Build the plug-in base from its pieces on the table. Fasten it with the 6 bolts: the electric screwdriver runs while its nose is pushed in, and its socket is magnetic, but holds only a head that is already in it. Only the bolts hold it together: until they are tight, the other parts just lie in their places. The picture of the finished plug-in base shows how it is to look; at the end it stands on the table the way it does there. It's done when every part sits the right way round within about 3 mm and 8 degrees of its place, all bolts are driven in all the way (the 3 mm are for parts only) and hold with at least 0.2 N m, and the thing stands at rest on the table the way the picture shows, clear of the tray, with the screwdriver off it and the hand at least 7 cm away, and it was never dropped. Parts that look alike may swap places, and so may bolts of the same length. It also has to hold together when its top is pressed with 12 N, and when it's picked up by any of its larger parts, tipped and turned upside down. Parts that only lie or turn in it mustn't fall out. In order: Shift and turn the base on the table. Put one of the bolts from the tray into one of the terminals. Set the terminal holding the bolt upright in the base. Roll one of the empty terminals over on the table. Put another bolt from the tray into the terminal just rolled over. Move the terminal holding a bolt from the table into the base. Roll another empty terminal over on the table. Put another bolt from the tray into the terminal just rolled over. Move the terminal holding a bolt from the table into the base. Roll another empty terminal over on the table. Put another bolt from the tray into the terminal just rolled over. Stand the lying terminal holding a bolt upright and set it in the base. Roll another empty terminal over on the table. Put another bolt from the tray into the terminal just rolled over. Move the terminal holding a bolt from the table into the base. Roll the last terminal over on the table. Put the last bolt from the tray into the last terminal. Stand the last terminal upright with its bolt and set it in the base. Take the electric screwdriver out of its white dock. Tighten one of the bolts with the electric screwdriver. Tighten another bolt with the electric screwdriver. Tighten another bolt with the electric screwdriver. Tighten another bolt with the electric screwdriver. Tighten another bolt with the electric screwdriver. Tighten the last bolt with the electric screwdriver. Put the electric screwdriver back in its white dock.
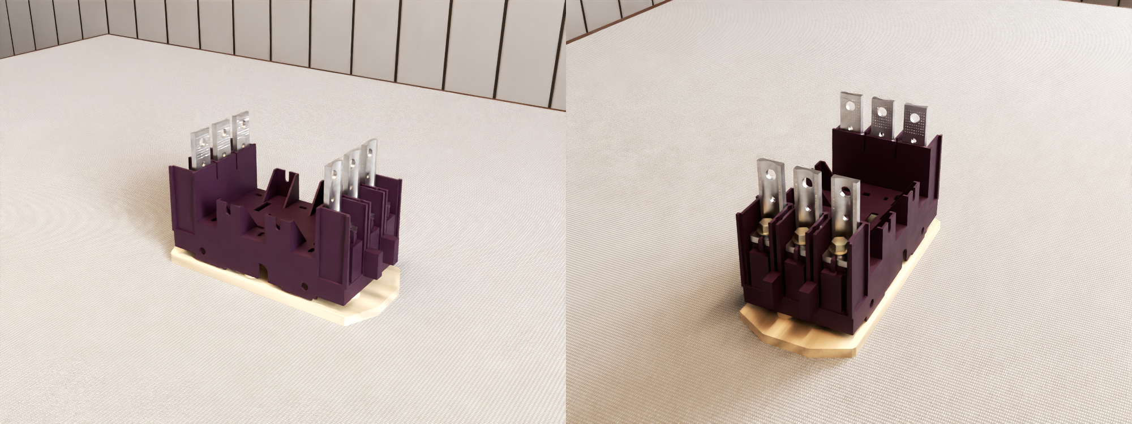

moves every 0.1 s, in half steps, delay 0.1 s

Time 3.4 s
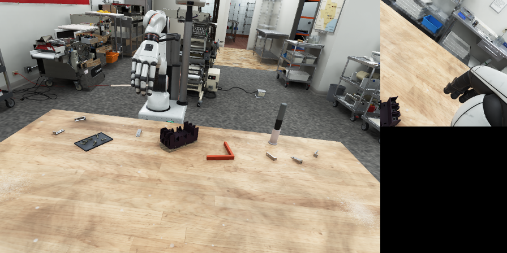C527 R462586507500600499492499400136t521485675i530648677m506649678r482650673l460647646e456531644

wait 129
R504506500500496500500t500502500i500499500r500497500l500498501
R514518499500490500500t500507502i500496501m500498500
R526532495500480500500t500517504i500490503m500493500r500493500l500495503
R538546493500472500500t500527505i499485504m500489501r500494500
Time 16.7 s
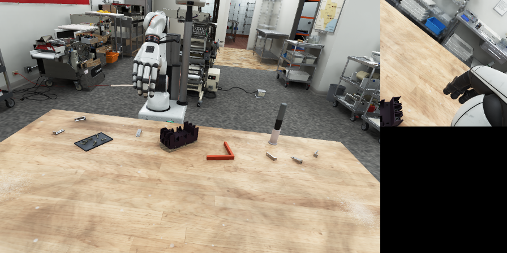C527 R464589507499600499498499400136t521489677i530645678m506648678r482647673l460645647e456531643

R546554492500468500500r500494500l500496502
R548556492500466498500t501518501i500490501m500494500l500497501
R548558492498466498500t500505500i500497500r500497500l500498501
R548556492498468498500t500507499i500496499m500496499r500497500l500498501
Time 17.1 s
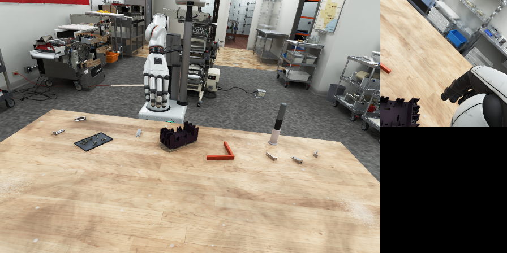C527 R475600505499600500522500403094t522517681i529629681m506637678r482640673l460639650e456531639

R548556494498468498500t500507499i500496499m500496500r500497500l501498501
R548558494500466498500t500508498i500495499m500496500
R548558492500466498500i500496499m500495500
R548556492500466496500t499473497i501511498m500503500
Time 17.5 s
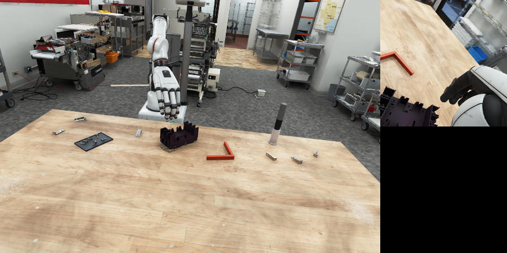C527 R485613503499600500546500411081t522526679i529623680m506632678r482636673l461637651e456530632

R542550494498470496500m500504500
R532536495498478498500t500478498
R520522499498486498500
hold
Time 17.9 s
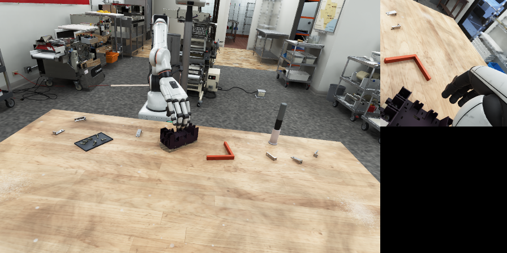C527 R494622501499600499563500422115t521499677i530635678m506635678r482636673l461637651e457530623

hold
hold
hold
hold
hold
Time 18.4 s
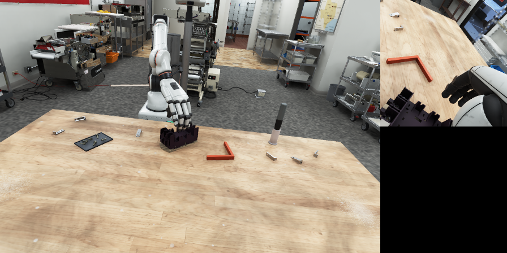C527 R494623501500600499564499423116t521498677i530635678m506635678r482636673l461637651e457530622

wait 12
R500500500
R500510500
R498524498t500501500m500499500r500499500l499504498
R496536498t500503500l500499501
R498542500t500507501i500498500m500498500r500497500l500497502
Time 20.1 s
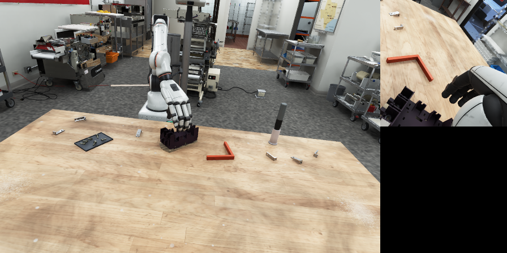C527 R494626501500600499564499423116t521498677i530635678m506635678r482636673l461638650e457530621

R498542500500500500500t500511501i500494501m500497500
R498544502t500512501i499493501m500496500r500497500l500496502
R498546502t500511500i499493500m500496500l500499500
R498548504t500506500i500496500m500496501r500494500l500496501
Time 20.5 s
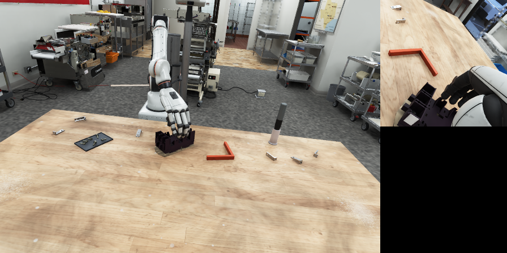C527 R494635501500600499564499423101t522509678i530629679m506632677r482633673l461633653e458530617

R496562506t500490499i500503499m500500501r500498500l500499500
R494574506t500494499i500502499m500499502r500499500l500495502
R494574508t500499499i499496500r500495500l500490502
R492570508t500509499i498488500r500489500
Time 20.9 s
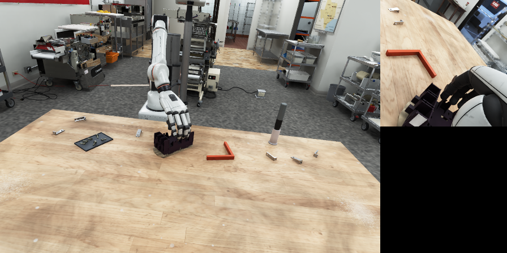C527 R495637499504600491564491423101t521507677i532629678m506630674r482630673l461630653e458530618

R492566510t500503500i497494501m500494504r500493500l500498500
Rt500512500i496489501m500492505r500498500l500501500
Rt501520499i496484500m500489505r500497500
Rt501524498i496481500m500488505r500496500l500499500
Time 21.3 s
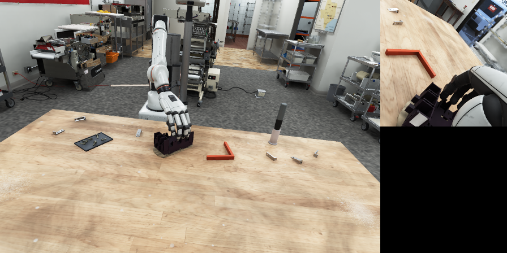C527 R495638500504599489563489424092t522515677i534627678m506629673r482626673l461623655e457530618

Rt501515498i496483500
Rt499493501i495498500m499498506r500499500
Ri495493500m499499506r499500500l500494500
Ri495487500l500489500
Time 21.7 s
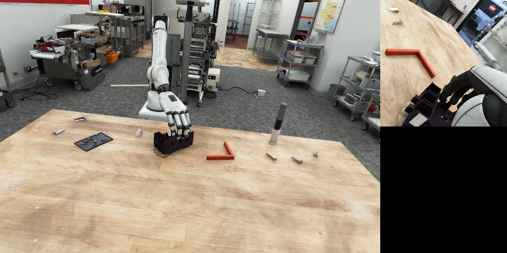C527 R495638500504599489563489424073t522532676i535622678m506628672r482625673l461622655e457530618

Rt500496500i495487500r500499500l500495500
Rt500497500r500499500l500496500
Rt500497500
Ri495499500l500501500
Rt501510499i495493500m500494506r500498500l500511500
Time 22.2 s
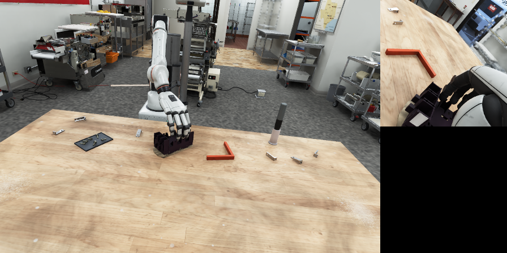C527 R495638500504599489563489424083t521523677i535623678m506630672r482626673l461612655e457530619

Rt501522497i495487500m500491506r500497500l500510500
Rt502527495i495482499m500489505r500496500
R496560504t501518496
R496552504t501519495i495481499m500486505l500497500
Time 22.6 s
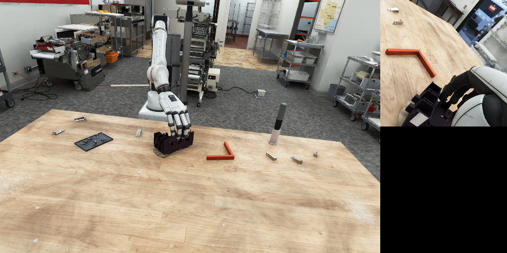C527 R494638500504599489563489424067t522536675i534617678m506630672r482627673l461622655e457530619

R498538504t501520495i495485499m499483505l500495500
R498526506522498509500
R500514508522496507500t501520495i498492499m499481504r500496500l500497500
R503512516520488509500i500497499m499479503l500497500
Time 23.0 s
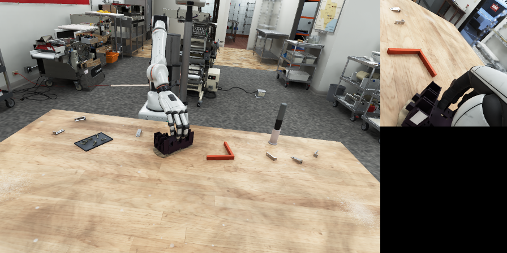C527 R494637500503599490565491425056t523540675i529602677m506633675r482625673l461617655e457530619

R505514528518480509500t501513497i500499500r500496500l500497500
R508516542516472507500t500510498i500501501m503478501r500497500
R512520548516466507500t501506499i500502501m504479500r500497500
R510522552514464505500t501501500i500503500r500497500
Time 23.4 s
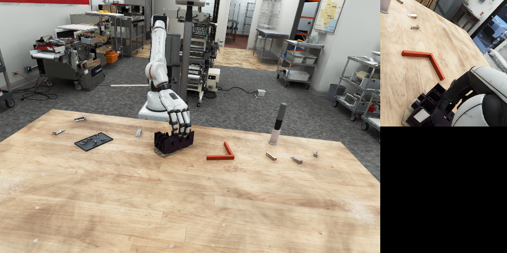C527 R495636504502600493576494435048t522548673i529600677m501634677r482621673l461614655e457530619

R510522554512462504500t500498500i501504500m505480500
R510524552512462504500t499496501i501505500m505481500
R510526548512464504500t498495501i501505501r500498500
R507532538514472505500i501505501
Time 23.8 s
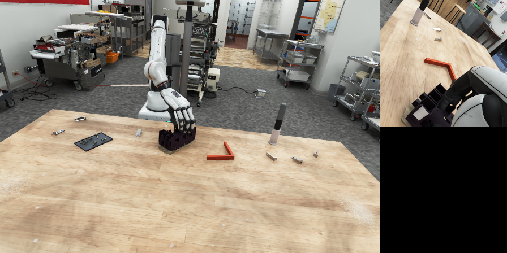C527 R497636512503600494589495454049t524546674i529601677m500632677r482618673l461614655e457530620

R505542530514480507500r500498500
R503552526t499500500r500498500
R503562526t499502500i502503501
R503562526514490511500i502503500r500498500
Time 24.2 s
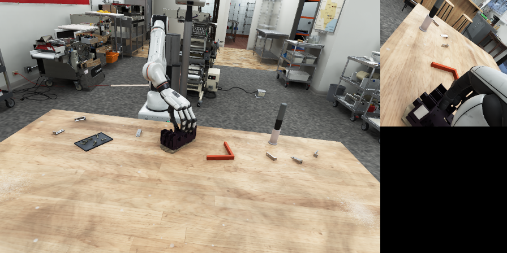C527 R497637513505600493592492461052t523544674i527602677m499632676r482616673l461614655e457530618

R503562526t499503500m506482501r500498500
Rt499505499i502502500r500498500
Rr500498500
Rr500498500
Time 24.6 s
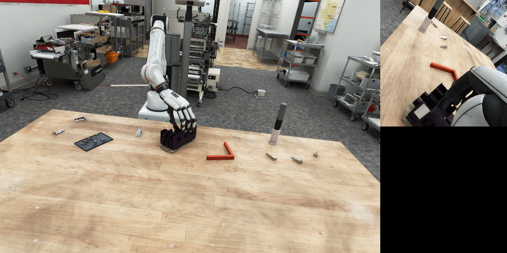C527 R497637513508599492591490461054t524541675i527602676m499632675r482614673l461614655e457530618

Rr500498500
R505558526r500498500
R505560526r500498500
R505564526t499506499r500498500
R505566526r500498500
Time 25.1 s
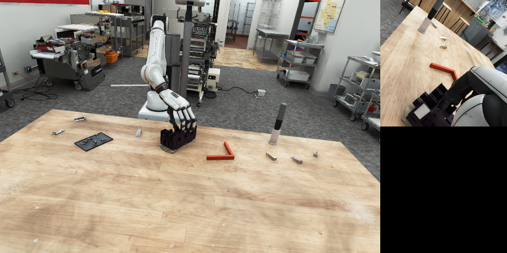C527 R497638513508599491591489461054t523541675i527601676m499632675r482611673l461614655e457530618

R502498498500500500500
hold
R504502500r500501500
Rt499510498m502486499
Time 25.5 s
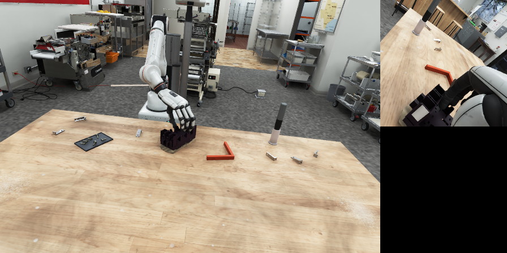C527 R497637513512599488590484459057t524538676i529603677m504628679r482609673l461614655e457530620

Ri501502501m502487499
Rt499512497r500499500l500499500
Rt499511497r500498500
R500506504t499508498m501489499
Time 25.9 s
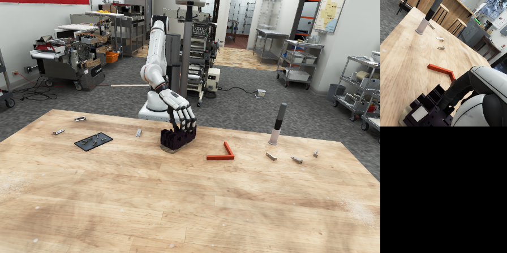C527 R498637513510599490591487460057t525537676i529604678m504628678r482609673l461613655e457530619

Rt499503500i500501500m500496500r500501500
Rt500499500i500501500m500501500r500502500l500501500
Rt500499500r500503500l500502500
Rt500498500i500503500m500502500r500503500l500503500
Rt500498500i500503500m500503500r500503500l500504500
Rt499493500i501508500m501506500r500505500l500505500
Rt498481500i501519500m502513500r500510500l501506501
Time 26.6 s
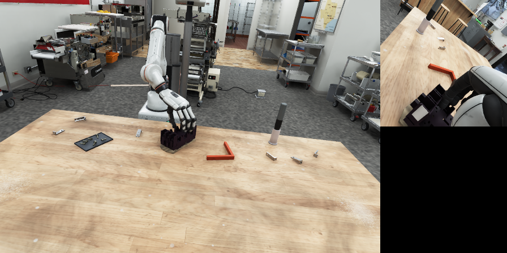C527 R497637513509599490591487461062t525534676i528605677m503630678r482613673l461617655e457530619

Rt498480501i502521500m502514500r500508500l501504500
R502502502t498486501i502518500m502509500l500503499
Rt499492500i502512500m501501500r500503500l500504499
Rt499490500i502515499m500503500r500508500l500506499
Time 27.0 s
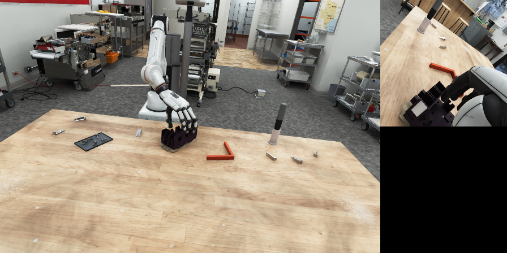C527 R498638513509599491591488461100t522513677i529625678m506644678r482622673l461623655e457530618

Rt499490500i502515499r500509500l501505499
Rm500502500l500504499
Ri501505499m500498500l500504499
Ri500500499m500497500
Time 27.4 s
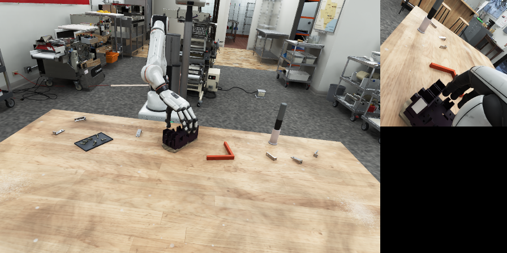C527 R498638513509599491591489461119t521503677i531640677m506647678r482631673l461631654e457530618

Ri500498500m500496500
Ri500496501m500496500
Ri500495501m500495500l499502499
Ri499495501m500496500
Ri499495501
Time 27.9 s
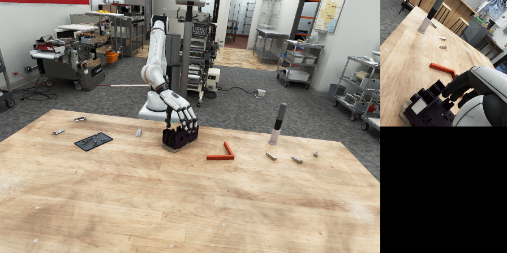C527 R498638513508599491591489461114t521503677i531635677m506641678r482631673l462629654e457530618

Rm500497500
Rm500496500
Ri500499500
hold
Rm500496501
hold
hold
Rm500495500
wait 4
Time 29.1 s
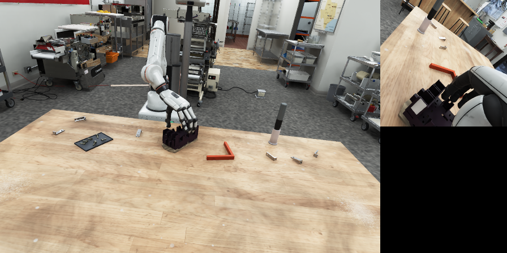C527 R498638513509599491591488461110t521503677i530630678m506638678r482631673l462628654e457530618

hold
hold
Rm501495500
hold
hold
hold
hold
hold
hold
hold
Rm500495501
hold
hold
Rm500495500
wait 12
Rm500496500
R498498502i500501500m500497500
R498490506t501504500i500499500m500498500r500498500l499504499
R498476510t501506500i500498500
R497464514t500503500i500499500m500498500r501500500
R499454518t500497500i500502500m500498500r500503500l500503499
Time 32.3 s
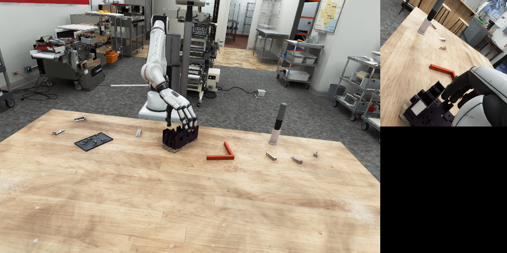C527 R498636514509599491591489461106t521506677i530629678m506636678r482630673l461631653e457530620

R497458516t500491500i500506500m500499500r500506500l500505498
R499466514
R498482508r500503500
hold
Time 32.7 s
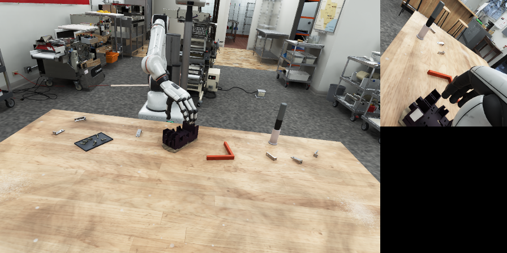C527 R497627517508599490591488461114t521500677i530634678m506635678r482635673l461636652e456530627

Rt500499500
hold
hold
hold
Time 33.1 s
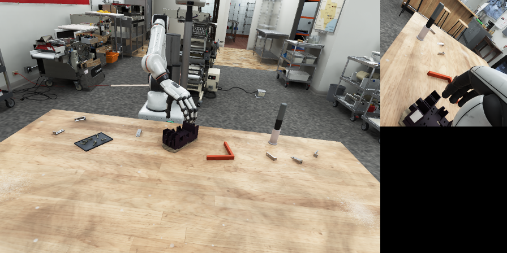C527 R497627517509599491591489461116t521498677i530635678m506635678r482636673l461637651e456530627

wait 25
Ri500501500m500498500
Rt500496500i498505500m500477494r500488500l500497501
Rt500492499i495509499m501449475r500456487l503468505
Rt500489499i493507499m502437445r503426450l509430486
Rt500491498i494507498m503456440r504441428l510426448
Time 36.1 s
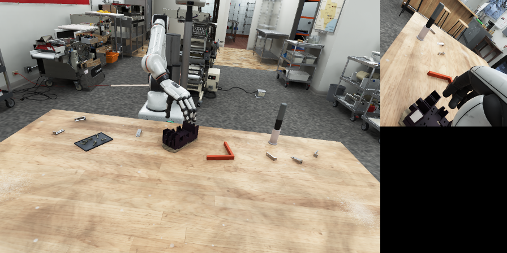C527 R497627517509599491591489461109t521493677i527641678m506605668r482615670l462625655e457530627

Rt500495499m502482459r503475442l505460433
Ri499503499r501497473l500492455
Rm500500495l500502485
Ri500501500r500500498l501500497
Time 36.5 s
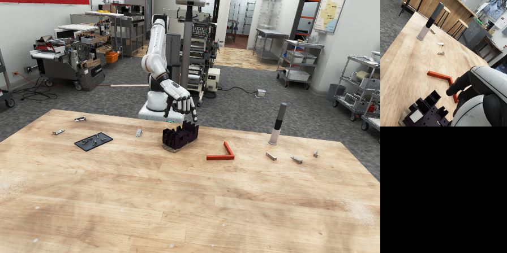C527 R497626517509599491591489461099t521484675i521647676m509562607r486557596l469554590e456530628

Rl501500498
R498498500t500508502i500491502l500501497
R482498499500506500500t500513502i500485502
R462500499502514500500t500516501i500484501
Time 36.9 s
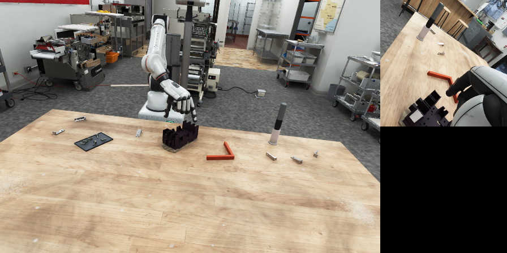C527 R497626517508599491591489461092t521489676i521642678m509562606r486557594l470555586e457530627

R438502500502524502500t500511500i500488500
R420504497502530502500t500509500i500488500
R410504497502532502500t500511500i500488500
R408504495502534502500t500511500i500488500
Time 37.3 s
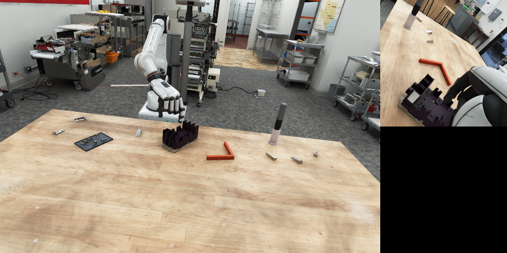C527 R483627516507599491582490444067t521505677i522623678m509562606r486557594l469555585e457530632

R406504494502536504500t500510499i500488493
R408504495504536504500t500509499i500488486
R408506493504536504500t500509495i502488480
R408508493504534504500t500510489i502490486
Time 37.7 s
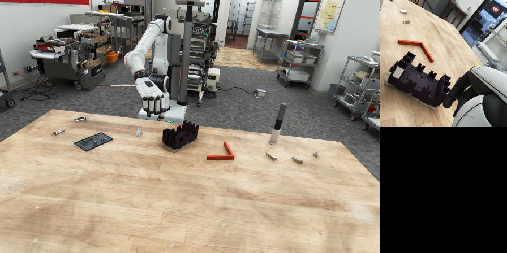C527 R463628515504600492564491424044t521519676i522605667m509562606r486557594l469555585e458530635

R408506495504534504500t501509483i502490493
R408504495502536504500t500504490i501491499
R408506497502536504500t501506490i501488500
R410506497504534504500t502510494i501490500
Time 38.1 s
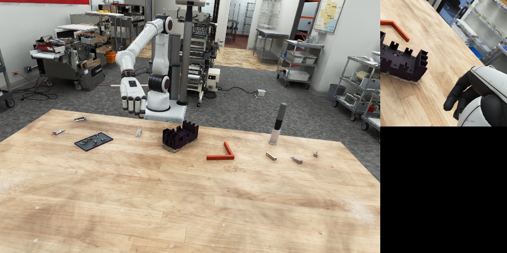C527 R443630514502600494542493410027t522529660i524592657m509562605r486557594l469555585e459530634

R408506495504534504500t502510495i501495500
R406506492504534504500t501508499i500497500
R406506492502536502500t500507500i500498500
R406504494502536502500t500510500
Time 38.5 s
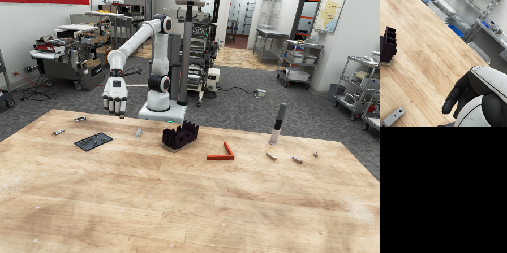C527 R422631513500600497518497402011t524541655i525585657m509562605r486557594l469555585e458530630

R408504495504536502500t501501498i501495498m500500499r500500499l501501499
R408504495504536502500t501505497i502490496m500500496r500500496l501501497
R408506495502534504500t501510495i502487493m500500495r500500496l501501496
R408506495502534504500t501510497i501492496m500500495r500500496l501501496
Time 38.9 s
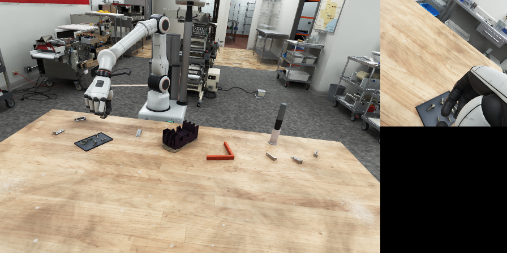C527 R402633512501600499491499400000t525548653i527577654m509562602r486557592l470556583e455530625

R410504495502534502500t499499503i498508504m500500503r500500503l500500502
R414504495502532502500m500500503r500500503l500500503
R428504495502528502500t499496503m500500503r500500503
R446502496502520502500m500500503r500500501l500499501
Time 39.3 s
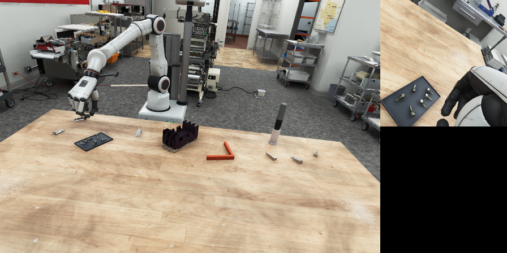C527 R383634511501600501467501406000t524550654i526582656m509562603r486557593l470556584e449530618

R470498497500512502500i500501500
R490498500
R500498500500500504500
hold
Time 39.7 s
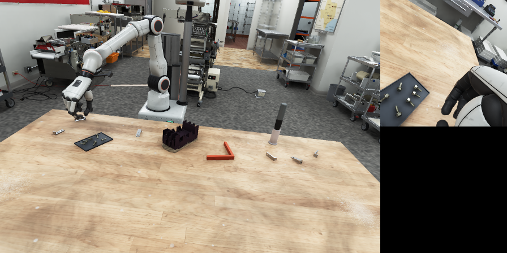C527 R378634510502600501460501408002t524550655i526584657m509561606r486557594l469555584e447531615

hold
hold
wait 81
R510498500500498500500
R528496499500492500500
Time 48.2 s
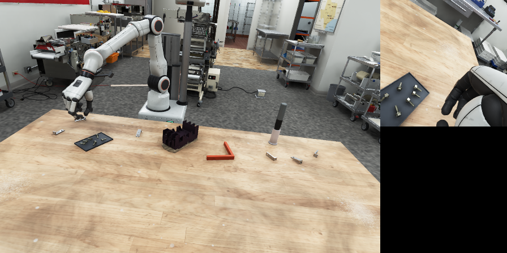C527 R378634510500600501460501408002t524550655i526584657m509561606r486557594l469555584e447531616

R550494498500484500500
R574490497500476500500
R592488495500470500500
R598488494500468498500
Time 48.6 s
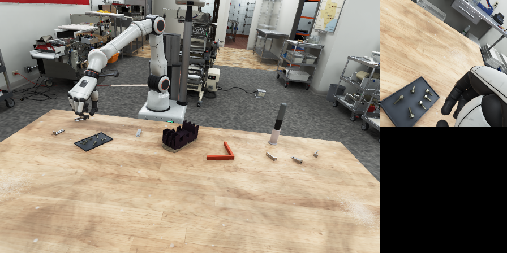C527 R388633510500600501471501404002t524550655i526584657m509561606r486557594l469555584e450530619

R602490494500468498500
R602488494500468498500
R604488494500468498500
R602488492500468496500
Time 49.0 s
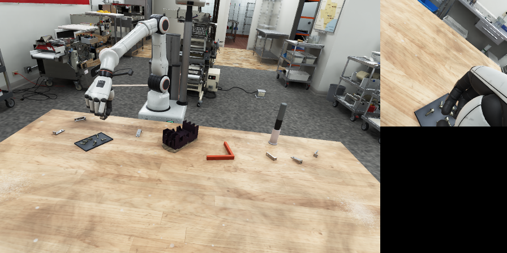C527 R409631508499600501494501400002t524550655i526584657m509561606r486557594l469555584e455530624

R602490492500468496500
R602490492500466496500
R602490494500466496500
R602490492500468496500
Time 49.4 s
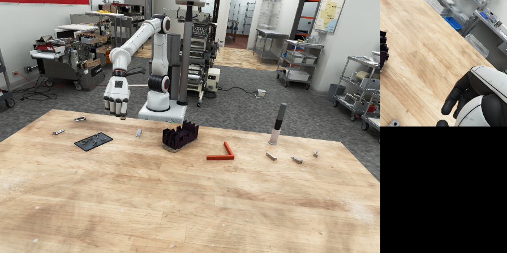C527 R431629506498600501518502402002t524550655i526584657m509561606r486557594l469555584e457530628

R600488492500470496500
R600488492500468496500
R602488492500466496500
R602490492500468498500
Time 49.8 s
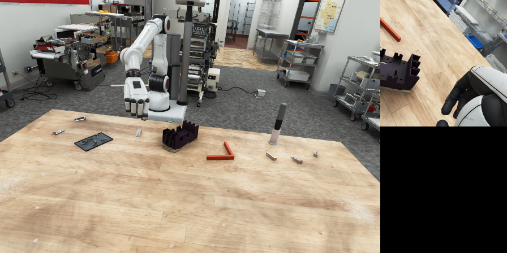C527 R454627505498600502541502409002t524550655i526584657m509561606r486557594l469555584e457530628

R602490492500468498500
R600490494498468496500
R598488494498468496500
R594488494500470496500
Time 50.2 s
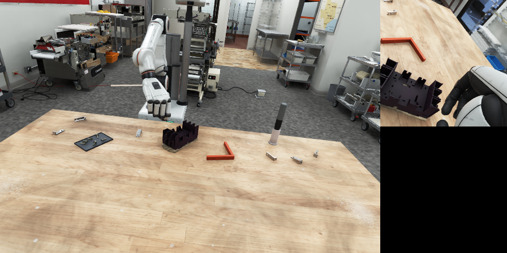C527 R476625503498600501562502422002t524550655i526584657m509561606r486557594l469555584e456530624

R588490493500472496500
R566492496500480496500
R542494498500488496500
R518496499500494496500
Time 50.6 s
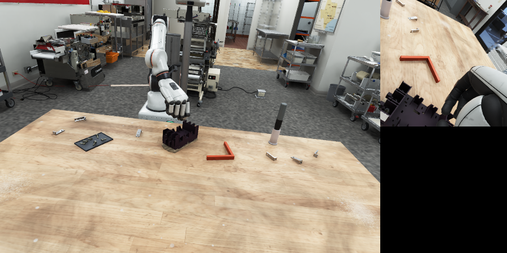C527 R494623502498600501576502435002t524550655i526584657m509561606r486557594l469555584e457530617

hold
hold
hold
hold
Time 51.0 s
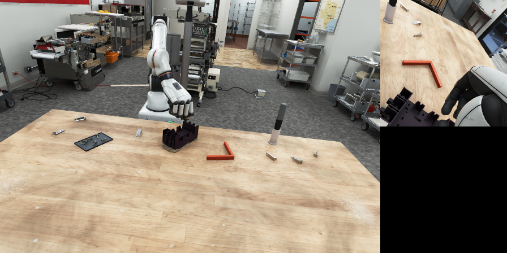C527 R496622501499600501578502438002t524550655i526584657m509561606r486557594l469555584e458530616

Rt500499502i499502503m500500501
Rt500488512i498515515m499498513r500500504l501500502
Rt500471521i499538522m498515544r499503537l502497520
Rt500453519i500552515m496556565r495539572l499513554
Rt499455509i503540504m498583552r494579569l491559565
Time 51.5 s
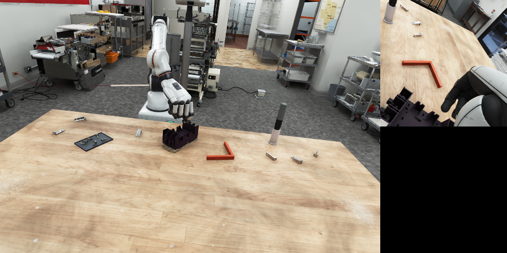C527 R496623501499600501578501437026t524536668i523604674m508561626r486555606l471553591e458530616

R500498502t498466499i504519499m499568523r496578536l489587537
Rt498484497i503508499m500533503r501551505l492572503
Rt499493498i503505499m500510499r502522497l499529493
Rl500510495
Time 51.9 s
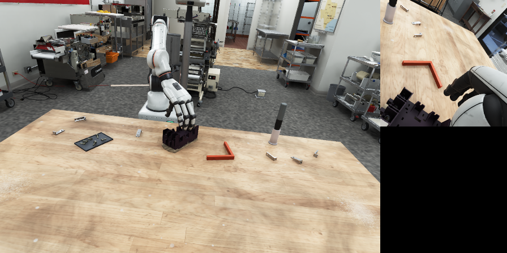C527 R497623501499600501578501438136t522487676i528644678m506646679r481640675l460636651e458530616

Rl500505497
hold
hold
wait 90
R498504502i501500500r500497500l500501500
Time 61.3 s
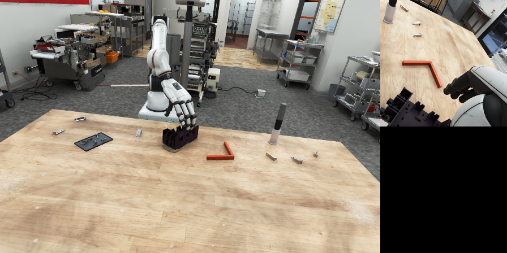C527 R497623501499600501578501437136t522484675i529647678m506649678r482650673l461644648e458530616

R498514502t500505502i500497501m500498501
R498524502t500512504i500494502m500496501r500494500l500498501
R500530500t500523505i500489503m500492501r500495500l500497502
R500530500t500520504i500490502m500493500r500495500l500497502
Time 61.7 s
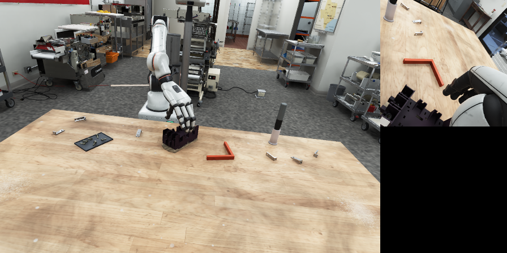C527 R496626502499600501578501437130t522493678i530641679m506646679r482644673l461643648e458530615

R500528502t500520503i500490502m500493500r500497500
R498520502t500515501i500492500m500495500r500497500l500498501
R498508502t500511500i500494500m500496500r500497500l500498501
Rt500507499i500496499m500497499
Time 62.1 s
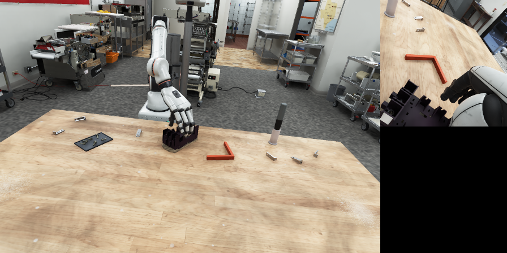C527 R497632501499600501578501437092t522518681i529627681m506637679r482640672l461640650e458531613

Rt500504499i500497500m500496500
Rt500502499i500497499m500496500
Rt500496499i500500499
Rt500494499i500502499
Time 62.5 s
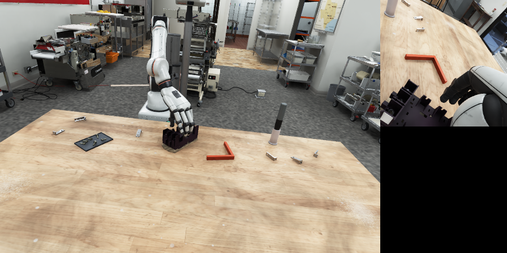C527 R496632501499600501578501437082t522524680i529623680m506632679r482638672l461639650e458531613

Rt499473497i500514498m500505500
Rm500505499
hold
hold
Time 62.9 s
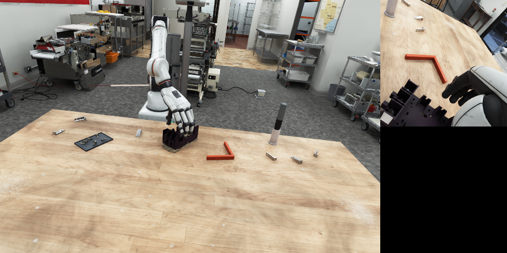C527 R496632501499600501578501437116t521499678i529636678m506636678r482638672l461639650e458531613

Rm500501500
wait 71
R500508502
R500522500
R500530500
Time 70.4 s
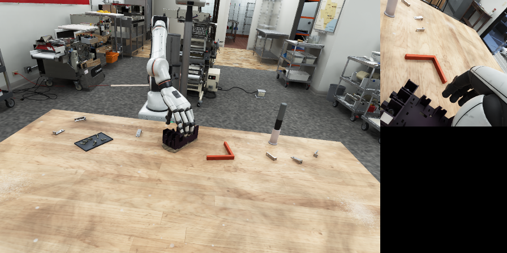C527 R497633501499600501578501437119t521496677i529637678m506637678r482638672l461639650e458531613

R500532502
R500532502
R500534502
R500532502
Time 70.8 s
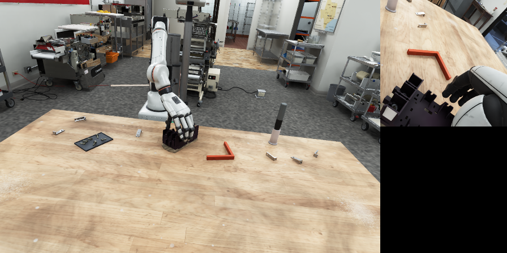C527 R497640501499600501578501437120t521496677i529637678m506637678r482638672l461639650e458531610

R500530502
R498522500
R498510502
hold
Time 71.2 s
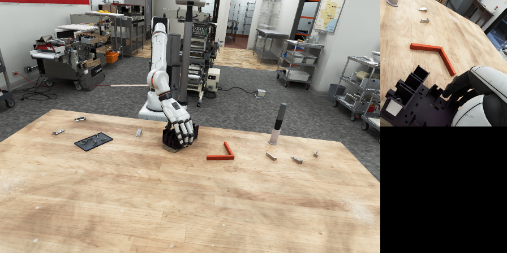C527 R497647501499600501578502437120t521496677i529637678m506637678r482638672l461639650e459532607

hold
hold
Rt500501500i500498500m500496500r500496500l500498501
Rt500507500i500492500m500491500r500491500l500494503
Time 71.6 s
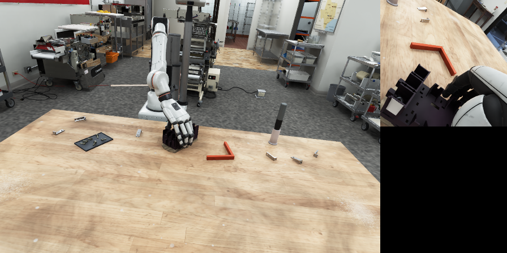C527 R497647501499600501578501437119t521496677i529637678m506637678r482638672l461639650e459532607

Rt500510500i500489500m500488500r500487500l500491504
Rt500509499i500489499m500488500r500488500l500491503
Rt500509499i500490500m500495500r500495500l500490502
Rt500503500i500495500m500495500r500495500l500499500
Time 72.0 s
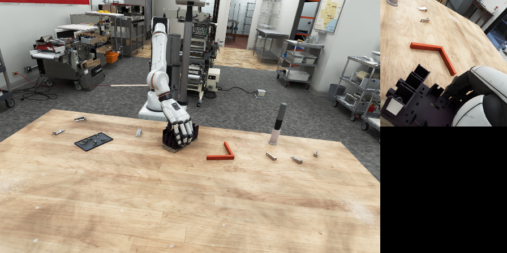C527 R497647501499600501578501437095t521507677i529623678m506623678r482623672l461626655e459532607

Rt500504500i500497500r500497500l499505499
Rm500499500
Rt500510500i500495500m500499500
Rt501516500i500492500m500496500l500499500
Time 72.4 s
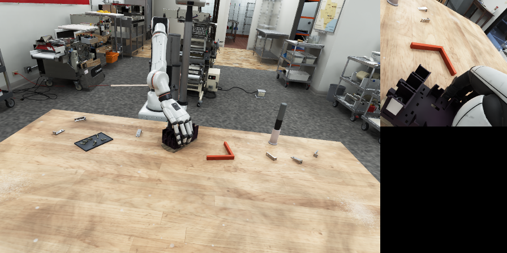C527 R497647501499600501578501437086t521512677i529619678m506620678r483620672l461627655e459532607

Rt501520499i500489500m500494500r500493500
R500498500t502528497i500484499m500493499l500497501
hold
Rt502530496i500482498m500492499
Rr500497500
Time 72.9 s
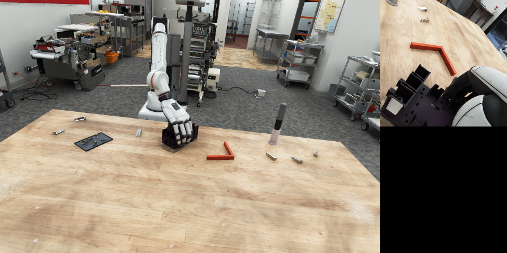C527 R497647502499600501578501437080t522516677i530617678m506617678r482616673l461624656e459532607

Rl500501500
Rt501530496
Rr500497500
Rl500501500
hold
R500494500l500501500
R500482500
R500470502500498500500
R502464506500492500500
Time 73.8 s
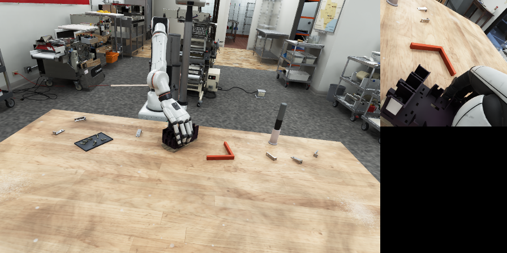C527 R497646501499600501578502437079t522516677i530616678m506616678r482616673l461626655e459532607

R504472508500484500500l500499500
R506484510500476500500
R509494514500470498500l500499500
R511498516500466498500l500499500
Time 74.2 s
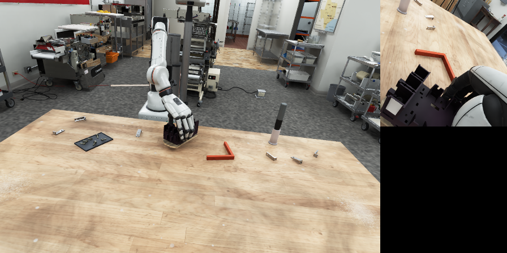C527 R498641503498600500585502447079t522516677i530617678m506616678r482616673l461625655e458532608

R509496514502464500500
R509496516502464500500l500499500
R511496516502464498500
R511496516502466498500
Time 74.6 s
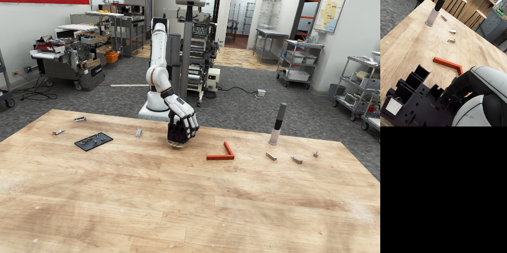C527 R500641506498600500596501471079t522516677i530617678m506616678r482616673l461624655e459533604

R509496514502466500500l500499500
R509498516502466500500
R509498516502468500500
R506504512502476500500
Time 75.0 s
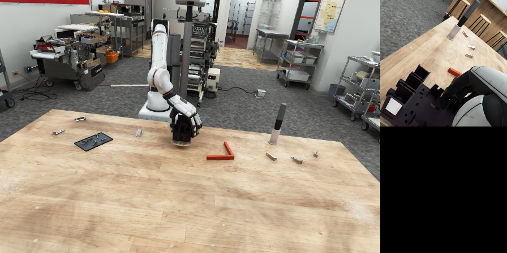C527 R503641509499600499600501497079t522516677i530616678m506616678r482616673l461623655e460534599

R504512508502484500500l500499500
R500518504
R500518502
hold
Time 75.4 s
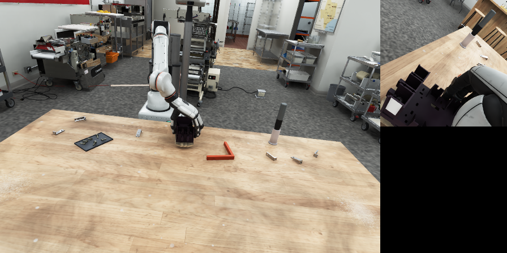C527 R504644511498600500599502511079t522516677i530617678m506616678r482616673l461622655e461536595

R498500502
hold
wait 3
R500500502
R500502502
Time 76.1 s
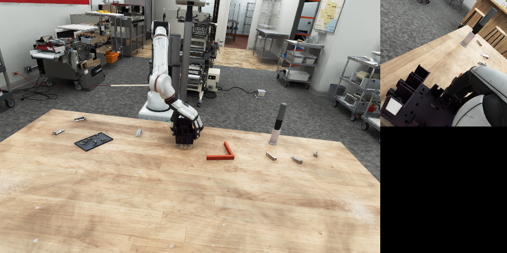C527 R504645511498600500599502510079t522516677i530617678m506616678r482616673l461622655e461536594

R500504502i499482498
R498502502
R498502502
R498502502
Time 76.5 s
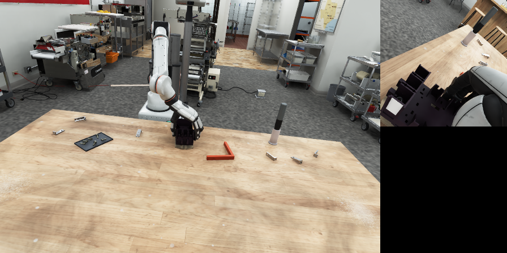C527 R504647511498600500599502510079t521516677i529617678m506616678r482616673l461622655e461536594

R498504502t500530496
R498496502
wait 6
R498498502t501525497i500485499m501494499
Rt500511500i500494500m500497500r500499500
Rt500499500i500501500m500501500r500501500
Rt500499500i500501500r500501500l500501500
Rt500499500i500501500m500502500r500502500l500502500
Rt500498500i500502500m500502500r500502500
Rt500497500i500503500m500503500r500503500l500503500
Rl500501500
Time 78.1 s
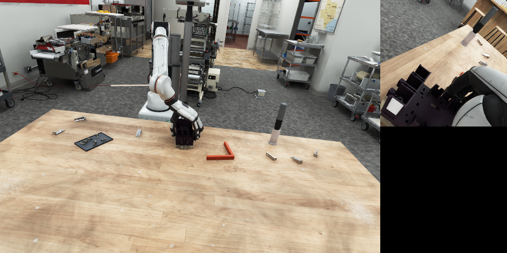C527 R504647511498600500599502510085t521513677i529619678m506619678r482618673l461624655e461536594

Rt500498500i500502500m500503500r500504500l500501500
Rt500493500i500507500m500507500r500509500l500505498
Rt500488500i500512500m500512500r500514500l500510497
Rt500488500i500511500m500511500r500512500l500510496
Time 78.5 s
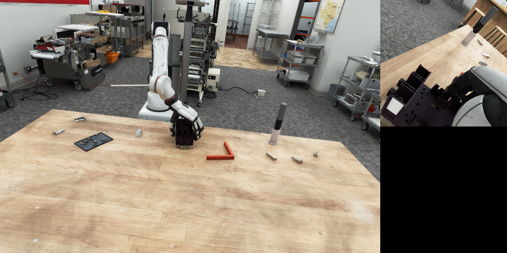C527 R504647511498600500599502510093t521509677i529624678m506624678r482624673l461627655e461536594

Rl500505498
Rl500502499
hold
R500486502
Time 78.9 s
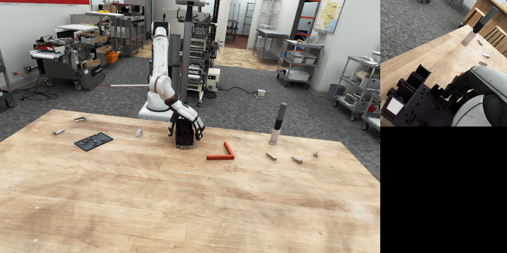C527 R504647511498600500599502510116t521497677i530635678m505635678r482636673l461636651e461536594

R500468502l500501500
R498452502
R498444502
R498442502
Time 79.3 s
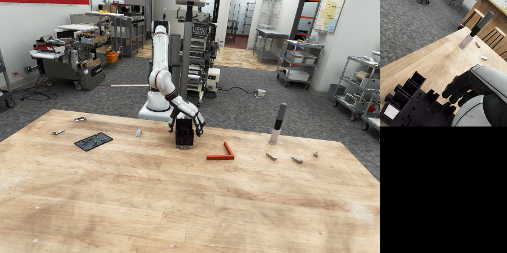C527 R504640511499600500599501510116t521497677i530635678m506635678r482636673l461637651e460535596

R500440502
R500448502
R500458500
R498472500
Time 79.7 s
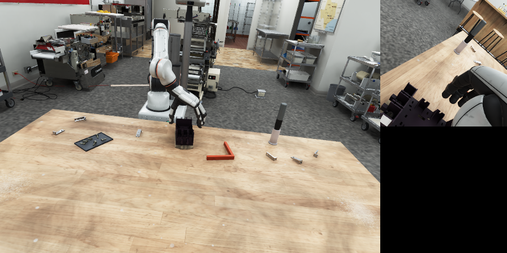C527 R504628511499600499599501510116t521497677i530635678m506635678r482636673l461637651e460534600

hold
hold
hold
hold
hold
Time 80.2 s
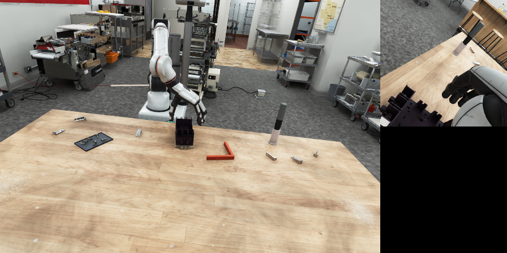C527 R504626511499600500599501510116t521497677i530635678m506635678r482636673l461637651e460534601

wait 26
Ri500501500m500499500
Rt500497500i498505500m500481496r500490499l500498501
Rt500493499i495509499m501448476r501453487l503471506
Rt500489498i493507499m503434444r503427455l508432490
Rt500491498i494507498m503455438r503441432l509424452
Ri497505499m502483463r502474444l504456432
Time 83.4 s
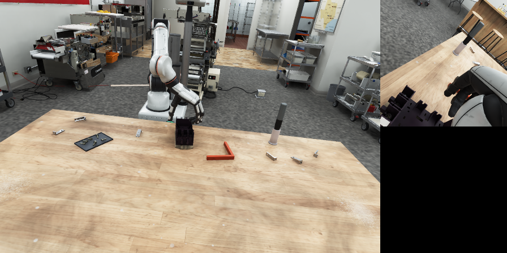C527 R504626511498600500599502510100t521490676i524644677m507579649r483582655l465598656e460534601

Rm501496489r501496473l501491455
Rm500499494l500501483
Rr501500497l501500497
Rr500500497l501500497
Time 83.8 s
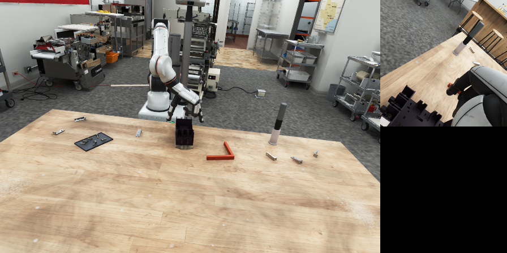C527 R504626511499600500599501510099t521485675i521649676m509561610r486557599l469554590e460534601

Rr500500497l501500497
Rr500500497l501500497
Rl500501498
Rr500501499
Rl500501499
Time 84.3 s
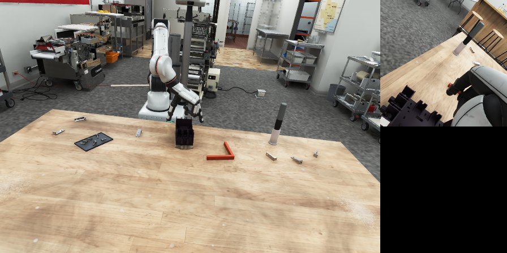C527 R504626511499600500599501510099t521485675i521649676m509561606r486557594l470555585e460534601

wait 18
Rt500508502i500498501
R492500502500506500500t500514502i500493502
R482500499500516500500t500517501i500489502
R472502497500526498500t500512500i500489500
R464506495498534500500t500510500i500494499
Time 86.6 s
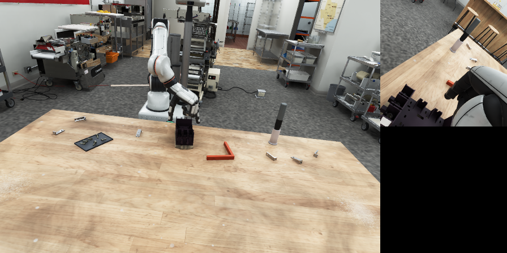C527 R502626510499600500600501502076t521501677i522635680m509561606r486557594l470555585e459533602

R462508493498538500500t500512500i500496498
R462506493498538500500t500513500i500494499
R460506495498536500500t500511500i500490500
R460506495500536500500t501508496i500489500
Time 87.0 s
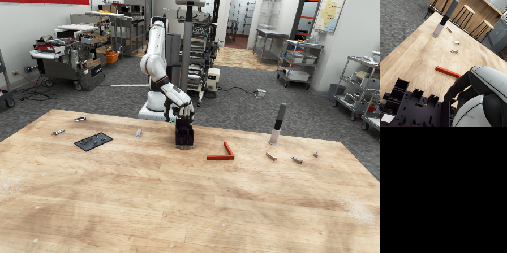C527 R494628508499600501597501475057t521516677i522627678m509561606r486557594l470555585e457532608

R460506495500538502500t501508490i500489500
R460506495498538502500t501509483i500489494
R460504495498538502500t500505489i500488487
R460506495498536502500t501504491i502488480
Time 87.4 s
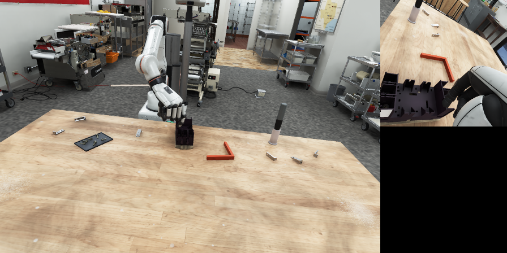C527 R486629507499600501586501449036t523528663i522610674m509561606r486557594l470555585e456530615

R462508493498536502500t501508493i502490485
R462508495498536502500t502511495i502490493
R462506495498536502500t500505497i498505510m500500499
R462506495498538502500t501508497i499500505m500500496r500500497l500500497
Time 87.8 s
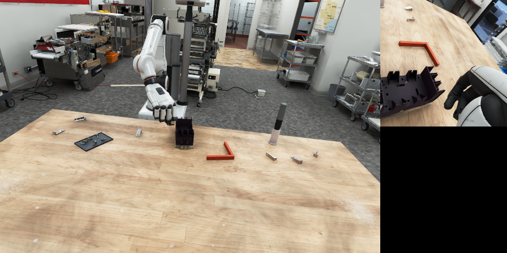C527 R477632505500600502568501427020t524538655i524596658m509561606r486557594l470555585e456530620

R462508493498538502500t501514495i501491496m500499495r500500496l501500496
R462508493498536502500t502518494i503482489m500500495r500500496l501501496
R462508495500536502500i502488493m500500495r500500496l501501496
R462506495500538502500t499489504i500503499m500500503r500500503l500500503
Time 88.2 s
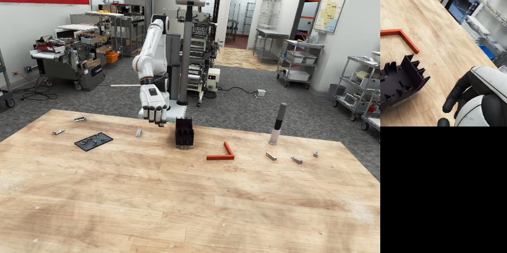C527 R469633503500600501545501411000t525554649i525587656m509561600r486557590l470556581e456530625

R462506495498538502500i499507502m500499505r500500503l500499502
R462506493498536502500m500500503l500500503
R462506495500536502500m500501502r500500502l500500502
R462508495500538502500m500501502
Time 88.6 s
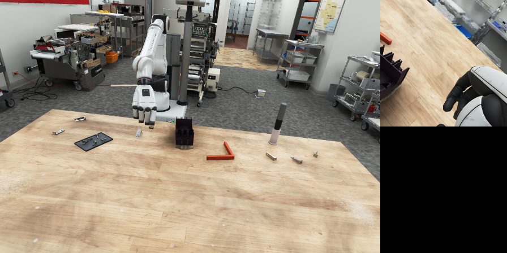C527 R461635502501600501518501402014t524541654i524592657m509561603r486557592l470556583e457530627

R462506495500536504500
R462506493500536504500m500501501
R460508493500538504500
R462508493500538504500
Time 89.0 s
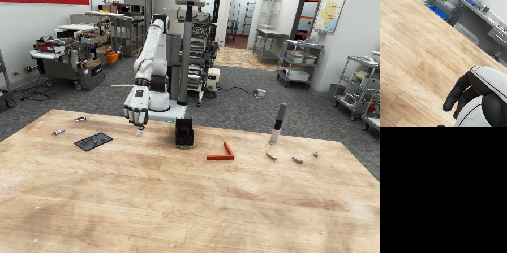C527 R453637500502600501490501401016t524540654i524593657m509562605r486557594l470556584e457530627

R462508493500536504500
R462506493500536502500
R460508493500538502500
R460508493500538504500
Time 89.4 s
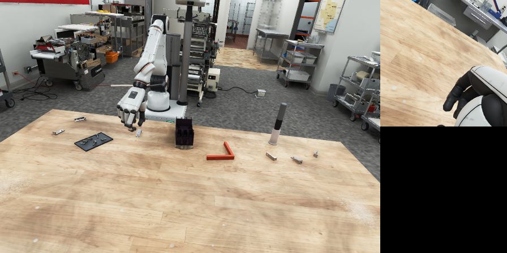C527 R445638499503600501463502407016t524540654i524593657m509562605r486557594l470556584e456530625

R460508493502538504500
R462506493502538504500
R462508493500536504500
R462508493500538504500
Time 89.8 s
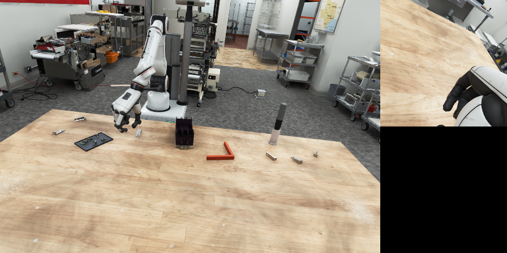C527 R436640497502600501438502422016t524540654i524593657m509562605r486557594l470556584e456530619

R462508493502538502500
R460506493502538502500
R460508493500538504500
R460508495500536504500
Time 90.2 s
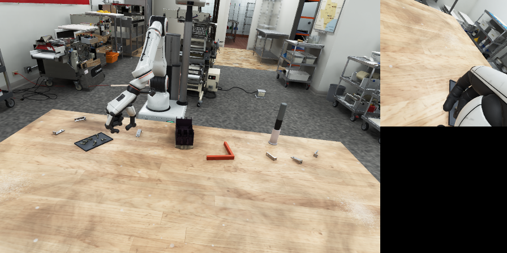C527 R428642495503600501419503442016t524540654i524593657m509562605r486557594l470556584e456531612

R460508493502538502500
R462506493502538502500
R462508493500538502500
R462508493500536502500
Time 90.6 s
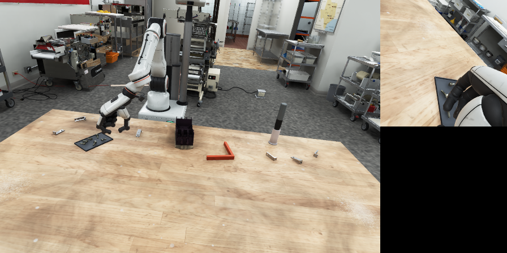C527 R420644494502600500406502467016t524540654i524593657m509562605r486557594l470556584e455533603

R460508493502536502500
R462508493502538502500
R462508495500538500500
R462508495500536500500
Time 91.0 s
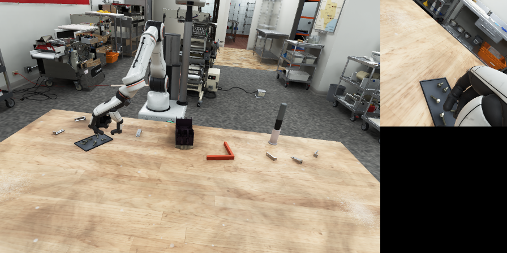C527 R411646492502600500400502495016t524540654i524593657m509562605r486557594l470556584e453536593

R462508495500536502500
R464508493500536502500
R462508495500538500500
R462506495502538500500
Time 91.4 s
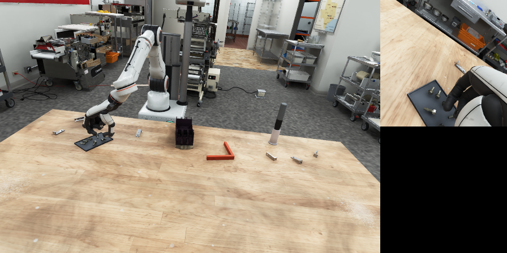C527 R403648490502600499403502523016t524540654i524593657m509562605r486557594l470556584e450541584

R462506495502538500500
R462508493500536500500
R462508495500536502500
R464508495500536502500
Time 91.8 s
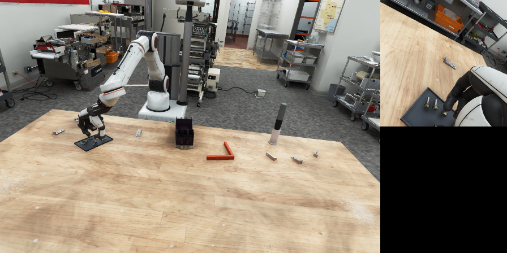C527 R395650489502600499413502549016t524540654i524593657m509562605r486557594l470556584e446548574

R470506495500530500500
R476504497500522500500
R486502499500512500500
hold
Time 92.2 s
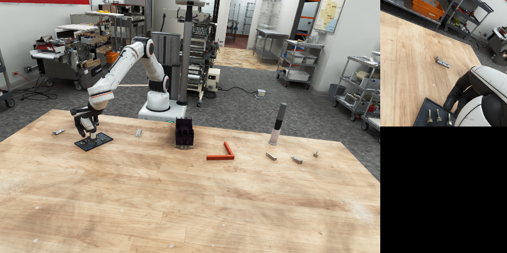C527 R389651488501600499425501566016t524540654i524593657m509562605r486557594l470556584e441555567

hold
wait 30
R498500500
R496500496500502500500
R494502494
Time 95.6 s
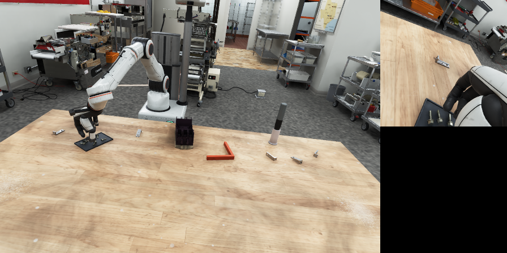C527 R389651488501600499425501566016t524540654i524593657m509562605r486557594l470556584e441556566

R494502494500502500500
R494502496
R494504496498502500500
R494504494498504500500
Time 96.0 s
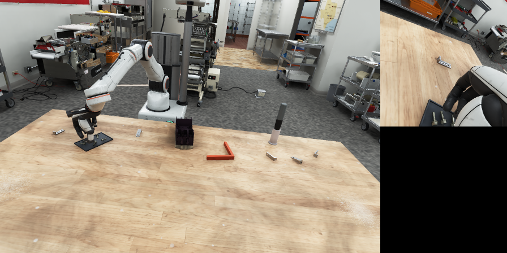C527 R388652486501600500426501567016t524540654i524593657m509562605r486557594l470556584e440558564

R494504494
R496504496
R498506498
R498508500500502500500
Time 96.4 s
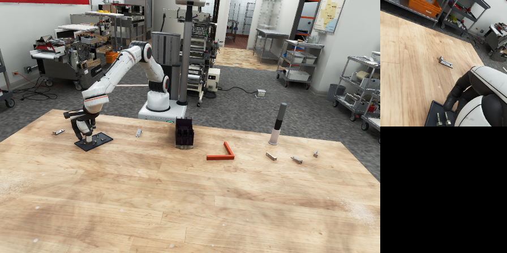C527 R386653485501600499427502569016t524540654i524593657m509562605r486557594l470556584e439560562

R500510502
R500508502
R500506502
R500506502
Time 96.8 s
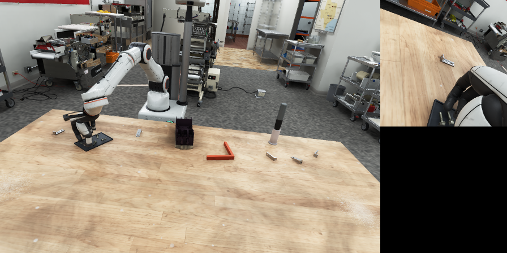C527 R386656484501600499428502569016t524540654i524593657m509562605r486557594l470556584e439561562

R500504502
R500502500
R500502500
R500504502
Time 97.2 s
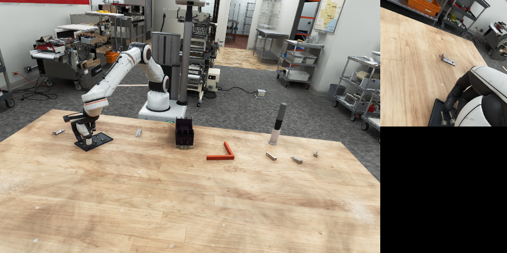C527 R386657484501600499428502569016t524540654i524593657m509562605r486557594l470556584e439561561

R500504502
R500498502
hold
hold
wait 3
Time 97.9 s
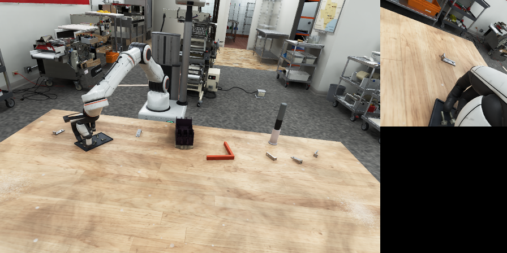C527 R386657484501600499428501569015t524540654i525592657m509562605r486557594l470556584e439561561

hold
Rt500501500
Rt500503500i500497499m500500499r500500499l501500499
Rt501505499i501495498m500500496r500500496l501501497
Rt501507498i501493497m500500495l501501496
Rt501506498i501494498m500500495r500500496l501501496
Rt500504499i500496499m500500496r500500496l501501497
Rt500503500i500497500m500500496r500500496l500501497
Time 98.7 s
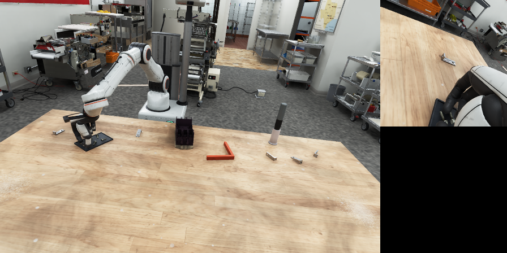C527 R386657484501600499428502569005t525547653i526586654m509562599r486557589l470557580e439561561

R502500502m500500496r499501496l500500497
Rt500500501i500500501m500500496r499501496l500501497
R500500500t500499501i500502501m500500496r500501496l500501497
R500500500t499495502i499505502m500500505r500499505l500499503
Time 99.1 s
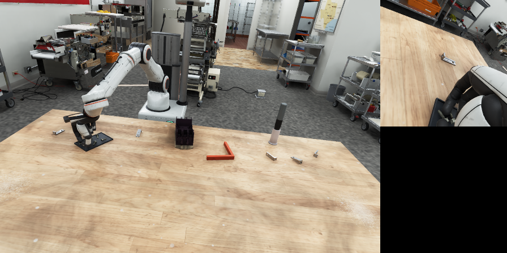C527 R386657484501600499428502569001t525550653i526583654m509562594r486558584l470558576e439561561

Rm500500509r500499506l501498509
R500498502m500500509l501498508
Ri500502501m500500507r500500503l500499505
Rm500500503r500500503
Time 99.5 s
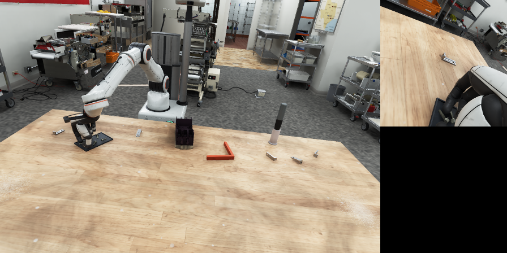C527 R386657484501600499428502569008t524545655i525587656m509561601r486557589l470556583e439562561

Rm500501503r500500503
Ri499501501r500500503
hold
Rt500505500i500496501
hold
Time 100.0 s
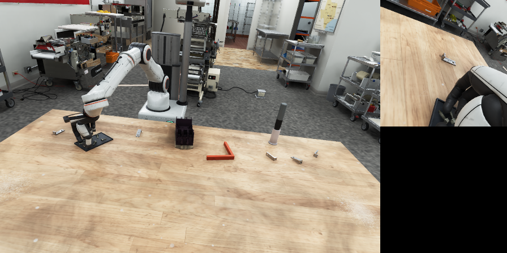C527 R386657484501600499428501569009t524545655i525588656m509562606r486556593l470555585e439562561

Rt500504500i500495500
Rt500500499i500498499m500500499r500501500
Rt501503498i501496498m500500497r500501497l501500497
Rt501505497i501494497m500499495r500500496l501501496
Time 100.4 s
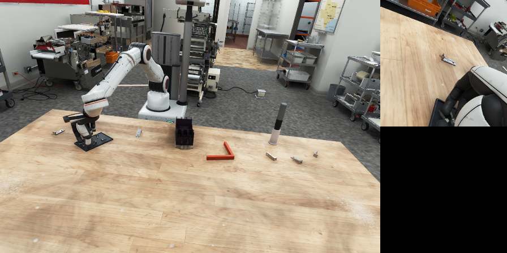C527 R386657484501600499428501569002t524550655i525584657m509562605r486557594l470555585e439562561

Rt501506498i501494498m500500495r500500496
Rt500505499m500500495r500500496l501501496
Rt499497503i499504503m499500503r500500503l500500503
R500500502m499500503r500500503l500499502
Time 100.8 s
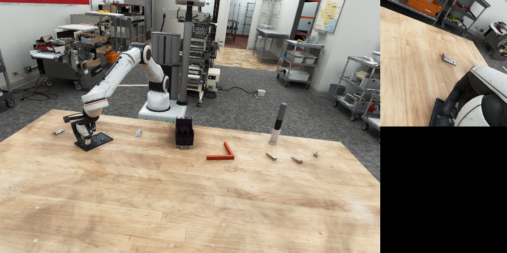C527 R386657484501600499428502569000t525555652i527578654m509562599r486557589l470557580e439562561

R502500504t499497502i499503502m500500503l500499502
R506502508m500500503r500500502l500499502
R508502508t500506500i500496501m500500504
R506500506l500500502
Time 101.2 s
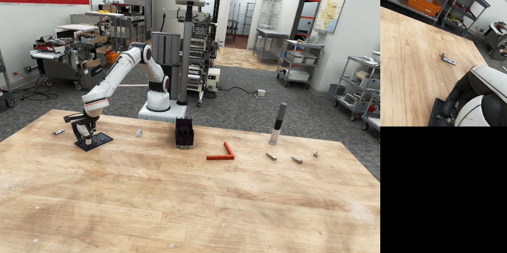C527 R386657485501600499428502569000t524552655i526581656m509561603r486557592l470555583e439561562

Ri500496501m500501501
R502500502t500500499i500499500
Rt501503497i501497498m500501497r500500498l500501498
Rt501506496i501495496m500499495r500500496l501500496
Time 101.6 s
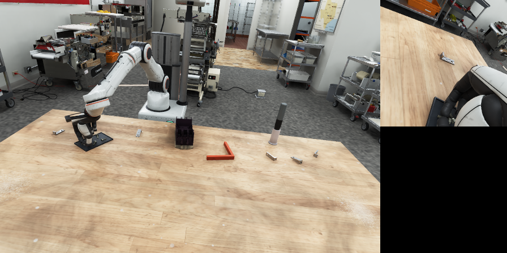C527 R387657485501600499428502569000t524556655i526578657m509561605r486557593l470555585e439560562

Ri501494497m500500495r500500496l501501496
Rt500504499i500497499m500500495r500500496l501501496
Rt500503499m500500496r500500496l501501496
Rt501503499m500500496r500501496l500501497
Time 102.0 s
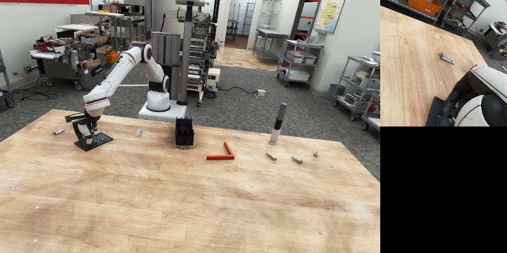C527 R387657485501600499428502569000t524557654i526576655m509562599r486557589l470556580e439560562

Rt500502499i500498499m500501497l500501497
R500490502r499502498l500500499
R498476504m499500500r499501500
R490466510500498500500m500500501l500500501
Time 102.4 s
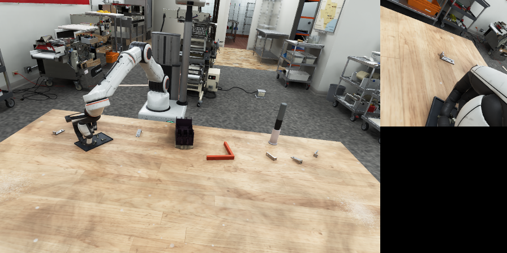C527 R387657485501600499428502569000t524557654i526577656m509563595r486558585l470558576e439560562

R475464519500494500500t501503499i501497499
R457470532500488500500t501504499m500500499r500501499l500500499
R438476544500482500500i501496498m500500498r500501498
R428484553500480500500t501505498i501495497m500501497r500501497l501501498
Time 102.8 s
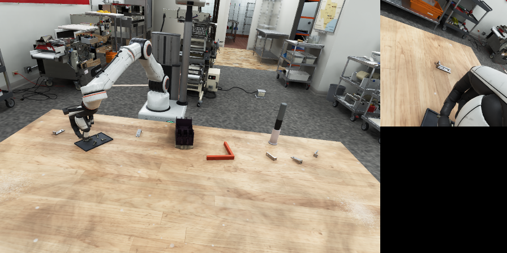C527 R382650489501600499425502566000t525557654i527577656m509562595r486559585l469558577e438556567

R426488553500480500500t501506498i501494497m500501497r500501497l501501498
R426494553500480502500t501506497m500501497l500501498
R426498555500480502500r500501498l500501498
R428504551500480502500i501493496m500500498r499501498
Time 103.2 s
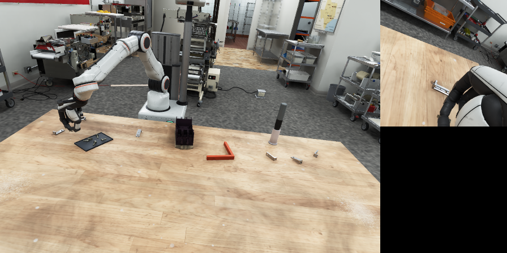C527 R366648500502600500415502553000t525558654i527577656m509564591r486560582l469559574e435549577

R432510549500480502500
R442514542500484502500
R459512530498490502500r500501499
R477508519498494502500
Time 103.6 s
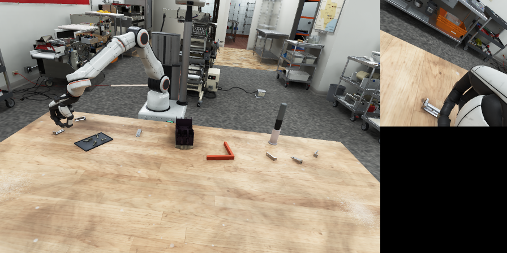C527 R351650510503600500409502541000t525558654i527577656m509564589r485561580l469559573e431545584

R492504510
hold
hold
R502498502502500502500
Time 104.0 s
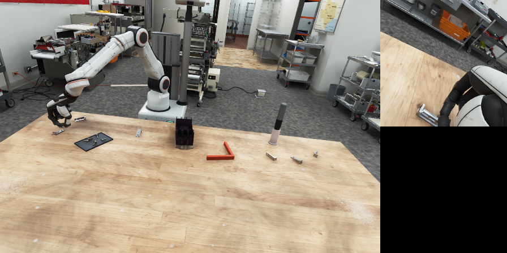C527 R348652512502600499408502538000t525558654i527577656m509564589r486561580l469559573e430545585

hold
hold
hold
hold
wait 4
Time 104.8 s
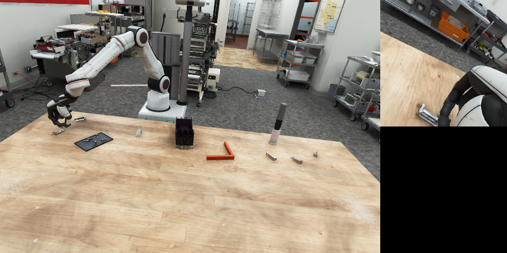C527 R348652513501600500408501538000t525558654i527577656m509564589r486561580l469559573e430545585

hold
hold
hold
hold
Rt501506498
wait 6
R500498500
R498494492498498500500
R497492486
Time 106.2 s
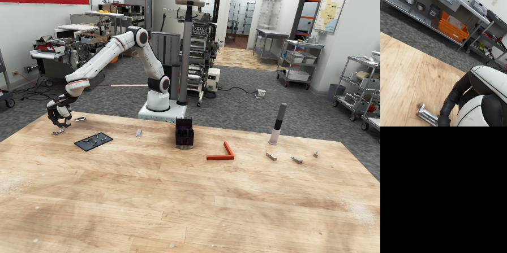C527 R348652512501600500408501538000t525558654i527577656m509564589r486561580l469559573e430545585

R498494492500498500500
hold
hold
hold
hold
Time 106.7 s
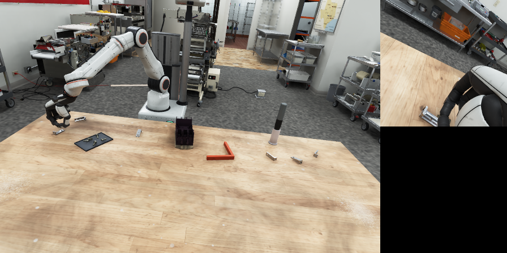C527 R348651510501600500407502537000t525558654i527577656m509564589r486561580l469559573e430545584

hold
hold
Rt501505498
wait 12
R500500500
R498506494
R496516490
R494520488
R494518488
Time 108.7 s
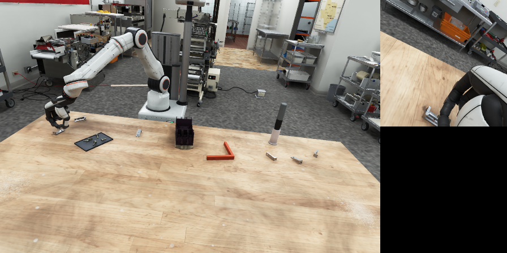C527 R347653509502600500407502537000t525558654i527577656m509564589r486561580l469559573e429547583

R496508490
R498500494
R498498496
R498498496
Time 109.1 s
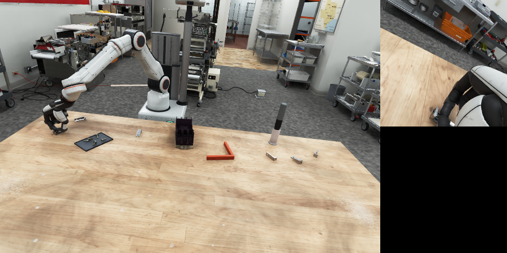C527 R346655507502600500407502537000t525558654i527577656m509564589r486561580l469559573e428549580

R498498496
R498496498
hold
R498496500
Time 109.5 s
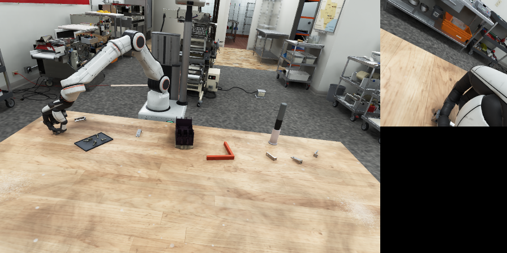C527 R345656506502600500407502537000t525558654i527577656m509564589r486561580l469559573e427549579

R500496498i501492495
hold
R502496498
R502496498
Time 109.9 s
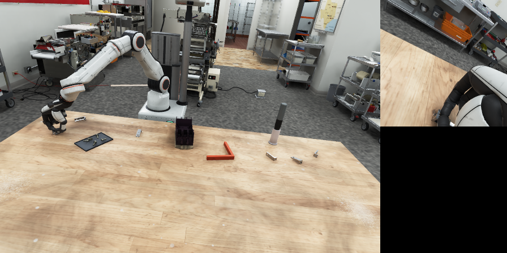C527 R345655505502600500407502537000t525558655i526577656m509563589r486561580l469559573e427550579

hold
R500498500
R498496500
R498496500
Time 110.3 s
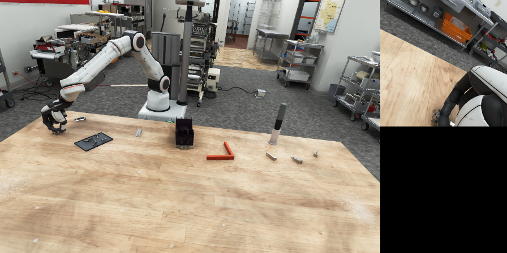C527 R345655504501600500407501537000t525558655i526576656m509563589r486561580l469559573e427550579

R500496500
R502498498
R502500498
R500500500
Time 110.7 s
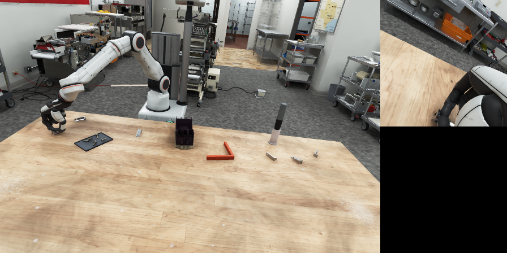C527 R345655504501600499407502537000t525558655i526576656m509563589r486561580l469559573e427550579

R498500500496500502500
R500500500492500504500
R500502502488500506500
R500500502484500505500
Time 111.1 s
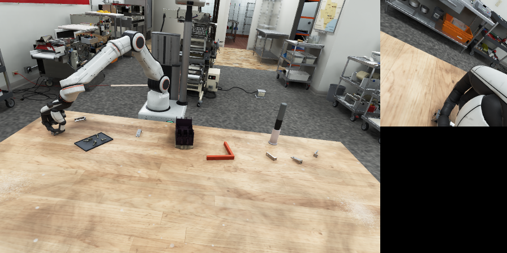C527 R345655503500600497407501537000t525558655i526576656m509563589r486561580l469559573e427550579

R500500502482502507500
R502500500484502507500t500505498
R502500500486500505500
R502498500490500504500
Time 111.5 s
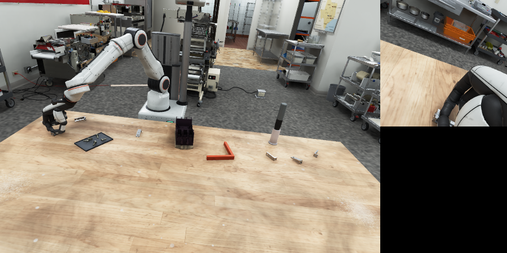C527 R344656503495599485407501537000t525558655i526576656m509563589r486561580l469559573e429546583

R500498502494500502500
hold
hold
hold
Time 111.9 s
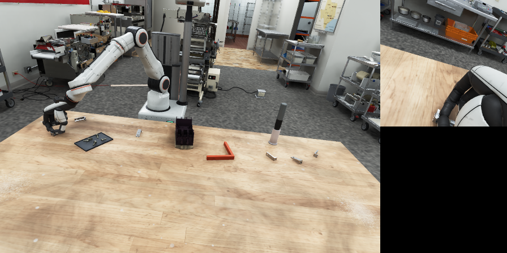C527 R344656502494598480407502537000t524558655i526576656m509563589r486561580l469559573e430545585

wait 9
Rt501504498i502493495
R502498500t500502499i500497498
R500498498t500499500i500501500
Rt500499500
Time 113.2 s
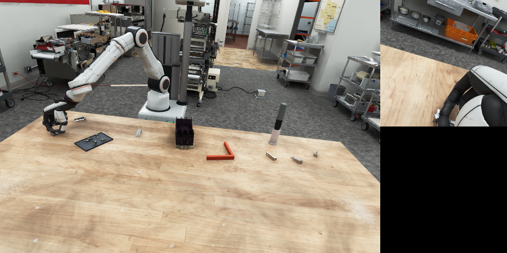C527 R344656502494598480407502537000t525557654i526577656m509563589r486561580l469559573e430545585

R498498498
Rt500499500i500501500
Rt500497500i499503500
Rt500490501i499508500m500499505r500499502l500499502
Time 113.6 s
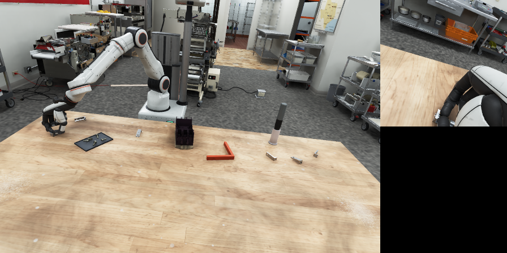C527 R344656501494598480407502537000t524556654i526578656m509563589r486561580l469559573e429546584

Rt500489500i499509500m500499508r500500505l500500505
Ri499507500m500500508r500498505l500498505
Rm499500509r500497509l501497508
Rm500500503l501497505
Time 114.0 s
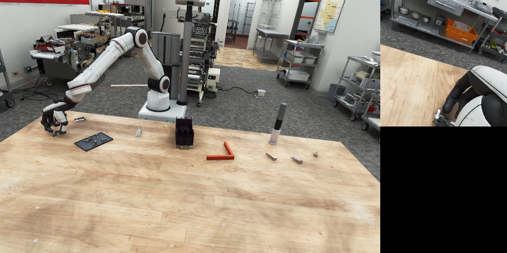C527 R344656501494598480407502537009t524545654i525588656m509563598r486559585l469558578e429546584

Rm500500503r500501504l501498504
R504496508m500500503r500500503l501500502
R509494520500498500500l501500502
R513496531500496500500m500500503
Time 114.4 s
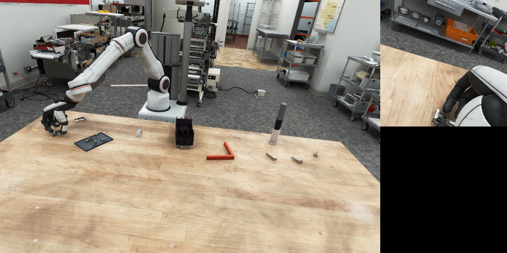C527 R344656502494598480407502537010t524544654i525589656m509562603r486558592l470555583e430545584

R513500534500494500500r500499501
R509500526
R506498512
hold
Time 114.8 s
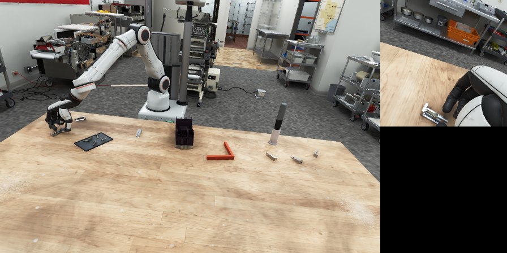C527 R346656508494598480406502534010t524544654i525589656m509562605r486557594l470555584e432542589

Rt500501500i500499500
Rt500505500i500495500
R500498502
Rt500504500i501495500
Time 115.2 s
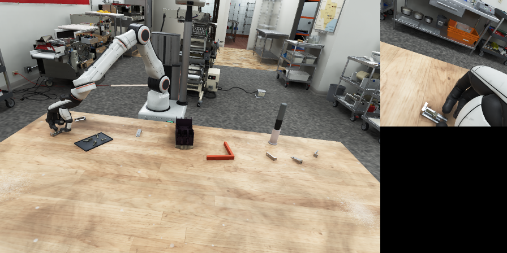C527 R347656508495598480406502534005t524547654i525586657m509562605r486557594l470555584e432542589

Rt500502500
R502498502t500500499i500498499r500500499
Rt500503498i500496498m500500496r500501497l500501497
Rt501505498i501493497m500499495r500500496l501500496
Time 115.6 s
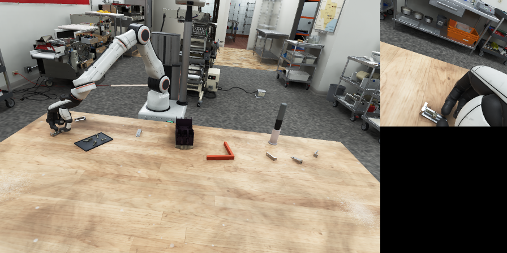C527 R347656508495598480406502534001t524550654i526583656m509562605r486557593l470555584e432542589

Ri501495498m500500495r500500496l501501496
Rt501503499i501496499m500500495r500500496l501501496
R500498500t500504499i500497499m500500496r500500496l501501496
Ri500497499m500500496r500501496l500501497
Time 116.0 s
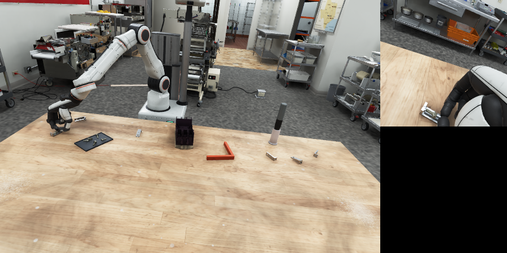C527 R347656508495598480406502534000t525555652i527576654m509562597r486557588l470557579e432542589

Rt500504500i500497500m500500496r500501496l500501497
Ri500497500m500500496r500501496l500501497
Rt500504499i500496499m500500496r499501496l500501497
R500498498i501495499m500501497r499501497
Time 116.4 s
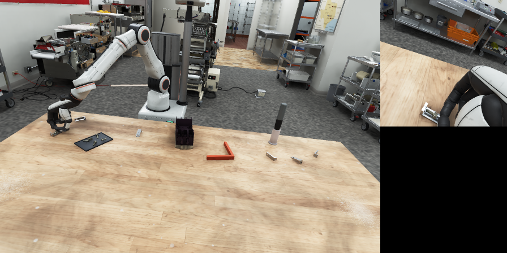C527 R347656508495598480406502534000t525557653i527575655m510562592r486558582l470558574e432542589

R498498496t501504499m500502498r499502498l500501498
R498498494t501505498m500502498l500501499
R498498494i501495498r500502499
R498498494t500506498r500502499
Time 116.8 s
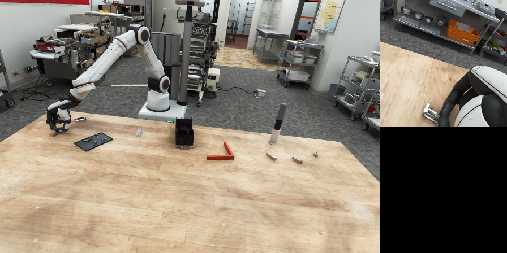C527 R346656507495598480406502534000t525557653i527574655m510564589r486560580l469559572e431542589

R498498494
Rt500504498i500497498m500499502r500500501l501499501
R502496504t500502499i500500499m499499508r500496504l501499502
R504494512t500494501i499508501m500496511r500495509l502496508
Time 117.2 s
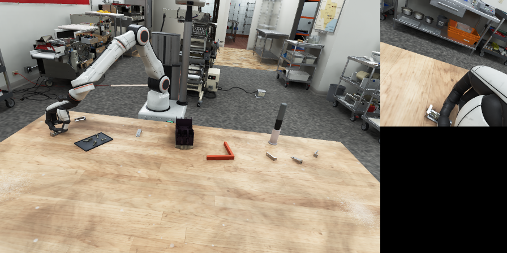C527 R346656506495598480406502534000t525557654i527574656m509563590r486560580l469559573e431543588

R505492514t500487503i498514501m500499508r500498508l501498507
R504492510t500487501i498513501r500500505l500499505
R502494506m500500503r500500503l500499502
R502496504m500500503r500500503l500500502
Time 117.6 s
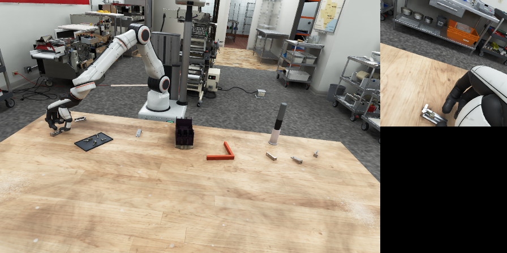C527 R346655508495598480406502534009t525545655i525588657m509562600r486557589l470556580e432542589

Rm500500503r500500503l500500503
Rm499500503r500500503
Rm499501503r500500502l500500502
Rl501500501
hold
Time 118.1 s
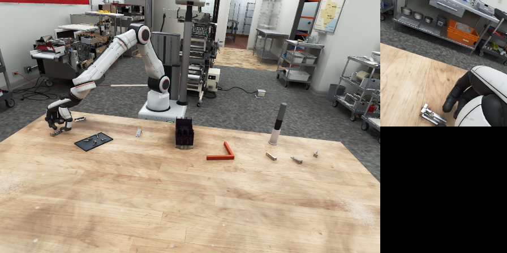C527 R346655508495598480406502534011t524543655i525590657m509561605r486557594l469556584e432542590

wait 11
R500500500
R500504500
R502508500500502500500
R502508500
R502506498500502502500
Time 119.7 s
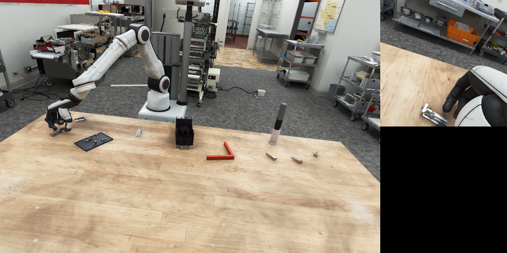C527 R346656508495598480406502535012t524543655i525590657m508562605r486557594l470556584e432542589

R500506500
hold
R502502502
R502502502
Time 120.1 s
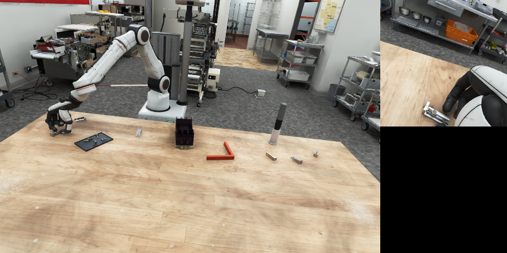C527 R346657507494598480407501535012t524543655i525590657m508562605r486557594l470556584e431543588

R502504502
R500502502
hold
hold
hold
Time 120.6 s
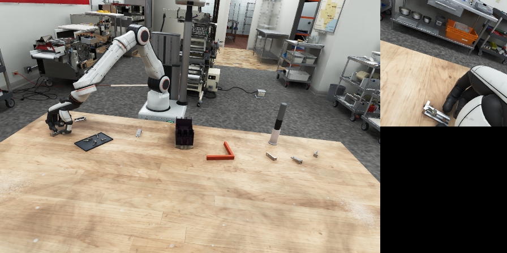C527 R346658507494598480406501535011t524543655i525590656m508562605r486557594l470556584e431543588

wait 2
Rt500501500i500499500
Rt500504499i500496499m500500498r500501498l500500499
Rt501507498i501494498m500500495r500500496l500500496
Rt501507497i501493497r500500496l501500496
Rt500505498i501494498m500500495r500500496l501501496
Rt500503499m500500496r500500496l501501496
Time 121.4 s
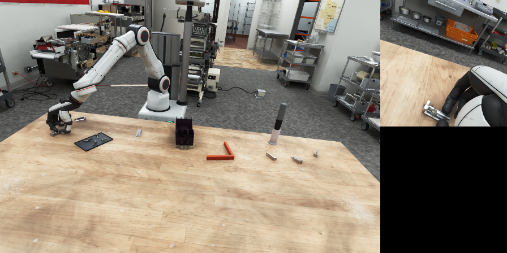C527 R347658507494598480407501535002t525550653i526584654m509562600r486557590l470556581e431543588

Rt500504499m500500496r500501496
Rt500505499i501495499m500500496r500501496l500501497
R500500500m500500496r500501496l500501497
Rt500506498i501494498m501500496r499501496l500501497
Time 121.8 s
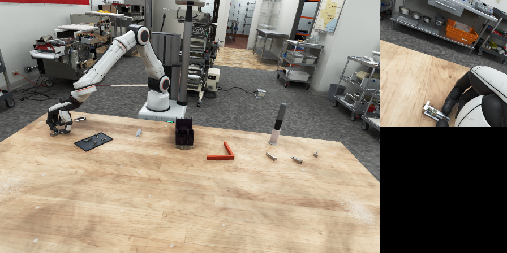C527 R347658507494598480407501536002t525550653i526584655m509562594r486558584l470558576e431543588

Rm501501496r499501497l500501497
R502500502m500501497r499502498
Ri501494498m500502498r500502498l500501499
hold
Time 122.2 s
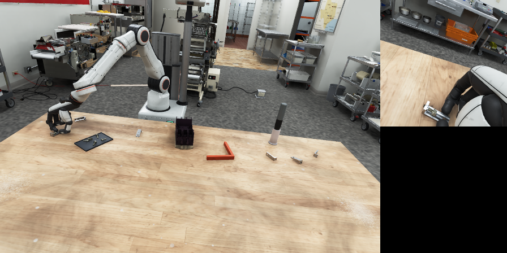C527 R346658507494598480407501535002t525550654i526584656m509564589r486560580l469559573e431543588

Rr500502499
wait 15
Rt501506498
hold
hold
hold
hold
R500498500
R500488498
R500476496t501507497i501493497
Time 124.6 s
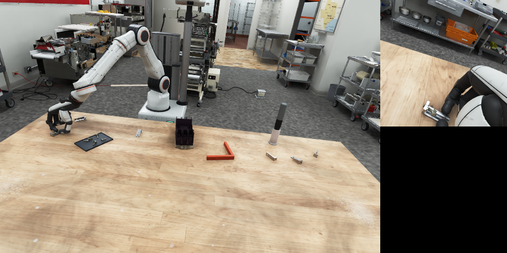C527 R346658507494598480407501535002t525550654i526583656m509564589r486561580l469559573e431543588

R498468494
R496470492
R495472486
R495474484
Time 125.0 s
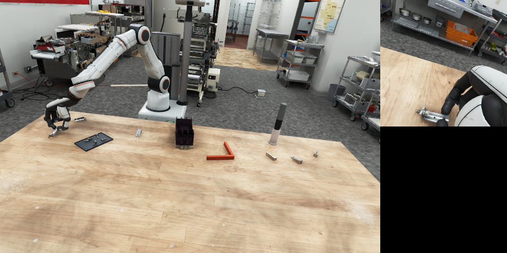C527 R346652505494598480407501536002t525550654i526583656m509564589r486561580l469559573e432542589

R493470484
R494466488
R496460490
R498458494
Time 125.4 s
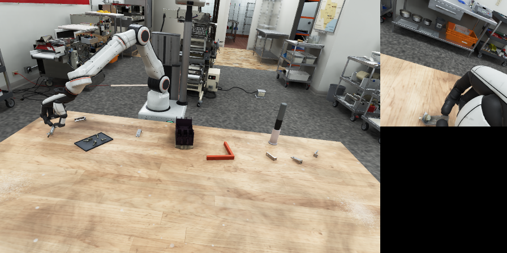C527 R344646502494598480407501536002t525550654i526583656m509564589r486561580l469559573e432543588

R500472498
R500488500
hold
hold
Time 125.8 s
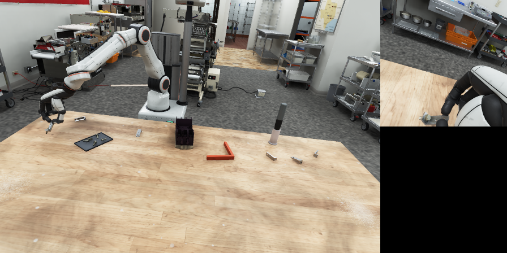C527 R344641501494598480407501535002t525550654i526583656m509564589r486561580l469559573e432542589

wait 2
R502490502
R502474502e500476500
R502458502e498458498
R500446502e498444498
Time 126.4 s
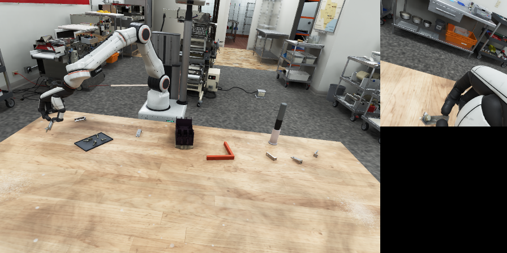C527 R344638501494598480406501535002t525550654i526583656m509564589r486561580l469559573e433540589

R500442502e498438498
R500436502e498432498
R502436502e496428496
R502444502e496428494
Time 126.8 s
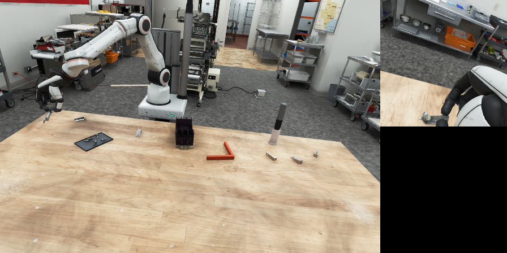C527 R344625501494598480406501535002t525550654i526583656m509564589r486561580l469559573e433530590

R502454500e494434492
R500464500e494442490
R500482502e494460492
hold
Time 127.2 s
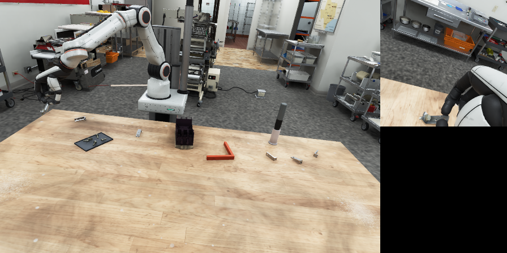C527 R344616501494598480406501535002t525550654i526583656m509564589r486561580l469559573e433520590

hold
hold
hold
hold
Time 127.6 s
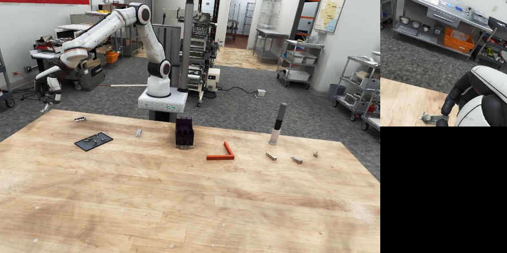C527 R344616501494598480407501535002t525550654i526583656m509564589r486561580l469559573e432517589

hold
R504498500
R518498497506496498500
R536498493512492496500
R556498488518486495500
R569500485524482495500
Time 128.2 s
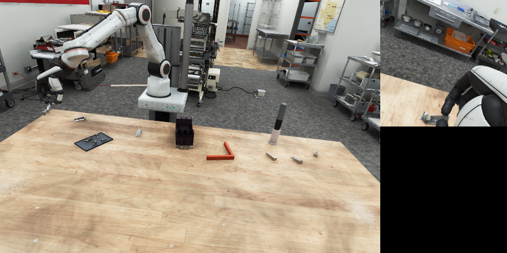C527 R348616500495599484406501533002t525550654i526583656m509564589r486561580l469559573e433517588

R577500481526480493500
R579500481526480493500
R581500481528480491500
R579500479526480489500
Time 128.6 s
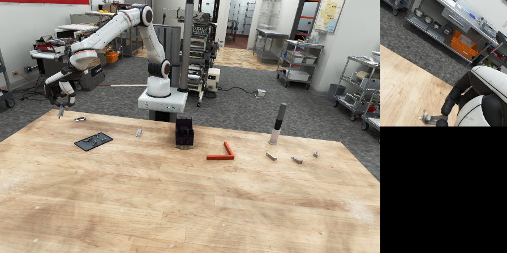C527 R364617497500600503402500519002t525550654i526583656m509564589r486561580l469559573e437518584

R583502479526480489500
R581502481526480489500
R581502481527480487500
R575500481525480487500
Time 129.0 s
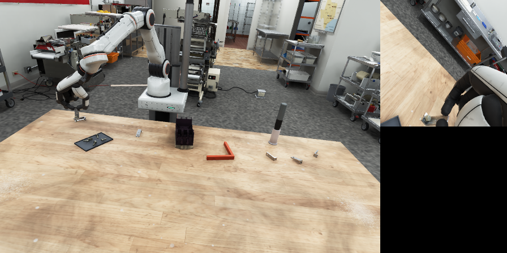C527 R381617494505597523400504505002t526551654i526583656m509564589r486561580l469559573e441522577

R563500486520484489500
R546502492514490493500
R524500497506494494500
hold
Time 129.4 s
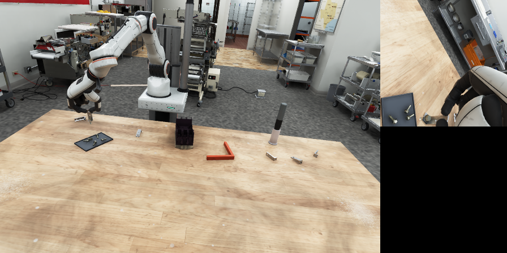C527 R395618491508592538401511494002t526551654i526583656m509564589r486561580l469559573e444525571

hold
hold
hold
B500501500
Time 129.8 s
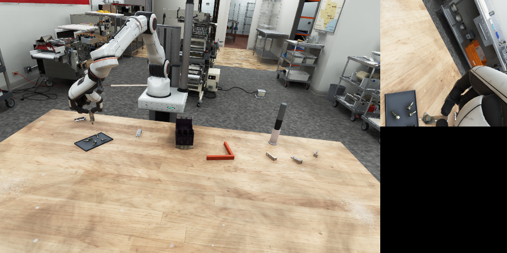C527 R396618491509592539401512493002t526551654i526583656m509564589r486561580l469559573e444526571

B499506500
B498516500
B497526500
B497535499
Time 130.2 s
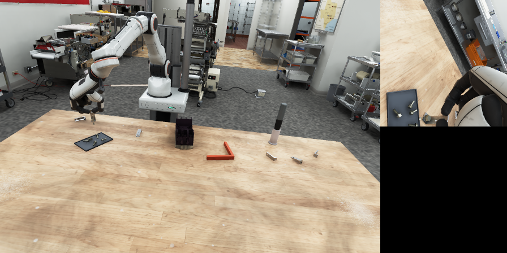C527 R399618491509592539401513493002t526551654i526583656m509564589r486561580l469559573e447526571

R502498500500500502500 B496544499
B494552500
B494557500
B493562499
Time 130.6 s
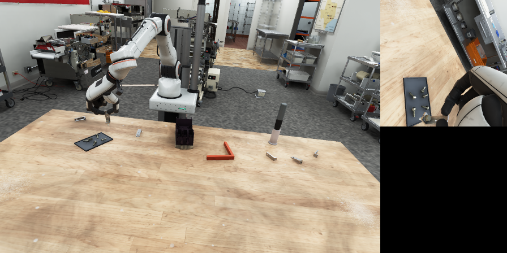C527 R417618491509592539401512493002t526551654i526583656m509564589r486561580l469559573e465526571

B493566499
B493567500
R500498502 B493570500
Rt500507497 B493569499
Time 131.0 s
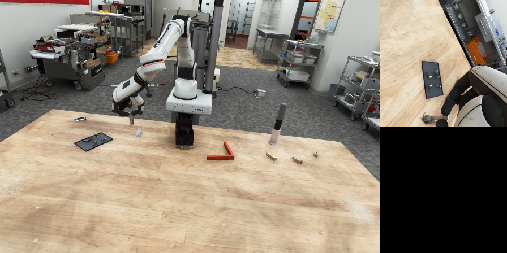C527 R445618492509592539401512494002t526551654i526583656m509564589r486561580l469559573e493526572

B493565499
B494561500
B494556500
B495549499
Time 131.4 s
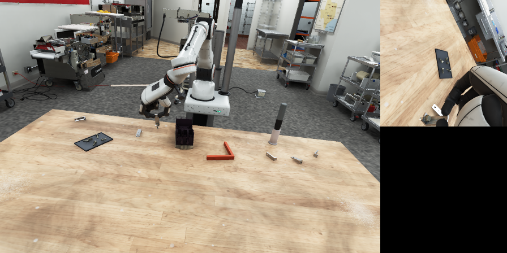C527 R474618493508592539401512494001t525551654i526583656m509564589r486562580l470559573e522526573

B495543499
B496534500
B497523500
B499514500
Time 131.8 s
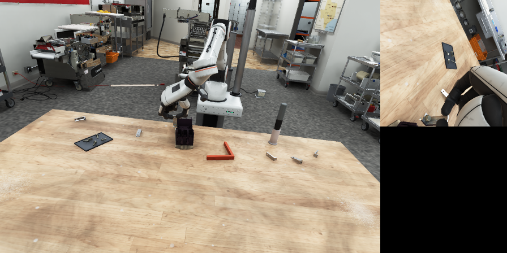C527 R493618494508592539401512494001t525551654i526583656m509564589r486562580l470559573e541526573

hold
hold
hold
hold
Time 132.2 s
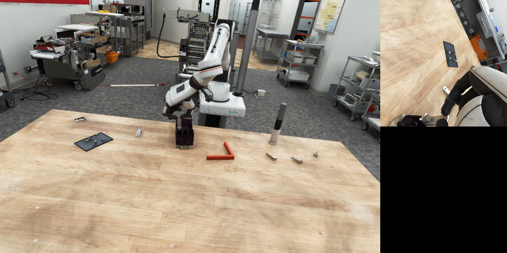C527 R496618494508592539401512494001t525551654i526583656m509564589r486562580l470559573e544526573

hold
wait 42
R502500504
R502504508500498500500
R504504510
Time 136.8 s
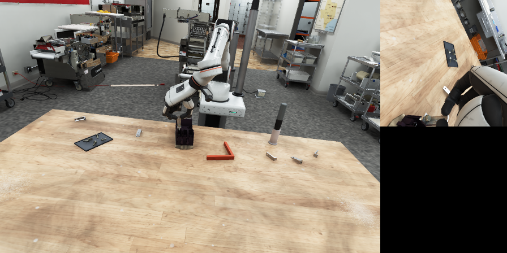C527 R496618494509592539401512494001t525551654i526583656m509564589r486562580l470559573e544526573

R504504510500498500500
R504506510
R504506510502498500500
R502506510
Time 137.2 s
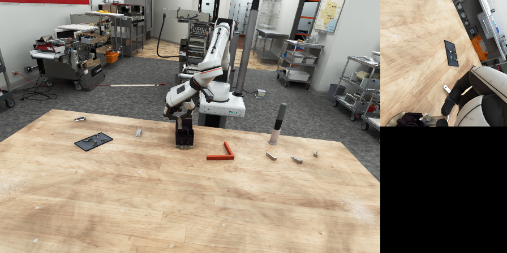C527 R496619496508592539401512492001t525551654i526583656m509564589r486562580l470559573e545525575

R502506508
R500506508
R500508506
R500508508
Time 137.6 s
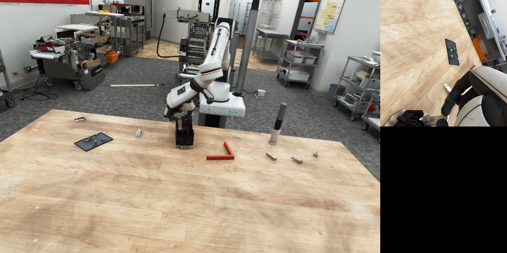C527 R497621497508591540401512492001t525551654i526583656m509564589r486562580l470559573e545524575

R500508508
R500504504
hold
hold
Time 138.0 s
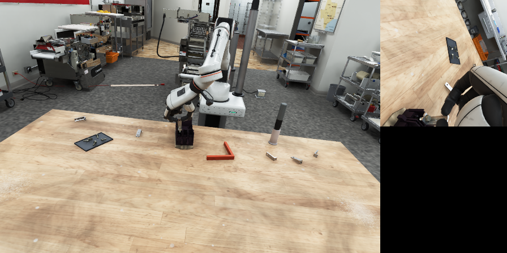C527 R497623498508591540401512492001t525551654i526583656m509564589r486562580l470559573e545524575

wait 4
R500498502500498498500
hold
hold
hold
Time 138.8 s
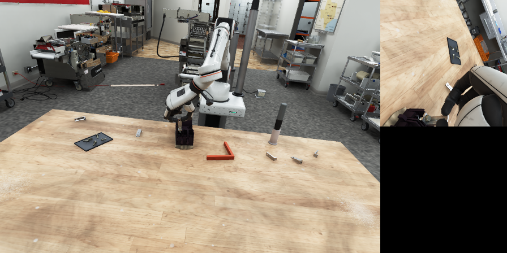C527 R497623498508591541401513491001t525551654i526583656m509564589r486562580l470559573e545524575

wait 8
Rt501507497
hold
hold
hold
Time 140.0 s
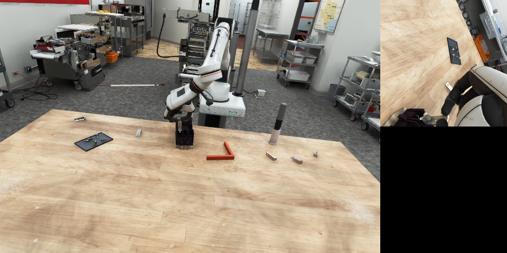C527 R497623498508591540401513491001t526551654i526583656m509564589r486562580l470559573e545524575

hold
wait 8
Ri500494498
hold
Ri501493497
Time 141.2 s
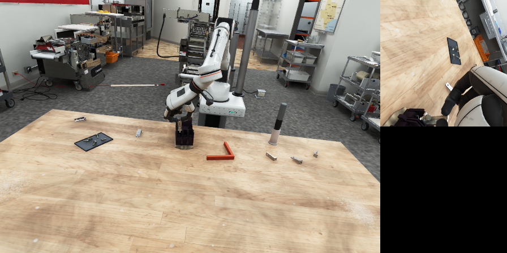C527 R497623498508591540401513491001t526551654i525583657m509564589r486562580l470559573e545524575

Rt500508497
hold
hold
hold
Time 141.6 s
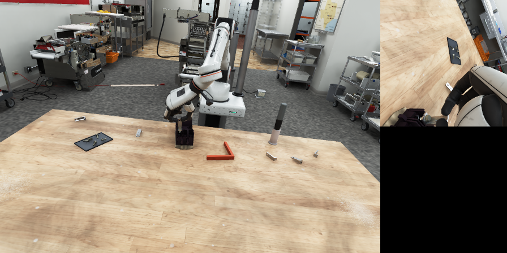C527 R497623498508591540401513491001t526551655i525583657m509564589r486562580l470559573e545524575

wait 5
Ri501492496
hold
hold
hold
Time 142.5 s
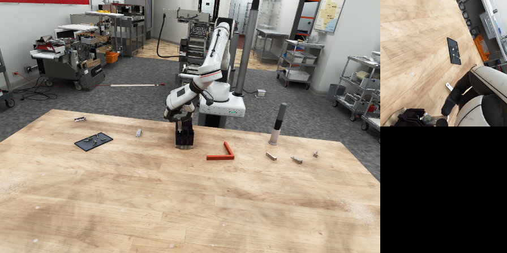C527 R497623498508591540401513491001t526551655i525583657m509564589r486562580l470559573e545524575

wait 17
Rt500507496
hold
hold
hold
hold
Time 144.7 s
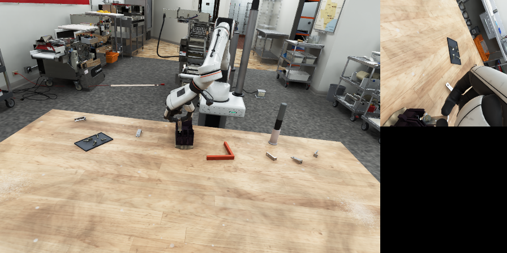C527 R497623498508591540401513491001t526551654i525583657m509564589r486562580l470559573e545524575

hold
Rt499507497
hold
hold
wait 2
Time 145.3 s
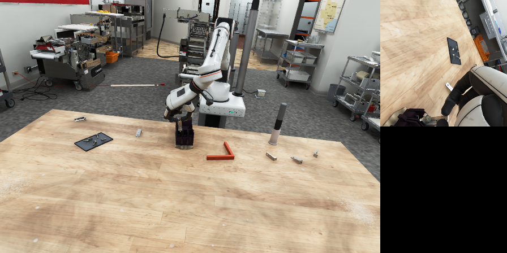C527 R497623498508591540401513491001t524551655i525583657m509564589r486562580l470559573e545524575

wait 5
Rt501507497
hold
hold
hold
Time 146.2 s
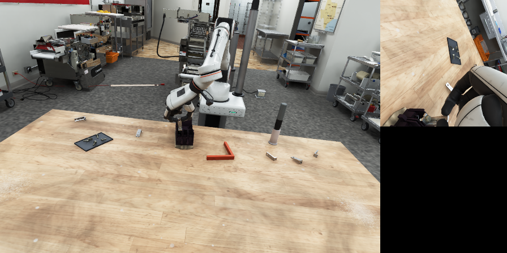C527 R497623498508591540401513491001t525551655i525583657m509564589r486562580l470559573e545524575

R500498502498494500500
R502498502498490500500
R502500502
R500504502498498500500
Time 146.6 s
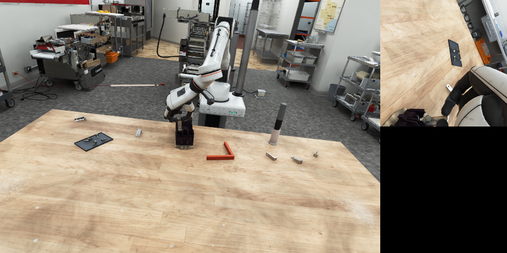C527 R497623498507591540402513487001t525551655i525583657m509564589r486562580l470559573e545523577

R498504502
R498502502
R498502502
R498502502
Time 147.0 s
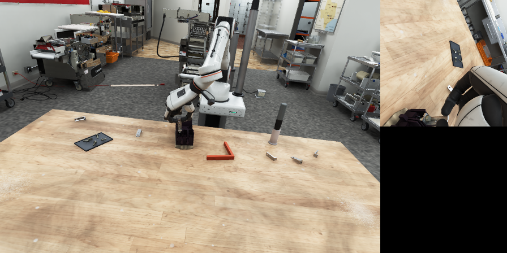C527 R496624498506592540402513486001t525551655i525583657m509564589r486562580l470559573e545523577

R500502500502500502500
R502502500504500506500
R506502500504500510500
R508502502504498512500
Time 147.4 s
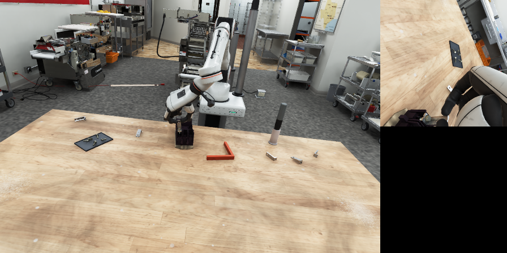C527 R496625498505591541402511486001t525551655i525583657m509564589r486562580l470559573e545524576

R508502502506498512500
R506502500506500512500
R502502500506500508500
R500504502506500504500
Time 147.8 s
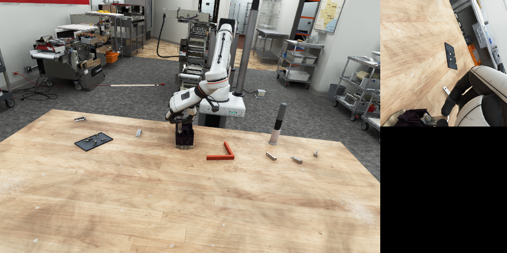C527 R497625498496590544401503486001t525551655i525583657m509564589r486562580l470559573e547525574

R502504502
R506502502502500500500
R504500502502500500500
hold
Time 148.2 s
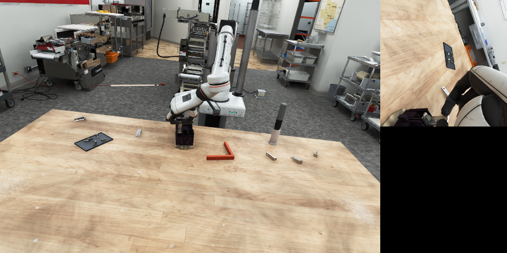C527 R498626498495588547401501486001t525551655i525583657m509564589r486562580l470559573e548526572

hold
hold
hold
hold
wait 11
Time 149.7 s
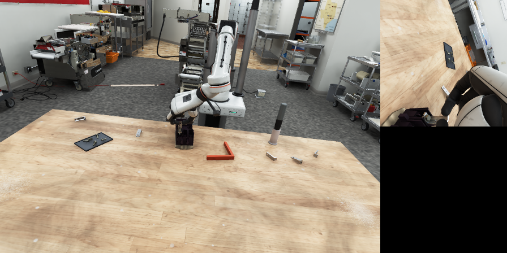C527 R498627498494588547401501486001t525551655i525583657m509564589r486562580l470559573e548527571

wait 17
R500498502500502500500
R498498502500506500500
R496500502500506500500
R496502502502504500500
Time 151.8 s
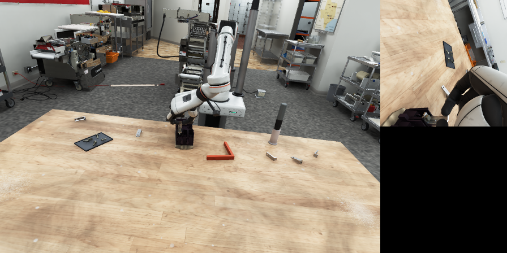C527 R498627498495588547401501488001t525551655i525583657m509564589r486562580l470559573e548527571

R498502502
R504502502502500500500
R506502504
R504502502
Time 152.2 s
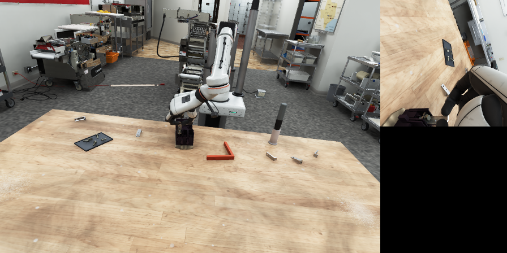C527 R498627498496587548401501490001t525551655i525583657m509564589r486562580l470559573e547528570

R502504502t500508496
R500504502
R500504502
R500504502
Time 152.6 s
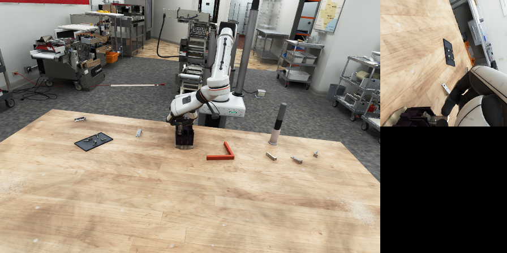C527 R498628498496587549401501490001t525551655i525583657m509564589r486562580l470559573e547528569

R500506502
hold
R502502502
R502502502
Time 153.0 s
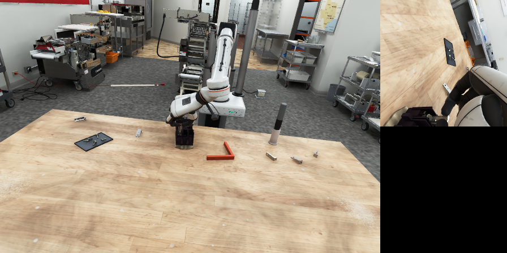C527 R498630498496587549401501490001t525551655i525583657m509564589r486562580l470559573e547529569

R500502502
hold
hold
Rt501508496
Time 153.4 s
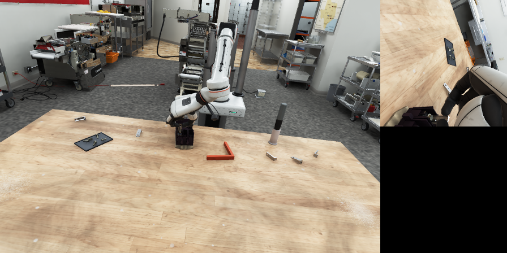C527 R498630498496587549401501490001t525551655i525583657m509564589r486562580l470559573e547529569

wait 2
Rt500504498i500497498
Rt500499500i500501500
hold
Rt500498500i500502500
Rt500497500i500503500m500499502r500499501l500499501
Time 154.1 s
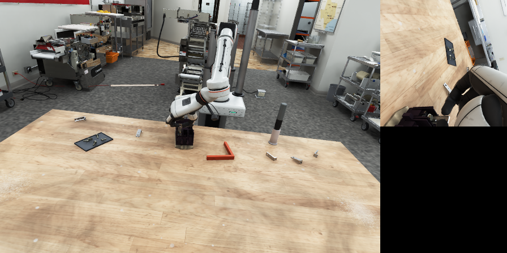C527 R498630498496587549401501490002t525550655i525583657m509564589r486562580l470559573e547529569

Rt500497500r500499502l500499502
Rm500499505r500498504l500498504
Rm500499507r500498507l500498505
Rt500496500i499503500m499500509r500499508l500498506
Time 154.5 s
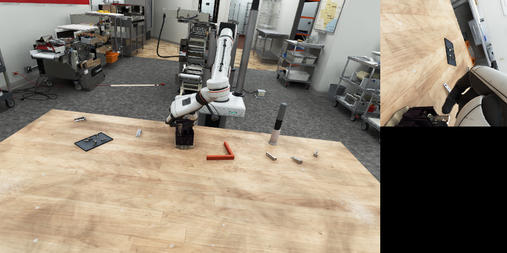C527 R498630498496587549401501490006t525547655i525586657m509563593r486560583l470558576e547529569

Rm499500508r500499507l501499506
Rm500499505r500499505l501499505
Rm500500503r500499504
R502492498m500500503r500499502l500500502
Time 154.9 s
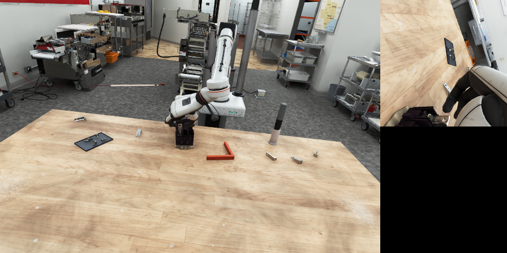C527 R498630498496587549401501490011t525544655i525590657m509561602r486558592l470556583e547529569

R502482494
R500474490m500500502
R500472490
R500480494
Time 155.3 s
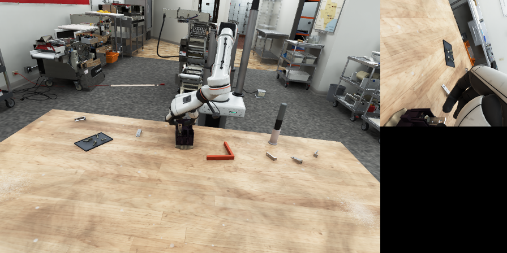C527 R498626497496587549401501490011t525543655i525590657m509561605r486557593l470556585e548529569

hold
R500498502r500500501
hold
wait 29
R504498502t500503500i501497500
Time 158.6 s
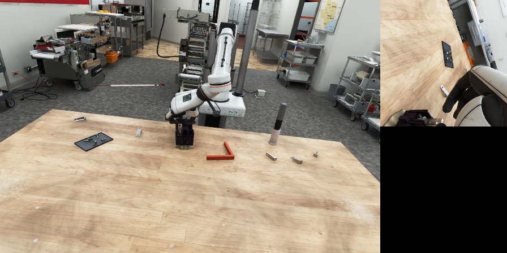C527 R498625496496587549401501490011t525543655i525590657m509561605r486557594l470556585e548529569

R520498501496498500500t500502499i500498499r500500499
R542500499494496498500t500504498i500496498m500500497r500500496l500500497
R568502500492496498500t501506498i501494497m500499495r500500496l500500496
R588504501488494496500t500506498i501494497r500500496l501500496
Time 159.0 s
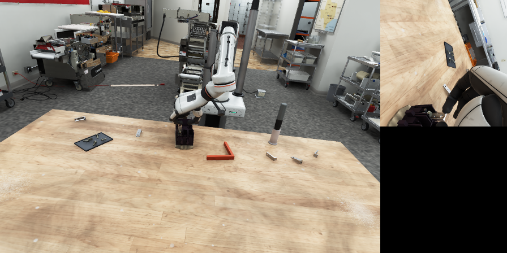C527 R505625495496589546401502488006t525547653i525586655m509561603r486557591l470556583e550528570

R600508501486492494500t500505499i501495499m500500495r500500496l501501496
R602510501486492494500m500500495r500500496l501501496
R600516499486492494500t500496503i499504503m500500503r500500503l500499502
R598518499488492492500r500500504l500499503
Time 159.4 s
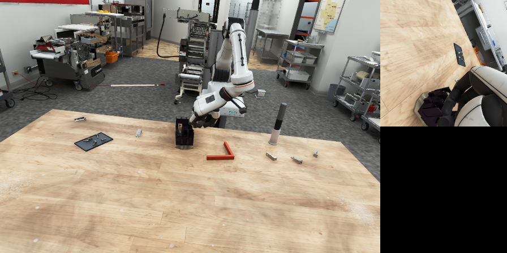C527 R526628495496593537402503482000t525553652i526581654m509561597r486557587l471557578e557523576

R600520501488492492500r500500503l500499503
R602522501486492492500m500500503r500500503l500500503
R598520501486494492500m500501503r500500503
R598520501488494490500
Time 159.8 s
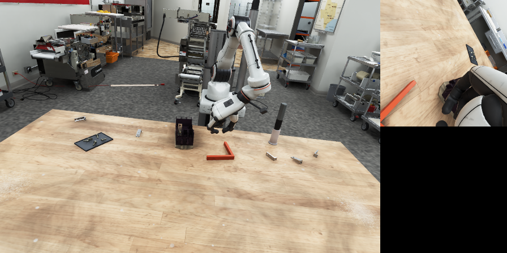C527 R548633494499596528403506475004t525548655i525586657m509560603r486557592l471555583e564520580

R600522499488492490500l500500501
R598520499488492492500
R600520499486492490500
R598522501486492490500
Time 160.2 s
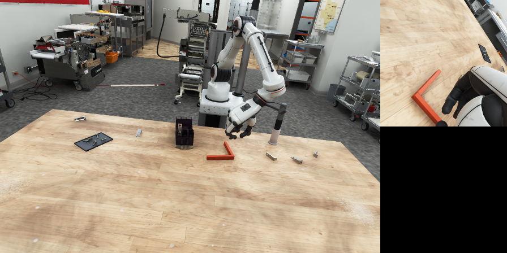C527 R570638493502598520405509469005t525548655i525586657m509561605r486557594l470555584e571520582

R594526503488492490500
R594528501488492490500
R590530499488494490500
R586528499490494492500
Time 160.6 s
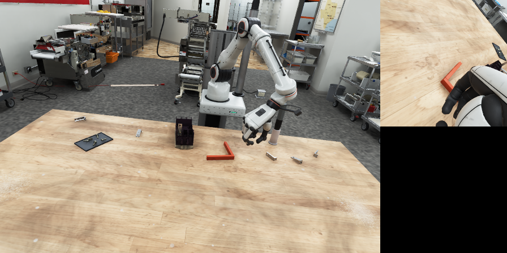C527 R592644493508599511408511463005t525548655i525586657m509561605r486557594l470555584e578521582

R570524500492494492500
R548518502492496494500
R522510501
hold
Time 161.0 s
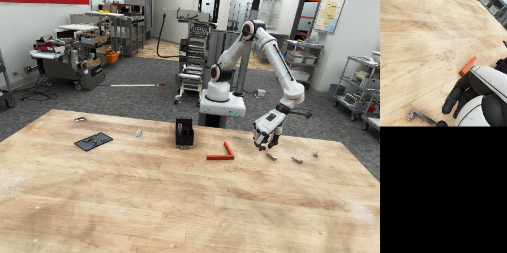C527 R606649492511599506410512459005t525548655i525586657m509561605r486557594l470555584e584523582

hold
hold
R498498502500500498500
hold
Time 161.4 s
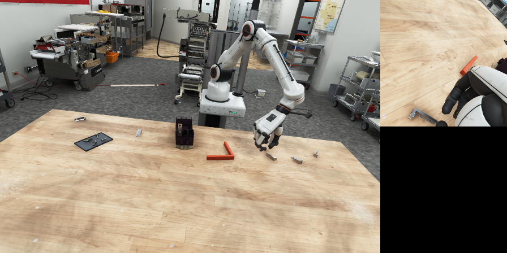C527 R606650492512599506410513459005t525548655i525586657m509561605r486557594l470555584e584524582

hold
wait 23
R504500494500498500500
R511502484500496500500
R515504476500496500500
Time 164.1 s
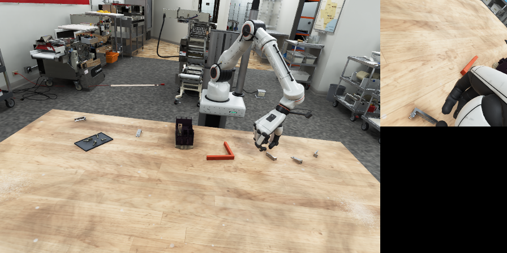C527 R606650492512599506410513458005t525548655i525586657m509561605r486557594l470555584e584524581

R515504474
R511508478500498500500
R509514482
R504518490498498498500
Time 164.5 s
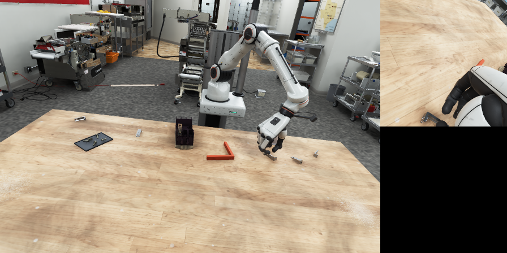C527 R609651486511599507411513457005t525548655i525586657m509561605r486557594l470555584e586528577

R502520498498498498500
R498512504
hold
hold
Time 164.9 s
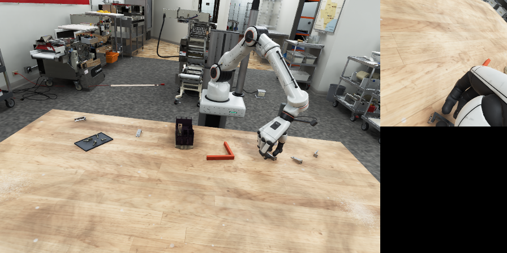C527 R610656485512599507412514455005t525548655i525586657m509561605r486557594l470555584e587530575

R500498500
hold
hold
hold
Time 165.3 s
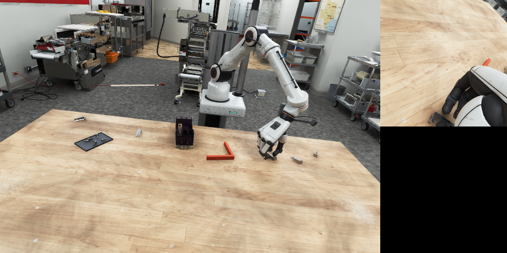C527 R610656485512599507412514455005t525548655i525586657m509561605r486557594l470555584e587530575

R498500502
R498502502
R498504502
R498504502
R498504502
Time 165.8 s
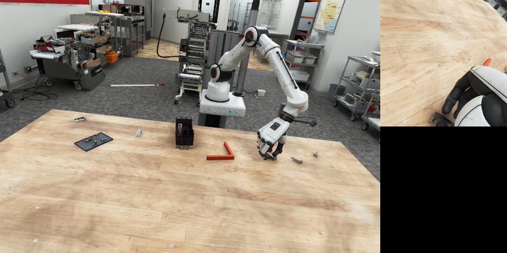C527 R610656485512599506411514456005t525548655i525586657m509561605r486557594l470555584e587530575

R498502502
R498502502
R500502500
R500502500
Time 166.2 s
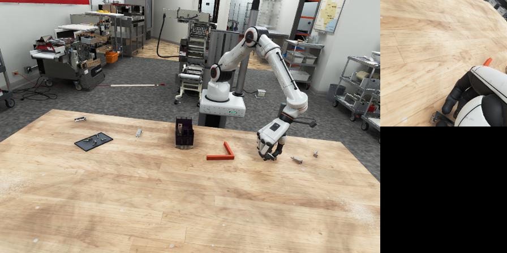C527 R610657485512599506412514455005t525548655i525586656m509561605r486557594l470555584e588531575

R498498502
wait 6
R500498502t499504499i500496500
Rt500503498i500498499
Rt500506498i501495498m500500497r500501497l500501497
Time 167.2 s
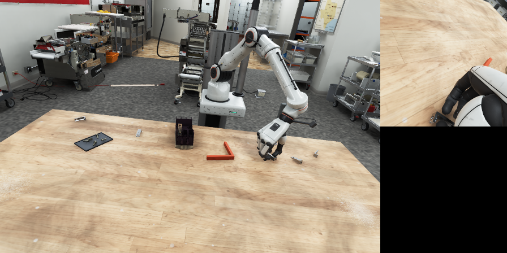C527 R610657485512599506411514455003t525549655i525585657m509561605r486557594l470555584e588531575

Rt501509496i501492496m500500495r500500496l500500496
Rt501509497i501492497r500500496l501500496
Ri501494498m500500495r500500496l501501496
Rt501505498i501494498m500500496r500500496
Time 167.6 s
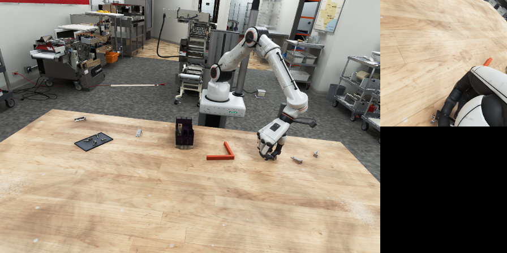C527 R610657485512599507412514455000t525557652i526578654m509561600r486557590l471556580e588531575

R498500502t501506498i501494498m500500496r500501496l500501497
Ri501493497m500500496r500501496l500500497
R498500502t500507498m500500496r500501496l500501497
Rm500500496r500501496l500501497
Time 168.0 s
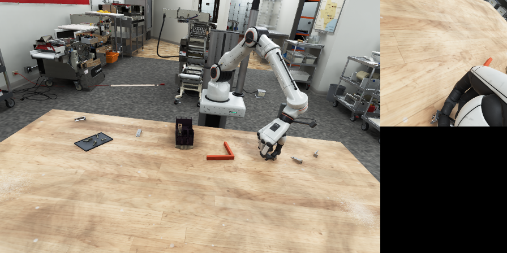C527 R610657485512599506412514455000t525557652i526578655m510561595r486558585l471557576e588531575

Rt501507498i501493497m500501497
Rm500502498r499502498l499501498
Rm500502498r499502498
hold
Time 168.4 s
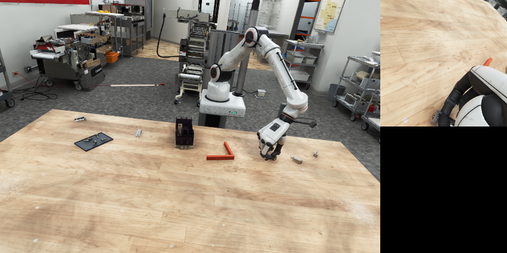C527 R610657485512599506412514455000t525557653i526578655m510563590r486560580l469559572e588531575

Rt501507497r500501499l500501500
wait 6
R498494502500502500500
R500480504500506500500
R500476504500514500500i501492496
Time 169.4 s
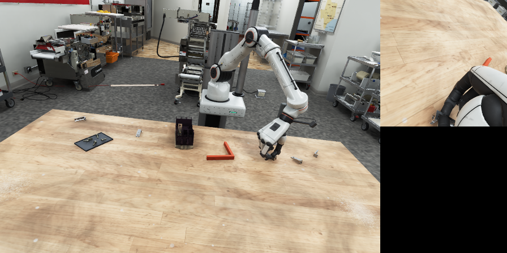C527 R610657485512599506411514457000t525557653i526578655m510564589r486561579l469560572e588531575

R500482504500526500500
R500496502500532500500
R500500502500534500500
R498498502500536500500
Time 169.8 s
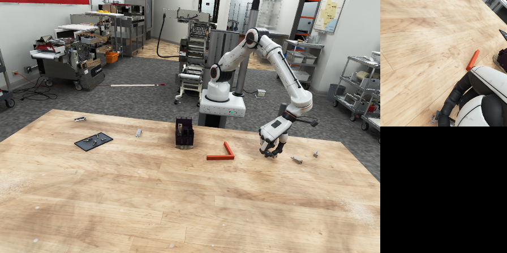C527 R610654485513599504404513475000t525557653i526578655m510564589r486561579l469560572e588532574

R498498502500538500500
R500498502502538500500
R500500502502536500500
R500498502500536500500
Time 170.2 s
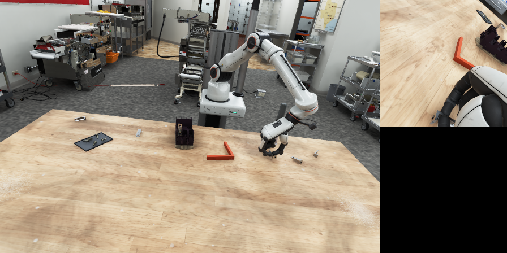C527 R611654485513599500401513503000t525557653i526578655m510564589r486561579l469560572e590537570

R500498502500534500500
R500498502500534498500
R500498502500536498500
R500498502500536500500
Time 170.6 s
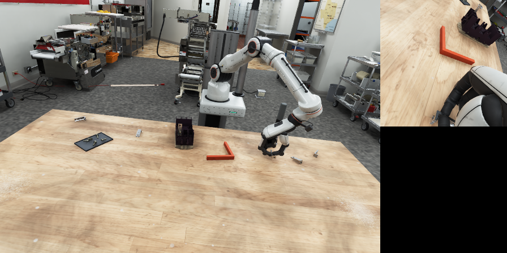C527 R611654485513599496405513529000t525557653i526578655m510564589r486561579l469560572e591541566

R500498500500536500500
R500500502502536498500
R500500502502536498500
R500500502500536500500
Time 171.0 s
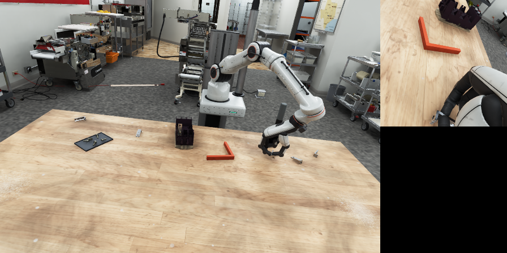C527 R611654485511599493417513555000t525557653i526578655m510564589r486561579l469560572e591547562

R498498502500534500500
R498498502500536498500
R500498502500536498500
R500498504500534500500
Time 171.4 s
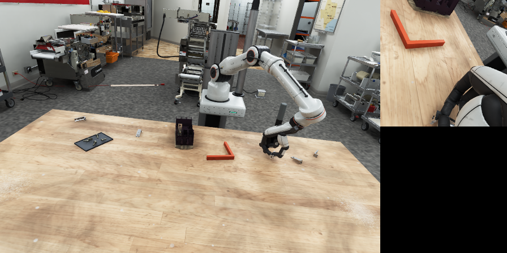C527 R611654485509599490435513575000t525557653i526578655m510564589r486561579l469560572e590551559

R500496502500536500500
R498500502500530498500
R498506502500520498500
R498506502500512498500
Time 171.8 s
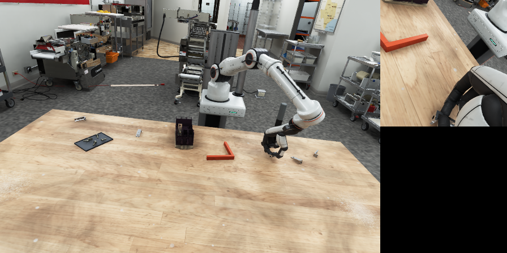C527 R611655485506599489455513588000t525557653i526578655m510564589r486561579l469560572e589555556

hold
R498498502
hold
Ri502491496
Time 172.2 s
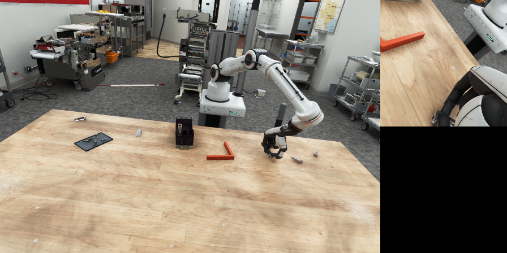C527 R611655485506599489458513590000t525557653i526578655m510564589r486561579l469560572e588555555

hold
R498500502
R498502502
R498504502
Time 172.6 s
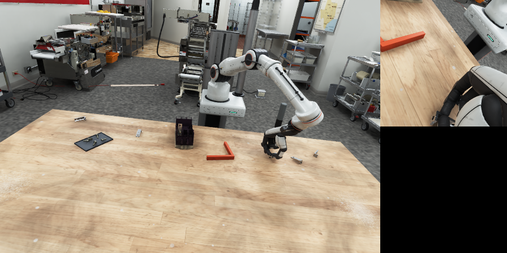C527 R611656485506599489458513590000t525557653i527577656m510564589r486561579l469560572e588555555

R500504502
R500504502
hold
R498502502
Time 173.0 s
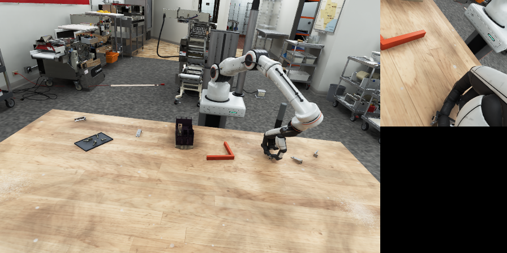C527 R612657485506599489458513590000t525557653i527577656m510564589r486561579l469560572e588556555

R498502502
R498502502
R498498502
hold
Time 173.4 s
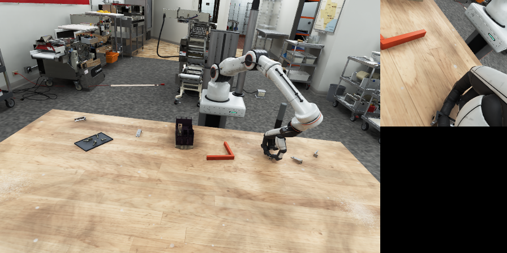C527 R612657485506599489458513590000t525557653i527577655m510564589r486561579l469560572e588556555

Rt502507497i501492495
hold
hold
hold
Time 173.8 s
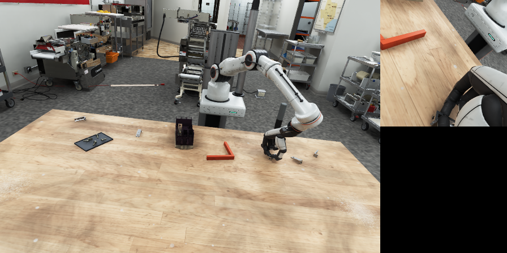C527 R611657485506599489458513590000t525557653i526577655m510564589r486561579l469560572e588556555

hold
Rt501503499i501496498
Rt500499500i500500501
Ri500501500
Rt500499500i500502500
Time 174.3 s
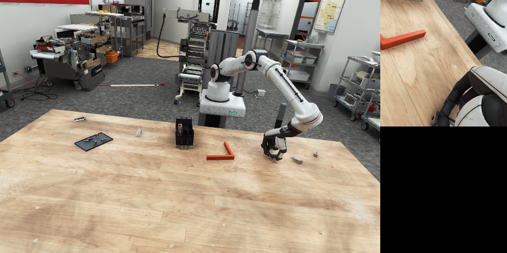C527 R611657485506599489458513590000t525555653i526578656m510564589r486561579l469560572e588556555

Rt500499500
Rt501500500i500500499
Rt500495500i499505499m500499503r500499502l500499502
Rt500494501i499505501m500499508
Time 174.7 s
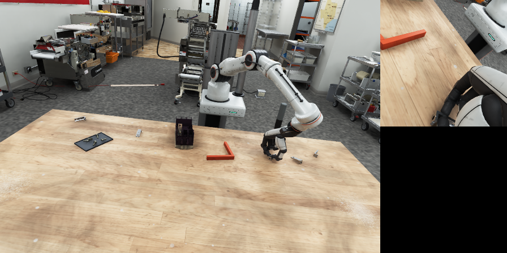C527 R611657485506599489458513590000t525554653i526579655m510564589r486561580l469560572e588556555

Ri499505501m500497510r500497508l501497507
Rt500497501m499499510r500498506l502496506
R500490502m499500507l501498507
R500478502m500500503r500500503l500499505
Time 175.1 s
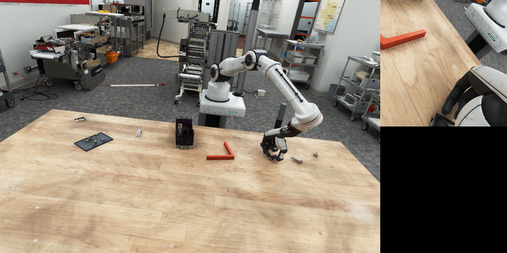C527 R611657485506599489458513590004t525548654i525586656m509561601r486558587l470556579e588556555

R502470504m500501503l500501504
R508470506r500500503l501500503
R516476511r500500503
R522484513m500500501r500500503
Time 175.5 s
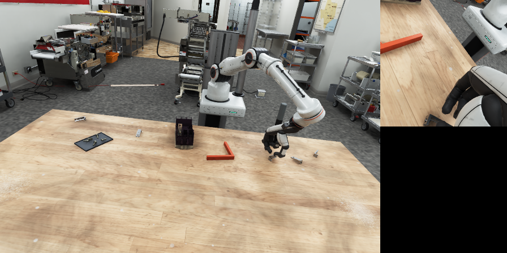C527 R613652486506599489458513590005t525548655i525586656m509562604r486558591l470556584e588554556

R518494511
Rr500499502
R500498502500502500500
hold
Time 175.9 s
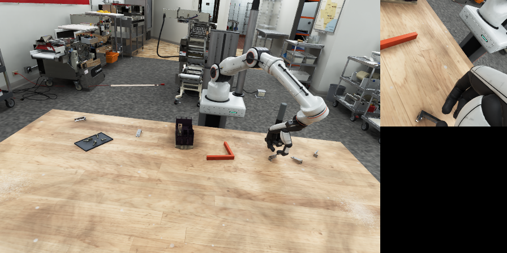C527 R616651487506599489458513590005t525548655i525586656m509562605r486557594l470555585e590553557

hold
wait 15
R498494502
R498482502e500484500
R498466502e500466500
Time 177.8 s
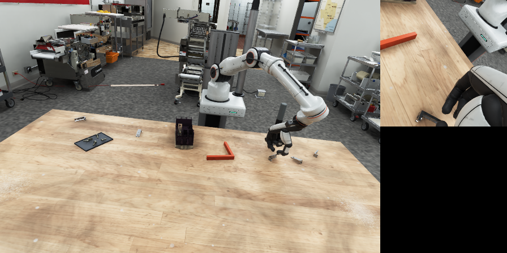C527 R616650487506599489459513590005t525548655i525586656m509562605r486557594l470555585e590553557

R498450502e502452500
R498444502e502448500
R500438502e502440500
R500436502e502436498
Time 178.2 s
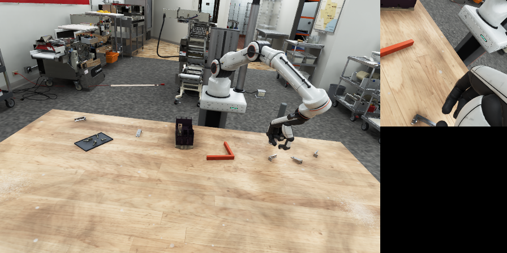C527 R616641487506599488459513590005t525548655i525586656m509562605r486557594l470555585e590544557

R498440502e502438496
R498448500e504442494
R498460500e504450492
R498474502e504464492
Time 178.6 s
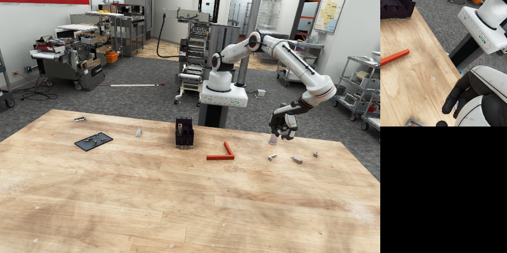C527 R616628487506599488459514590005t525548655i525586656m509562605r486557594l470555585e589532558

hold
hold
hold
hold
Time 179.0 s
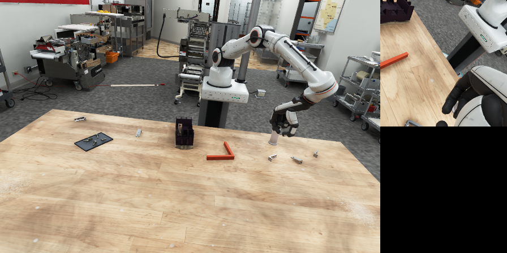C527 R616626487506599489459513590005t525548655i525586656m509562605r486557594l470555585e590528557

hold
hold
R500498502t500502500i500498500
R498510504502498502500i500499500r500500499
R496526506504496502500t500505498i501496498m500500497r500501497l500501497
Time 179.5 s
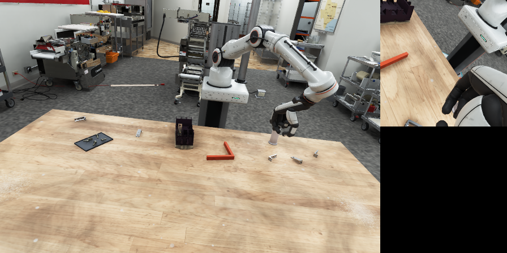C527 R616625487506599489459513590004t525549654i525585656m509562605r486557594l470555585e590528557

R494548510506492502500t500508497i501492497m500499495r500500496l501500496
R490562512508490504500i501493497r500500496l501500496
R492570514510490506500i500496499m500500495r500500496l501501496
R494568514510490506500t500494503i499505503m500500503r500500503l500500503
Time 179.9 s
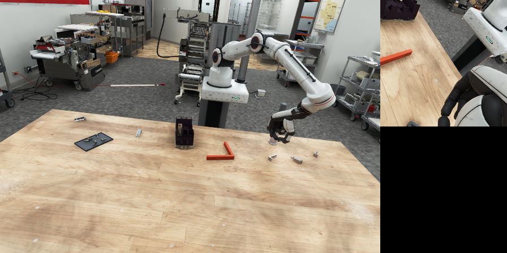C527 R614637489503600495453506588000t525556652i527578653m509561600r486557589l471556580e591535555

R496554512508490504500m499502505r500500503l499500504
R496540510506494502500m499501506r500500503l500499503
R498520504r500500502l500500502
R498506502500498500500m500500502
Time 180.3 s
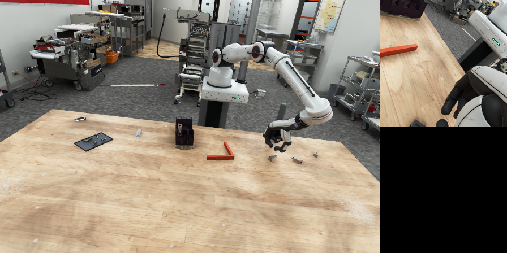C527 R614648491501600501448499585001t525550655i526584657m509562604r486557592l470556583e594545552

Rl500500501
hold
hold
hold
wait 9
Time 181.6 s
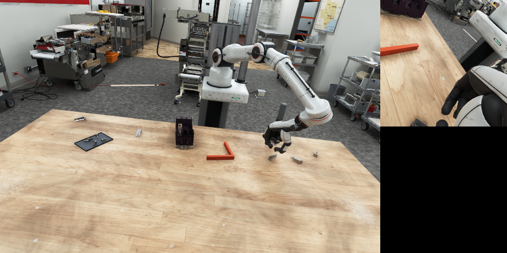C527 R614649491501600501447500585002t525550655i526584657m509562605r486557594l470556585e594545552

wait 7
R498498502
R494502498500502500500
R486508494
R482514491500502500500
R482514493500502500500
R488508496
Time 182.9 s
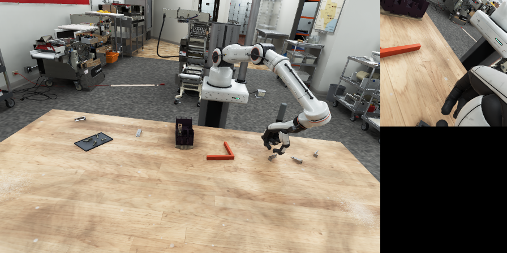C527 R612651490500600501448499586002t525550655i526584657m509562605r486557594l470556585e593548551

hold
hold
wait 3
R498500502
R498504502
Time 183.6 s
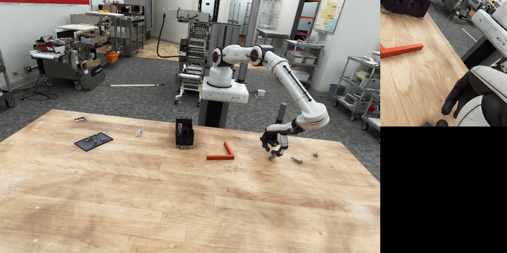C527 R610652489500600501449499586002t525550655i526584657m509562605r486557594l470556585e592549550

R500506502
R500504502
R500502502
R498502502
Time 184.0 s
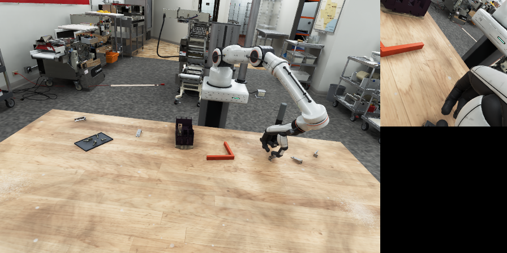C527 R610653489500600501449499586002t525550655i526584657m509562605r486557594l470556585e593550550

R498504502
hold
R498498502
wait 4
Rt499499500
hold
hold
R498500506
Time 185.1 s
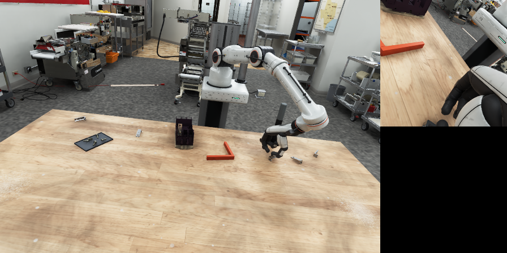C527 R610654489500600501449499586002t524550654i526584657m509562605r486557594l470556585e593550550

R496502508
R494502510t500500501
R494502512
R494502512
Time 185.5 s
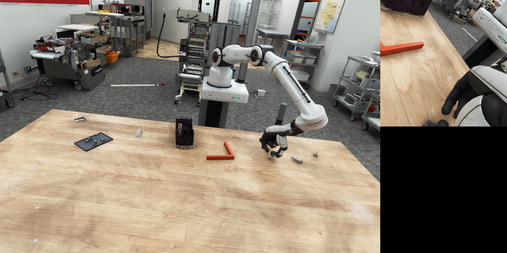C527 R610654490500600501449500586002t524550654i526584657m509562605r486557594l470556585e592549550

R494500512
R500492512
R508482512t500498501
R514474512t500499500
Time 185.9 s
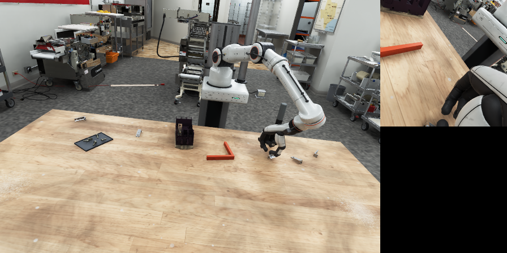C527 R609654492500600501449500586002t524550655i526584657m509562605r486557594l470556585e592545551

R514472512
R508480508
R502490504t500501500
hold
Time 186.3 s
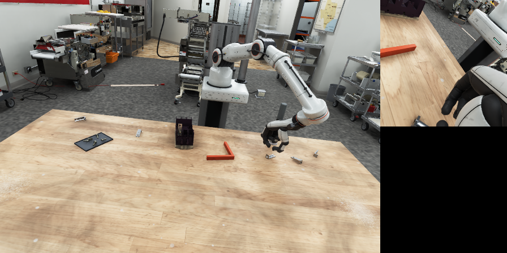C527 R612649494500600501449500586003t524549655i526584657m509562605r486557594l470556585e593542553

hold
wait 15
Rt500499500i500501500
R488488500
R472476495500496500500t500498500
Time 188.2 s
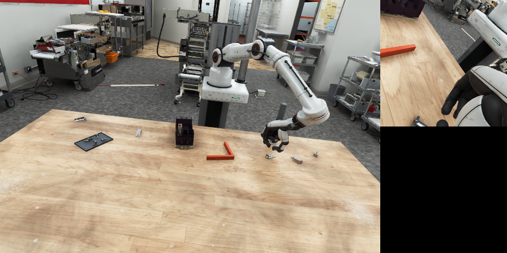C527 R612649494500600501449499586002t524550655i526584657m509562605r486557594l470556585e593542553

R450462486500492500500
R431454478500488500500
R415452477500488500500
R409456479500486500500
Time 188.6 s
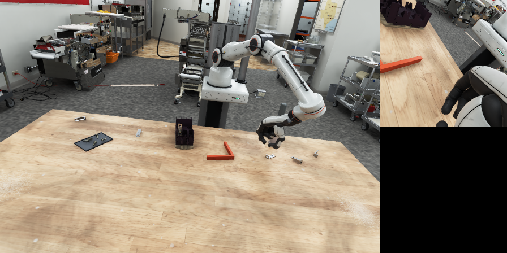C527 R603642491500600501444500583004t524548655i526585657m509562606r486557594l470556585e589536553

R407460479500486502500
R407466481500486502500
R402468483500484502500
R400470485500484502500
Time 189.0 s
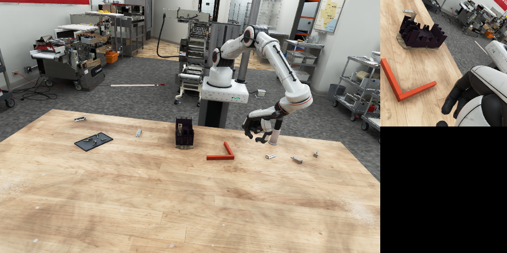C527 R583634486501600500436500577004t524548655i526585657m509562606r486557594l470556585e580527554

R400474485500484502500
R400478485500486502500
R398482487500486504500
R398488491500484504500
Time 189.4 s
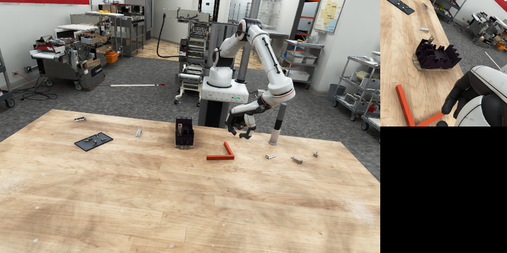C527 R562628482501600501427501568004t524548655i526585657m509562606r486557594l470556585e571521556

R396494493500484502500
R396498495500484502500
R394500497500484502500
R396500497498486502500
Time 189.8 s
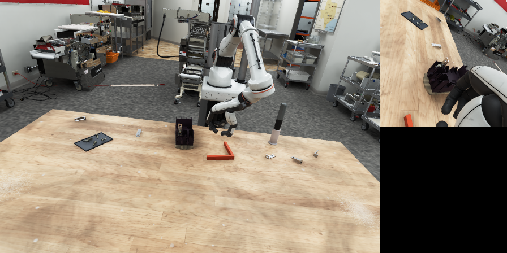C527 R540627480501600501419500559004t524548655i526585657m509562606r486557594l470556585e562518557

R398500499498486502500
R398500501500486502500
R394498503500484502500
R396498505498484502500
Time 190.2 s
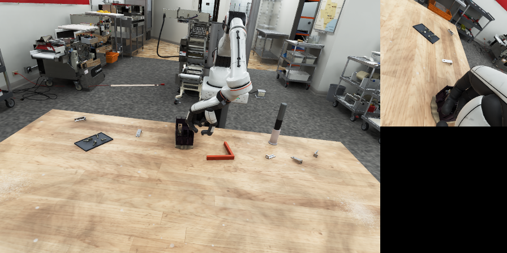C527 R517627479501600501413500550004t524548655i526585657m509562606r486557594l470556585e553515558

R398498509498486502500
R396498511498486502500
R400498511498484502500
R398500513498484502500
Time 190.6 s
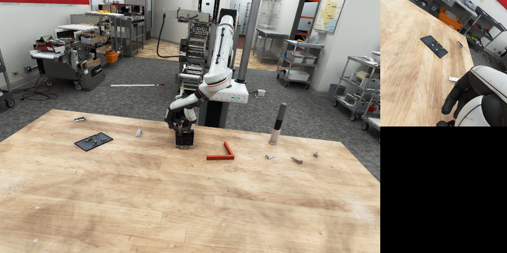C527 R495628480501600501408501539004t524548655i526585657m509562606r486557594l470556585e544514561

R397500515500486502500
R397500517500486502500
R397500517498484504500
R401500521498484502500
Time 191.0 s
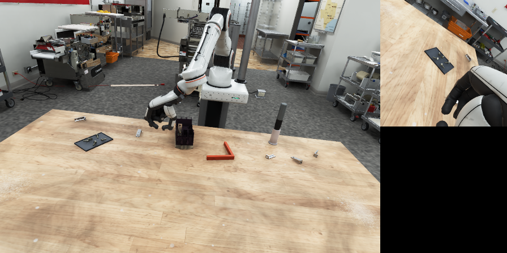C527 R473628483501600502404501528004t524548655i526585657m509562606r486557594l470556585e535513564

R403500523498486502500
R399502525498486502500
R401510525498484502500
R405516525498484502500
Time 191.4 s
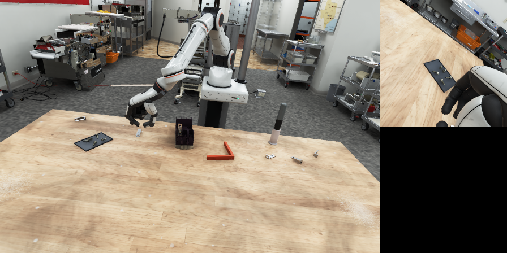C527 R451628488501600501401501517004t524548655i526585657m509562606r486557594l470556585e525514567

R407522527498486502500
R405526531498486504500
R407528531498486504500
R409530533498486502500
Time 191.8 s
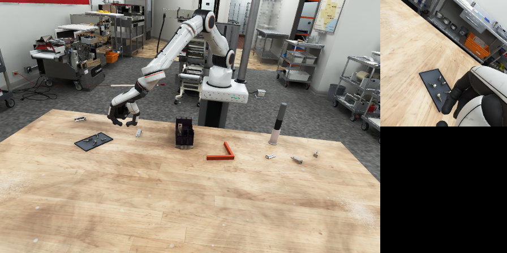C527 R430633493501600501400501505004t524548655i526585657m509562606r486557594l470556585e515518570

R409534535498486502500
R409536537498486502500
R413542535498486502500
R421546534496488502500
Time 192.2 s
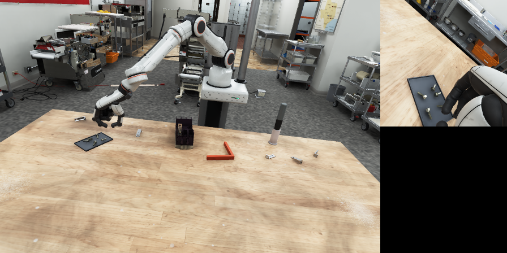C527 R411641500501600502400501494004t524548655i526585657m509562606r486557594l470556585e504525573

R437542528498490504500
R451534522498492504500
R474518511
hold
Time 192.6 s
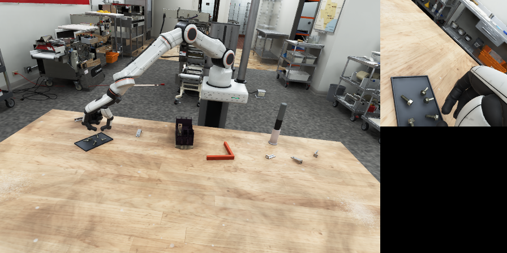C527 R396650506500600501401501486004t524548655i526585657m509562606r486557594l470556585e496534575

hold
R502498500
hold
hold
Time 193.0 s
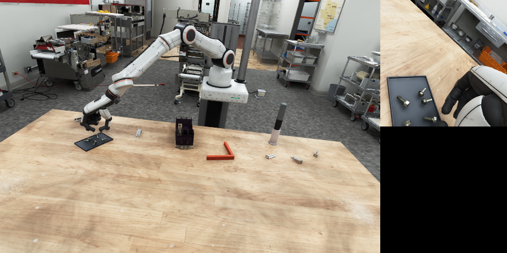C527 R395651507500600500401500486004t524548655i526585657m509562606r486557594l470556585e495535575

hold
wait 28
R502498500
R502498496500498500500
R504500492
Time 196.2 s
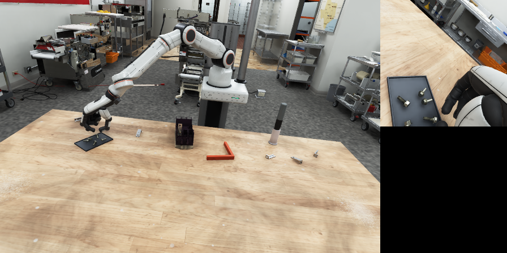C527 R395651506500600500401500486004t524548655i526585657m509562606r486557594l470556585e495535575

R504502490500498500500
R504504492
R504504492500498500500
R504502492
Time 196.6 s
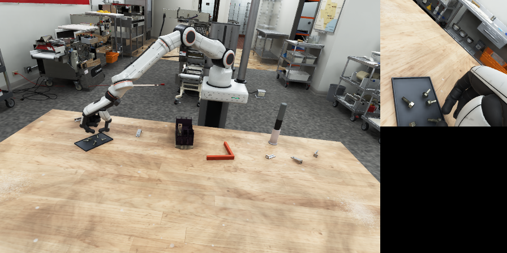C527 R395652504500600501401500484004t524548655i526585657m509562606r486557594l470556585e495537574

R504502492498498500500
R504504494
R502508496500498500500
R502508498
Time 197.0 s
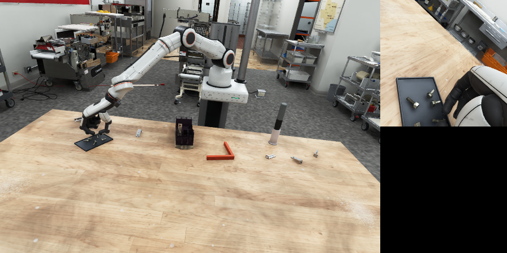C527 R396654502500600500401500483004t524548655i526585657m509562606r486557594l470556585e495538574

R502508500
R502508502
R502506502
R502504502
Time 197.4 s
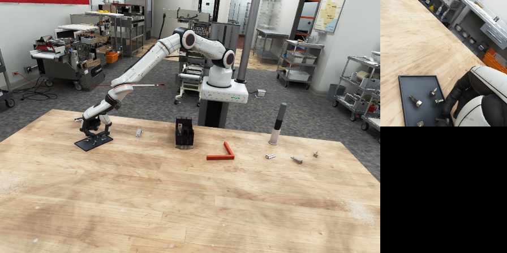C527 R396656502500600500402500482004t524548655i526585657m509562606r486557594l470556585e494540573

R502502500
R502502500
R502500500
R502500502
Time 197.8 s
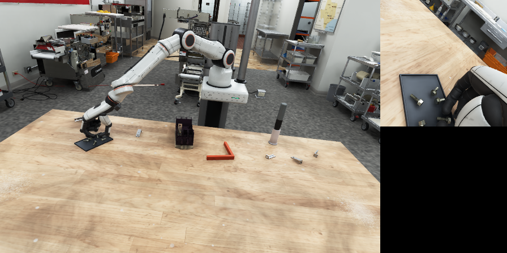C527 R396657502500600500402500482004t524548655i526585657m509562606r486557594l470556585e494541573

R502500502i499501500
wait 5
Rt500503499i500498500m500500499r500500499l500500499
Rt501506498i501496499m500500496r500501496l500500496
Rt501508497i501493497m500499495r500500496l501500496
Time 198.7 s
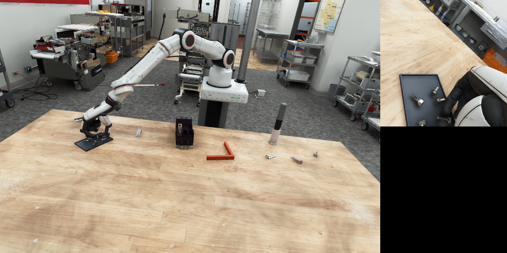C527 R396657502500600500402500482002t524549654i525584656m509562605r486557593l470556584e494541573

Rt501506497m500500495r500500496l501501496
Rt500503499i500497499m500500495r500500496l501501496
Rt500499501i500500501m500500496r500500496
R502498500i500501502m500500496r500501496l500501497
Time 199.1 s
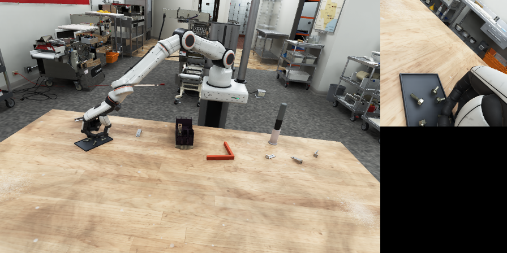C527 R396658502500600500402500482000t525556652i526578654m509562598r486557587l470557578e494541573

Rt500497502i500502502m500500496r499501497l500501497
R502500502t499496502i499504502m500500509r499500508l500499508
Rt499498502i499502502m500500511
R500500508i499502502
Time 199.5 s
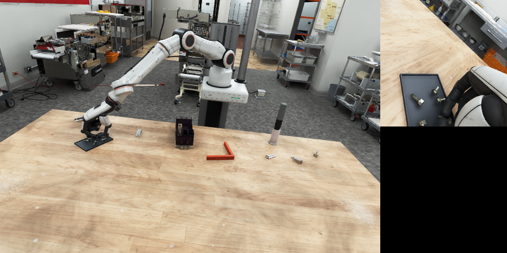C527 R396658502500600500402500482000t525553654i526580655m509561600r486557589l470556581e494541573

R500500510t500505500i500497501r500500502
Ri500496501
Rt500505500i500496501
Rt500500499i499500500
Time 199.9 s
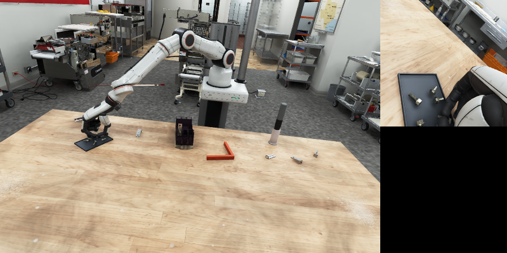C527 R395657503500600500402500482000t524556655i526578656m509561605r486557594l470556585e494541573

Rt501503498i501498498m500501498r500500498l500500498
Rm500500496r500500496l500500496
Ri500497499m500500495r500500496
Rm500500496r500501496l501501496
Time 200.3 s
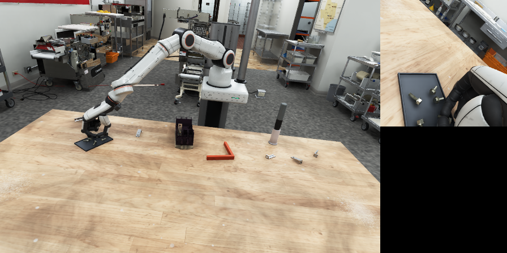C527 R395658503500600500402500482000t525556654i527578655m509562602r486557591l470556582e494541573

Rm500500496r500501497
Rr500501497
Rm500500498l500500499
R504498502t500503499
R504484502
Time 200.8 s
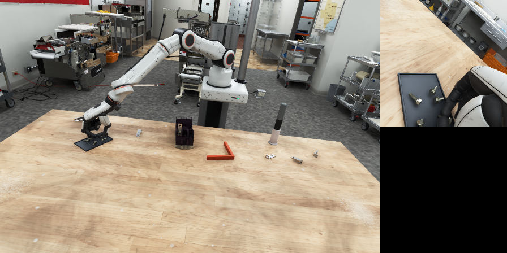C527 R395657503500600500402500482000t525556654i526577656m509562597r486558586l470557579e494541573

R506466500
R520452495500504502500
R538448487500506500500
R559446476500510500500
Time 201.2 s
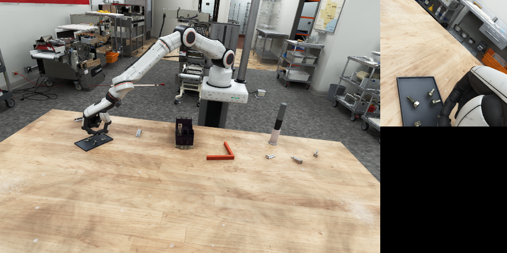C527 R397652503500600500401500484000t525557654i526577656m509562597r486558586l470557578e496536574

R575448470500514500500
R587454467502514500500
R589460469502514498500
R591462469502514498500
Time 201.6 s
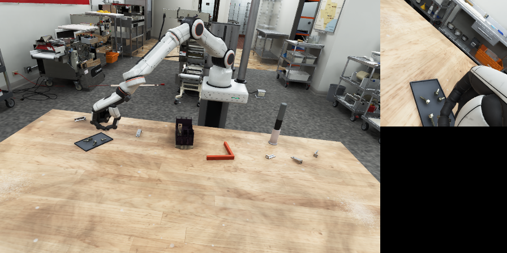C527 R412642496499600499400499492000t525557654i526577656m509562597r486558586l470557578e505526571

R593464469502516498500
R597466469502516498500
R599470471502516498500
R599474473502516498500
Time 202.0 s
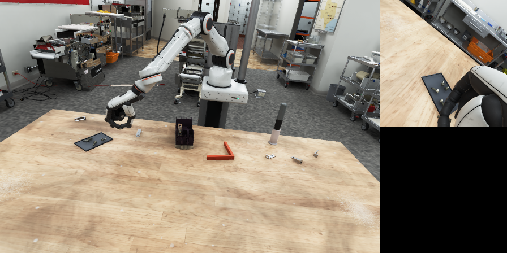C527 R431634489499600500400499504000t525557654i526577656m509562597r486558586l470557578e516519568

R599478475500514498500
R599484477500514498500
R601492479502516498500
R603496479502516498500
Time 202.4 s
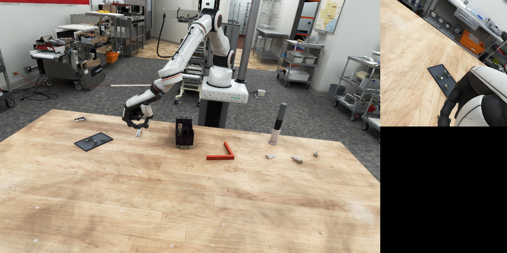C527 R452630484499600499401499515000t525557654i526577656m509562597r486558586l470557578e526515566

R601498479502516498500
R603498483502516498500
R603500485502516498500
R604498487500516498500
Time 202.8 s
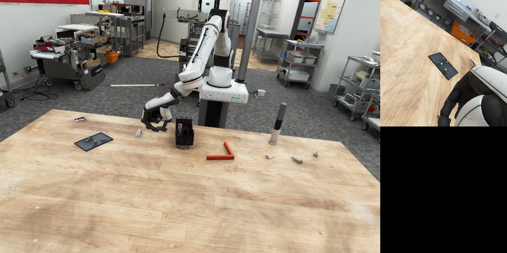C527 R474629480499600500404499527000t525557654i526577656m509562597r486558586l470557578e535515562

R604498489500516496500
R606498491500516496500i501497498
R604500491502514498500
R604500491502514498500
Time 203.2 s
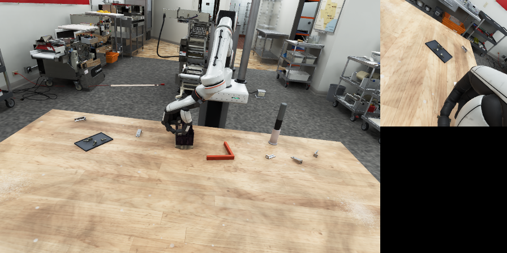C527 R496629477499600500408499539000t525557654i526577656m509562597r486558586l470557578e545516559

R604500493500516498500
R604500497500516498500i500497499
R604500499500516498500
R604500501502516498500
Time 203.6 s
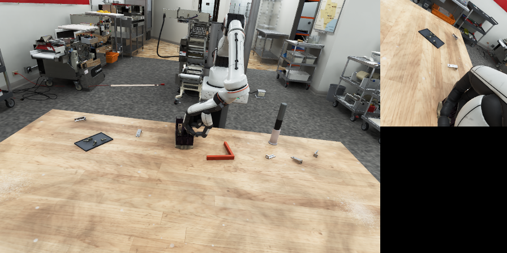C527 R519629475499600500413499549000t525557654i527577656m509562597r486558586l470557578e554518556

R606500503502516498500
R604500505500516496500t500503499i501496498m500501499r500501499l500500499
R604500507500516496500t500504498i501495497m500501498r500501498l500501498
R600502509500516498500t500505498m500501497r500501497l500501497
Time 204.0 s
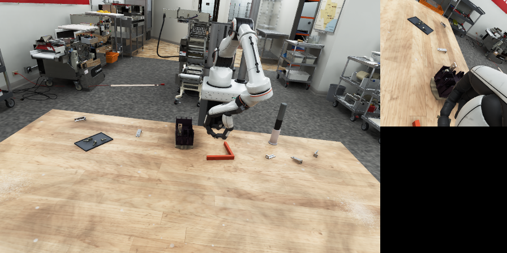C527 R541629476499600500419499559000t525557654i526577656m509562596r486558586l469557578e563522554

R604504509500516498500i501494497m500500497r500501497
R602510513500516498500t501506498m500500497r500501497l501501498
R600518515500514498500t501506497i501493496m500501497r500501497l501501498
R596524517500514498500m500501497r499501498l500501498
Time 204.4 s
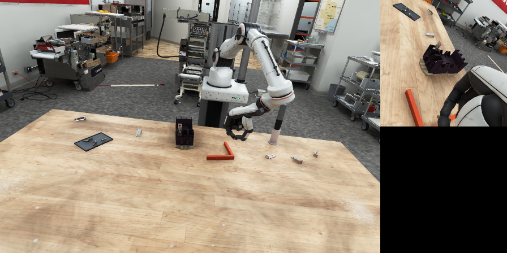C527 R563630478499600500427499568000t524557654i526577656m510563593r486560582l469558575e573527553

R593526519500516496500r499501498
R595528521500516496500l500500499
R593530521500514498500m500500499r500501499
R593534523500514498500
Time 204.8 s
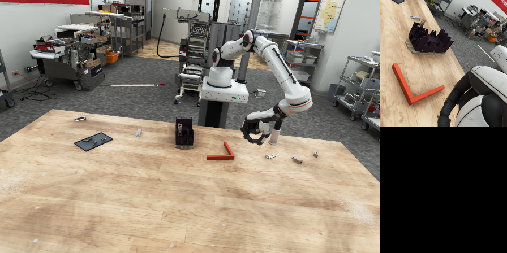C527 R584636481499600501435499576000t525557654i526577656m510564590r485560580l469559573e581534551

R589538523500514498500
R585542523500514496500
R579544523498514496500
R563540518498510496500
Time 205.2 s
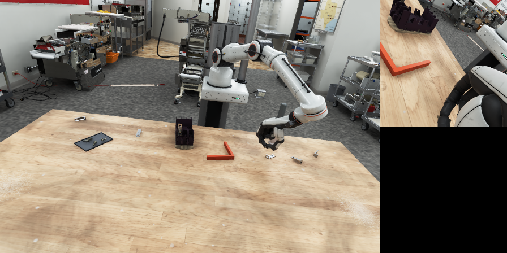C527 R604644486499600501444498583000t525557654i526577656m510564589r486561580l469559573e590545551

R542530513500506498500
R520516507500504498500
hold
R498498500
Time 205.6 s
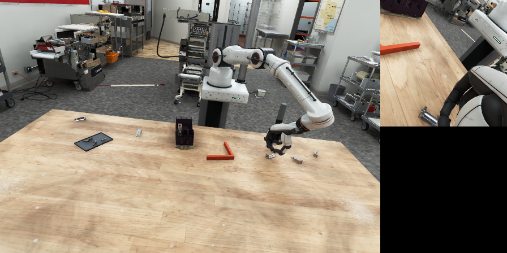C527 R614651489499600501449498586000t525557654i526577656m510564589r486561580l469559573e595552551

hold
hold
hold
hold
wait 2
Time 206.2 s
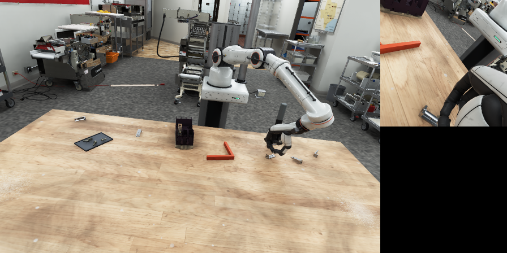C527 R614651489500600501449499586000t525557654i526577656m510564589r486561580l469559573e594552550

hold
hold
Rt501506498
hold
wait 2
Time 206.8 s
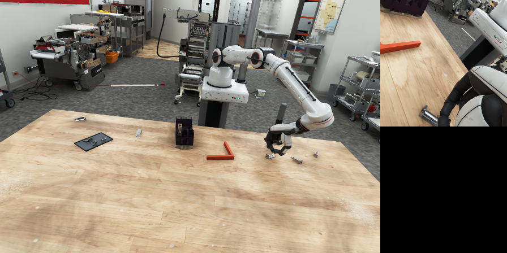C527 R614651489500600501449499586000t525557655i526577656m510564589r486561580l469559573e594552550

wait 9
Rt500506497
R494504500
R488512498
R482518495i502492496
R482520495
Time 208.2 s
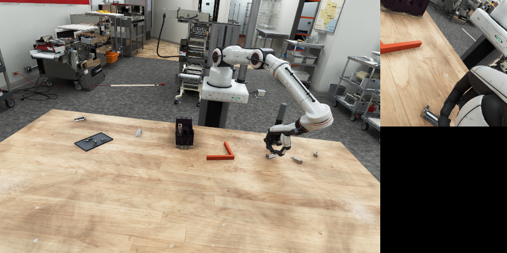C527 R614652488500600501449499586000t525557655i526577656m510564589r486561580l469559573e594553550

R486514498
R490504500
R492498500
R492498498
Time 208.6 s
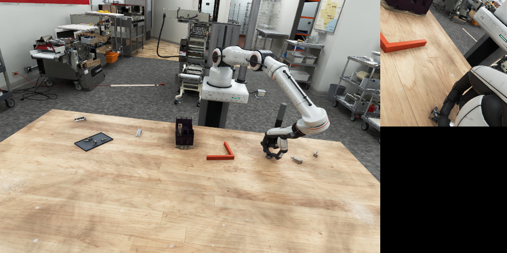C527 R611656487500600501449499586000t525557655i527576656m510564589r486561580l469559573e593555549

R492498498
R494498500
hold
R496496502
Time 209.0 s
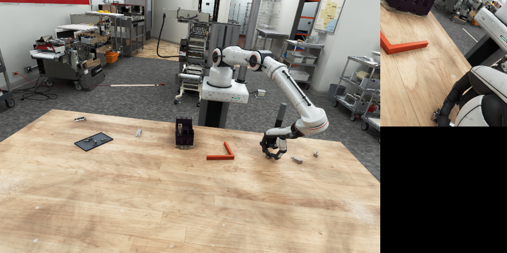C527 R610656487500600501449499586000t525557655i527576656m510564589r486561580l469559573e592555549

hold
R496496500t501506497
hold
R498498498
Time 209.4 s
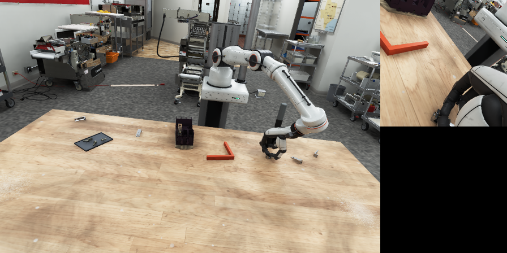C527 R609656486500600501449499586000t525557655i527576656m510564589r486561580l469559573e592555549

R498496500
R496496500
hold
R496496502
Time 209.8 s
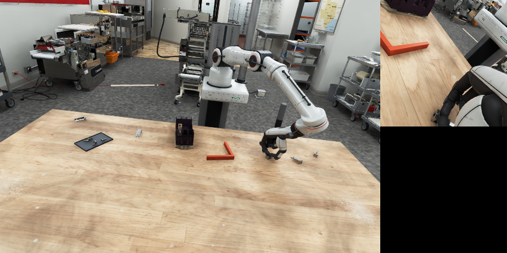C527 R609655486500600501449499586000t525557655i527576656m510564589r486561580l469559573e592556549

R496496502
R496496500
R496498500
R496500500
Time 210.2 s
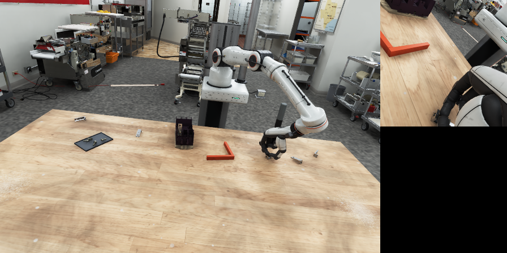C527 R608655486500600501449499586000t525557655i527576656m510564589r486561580l469559573e592555549

R496500502498500502500
R496500502496500504500
R498500502494500510500
R498502500492500514500
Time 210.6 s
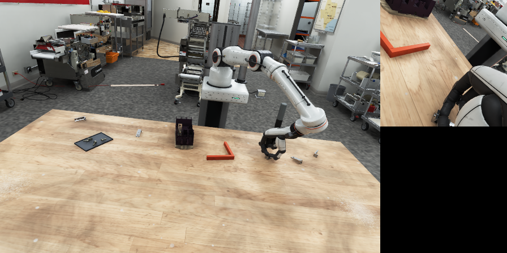C527 R608655485499600500449500586000t525557655i527576656m510564589r486561580l469559573e592555549

R498502502489500516500
R498502502489500516500
R498502502492500514500
R498500502494500510500
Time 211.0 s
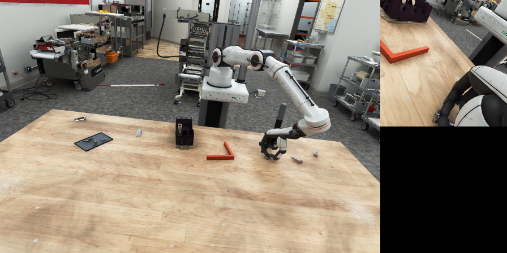C527 R607656485488599493449500586000t525557655i527576656m510564589r486561580l469559573e595555550

R496500502496500506500
Ri501493495
hold
hold
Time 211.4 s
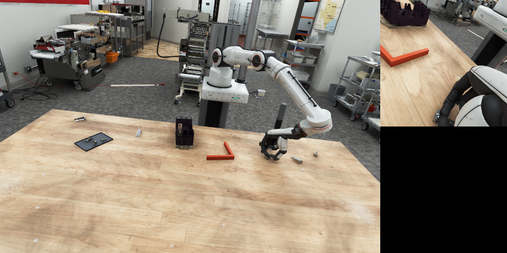C527 R607656484482598490449500586000t525557655i527576656m510564589r486561580l469559573e596555551

Rt501506498
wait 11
Rt501505498i501494496
R496498500t500502499i500497498
R494498500t500499500i500501500
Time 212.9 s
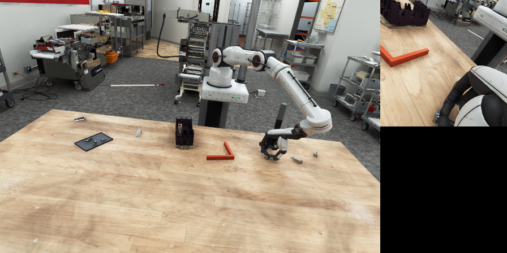C527 R607656484483598490449500586000t525557655i527576656m510564589r486561580l469559573e596555551

hold
R496498500500500500500
R496498500t500499500i500501500
Rt501496500i500503500
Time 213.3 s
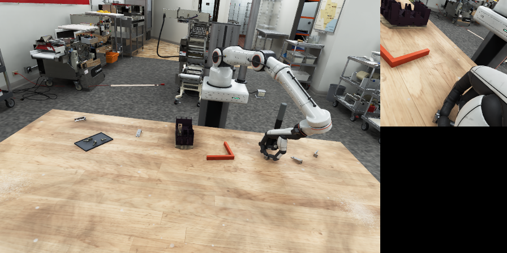C527 R606656484483598490449500586000t524556654i527577656m510564589r486561580l469559573e596556551

Rt501489500i499509500m500499505r500499502l500499502
Rt500489500i498510500m500498510r500499505l500499505
Rt499493500m499497511r500498505l501498504
Rm499500508r500498509l502498507
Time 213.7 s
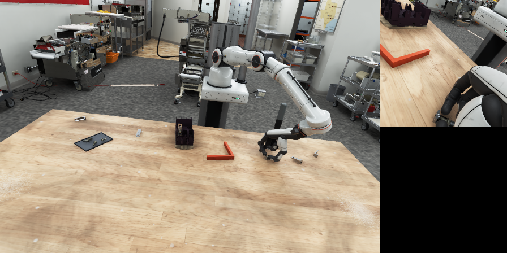C527 R606656484482598490449500586006t525547654i526586656m510562595r486560582l468558575e596556551

Rm499500506
Rm500500503r500499507l500500504
R506496508m500500503r500500503l500500503
R518496513r500500502
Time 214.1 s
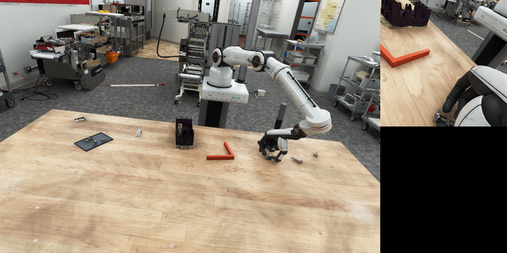C527 R606656484482598490449500586010t524544654i525589656m509561604r486558592l470556582e596556551

R527496517
R531500519
R522500515
hold
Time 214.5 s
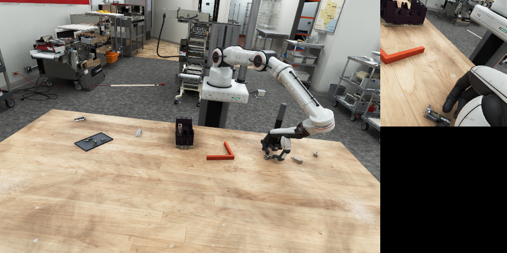C527 R611656487482598490449500586010t524544654i525589656m509561605r486558593l470556584e599555552

hold
Rt500502500i500499500
Rt500505500i500495500
hold
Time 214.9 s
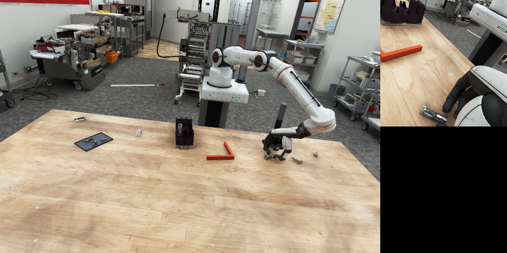C527 R612656487482598490449500586009t524545654i525589656m509561605r486558593l470556584e599555552

Rt500503500i500495500
Rt500502500
Rt500499499i500498499m500501500
Rt501503499i501495498m500501497r500500497l501500498
Rt501506498i501493497m500500495r500500496l501501496
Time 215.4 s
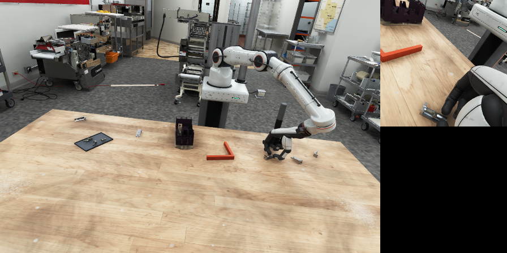C527 R612656487482598490449500586002t524550654i525584657m509561605r486558593l470556584e599555552

Rt501505498m500500495r500500496
Rt500504499i501496499m500500495r500500496l501501496
Rt500503499i501496499m500500496r500500496l500501497
Rt500503499m500500496r500501496l500501497
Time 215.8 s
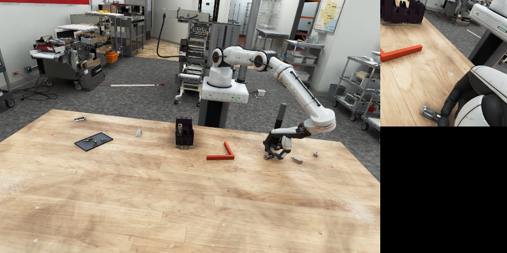C527 R612656487482598490449500586000t525555652i527577654m509562599r486558589l470557579e599555552

Rt500504499i500497499m500500496r500501496l500501497
Ri500497500m500500496r500501496l500501497
Rm500500496r500501496l500501497
Rt500504499i500496499m500501497r500501497l500501497
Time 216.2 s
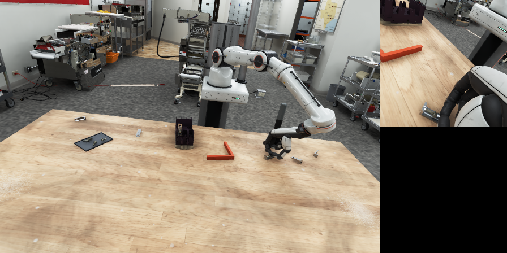C527 R612656487482598490449500586000t525557652i527575654m509562593r486558583l470559575e599555552

R498498502i501496499m500502498r499502498
R496498502m500502498r499502498l500500499
R492498500t501505498i501495498
R490498498
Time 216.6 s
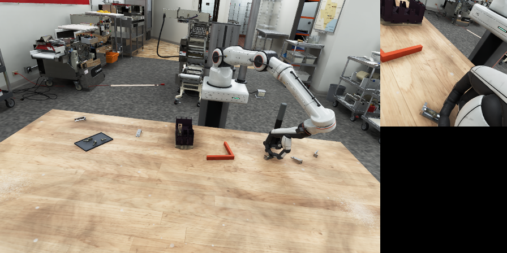C527 R612656487482598490449500586000t525557653i527574655m509564590r486560580l469560572e599555552

R490498496
R490498498
R490498498t501505498
R496496500t500503499i500498499m500499503r500500502l501499502
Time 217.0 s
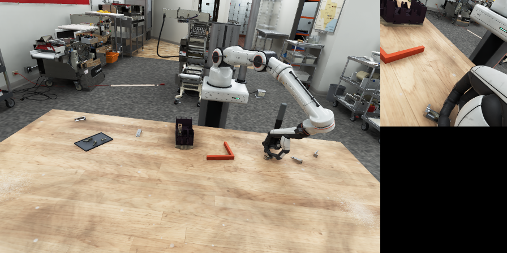C527 R610656486482598490449499586000t525557653i527574655m509564589r486561580l469559572e598556552

R502496504t500501500i500501500m500498507r500498506l501498505
R508494508t500493501i499509501m500498513r500497512l501498507
R510492508t500486503i498515501m500499508l501497509
R508492506t500488501r500499506
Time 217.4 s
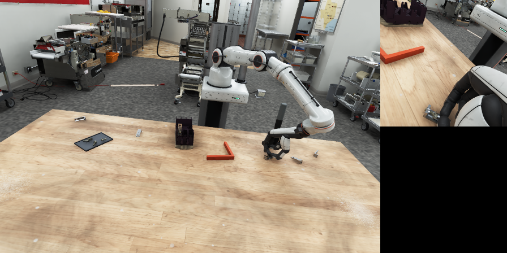C527 R611656487482598490449500586000t525556653i527577656m509562597r486558587l469557577e598555552

Rm500500503r500500503
R500496504l500500502
Rm500500503r500500501
Rm499501503
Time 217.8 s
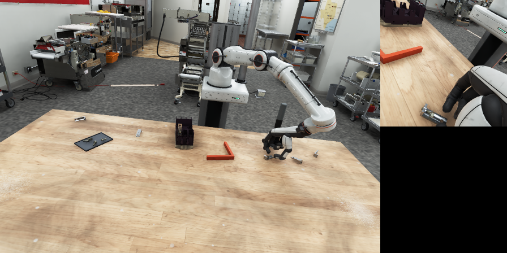C527 R612655487482598490449500586011t524544654i525590657m509561603r486557593l470555584e599555552

hold
hold
hold
hold
hold
R498498502
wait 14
R498500502
R496504502
R496506502
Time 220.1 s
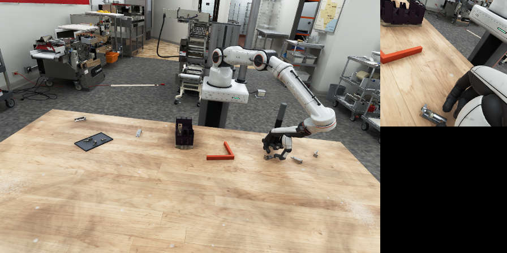C527 R612655487482598490449500586011t524544654i525590657m508562605r486557594l470555585e599555552

R496506500
R496506500500498500500
R498504502
R500502502
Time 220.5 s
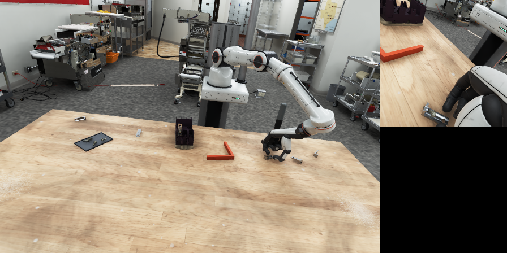C527 R611657487482598490449499586011t524544654i525590657m508562605r486557594l470555585e599556552

R498502502
R498502502
R498502502
R500502502i500499500
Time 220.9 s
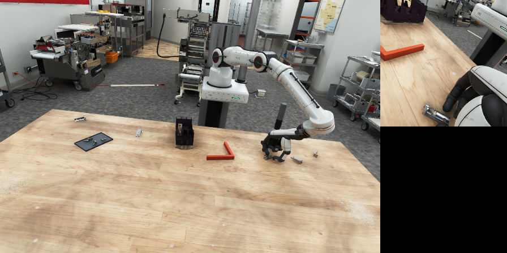C527 R611658487482598490448499586011t524544654i525590656m508562605r486557594l470555585e599557552

R498498502
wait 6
Rt500502500i500497500
Ri500498500
Rt500504498i500495498m500500497r500500497l501501497
Rt500507498i501493497m500500495r500500496l501501496
R500500502r500500496
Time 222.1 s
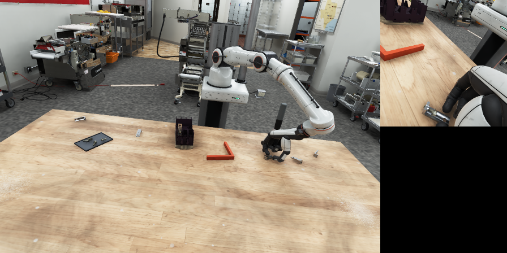C527 R611658487482598490448499586008t525546654i525588656m508562604r486557593l470556584e599557552

Rt501505499i501496499m500500495r500500496l501501496
Ri500496499m500500496r500500496
R498500502m500500496r500501496l500501497
Rt500505498i501494498m500500496r500501496l500500497
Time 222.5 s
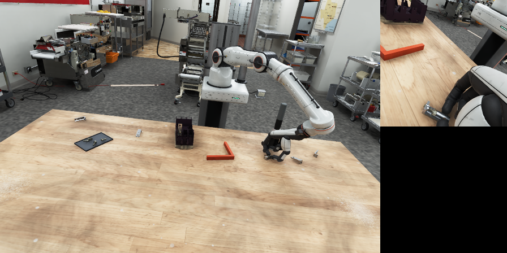C527 R612658487482598490448499586002t525550653i526584655m509562597r486557587l471557578e599557552

Rm500500496r500501496l500501497
R498498502m500500496r500501496l500501497
Rm500501496r500501497l500501497
Rt500506498i501494498r500501497l500501498
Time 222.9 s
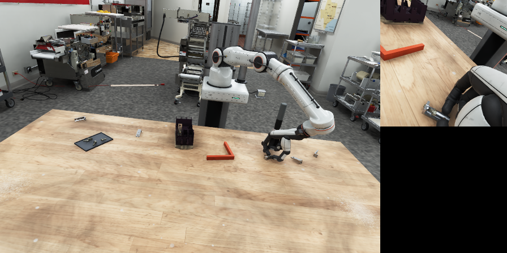C527 R612658487482598490448499586002t525550653i526584655m509562592r486559582l470558575e599557552

R498500502m500502498r499502498
hold
Rr499502499
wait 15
R496492502
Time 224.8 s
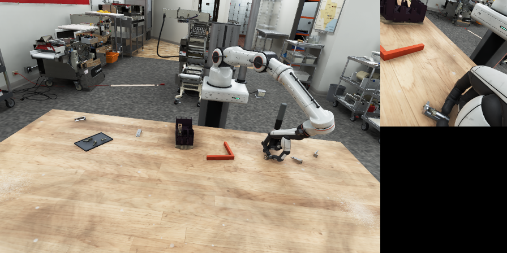C527 R612658487482598490448499586003t525550654i526584656m509564589r485561580l469559572e599557552

R494480500
R492470498i501493497
R488466496t501507497
R484468493
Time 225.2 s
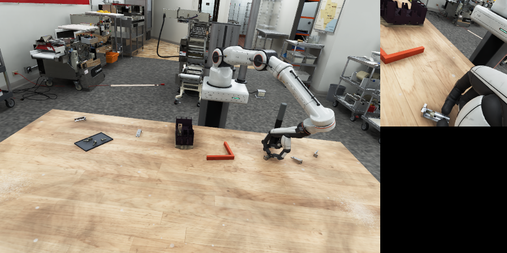C527 R611655487483598490448500586003t525550654i526583656m509564589r485561580l469559572e598554552

R480470491
R480468493
R484460493
R478454495502498500500
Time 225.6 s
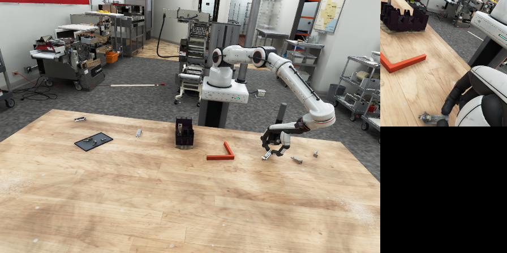C527 R607648485483598490448500586002t525550654i526583656m509564589r485561580l469559572e596550552

R462458495504492496500
R438464492506482492500
R414468491510474490500
R398470491512470488500
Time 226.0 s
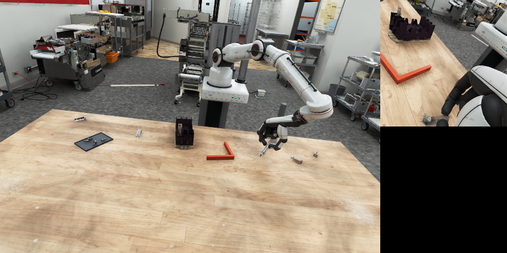C527 R600640483487599492442499582002t525550654i526583656m509564589r485561580l469559572e592541552

R394470495512468486500
R394470499512468486500
R394472501514468488500
R396474503514466490500
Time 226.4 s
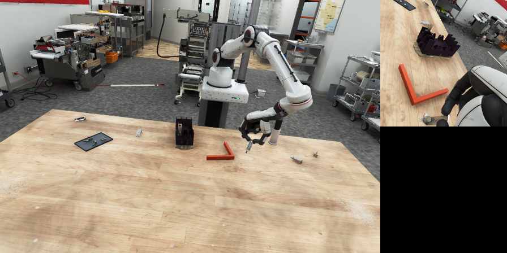C527 R578634481499600499425500566002t525550654i526583656m509564589r485561580l469559572e580527555

R398474507514466490500
R398474511512468492500
R396476513514468492500
R399476515514468490500
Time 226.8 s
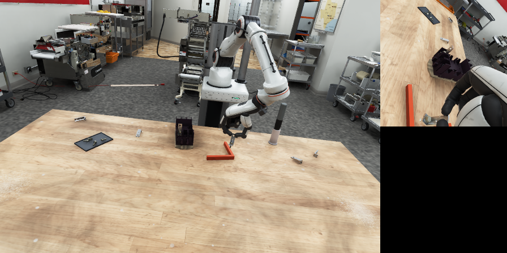C527 R557629483507599510411502545002t525550654i526583656m509564589r485561580l469559572e569517558

R399476517514468490500
R401476521514468492500
R401474523514466492500
R405474525514468492500
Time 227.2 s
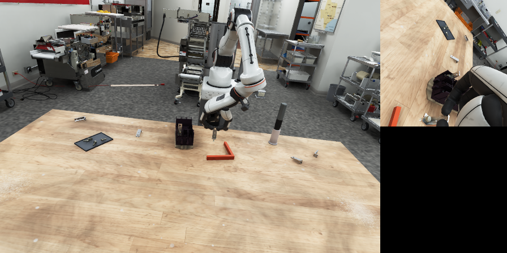C527 R535624487511597523403506522002t525550654i526583656m509564589r485561580l469559572e559511562

R407474527516468495500
R419478523514472494500
R437484520510478496500
R460490515506486498500
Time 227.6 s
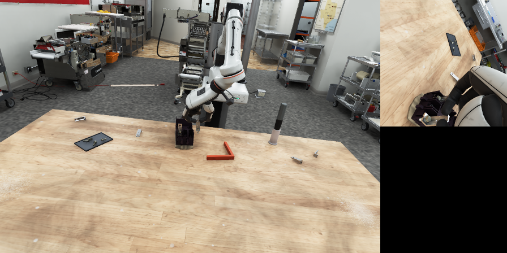C527 R516619493510593536401511500002t525550654i526583656m509564589r485561580l469559572e551507566

R484494507
hold
R502498502
hold
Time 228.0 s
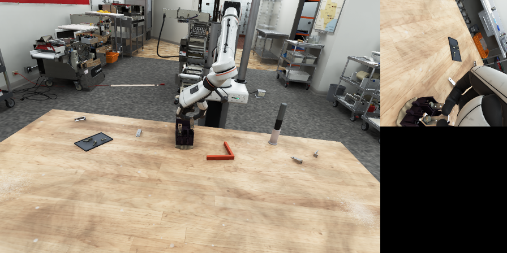C527 R511618494509591539401513494002t525550654i526583656m509564589r485561580l469559572e549506568

hold
hold
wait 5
Ri501493497
Rt500507498
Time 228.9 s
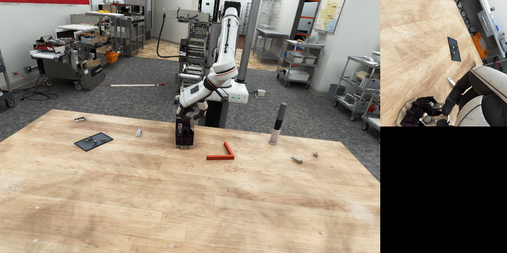C527 R511618495509592539401512494002t525550654i526583656m509564589r485561580l469559572e549505568

hold
hold
Rt501507497
hold
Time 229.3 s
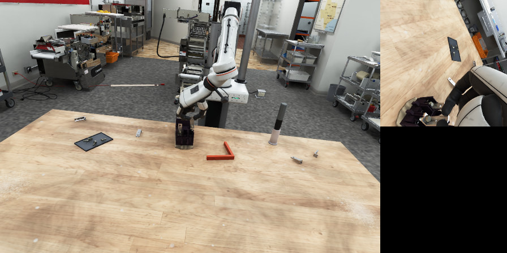C527 R511618495509592539401512494002t524550655i525583656m509564589r485561580l469559572e549505568

hold
hold
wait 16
R500502506
R500504510502500502500t501507496
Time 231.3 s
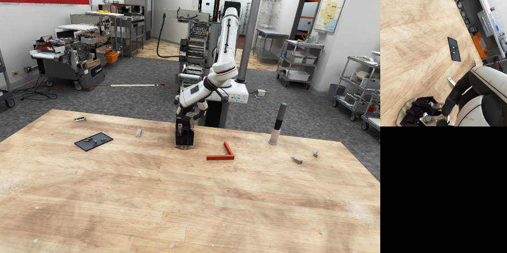C527 R511618495509592539401512494002t524550655i525583656m509564589r485561580l469559572e549505568

R498506510504500502500
R500506510
R498506510502500502500
R500506510502502502500
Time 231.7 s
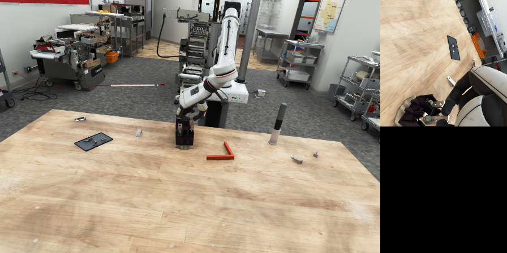C527 R510620497508591541401511494002t525550654i525583656m509564589r485561580l469559572e549506567

R500506508
R500508508502500500500
R498508508
R498508508
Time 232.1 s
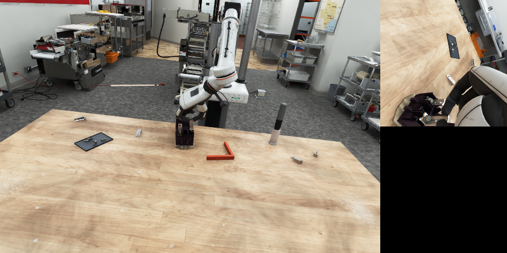C527 R510622498507590542401511495002t525550654i525583656m509564589r485561580l469559572e549506567

R500508508
R500508506
hold
hold
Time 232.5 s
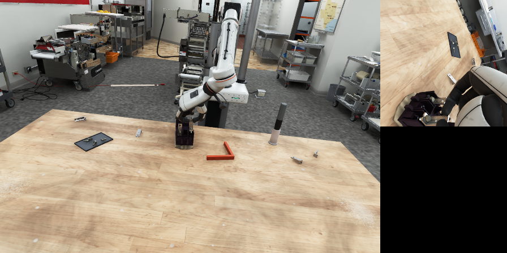C527 R510624499507590542401511495002t525550654i525583656m509564589r485561580l469559572e549506567

hold
Rt500507497
hold
hold
hold
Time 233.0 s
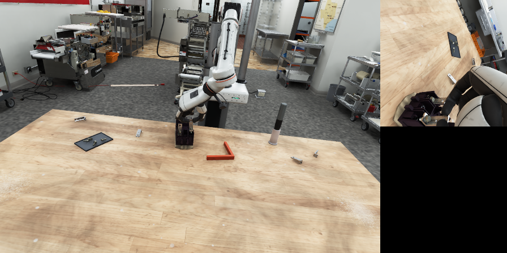C527 R510624499507590542401511495002t524550654i525583656m509564589r485561580l469559572e549507567

hold
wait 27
R500498502500502500500
R502498502
R502500502500502498500
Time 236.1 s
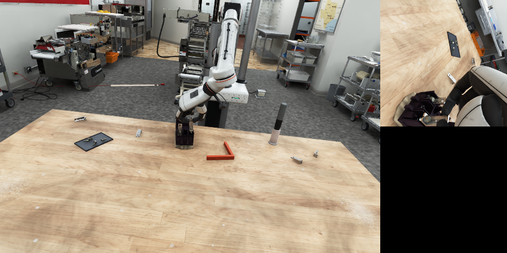C527 R510623499508590542401511496002t524550654i525583656m509564589r485561580l469559572e549507566

R500502502
R496504502
R496502502
R498502502
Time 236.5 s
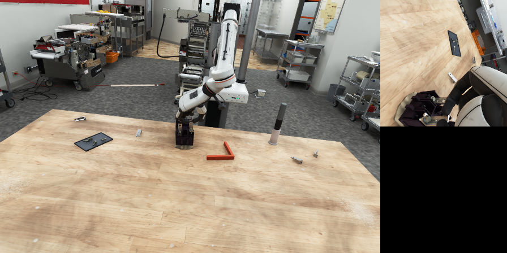C527 R510624499509590543401511496002t524550654i525583656m509564589r485561580l469559572e549507566

R498502502500500502500
R500502502502500504500
R502502500504500504500
R506502500504500508500
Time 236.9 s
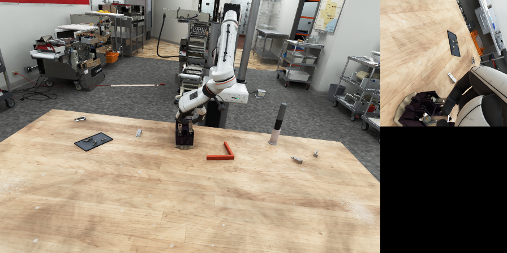C527 R510625499507590543401510496002t524550654i525583656m509564589r485561580l469559572e549508565

R510502500504498512500
R510502500504498514500
R506502502504500512500
R502504502506500508500
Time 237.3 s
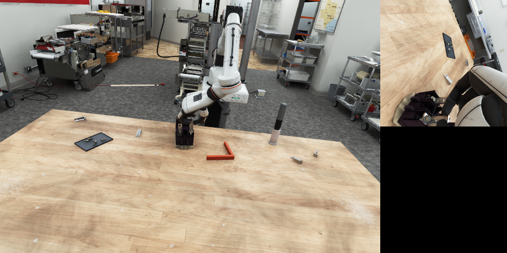C527 R511626499499589546400501496002t524550654i525583656m509564589r485561580l469559572e551510563

R500504504506500504500
R496504504
R496502502504500500500
hold
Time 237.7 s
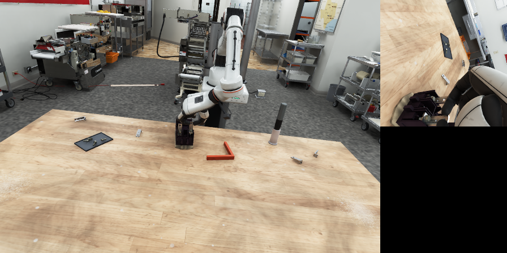C527 R511627499497587549400498496002t524550654i525583656m509564589r485561580l469559572e552512561

R498500502t501507497
hold
hold
hold
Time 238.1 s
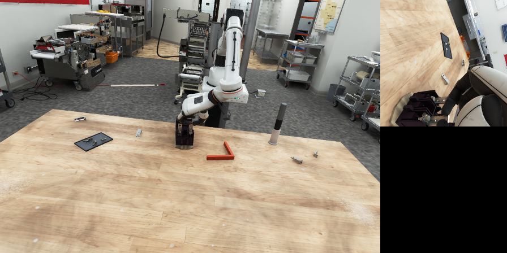C527 R510627499497587550400499496002t524550654i526583656m509564589r485561580l469559572e552513560

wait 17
Ri501494497
hold
hold
hold
hold
hold
hold
hold
hold
hold
hold
hold
hold
R502498500502502502500
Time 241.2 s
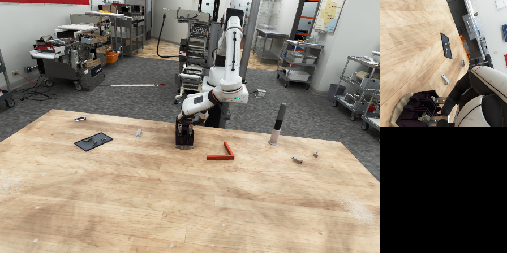C527 R510627499497587550400499496002t524551654i526583656m509564589r485561580l469559572e552513560

R504500498506502504500t502507497
R504500498508502504500t501508497i501493497
R502502502
R500502504502500502500
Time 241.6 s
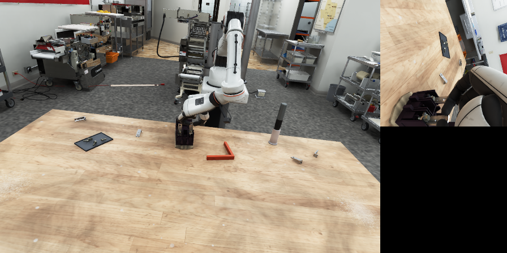C527 R511627499495585553400496497002t525551655i525583656m509564589r485561580l469559572e552516558

R498502504t501508496
R498502502
R498504502
R498504502
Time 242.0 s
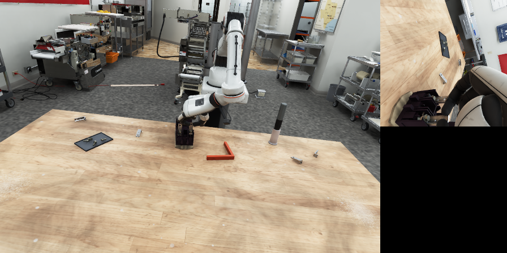C527 R511628499495584554400496497002t524551654i525583657m509564589r485561580l469559572e553517558

R500504502
R500504500
R500504500
R500504502
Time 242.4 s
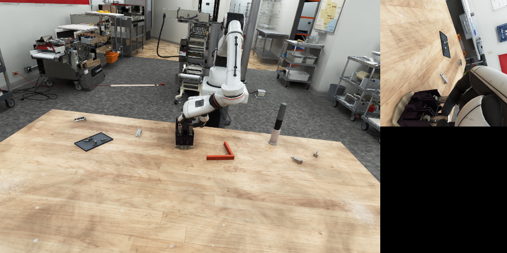C527 R511629499495584554400496497002t524551654i525583657m509564589r485561580l469559572e552517557

R500504502
R500504502
R498502502
R498500502
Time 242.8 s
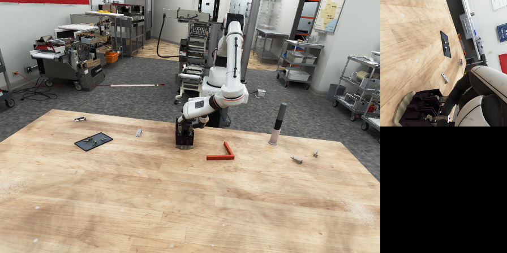C527 R511630499495584554400496497002t524551654i525583657m509564589r485561580l469559572e553518557

hold
R500500502
R500498502
Rt502507497
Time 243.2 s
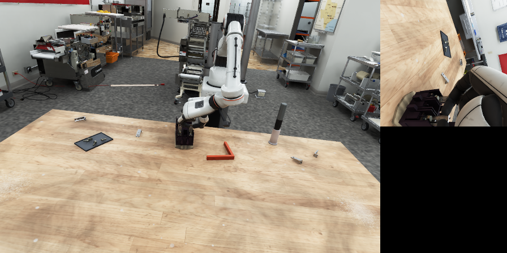C527 R511630499495584554400496497002t524551654i525583657m509564589r485561580l469559572e552518557

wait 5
Rt501504498i501496498
Rt499500500i500499500l500500501
Rt500499500i500501500l500500501
Rt500498500i500502500l501500500
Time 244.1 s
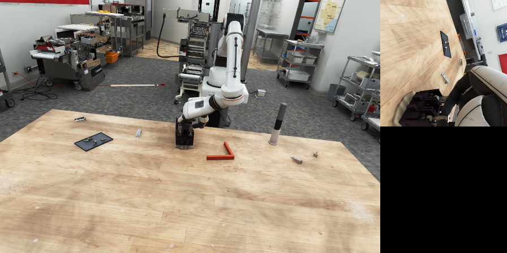C527 R511630499495584554400496497002t524551654i526583657m509564589r485561580l469559573e552518557

Rt500497500i499503500l501500500
Rm500499503r500499502l501499501
Ri500501500m500499508r500500505l500499502
Rm500499508r500499506l501497507
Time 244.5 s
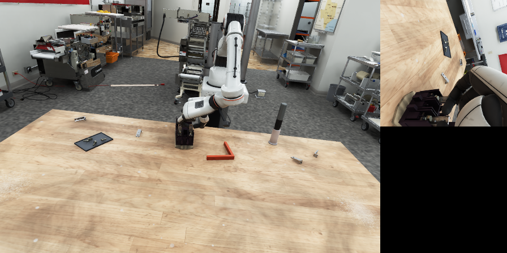C527 R511630499495584554400496497006t524548655i525586657m509564590r485561580l469559573e552518557

Rt501496500i500504500m500500509r500499504l501498505
Rm500502505r501496506l502497505
Rm500500503r501497505l501498504
Rt500499500m500500503r500498505
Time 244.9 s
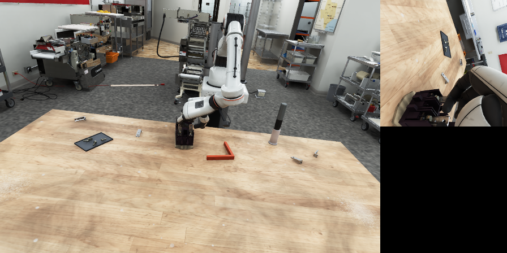C527 R511630499495584554400496497010t525545654i525589657m509563601r486558587l470556579e552518557

R500494500l500500502
R500484494m500500502r500500503l500501502
R500474490m500499502
R500472490
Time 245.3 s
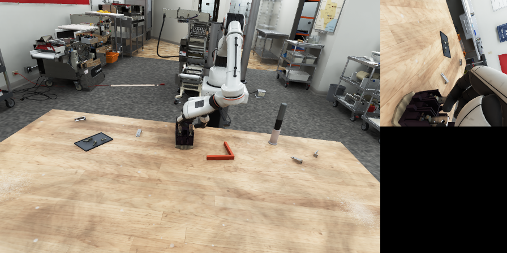C527 R511629499495584554400496497012t525544654i525590657m509563603r486556593l470555583e552518557

R500480494m500499502
hold
R500498502
hold
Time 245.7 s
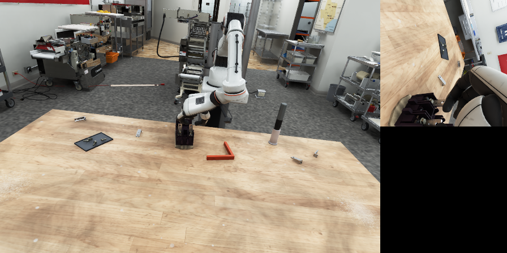C527 R511625497495584554400496497011t524544654i525590657m509561606r486557594l470555584e553517557

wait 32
R510498498t500499500
R528498493496498498500
R554500488492496496500i500501499
R577500484490494496500t500499500
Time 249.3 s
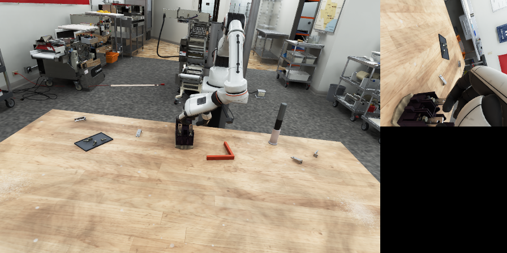C527 R514625496495585553400496496011t524543654i525590657m509561606r486557594l470555584e554517557

R595504483488492496500
R601506481486492496500i499500500
R603508481486492494500
R601510483486492494500
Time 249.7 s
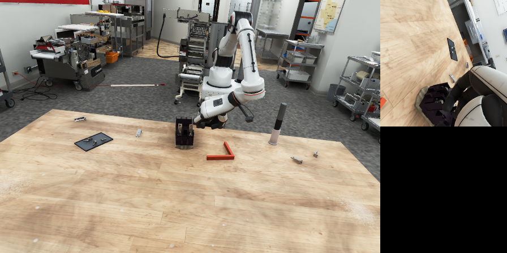C527 R533626491495589545400498491013t524543654i525591656m509562606r486557594l470555584e562515559

R600512487486492492500
R598514487488492492500
R598516487488494492500
R598518489488494492500
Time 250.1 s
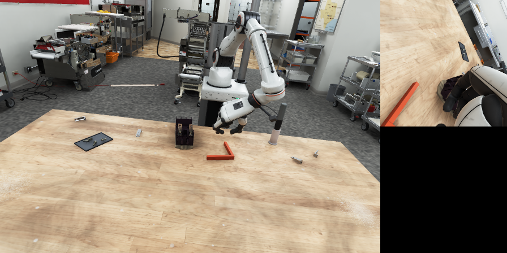C527 R555630487496593537401501485013t524542654i524591656m509562606r486557594l470555584e571514561

R598518493486492492500
R598516495486492492500
R598516497488494492500
R598516497488494492500
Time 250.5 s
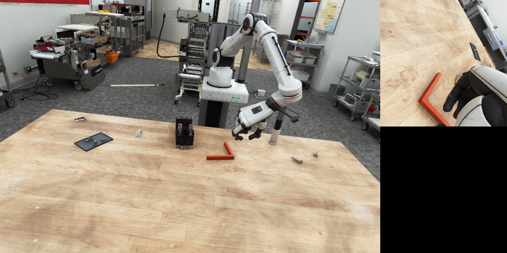C527 R577634485498596528402504479013t524542654i524591656m509562606r486557594l470555584e580515562

R600518501488492490500
R598518503488492490500
R598518505488492490500
R600518507488492492500
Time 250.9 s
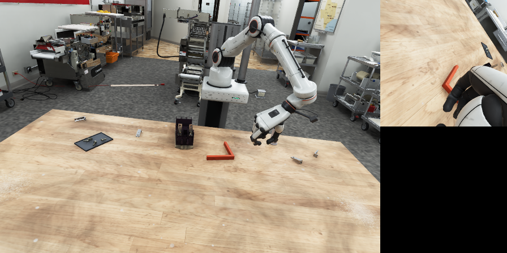C527 R599639484502598520404508473013t524542654i524591656m509562606r486557594l470555584e589518564

R600520509488492490500
R596524509488494490500
R596526511488494490500
R594526513490492490500
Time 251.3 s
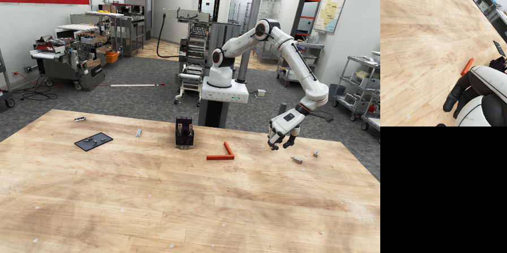C527 R621644485507599512406510468013t524542654i524591656m509562606r486557594l470555584e598521567

R580524515490492492500
R560518510492496494500
R536512507496498494500
R512504502498498496500
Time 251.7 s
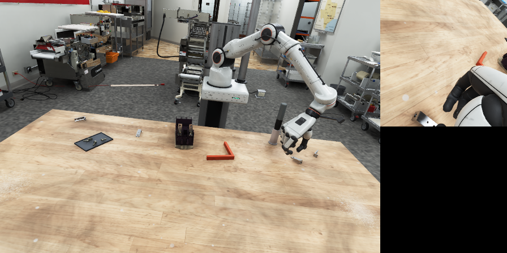C527 R639649487511599506408512463013t524542654i524591656m509562606r486557594l470555584e605526569

hold
hold
hold
hold
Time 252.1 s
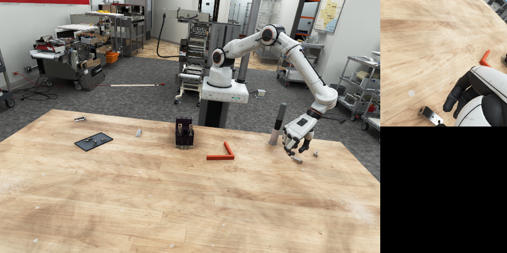C527 R641650487512599506409514462013t524542654i524591656m509562606r486557594l470555584e606526569

hold
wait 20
R502500494500498500500
R505504482500496500500
R505510480500494500500
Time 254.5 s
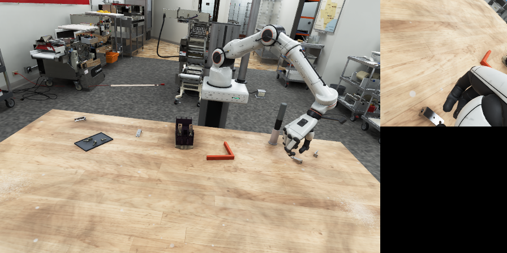C527 R641650486512599506409514461013t524542654i524591656m509562606r486557594l470555584e606526569

R502514486
R500518494
R500518498
R500512502
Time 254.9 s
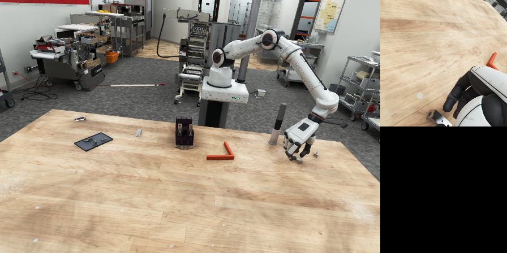C527 R642654483512599507410514459013t524542654i524591656m509562606r486557594l470555584e607531567

hold
R498498502
hold
hold
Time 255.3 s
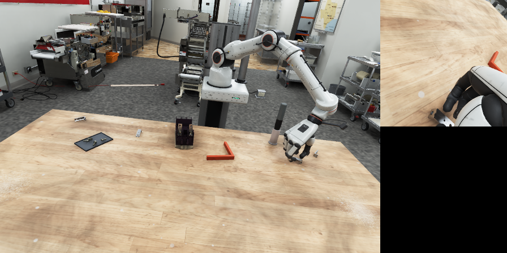C527 R642655483512599506410514459013t524542654i524591656m509562606r486557594l470555584e607532566

hold
R498500502
R498504502
R498506502
hold
R500500502
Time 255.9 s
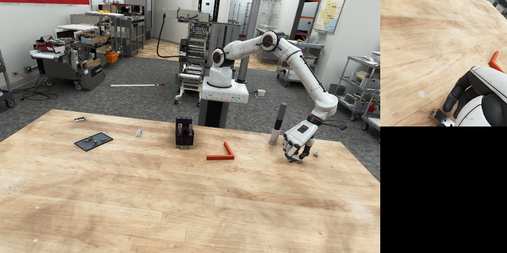C527 R642657483512599506410514459013t524542654i524591656m509562606r486557594l470555584e607532566

R498502502
R498504502
R498502502
R498498502
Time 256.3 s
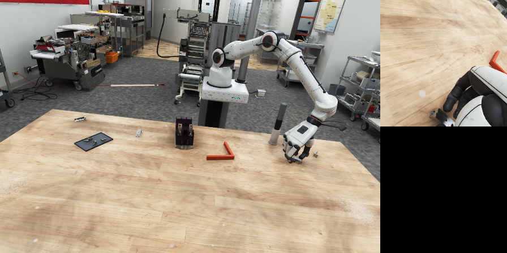C527 R642657483512599506410514459013t524542654i525591656m509562606r486557594l470555584e607533566

Ri500500501
hold
R500498502
R500498502
hold
Ri500501500
Rt500505500i500496500
Rt500503499i500497499m500500499r500501499
Rt501505498i501494498m500500496r500501496l500501497
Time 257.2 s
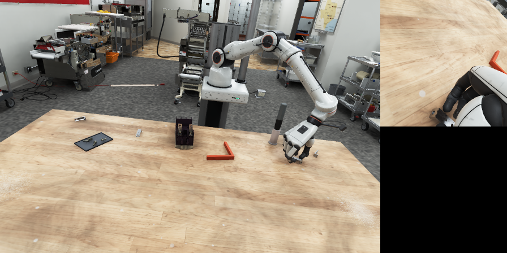C527 R642657483512599506410513459010t524545654i525589657m509561606r486557594l470555584e607533566

Rt501508497i502491496m500499495r500500496l501501496
Rt501508497i502491496m500500495r500500496
Ri500495498m500500495r500500496l501501496
R498498502t500504499i500497499m500500495r500500496
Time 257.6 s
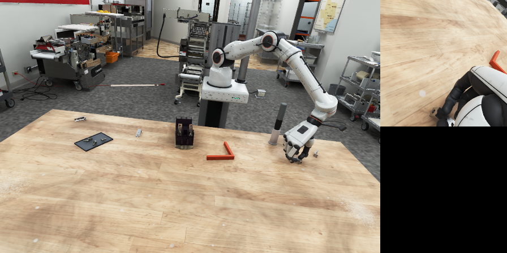C527 R642657483512599506410514459002t525550652i526583654m509561599r486557589l470556580e607533566

Rt500503500i500497500m500500496r500501496l500501497
R498500502t500501500i500498500m500500496r499501496l500501497
Ri500499500m500500496r499501496l500501497
Rt500503499i500497499m500501497r499501497
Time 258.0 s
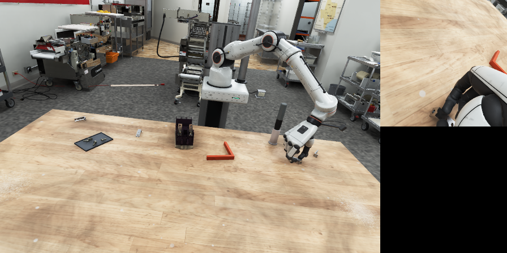C527 R642657483512599506410514459002t525549653i526584655m509561594r486558584l470558576e607533566

Rt500507498i501494497m500502498r500502498l500501499
Ri502493497r500502498l500501499
R498498502500498500500t501509497i501492497m500501498r500502498l500501499
Rl500500499
Ri501492497m500501499l500500499
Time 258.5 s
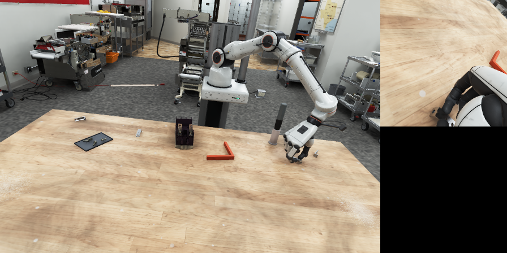C527 R642657483512599506410514458002t525550653i526583655m509563590r486560581l469559573e607533566

Rr500501499
hold
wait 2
R500494502500502500500
R500484504500506500500
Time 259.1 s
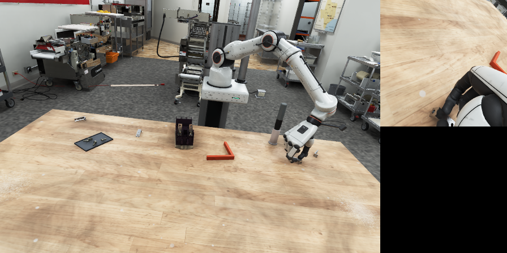C527 R642657483512599506410514458002t525550653i526583655m509564589r486561580l469559572e607532566

R500480504500514500500t501509497i501491497
R500486504500524500500t502510496
R500494502500530500500t502511495i501494498
R500498502500532500500
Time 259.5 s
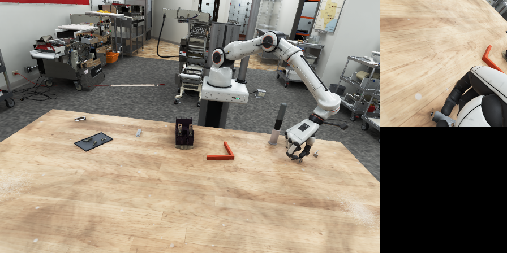C527 R642654484513599505405514470001t524550655i526580654m509564589r486561580l469559572e608533566

R500498502500532500500
R500498504500532500500
R500498504500534500500
R500500502500534500500t503512494i501495499
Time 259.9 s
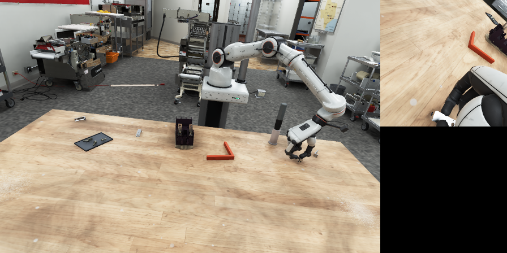C527 R642654484513599501401513495001t524550655i526580654m509564589r486561580l469559572e609539564

R500498502500532500500
R498498502500532498500
R498498502500532498500
R498498502502532500500
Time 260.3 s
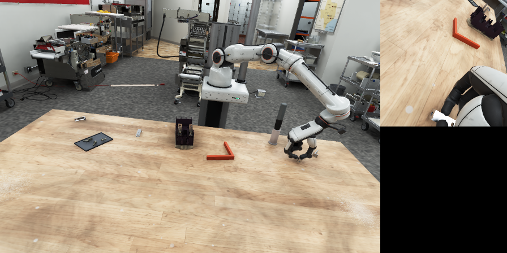C527 R643654484513599497403514520001t524550655i526580655m509564589r486561580l469559572e609547561

R500502504502528500500
R498506502500518498500
R498506502500510498500
R498500502
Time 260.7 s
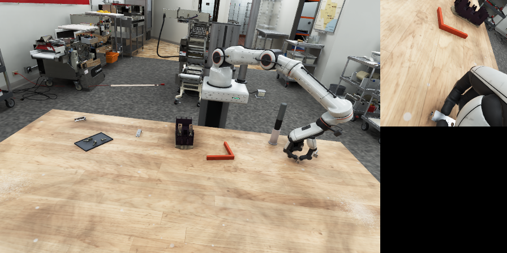C527 R643655484513599496408513537001t524550655i526580655m509564589r486561580l469559572e609554559

hold
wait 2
Rt503512493
R498502502
R498506502
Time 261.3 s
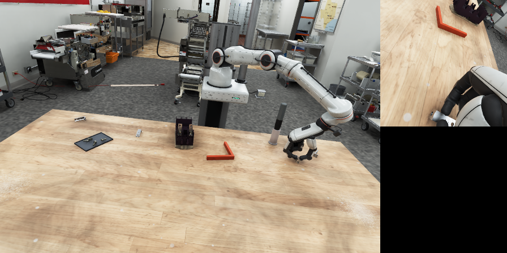C527 R643655484513599496408514537001t524550655i526580655m509564589r486561580l469559572e609555559

R498506502i500495499
R498496502
hold
hold
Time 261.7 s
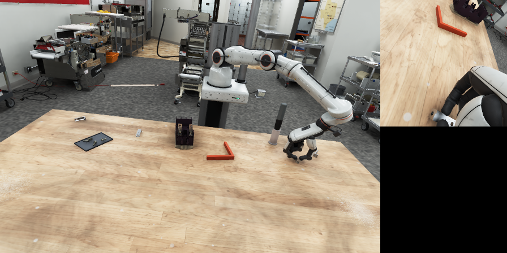C527 R643656484513599495408514537001t524551655i526581655m509564589r486561580l469559572e609555559

hold
hold
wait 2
R498498502t502507496i500497499
Rt500501499i500499500
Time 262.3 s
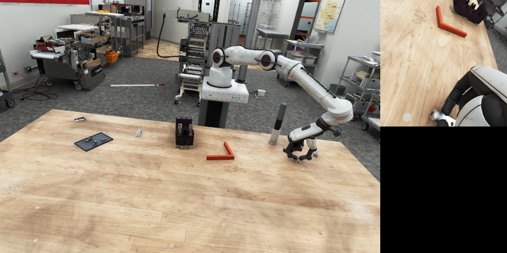C527 R643655484513599496408514537001t524551655i526581656m509564589r486561580l469559572e609555559

Rt500499500i500501500
Rt500498500i500501500
Rt500498500i500502500
Rt500497500i499503500
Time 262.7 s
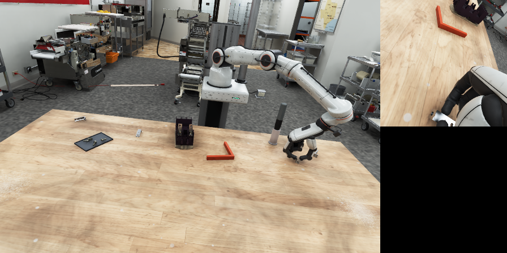C527 R643656484513599496408514537003t524549655i526582656m509564589r486561580l469559572e609555558

Rt500497500i499503500
hold
Ri500501500m500499503r500499502l500499502
Ri500501500m500499508r500496505l501497504
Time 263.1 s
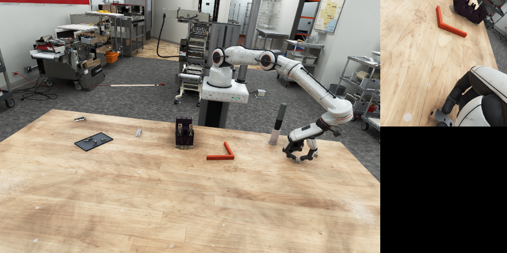C527 R643656484513599496408514537008t524546655i525586656m509564589r486561580l469559572e609555558

Rt500497500i499504500m500499508r500495506l502496506
Ri499505500m500500509r500498508l501498507
Rm500499507r500500506
Rm500499505r500500503l500501504
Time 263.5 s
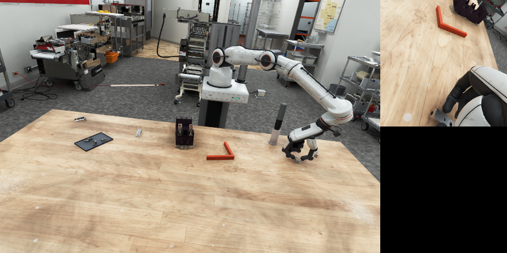C527 R643656484513599496408514537011t524544655i525590656m509563599r486556587l470555579e609555558

R498494502m500500503r500500503l501500503
R498482502m500500502r500500503
R498474506l500500502
R502472512r500500502l500500501
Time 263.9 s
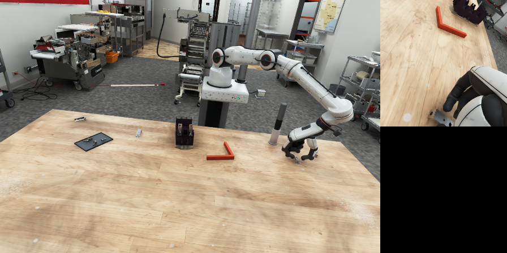C527 R643654484513599496408514537013t524543655i524591656m509562604r486557592l470556584e609554559

R505480520t501500500
R507490524
R505500522
R502500512
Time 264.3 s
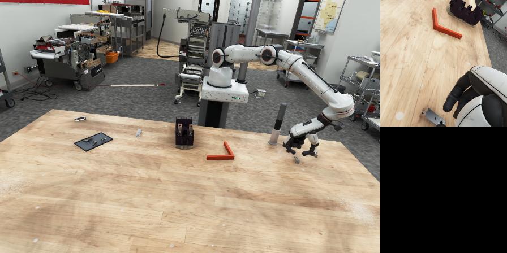C527 R644651487513599496408514537013t524543655i524591656m509562605r486557594l470556585e609548560

hold
hold
hold
hold
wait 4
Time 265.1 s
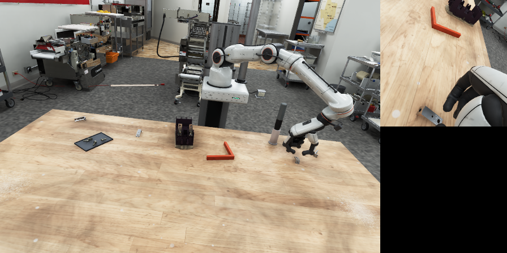C527 R644651488513599496408514537013t525543655i524591656m509562605r486557594l470556585e609547561

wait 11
R498496502500498500500t500502500i500497500
R498492500500490502500t500502499i500498499r500500499l500500499
R496488496500482502500t500505498i501496498m500500496r500500496l500500496
R494486494500474502500t500508497i501493497m500500495r500500496l501500496
R494486492500466502500i501494498m500500495r500500496l501501496
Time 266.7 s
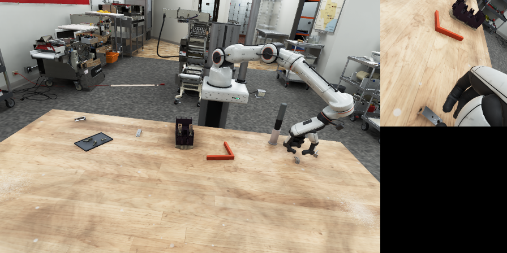C527 R644650488512599497406513531009t525545654i525589655m509562604r486557592l470556583e609546562

R494486492500464504500t501506498i501494498m500500495r500500496l501501496
R492486492500464504500t501505499i501495499m500500496r500500496
R492488492498464502500t501505499i501495499m500500496r500501496l500501497
R492490492498466502500t500505500i500496500m500500496r500501496l500501497
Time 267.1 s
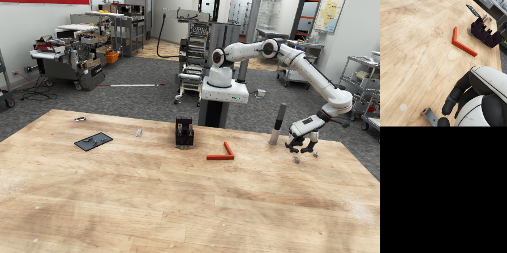C527 R643647486511599501401511505000t525554651i526581653m509562596r486557587l470557578e609540564

R494492492498466504500t499494504i499504504m500500499r500500499l500500499
R494494492498464504500t499493504m500500508r500499506l500499505
R492496492498464504500l500500506
R492494492498464504500r500500505l500499505
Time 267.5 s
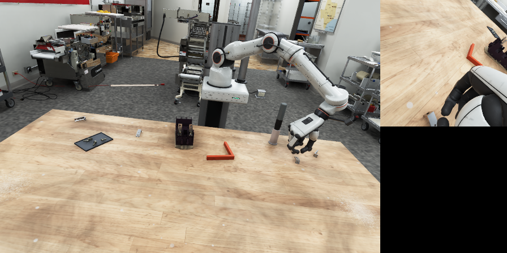C527 R642646483508600503403509478000t525552654i526582656m509561596r486557586l470557577e608533566

R492494492498464502500m499500503r500500503
R492496492498464502500m499500503r500500503l500500502
R492496492498466502500m500500503l500500502
R494496494498466502500m500501502r499501502
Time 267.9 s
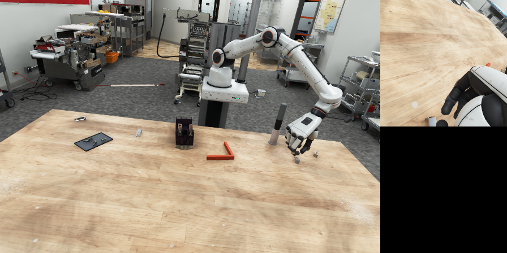C527 R640646481505600504412507452002t525550655i526584657m509561603r486556592l470556583e606527569

R492496492496464502500
R492496492496464502500
R492498492496464502500
R492500492496466502500
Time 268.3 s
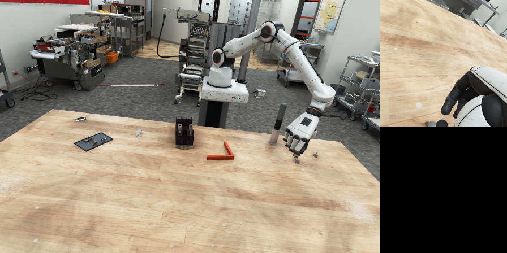C527 R639646479503600504428504430002t525550655i526584657m509562605r486557594l470556584e604522570

R492502494496466502500
R494504492496464500500
R492506494496464500500
R492508494496468500500
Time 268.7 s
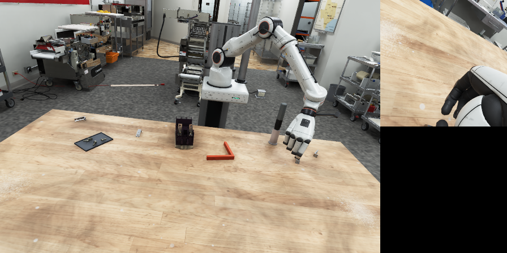C527 R638647477500600502450502414002t525550655i526584657m509562605r486557594l470556584e601518572

R494506496498474500500
R496504498498482500500
R498500498498492500500
hold
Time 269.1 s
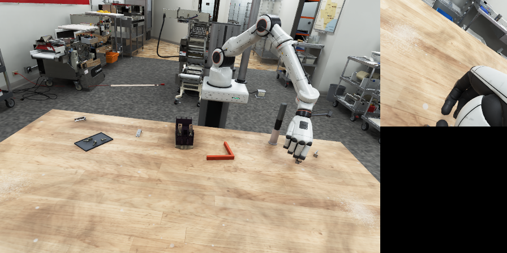C527 R637649475499600501468500405002t525550655i526584657m509562605r486557594l470556584e598516571

R498496502
hold
hold
hold
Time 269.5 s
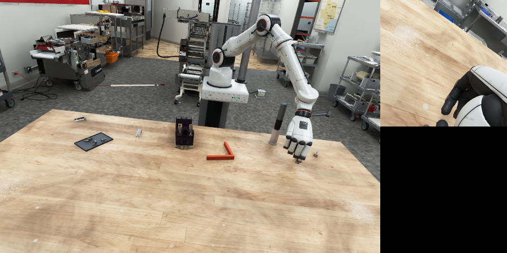C527 R637649475499600500469500405002t525550655i526584657m509562605r486557594l470556584e598515571

hold
hold
R498498502
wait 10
R500498500
R504504498
R510508496
R514512496
R514510496
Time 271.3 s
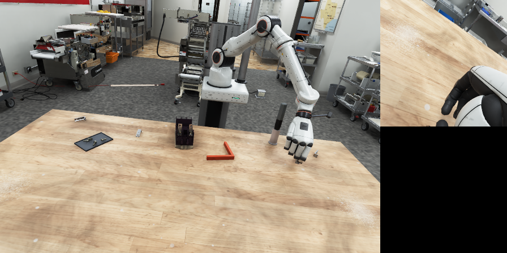C527 R638650475499600500469500405002t525550655i526584657m509562605r486557594l470556584e599517571

R508506500
hold
hold
hold
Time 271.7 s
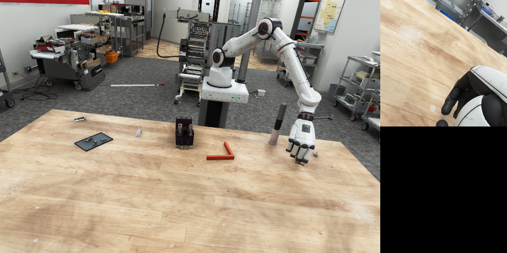C527 R640652474499600500469500405002t525550655i526584657m509562605r486557594l470556584e600519570

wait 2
R498500500
R498504500
R498506502
R500504502
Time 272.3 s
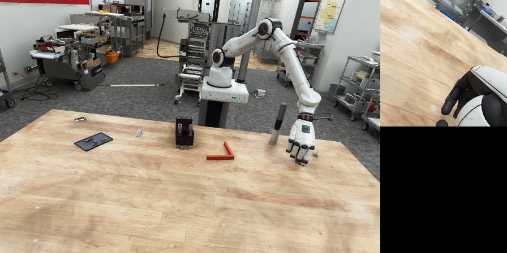C527 R640653474499600500469500405002t525550655i526584657m509562605r486557594l470556584e600519570

R500502502
R498502502
R498502502
R498502502
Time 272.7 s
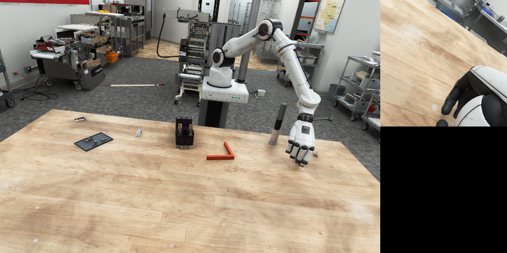C527 R640654474499600500469500405002t525550655i526584657m509562605r486557594l470556584e600520569

R498498502
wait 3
Rt499500500
hold
hold
R500500502
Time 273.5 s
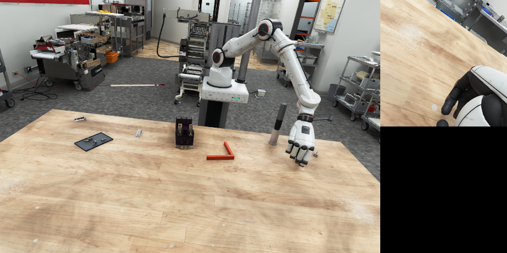C527 R640654474499600500469500405002t524550654i526584657m509562605r486557594l470556584e600520569

R504502500
R508502500
R508502500t501499501
R508502498
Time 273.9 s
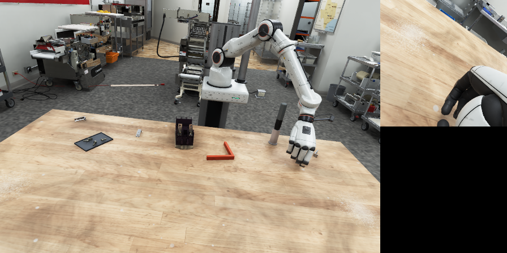C527 R641654474499600500469500405001t523551654i526584657m509562605r486557594l470556584e601521569

R510504498
R510504498t501498502
R508506500
R506506500
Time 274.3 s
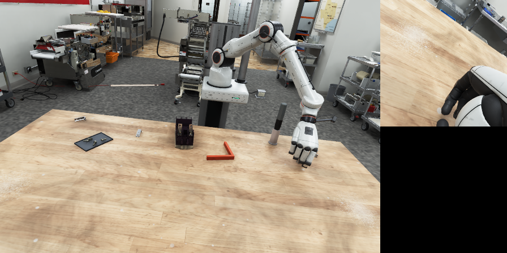C527 R644654473499600500469500405001t525551654i526584657m509562605r486557594l470556584e602522569

R506504500
R506502500
R508500500t499498501
R508496498
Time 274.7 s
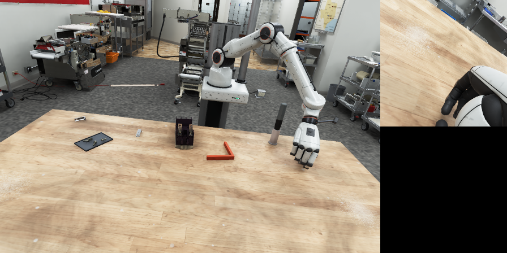C527 R645655472499600500469500405002t525549655i526584657m509562605r486557594l470556584e603524568

R508492498t499500500
R504484500t500501499
R500476502t500501499
R486474506
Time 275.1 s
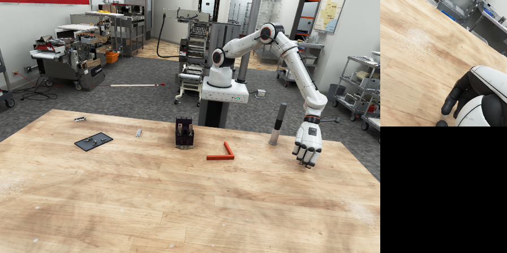C527 R647653472499600500469500405003t524549655i526584657m509562605r486557594l470556584e604524568

R470480511
R462484513
R464488513
R476490509
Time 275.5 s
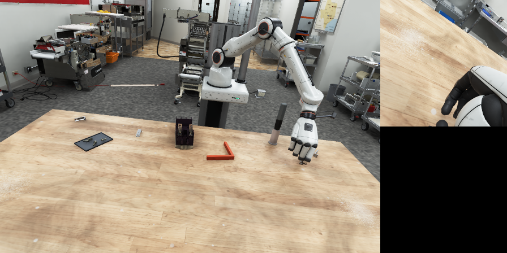C527 R641649474500600500469500405002t524549655i526584657m509562605r486557594l470556584e600519570

R488494506
hold
hold
hold
hold
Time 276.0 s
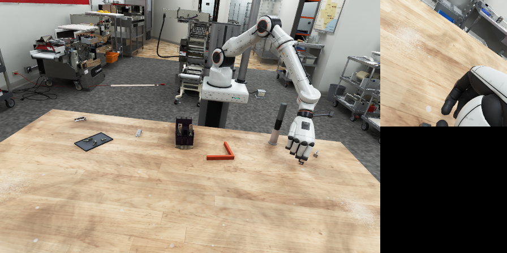C527 R639649474499600500469500405002t524549655i526584657m509562605r486557594l470556584e599517571

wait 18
R498494502
R496478504502498500500
R492454506506494502500
R490426508508492506500
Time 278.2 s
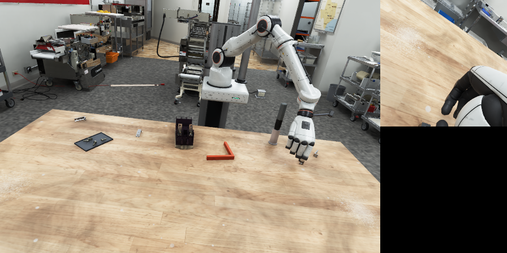C527 R639647475499600501469500405002t524549655i526584657m509562605r486557594l470556584e598516572

R486408510512490508500
R484398515518486511500
R481398517522482513500
R481400521524478513500
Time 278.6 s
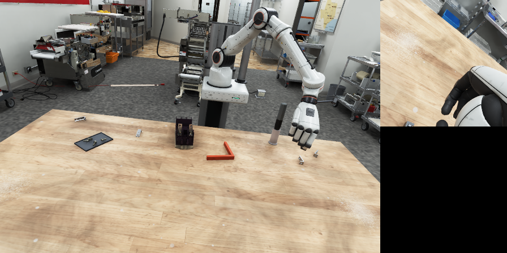C527 R636630477493599508477506403002t524549655i526584657m509562605r486557594l470556584e593507577

R483406523526474511500
R485416526528472507500
R487430524528472505500
R491456522526472505500
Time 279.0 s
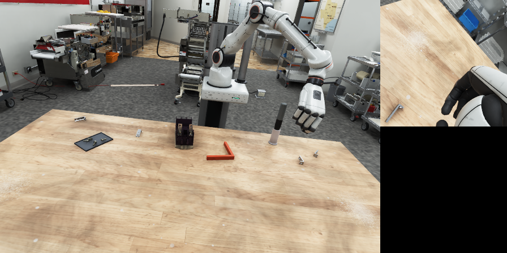C527 R632610482483596522494522403002t524549655i526584657m509562605r486557594l470556584e588501581

R497480520524470503500
R499494520524468499500
R499498518522468495500
R501498516520468493500
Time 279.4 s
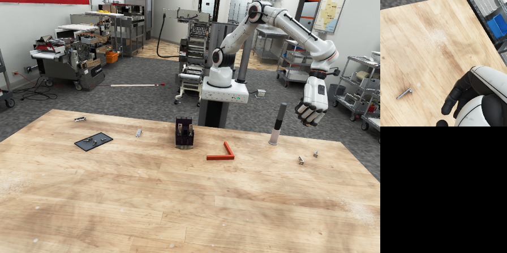C527 R631604487474591534514538409002t524549655i526584657m509562605r486557594l470556584e587502579

R506500512518468493500
R508498510516468491500
R510498508514468488500
R510498506510468486500
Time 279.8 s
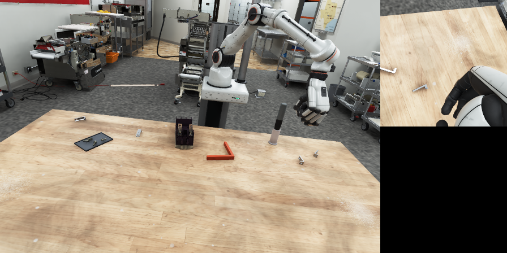C527 R632604489469587539538548421002t524549655i526584657m509562605r486557594l470556584e586504576

R512498504509468484500
R512498500507468482500
R514498496505468482500
R516498495503470480500
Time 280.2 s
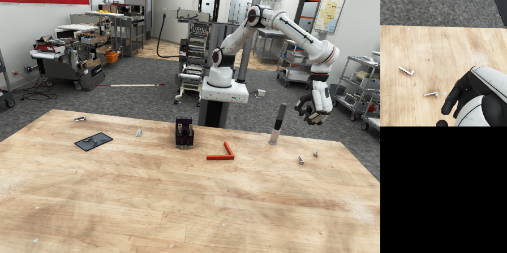C527 R635604490469588537561548437002t524549655i526584657m509562605r486557594l470556584e585506573

R516502493501470480500
R516512491497470480500
R518526489497470478500
R518544485495470478500
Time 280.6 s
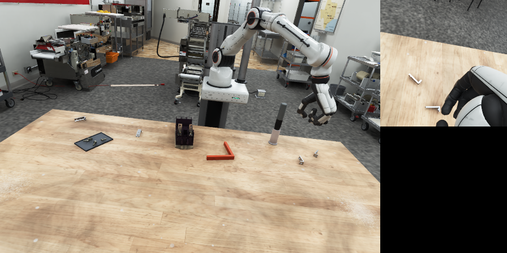C527 R640605487473592530580538454002t524549655i526584657m509562605r486557594l470556584e585509570

R517558483491472478500
R519568481489474478500
R519574479487474478500
R519584477485476478500
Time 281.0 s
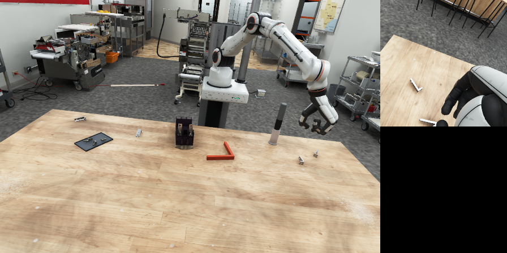C527 R645617483482597519593523473002t524549655i526584657m509562605r486557594l470556584e585515564

R517590475483478477500
R515594476485480482500
R513592478485484484500
R508576486488490488500
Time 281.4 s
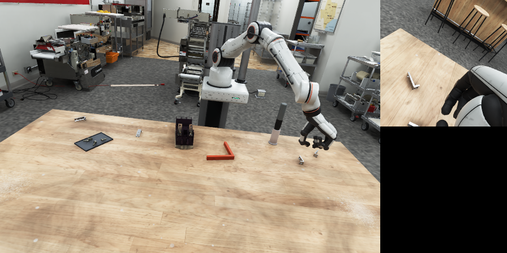C527 R650637476494600506599507489002t524549655i526584657m509562605r486557594l470556584e585526557

R504552490490494490500
R502524496494496494500
R500508500
hold
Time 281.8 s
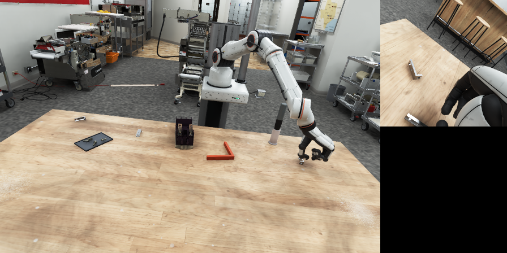C527 R652649474500600500600500495002t524549655i526584657m509562605r486557594l470556584e586533553

hold
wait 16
R498498504
R498502514
R499504522
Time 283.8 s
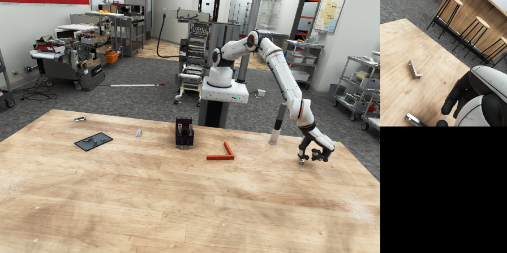C527 R652649474500600500600500495002t524549655i526584657m509562605r486557594l470556584e586533553

R499504528
R499506530
R501506528
R501504524500498500500
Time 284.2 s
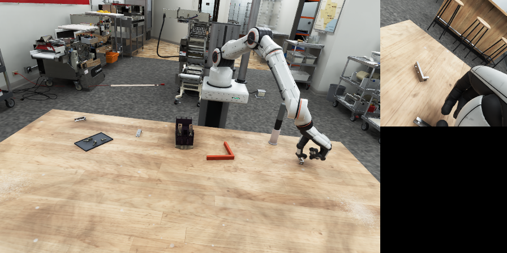C527 R652651479500600500600500495002t524549655i526584657m509562605r486557594l470556584e586529555

R500502514
R498500506
hold
hold
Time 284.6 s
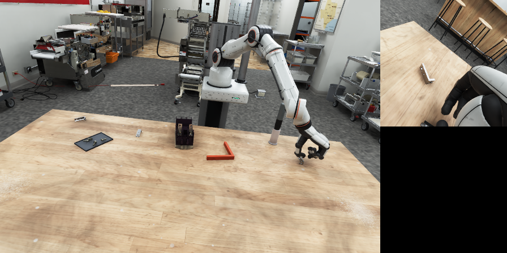C527 R652652482500600500600500496002t524549655i526584657m509562605r486557594l470556584e586528556

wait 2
R498502502
R498504502
R500506502
R500504502
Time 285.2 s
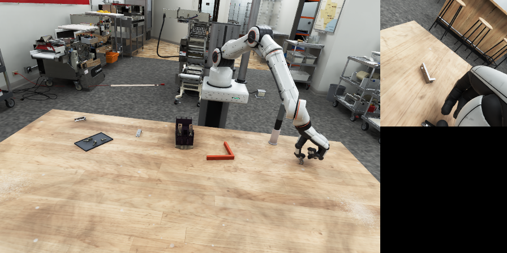C527 R652653482500600500600500496002t524549655i526584657m509562605r486557594l470556584e586529556

R498504502
R498502502
R498502502
hold
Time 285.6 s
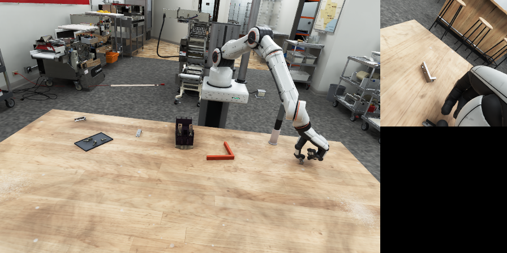C527 R652654482500600500600500496002t525550655i526584657m509562605r486557594l470556584e587529556

R498498502
hold
hold
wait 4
R500498502
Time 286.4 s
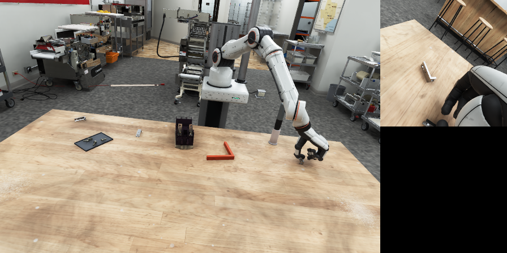C527 R652654482500600500600500496002t525550654i526584657m509562605r486557594l470556584e587529556

R502500502
R504502502
R506502502
R508502500
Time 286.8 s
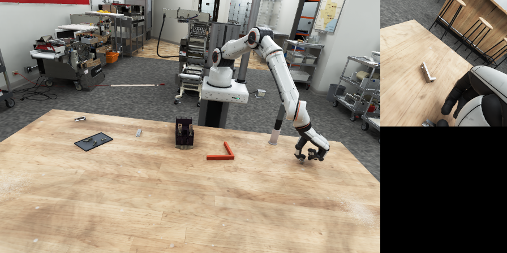C527 R653654482500600500600500496002t524550654i526584657m509562605r486557594l470556584e587530555

R510502500
R508502500
R504496496t499499502
R500490490
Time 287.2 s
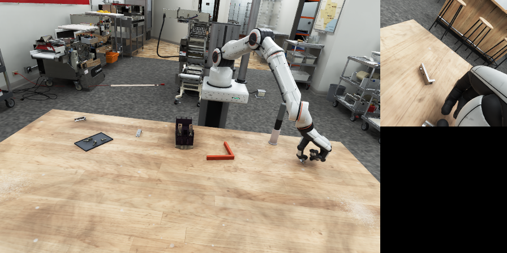C527 R655654481500600500600500496001t525550654i526584657m509562605r486557594l470556584e588531555

R499484480t500499500
R499480472t501500499
R499478470
R499478472
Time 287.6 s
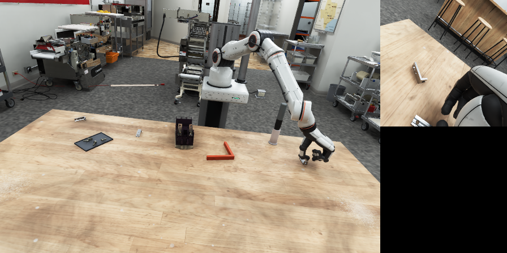C527 R655651476500600500600500496002t525549655i526584657m509562605r486557594l470556584e588533554

R499484484
hold
hold
hold
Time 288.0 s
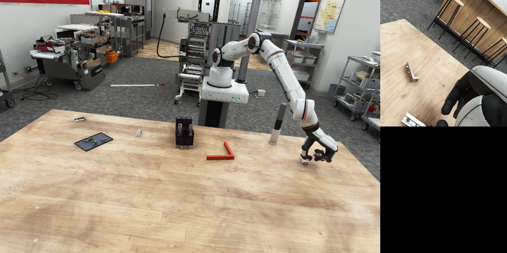C527 R655649473500600500600500496002t525550655i526584657m509562605r486557594l470556584e587535553

R498498502
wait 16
R492496500500502500500t499498500i499502500
R474490495500508500500
R450484490500514500500t500497500i500503500
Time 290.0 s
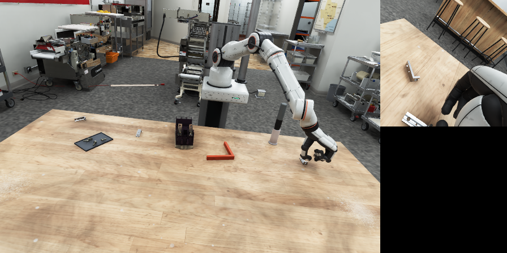C527 R654649473500600500600500494004t524549655i525585657m509562605r486557594l470556584e587535553

R426480484498520500500i500502500
R411480481500526500500
R402482483500528500500t500499500
R400486485500528500500
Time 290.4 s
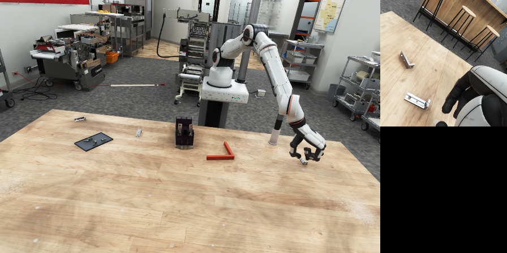C527 R638645469501600500598499478007t524546655i525587657m509562605r486557594l470556584e580527555

R398486485500528500500
R398488485500528502500
R398488487500528502500
R396486489500528502500
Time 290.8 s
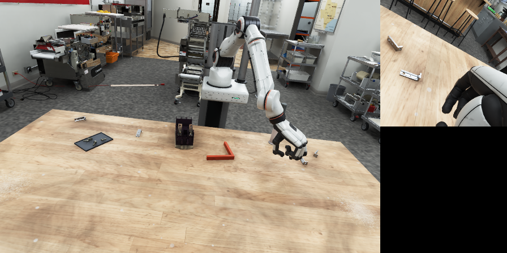C527 R616643465501600499591499457007t524546655i525587657m509562605r486557594l470556584e570519557

R396488489500528502500
R398490491500528502500
R398492493500528502500
R396494493500528502500
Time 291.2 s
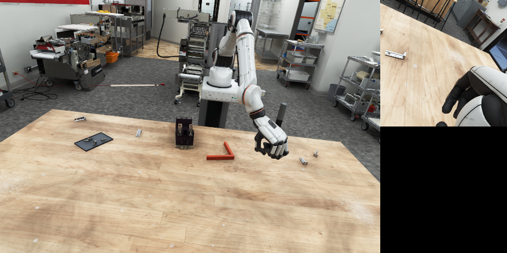C527 R594641463501600499579499439007t524546655i525587657m509562605r486557594l470556584e561514560

R398496495500528502500
R398498497500528502500
R398498497500528502500
R398500497500528502500
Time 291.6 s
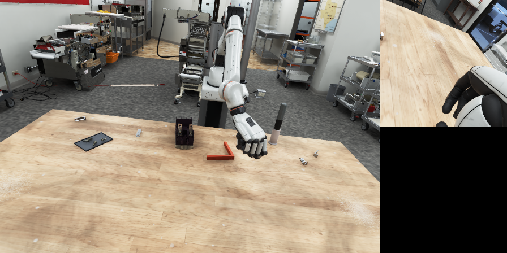C527 R572641461501600499564499423007t524546655i525587657m509562605r486557594l470556584e553511562

R398500499500528502500
R400498501500528502500
R398498503500528502500
R396500503500528502500
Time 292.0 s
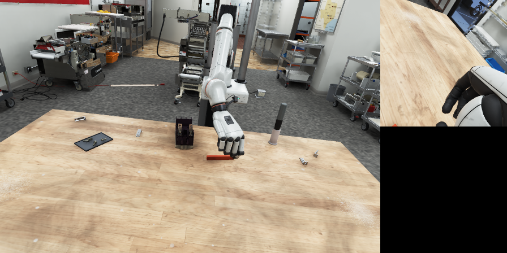C527 R549641461501600499546499411007t524546655i525587657m509562605r486557594l470556584e545509564

R400500505500528502500
R400500505500528502500
R400498507500528502500
R400498507500528502500
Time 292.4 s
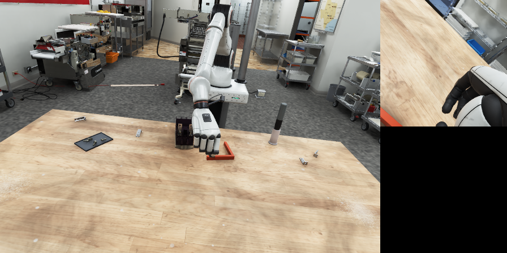C527 R527641461501600500526499404007t524546655i525587657m509562605r486557594l470556584e537509566

R400498509500528502500
R402500511500528502500
R400500513500528502500
R400500513500528502500
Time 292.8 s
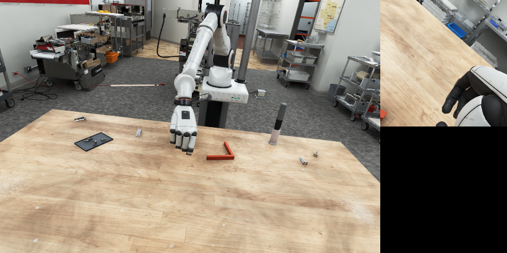C527 R505641463501600500505500400007t524546655i525587657m509562605r486557594l470556584e530510568

R400500513500528502500
R399498515500528504500
R401496517500528504500
R403496519500526502500
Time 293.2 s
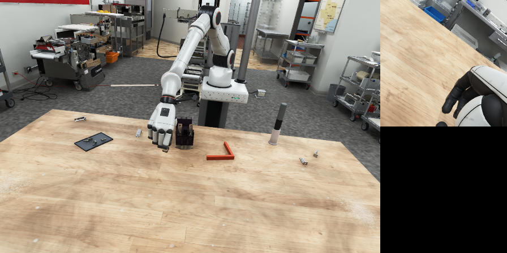C527 R483641466500600500484500401007t524546655i525587657m509562605r486557594l470556584e523512570

R401500521500526502500
R399500523500528502500
R399502523500530502500
R401504525500530502500
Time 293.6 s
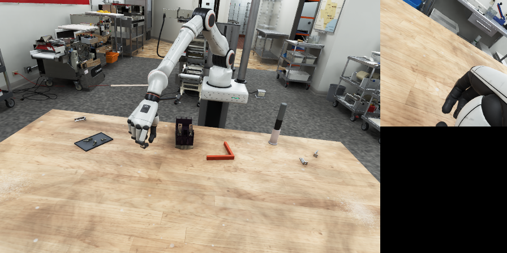C527 R461642470501600500464500407007t524546655i525587657m509562605r486557594l470556584e516515571

R403506525500528504500
R405508525500528504500
R403508525500528504500
R403508527500528502500
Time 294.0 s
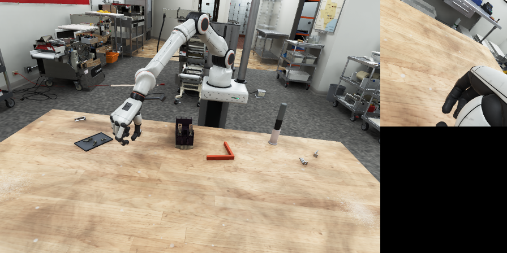C527 R440644475501600499445500416007t524546655i525587657m509562605r486557594l470556584e509521572

R403508531500530502500
R407510533502528504500
R405510533502528504500
R409514533500528504500
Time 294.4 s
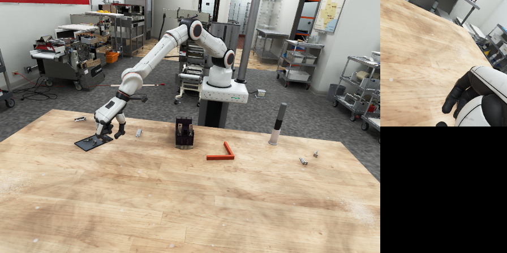C527 R419646482501600500429501430007t524546655i525587657m509562605r486557594l470556584e502528573

R413516533500528504500
R421516532500526504500
R439514524500520502500
R459510517502514502500
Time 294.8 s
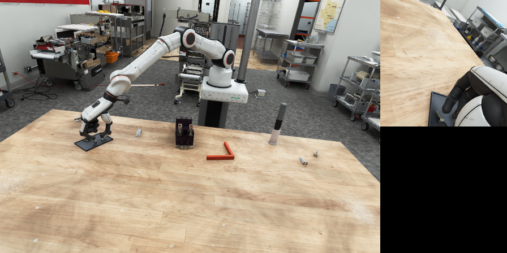C527 R400650488501600499416500446007t524546655i525587657m509562605r486557594l470556584e495539573

R482502507502506504500
R498498502
hold
hold
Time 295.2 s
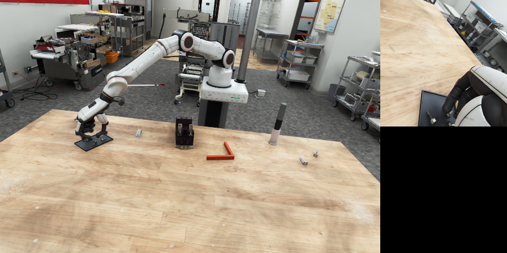C527 R396651490500600500414500449007t524546655i525587657m509562605r486557594l470556584e493543573

hold
hold
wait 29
R502498500
R504498496
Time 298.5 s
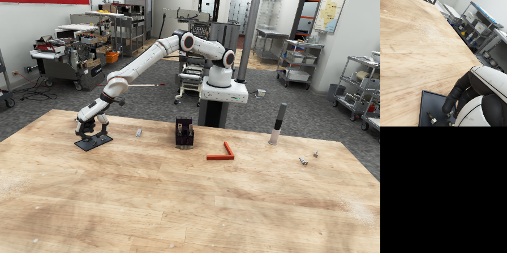C527 R396651490499600500414500449007t524546655i525587657m509562605r486557594l470556584e493543573

R506500494500502500500
R508502492
R508502492500502500500
R508502492500502500500
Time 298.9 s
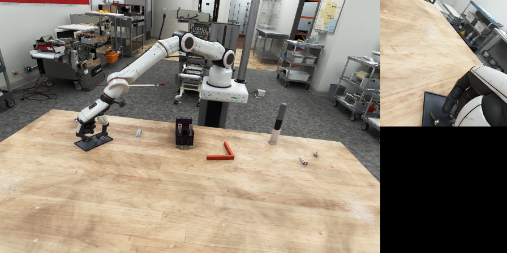C527 R397652488500600500414500450007t524546655i525587657m509562605r486557594l470556584e493544572

R506502492
R506506494500502500500
R504506498
R504506500
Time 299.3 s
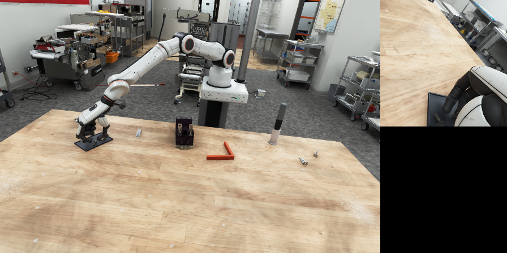C527 R398653486500600500413500451007t524546655i525587657m509562605r486557594l470556584e494545571

R502506500
R502508500
R502508502
R502504502
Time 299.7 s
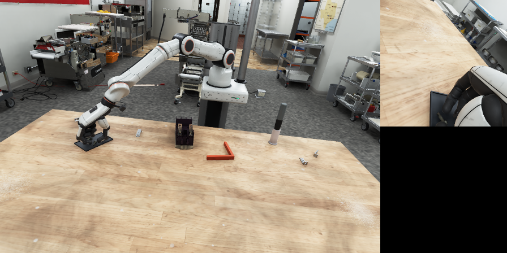C527 R398655486500600500413500451007t524546655i525587657m509562605r486557594l470556584e494547571

R502504502
R502502502
R502502502
R502502500
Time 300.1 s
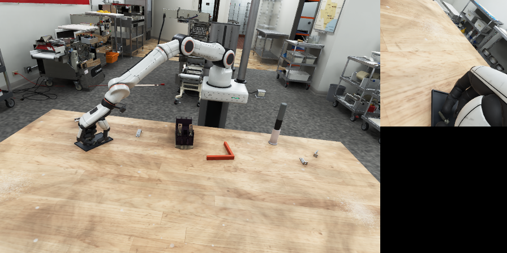C527 R399657486500600500413500451007t524546655i525587657m509562605r486557594l470556584e493548571

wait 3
Ri499501500
hold
Rt500501500
Rt500505500i500496501
hold
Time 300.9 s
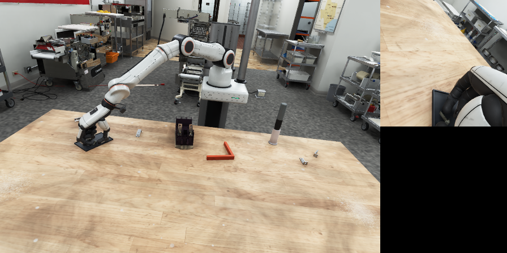C527 R399657486500600500413500451007t524547655i525587656m509562605r486557594l470556584e493548570

Rt500499500i500500501
Rt500502499i500498499m500500499r500500499
Rt501505498i501496498m500500496r500500496l501500497
Rt501508497i501493497m500500495r500500496l501501496
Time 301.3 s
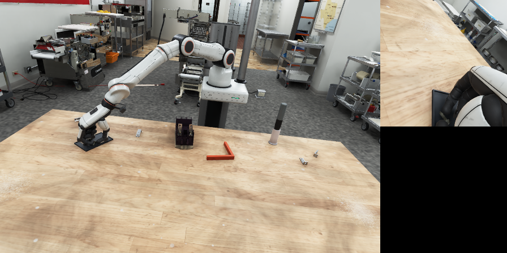C527 R399657486500600500413500451002t524550654i525584656m509562604r486557593l470556584e493548571

Rm500500495r500500496
Ri500496499m500500496r500500496l501501497
R502498502t499495503i499504503m500499505r500500503l500498504
Rt499494503m500498505r500500503l500498504
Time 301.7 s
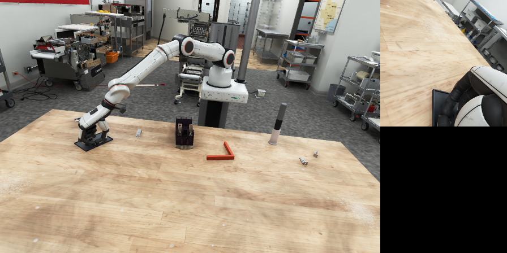C527 R399658486500600500413500451000t525556652i526578654m509562598r486557588l470557579e493548570

R502496502m500499505r500500503
Rm500501502r500500502l500500502
Ri499502501
Rm500502502
hold
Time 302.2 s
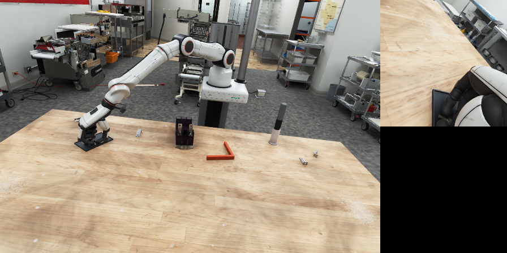C527 R399657486500600500413500451000t524550655i526582656m509561605r486557594l469555585e493548571

Rt500501500i500501501
R500500504t500503499i500498499m500500499r500500499l501500499
R498500508t501505498i501496498m500499495r500500496l501501496
R498498508t501507497i501494497
Ri501495498m500500495r500500496l501501496
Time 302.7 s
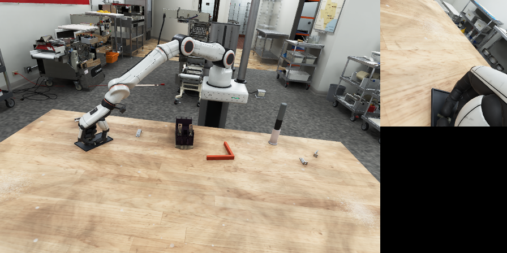C527 R398658487500600500413500451000t525554653i526579655m509561602r486557591l470556582e493548571

Rt500504498i500496499m500500495r500500496l501501496
R502498502t500503499r500501496
Rt500504499i501496499m500500496r500501496l500501497
Rm500500496r500501496l500501497
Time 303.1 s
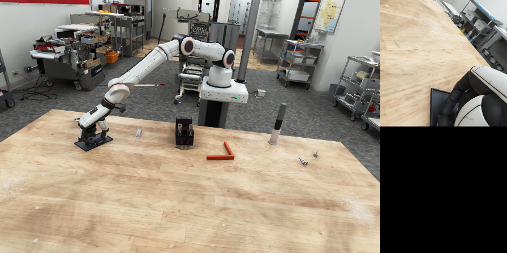C527 R398657487500600500413500451000t525557652i526577655m510561597r486557586l470557578e493548571

R502500502t500505499i501495498m500500496r500501496l500501497
Rm500501496r500501497l500501497
Rr499501497l500501497
Rm500502498r499502498
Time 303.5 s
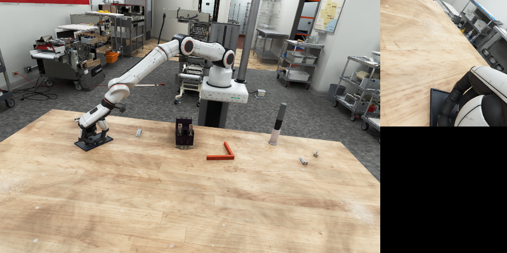C527 R398657487500600500413500451000t525557653i527577655m510562591r486558581l469559574e493548571

Rm500502498
Rr500502499
hold
hold
R502500502
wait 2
R502490502
R504472502
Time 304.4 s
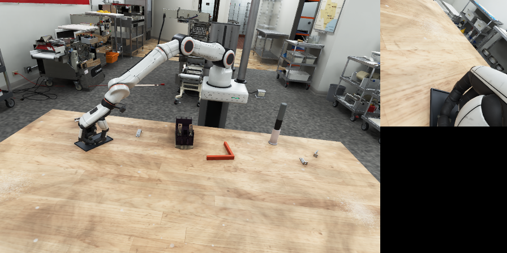C527 R398657487500600500413500451000t525557653i527577655m510564589r486561579l469559572e493548571

R520460495500500498500i501494497
R544462485500502494500
R571470476500504490500
R589474473502504488500
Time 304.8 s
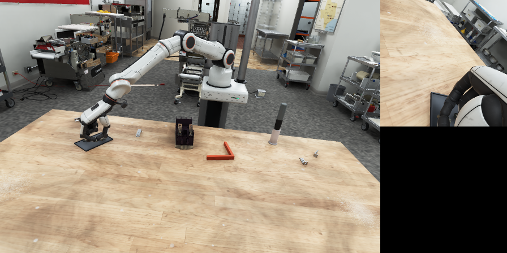C527 R402651486502600500413501452000t525557653i526577656m510564589r486561579l469559572e495542571

R597478473502504488500
R601480475502504488500
R603480477502504488500
R603480477504506488500
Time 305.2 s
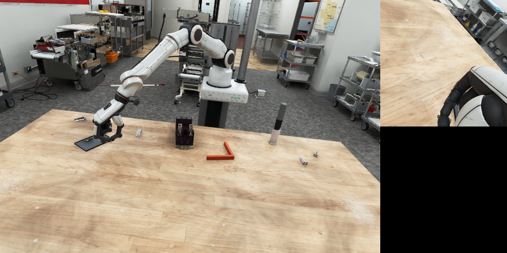C527 R422647480509600500411509455000t525557653i526577656m510564589r486561579l469559572e504532569

R601484479504506488500
R601486483504506488500
R603488485506506490500
R607490485506506492500
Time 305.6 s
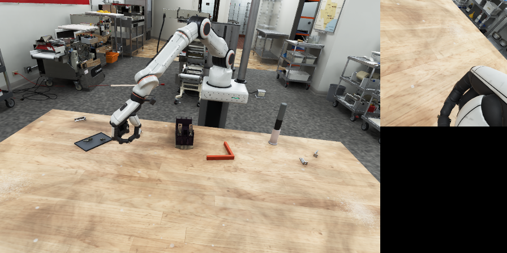C527 R444644475517599502410516459000t525557653i526577656m510564589r486561579l469559572e513524567

R611496485506506492500
R606498487506506492500
R606496489506506492500
R606496493506508494500
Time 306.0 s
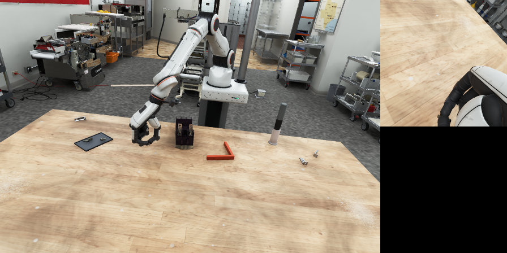C527 R467643472522598505409522464000t525557653i526577656m510564589r486561579l469559572e523519564

R606496495506508496500
R608498497506508496500
R608496499506508496500
R604496501506508498500
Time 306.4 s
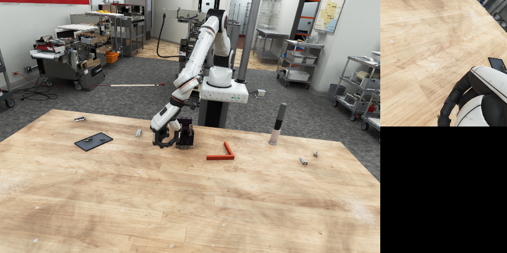C527 R490642471525597507408525471000t525557653i526577656m510564589r486561579l469559572e533515563

R604498503506508498500
R606498503506508500500
R608498507506508500500
R608498511506508502500
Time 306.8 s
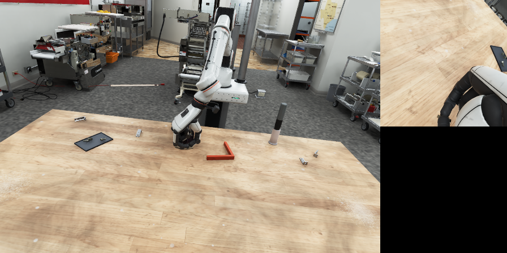C527 R513642472525596509406526478000t525557653i526577656m510564589r486561579l469559572e543512562

R608498515504508504500
R604496513504508504500
R606496515504510504500
R606496515504510506500
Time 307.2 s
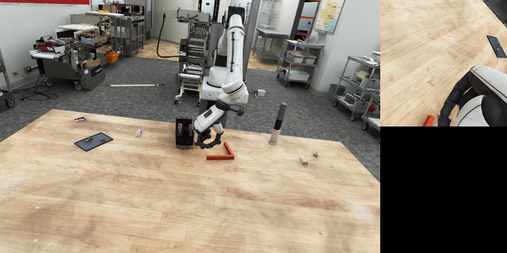C527 R536641474522597510404523485000t525557653i526577656m510564589r486561579l469559572e555510562

R605500519502508506500i501493496
R605502521502508508500
R603508525500510508500
R603510525500508508500
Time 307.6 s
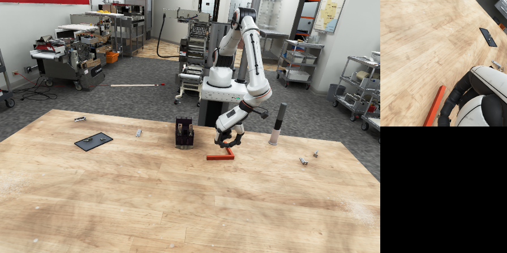C527 R558641478517598509402517493000t525557654i526577656m510564589r486561579l469559572e567511563

R601512529498508510500
R601514529496508512500
R601516531496508512500
R597518529494508512500
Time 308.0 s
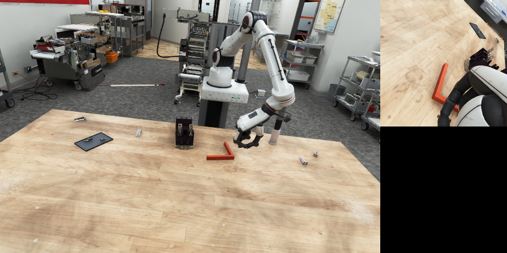C527 R580644484509599506400509499000t525557654i526577656m510564589r486561579l469559572e580514563

R579520527494508510500
R559518522496506506500
R534510515498502502500
R512504506
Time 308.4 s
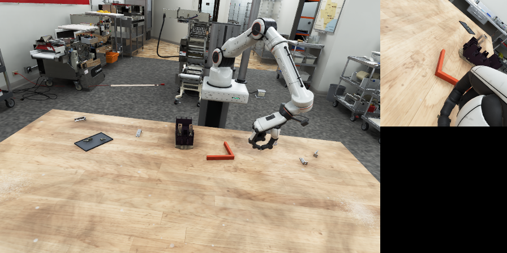C527 R598648489500600501400500505000t525557654i526577656m510564589r486561579l469559572e592520564

R500500502
hold
hold
R498496502
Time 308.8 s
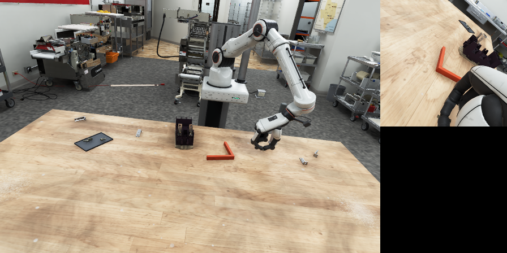C527 R600649490500600501400500505000t525557654i526577656m510564589r486561579l469559572e593521564

B500506500
B500518500
B499532501
B499544501
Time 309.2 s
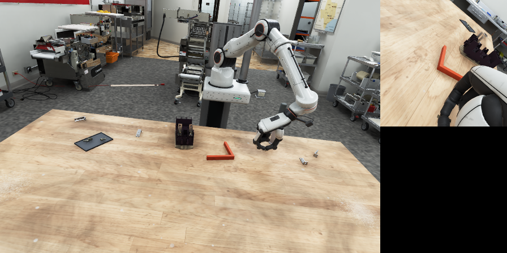C527 R604649489501600501400501504000t525557654i526577656m510564589r486561579l469559572e596521564

B498554501
B498559501
B498560501
B499556501
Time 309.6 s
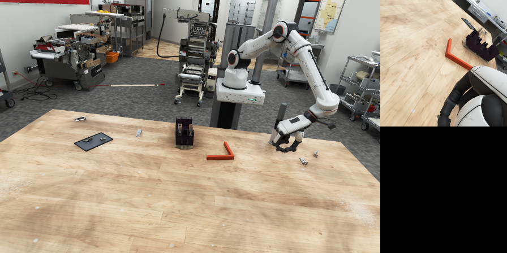C527 R629649488500600501400500504000t525557654i526577656m510564589r486561579l469559572e618521563

B499550501
B499541501
B499527501
B500513501
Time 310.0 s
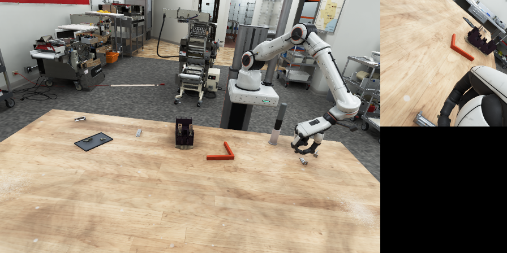C527 R649649487500600501400500504000t525557654i526577656m510564589r486561579l469559572e640521562

hold
Rt500504499
hold
hold
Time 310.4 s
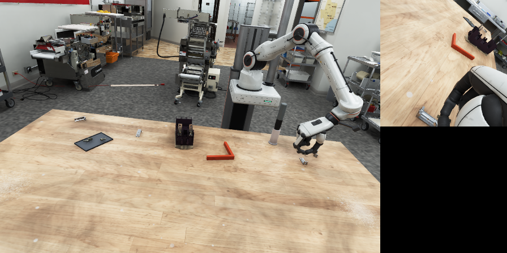C527 R650649487500600501400500504000t525557654i526577656m510564589r486561579l469559572e643521561

hold
hold
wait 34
R496506496
R494514492500502500500
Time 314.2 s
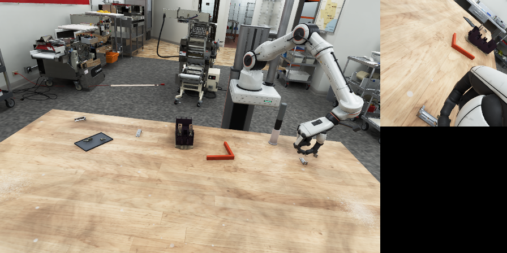C527 R651649487500600501400500504000t525557654i526577656m510564589r486561579l469559572e644521561

R494520488
R496518488498502500500
R494518488498502500500
R494518488498502500500
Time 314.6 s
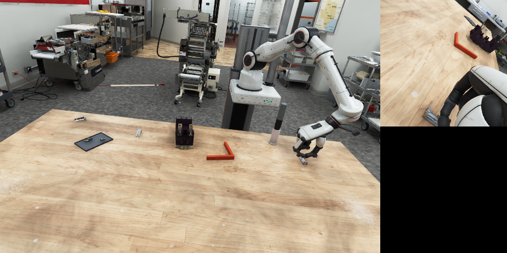C527 R650653484500600501400500505000t525557654i526577656m510564589r486561579l469559572e644525559

R496512490
R498502492
R498496494
R498498496
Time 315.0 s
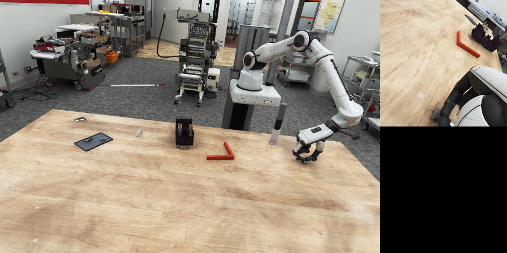C527 R650656482500600501400500506000t525557654i526577656m510564589r486561579l469559572e644528557

R500498498
R500498498
R498498498
R496498500
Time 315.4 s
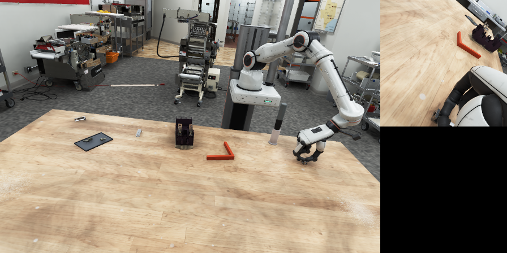C527 R650656481500600500400500506000t525557654i526577656m510564589r486561579l469559572e644529557

R498496500
R500496500
R502498498i502493495
hold
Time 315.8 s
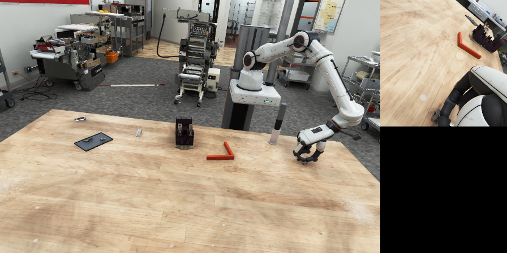C527 R650656480500600500400500506000t525557654i526577656m510564589r486561579l469559572e644529556

R500496500
R498494498
hold
Rt501504499
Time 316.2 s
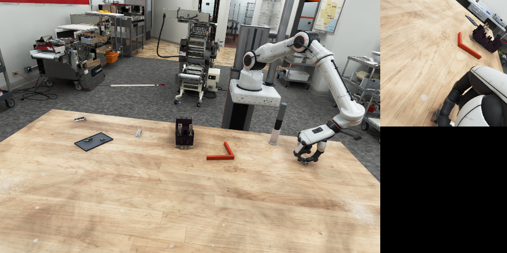C527 R650655480500600500400500506000t525557654i527577656m510564589r486561579l469559572e644529556

R498496500
R500496498
R500498498
R498500500
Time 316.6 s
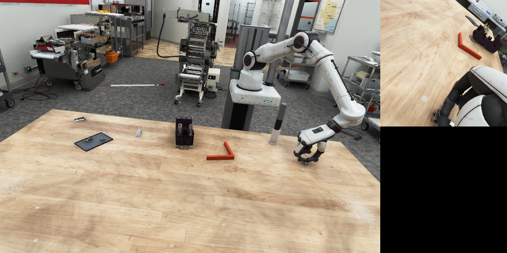C527 R650655479500600500400500506000t525557654i527577656m510564589r486561579l469559572e644529556

R496502500496500500500
R498502500492500502500
R498502500488500502500
R498502500484500501500
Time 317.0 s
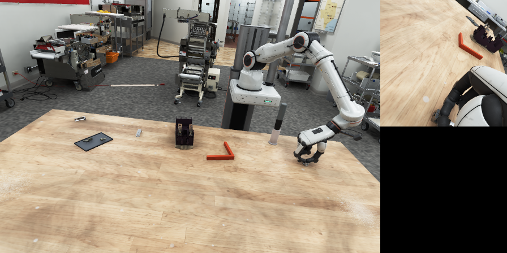C527 R650656478500600498400500506000t525557654i527577655m510564589r486561579l469559572e644529556

R498502502482500501500
R498500502480500501500
R498500502484500501500
R500500502490500500500
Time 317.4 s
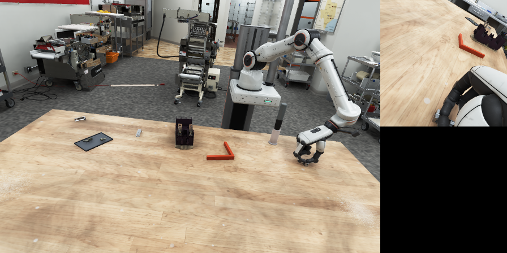C527 R650656477499599485400500506000t525557654i527577655m510564589r486561579l469559572e645526559

R500498500494500500500
hold
hold
hold
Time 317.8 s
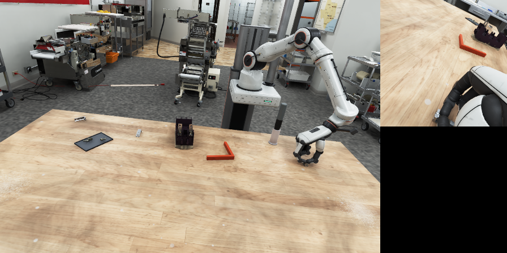C527 R650657477498598479400500506000t525557654i527577655m510564589r486561579l469559572e646525560

hold
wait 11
Rt500503499i500494496
Rt500501500i500498499
R498498500t500499500i500501500
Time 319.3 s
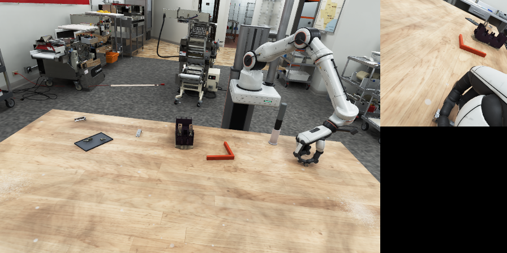C527 R650656477498598480400500506000t525557654i527577655m510564589r486561579l469559572e646525560

R498498498
hold
R498498500t500499500i500501500
Rt500496500i500504500
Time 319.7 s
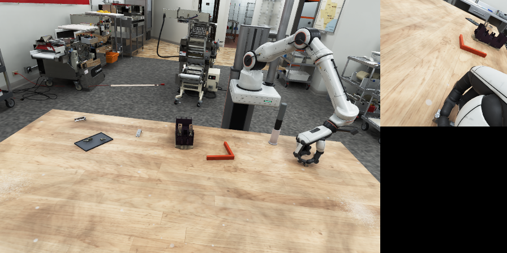C527 R650656476498598480400500506000t525556654i527578655m510564589r486561579l469559572e646525559

Rt500488502i499510500m500498506r500500504l501498504
Rt500489501i499509501m500497510r500498505l500498505
Rt500494500i499506501m499497511r500497510l501498508
Rt499499499i499502501m499500509l501499506
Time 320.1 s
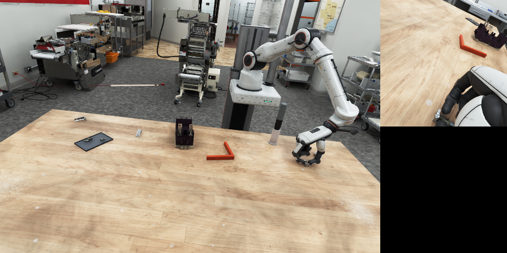C527 R650656476498598480400500506007t525546655i526587656m510562595r486560583l469557576e646525559

Rm500501506r500500505l500500504
Rr500500503l500500502
R500498512500502500500r500500503l500500502
R499496522m500500501
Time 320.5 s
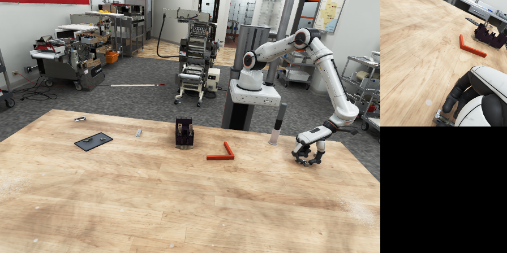C527 R650656476498598480400500506009t524545654i525589657m509562604r486558591l469556582e646525559

R501496532500504500500l501499502
R503498536500504500500
R503500526500504500500r500499501
hold
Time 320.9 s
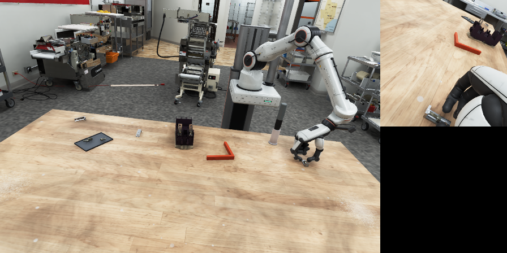C527 R650656482498598480400499508009t524545654i525589657m509562605r486558593l470555584e646523562

hold
Rt500502500i500498500
R498498502t500505500i500495500
hold
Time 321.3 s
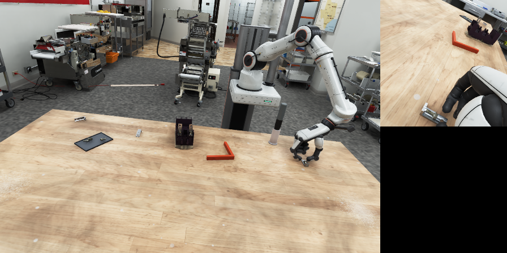C527 R650656483498598480400499509008t524545654i525588657m509562605r486557594l470555585e647523562

Rt500503500i500496500
Rt500499500i500499499r500500499
Rt501501499i501496498m500500498r500501497l500501498
Rt501505498i501494497m500499495r500500496l500500496
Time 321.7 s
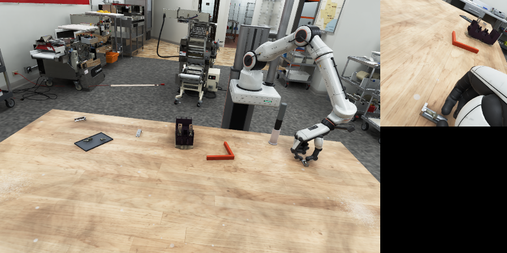C527 R650656483498598480400499509002t524549654i525584656m509562605r486557594l470555584e646523562

Rt501506497i501493497r500500496l501501496
Rt500504499i500496499m500500495r500500496l501501496
Rt500503500i500497500m500500495r500500496l501501496
R498498500t500503500i500497500m500500496r500501496
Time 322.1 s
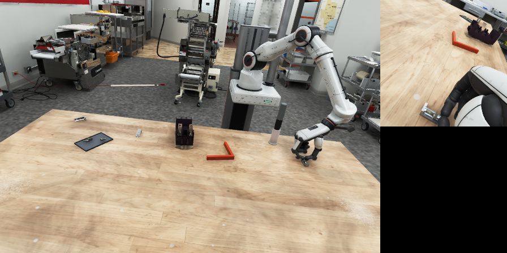C527 R650656483498598480400499509000t525555652i527577654m509561598r486557588l470557579e646523562

Rt500504499i500497499m500500496r500501496l500501497
Rt500504499i500496499m500500496r500501496l500501497
Rt500504499m500500496r499501496l500501497
Rm500501497r499501497l500501497
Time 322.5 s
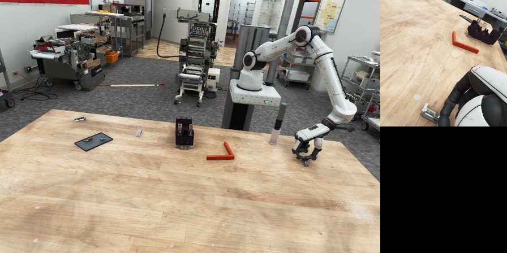C527 R650656483498598480400499509000t525557652i527575654m510561593r486558583l470558575e646523562

R498498498t501504499i501496499m500502498r499502498
R498498496m500502498r500502498l500501499
R498498494t501505498m500502498l500501499
R498498494t500505498i500495498r500502499
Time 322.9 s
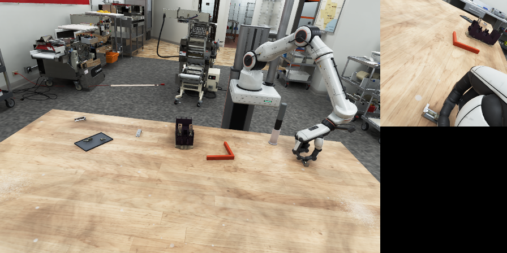C527 R650656482498598480400499509000t525557653i527574655m510563590r486560580l469559572e646523561

R498498492
R498498494i501495498
R498498500t500503499i500498499m499500503r500499502l501499502
R498496506t500500501i500502500m499499506r500496505l501498505
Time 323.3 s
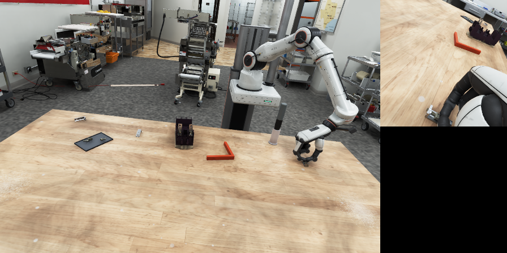C527 R650656481498598480400499509000t525557653i527574655m510564589r486561580l469560572e646524561

R500494512t500492501i499510501m500496511r500497507l502496508
R501492514t500486502i498514501m500499508r500498511l501497509
R500492512t500488501m500500505
Rt500494500m500500503r500500505l500500504
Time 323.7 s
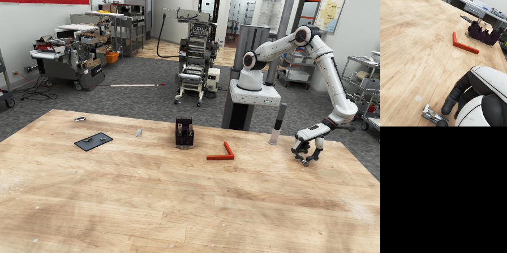C527 R650656483498598480400499509006t525547655i525586656m509562599r486557591l470555582e646523562

Rm500500503r500500502
Rm500500503
Rm500500503
Rm500500503
hold
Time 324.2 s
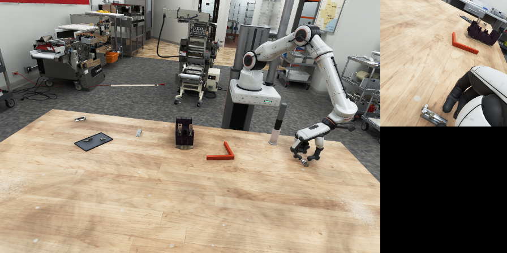C527 R650655483498598480400499509010t525544655i525589657m509561604r486557594l470556584e646522562

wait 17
R500500502
R500502502500502500500
R500506502500504500500
R500506502
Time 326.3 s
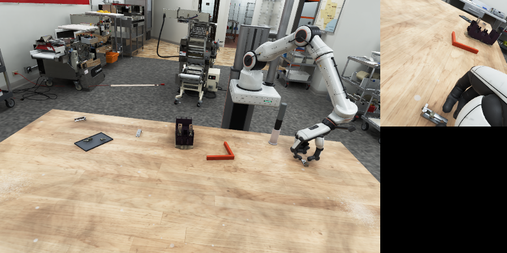C527 R650656483497598480401499510010t525544655i525589657m509561605r486557594l470556584e646523562

R500506502
R500504502
R498504502
R498504502
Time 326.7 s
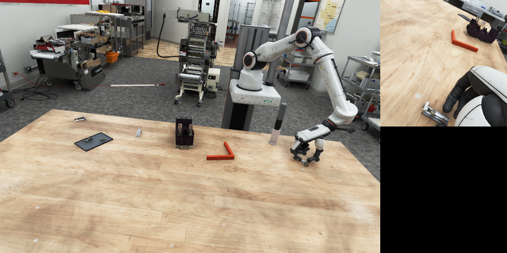C527 R651658483497598480401499511010t525544655i525589657m509561605r486557594l470556584e647524561

hold
R498502502
R498498502
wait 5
Rt500502500i500498500
Ri500498499
Rt500504498i501496498m500501498r500500498l500500498
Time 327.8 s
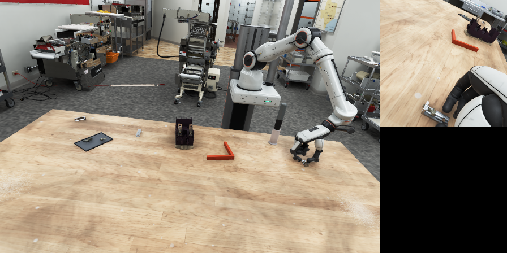C527 R650658483497598480401499511009t525545655i525589657m509561605r486557594l470556584e647524561

R500500502t500506497i501493497m500499495r500500496l500500496
Rt500506498m500500495r500500496l501501496
Ri501496499m500500495r500500496l501501496
R498500500t500501501i500499501m500500495r500500496l501501496
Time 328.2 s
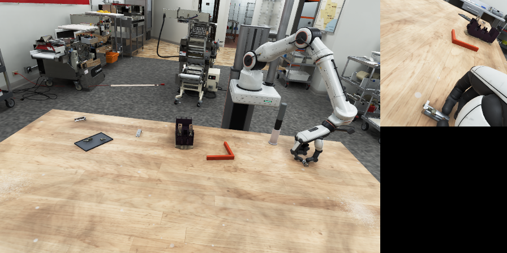C527 R651658483497598480401499511002t525549653i526584655m509561600r486557590l470556580e647525561

Rm500500496r500500496
Rm500500496r500501496l500501497
Rm500502498l499501498
Rm500501501r499502500l500500501
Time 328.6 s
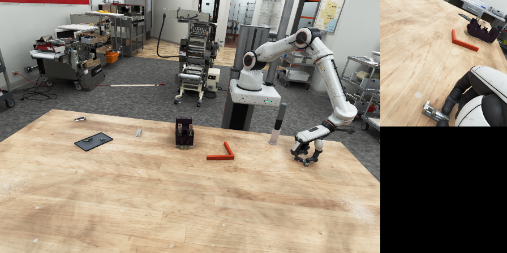C527 R651658483497598480401499511002t524550654i526584655m509561594r486558584l470557576e647525561

Rt500503499i500497499
R498498502t501505498i501495498m500500499r499501499l501500500
Rt501506498i501494498m500501497r500501497l500501497
Rm500501496r500501496
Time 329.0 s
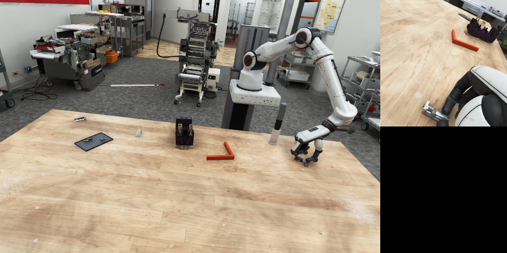C527 R650658483497598480401499511002t524550654i526583656m509563594r485559584l470557576e647525561

R500500502t501507498i501494498m500501497r500501497l500501498
Rm500501497r500502497l500501498
Ri501493497
hold
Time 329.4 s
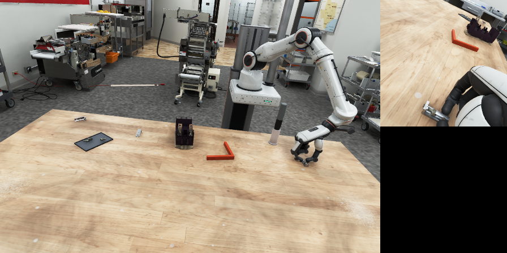C527 R651658483497598480401499511003t524550654i526583656m509564590r486561580l469559573e647525561

hold
hold
hold
R498500502500502500500
hold
Rt501507497
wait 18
R498494500
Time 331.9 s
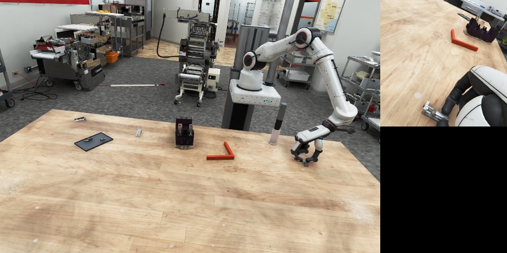C527 R651658483497598480401499512003t524550654i525583656m509564589r486561580l469559572e647525561

R498480498
R498470494
R498466490
R497470486
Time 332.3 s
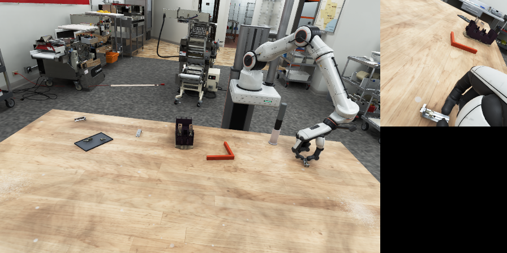C527 R650654482497598480401499512003t524550654i526583656m509564589r486561580l469559572e646523561

R495470482
R495468482i501494497
R497460484
R490456492500504498500
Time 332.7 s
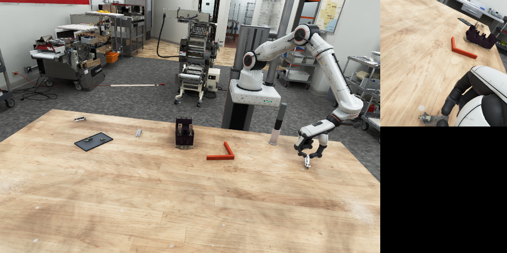C527 R650647478497598480401499512002t524550654i526583656m509564589r486561580l469559572e645521562

R474458499500510496500
R454462504498520494500
R435472511500530492500
R423478515500536492500
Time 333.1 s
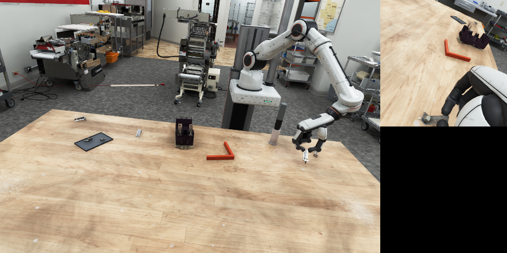C527 R643639478498598480403503523002t524550654i526583656m509564589r486561580l469559572e640517563

R423482517500536492500
R427482519500534492500
R429482519500534490500
R427482521500536490500
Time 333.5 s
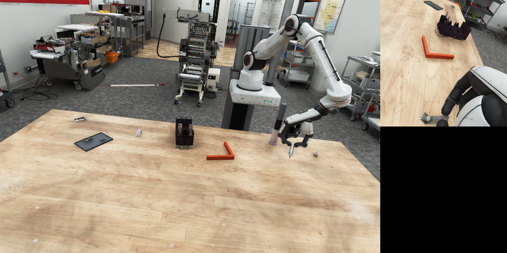C527 R627636481500598480412510547002t524550654i526583656m509564589r486561580l469559572e631512563

R427484523502536492500
R431484523502536492500
R433484523500536492500
R431486525500536492500
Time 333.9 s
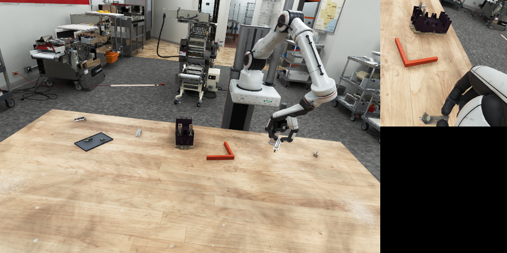C527 R612633486501598480430515569002t524550654i526583656m509564589r486561580l469559572e622508563

R433488525500536492500
R435488525498536492500
R435488527498534492500
R433488527498536490500
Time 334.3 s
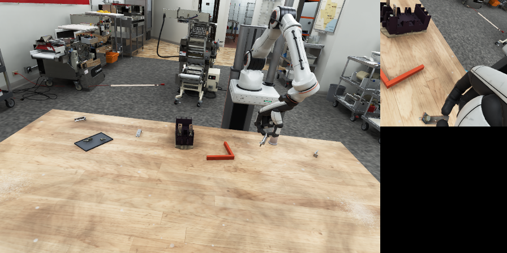C527 R598630491502598479452520586002t524550654i526583656m509564589r486561580l469559572e612505565

R437488526500534490500
R439488528500534492500
R437488528498536492500
R437488530498536492500
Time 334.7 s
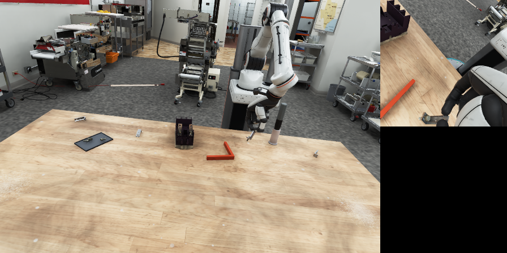C527 R585628496503597477478523595002t524550654i526583656m509564589r486561580l469559572e603503567

R441488530500536492500
R441486532500536492500
R443488530498534492500
R443490530498534492500
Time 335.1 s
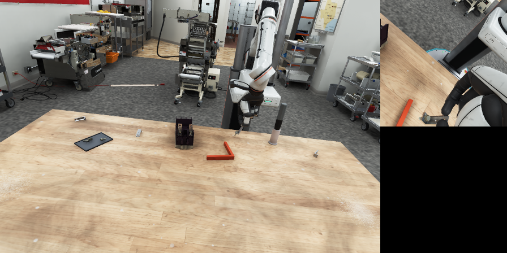C527 R572625502503597475506525597002t524550654i526583656m509564589r486561580l469559572e595501571

R443490532498536492500
R445488532498536492500
R445488532496536492500
R445488532496534492500
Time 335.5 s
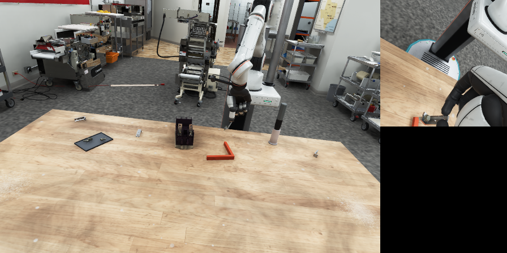C527 R559623508502596473533525591002t524550654i526583656m509564589r486561580l469559572e587499575

R447488532496534492500
R447488532496534492500
R447490532496534492500
R445490532496536492500
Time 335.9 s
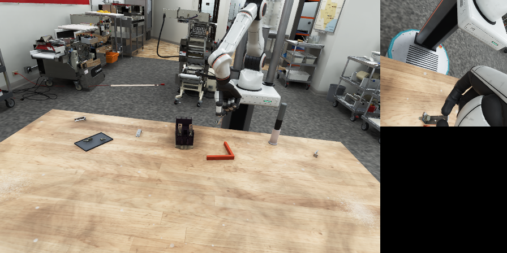C527 R548621515501595470557524578002t524550654i526583656m509564589r486561580l469559572e580498580

R445490532496536492500
R447490532496534492500
R445490534494534492500
R447492534494534492500
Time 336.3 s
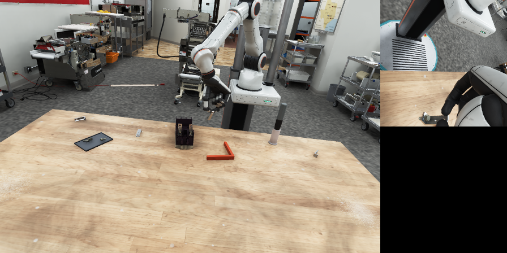C527 R536619521499594467578522559002t524550654i526583656m509564589r486561580l469559572e573498585

R447494536494536492500
R449496534494536492500
R447494534494534492500
R449496534494534492500
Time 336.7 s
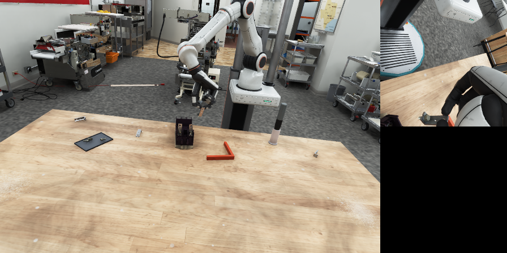C527 R523618528496593464592518535002t524550654i526583656m509564589r486561580l469559572e566498591

R449498534492534492500
R455498532494530494500
R465498525496524496500
R479498515496516498500
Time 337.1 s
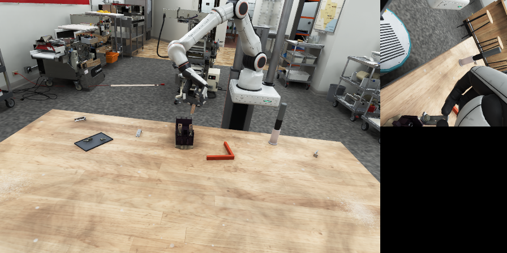C527 R513618535493592462599512512002t524550654i526583656m509564589r486561580l469559572e561499597

R492498508
hold
hold
hold
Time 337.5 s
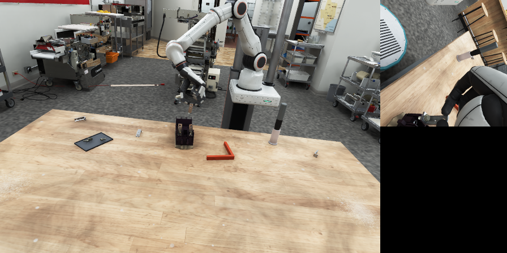C527 R510618536492592461599512507002t524550654i526583656m509564589r486561580l469559572e559499599

hold
R502498502500502500500
hold
hold
R502498500
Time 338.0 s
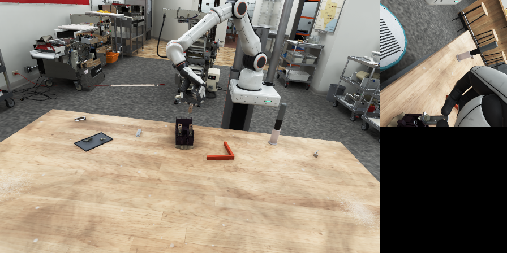C527 R510618536491592461599512506002t524550654i526583656m509564589r486561580l469559572e559499599

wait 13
Ri501494498
hold
Rt501508496i501493497
Rt501508497
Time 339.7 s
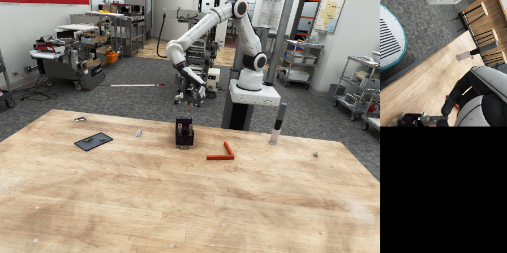C527 R510618536491592461599512506002t525550654i525583657m509564589r486561580l469559572e559499599

hold
hold
hold
hold
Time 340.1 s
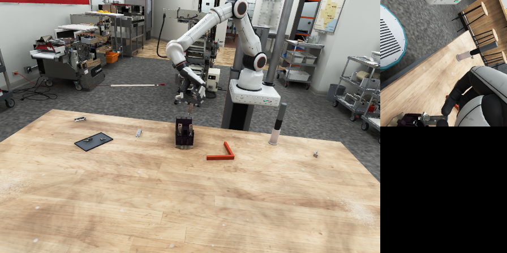C527 R510618536491592461599512506002t525550654i525583657m509564589r486561580l469559572e559499599

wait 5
R502500500498500500500
R500504498494500500500
R500506496492500500500
R500506496492500500500
R502504496492500500500
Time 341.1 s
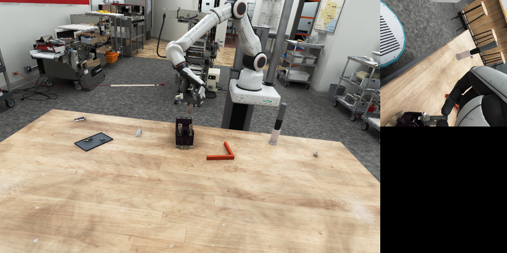C527 R510619535492590458599512505002t525550654i525583657m509564589r486561580l469559572e559499599

R502506496492500500500
R500506496494502500500
R500506496494502500500
R502506496496500500500
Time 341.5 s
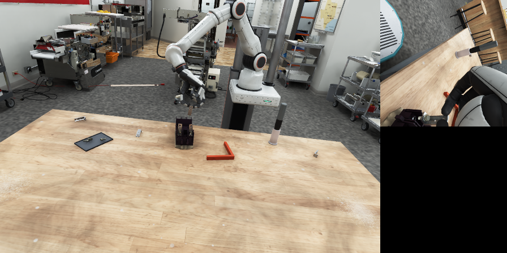C527 R510620534492588453599511504002t525550654i525583657m509564589r486561580l469559572e558500599

R502508498
R502508496
R502506496
R502504498
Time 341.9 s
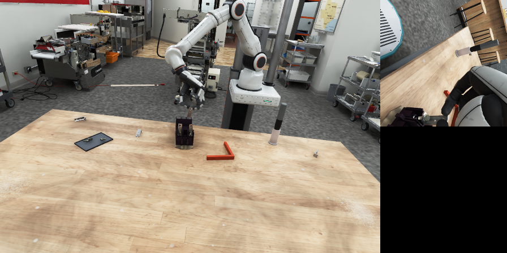C527 R510622533492587452599511504002t525550654i525583657m509564589r486561580l469559572e557501599

hold
hold
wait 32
R502498500
R502498498500496498500
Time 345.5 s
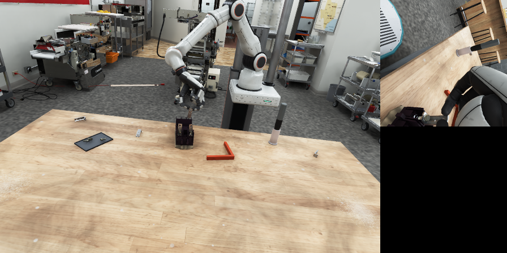C527 R510623532492587452599511504002t525550654i525583657m509564589r486561580l469559572e556501598

R502498498498494498500
R502500500
R504502502500500500500
R504502504
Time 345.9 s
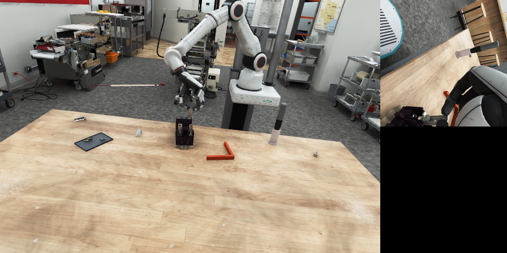C527 R510623532494587451599510507002t525550654i525583657m509564589r486561580l469559572e556502598

R504502504
R504502502i501492496
R504502500
R502502500498500498500
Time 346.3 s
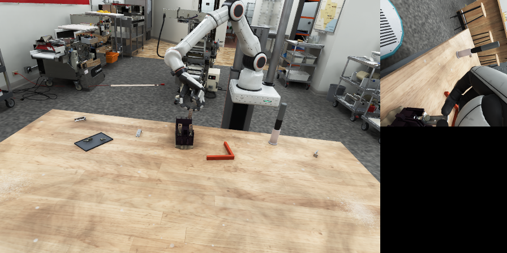C527 R511624532494587451599510506002t525550655i525583657m509564589r486561580l469559572e556502598

R500502502496500494500
R496502502494500490500
R494502502494500488500
R494502502496500488500
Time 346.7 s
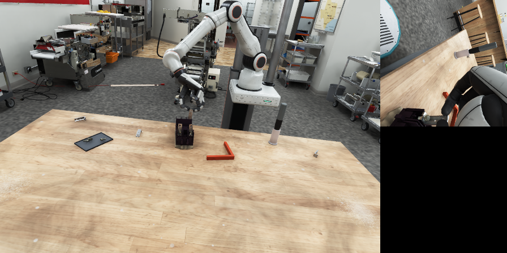C527 R511625532498586449600506506002t525550655i525583657m509564589r486561580l469559572e553504598

R496504500496500488500
R500504500494500494500
R500504500494500498500
R500502502494500500500
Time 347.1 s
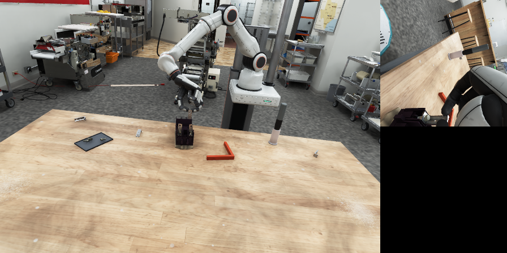C527 R510626532505584446600498506002t525550655i525583657m509564589r486561580l469559572e549509597

R498502502
hold
hold
hold
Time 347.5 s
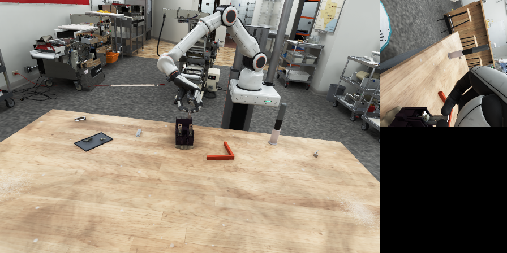C527 R509626532505583444600498506002t525550655i525583657m509564589r486561580l469559572e548509597

hold
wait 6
Rt500507497
hold
hold
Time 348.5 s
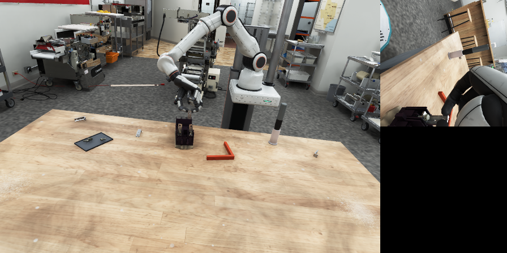C527 R509626532505583444600498506002t525550655i525583657m509564589r486561580l469559572e548509597

hold
hold
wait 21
R502498502500498498500
R504500502498496498500t501508496
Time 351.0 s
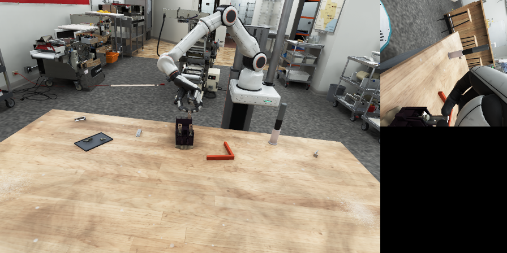C527 R509626532505583444600498506002t524550655i525583657m509564589r486561580l469559572e548509597

R506502502496498500500
R506502502496500500500
R500502502
R496502500
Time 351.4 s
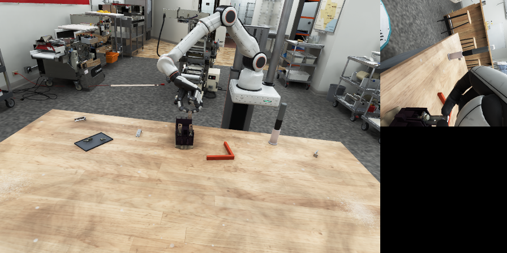C527 R510627532507582442600498508002t524550655i525583657m509564589r486561580l469559572e547510598

R496504500
R500504500
R502504502
R502504502
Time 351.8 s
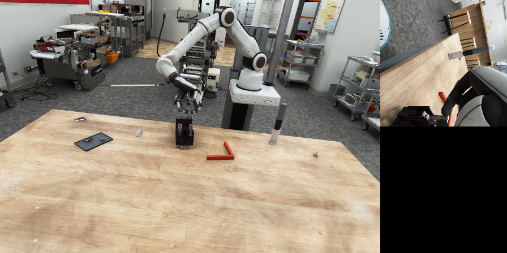C527 R509628532507582442600497508002t525550655i525583657m509564589r486561580l469559572e546511597

R502504502
R502504500
R502502500
R502502500
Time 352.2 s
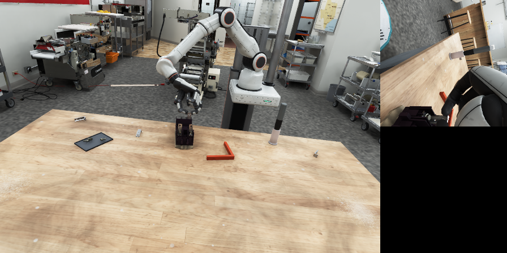C527 R509629532507582442600497508002t525550655i525583657m509564589r486561580l469559572e546512597

R502502502
R502502502
hold
hold
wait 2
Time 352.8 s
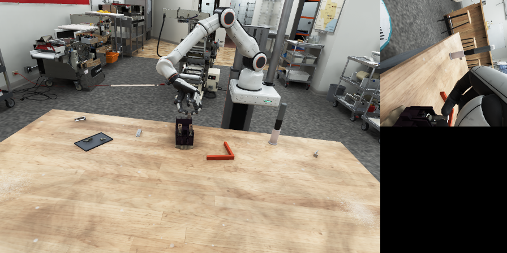C527 R509630532507582442600497508002t525550655i525583657m509564589r486561580l469559572e545512597

hold
Rt500505498i501495498
Rt500501500i500499500
Rt500499500i500501500
R502500500t500498500i500502500
Rt500497500i500503500
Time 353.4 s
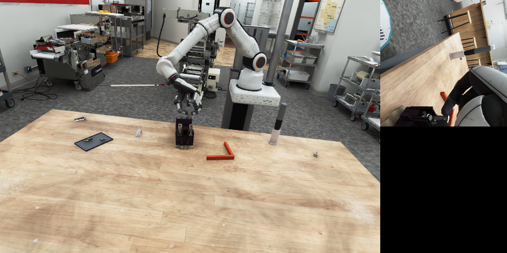C527 R509630532507582443600497508002t524550655i525583657m509564589r486561580l469559572e545512597

Rm500500501r500500501l500500501
Rm500499507r500500504l500499502
Rm500497511r500499506l501497507
Rt500497500i499503500m499498511r500495507l501498504
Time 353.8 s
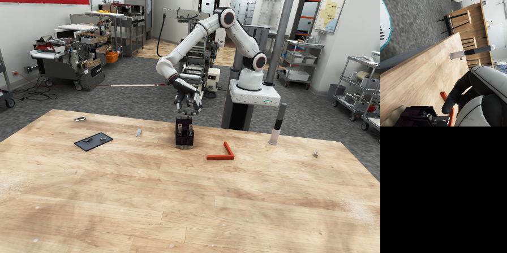C527 R509630532507582442600497508006t524547655i525586657m509564592r486561581l469559573e545512597

Rt500497500m499499508r500497508l501498507
Rt500497500m500500503r500499506l501499506
Rm500501503r500501504
R502496502r500500503
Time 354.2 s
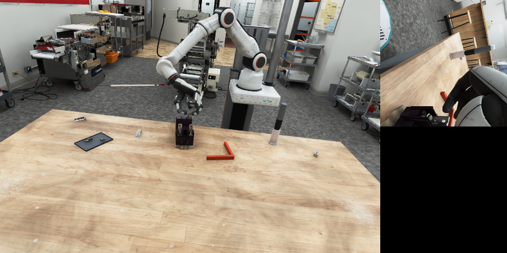C527 R509630532507582442600497508010t524545655i525589657m509561603r486557591l470556582e545512597

R502486506l500500501
R502476512m500500501
R502472512
R502476510
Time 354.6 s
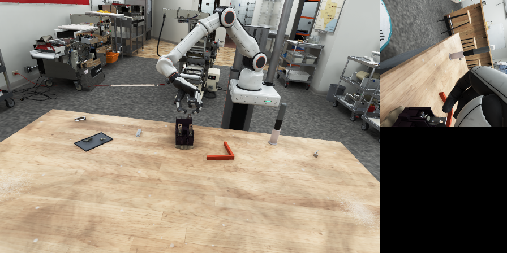C527 R509628533506581442600498508011t524544655i525590657m509562605r486557594l470555584e546510598

R502486506
hold
hold
hold
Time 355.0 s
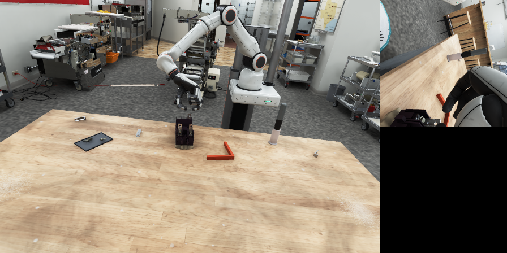C527 R509625534507581442600498508011t524544655i525590657m509562605r486557594l470555584e547509599

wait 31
Ri500498499
R506488496500496500500t500502500r500500499
R514472491500494500500t501504499i501496498m500500496r500500496l500500497
R527450479502490502500t501506498i501494498m500499495l501501496
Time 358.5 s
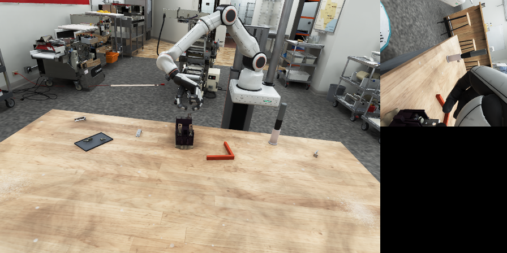C527 R509623534508581443599497510009t524545654i525588656m509562605r486557593l470555584e548509599

R537432469504484502500t500506498i501493498m500500495r500500496
R548422460506478502500i501496499m500500495r500500496l501501496
R554424456506474502500t500504499i501496499m500500496r500500496
R562428452506472502500t500504499i500496499m500500496r500501496l500501497
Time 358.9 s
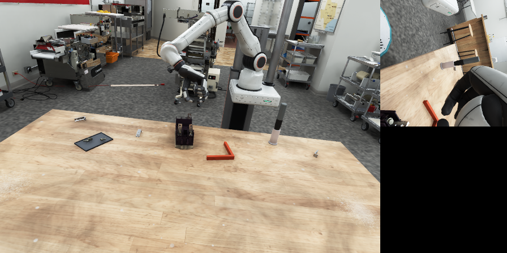C527 R518609527513583446598499522000t525551652i526582654m509561598r486557588l470557579e555503597

R566434453508472502500t500504499i500496499m500500496r500501496l500501497
R572438451508470502500t500497503i499504503m500500508r500499507l500499506
R574444453506468504500
R578448453506468504500
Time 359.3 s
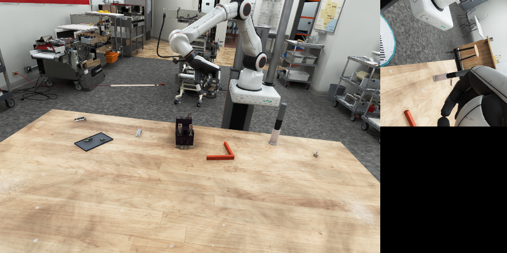C527 R532595517521586454591500542000t525553653i526581656m509561600r487557589l470556580e563500591

R584452455506466504500m500501503r499500502l500500502
R588468459508466504500r499501501l500499502
R590484462508464504500
R590500464506464504500
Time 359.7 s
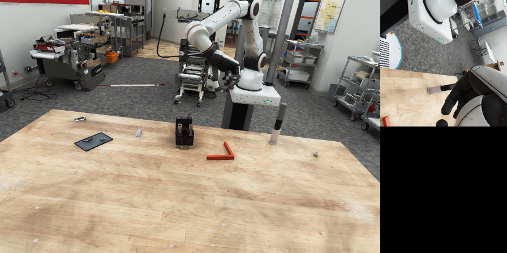C527 R551587508527590465577502564001t525550655i526584657m509561605r486557593l470555585e572499585

R593508466506464506500m499500501
R593510470506464506500
R595510474506464506500
R595512478504466508500
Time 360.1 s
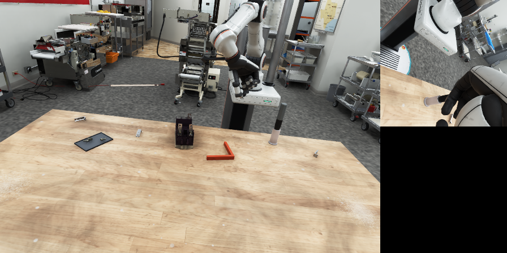C527 R570589502531592477557502582001t525550655i526584657m509561605r486557594l470555585e580500577

R595510480504466508500
R593510484504466508500
R593512486502464508500
R594510490502464508500
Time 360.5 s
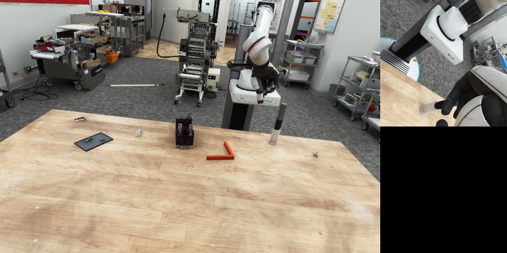C527 R591592498529595488533502594001t525550655i526584657m509561605r486557594l470555585e590502570

R594508494502466508500
R596510496502466510500
R596512498502466510500
R592512502500466508500
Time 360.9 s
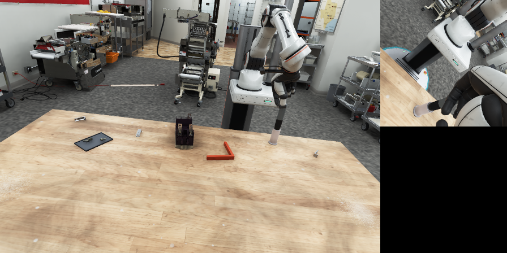C527 R611595497523597496507502600001t525550655i526584657m509561605r486557594l470555585e602504566

R594514504500464508500
R594524508500466510500
R592538512498468510500
R588550513498468508500
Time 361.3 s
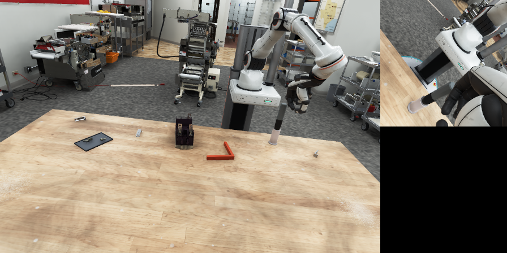C527 R631600498516599502480501598001t525550655i526584657m509561605r486557594l470555585e615507563

R581558515498470506500
R577566517498472506500
R573566519496474506500
R571568521496474506500
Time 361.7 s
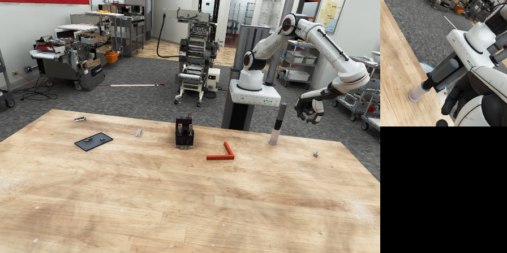C527 R649613501509599504459500591001t525550655i526584657m509561605r486557594l470555585e628512562

R567570521496476506500
R563572521496476504500
R559574522496478504500
R551578522496480504500
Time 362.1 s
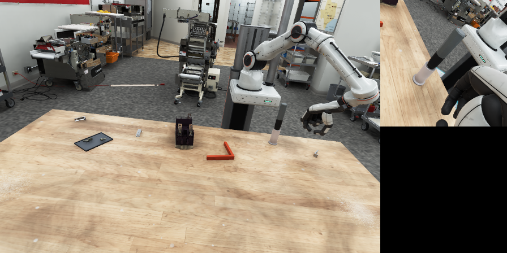C527 R663630505503600503442499582001t525550655i526584657m509561605r486557594l470555585e640519561

R547582520496482502500
R539572516496486502500
R528554513498490500500
R514530509498494498500
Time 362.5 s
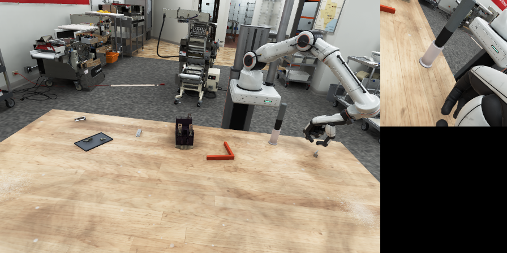C527 R673646508499600501433498574001t525550655i526584657m509561605r486557594l470555585e650528560

hold
R500498500
hold
hold
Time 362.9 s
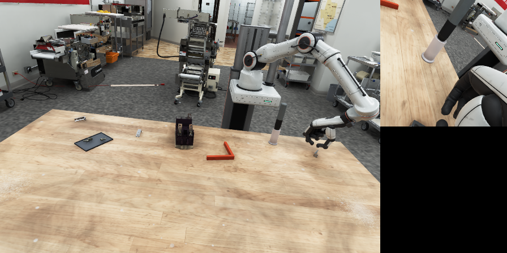C527 R674649509500600501431499573001t525550655i526584657m509561605r486557594l470555585e652530560

hold
hold
hold
hold
hold
hold
hold
R498498502
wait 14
R494502496500498500500
R488506490
R483510485500496500500
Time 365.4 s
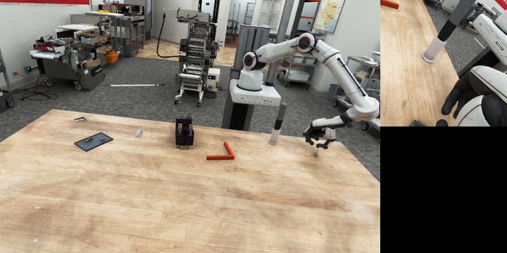C527 R674649508500600501431500572001t525550655i526584657m509561605r486557594l470555585e652530560

R483510483500494500500
R488506490
hold
R500498502498500500500
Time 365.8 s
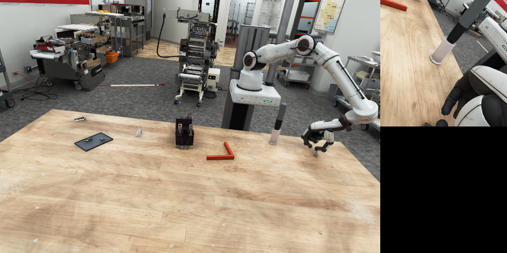C527 R671652505500600501429499570001t525550655i526584657m509561605r486557594l470555585e651533558

R500498502
hold
hold
R498500502
R498504502
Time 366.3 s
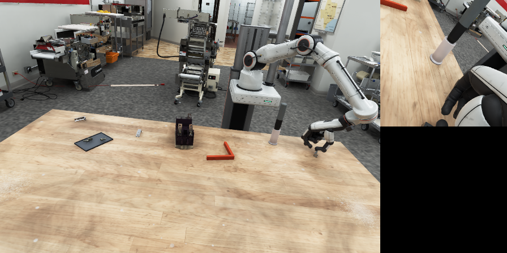C527 R671652505500600501429499570001t525550655i526584657m509561605r486557594l470555585e651532558

R498506502
R498504500
R498502500
R498502502
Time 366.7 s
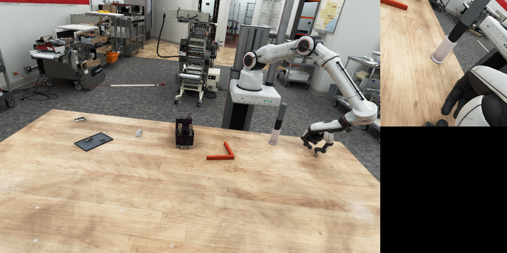C527 R671653505500600501429499570001t525550655i526584657m509561605r486557594l470555585e651533558

R498504502
R500504502
R498498502
hold
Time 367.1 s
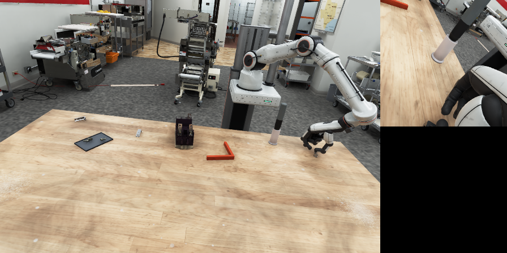C527 R671654505500600501429500570001t525551654i526584657m509561605r486557594l470555585e651534558

R498498502t499499500
hold
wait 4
R498500504
R494502506
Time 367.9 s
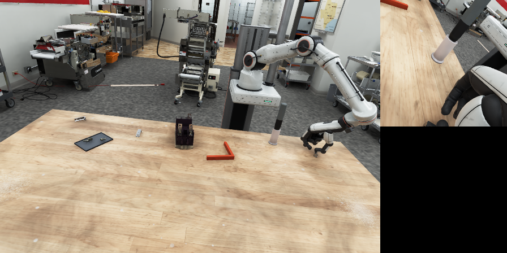C527 R671654505500600501429499570002t524550654i526584657m509561605r486557594l470555585e651534558

R492502508
R492500510t500499501
R492500510
R492500510
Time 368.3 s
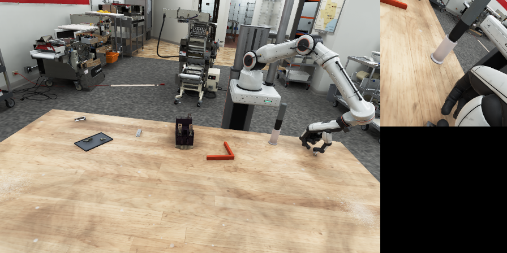C527 R670654506500600500429500570001t524550654i526584657m509561605r486557594l470555585e651532558

R496494512
R504486512
R509476514
R511472514
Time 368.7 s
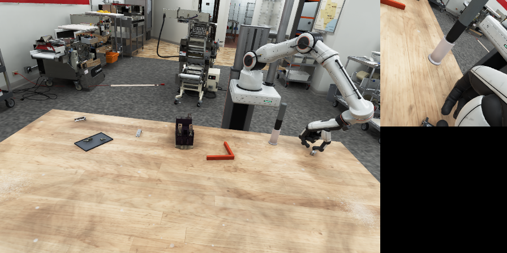C527 R670653508500600501429500570002t524549655i526584657m509561605r486557594l470555585e650530560

R508478510
hold
hold
hold
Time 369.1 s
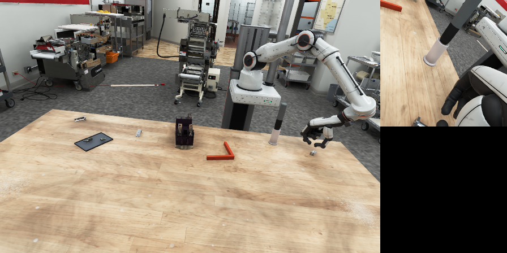C527 R671649510500600501429500570002t524549655i526584657m509561605r486557594l470555585e651527561

hold
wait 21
R494496500t500498500i499503500
R480492493
R459488484500502500500t500497500i499503500
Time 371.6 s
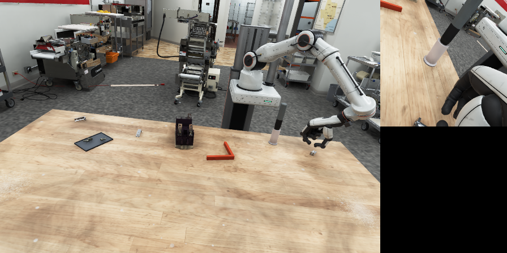C527 R671649509500600501429499570004t524548655i525585657m508561605r486557594l470555585e651527561

R437482473500504500500
R419478467502504502500
R413476465502504502500
R411476464500504502500
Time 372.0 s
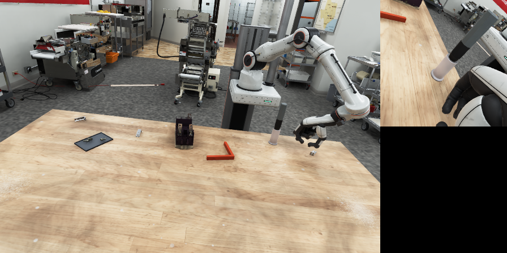C527 R656645503500600502431499572007t524546655i525587657m508562606r486557594l470555585e644525559

R409476466500504502500
R407476468500504502500
R407478470502506502500
R407478472
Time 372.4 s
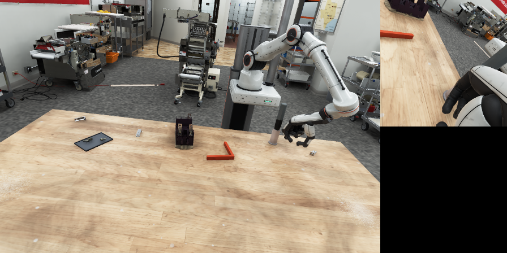C527 R637640495500600502433498574007t524546655i525587657m508562606r486557594l470555585e634522556

R407478474500504504500
R407476476500504504500
R405478478500504502500
R403478480500504502500
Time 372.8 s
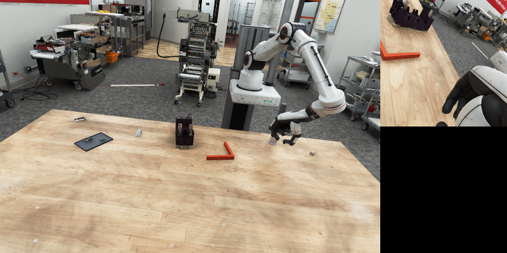C527 R617636490499600503436497576007t524546655i525587657m508562606r486557594l470555585e624521554

R403476482500504502500
R407476484500504502500
R402476486502504504500
R402478488502504504500
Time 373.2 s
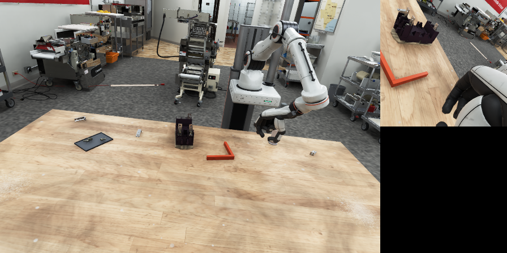C527 R596631486499600504438496578007t524546655i525587657m508562606r486557594l470555585e615520552

R404480490500506502500
R404480492500504502500
R404480496500504502500
R402478498500504504500
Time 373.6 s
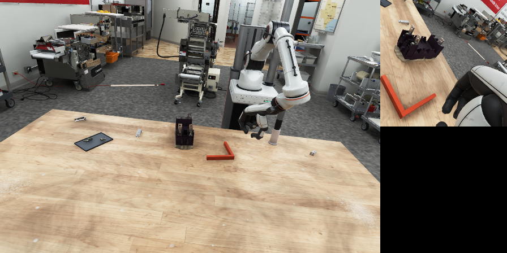C527 R575627483498600505441495580007t524546655i525587657m508562606r486557594l470555585e605521551

R400478498500504504500
R402478498502504502500
R404478500502504502500
R404478502500504502500
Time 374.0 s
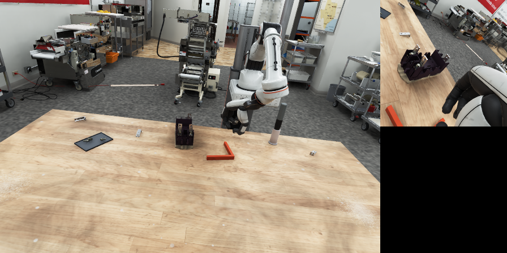C527 R554622483498600506443494582007t524546655i525587657m508562606r486557594l470555585e595524551

R406478504500504502500
R416480507500504502500
R432484507
R454490506500502504500
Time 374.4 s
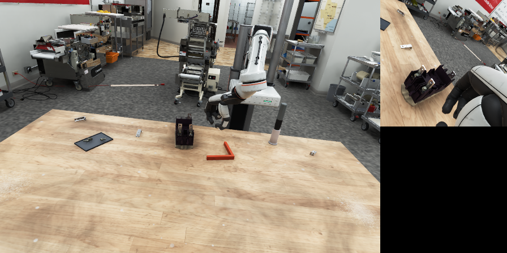C527 R534618483498600506446493584007t524546655i525587657m508562606r486557594l470555585e586527550

R480494503
R496498502
hold
hold
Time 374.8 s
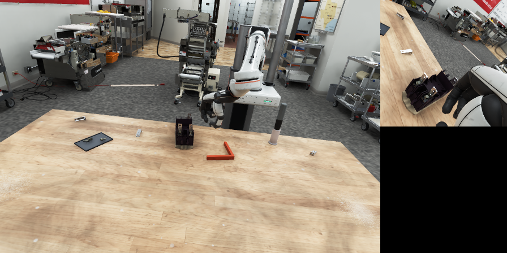C527 R530617484497600506446493584007t524546655i525587657m508562606r486557594l470555585e584529551

hold
B500498500
B500493500
B500485500
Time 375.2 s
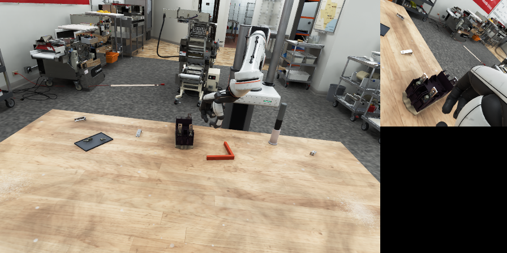C527 R530617484496600506446493584007t524546655i525587657m508562606r486557594l470555585e584529551

B500477500
B501469500
B501462500
B501455500
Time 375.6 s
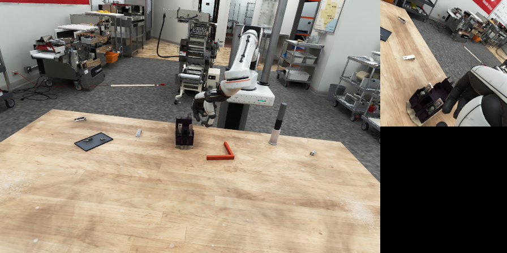C527 R519617484496600506446492584007t524546655i525587657m508562606r486557594l470555585e575529551

B500450499
B500444499
B501439499
B501436500
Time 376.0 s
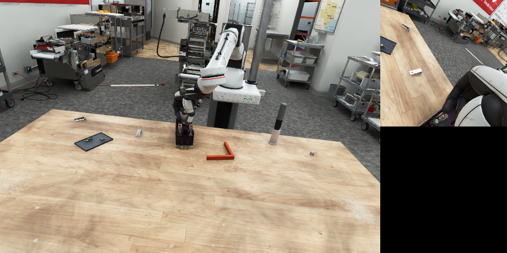C527 R496617486496600506447492584007t524546655i525587657m508562606r486557594l470555585e553529553

B501433500
B501430499
B501428499
B501428499
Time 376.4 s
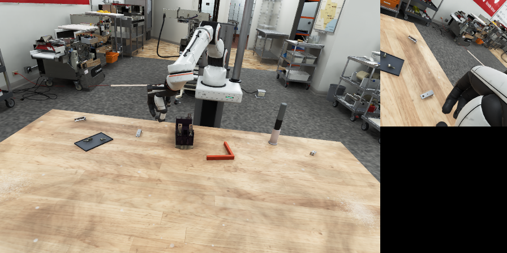C527 R466617488496600506447492584007t524546655i525587657m508562606r486557594l470555585e524529554

B501429499
B501431500
B501432500
B501435499
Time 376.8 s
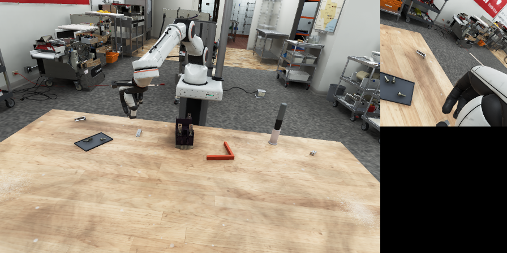C527 R435617490496600506447493584007t524546655i525587657m508562606r486557594l470555585e493529557

B500439499
B500445500
B501450500
B501456499
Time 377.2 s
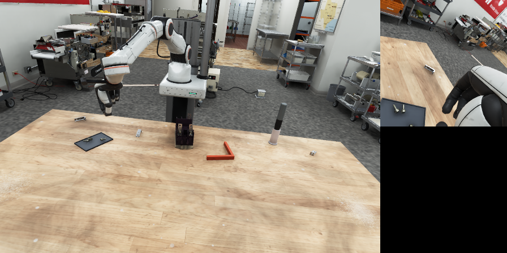C527 R409617492496600506447493584007t524546655i525587657m508562606r486557594l470555585e466529559

B501462499
B500469500
B500477500
B500485500
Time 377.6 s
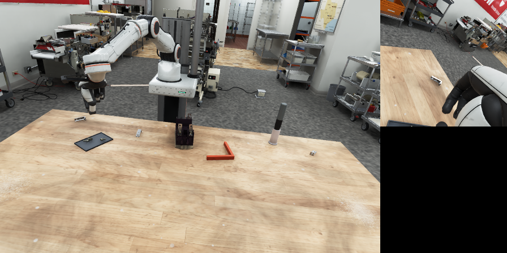C527 R393617493497600506447493585007t524546655i525587657m508562606r486557594l470555585e449529560

B500493500
hold
hold
hold
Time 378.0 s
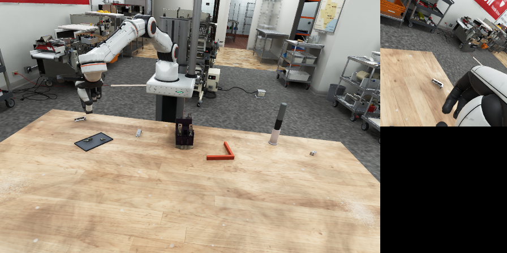C527 R391617494496600506447493585007t524546655i525587657m508562606r486557594l470555585e445529560

hold
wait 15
R502510502
R502524500
R504546500
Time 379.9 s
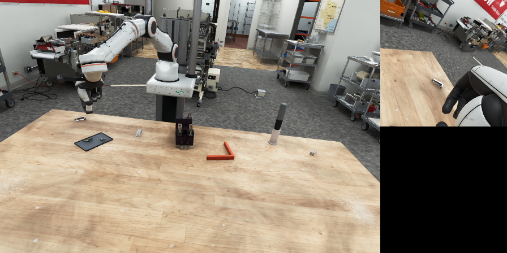C527 R391618494496600506447493585007t524546655i525587657m508562606r486557594l470555585e445529560

R506564498
R506578498
R504580498
R504580498
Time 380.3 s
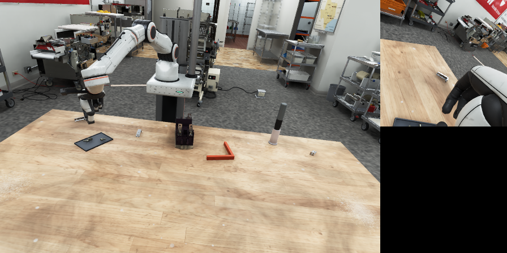C527 R392631493496600507447492585007t524546655i525587657m508562606r486557594l470555585e445535557

R506576496498498500500
R506562498
R504544500
R502522500
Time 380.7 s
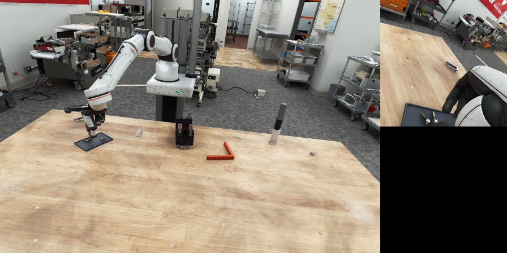C527 R393648492496600507447492584007t524546655i525587657m508562606r486557594l470555585e445545554

hold
hold
hold
hold
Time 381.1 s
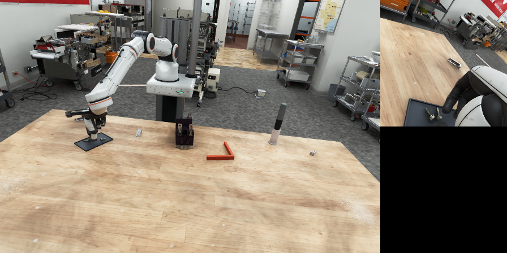C527 R393651492496600506447493584007t524546655i525587657m508562606r486557594l470555585e445546553

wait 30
R498500502
R496500500
R494500500
R492502500
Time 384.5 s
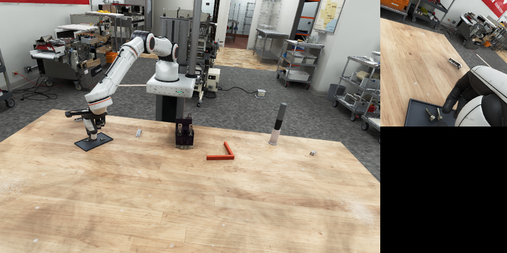C527 R393651492496600506446493584007t524546655i525587657m508562606r486557594l470555585e444546553

R490504502
R490502500
R490500498500500500500
R492502498
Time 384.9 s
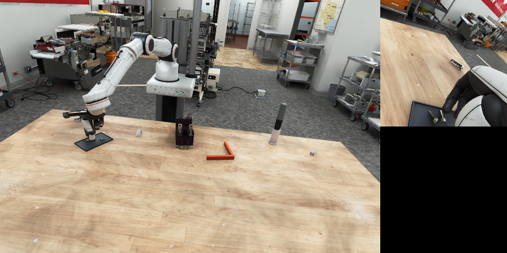C527 R391652491496600506446493584007t524546655i525587657m508562606r486557594l470555585e443549553

R492502500
R492502500
R492502500
R494504498
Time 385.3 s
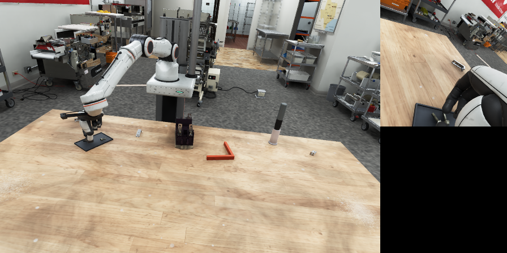C527 R389653491496600507446492584007t524546655i525587657m508562606r486557594l470555585e442551553

R496506500
R498510500
R500510500
R500508502
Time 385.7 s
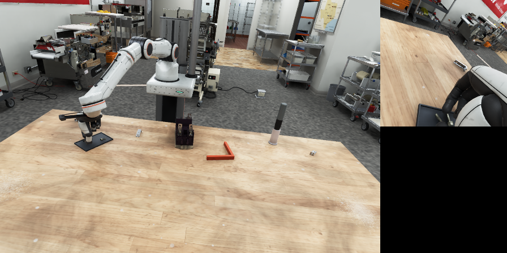C527 R388654490496600507446492584007t524546655i525587657m508562606r486557594l470555585e442554552

R500506504
R500506504
R502504502
R502502502
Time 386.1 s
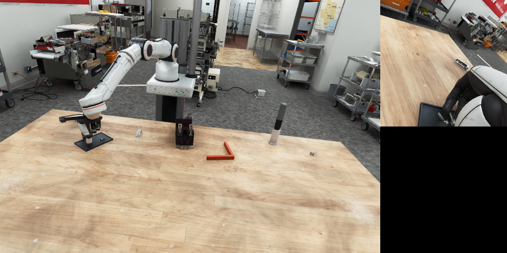C527 R388656491496600507446493584007t524546655i525587657m508562606r486557594l470555585e442555552

R502502502
R500504502
R500498502i500501500
hold
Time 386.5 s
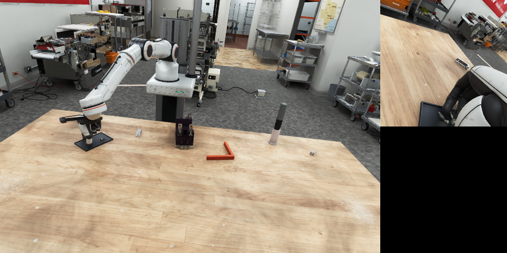C527 R388657490496600507446492584007t524546655i525587656m508562606r486557594l470555585e442555552

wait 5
Rt500503500i500498500
Rt501501500i500499500
Rt500503499i500497499m500500498r500500499l501501498
Rt501505498i501495498m501499495r500500496l501501496
Rt501507497i501493497r500500496
Rt501506498m500500495r500500496l501501496
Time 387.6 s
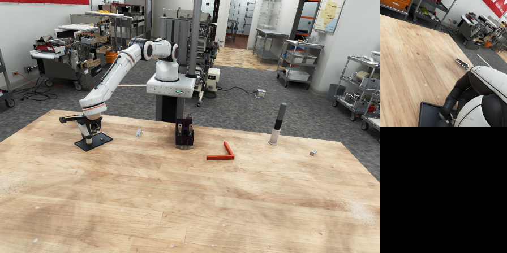C527 R388657491496600507446493584002t525550654i526584656m509561603r486557592l470556583e442555552

Rt500504499i500496499m500500495r500500496l501501496
Rt500503500m500500495r500501496
R502500502t500501501i500499501m500500496r500501496l500501497
Rm500500496r500501496l500501497
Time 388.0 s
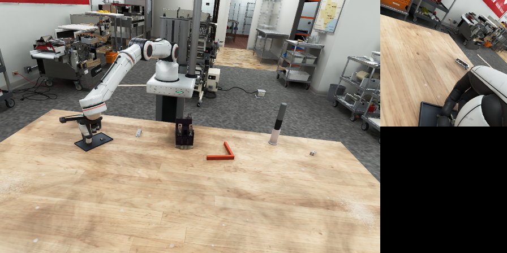C527 R388657491496600506446493584000t525556652i526579654m509561596r486557586l470557578e442555552

Ri500500501m500501497r500501496l500501497
R500500502t499497501i499502501m500502499r500502498
Rt499495502i499504502m499501513r500499511l501497510
R500500502
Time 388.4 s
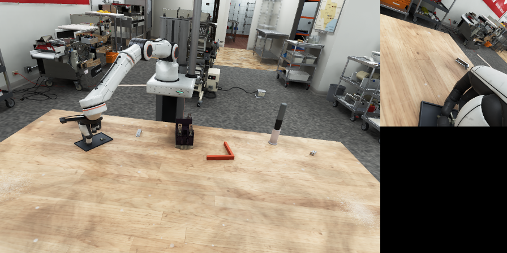C527 R388657491496600507446493584000t525555653i526579655m509562592r486559582l469558574e442555552

hold
hold
Rt500498500
Rm500500501
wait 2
R502498502
R504498504t500503500i500497499m500500499r500500499l500500499
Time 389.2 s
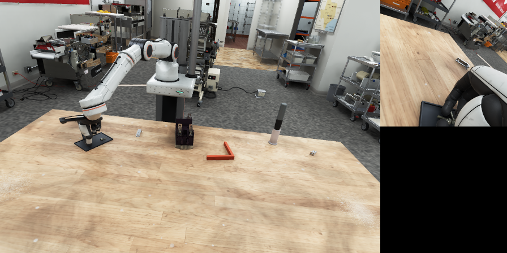C527 R388657491496600506446493584000t524551654i526583657m509561605r486557594l470555585e442555552

R506500506t501505498i501495497m500500496r500500496l500500496
Rt501507497i502493496m500500495l501500496
Rt500506498i501494498m500500495r500500496l501501496
R502496502m500500495r500500496l501501496
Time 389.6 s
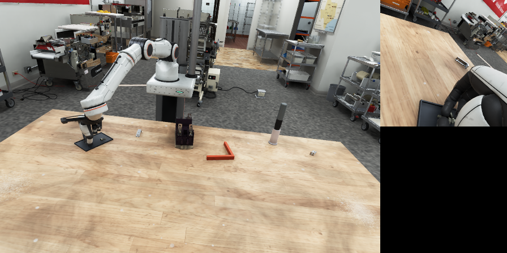C527 R388658491496600506446493584000t525555652i527578654m509561601r486557590l470555582e442554552

Rm500500496r500500496
R502500502t501504499i501496499m500500496r500501496l500501497
Rt501505498i501495498m500500496r500501496l500501497
Rm500500496r500501496l500501497
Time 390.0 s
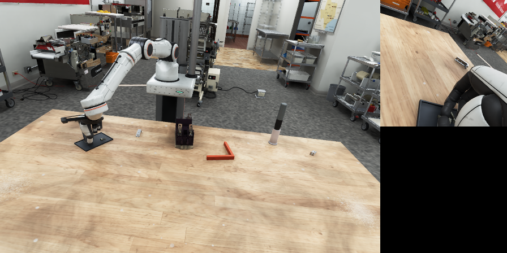C527 R389657491496600506446493584000t525557653i527577655m509561596r486558585l471557577e442554552

Rm500501496r499501496l500501497
R500500502
Rm500502498r499502498l500501498
Rl499501499
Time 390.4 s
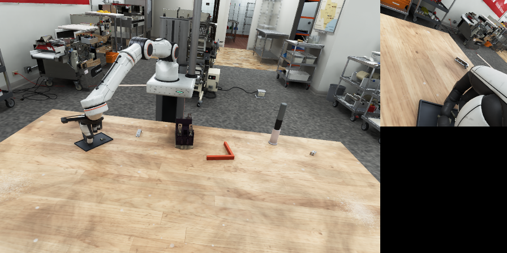C527 R389657491496600506446493584000t525557653i527577655m509562590r486559581l470558573e442554552

Rm500501499r500502499
hold
hold
hold
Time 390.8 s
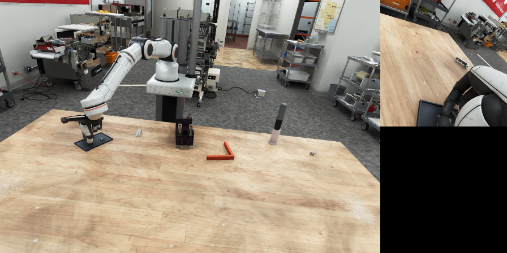C527 R389657491496600506446493584000t525557653i527577655m509564589r486561580l468559572e442554552

hold
hold
R500494502
R502478502
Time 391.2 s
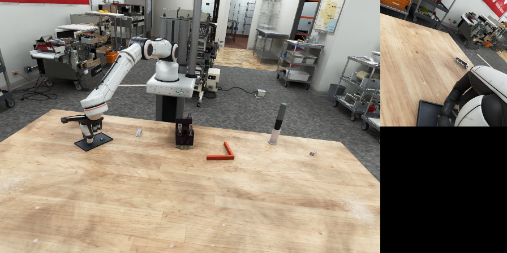C527 R389657491496600506446493584000t525557653i527577655m509564589r486561580l468559572e442554552

R510464504i501495498
R534458507500498500500
R560464512t501506498
R580462515500496500500i500494497
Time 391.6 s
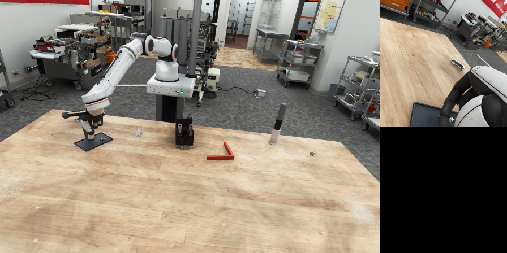C527 R392651492496600506446493584000t525556653i527577655m509564589r486561580l468559572e444547553

R592462517500496500500
R598460517500496498500i501494497
R595462519500496498500
R597462519500496498500
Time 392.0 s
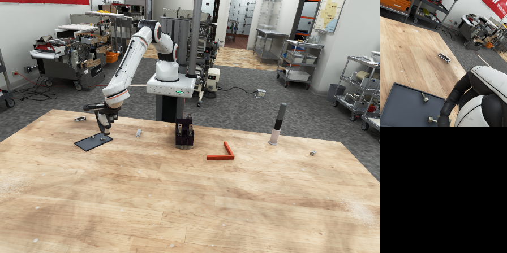C527 R410644495496600505443494582000t525557654i526577656m509564589r486561580l468559572e453532556

R597462519500496498500
R600462517
R596462517502498498500
R595464519502496498500
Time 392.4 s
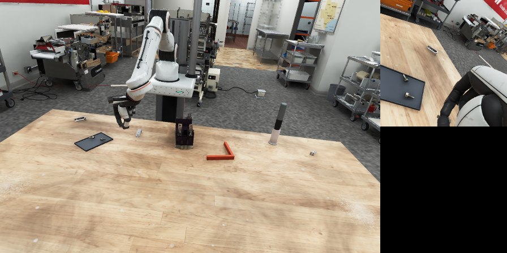C527 R431636498496600504441495580000t525557654i526577656m509564589r486561580l468559572e464521561

R597462519500496498500
R593462519500496498500
R591464519500496496500
R596464517500496496500
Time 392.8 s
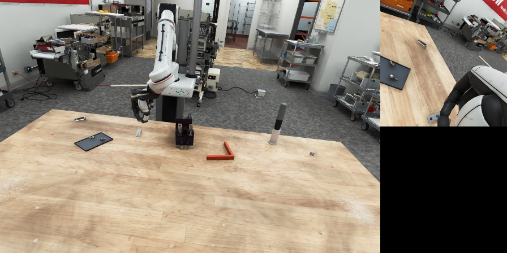C527 R452628502496600503438495578000t525557654i526577656m509564589r486561580l468559572e473513567

R596464517500496498500
R596464517500496498500
R596464517500496498500
R594464517500496498500
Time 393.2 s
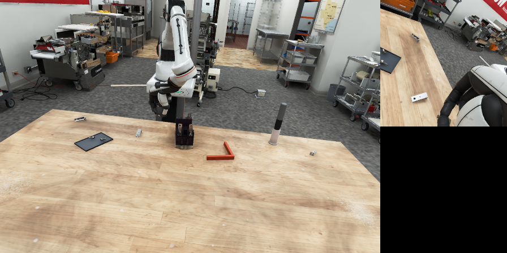C527 R473620505497600502435496576000t525557654i526577656m509564589r486561580l468559572e482509572

R596462517500496496500
R596462517500496496500
R594462517500496498500
R596462517500496498500
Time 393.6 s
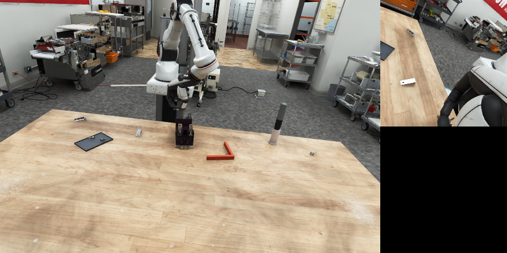C527 R494612509498600502433497574000t525557654i526577656m509564589r486561580l468559572e490507576

R593462519500496498500
R591464519500496496500
R593464519498496496500
R592464517498496498500
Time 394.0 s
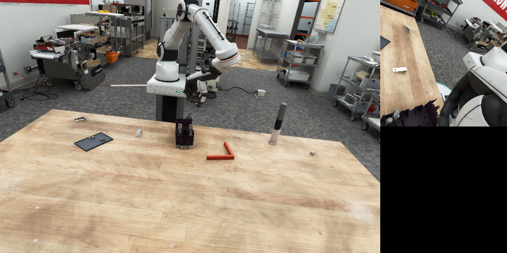C527 R515604512498600501431498572000t525557654i526577656m509564589r486561580l468559572e498508579

R584466517500496498500
R568474514500496498500
R544482509
R520490505
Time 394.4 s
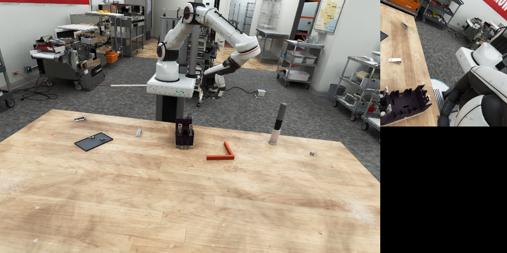C527 R533597516499600501429499570000t525557654i526577656m509564589r486561580l468559572e506510580

hold
hold
R498498502500500498500
R498498502
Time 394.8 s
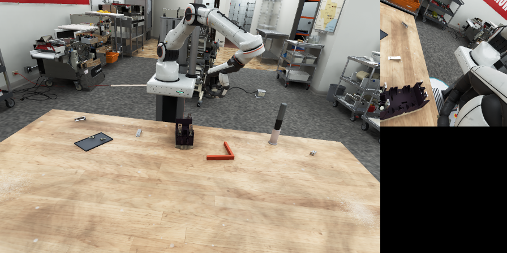C527 R536597516499600501428499570000t525557654i526577656m509564589r486561580l468559572e507511580

Rt500506498
B500501500
B500506500
B500513500
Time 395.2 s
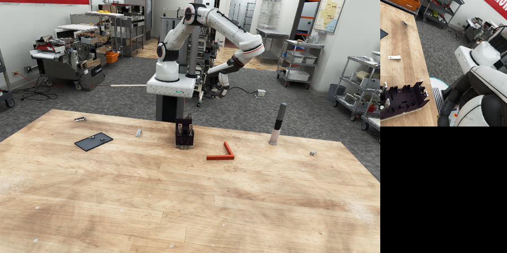C527 R536597516500600501428499570000t525557654i526577656m509564589r486561580l468559572e507511580

B500521500
B499529500
B499537500
B499543500
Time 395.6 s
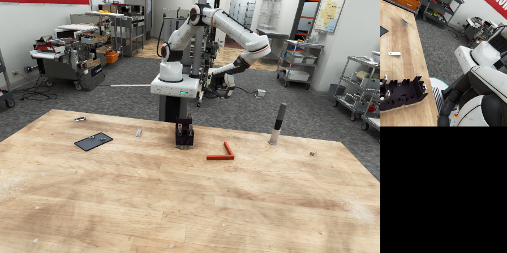C527 R544597515500600501428499570000t525557654i526577656m509564589r486561580l468559572e515511579

B500549500
B500554500
B499559500
B499564501
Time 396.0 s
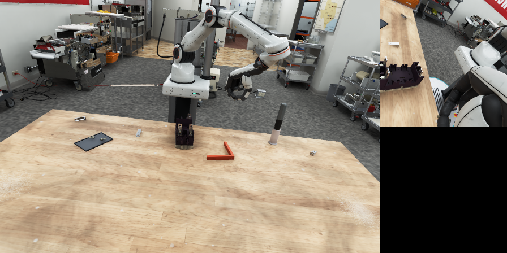C527 R565597514500600501428499570000t525557654i526577656m509564589r486561580l468559572e536511578

B499567501
Rt500505497 B499569500
B499572500
B499571501
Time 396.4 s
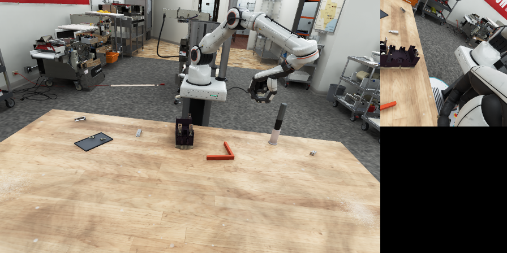C527 R594597512500600501428499570000t525557654i526577656m509564589r486561580l468559572e565511576

B499572500
B499571500
B499570500
B499566501
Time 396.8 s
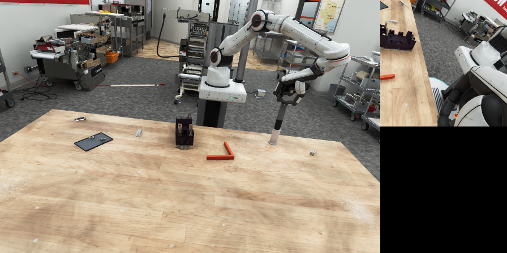C527 R625596510500600501428499570000t525557654i526577656m509564589r486561580l468559572e595511574

B499563500
B499557500
B499553500
B500548501
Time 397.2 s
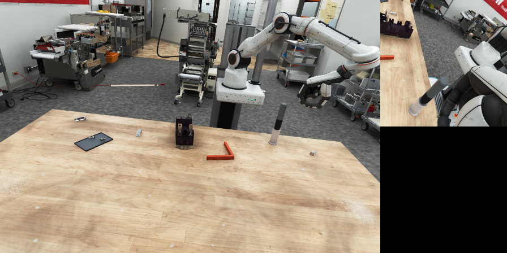C527 R652597508500600501428499569000t525557654i526577656m509564589r486561580l468559572e622511572

B500542500
B500534500
B499526500
B499519500
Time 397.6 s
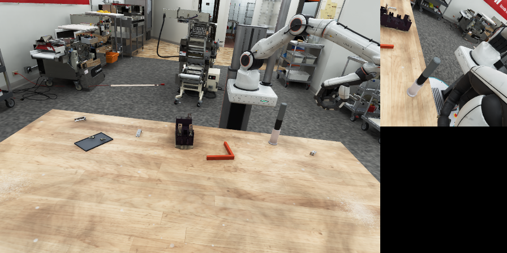C527 R671597507499600501428499569000t525557654i526577656m509564589r486561580l468559572e641511571

B500511500
hold
hold
hold
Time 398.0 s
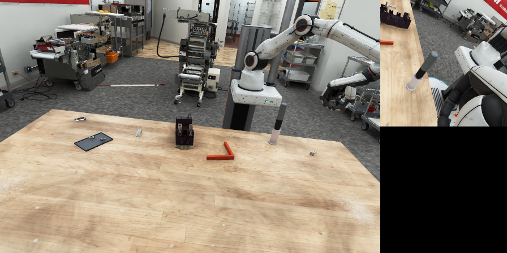C527 R676597506500600501428499569000t525557654i526577656m509564589r486561580l468559572e646511570

hold
hold
hold
hold
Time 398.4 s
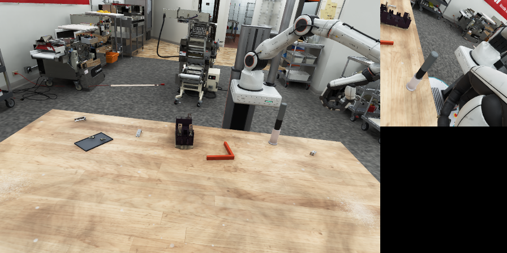C527 R676597506500600501428499569000t525557654i526577656m509564589r486561580l468559572e646511570

hold
hold
hold
hold
hold
Ri501493496
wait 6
R498504502
R498522502
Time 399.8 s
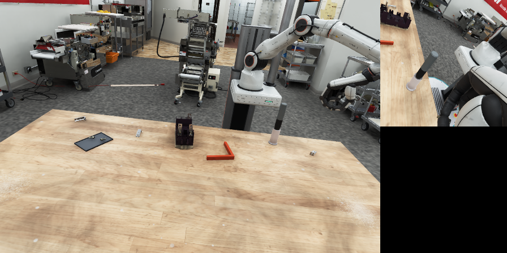C527 R676597506500600501428499569000t525557654i526577656m509564589r486561580l468559572e646511570

R496546502
R494572500
R492590500
R492596500
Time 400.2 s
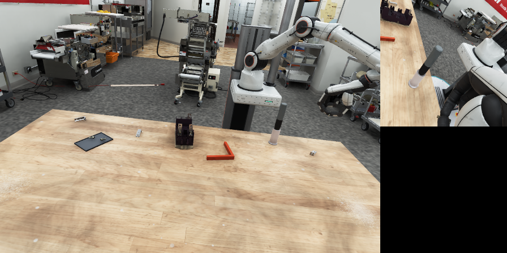C527 R675607506499600501428499569000t525557654i526577656m509564589r486561580l468559572e647514569

R492600500
R492598498
R492600500
R492596500
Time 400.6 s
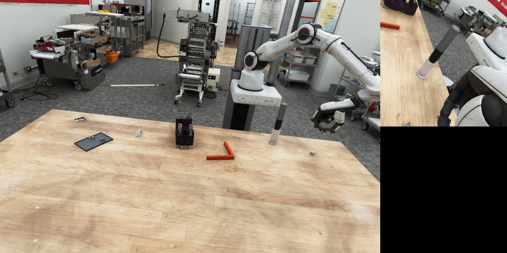C527 R674629506499600501428498570000t525557654i526577656m509564589r486561580l468559572e650522564

R492590502
R494570502
R496546502
R498520502
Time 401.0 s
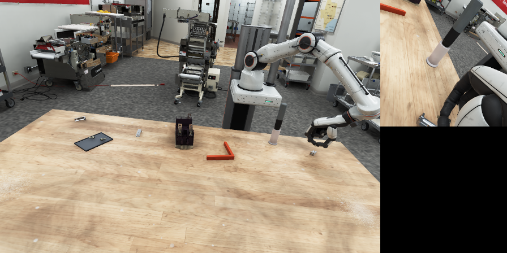C527 R673648506499600501428498570000t525557654i526577656m509564589r486561580l468559572e652530559

hold
hold
hold
hold
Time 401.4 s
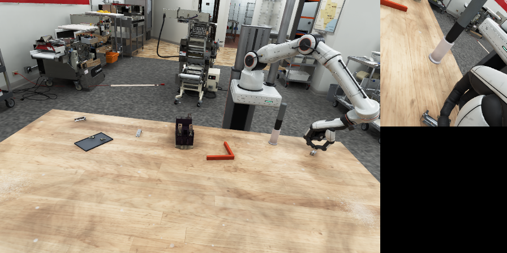C527 R673651506500600501428499569000t525557654i526577656m509564589r486561580l468559572e653531559

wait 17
R498504500
R496512496
R494520492
R494520492
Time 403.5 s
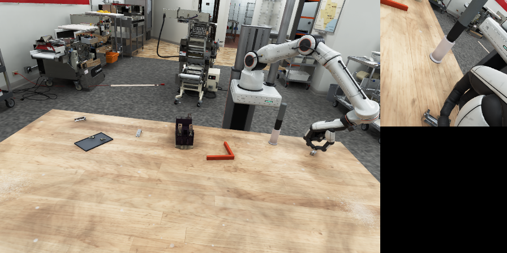C527 R673652505500600501428499569000t525557654i526577656m509564589r486561580l468559572e653533558

R496516494
R496506494
R494500496
R494498498
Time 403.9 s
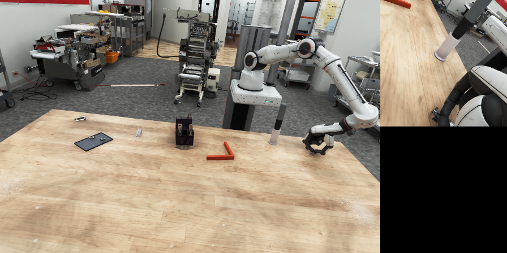C527 R672656503500600501428499570000t525557654i526577656m509564589r486561580l468559572e653536557

R494498498
R494498498
hold
R496498500
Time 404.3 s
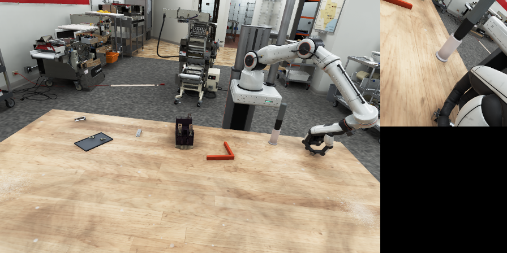C527 R671656502500600501428499570000t525557654i526577656m509564589r486561580l468559572e652536556

R496498500
R496496500
R498496500
R498496498
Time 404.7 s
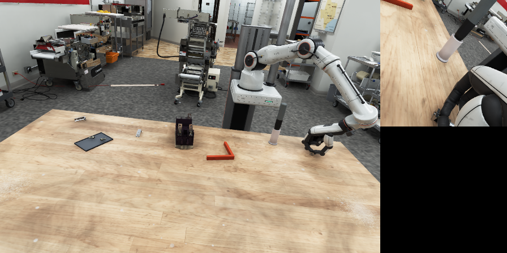C527 R671656502500600501428499569000t525557654i526577656m509564589r486561580l468559572e652536556

hold
R496498500
R496496500
R496496500
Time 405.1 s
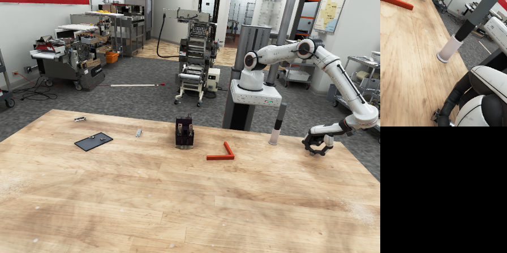C527 R671656501500600501428499569000t525557654i526577656m509564589r486561580l468559572e652536556

R496496500
R498498500
R498498498
R496500500
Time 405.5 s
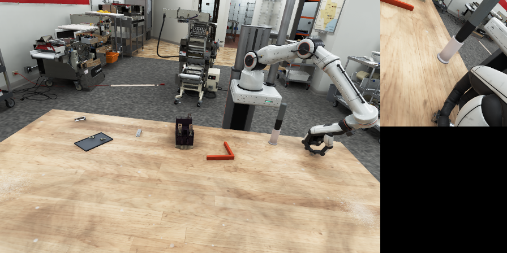C527 R670655501500600501428499569000t525557654i526577656m509564589r486561580l468559572e652536556

hold
R498500502496500504500
R498502502492500508500
R498504502490500510500
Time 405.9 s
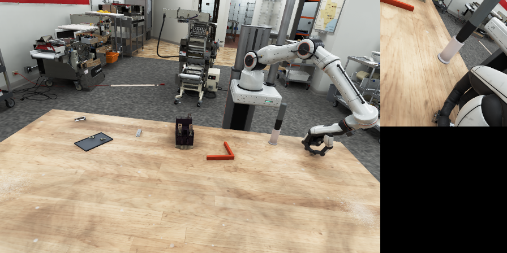C527 R670656500499600500428499570000t525557654i526577656m509564589r486561580l468559572e652536556

R498502500488500512500t501505498
R498502500486500511500
R498502502488500512500
R496502502490500510500
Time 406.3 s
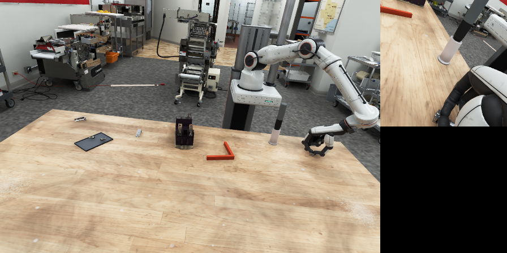C527 R669656500491599491428500570000t524557654i526577656m509564589r486561580l468559572e655536558

R496502500494500506500
hold
hold
hold
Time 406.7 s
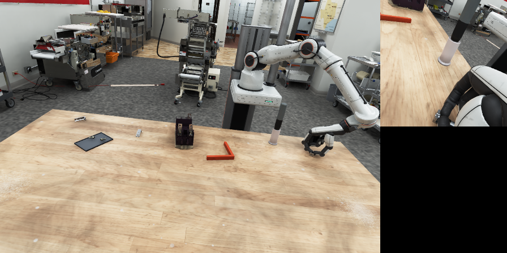C527 R669657500486598486428500570000t524557654i526576656m509564589r486561580l468559572e656536559

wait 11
Rt501503499i501496497
R496500500t500501500i500499500
R494500498t500499500i500501500
Rt500498500i500502500
Rt500499500i500501500
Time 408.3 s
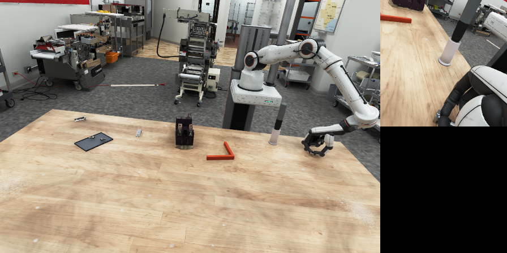C527 R668657499486598486428499570000t524556654i526577656m509564589r486561580l468559572e656536559

Rt501499500i500501500
Rt500494501i499505500m500500501r500500501l500500501
R498498500t501488501i499510500m500499507r500497504l500499502
Rt501489501m500497510r500497509l501497507
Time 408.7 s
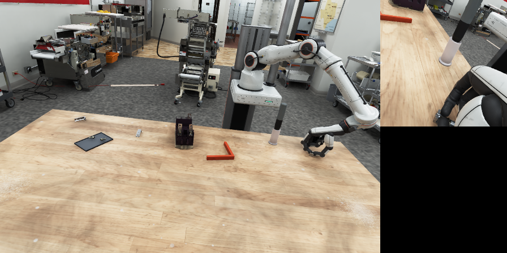C527 R668657499486598486428499570000t524552654i526581656m509564590r486560580l468559573e656536558

R498498502t500495501i499505501m500498511r500500506l501498504
Rm500500508r500499504l502498507
Rm500500503r500500503l501499506
R502498504m500501503
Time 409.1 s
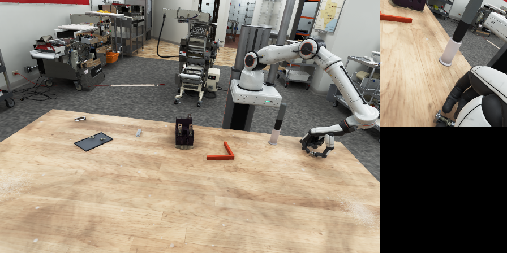C527 R668657499486598486428500570010t524544655i525589657m509561603r486558588l470556581e656536558

R510496512500502500500r500500503
R517494519r500500503l501500501
R525496523500504500500
R525500523500504500500r500499502
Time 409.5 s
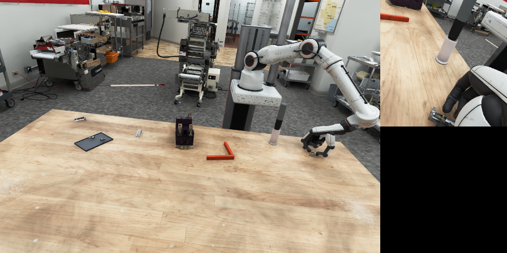C527 R671656501486598486429499570010t524545655i525589657m509562605r486558592l470555584e657536559

R513500514500504500500m500500501
hold
R498498500
Rt500504500i501496500
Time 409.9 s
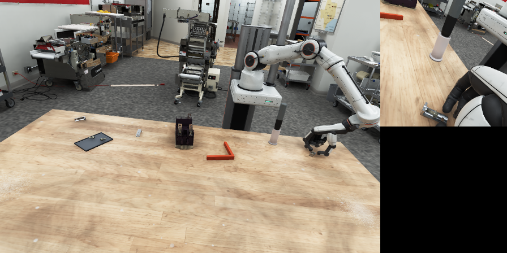C527 R674657504485598487431499572010t524545655i525589657m509562605r486557594l470555584e658537560

R500498504t500505499i501495500
Ri501495500
Rt500499500i500499500
Rt500500499i500498499m500500499r500500499
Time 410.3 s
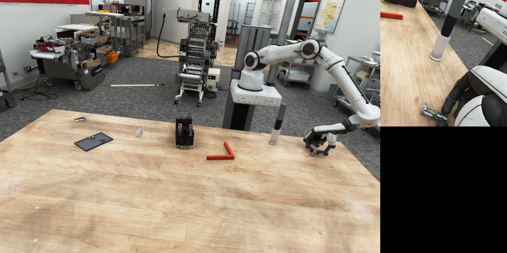C527 R674657504485598487431499572003t524549654i526584657m509562605r486557594l470555584e658537560

Rt500504498i500495497m500500496r500501496l500501497
Rt501507497i501493496m500499495r500500496l501500496
Rt501506498i501494498m500500495r500500496l501501496
Rt500502500i500498500m500500495r500500496l501501496
Rt500502500i500498500m500500496r500500496
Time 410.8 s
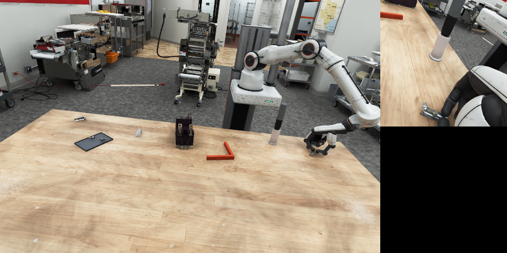C527 R674657504485598487431499572000t525554652i527578653m509561600r486557589l471556580e658537560

R496498500t500503500i500497500m500500496r500501496l500501497
Rt500504499i500496499m500500496r500501496l500501497
R498498502t500504499m500500496r500501496l500501497
Rt500504499i500496499m500501496r499501496l500501497
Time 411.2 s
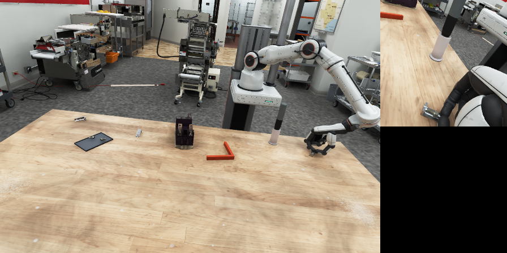C527 R674657504485598487431499572000t525557652i527575654m510561594r486558584l470558576e658537560

R498498502r499501497
R496498498i501496499m500502498r499502498l500501498
R492498496t501504499m500502498l500501499
R492498496t501505499i501496499r500502499
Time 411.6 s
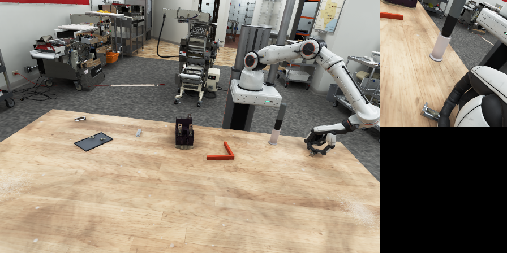C527 R673657503485598487431499572000t525557653i527574654m510563590r486559580l469559573e658537560

R492498496r500502499
R492498496t500505498i500495498
R494498498m500500501
R498496502t500501499i500500499m500498504r500499502l501498503
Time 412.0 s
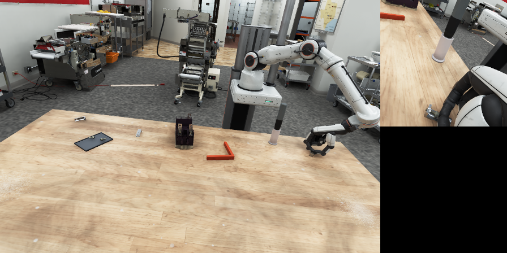C527 R672657502485598487431499572000t525558653i527574655m510564589r486561579l469560572e657537559

R504494506t500498501i500504501m499499506r500498505l501498504
R508492510t500490502i499512501m499499509r500497512l501497510
R508492510t500486503i498513501m500499507r500498511l501498509
R504494508t500489500m500500504r500499507
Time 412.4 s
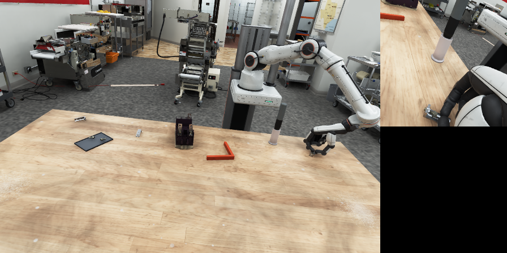C527 R673656503485598487431499572000t525554654i526580656m509563595r486558586l470557578e658536560

Rt500495499i499504500m500500503r500500503l500500502
Rm500500503l500500501
Rm500500503
Rm500500503
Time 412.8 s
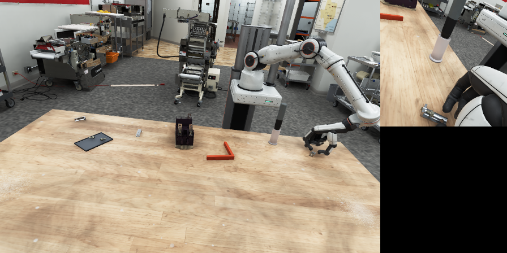C527 R673656504485598487431499572011t525544654i525589656m509562601r486558593l470556584e658536560

Rm500500503
Rm500500503
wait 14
R498500502500498500500
R498502502500494500500
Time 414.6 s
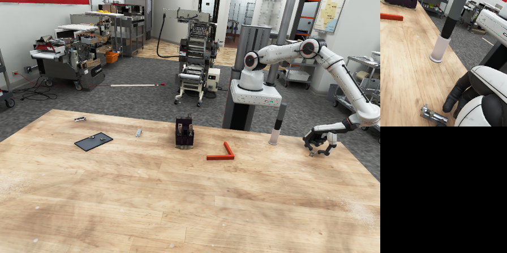C527 R673656504485598487431499572011t525544654i525590656m509562605r486558594l470556584e658536560

R496504502500494500500
R496506502500496500500
R498506502
R498504504498498500500
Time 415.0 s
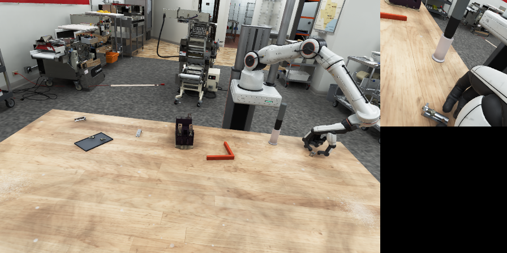C527 R673657504486598486428499569011t525544654i525590656m509562605r486558594l470556584e658536561

R498502502
R498502502
hold
R500502502
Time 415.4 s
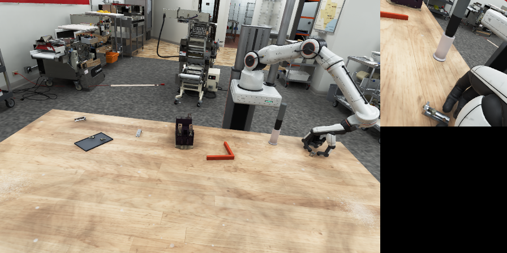C527 R673658504486598485427500569011t525544654i525590656m509562605r486558594l470556584e659536561

hold
R498498502
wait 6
Rt500502500i500498500
Rt500501500i500499500
Rt500504499i501496499m500500497r500500497l500500498
Rt500507497i501493497m500499495r500500496l501500496
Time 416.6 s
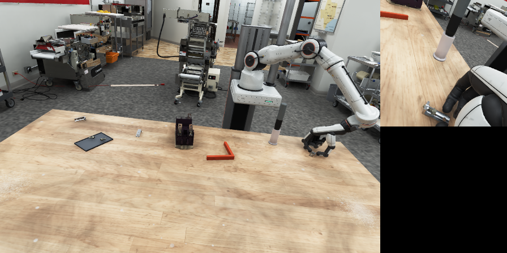C527 R673658504486598486428500569009t525545654i525589656m509562605r486558594l470556584e659536561

R500500502r500500496l501501496
Rt500505499i500495499m500500495r500500496l501501496
Rm500500495r500500496l501501497
R498500502m500500496r500501496l500501497
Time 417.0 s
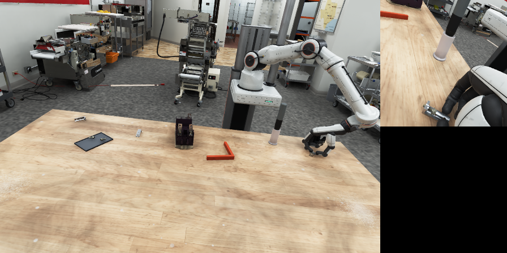C527 R673658504486598485428500569002t525550653i526584655m509561599r486558588l470557579e659536561

Rt500505499i501494498m500500496r500501496l500501497
R498500502t500506498m500500496r500501496l500501497
Rm500500496r499501496l500501497
Ri501494498m500501497r499501497l500501497
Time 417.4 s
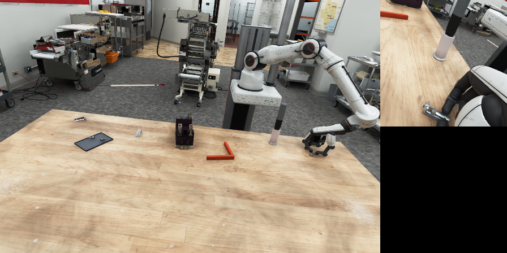C527 R673658504486598485428500569001t525550654i526584656m509561593r486559583l470558575e659536561

R498498502m500502498r499501497
Rm500502498r500502498l500501499
Rt500507497i501493497m500502498
hold
hold
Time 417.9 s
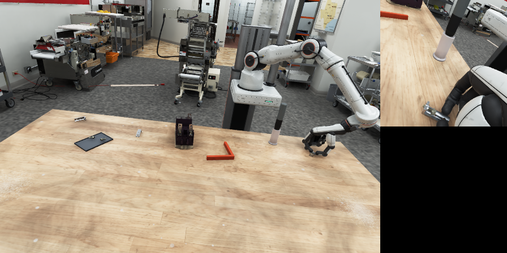C527 R673658504486598485428500569003t525550654i525583656m509564589r486561580l469560572e659536561

Rt501507497
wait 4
R498490500
R496478498
R492468496
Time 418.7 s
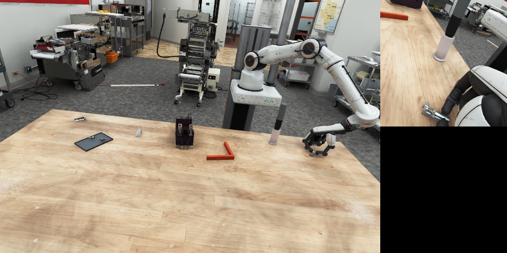C527 R673657503486598486427500569003t525550654i525583656m509564589r486561580l469560572e659536561

R490466492
R488468490
R484472487
R484468487
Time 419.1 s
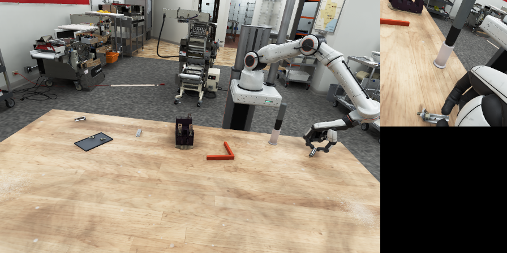C527 R671650501486598485427500569003t525550654i526583656m509564589r486561580l469560572e657532561

R488460490
R490454494504502498500
R492454494508506492500
R492464494512512486500
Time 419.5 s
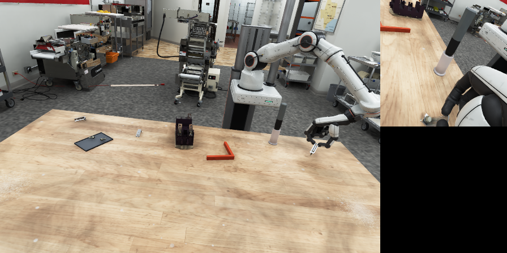C527 R669642499487598488428499570002t525550654i526583656m509564589r486561580l469560572e654528561

R494472496517516481500
R494484496521520479500t500507497
R494492496521520477500
R494500496519520475500
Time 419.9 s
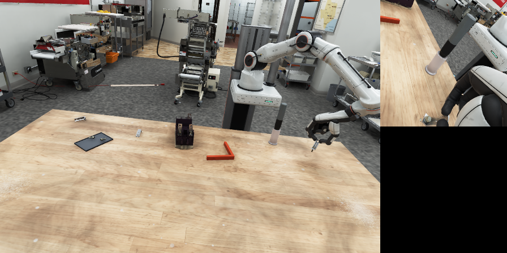C527 R669637498501600502438499578002t524551654i526583656m509564589r486561580l469560572e648529558

R494502498517518473500
R492506498517518473500
R492512498517520471500
R492516500513518474500
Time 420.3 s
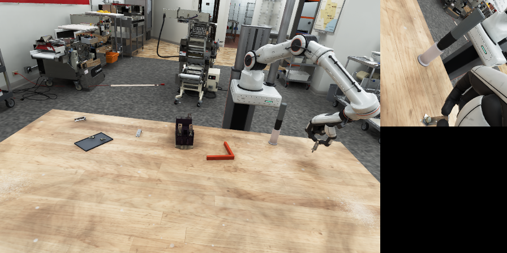C527 R669638498521597513449499586002t524551654i526583656m509564589r486561580l469560572e641533552

R494516500509512480500t501507497
R496512502504508488500
R498504502502504494500
hold
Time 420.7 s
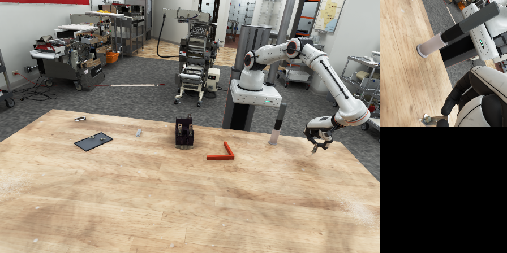C527 R669641498534592517457499590002t524551654i526583656m509564589r486561580l469560572e635536548

hold
hold
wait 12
Rt502507497
hold
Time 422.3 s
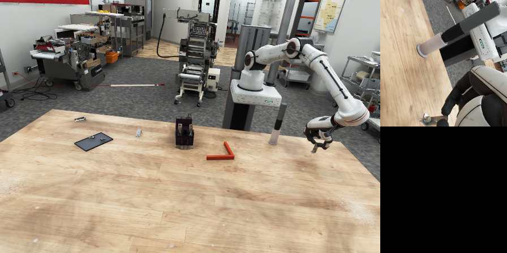C527 R669641498535592517457499590002t524551654i526583656m509564589r486561580l469560572e635536548

hold
hold
Rt500507497
hold
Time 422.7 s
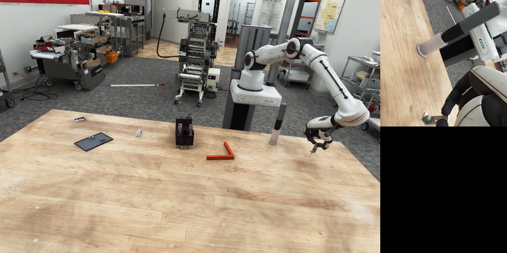C527 R669641498535592517457499590002t525551654i526583656m509564589r486561580l469560572e635536548

hold
hold
hold
hold
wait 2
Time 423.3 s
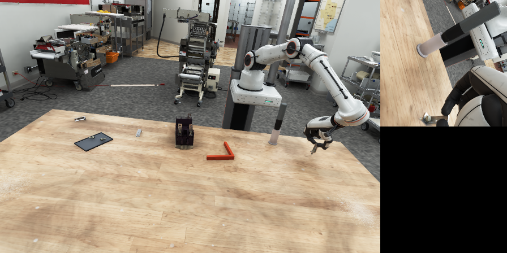C527 R669641498535592517457499590002t525551654i526583656m509564589r486561580l469560572e635536548

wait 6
R498498502
R496502500502500498500
R494506500504500496500
R494508500504502494500
R496508502504502494500
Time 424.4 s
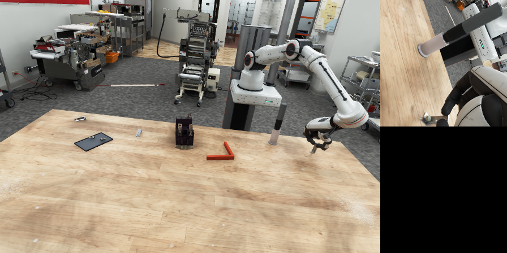C527 R668642498536591519457498590002t525551654i526583656m509564589r486561580l469560572e634538547

R496508502
R496508500
R498508500
R498508502
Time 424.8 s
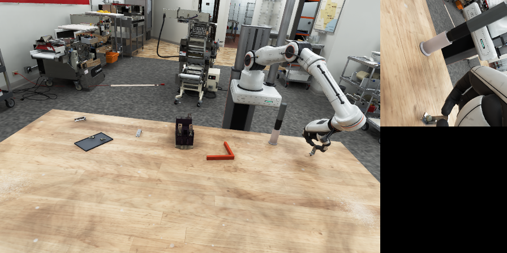C527 R668644498538590520458498591002t525551654i526583656m509564589r486561580l469560572e634540546

R498508502
R498506502
R498504502
R498504502
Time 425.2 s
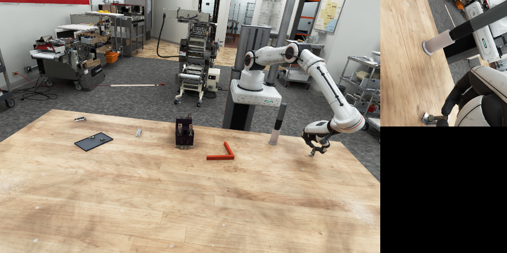C527 R668647498538590520458498591002t525551654i526583656m509564589r486561580l469560572e634542545

hold
R498498502
hold
hold
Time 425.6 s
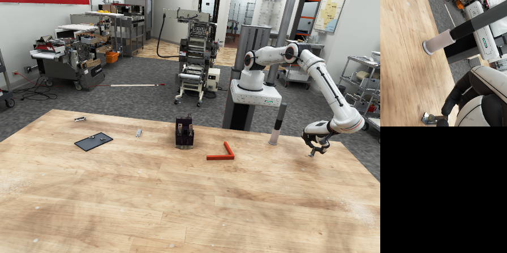C527 R668647498538590520458498591002t524551654i526583656m509564589r486561580l469560572e634542545

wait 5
Rt501504498i501496498
Rt500501500i500499500
Rt500499500i500501500
Rt500498500i500502500
Rt500497500i500503500
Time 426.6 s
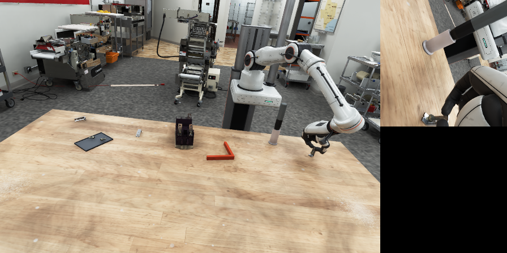C527 R668647498538590520458498591002t525551654i526583656m509564589r486561580l469560572e634542545

hold
Rt500498500m500499503r500499502l500499502
Rm500499508r500496504l499500504
Rt500496500i499504500m500499508r500498508l500498505
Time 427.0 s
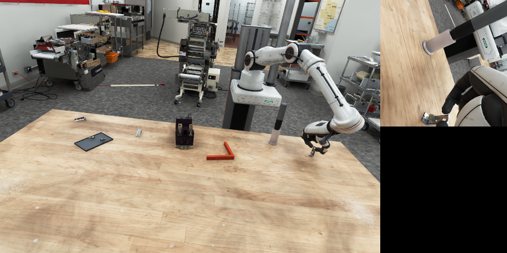C527 R668647498538590520458498591006t524548654i526586656m509564590r486560580l469560573e634542545

Rt500495500i499505500m500500509r500499506l502497508
Rm500499508r500500504l502497505
Rm500500503r500500503l501498504
Rm499500503r500500503l500500503
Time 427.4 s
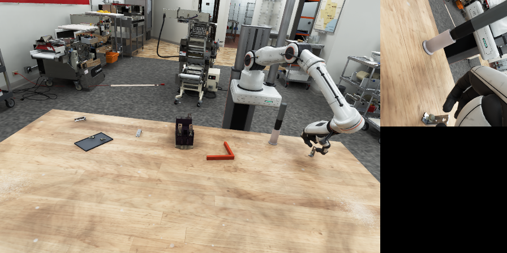C527 R668647498538590520458498591012t524543654i525591656m509562601r486558588l470556581e634542545

Rm499500503r500500503l500500503
R500492502r500500503
R500480502500498500500r500500503
R500472502500492500500
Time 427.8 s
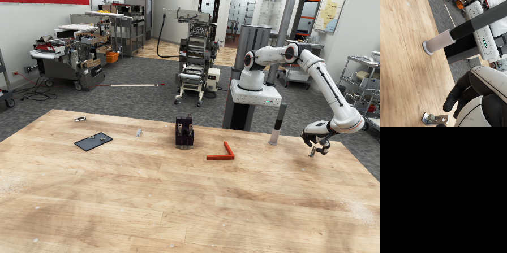C527 R668647498538590520458498591013t524542654i525591656m508562605r486557592l470556584e634542545

R500480502498480502500t500502500i500498499m500500499r500500499l501500499
R500490500498472504500t501505499i501495498m500500496r500500496l501500496
R502496500498466504500t501507498i501493498m500500495r500500496
R502498502496464506500i501494498m500500495r500500496l501501496
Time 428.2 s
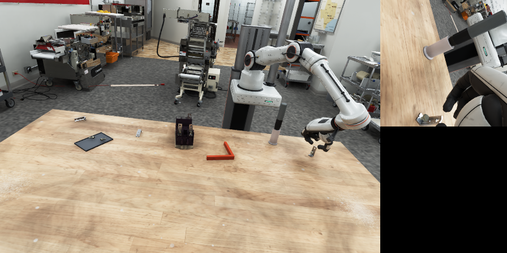C527 R668643498535591524446498584010t525544654i525590655m509562603r486557592l470556583e636541546

R502498504496464506500t500504499i500496499m500500496r500500496l501501496
R502496504496464504500t500503499i500497499m501500496r500500496
R502496502494464504500t500503500i500497500m501500496r500501496l500501497
R502496502494462504500t500503500i500497500m500500496r500501496l500501497
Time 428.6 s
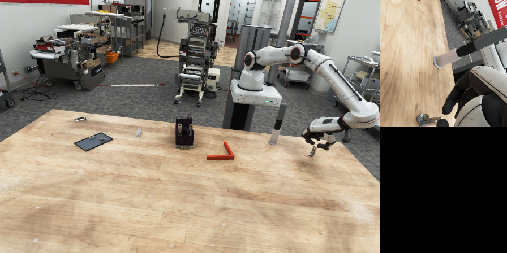C527 R668642498525592530426498567001t525551652i526583654m509562597r486557586l471557578e642542548

R502498504494462504500t499496503i499504503m499500508r500499507l500499506
R500498504494464504500
R500496504494464504500
R502496504494464504500m500500503r499500503l500500503
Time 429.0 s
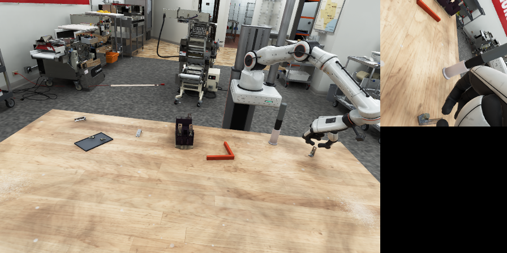C527 R668642498514594531410499544003t525549654i525586656m509561601r486556591l470556582e647538552

R502496504494464502500i500499500m500501503r499501502l500499502
R502496504494464502500
R500494504492464502500
R500496506492462502500
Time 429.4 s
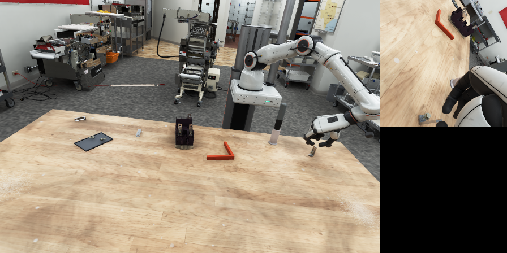C527 R668642498505595530402499518006t524547655i525587657m509562605r486557594l470555585e650532557

R500496506492464500500
R502496504494464500500
R500494504494464500500
R500496506492464500500
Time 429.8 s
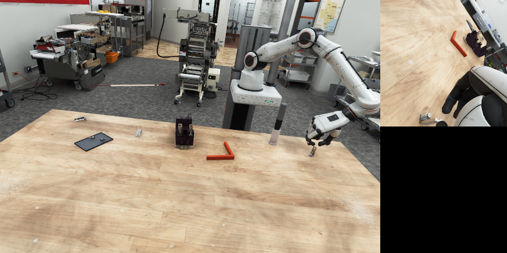C527 R668642499497597526400500490006t524547655i525587657m509562605r486557594l470555585e652524563

R498494506492466498500
R498496504494468498500
R500496504496474498500
R500496504496482500500
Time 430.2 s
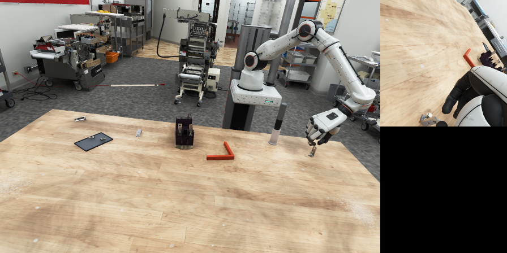C527 R667642499493598520406500465006t524547655i525587657m509562605r486557594l470555585e651516569

hold
R498498502498498500500
hold
R498498502500500500500
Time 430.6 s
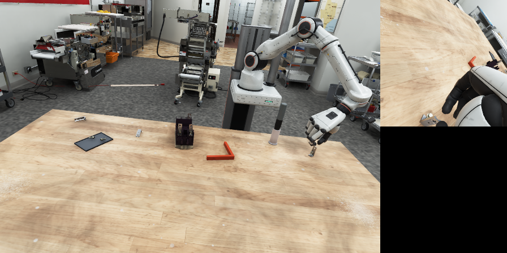C527 R668641499491598518410500457006t524547655i525587657m509562605r486557594l470555585e651514571

hold
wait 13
R498500502
R498506504500498500500
R496514506500496500500
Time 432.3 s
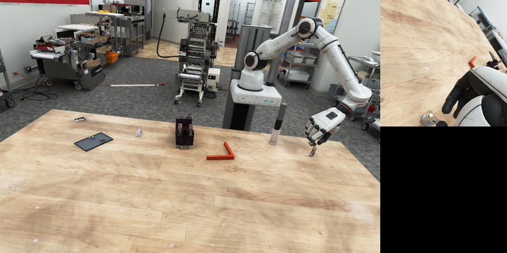C527 R667642499491598518410500457006t524547655i525587657m509562605r486557594l470555585e651514571

R498518504
R498520502
R500520502
R498518502
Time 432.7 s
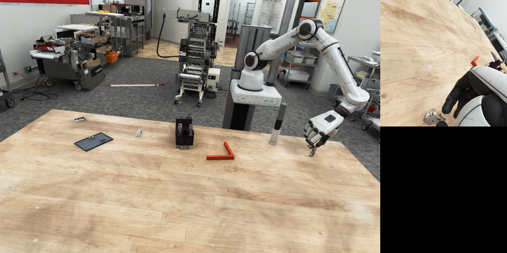C527 R667646499491598518411500455006t524547655i525587657m509562605r486557594l470555585e652515570

R498508502
hold
hold
Rt500503500i500496500
Rt500501499i500498499
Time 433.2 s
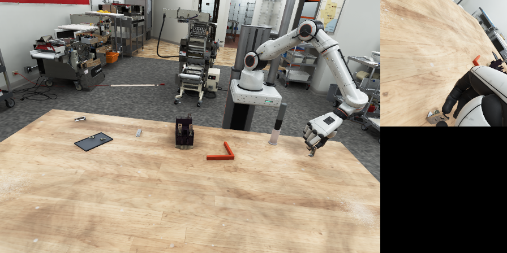C527 R667648499491598518411500455006t524547655i525587657m509562605r486557594l470555585e652517570

Rt501504498i501496498m500500498r500500498l500501498
Rt501506497i501494497m500500495r500500496l501500496
Rt501507497i501493497r500500496l501501496
Rm500500495r500500496l501501496
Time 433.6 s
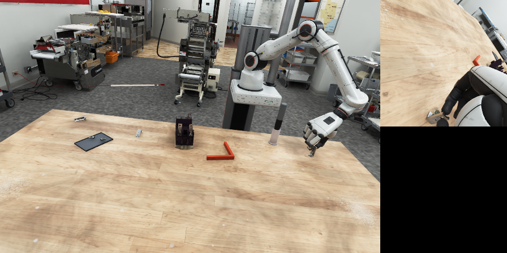C527 R667648499491598518411500455000t525552653i526582655m509562602r486557592l470556583e652516570

Rt500503500i501497499m500500496r500500496l501501496
Rt500503500m500500496r500501496
Ri500497500m500500496r500501496l500501497
Rt500503499i500496499m500500496r500501496l500501497
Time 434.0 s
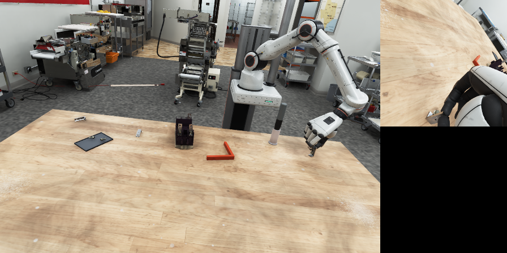C527 R667648499491598518411500455000t525556652i527578654m509562596r486557587l470557578e652516570

Rt500504499m500500496r500501496l500501497
Ri501496499m500501496r500501496l500501497
Rr500501497
Ri501495498m500502498r499502498l500501498
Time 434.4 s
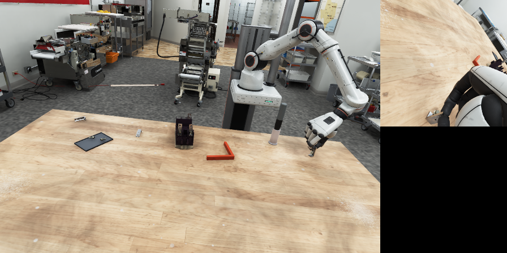C527 R667648499491598518411500455000t525557652i526578655m509562591r486558582l469558574e652516570

Rt500505499
Rr499502499
hold
Ri501494498
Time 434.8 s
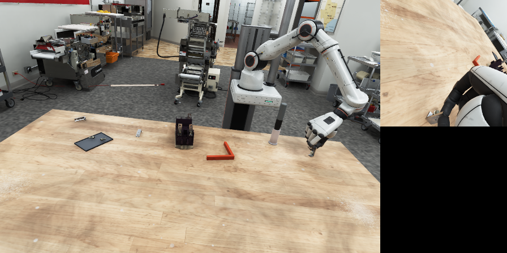C527 R667648499491598518411500455000t525557653i527578655m509564589r485560580l469559572e652516570

hold
hold
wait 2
Rt501506497
hold
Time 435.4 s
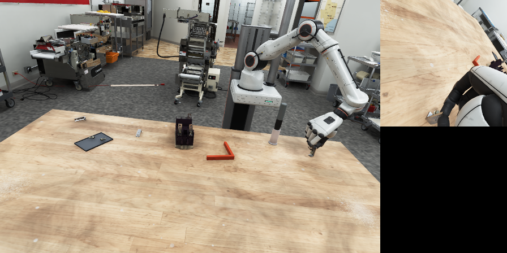C527 R667648499491598517411499455000t525557653i527577656m509564589r485561579l469559572e652516570

hold
hold
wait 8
R498492502
R498474502
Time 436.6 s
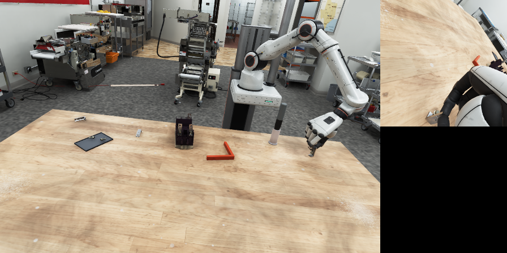C527 R667648499491598518411499455000t525557653i527577656m509564589r485561579l469559572e652516570

R500454502500498500500
R504440498498494500500t501506498i501494496
R510442494498488498500
R516450491496478498500
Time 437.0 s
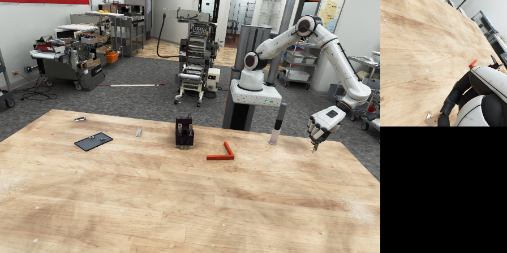C527 R668638499490598516412499452000t525557653i527578656m509564589r485561579l469559572e650512573

R522458487494468500500i501493496
R527462485492464498500
R529464483492464498500
R529460481492462496500
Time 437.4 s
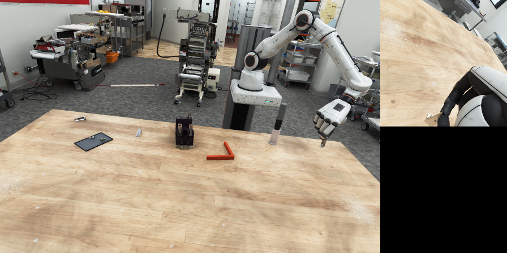C527 R673630495489599510426498433000t525557654i526578656m509564589r485561579l469559572e648506578

R529462483492464496500
R525462485492464496500
R525462483494464494500
R525462481494464494500
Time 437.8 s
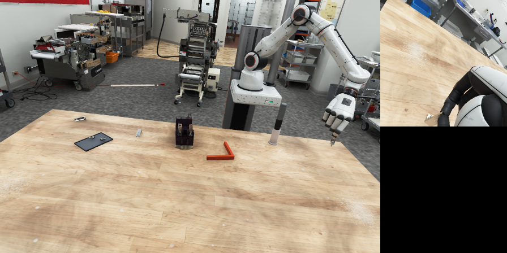C527 R680622491489599502448496415000t525558653i526577656m509564589r485561579l469559572e645500584

R525462481494464494500
R525462483494464492500
R523462483494464492500
R523464483494464492500
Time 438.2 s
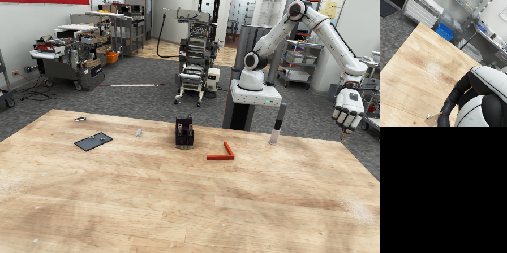C527 R686614486494600496472495404000t525558653i526577656m509564589r485561579l469559572e640495588

R523464483494466492500
R516472487496474492500
R510480490498482494500
R502490498
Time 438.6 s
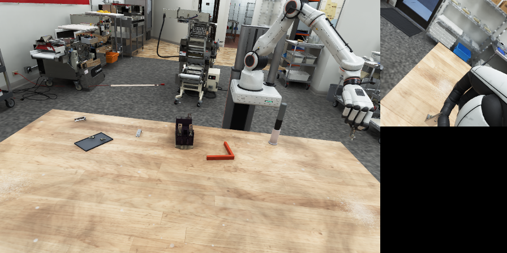C527 R691608482499600493495493400000t525558653i526577656m509564589r485561579l469559572e635492590

hold
R498496502
hold
hold
R498498502 B500498500
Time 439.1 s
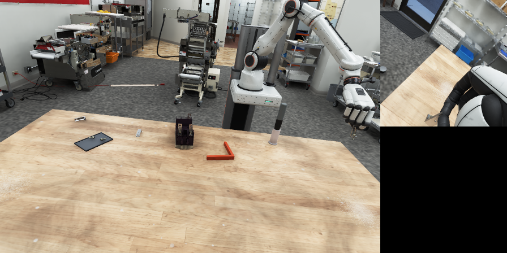C527 R691608482500600493496493400000t525558653i526577656m509564589r485561579l469559572e634492591

B500494500
B500488500
B500482500
B500475500
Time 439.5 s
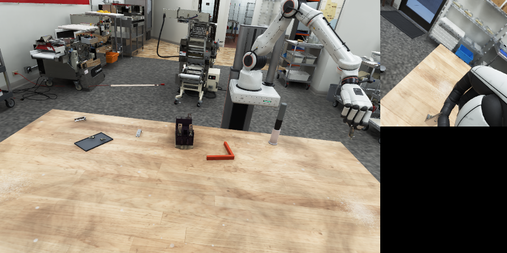C527 R688608482500600493496493400000t525558653i526577656m509564589r485561579l469559572e632492591

B501469500
B501464500
B501459500
B500454500
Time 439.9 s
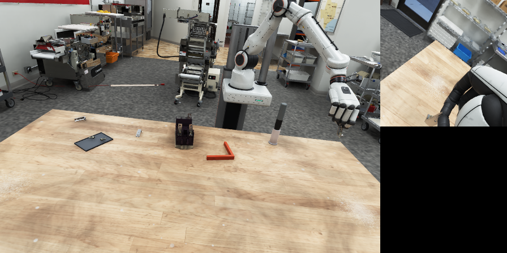C527 R674608483500600493496493400000t525558653i526577656m509564589r485561579l469559572e619492592

B500449500
B501445500
B501441501
B501437501
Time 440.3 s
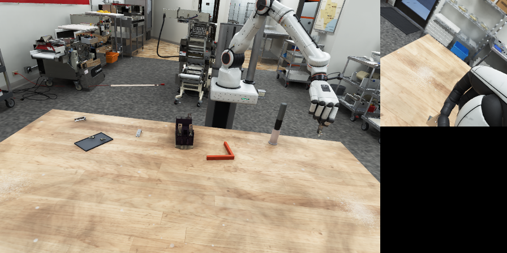C527 R651608484500600493496493400000t525558654i526577656m509564589r485561579l469559572e598492593

B501435500
B501431500
B501428500
B501426500
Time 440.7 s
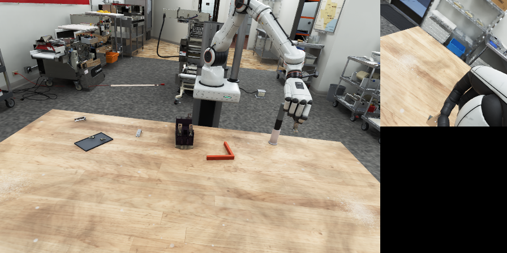C527 R623608486500600493496493400000t525558654i526577656m509564589r485561579l469559572e570492595

B501427500
B501425500
B501426500
B501427500
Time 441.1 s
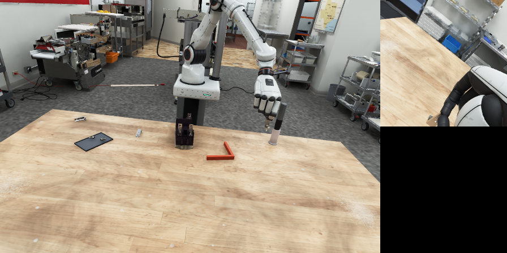C527 R591608489501600493496493400000t526558654i526577656m509564589r485561579l469559572e538492597

B501427501
B501428501
B501432500
B501433500
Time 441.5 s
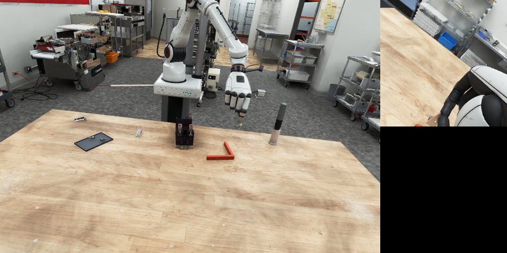C527 R560608491501600493497493400000t526558654i526577656m509564589r485561579l469559572e507492599

B500438500
B500440500
Rt500506497 B501443500
B501449500
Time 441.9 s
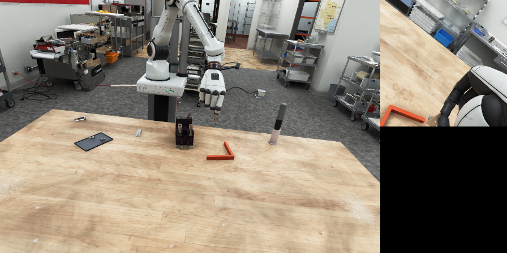C527 R533608493501600493496493400000t525558654i526577656m509564589r485561579l469559572e479492601

B501453500
B501458500
B500463500
B500469500
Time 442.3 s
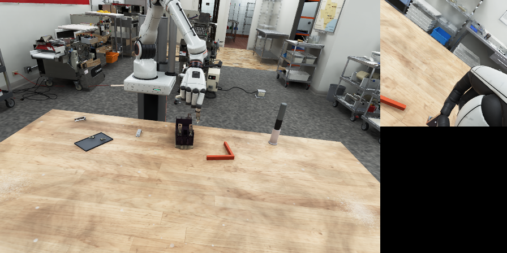C527 R514608494501600493497493400000t525558654i526577656m509564589r485561579l469559572e458492602

B500474500
B500480500
B500487500
B500493500
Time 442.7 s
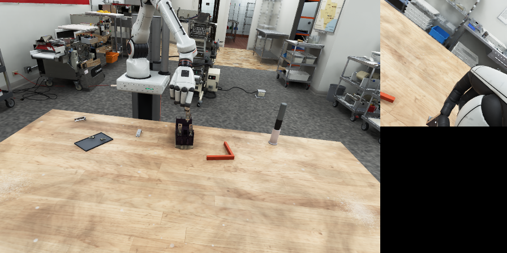C527 R503608495501600493496493400000t525558654i526577656m509564589r485561579l469559572e447492603

hold
hold
hold
hold
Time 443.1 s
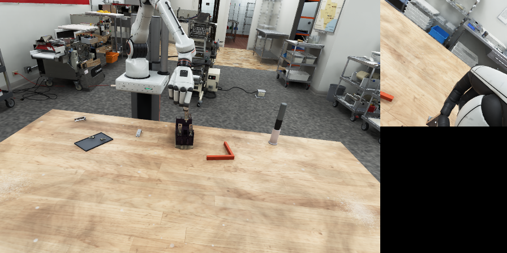C527 R502608495501600493496493400000t525558654i526577656m509564589r485561579l469559572e445492603

hold
Rt501506497
hold
hold
hold
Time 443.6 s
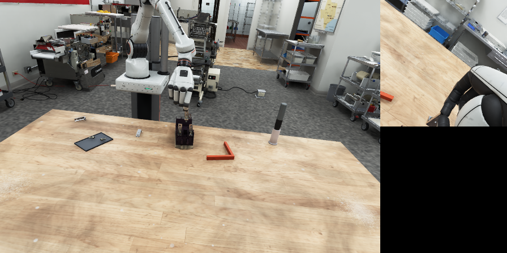C527 R502608495501600493496493400000t525558654i526577656m509564589r485561579l469559572e445492603

hold
Ri501494497
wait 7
R498498502
R500506502
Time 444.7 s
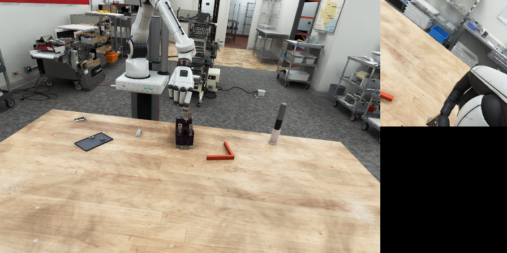C527 R502608495501600493496493400000t525558654i526577656m509564589r485561579l469559572e445492603

R502518500
R504532500
R506542500
R506540500
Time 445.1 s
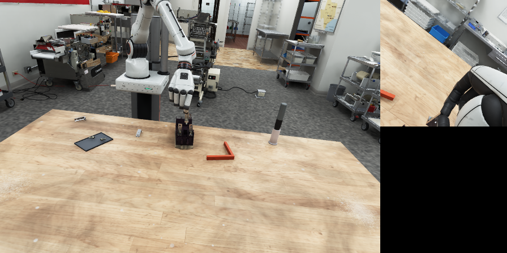C527 R503612494501600493497493400000t525558654i526577656m509564589r485561579l469559572e447493602

R506528500
R502514500
hold
hold
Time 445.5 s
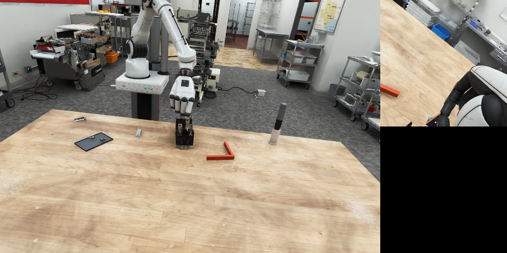C527 R504619494500600493497493400000t525558654i526577656m509564589r485561579l469559572e449496598

hold
hold
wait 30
R498498504498500498500
R496500506498500496500
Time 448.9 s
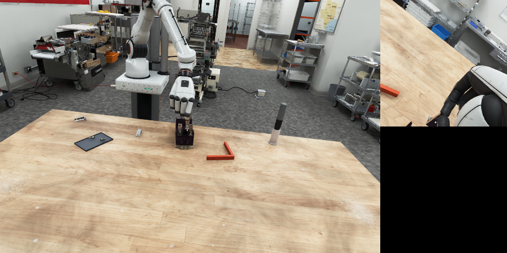C527 R504619494501600493496493400000t525558654i526577656m509564589r485561579l469559572e449496598

R492502508498498494500
R492504510498498494500
R492504510498498494500
R492504510498498494500
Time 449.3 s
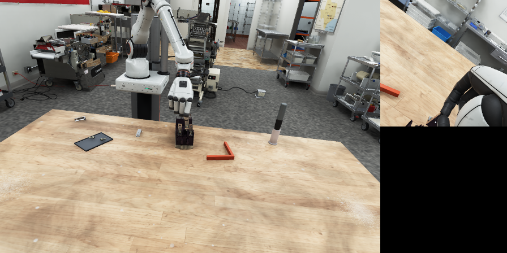C527 R504620495504600491497492400000t525558654i526577656m509564589r485561579l469559572e448495599

R492504510498498492500
R492504510498498492500
R492504508498498494500
R494506510498498496500
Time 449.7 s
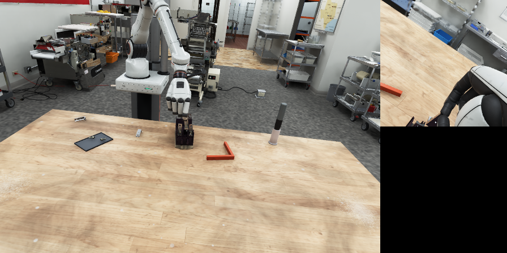C527 R503621497509599490498490400000t525558654i526577656m509564589r485561579l469559572e446494600

R496508508
R498508508
R498508506
R498506506
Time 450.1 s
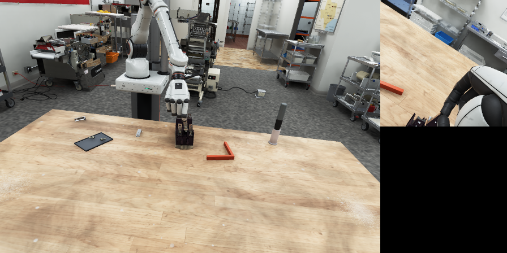C527 R502623498511599490499490401000t525558654i526577656m509564589r485561579l469559572e446494600

R498504506
hold
R498498502
hold
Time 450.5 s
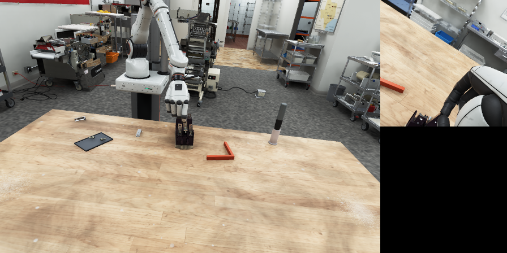C527 R502624499511599490499490401000t525558654i526577656m509564589r485561579l469559572e446494600

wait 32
R498498502498498498500
R500498500498498496500
R498500500t502506497
R496502502
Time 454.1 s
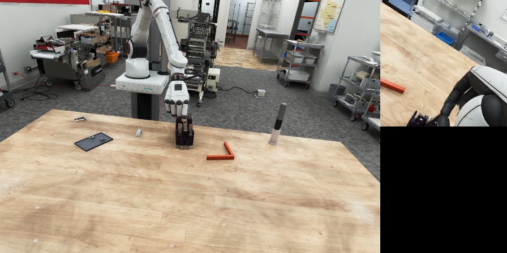C527 R502624498513599489500489401000t525558654i526577656m509564589r485561579l469559572e446494600

R496502504
R496502502
R496502502
R496502500
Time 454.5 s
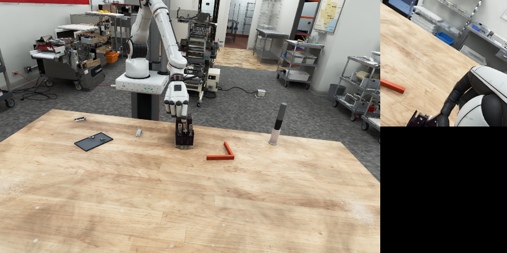C527 R502625498513599489499489401000t526558654i526576656m509564589r485561579l469559572e446494599

R496500500500498502500
R498500500502498504500
R502500500504500508500
R508500500504500512500
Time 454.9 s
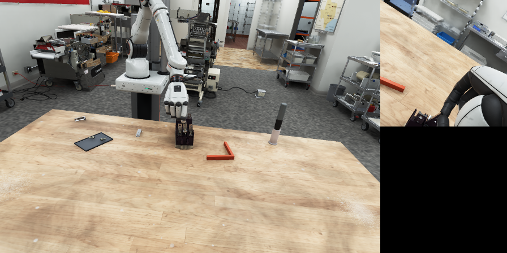C527 R501626498511599490501490401000t526558654i526576656m509564589r485561579l469559572e446495599

R510500498505500514500
R508502500505500514500
R502504502506500510500
R500504504506500506500
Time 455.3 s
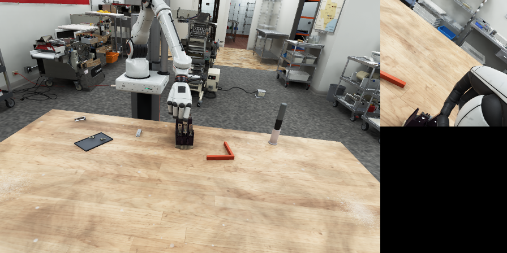C527 R503627498502600494501494400000t526558654i526576656m509564589r485561579l469559572e449497597

R500504504
R500506504502498502500
R498504504
R498502502
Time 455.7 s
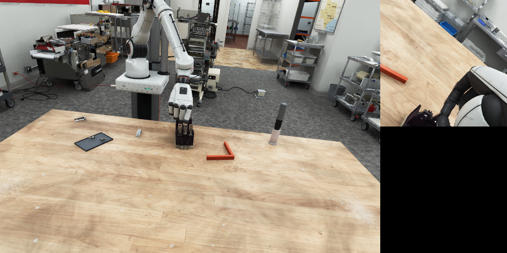C527 R503629498498600497502497400000t526558654i526576656m509564589r485561579l469559572e451498596

R498502502
R498504502t500506497
R498504502496500500500
R498506504494500500500
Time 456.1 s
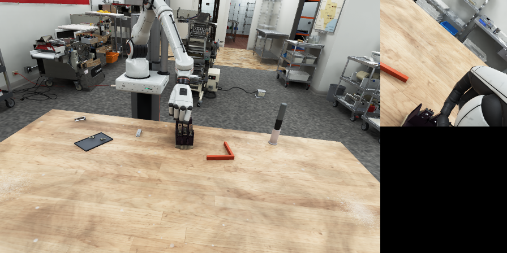C527 R503629499498600497502497400000t526558654i526576656m509564589r485561579l469559572e451498596

R498496502500500500500
R498494500
hold
hold
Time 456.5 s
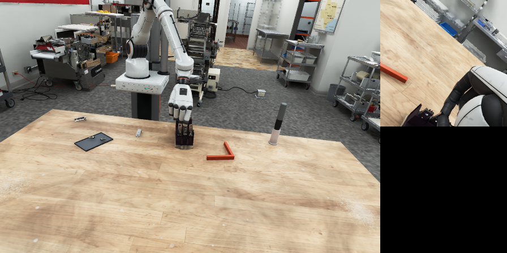C527 R503629498498600496502496400000t525558654i526577656m509564589r485561579l469559572e451498596

hold
hold
R498498502498500500500
R500496502
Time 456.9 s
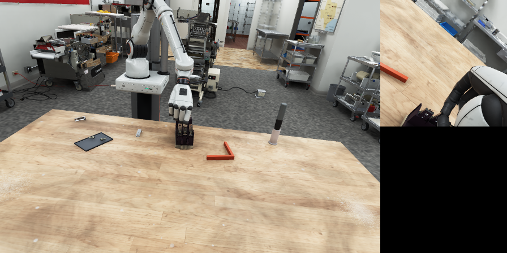C527 R502630498498600496502496400000t525558654i526577656m509564589r485561579l469559572e451498596

R500494502
R500496500500500502500
R500502500502500504500
R500506500504500506500
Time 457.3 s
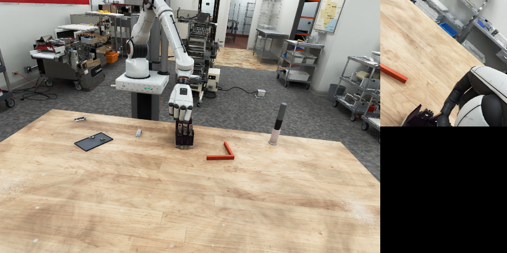C527 R503629498498600495502495400000t525558654i526577656m509564589r485561579l469559572e451498596

R500506498506500506500
R502508500506500508500
R502510500506498508500
R502512502506498506500t501507497
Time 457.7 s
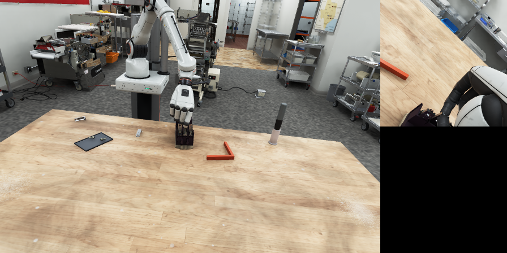C527 R503631498493600499502499400000t525557654i526577656m509564589r485561579l469559572e453500594

R498496502500500498500
hold
hold
hold
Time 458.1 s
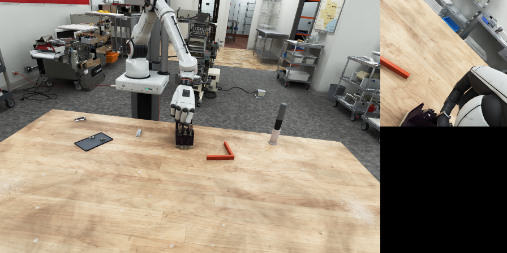C527 R503631498492600500503500400000t525557654i526577657m509564589r485561579l469559572e453500594

R498496502500500502500
R498496502
Rt501506497
R498498502502500500500t501503499i501497498
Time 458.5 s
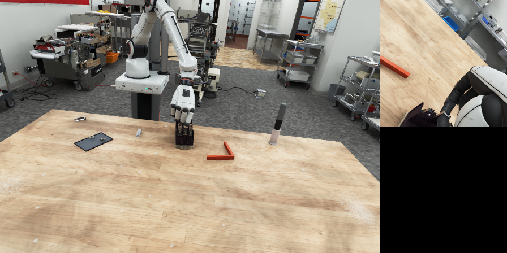C527 R503631498491600500503500400000t525558654i526577657m509564589r485561579l469559572e453500594

Rt500499500i500501500
hold
Rt500498500i500502500
Rt500497500i500503500
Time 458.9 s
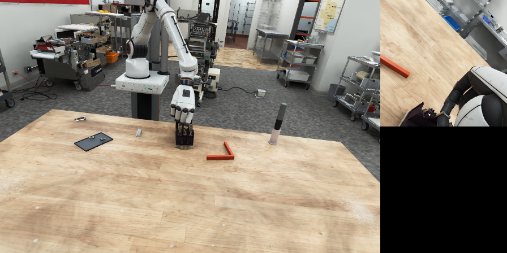C527 R503631498491600501503501400000t525557654i526578657m509564589r485561579l469559572e453501594

Rt500497500i499503500
hold
hold
Rt500496500i500504500m500499505r500499502l500499502
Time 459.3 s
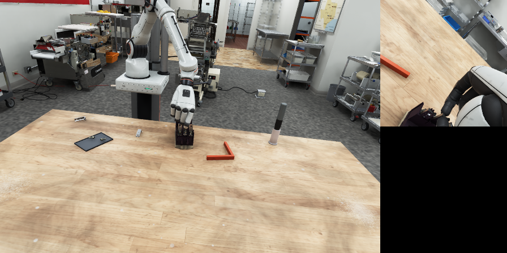C527 R503631498491600501503501400000t525554654i526581657m509564589r485561579l469559572e453501594

Rt499495500m500499508r501497509l501497507
Rm500499508r500499509l500498506
Rm500500508r500499508l500499507
R500490502t500499501m500500503r500499506l500499506
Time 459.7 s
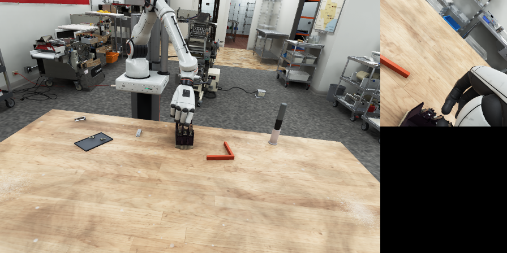C527 R503631498491600501503501400004t525549654i526585657m509563597r486559587l470557578e453501594

R498478502m500500503
R498466502m500500503r500499503l500499503
R498462502
R498464502m500500503
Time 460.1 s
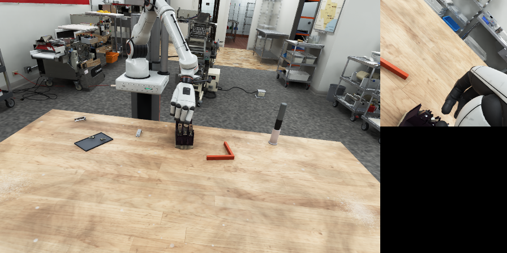C527 R503627498491600501503501400005t524548655i526585657m509563602r486557593l470556584e452499595

R498468502
R498478502m500499502
hold
hold
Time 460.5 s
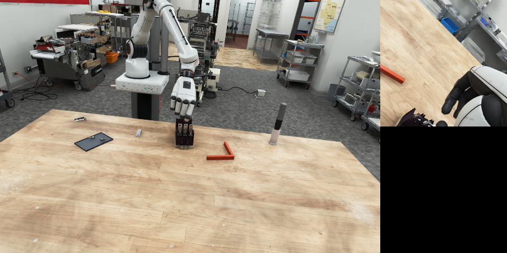C527 R503621498491600500503501400005t525548655i526585657m509562605r485557594l470555585e450497598

hold
hold
hold
hold
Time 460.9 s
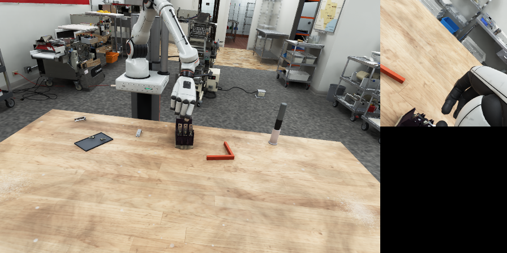C527 R503621498491600501503501400004t525548655i526585657m509562606r485557594l470555585e450497598

hold
hold
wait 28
R496496504500504500500
R492498506500512500500t500501500
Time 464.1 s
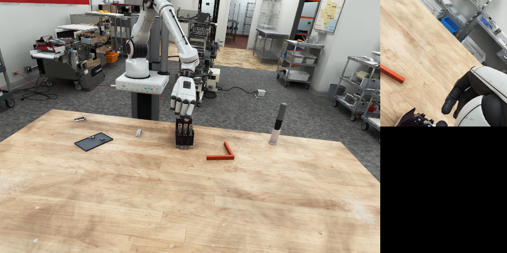C527 R503621498491600501503501400004t525548655i526585657m509562606r485557594l470555585e450497598

R486498507500524500500i500499500
R482500511500532500500
R477502513500536500500t500501499i500498499
R475502513500536500500t500504498i500496498m500500497r500500497l501501497
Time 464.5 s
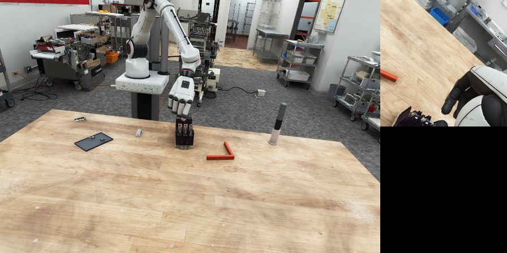C527 R500621499491600502487501401003t525549655i526585657m509562605r485557594l470555585e451497598

R477502513500536500500t500505498i500496498m500499495r500500496l501501496
R477502513500538500500r500500496
R477504513500538502500t500498501i500502501m499501503r500500503l500500502
R475506513500536502500m499500503r500500503
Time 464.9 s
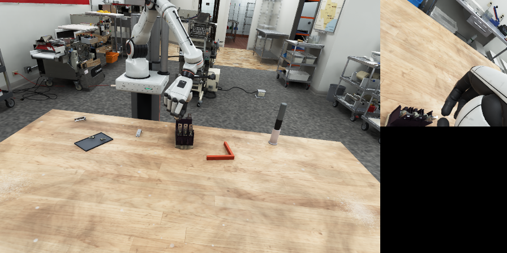C527 R496622502493600504460501408000t525553653i526581655m509561601r485557590l470556581e453498597

R475508513500538500500m500500503r500500503
R477506513500538500500m500500502l500499501
R477506513500536500500m500501501l500499501
R477508513500536500500
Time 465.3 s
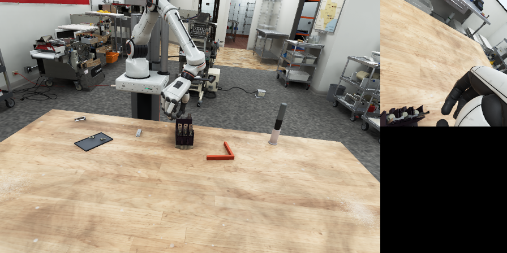C527 R491623504495600505436501424001t525550654i526583656m509561605r485557593l470556584e456501595

R477510513500536500500
R477510513500536502500
R475510513502538502500
R477508513500538500500
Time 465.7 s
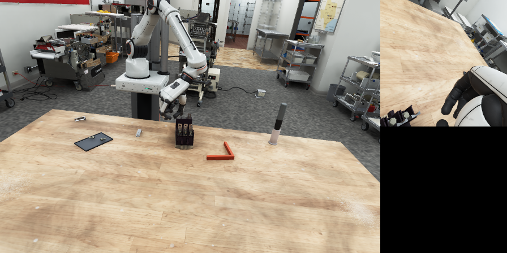C527 R486626507497600506417501444002t525550654i526584656m509562605r485557593l470555585e457504593

R477508513500536500500
R475508513500536500500
R475510513500536500500
R477512513500536500500
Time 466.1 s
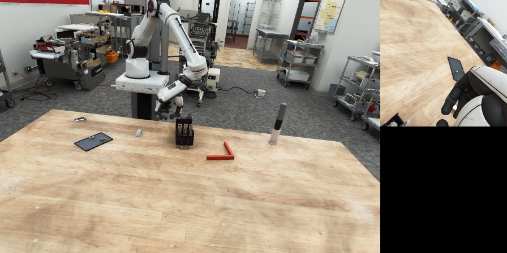C527 R481628510499600506405501469002t525550654i526584656m509562605r485557594l470555585e458507589

R477510513500536500500
R475510513500536500500
R475508513500536500500
R477510515500538500500
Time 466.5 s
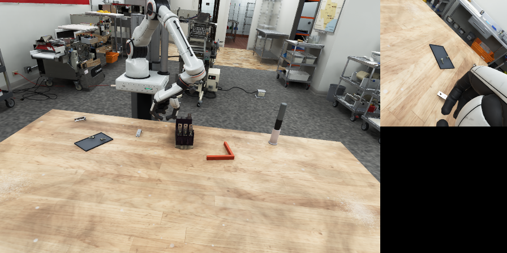C527 R477631512501600506400501497002t525550654i526584656m509562605r485557594l470555585e458510585

R477510515500538500500
R477510513500536500500
R475510513500536500500
R475510513500536500500
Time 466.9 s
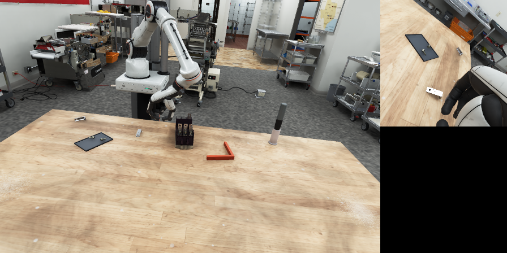C527 R472633515502600505403501525002t525550654i526584656m509562605r485557594l470555585e457512582

R475508513500536500500
R475508515500536500500
R477510515500536500500
R477510515500536500500
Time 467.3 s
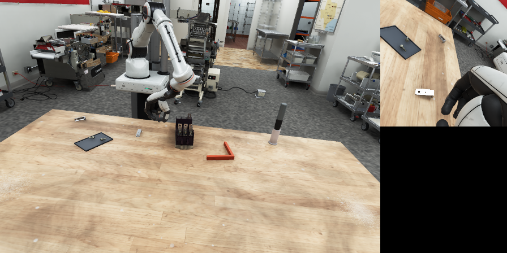C527 R468635518503600503414501551002t525550654i526584656m509562605r485557594l470555585e454514578

R477510513500536500500
R475510513500536500500
R477512513500536500500
R477512515500538500500
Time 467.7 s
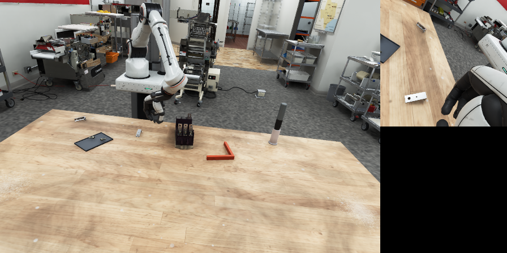C527 R463638520503600502431500573002t525550654i526584656m509562605r485557594l470555585e450515575

R477512515500538500500
R477510513500536498500
R475512513500536498500
R475514513500536500500
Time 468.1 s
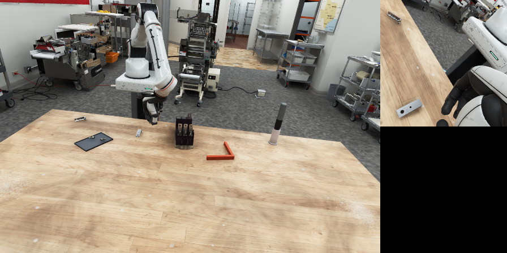C527 R459641523503600501455500589002t525550654i526584656m509562605r485557594l470555585e445516573

R477514513500536500500
R477514515500538500500
R475516515500538500500
R477516513500536500500
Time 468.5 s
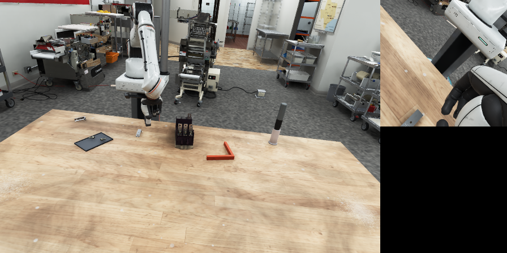C527 R454645526502600500482500598002t525550654i526584656m509562605r485557594l470555585e440516571

R481514513500532498500
R484510511500524498500
R490504506500514500500
R496500504
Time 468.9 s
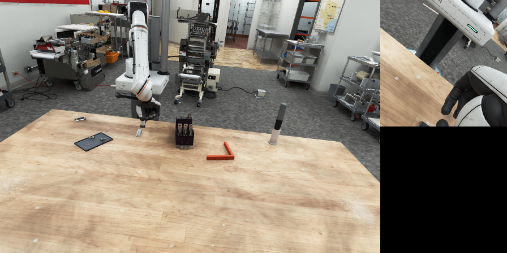C527 R450648528502600500505500600002t525550654i526584656m509562605r485557594l470555585e435515570

hold
hold
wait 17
R494500502
R484506501500498498500
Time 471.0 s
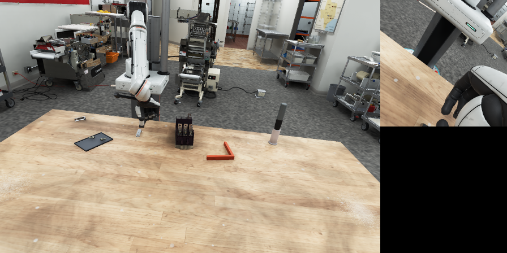C527 R450649528502600500507500600002t525550654i526584656m509562605r485557594l470555585e434515570

R476510501500496498500
R474512501498494500500
R478510503
R488504504500498500500
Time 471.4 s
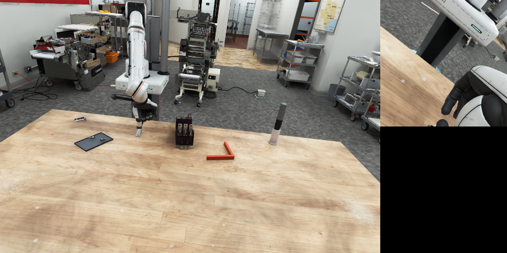C527 R445651528502600500505500600002t525550654i526584656m509562605r485557594l470555585e433516569

hold
hold
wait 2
R498500502
R498504502
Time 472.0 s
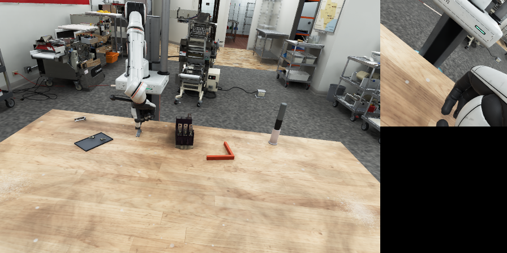C527 R444651528502600500504500600002t525550654i526584656m509562605r485557594l470555585e432516569

R498506502
R498506502
R498504502
R498504502
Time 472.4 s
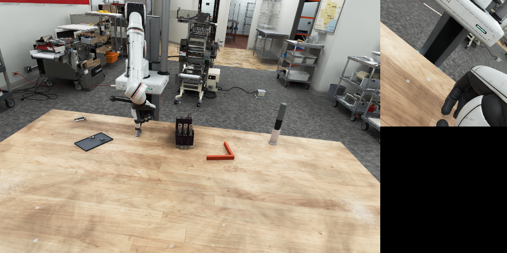C527 R444653528502600500504500600002t525550654i526584656m509562605r485557594l470555585e432517568

hold
R500502500
R500502500
Rt500499501
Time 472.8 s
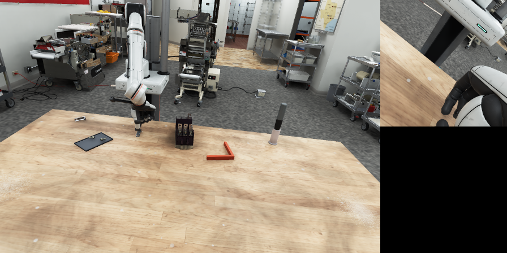C527 R444654528502600500504500600001t525550654i526584656m509562605r485557594l470555585e432517568

R498498502
hold
Rt499499501
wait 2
Rt500499501
hold
R498500502
R494504502
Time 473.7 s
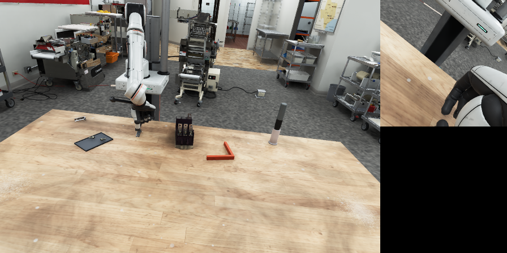C527 R444654528502600500504500600002t524550655i526584656m509562605r485557594l470555585e432517568

R492506502
R488504504
R486506503t501498502
R486506503
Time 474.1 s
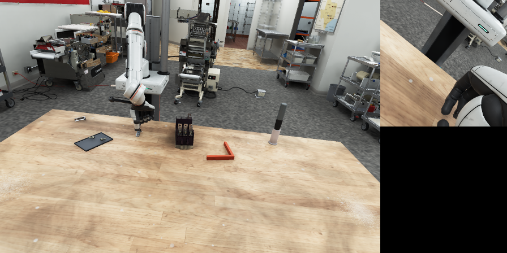C527 R442654528502600499504501600001t523551654i526584656m509562605r485557594l470555585e432517568

R486508503
R486510503t502497503
R488510506
R490508506t499496503
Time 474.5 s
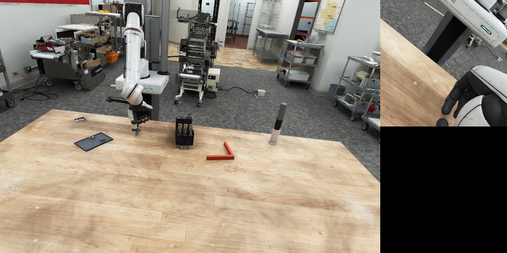C527 R440655528502600499504501600000t526551654i526584656m509562605r485557594l470555585e431517568

R490504504
R488498502t499500500
R488496502t499501499
R490492502
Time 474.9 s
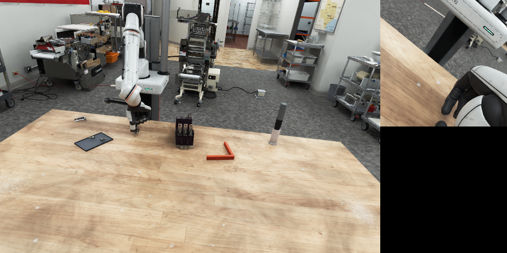C527 R438655528502600500504500600004t525548656i526584656m509562605r485557594l470555585e430518567

R494486504t500501499
R498478502t500501499
R508476500
R524478499
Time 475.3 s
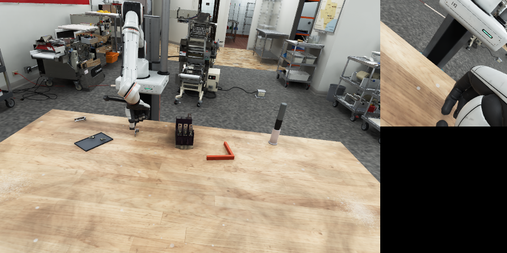C527 R437652528502600500504500600002t524549655i526584656m509562605r485557594l470555585e429516568

R536484499
R538488501
R530490501
R514494503
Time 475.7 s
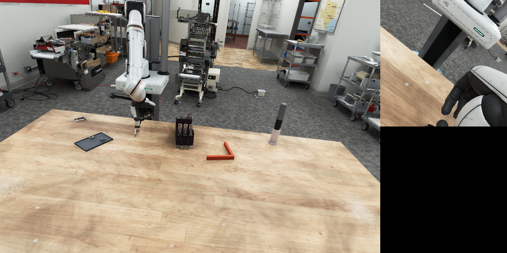C527 R444649528502600500504500600002t524549655i526584656m509562605r485557594l470555585e432515570

R502498502
hold
hold
hold
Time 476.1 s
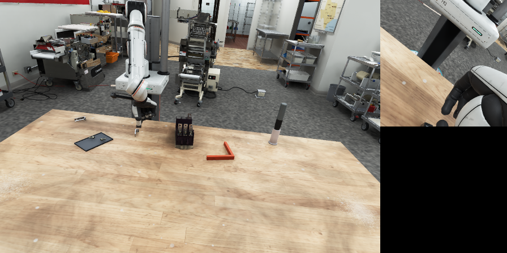C527 R445649528502600500504500600002t524549655i526584656m509562605r485557594l470555585e433515570

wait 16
R498498502500496500500
R496498502500490500500
R494500502500482500500
R492500500500474500500
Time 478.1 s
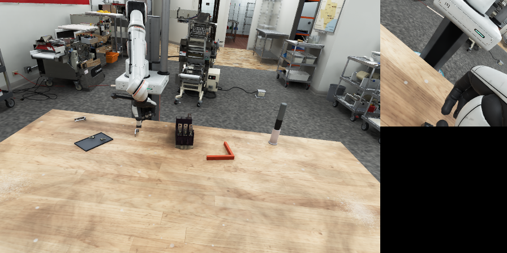C527 R445649528502600500498500600002t524549655i526584656m509562605r485557594l470555585e433515570

R492498500500468500500
R492498500500464502500
R490498500498464502500
R490500500498464500500
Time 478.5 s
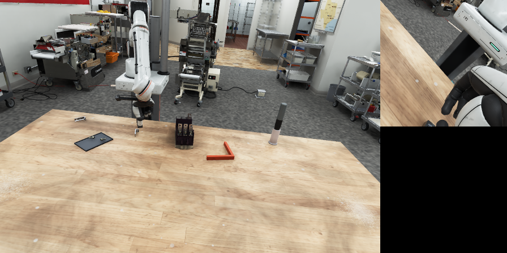C527 R443649528502600501474500597002t524549655i526584656m509562605r485557594l470555585e436515570

R490498502500464500500
R492498500500464502500
R492498500500464502500
R492500502500464502500
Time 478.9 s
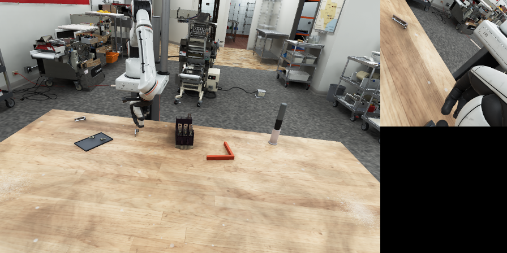C527 R441649527503600501449501586002t524549655i526584656m509562605r485557594l470555585e439513572

R490498500500464502500
R490498500500466500500
R492498502500466500500
R492498502498464502500
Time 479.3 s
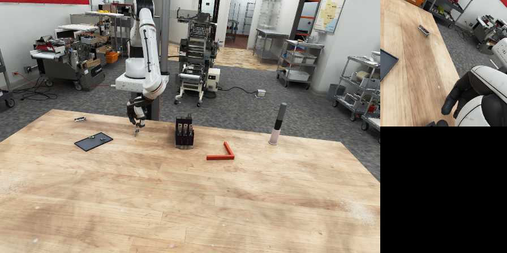C527 R440649527503600502428501569002t524549655i526584656m509562605r485557594l470555585e441511575

R490498500498464502500
R490498502500464500500
R490498500500464500500
R492498500498464502500
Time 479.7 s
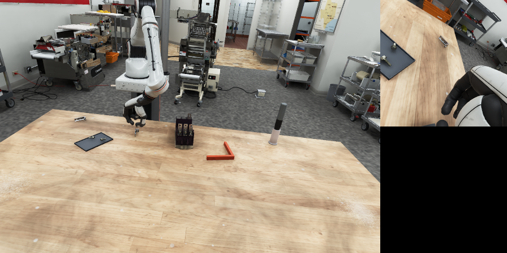C527 R438649527502600502412501547002t524549655i526584656m509562605r485557594l470555585e443508578

R492498500498464502500
R492498502500464500500
R490498502500466500500
R490498502498466500500
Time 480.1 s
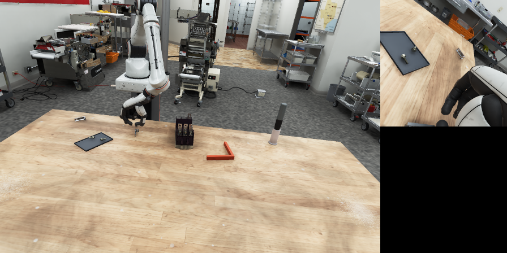C527 R436649526501600503402501521002t524549655i526584656m509562605r485557594l470555585e443505582

R490498502498464500500
R490498502500464502500
R492498500500468502500
R494498500498474500500
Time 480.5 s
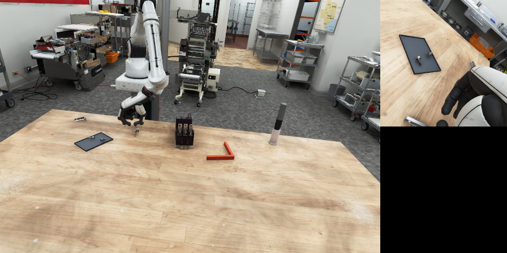C527 R434649526500600503400501494002t524549655i526584656m509562605r485557594l470555585e442501586

R494498502498482500500
hold
R498498502500498500500
hold
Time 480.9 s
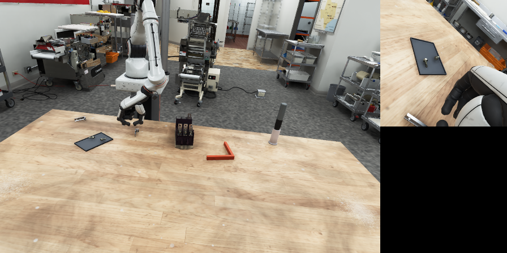C527 R433649526500600502401501483002t524549655i526584656m509562605r485557594l470555585e441499588

hold
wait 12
R500498498
R500502490
R503504482
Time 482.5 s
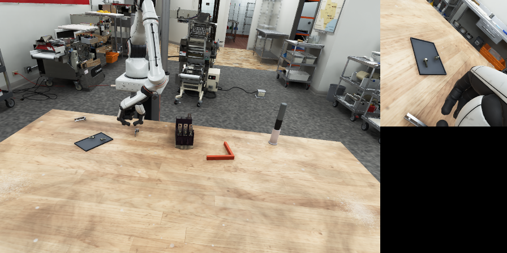C527 R433649526500600503401501483002t524549655i526584656m509562605r485557594l470555585e441499588

R503506476
R505506474
R503508476
R503506480
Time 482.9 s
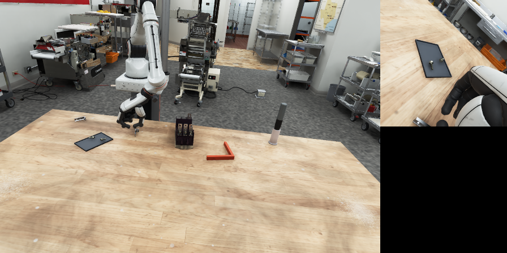C527 R435651521500600503401501483002t524549655i526584656m509562605r485557594l470555585e442502585

R500502488498500500500
hold
hold
hold
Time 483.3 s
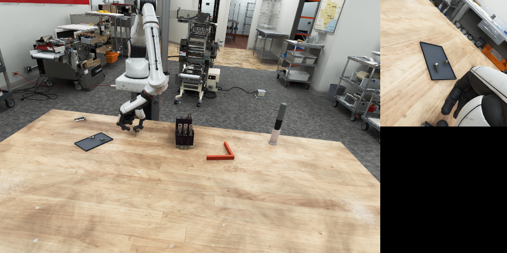C527 R435652518500600503401501483002t524549655i526584656m509562605r485557594l470555585e443504583

hold
hold
R498502502
R500506502
R500506502
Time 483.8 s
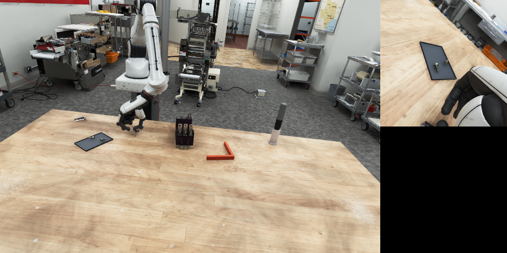C527 R435652518500600502401501483002t524549655i526584656m509562605r485557594l470555585e443504583

R500504502
R498504502
R498504502
R498502502
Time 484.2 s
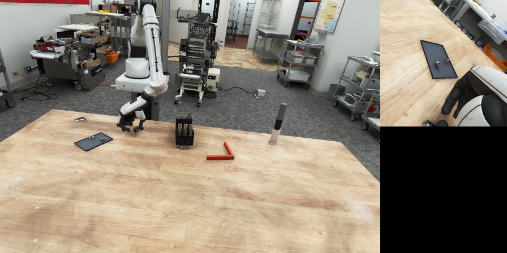C527 R435654518500600502401501483002t524550655i526584656m509562605r485557594l470555585e443505582

R498502502
hold
R498498502
hold
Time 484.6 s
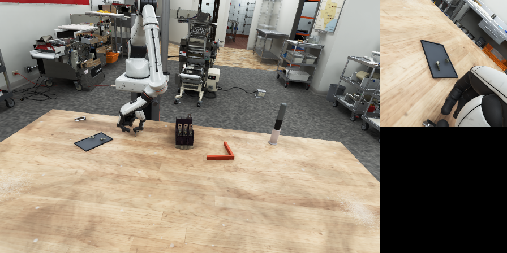C527 R435654518500600502401501483002t524550654i526584656m509562605r485557594l470555585e443505582

Rt500500501
hold
hold
hold
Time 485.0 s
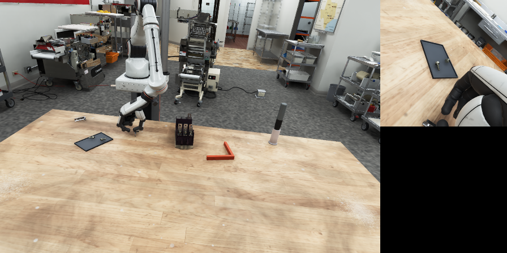C527 R435654518500600502401501483001t524550655i526584656m509562605r485557594l470555585e443505582

Rt500499501
R498500502
R494502502
R490504500
R488504500
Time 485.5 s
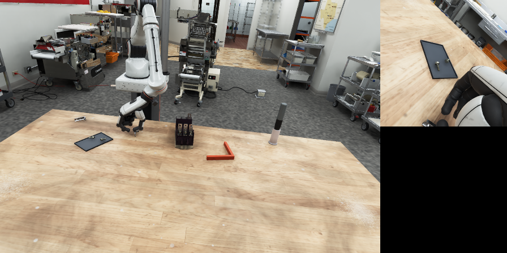C527 R435654518500600502401501483001t524550654i526584656m509562605r485557594l470555585e443505582

R488504502
R490502502
R490500504t500498501
R492496510t500497501
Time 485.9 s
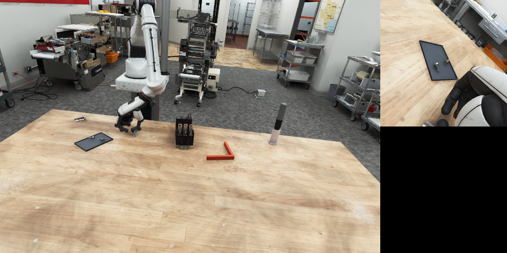C527 R432654517501600502401501483001t524551654i526584656m509562605r485557594l470555585e442505582

R491490520
R493480528t500499500
R493476532t500501500
R493478532
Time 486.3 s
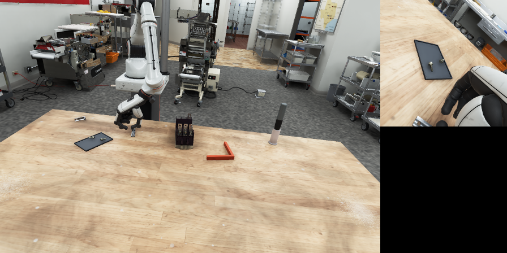C527 R431652522500600502401501483003t524548655i526584656m509562605r485557594l470555585e441502584

R495484524
R498492512
R498498504
hold
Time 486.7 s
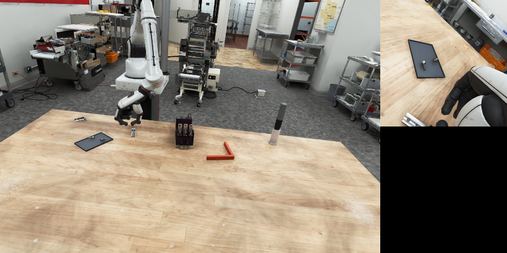C527 R430649526500600502401501483002t524549655i526584656m509562605r485557594l470555585e440499589

hold
hold
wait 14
R496496498500506500500
R490494494500516500500t500499500i499501501
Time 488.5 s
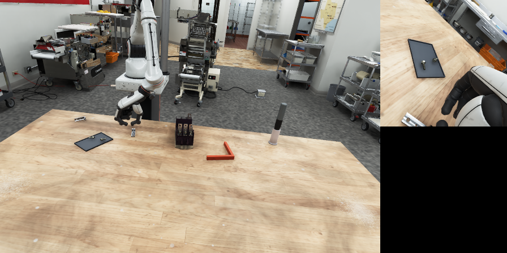C527 R430649526500600502401501483002t524549655i526584656m509562605r485557594l470555585e440499588

R484492489500524500500
R481492485500532500500i500502500
R479490483500536500500i500501500
R477492481500536500500
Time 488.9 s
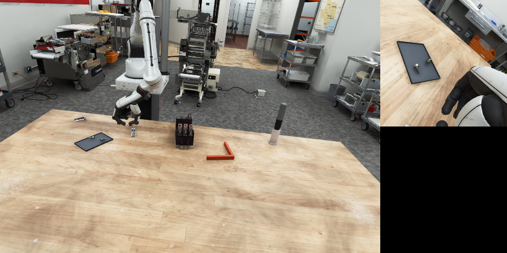C527 R428648523500600502400500500004t524549655i525585657m509562605r485557594l470555585e439501585

R477492481500536500500
R477494483500536500500
R477496483500536500500
R477498483500536500500
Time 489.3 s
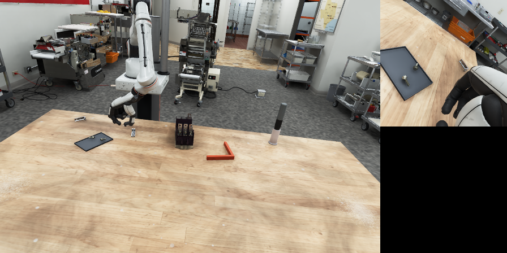C527 R423646519501600502404500528004t524548655i525586657m509562605r485557594l470555585e436505580

R477498481500538500500
R477498483500536500500
R477500483500536500500
R477500483500536498500
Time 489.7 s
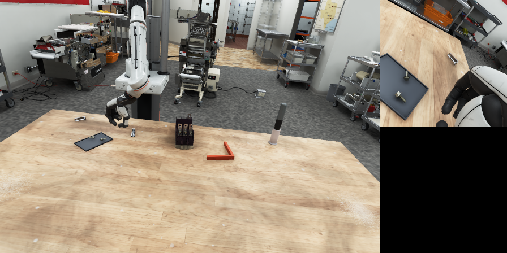C527 R418646515501600502415500553004t524548655i525586657m509562605r485557594l470555585e433510574

R477500481500536498500
R475500481500536500500
R475500481498536500500
R477500483498536500500
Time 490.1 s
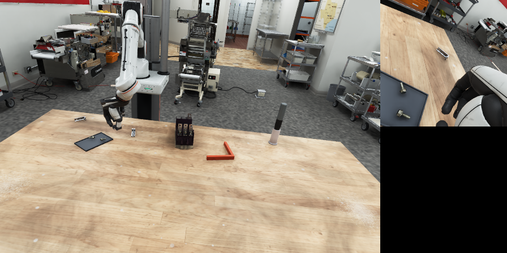C527 R413646511502600502433500575004t524548655i525586657m509562605r485557594l470555585e428517568

R479500483500536500500
R479502481500536500500
R477502481498536498500
R477500483498536498500
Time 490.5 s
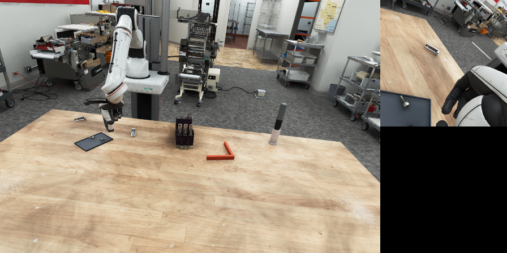C527 R409647506502600501456500590004t524548655i525586657m509562605r485557594l470555585e423523563

R477500483500536500500
R479504483500536500500
R477506481498536500500
R477504483498536500500
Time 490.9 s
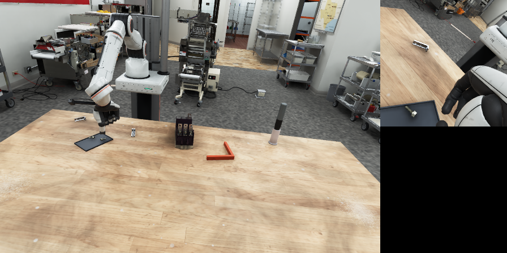C527 R404647502502600501483499599004t524548655i525586657m509562605r485557594l470555585e417530559

R477506483498536498500
R479508481498536498500
R477510481498536500500
R477510483498536500500
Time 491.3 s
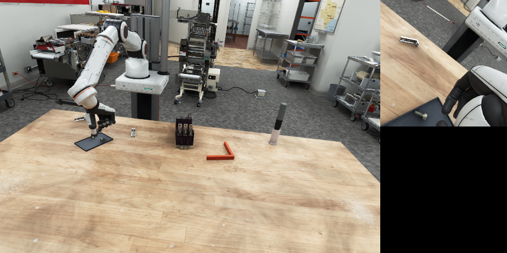C527 R400649498502600500510500599004t524548655i525586657m509562605r485557594l470555585e410538556

R480508487498530500500
R486506489498522500500
R492502494498512500500
hold
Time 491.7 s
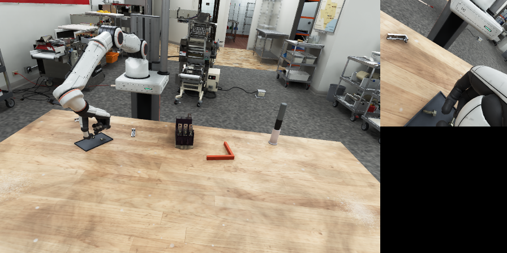C527 R396651494501600500533500594004t524548655i525586657m509562605r485557594l470555585e405544554

hold
hold
hold
hold
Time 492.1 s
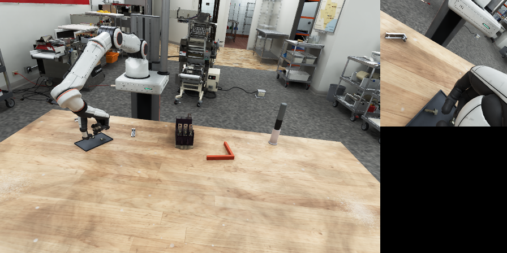C527 R395651494501600499535500594004t524548655i525586657m509562605r485557594l470555585e404544555

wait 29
R500500504500504498500t500497500i500502500
R500500506500510498500
R498498510500516500500
R498496512500522500500
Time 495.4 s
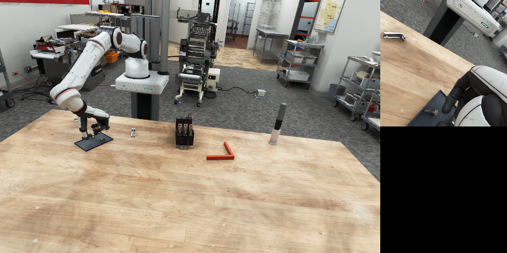C527 R395651494502600499538500593007t524546655i526587657m509562605r485557594l470555585e403544555

R497496514500524500500
R498496512498520500500
R500498508498512500500
hold
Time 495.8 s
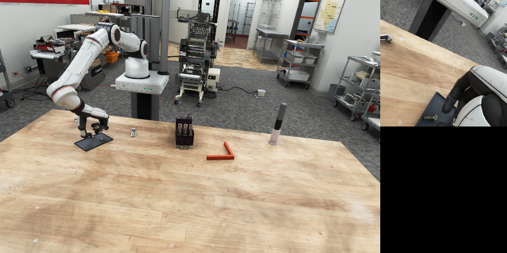C527 R395651496501600499552500585008t524546655i525587657m509562605r485557594l470555585e401540557

hold
hold
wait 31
R498498502
R496500504
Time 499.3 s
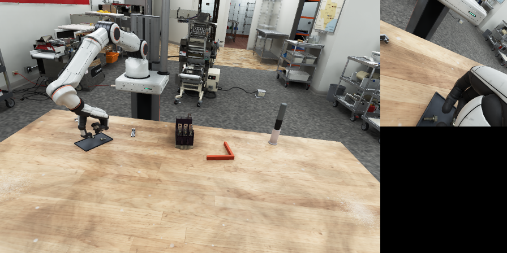C527 R395651497501600498553501585008t524546655i525587657m509562605r485557594l470555585e401540557

R494502506
R492502508
R490502506
R490502506500502500500
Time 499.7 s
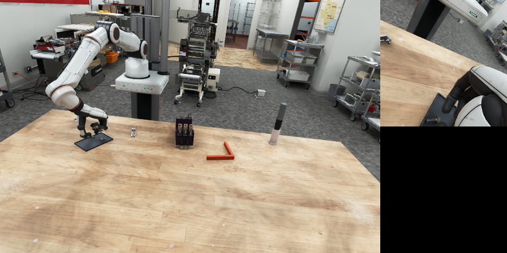C527 R393652498501600498553501585008t524546655i525587657m509562605r485557594l470555585e400539557

R492504508
R494506508
R496508506
R498510504
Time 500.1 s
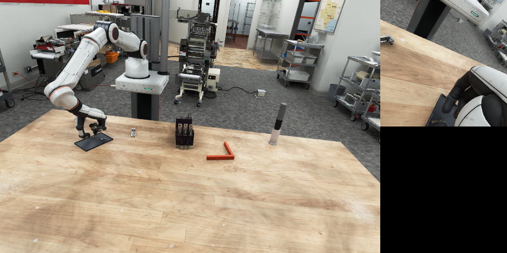C527 R392653499501600498554501584008t524546655i525587657m509562605r485557594l470555585e399539557

R498508502
R498508500
R500508502
R500506502
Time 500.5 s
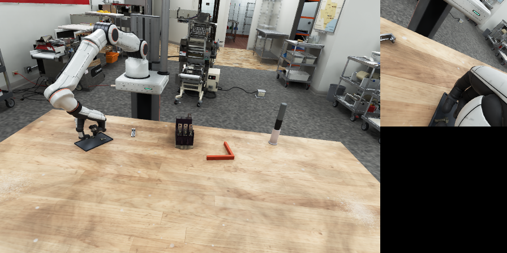C527 R391656499501600499554500584008t524546655i525587657m509562605r485557594l470555585e399541557

R500504502
R500504502
R502504502
R502504502
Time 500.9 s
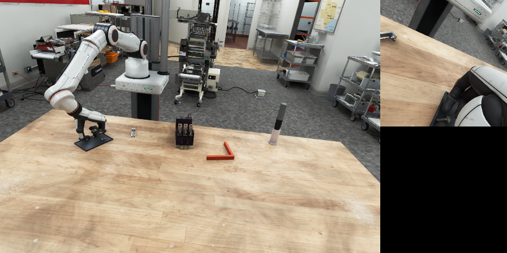C527 R391657499501600499554501584008t524546655i526587657m509562605r485557594l470555585e399542557

R500504500i499500500
R500498502
hold
hold
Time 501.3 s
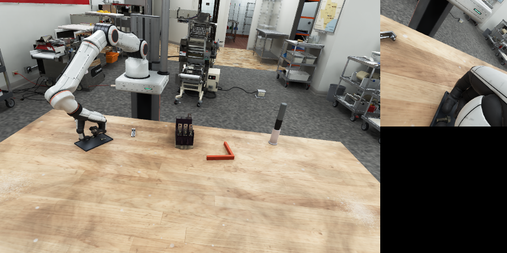C527 R391657499501600499554500584008t524545655i525587656m509562605r485557594l470555585e399542556

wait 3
Ri500501500
Rt500503499i500498500
Rt500502499i500499500
Rt500504499i500497499m500500498r500500498l500501498
Rt501506498i501495498m500499495r500500496l500500496
Rt501507497i501493497r500500496l501501496
Rm500500495r500500496l501501496
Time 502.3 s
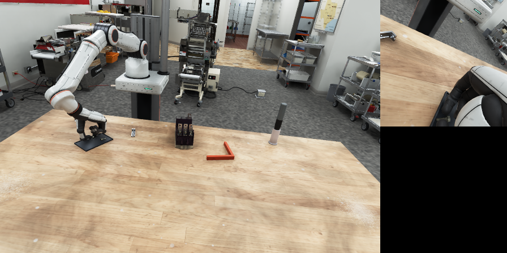C527 R391657499501600499554501584000t525551653i526583655m509561602r486557590l470556582e399542557

Rt500504499i500496499m500500495r500501496l501501496
R500500500i500497500m500500496r500501496
Rm500500496r500501496l500501497
R500500502t500501501i500499501m500500496r500501496l500501497
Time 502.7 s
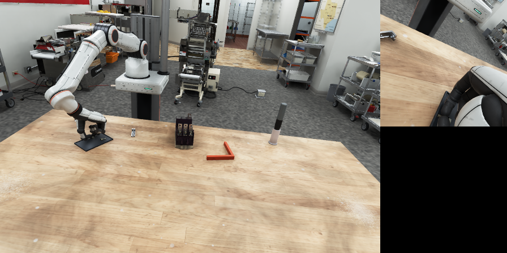C527 R391657499501600499554501584000t525556652i526578654m509561596r486558586l471557577e399542556

Rt500500501i500500501m500500496r500501496l500501497
R500500502m500502498r500502498l499501498
Rt500499501i500500501m500502501r500501500l500500501
Ri500501501m500501503r500500503l500499503
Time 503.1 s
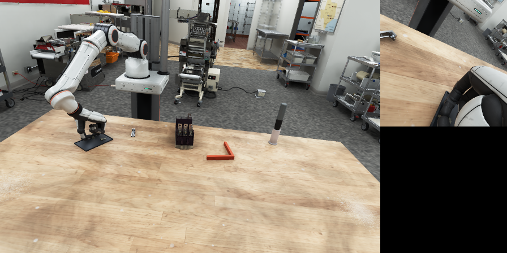C527 R391658499501600498554501584000t525556653i526578655m509562592r486559582l469558574e399542556

Rl500499502
R502500500i499500500m500500499r500500499l500500499
R506500498t499501501i499502501m500499511r500498510l501498509
Rt499499501r500498510
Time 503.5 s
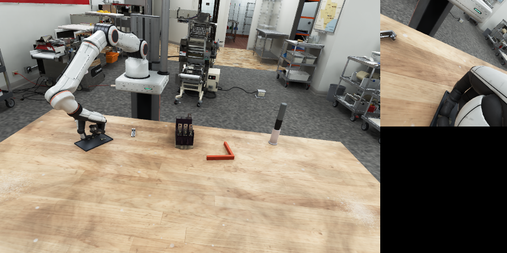C527 R392658498501600499554501584000t525555653i526578655m509563594r486559584l469557575e399542556

Rt500501500i500499500m499500508r500499507l500499506
Rt500502499i500498500m500501498r500501498l500501498
Rm500500496r500500496l500500496
R500498500i500498500m500500496r500500496l500500496
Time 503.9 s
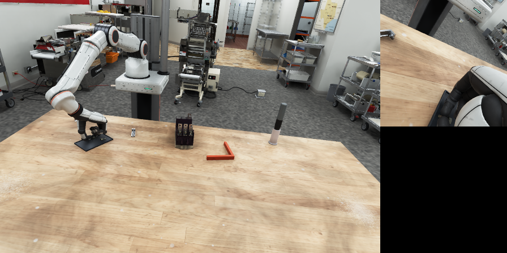C527 R392658498501600499554501584000t524556654i526578655m509562602r486558591l470556582e399543556

Rt500502499m500500497r500501496l500501497
Rm500500497
Ri500498499
hold
hold
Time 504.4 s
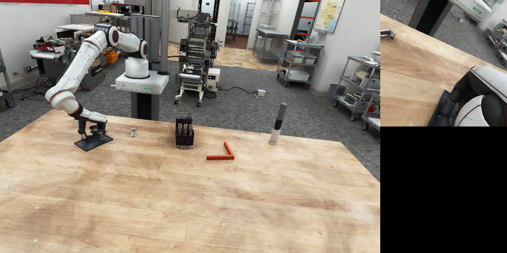C527 R392657498501600499554501584000t524556654i526577655m509562597r486558587l470557578e399543556

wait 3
R500496502
R500482502
R502466502500496500500
R504456502500486500500t501502499m500500499r500500499l500500499
R508458504500476500500t501503499i501497499m500501498r500501498
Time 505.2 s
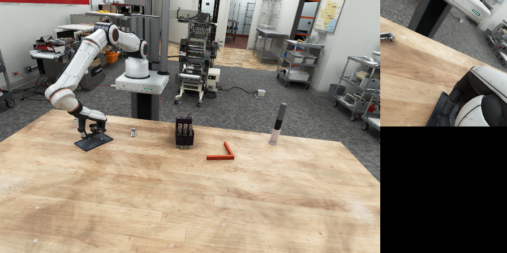C527 R392654498501600498553501585000t524556653i526577655m509562597r486558587l470557578e399540557

R510460506502468500500t501504499m500501497r500501497l500501498
R510464506502464500500i501496498m500501497r500501497l500501498
R512466506502462500500t500505498i500495497m500500497r499501497l500501497
R512470506502462502500t500506498i500494497m500500497r499501497
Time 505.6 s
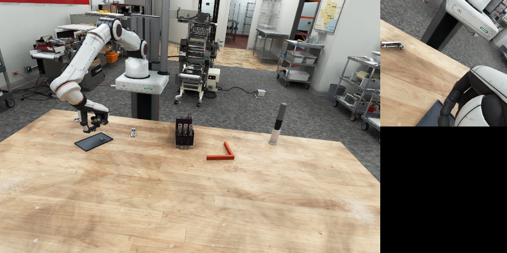C527 R394646499502600498533501594000t525557654i527577656m509563594r486559584l469558576e404535558

R512472506502462502500i501494497m500501497l500501498
R510474504502462502500r500501498
R512472504500462500500m500501498r500501498l500501499
R512474506500462500500
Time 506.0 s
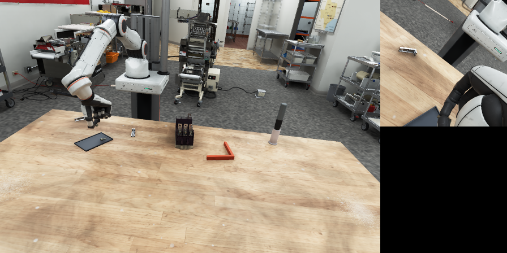C527 R396639500502600499505501600000t525557654i526577656m509564590r485560581l469559573e409530559

R512474506502462502500
R512476506502464502500l501500499
R512476504502464502500
R510476504500462502500i501493496
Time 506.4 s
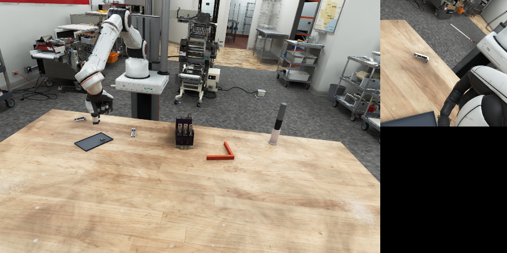C527 R399634501503600500477501597000t525557654i526577656m509564589r485561580l469560573e415524562

R510476504500462500500
R510476506502464500500
R510476506502464502500
R512476506500462502500
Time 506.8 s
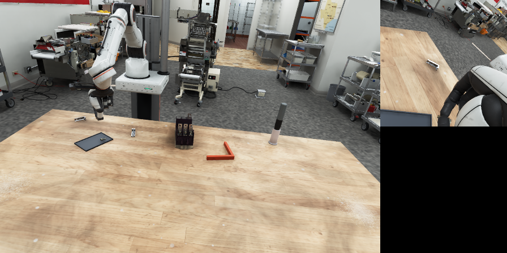C527 R401629501503600501451501587000t525557654i526577656m509564589r486561580l469560572e419517567

R512478504500464500500
R510480504500464500500
R510482504500464500500
R510482506500462500500
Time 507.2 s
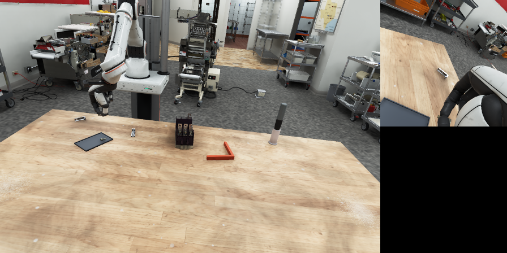C527 R403625502502600501428501570000t525557654i526577656m509564589r486561580l469560572e423510572

R512484504500462502500
R512486504500464502500
R512486504500464500500
R510486506500464500500t501505498
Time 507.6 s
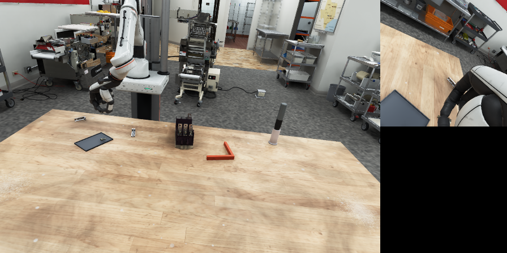C527 R406622503501600502411500547000t525557654i526577656m509564589r486561580l469560572e426504579

R510486506498462500500
R510486506498464500500
R508486506500464500500
R510486506500462500500
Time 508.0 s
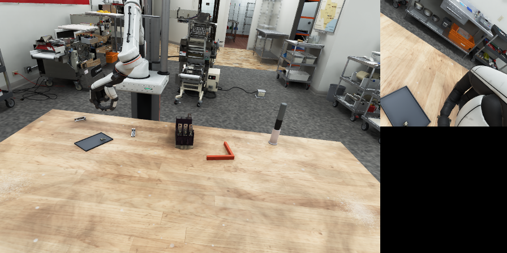C527 R408619504501600502402501520000t525557654i526577656m509564589r486561580l469560572e427498586

R510484506500462500500
R512484506498464500500
R510486504498464500500
R510486506500462500500
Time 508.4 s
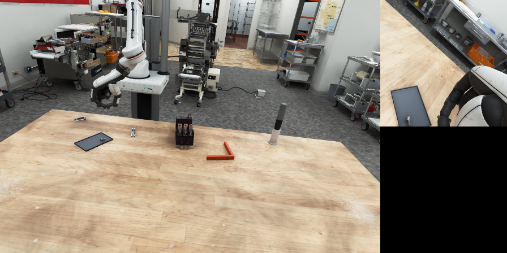C527 R411617504501600502400501492000t525557654i526577656m509564589r486561580l469560572e427493594

R510486506500464500500
R512484506498462500500
R510486506498464500500
R510486506498464500500
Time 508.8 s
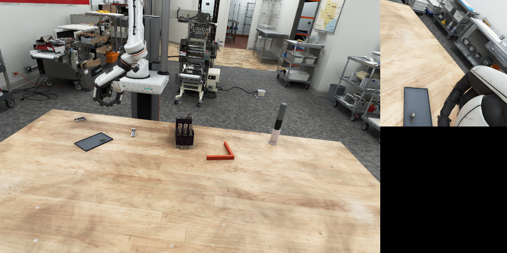C527 R413614505500600503407501464000t525557654i526577656m509564589r486561580l469560572e426488602

R510486506500464498500
R510486506500464498500
R510486506498462500500
R508486506498464500500
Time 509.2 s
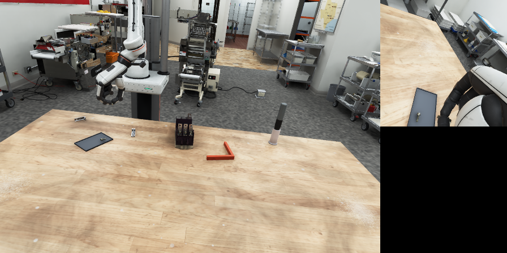C527 R416612506499600502420501439000t525557654i526577656m509564589r486561580l469560572e424485610

R508486506500464498500
R510486504500464498500
R510486506500462500500
R510486506498462500500
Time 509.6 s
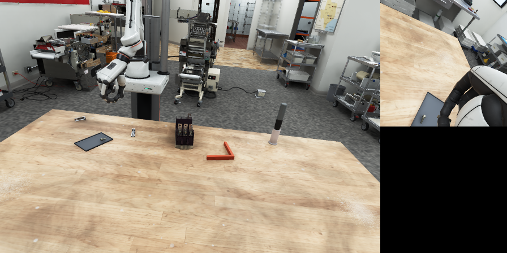C527 R418609507499600502440501420000t525557654i526577656m509564589r486561580l469560572e422483617

R510486506498464498500
R510486506500464498500
R510486504500464498500
R510488504500464498500
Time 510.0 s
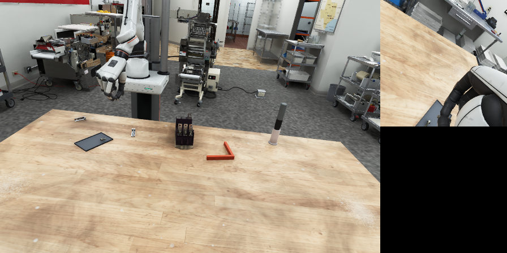C527 R421606508498600501465500406000t525557654i526577656m509564589r486561580l469560572e420482623

R508488506500468498500
R506490504500472498500
R506490504500474498500
R508490504500474498500
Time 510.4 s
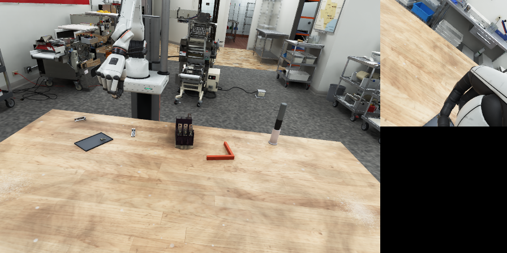C527 R423604508498600501490500401000t525557654i526577656m509564589r486561580l469560572e419481626

R508490504500476498500
R508492504500476498500
R508492504500474498500
R508490504500472498500
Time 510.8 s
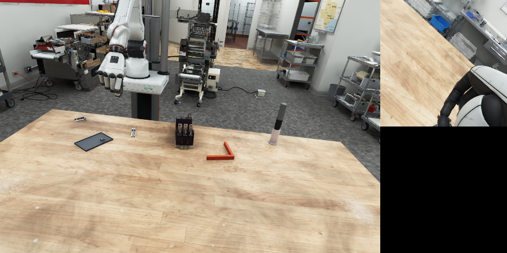C527 R424602509497600500508500400000t525557654i526577656m509564589r486561580l469560572e419481628

R510490504502468498500
R512490504502464498500
R512490504500462498500
R512492504500464498500
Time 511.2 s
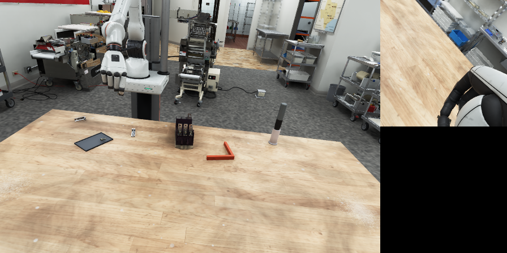C527 R426600509497600500532501405000t525557654i526577656m509564589r486561580l469560572e418481627

R512494504500464496500t500504498
R512496506502462496500
R510496506502462498500
R510496506502462498500i502493495
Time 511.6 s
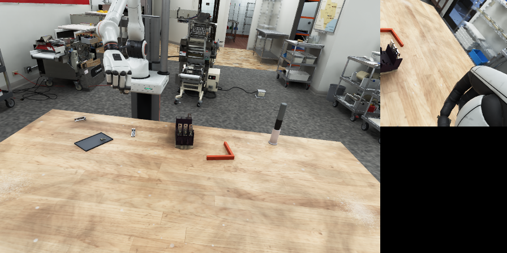C527 R429599510498600499557500418000t525557654i526577656m509564589r486561580l469560572e417482623

R510498506502462498500
R510500506502462498500
R510500506502464498500
R510500506500464498500
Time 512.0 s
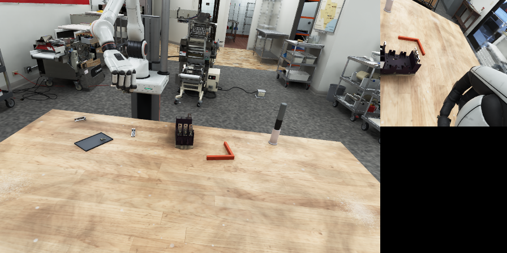C527 R431599511498600498578501438000t525557654i527577656m509564589r486561580l469560572e416483617

R512500506502462498500
R510500506502462500500
R510500504502462500500
R510502506502464498500
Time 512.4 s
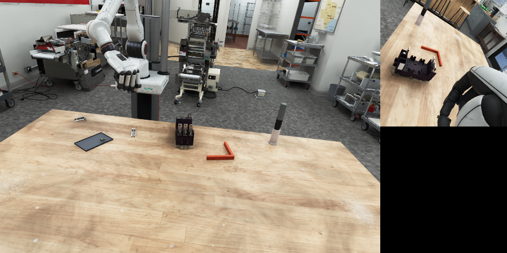C527 R434599512498600497593500462000t525557654i527577656m509564589r486561580l469560572e415485611

R510502506502464498500
R510504506502462500500
R512506504502464500500
R510510504502464500500t501505499
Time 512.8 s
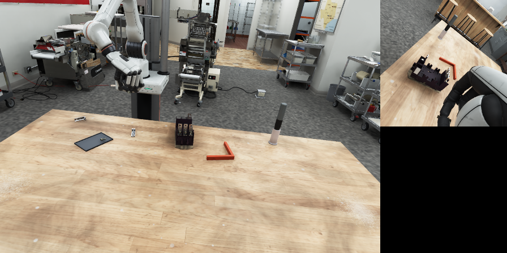C527 R436599513499600497599500489000t525557654i527577656m509564589r486561580l469560572e414487604

R508510504502468500500
R508510504502474500500
R504506504502484500500
hold
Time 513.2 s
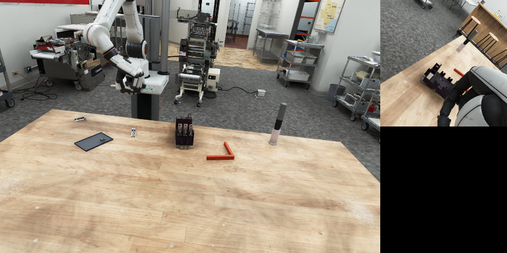C527 R438602514500600497599500513000t525557654i527577656m509564589r486561580l469560572e415491597

hold
hold
hold
hold
R500502502
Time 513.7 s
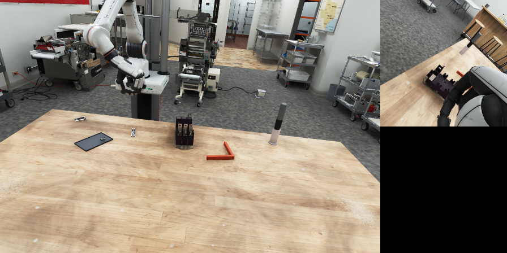C527 R438602514500600498599500516000t525557654i527577656m509564589r486561580l469560572e415491596

R500512502e500514500
R500524502e500526502
R498534504e500538502
R498540502e500544502
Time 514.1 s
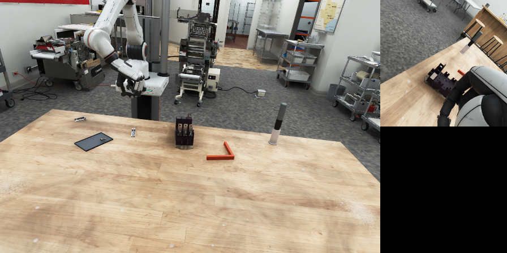C527 R438606514500600498599500516000t525557654i527577656m509564589r486561580l469560572e415494596

R500550502e500554500
R500558502e500562500
R500564502e500570504
R498566502e500580506
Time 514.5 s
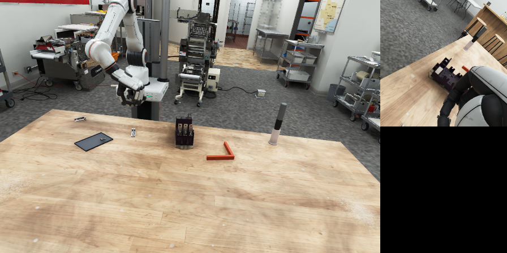C527 R438618514500600498599500516000t525557654i527577656m509564589r486561580l469560572e415504595

R498570502e502590510
R500572502e501598516
R500570504e501606522
R500562504e503608528
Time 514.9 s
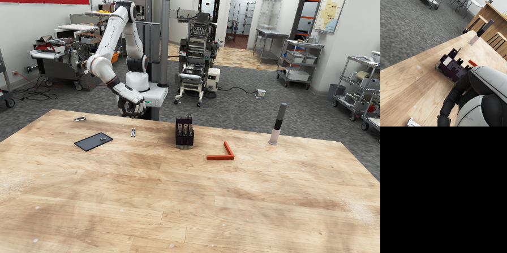C527 R438634514500600499599500516000t525557654i527577656m509564589r486561580l469560572e414516593

R498558502e503612530
R500552502e503612534
R500544502e503608536
R500534504e505600538
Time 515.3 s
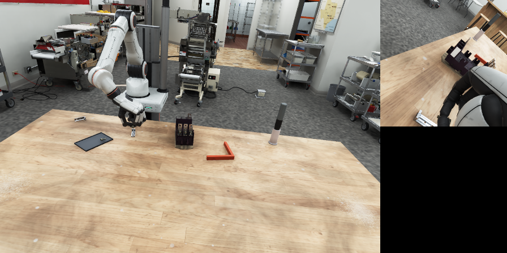C527 R438647514500600499599500516000t525557654i527577656m509564589r486561580l469560572e414526591

R498524502e503590538
R498514502e503574534
Re503558528
Re503540522
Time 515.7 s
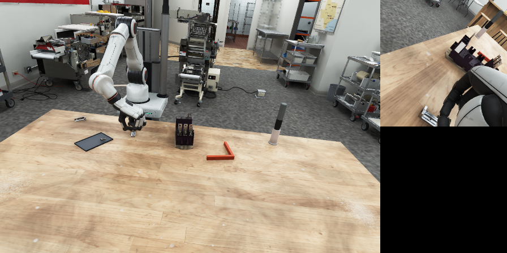C527 R438652514500600498599500516000t525557654i527577656m509564589r486561580l469560572e414535593

hold
hold
hold
hold
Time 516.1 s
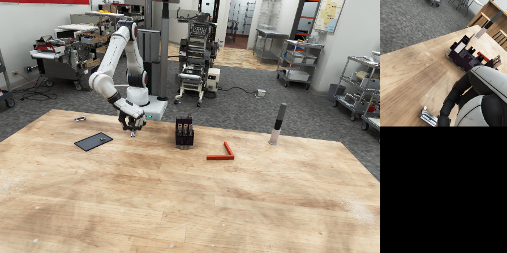C527 R438651514500600498599500516000t525557654i527577656m509564589r486561580l469560572e415540596

hold
R500498502
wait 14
R498502504
R498510512t502504498
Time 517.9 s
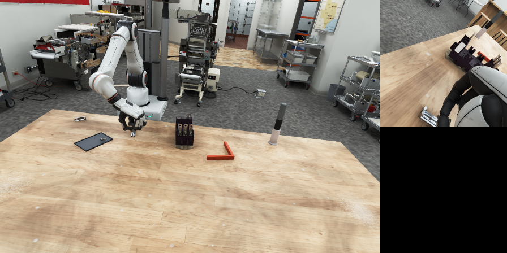C527 R438651514500600498599500516000t525557654i527577656m509564589r486561580l469560572e415540596

R497516518502500498500
R497516520
R495514518
R495508514t500505499
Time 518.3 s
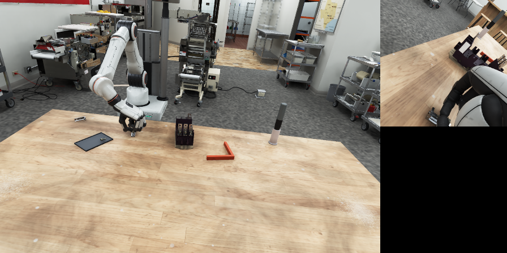C527 R438655517501600499599499516000t526557654i527577656m509564589r486561580l469560572e414540596

R498502510
R500498508
R500498508
R498498508
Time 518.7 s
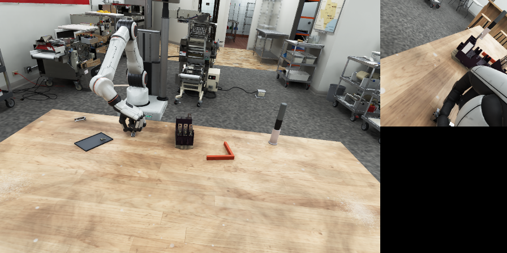C527 R437656519501600499599499516000t526557655i527577656m509564589r486561580l469560572e414539597

R498498506
R500498506
hold
R500496504
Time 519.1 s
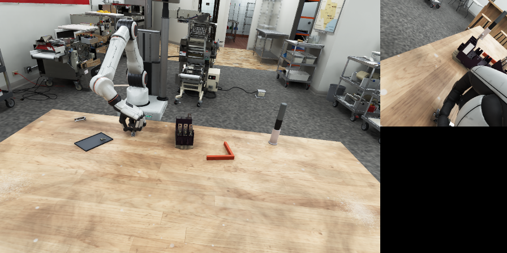C527 R437656520501600499599499516000t526557655i527577656m509564589r486561580l469560572e414539598

R498496504t500504498
R496498504
R496498502
R498496502
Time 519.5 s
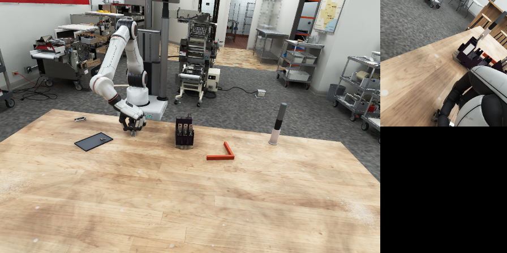C527 R437655520501600499599499516000t526557654i527577656m509564589r486561580l469560572e414538598

R500496504
hold
R500498504
R500498504
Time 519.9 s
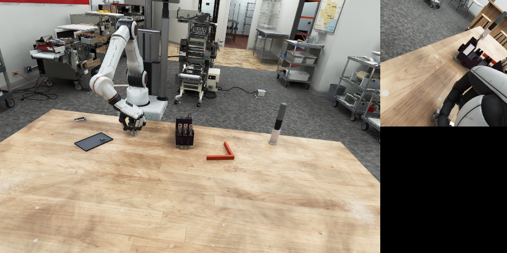C527 R437655521501600499599499516000t526557654i527577656m509564589r486561580l469560572e414538599

R498498506
R498498506
R500500506502500500500
R500502504506500500500
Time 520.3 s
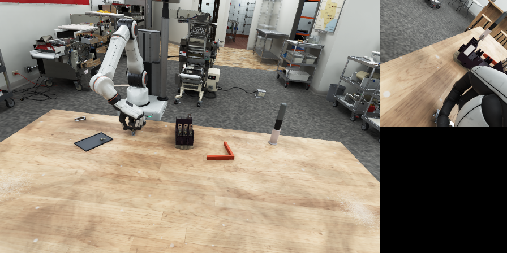C527 R437655521501600499599499516000t526557654i527577656m509564589r486561580l469560572e414538599

R500502502510500502500
R500502502514500503500
R500504504518500503500
R498504502518500503500
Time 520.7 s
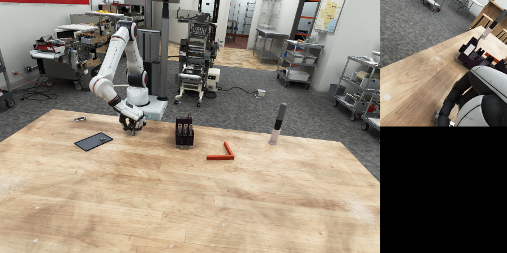C527 R437656522499600508599499516000t526557654i527577656m509564589r486561580l469560572e414540596

R498502502516500503500
R498500504514500503500
R500500504510500502500
hold
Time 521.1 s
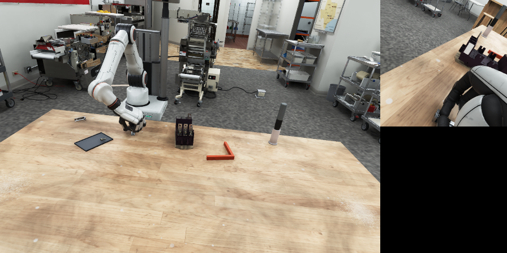C527 R436656523498598519599499516000t526557654i527577656m509564589r486561580l469560572e414543590

hold
hold
hold
hold
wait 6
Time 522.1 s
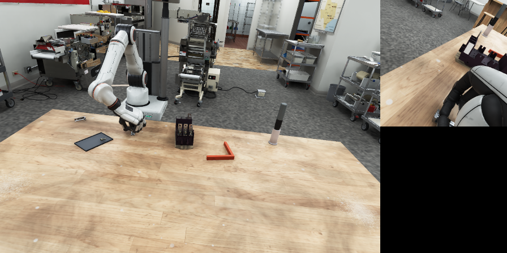C527 R437656523497598520599500516000t526557654i527577656m509564589r486561580l469560572e414544589

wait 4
Rt500502499i500496498
R498500504t500501500i500499500
R498500506t500499500i500501500
R500498506t500498500i500502500
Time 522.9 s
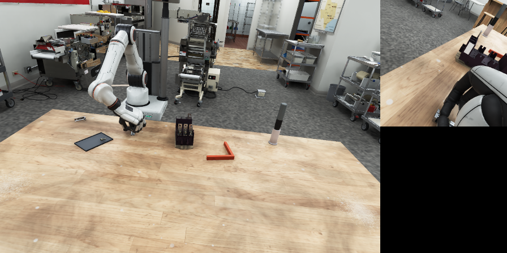C527 R437656523497598520599500516000t525557654i527577656m509564589r486561580l469560572e414544589

R500500506t500499500i500501500
Rt500499500i500501500
Rt500492501i499506500m500499503r500499502l500499502
Rt500487502i499510500m500498509l500498505
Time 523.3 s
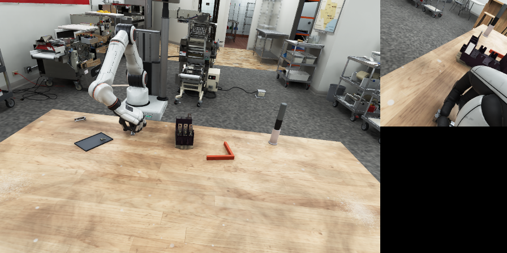C527 R437657524497598520599500516000t525555654i527579656m509564589r486561580l469560572e414543590

Rt499490500i498508500m500497511r500497509l501496506
Rt499496500i499504501m499499510r500498506l501498507
Rm499500507l501500505
Rt500501500m500500503r500500503l500501504
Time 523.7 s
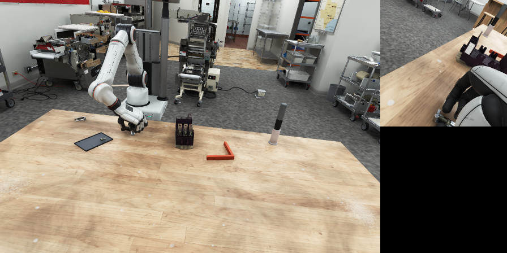C527 R437657524497598520599500516010t524544655i525588656m509561602r486558587l469556580e414543590

R500496494500502498500m500500502l500500502
R501494484500504498500r500500503l500500502
R499496472500506500500r500500503l501499501
R497500466498510500500m500501501r500500503l501499501
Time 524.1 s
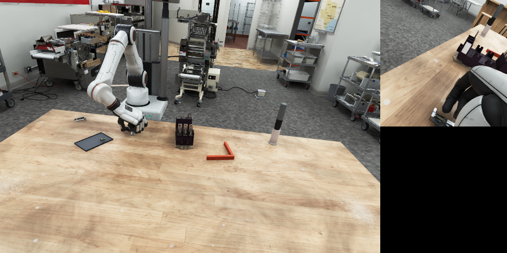C527 R437656522498598521599499514009t524545655i525588657m509561605r486558591l469556583e414544589

R497500472498512500500l501499501
R496498488
R498498498
hold
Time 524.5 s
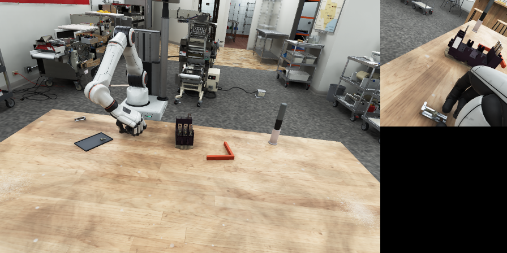C527 R436656517499598521600499508009t524545655i525588657m509562605r486558593l470555584e413546586

Rt500505500i500495500
R500498502500500500500
Rt500504500i500495500
Rt500500499i500498499
Rt500502498i501496498m500500498r500500498l500500498
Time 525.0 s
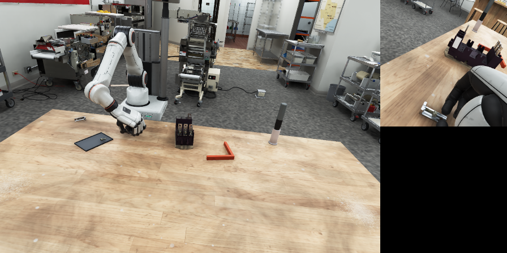C527 R436656516499598520600499508002t525550655i525584657m509562605r486558593l470555584e413546586

Rt500505497i501494497m500499495r500500496l501500496
Rr500500496l501501496
Rt501505499i501495498m500500495r500500496l501501496
R500498504t501504500i501496499m500500495r500500496l501501496
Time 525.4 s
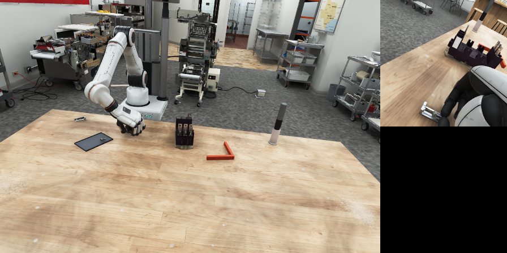C527 R436656516499598520600499508000t525554652i526578654m509561600r486557589l470556580e413546586

R500498508m500500496r500501496
R500498510t500503500i500497500m500500496r500501496l500501497
R498498512t500504499i500497500m500500496r500501496l500501497
R498500512i500496499m500500496r500501496l500501497
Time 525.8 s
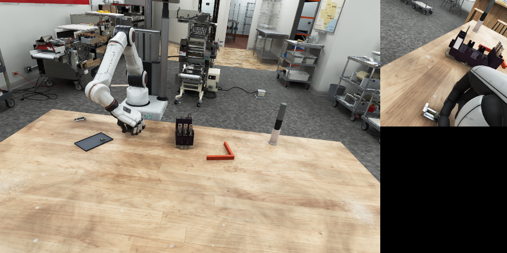C527 R437656518499598520600499508000t525557653i527575654m509561594r486558584l470557576e413545587

R498500510t500504499m500501497l500501497
R500498506t500503499i500497499m500501499r499501499l500500499
R500496500t500499500i500502500m500501505r499500504l501499504
R500494492t500494501i499507501m500499507r500499506l501498505
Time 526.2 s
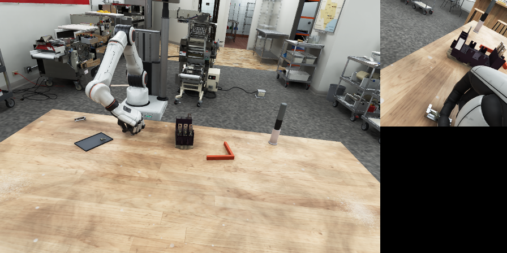C527 R436656519499598520600499508000t525557653i527575655m509562591r486559581l469558573e413545588

R500494488t500487503i498514501m499500512r500498511l501498509
R500494490t499488501r500499508
R500494496t500493500i499507501m500501506r500500506l500499505
Rl500500502
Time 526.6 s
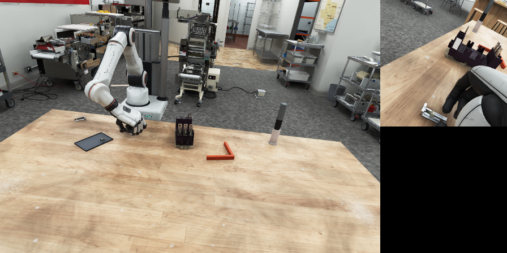C527 R437655517499598520600499508009t524545655i525588656m509562604r486557592l470555583e413545587

Rm500500501
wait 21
R500500502
R500504504500498500500
R500506506500496500500
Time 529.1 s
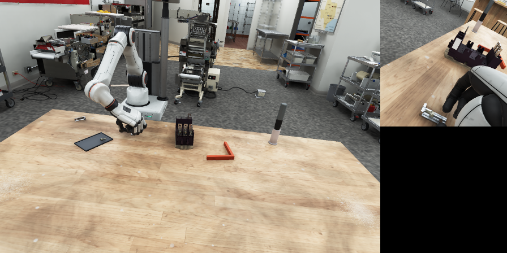C527 R437655517499598520600499508011t525544654i525589657m509562605r486557594l470555584e413545587

R500506506
R500506504500498500500
R500506504
R500504502
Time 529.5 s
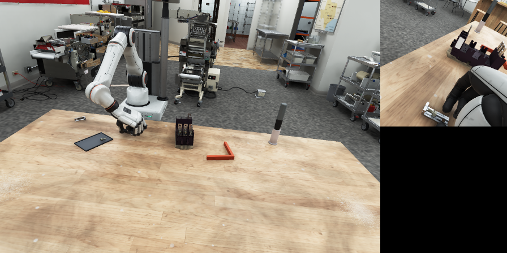C527 R437657518499598521599499510011t525544654i525589657m509562605r486557594l470555584e414546586

R500502502
R500502502
R498504502
hold
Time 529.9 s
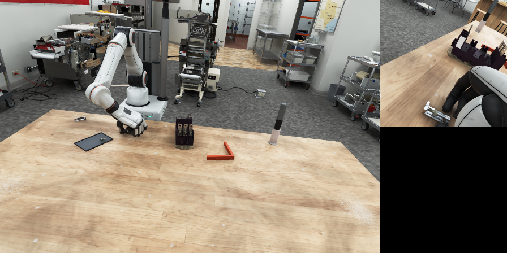C527 R437658518499598521599499510011t525544654i525589656m509562605r486557594l470555584e414546586

R500498502
R500498502
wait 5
Rt500503500i500497500
Rt500502499i500498499m500500499r500500499
Rt500504499i501496498m500500496r500500496l500501497
R498500500t500506498i501494497m500500495r500500496l501500496
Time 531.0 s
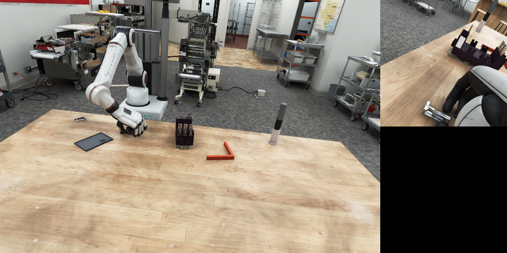C527 R437658518499598520599499510008t525546654i525588656m509562605r486557594l470555584e414546586

Rt500506498i501494498m500500495r500500496l501501496
R500500502m500500496r500500496l501501496
Rt500504499i500496499m500500496r500500496
Rm500500496r500501496l500501497
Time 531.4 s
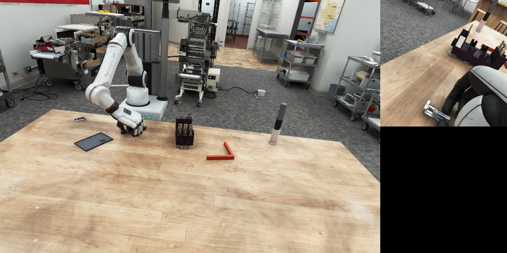C527 R437658518499598520599499510002t525550653i526584654m509562598r486557588l471557579e414546585

Rt501506499i501495499m500500496r500501496l500501497
Rm500500496r500501496l500501497
Rm500500496r500501496l500501497
Rt501507497i501494498m500501497
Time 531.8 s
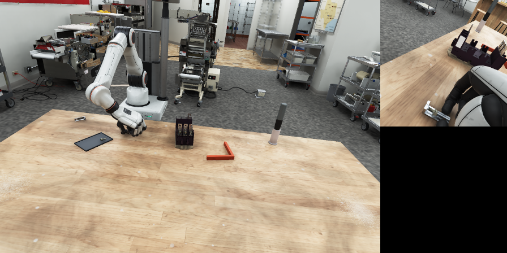C527 R437658518499598520599499510002t525550654i526583655m509562593r486558583l470558575e414546586

Rt500507497m500502497r499502498l499501498
Rr499502498
hold
Rr500501499
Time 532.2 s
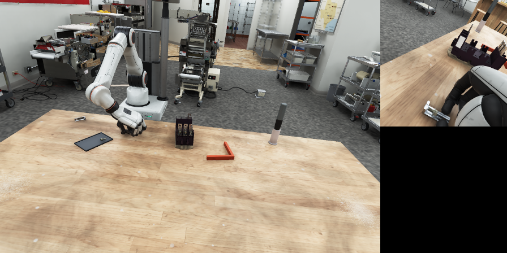C527 R437658518499598520599499510003t525550654i526583656m509564589r486560580l469559572e414546586

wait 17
R498498502
R498486504
R498474508
R500466512i501493497
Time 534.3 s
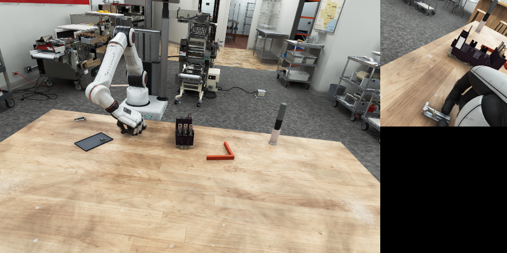C527 R437657518499598520599499510002t524550654i526583656m509564589r486561579l468559572e414546586

R497470516t501507497
R497470520
R497470522
R499466520
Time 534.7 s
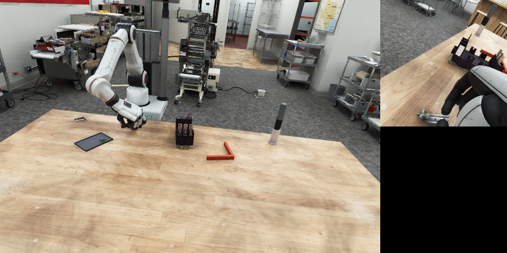C527 R436650521499598520599499510002t524550654i526583656m509564589r486561579l468559572e414543591

R503460516500500500500
R517454515496498504500
R537454515492496508500
R565458519486496511500
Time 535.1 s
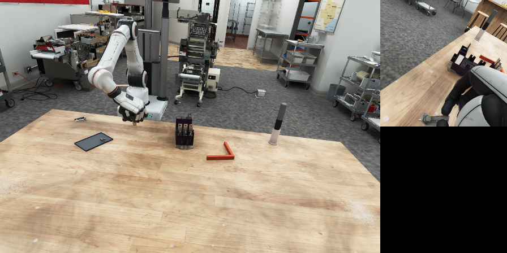C527 R439642525497598517599501511002t524550654i526583656m509564589r486561579l468559572e415539598

R585460521477496515500
R595460524473496513500
R597458526472496509500
R593462526472496505500
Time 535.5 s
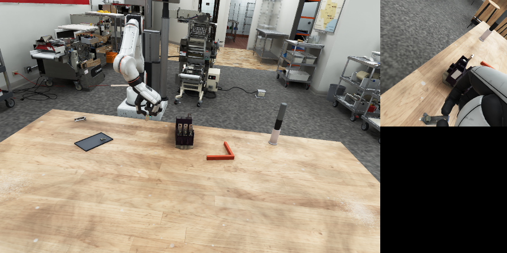C527 R457633528486599501598514513002t524550654i526583656m509564589r486561579l468559572e421532613

R597460526470498501500
R599460528468500497500
R595462528468500493500
R591462526470500489500
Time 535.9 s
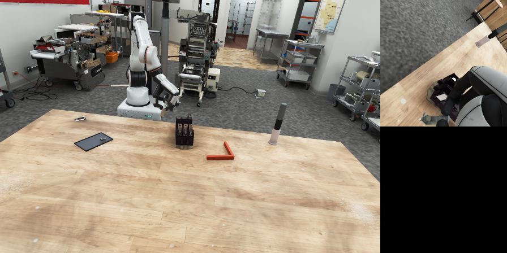C527 R478625532484597480598519510002t524550654i526583656m509564589r486561579l468559572e422529628

R583464521472498487500
R565472517478498487500
R546480514484500489500
R522488507
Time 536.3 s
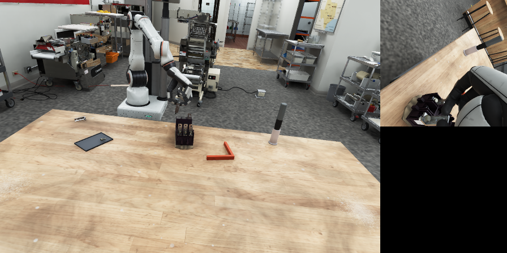C527 R494619535490592463599514507002t524550654i526583656m509564589r486561579l468559572e419528638

R506496502
hold
hold
hold
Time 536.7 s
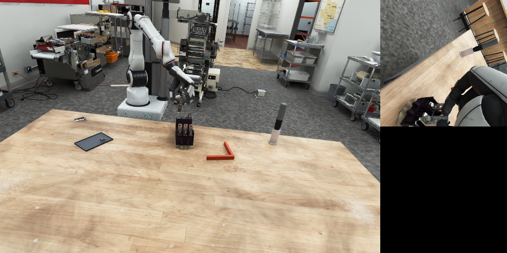C527 R496618536491592461599512507002t524550654i526583656m509564589r486561579l468559572e418528640

hold
hold
Rt502507497
hold
hold
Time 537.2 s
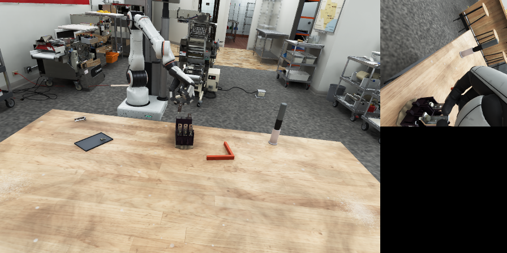C527 R496618536492592461599512507002t525550654i526583656m509564589r486561579l468559572e418528640

Rt500507497
hold
hold
hold
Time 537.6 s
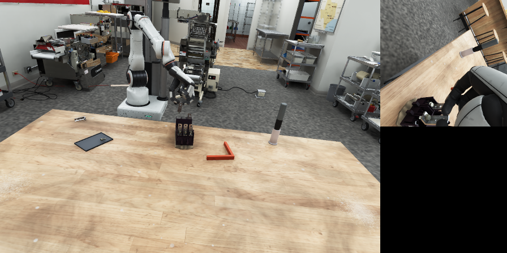C527 R496618536492592461599512507002t525550654i526583656m509564589r486561579l468559572e418528640

hold
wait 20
R498500498498500498500
R498502496496500498500
R496504494494502498500
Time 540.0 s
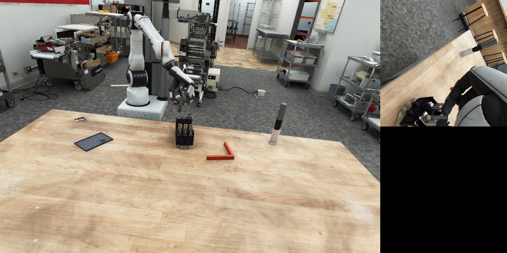C527 R496618535492591460599511507002t525550654i526583656m509564589r486561579l468559572e418528640

R496506494494502498500
R498506494492502498500
R498506494492502498500
R498506494494502498500
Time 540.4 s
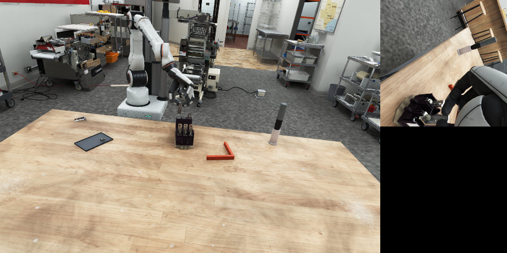C527 R496620533493590456599510505002t525550654i526583656m509564589r486561579l468559572e418528640

R498508494496502498500
R498508494
R498508496498500500500
R498508494t500507498
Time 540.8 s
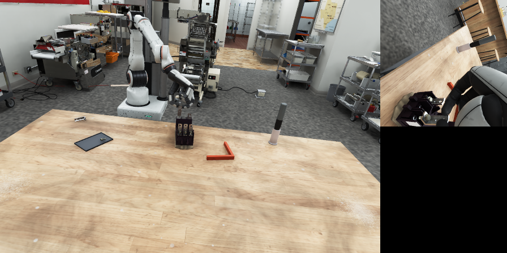C527 R496622532493589454600509503002t525550654i526583656m509564589r486561579l468559572e418528640

R498508496
R498506498
R498502500t501507497
hold
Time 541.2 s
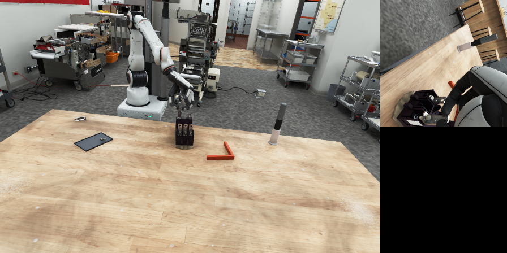C527 R496624531493588454599510503002t525550655i526583656m509564589r486561579l468559572e418528639

hold
hold
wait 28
Rt501507496
hold
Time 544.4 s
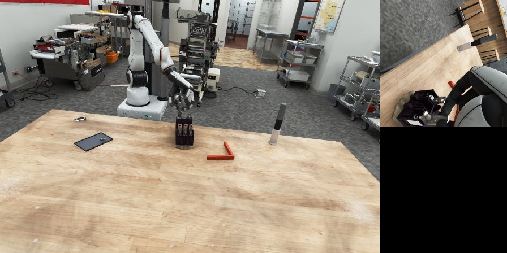C527 R496624531493588454599510503002t525550655i526583656m509564589r486561579l468559572e418528639

hold
R500498502498500504500
R502500504496498508500
R502500502496498508500
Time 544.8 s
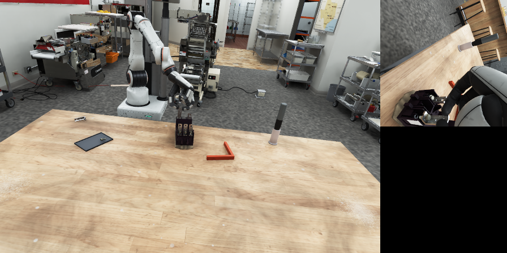C527 R496624531491588453599512503002t525550655i526583656m509564589r486561579l468559572e418528639

R500502502
hold
R498502500
R500502500
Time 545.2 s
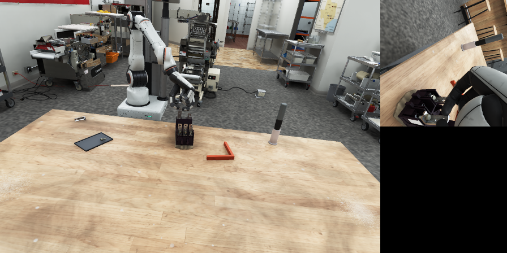C527 R497624531489587451599514504002t525550655i526583656m509564589r486561579l468559572e419528639

hold
R500502502498500498500
R498502502496500496500
R494504502496498492500
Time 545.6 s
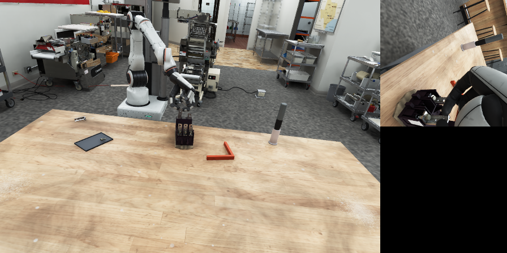C527 R497625531490587451599513504002t525550655i526583656m509564589r486561579l468559572e419528639

R490502504496498488500
R488502502495500486500
R488502502494500488500
R492504500496500492500
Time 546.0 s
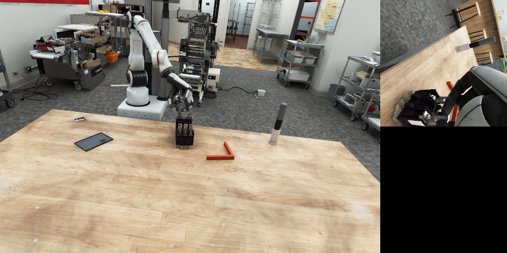C527 R496626531498585448600505504002t525550655i526583656m509564589r486561579l468559572e417529642

R500502500494500494500t500507497
R502504500
R502502502496500500500
R500502502
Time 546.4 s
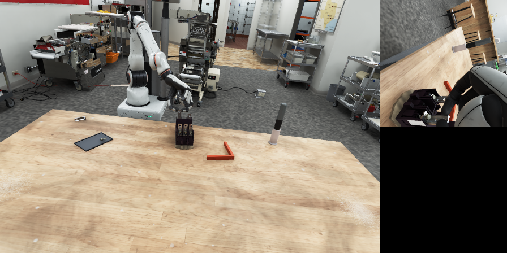C527 R496627531501584445600502504002t525551655i526583656m509564589r486561579l468559572e416529643

hold
hold
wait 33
R498498500500500498500
R496498500500500496500
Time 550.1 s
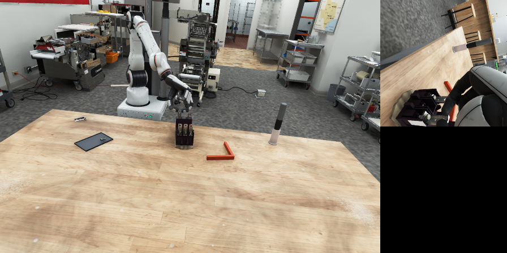C527 R496627531500583445600502504002t525551655i526583656m509564589r486561579l468559572e416529643

R496500502498500496500
R496502500496500498500
R498502500
R500502500
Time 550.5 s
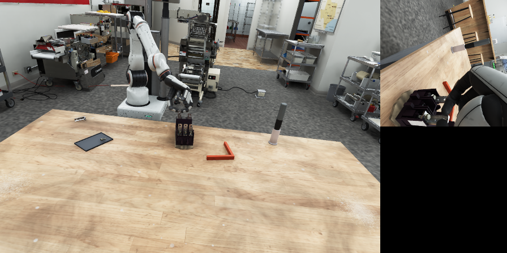C527 R496627531502583444600500504002t525551655i526583656m509564589r486561579l468559572e416529644

R500504500
R498504500
R498504502
R498504502
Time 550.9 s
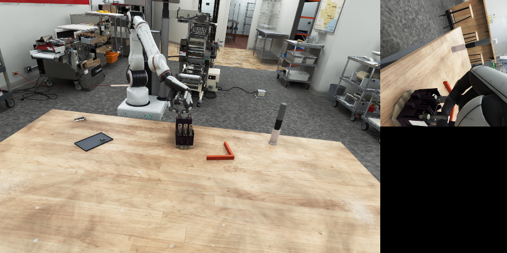C527 R496628531502582443600500504002t525551655i526583656m509564589r486561579l468559572e416529643

R498506502
R498504500
R498504500
hold
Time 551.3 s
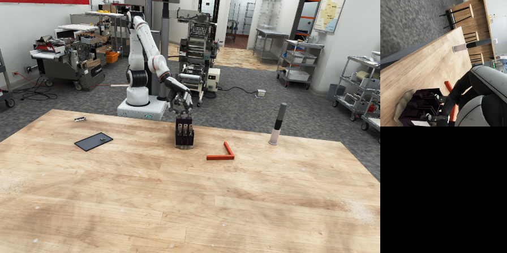C527 R496630531502582443600500504002t525551655i526583656m509564589r486561579l468559572e417529643

R500502502
R500502502
hold
hold
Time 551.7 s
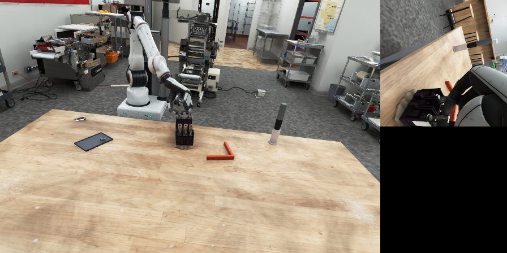C527 R496630531502582443600500504002t524551655i526583656m509564589r486561579l468559572e417529642

hold
hold
R498500500
hold
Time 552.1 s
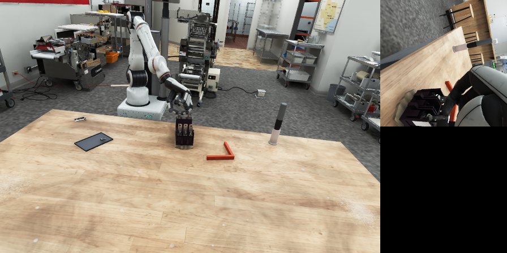C527 R496630531502582443600500504002t524551655i526583656m509564589r486561579l468559572e417529642

Rt501504498i501496498
Rt500501500i500499500
Rt500499500i500501500
Rt500498500i500502500
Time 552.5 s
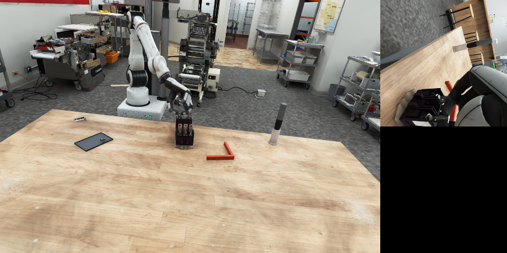C527 R496630531502582443600500504002t524551655i526583656m509564589r486561579l468559572e417529642

Rt500497500i500502500
Rm500499505r500498503l501498503
Rt500496500i499504500m500499508r500499505l500498505
Rt500496500i499504500m500499508r500496507l501498508
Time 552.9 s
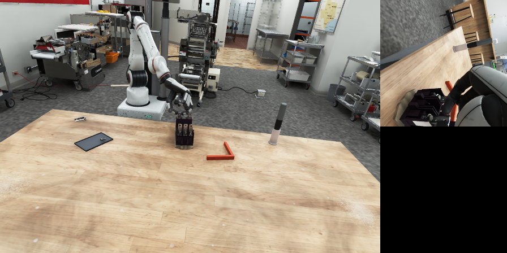C527 R496631531502582443600500504005t524548655i526585656m509564590r486560580l469559573e417529642

Rm500500508r500498508l501498506
Ri499502500m500499508r500499506l500500504
R498494502m500500503r500501505l500500502
R498484508m500500503r500500503l501500502
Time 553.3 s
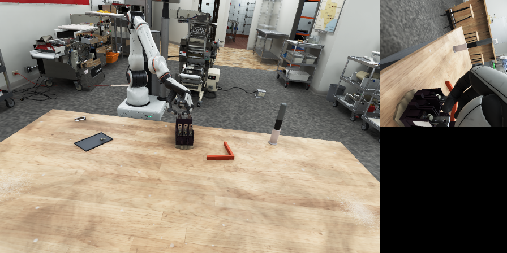C527 R496631531502582443600500504011t524544655i525589656m509562602r486557590l469556581e417529642

R498476512m500500502r500500503l501500502
R498474512i500499500l501500502
R498478510m500500501l500499502
hold
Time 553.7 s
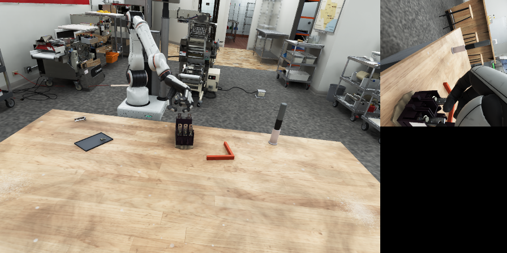C527 R496627533502582443600500504011t524544655i525590656m509562604r486557594l470556584e415529645

R498496502500500500500
hold
hold
hold
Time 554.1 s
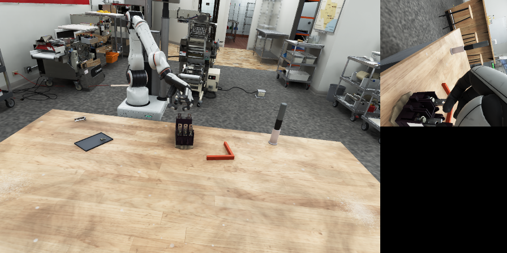C527 R496625533502582443600500504011t524544655i525590657m509562605r486557594l469555585e414529647

hold
hold
hold
hold
hold
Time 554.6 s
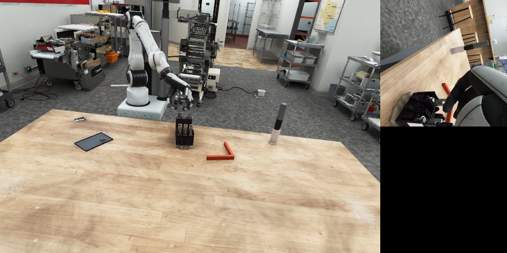C527 R496625533502582443600500504011t524544655i525590657m509562605r486557594l469555585e414529647

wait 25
Rt500501500i500498500
R482498501502504500500
R460498502504506500500t501503499i501497499m500500498r500500497l501501498
R432500505508512498500t501506498i501495498m500500495r500500496l501501496
R412502505510516498500t501507497i501493497r500500496l501501496
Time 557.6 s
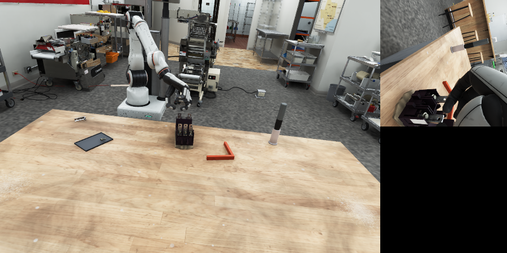C527 R492625534501583444600500502009t524545654i525588656m509562604r486557593l470555584e414529649

R398506506512518500500t501506498m500500495r500500496l501501496
R394508506514520501500t500504499i500496499m500500496r500500496l501501497
R396510504514520501500t500503500m500500496r500501496l500501497
R392512504514520503500t500503500i501497500m500500496r500501496l500501497
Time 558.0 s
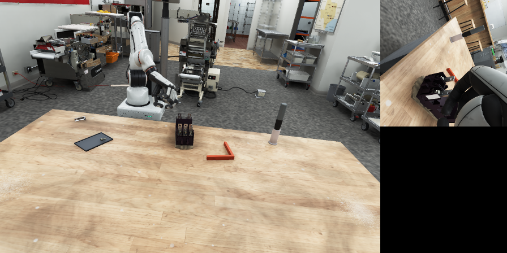C527 R472626535497587451599498490000t525553652i526581654m509562597r486557588l470557579e413531657

R394514504514520503500t499496503i499503503m500500504r500500503l500499503
R396516506514520501500m500500505
R396518506514520501500
R394518506514520501500m499500503r500500503l500500502
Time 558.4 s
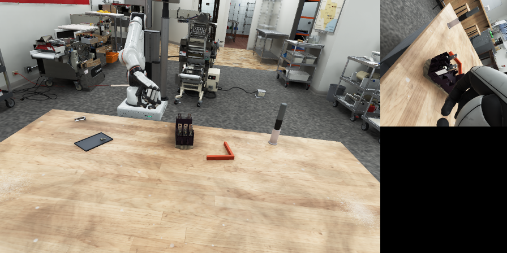C527 R449629537492591460597498476000t525551654i526583656m509561599r486557589l470556580e418531661

R392518504514520499500m499500503r500500503l500500503
R394516504514520499500m500500503r500500503
R392516506514520499500m500500503r500500503
R394518506514520499500m500500503l500499501
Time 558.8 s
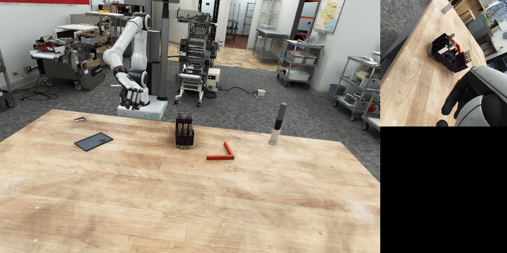C527 R426633538491595470593497462002t524549655i525584657m509561602r486557592l470556583e423530657

R392520506514520499500m500501503
R392518506514520499500
R394518506512520498500
R392520506512518496500
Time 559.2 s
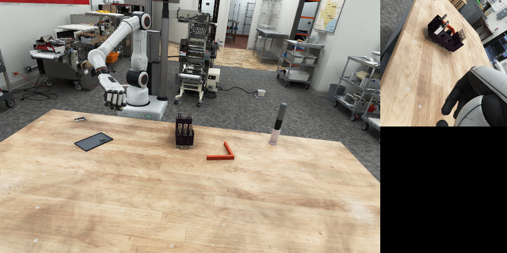C527 R404636540491598480586498450002t524550655i525584657m509562605r486557594l469555584e423529647

R394522506512518496500
R390522506512520496500
R394522506512520496500
R396524506510518496500
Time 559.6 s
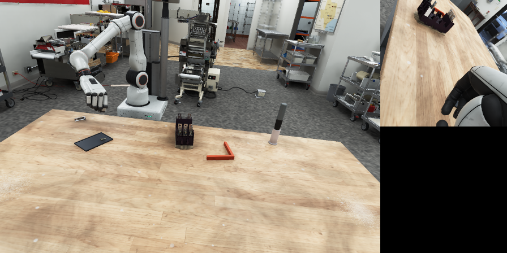C527 R381641542494599489578498438002t524550655i525584657m509562605r486557594l469555584e415529634

R396528506510518494500
R398528506508518494500
R416524507508514496500
R438518506506510498500
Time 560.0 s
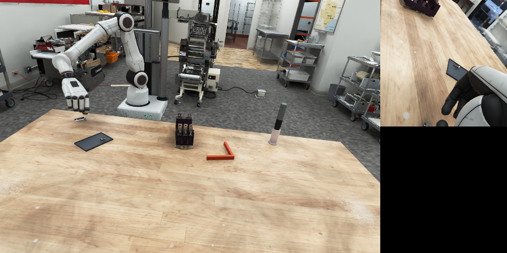C527 R359647544499600496569498428002t524550655i525584657m509562605r486557594l469555584e401532624

R466510503
R486504501502502502500
R498500500500502502500
R502498500
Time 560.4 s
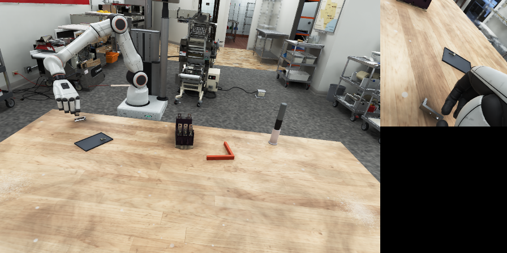C527 R351649544501600499566499425002t524550655i525584657m509562605r486557594l469555584e395534620

R502498502
hold
hold
hold
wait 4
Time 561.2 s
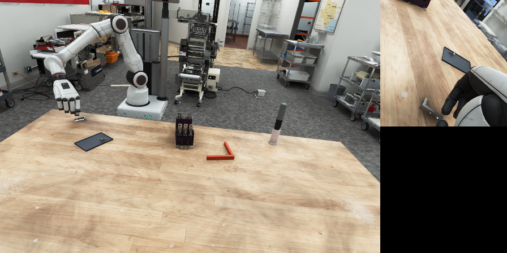C527 R351649544500600499566499424002t524550655i525584657m509562605r486557594l469555584e395533621

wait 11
R504504506
R510508512500498500500
R511512516500496500500
R513512517500496500500
R510508512
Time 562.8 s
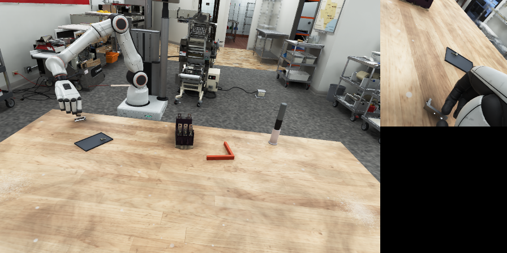C527 R352651546500600499567499425002t524550655i525584657m509562605r486557594l469555584e396533621

hold
hold
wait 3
R502502500
R502504500
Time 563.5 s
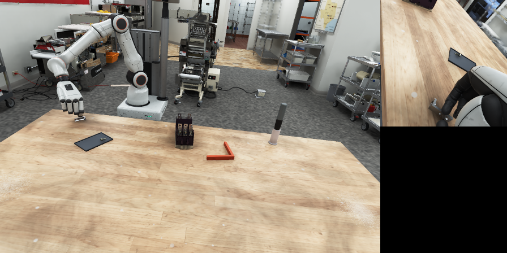C527 R353652548500600499567499426002t524550655i525584657m509562605r486557594l469555584e396533622

R500506502
R500506502
R500504500
R502504500
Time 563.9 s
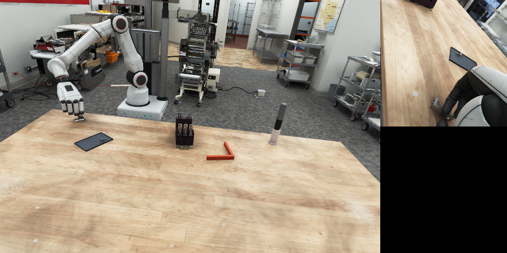C527 R353653548501600499567499426002t524550655i525584657m509562605r486557594l469555584e395533621

hold
R500498500
R500498502
hold
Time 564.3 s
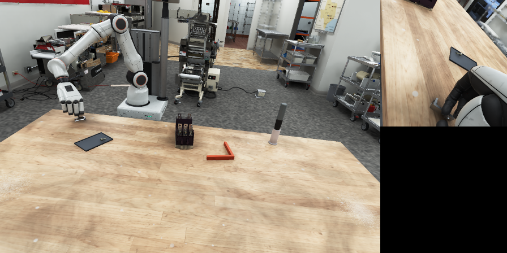C527 R353654548501600499567499426002t524550655i525583657m509562606r486557594l469555584e395533621

hold
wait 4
R500500502
R498502504i500501500
R494504508
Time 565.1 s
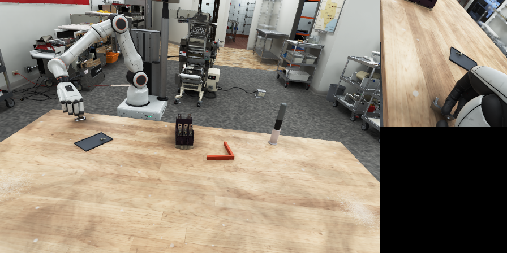C527 R353654548501600499567499426002t524550655i525583657m509562606r486557594l469555584e395533621

R494502508
R494502510
R494502510
R492498504
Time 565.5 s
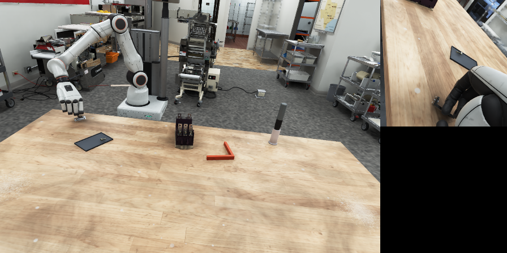C527 R352654550501600499567499426002t524550655i526584656m509562606r486557594l469555584e395533622

R490488496
R488478492
R486474487i500499500
R490480490
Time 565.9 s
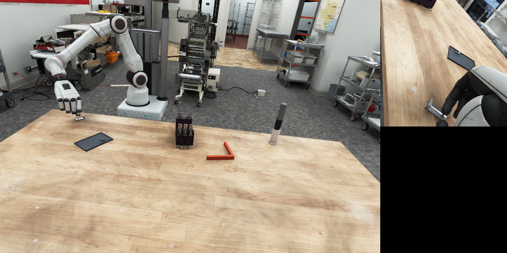C527 R349651549500600499567499426002t524550655i526584657m509562606r486557594l469555584e394534621

hold
hold
hold
hold
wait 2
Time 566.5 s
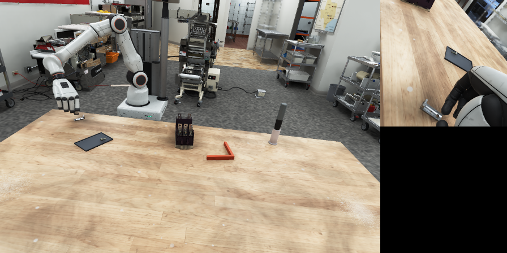C527 R348649548501600499567499426002t524550655i526584657m509562606r486557594l469555584e394534621

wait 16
R506496494500498500500
R519492483500496500500
R535490467498496500500
R550486450496494498500
R560488440496492496500
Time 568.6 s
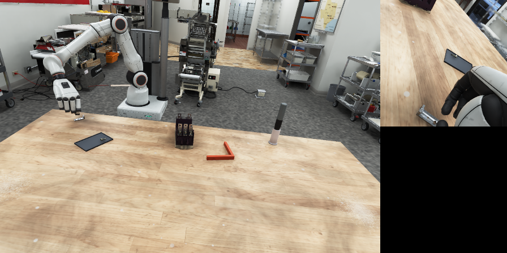C527 R352648544501600499569499427002t524549655i526584657m509562606r486557594l469555584e395534620

R565490434496490496500
R565494436496490496500
R567498435494492496500
R569500433494492496500
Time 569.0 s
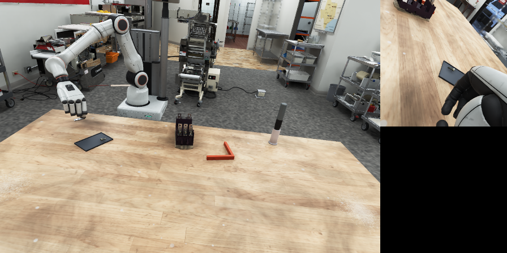C527 R365646530503600497574496433002t524550655i526584657m509562606r486557594l469555584e397534616

R567498433494490496500
R567498433494490496500
R567500435494492496500
R567502435494492494500
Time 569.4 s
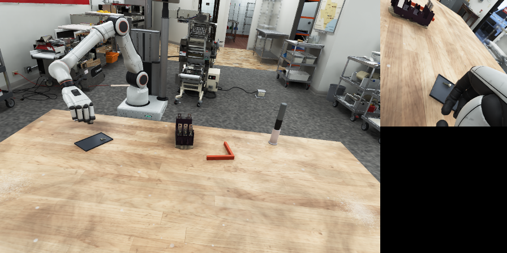C527 R380646515506600496578493438002t524550655i526584657m509562606r486557594l469555584e398536609

R565504434494492494500
R563510436494492494500
R563516436494492496500
R552516446494492496500
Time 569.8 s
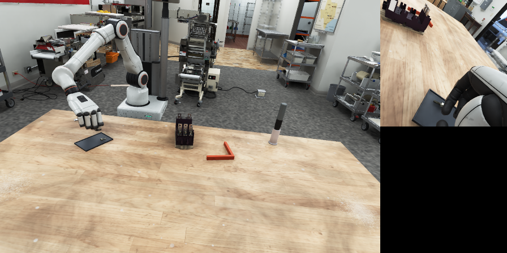C527 R394648501510599494582489443002t524550655i526584657m509562606r486557594l469555584e399540600

R540512460
R523506475496498498500
hold
R502498500496500498500
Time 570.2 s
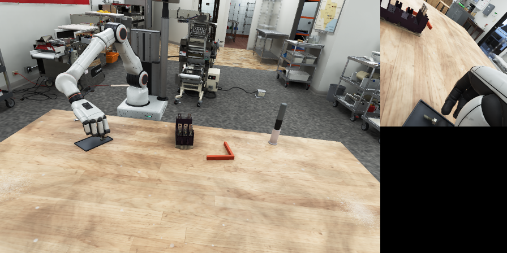C527 R403651492511599493584487447002t524550655i526584657m509562606r486557594l469555584e400543593

hold
hold
R498498500
hold
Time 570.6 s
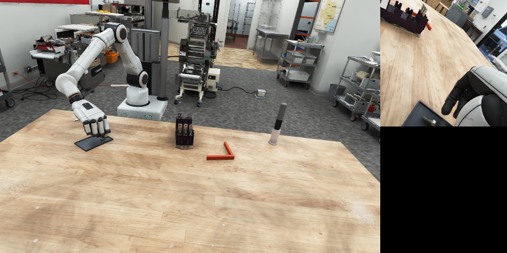C527 R404651491512599492584485447002t524550655i526584657m509562606r486557594l469555584e400543593

hold
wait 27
R502500502
R502500506502500504500
R504500508504500506500
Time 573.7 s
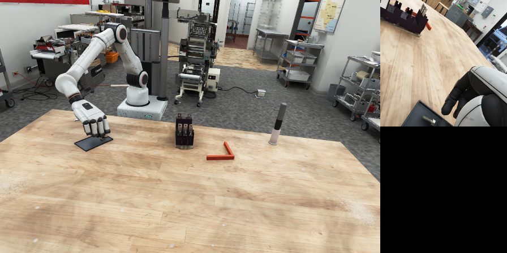C527 R403651491512599492584486447002t524550655i526584657m509562606r486557594l469555584e400543593

R504500508504500506500
R504502508504502506500
R504502510504502508500
R504502510506500508500
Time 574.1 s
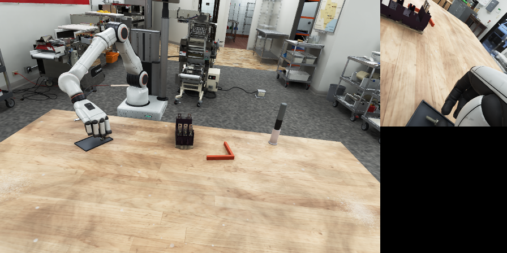C527 R404652493507600495584491446002t524550655i526584657m509562606r486557594l469555584e401542594

R504502510506500508500
R504504508504500506500
R504506508502500504500
R502508506502500504500
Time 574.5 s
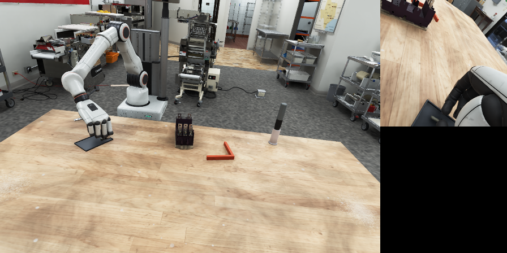C527 R404653495502600498584498446002t524550655i526584657m509562606r486557594l469555584e403542595

R500508504
R500508502
R500508502
R500506502
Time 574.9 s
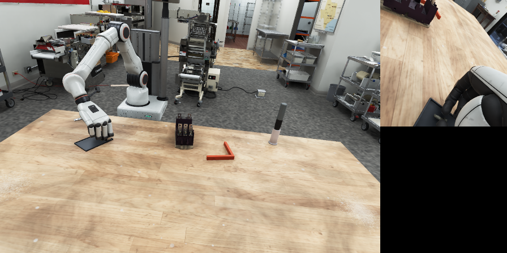C527 R404655495500600499584499446002t524550655i526584657m509562606r486557594l469555584e403542595

R500506502
R500504502
R500504502
R500504502
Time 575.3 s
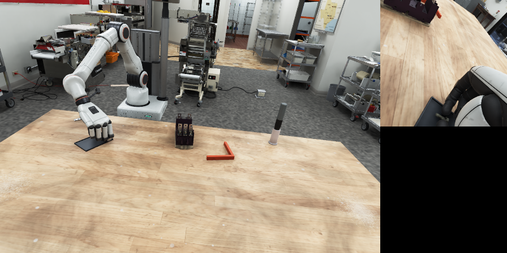C527 R404657495500600499584499446002t524550655i526584657m509562606r486557594l469555584e403542594

R500504502
R500498502
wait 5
Ri499501501
Rt500504500i500497501
Rt500502499i500498499m500500499r499500499l501500500
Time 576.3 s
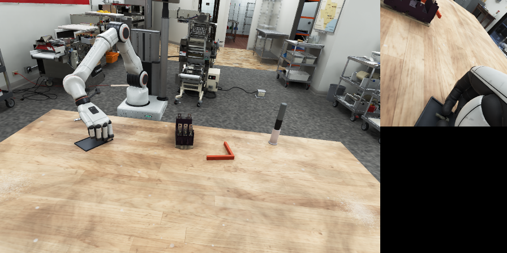C527 R404657495500600499584499446002t524550655i525583657m509562606r486557594l469555584e403542594

Rt501505498i501495498m500500496r499500496l501501498
Rt501507497i501493497m500499495l501501496
Rt501507497i501494497m500500495r500500496
R500500502i501496498m500500495r500500496l501501496
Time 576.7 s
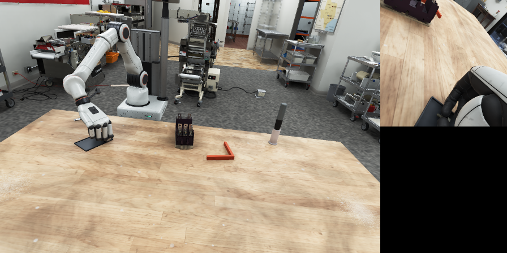C527 R404657495500600499584499446000t525555653i526578655m509562602r486557591l470556582e403542594

Rt500503499i501497499m500500496r500500496
R500500502t500502500i500498500m500500496r500501496l501501497
Rt500501500i500499500m500500496r500501496l500501497
Rt499500500m500500496r500501496l500501497
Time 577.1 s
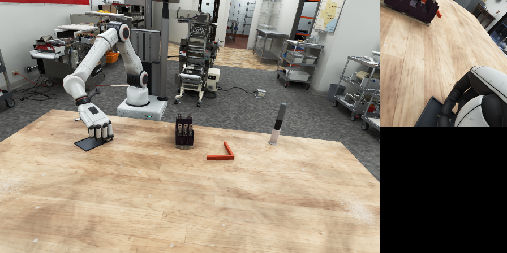C527 R404657495500600499584499446000t525557653i527577655m509562596r486557586l470557578e403542594

Rt500501500m500501497r500501497
Rt500504498i500496498r500502498
Rm500502498r500502498l500500498
Rt500505498i501495498r499502498l500501498
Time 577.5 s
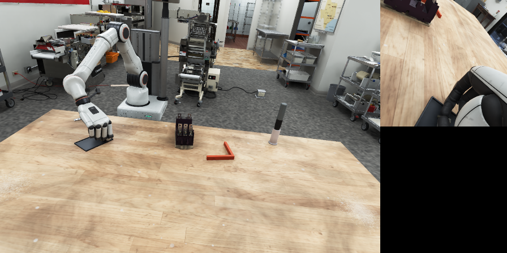C527 R405657495500600499584499446000t525556653i526577655m509563592r486559582l470558575e403542594

Rm500501498r499501498
hold
Ri501495498r500501499
Rt501506498
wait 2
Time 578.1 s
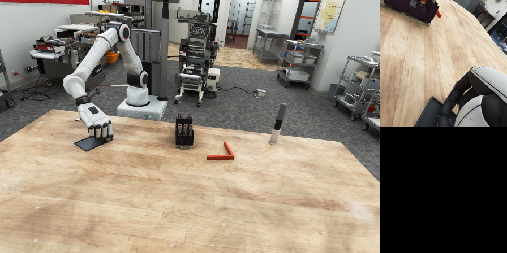C527 R404657495500600499584499446000t525557653i527577656m510564589r486561580l469559573e403542594

hold
R500494502
R500480502
R494468510500502500500i501494497
R479464523500504500500
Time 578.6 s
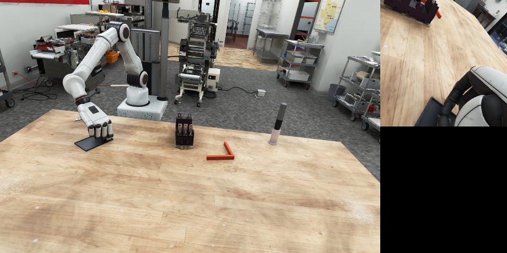C527 R404656496500600499584499446000t525557654i527577656m510564589r486561580l469559573e403542595

R462468539500506500500
R444476554500508500500
R433482563500510500500
R429490567502510500500
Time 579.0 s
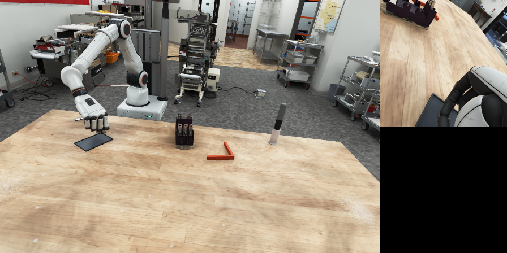C527 R397649503500600499582499442000t525557654i527577656m510564589r486561580l469559573e403538603

R429496567502510500500
R431498565502510500500
R429498567502510500500
R429500567504508500500
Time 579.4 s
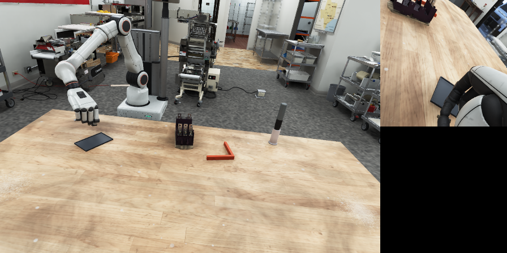C527 R382648517501600498577498436000t525557654i527577656m510564589r486561580l469559573e401535612

R427502567504510502500
R427504567502510502500
R429506569502510502500
R433510565504510500500
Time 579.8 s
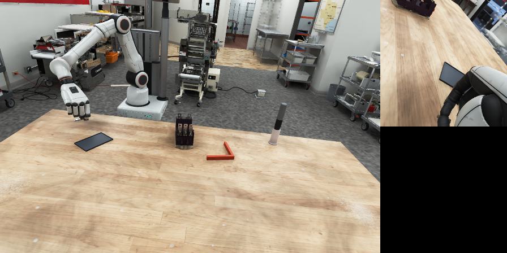C527 R366648532501600498572498430000t525557654i527577656m510564589r486561580l469559573e399533618

R444512558504508500500
R454514544502506502500
R471510527502504502500
R485506513
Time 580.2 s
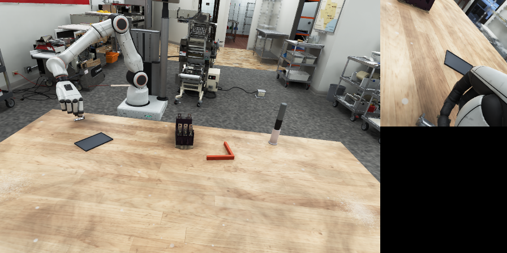C527 R354651544501600498567498426000t525557654i527577656m510564589r486561580l469559573e396533621

hold
hold
hold
hold
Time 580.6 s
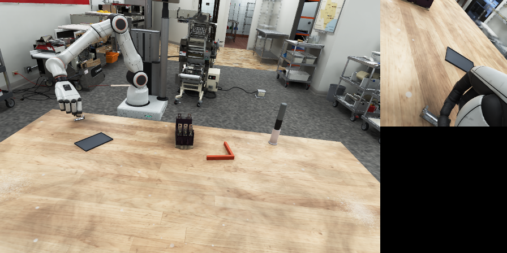C527 R352652545500600499567499425000t525557654i527577656m510564589r486561580l469559573e395534621

hold
hold
hold
hold
hold
hold
hold
hold
Rt501506497
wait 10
R504502502
R508510506
R514516509
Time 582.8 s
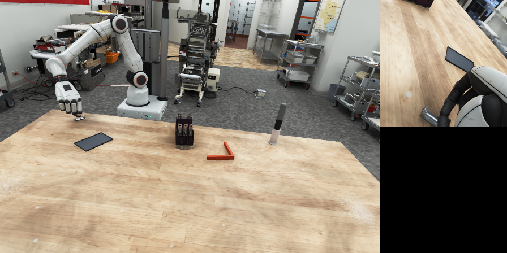C527 R352652545500600499567499425000t525557654i527577656m510564589r486561580l469559573e395534621

R514518511500502500500
R514514509
R508506506
R506500506
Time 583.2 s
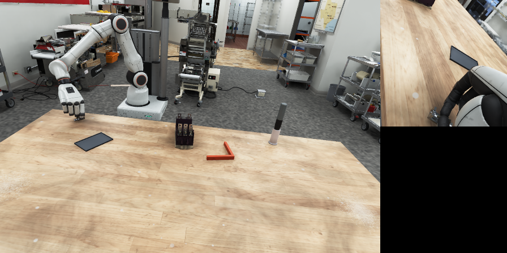C527 R355656547500600499566499425000t525557654i527577656m510564589r486561580l469559573e396533621

R506498506
R506500504
R504500502
R504498502
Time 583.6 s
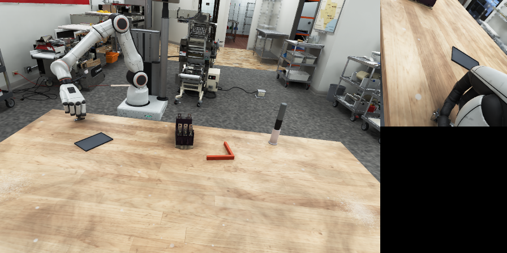C527 R356656548500600499566499425000t525557654i527577656m510564589r486561580l469559573e397533622

R504498502
R504498502
R502498504
R502498504
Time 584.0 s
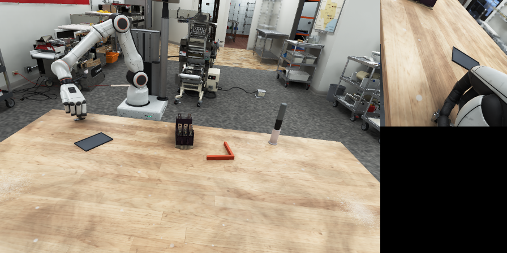C527 R357656548500600499566499425000t525557654i527577656m510564589r486561580l469559573e397533622

R502498504
R502496504
hold
R502498502
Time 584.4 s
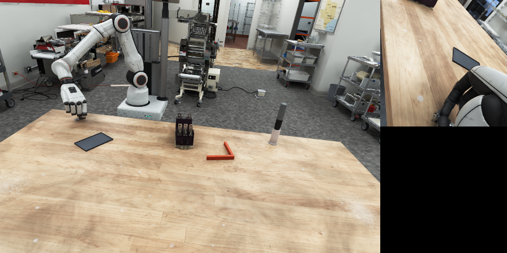C527 R357655549500600499566499425000t525557654i527577656m510564589r486561580l469559573e398533623

R504498502
hold
R502496502
R502498504
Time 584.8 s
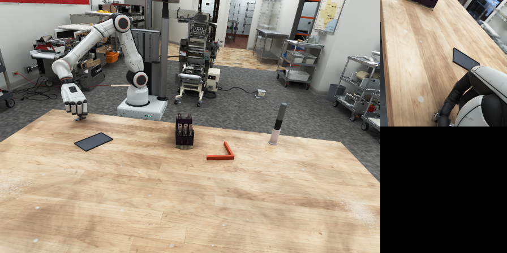C527 R357655549500600499566499425000t525557654i527577656m510564589r486561580l469559573e398532623

R502500504
R502502502
R502502500504500496500
R504502500506500492500
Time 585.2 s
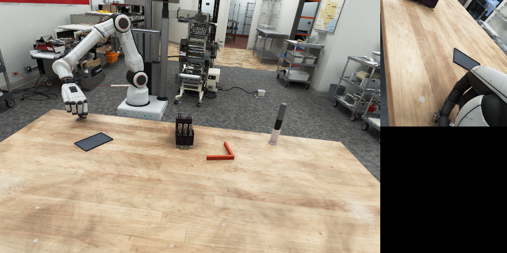C527 R358655550500600499566499425000t525557654i527577656m510564589r486561580l469559573e398532623

R502504502510500488500
R500504502513500486500
R500502502513500486500
R502502502511500486500
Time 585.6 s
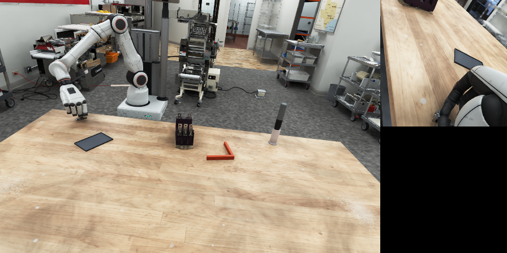C527 R358656550508599506566499425000t525557654i527577656m510564589r486561580l469559573e394534620

R502502502508500490500
R502500500506500494500
R502500500
hold
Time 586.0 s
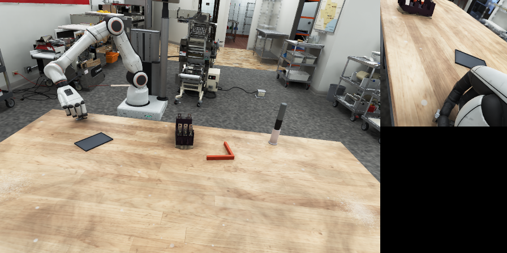C527 R359656551515598513566499425000t525557654i527577656m510564589r486561580l469559573e390536616

hold
hold
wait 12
Rt500504499i500497499
R502500502t500501500i500499500
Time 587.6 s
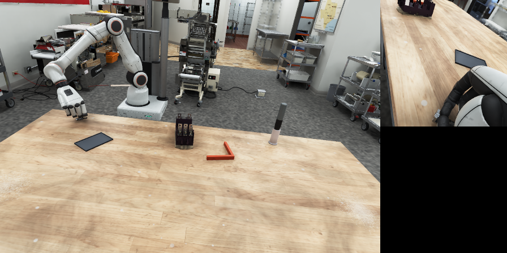C527 R359656551516598513566499425000t525557654i527577656m510564589r486561580l469559573e390536616

R504500504t500499500i500501500
Rt500498500i500502500
Rt500499500i500500499
R502498502i500501500
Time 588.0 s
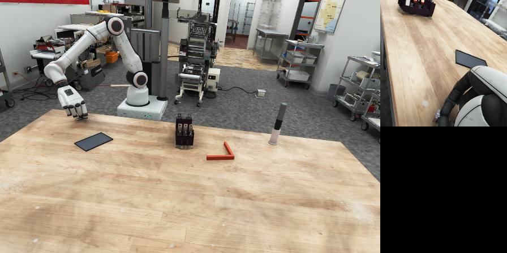C527 R359657551516598513566499425000t525556654i526578656m510564589r486561580l469559573e390536617

Rt500494500i499506500m500499502r500499501l500499501
Rt500489502i499510501m500499507r500497504l501497504
Rt500490501m499499508r500499504l501496506
Rm499500509r500498509l501498507
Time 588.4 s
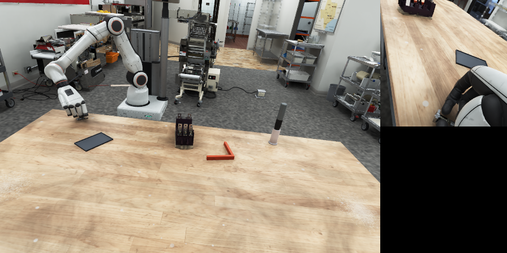C527 R360656551516598513566499425005t525548655i525586656m509563594r486559583l469557575e390536617

Rm500499508
Rm500500503r500501505l501500505
Rm500500503r500500503l501500503
Rm500500503r500500503l500500503
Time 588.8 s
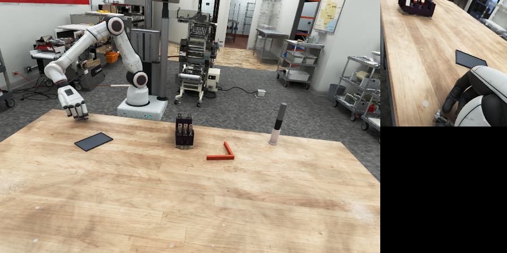C527 R360656551516598513566499425010t525544655i525588657m509562602r486559591l470555583e390536617

R496498496r500499502
R488496490r500499501l500500501
R481496485500502500500
R475500481
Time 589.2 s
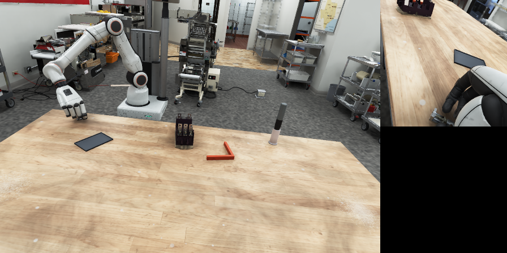C527 R358656550516598513566499425010t525544655i525588657m509562605r486557594l470555585e389537616

R477502483500502500500
R488500490
hold
hold
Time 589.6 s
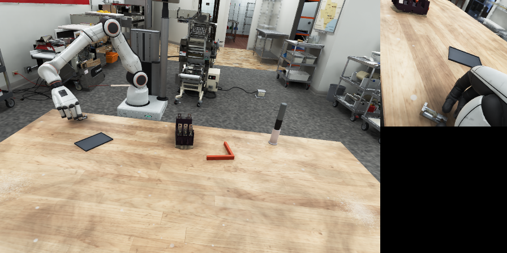C527 R354656547516598513565499424010t525544655i525588657m509562605r486557594l470555585e386539613

Rt500505500i500495500
hold
Rt500505500i500495500
Rt500499499i500499499
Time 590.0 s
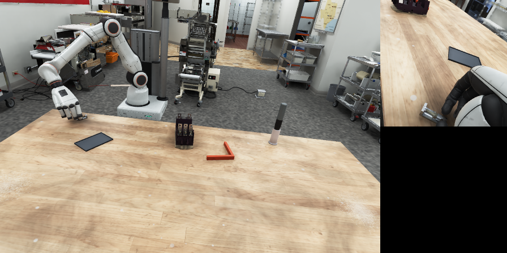C527 R354656547516598513565499424003t525549655i525584657m509562605r486557594l470555585e386538614

Rt500501498i501497498m500500499r500500499l501500498
Rt500504497i501494497m500499495r500500496l501500496
Rt501507497i501493497r500500496
Rt501505499m500500495r500500496l501501496
Rt500502500i500498500m500500495r500500496l501501496
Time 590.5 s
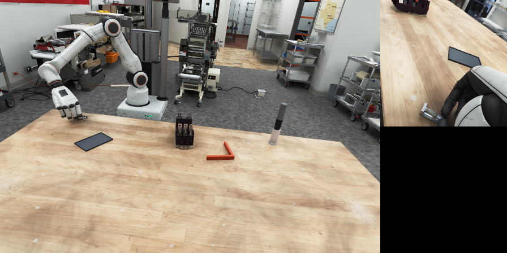C527 R354656547516598513565499424000t525553652i526578654m509561601r486557590l470556581e386538614

Rt500502500i500498500m500500496r500501496
R502500502t500503500i500497500m500500496r500501496l500501497
Rt500504500i500497500m500500496r500501496l500501497
Ri500497500m500500496r500501496l500501497
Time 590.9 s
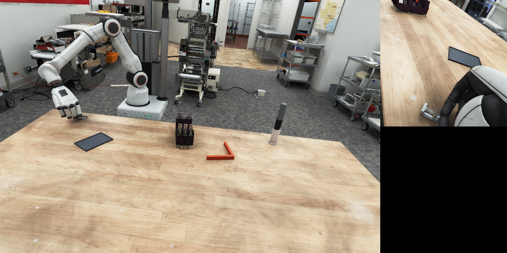C527 R354656547516598513565499424000t525556652i527575654m509561595r486558585l470557577e386538614

Rt500504499i501496499m500501496r499501497l500501497
R502498502t500504499i501495499r499501497
R504498504t501505498m500502498r499502498l500501498
R508498506t500505498l500501499
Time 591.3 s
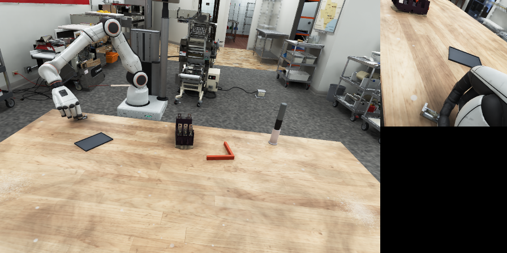C527 R354656547516598513565499424000t525557653i527574655m509562590r486558581l470558573e386538614

R508500506i501495498r500502499
R508500506t501506498r500502499
R508500506t501506498
R504498504t500505498i500496498m500500501r500500501l500500501
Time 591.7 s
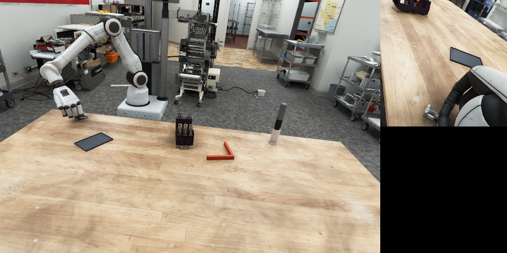C527 R356657548516598513565499424000t525557653i527574656m509564589r486561579l469559572e387538614

R500496500t500500499i500501499m500499506r500500504l501498505
R494494496t500497500i499505500m499499508r500495507l502497510
R492494494t500489501i498512501m499499513r500497511l501498506
R492494494t500487502i498513501
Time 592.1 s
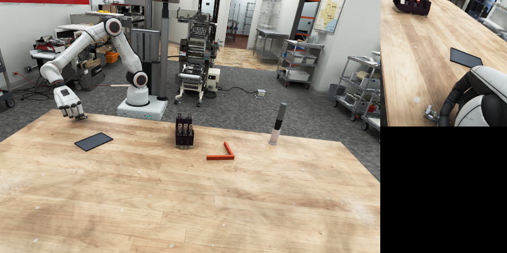C527 R356656548516598513565499424000t525556653i527576655m509562595r486559584l470557578e388538615

R496494496t500491501m500500507r500500506l500500502
R498496498i499504500
Rl500500502
Rl500499502
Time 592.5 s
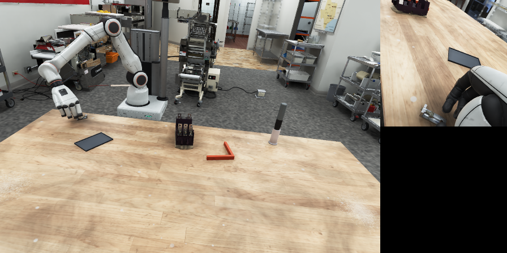C527 R354655547516598513565500424010t525544655i525589657m509562605r486557593l470556582e387538614

hold
hold
Rl501500501
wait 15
R502502502
R504506504
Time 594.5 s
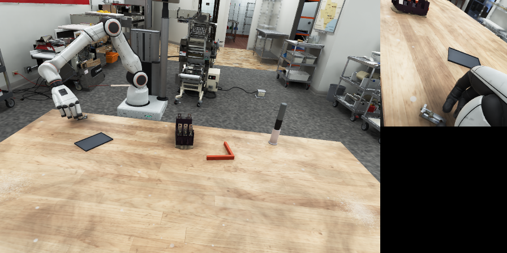C527 R354655547516598513565499424010t525544655i525589657m509562606r486557594l470556585e387538614

R504508504
R502508504
R502508502
R502506502
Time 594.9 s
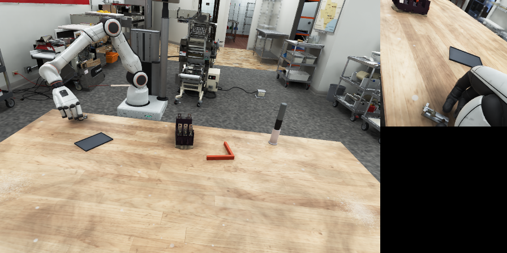C527 R355657547516598513565499424010t525544655i525589657m509562606r486557594l470556585e387538614

R500504500
R500502500
R502502502
R502504502
hold
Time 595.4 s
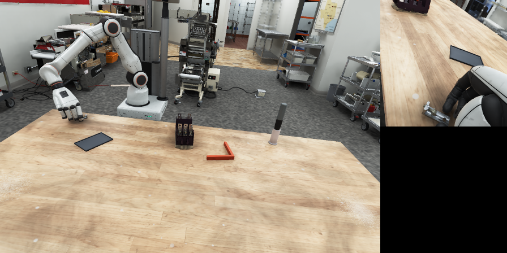C527 R355658547516598513565499424010t525544654i525589656m509562606r486557594l470556585e386539613

R502498500t500499500
hold
hold
R500500502
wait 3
Rt500501500
Rt500504499i500497499m500500498r500500499l500500499
Rt500506498i501494498m500499495r500500496l500500496
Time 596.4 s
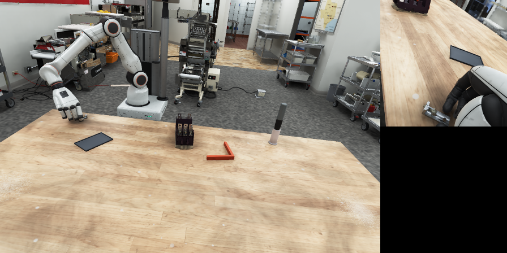C527 R355658547516598513565499424010t525544654i525589656m509562606r486557594l470556585e386539613

Rt500507498i501493497l501500496
Rt501505498i501495498m500500495r500500496l501501496
Rt500504499i500497499m500500495r500500496l501501496
Rr500500496
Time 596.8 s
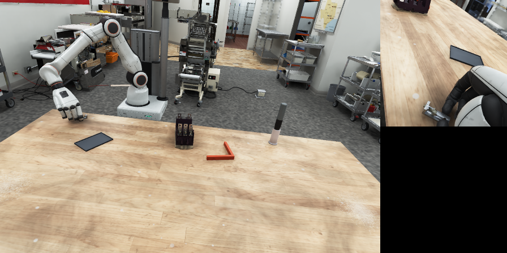C527 R355658548516598513565499424002t525550653i526584655m509562599r486557589l470556580e386539613

R502500500t501505499i501495499m500500496r500501496l500501497
Rm500500496r500501496l500501497
R502500500500498500500t501505498i501494498m500500496r500501496l500501497
Rt501506498m500501496r499501496l500501497
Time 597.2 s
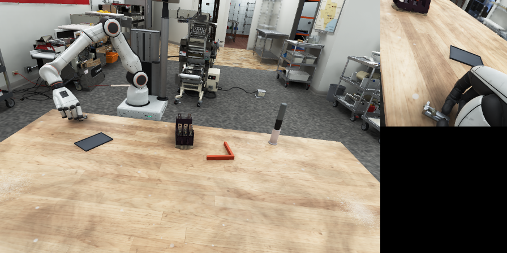C527 R355658547516598513565499424002t525550653i526583655m509561593r486557584l470558575e386539613

Rt500506498i501494498
Rm500502498r499502498l500501498
Rl500501499
Rm500501499r500502499
Rr500502499
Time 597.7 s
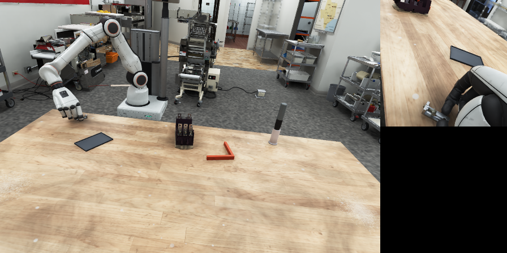C527 R355658547516598513565499424003t525550654i526583656m509564589r486560580l469559572e386539613

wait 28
R502492502
R504480504
R508470506t501507497i501493497
R510468508
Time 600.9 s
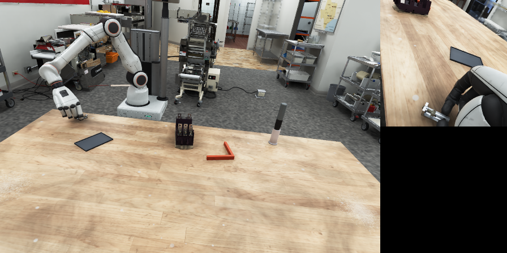C527 R355656548516598513566499424003t525550654i526583656m509564589r486561579l469560572e387538614

R514470513
R517472515
R516468513
R514462511
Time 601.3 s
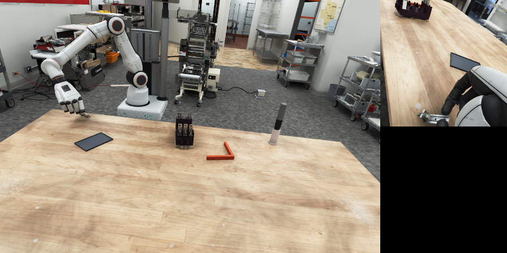C527 R358650550515598513565499424002t525550654i526583656m509564589r486561579l469560572e392535618

R510454502502504500500
R504450492502510500500
R497448476504518504500
R494450460506528506500
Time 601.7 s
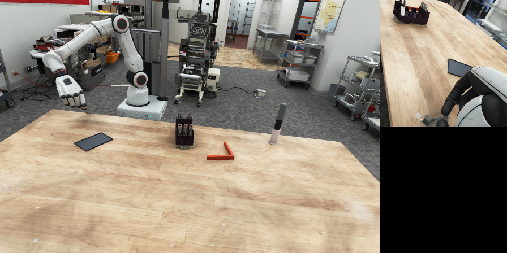C527 R360641550515598513563500422002t525550654i526583656m509564589r486561579l469560572e397533622

R492456452508532510500t500507498
R492462450508534512500
R494468452505532514500
R494470454503532516500t501507497i501493497
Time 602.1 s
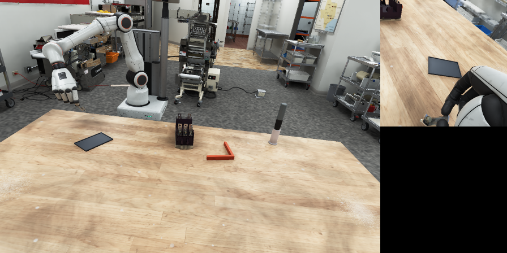C527 R357631541512598516544509410001t524551654i526582656m509564589r486561579l469560572e402531624

R494476458503532516500
R494478460503534518500
R495486462503532518500
R495492466503530518500t501507497
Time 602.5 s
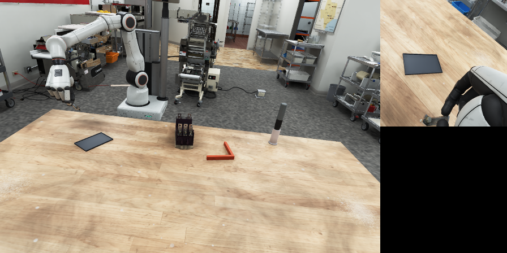C527 R355626531506598518519517403001t524551654i526582656m509564589r486561579l469560572e406530625

R495496470503530520500i501493497
R499498474501530520500
R501500480501532522500
R501500484501530522500
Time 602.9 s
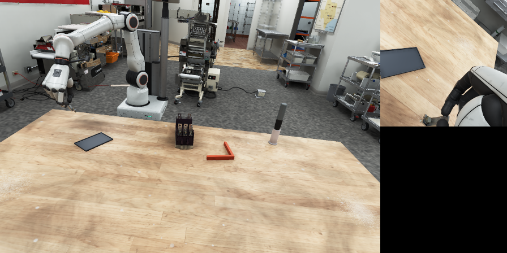C527 R354625525498598521493521403000t524551654i526582657m509564589r486561579l469560572e409530626

R502498490501530520500
R502500496501530520500
R502500502501530520500
R504500506501530520500
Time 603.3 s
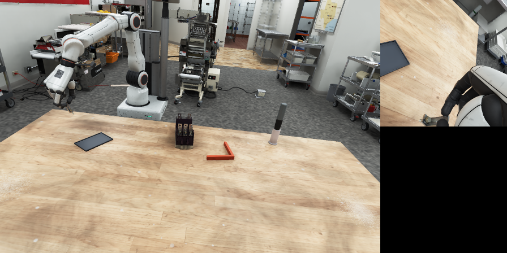C527 R354625522490596524468520407000t524551654i526582657m509564589r486561579l469560572e413529627

R506500512501532520500
R505500516501532518500
R507500524501532516500
R507500530501532516500
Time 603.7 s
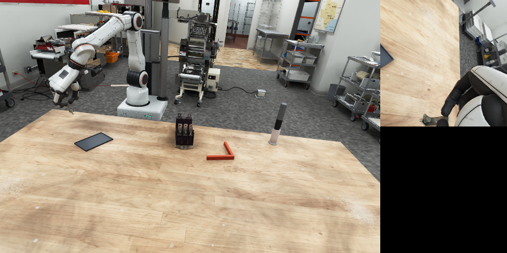C527 R354625524484595528444515418000t524551654i526582657m509564589r486561579l469560572e415529629

R509504536501534516500
R508508540501534514500
R508514546502534512500
R508520550502534510500
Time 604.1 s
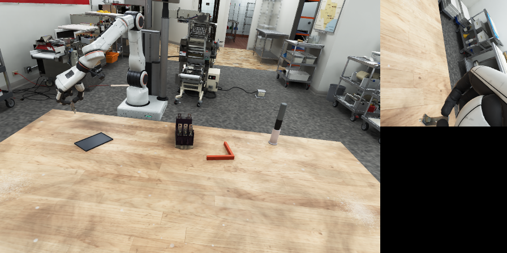C527 R356626532482593531424507435000t524551654i526582657m509564589r486561579l469560572e416529631

R510528554502536508500
R510534558502536506500
R512538560502536504500
R512544562502536504500
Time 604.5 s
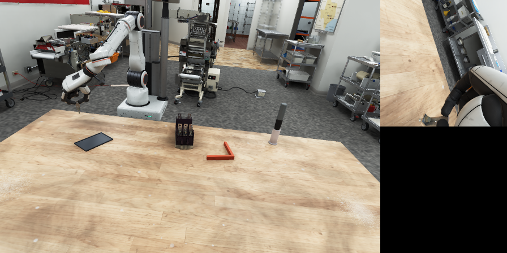C527 R358631543485593535410501457000t524551654i526582657m509564589r486561579l469560572e417529632

R510542554502530502500
R506538544502522500500
R503526528502514500500i501493496
hold
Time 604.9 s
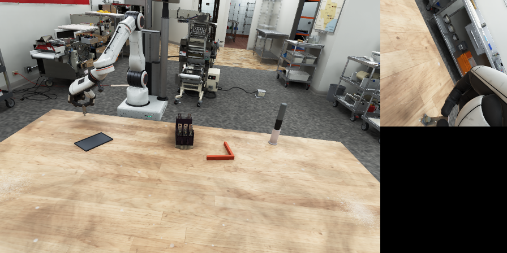C527 R361640554491593537402499478000t524551654i526582657m509564589r486561579l469560572e417529631

hold
hold
hold
hold
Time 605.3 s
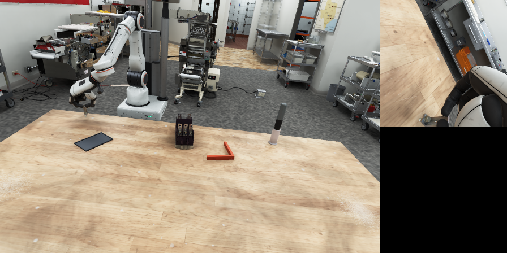C527 R361642556492592538402499481000t524551654i526582656m509564589r486561579l469560572e417529630

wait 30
R500502500504500502500
R502504498508500504500t502507497
R502506494510500504500
R500508494510498506500
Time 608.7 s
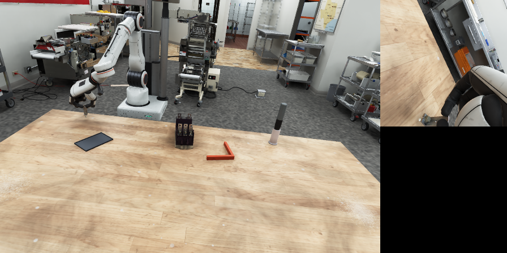C527 R361642556491591540402499481000t525551654i526582656m509564589r486561579l469560572e416529628

R500510496508498506500
R500512498506500504500t500507497
R500510500
R498510502
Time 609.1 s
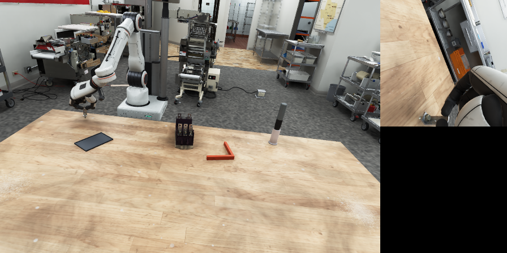C527 R361644555487588546402496480000t525551654i526582656m509564589r486561579l469560572e416530622

R498508502
R500508500
R500506500
R500506500
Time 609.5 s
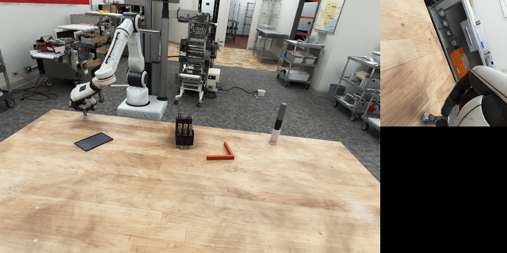C527 R360646555487588546402496480000t525551654i526582656m509564589r486561579l469560572e415530621

R500506502
hold
R500504502t500505498i501496499
Rt500503499
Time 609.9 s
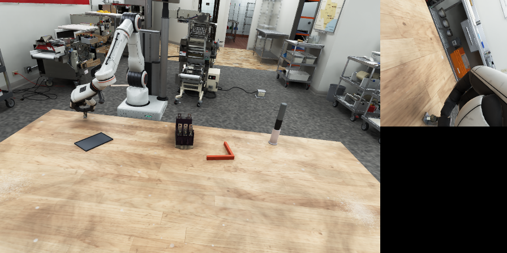C527 R360647555487588546402496480000t525557652i527576653m509564589r486561579l469560572e415531620

R500498502i500498500
Rt500504499i500497499
hold
hold
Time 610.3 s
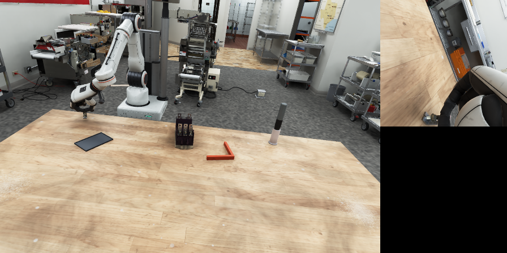C527 R360647555487588546402496480000t525558652i527576654m509564589r486561579l469560572e415531620

Rt500504499i500496499
hold
Ri501496499
Rt501505498i501495498
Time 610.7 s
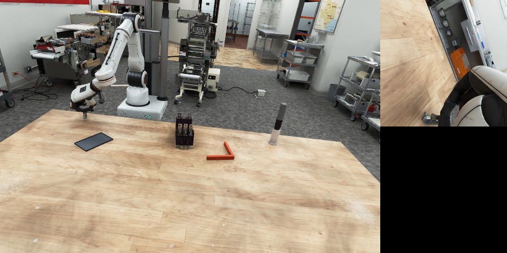C527 R360647555487588546402496480000t525559653i527575655m509564589r486561579l469560572e415531620

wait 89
R500498498
R500498494
R502494492t500504498
R502482496t500500499i500500499m500498504r500499502l501498503
R502474498500502500500t500493501i499507501m500499506r500497509l501498504
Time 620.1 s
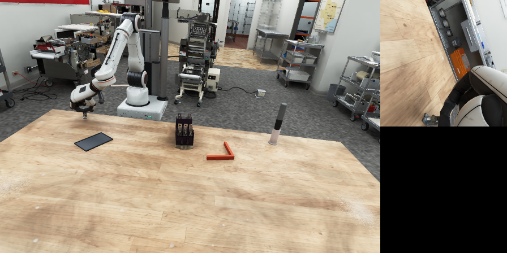C527 R361647554487588546402496480000t525558653i527575655m509564589r486561579l469560572e415531619

R500476498498508500500t499489502i498511502m500500510r500498508l501498508
R498482500496516500500t500491502m500500507r500498510l500498506
R496490502496526498500r500499507l500499503
R496496502494532498500m500500503r500499504l500500502
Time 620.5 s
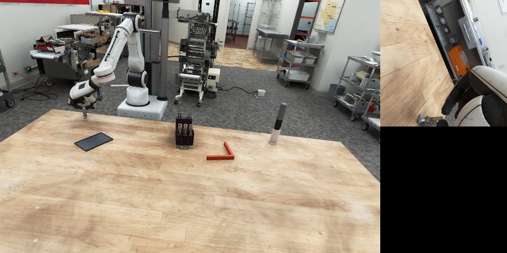C527 R361642553489589545401495486004t524549655i525585657m509562599r486558589l469556580e415530620

R496498502494536500500m500500503r500500502l501500502
R498498504494536500500m500500503l501500502
R498500504494536500500m500500503l500500502
R498498506494536500500m500500503l500500502
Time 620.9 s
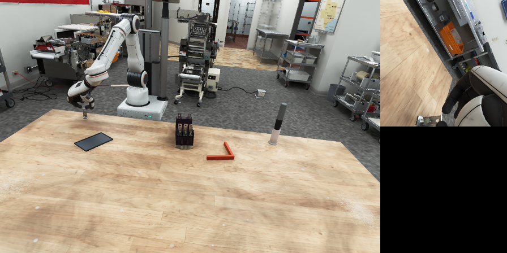C527 R361642554502591542401496512006t525547655i525587657m509562602r486557594l470556582e413532615

R498498506494536502500
R498498506494536502500l501499501
R498498504494538502500
R498498504494538502500
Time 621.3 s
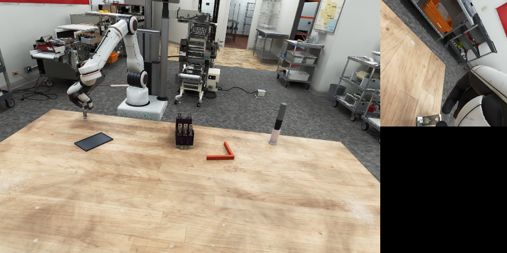C527 R361642554512593535408497539006t525547655i525587657m509562605r486557594l470556584e411533611

R500498506494536502500
R500500506494534504500
R500498506494536504500
R498498506496536504500
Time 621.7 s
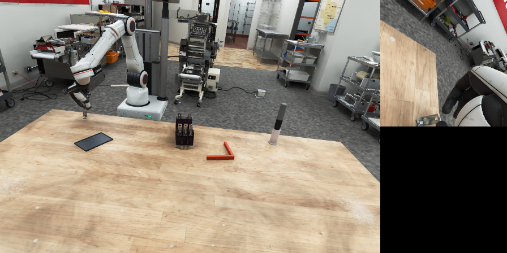C527 R361642555518595526423498563006t525547655i525587657m509562605r486557594l470555585e408534609

R500498506496538504500
R500500506496536504500
R500498506496536506500
R502498506496536506500
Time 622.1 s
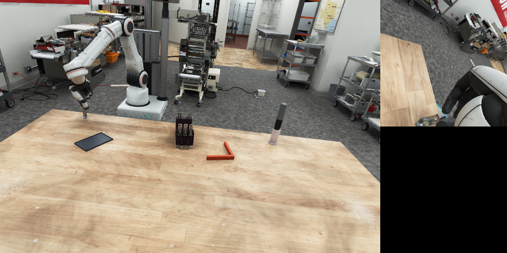C527 R361642555521596517443498582006t525547655i525587657m509562605r486557594l470555585e406535607

R502498504496536504500
R502500504496534504500
R502500504498528504500
R502498504498520504500
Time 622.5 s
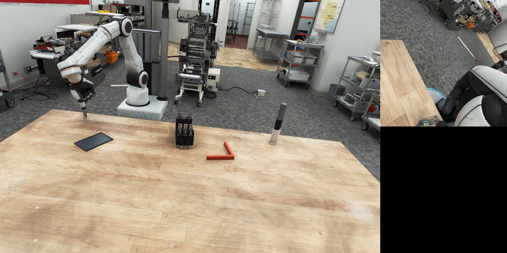C527 R362642555520598508468499595006t525547655i525587657m509562605r486557594l470555585e404536606

hold
hold
hold
hold
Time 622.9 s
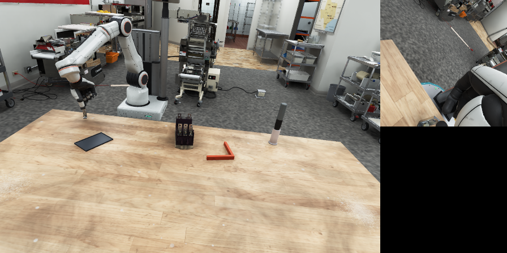C527 R362642556519598505476499597006t525547655i525587657m509562605r486557594l470555585e403536607

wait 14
R500500502
R500506500500498500500
R500514500500494500500
R500518500
R500520502500498500500
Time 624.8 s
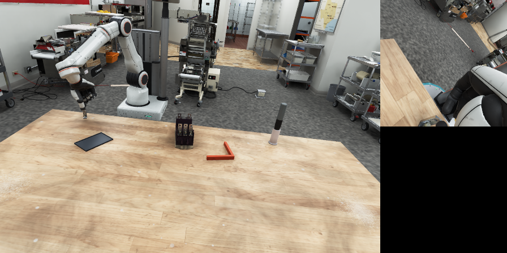C527 R362643555519598506474499597006t525547655i525587657m509562605r486557594l470555585e403536606

R500520502
R502518502
R502510502
hold
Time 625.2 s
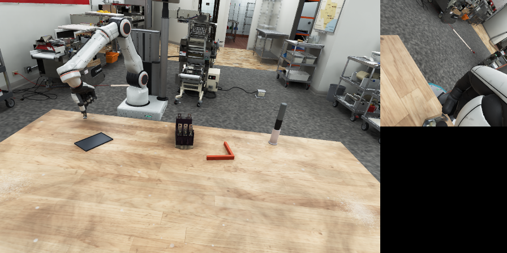C527 R362648556519598506473499596006t525547655i525587657m509562605r486557594l470555585e403537604

hold
Rt500503500i501497500
Rt500501499i501498499
Rt500503498i501496498m500500499r500500498l500501498
Rt500506497i500494497m500499495r500500496l501500496
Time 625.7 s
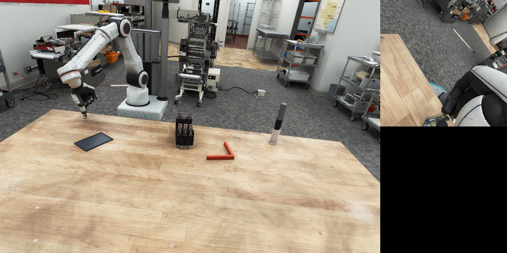C527 R362648556519598506473499596003t525549655i526585657m509562605r486557594l470555585e403537604

Rt501507497i501493497r500500496l501501496
Rm500500495r500500496l501501496
Rt500503500m500500495r500500496l501501496
Rt500503500i500498500r500500496l500501497
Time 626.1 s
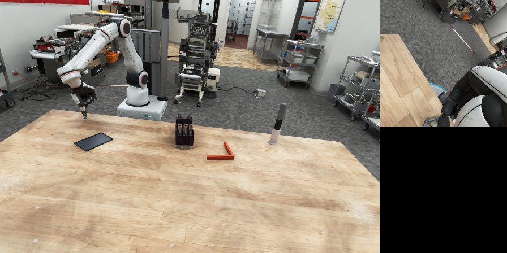C527 R362648556519598506473499596000t525555651i527578654m509561599r486557589l471556580e403537604

Ri500497500m500500496r500501496l500500497
Rt500504499m500500496r500501496l500501497
Ri500496499m500500496r499501496l500501497
Rt501505499i501496499m500501497r499501497l500501497
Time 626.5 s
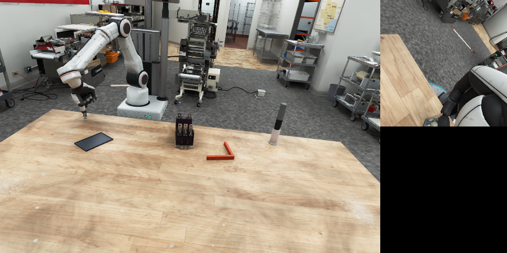C527 R362648556519598506473499596000t525556652i526578654m510561594r487557584l470557575e403537604

Ri501495499m500501498r499501497l500501498
Rm500502498r500502498l500501499
Rt501506498
Ri501495498r500502499
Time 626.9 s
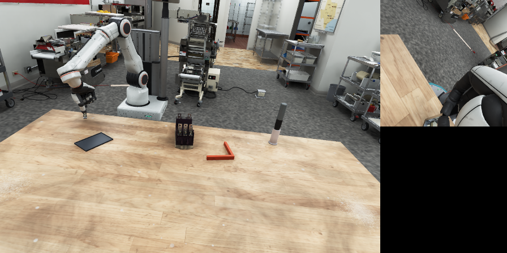C527 R362648556519598506473499596000t525556653i527577655m510563590r486559580l469559573e403537604

Rr499502499
Ri501494497
hold
hold
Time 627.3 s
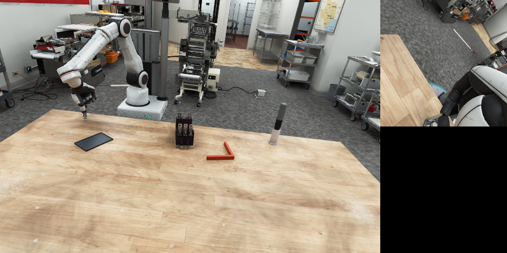C527 R362648556519598506473499596000t525557654i527577655m510564589r485561580l469559572e403537604

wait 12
Rt501506497
hold
R500488502
R500470502
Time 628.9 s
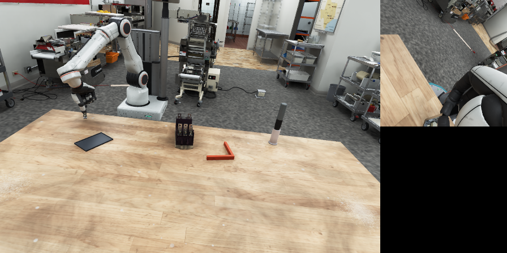C527 R362648556519598506473499596000t525557653i527577655m510564589r485561580l469559572e403537604

R502452500500498500500
R510446500500494500500
R526448497498486498500
R544456494496474498500i500495498
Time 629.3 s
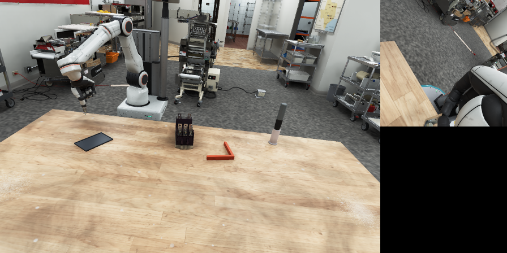C527 R363638555519598506470500595000t525557654i527577655m510564589r485561580l469559572e405535608

R554466492494468498500
R560472492494464496500
R560474492494464496500i501494497
R562476492494464496500
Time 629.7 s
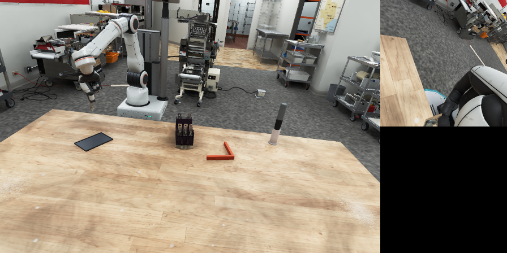C527 R375631554519598507448505585000t525557654i526577656m510563589r485561580l469559572e411532616

R560478494494464496500
R558480494494464496500
R560480492494464496500
R560482492494464496500
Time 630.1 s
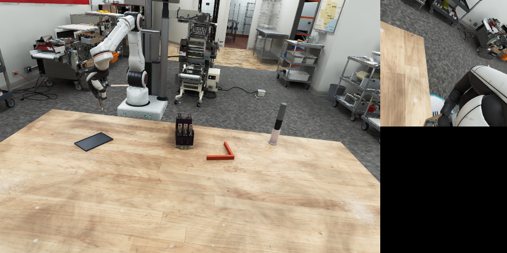C527 R388626552519598508426509567000t525557654i526577656m510563589r485561580l469559572e417530625

R560484492494464496500
R562484492496464496500
R562486492496464496500
R560488492494464496500
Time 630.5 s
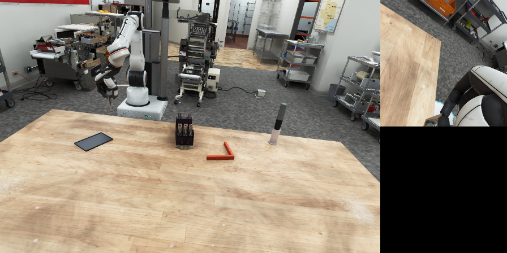C527 R402623550519598510411512544000t525557654i526577656m510563589r485561580l469559572e419529632

R560492492494464496500
R560490490494464496500
R560490490496464496500
R560490490496464496500
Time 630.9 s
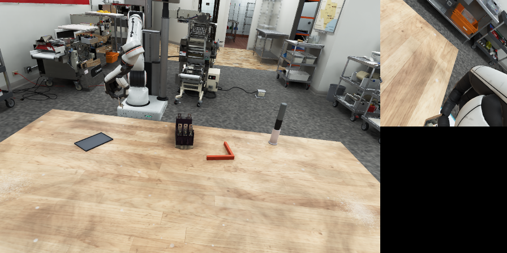C527 R415621548517598512403515518000t525557654i526577656m510563589r485561580l469559572e419528638

R560490490496464496500
R560490490494464496500
R560492492494464496500
R562492492494464496500
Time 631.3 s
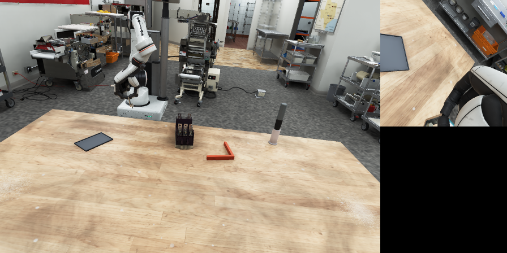C527 R428619546514598514402516490000t525557654i526577656m510563589r485561580l469559572e418528640

R562490492496464498500
R560490492496464498500
R558492492494464496500
R560490492494464496500
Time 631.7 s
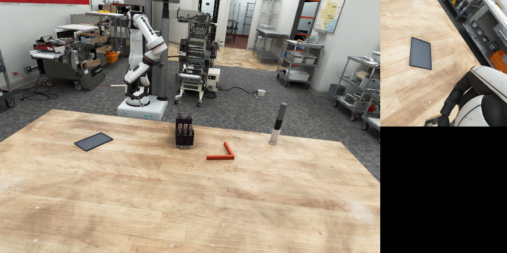C527 R442618544511598515408516463000t525557654i526577656m510563589r485561580l469559572e417529642

R560490492496464498500
R560492490496464498500
R562492490494462498500t501507497
R562490492494464498500
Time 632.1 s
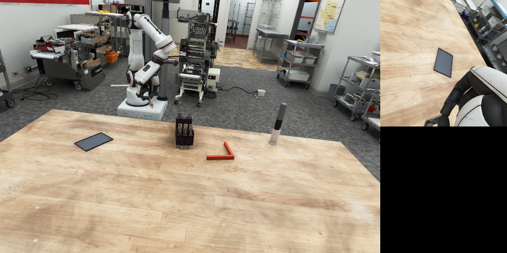C527 R455616542507599515422514439000t525557654i526577656m510563589r485561580l469559572e417529642

R560492492494464498500
R558496492494464498500
R560498492494464498500
R560500490494464496500
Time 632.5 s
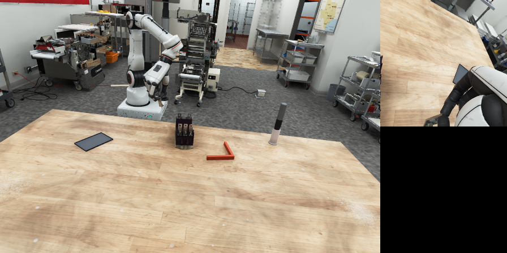C527 R468615540502599512442511419000t525557654i526577656m510563589r485561580l469559572e417528641

R560500490494464498500
R560500492494464498500
R562502492492464498500
R560506492492464498500
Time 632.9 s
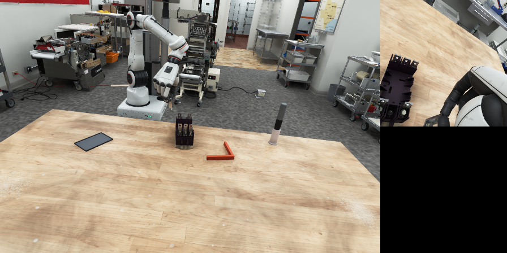C527 R482616538499600509466508406000t525557654i526577656m510563589r485561580l469559572e419528639

R562508492492464498500
R560510492492464498500
R552510494492468496500
R538508495494478496500
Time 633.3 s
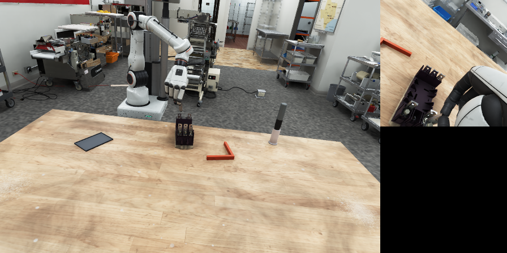C527 R496618536496600503493503400000t525557654i526577656m510563589r485561580l469559572e421529637

R520504497496488496500
R506500498498494498500
hold
hold
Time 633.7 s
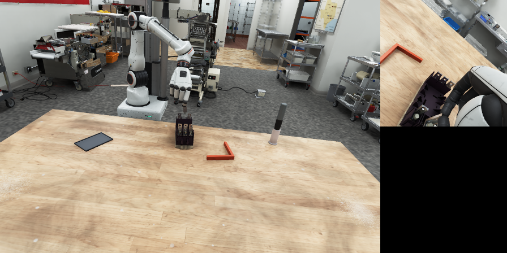C527 R500619536497600501502501400000t525557654i526577656m510563589r485561580l469559572e422529636

hold
hold
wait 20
Rt502507497
hold
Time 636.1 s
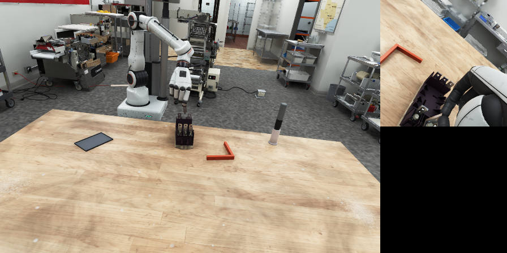C527 R500619536498600501502501400000t525557654i526577656m510563589r485561580l469559572e422529636

hold
hold
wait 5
R498500500
R498502498500502500500
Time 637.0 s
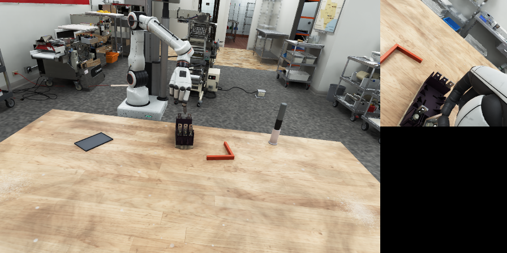C527 R500619536498600501502501400000t525557654i526577656m510563589r485561580l469559572e422529636

R498504494
R498506492498502500500
R496506494
R496504494498502500500
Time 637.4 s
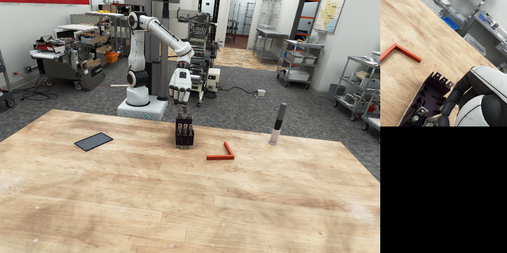C527 R500620534497600500500500400000t525557654i526577656m510563589r485561580l469559572e423529635

R498504494
R498506494498502500500
R498506494
R498506496
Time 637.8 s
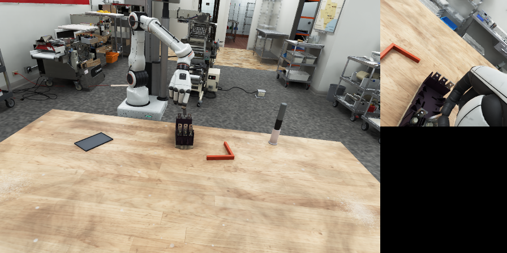C527 R500622533497600499499499400000t525557654i526577656m510563589r485561580l469559572e424529634

R498506496
R498508498
R498508498500502500500
R498508496
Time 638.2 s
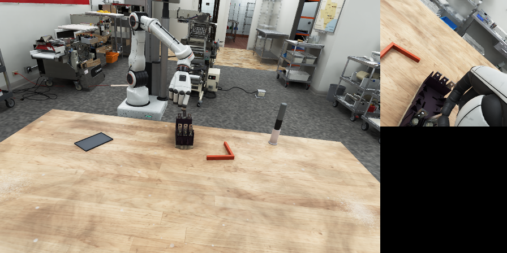C527 R500624532497600499499499400000t525557654i526577656m510563589r485561580l469559572e424529633

R498506496
hold
hold
hold
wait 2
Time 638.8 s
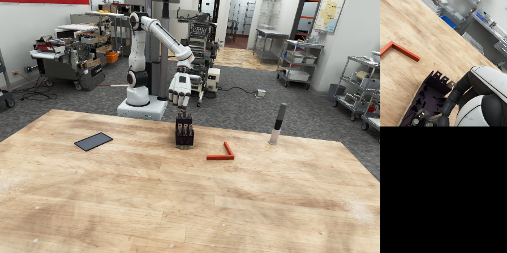C527 R500625531497600499498499400000t525557654i526577656m510563589r485561580l469559572e425529633

hold
hold
hold
hold
Rt501507496
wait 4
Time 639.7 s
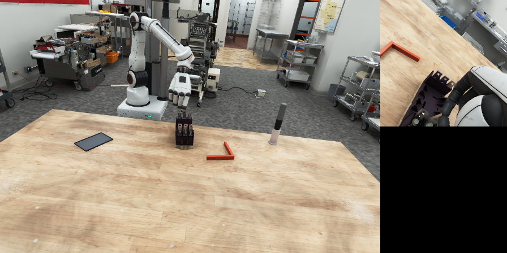C527 R500625531497600499498499400000t525557654i526577656m510563589r485561580l469559572e425529633

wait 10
Ri501494498
hold
hold
Rt502507496
hold
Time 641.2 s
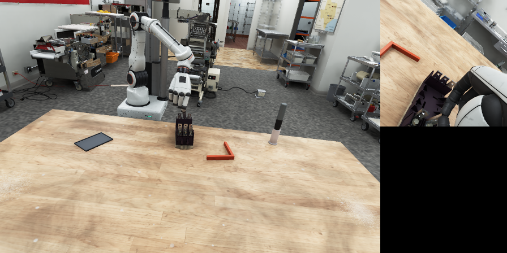C527 R500625531497600499498499400000t525557654i526577656m510563589r485561580l469559572e425529633

hold
hold
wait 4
R498498500502498500500
R498500500502496500500
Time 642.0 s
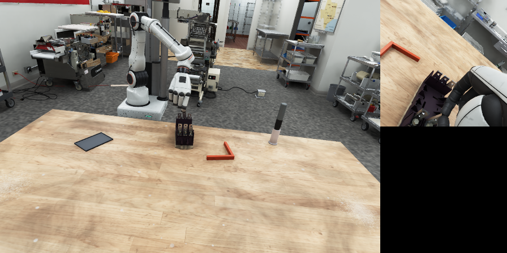C527 R500625531497600499498499400000t525557654i526577656m510563589r485561580l469559572e425529633

hold
R496502502
R496502502
R496502502
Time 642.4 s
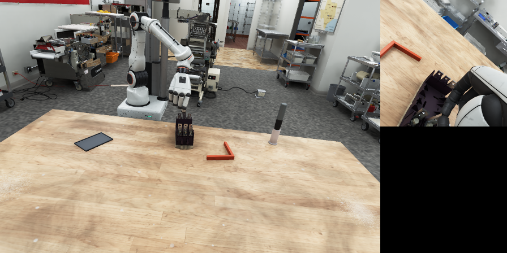C527 R500625531497600500500500400000t525557654i526577656m510563589r485561580l469559572e425529632

R496500500
R496502500
R498502502498500502500
R500502504496502506500
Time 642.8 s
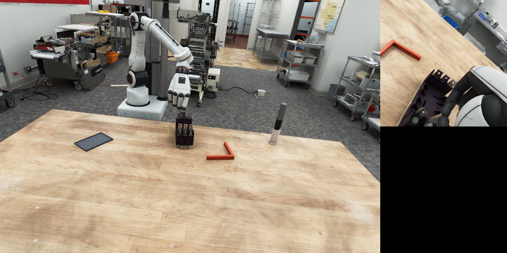C527 R499626531497600500500500400000t525557654i526577656m510563589r485561580l469559572e425529632

R504502504494502510500
R506502502494500512500
R506502504493500514500
R504504504493500514500
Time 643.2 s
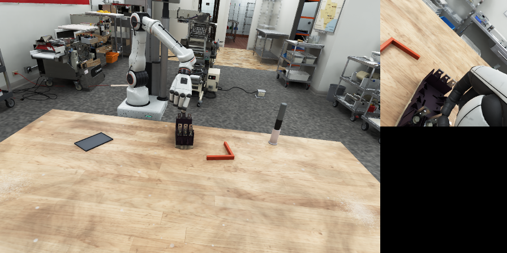C527 R500627531491600496499496400000t525557654i526577656m510563589r485561580l469559572e427529631

R504506502494500510500
R502506500494500504500i501494497
R500506500496500502500
R498506498
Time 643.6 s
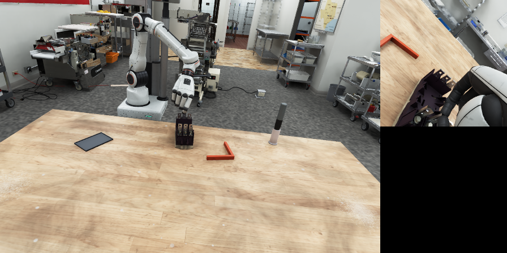C527 R500628531484598492499491400000t525557654i526577656m510563589r485561580l469559572e430530630

R498506498
R498504500
R498504502
R498504502
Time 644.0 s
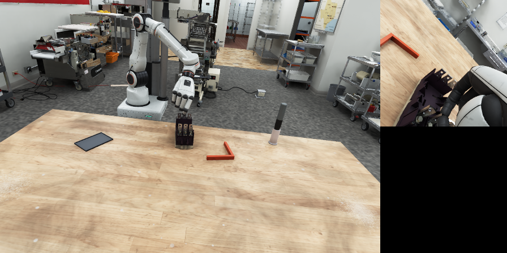C527 R500630531483598491500491400000t525557654i526577656m510563589r485561580l469559572e431530629

R498504500504500500500
R498504498506500500500
R498504498506500500500
R498504498506500500500
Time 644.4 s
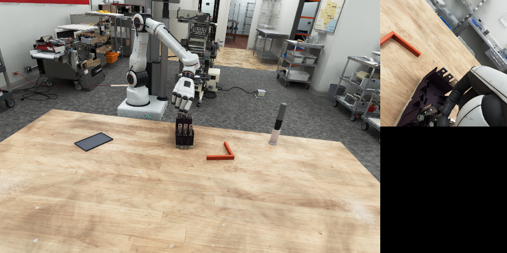C527 R500631531483598493500493400000t525557654i526577656m510563589r485561580l469559572e431530629

R498506500
R498508500
R498498502t501506497
hold
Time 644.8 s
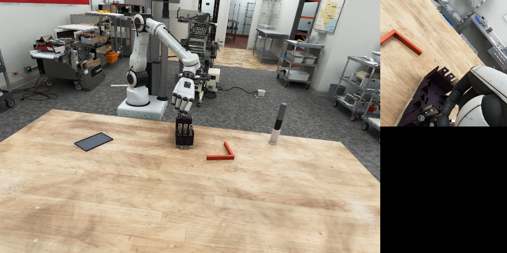C527 R501631531483598496500496400000t525557653i526577656m510563589r485561580l469559572e432530628

hold
hold
hold
hold
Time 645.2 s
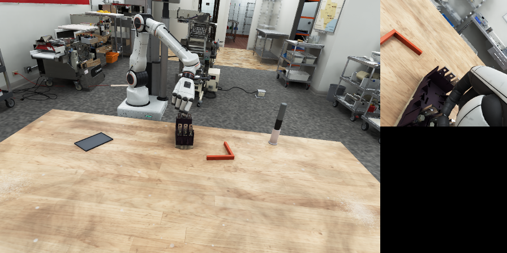C527 R500631531483598496500496400000t525557654i526577656m510563589r485561580l469559572e432530628

hold
Rt501505498i501495498
Rt500502499i500498499
Rt500499500i500501500
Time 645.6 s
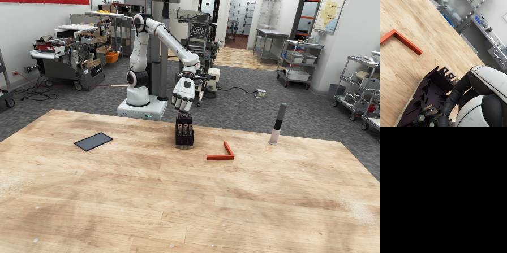C527 R500631531483598496500496400000t525557654i526577656m510563589r485561580l469559572e432530628

Ri500502500
Rt500498500i500502500
Rt500497500i500502500
Rt500498500
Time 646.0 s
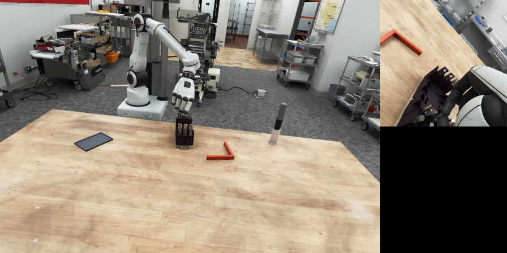C527 R500631531483598496500496400000t525555654i526579656m510563589r485561580l469559572e432530628

hold
Rt500499500i499502500
Rt500496500i499504500m500499506r500497504l500500504
Rt499495500i499504500m500499508r500497509l500499505
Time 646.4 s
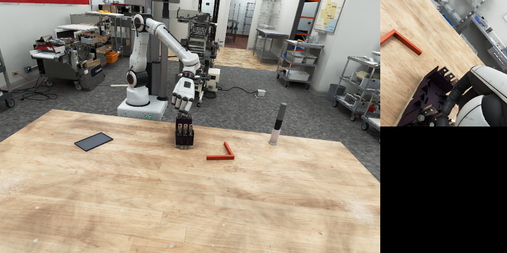C527 R500631531483598496500496400000t525553654i526581657m510563589r485561580l469559572e432530628

Rm499500508r500500507l502496506
Ri500501500m499500503r500499504l501497506
Rm500500503r500500503l500500504
R498496502t500500501m500500503r500500503l500500504
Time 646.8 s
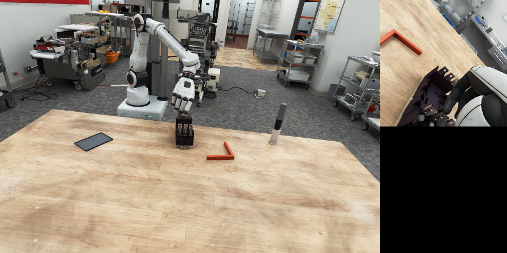C527 R500631531483598496500496400004t524549654i525585657m509563598r486558588l470556580e432530628

R498486502m500500503r500500503
R498476502m500500503r500500503
R498468500m500500503l501500501
R498464500m500500503r500499502
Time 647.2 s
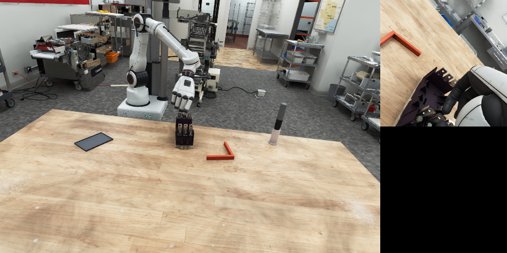C527 R500629531483598496500496400004t524549655i525585657m509562601r486558592l469556584e431530628

R498464500m500500503
R498470502
R498484502
R500494500
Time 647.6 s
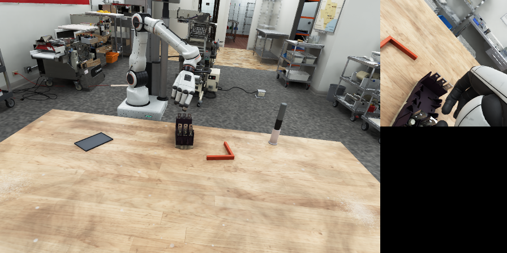C527 R500622531483598496500496400004t524549655i525585657m509562605r486557594l470556584e429530630

hold
hold
hold
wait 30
R498492502
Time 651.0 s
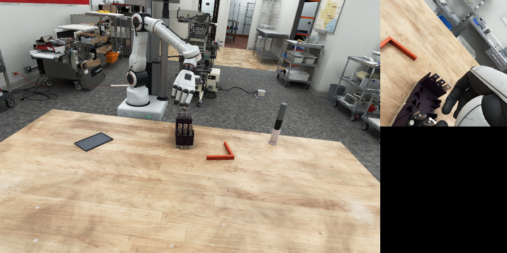C527 R500621531483598496500496400004t524549655i525585657m509562605r486557594l470556584e429530630

R500474502
R510460500500496500500
R536456497500484500500
R564458496502474500500
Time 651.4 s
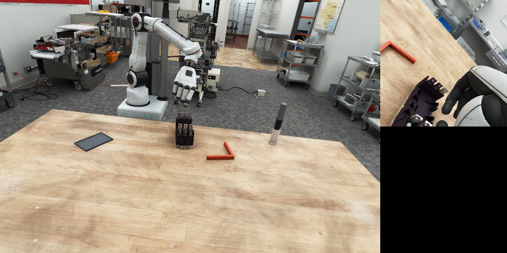C527 R502615531483598495502496400004t524549655i525585657m509562605r486557594l470556584e429529630

R582460495502468500500
R592460496502466500500
R592460496500464498500
R594460496500464498500
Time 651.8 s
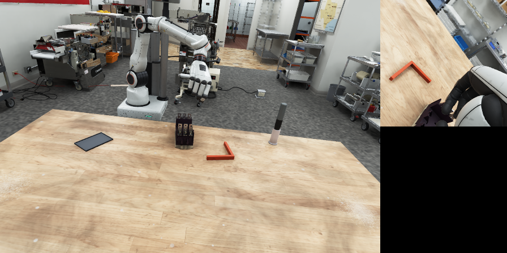C527 R521607529483598493526497403004t524549655i525585657m509562605r486557594l470556584e434531627

R592460494500464498500
R592462494502464498500
R592462494502464498500
R594464494500462496500
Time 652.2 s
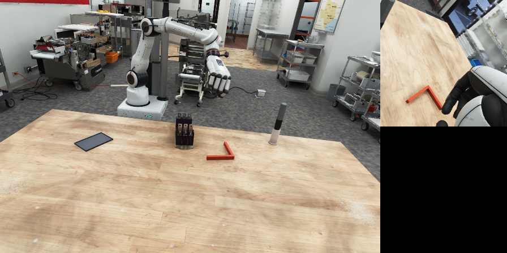C527 R541599528484598490550499414004t524549655i525585657m509562605r486557594l470556584e444534621

R596464494500462496500
R592462494500464496500
R590460493500466498500
R580464493500468498500
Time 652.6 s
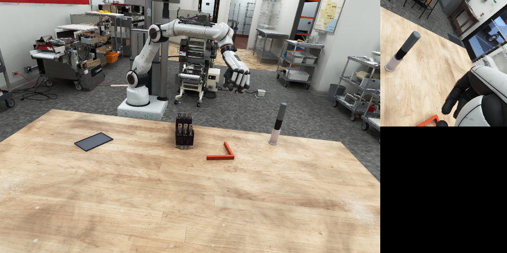C527 R562591526487598486572500431004t524549655i525585657m509562605r486557594l470556584e456541613

R564472494500474496500
R544480496500482496500
R520490499
R504496500
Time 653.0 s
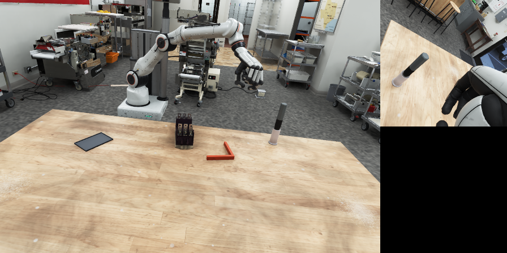C527 R575586525490598484583500444004t524549655i525585657m509562605r486557594l470556584e468551605

hold
hold
hold
B500503500
B500512500
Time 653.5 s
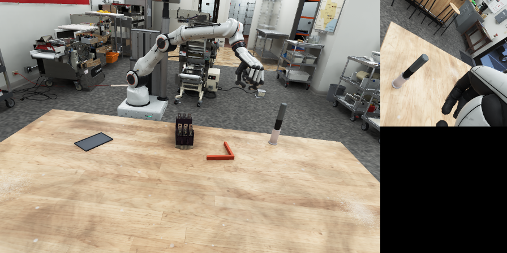C527 R575586525491598485583499444004t524549655i525585657m509562605r486557594l470556584e468552605

B500526500
B500540500
B500551500
B500558501
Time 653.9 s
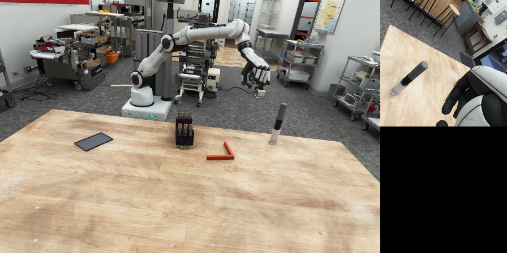C527 R585586525491598485583499444004t524549655i525585657m509562605r486557594l470556584e478552604

B500561501
B500558500
B500553500
B500544500
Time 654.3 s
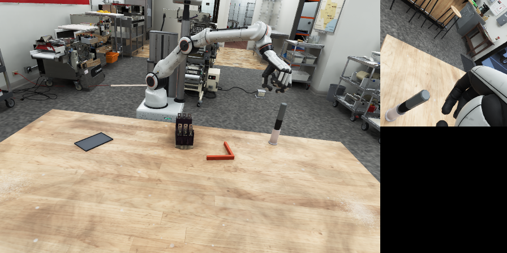C527 R611586523491598485583499444004t524549655i525585657m509562605r486557594l470556584e504552602

B500532500
B500518500
hold
hold
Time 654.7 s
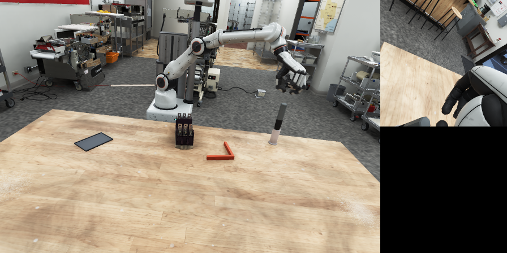C527 R625586522490598485583499444004t524549655i525585657m509562605r486557594l470556584e518552601

hold
hold
hold
hold
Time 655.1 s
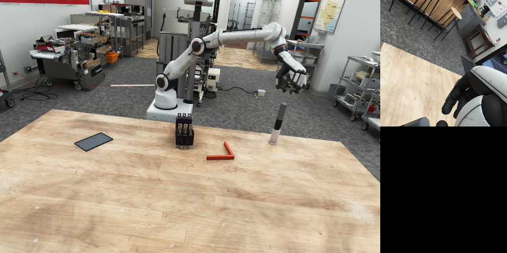C527 R625586522491598485583499444004t524549655i525585657m509562605r486557594l470556584e518552601

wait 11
Rt500497504i499504506m499500504
Rt500483515i497521517m498503523
Rt500461522i499542521m498529556
Rt500446515i505551512m498561562
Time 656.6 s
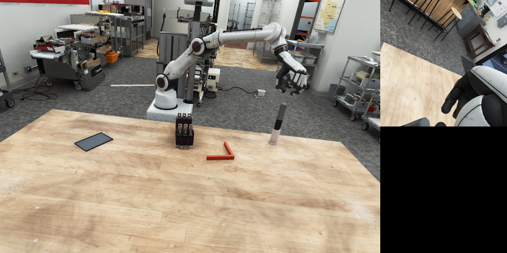C527 R625586522491598485583499444014t524543662i524594666m508561614r486557594l470556584e518552601

Rt499459504i510536501m501574543
Rt497478498m502551514
Rt497491498i505506499m502527501
Rm501512499
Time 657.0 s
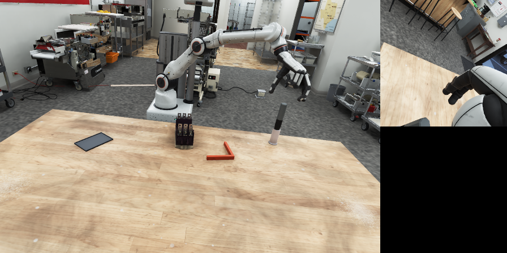C527 R625586522491598485583499444132t523489676i532646677m508637679r486557594l470556584e518552601

hold
hold
Rm500501500
hold
hold
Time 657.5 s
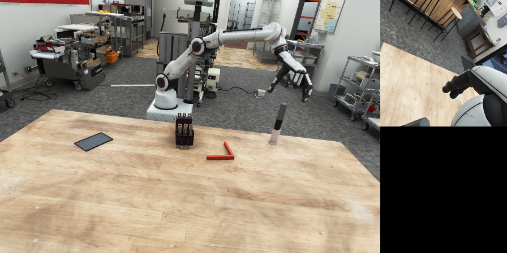C527 R625586522491598485583499444136t521485675i534649677m509649678r486557594l470556584e518552601

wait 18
R498502502t500507501i500492501m500495500
R496512504
R496518504t500508501i500490501m500491500
R496518504t500506500m500488500
R496520504t500510500i500491500m500488500
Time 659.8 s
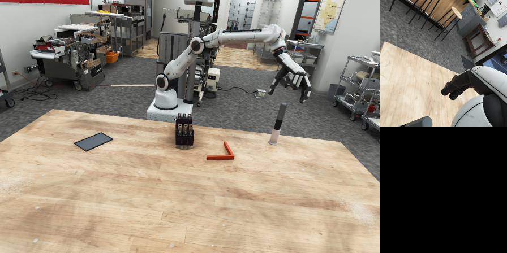C527 R625589522491598485583499444128t521492676i534639678m509643678r486557594l470556584e517550602

R496522504t500512500i500489500m500488500
R498530502t500513500i500490500m500488500
R498544502t500502500i500501500m500499500
R498554502t500508500i500497500m500497500r500500499l500500499
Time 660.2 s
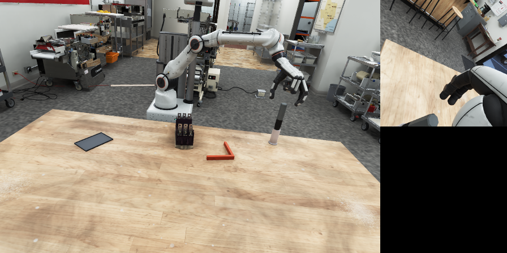C527 R624594522491598485583499444099t521506677i534626678m509626678r486557594l470556584e515549603

R498554502t501518500i499491500m500492499r500500496l500500496
R498554502t501521499i499488500m500489499r500500496l501500496
R498554502t501526497i499485499m500485498r500500496l501501496
R498548502i500487499m500487499r500500496l501501496
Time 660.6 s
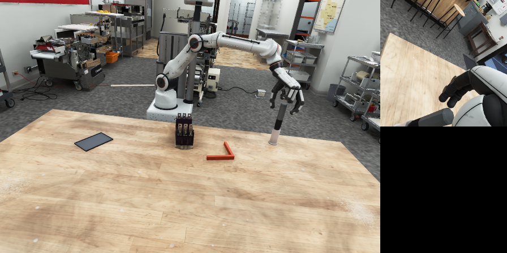C527 R624607522491598485583499444073t522523676i533618678m509618677r486557590l470556581e514548604

R498538504t501519496i500484498m500485498r500501496
R500530504t500510498i500488499m500489499r500501496l500501497
R500526506500500500500t501513498i499488499m500488499r500501496l500501497
R500520504t500506500m500493500r500501496l500501497
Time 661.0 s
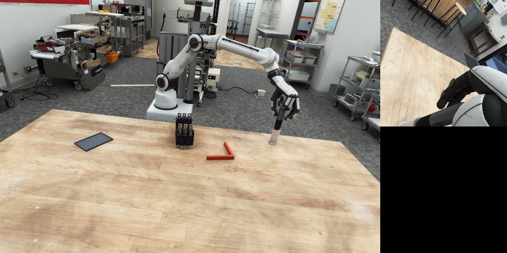C527 R625616523491598485583499444032t523547672i533599677m509600675r486557585l470557577e514547604

Rt498479505i501506502m500506503r500499506l500498506
Rt498474505i502509502m500509503
Rt499491503i501503501m500502502r500500509l501498508
Rt501519496i500491498m500491498r500501502l501500502
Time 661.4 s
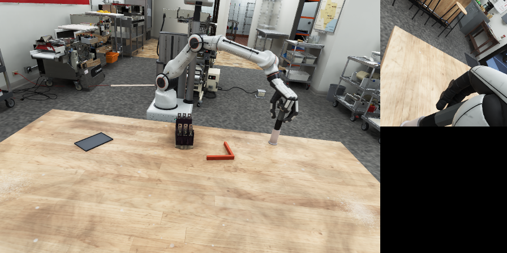C527 R625619523490598485583499444047t521532677i533601678m509601678r486556589l469556580e514548604

R498498502t503533492i499485497m500486496r500501497l501501497
Rt503529491i499487497m500487496
Rt502518494i499491498r500500496l501501496
Ri498490498m500491497r500501496l500501497
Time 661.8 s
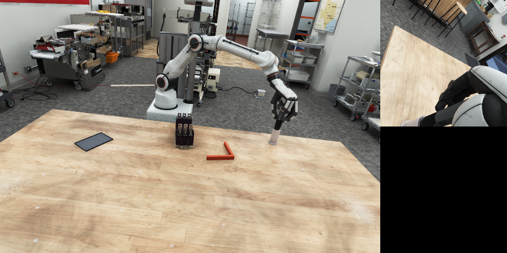C527 R625619523491598485583499444021t522550673i534593677m509593676r486558588l470556580e514548604

Rt501517495m500490497r500501496l500501497
R498496502r500501496l500501497
Rt501517495r499501496l500501497
R498496500t501518494i499489497l500501497
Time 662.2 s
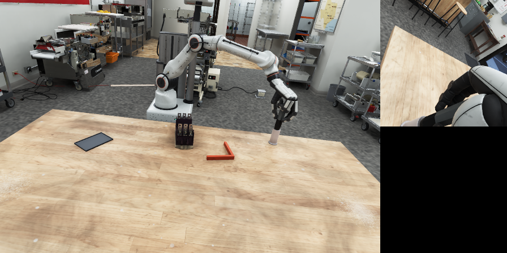C527 R625619523491598485583499444021t522550674i533592677m509592676r486558584l470558576e514548604

Rt502520493i499488497m499489496r499501497
Rr500502498l500501499
hold
Rt502521493r500502499
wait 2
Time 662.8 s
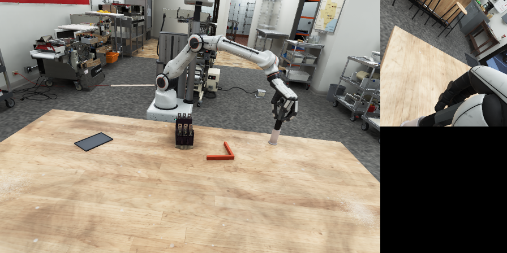C527 R625618523491598485583499444020t522550674i534591677m508591676r486561579l469560573e514548604

Ri498488496m500489496
hold
hold
Rt501521493i498488497
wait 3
R498498500
hold
hold
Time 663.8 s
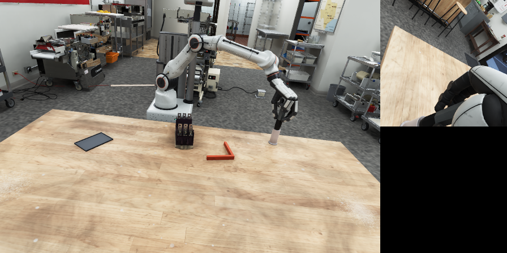C527 R625618523491598485583499444020t522550675i534591678m508591677r486561579l469560573e514548604

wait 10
Ri498487496
hold
hold
hold
hold
hold
hold
hold
hold
hold
R498484500
R498462500i497487496
R498440500m500490496
R500426502
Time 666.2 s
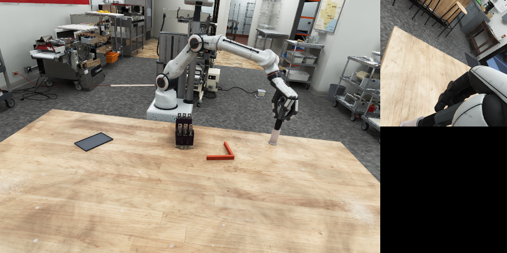C527 R625616523490598485583500444020t522550675i534591677m508591677r486561579l469560573e514548604

R500426502
R500428502
R490432502500504500500
R474434503500508500500
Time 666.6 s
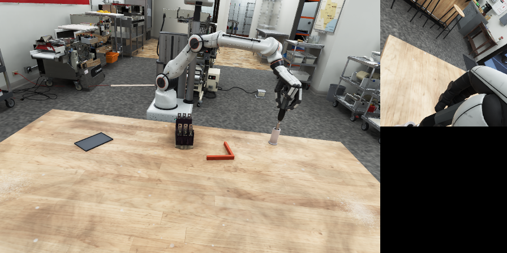C527 R625601523491598485583499444020t521550675i533591677m508591677r486561579l469560572e515548604

R448440508500518500500
R422450509500530500500
R404460510500536500500
R396466510500538502500
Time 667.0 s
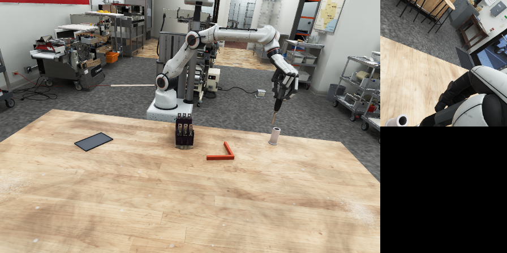C527 R615589524489598486574499433020t521550675i533591677m508591677r486561579l469560572e509543608

R393472512500538502500
R395478512500538504500t503521493
R397482512500536504500
R398488510502538504500
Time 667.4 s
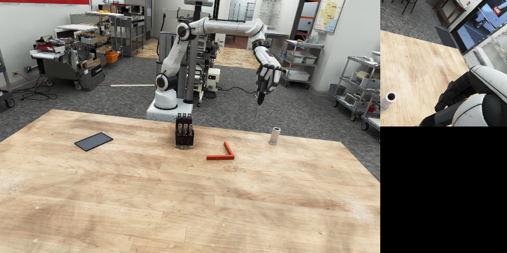C527 R592584526487599490553498415020t521550675i533591677m508591677r486561579l469560572e495534617

R396490510502538504500
R398492510500538504500
R398492510500538504500
R396492510502538504500
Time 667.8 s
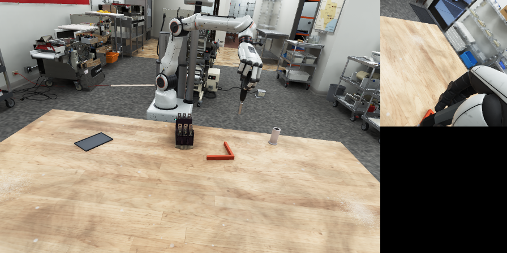C527 R571582528485599494527499404020t522550675i533591677m508591677r486561579l469560572e484530624

R396492508502538504500m501490497
R400492508502538504500
R398494510502538504500t502521492
R394494510500538504500
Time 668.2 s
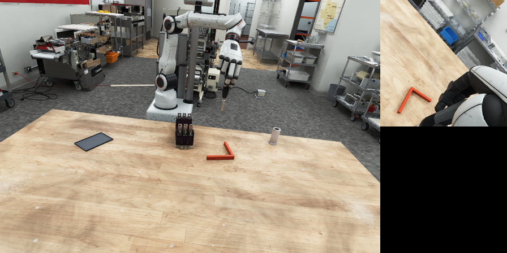C527 R549581530484599500499499400020t522550675i533591677m509591677r486561579l469560572e475529629

R394496510500538504500
R396498510502538504500
R398504510502538504500
R394510510502538504500
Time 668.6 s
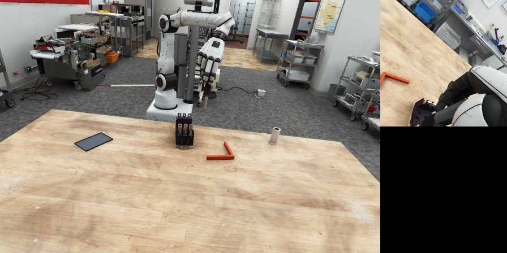C527 R526580533484599504471500404020t522550675i533591677m509591677r486561579l469560572e468528635

R394516508502536504500
R400520506502536504500
R416520505502530504500
R434518505500524504500
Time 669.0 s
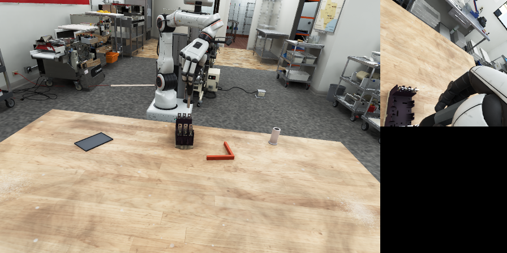C527 R505583534486599509447500416020t522550675i533591677m509591677r486561579l469560572e464529641

R462512504500514504500
hold
hold
hold
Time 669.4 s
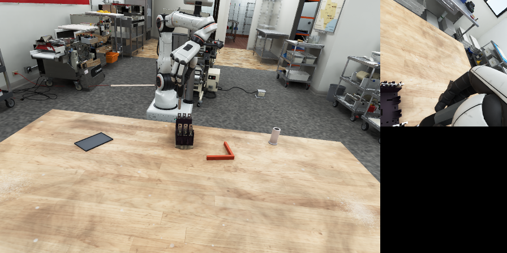C527 R496586535486598511437500422020t522550675i533591677m509591677r486561579l469560573e463529643

R498498500
hold
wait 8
Rt503521493
hold
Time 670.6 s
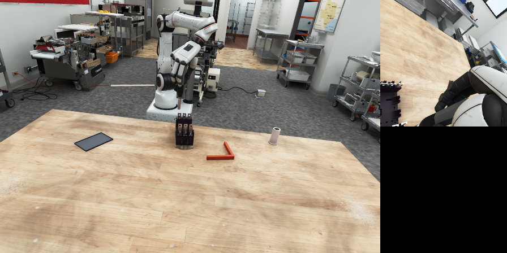C527 R496587535485598511437499422020t522550675i533591677m509591677r486561579l469560573e463529642

hold
Rt502521492
hold
hold
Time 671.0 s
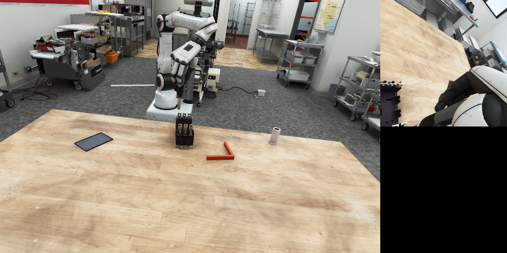C527 R496587535485598511437499422020t523550675i533591677m509591677r486561579l469560572e463529642

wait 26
Rm499489495
hold
hold
Rt501521492m500490496
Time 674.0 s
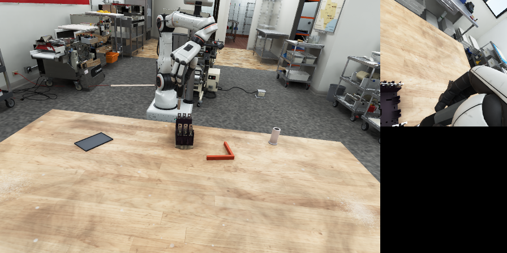C527 R496587535485598511437499422020t523550675i533591677m508590677r486561579l469560572e463529642

hold
R500500502498500500500
R502508504492500498500
R502516504490500498500
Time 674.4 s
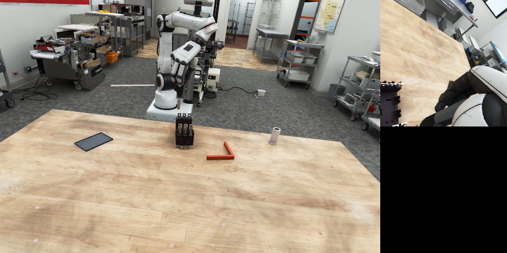C527 R496587535486598510437499422020t522550675i533591677m508590677r486561579l469560572e463529643

R500520502
R498524500496500500500
R496526498
R496522498
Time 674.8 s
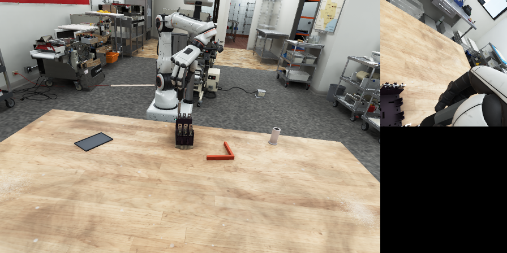C527 R496592535486599506437496422020t522550675i533591677m508590677r486561579l469560572e461529645

R498518498
R500512498
R498504500
hold
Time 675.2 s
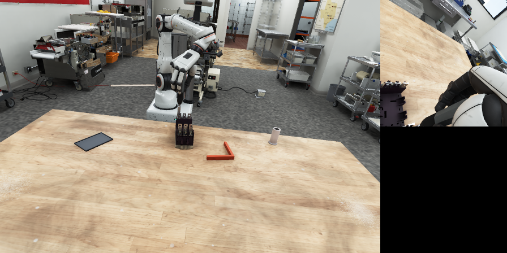C527 R496596535487599505437496422020t522550675i533591677m508590677r486561579l469560573e462529645

hold
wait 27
Rt501521492
hold
hold
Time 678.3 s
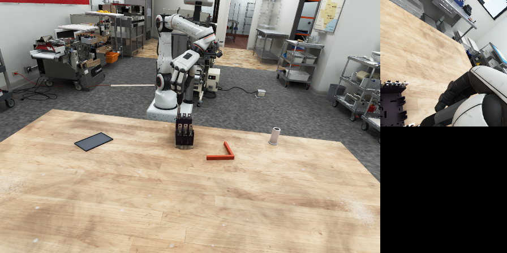C527 R496596535487599505437495422020t522550675i533591677m508590677r486561579l469560573e461529645

hold
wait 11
R502498500
R504498500
R504496500t502521492
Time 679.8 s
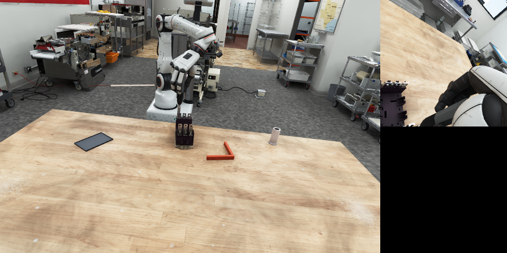C527 R496597535487599505437495422020t521550675i533591677m508590677r486561579l469560572e462529645

R500496500
hold
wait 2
R498498500
R498502500
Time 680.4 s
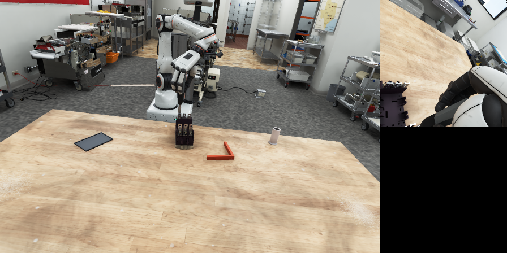C527 R497597534487599505437495422020t521550675i533591677m508590677r486561579l469560572e462529644

R498508500
R500514502
R500518502
R498520502
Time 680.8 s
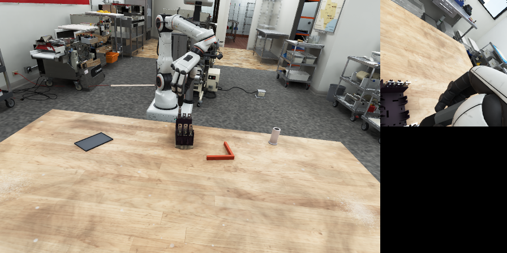C527 R497599534487599505437495422020t521550675i533591677m508590677r486561579l469560572e462529644

R498522500
R498520502
Rt504521493m501491497
hold
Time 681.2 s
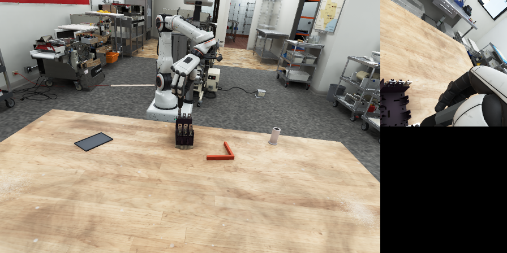C527 R497601534486599504437495422019t520550674i533590677m508591676r486561579l469560573e462529644

R498512502
R498510502
R498508504
hold
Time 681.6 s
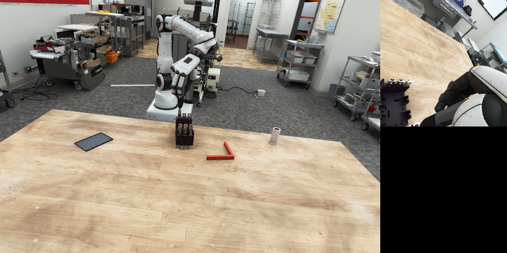C527 R497601534486599504437495422020t520550675i533590677m509591677r486561579l469560573e462529644

hold
hold
Rt505522493
hold
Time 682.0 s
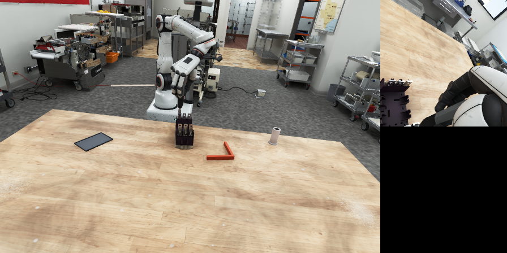C527 R497601534486599504437495422020t521550675i533590677m509591677r486561579l469560572e462529644

R498510502
R498520500504500498500
R498526498
R498522500504502498500t503521492i498489497m500489496
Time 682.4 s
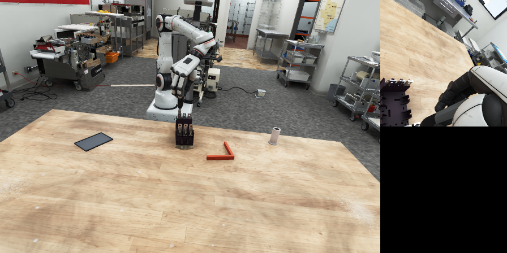C527 R497602534487599505438496422019t521550675i533591677m509591677r486561579l469560573e462529644

R498520502504502498500
R498520500
R498520500504500498500t503521493
hold
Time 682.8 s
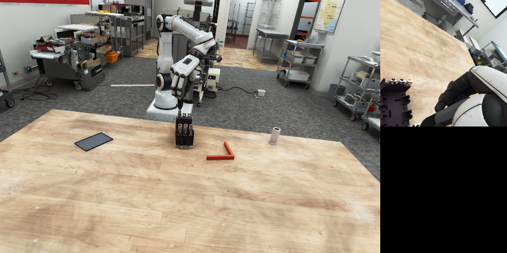C527 R497602533488599505437496422019t521550674i534591677m509591676r486561579l469560572e463529643

hold
R498520504
R498520504
R498520504
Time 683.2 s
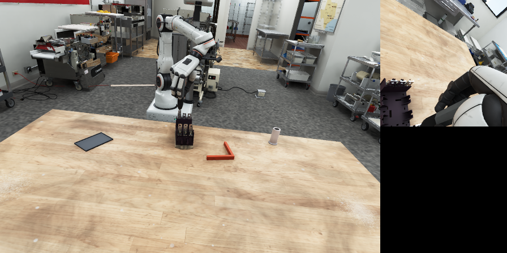C527 R497603533488599506437497422019t516550674i534589677m509592676r486561579l469560572e463529643

hold
R496520508
R498518506
Ri498496499m499486495
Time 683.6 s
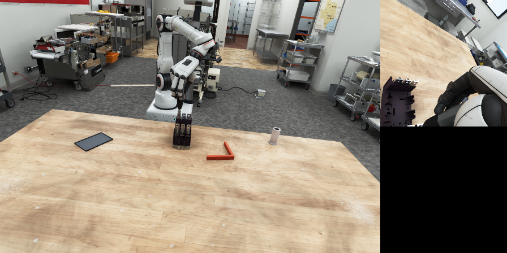C527 R497604533488599505438497421017t509551673i534585676m510593677r486561579l469560573e463529643

Ri498493498m499487495
hold
hold
hold
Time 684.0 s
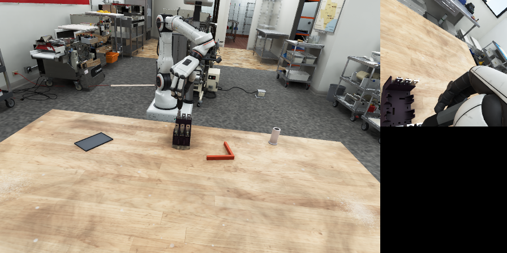C527 R497603533488599506437497422019t514551674i534588676m508593677r486561579l469560573e463529643

hold
hold
hold
hold
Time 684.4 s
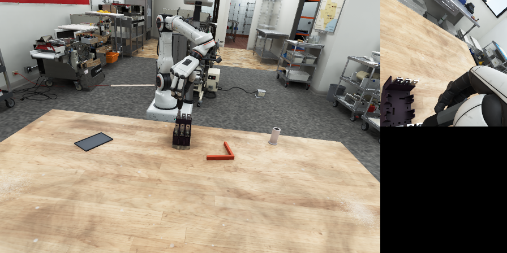C527 R497603533488599506437497422019t514551674i534588676m508593677r486561579l469560573e463529643

R498496504
R498444504
R498414502t508520493
R498432500m500488495
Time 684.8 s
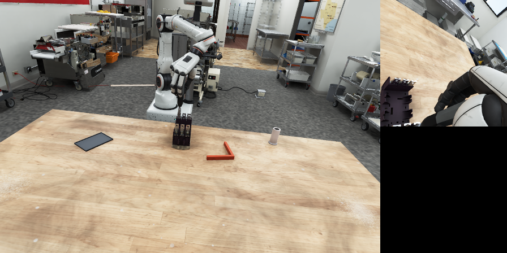C527 R497596533488599507437498422020t517550675i534590677m508593677r486561579l469560573e463529643

Rt504521493i497489497m500488496
hold
hold
hold
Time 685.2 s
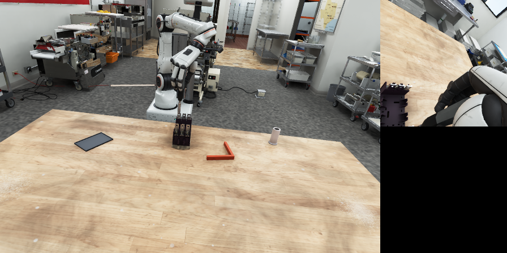C527 R497592533488599507437498422020t516550674i534590677m508593678r486561579l469560573e463529643

Rt505520493
Rt504520493
Ri498490497
hold
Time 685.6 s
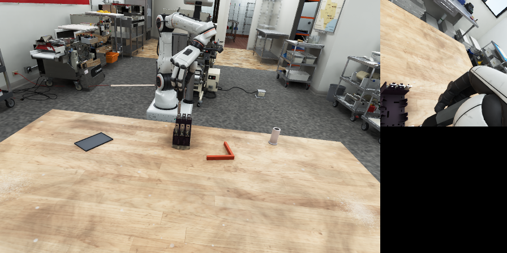C527 R497591533488599507437498422019t515550674i534589677m508593678r486561579l469560573e463529643

hold
hold
hold
Rt505520493
hold
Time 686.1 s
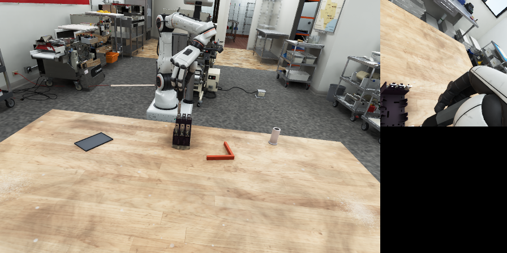C527 R497591533488599507437498422019t515551674i534589677m508593678r486561579l469560573e463529643

hold
hold
hold
Rt504519494m501487495
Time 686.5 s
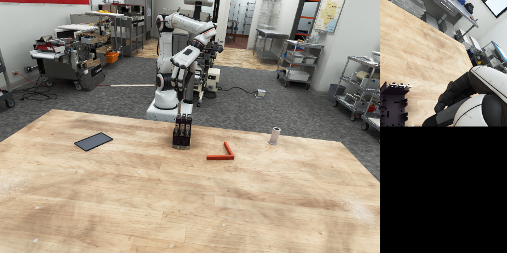C527 R497591533488599507437498422019t514551674i534589677m508593678r486561579l469560573e463529643

hold
hold
Rt506520493
hold
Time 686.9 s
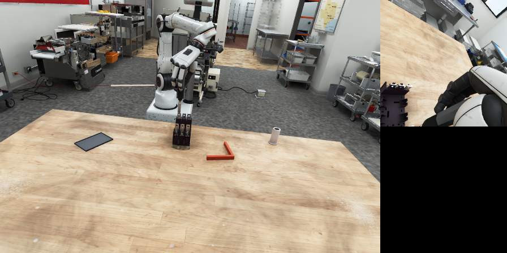C527 R497591533488599507437498422019t513550674i534588677m509593678r486561579l469560573e463529643

hold
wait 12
Rm499487494
hold
hold
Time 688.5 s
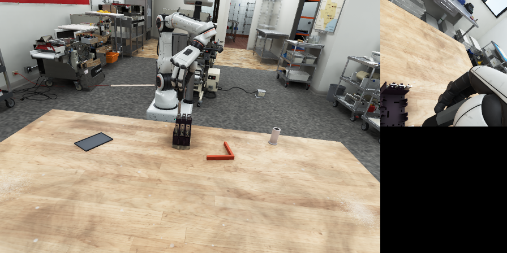C527 R497592533488599507437498422019t513551674i534588677m508593678r486561579l469560573e463529643

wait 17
Rt506519494
hold
hold
hold
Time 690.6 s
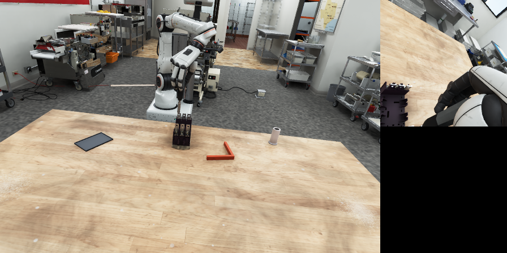C527 R497592533488599507437498422019t513550674i534588677m508593678r486561579l469560573e463529643

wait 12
Rt505519493
hold
hold
Rt505519494
hold
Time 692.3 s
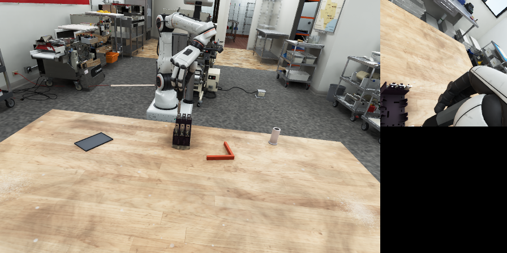C527 R497592533488599507437498422019t513550674i534588677m508593678r486561579l469560573e463529643

hold
hold
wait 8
R500496502
R504498506496500498500
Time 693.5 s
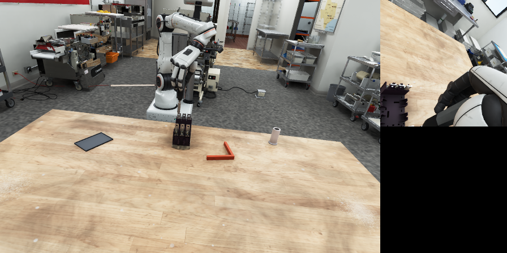C527 R497592533488599507437498422019t513550674i534588677m508592678r486561579l469560573e463529643

R508500512492500496500
R516504511
R524508505496500498500
R528512499m501488495
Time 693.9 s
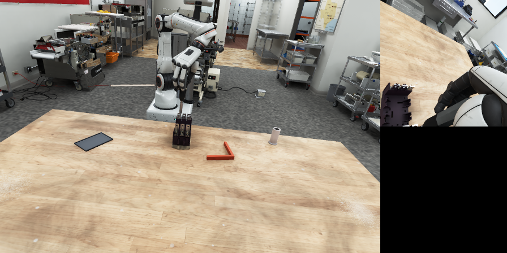C527 R500592535490599503437496422019t513550674i534588677m508592677r486561579l469560573e461529645

R526512497500500500500
R516514497
R506514498
R500508500
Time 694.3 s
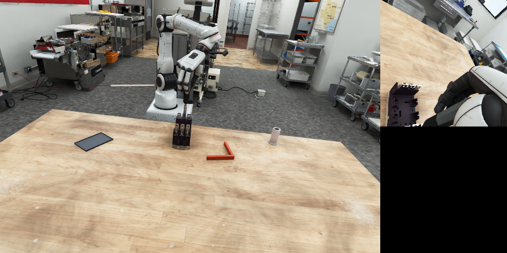C527 R504596534490599503437496423019t513550674i534588677m509593678r486561579l469560573e463529642

R498502500t506519494
hold
hold
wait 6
Rt507519494
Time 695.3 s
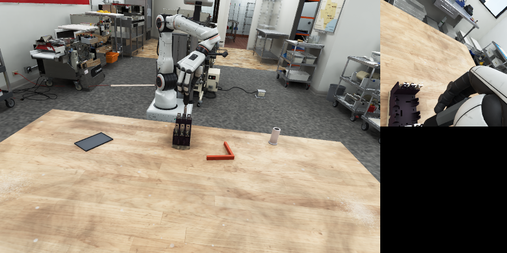C527 R504597534490599503437496423019t513550674i534588677m509593678r486561579l469560573e463529642

hold
hold
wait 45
R498500500
R498504500
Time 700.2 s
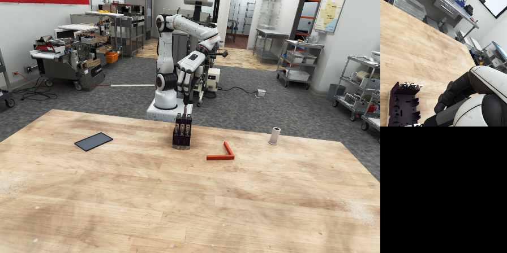C527 R504597534490599503437496423019t514550674i534588677m509593678r486561579l469560573e463529642

R498512500
R498516500
R498518500
R498522502
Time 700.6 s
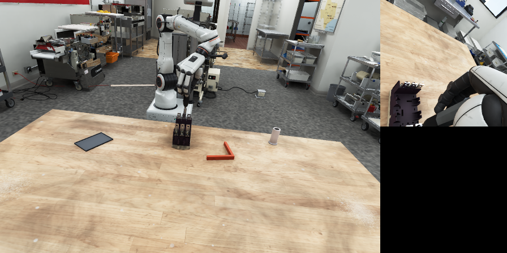C527 R504600534490599503437496422019t514550674i534588677m509592677r486561579l469560573e463529642

hold
R498514504m499488496
hold
hold
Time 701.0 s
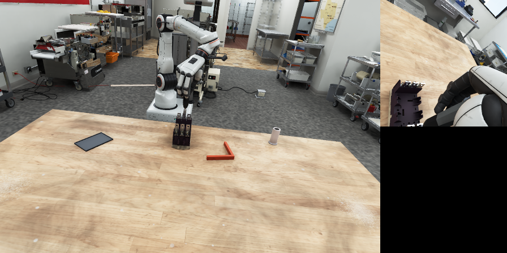C527 R504602534490599502437496422019t512550674i534587676m509592677r486561579l469560573e463529642

R500508502
hold
hold
hold
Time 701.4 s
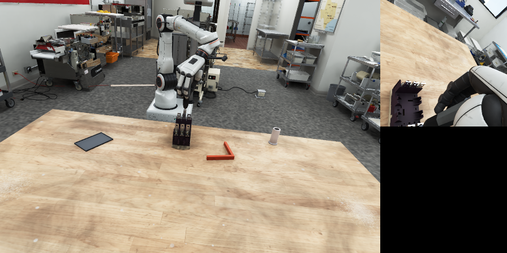C527 R505602534490599502437496422019t513550674i534587676m508592677r486561579l469560573e463529641

hold
hold
hold
R498508502
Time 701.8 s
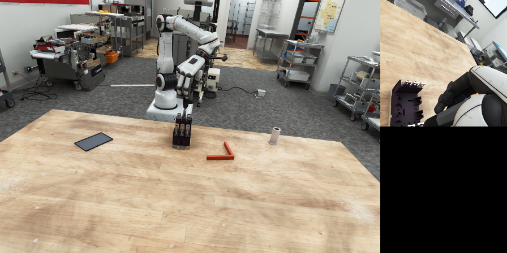C527 R505602534490599502437496422019t513550674i534587676m508592677r486561579l469560573e463529641

R496516500
R496524498504500498500
R496522498t508519494
R496520500t512521494
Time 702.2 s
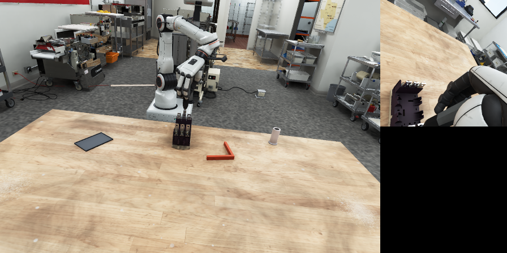C527 R504603533491600502437496422018t512551674i534587676m508592677r486561579l469560573e463529641

R494520500504502498500
R494520498
hold
R498520502504500500500
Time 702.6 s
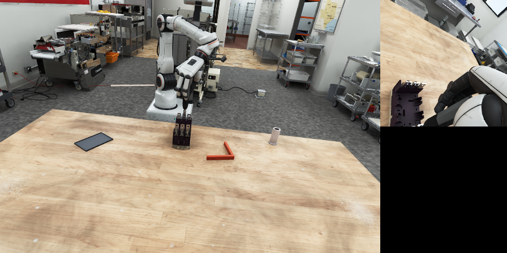C527 R504603532491600504437497422018t514551674i534588676m508592677r486561579l469560573e464529641

hold
R498520502
R498520504
R498520504
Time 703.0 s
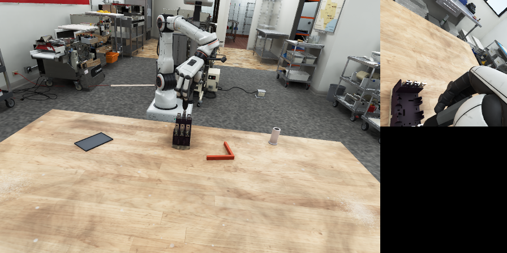C527 R504603532491600504437498422018t514551674i534588677m508592677r486561579l469560573e464529640

hold
hold
hold
Rt515521493i498496499
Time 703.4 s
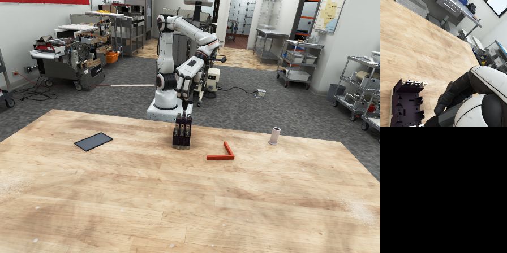C527 R504604532491599504438498422017t509550674i534585675m508593677r486561579l469560573e464529640

Rt509521493i498493498
hold
hold
hold
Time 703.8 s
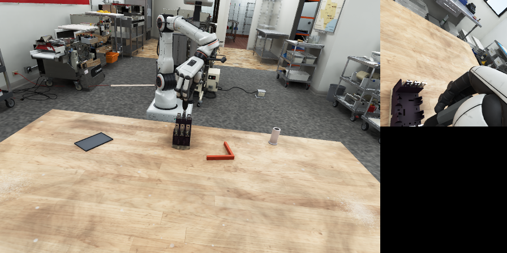C527 R504604532491600504437498422018t517551674i534589677m508592677r486561579l469560573e464529640

hold
R498510502
R498466504
R496416504
R496420502
R498462502
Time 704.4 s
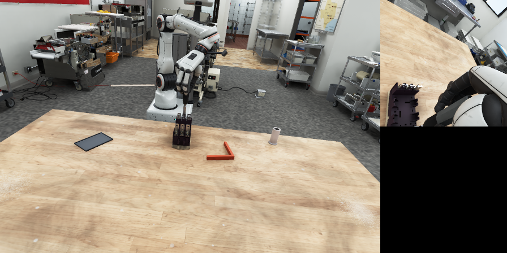C527 R503593532491600505437498422019t520551675i534590677m508592677r486561579l469560573e464529641

hold
R498498500t503520493
R498496500
hold
hold
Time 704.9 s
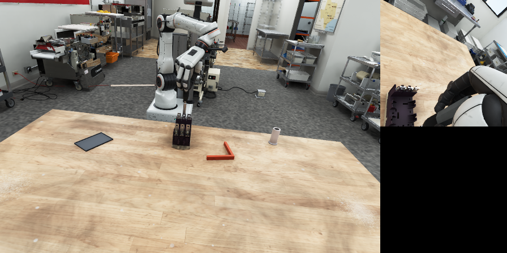C527 R503592532491599505437499422019t520551675i534590677m508592677r486561579l469560573e464529641

Rt502520493
hold
hold
hold
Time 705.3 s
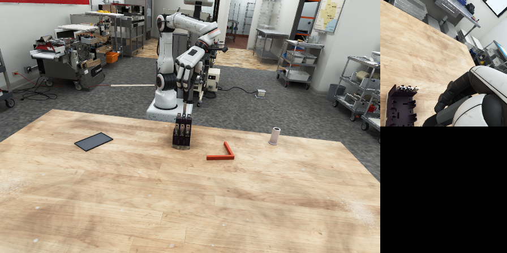C527 R503591532491599505437499422019t519551675i534590677m508592678r486561579l469560573e464529641

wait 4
Rt502520493
hold
hold
hold
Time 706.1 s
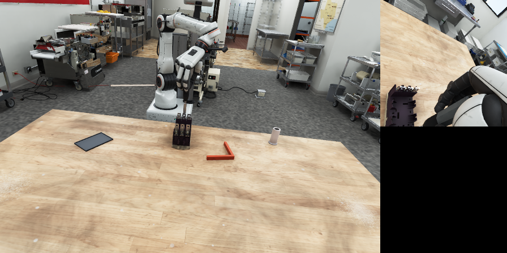C527 R503591532491599505437499422019t518551674i534589677m508592678r486561579l469560573e464529641

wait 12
Rt502520493
hold
hold
hold
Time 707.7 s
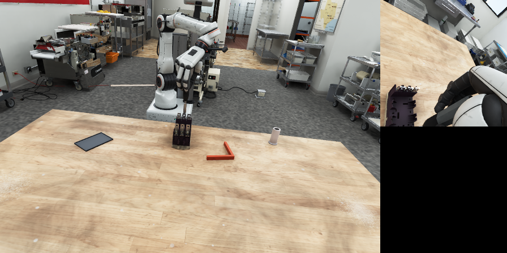C527 R503592532491599505437499422019t518551674i534589677m508592678r486561579l469560573e464529641

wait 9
Rt503519493
hold
hold
hold
hold
hold
hold
hold
Rm501487494
Rt502519493
hold
hold
hold
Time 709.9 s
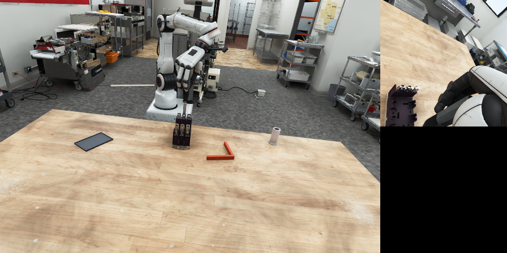C527 R503592532491599505437499422019t517551674i534589677m509593678r486561579l469560573e464529641

Rt503519493
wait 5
Rt504520494
hold
Rt504520493
hold
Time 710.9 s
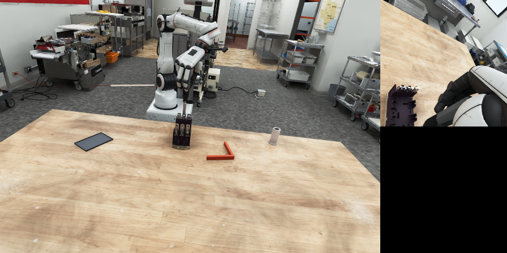C527 R503592532491599505437499422019t517550675i534589677m509592677r486561579l469560573e464529641

hold
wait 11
Rt504520493
hold
hold
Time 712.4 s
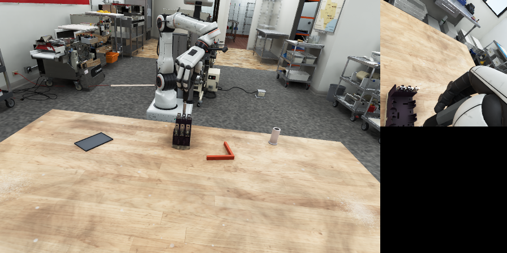C527 R503592532491599505437499422019t518551675i534589677m509592677r486561579l469560573e464529641

hold
hold
Rm499487495
R504498508496500500500i498492498
R509498514490500502500m500487495
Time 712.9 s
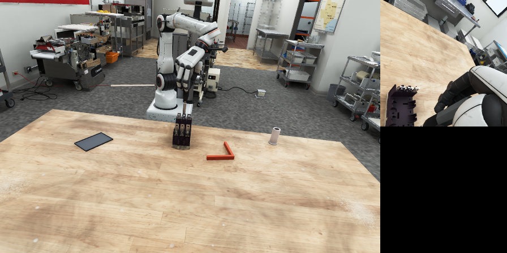C527 R503592532491599505437498422019t518551675i534589677m508592677r486561579l469560573e464529641

R517504515490500502500
R524510507i498491497
R524516499
R522518495
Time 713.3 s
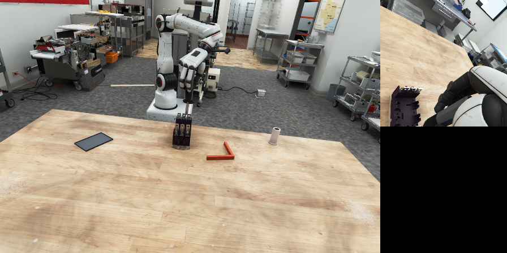C527 R508593534490600500437494423019t518551675i534589677m508592678r486561579l469560573e462529642

R512516494
R502514496
R498510498
hold
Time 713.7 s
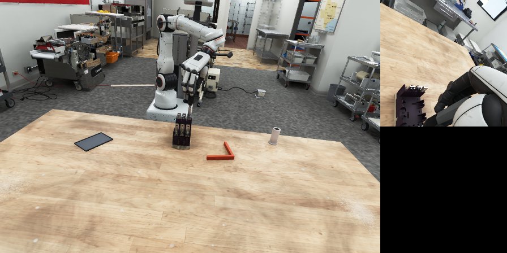C527 R510598533490600500437494423019t518551675i534589677m508592678r486561579l469560573e465529639

hold
hold
R498496502
Rt503520493
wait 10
Rt502520493
hold
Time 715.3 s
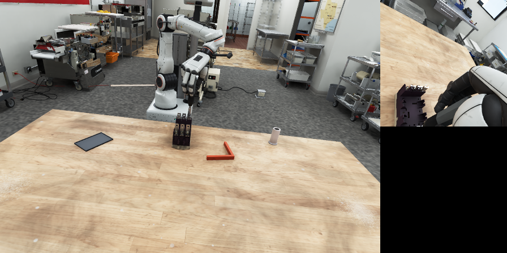C527 R510598533491600500437494423019t518551675i534589677m508592678r486561579l469560573e465529639

hold
hold
hold
Rt503520493
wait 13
Rt504520493
hold
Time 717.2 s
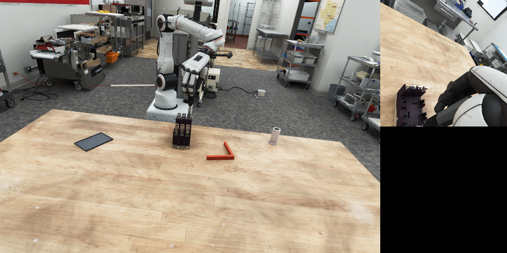C527 R510598533491600500437494423019t517551675i534589677m508592678r486561579l469560573e465529639

hold
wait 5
Ri498492498
hold
hold
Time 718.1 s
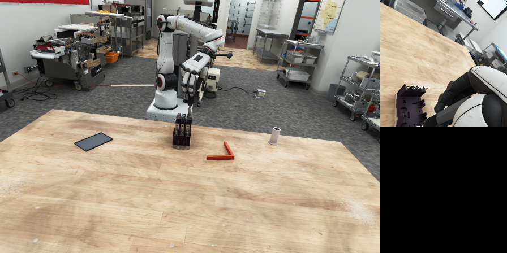C527 R510598533491600500437494423019t518551675i534589677m508592678r486561579l469560573e465529639

Rt503520493
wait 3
Rt502520493
hold
hold
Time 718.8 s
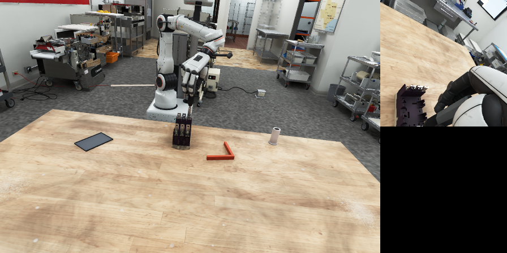C527 R510598533491600500437494423019t518551675i534589677m508592678r486561579l469560573e465529639

hold
hold
R498500500
R498506500
R498510502
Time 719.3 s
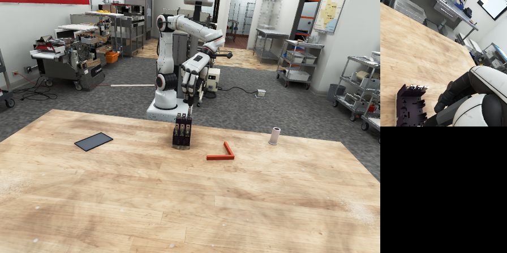C527 R510598533491600500437494423019t518551675i534589677m508592678r486561579l469560573e465529639

R498514502
R498518502
R498522502
Rt504520493
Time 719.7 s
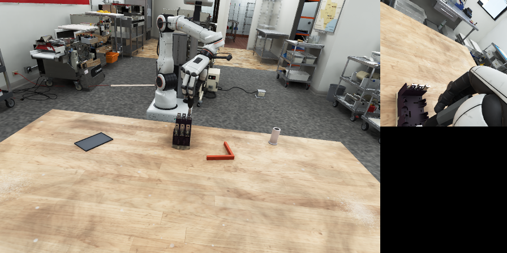C527 R510601533491600500437494423018t517551674i534589677m508593678r486561579l469560573e465529639

R498516502t505519493
R498514502
hold
hold
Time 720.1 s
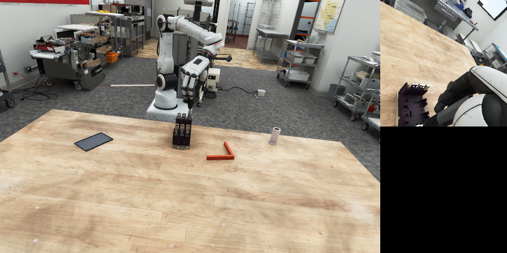C527 R510602533490600499437494423019t517551674i534589677m508593677r486561579l469560573e465529639

R498508502
hold
R498508502
hold
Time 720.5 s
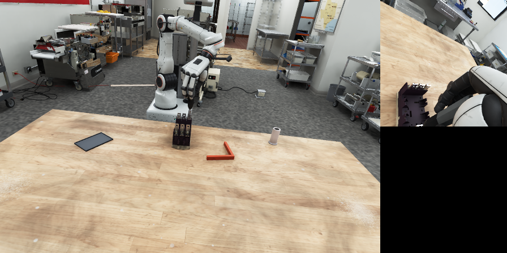C527 R510602533491600499437494423019t517551674i534589677m508593677r486561579l469560573e465529639

hold
hold
R498508502
R498516500
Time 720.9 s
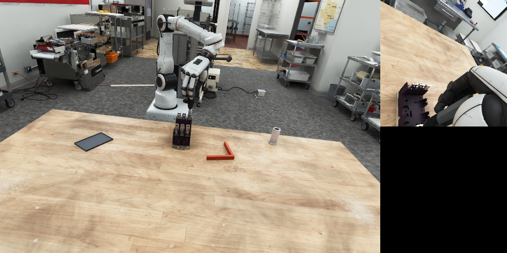C527 R510602533491600499437494423019t517551674i534589677m508593677r486561579l469560573e465529639

R496526500504500498500
R496522500
R496522500506502498500t507520493i498491497m500488495
hold
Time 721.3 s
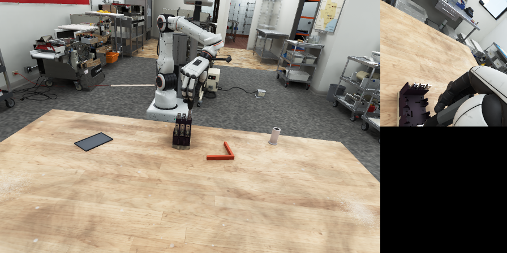C527 R510603532491600500437495422018t517551674i534589677m508592677r486561579l469560573e465528639

R498520500506500498500m500488496
R498520502
hold
R498520504
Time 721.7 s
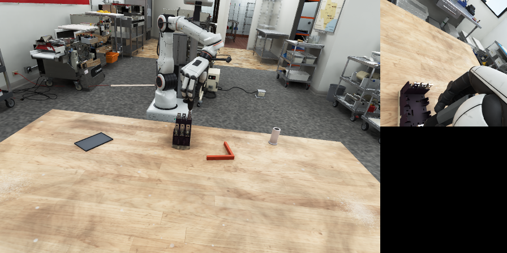C527 R510603532492600502437497422018t518551674i534589677m508592677r486561579l469560573e466529638

R498520502
R498520502
hold
R498520504
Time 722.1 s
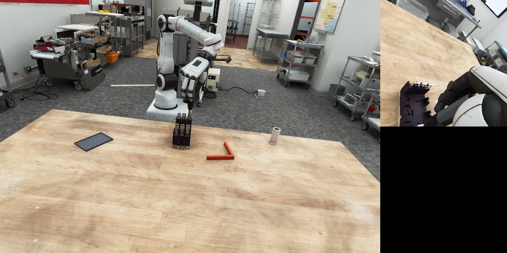C527 R510604532492600502437496422018t518551674i534589677m508592677r486561579l469560573e466529638

hold
R498520502
R496520502
Rt513520494
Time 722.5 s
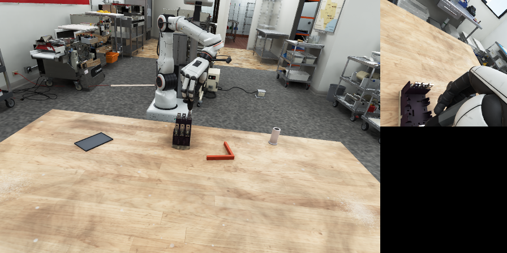C527 R510604532492600502438496422018t514551674i534587676m508593677r486561579l469560573e466529638

hold
R498520504
hold
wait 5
R498502502
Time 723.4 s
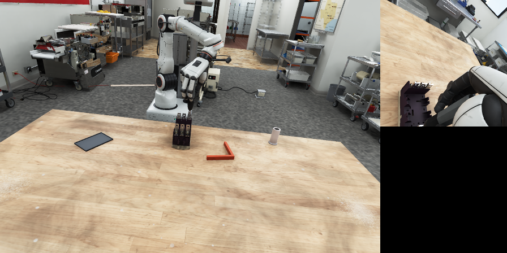C527 R510604532492600502437496422018t518551674i534589676m508592677r486561579l469560573e466529638

R498452502
R498412502
R498428502
R498476502i497490497
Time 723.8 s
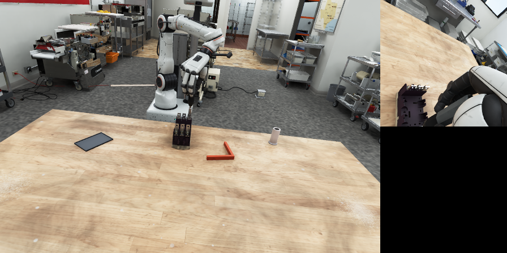C527 R510595532492600503437497422019t520551674i535590677m508592677r486561579l469560573e465529639

hold
hold
Rt502520493
hold
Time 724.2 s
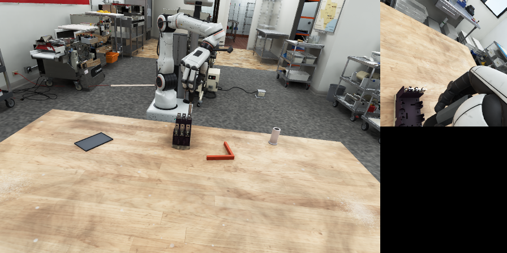C527 R510592532492600503437498422019t520551674i534590677m508592677r486561579l469560573e465529639

hold
hold
hold
Rt502520493
Ri498490497
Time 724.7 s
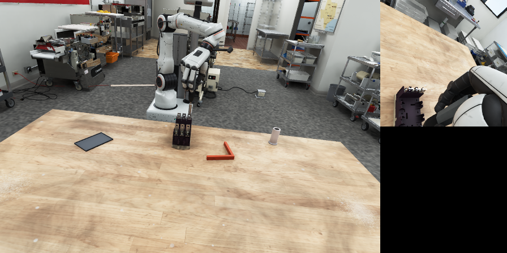C527 R510592532492600503437498422019t520551674i534590677m508592677r486561579l469560573e465529639

hold
Rt502520493
hold
hold
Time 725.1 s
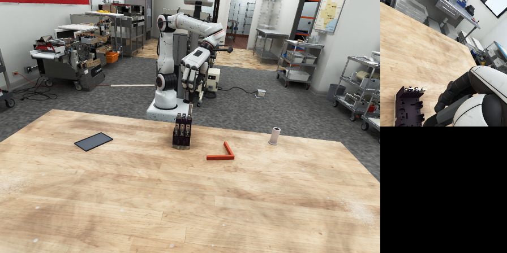C527 R510592532492600503437498422019t519551674i534590677m508592677r486561579l469560573e465529639

Rt502520493
hold
hold
Rt502520493
hold
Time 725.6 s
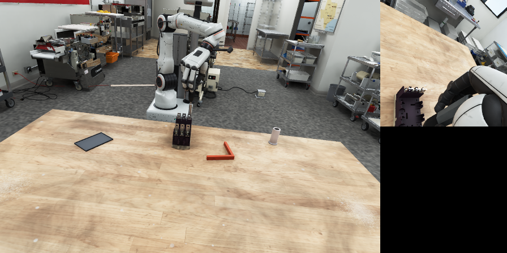C527 R510592532492600503437498422019t519551674i534590677m508592677r486561579l469560573e465529639

Rt501519493
hold
hold
hold
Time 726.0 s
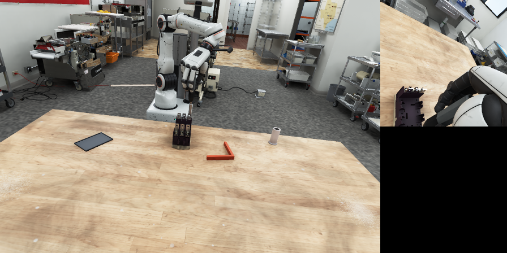C527 R510592532492600503437498422019t518551674i534590677m508592678r486561579l469560573e465529639

hold
hold
hold
hold
hold
hold
hold
hold
hold
Rm500487495
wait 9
Rt502519494
hold
hold
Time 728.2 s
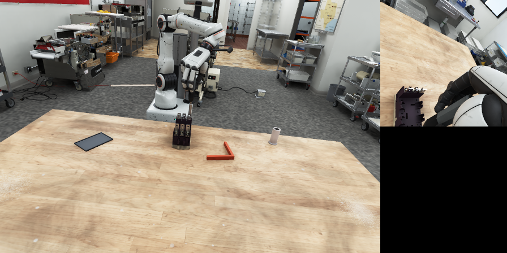C527 R510592532492600503437498422019t518551674i534589677m508592678r486561579l469560573e465529639

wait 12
Ri498491497
hold
hold
hold
hold
hold
hold
Ri498492498
hold
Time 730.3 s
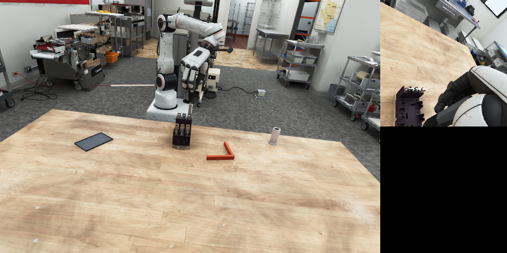C527 R510592532492600503437498422019t518550675i534589677m508592678r486561579l469560573e465529639

hold
hold
Ri498491497
hold
hold
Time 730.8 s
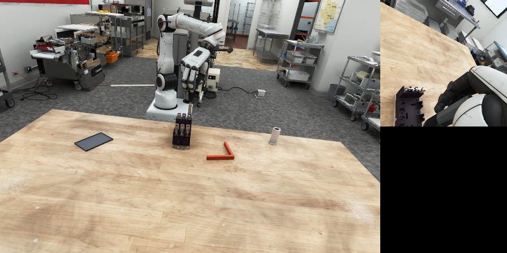C527 R510592532492600503437498422019t518551675i534589677m508592678r486561579l469560573e465529639

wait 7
Rm500487494
hold
hold
Rt502520493i498492498
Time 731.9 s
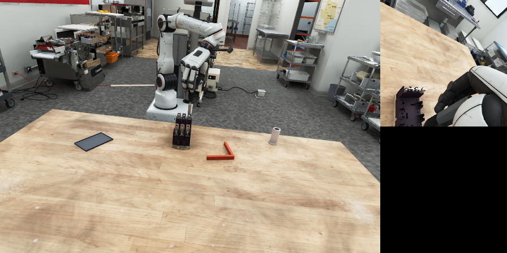C527 R510592532492600503437498422019t518550675i534589677m508592677r486561579l469560573e465529639

hold
hold
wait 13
R498496500
R498480500
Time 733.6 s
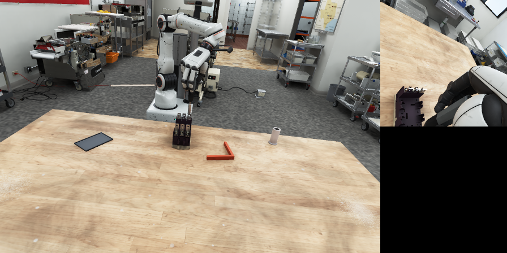C527 R510592532492600503437498422019t517550675i534589677m508592677r486561579l469560573e465529639

R496462498500502500500
R487462475500504500500m501488495
R476476445500508500500
R469488425500512500500
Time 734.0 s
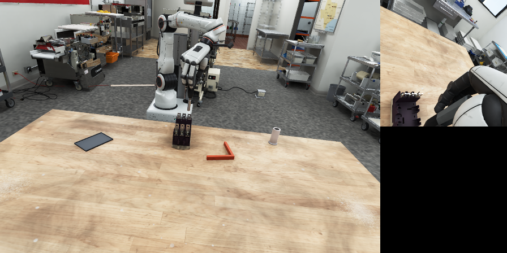C527 R509586529492600503435497424019t517550675i534589677m508592677r486561579l469560573e466528637

R467494421498514500500t502520493
R465498419498514502500
R467498419498512502500
R465496417496512502500
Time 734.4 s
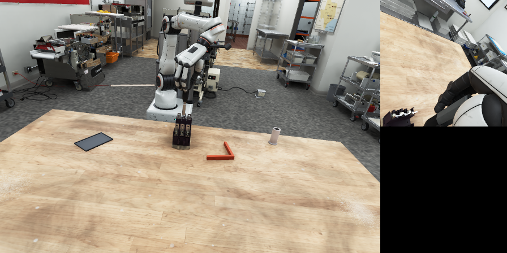C527 R502585511492600505428498431019t517551675i534589677m509592677r486561579l469560573e474529626

R465496419496512502500
R472504439496510500500
R483514463496506500500
R493510486
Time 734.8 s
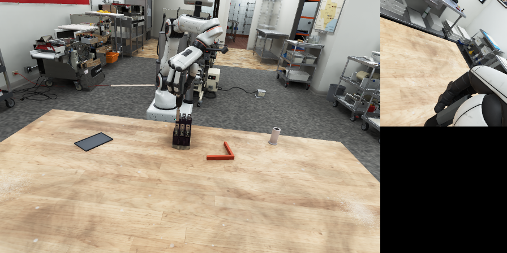C527 R496587495493600505423497437019t517551675i534589677m509592677r486561579l469560573e479532612

hold
R498496502
Rt503520493
hold
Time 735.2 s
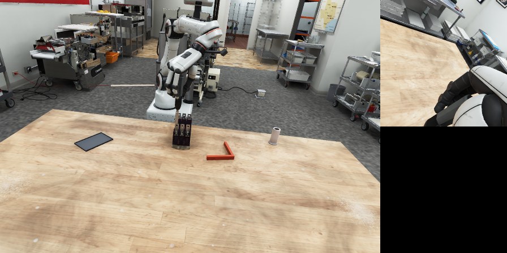C527 R495588494492600504423496437019t517551675i534589677m509592677r486561579l469560573e480533611

hold
hold
R498496502500502500500
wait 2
R498496504
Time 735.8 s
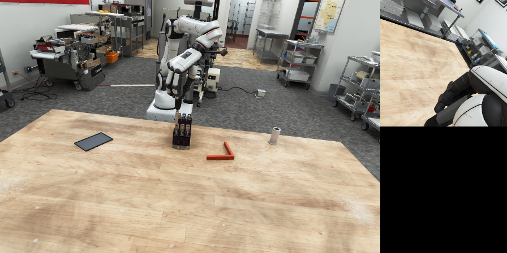C527 R495588494492600504422496438019t517551675i534589677m509592677r486561579l469560573e480533610

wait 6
Rt504520493
hold
hold
Rt503520493
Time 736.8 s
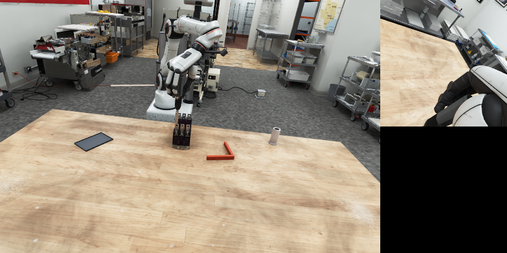C527 R495588494492600504422496438019t518550675i534589677m509592677r486561579l469560573e480533611

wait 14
Rm499488495
hold
hold
hold
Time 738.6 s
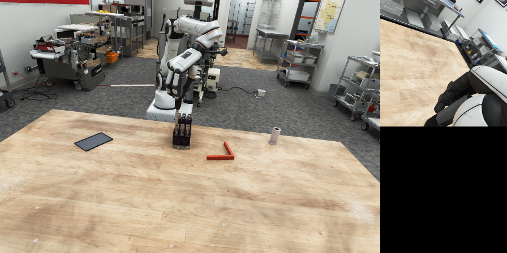C527 R495588494492600504422496438019t518551675i534589677m508592677r486561579l469560573e480533611

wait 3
Rt502520493
hold
Rm501488495
hold
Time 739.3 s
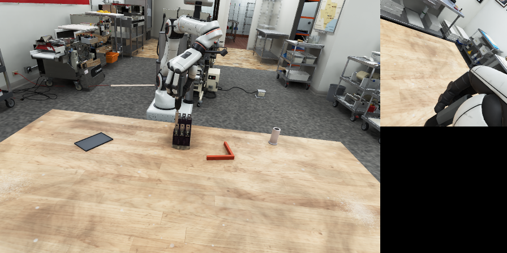C527 R495588494492600504422496438019t517551675i534589677m507592677r486561579l469560573e480533611

hold
hold
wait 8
R498502504498500498500
R498514508496500496500
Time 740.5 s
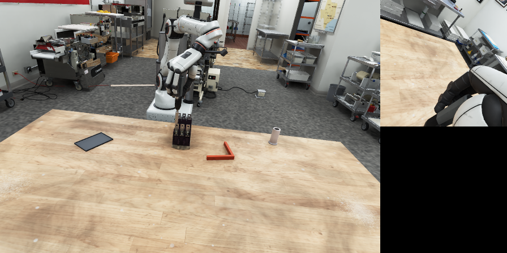C527 R495588494492600504422496438019t517551675i534589677m508592677r486561579l469560573e480533611

R498524512496500496500
R498528512
R498528510
R498524508t503520493
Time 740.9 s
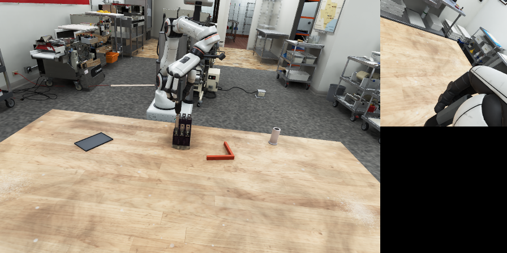C527 R495594496495600502422497438019t517551675i534589677m508592677r486561579l469560573e478532614

R498516506
hold
hold
R498496502
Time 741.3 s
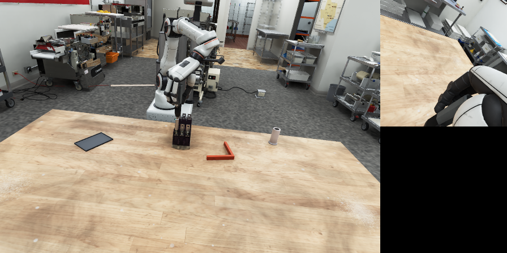C527 R495598496495600502422497438019t517551675i534589677m508592677r486561579l469560573e478531614

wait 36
Ri499491497
Rm500488496
hold
Ri498492497
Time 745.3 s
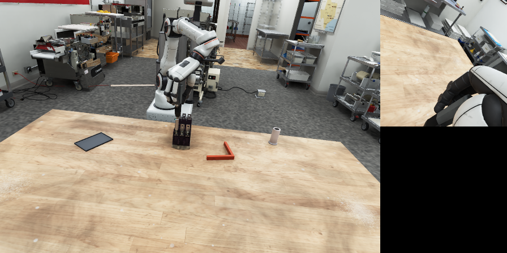C527 R495598496495600502422497438019t517551675i535589677m508592677r486561579l469560573e478531614

hold
Rm500488495
hold
hold
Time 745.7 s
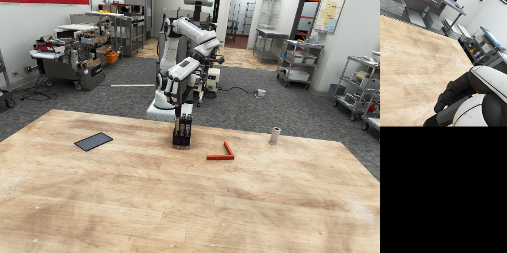C527 R495598496495600502422497438019t517551675i535589677m508592678r486561579l469560573e478531614

hold
hold
Rt504520493
hold
hold
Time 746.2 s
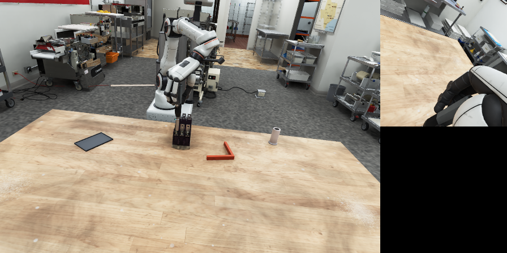C527 R495598496495600502422497438019t518551675i535589677m508592677r486561579l469560573e478531614

R498500500t503520493
R498506498
R498514498
R498518500
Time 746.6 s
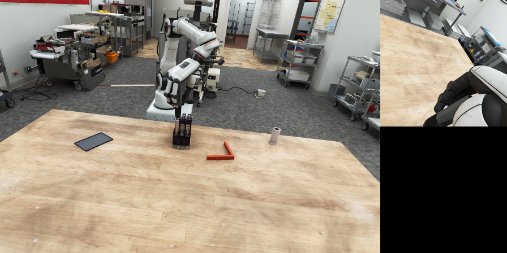C527 R495599496495600502422497438019t518551675i535589677m508592677r486561579l469560573e478532614

R498520502
R498522502
hold
hold
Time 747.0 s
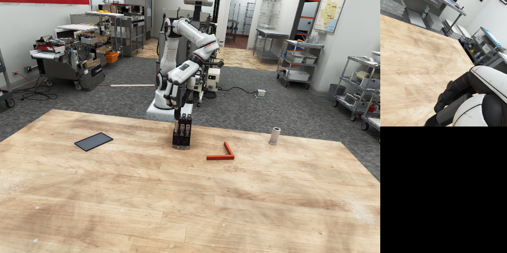C527 R495601495495600501422496437018t518551674i535589677m508592677r486561579l469560573e478532614

hold
R500514504t504518494
R498504502
R498504502
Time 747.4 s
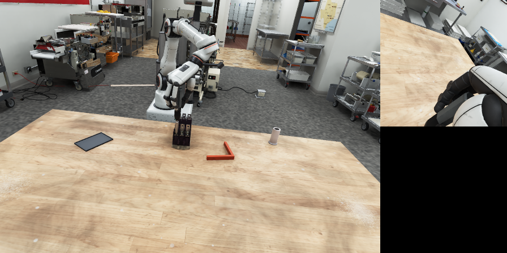C527 R495602496495600501422497438018t517551674i535590677m508593677r486561579l469560573e478532613

R498506502
hold
hold
hold
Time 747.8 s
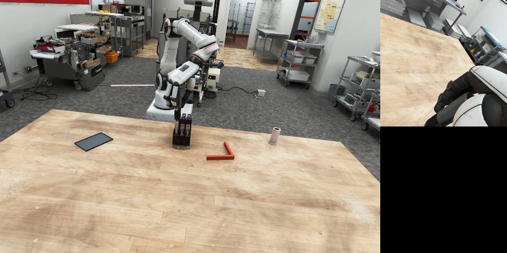C527 R495602496495600502422497438018t518551674i535590677m508593677r486561579l469560573e478532613

hold
R498508502
R500518504498500498500
R500524508
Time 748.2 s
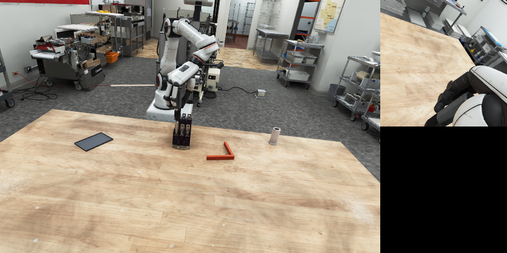C527 R495603496495600501422497437018t518551674i535590677m508593677r486561579l469560573e478532613

R500520510498500500500
R500522510498500500500
R500522510498500500500
R500522510498500500500t506519493i497491497
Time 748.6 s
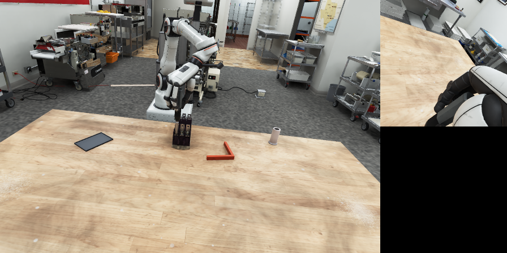C527 R495604497495600498422495437018t517552674i535589677m508592677r486561579l469560573e477531616

hold
hold
R498522504i497489497
R498522504
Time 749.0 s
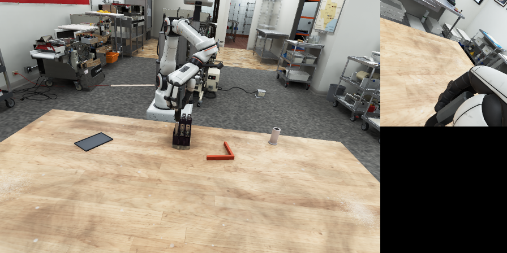C527 R496604497495600496423493437019t520552674i534591677m508592677r486561579l469560573e477531617

R500522504
R500524502
hold
R498524506
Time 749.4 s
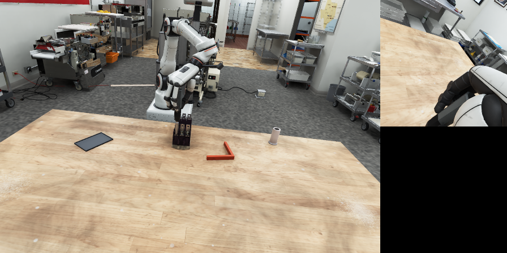C527 R496604497495600496423493437018t512552673i534588676m509594677r486561579l469560573e477531617

Ri498492498
hold
hold
hold
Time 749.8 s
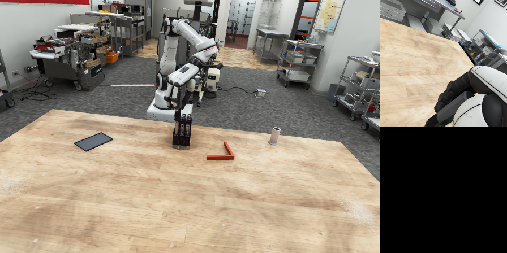C527 R495604497495600496423493437018t519552674i535590677m508592676r486561579l469560573e477531617

hold
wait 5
R500492506
R500438506
R500416504
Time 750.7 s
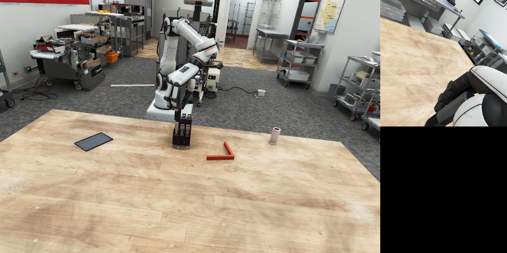C527 R496604498495600497422494437019t520551674i535590677m508592677r486561579l469560573e477531617

R498444504t503521493m500489496
R498484502
hold
hold
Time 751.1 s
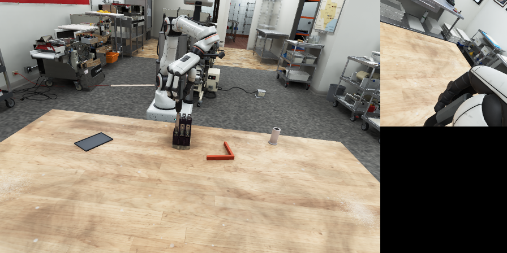C527 R496593498495600498422494437019t521551674i535590677m508591677r486561579l469560573e477531618

Rt502520493
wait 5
Rt501520493
hold
hold
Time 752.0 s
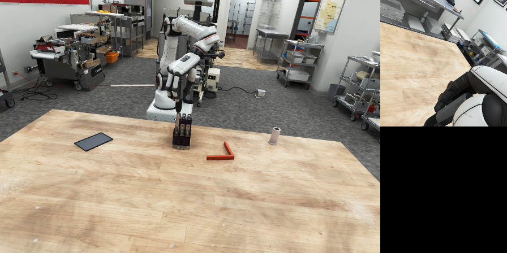C527 R496593498495600498422495437019t521551674i535590677m508592677r486561579l469560573e477530618

Ri497490497
hold
hold
Ri498490497
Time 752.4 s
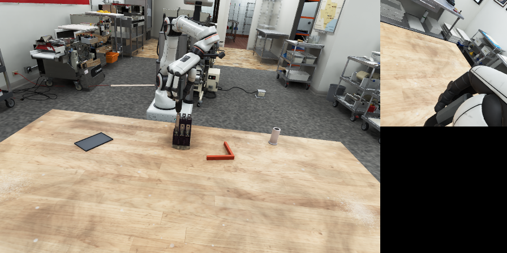C527 R496593498495600498422495437019t520551674i534590677m508592677r486561579l469560573e477530618

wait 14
Rt501521492
hold
hold
hold
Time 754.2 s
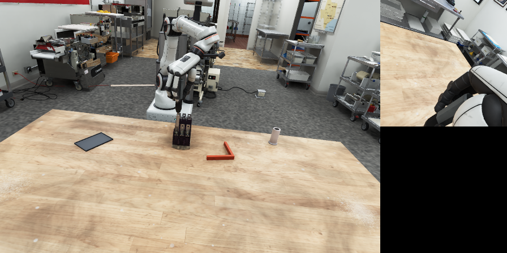C527 R496593498495600498422494437019t519551674i534590677m508592677r486561579l469560573e477530618

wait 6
Ri498491497
hold
hold
Rt502520493
Rm500488495
hold
hold
Ri498491498
hold
hold
hold
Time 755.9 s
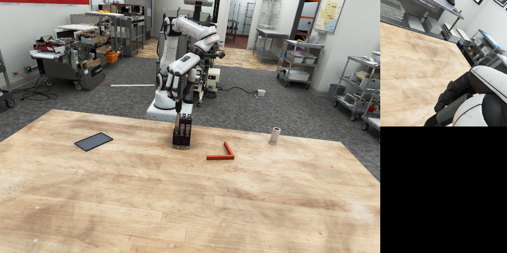C527 R496593498495600498422494437019t519551674i534590677m508592677r486561579l469560573e477530618

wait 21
R500496502
R508498492502500500500
R519502485506500502500
R527508487
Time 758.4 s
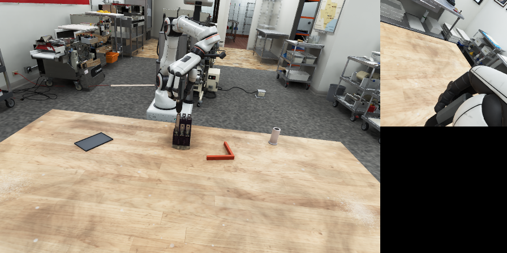C527 R497593496495600499422495437019t519551674i534590677m508592677r486561579l469560573e477531617

R530512497
R522514505
R510518506
R502510504
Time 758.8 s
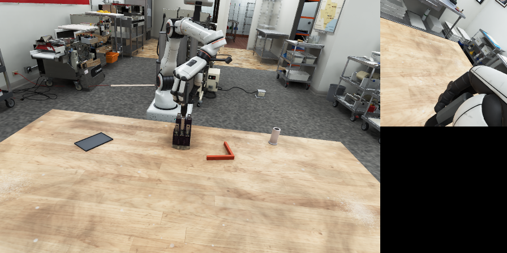C527 R503597496493600500422495437019t519551674i534590678m508592677r486561579l469560573e480532612

hold
hold
hold
hold
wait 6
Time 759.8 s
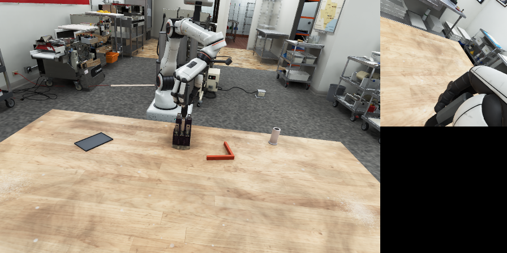C527 R503598496494600500422495437019t519551674i534590678m508592677r486561579l469560573e480532612

hold
hold
hold
Rt502521492
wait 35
Rt503520493
hold
R498498502
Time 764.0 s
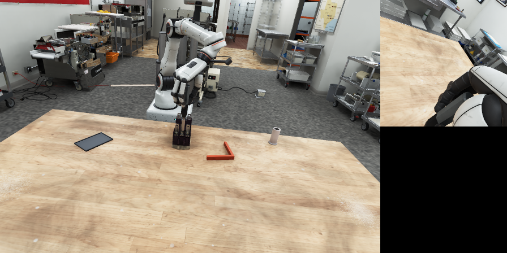C527 R503598496494600500422495437019t519551674i534590678m508592677r486561579l469560573e480532612

R498502500
R496508498
R496514498
R498520500
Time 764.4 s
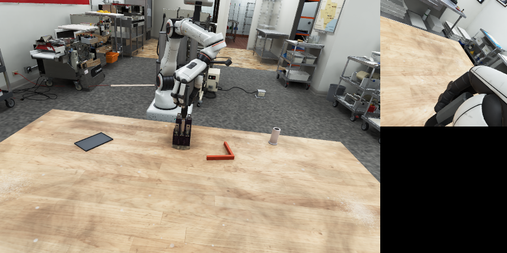C527 R503599495494600500422495437019t519551674i534590678m508592677r486561579l469560573e481532612

R500522504t502520493
R500522504
hold
R498510502
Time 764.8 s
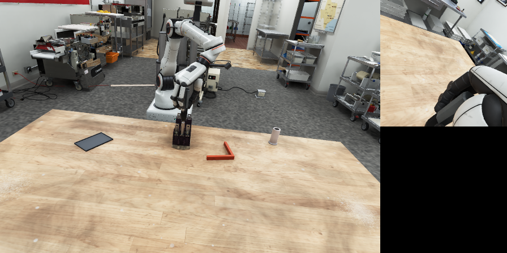C527 R503603495494600500422495437019t519551674i534590678m508592677r486561579l469560573e481532612

hold
Rm500487495
hold
hold
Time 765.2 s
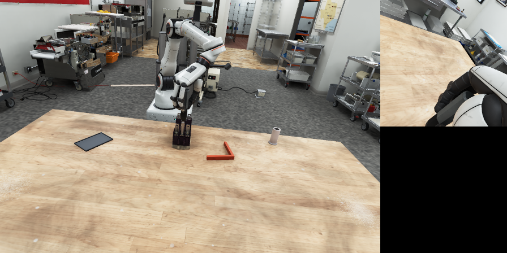C527 R503603495494600499422495437019t518552674i534590678m508592677r486561579l469560573e481532612

hold
hold
Rt504520493
hold
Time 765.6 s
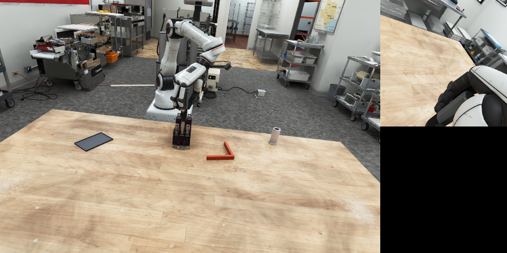C527 R503603495494600500422495437019t518552674i534590678m508592677r486561579l469560573e481532612

hold
R498512504
R498522508498502500500
R498526512496502500500
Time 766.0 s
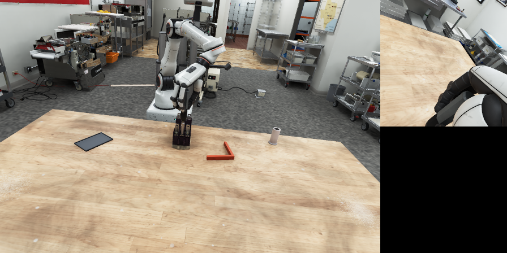C527 R503603495494600500422495437019t518552674i534590678m508592677r486561579l469560573e481532612

R497524514496500500500t506519494i498489497m500488496
R497522514498500500500
R495522514498500500500
R496522510498500498500
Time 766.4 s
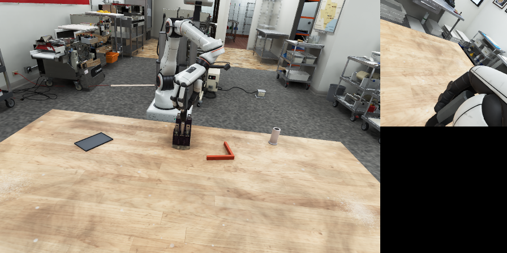C527 R502604497493600495422492437018t520552674i535590677m508592677r486561579l469560573e479531615

R498522508
R498524506502502500500
hold
hold
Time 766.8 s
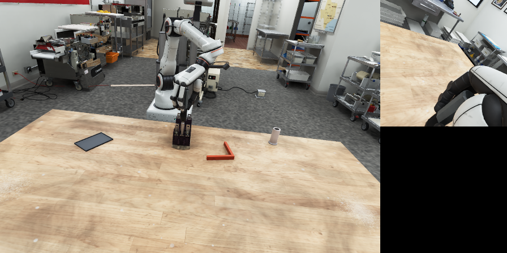C527 R502604498494600492422490438018t520552674i535591678m508592677r486561579l469560573e478531617

hold
R498524504t508519494
Ri497492497
hold
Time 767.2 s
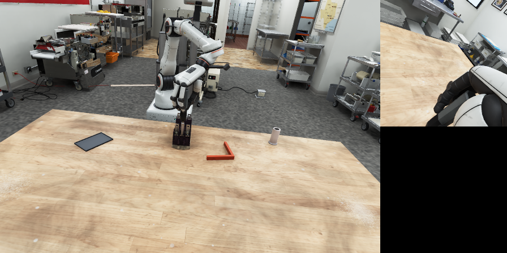C527 R502604497493599492423490437018t518552674i535590677m508593677r486561579l469560573e479531617

Rm501488496
hold
hold
hold
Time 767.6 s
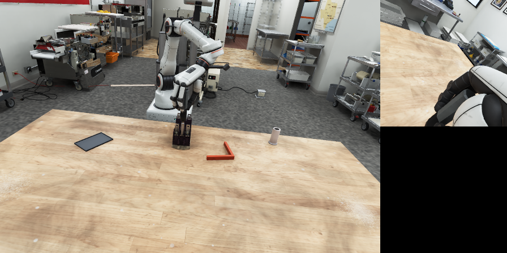C527 R502605498493599492422490438018t520553674i535591677m508592677r486561579l469560573e479531617

hold
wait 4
R498492504
R498436504
R498416502
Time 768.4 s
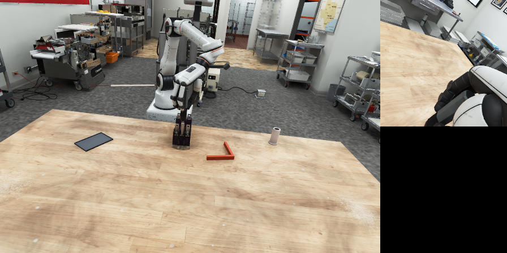C527 R502603498493600494422491438019t521552674i535591677m508592677r486561579l469560573e479531617

R498440502
R498484502
hold
hold
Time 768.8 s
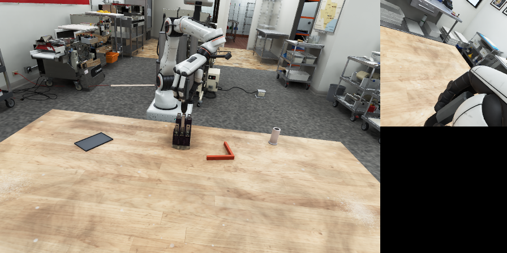C527 R502593498494600494422491438019t521552674i535591677m508592677r486561579l469560573e478531617

hold
hold
hold
hold
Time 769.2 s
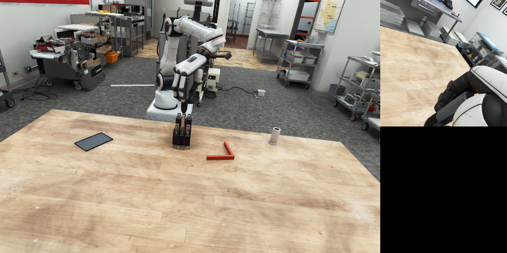C527 R502593498494600494422491438019t521552674i535591677m508592677r486561579l469560573e478531617

hold
hold
Rt501520493
hold
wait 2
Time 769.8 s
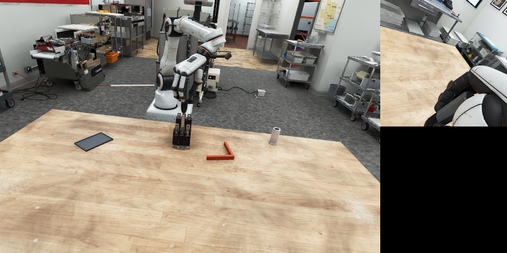C527 R502593498494600494422491438019t521552674i535591677m508592677r486561579l469560573e478531617

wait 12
Rt501520492
hold
hold
hold
hold
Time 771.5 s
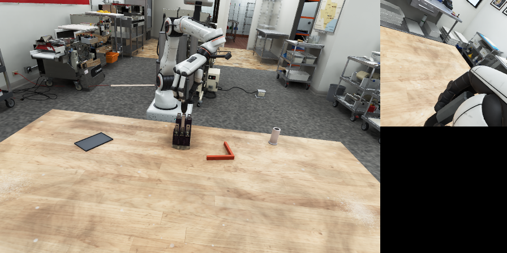C527 R502593498494600494422491438018t521552674i535591677m508592677r486561579l469560573e478531617

Rt501519493
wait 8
Ri497490497
Rt500520492
hold
hold
Rt501519493
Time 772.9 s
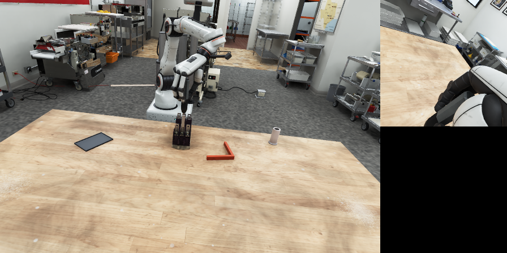C527 R502593498494600494422491438019t520552674i535591677m508592677r486561579l469560573e478531617

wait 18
Rm500488495
hold
hold
hold
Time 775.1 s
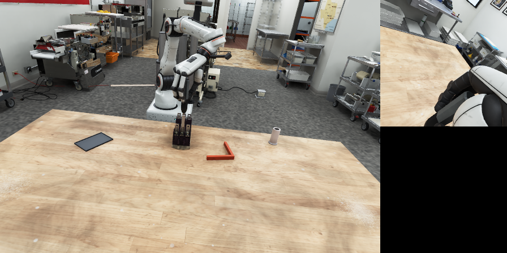C527 R502593498494600494422491438019t520552674i534591677m508592677r486561579l469560573e478531617

R500496500
R508498492504500500500
R519502487506500502500
R526510489506500502500
R528516497502500500500
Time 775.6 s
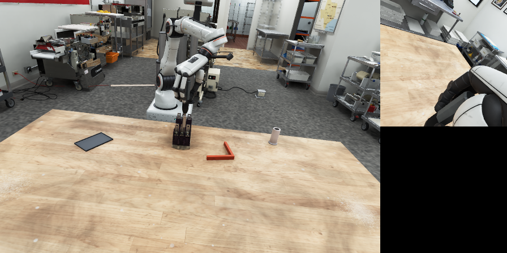C527 R504593496493600496422492438019t520552674i534591677m508592677r486561579l469560573e480532614

R518518505
R506516506
R500508506
R500500504
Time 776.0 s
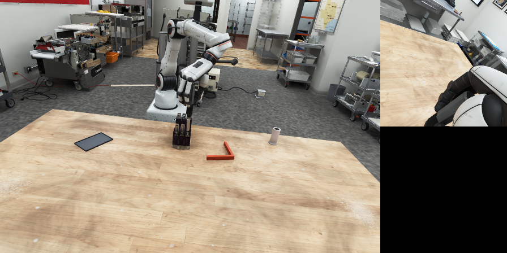C527 R509598496493600498422493438019t520552674i534591677m508592677r486561579l469560573e483533611

hold
hold
hold
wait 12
Ri498490498
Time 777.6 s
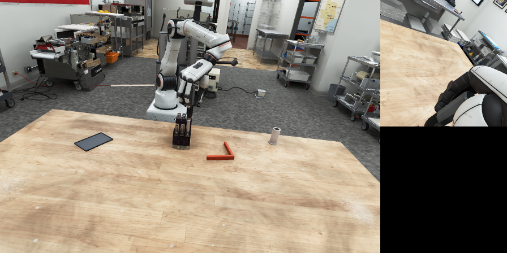C527 R509598496493600497422493438019t520552674i534591677m508592677r486561579l469560573e482533612

hold
hold
Ri498490497
hold
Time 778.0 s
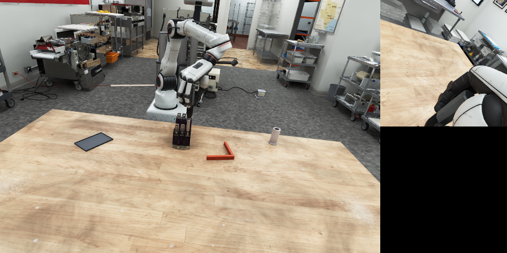C527 R509598496493600497422493438018t520552674i535591678m508592677r486561579l469560573e482533612

hold
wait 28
R496500500
R496506496
R498512496
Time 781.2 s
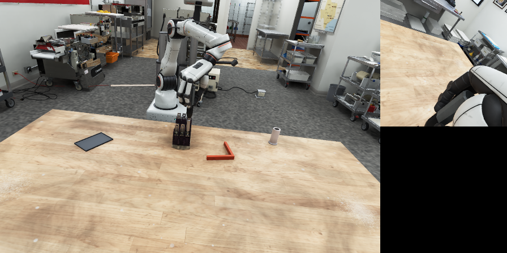C527 R509599496493600497422493438018t520552674i535591678m508592677r486561579l469560573e482533611

R498516498m500487495
R498520502t502519493
R498522504
hold
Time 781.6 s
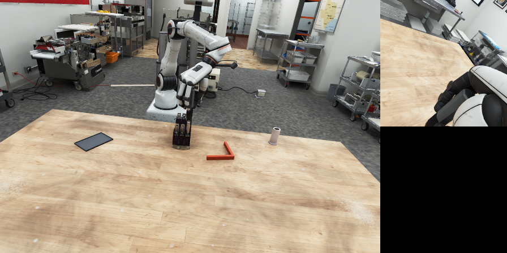C527 R509602495493600497422493438018t520552674i535591678m508592677r486561579l469560573e483533611

R498508502
R498510502
R498512504
R498510504
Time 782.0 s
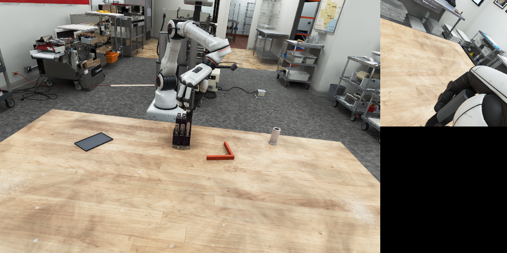C527 R509603495493600497422492438018t519552674i535591678m508592677r486561579l469560573e483533611

hold
hold
hold
hold
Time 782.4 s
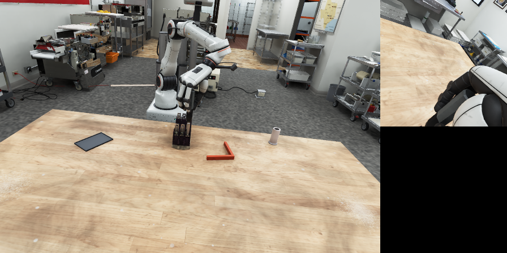C527 R509603495493600497422492438018t519552674i535591678m508592677r486561579l469560573e483533611

hold
hold
Ri497490497
R498518506498500500500
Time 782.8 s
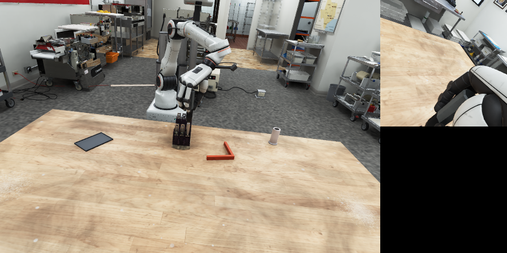C527 R509603495493600497422493438018t519552674i535591678m508592677r486561579l469560573e483533611

R498526510
R498524512498500500500m501487495
R500522512496500500500t505519494i497489497m501488496
R500522512
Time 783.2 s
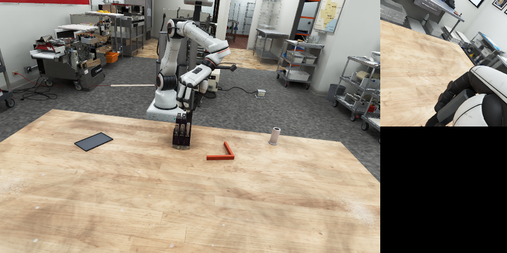C527 R509604496493600494422491438018t519552674i534591678m507592677r486561579l469560573e482532612

R500522512498502500500
R498522508
R498522506
hold
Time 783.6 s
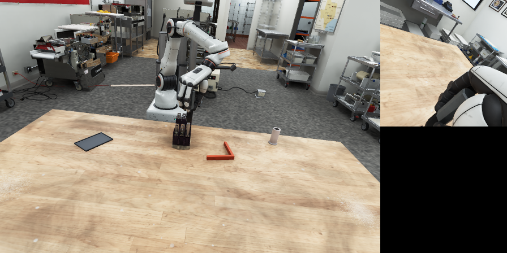C527 R509604498493599490422488438018t522553674i534592678m508592677r486561579l469560573e481532615

R498524504
hold
hold
R496524506t510518494m500485495
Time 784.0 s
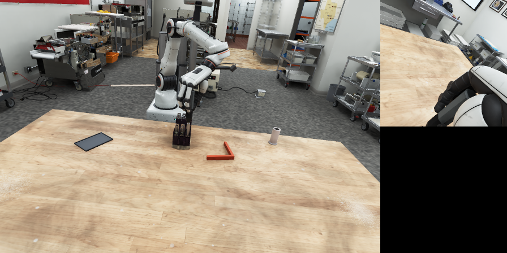C527 R509605497492599490423488438018t513553673i535590677m508595678r486561579l469560573e481532615

hold
hold
Rt503518494
R498524504
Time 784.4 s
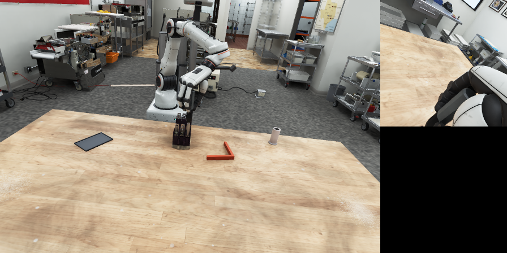C527 R509605497492599490422488438018t521553674i534592678m508593677r486561579l469560573e481532615

hold
hold
hold
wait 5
R498512504
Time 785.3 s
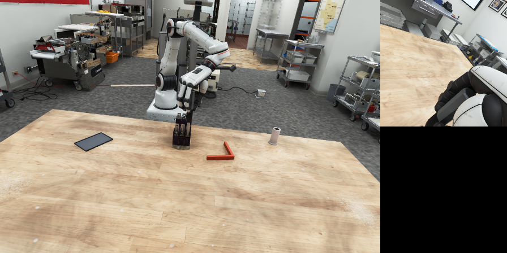C527 R509605497492599490422488438018t521553674i534592678m508592677r486561579l469560573e481532615

R498462504
R496418504
R496426502t503520493m500489496
R498466504
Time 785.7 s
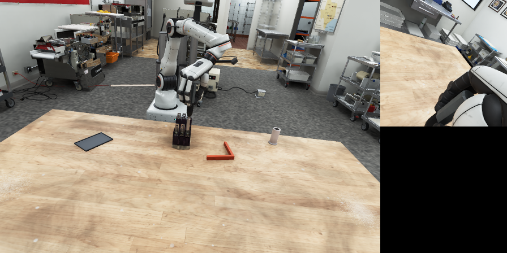C527 R509594498493599491422489438019t522551675i534592678m508591677r486561579l469560573e481532615

R498498502
Rt501520493
hold
hold
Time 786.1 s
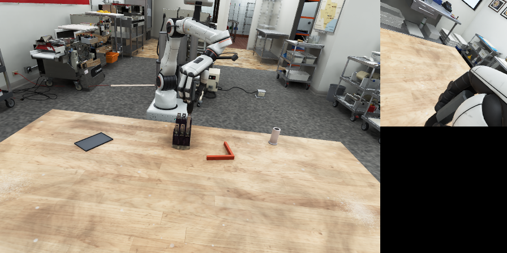C527 R509593498493599492422489438019t522552675i534592678m508591677r486561579l469560573e481532615

Ri498488496
hold
hold
hold
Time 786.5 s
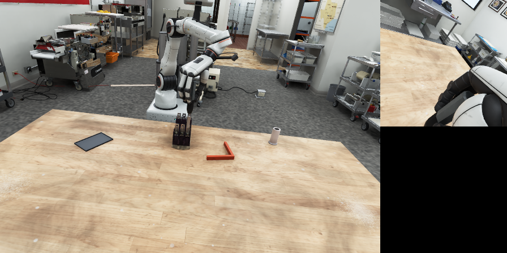C527 R509593498493599492422489438019t522552675i534592678m508591677r486561579l469560573e481532615

Rt501520492
hold
hold
hold
hold
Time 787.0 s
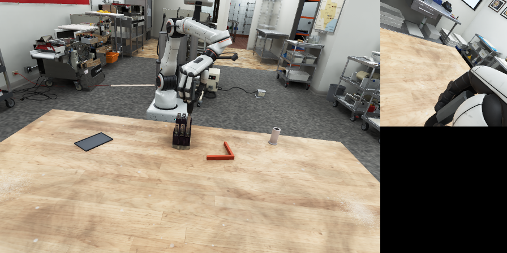C527 R509593498493599492422489438019t522552674i534592678m508591677r486561579l469560573e481532615

hold
Ri498489497
hold
Rt501520493
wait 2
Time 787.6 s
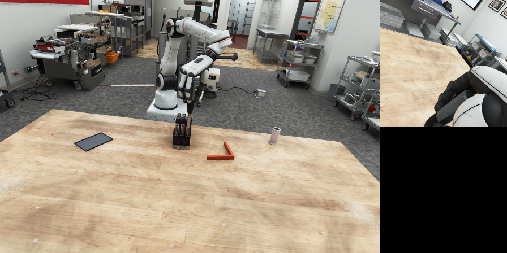C527 R509593498493599492422489438019t521552674i535592678m508591677r486561579l469560573e481532615

hold
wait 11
Rt500520493
Rt500520492
hold
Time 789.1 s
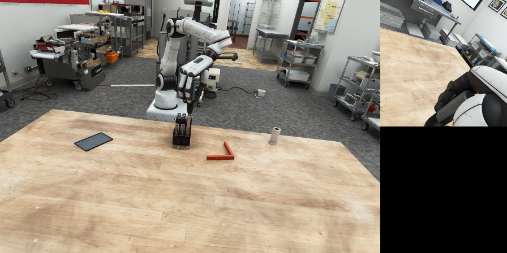C527 R509593498493599492422489438019t521552674i535591678m508591677r486561579l469560573e481532615

hold
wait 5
Rt502520492
hold
hold
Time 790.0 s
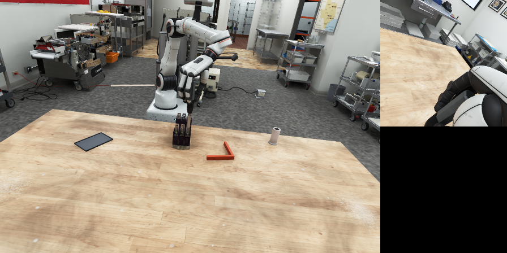C527 R509593498493599492422489438019t520552674i535591678m508592678r486561579l469560573e481532615

hold
Rt502520493
hold
hold
Rm501489495
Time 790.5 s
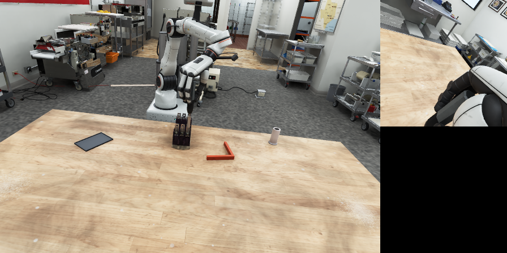C527 R509593498493599492422489438019t520552674i535591678m508592677r486561579l469560573e481532615

hold
hold
hold
Ri497490497
hold
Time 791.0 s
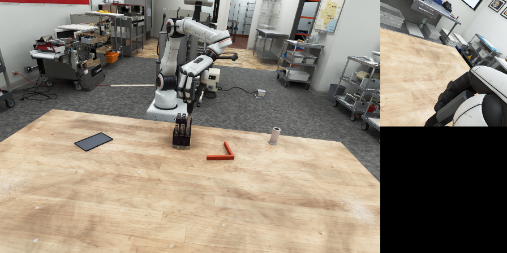C527 R509593498493599492422489438019t521552674i535591678m509592677r486561579l469560573e481532615

hold
hold
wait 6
Rt503521492
hold
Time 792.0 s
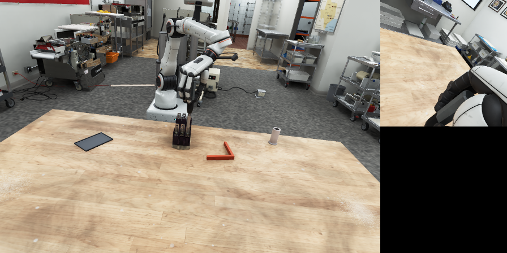C527 R509593498493599492422489438019t521552674i534591678m509592677r486561579l469560573e481532615

hold
Rt502521492
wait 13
Rt501521492
hold
hold
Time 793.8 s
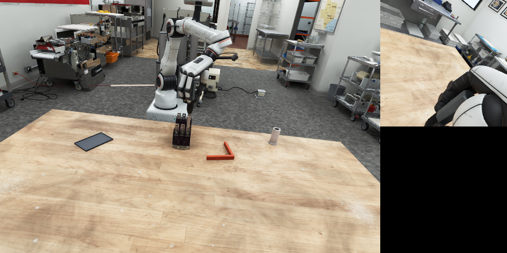C527 R509593498493599492422489438019t521552674i534592678m509592677r486561579l469560573e481532615

hold
R500482502
R500462502500498500500
R524458507500490500500
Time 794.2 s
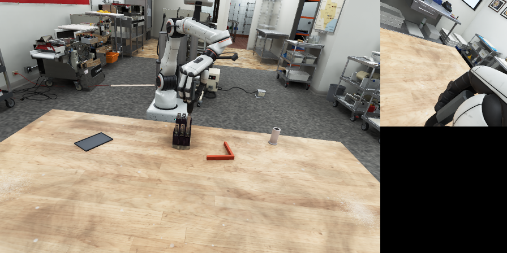C527 R509593498493599492422489438019t521552674i534592678m509592677r486561579l469560573e481532615

R557474516500478500500
R585490523500470500500t502521492
R597496524500468500500
R603500526500466498500
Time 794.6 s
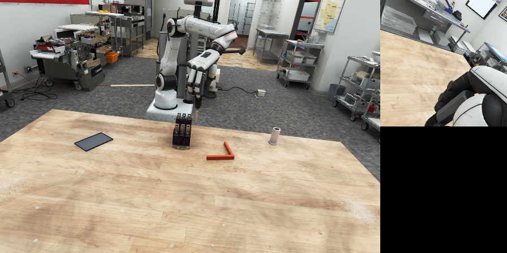C527 R520587500493599491432489428019t521552674i534592678m509592677r486561579l469560573e482531617

R599502528500466498500
R601500528500464498500
R601500526500466498500
R603500526500466498500
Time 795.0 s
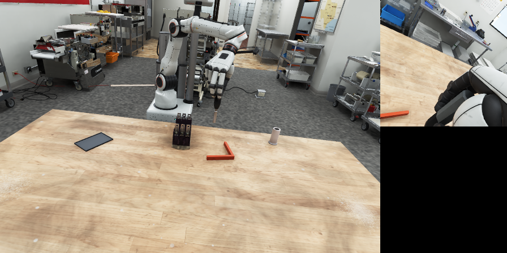C527 R542588506495599491452489413019t521552674i534592678m509592677r486561579l469560573e485532618

R599502526500464496500
R599500524500464496500
R599500524500466498500
R599502526500466498500
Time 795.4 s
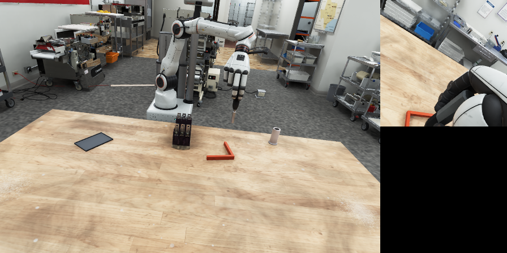C527 R565589511498599490476490403019t521552674i534592678m509592677r486561579l469560573e490533617

R601500526500464496500
R599498524500464496500
R601500526500466498500
R601502524500466498500
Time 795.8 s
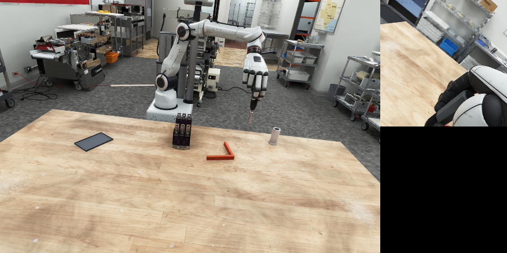C527 R587590516500600490501490400019t521552674i534592678m509592677r486561579l469560573e497536615

R601502524500464496500
R599502524500466496500
R597500524500466496500
R583500519500470496500
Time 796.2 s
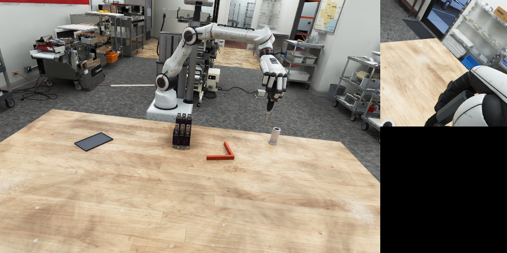C527 R609591521501600491526491404019t521552674i534592678m509592677r486561579l469560573e507541611

R561498514500478496500
R536498509500488496500
R514496505
hold
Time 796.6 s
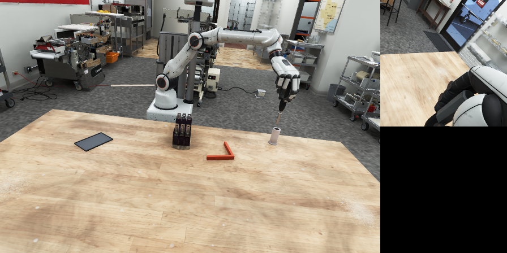C527 R624592524503600492542492410019t521552674i534592678m509592677r486561579l469560573e514546608

hold
hold
hold
hold
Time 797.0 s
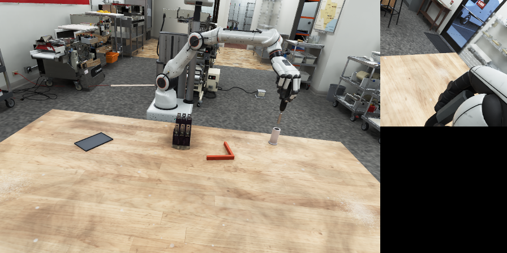C527 R624592524504600492542491410019t521552674i534592678m509592677r486561579l469560573e514545609

hold
hold
hold
hold
hold
hold
hold
hold
Rt502522492
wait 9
Ri498490498
hold
hold
Ri497489497m500488495
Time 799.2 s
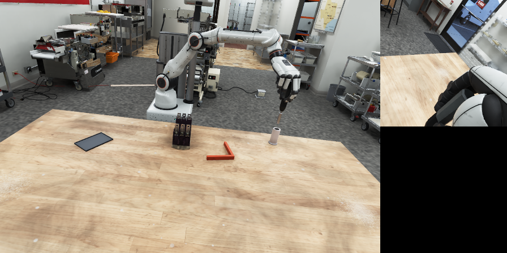C527 R624592524504600492542491410019t521552674i535592678m509592677r486561579l469560573e514545609

hold
hold
hold
hold
hold
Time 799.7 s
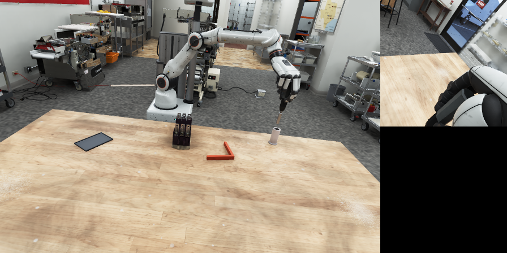C527 R624592524504600492542491410019t521552674i534592678m508592677r486561579l469560573e514545609

hold
R498500502
R498512502
R498524502
R498534502502500498500
R498540502
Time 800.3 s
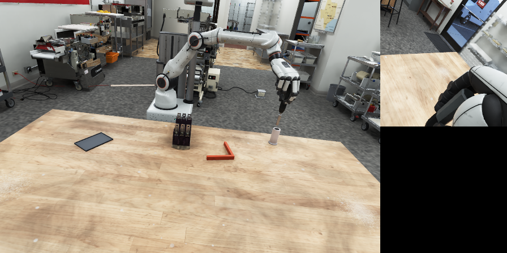C527 R624595524504600492542491410019t521552674i534592678m508592677r486561579l469560573e513545609

R496544500
R498548502
R498550502
R498546502
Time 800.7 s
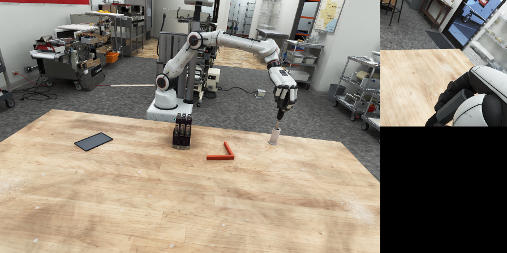C527 R624605524505600493542492410019t521552674i534592678m508592677r486561579l469560573e513545609

R498542502
R498534502
R496524502
R496514502
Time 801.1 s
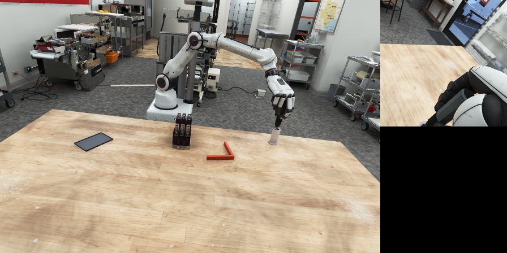C527 R624616525505600493542492410019t521552674i534592678m508592677r486561579l469560573e513545609

R498508502
R498508502
hold
hold
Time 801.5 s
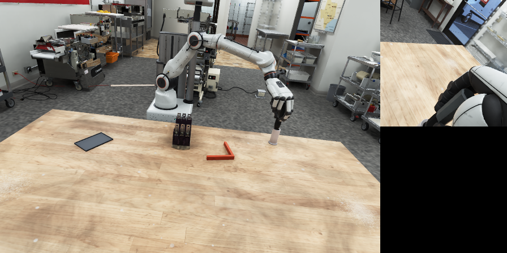C527 R624618525505600493542491410019t521552674i534592678m508592677r486561579l469560573e513545609

Rt501521492
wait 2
R498506502
R498508502
R498510502
R498514502m500488496
R498516502
R498496502500500500500
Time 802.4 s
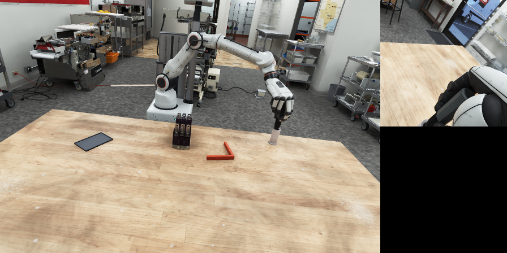C527 R624618525505600493542491410018t521552674i534592678m508592677r486561579l469560573e513545609

hold
hold
hold
hold
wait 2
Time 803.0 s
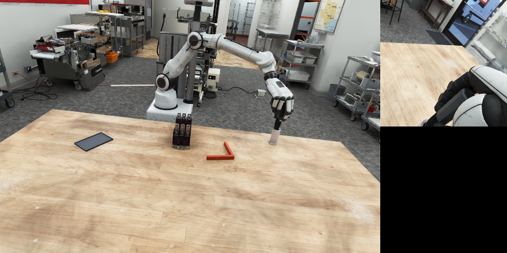C527 R624618525505600493542491410019t521552674i534592678m508592677r486561579l469560573e513545609

R498498500
R498502500
R498504500
R498506502
R498508502502500502500
R498496500500500500500
R498496500500500500500
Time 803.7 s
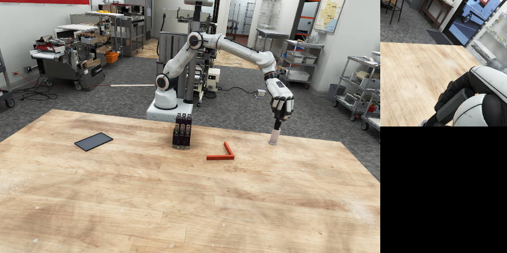C527 R624618524505600493542491410019t521552674i534592678m508592677r486561579l469560573e513545609

Rm500488495
hold
hold
hold
hold
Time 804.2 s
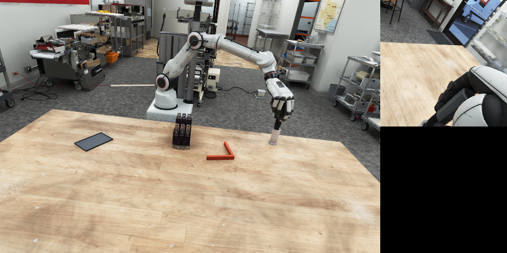C527 R624618524505600493542491410019t521552674i534592678m508592677r486561579l469560573e513545609

R496498502
R496500502
R498502502
R498506502t502520492
R498508502
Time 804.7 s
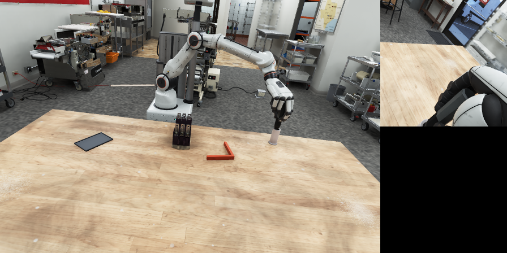C527 R624618524505600493542491410019t521553674i534592678m508592677r486561579l469560573e513545609

R496510502
R496512502
R498496502
hold
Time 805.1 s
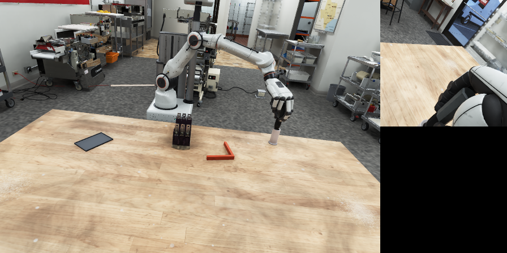C527 R624618524506600492542490410018t521553674i534592678m508592677r486561579l469560573e513545609

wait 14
Rt501520493
hold
hold
hold
hold
Ri498489496
hold
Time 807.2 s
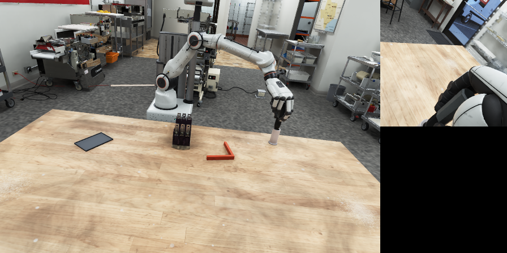C527 R624618525505600493542491410019t521552674i534592678m508592677r486561579l469560573e513545609

hold
hold
hold
hold
hold
hold
hold
hold
hold
hold
hold
hold
hold
hold
hold
hold
hold
hold
hold
hold
hold
hold
hold
hold
hold
hold
hold
hold
hold
hold
hold
hold
hold
Rt502521492
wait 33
Ri497489497
hold
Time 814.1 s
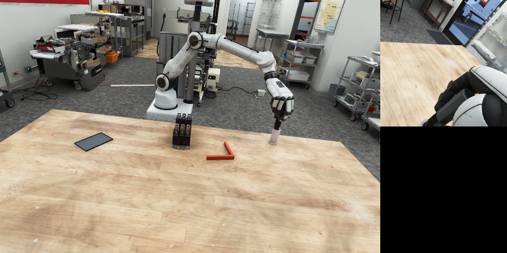C527 R624618525505600493542491410019t521552674i534592678m508592677r486561579l469560573e513545609

R498494502
R498490502
R502490500500500500500
R504492498t501521492
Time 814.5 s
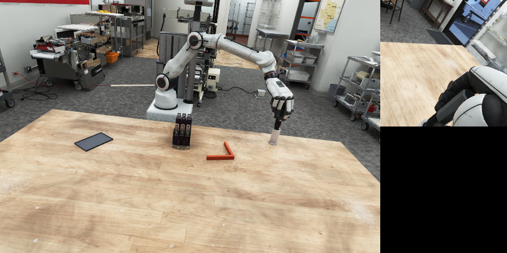C527 R624618525505600493542491410019t521552674i534592678m508592677r486561579l469560573e513545609

R504496498
hold
R498494500
hold
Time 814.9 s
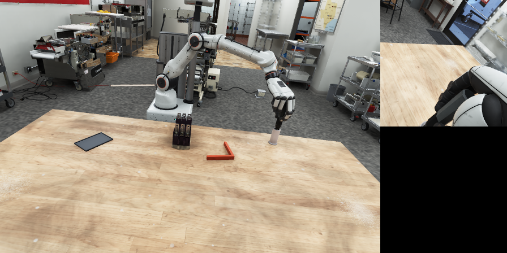C527 R625617524505600493542492410019t521552674i534592678m508592677r486561579l469560573e514546608

hold
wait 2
R498500502
R498502502i498489497
R498504502
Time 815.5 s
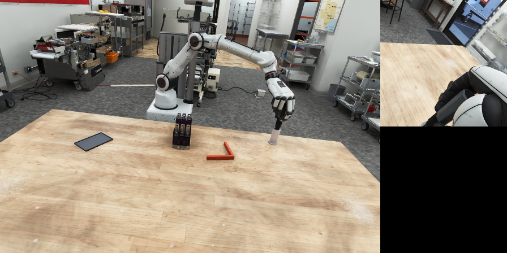C527 R625618524505600493542492410019t521552674i534592678m508592677r486561579l469560573e514546608

R498502502
R498502502
R498502500
R498502500
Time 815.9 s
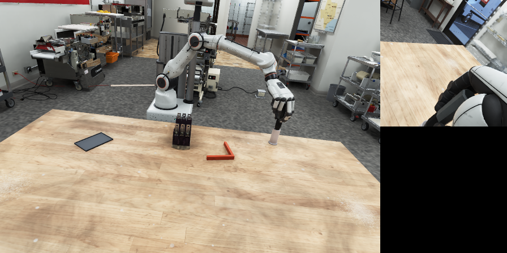C527 R625619524505600493542492410019t521552674i534592678m508592677r486561579l469560573e514546608

R498502502
R498502502
R498502502
R498502500
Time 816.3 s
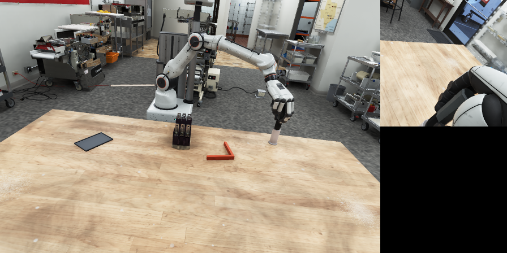C527 R625620524505600493542492410019t521552674i534592678m508592677r486561579l469560573e514546608

R498504500
R498496502
R498496502
hold
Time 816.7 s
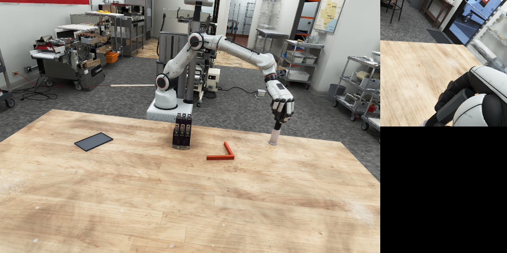C527 R625620524505600493542492410019t521552674i534592678m508592677r486561579l469560573e514546608

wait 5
R498498500t501519493i498490497m501489496
Rt500509497i499496499m500495498
Rt500499500i500501500m499500500
Rm500501500
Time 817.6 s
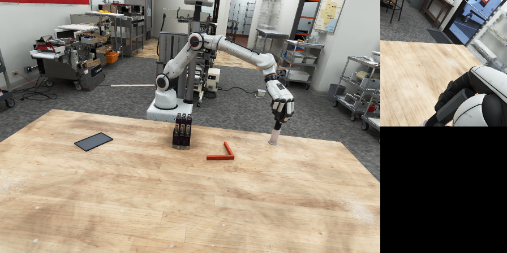C527 R625620524505600493542492410020t521552674i534593678m508593677r486561579l469560573e514546608

Rt500498500i500502500m500502500
hold
hold
Rt500490501i499506500m501507500r500499502l500499502
Rt500484502i499509500m501510500r500496505l501497504
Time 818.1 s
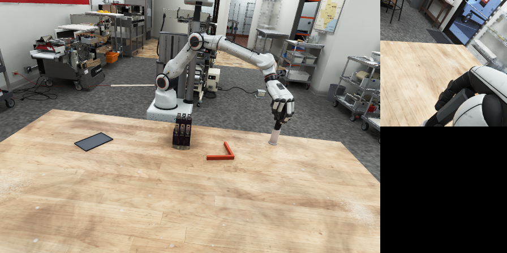C527 R625620524505600493542492410025t520549674i534595678m507595677r486561579l469560573e514546608

Rt501485502i500507500m501507500r500495506l501497508
Rt501491501i500501500m501501500r500498508l500499505
Ri500499500r500500506l500499503
Rt500498500r500500503l501500502
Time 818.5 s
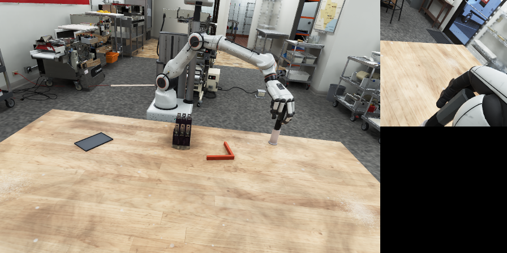C527 R625620524505600493542492410049t521533676i534603678m509603677r486557588l469557580e514546608

Rt500493500i500506500m500506500r500500503l501500502
Rt500492500i500507500m500507500r500500503l501500502
Rr500500503l500500503
hold
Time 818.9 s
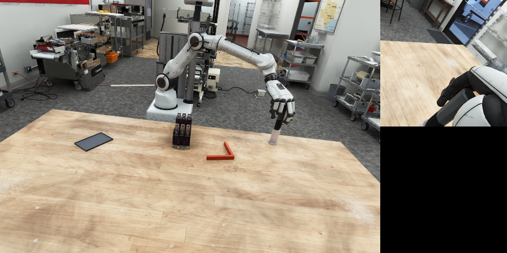C527 R625620524505600493542492410062t521525676i534608678m509608677r486557592l470556582e514546608

Rl500499502
hold
R496488502
R494474500t500499500i500501500m500501500
R494456500t500498500i500502500m500502500
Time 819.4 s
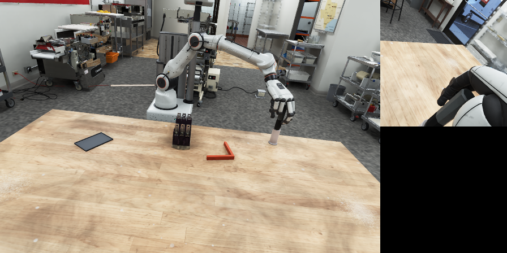C527 R625619524505600493542491410064t521524676i534609678m509609677r486557594l469555585e514546608

R496444500t500499500i500501500
R498434500t500496500i500503500m500503500
R496428500t500499500i500501500m500501500
R496424500t500495500i500505500m500504500
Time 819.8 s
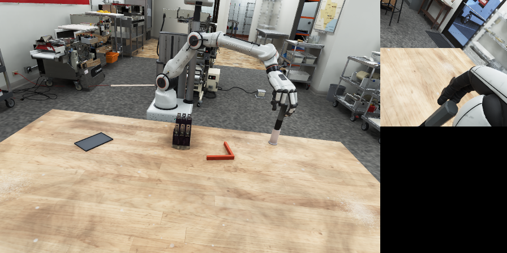C527 R624607524505600493542491410070t521521676i534612678m509612677r486557594l469555585e513545609

R498422500t500499500i500501500m500501500
R498432500t500495500i500504500m500504500
R498446500i500503500
R498466500
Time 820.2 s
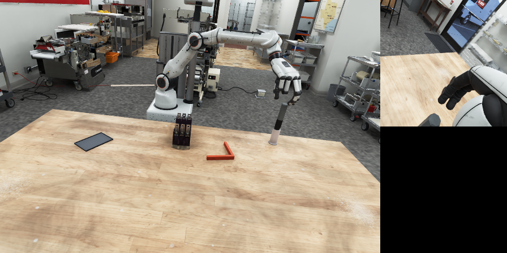C527 R624592523505600493542491410077t521517676i534615678m509615677r486557594l469555585e513545608

R498486502
hold
R498498502
hold
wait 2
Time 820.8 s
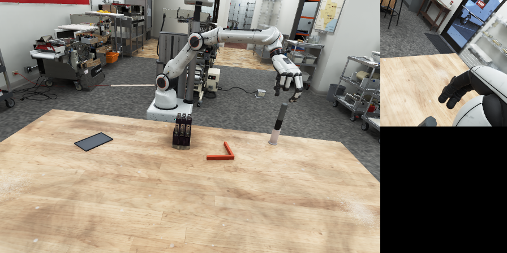C527 R624589523505600493542491410080t521516676i534617678m509617677r486557594l469555585e514546608

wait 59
R500498504
R512498512
R527498525
R542500540
R554500550
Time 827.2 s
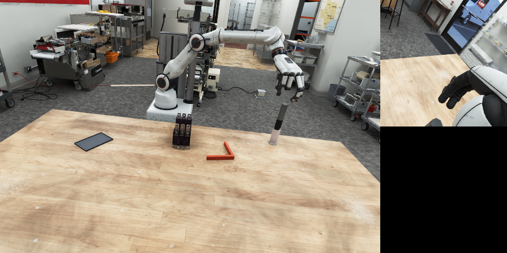C527 R628589527505600493542492410080t521516676i534617678m509617677r486557594l469555585e516547608

R562500557
R562500557
R564498559
R558498552
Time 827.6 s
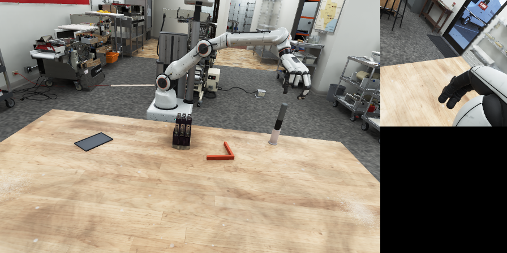C527 R642589539505600493542491410080t521516676i534617678m509617677r486557594l469555585e526555610

R544500540
R529500527
R512498512
R502500504
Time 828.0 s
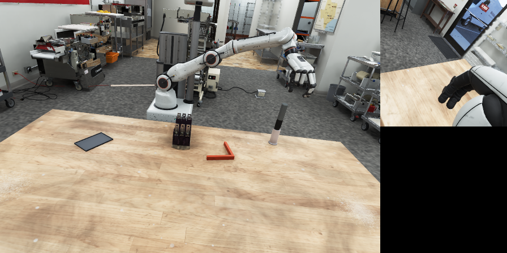C527 R651589546505600492542491410080t521516676i534617678m509617677r486557594l469555585e538568610

hold
R496500502
hold
hold
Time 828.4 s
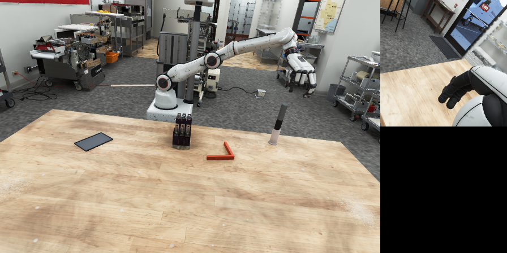C527 R651589546505600493542491410080t521516676i534617678m509617677r486557594l469555585e540571610

hold
hold
hold
hold
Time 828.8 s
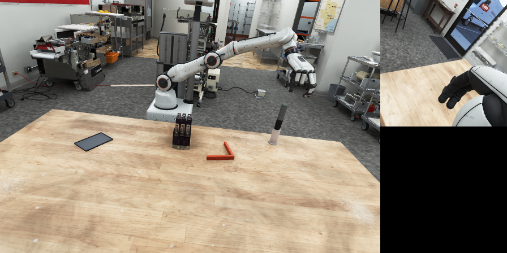C527 R651589546505600493542491410080t521516676i534617678m509617677r486557594l469555585e540570610

hold
hold
hold
hold
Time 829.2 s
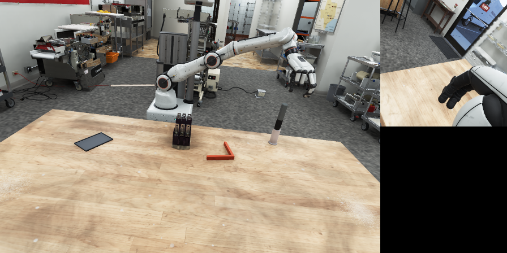C527 R651589546505600493542491410080t521516676i534617678m509617677r486557594l469555585e540570610

done
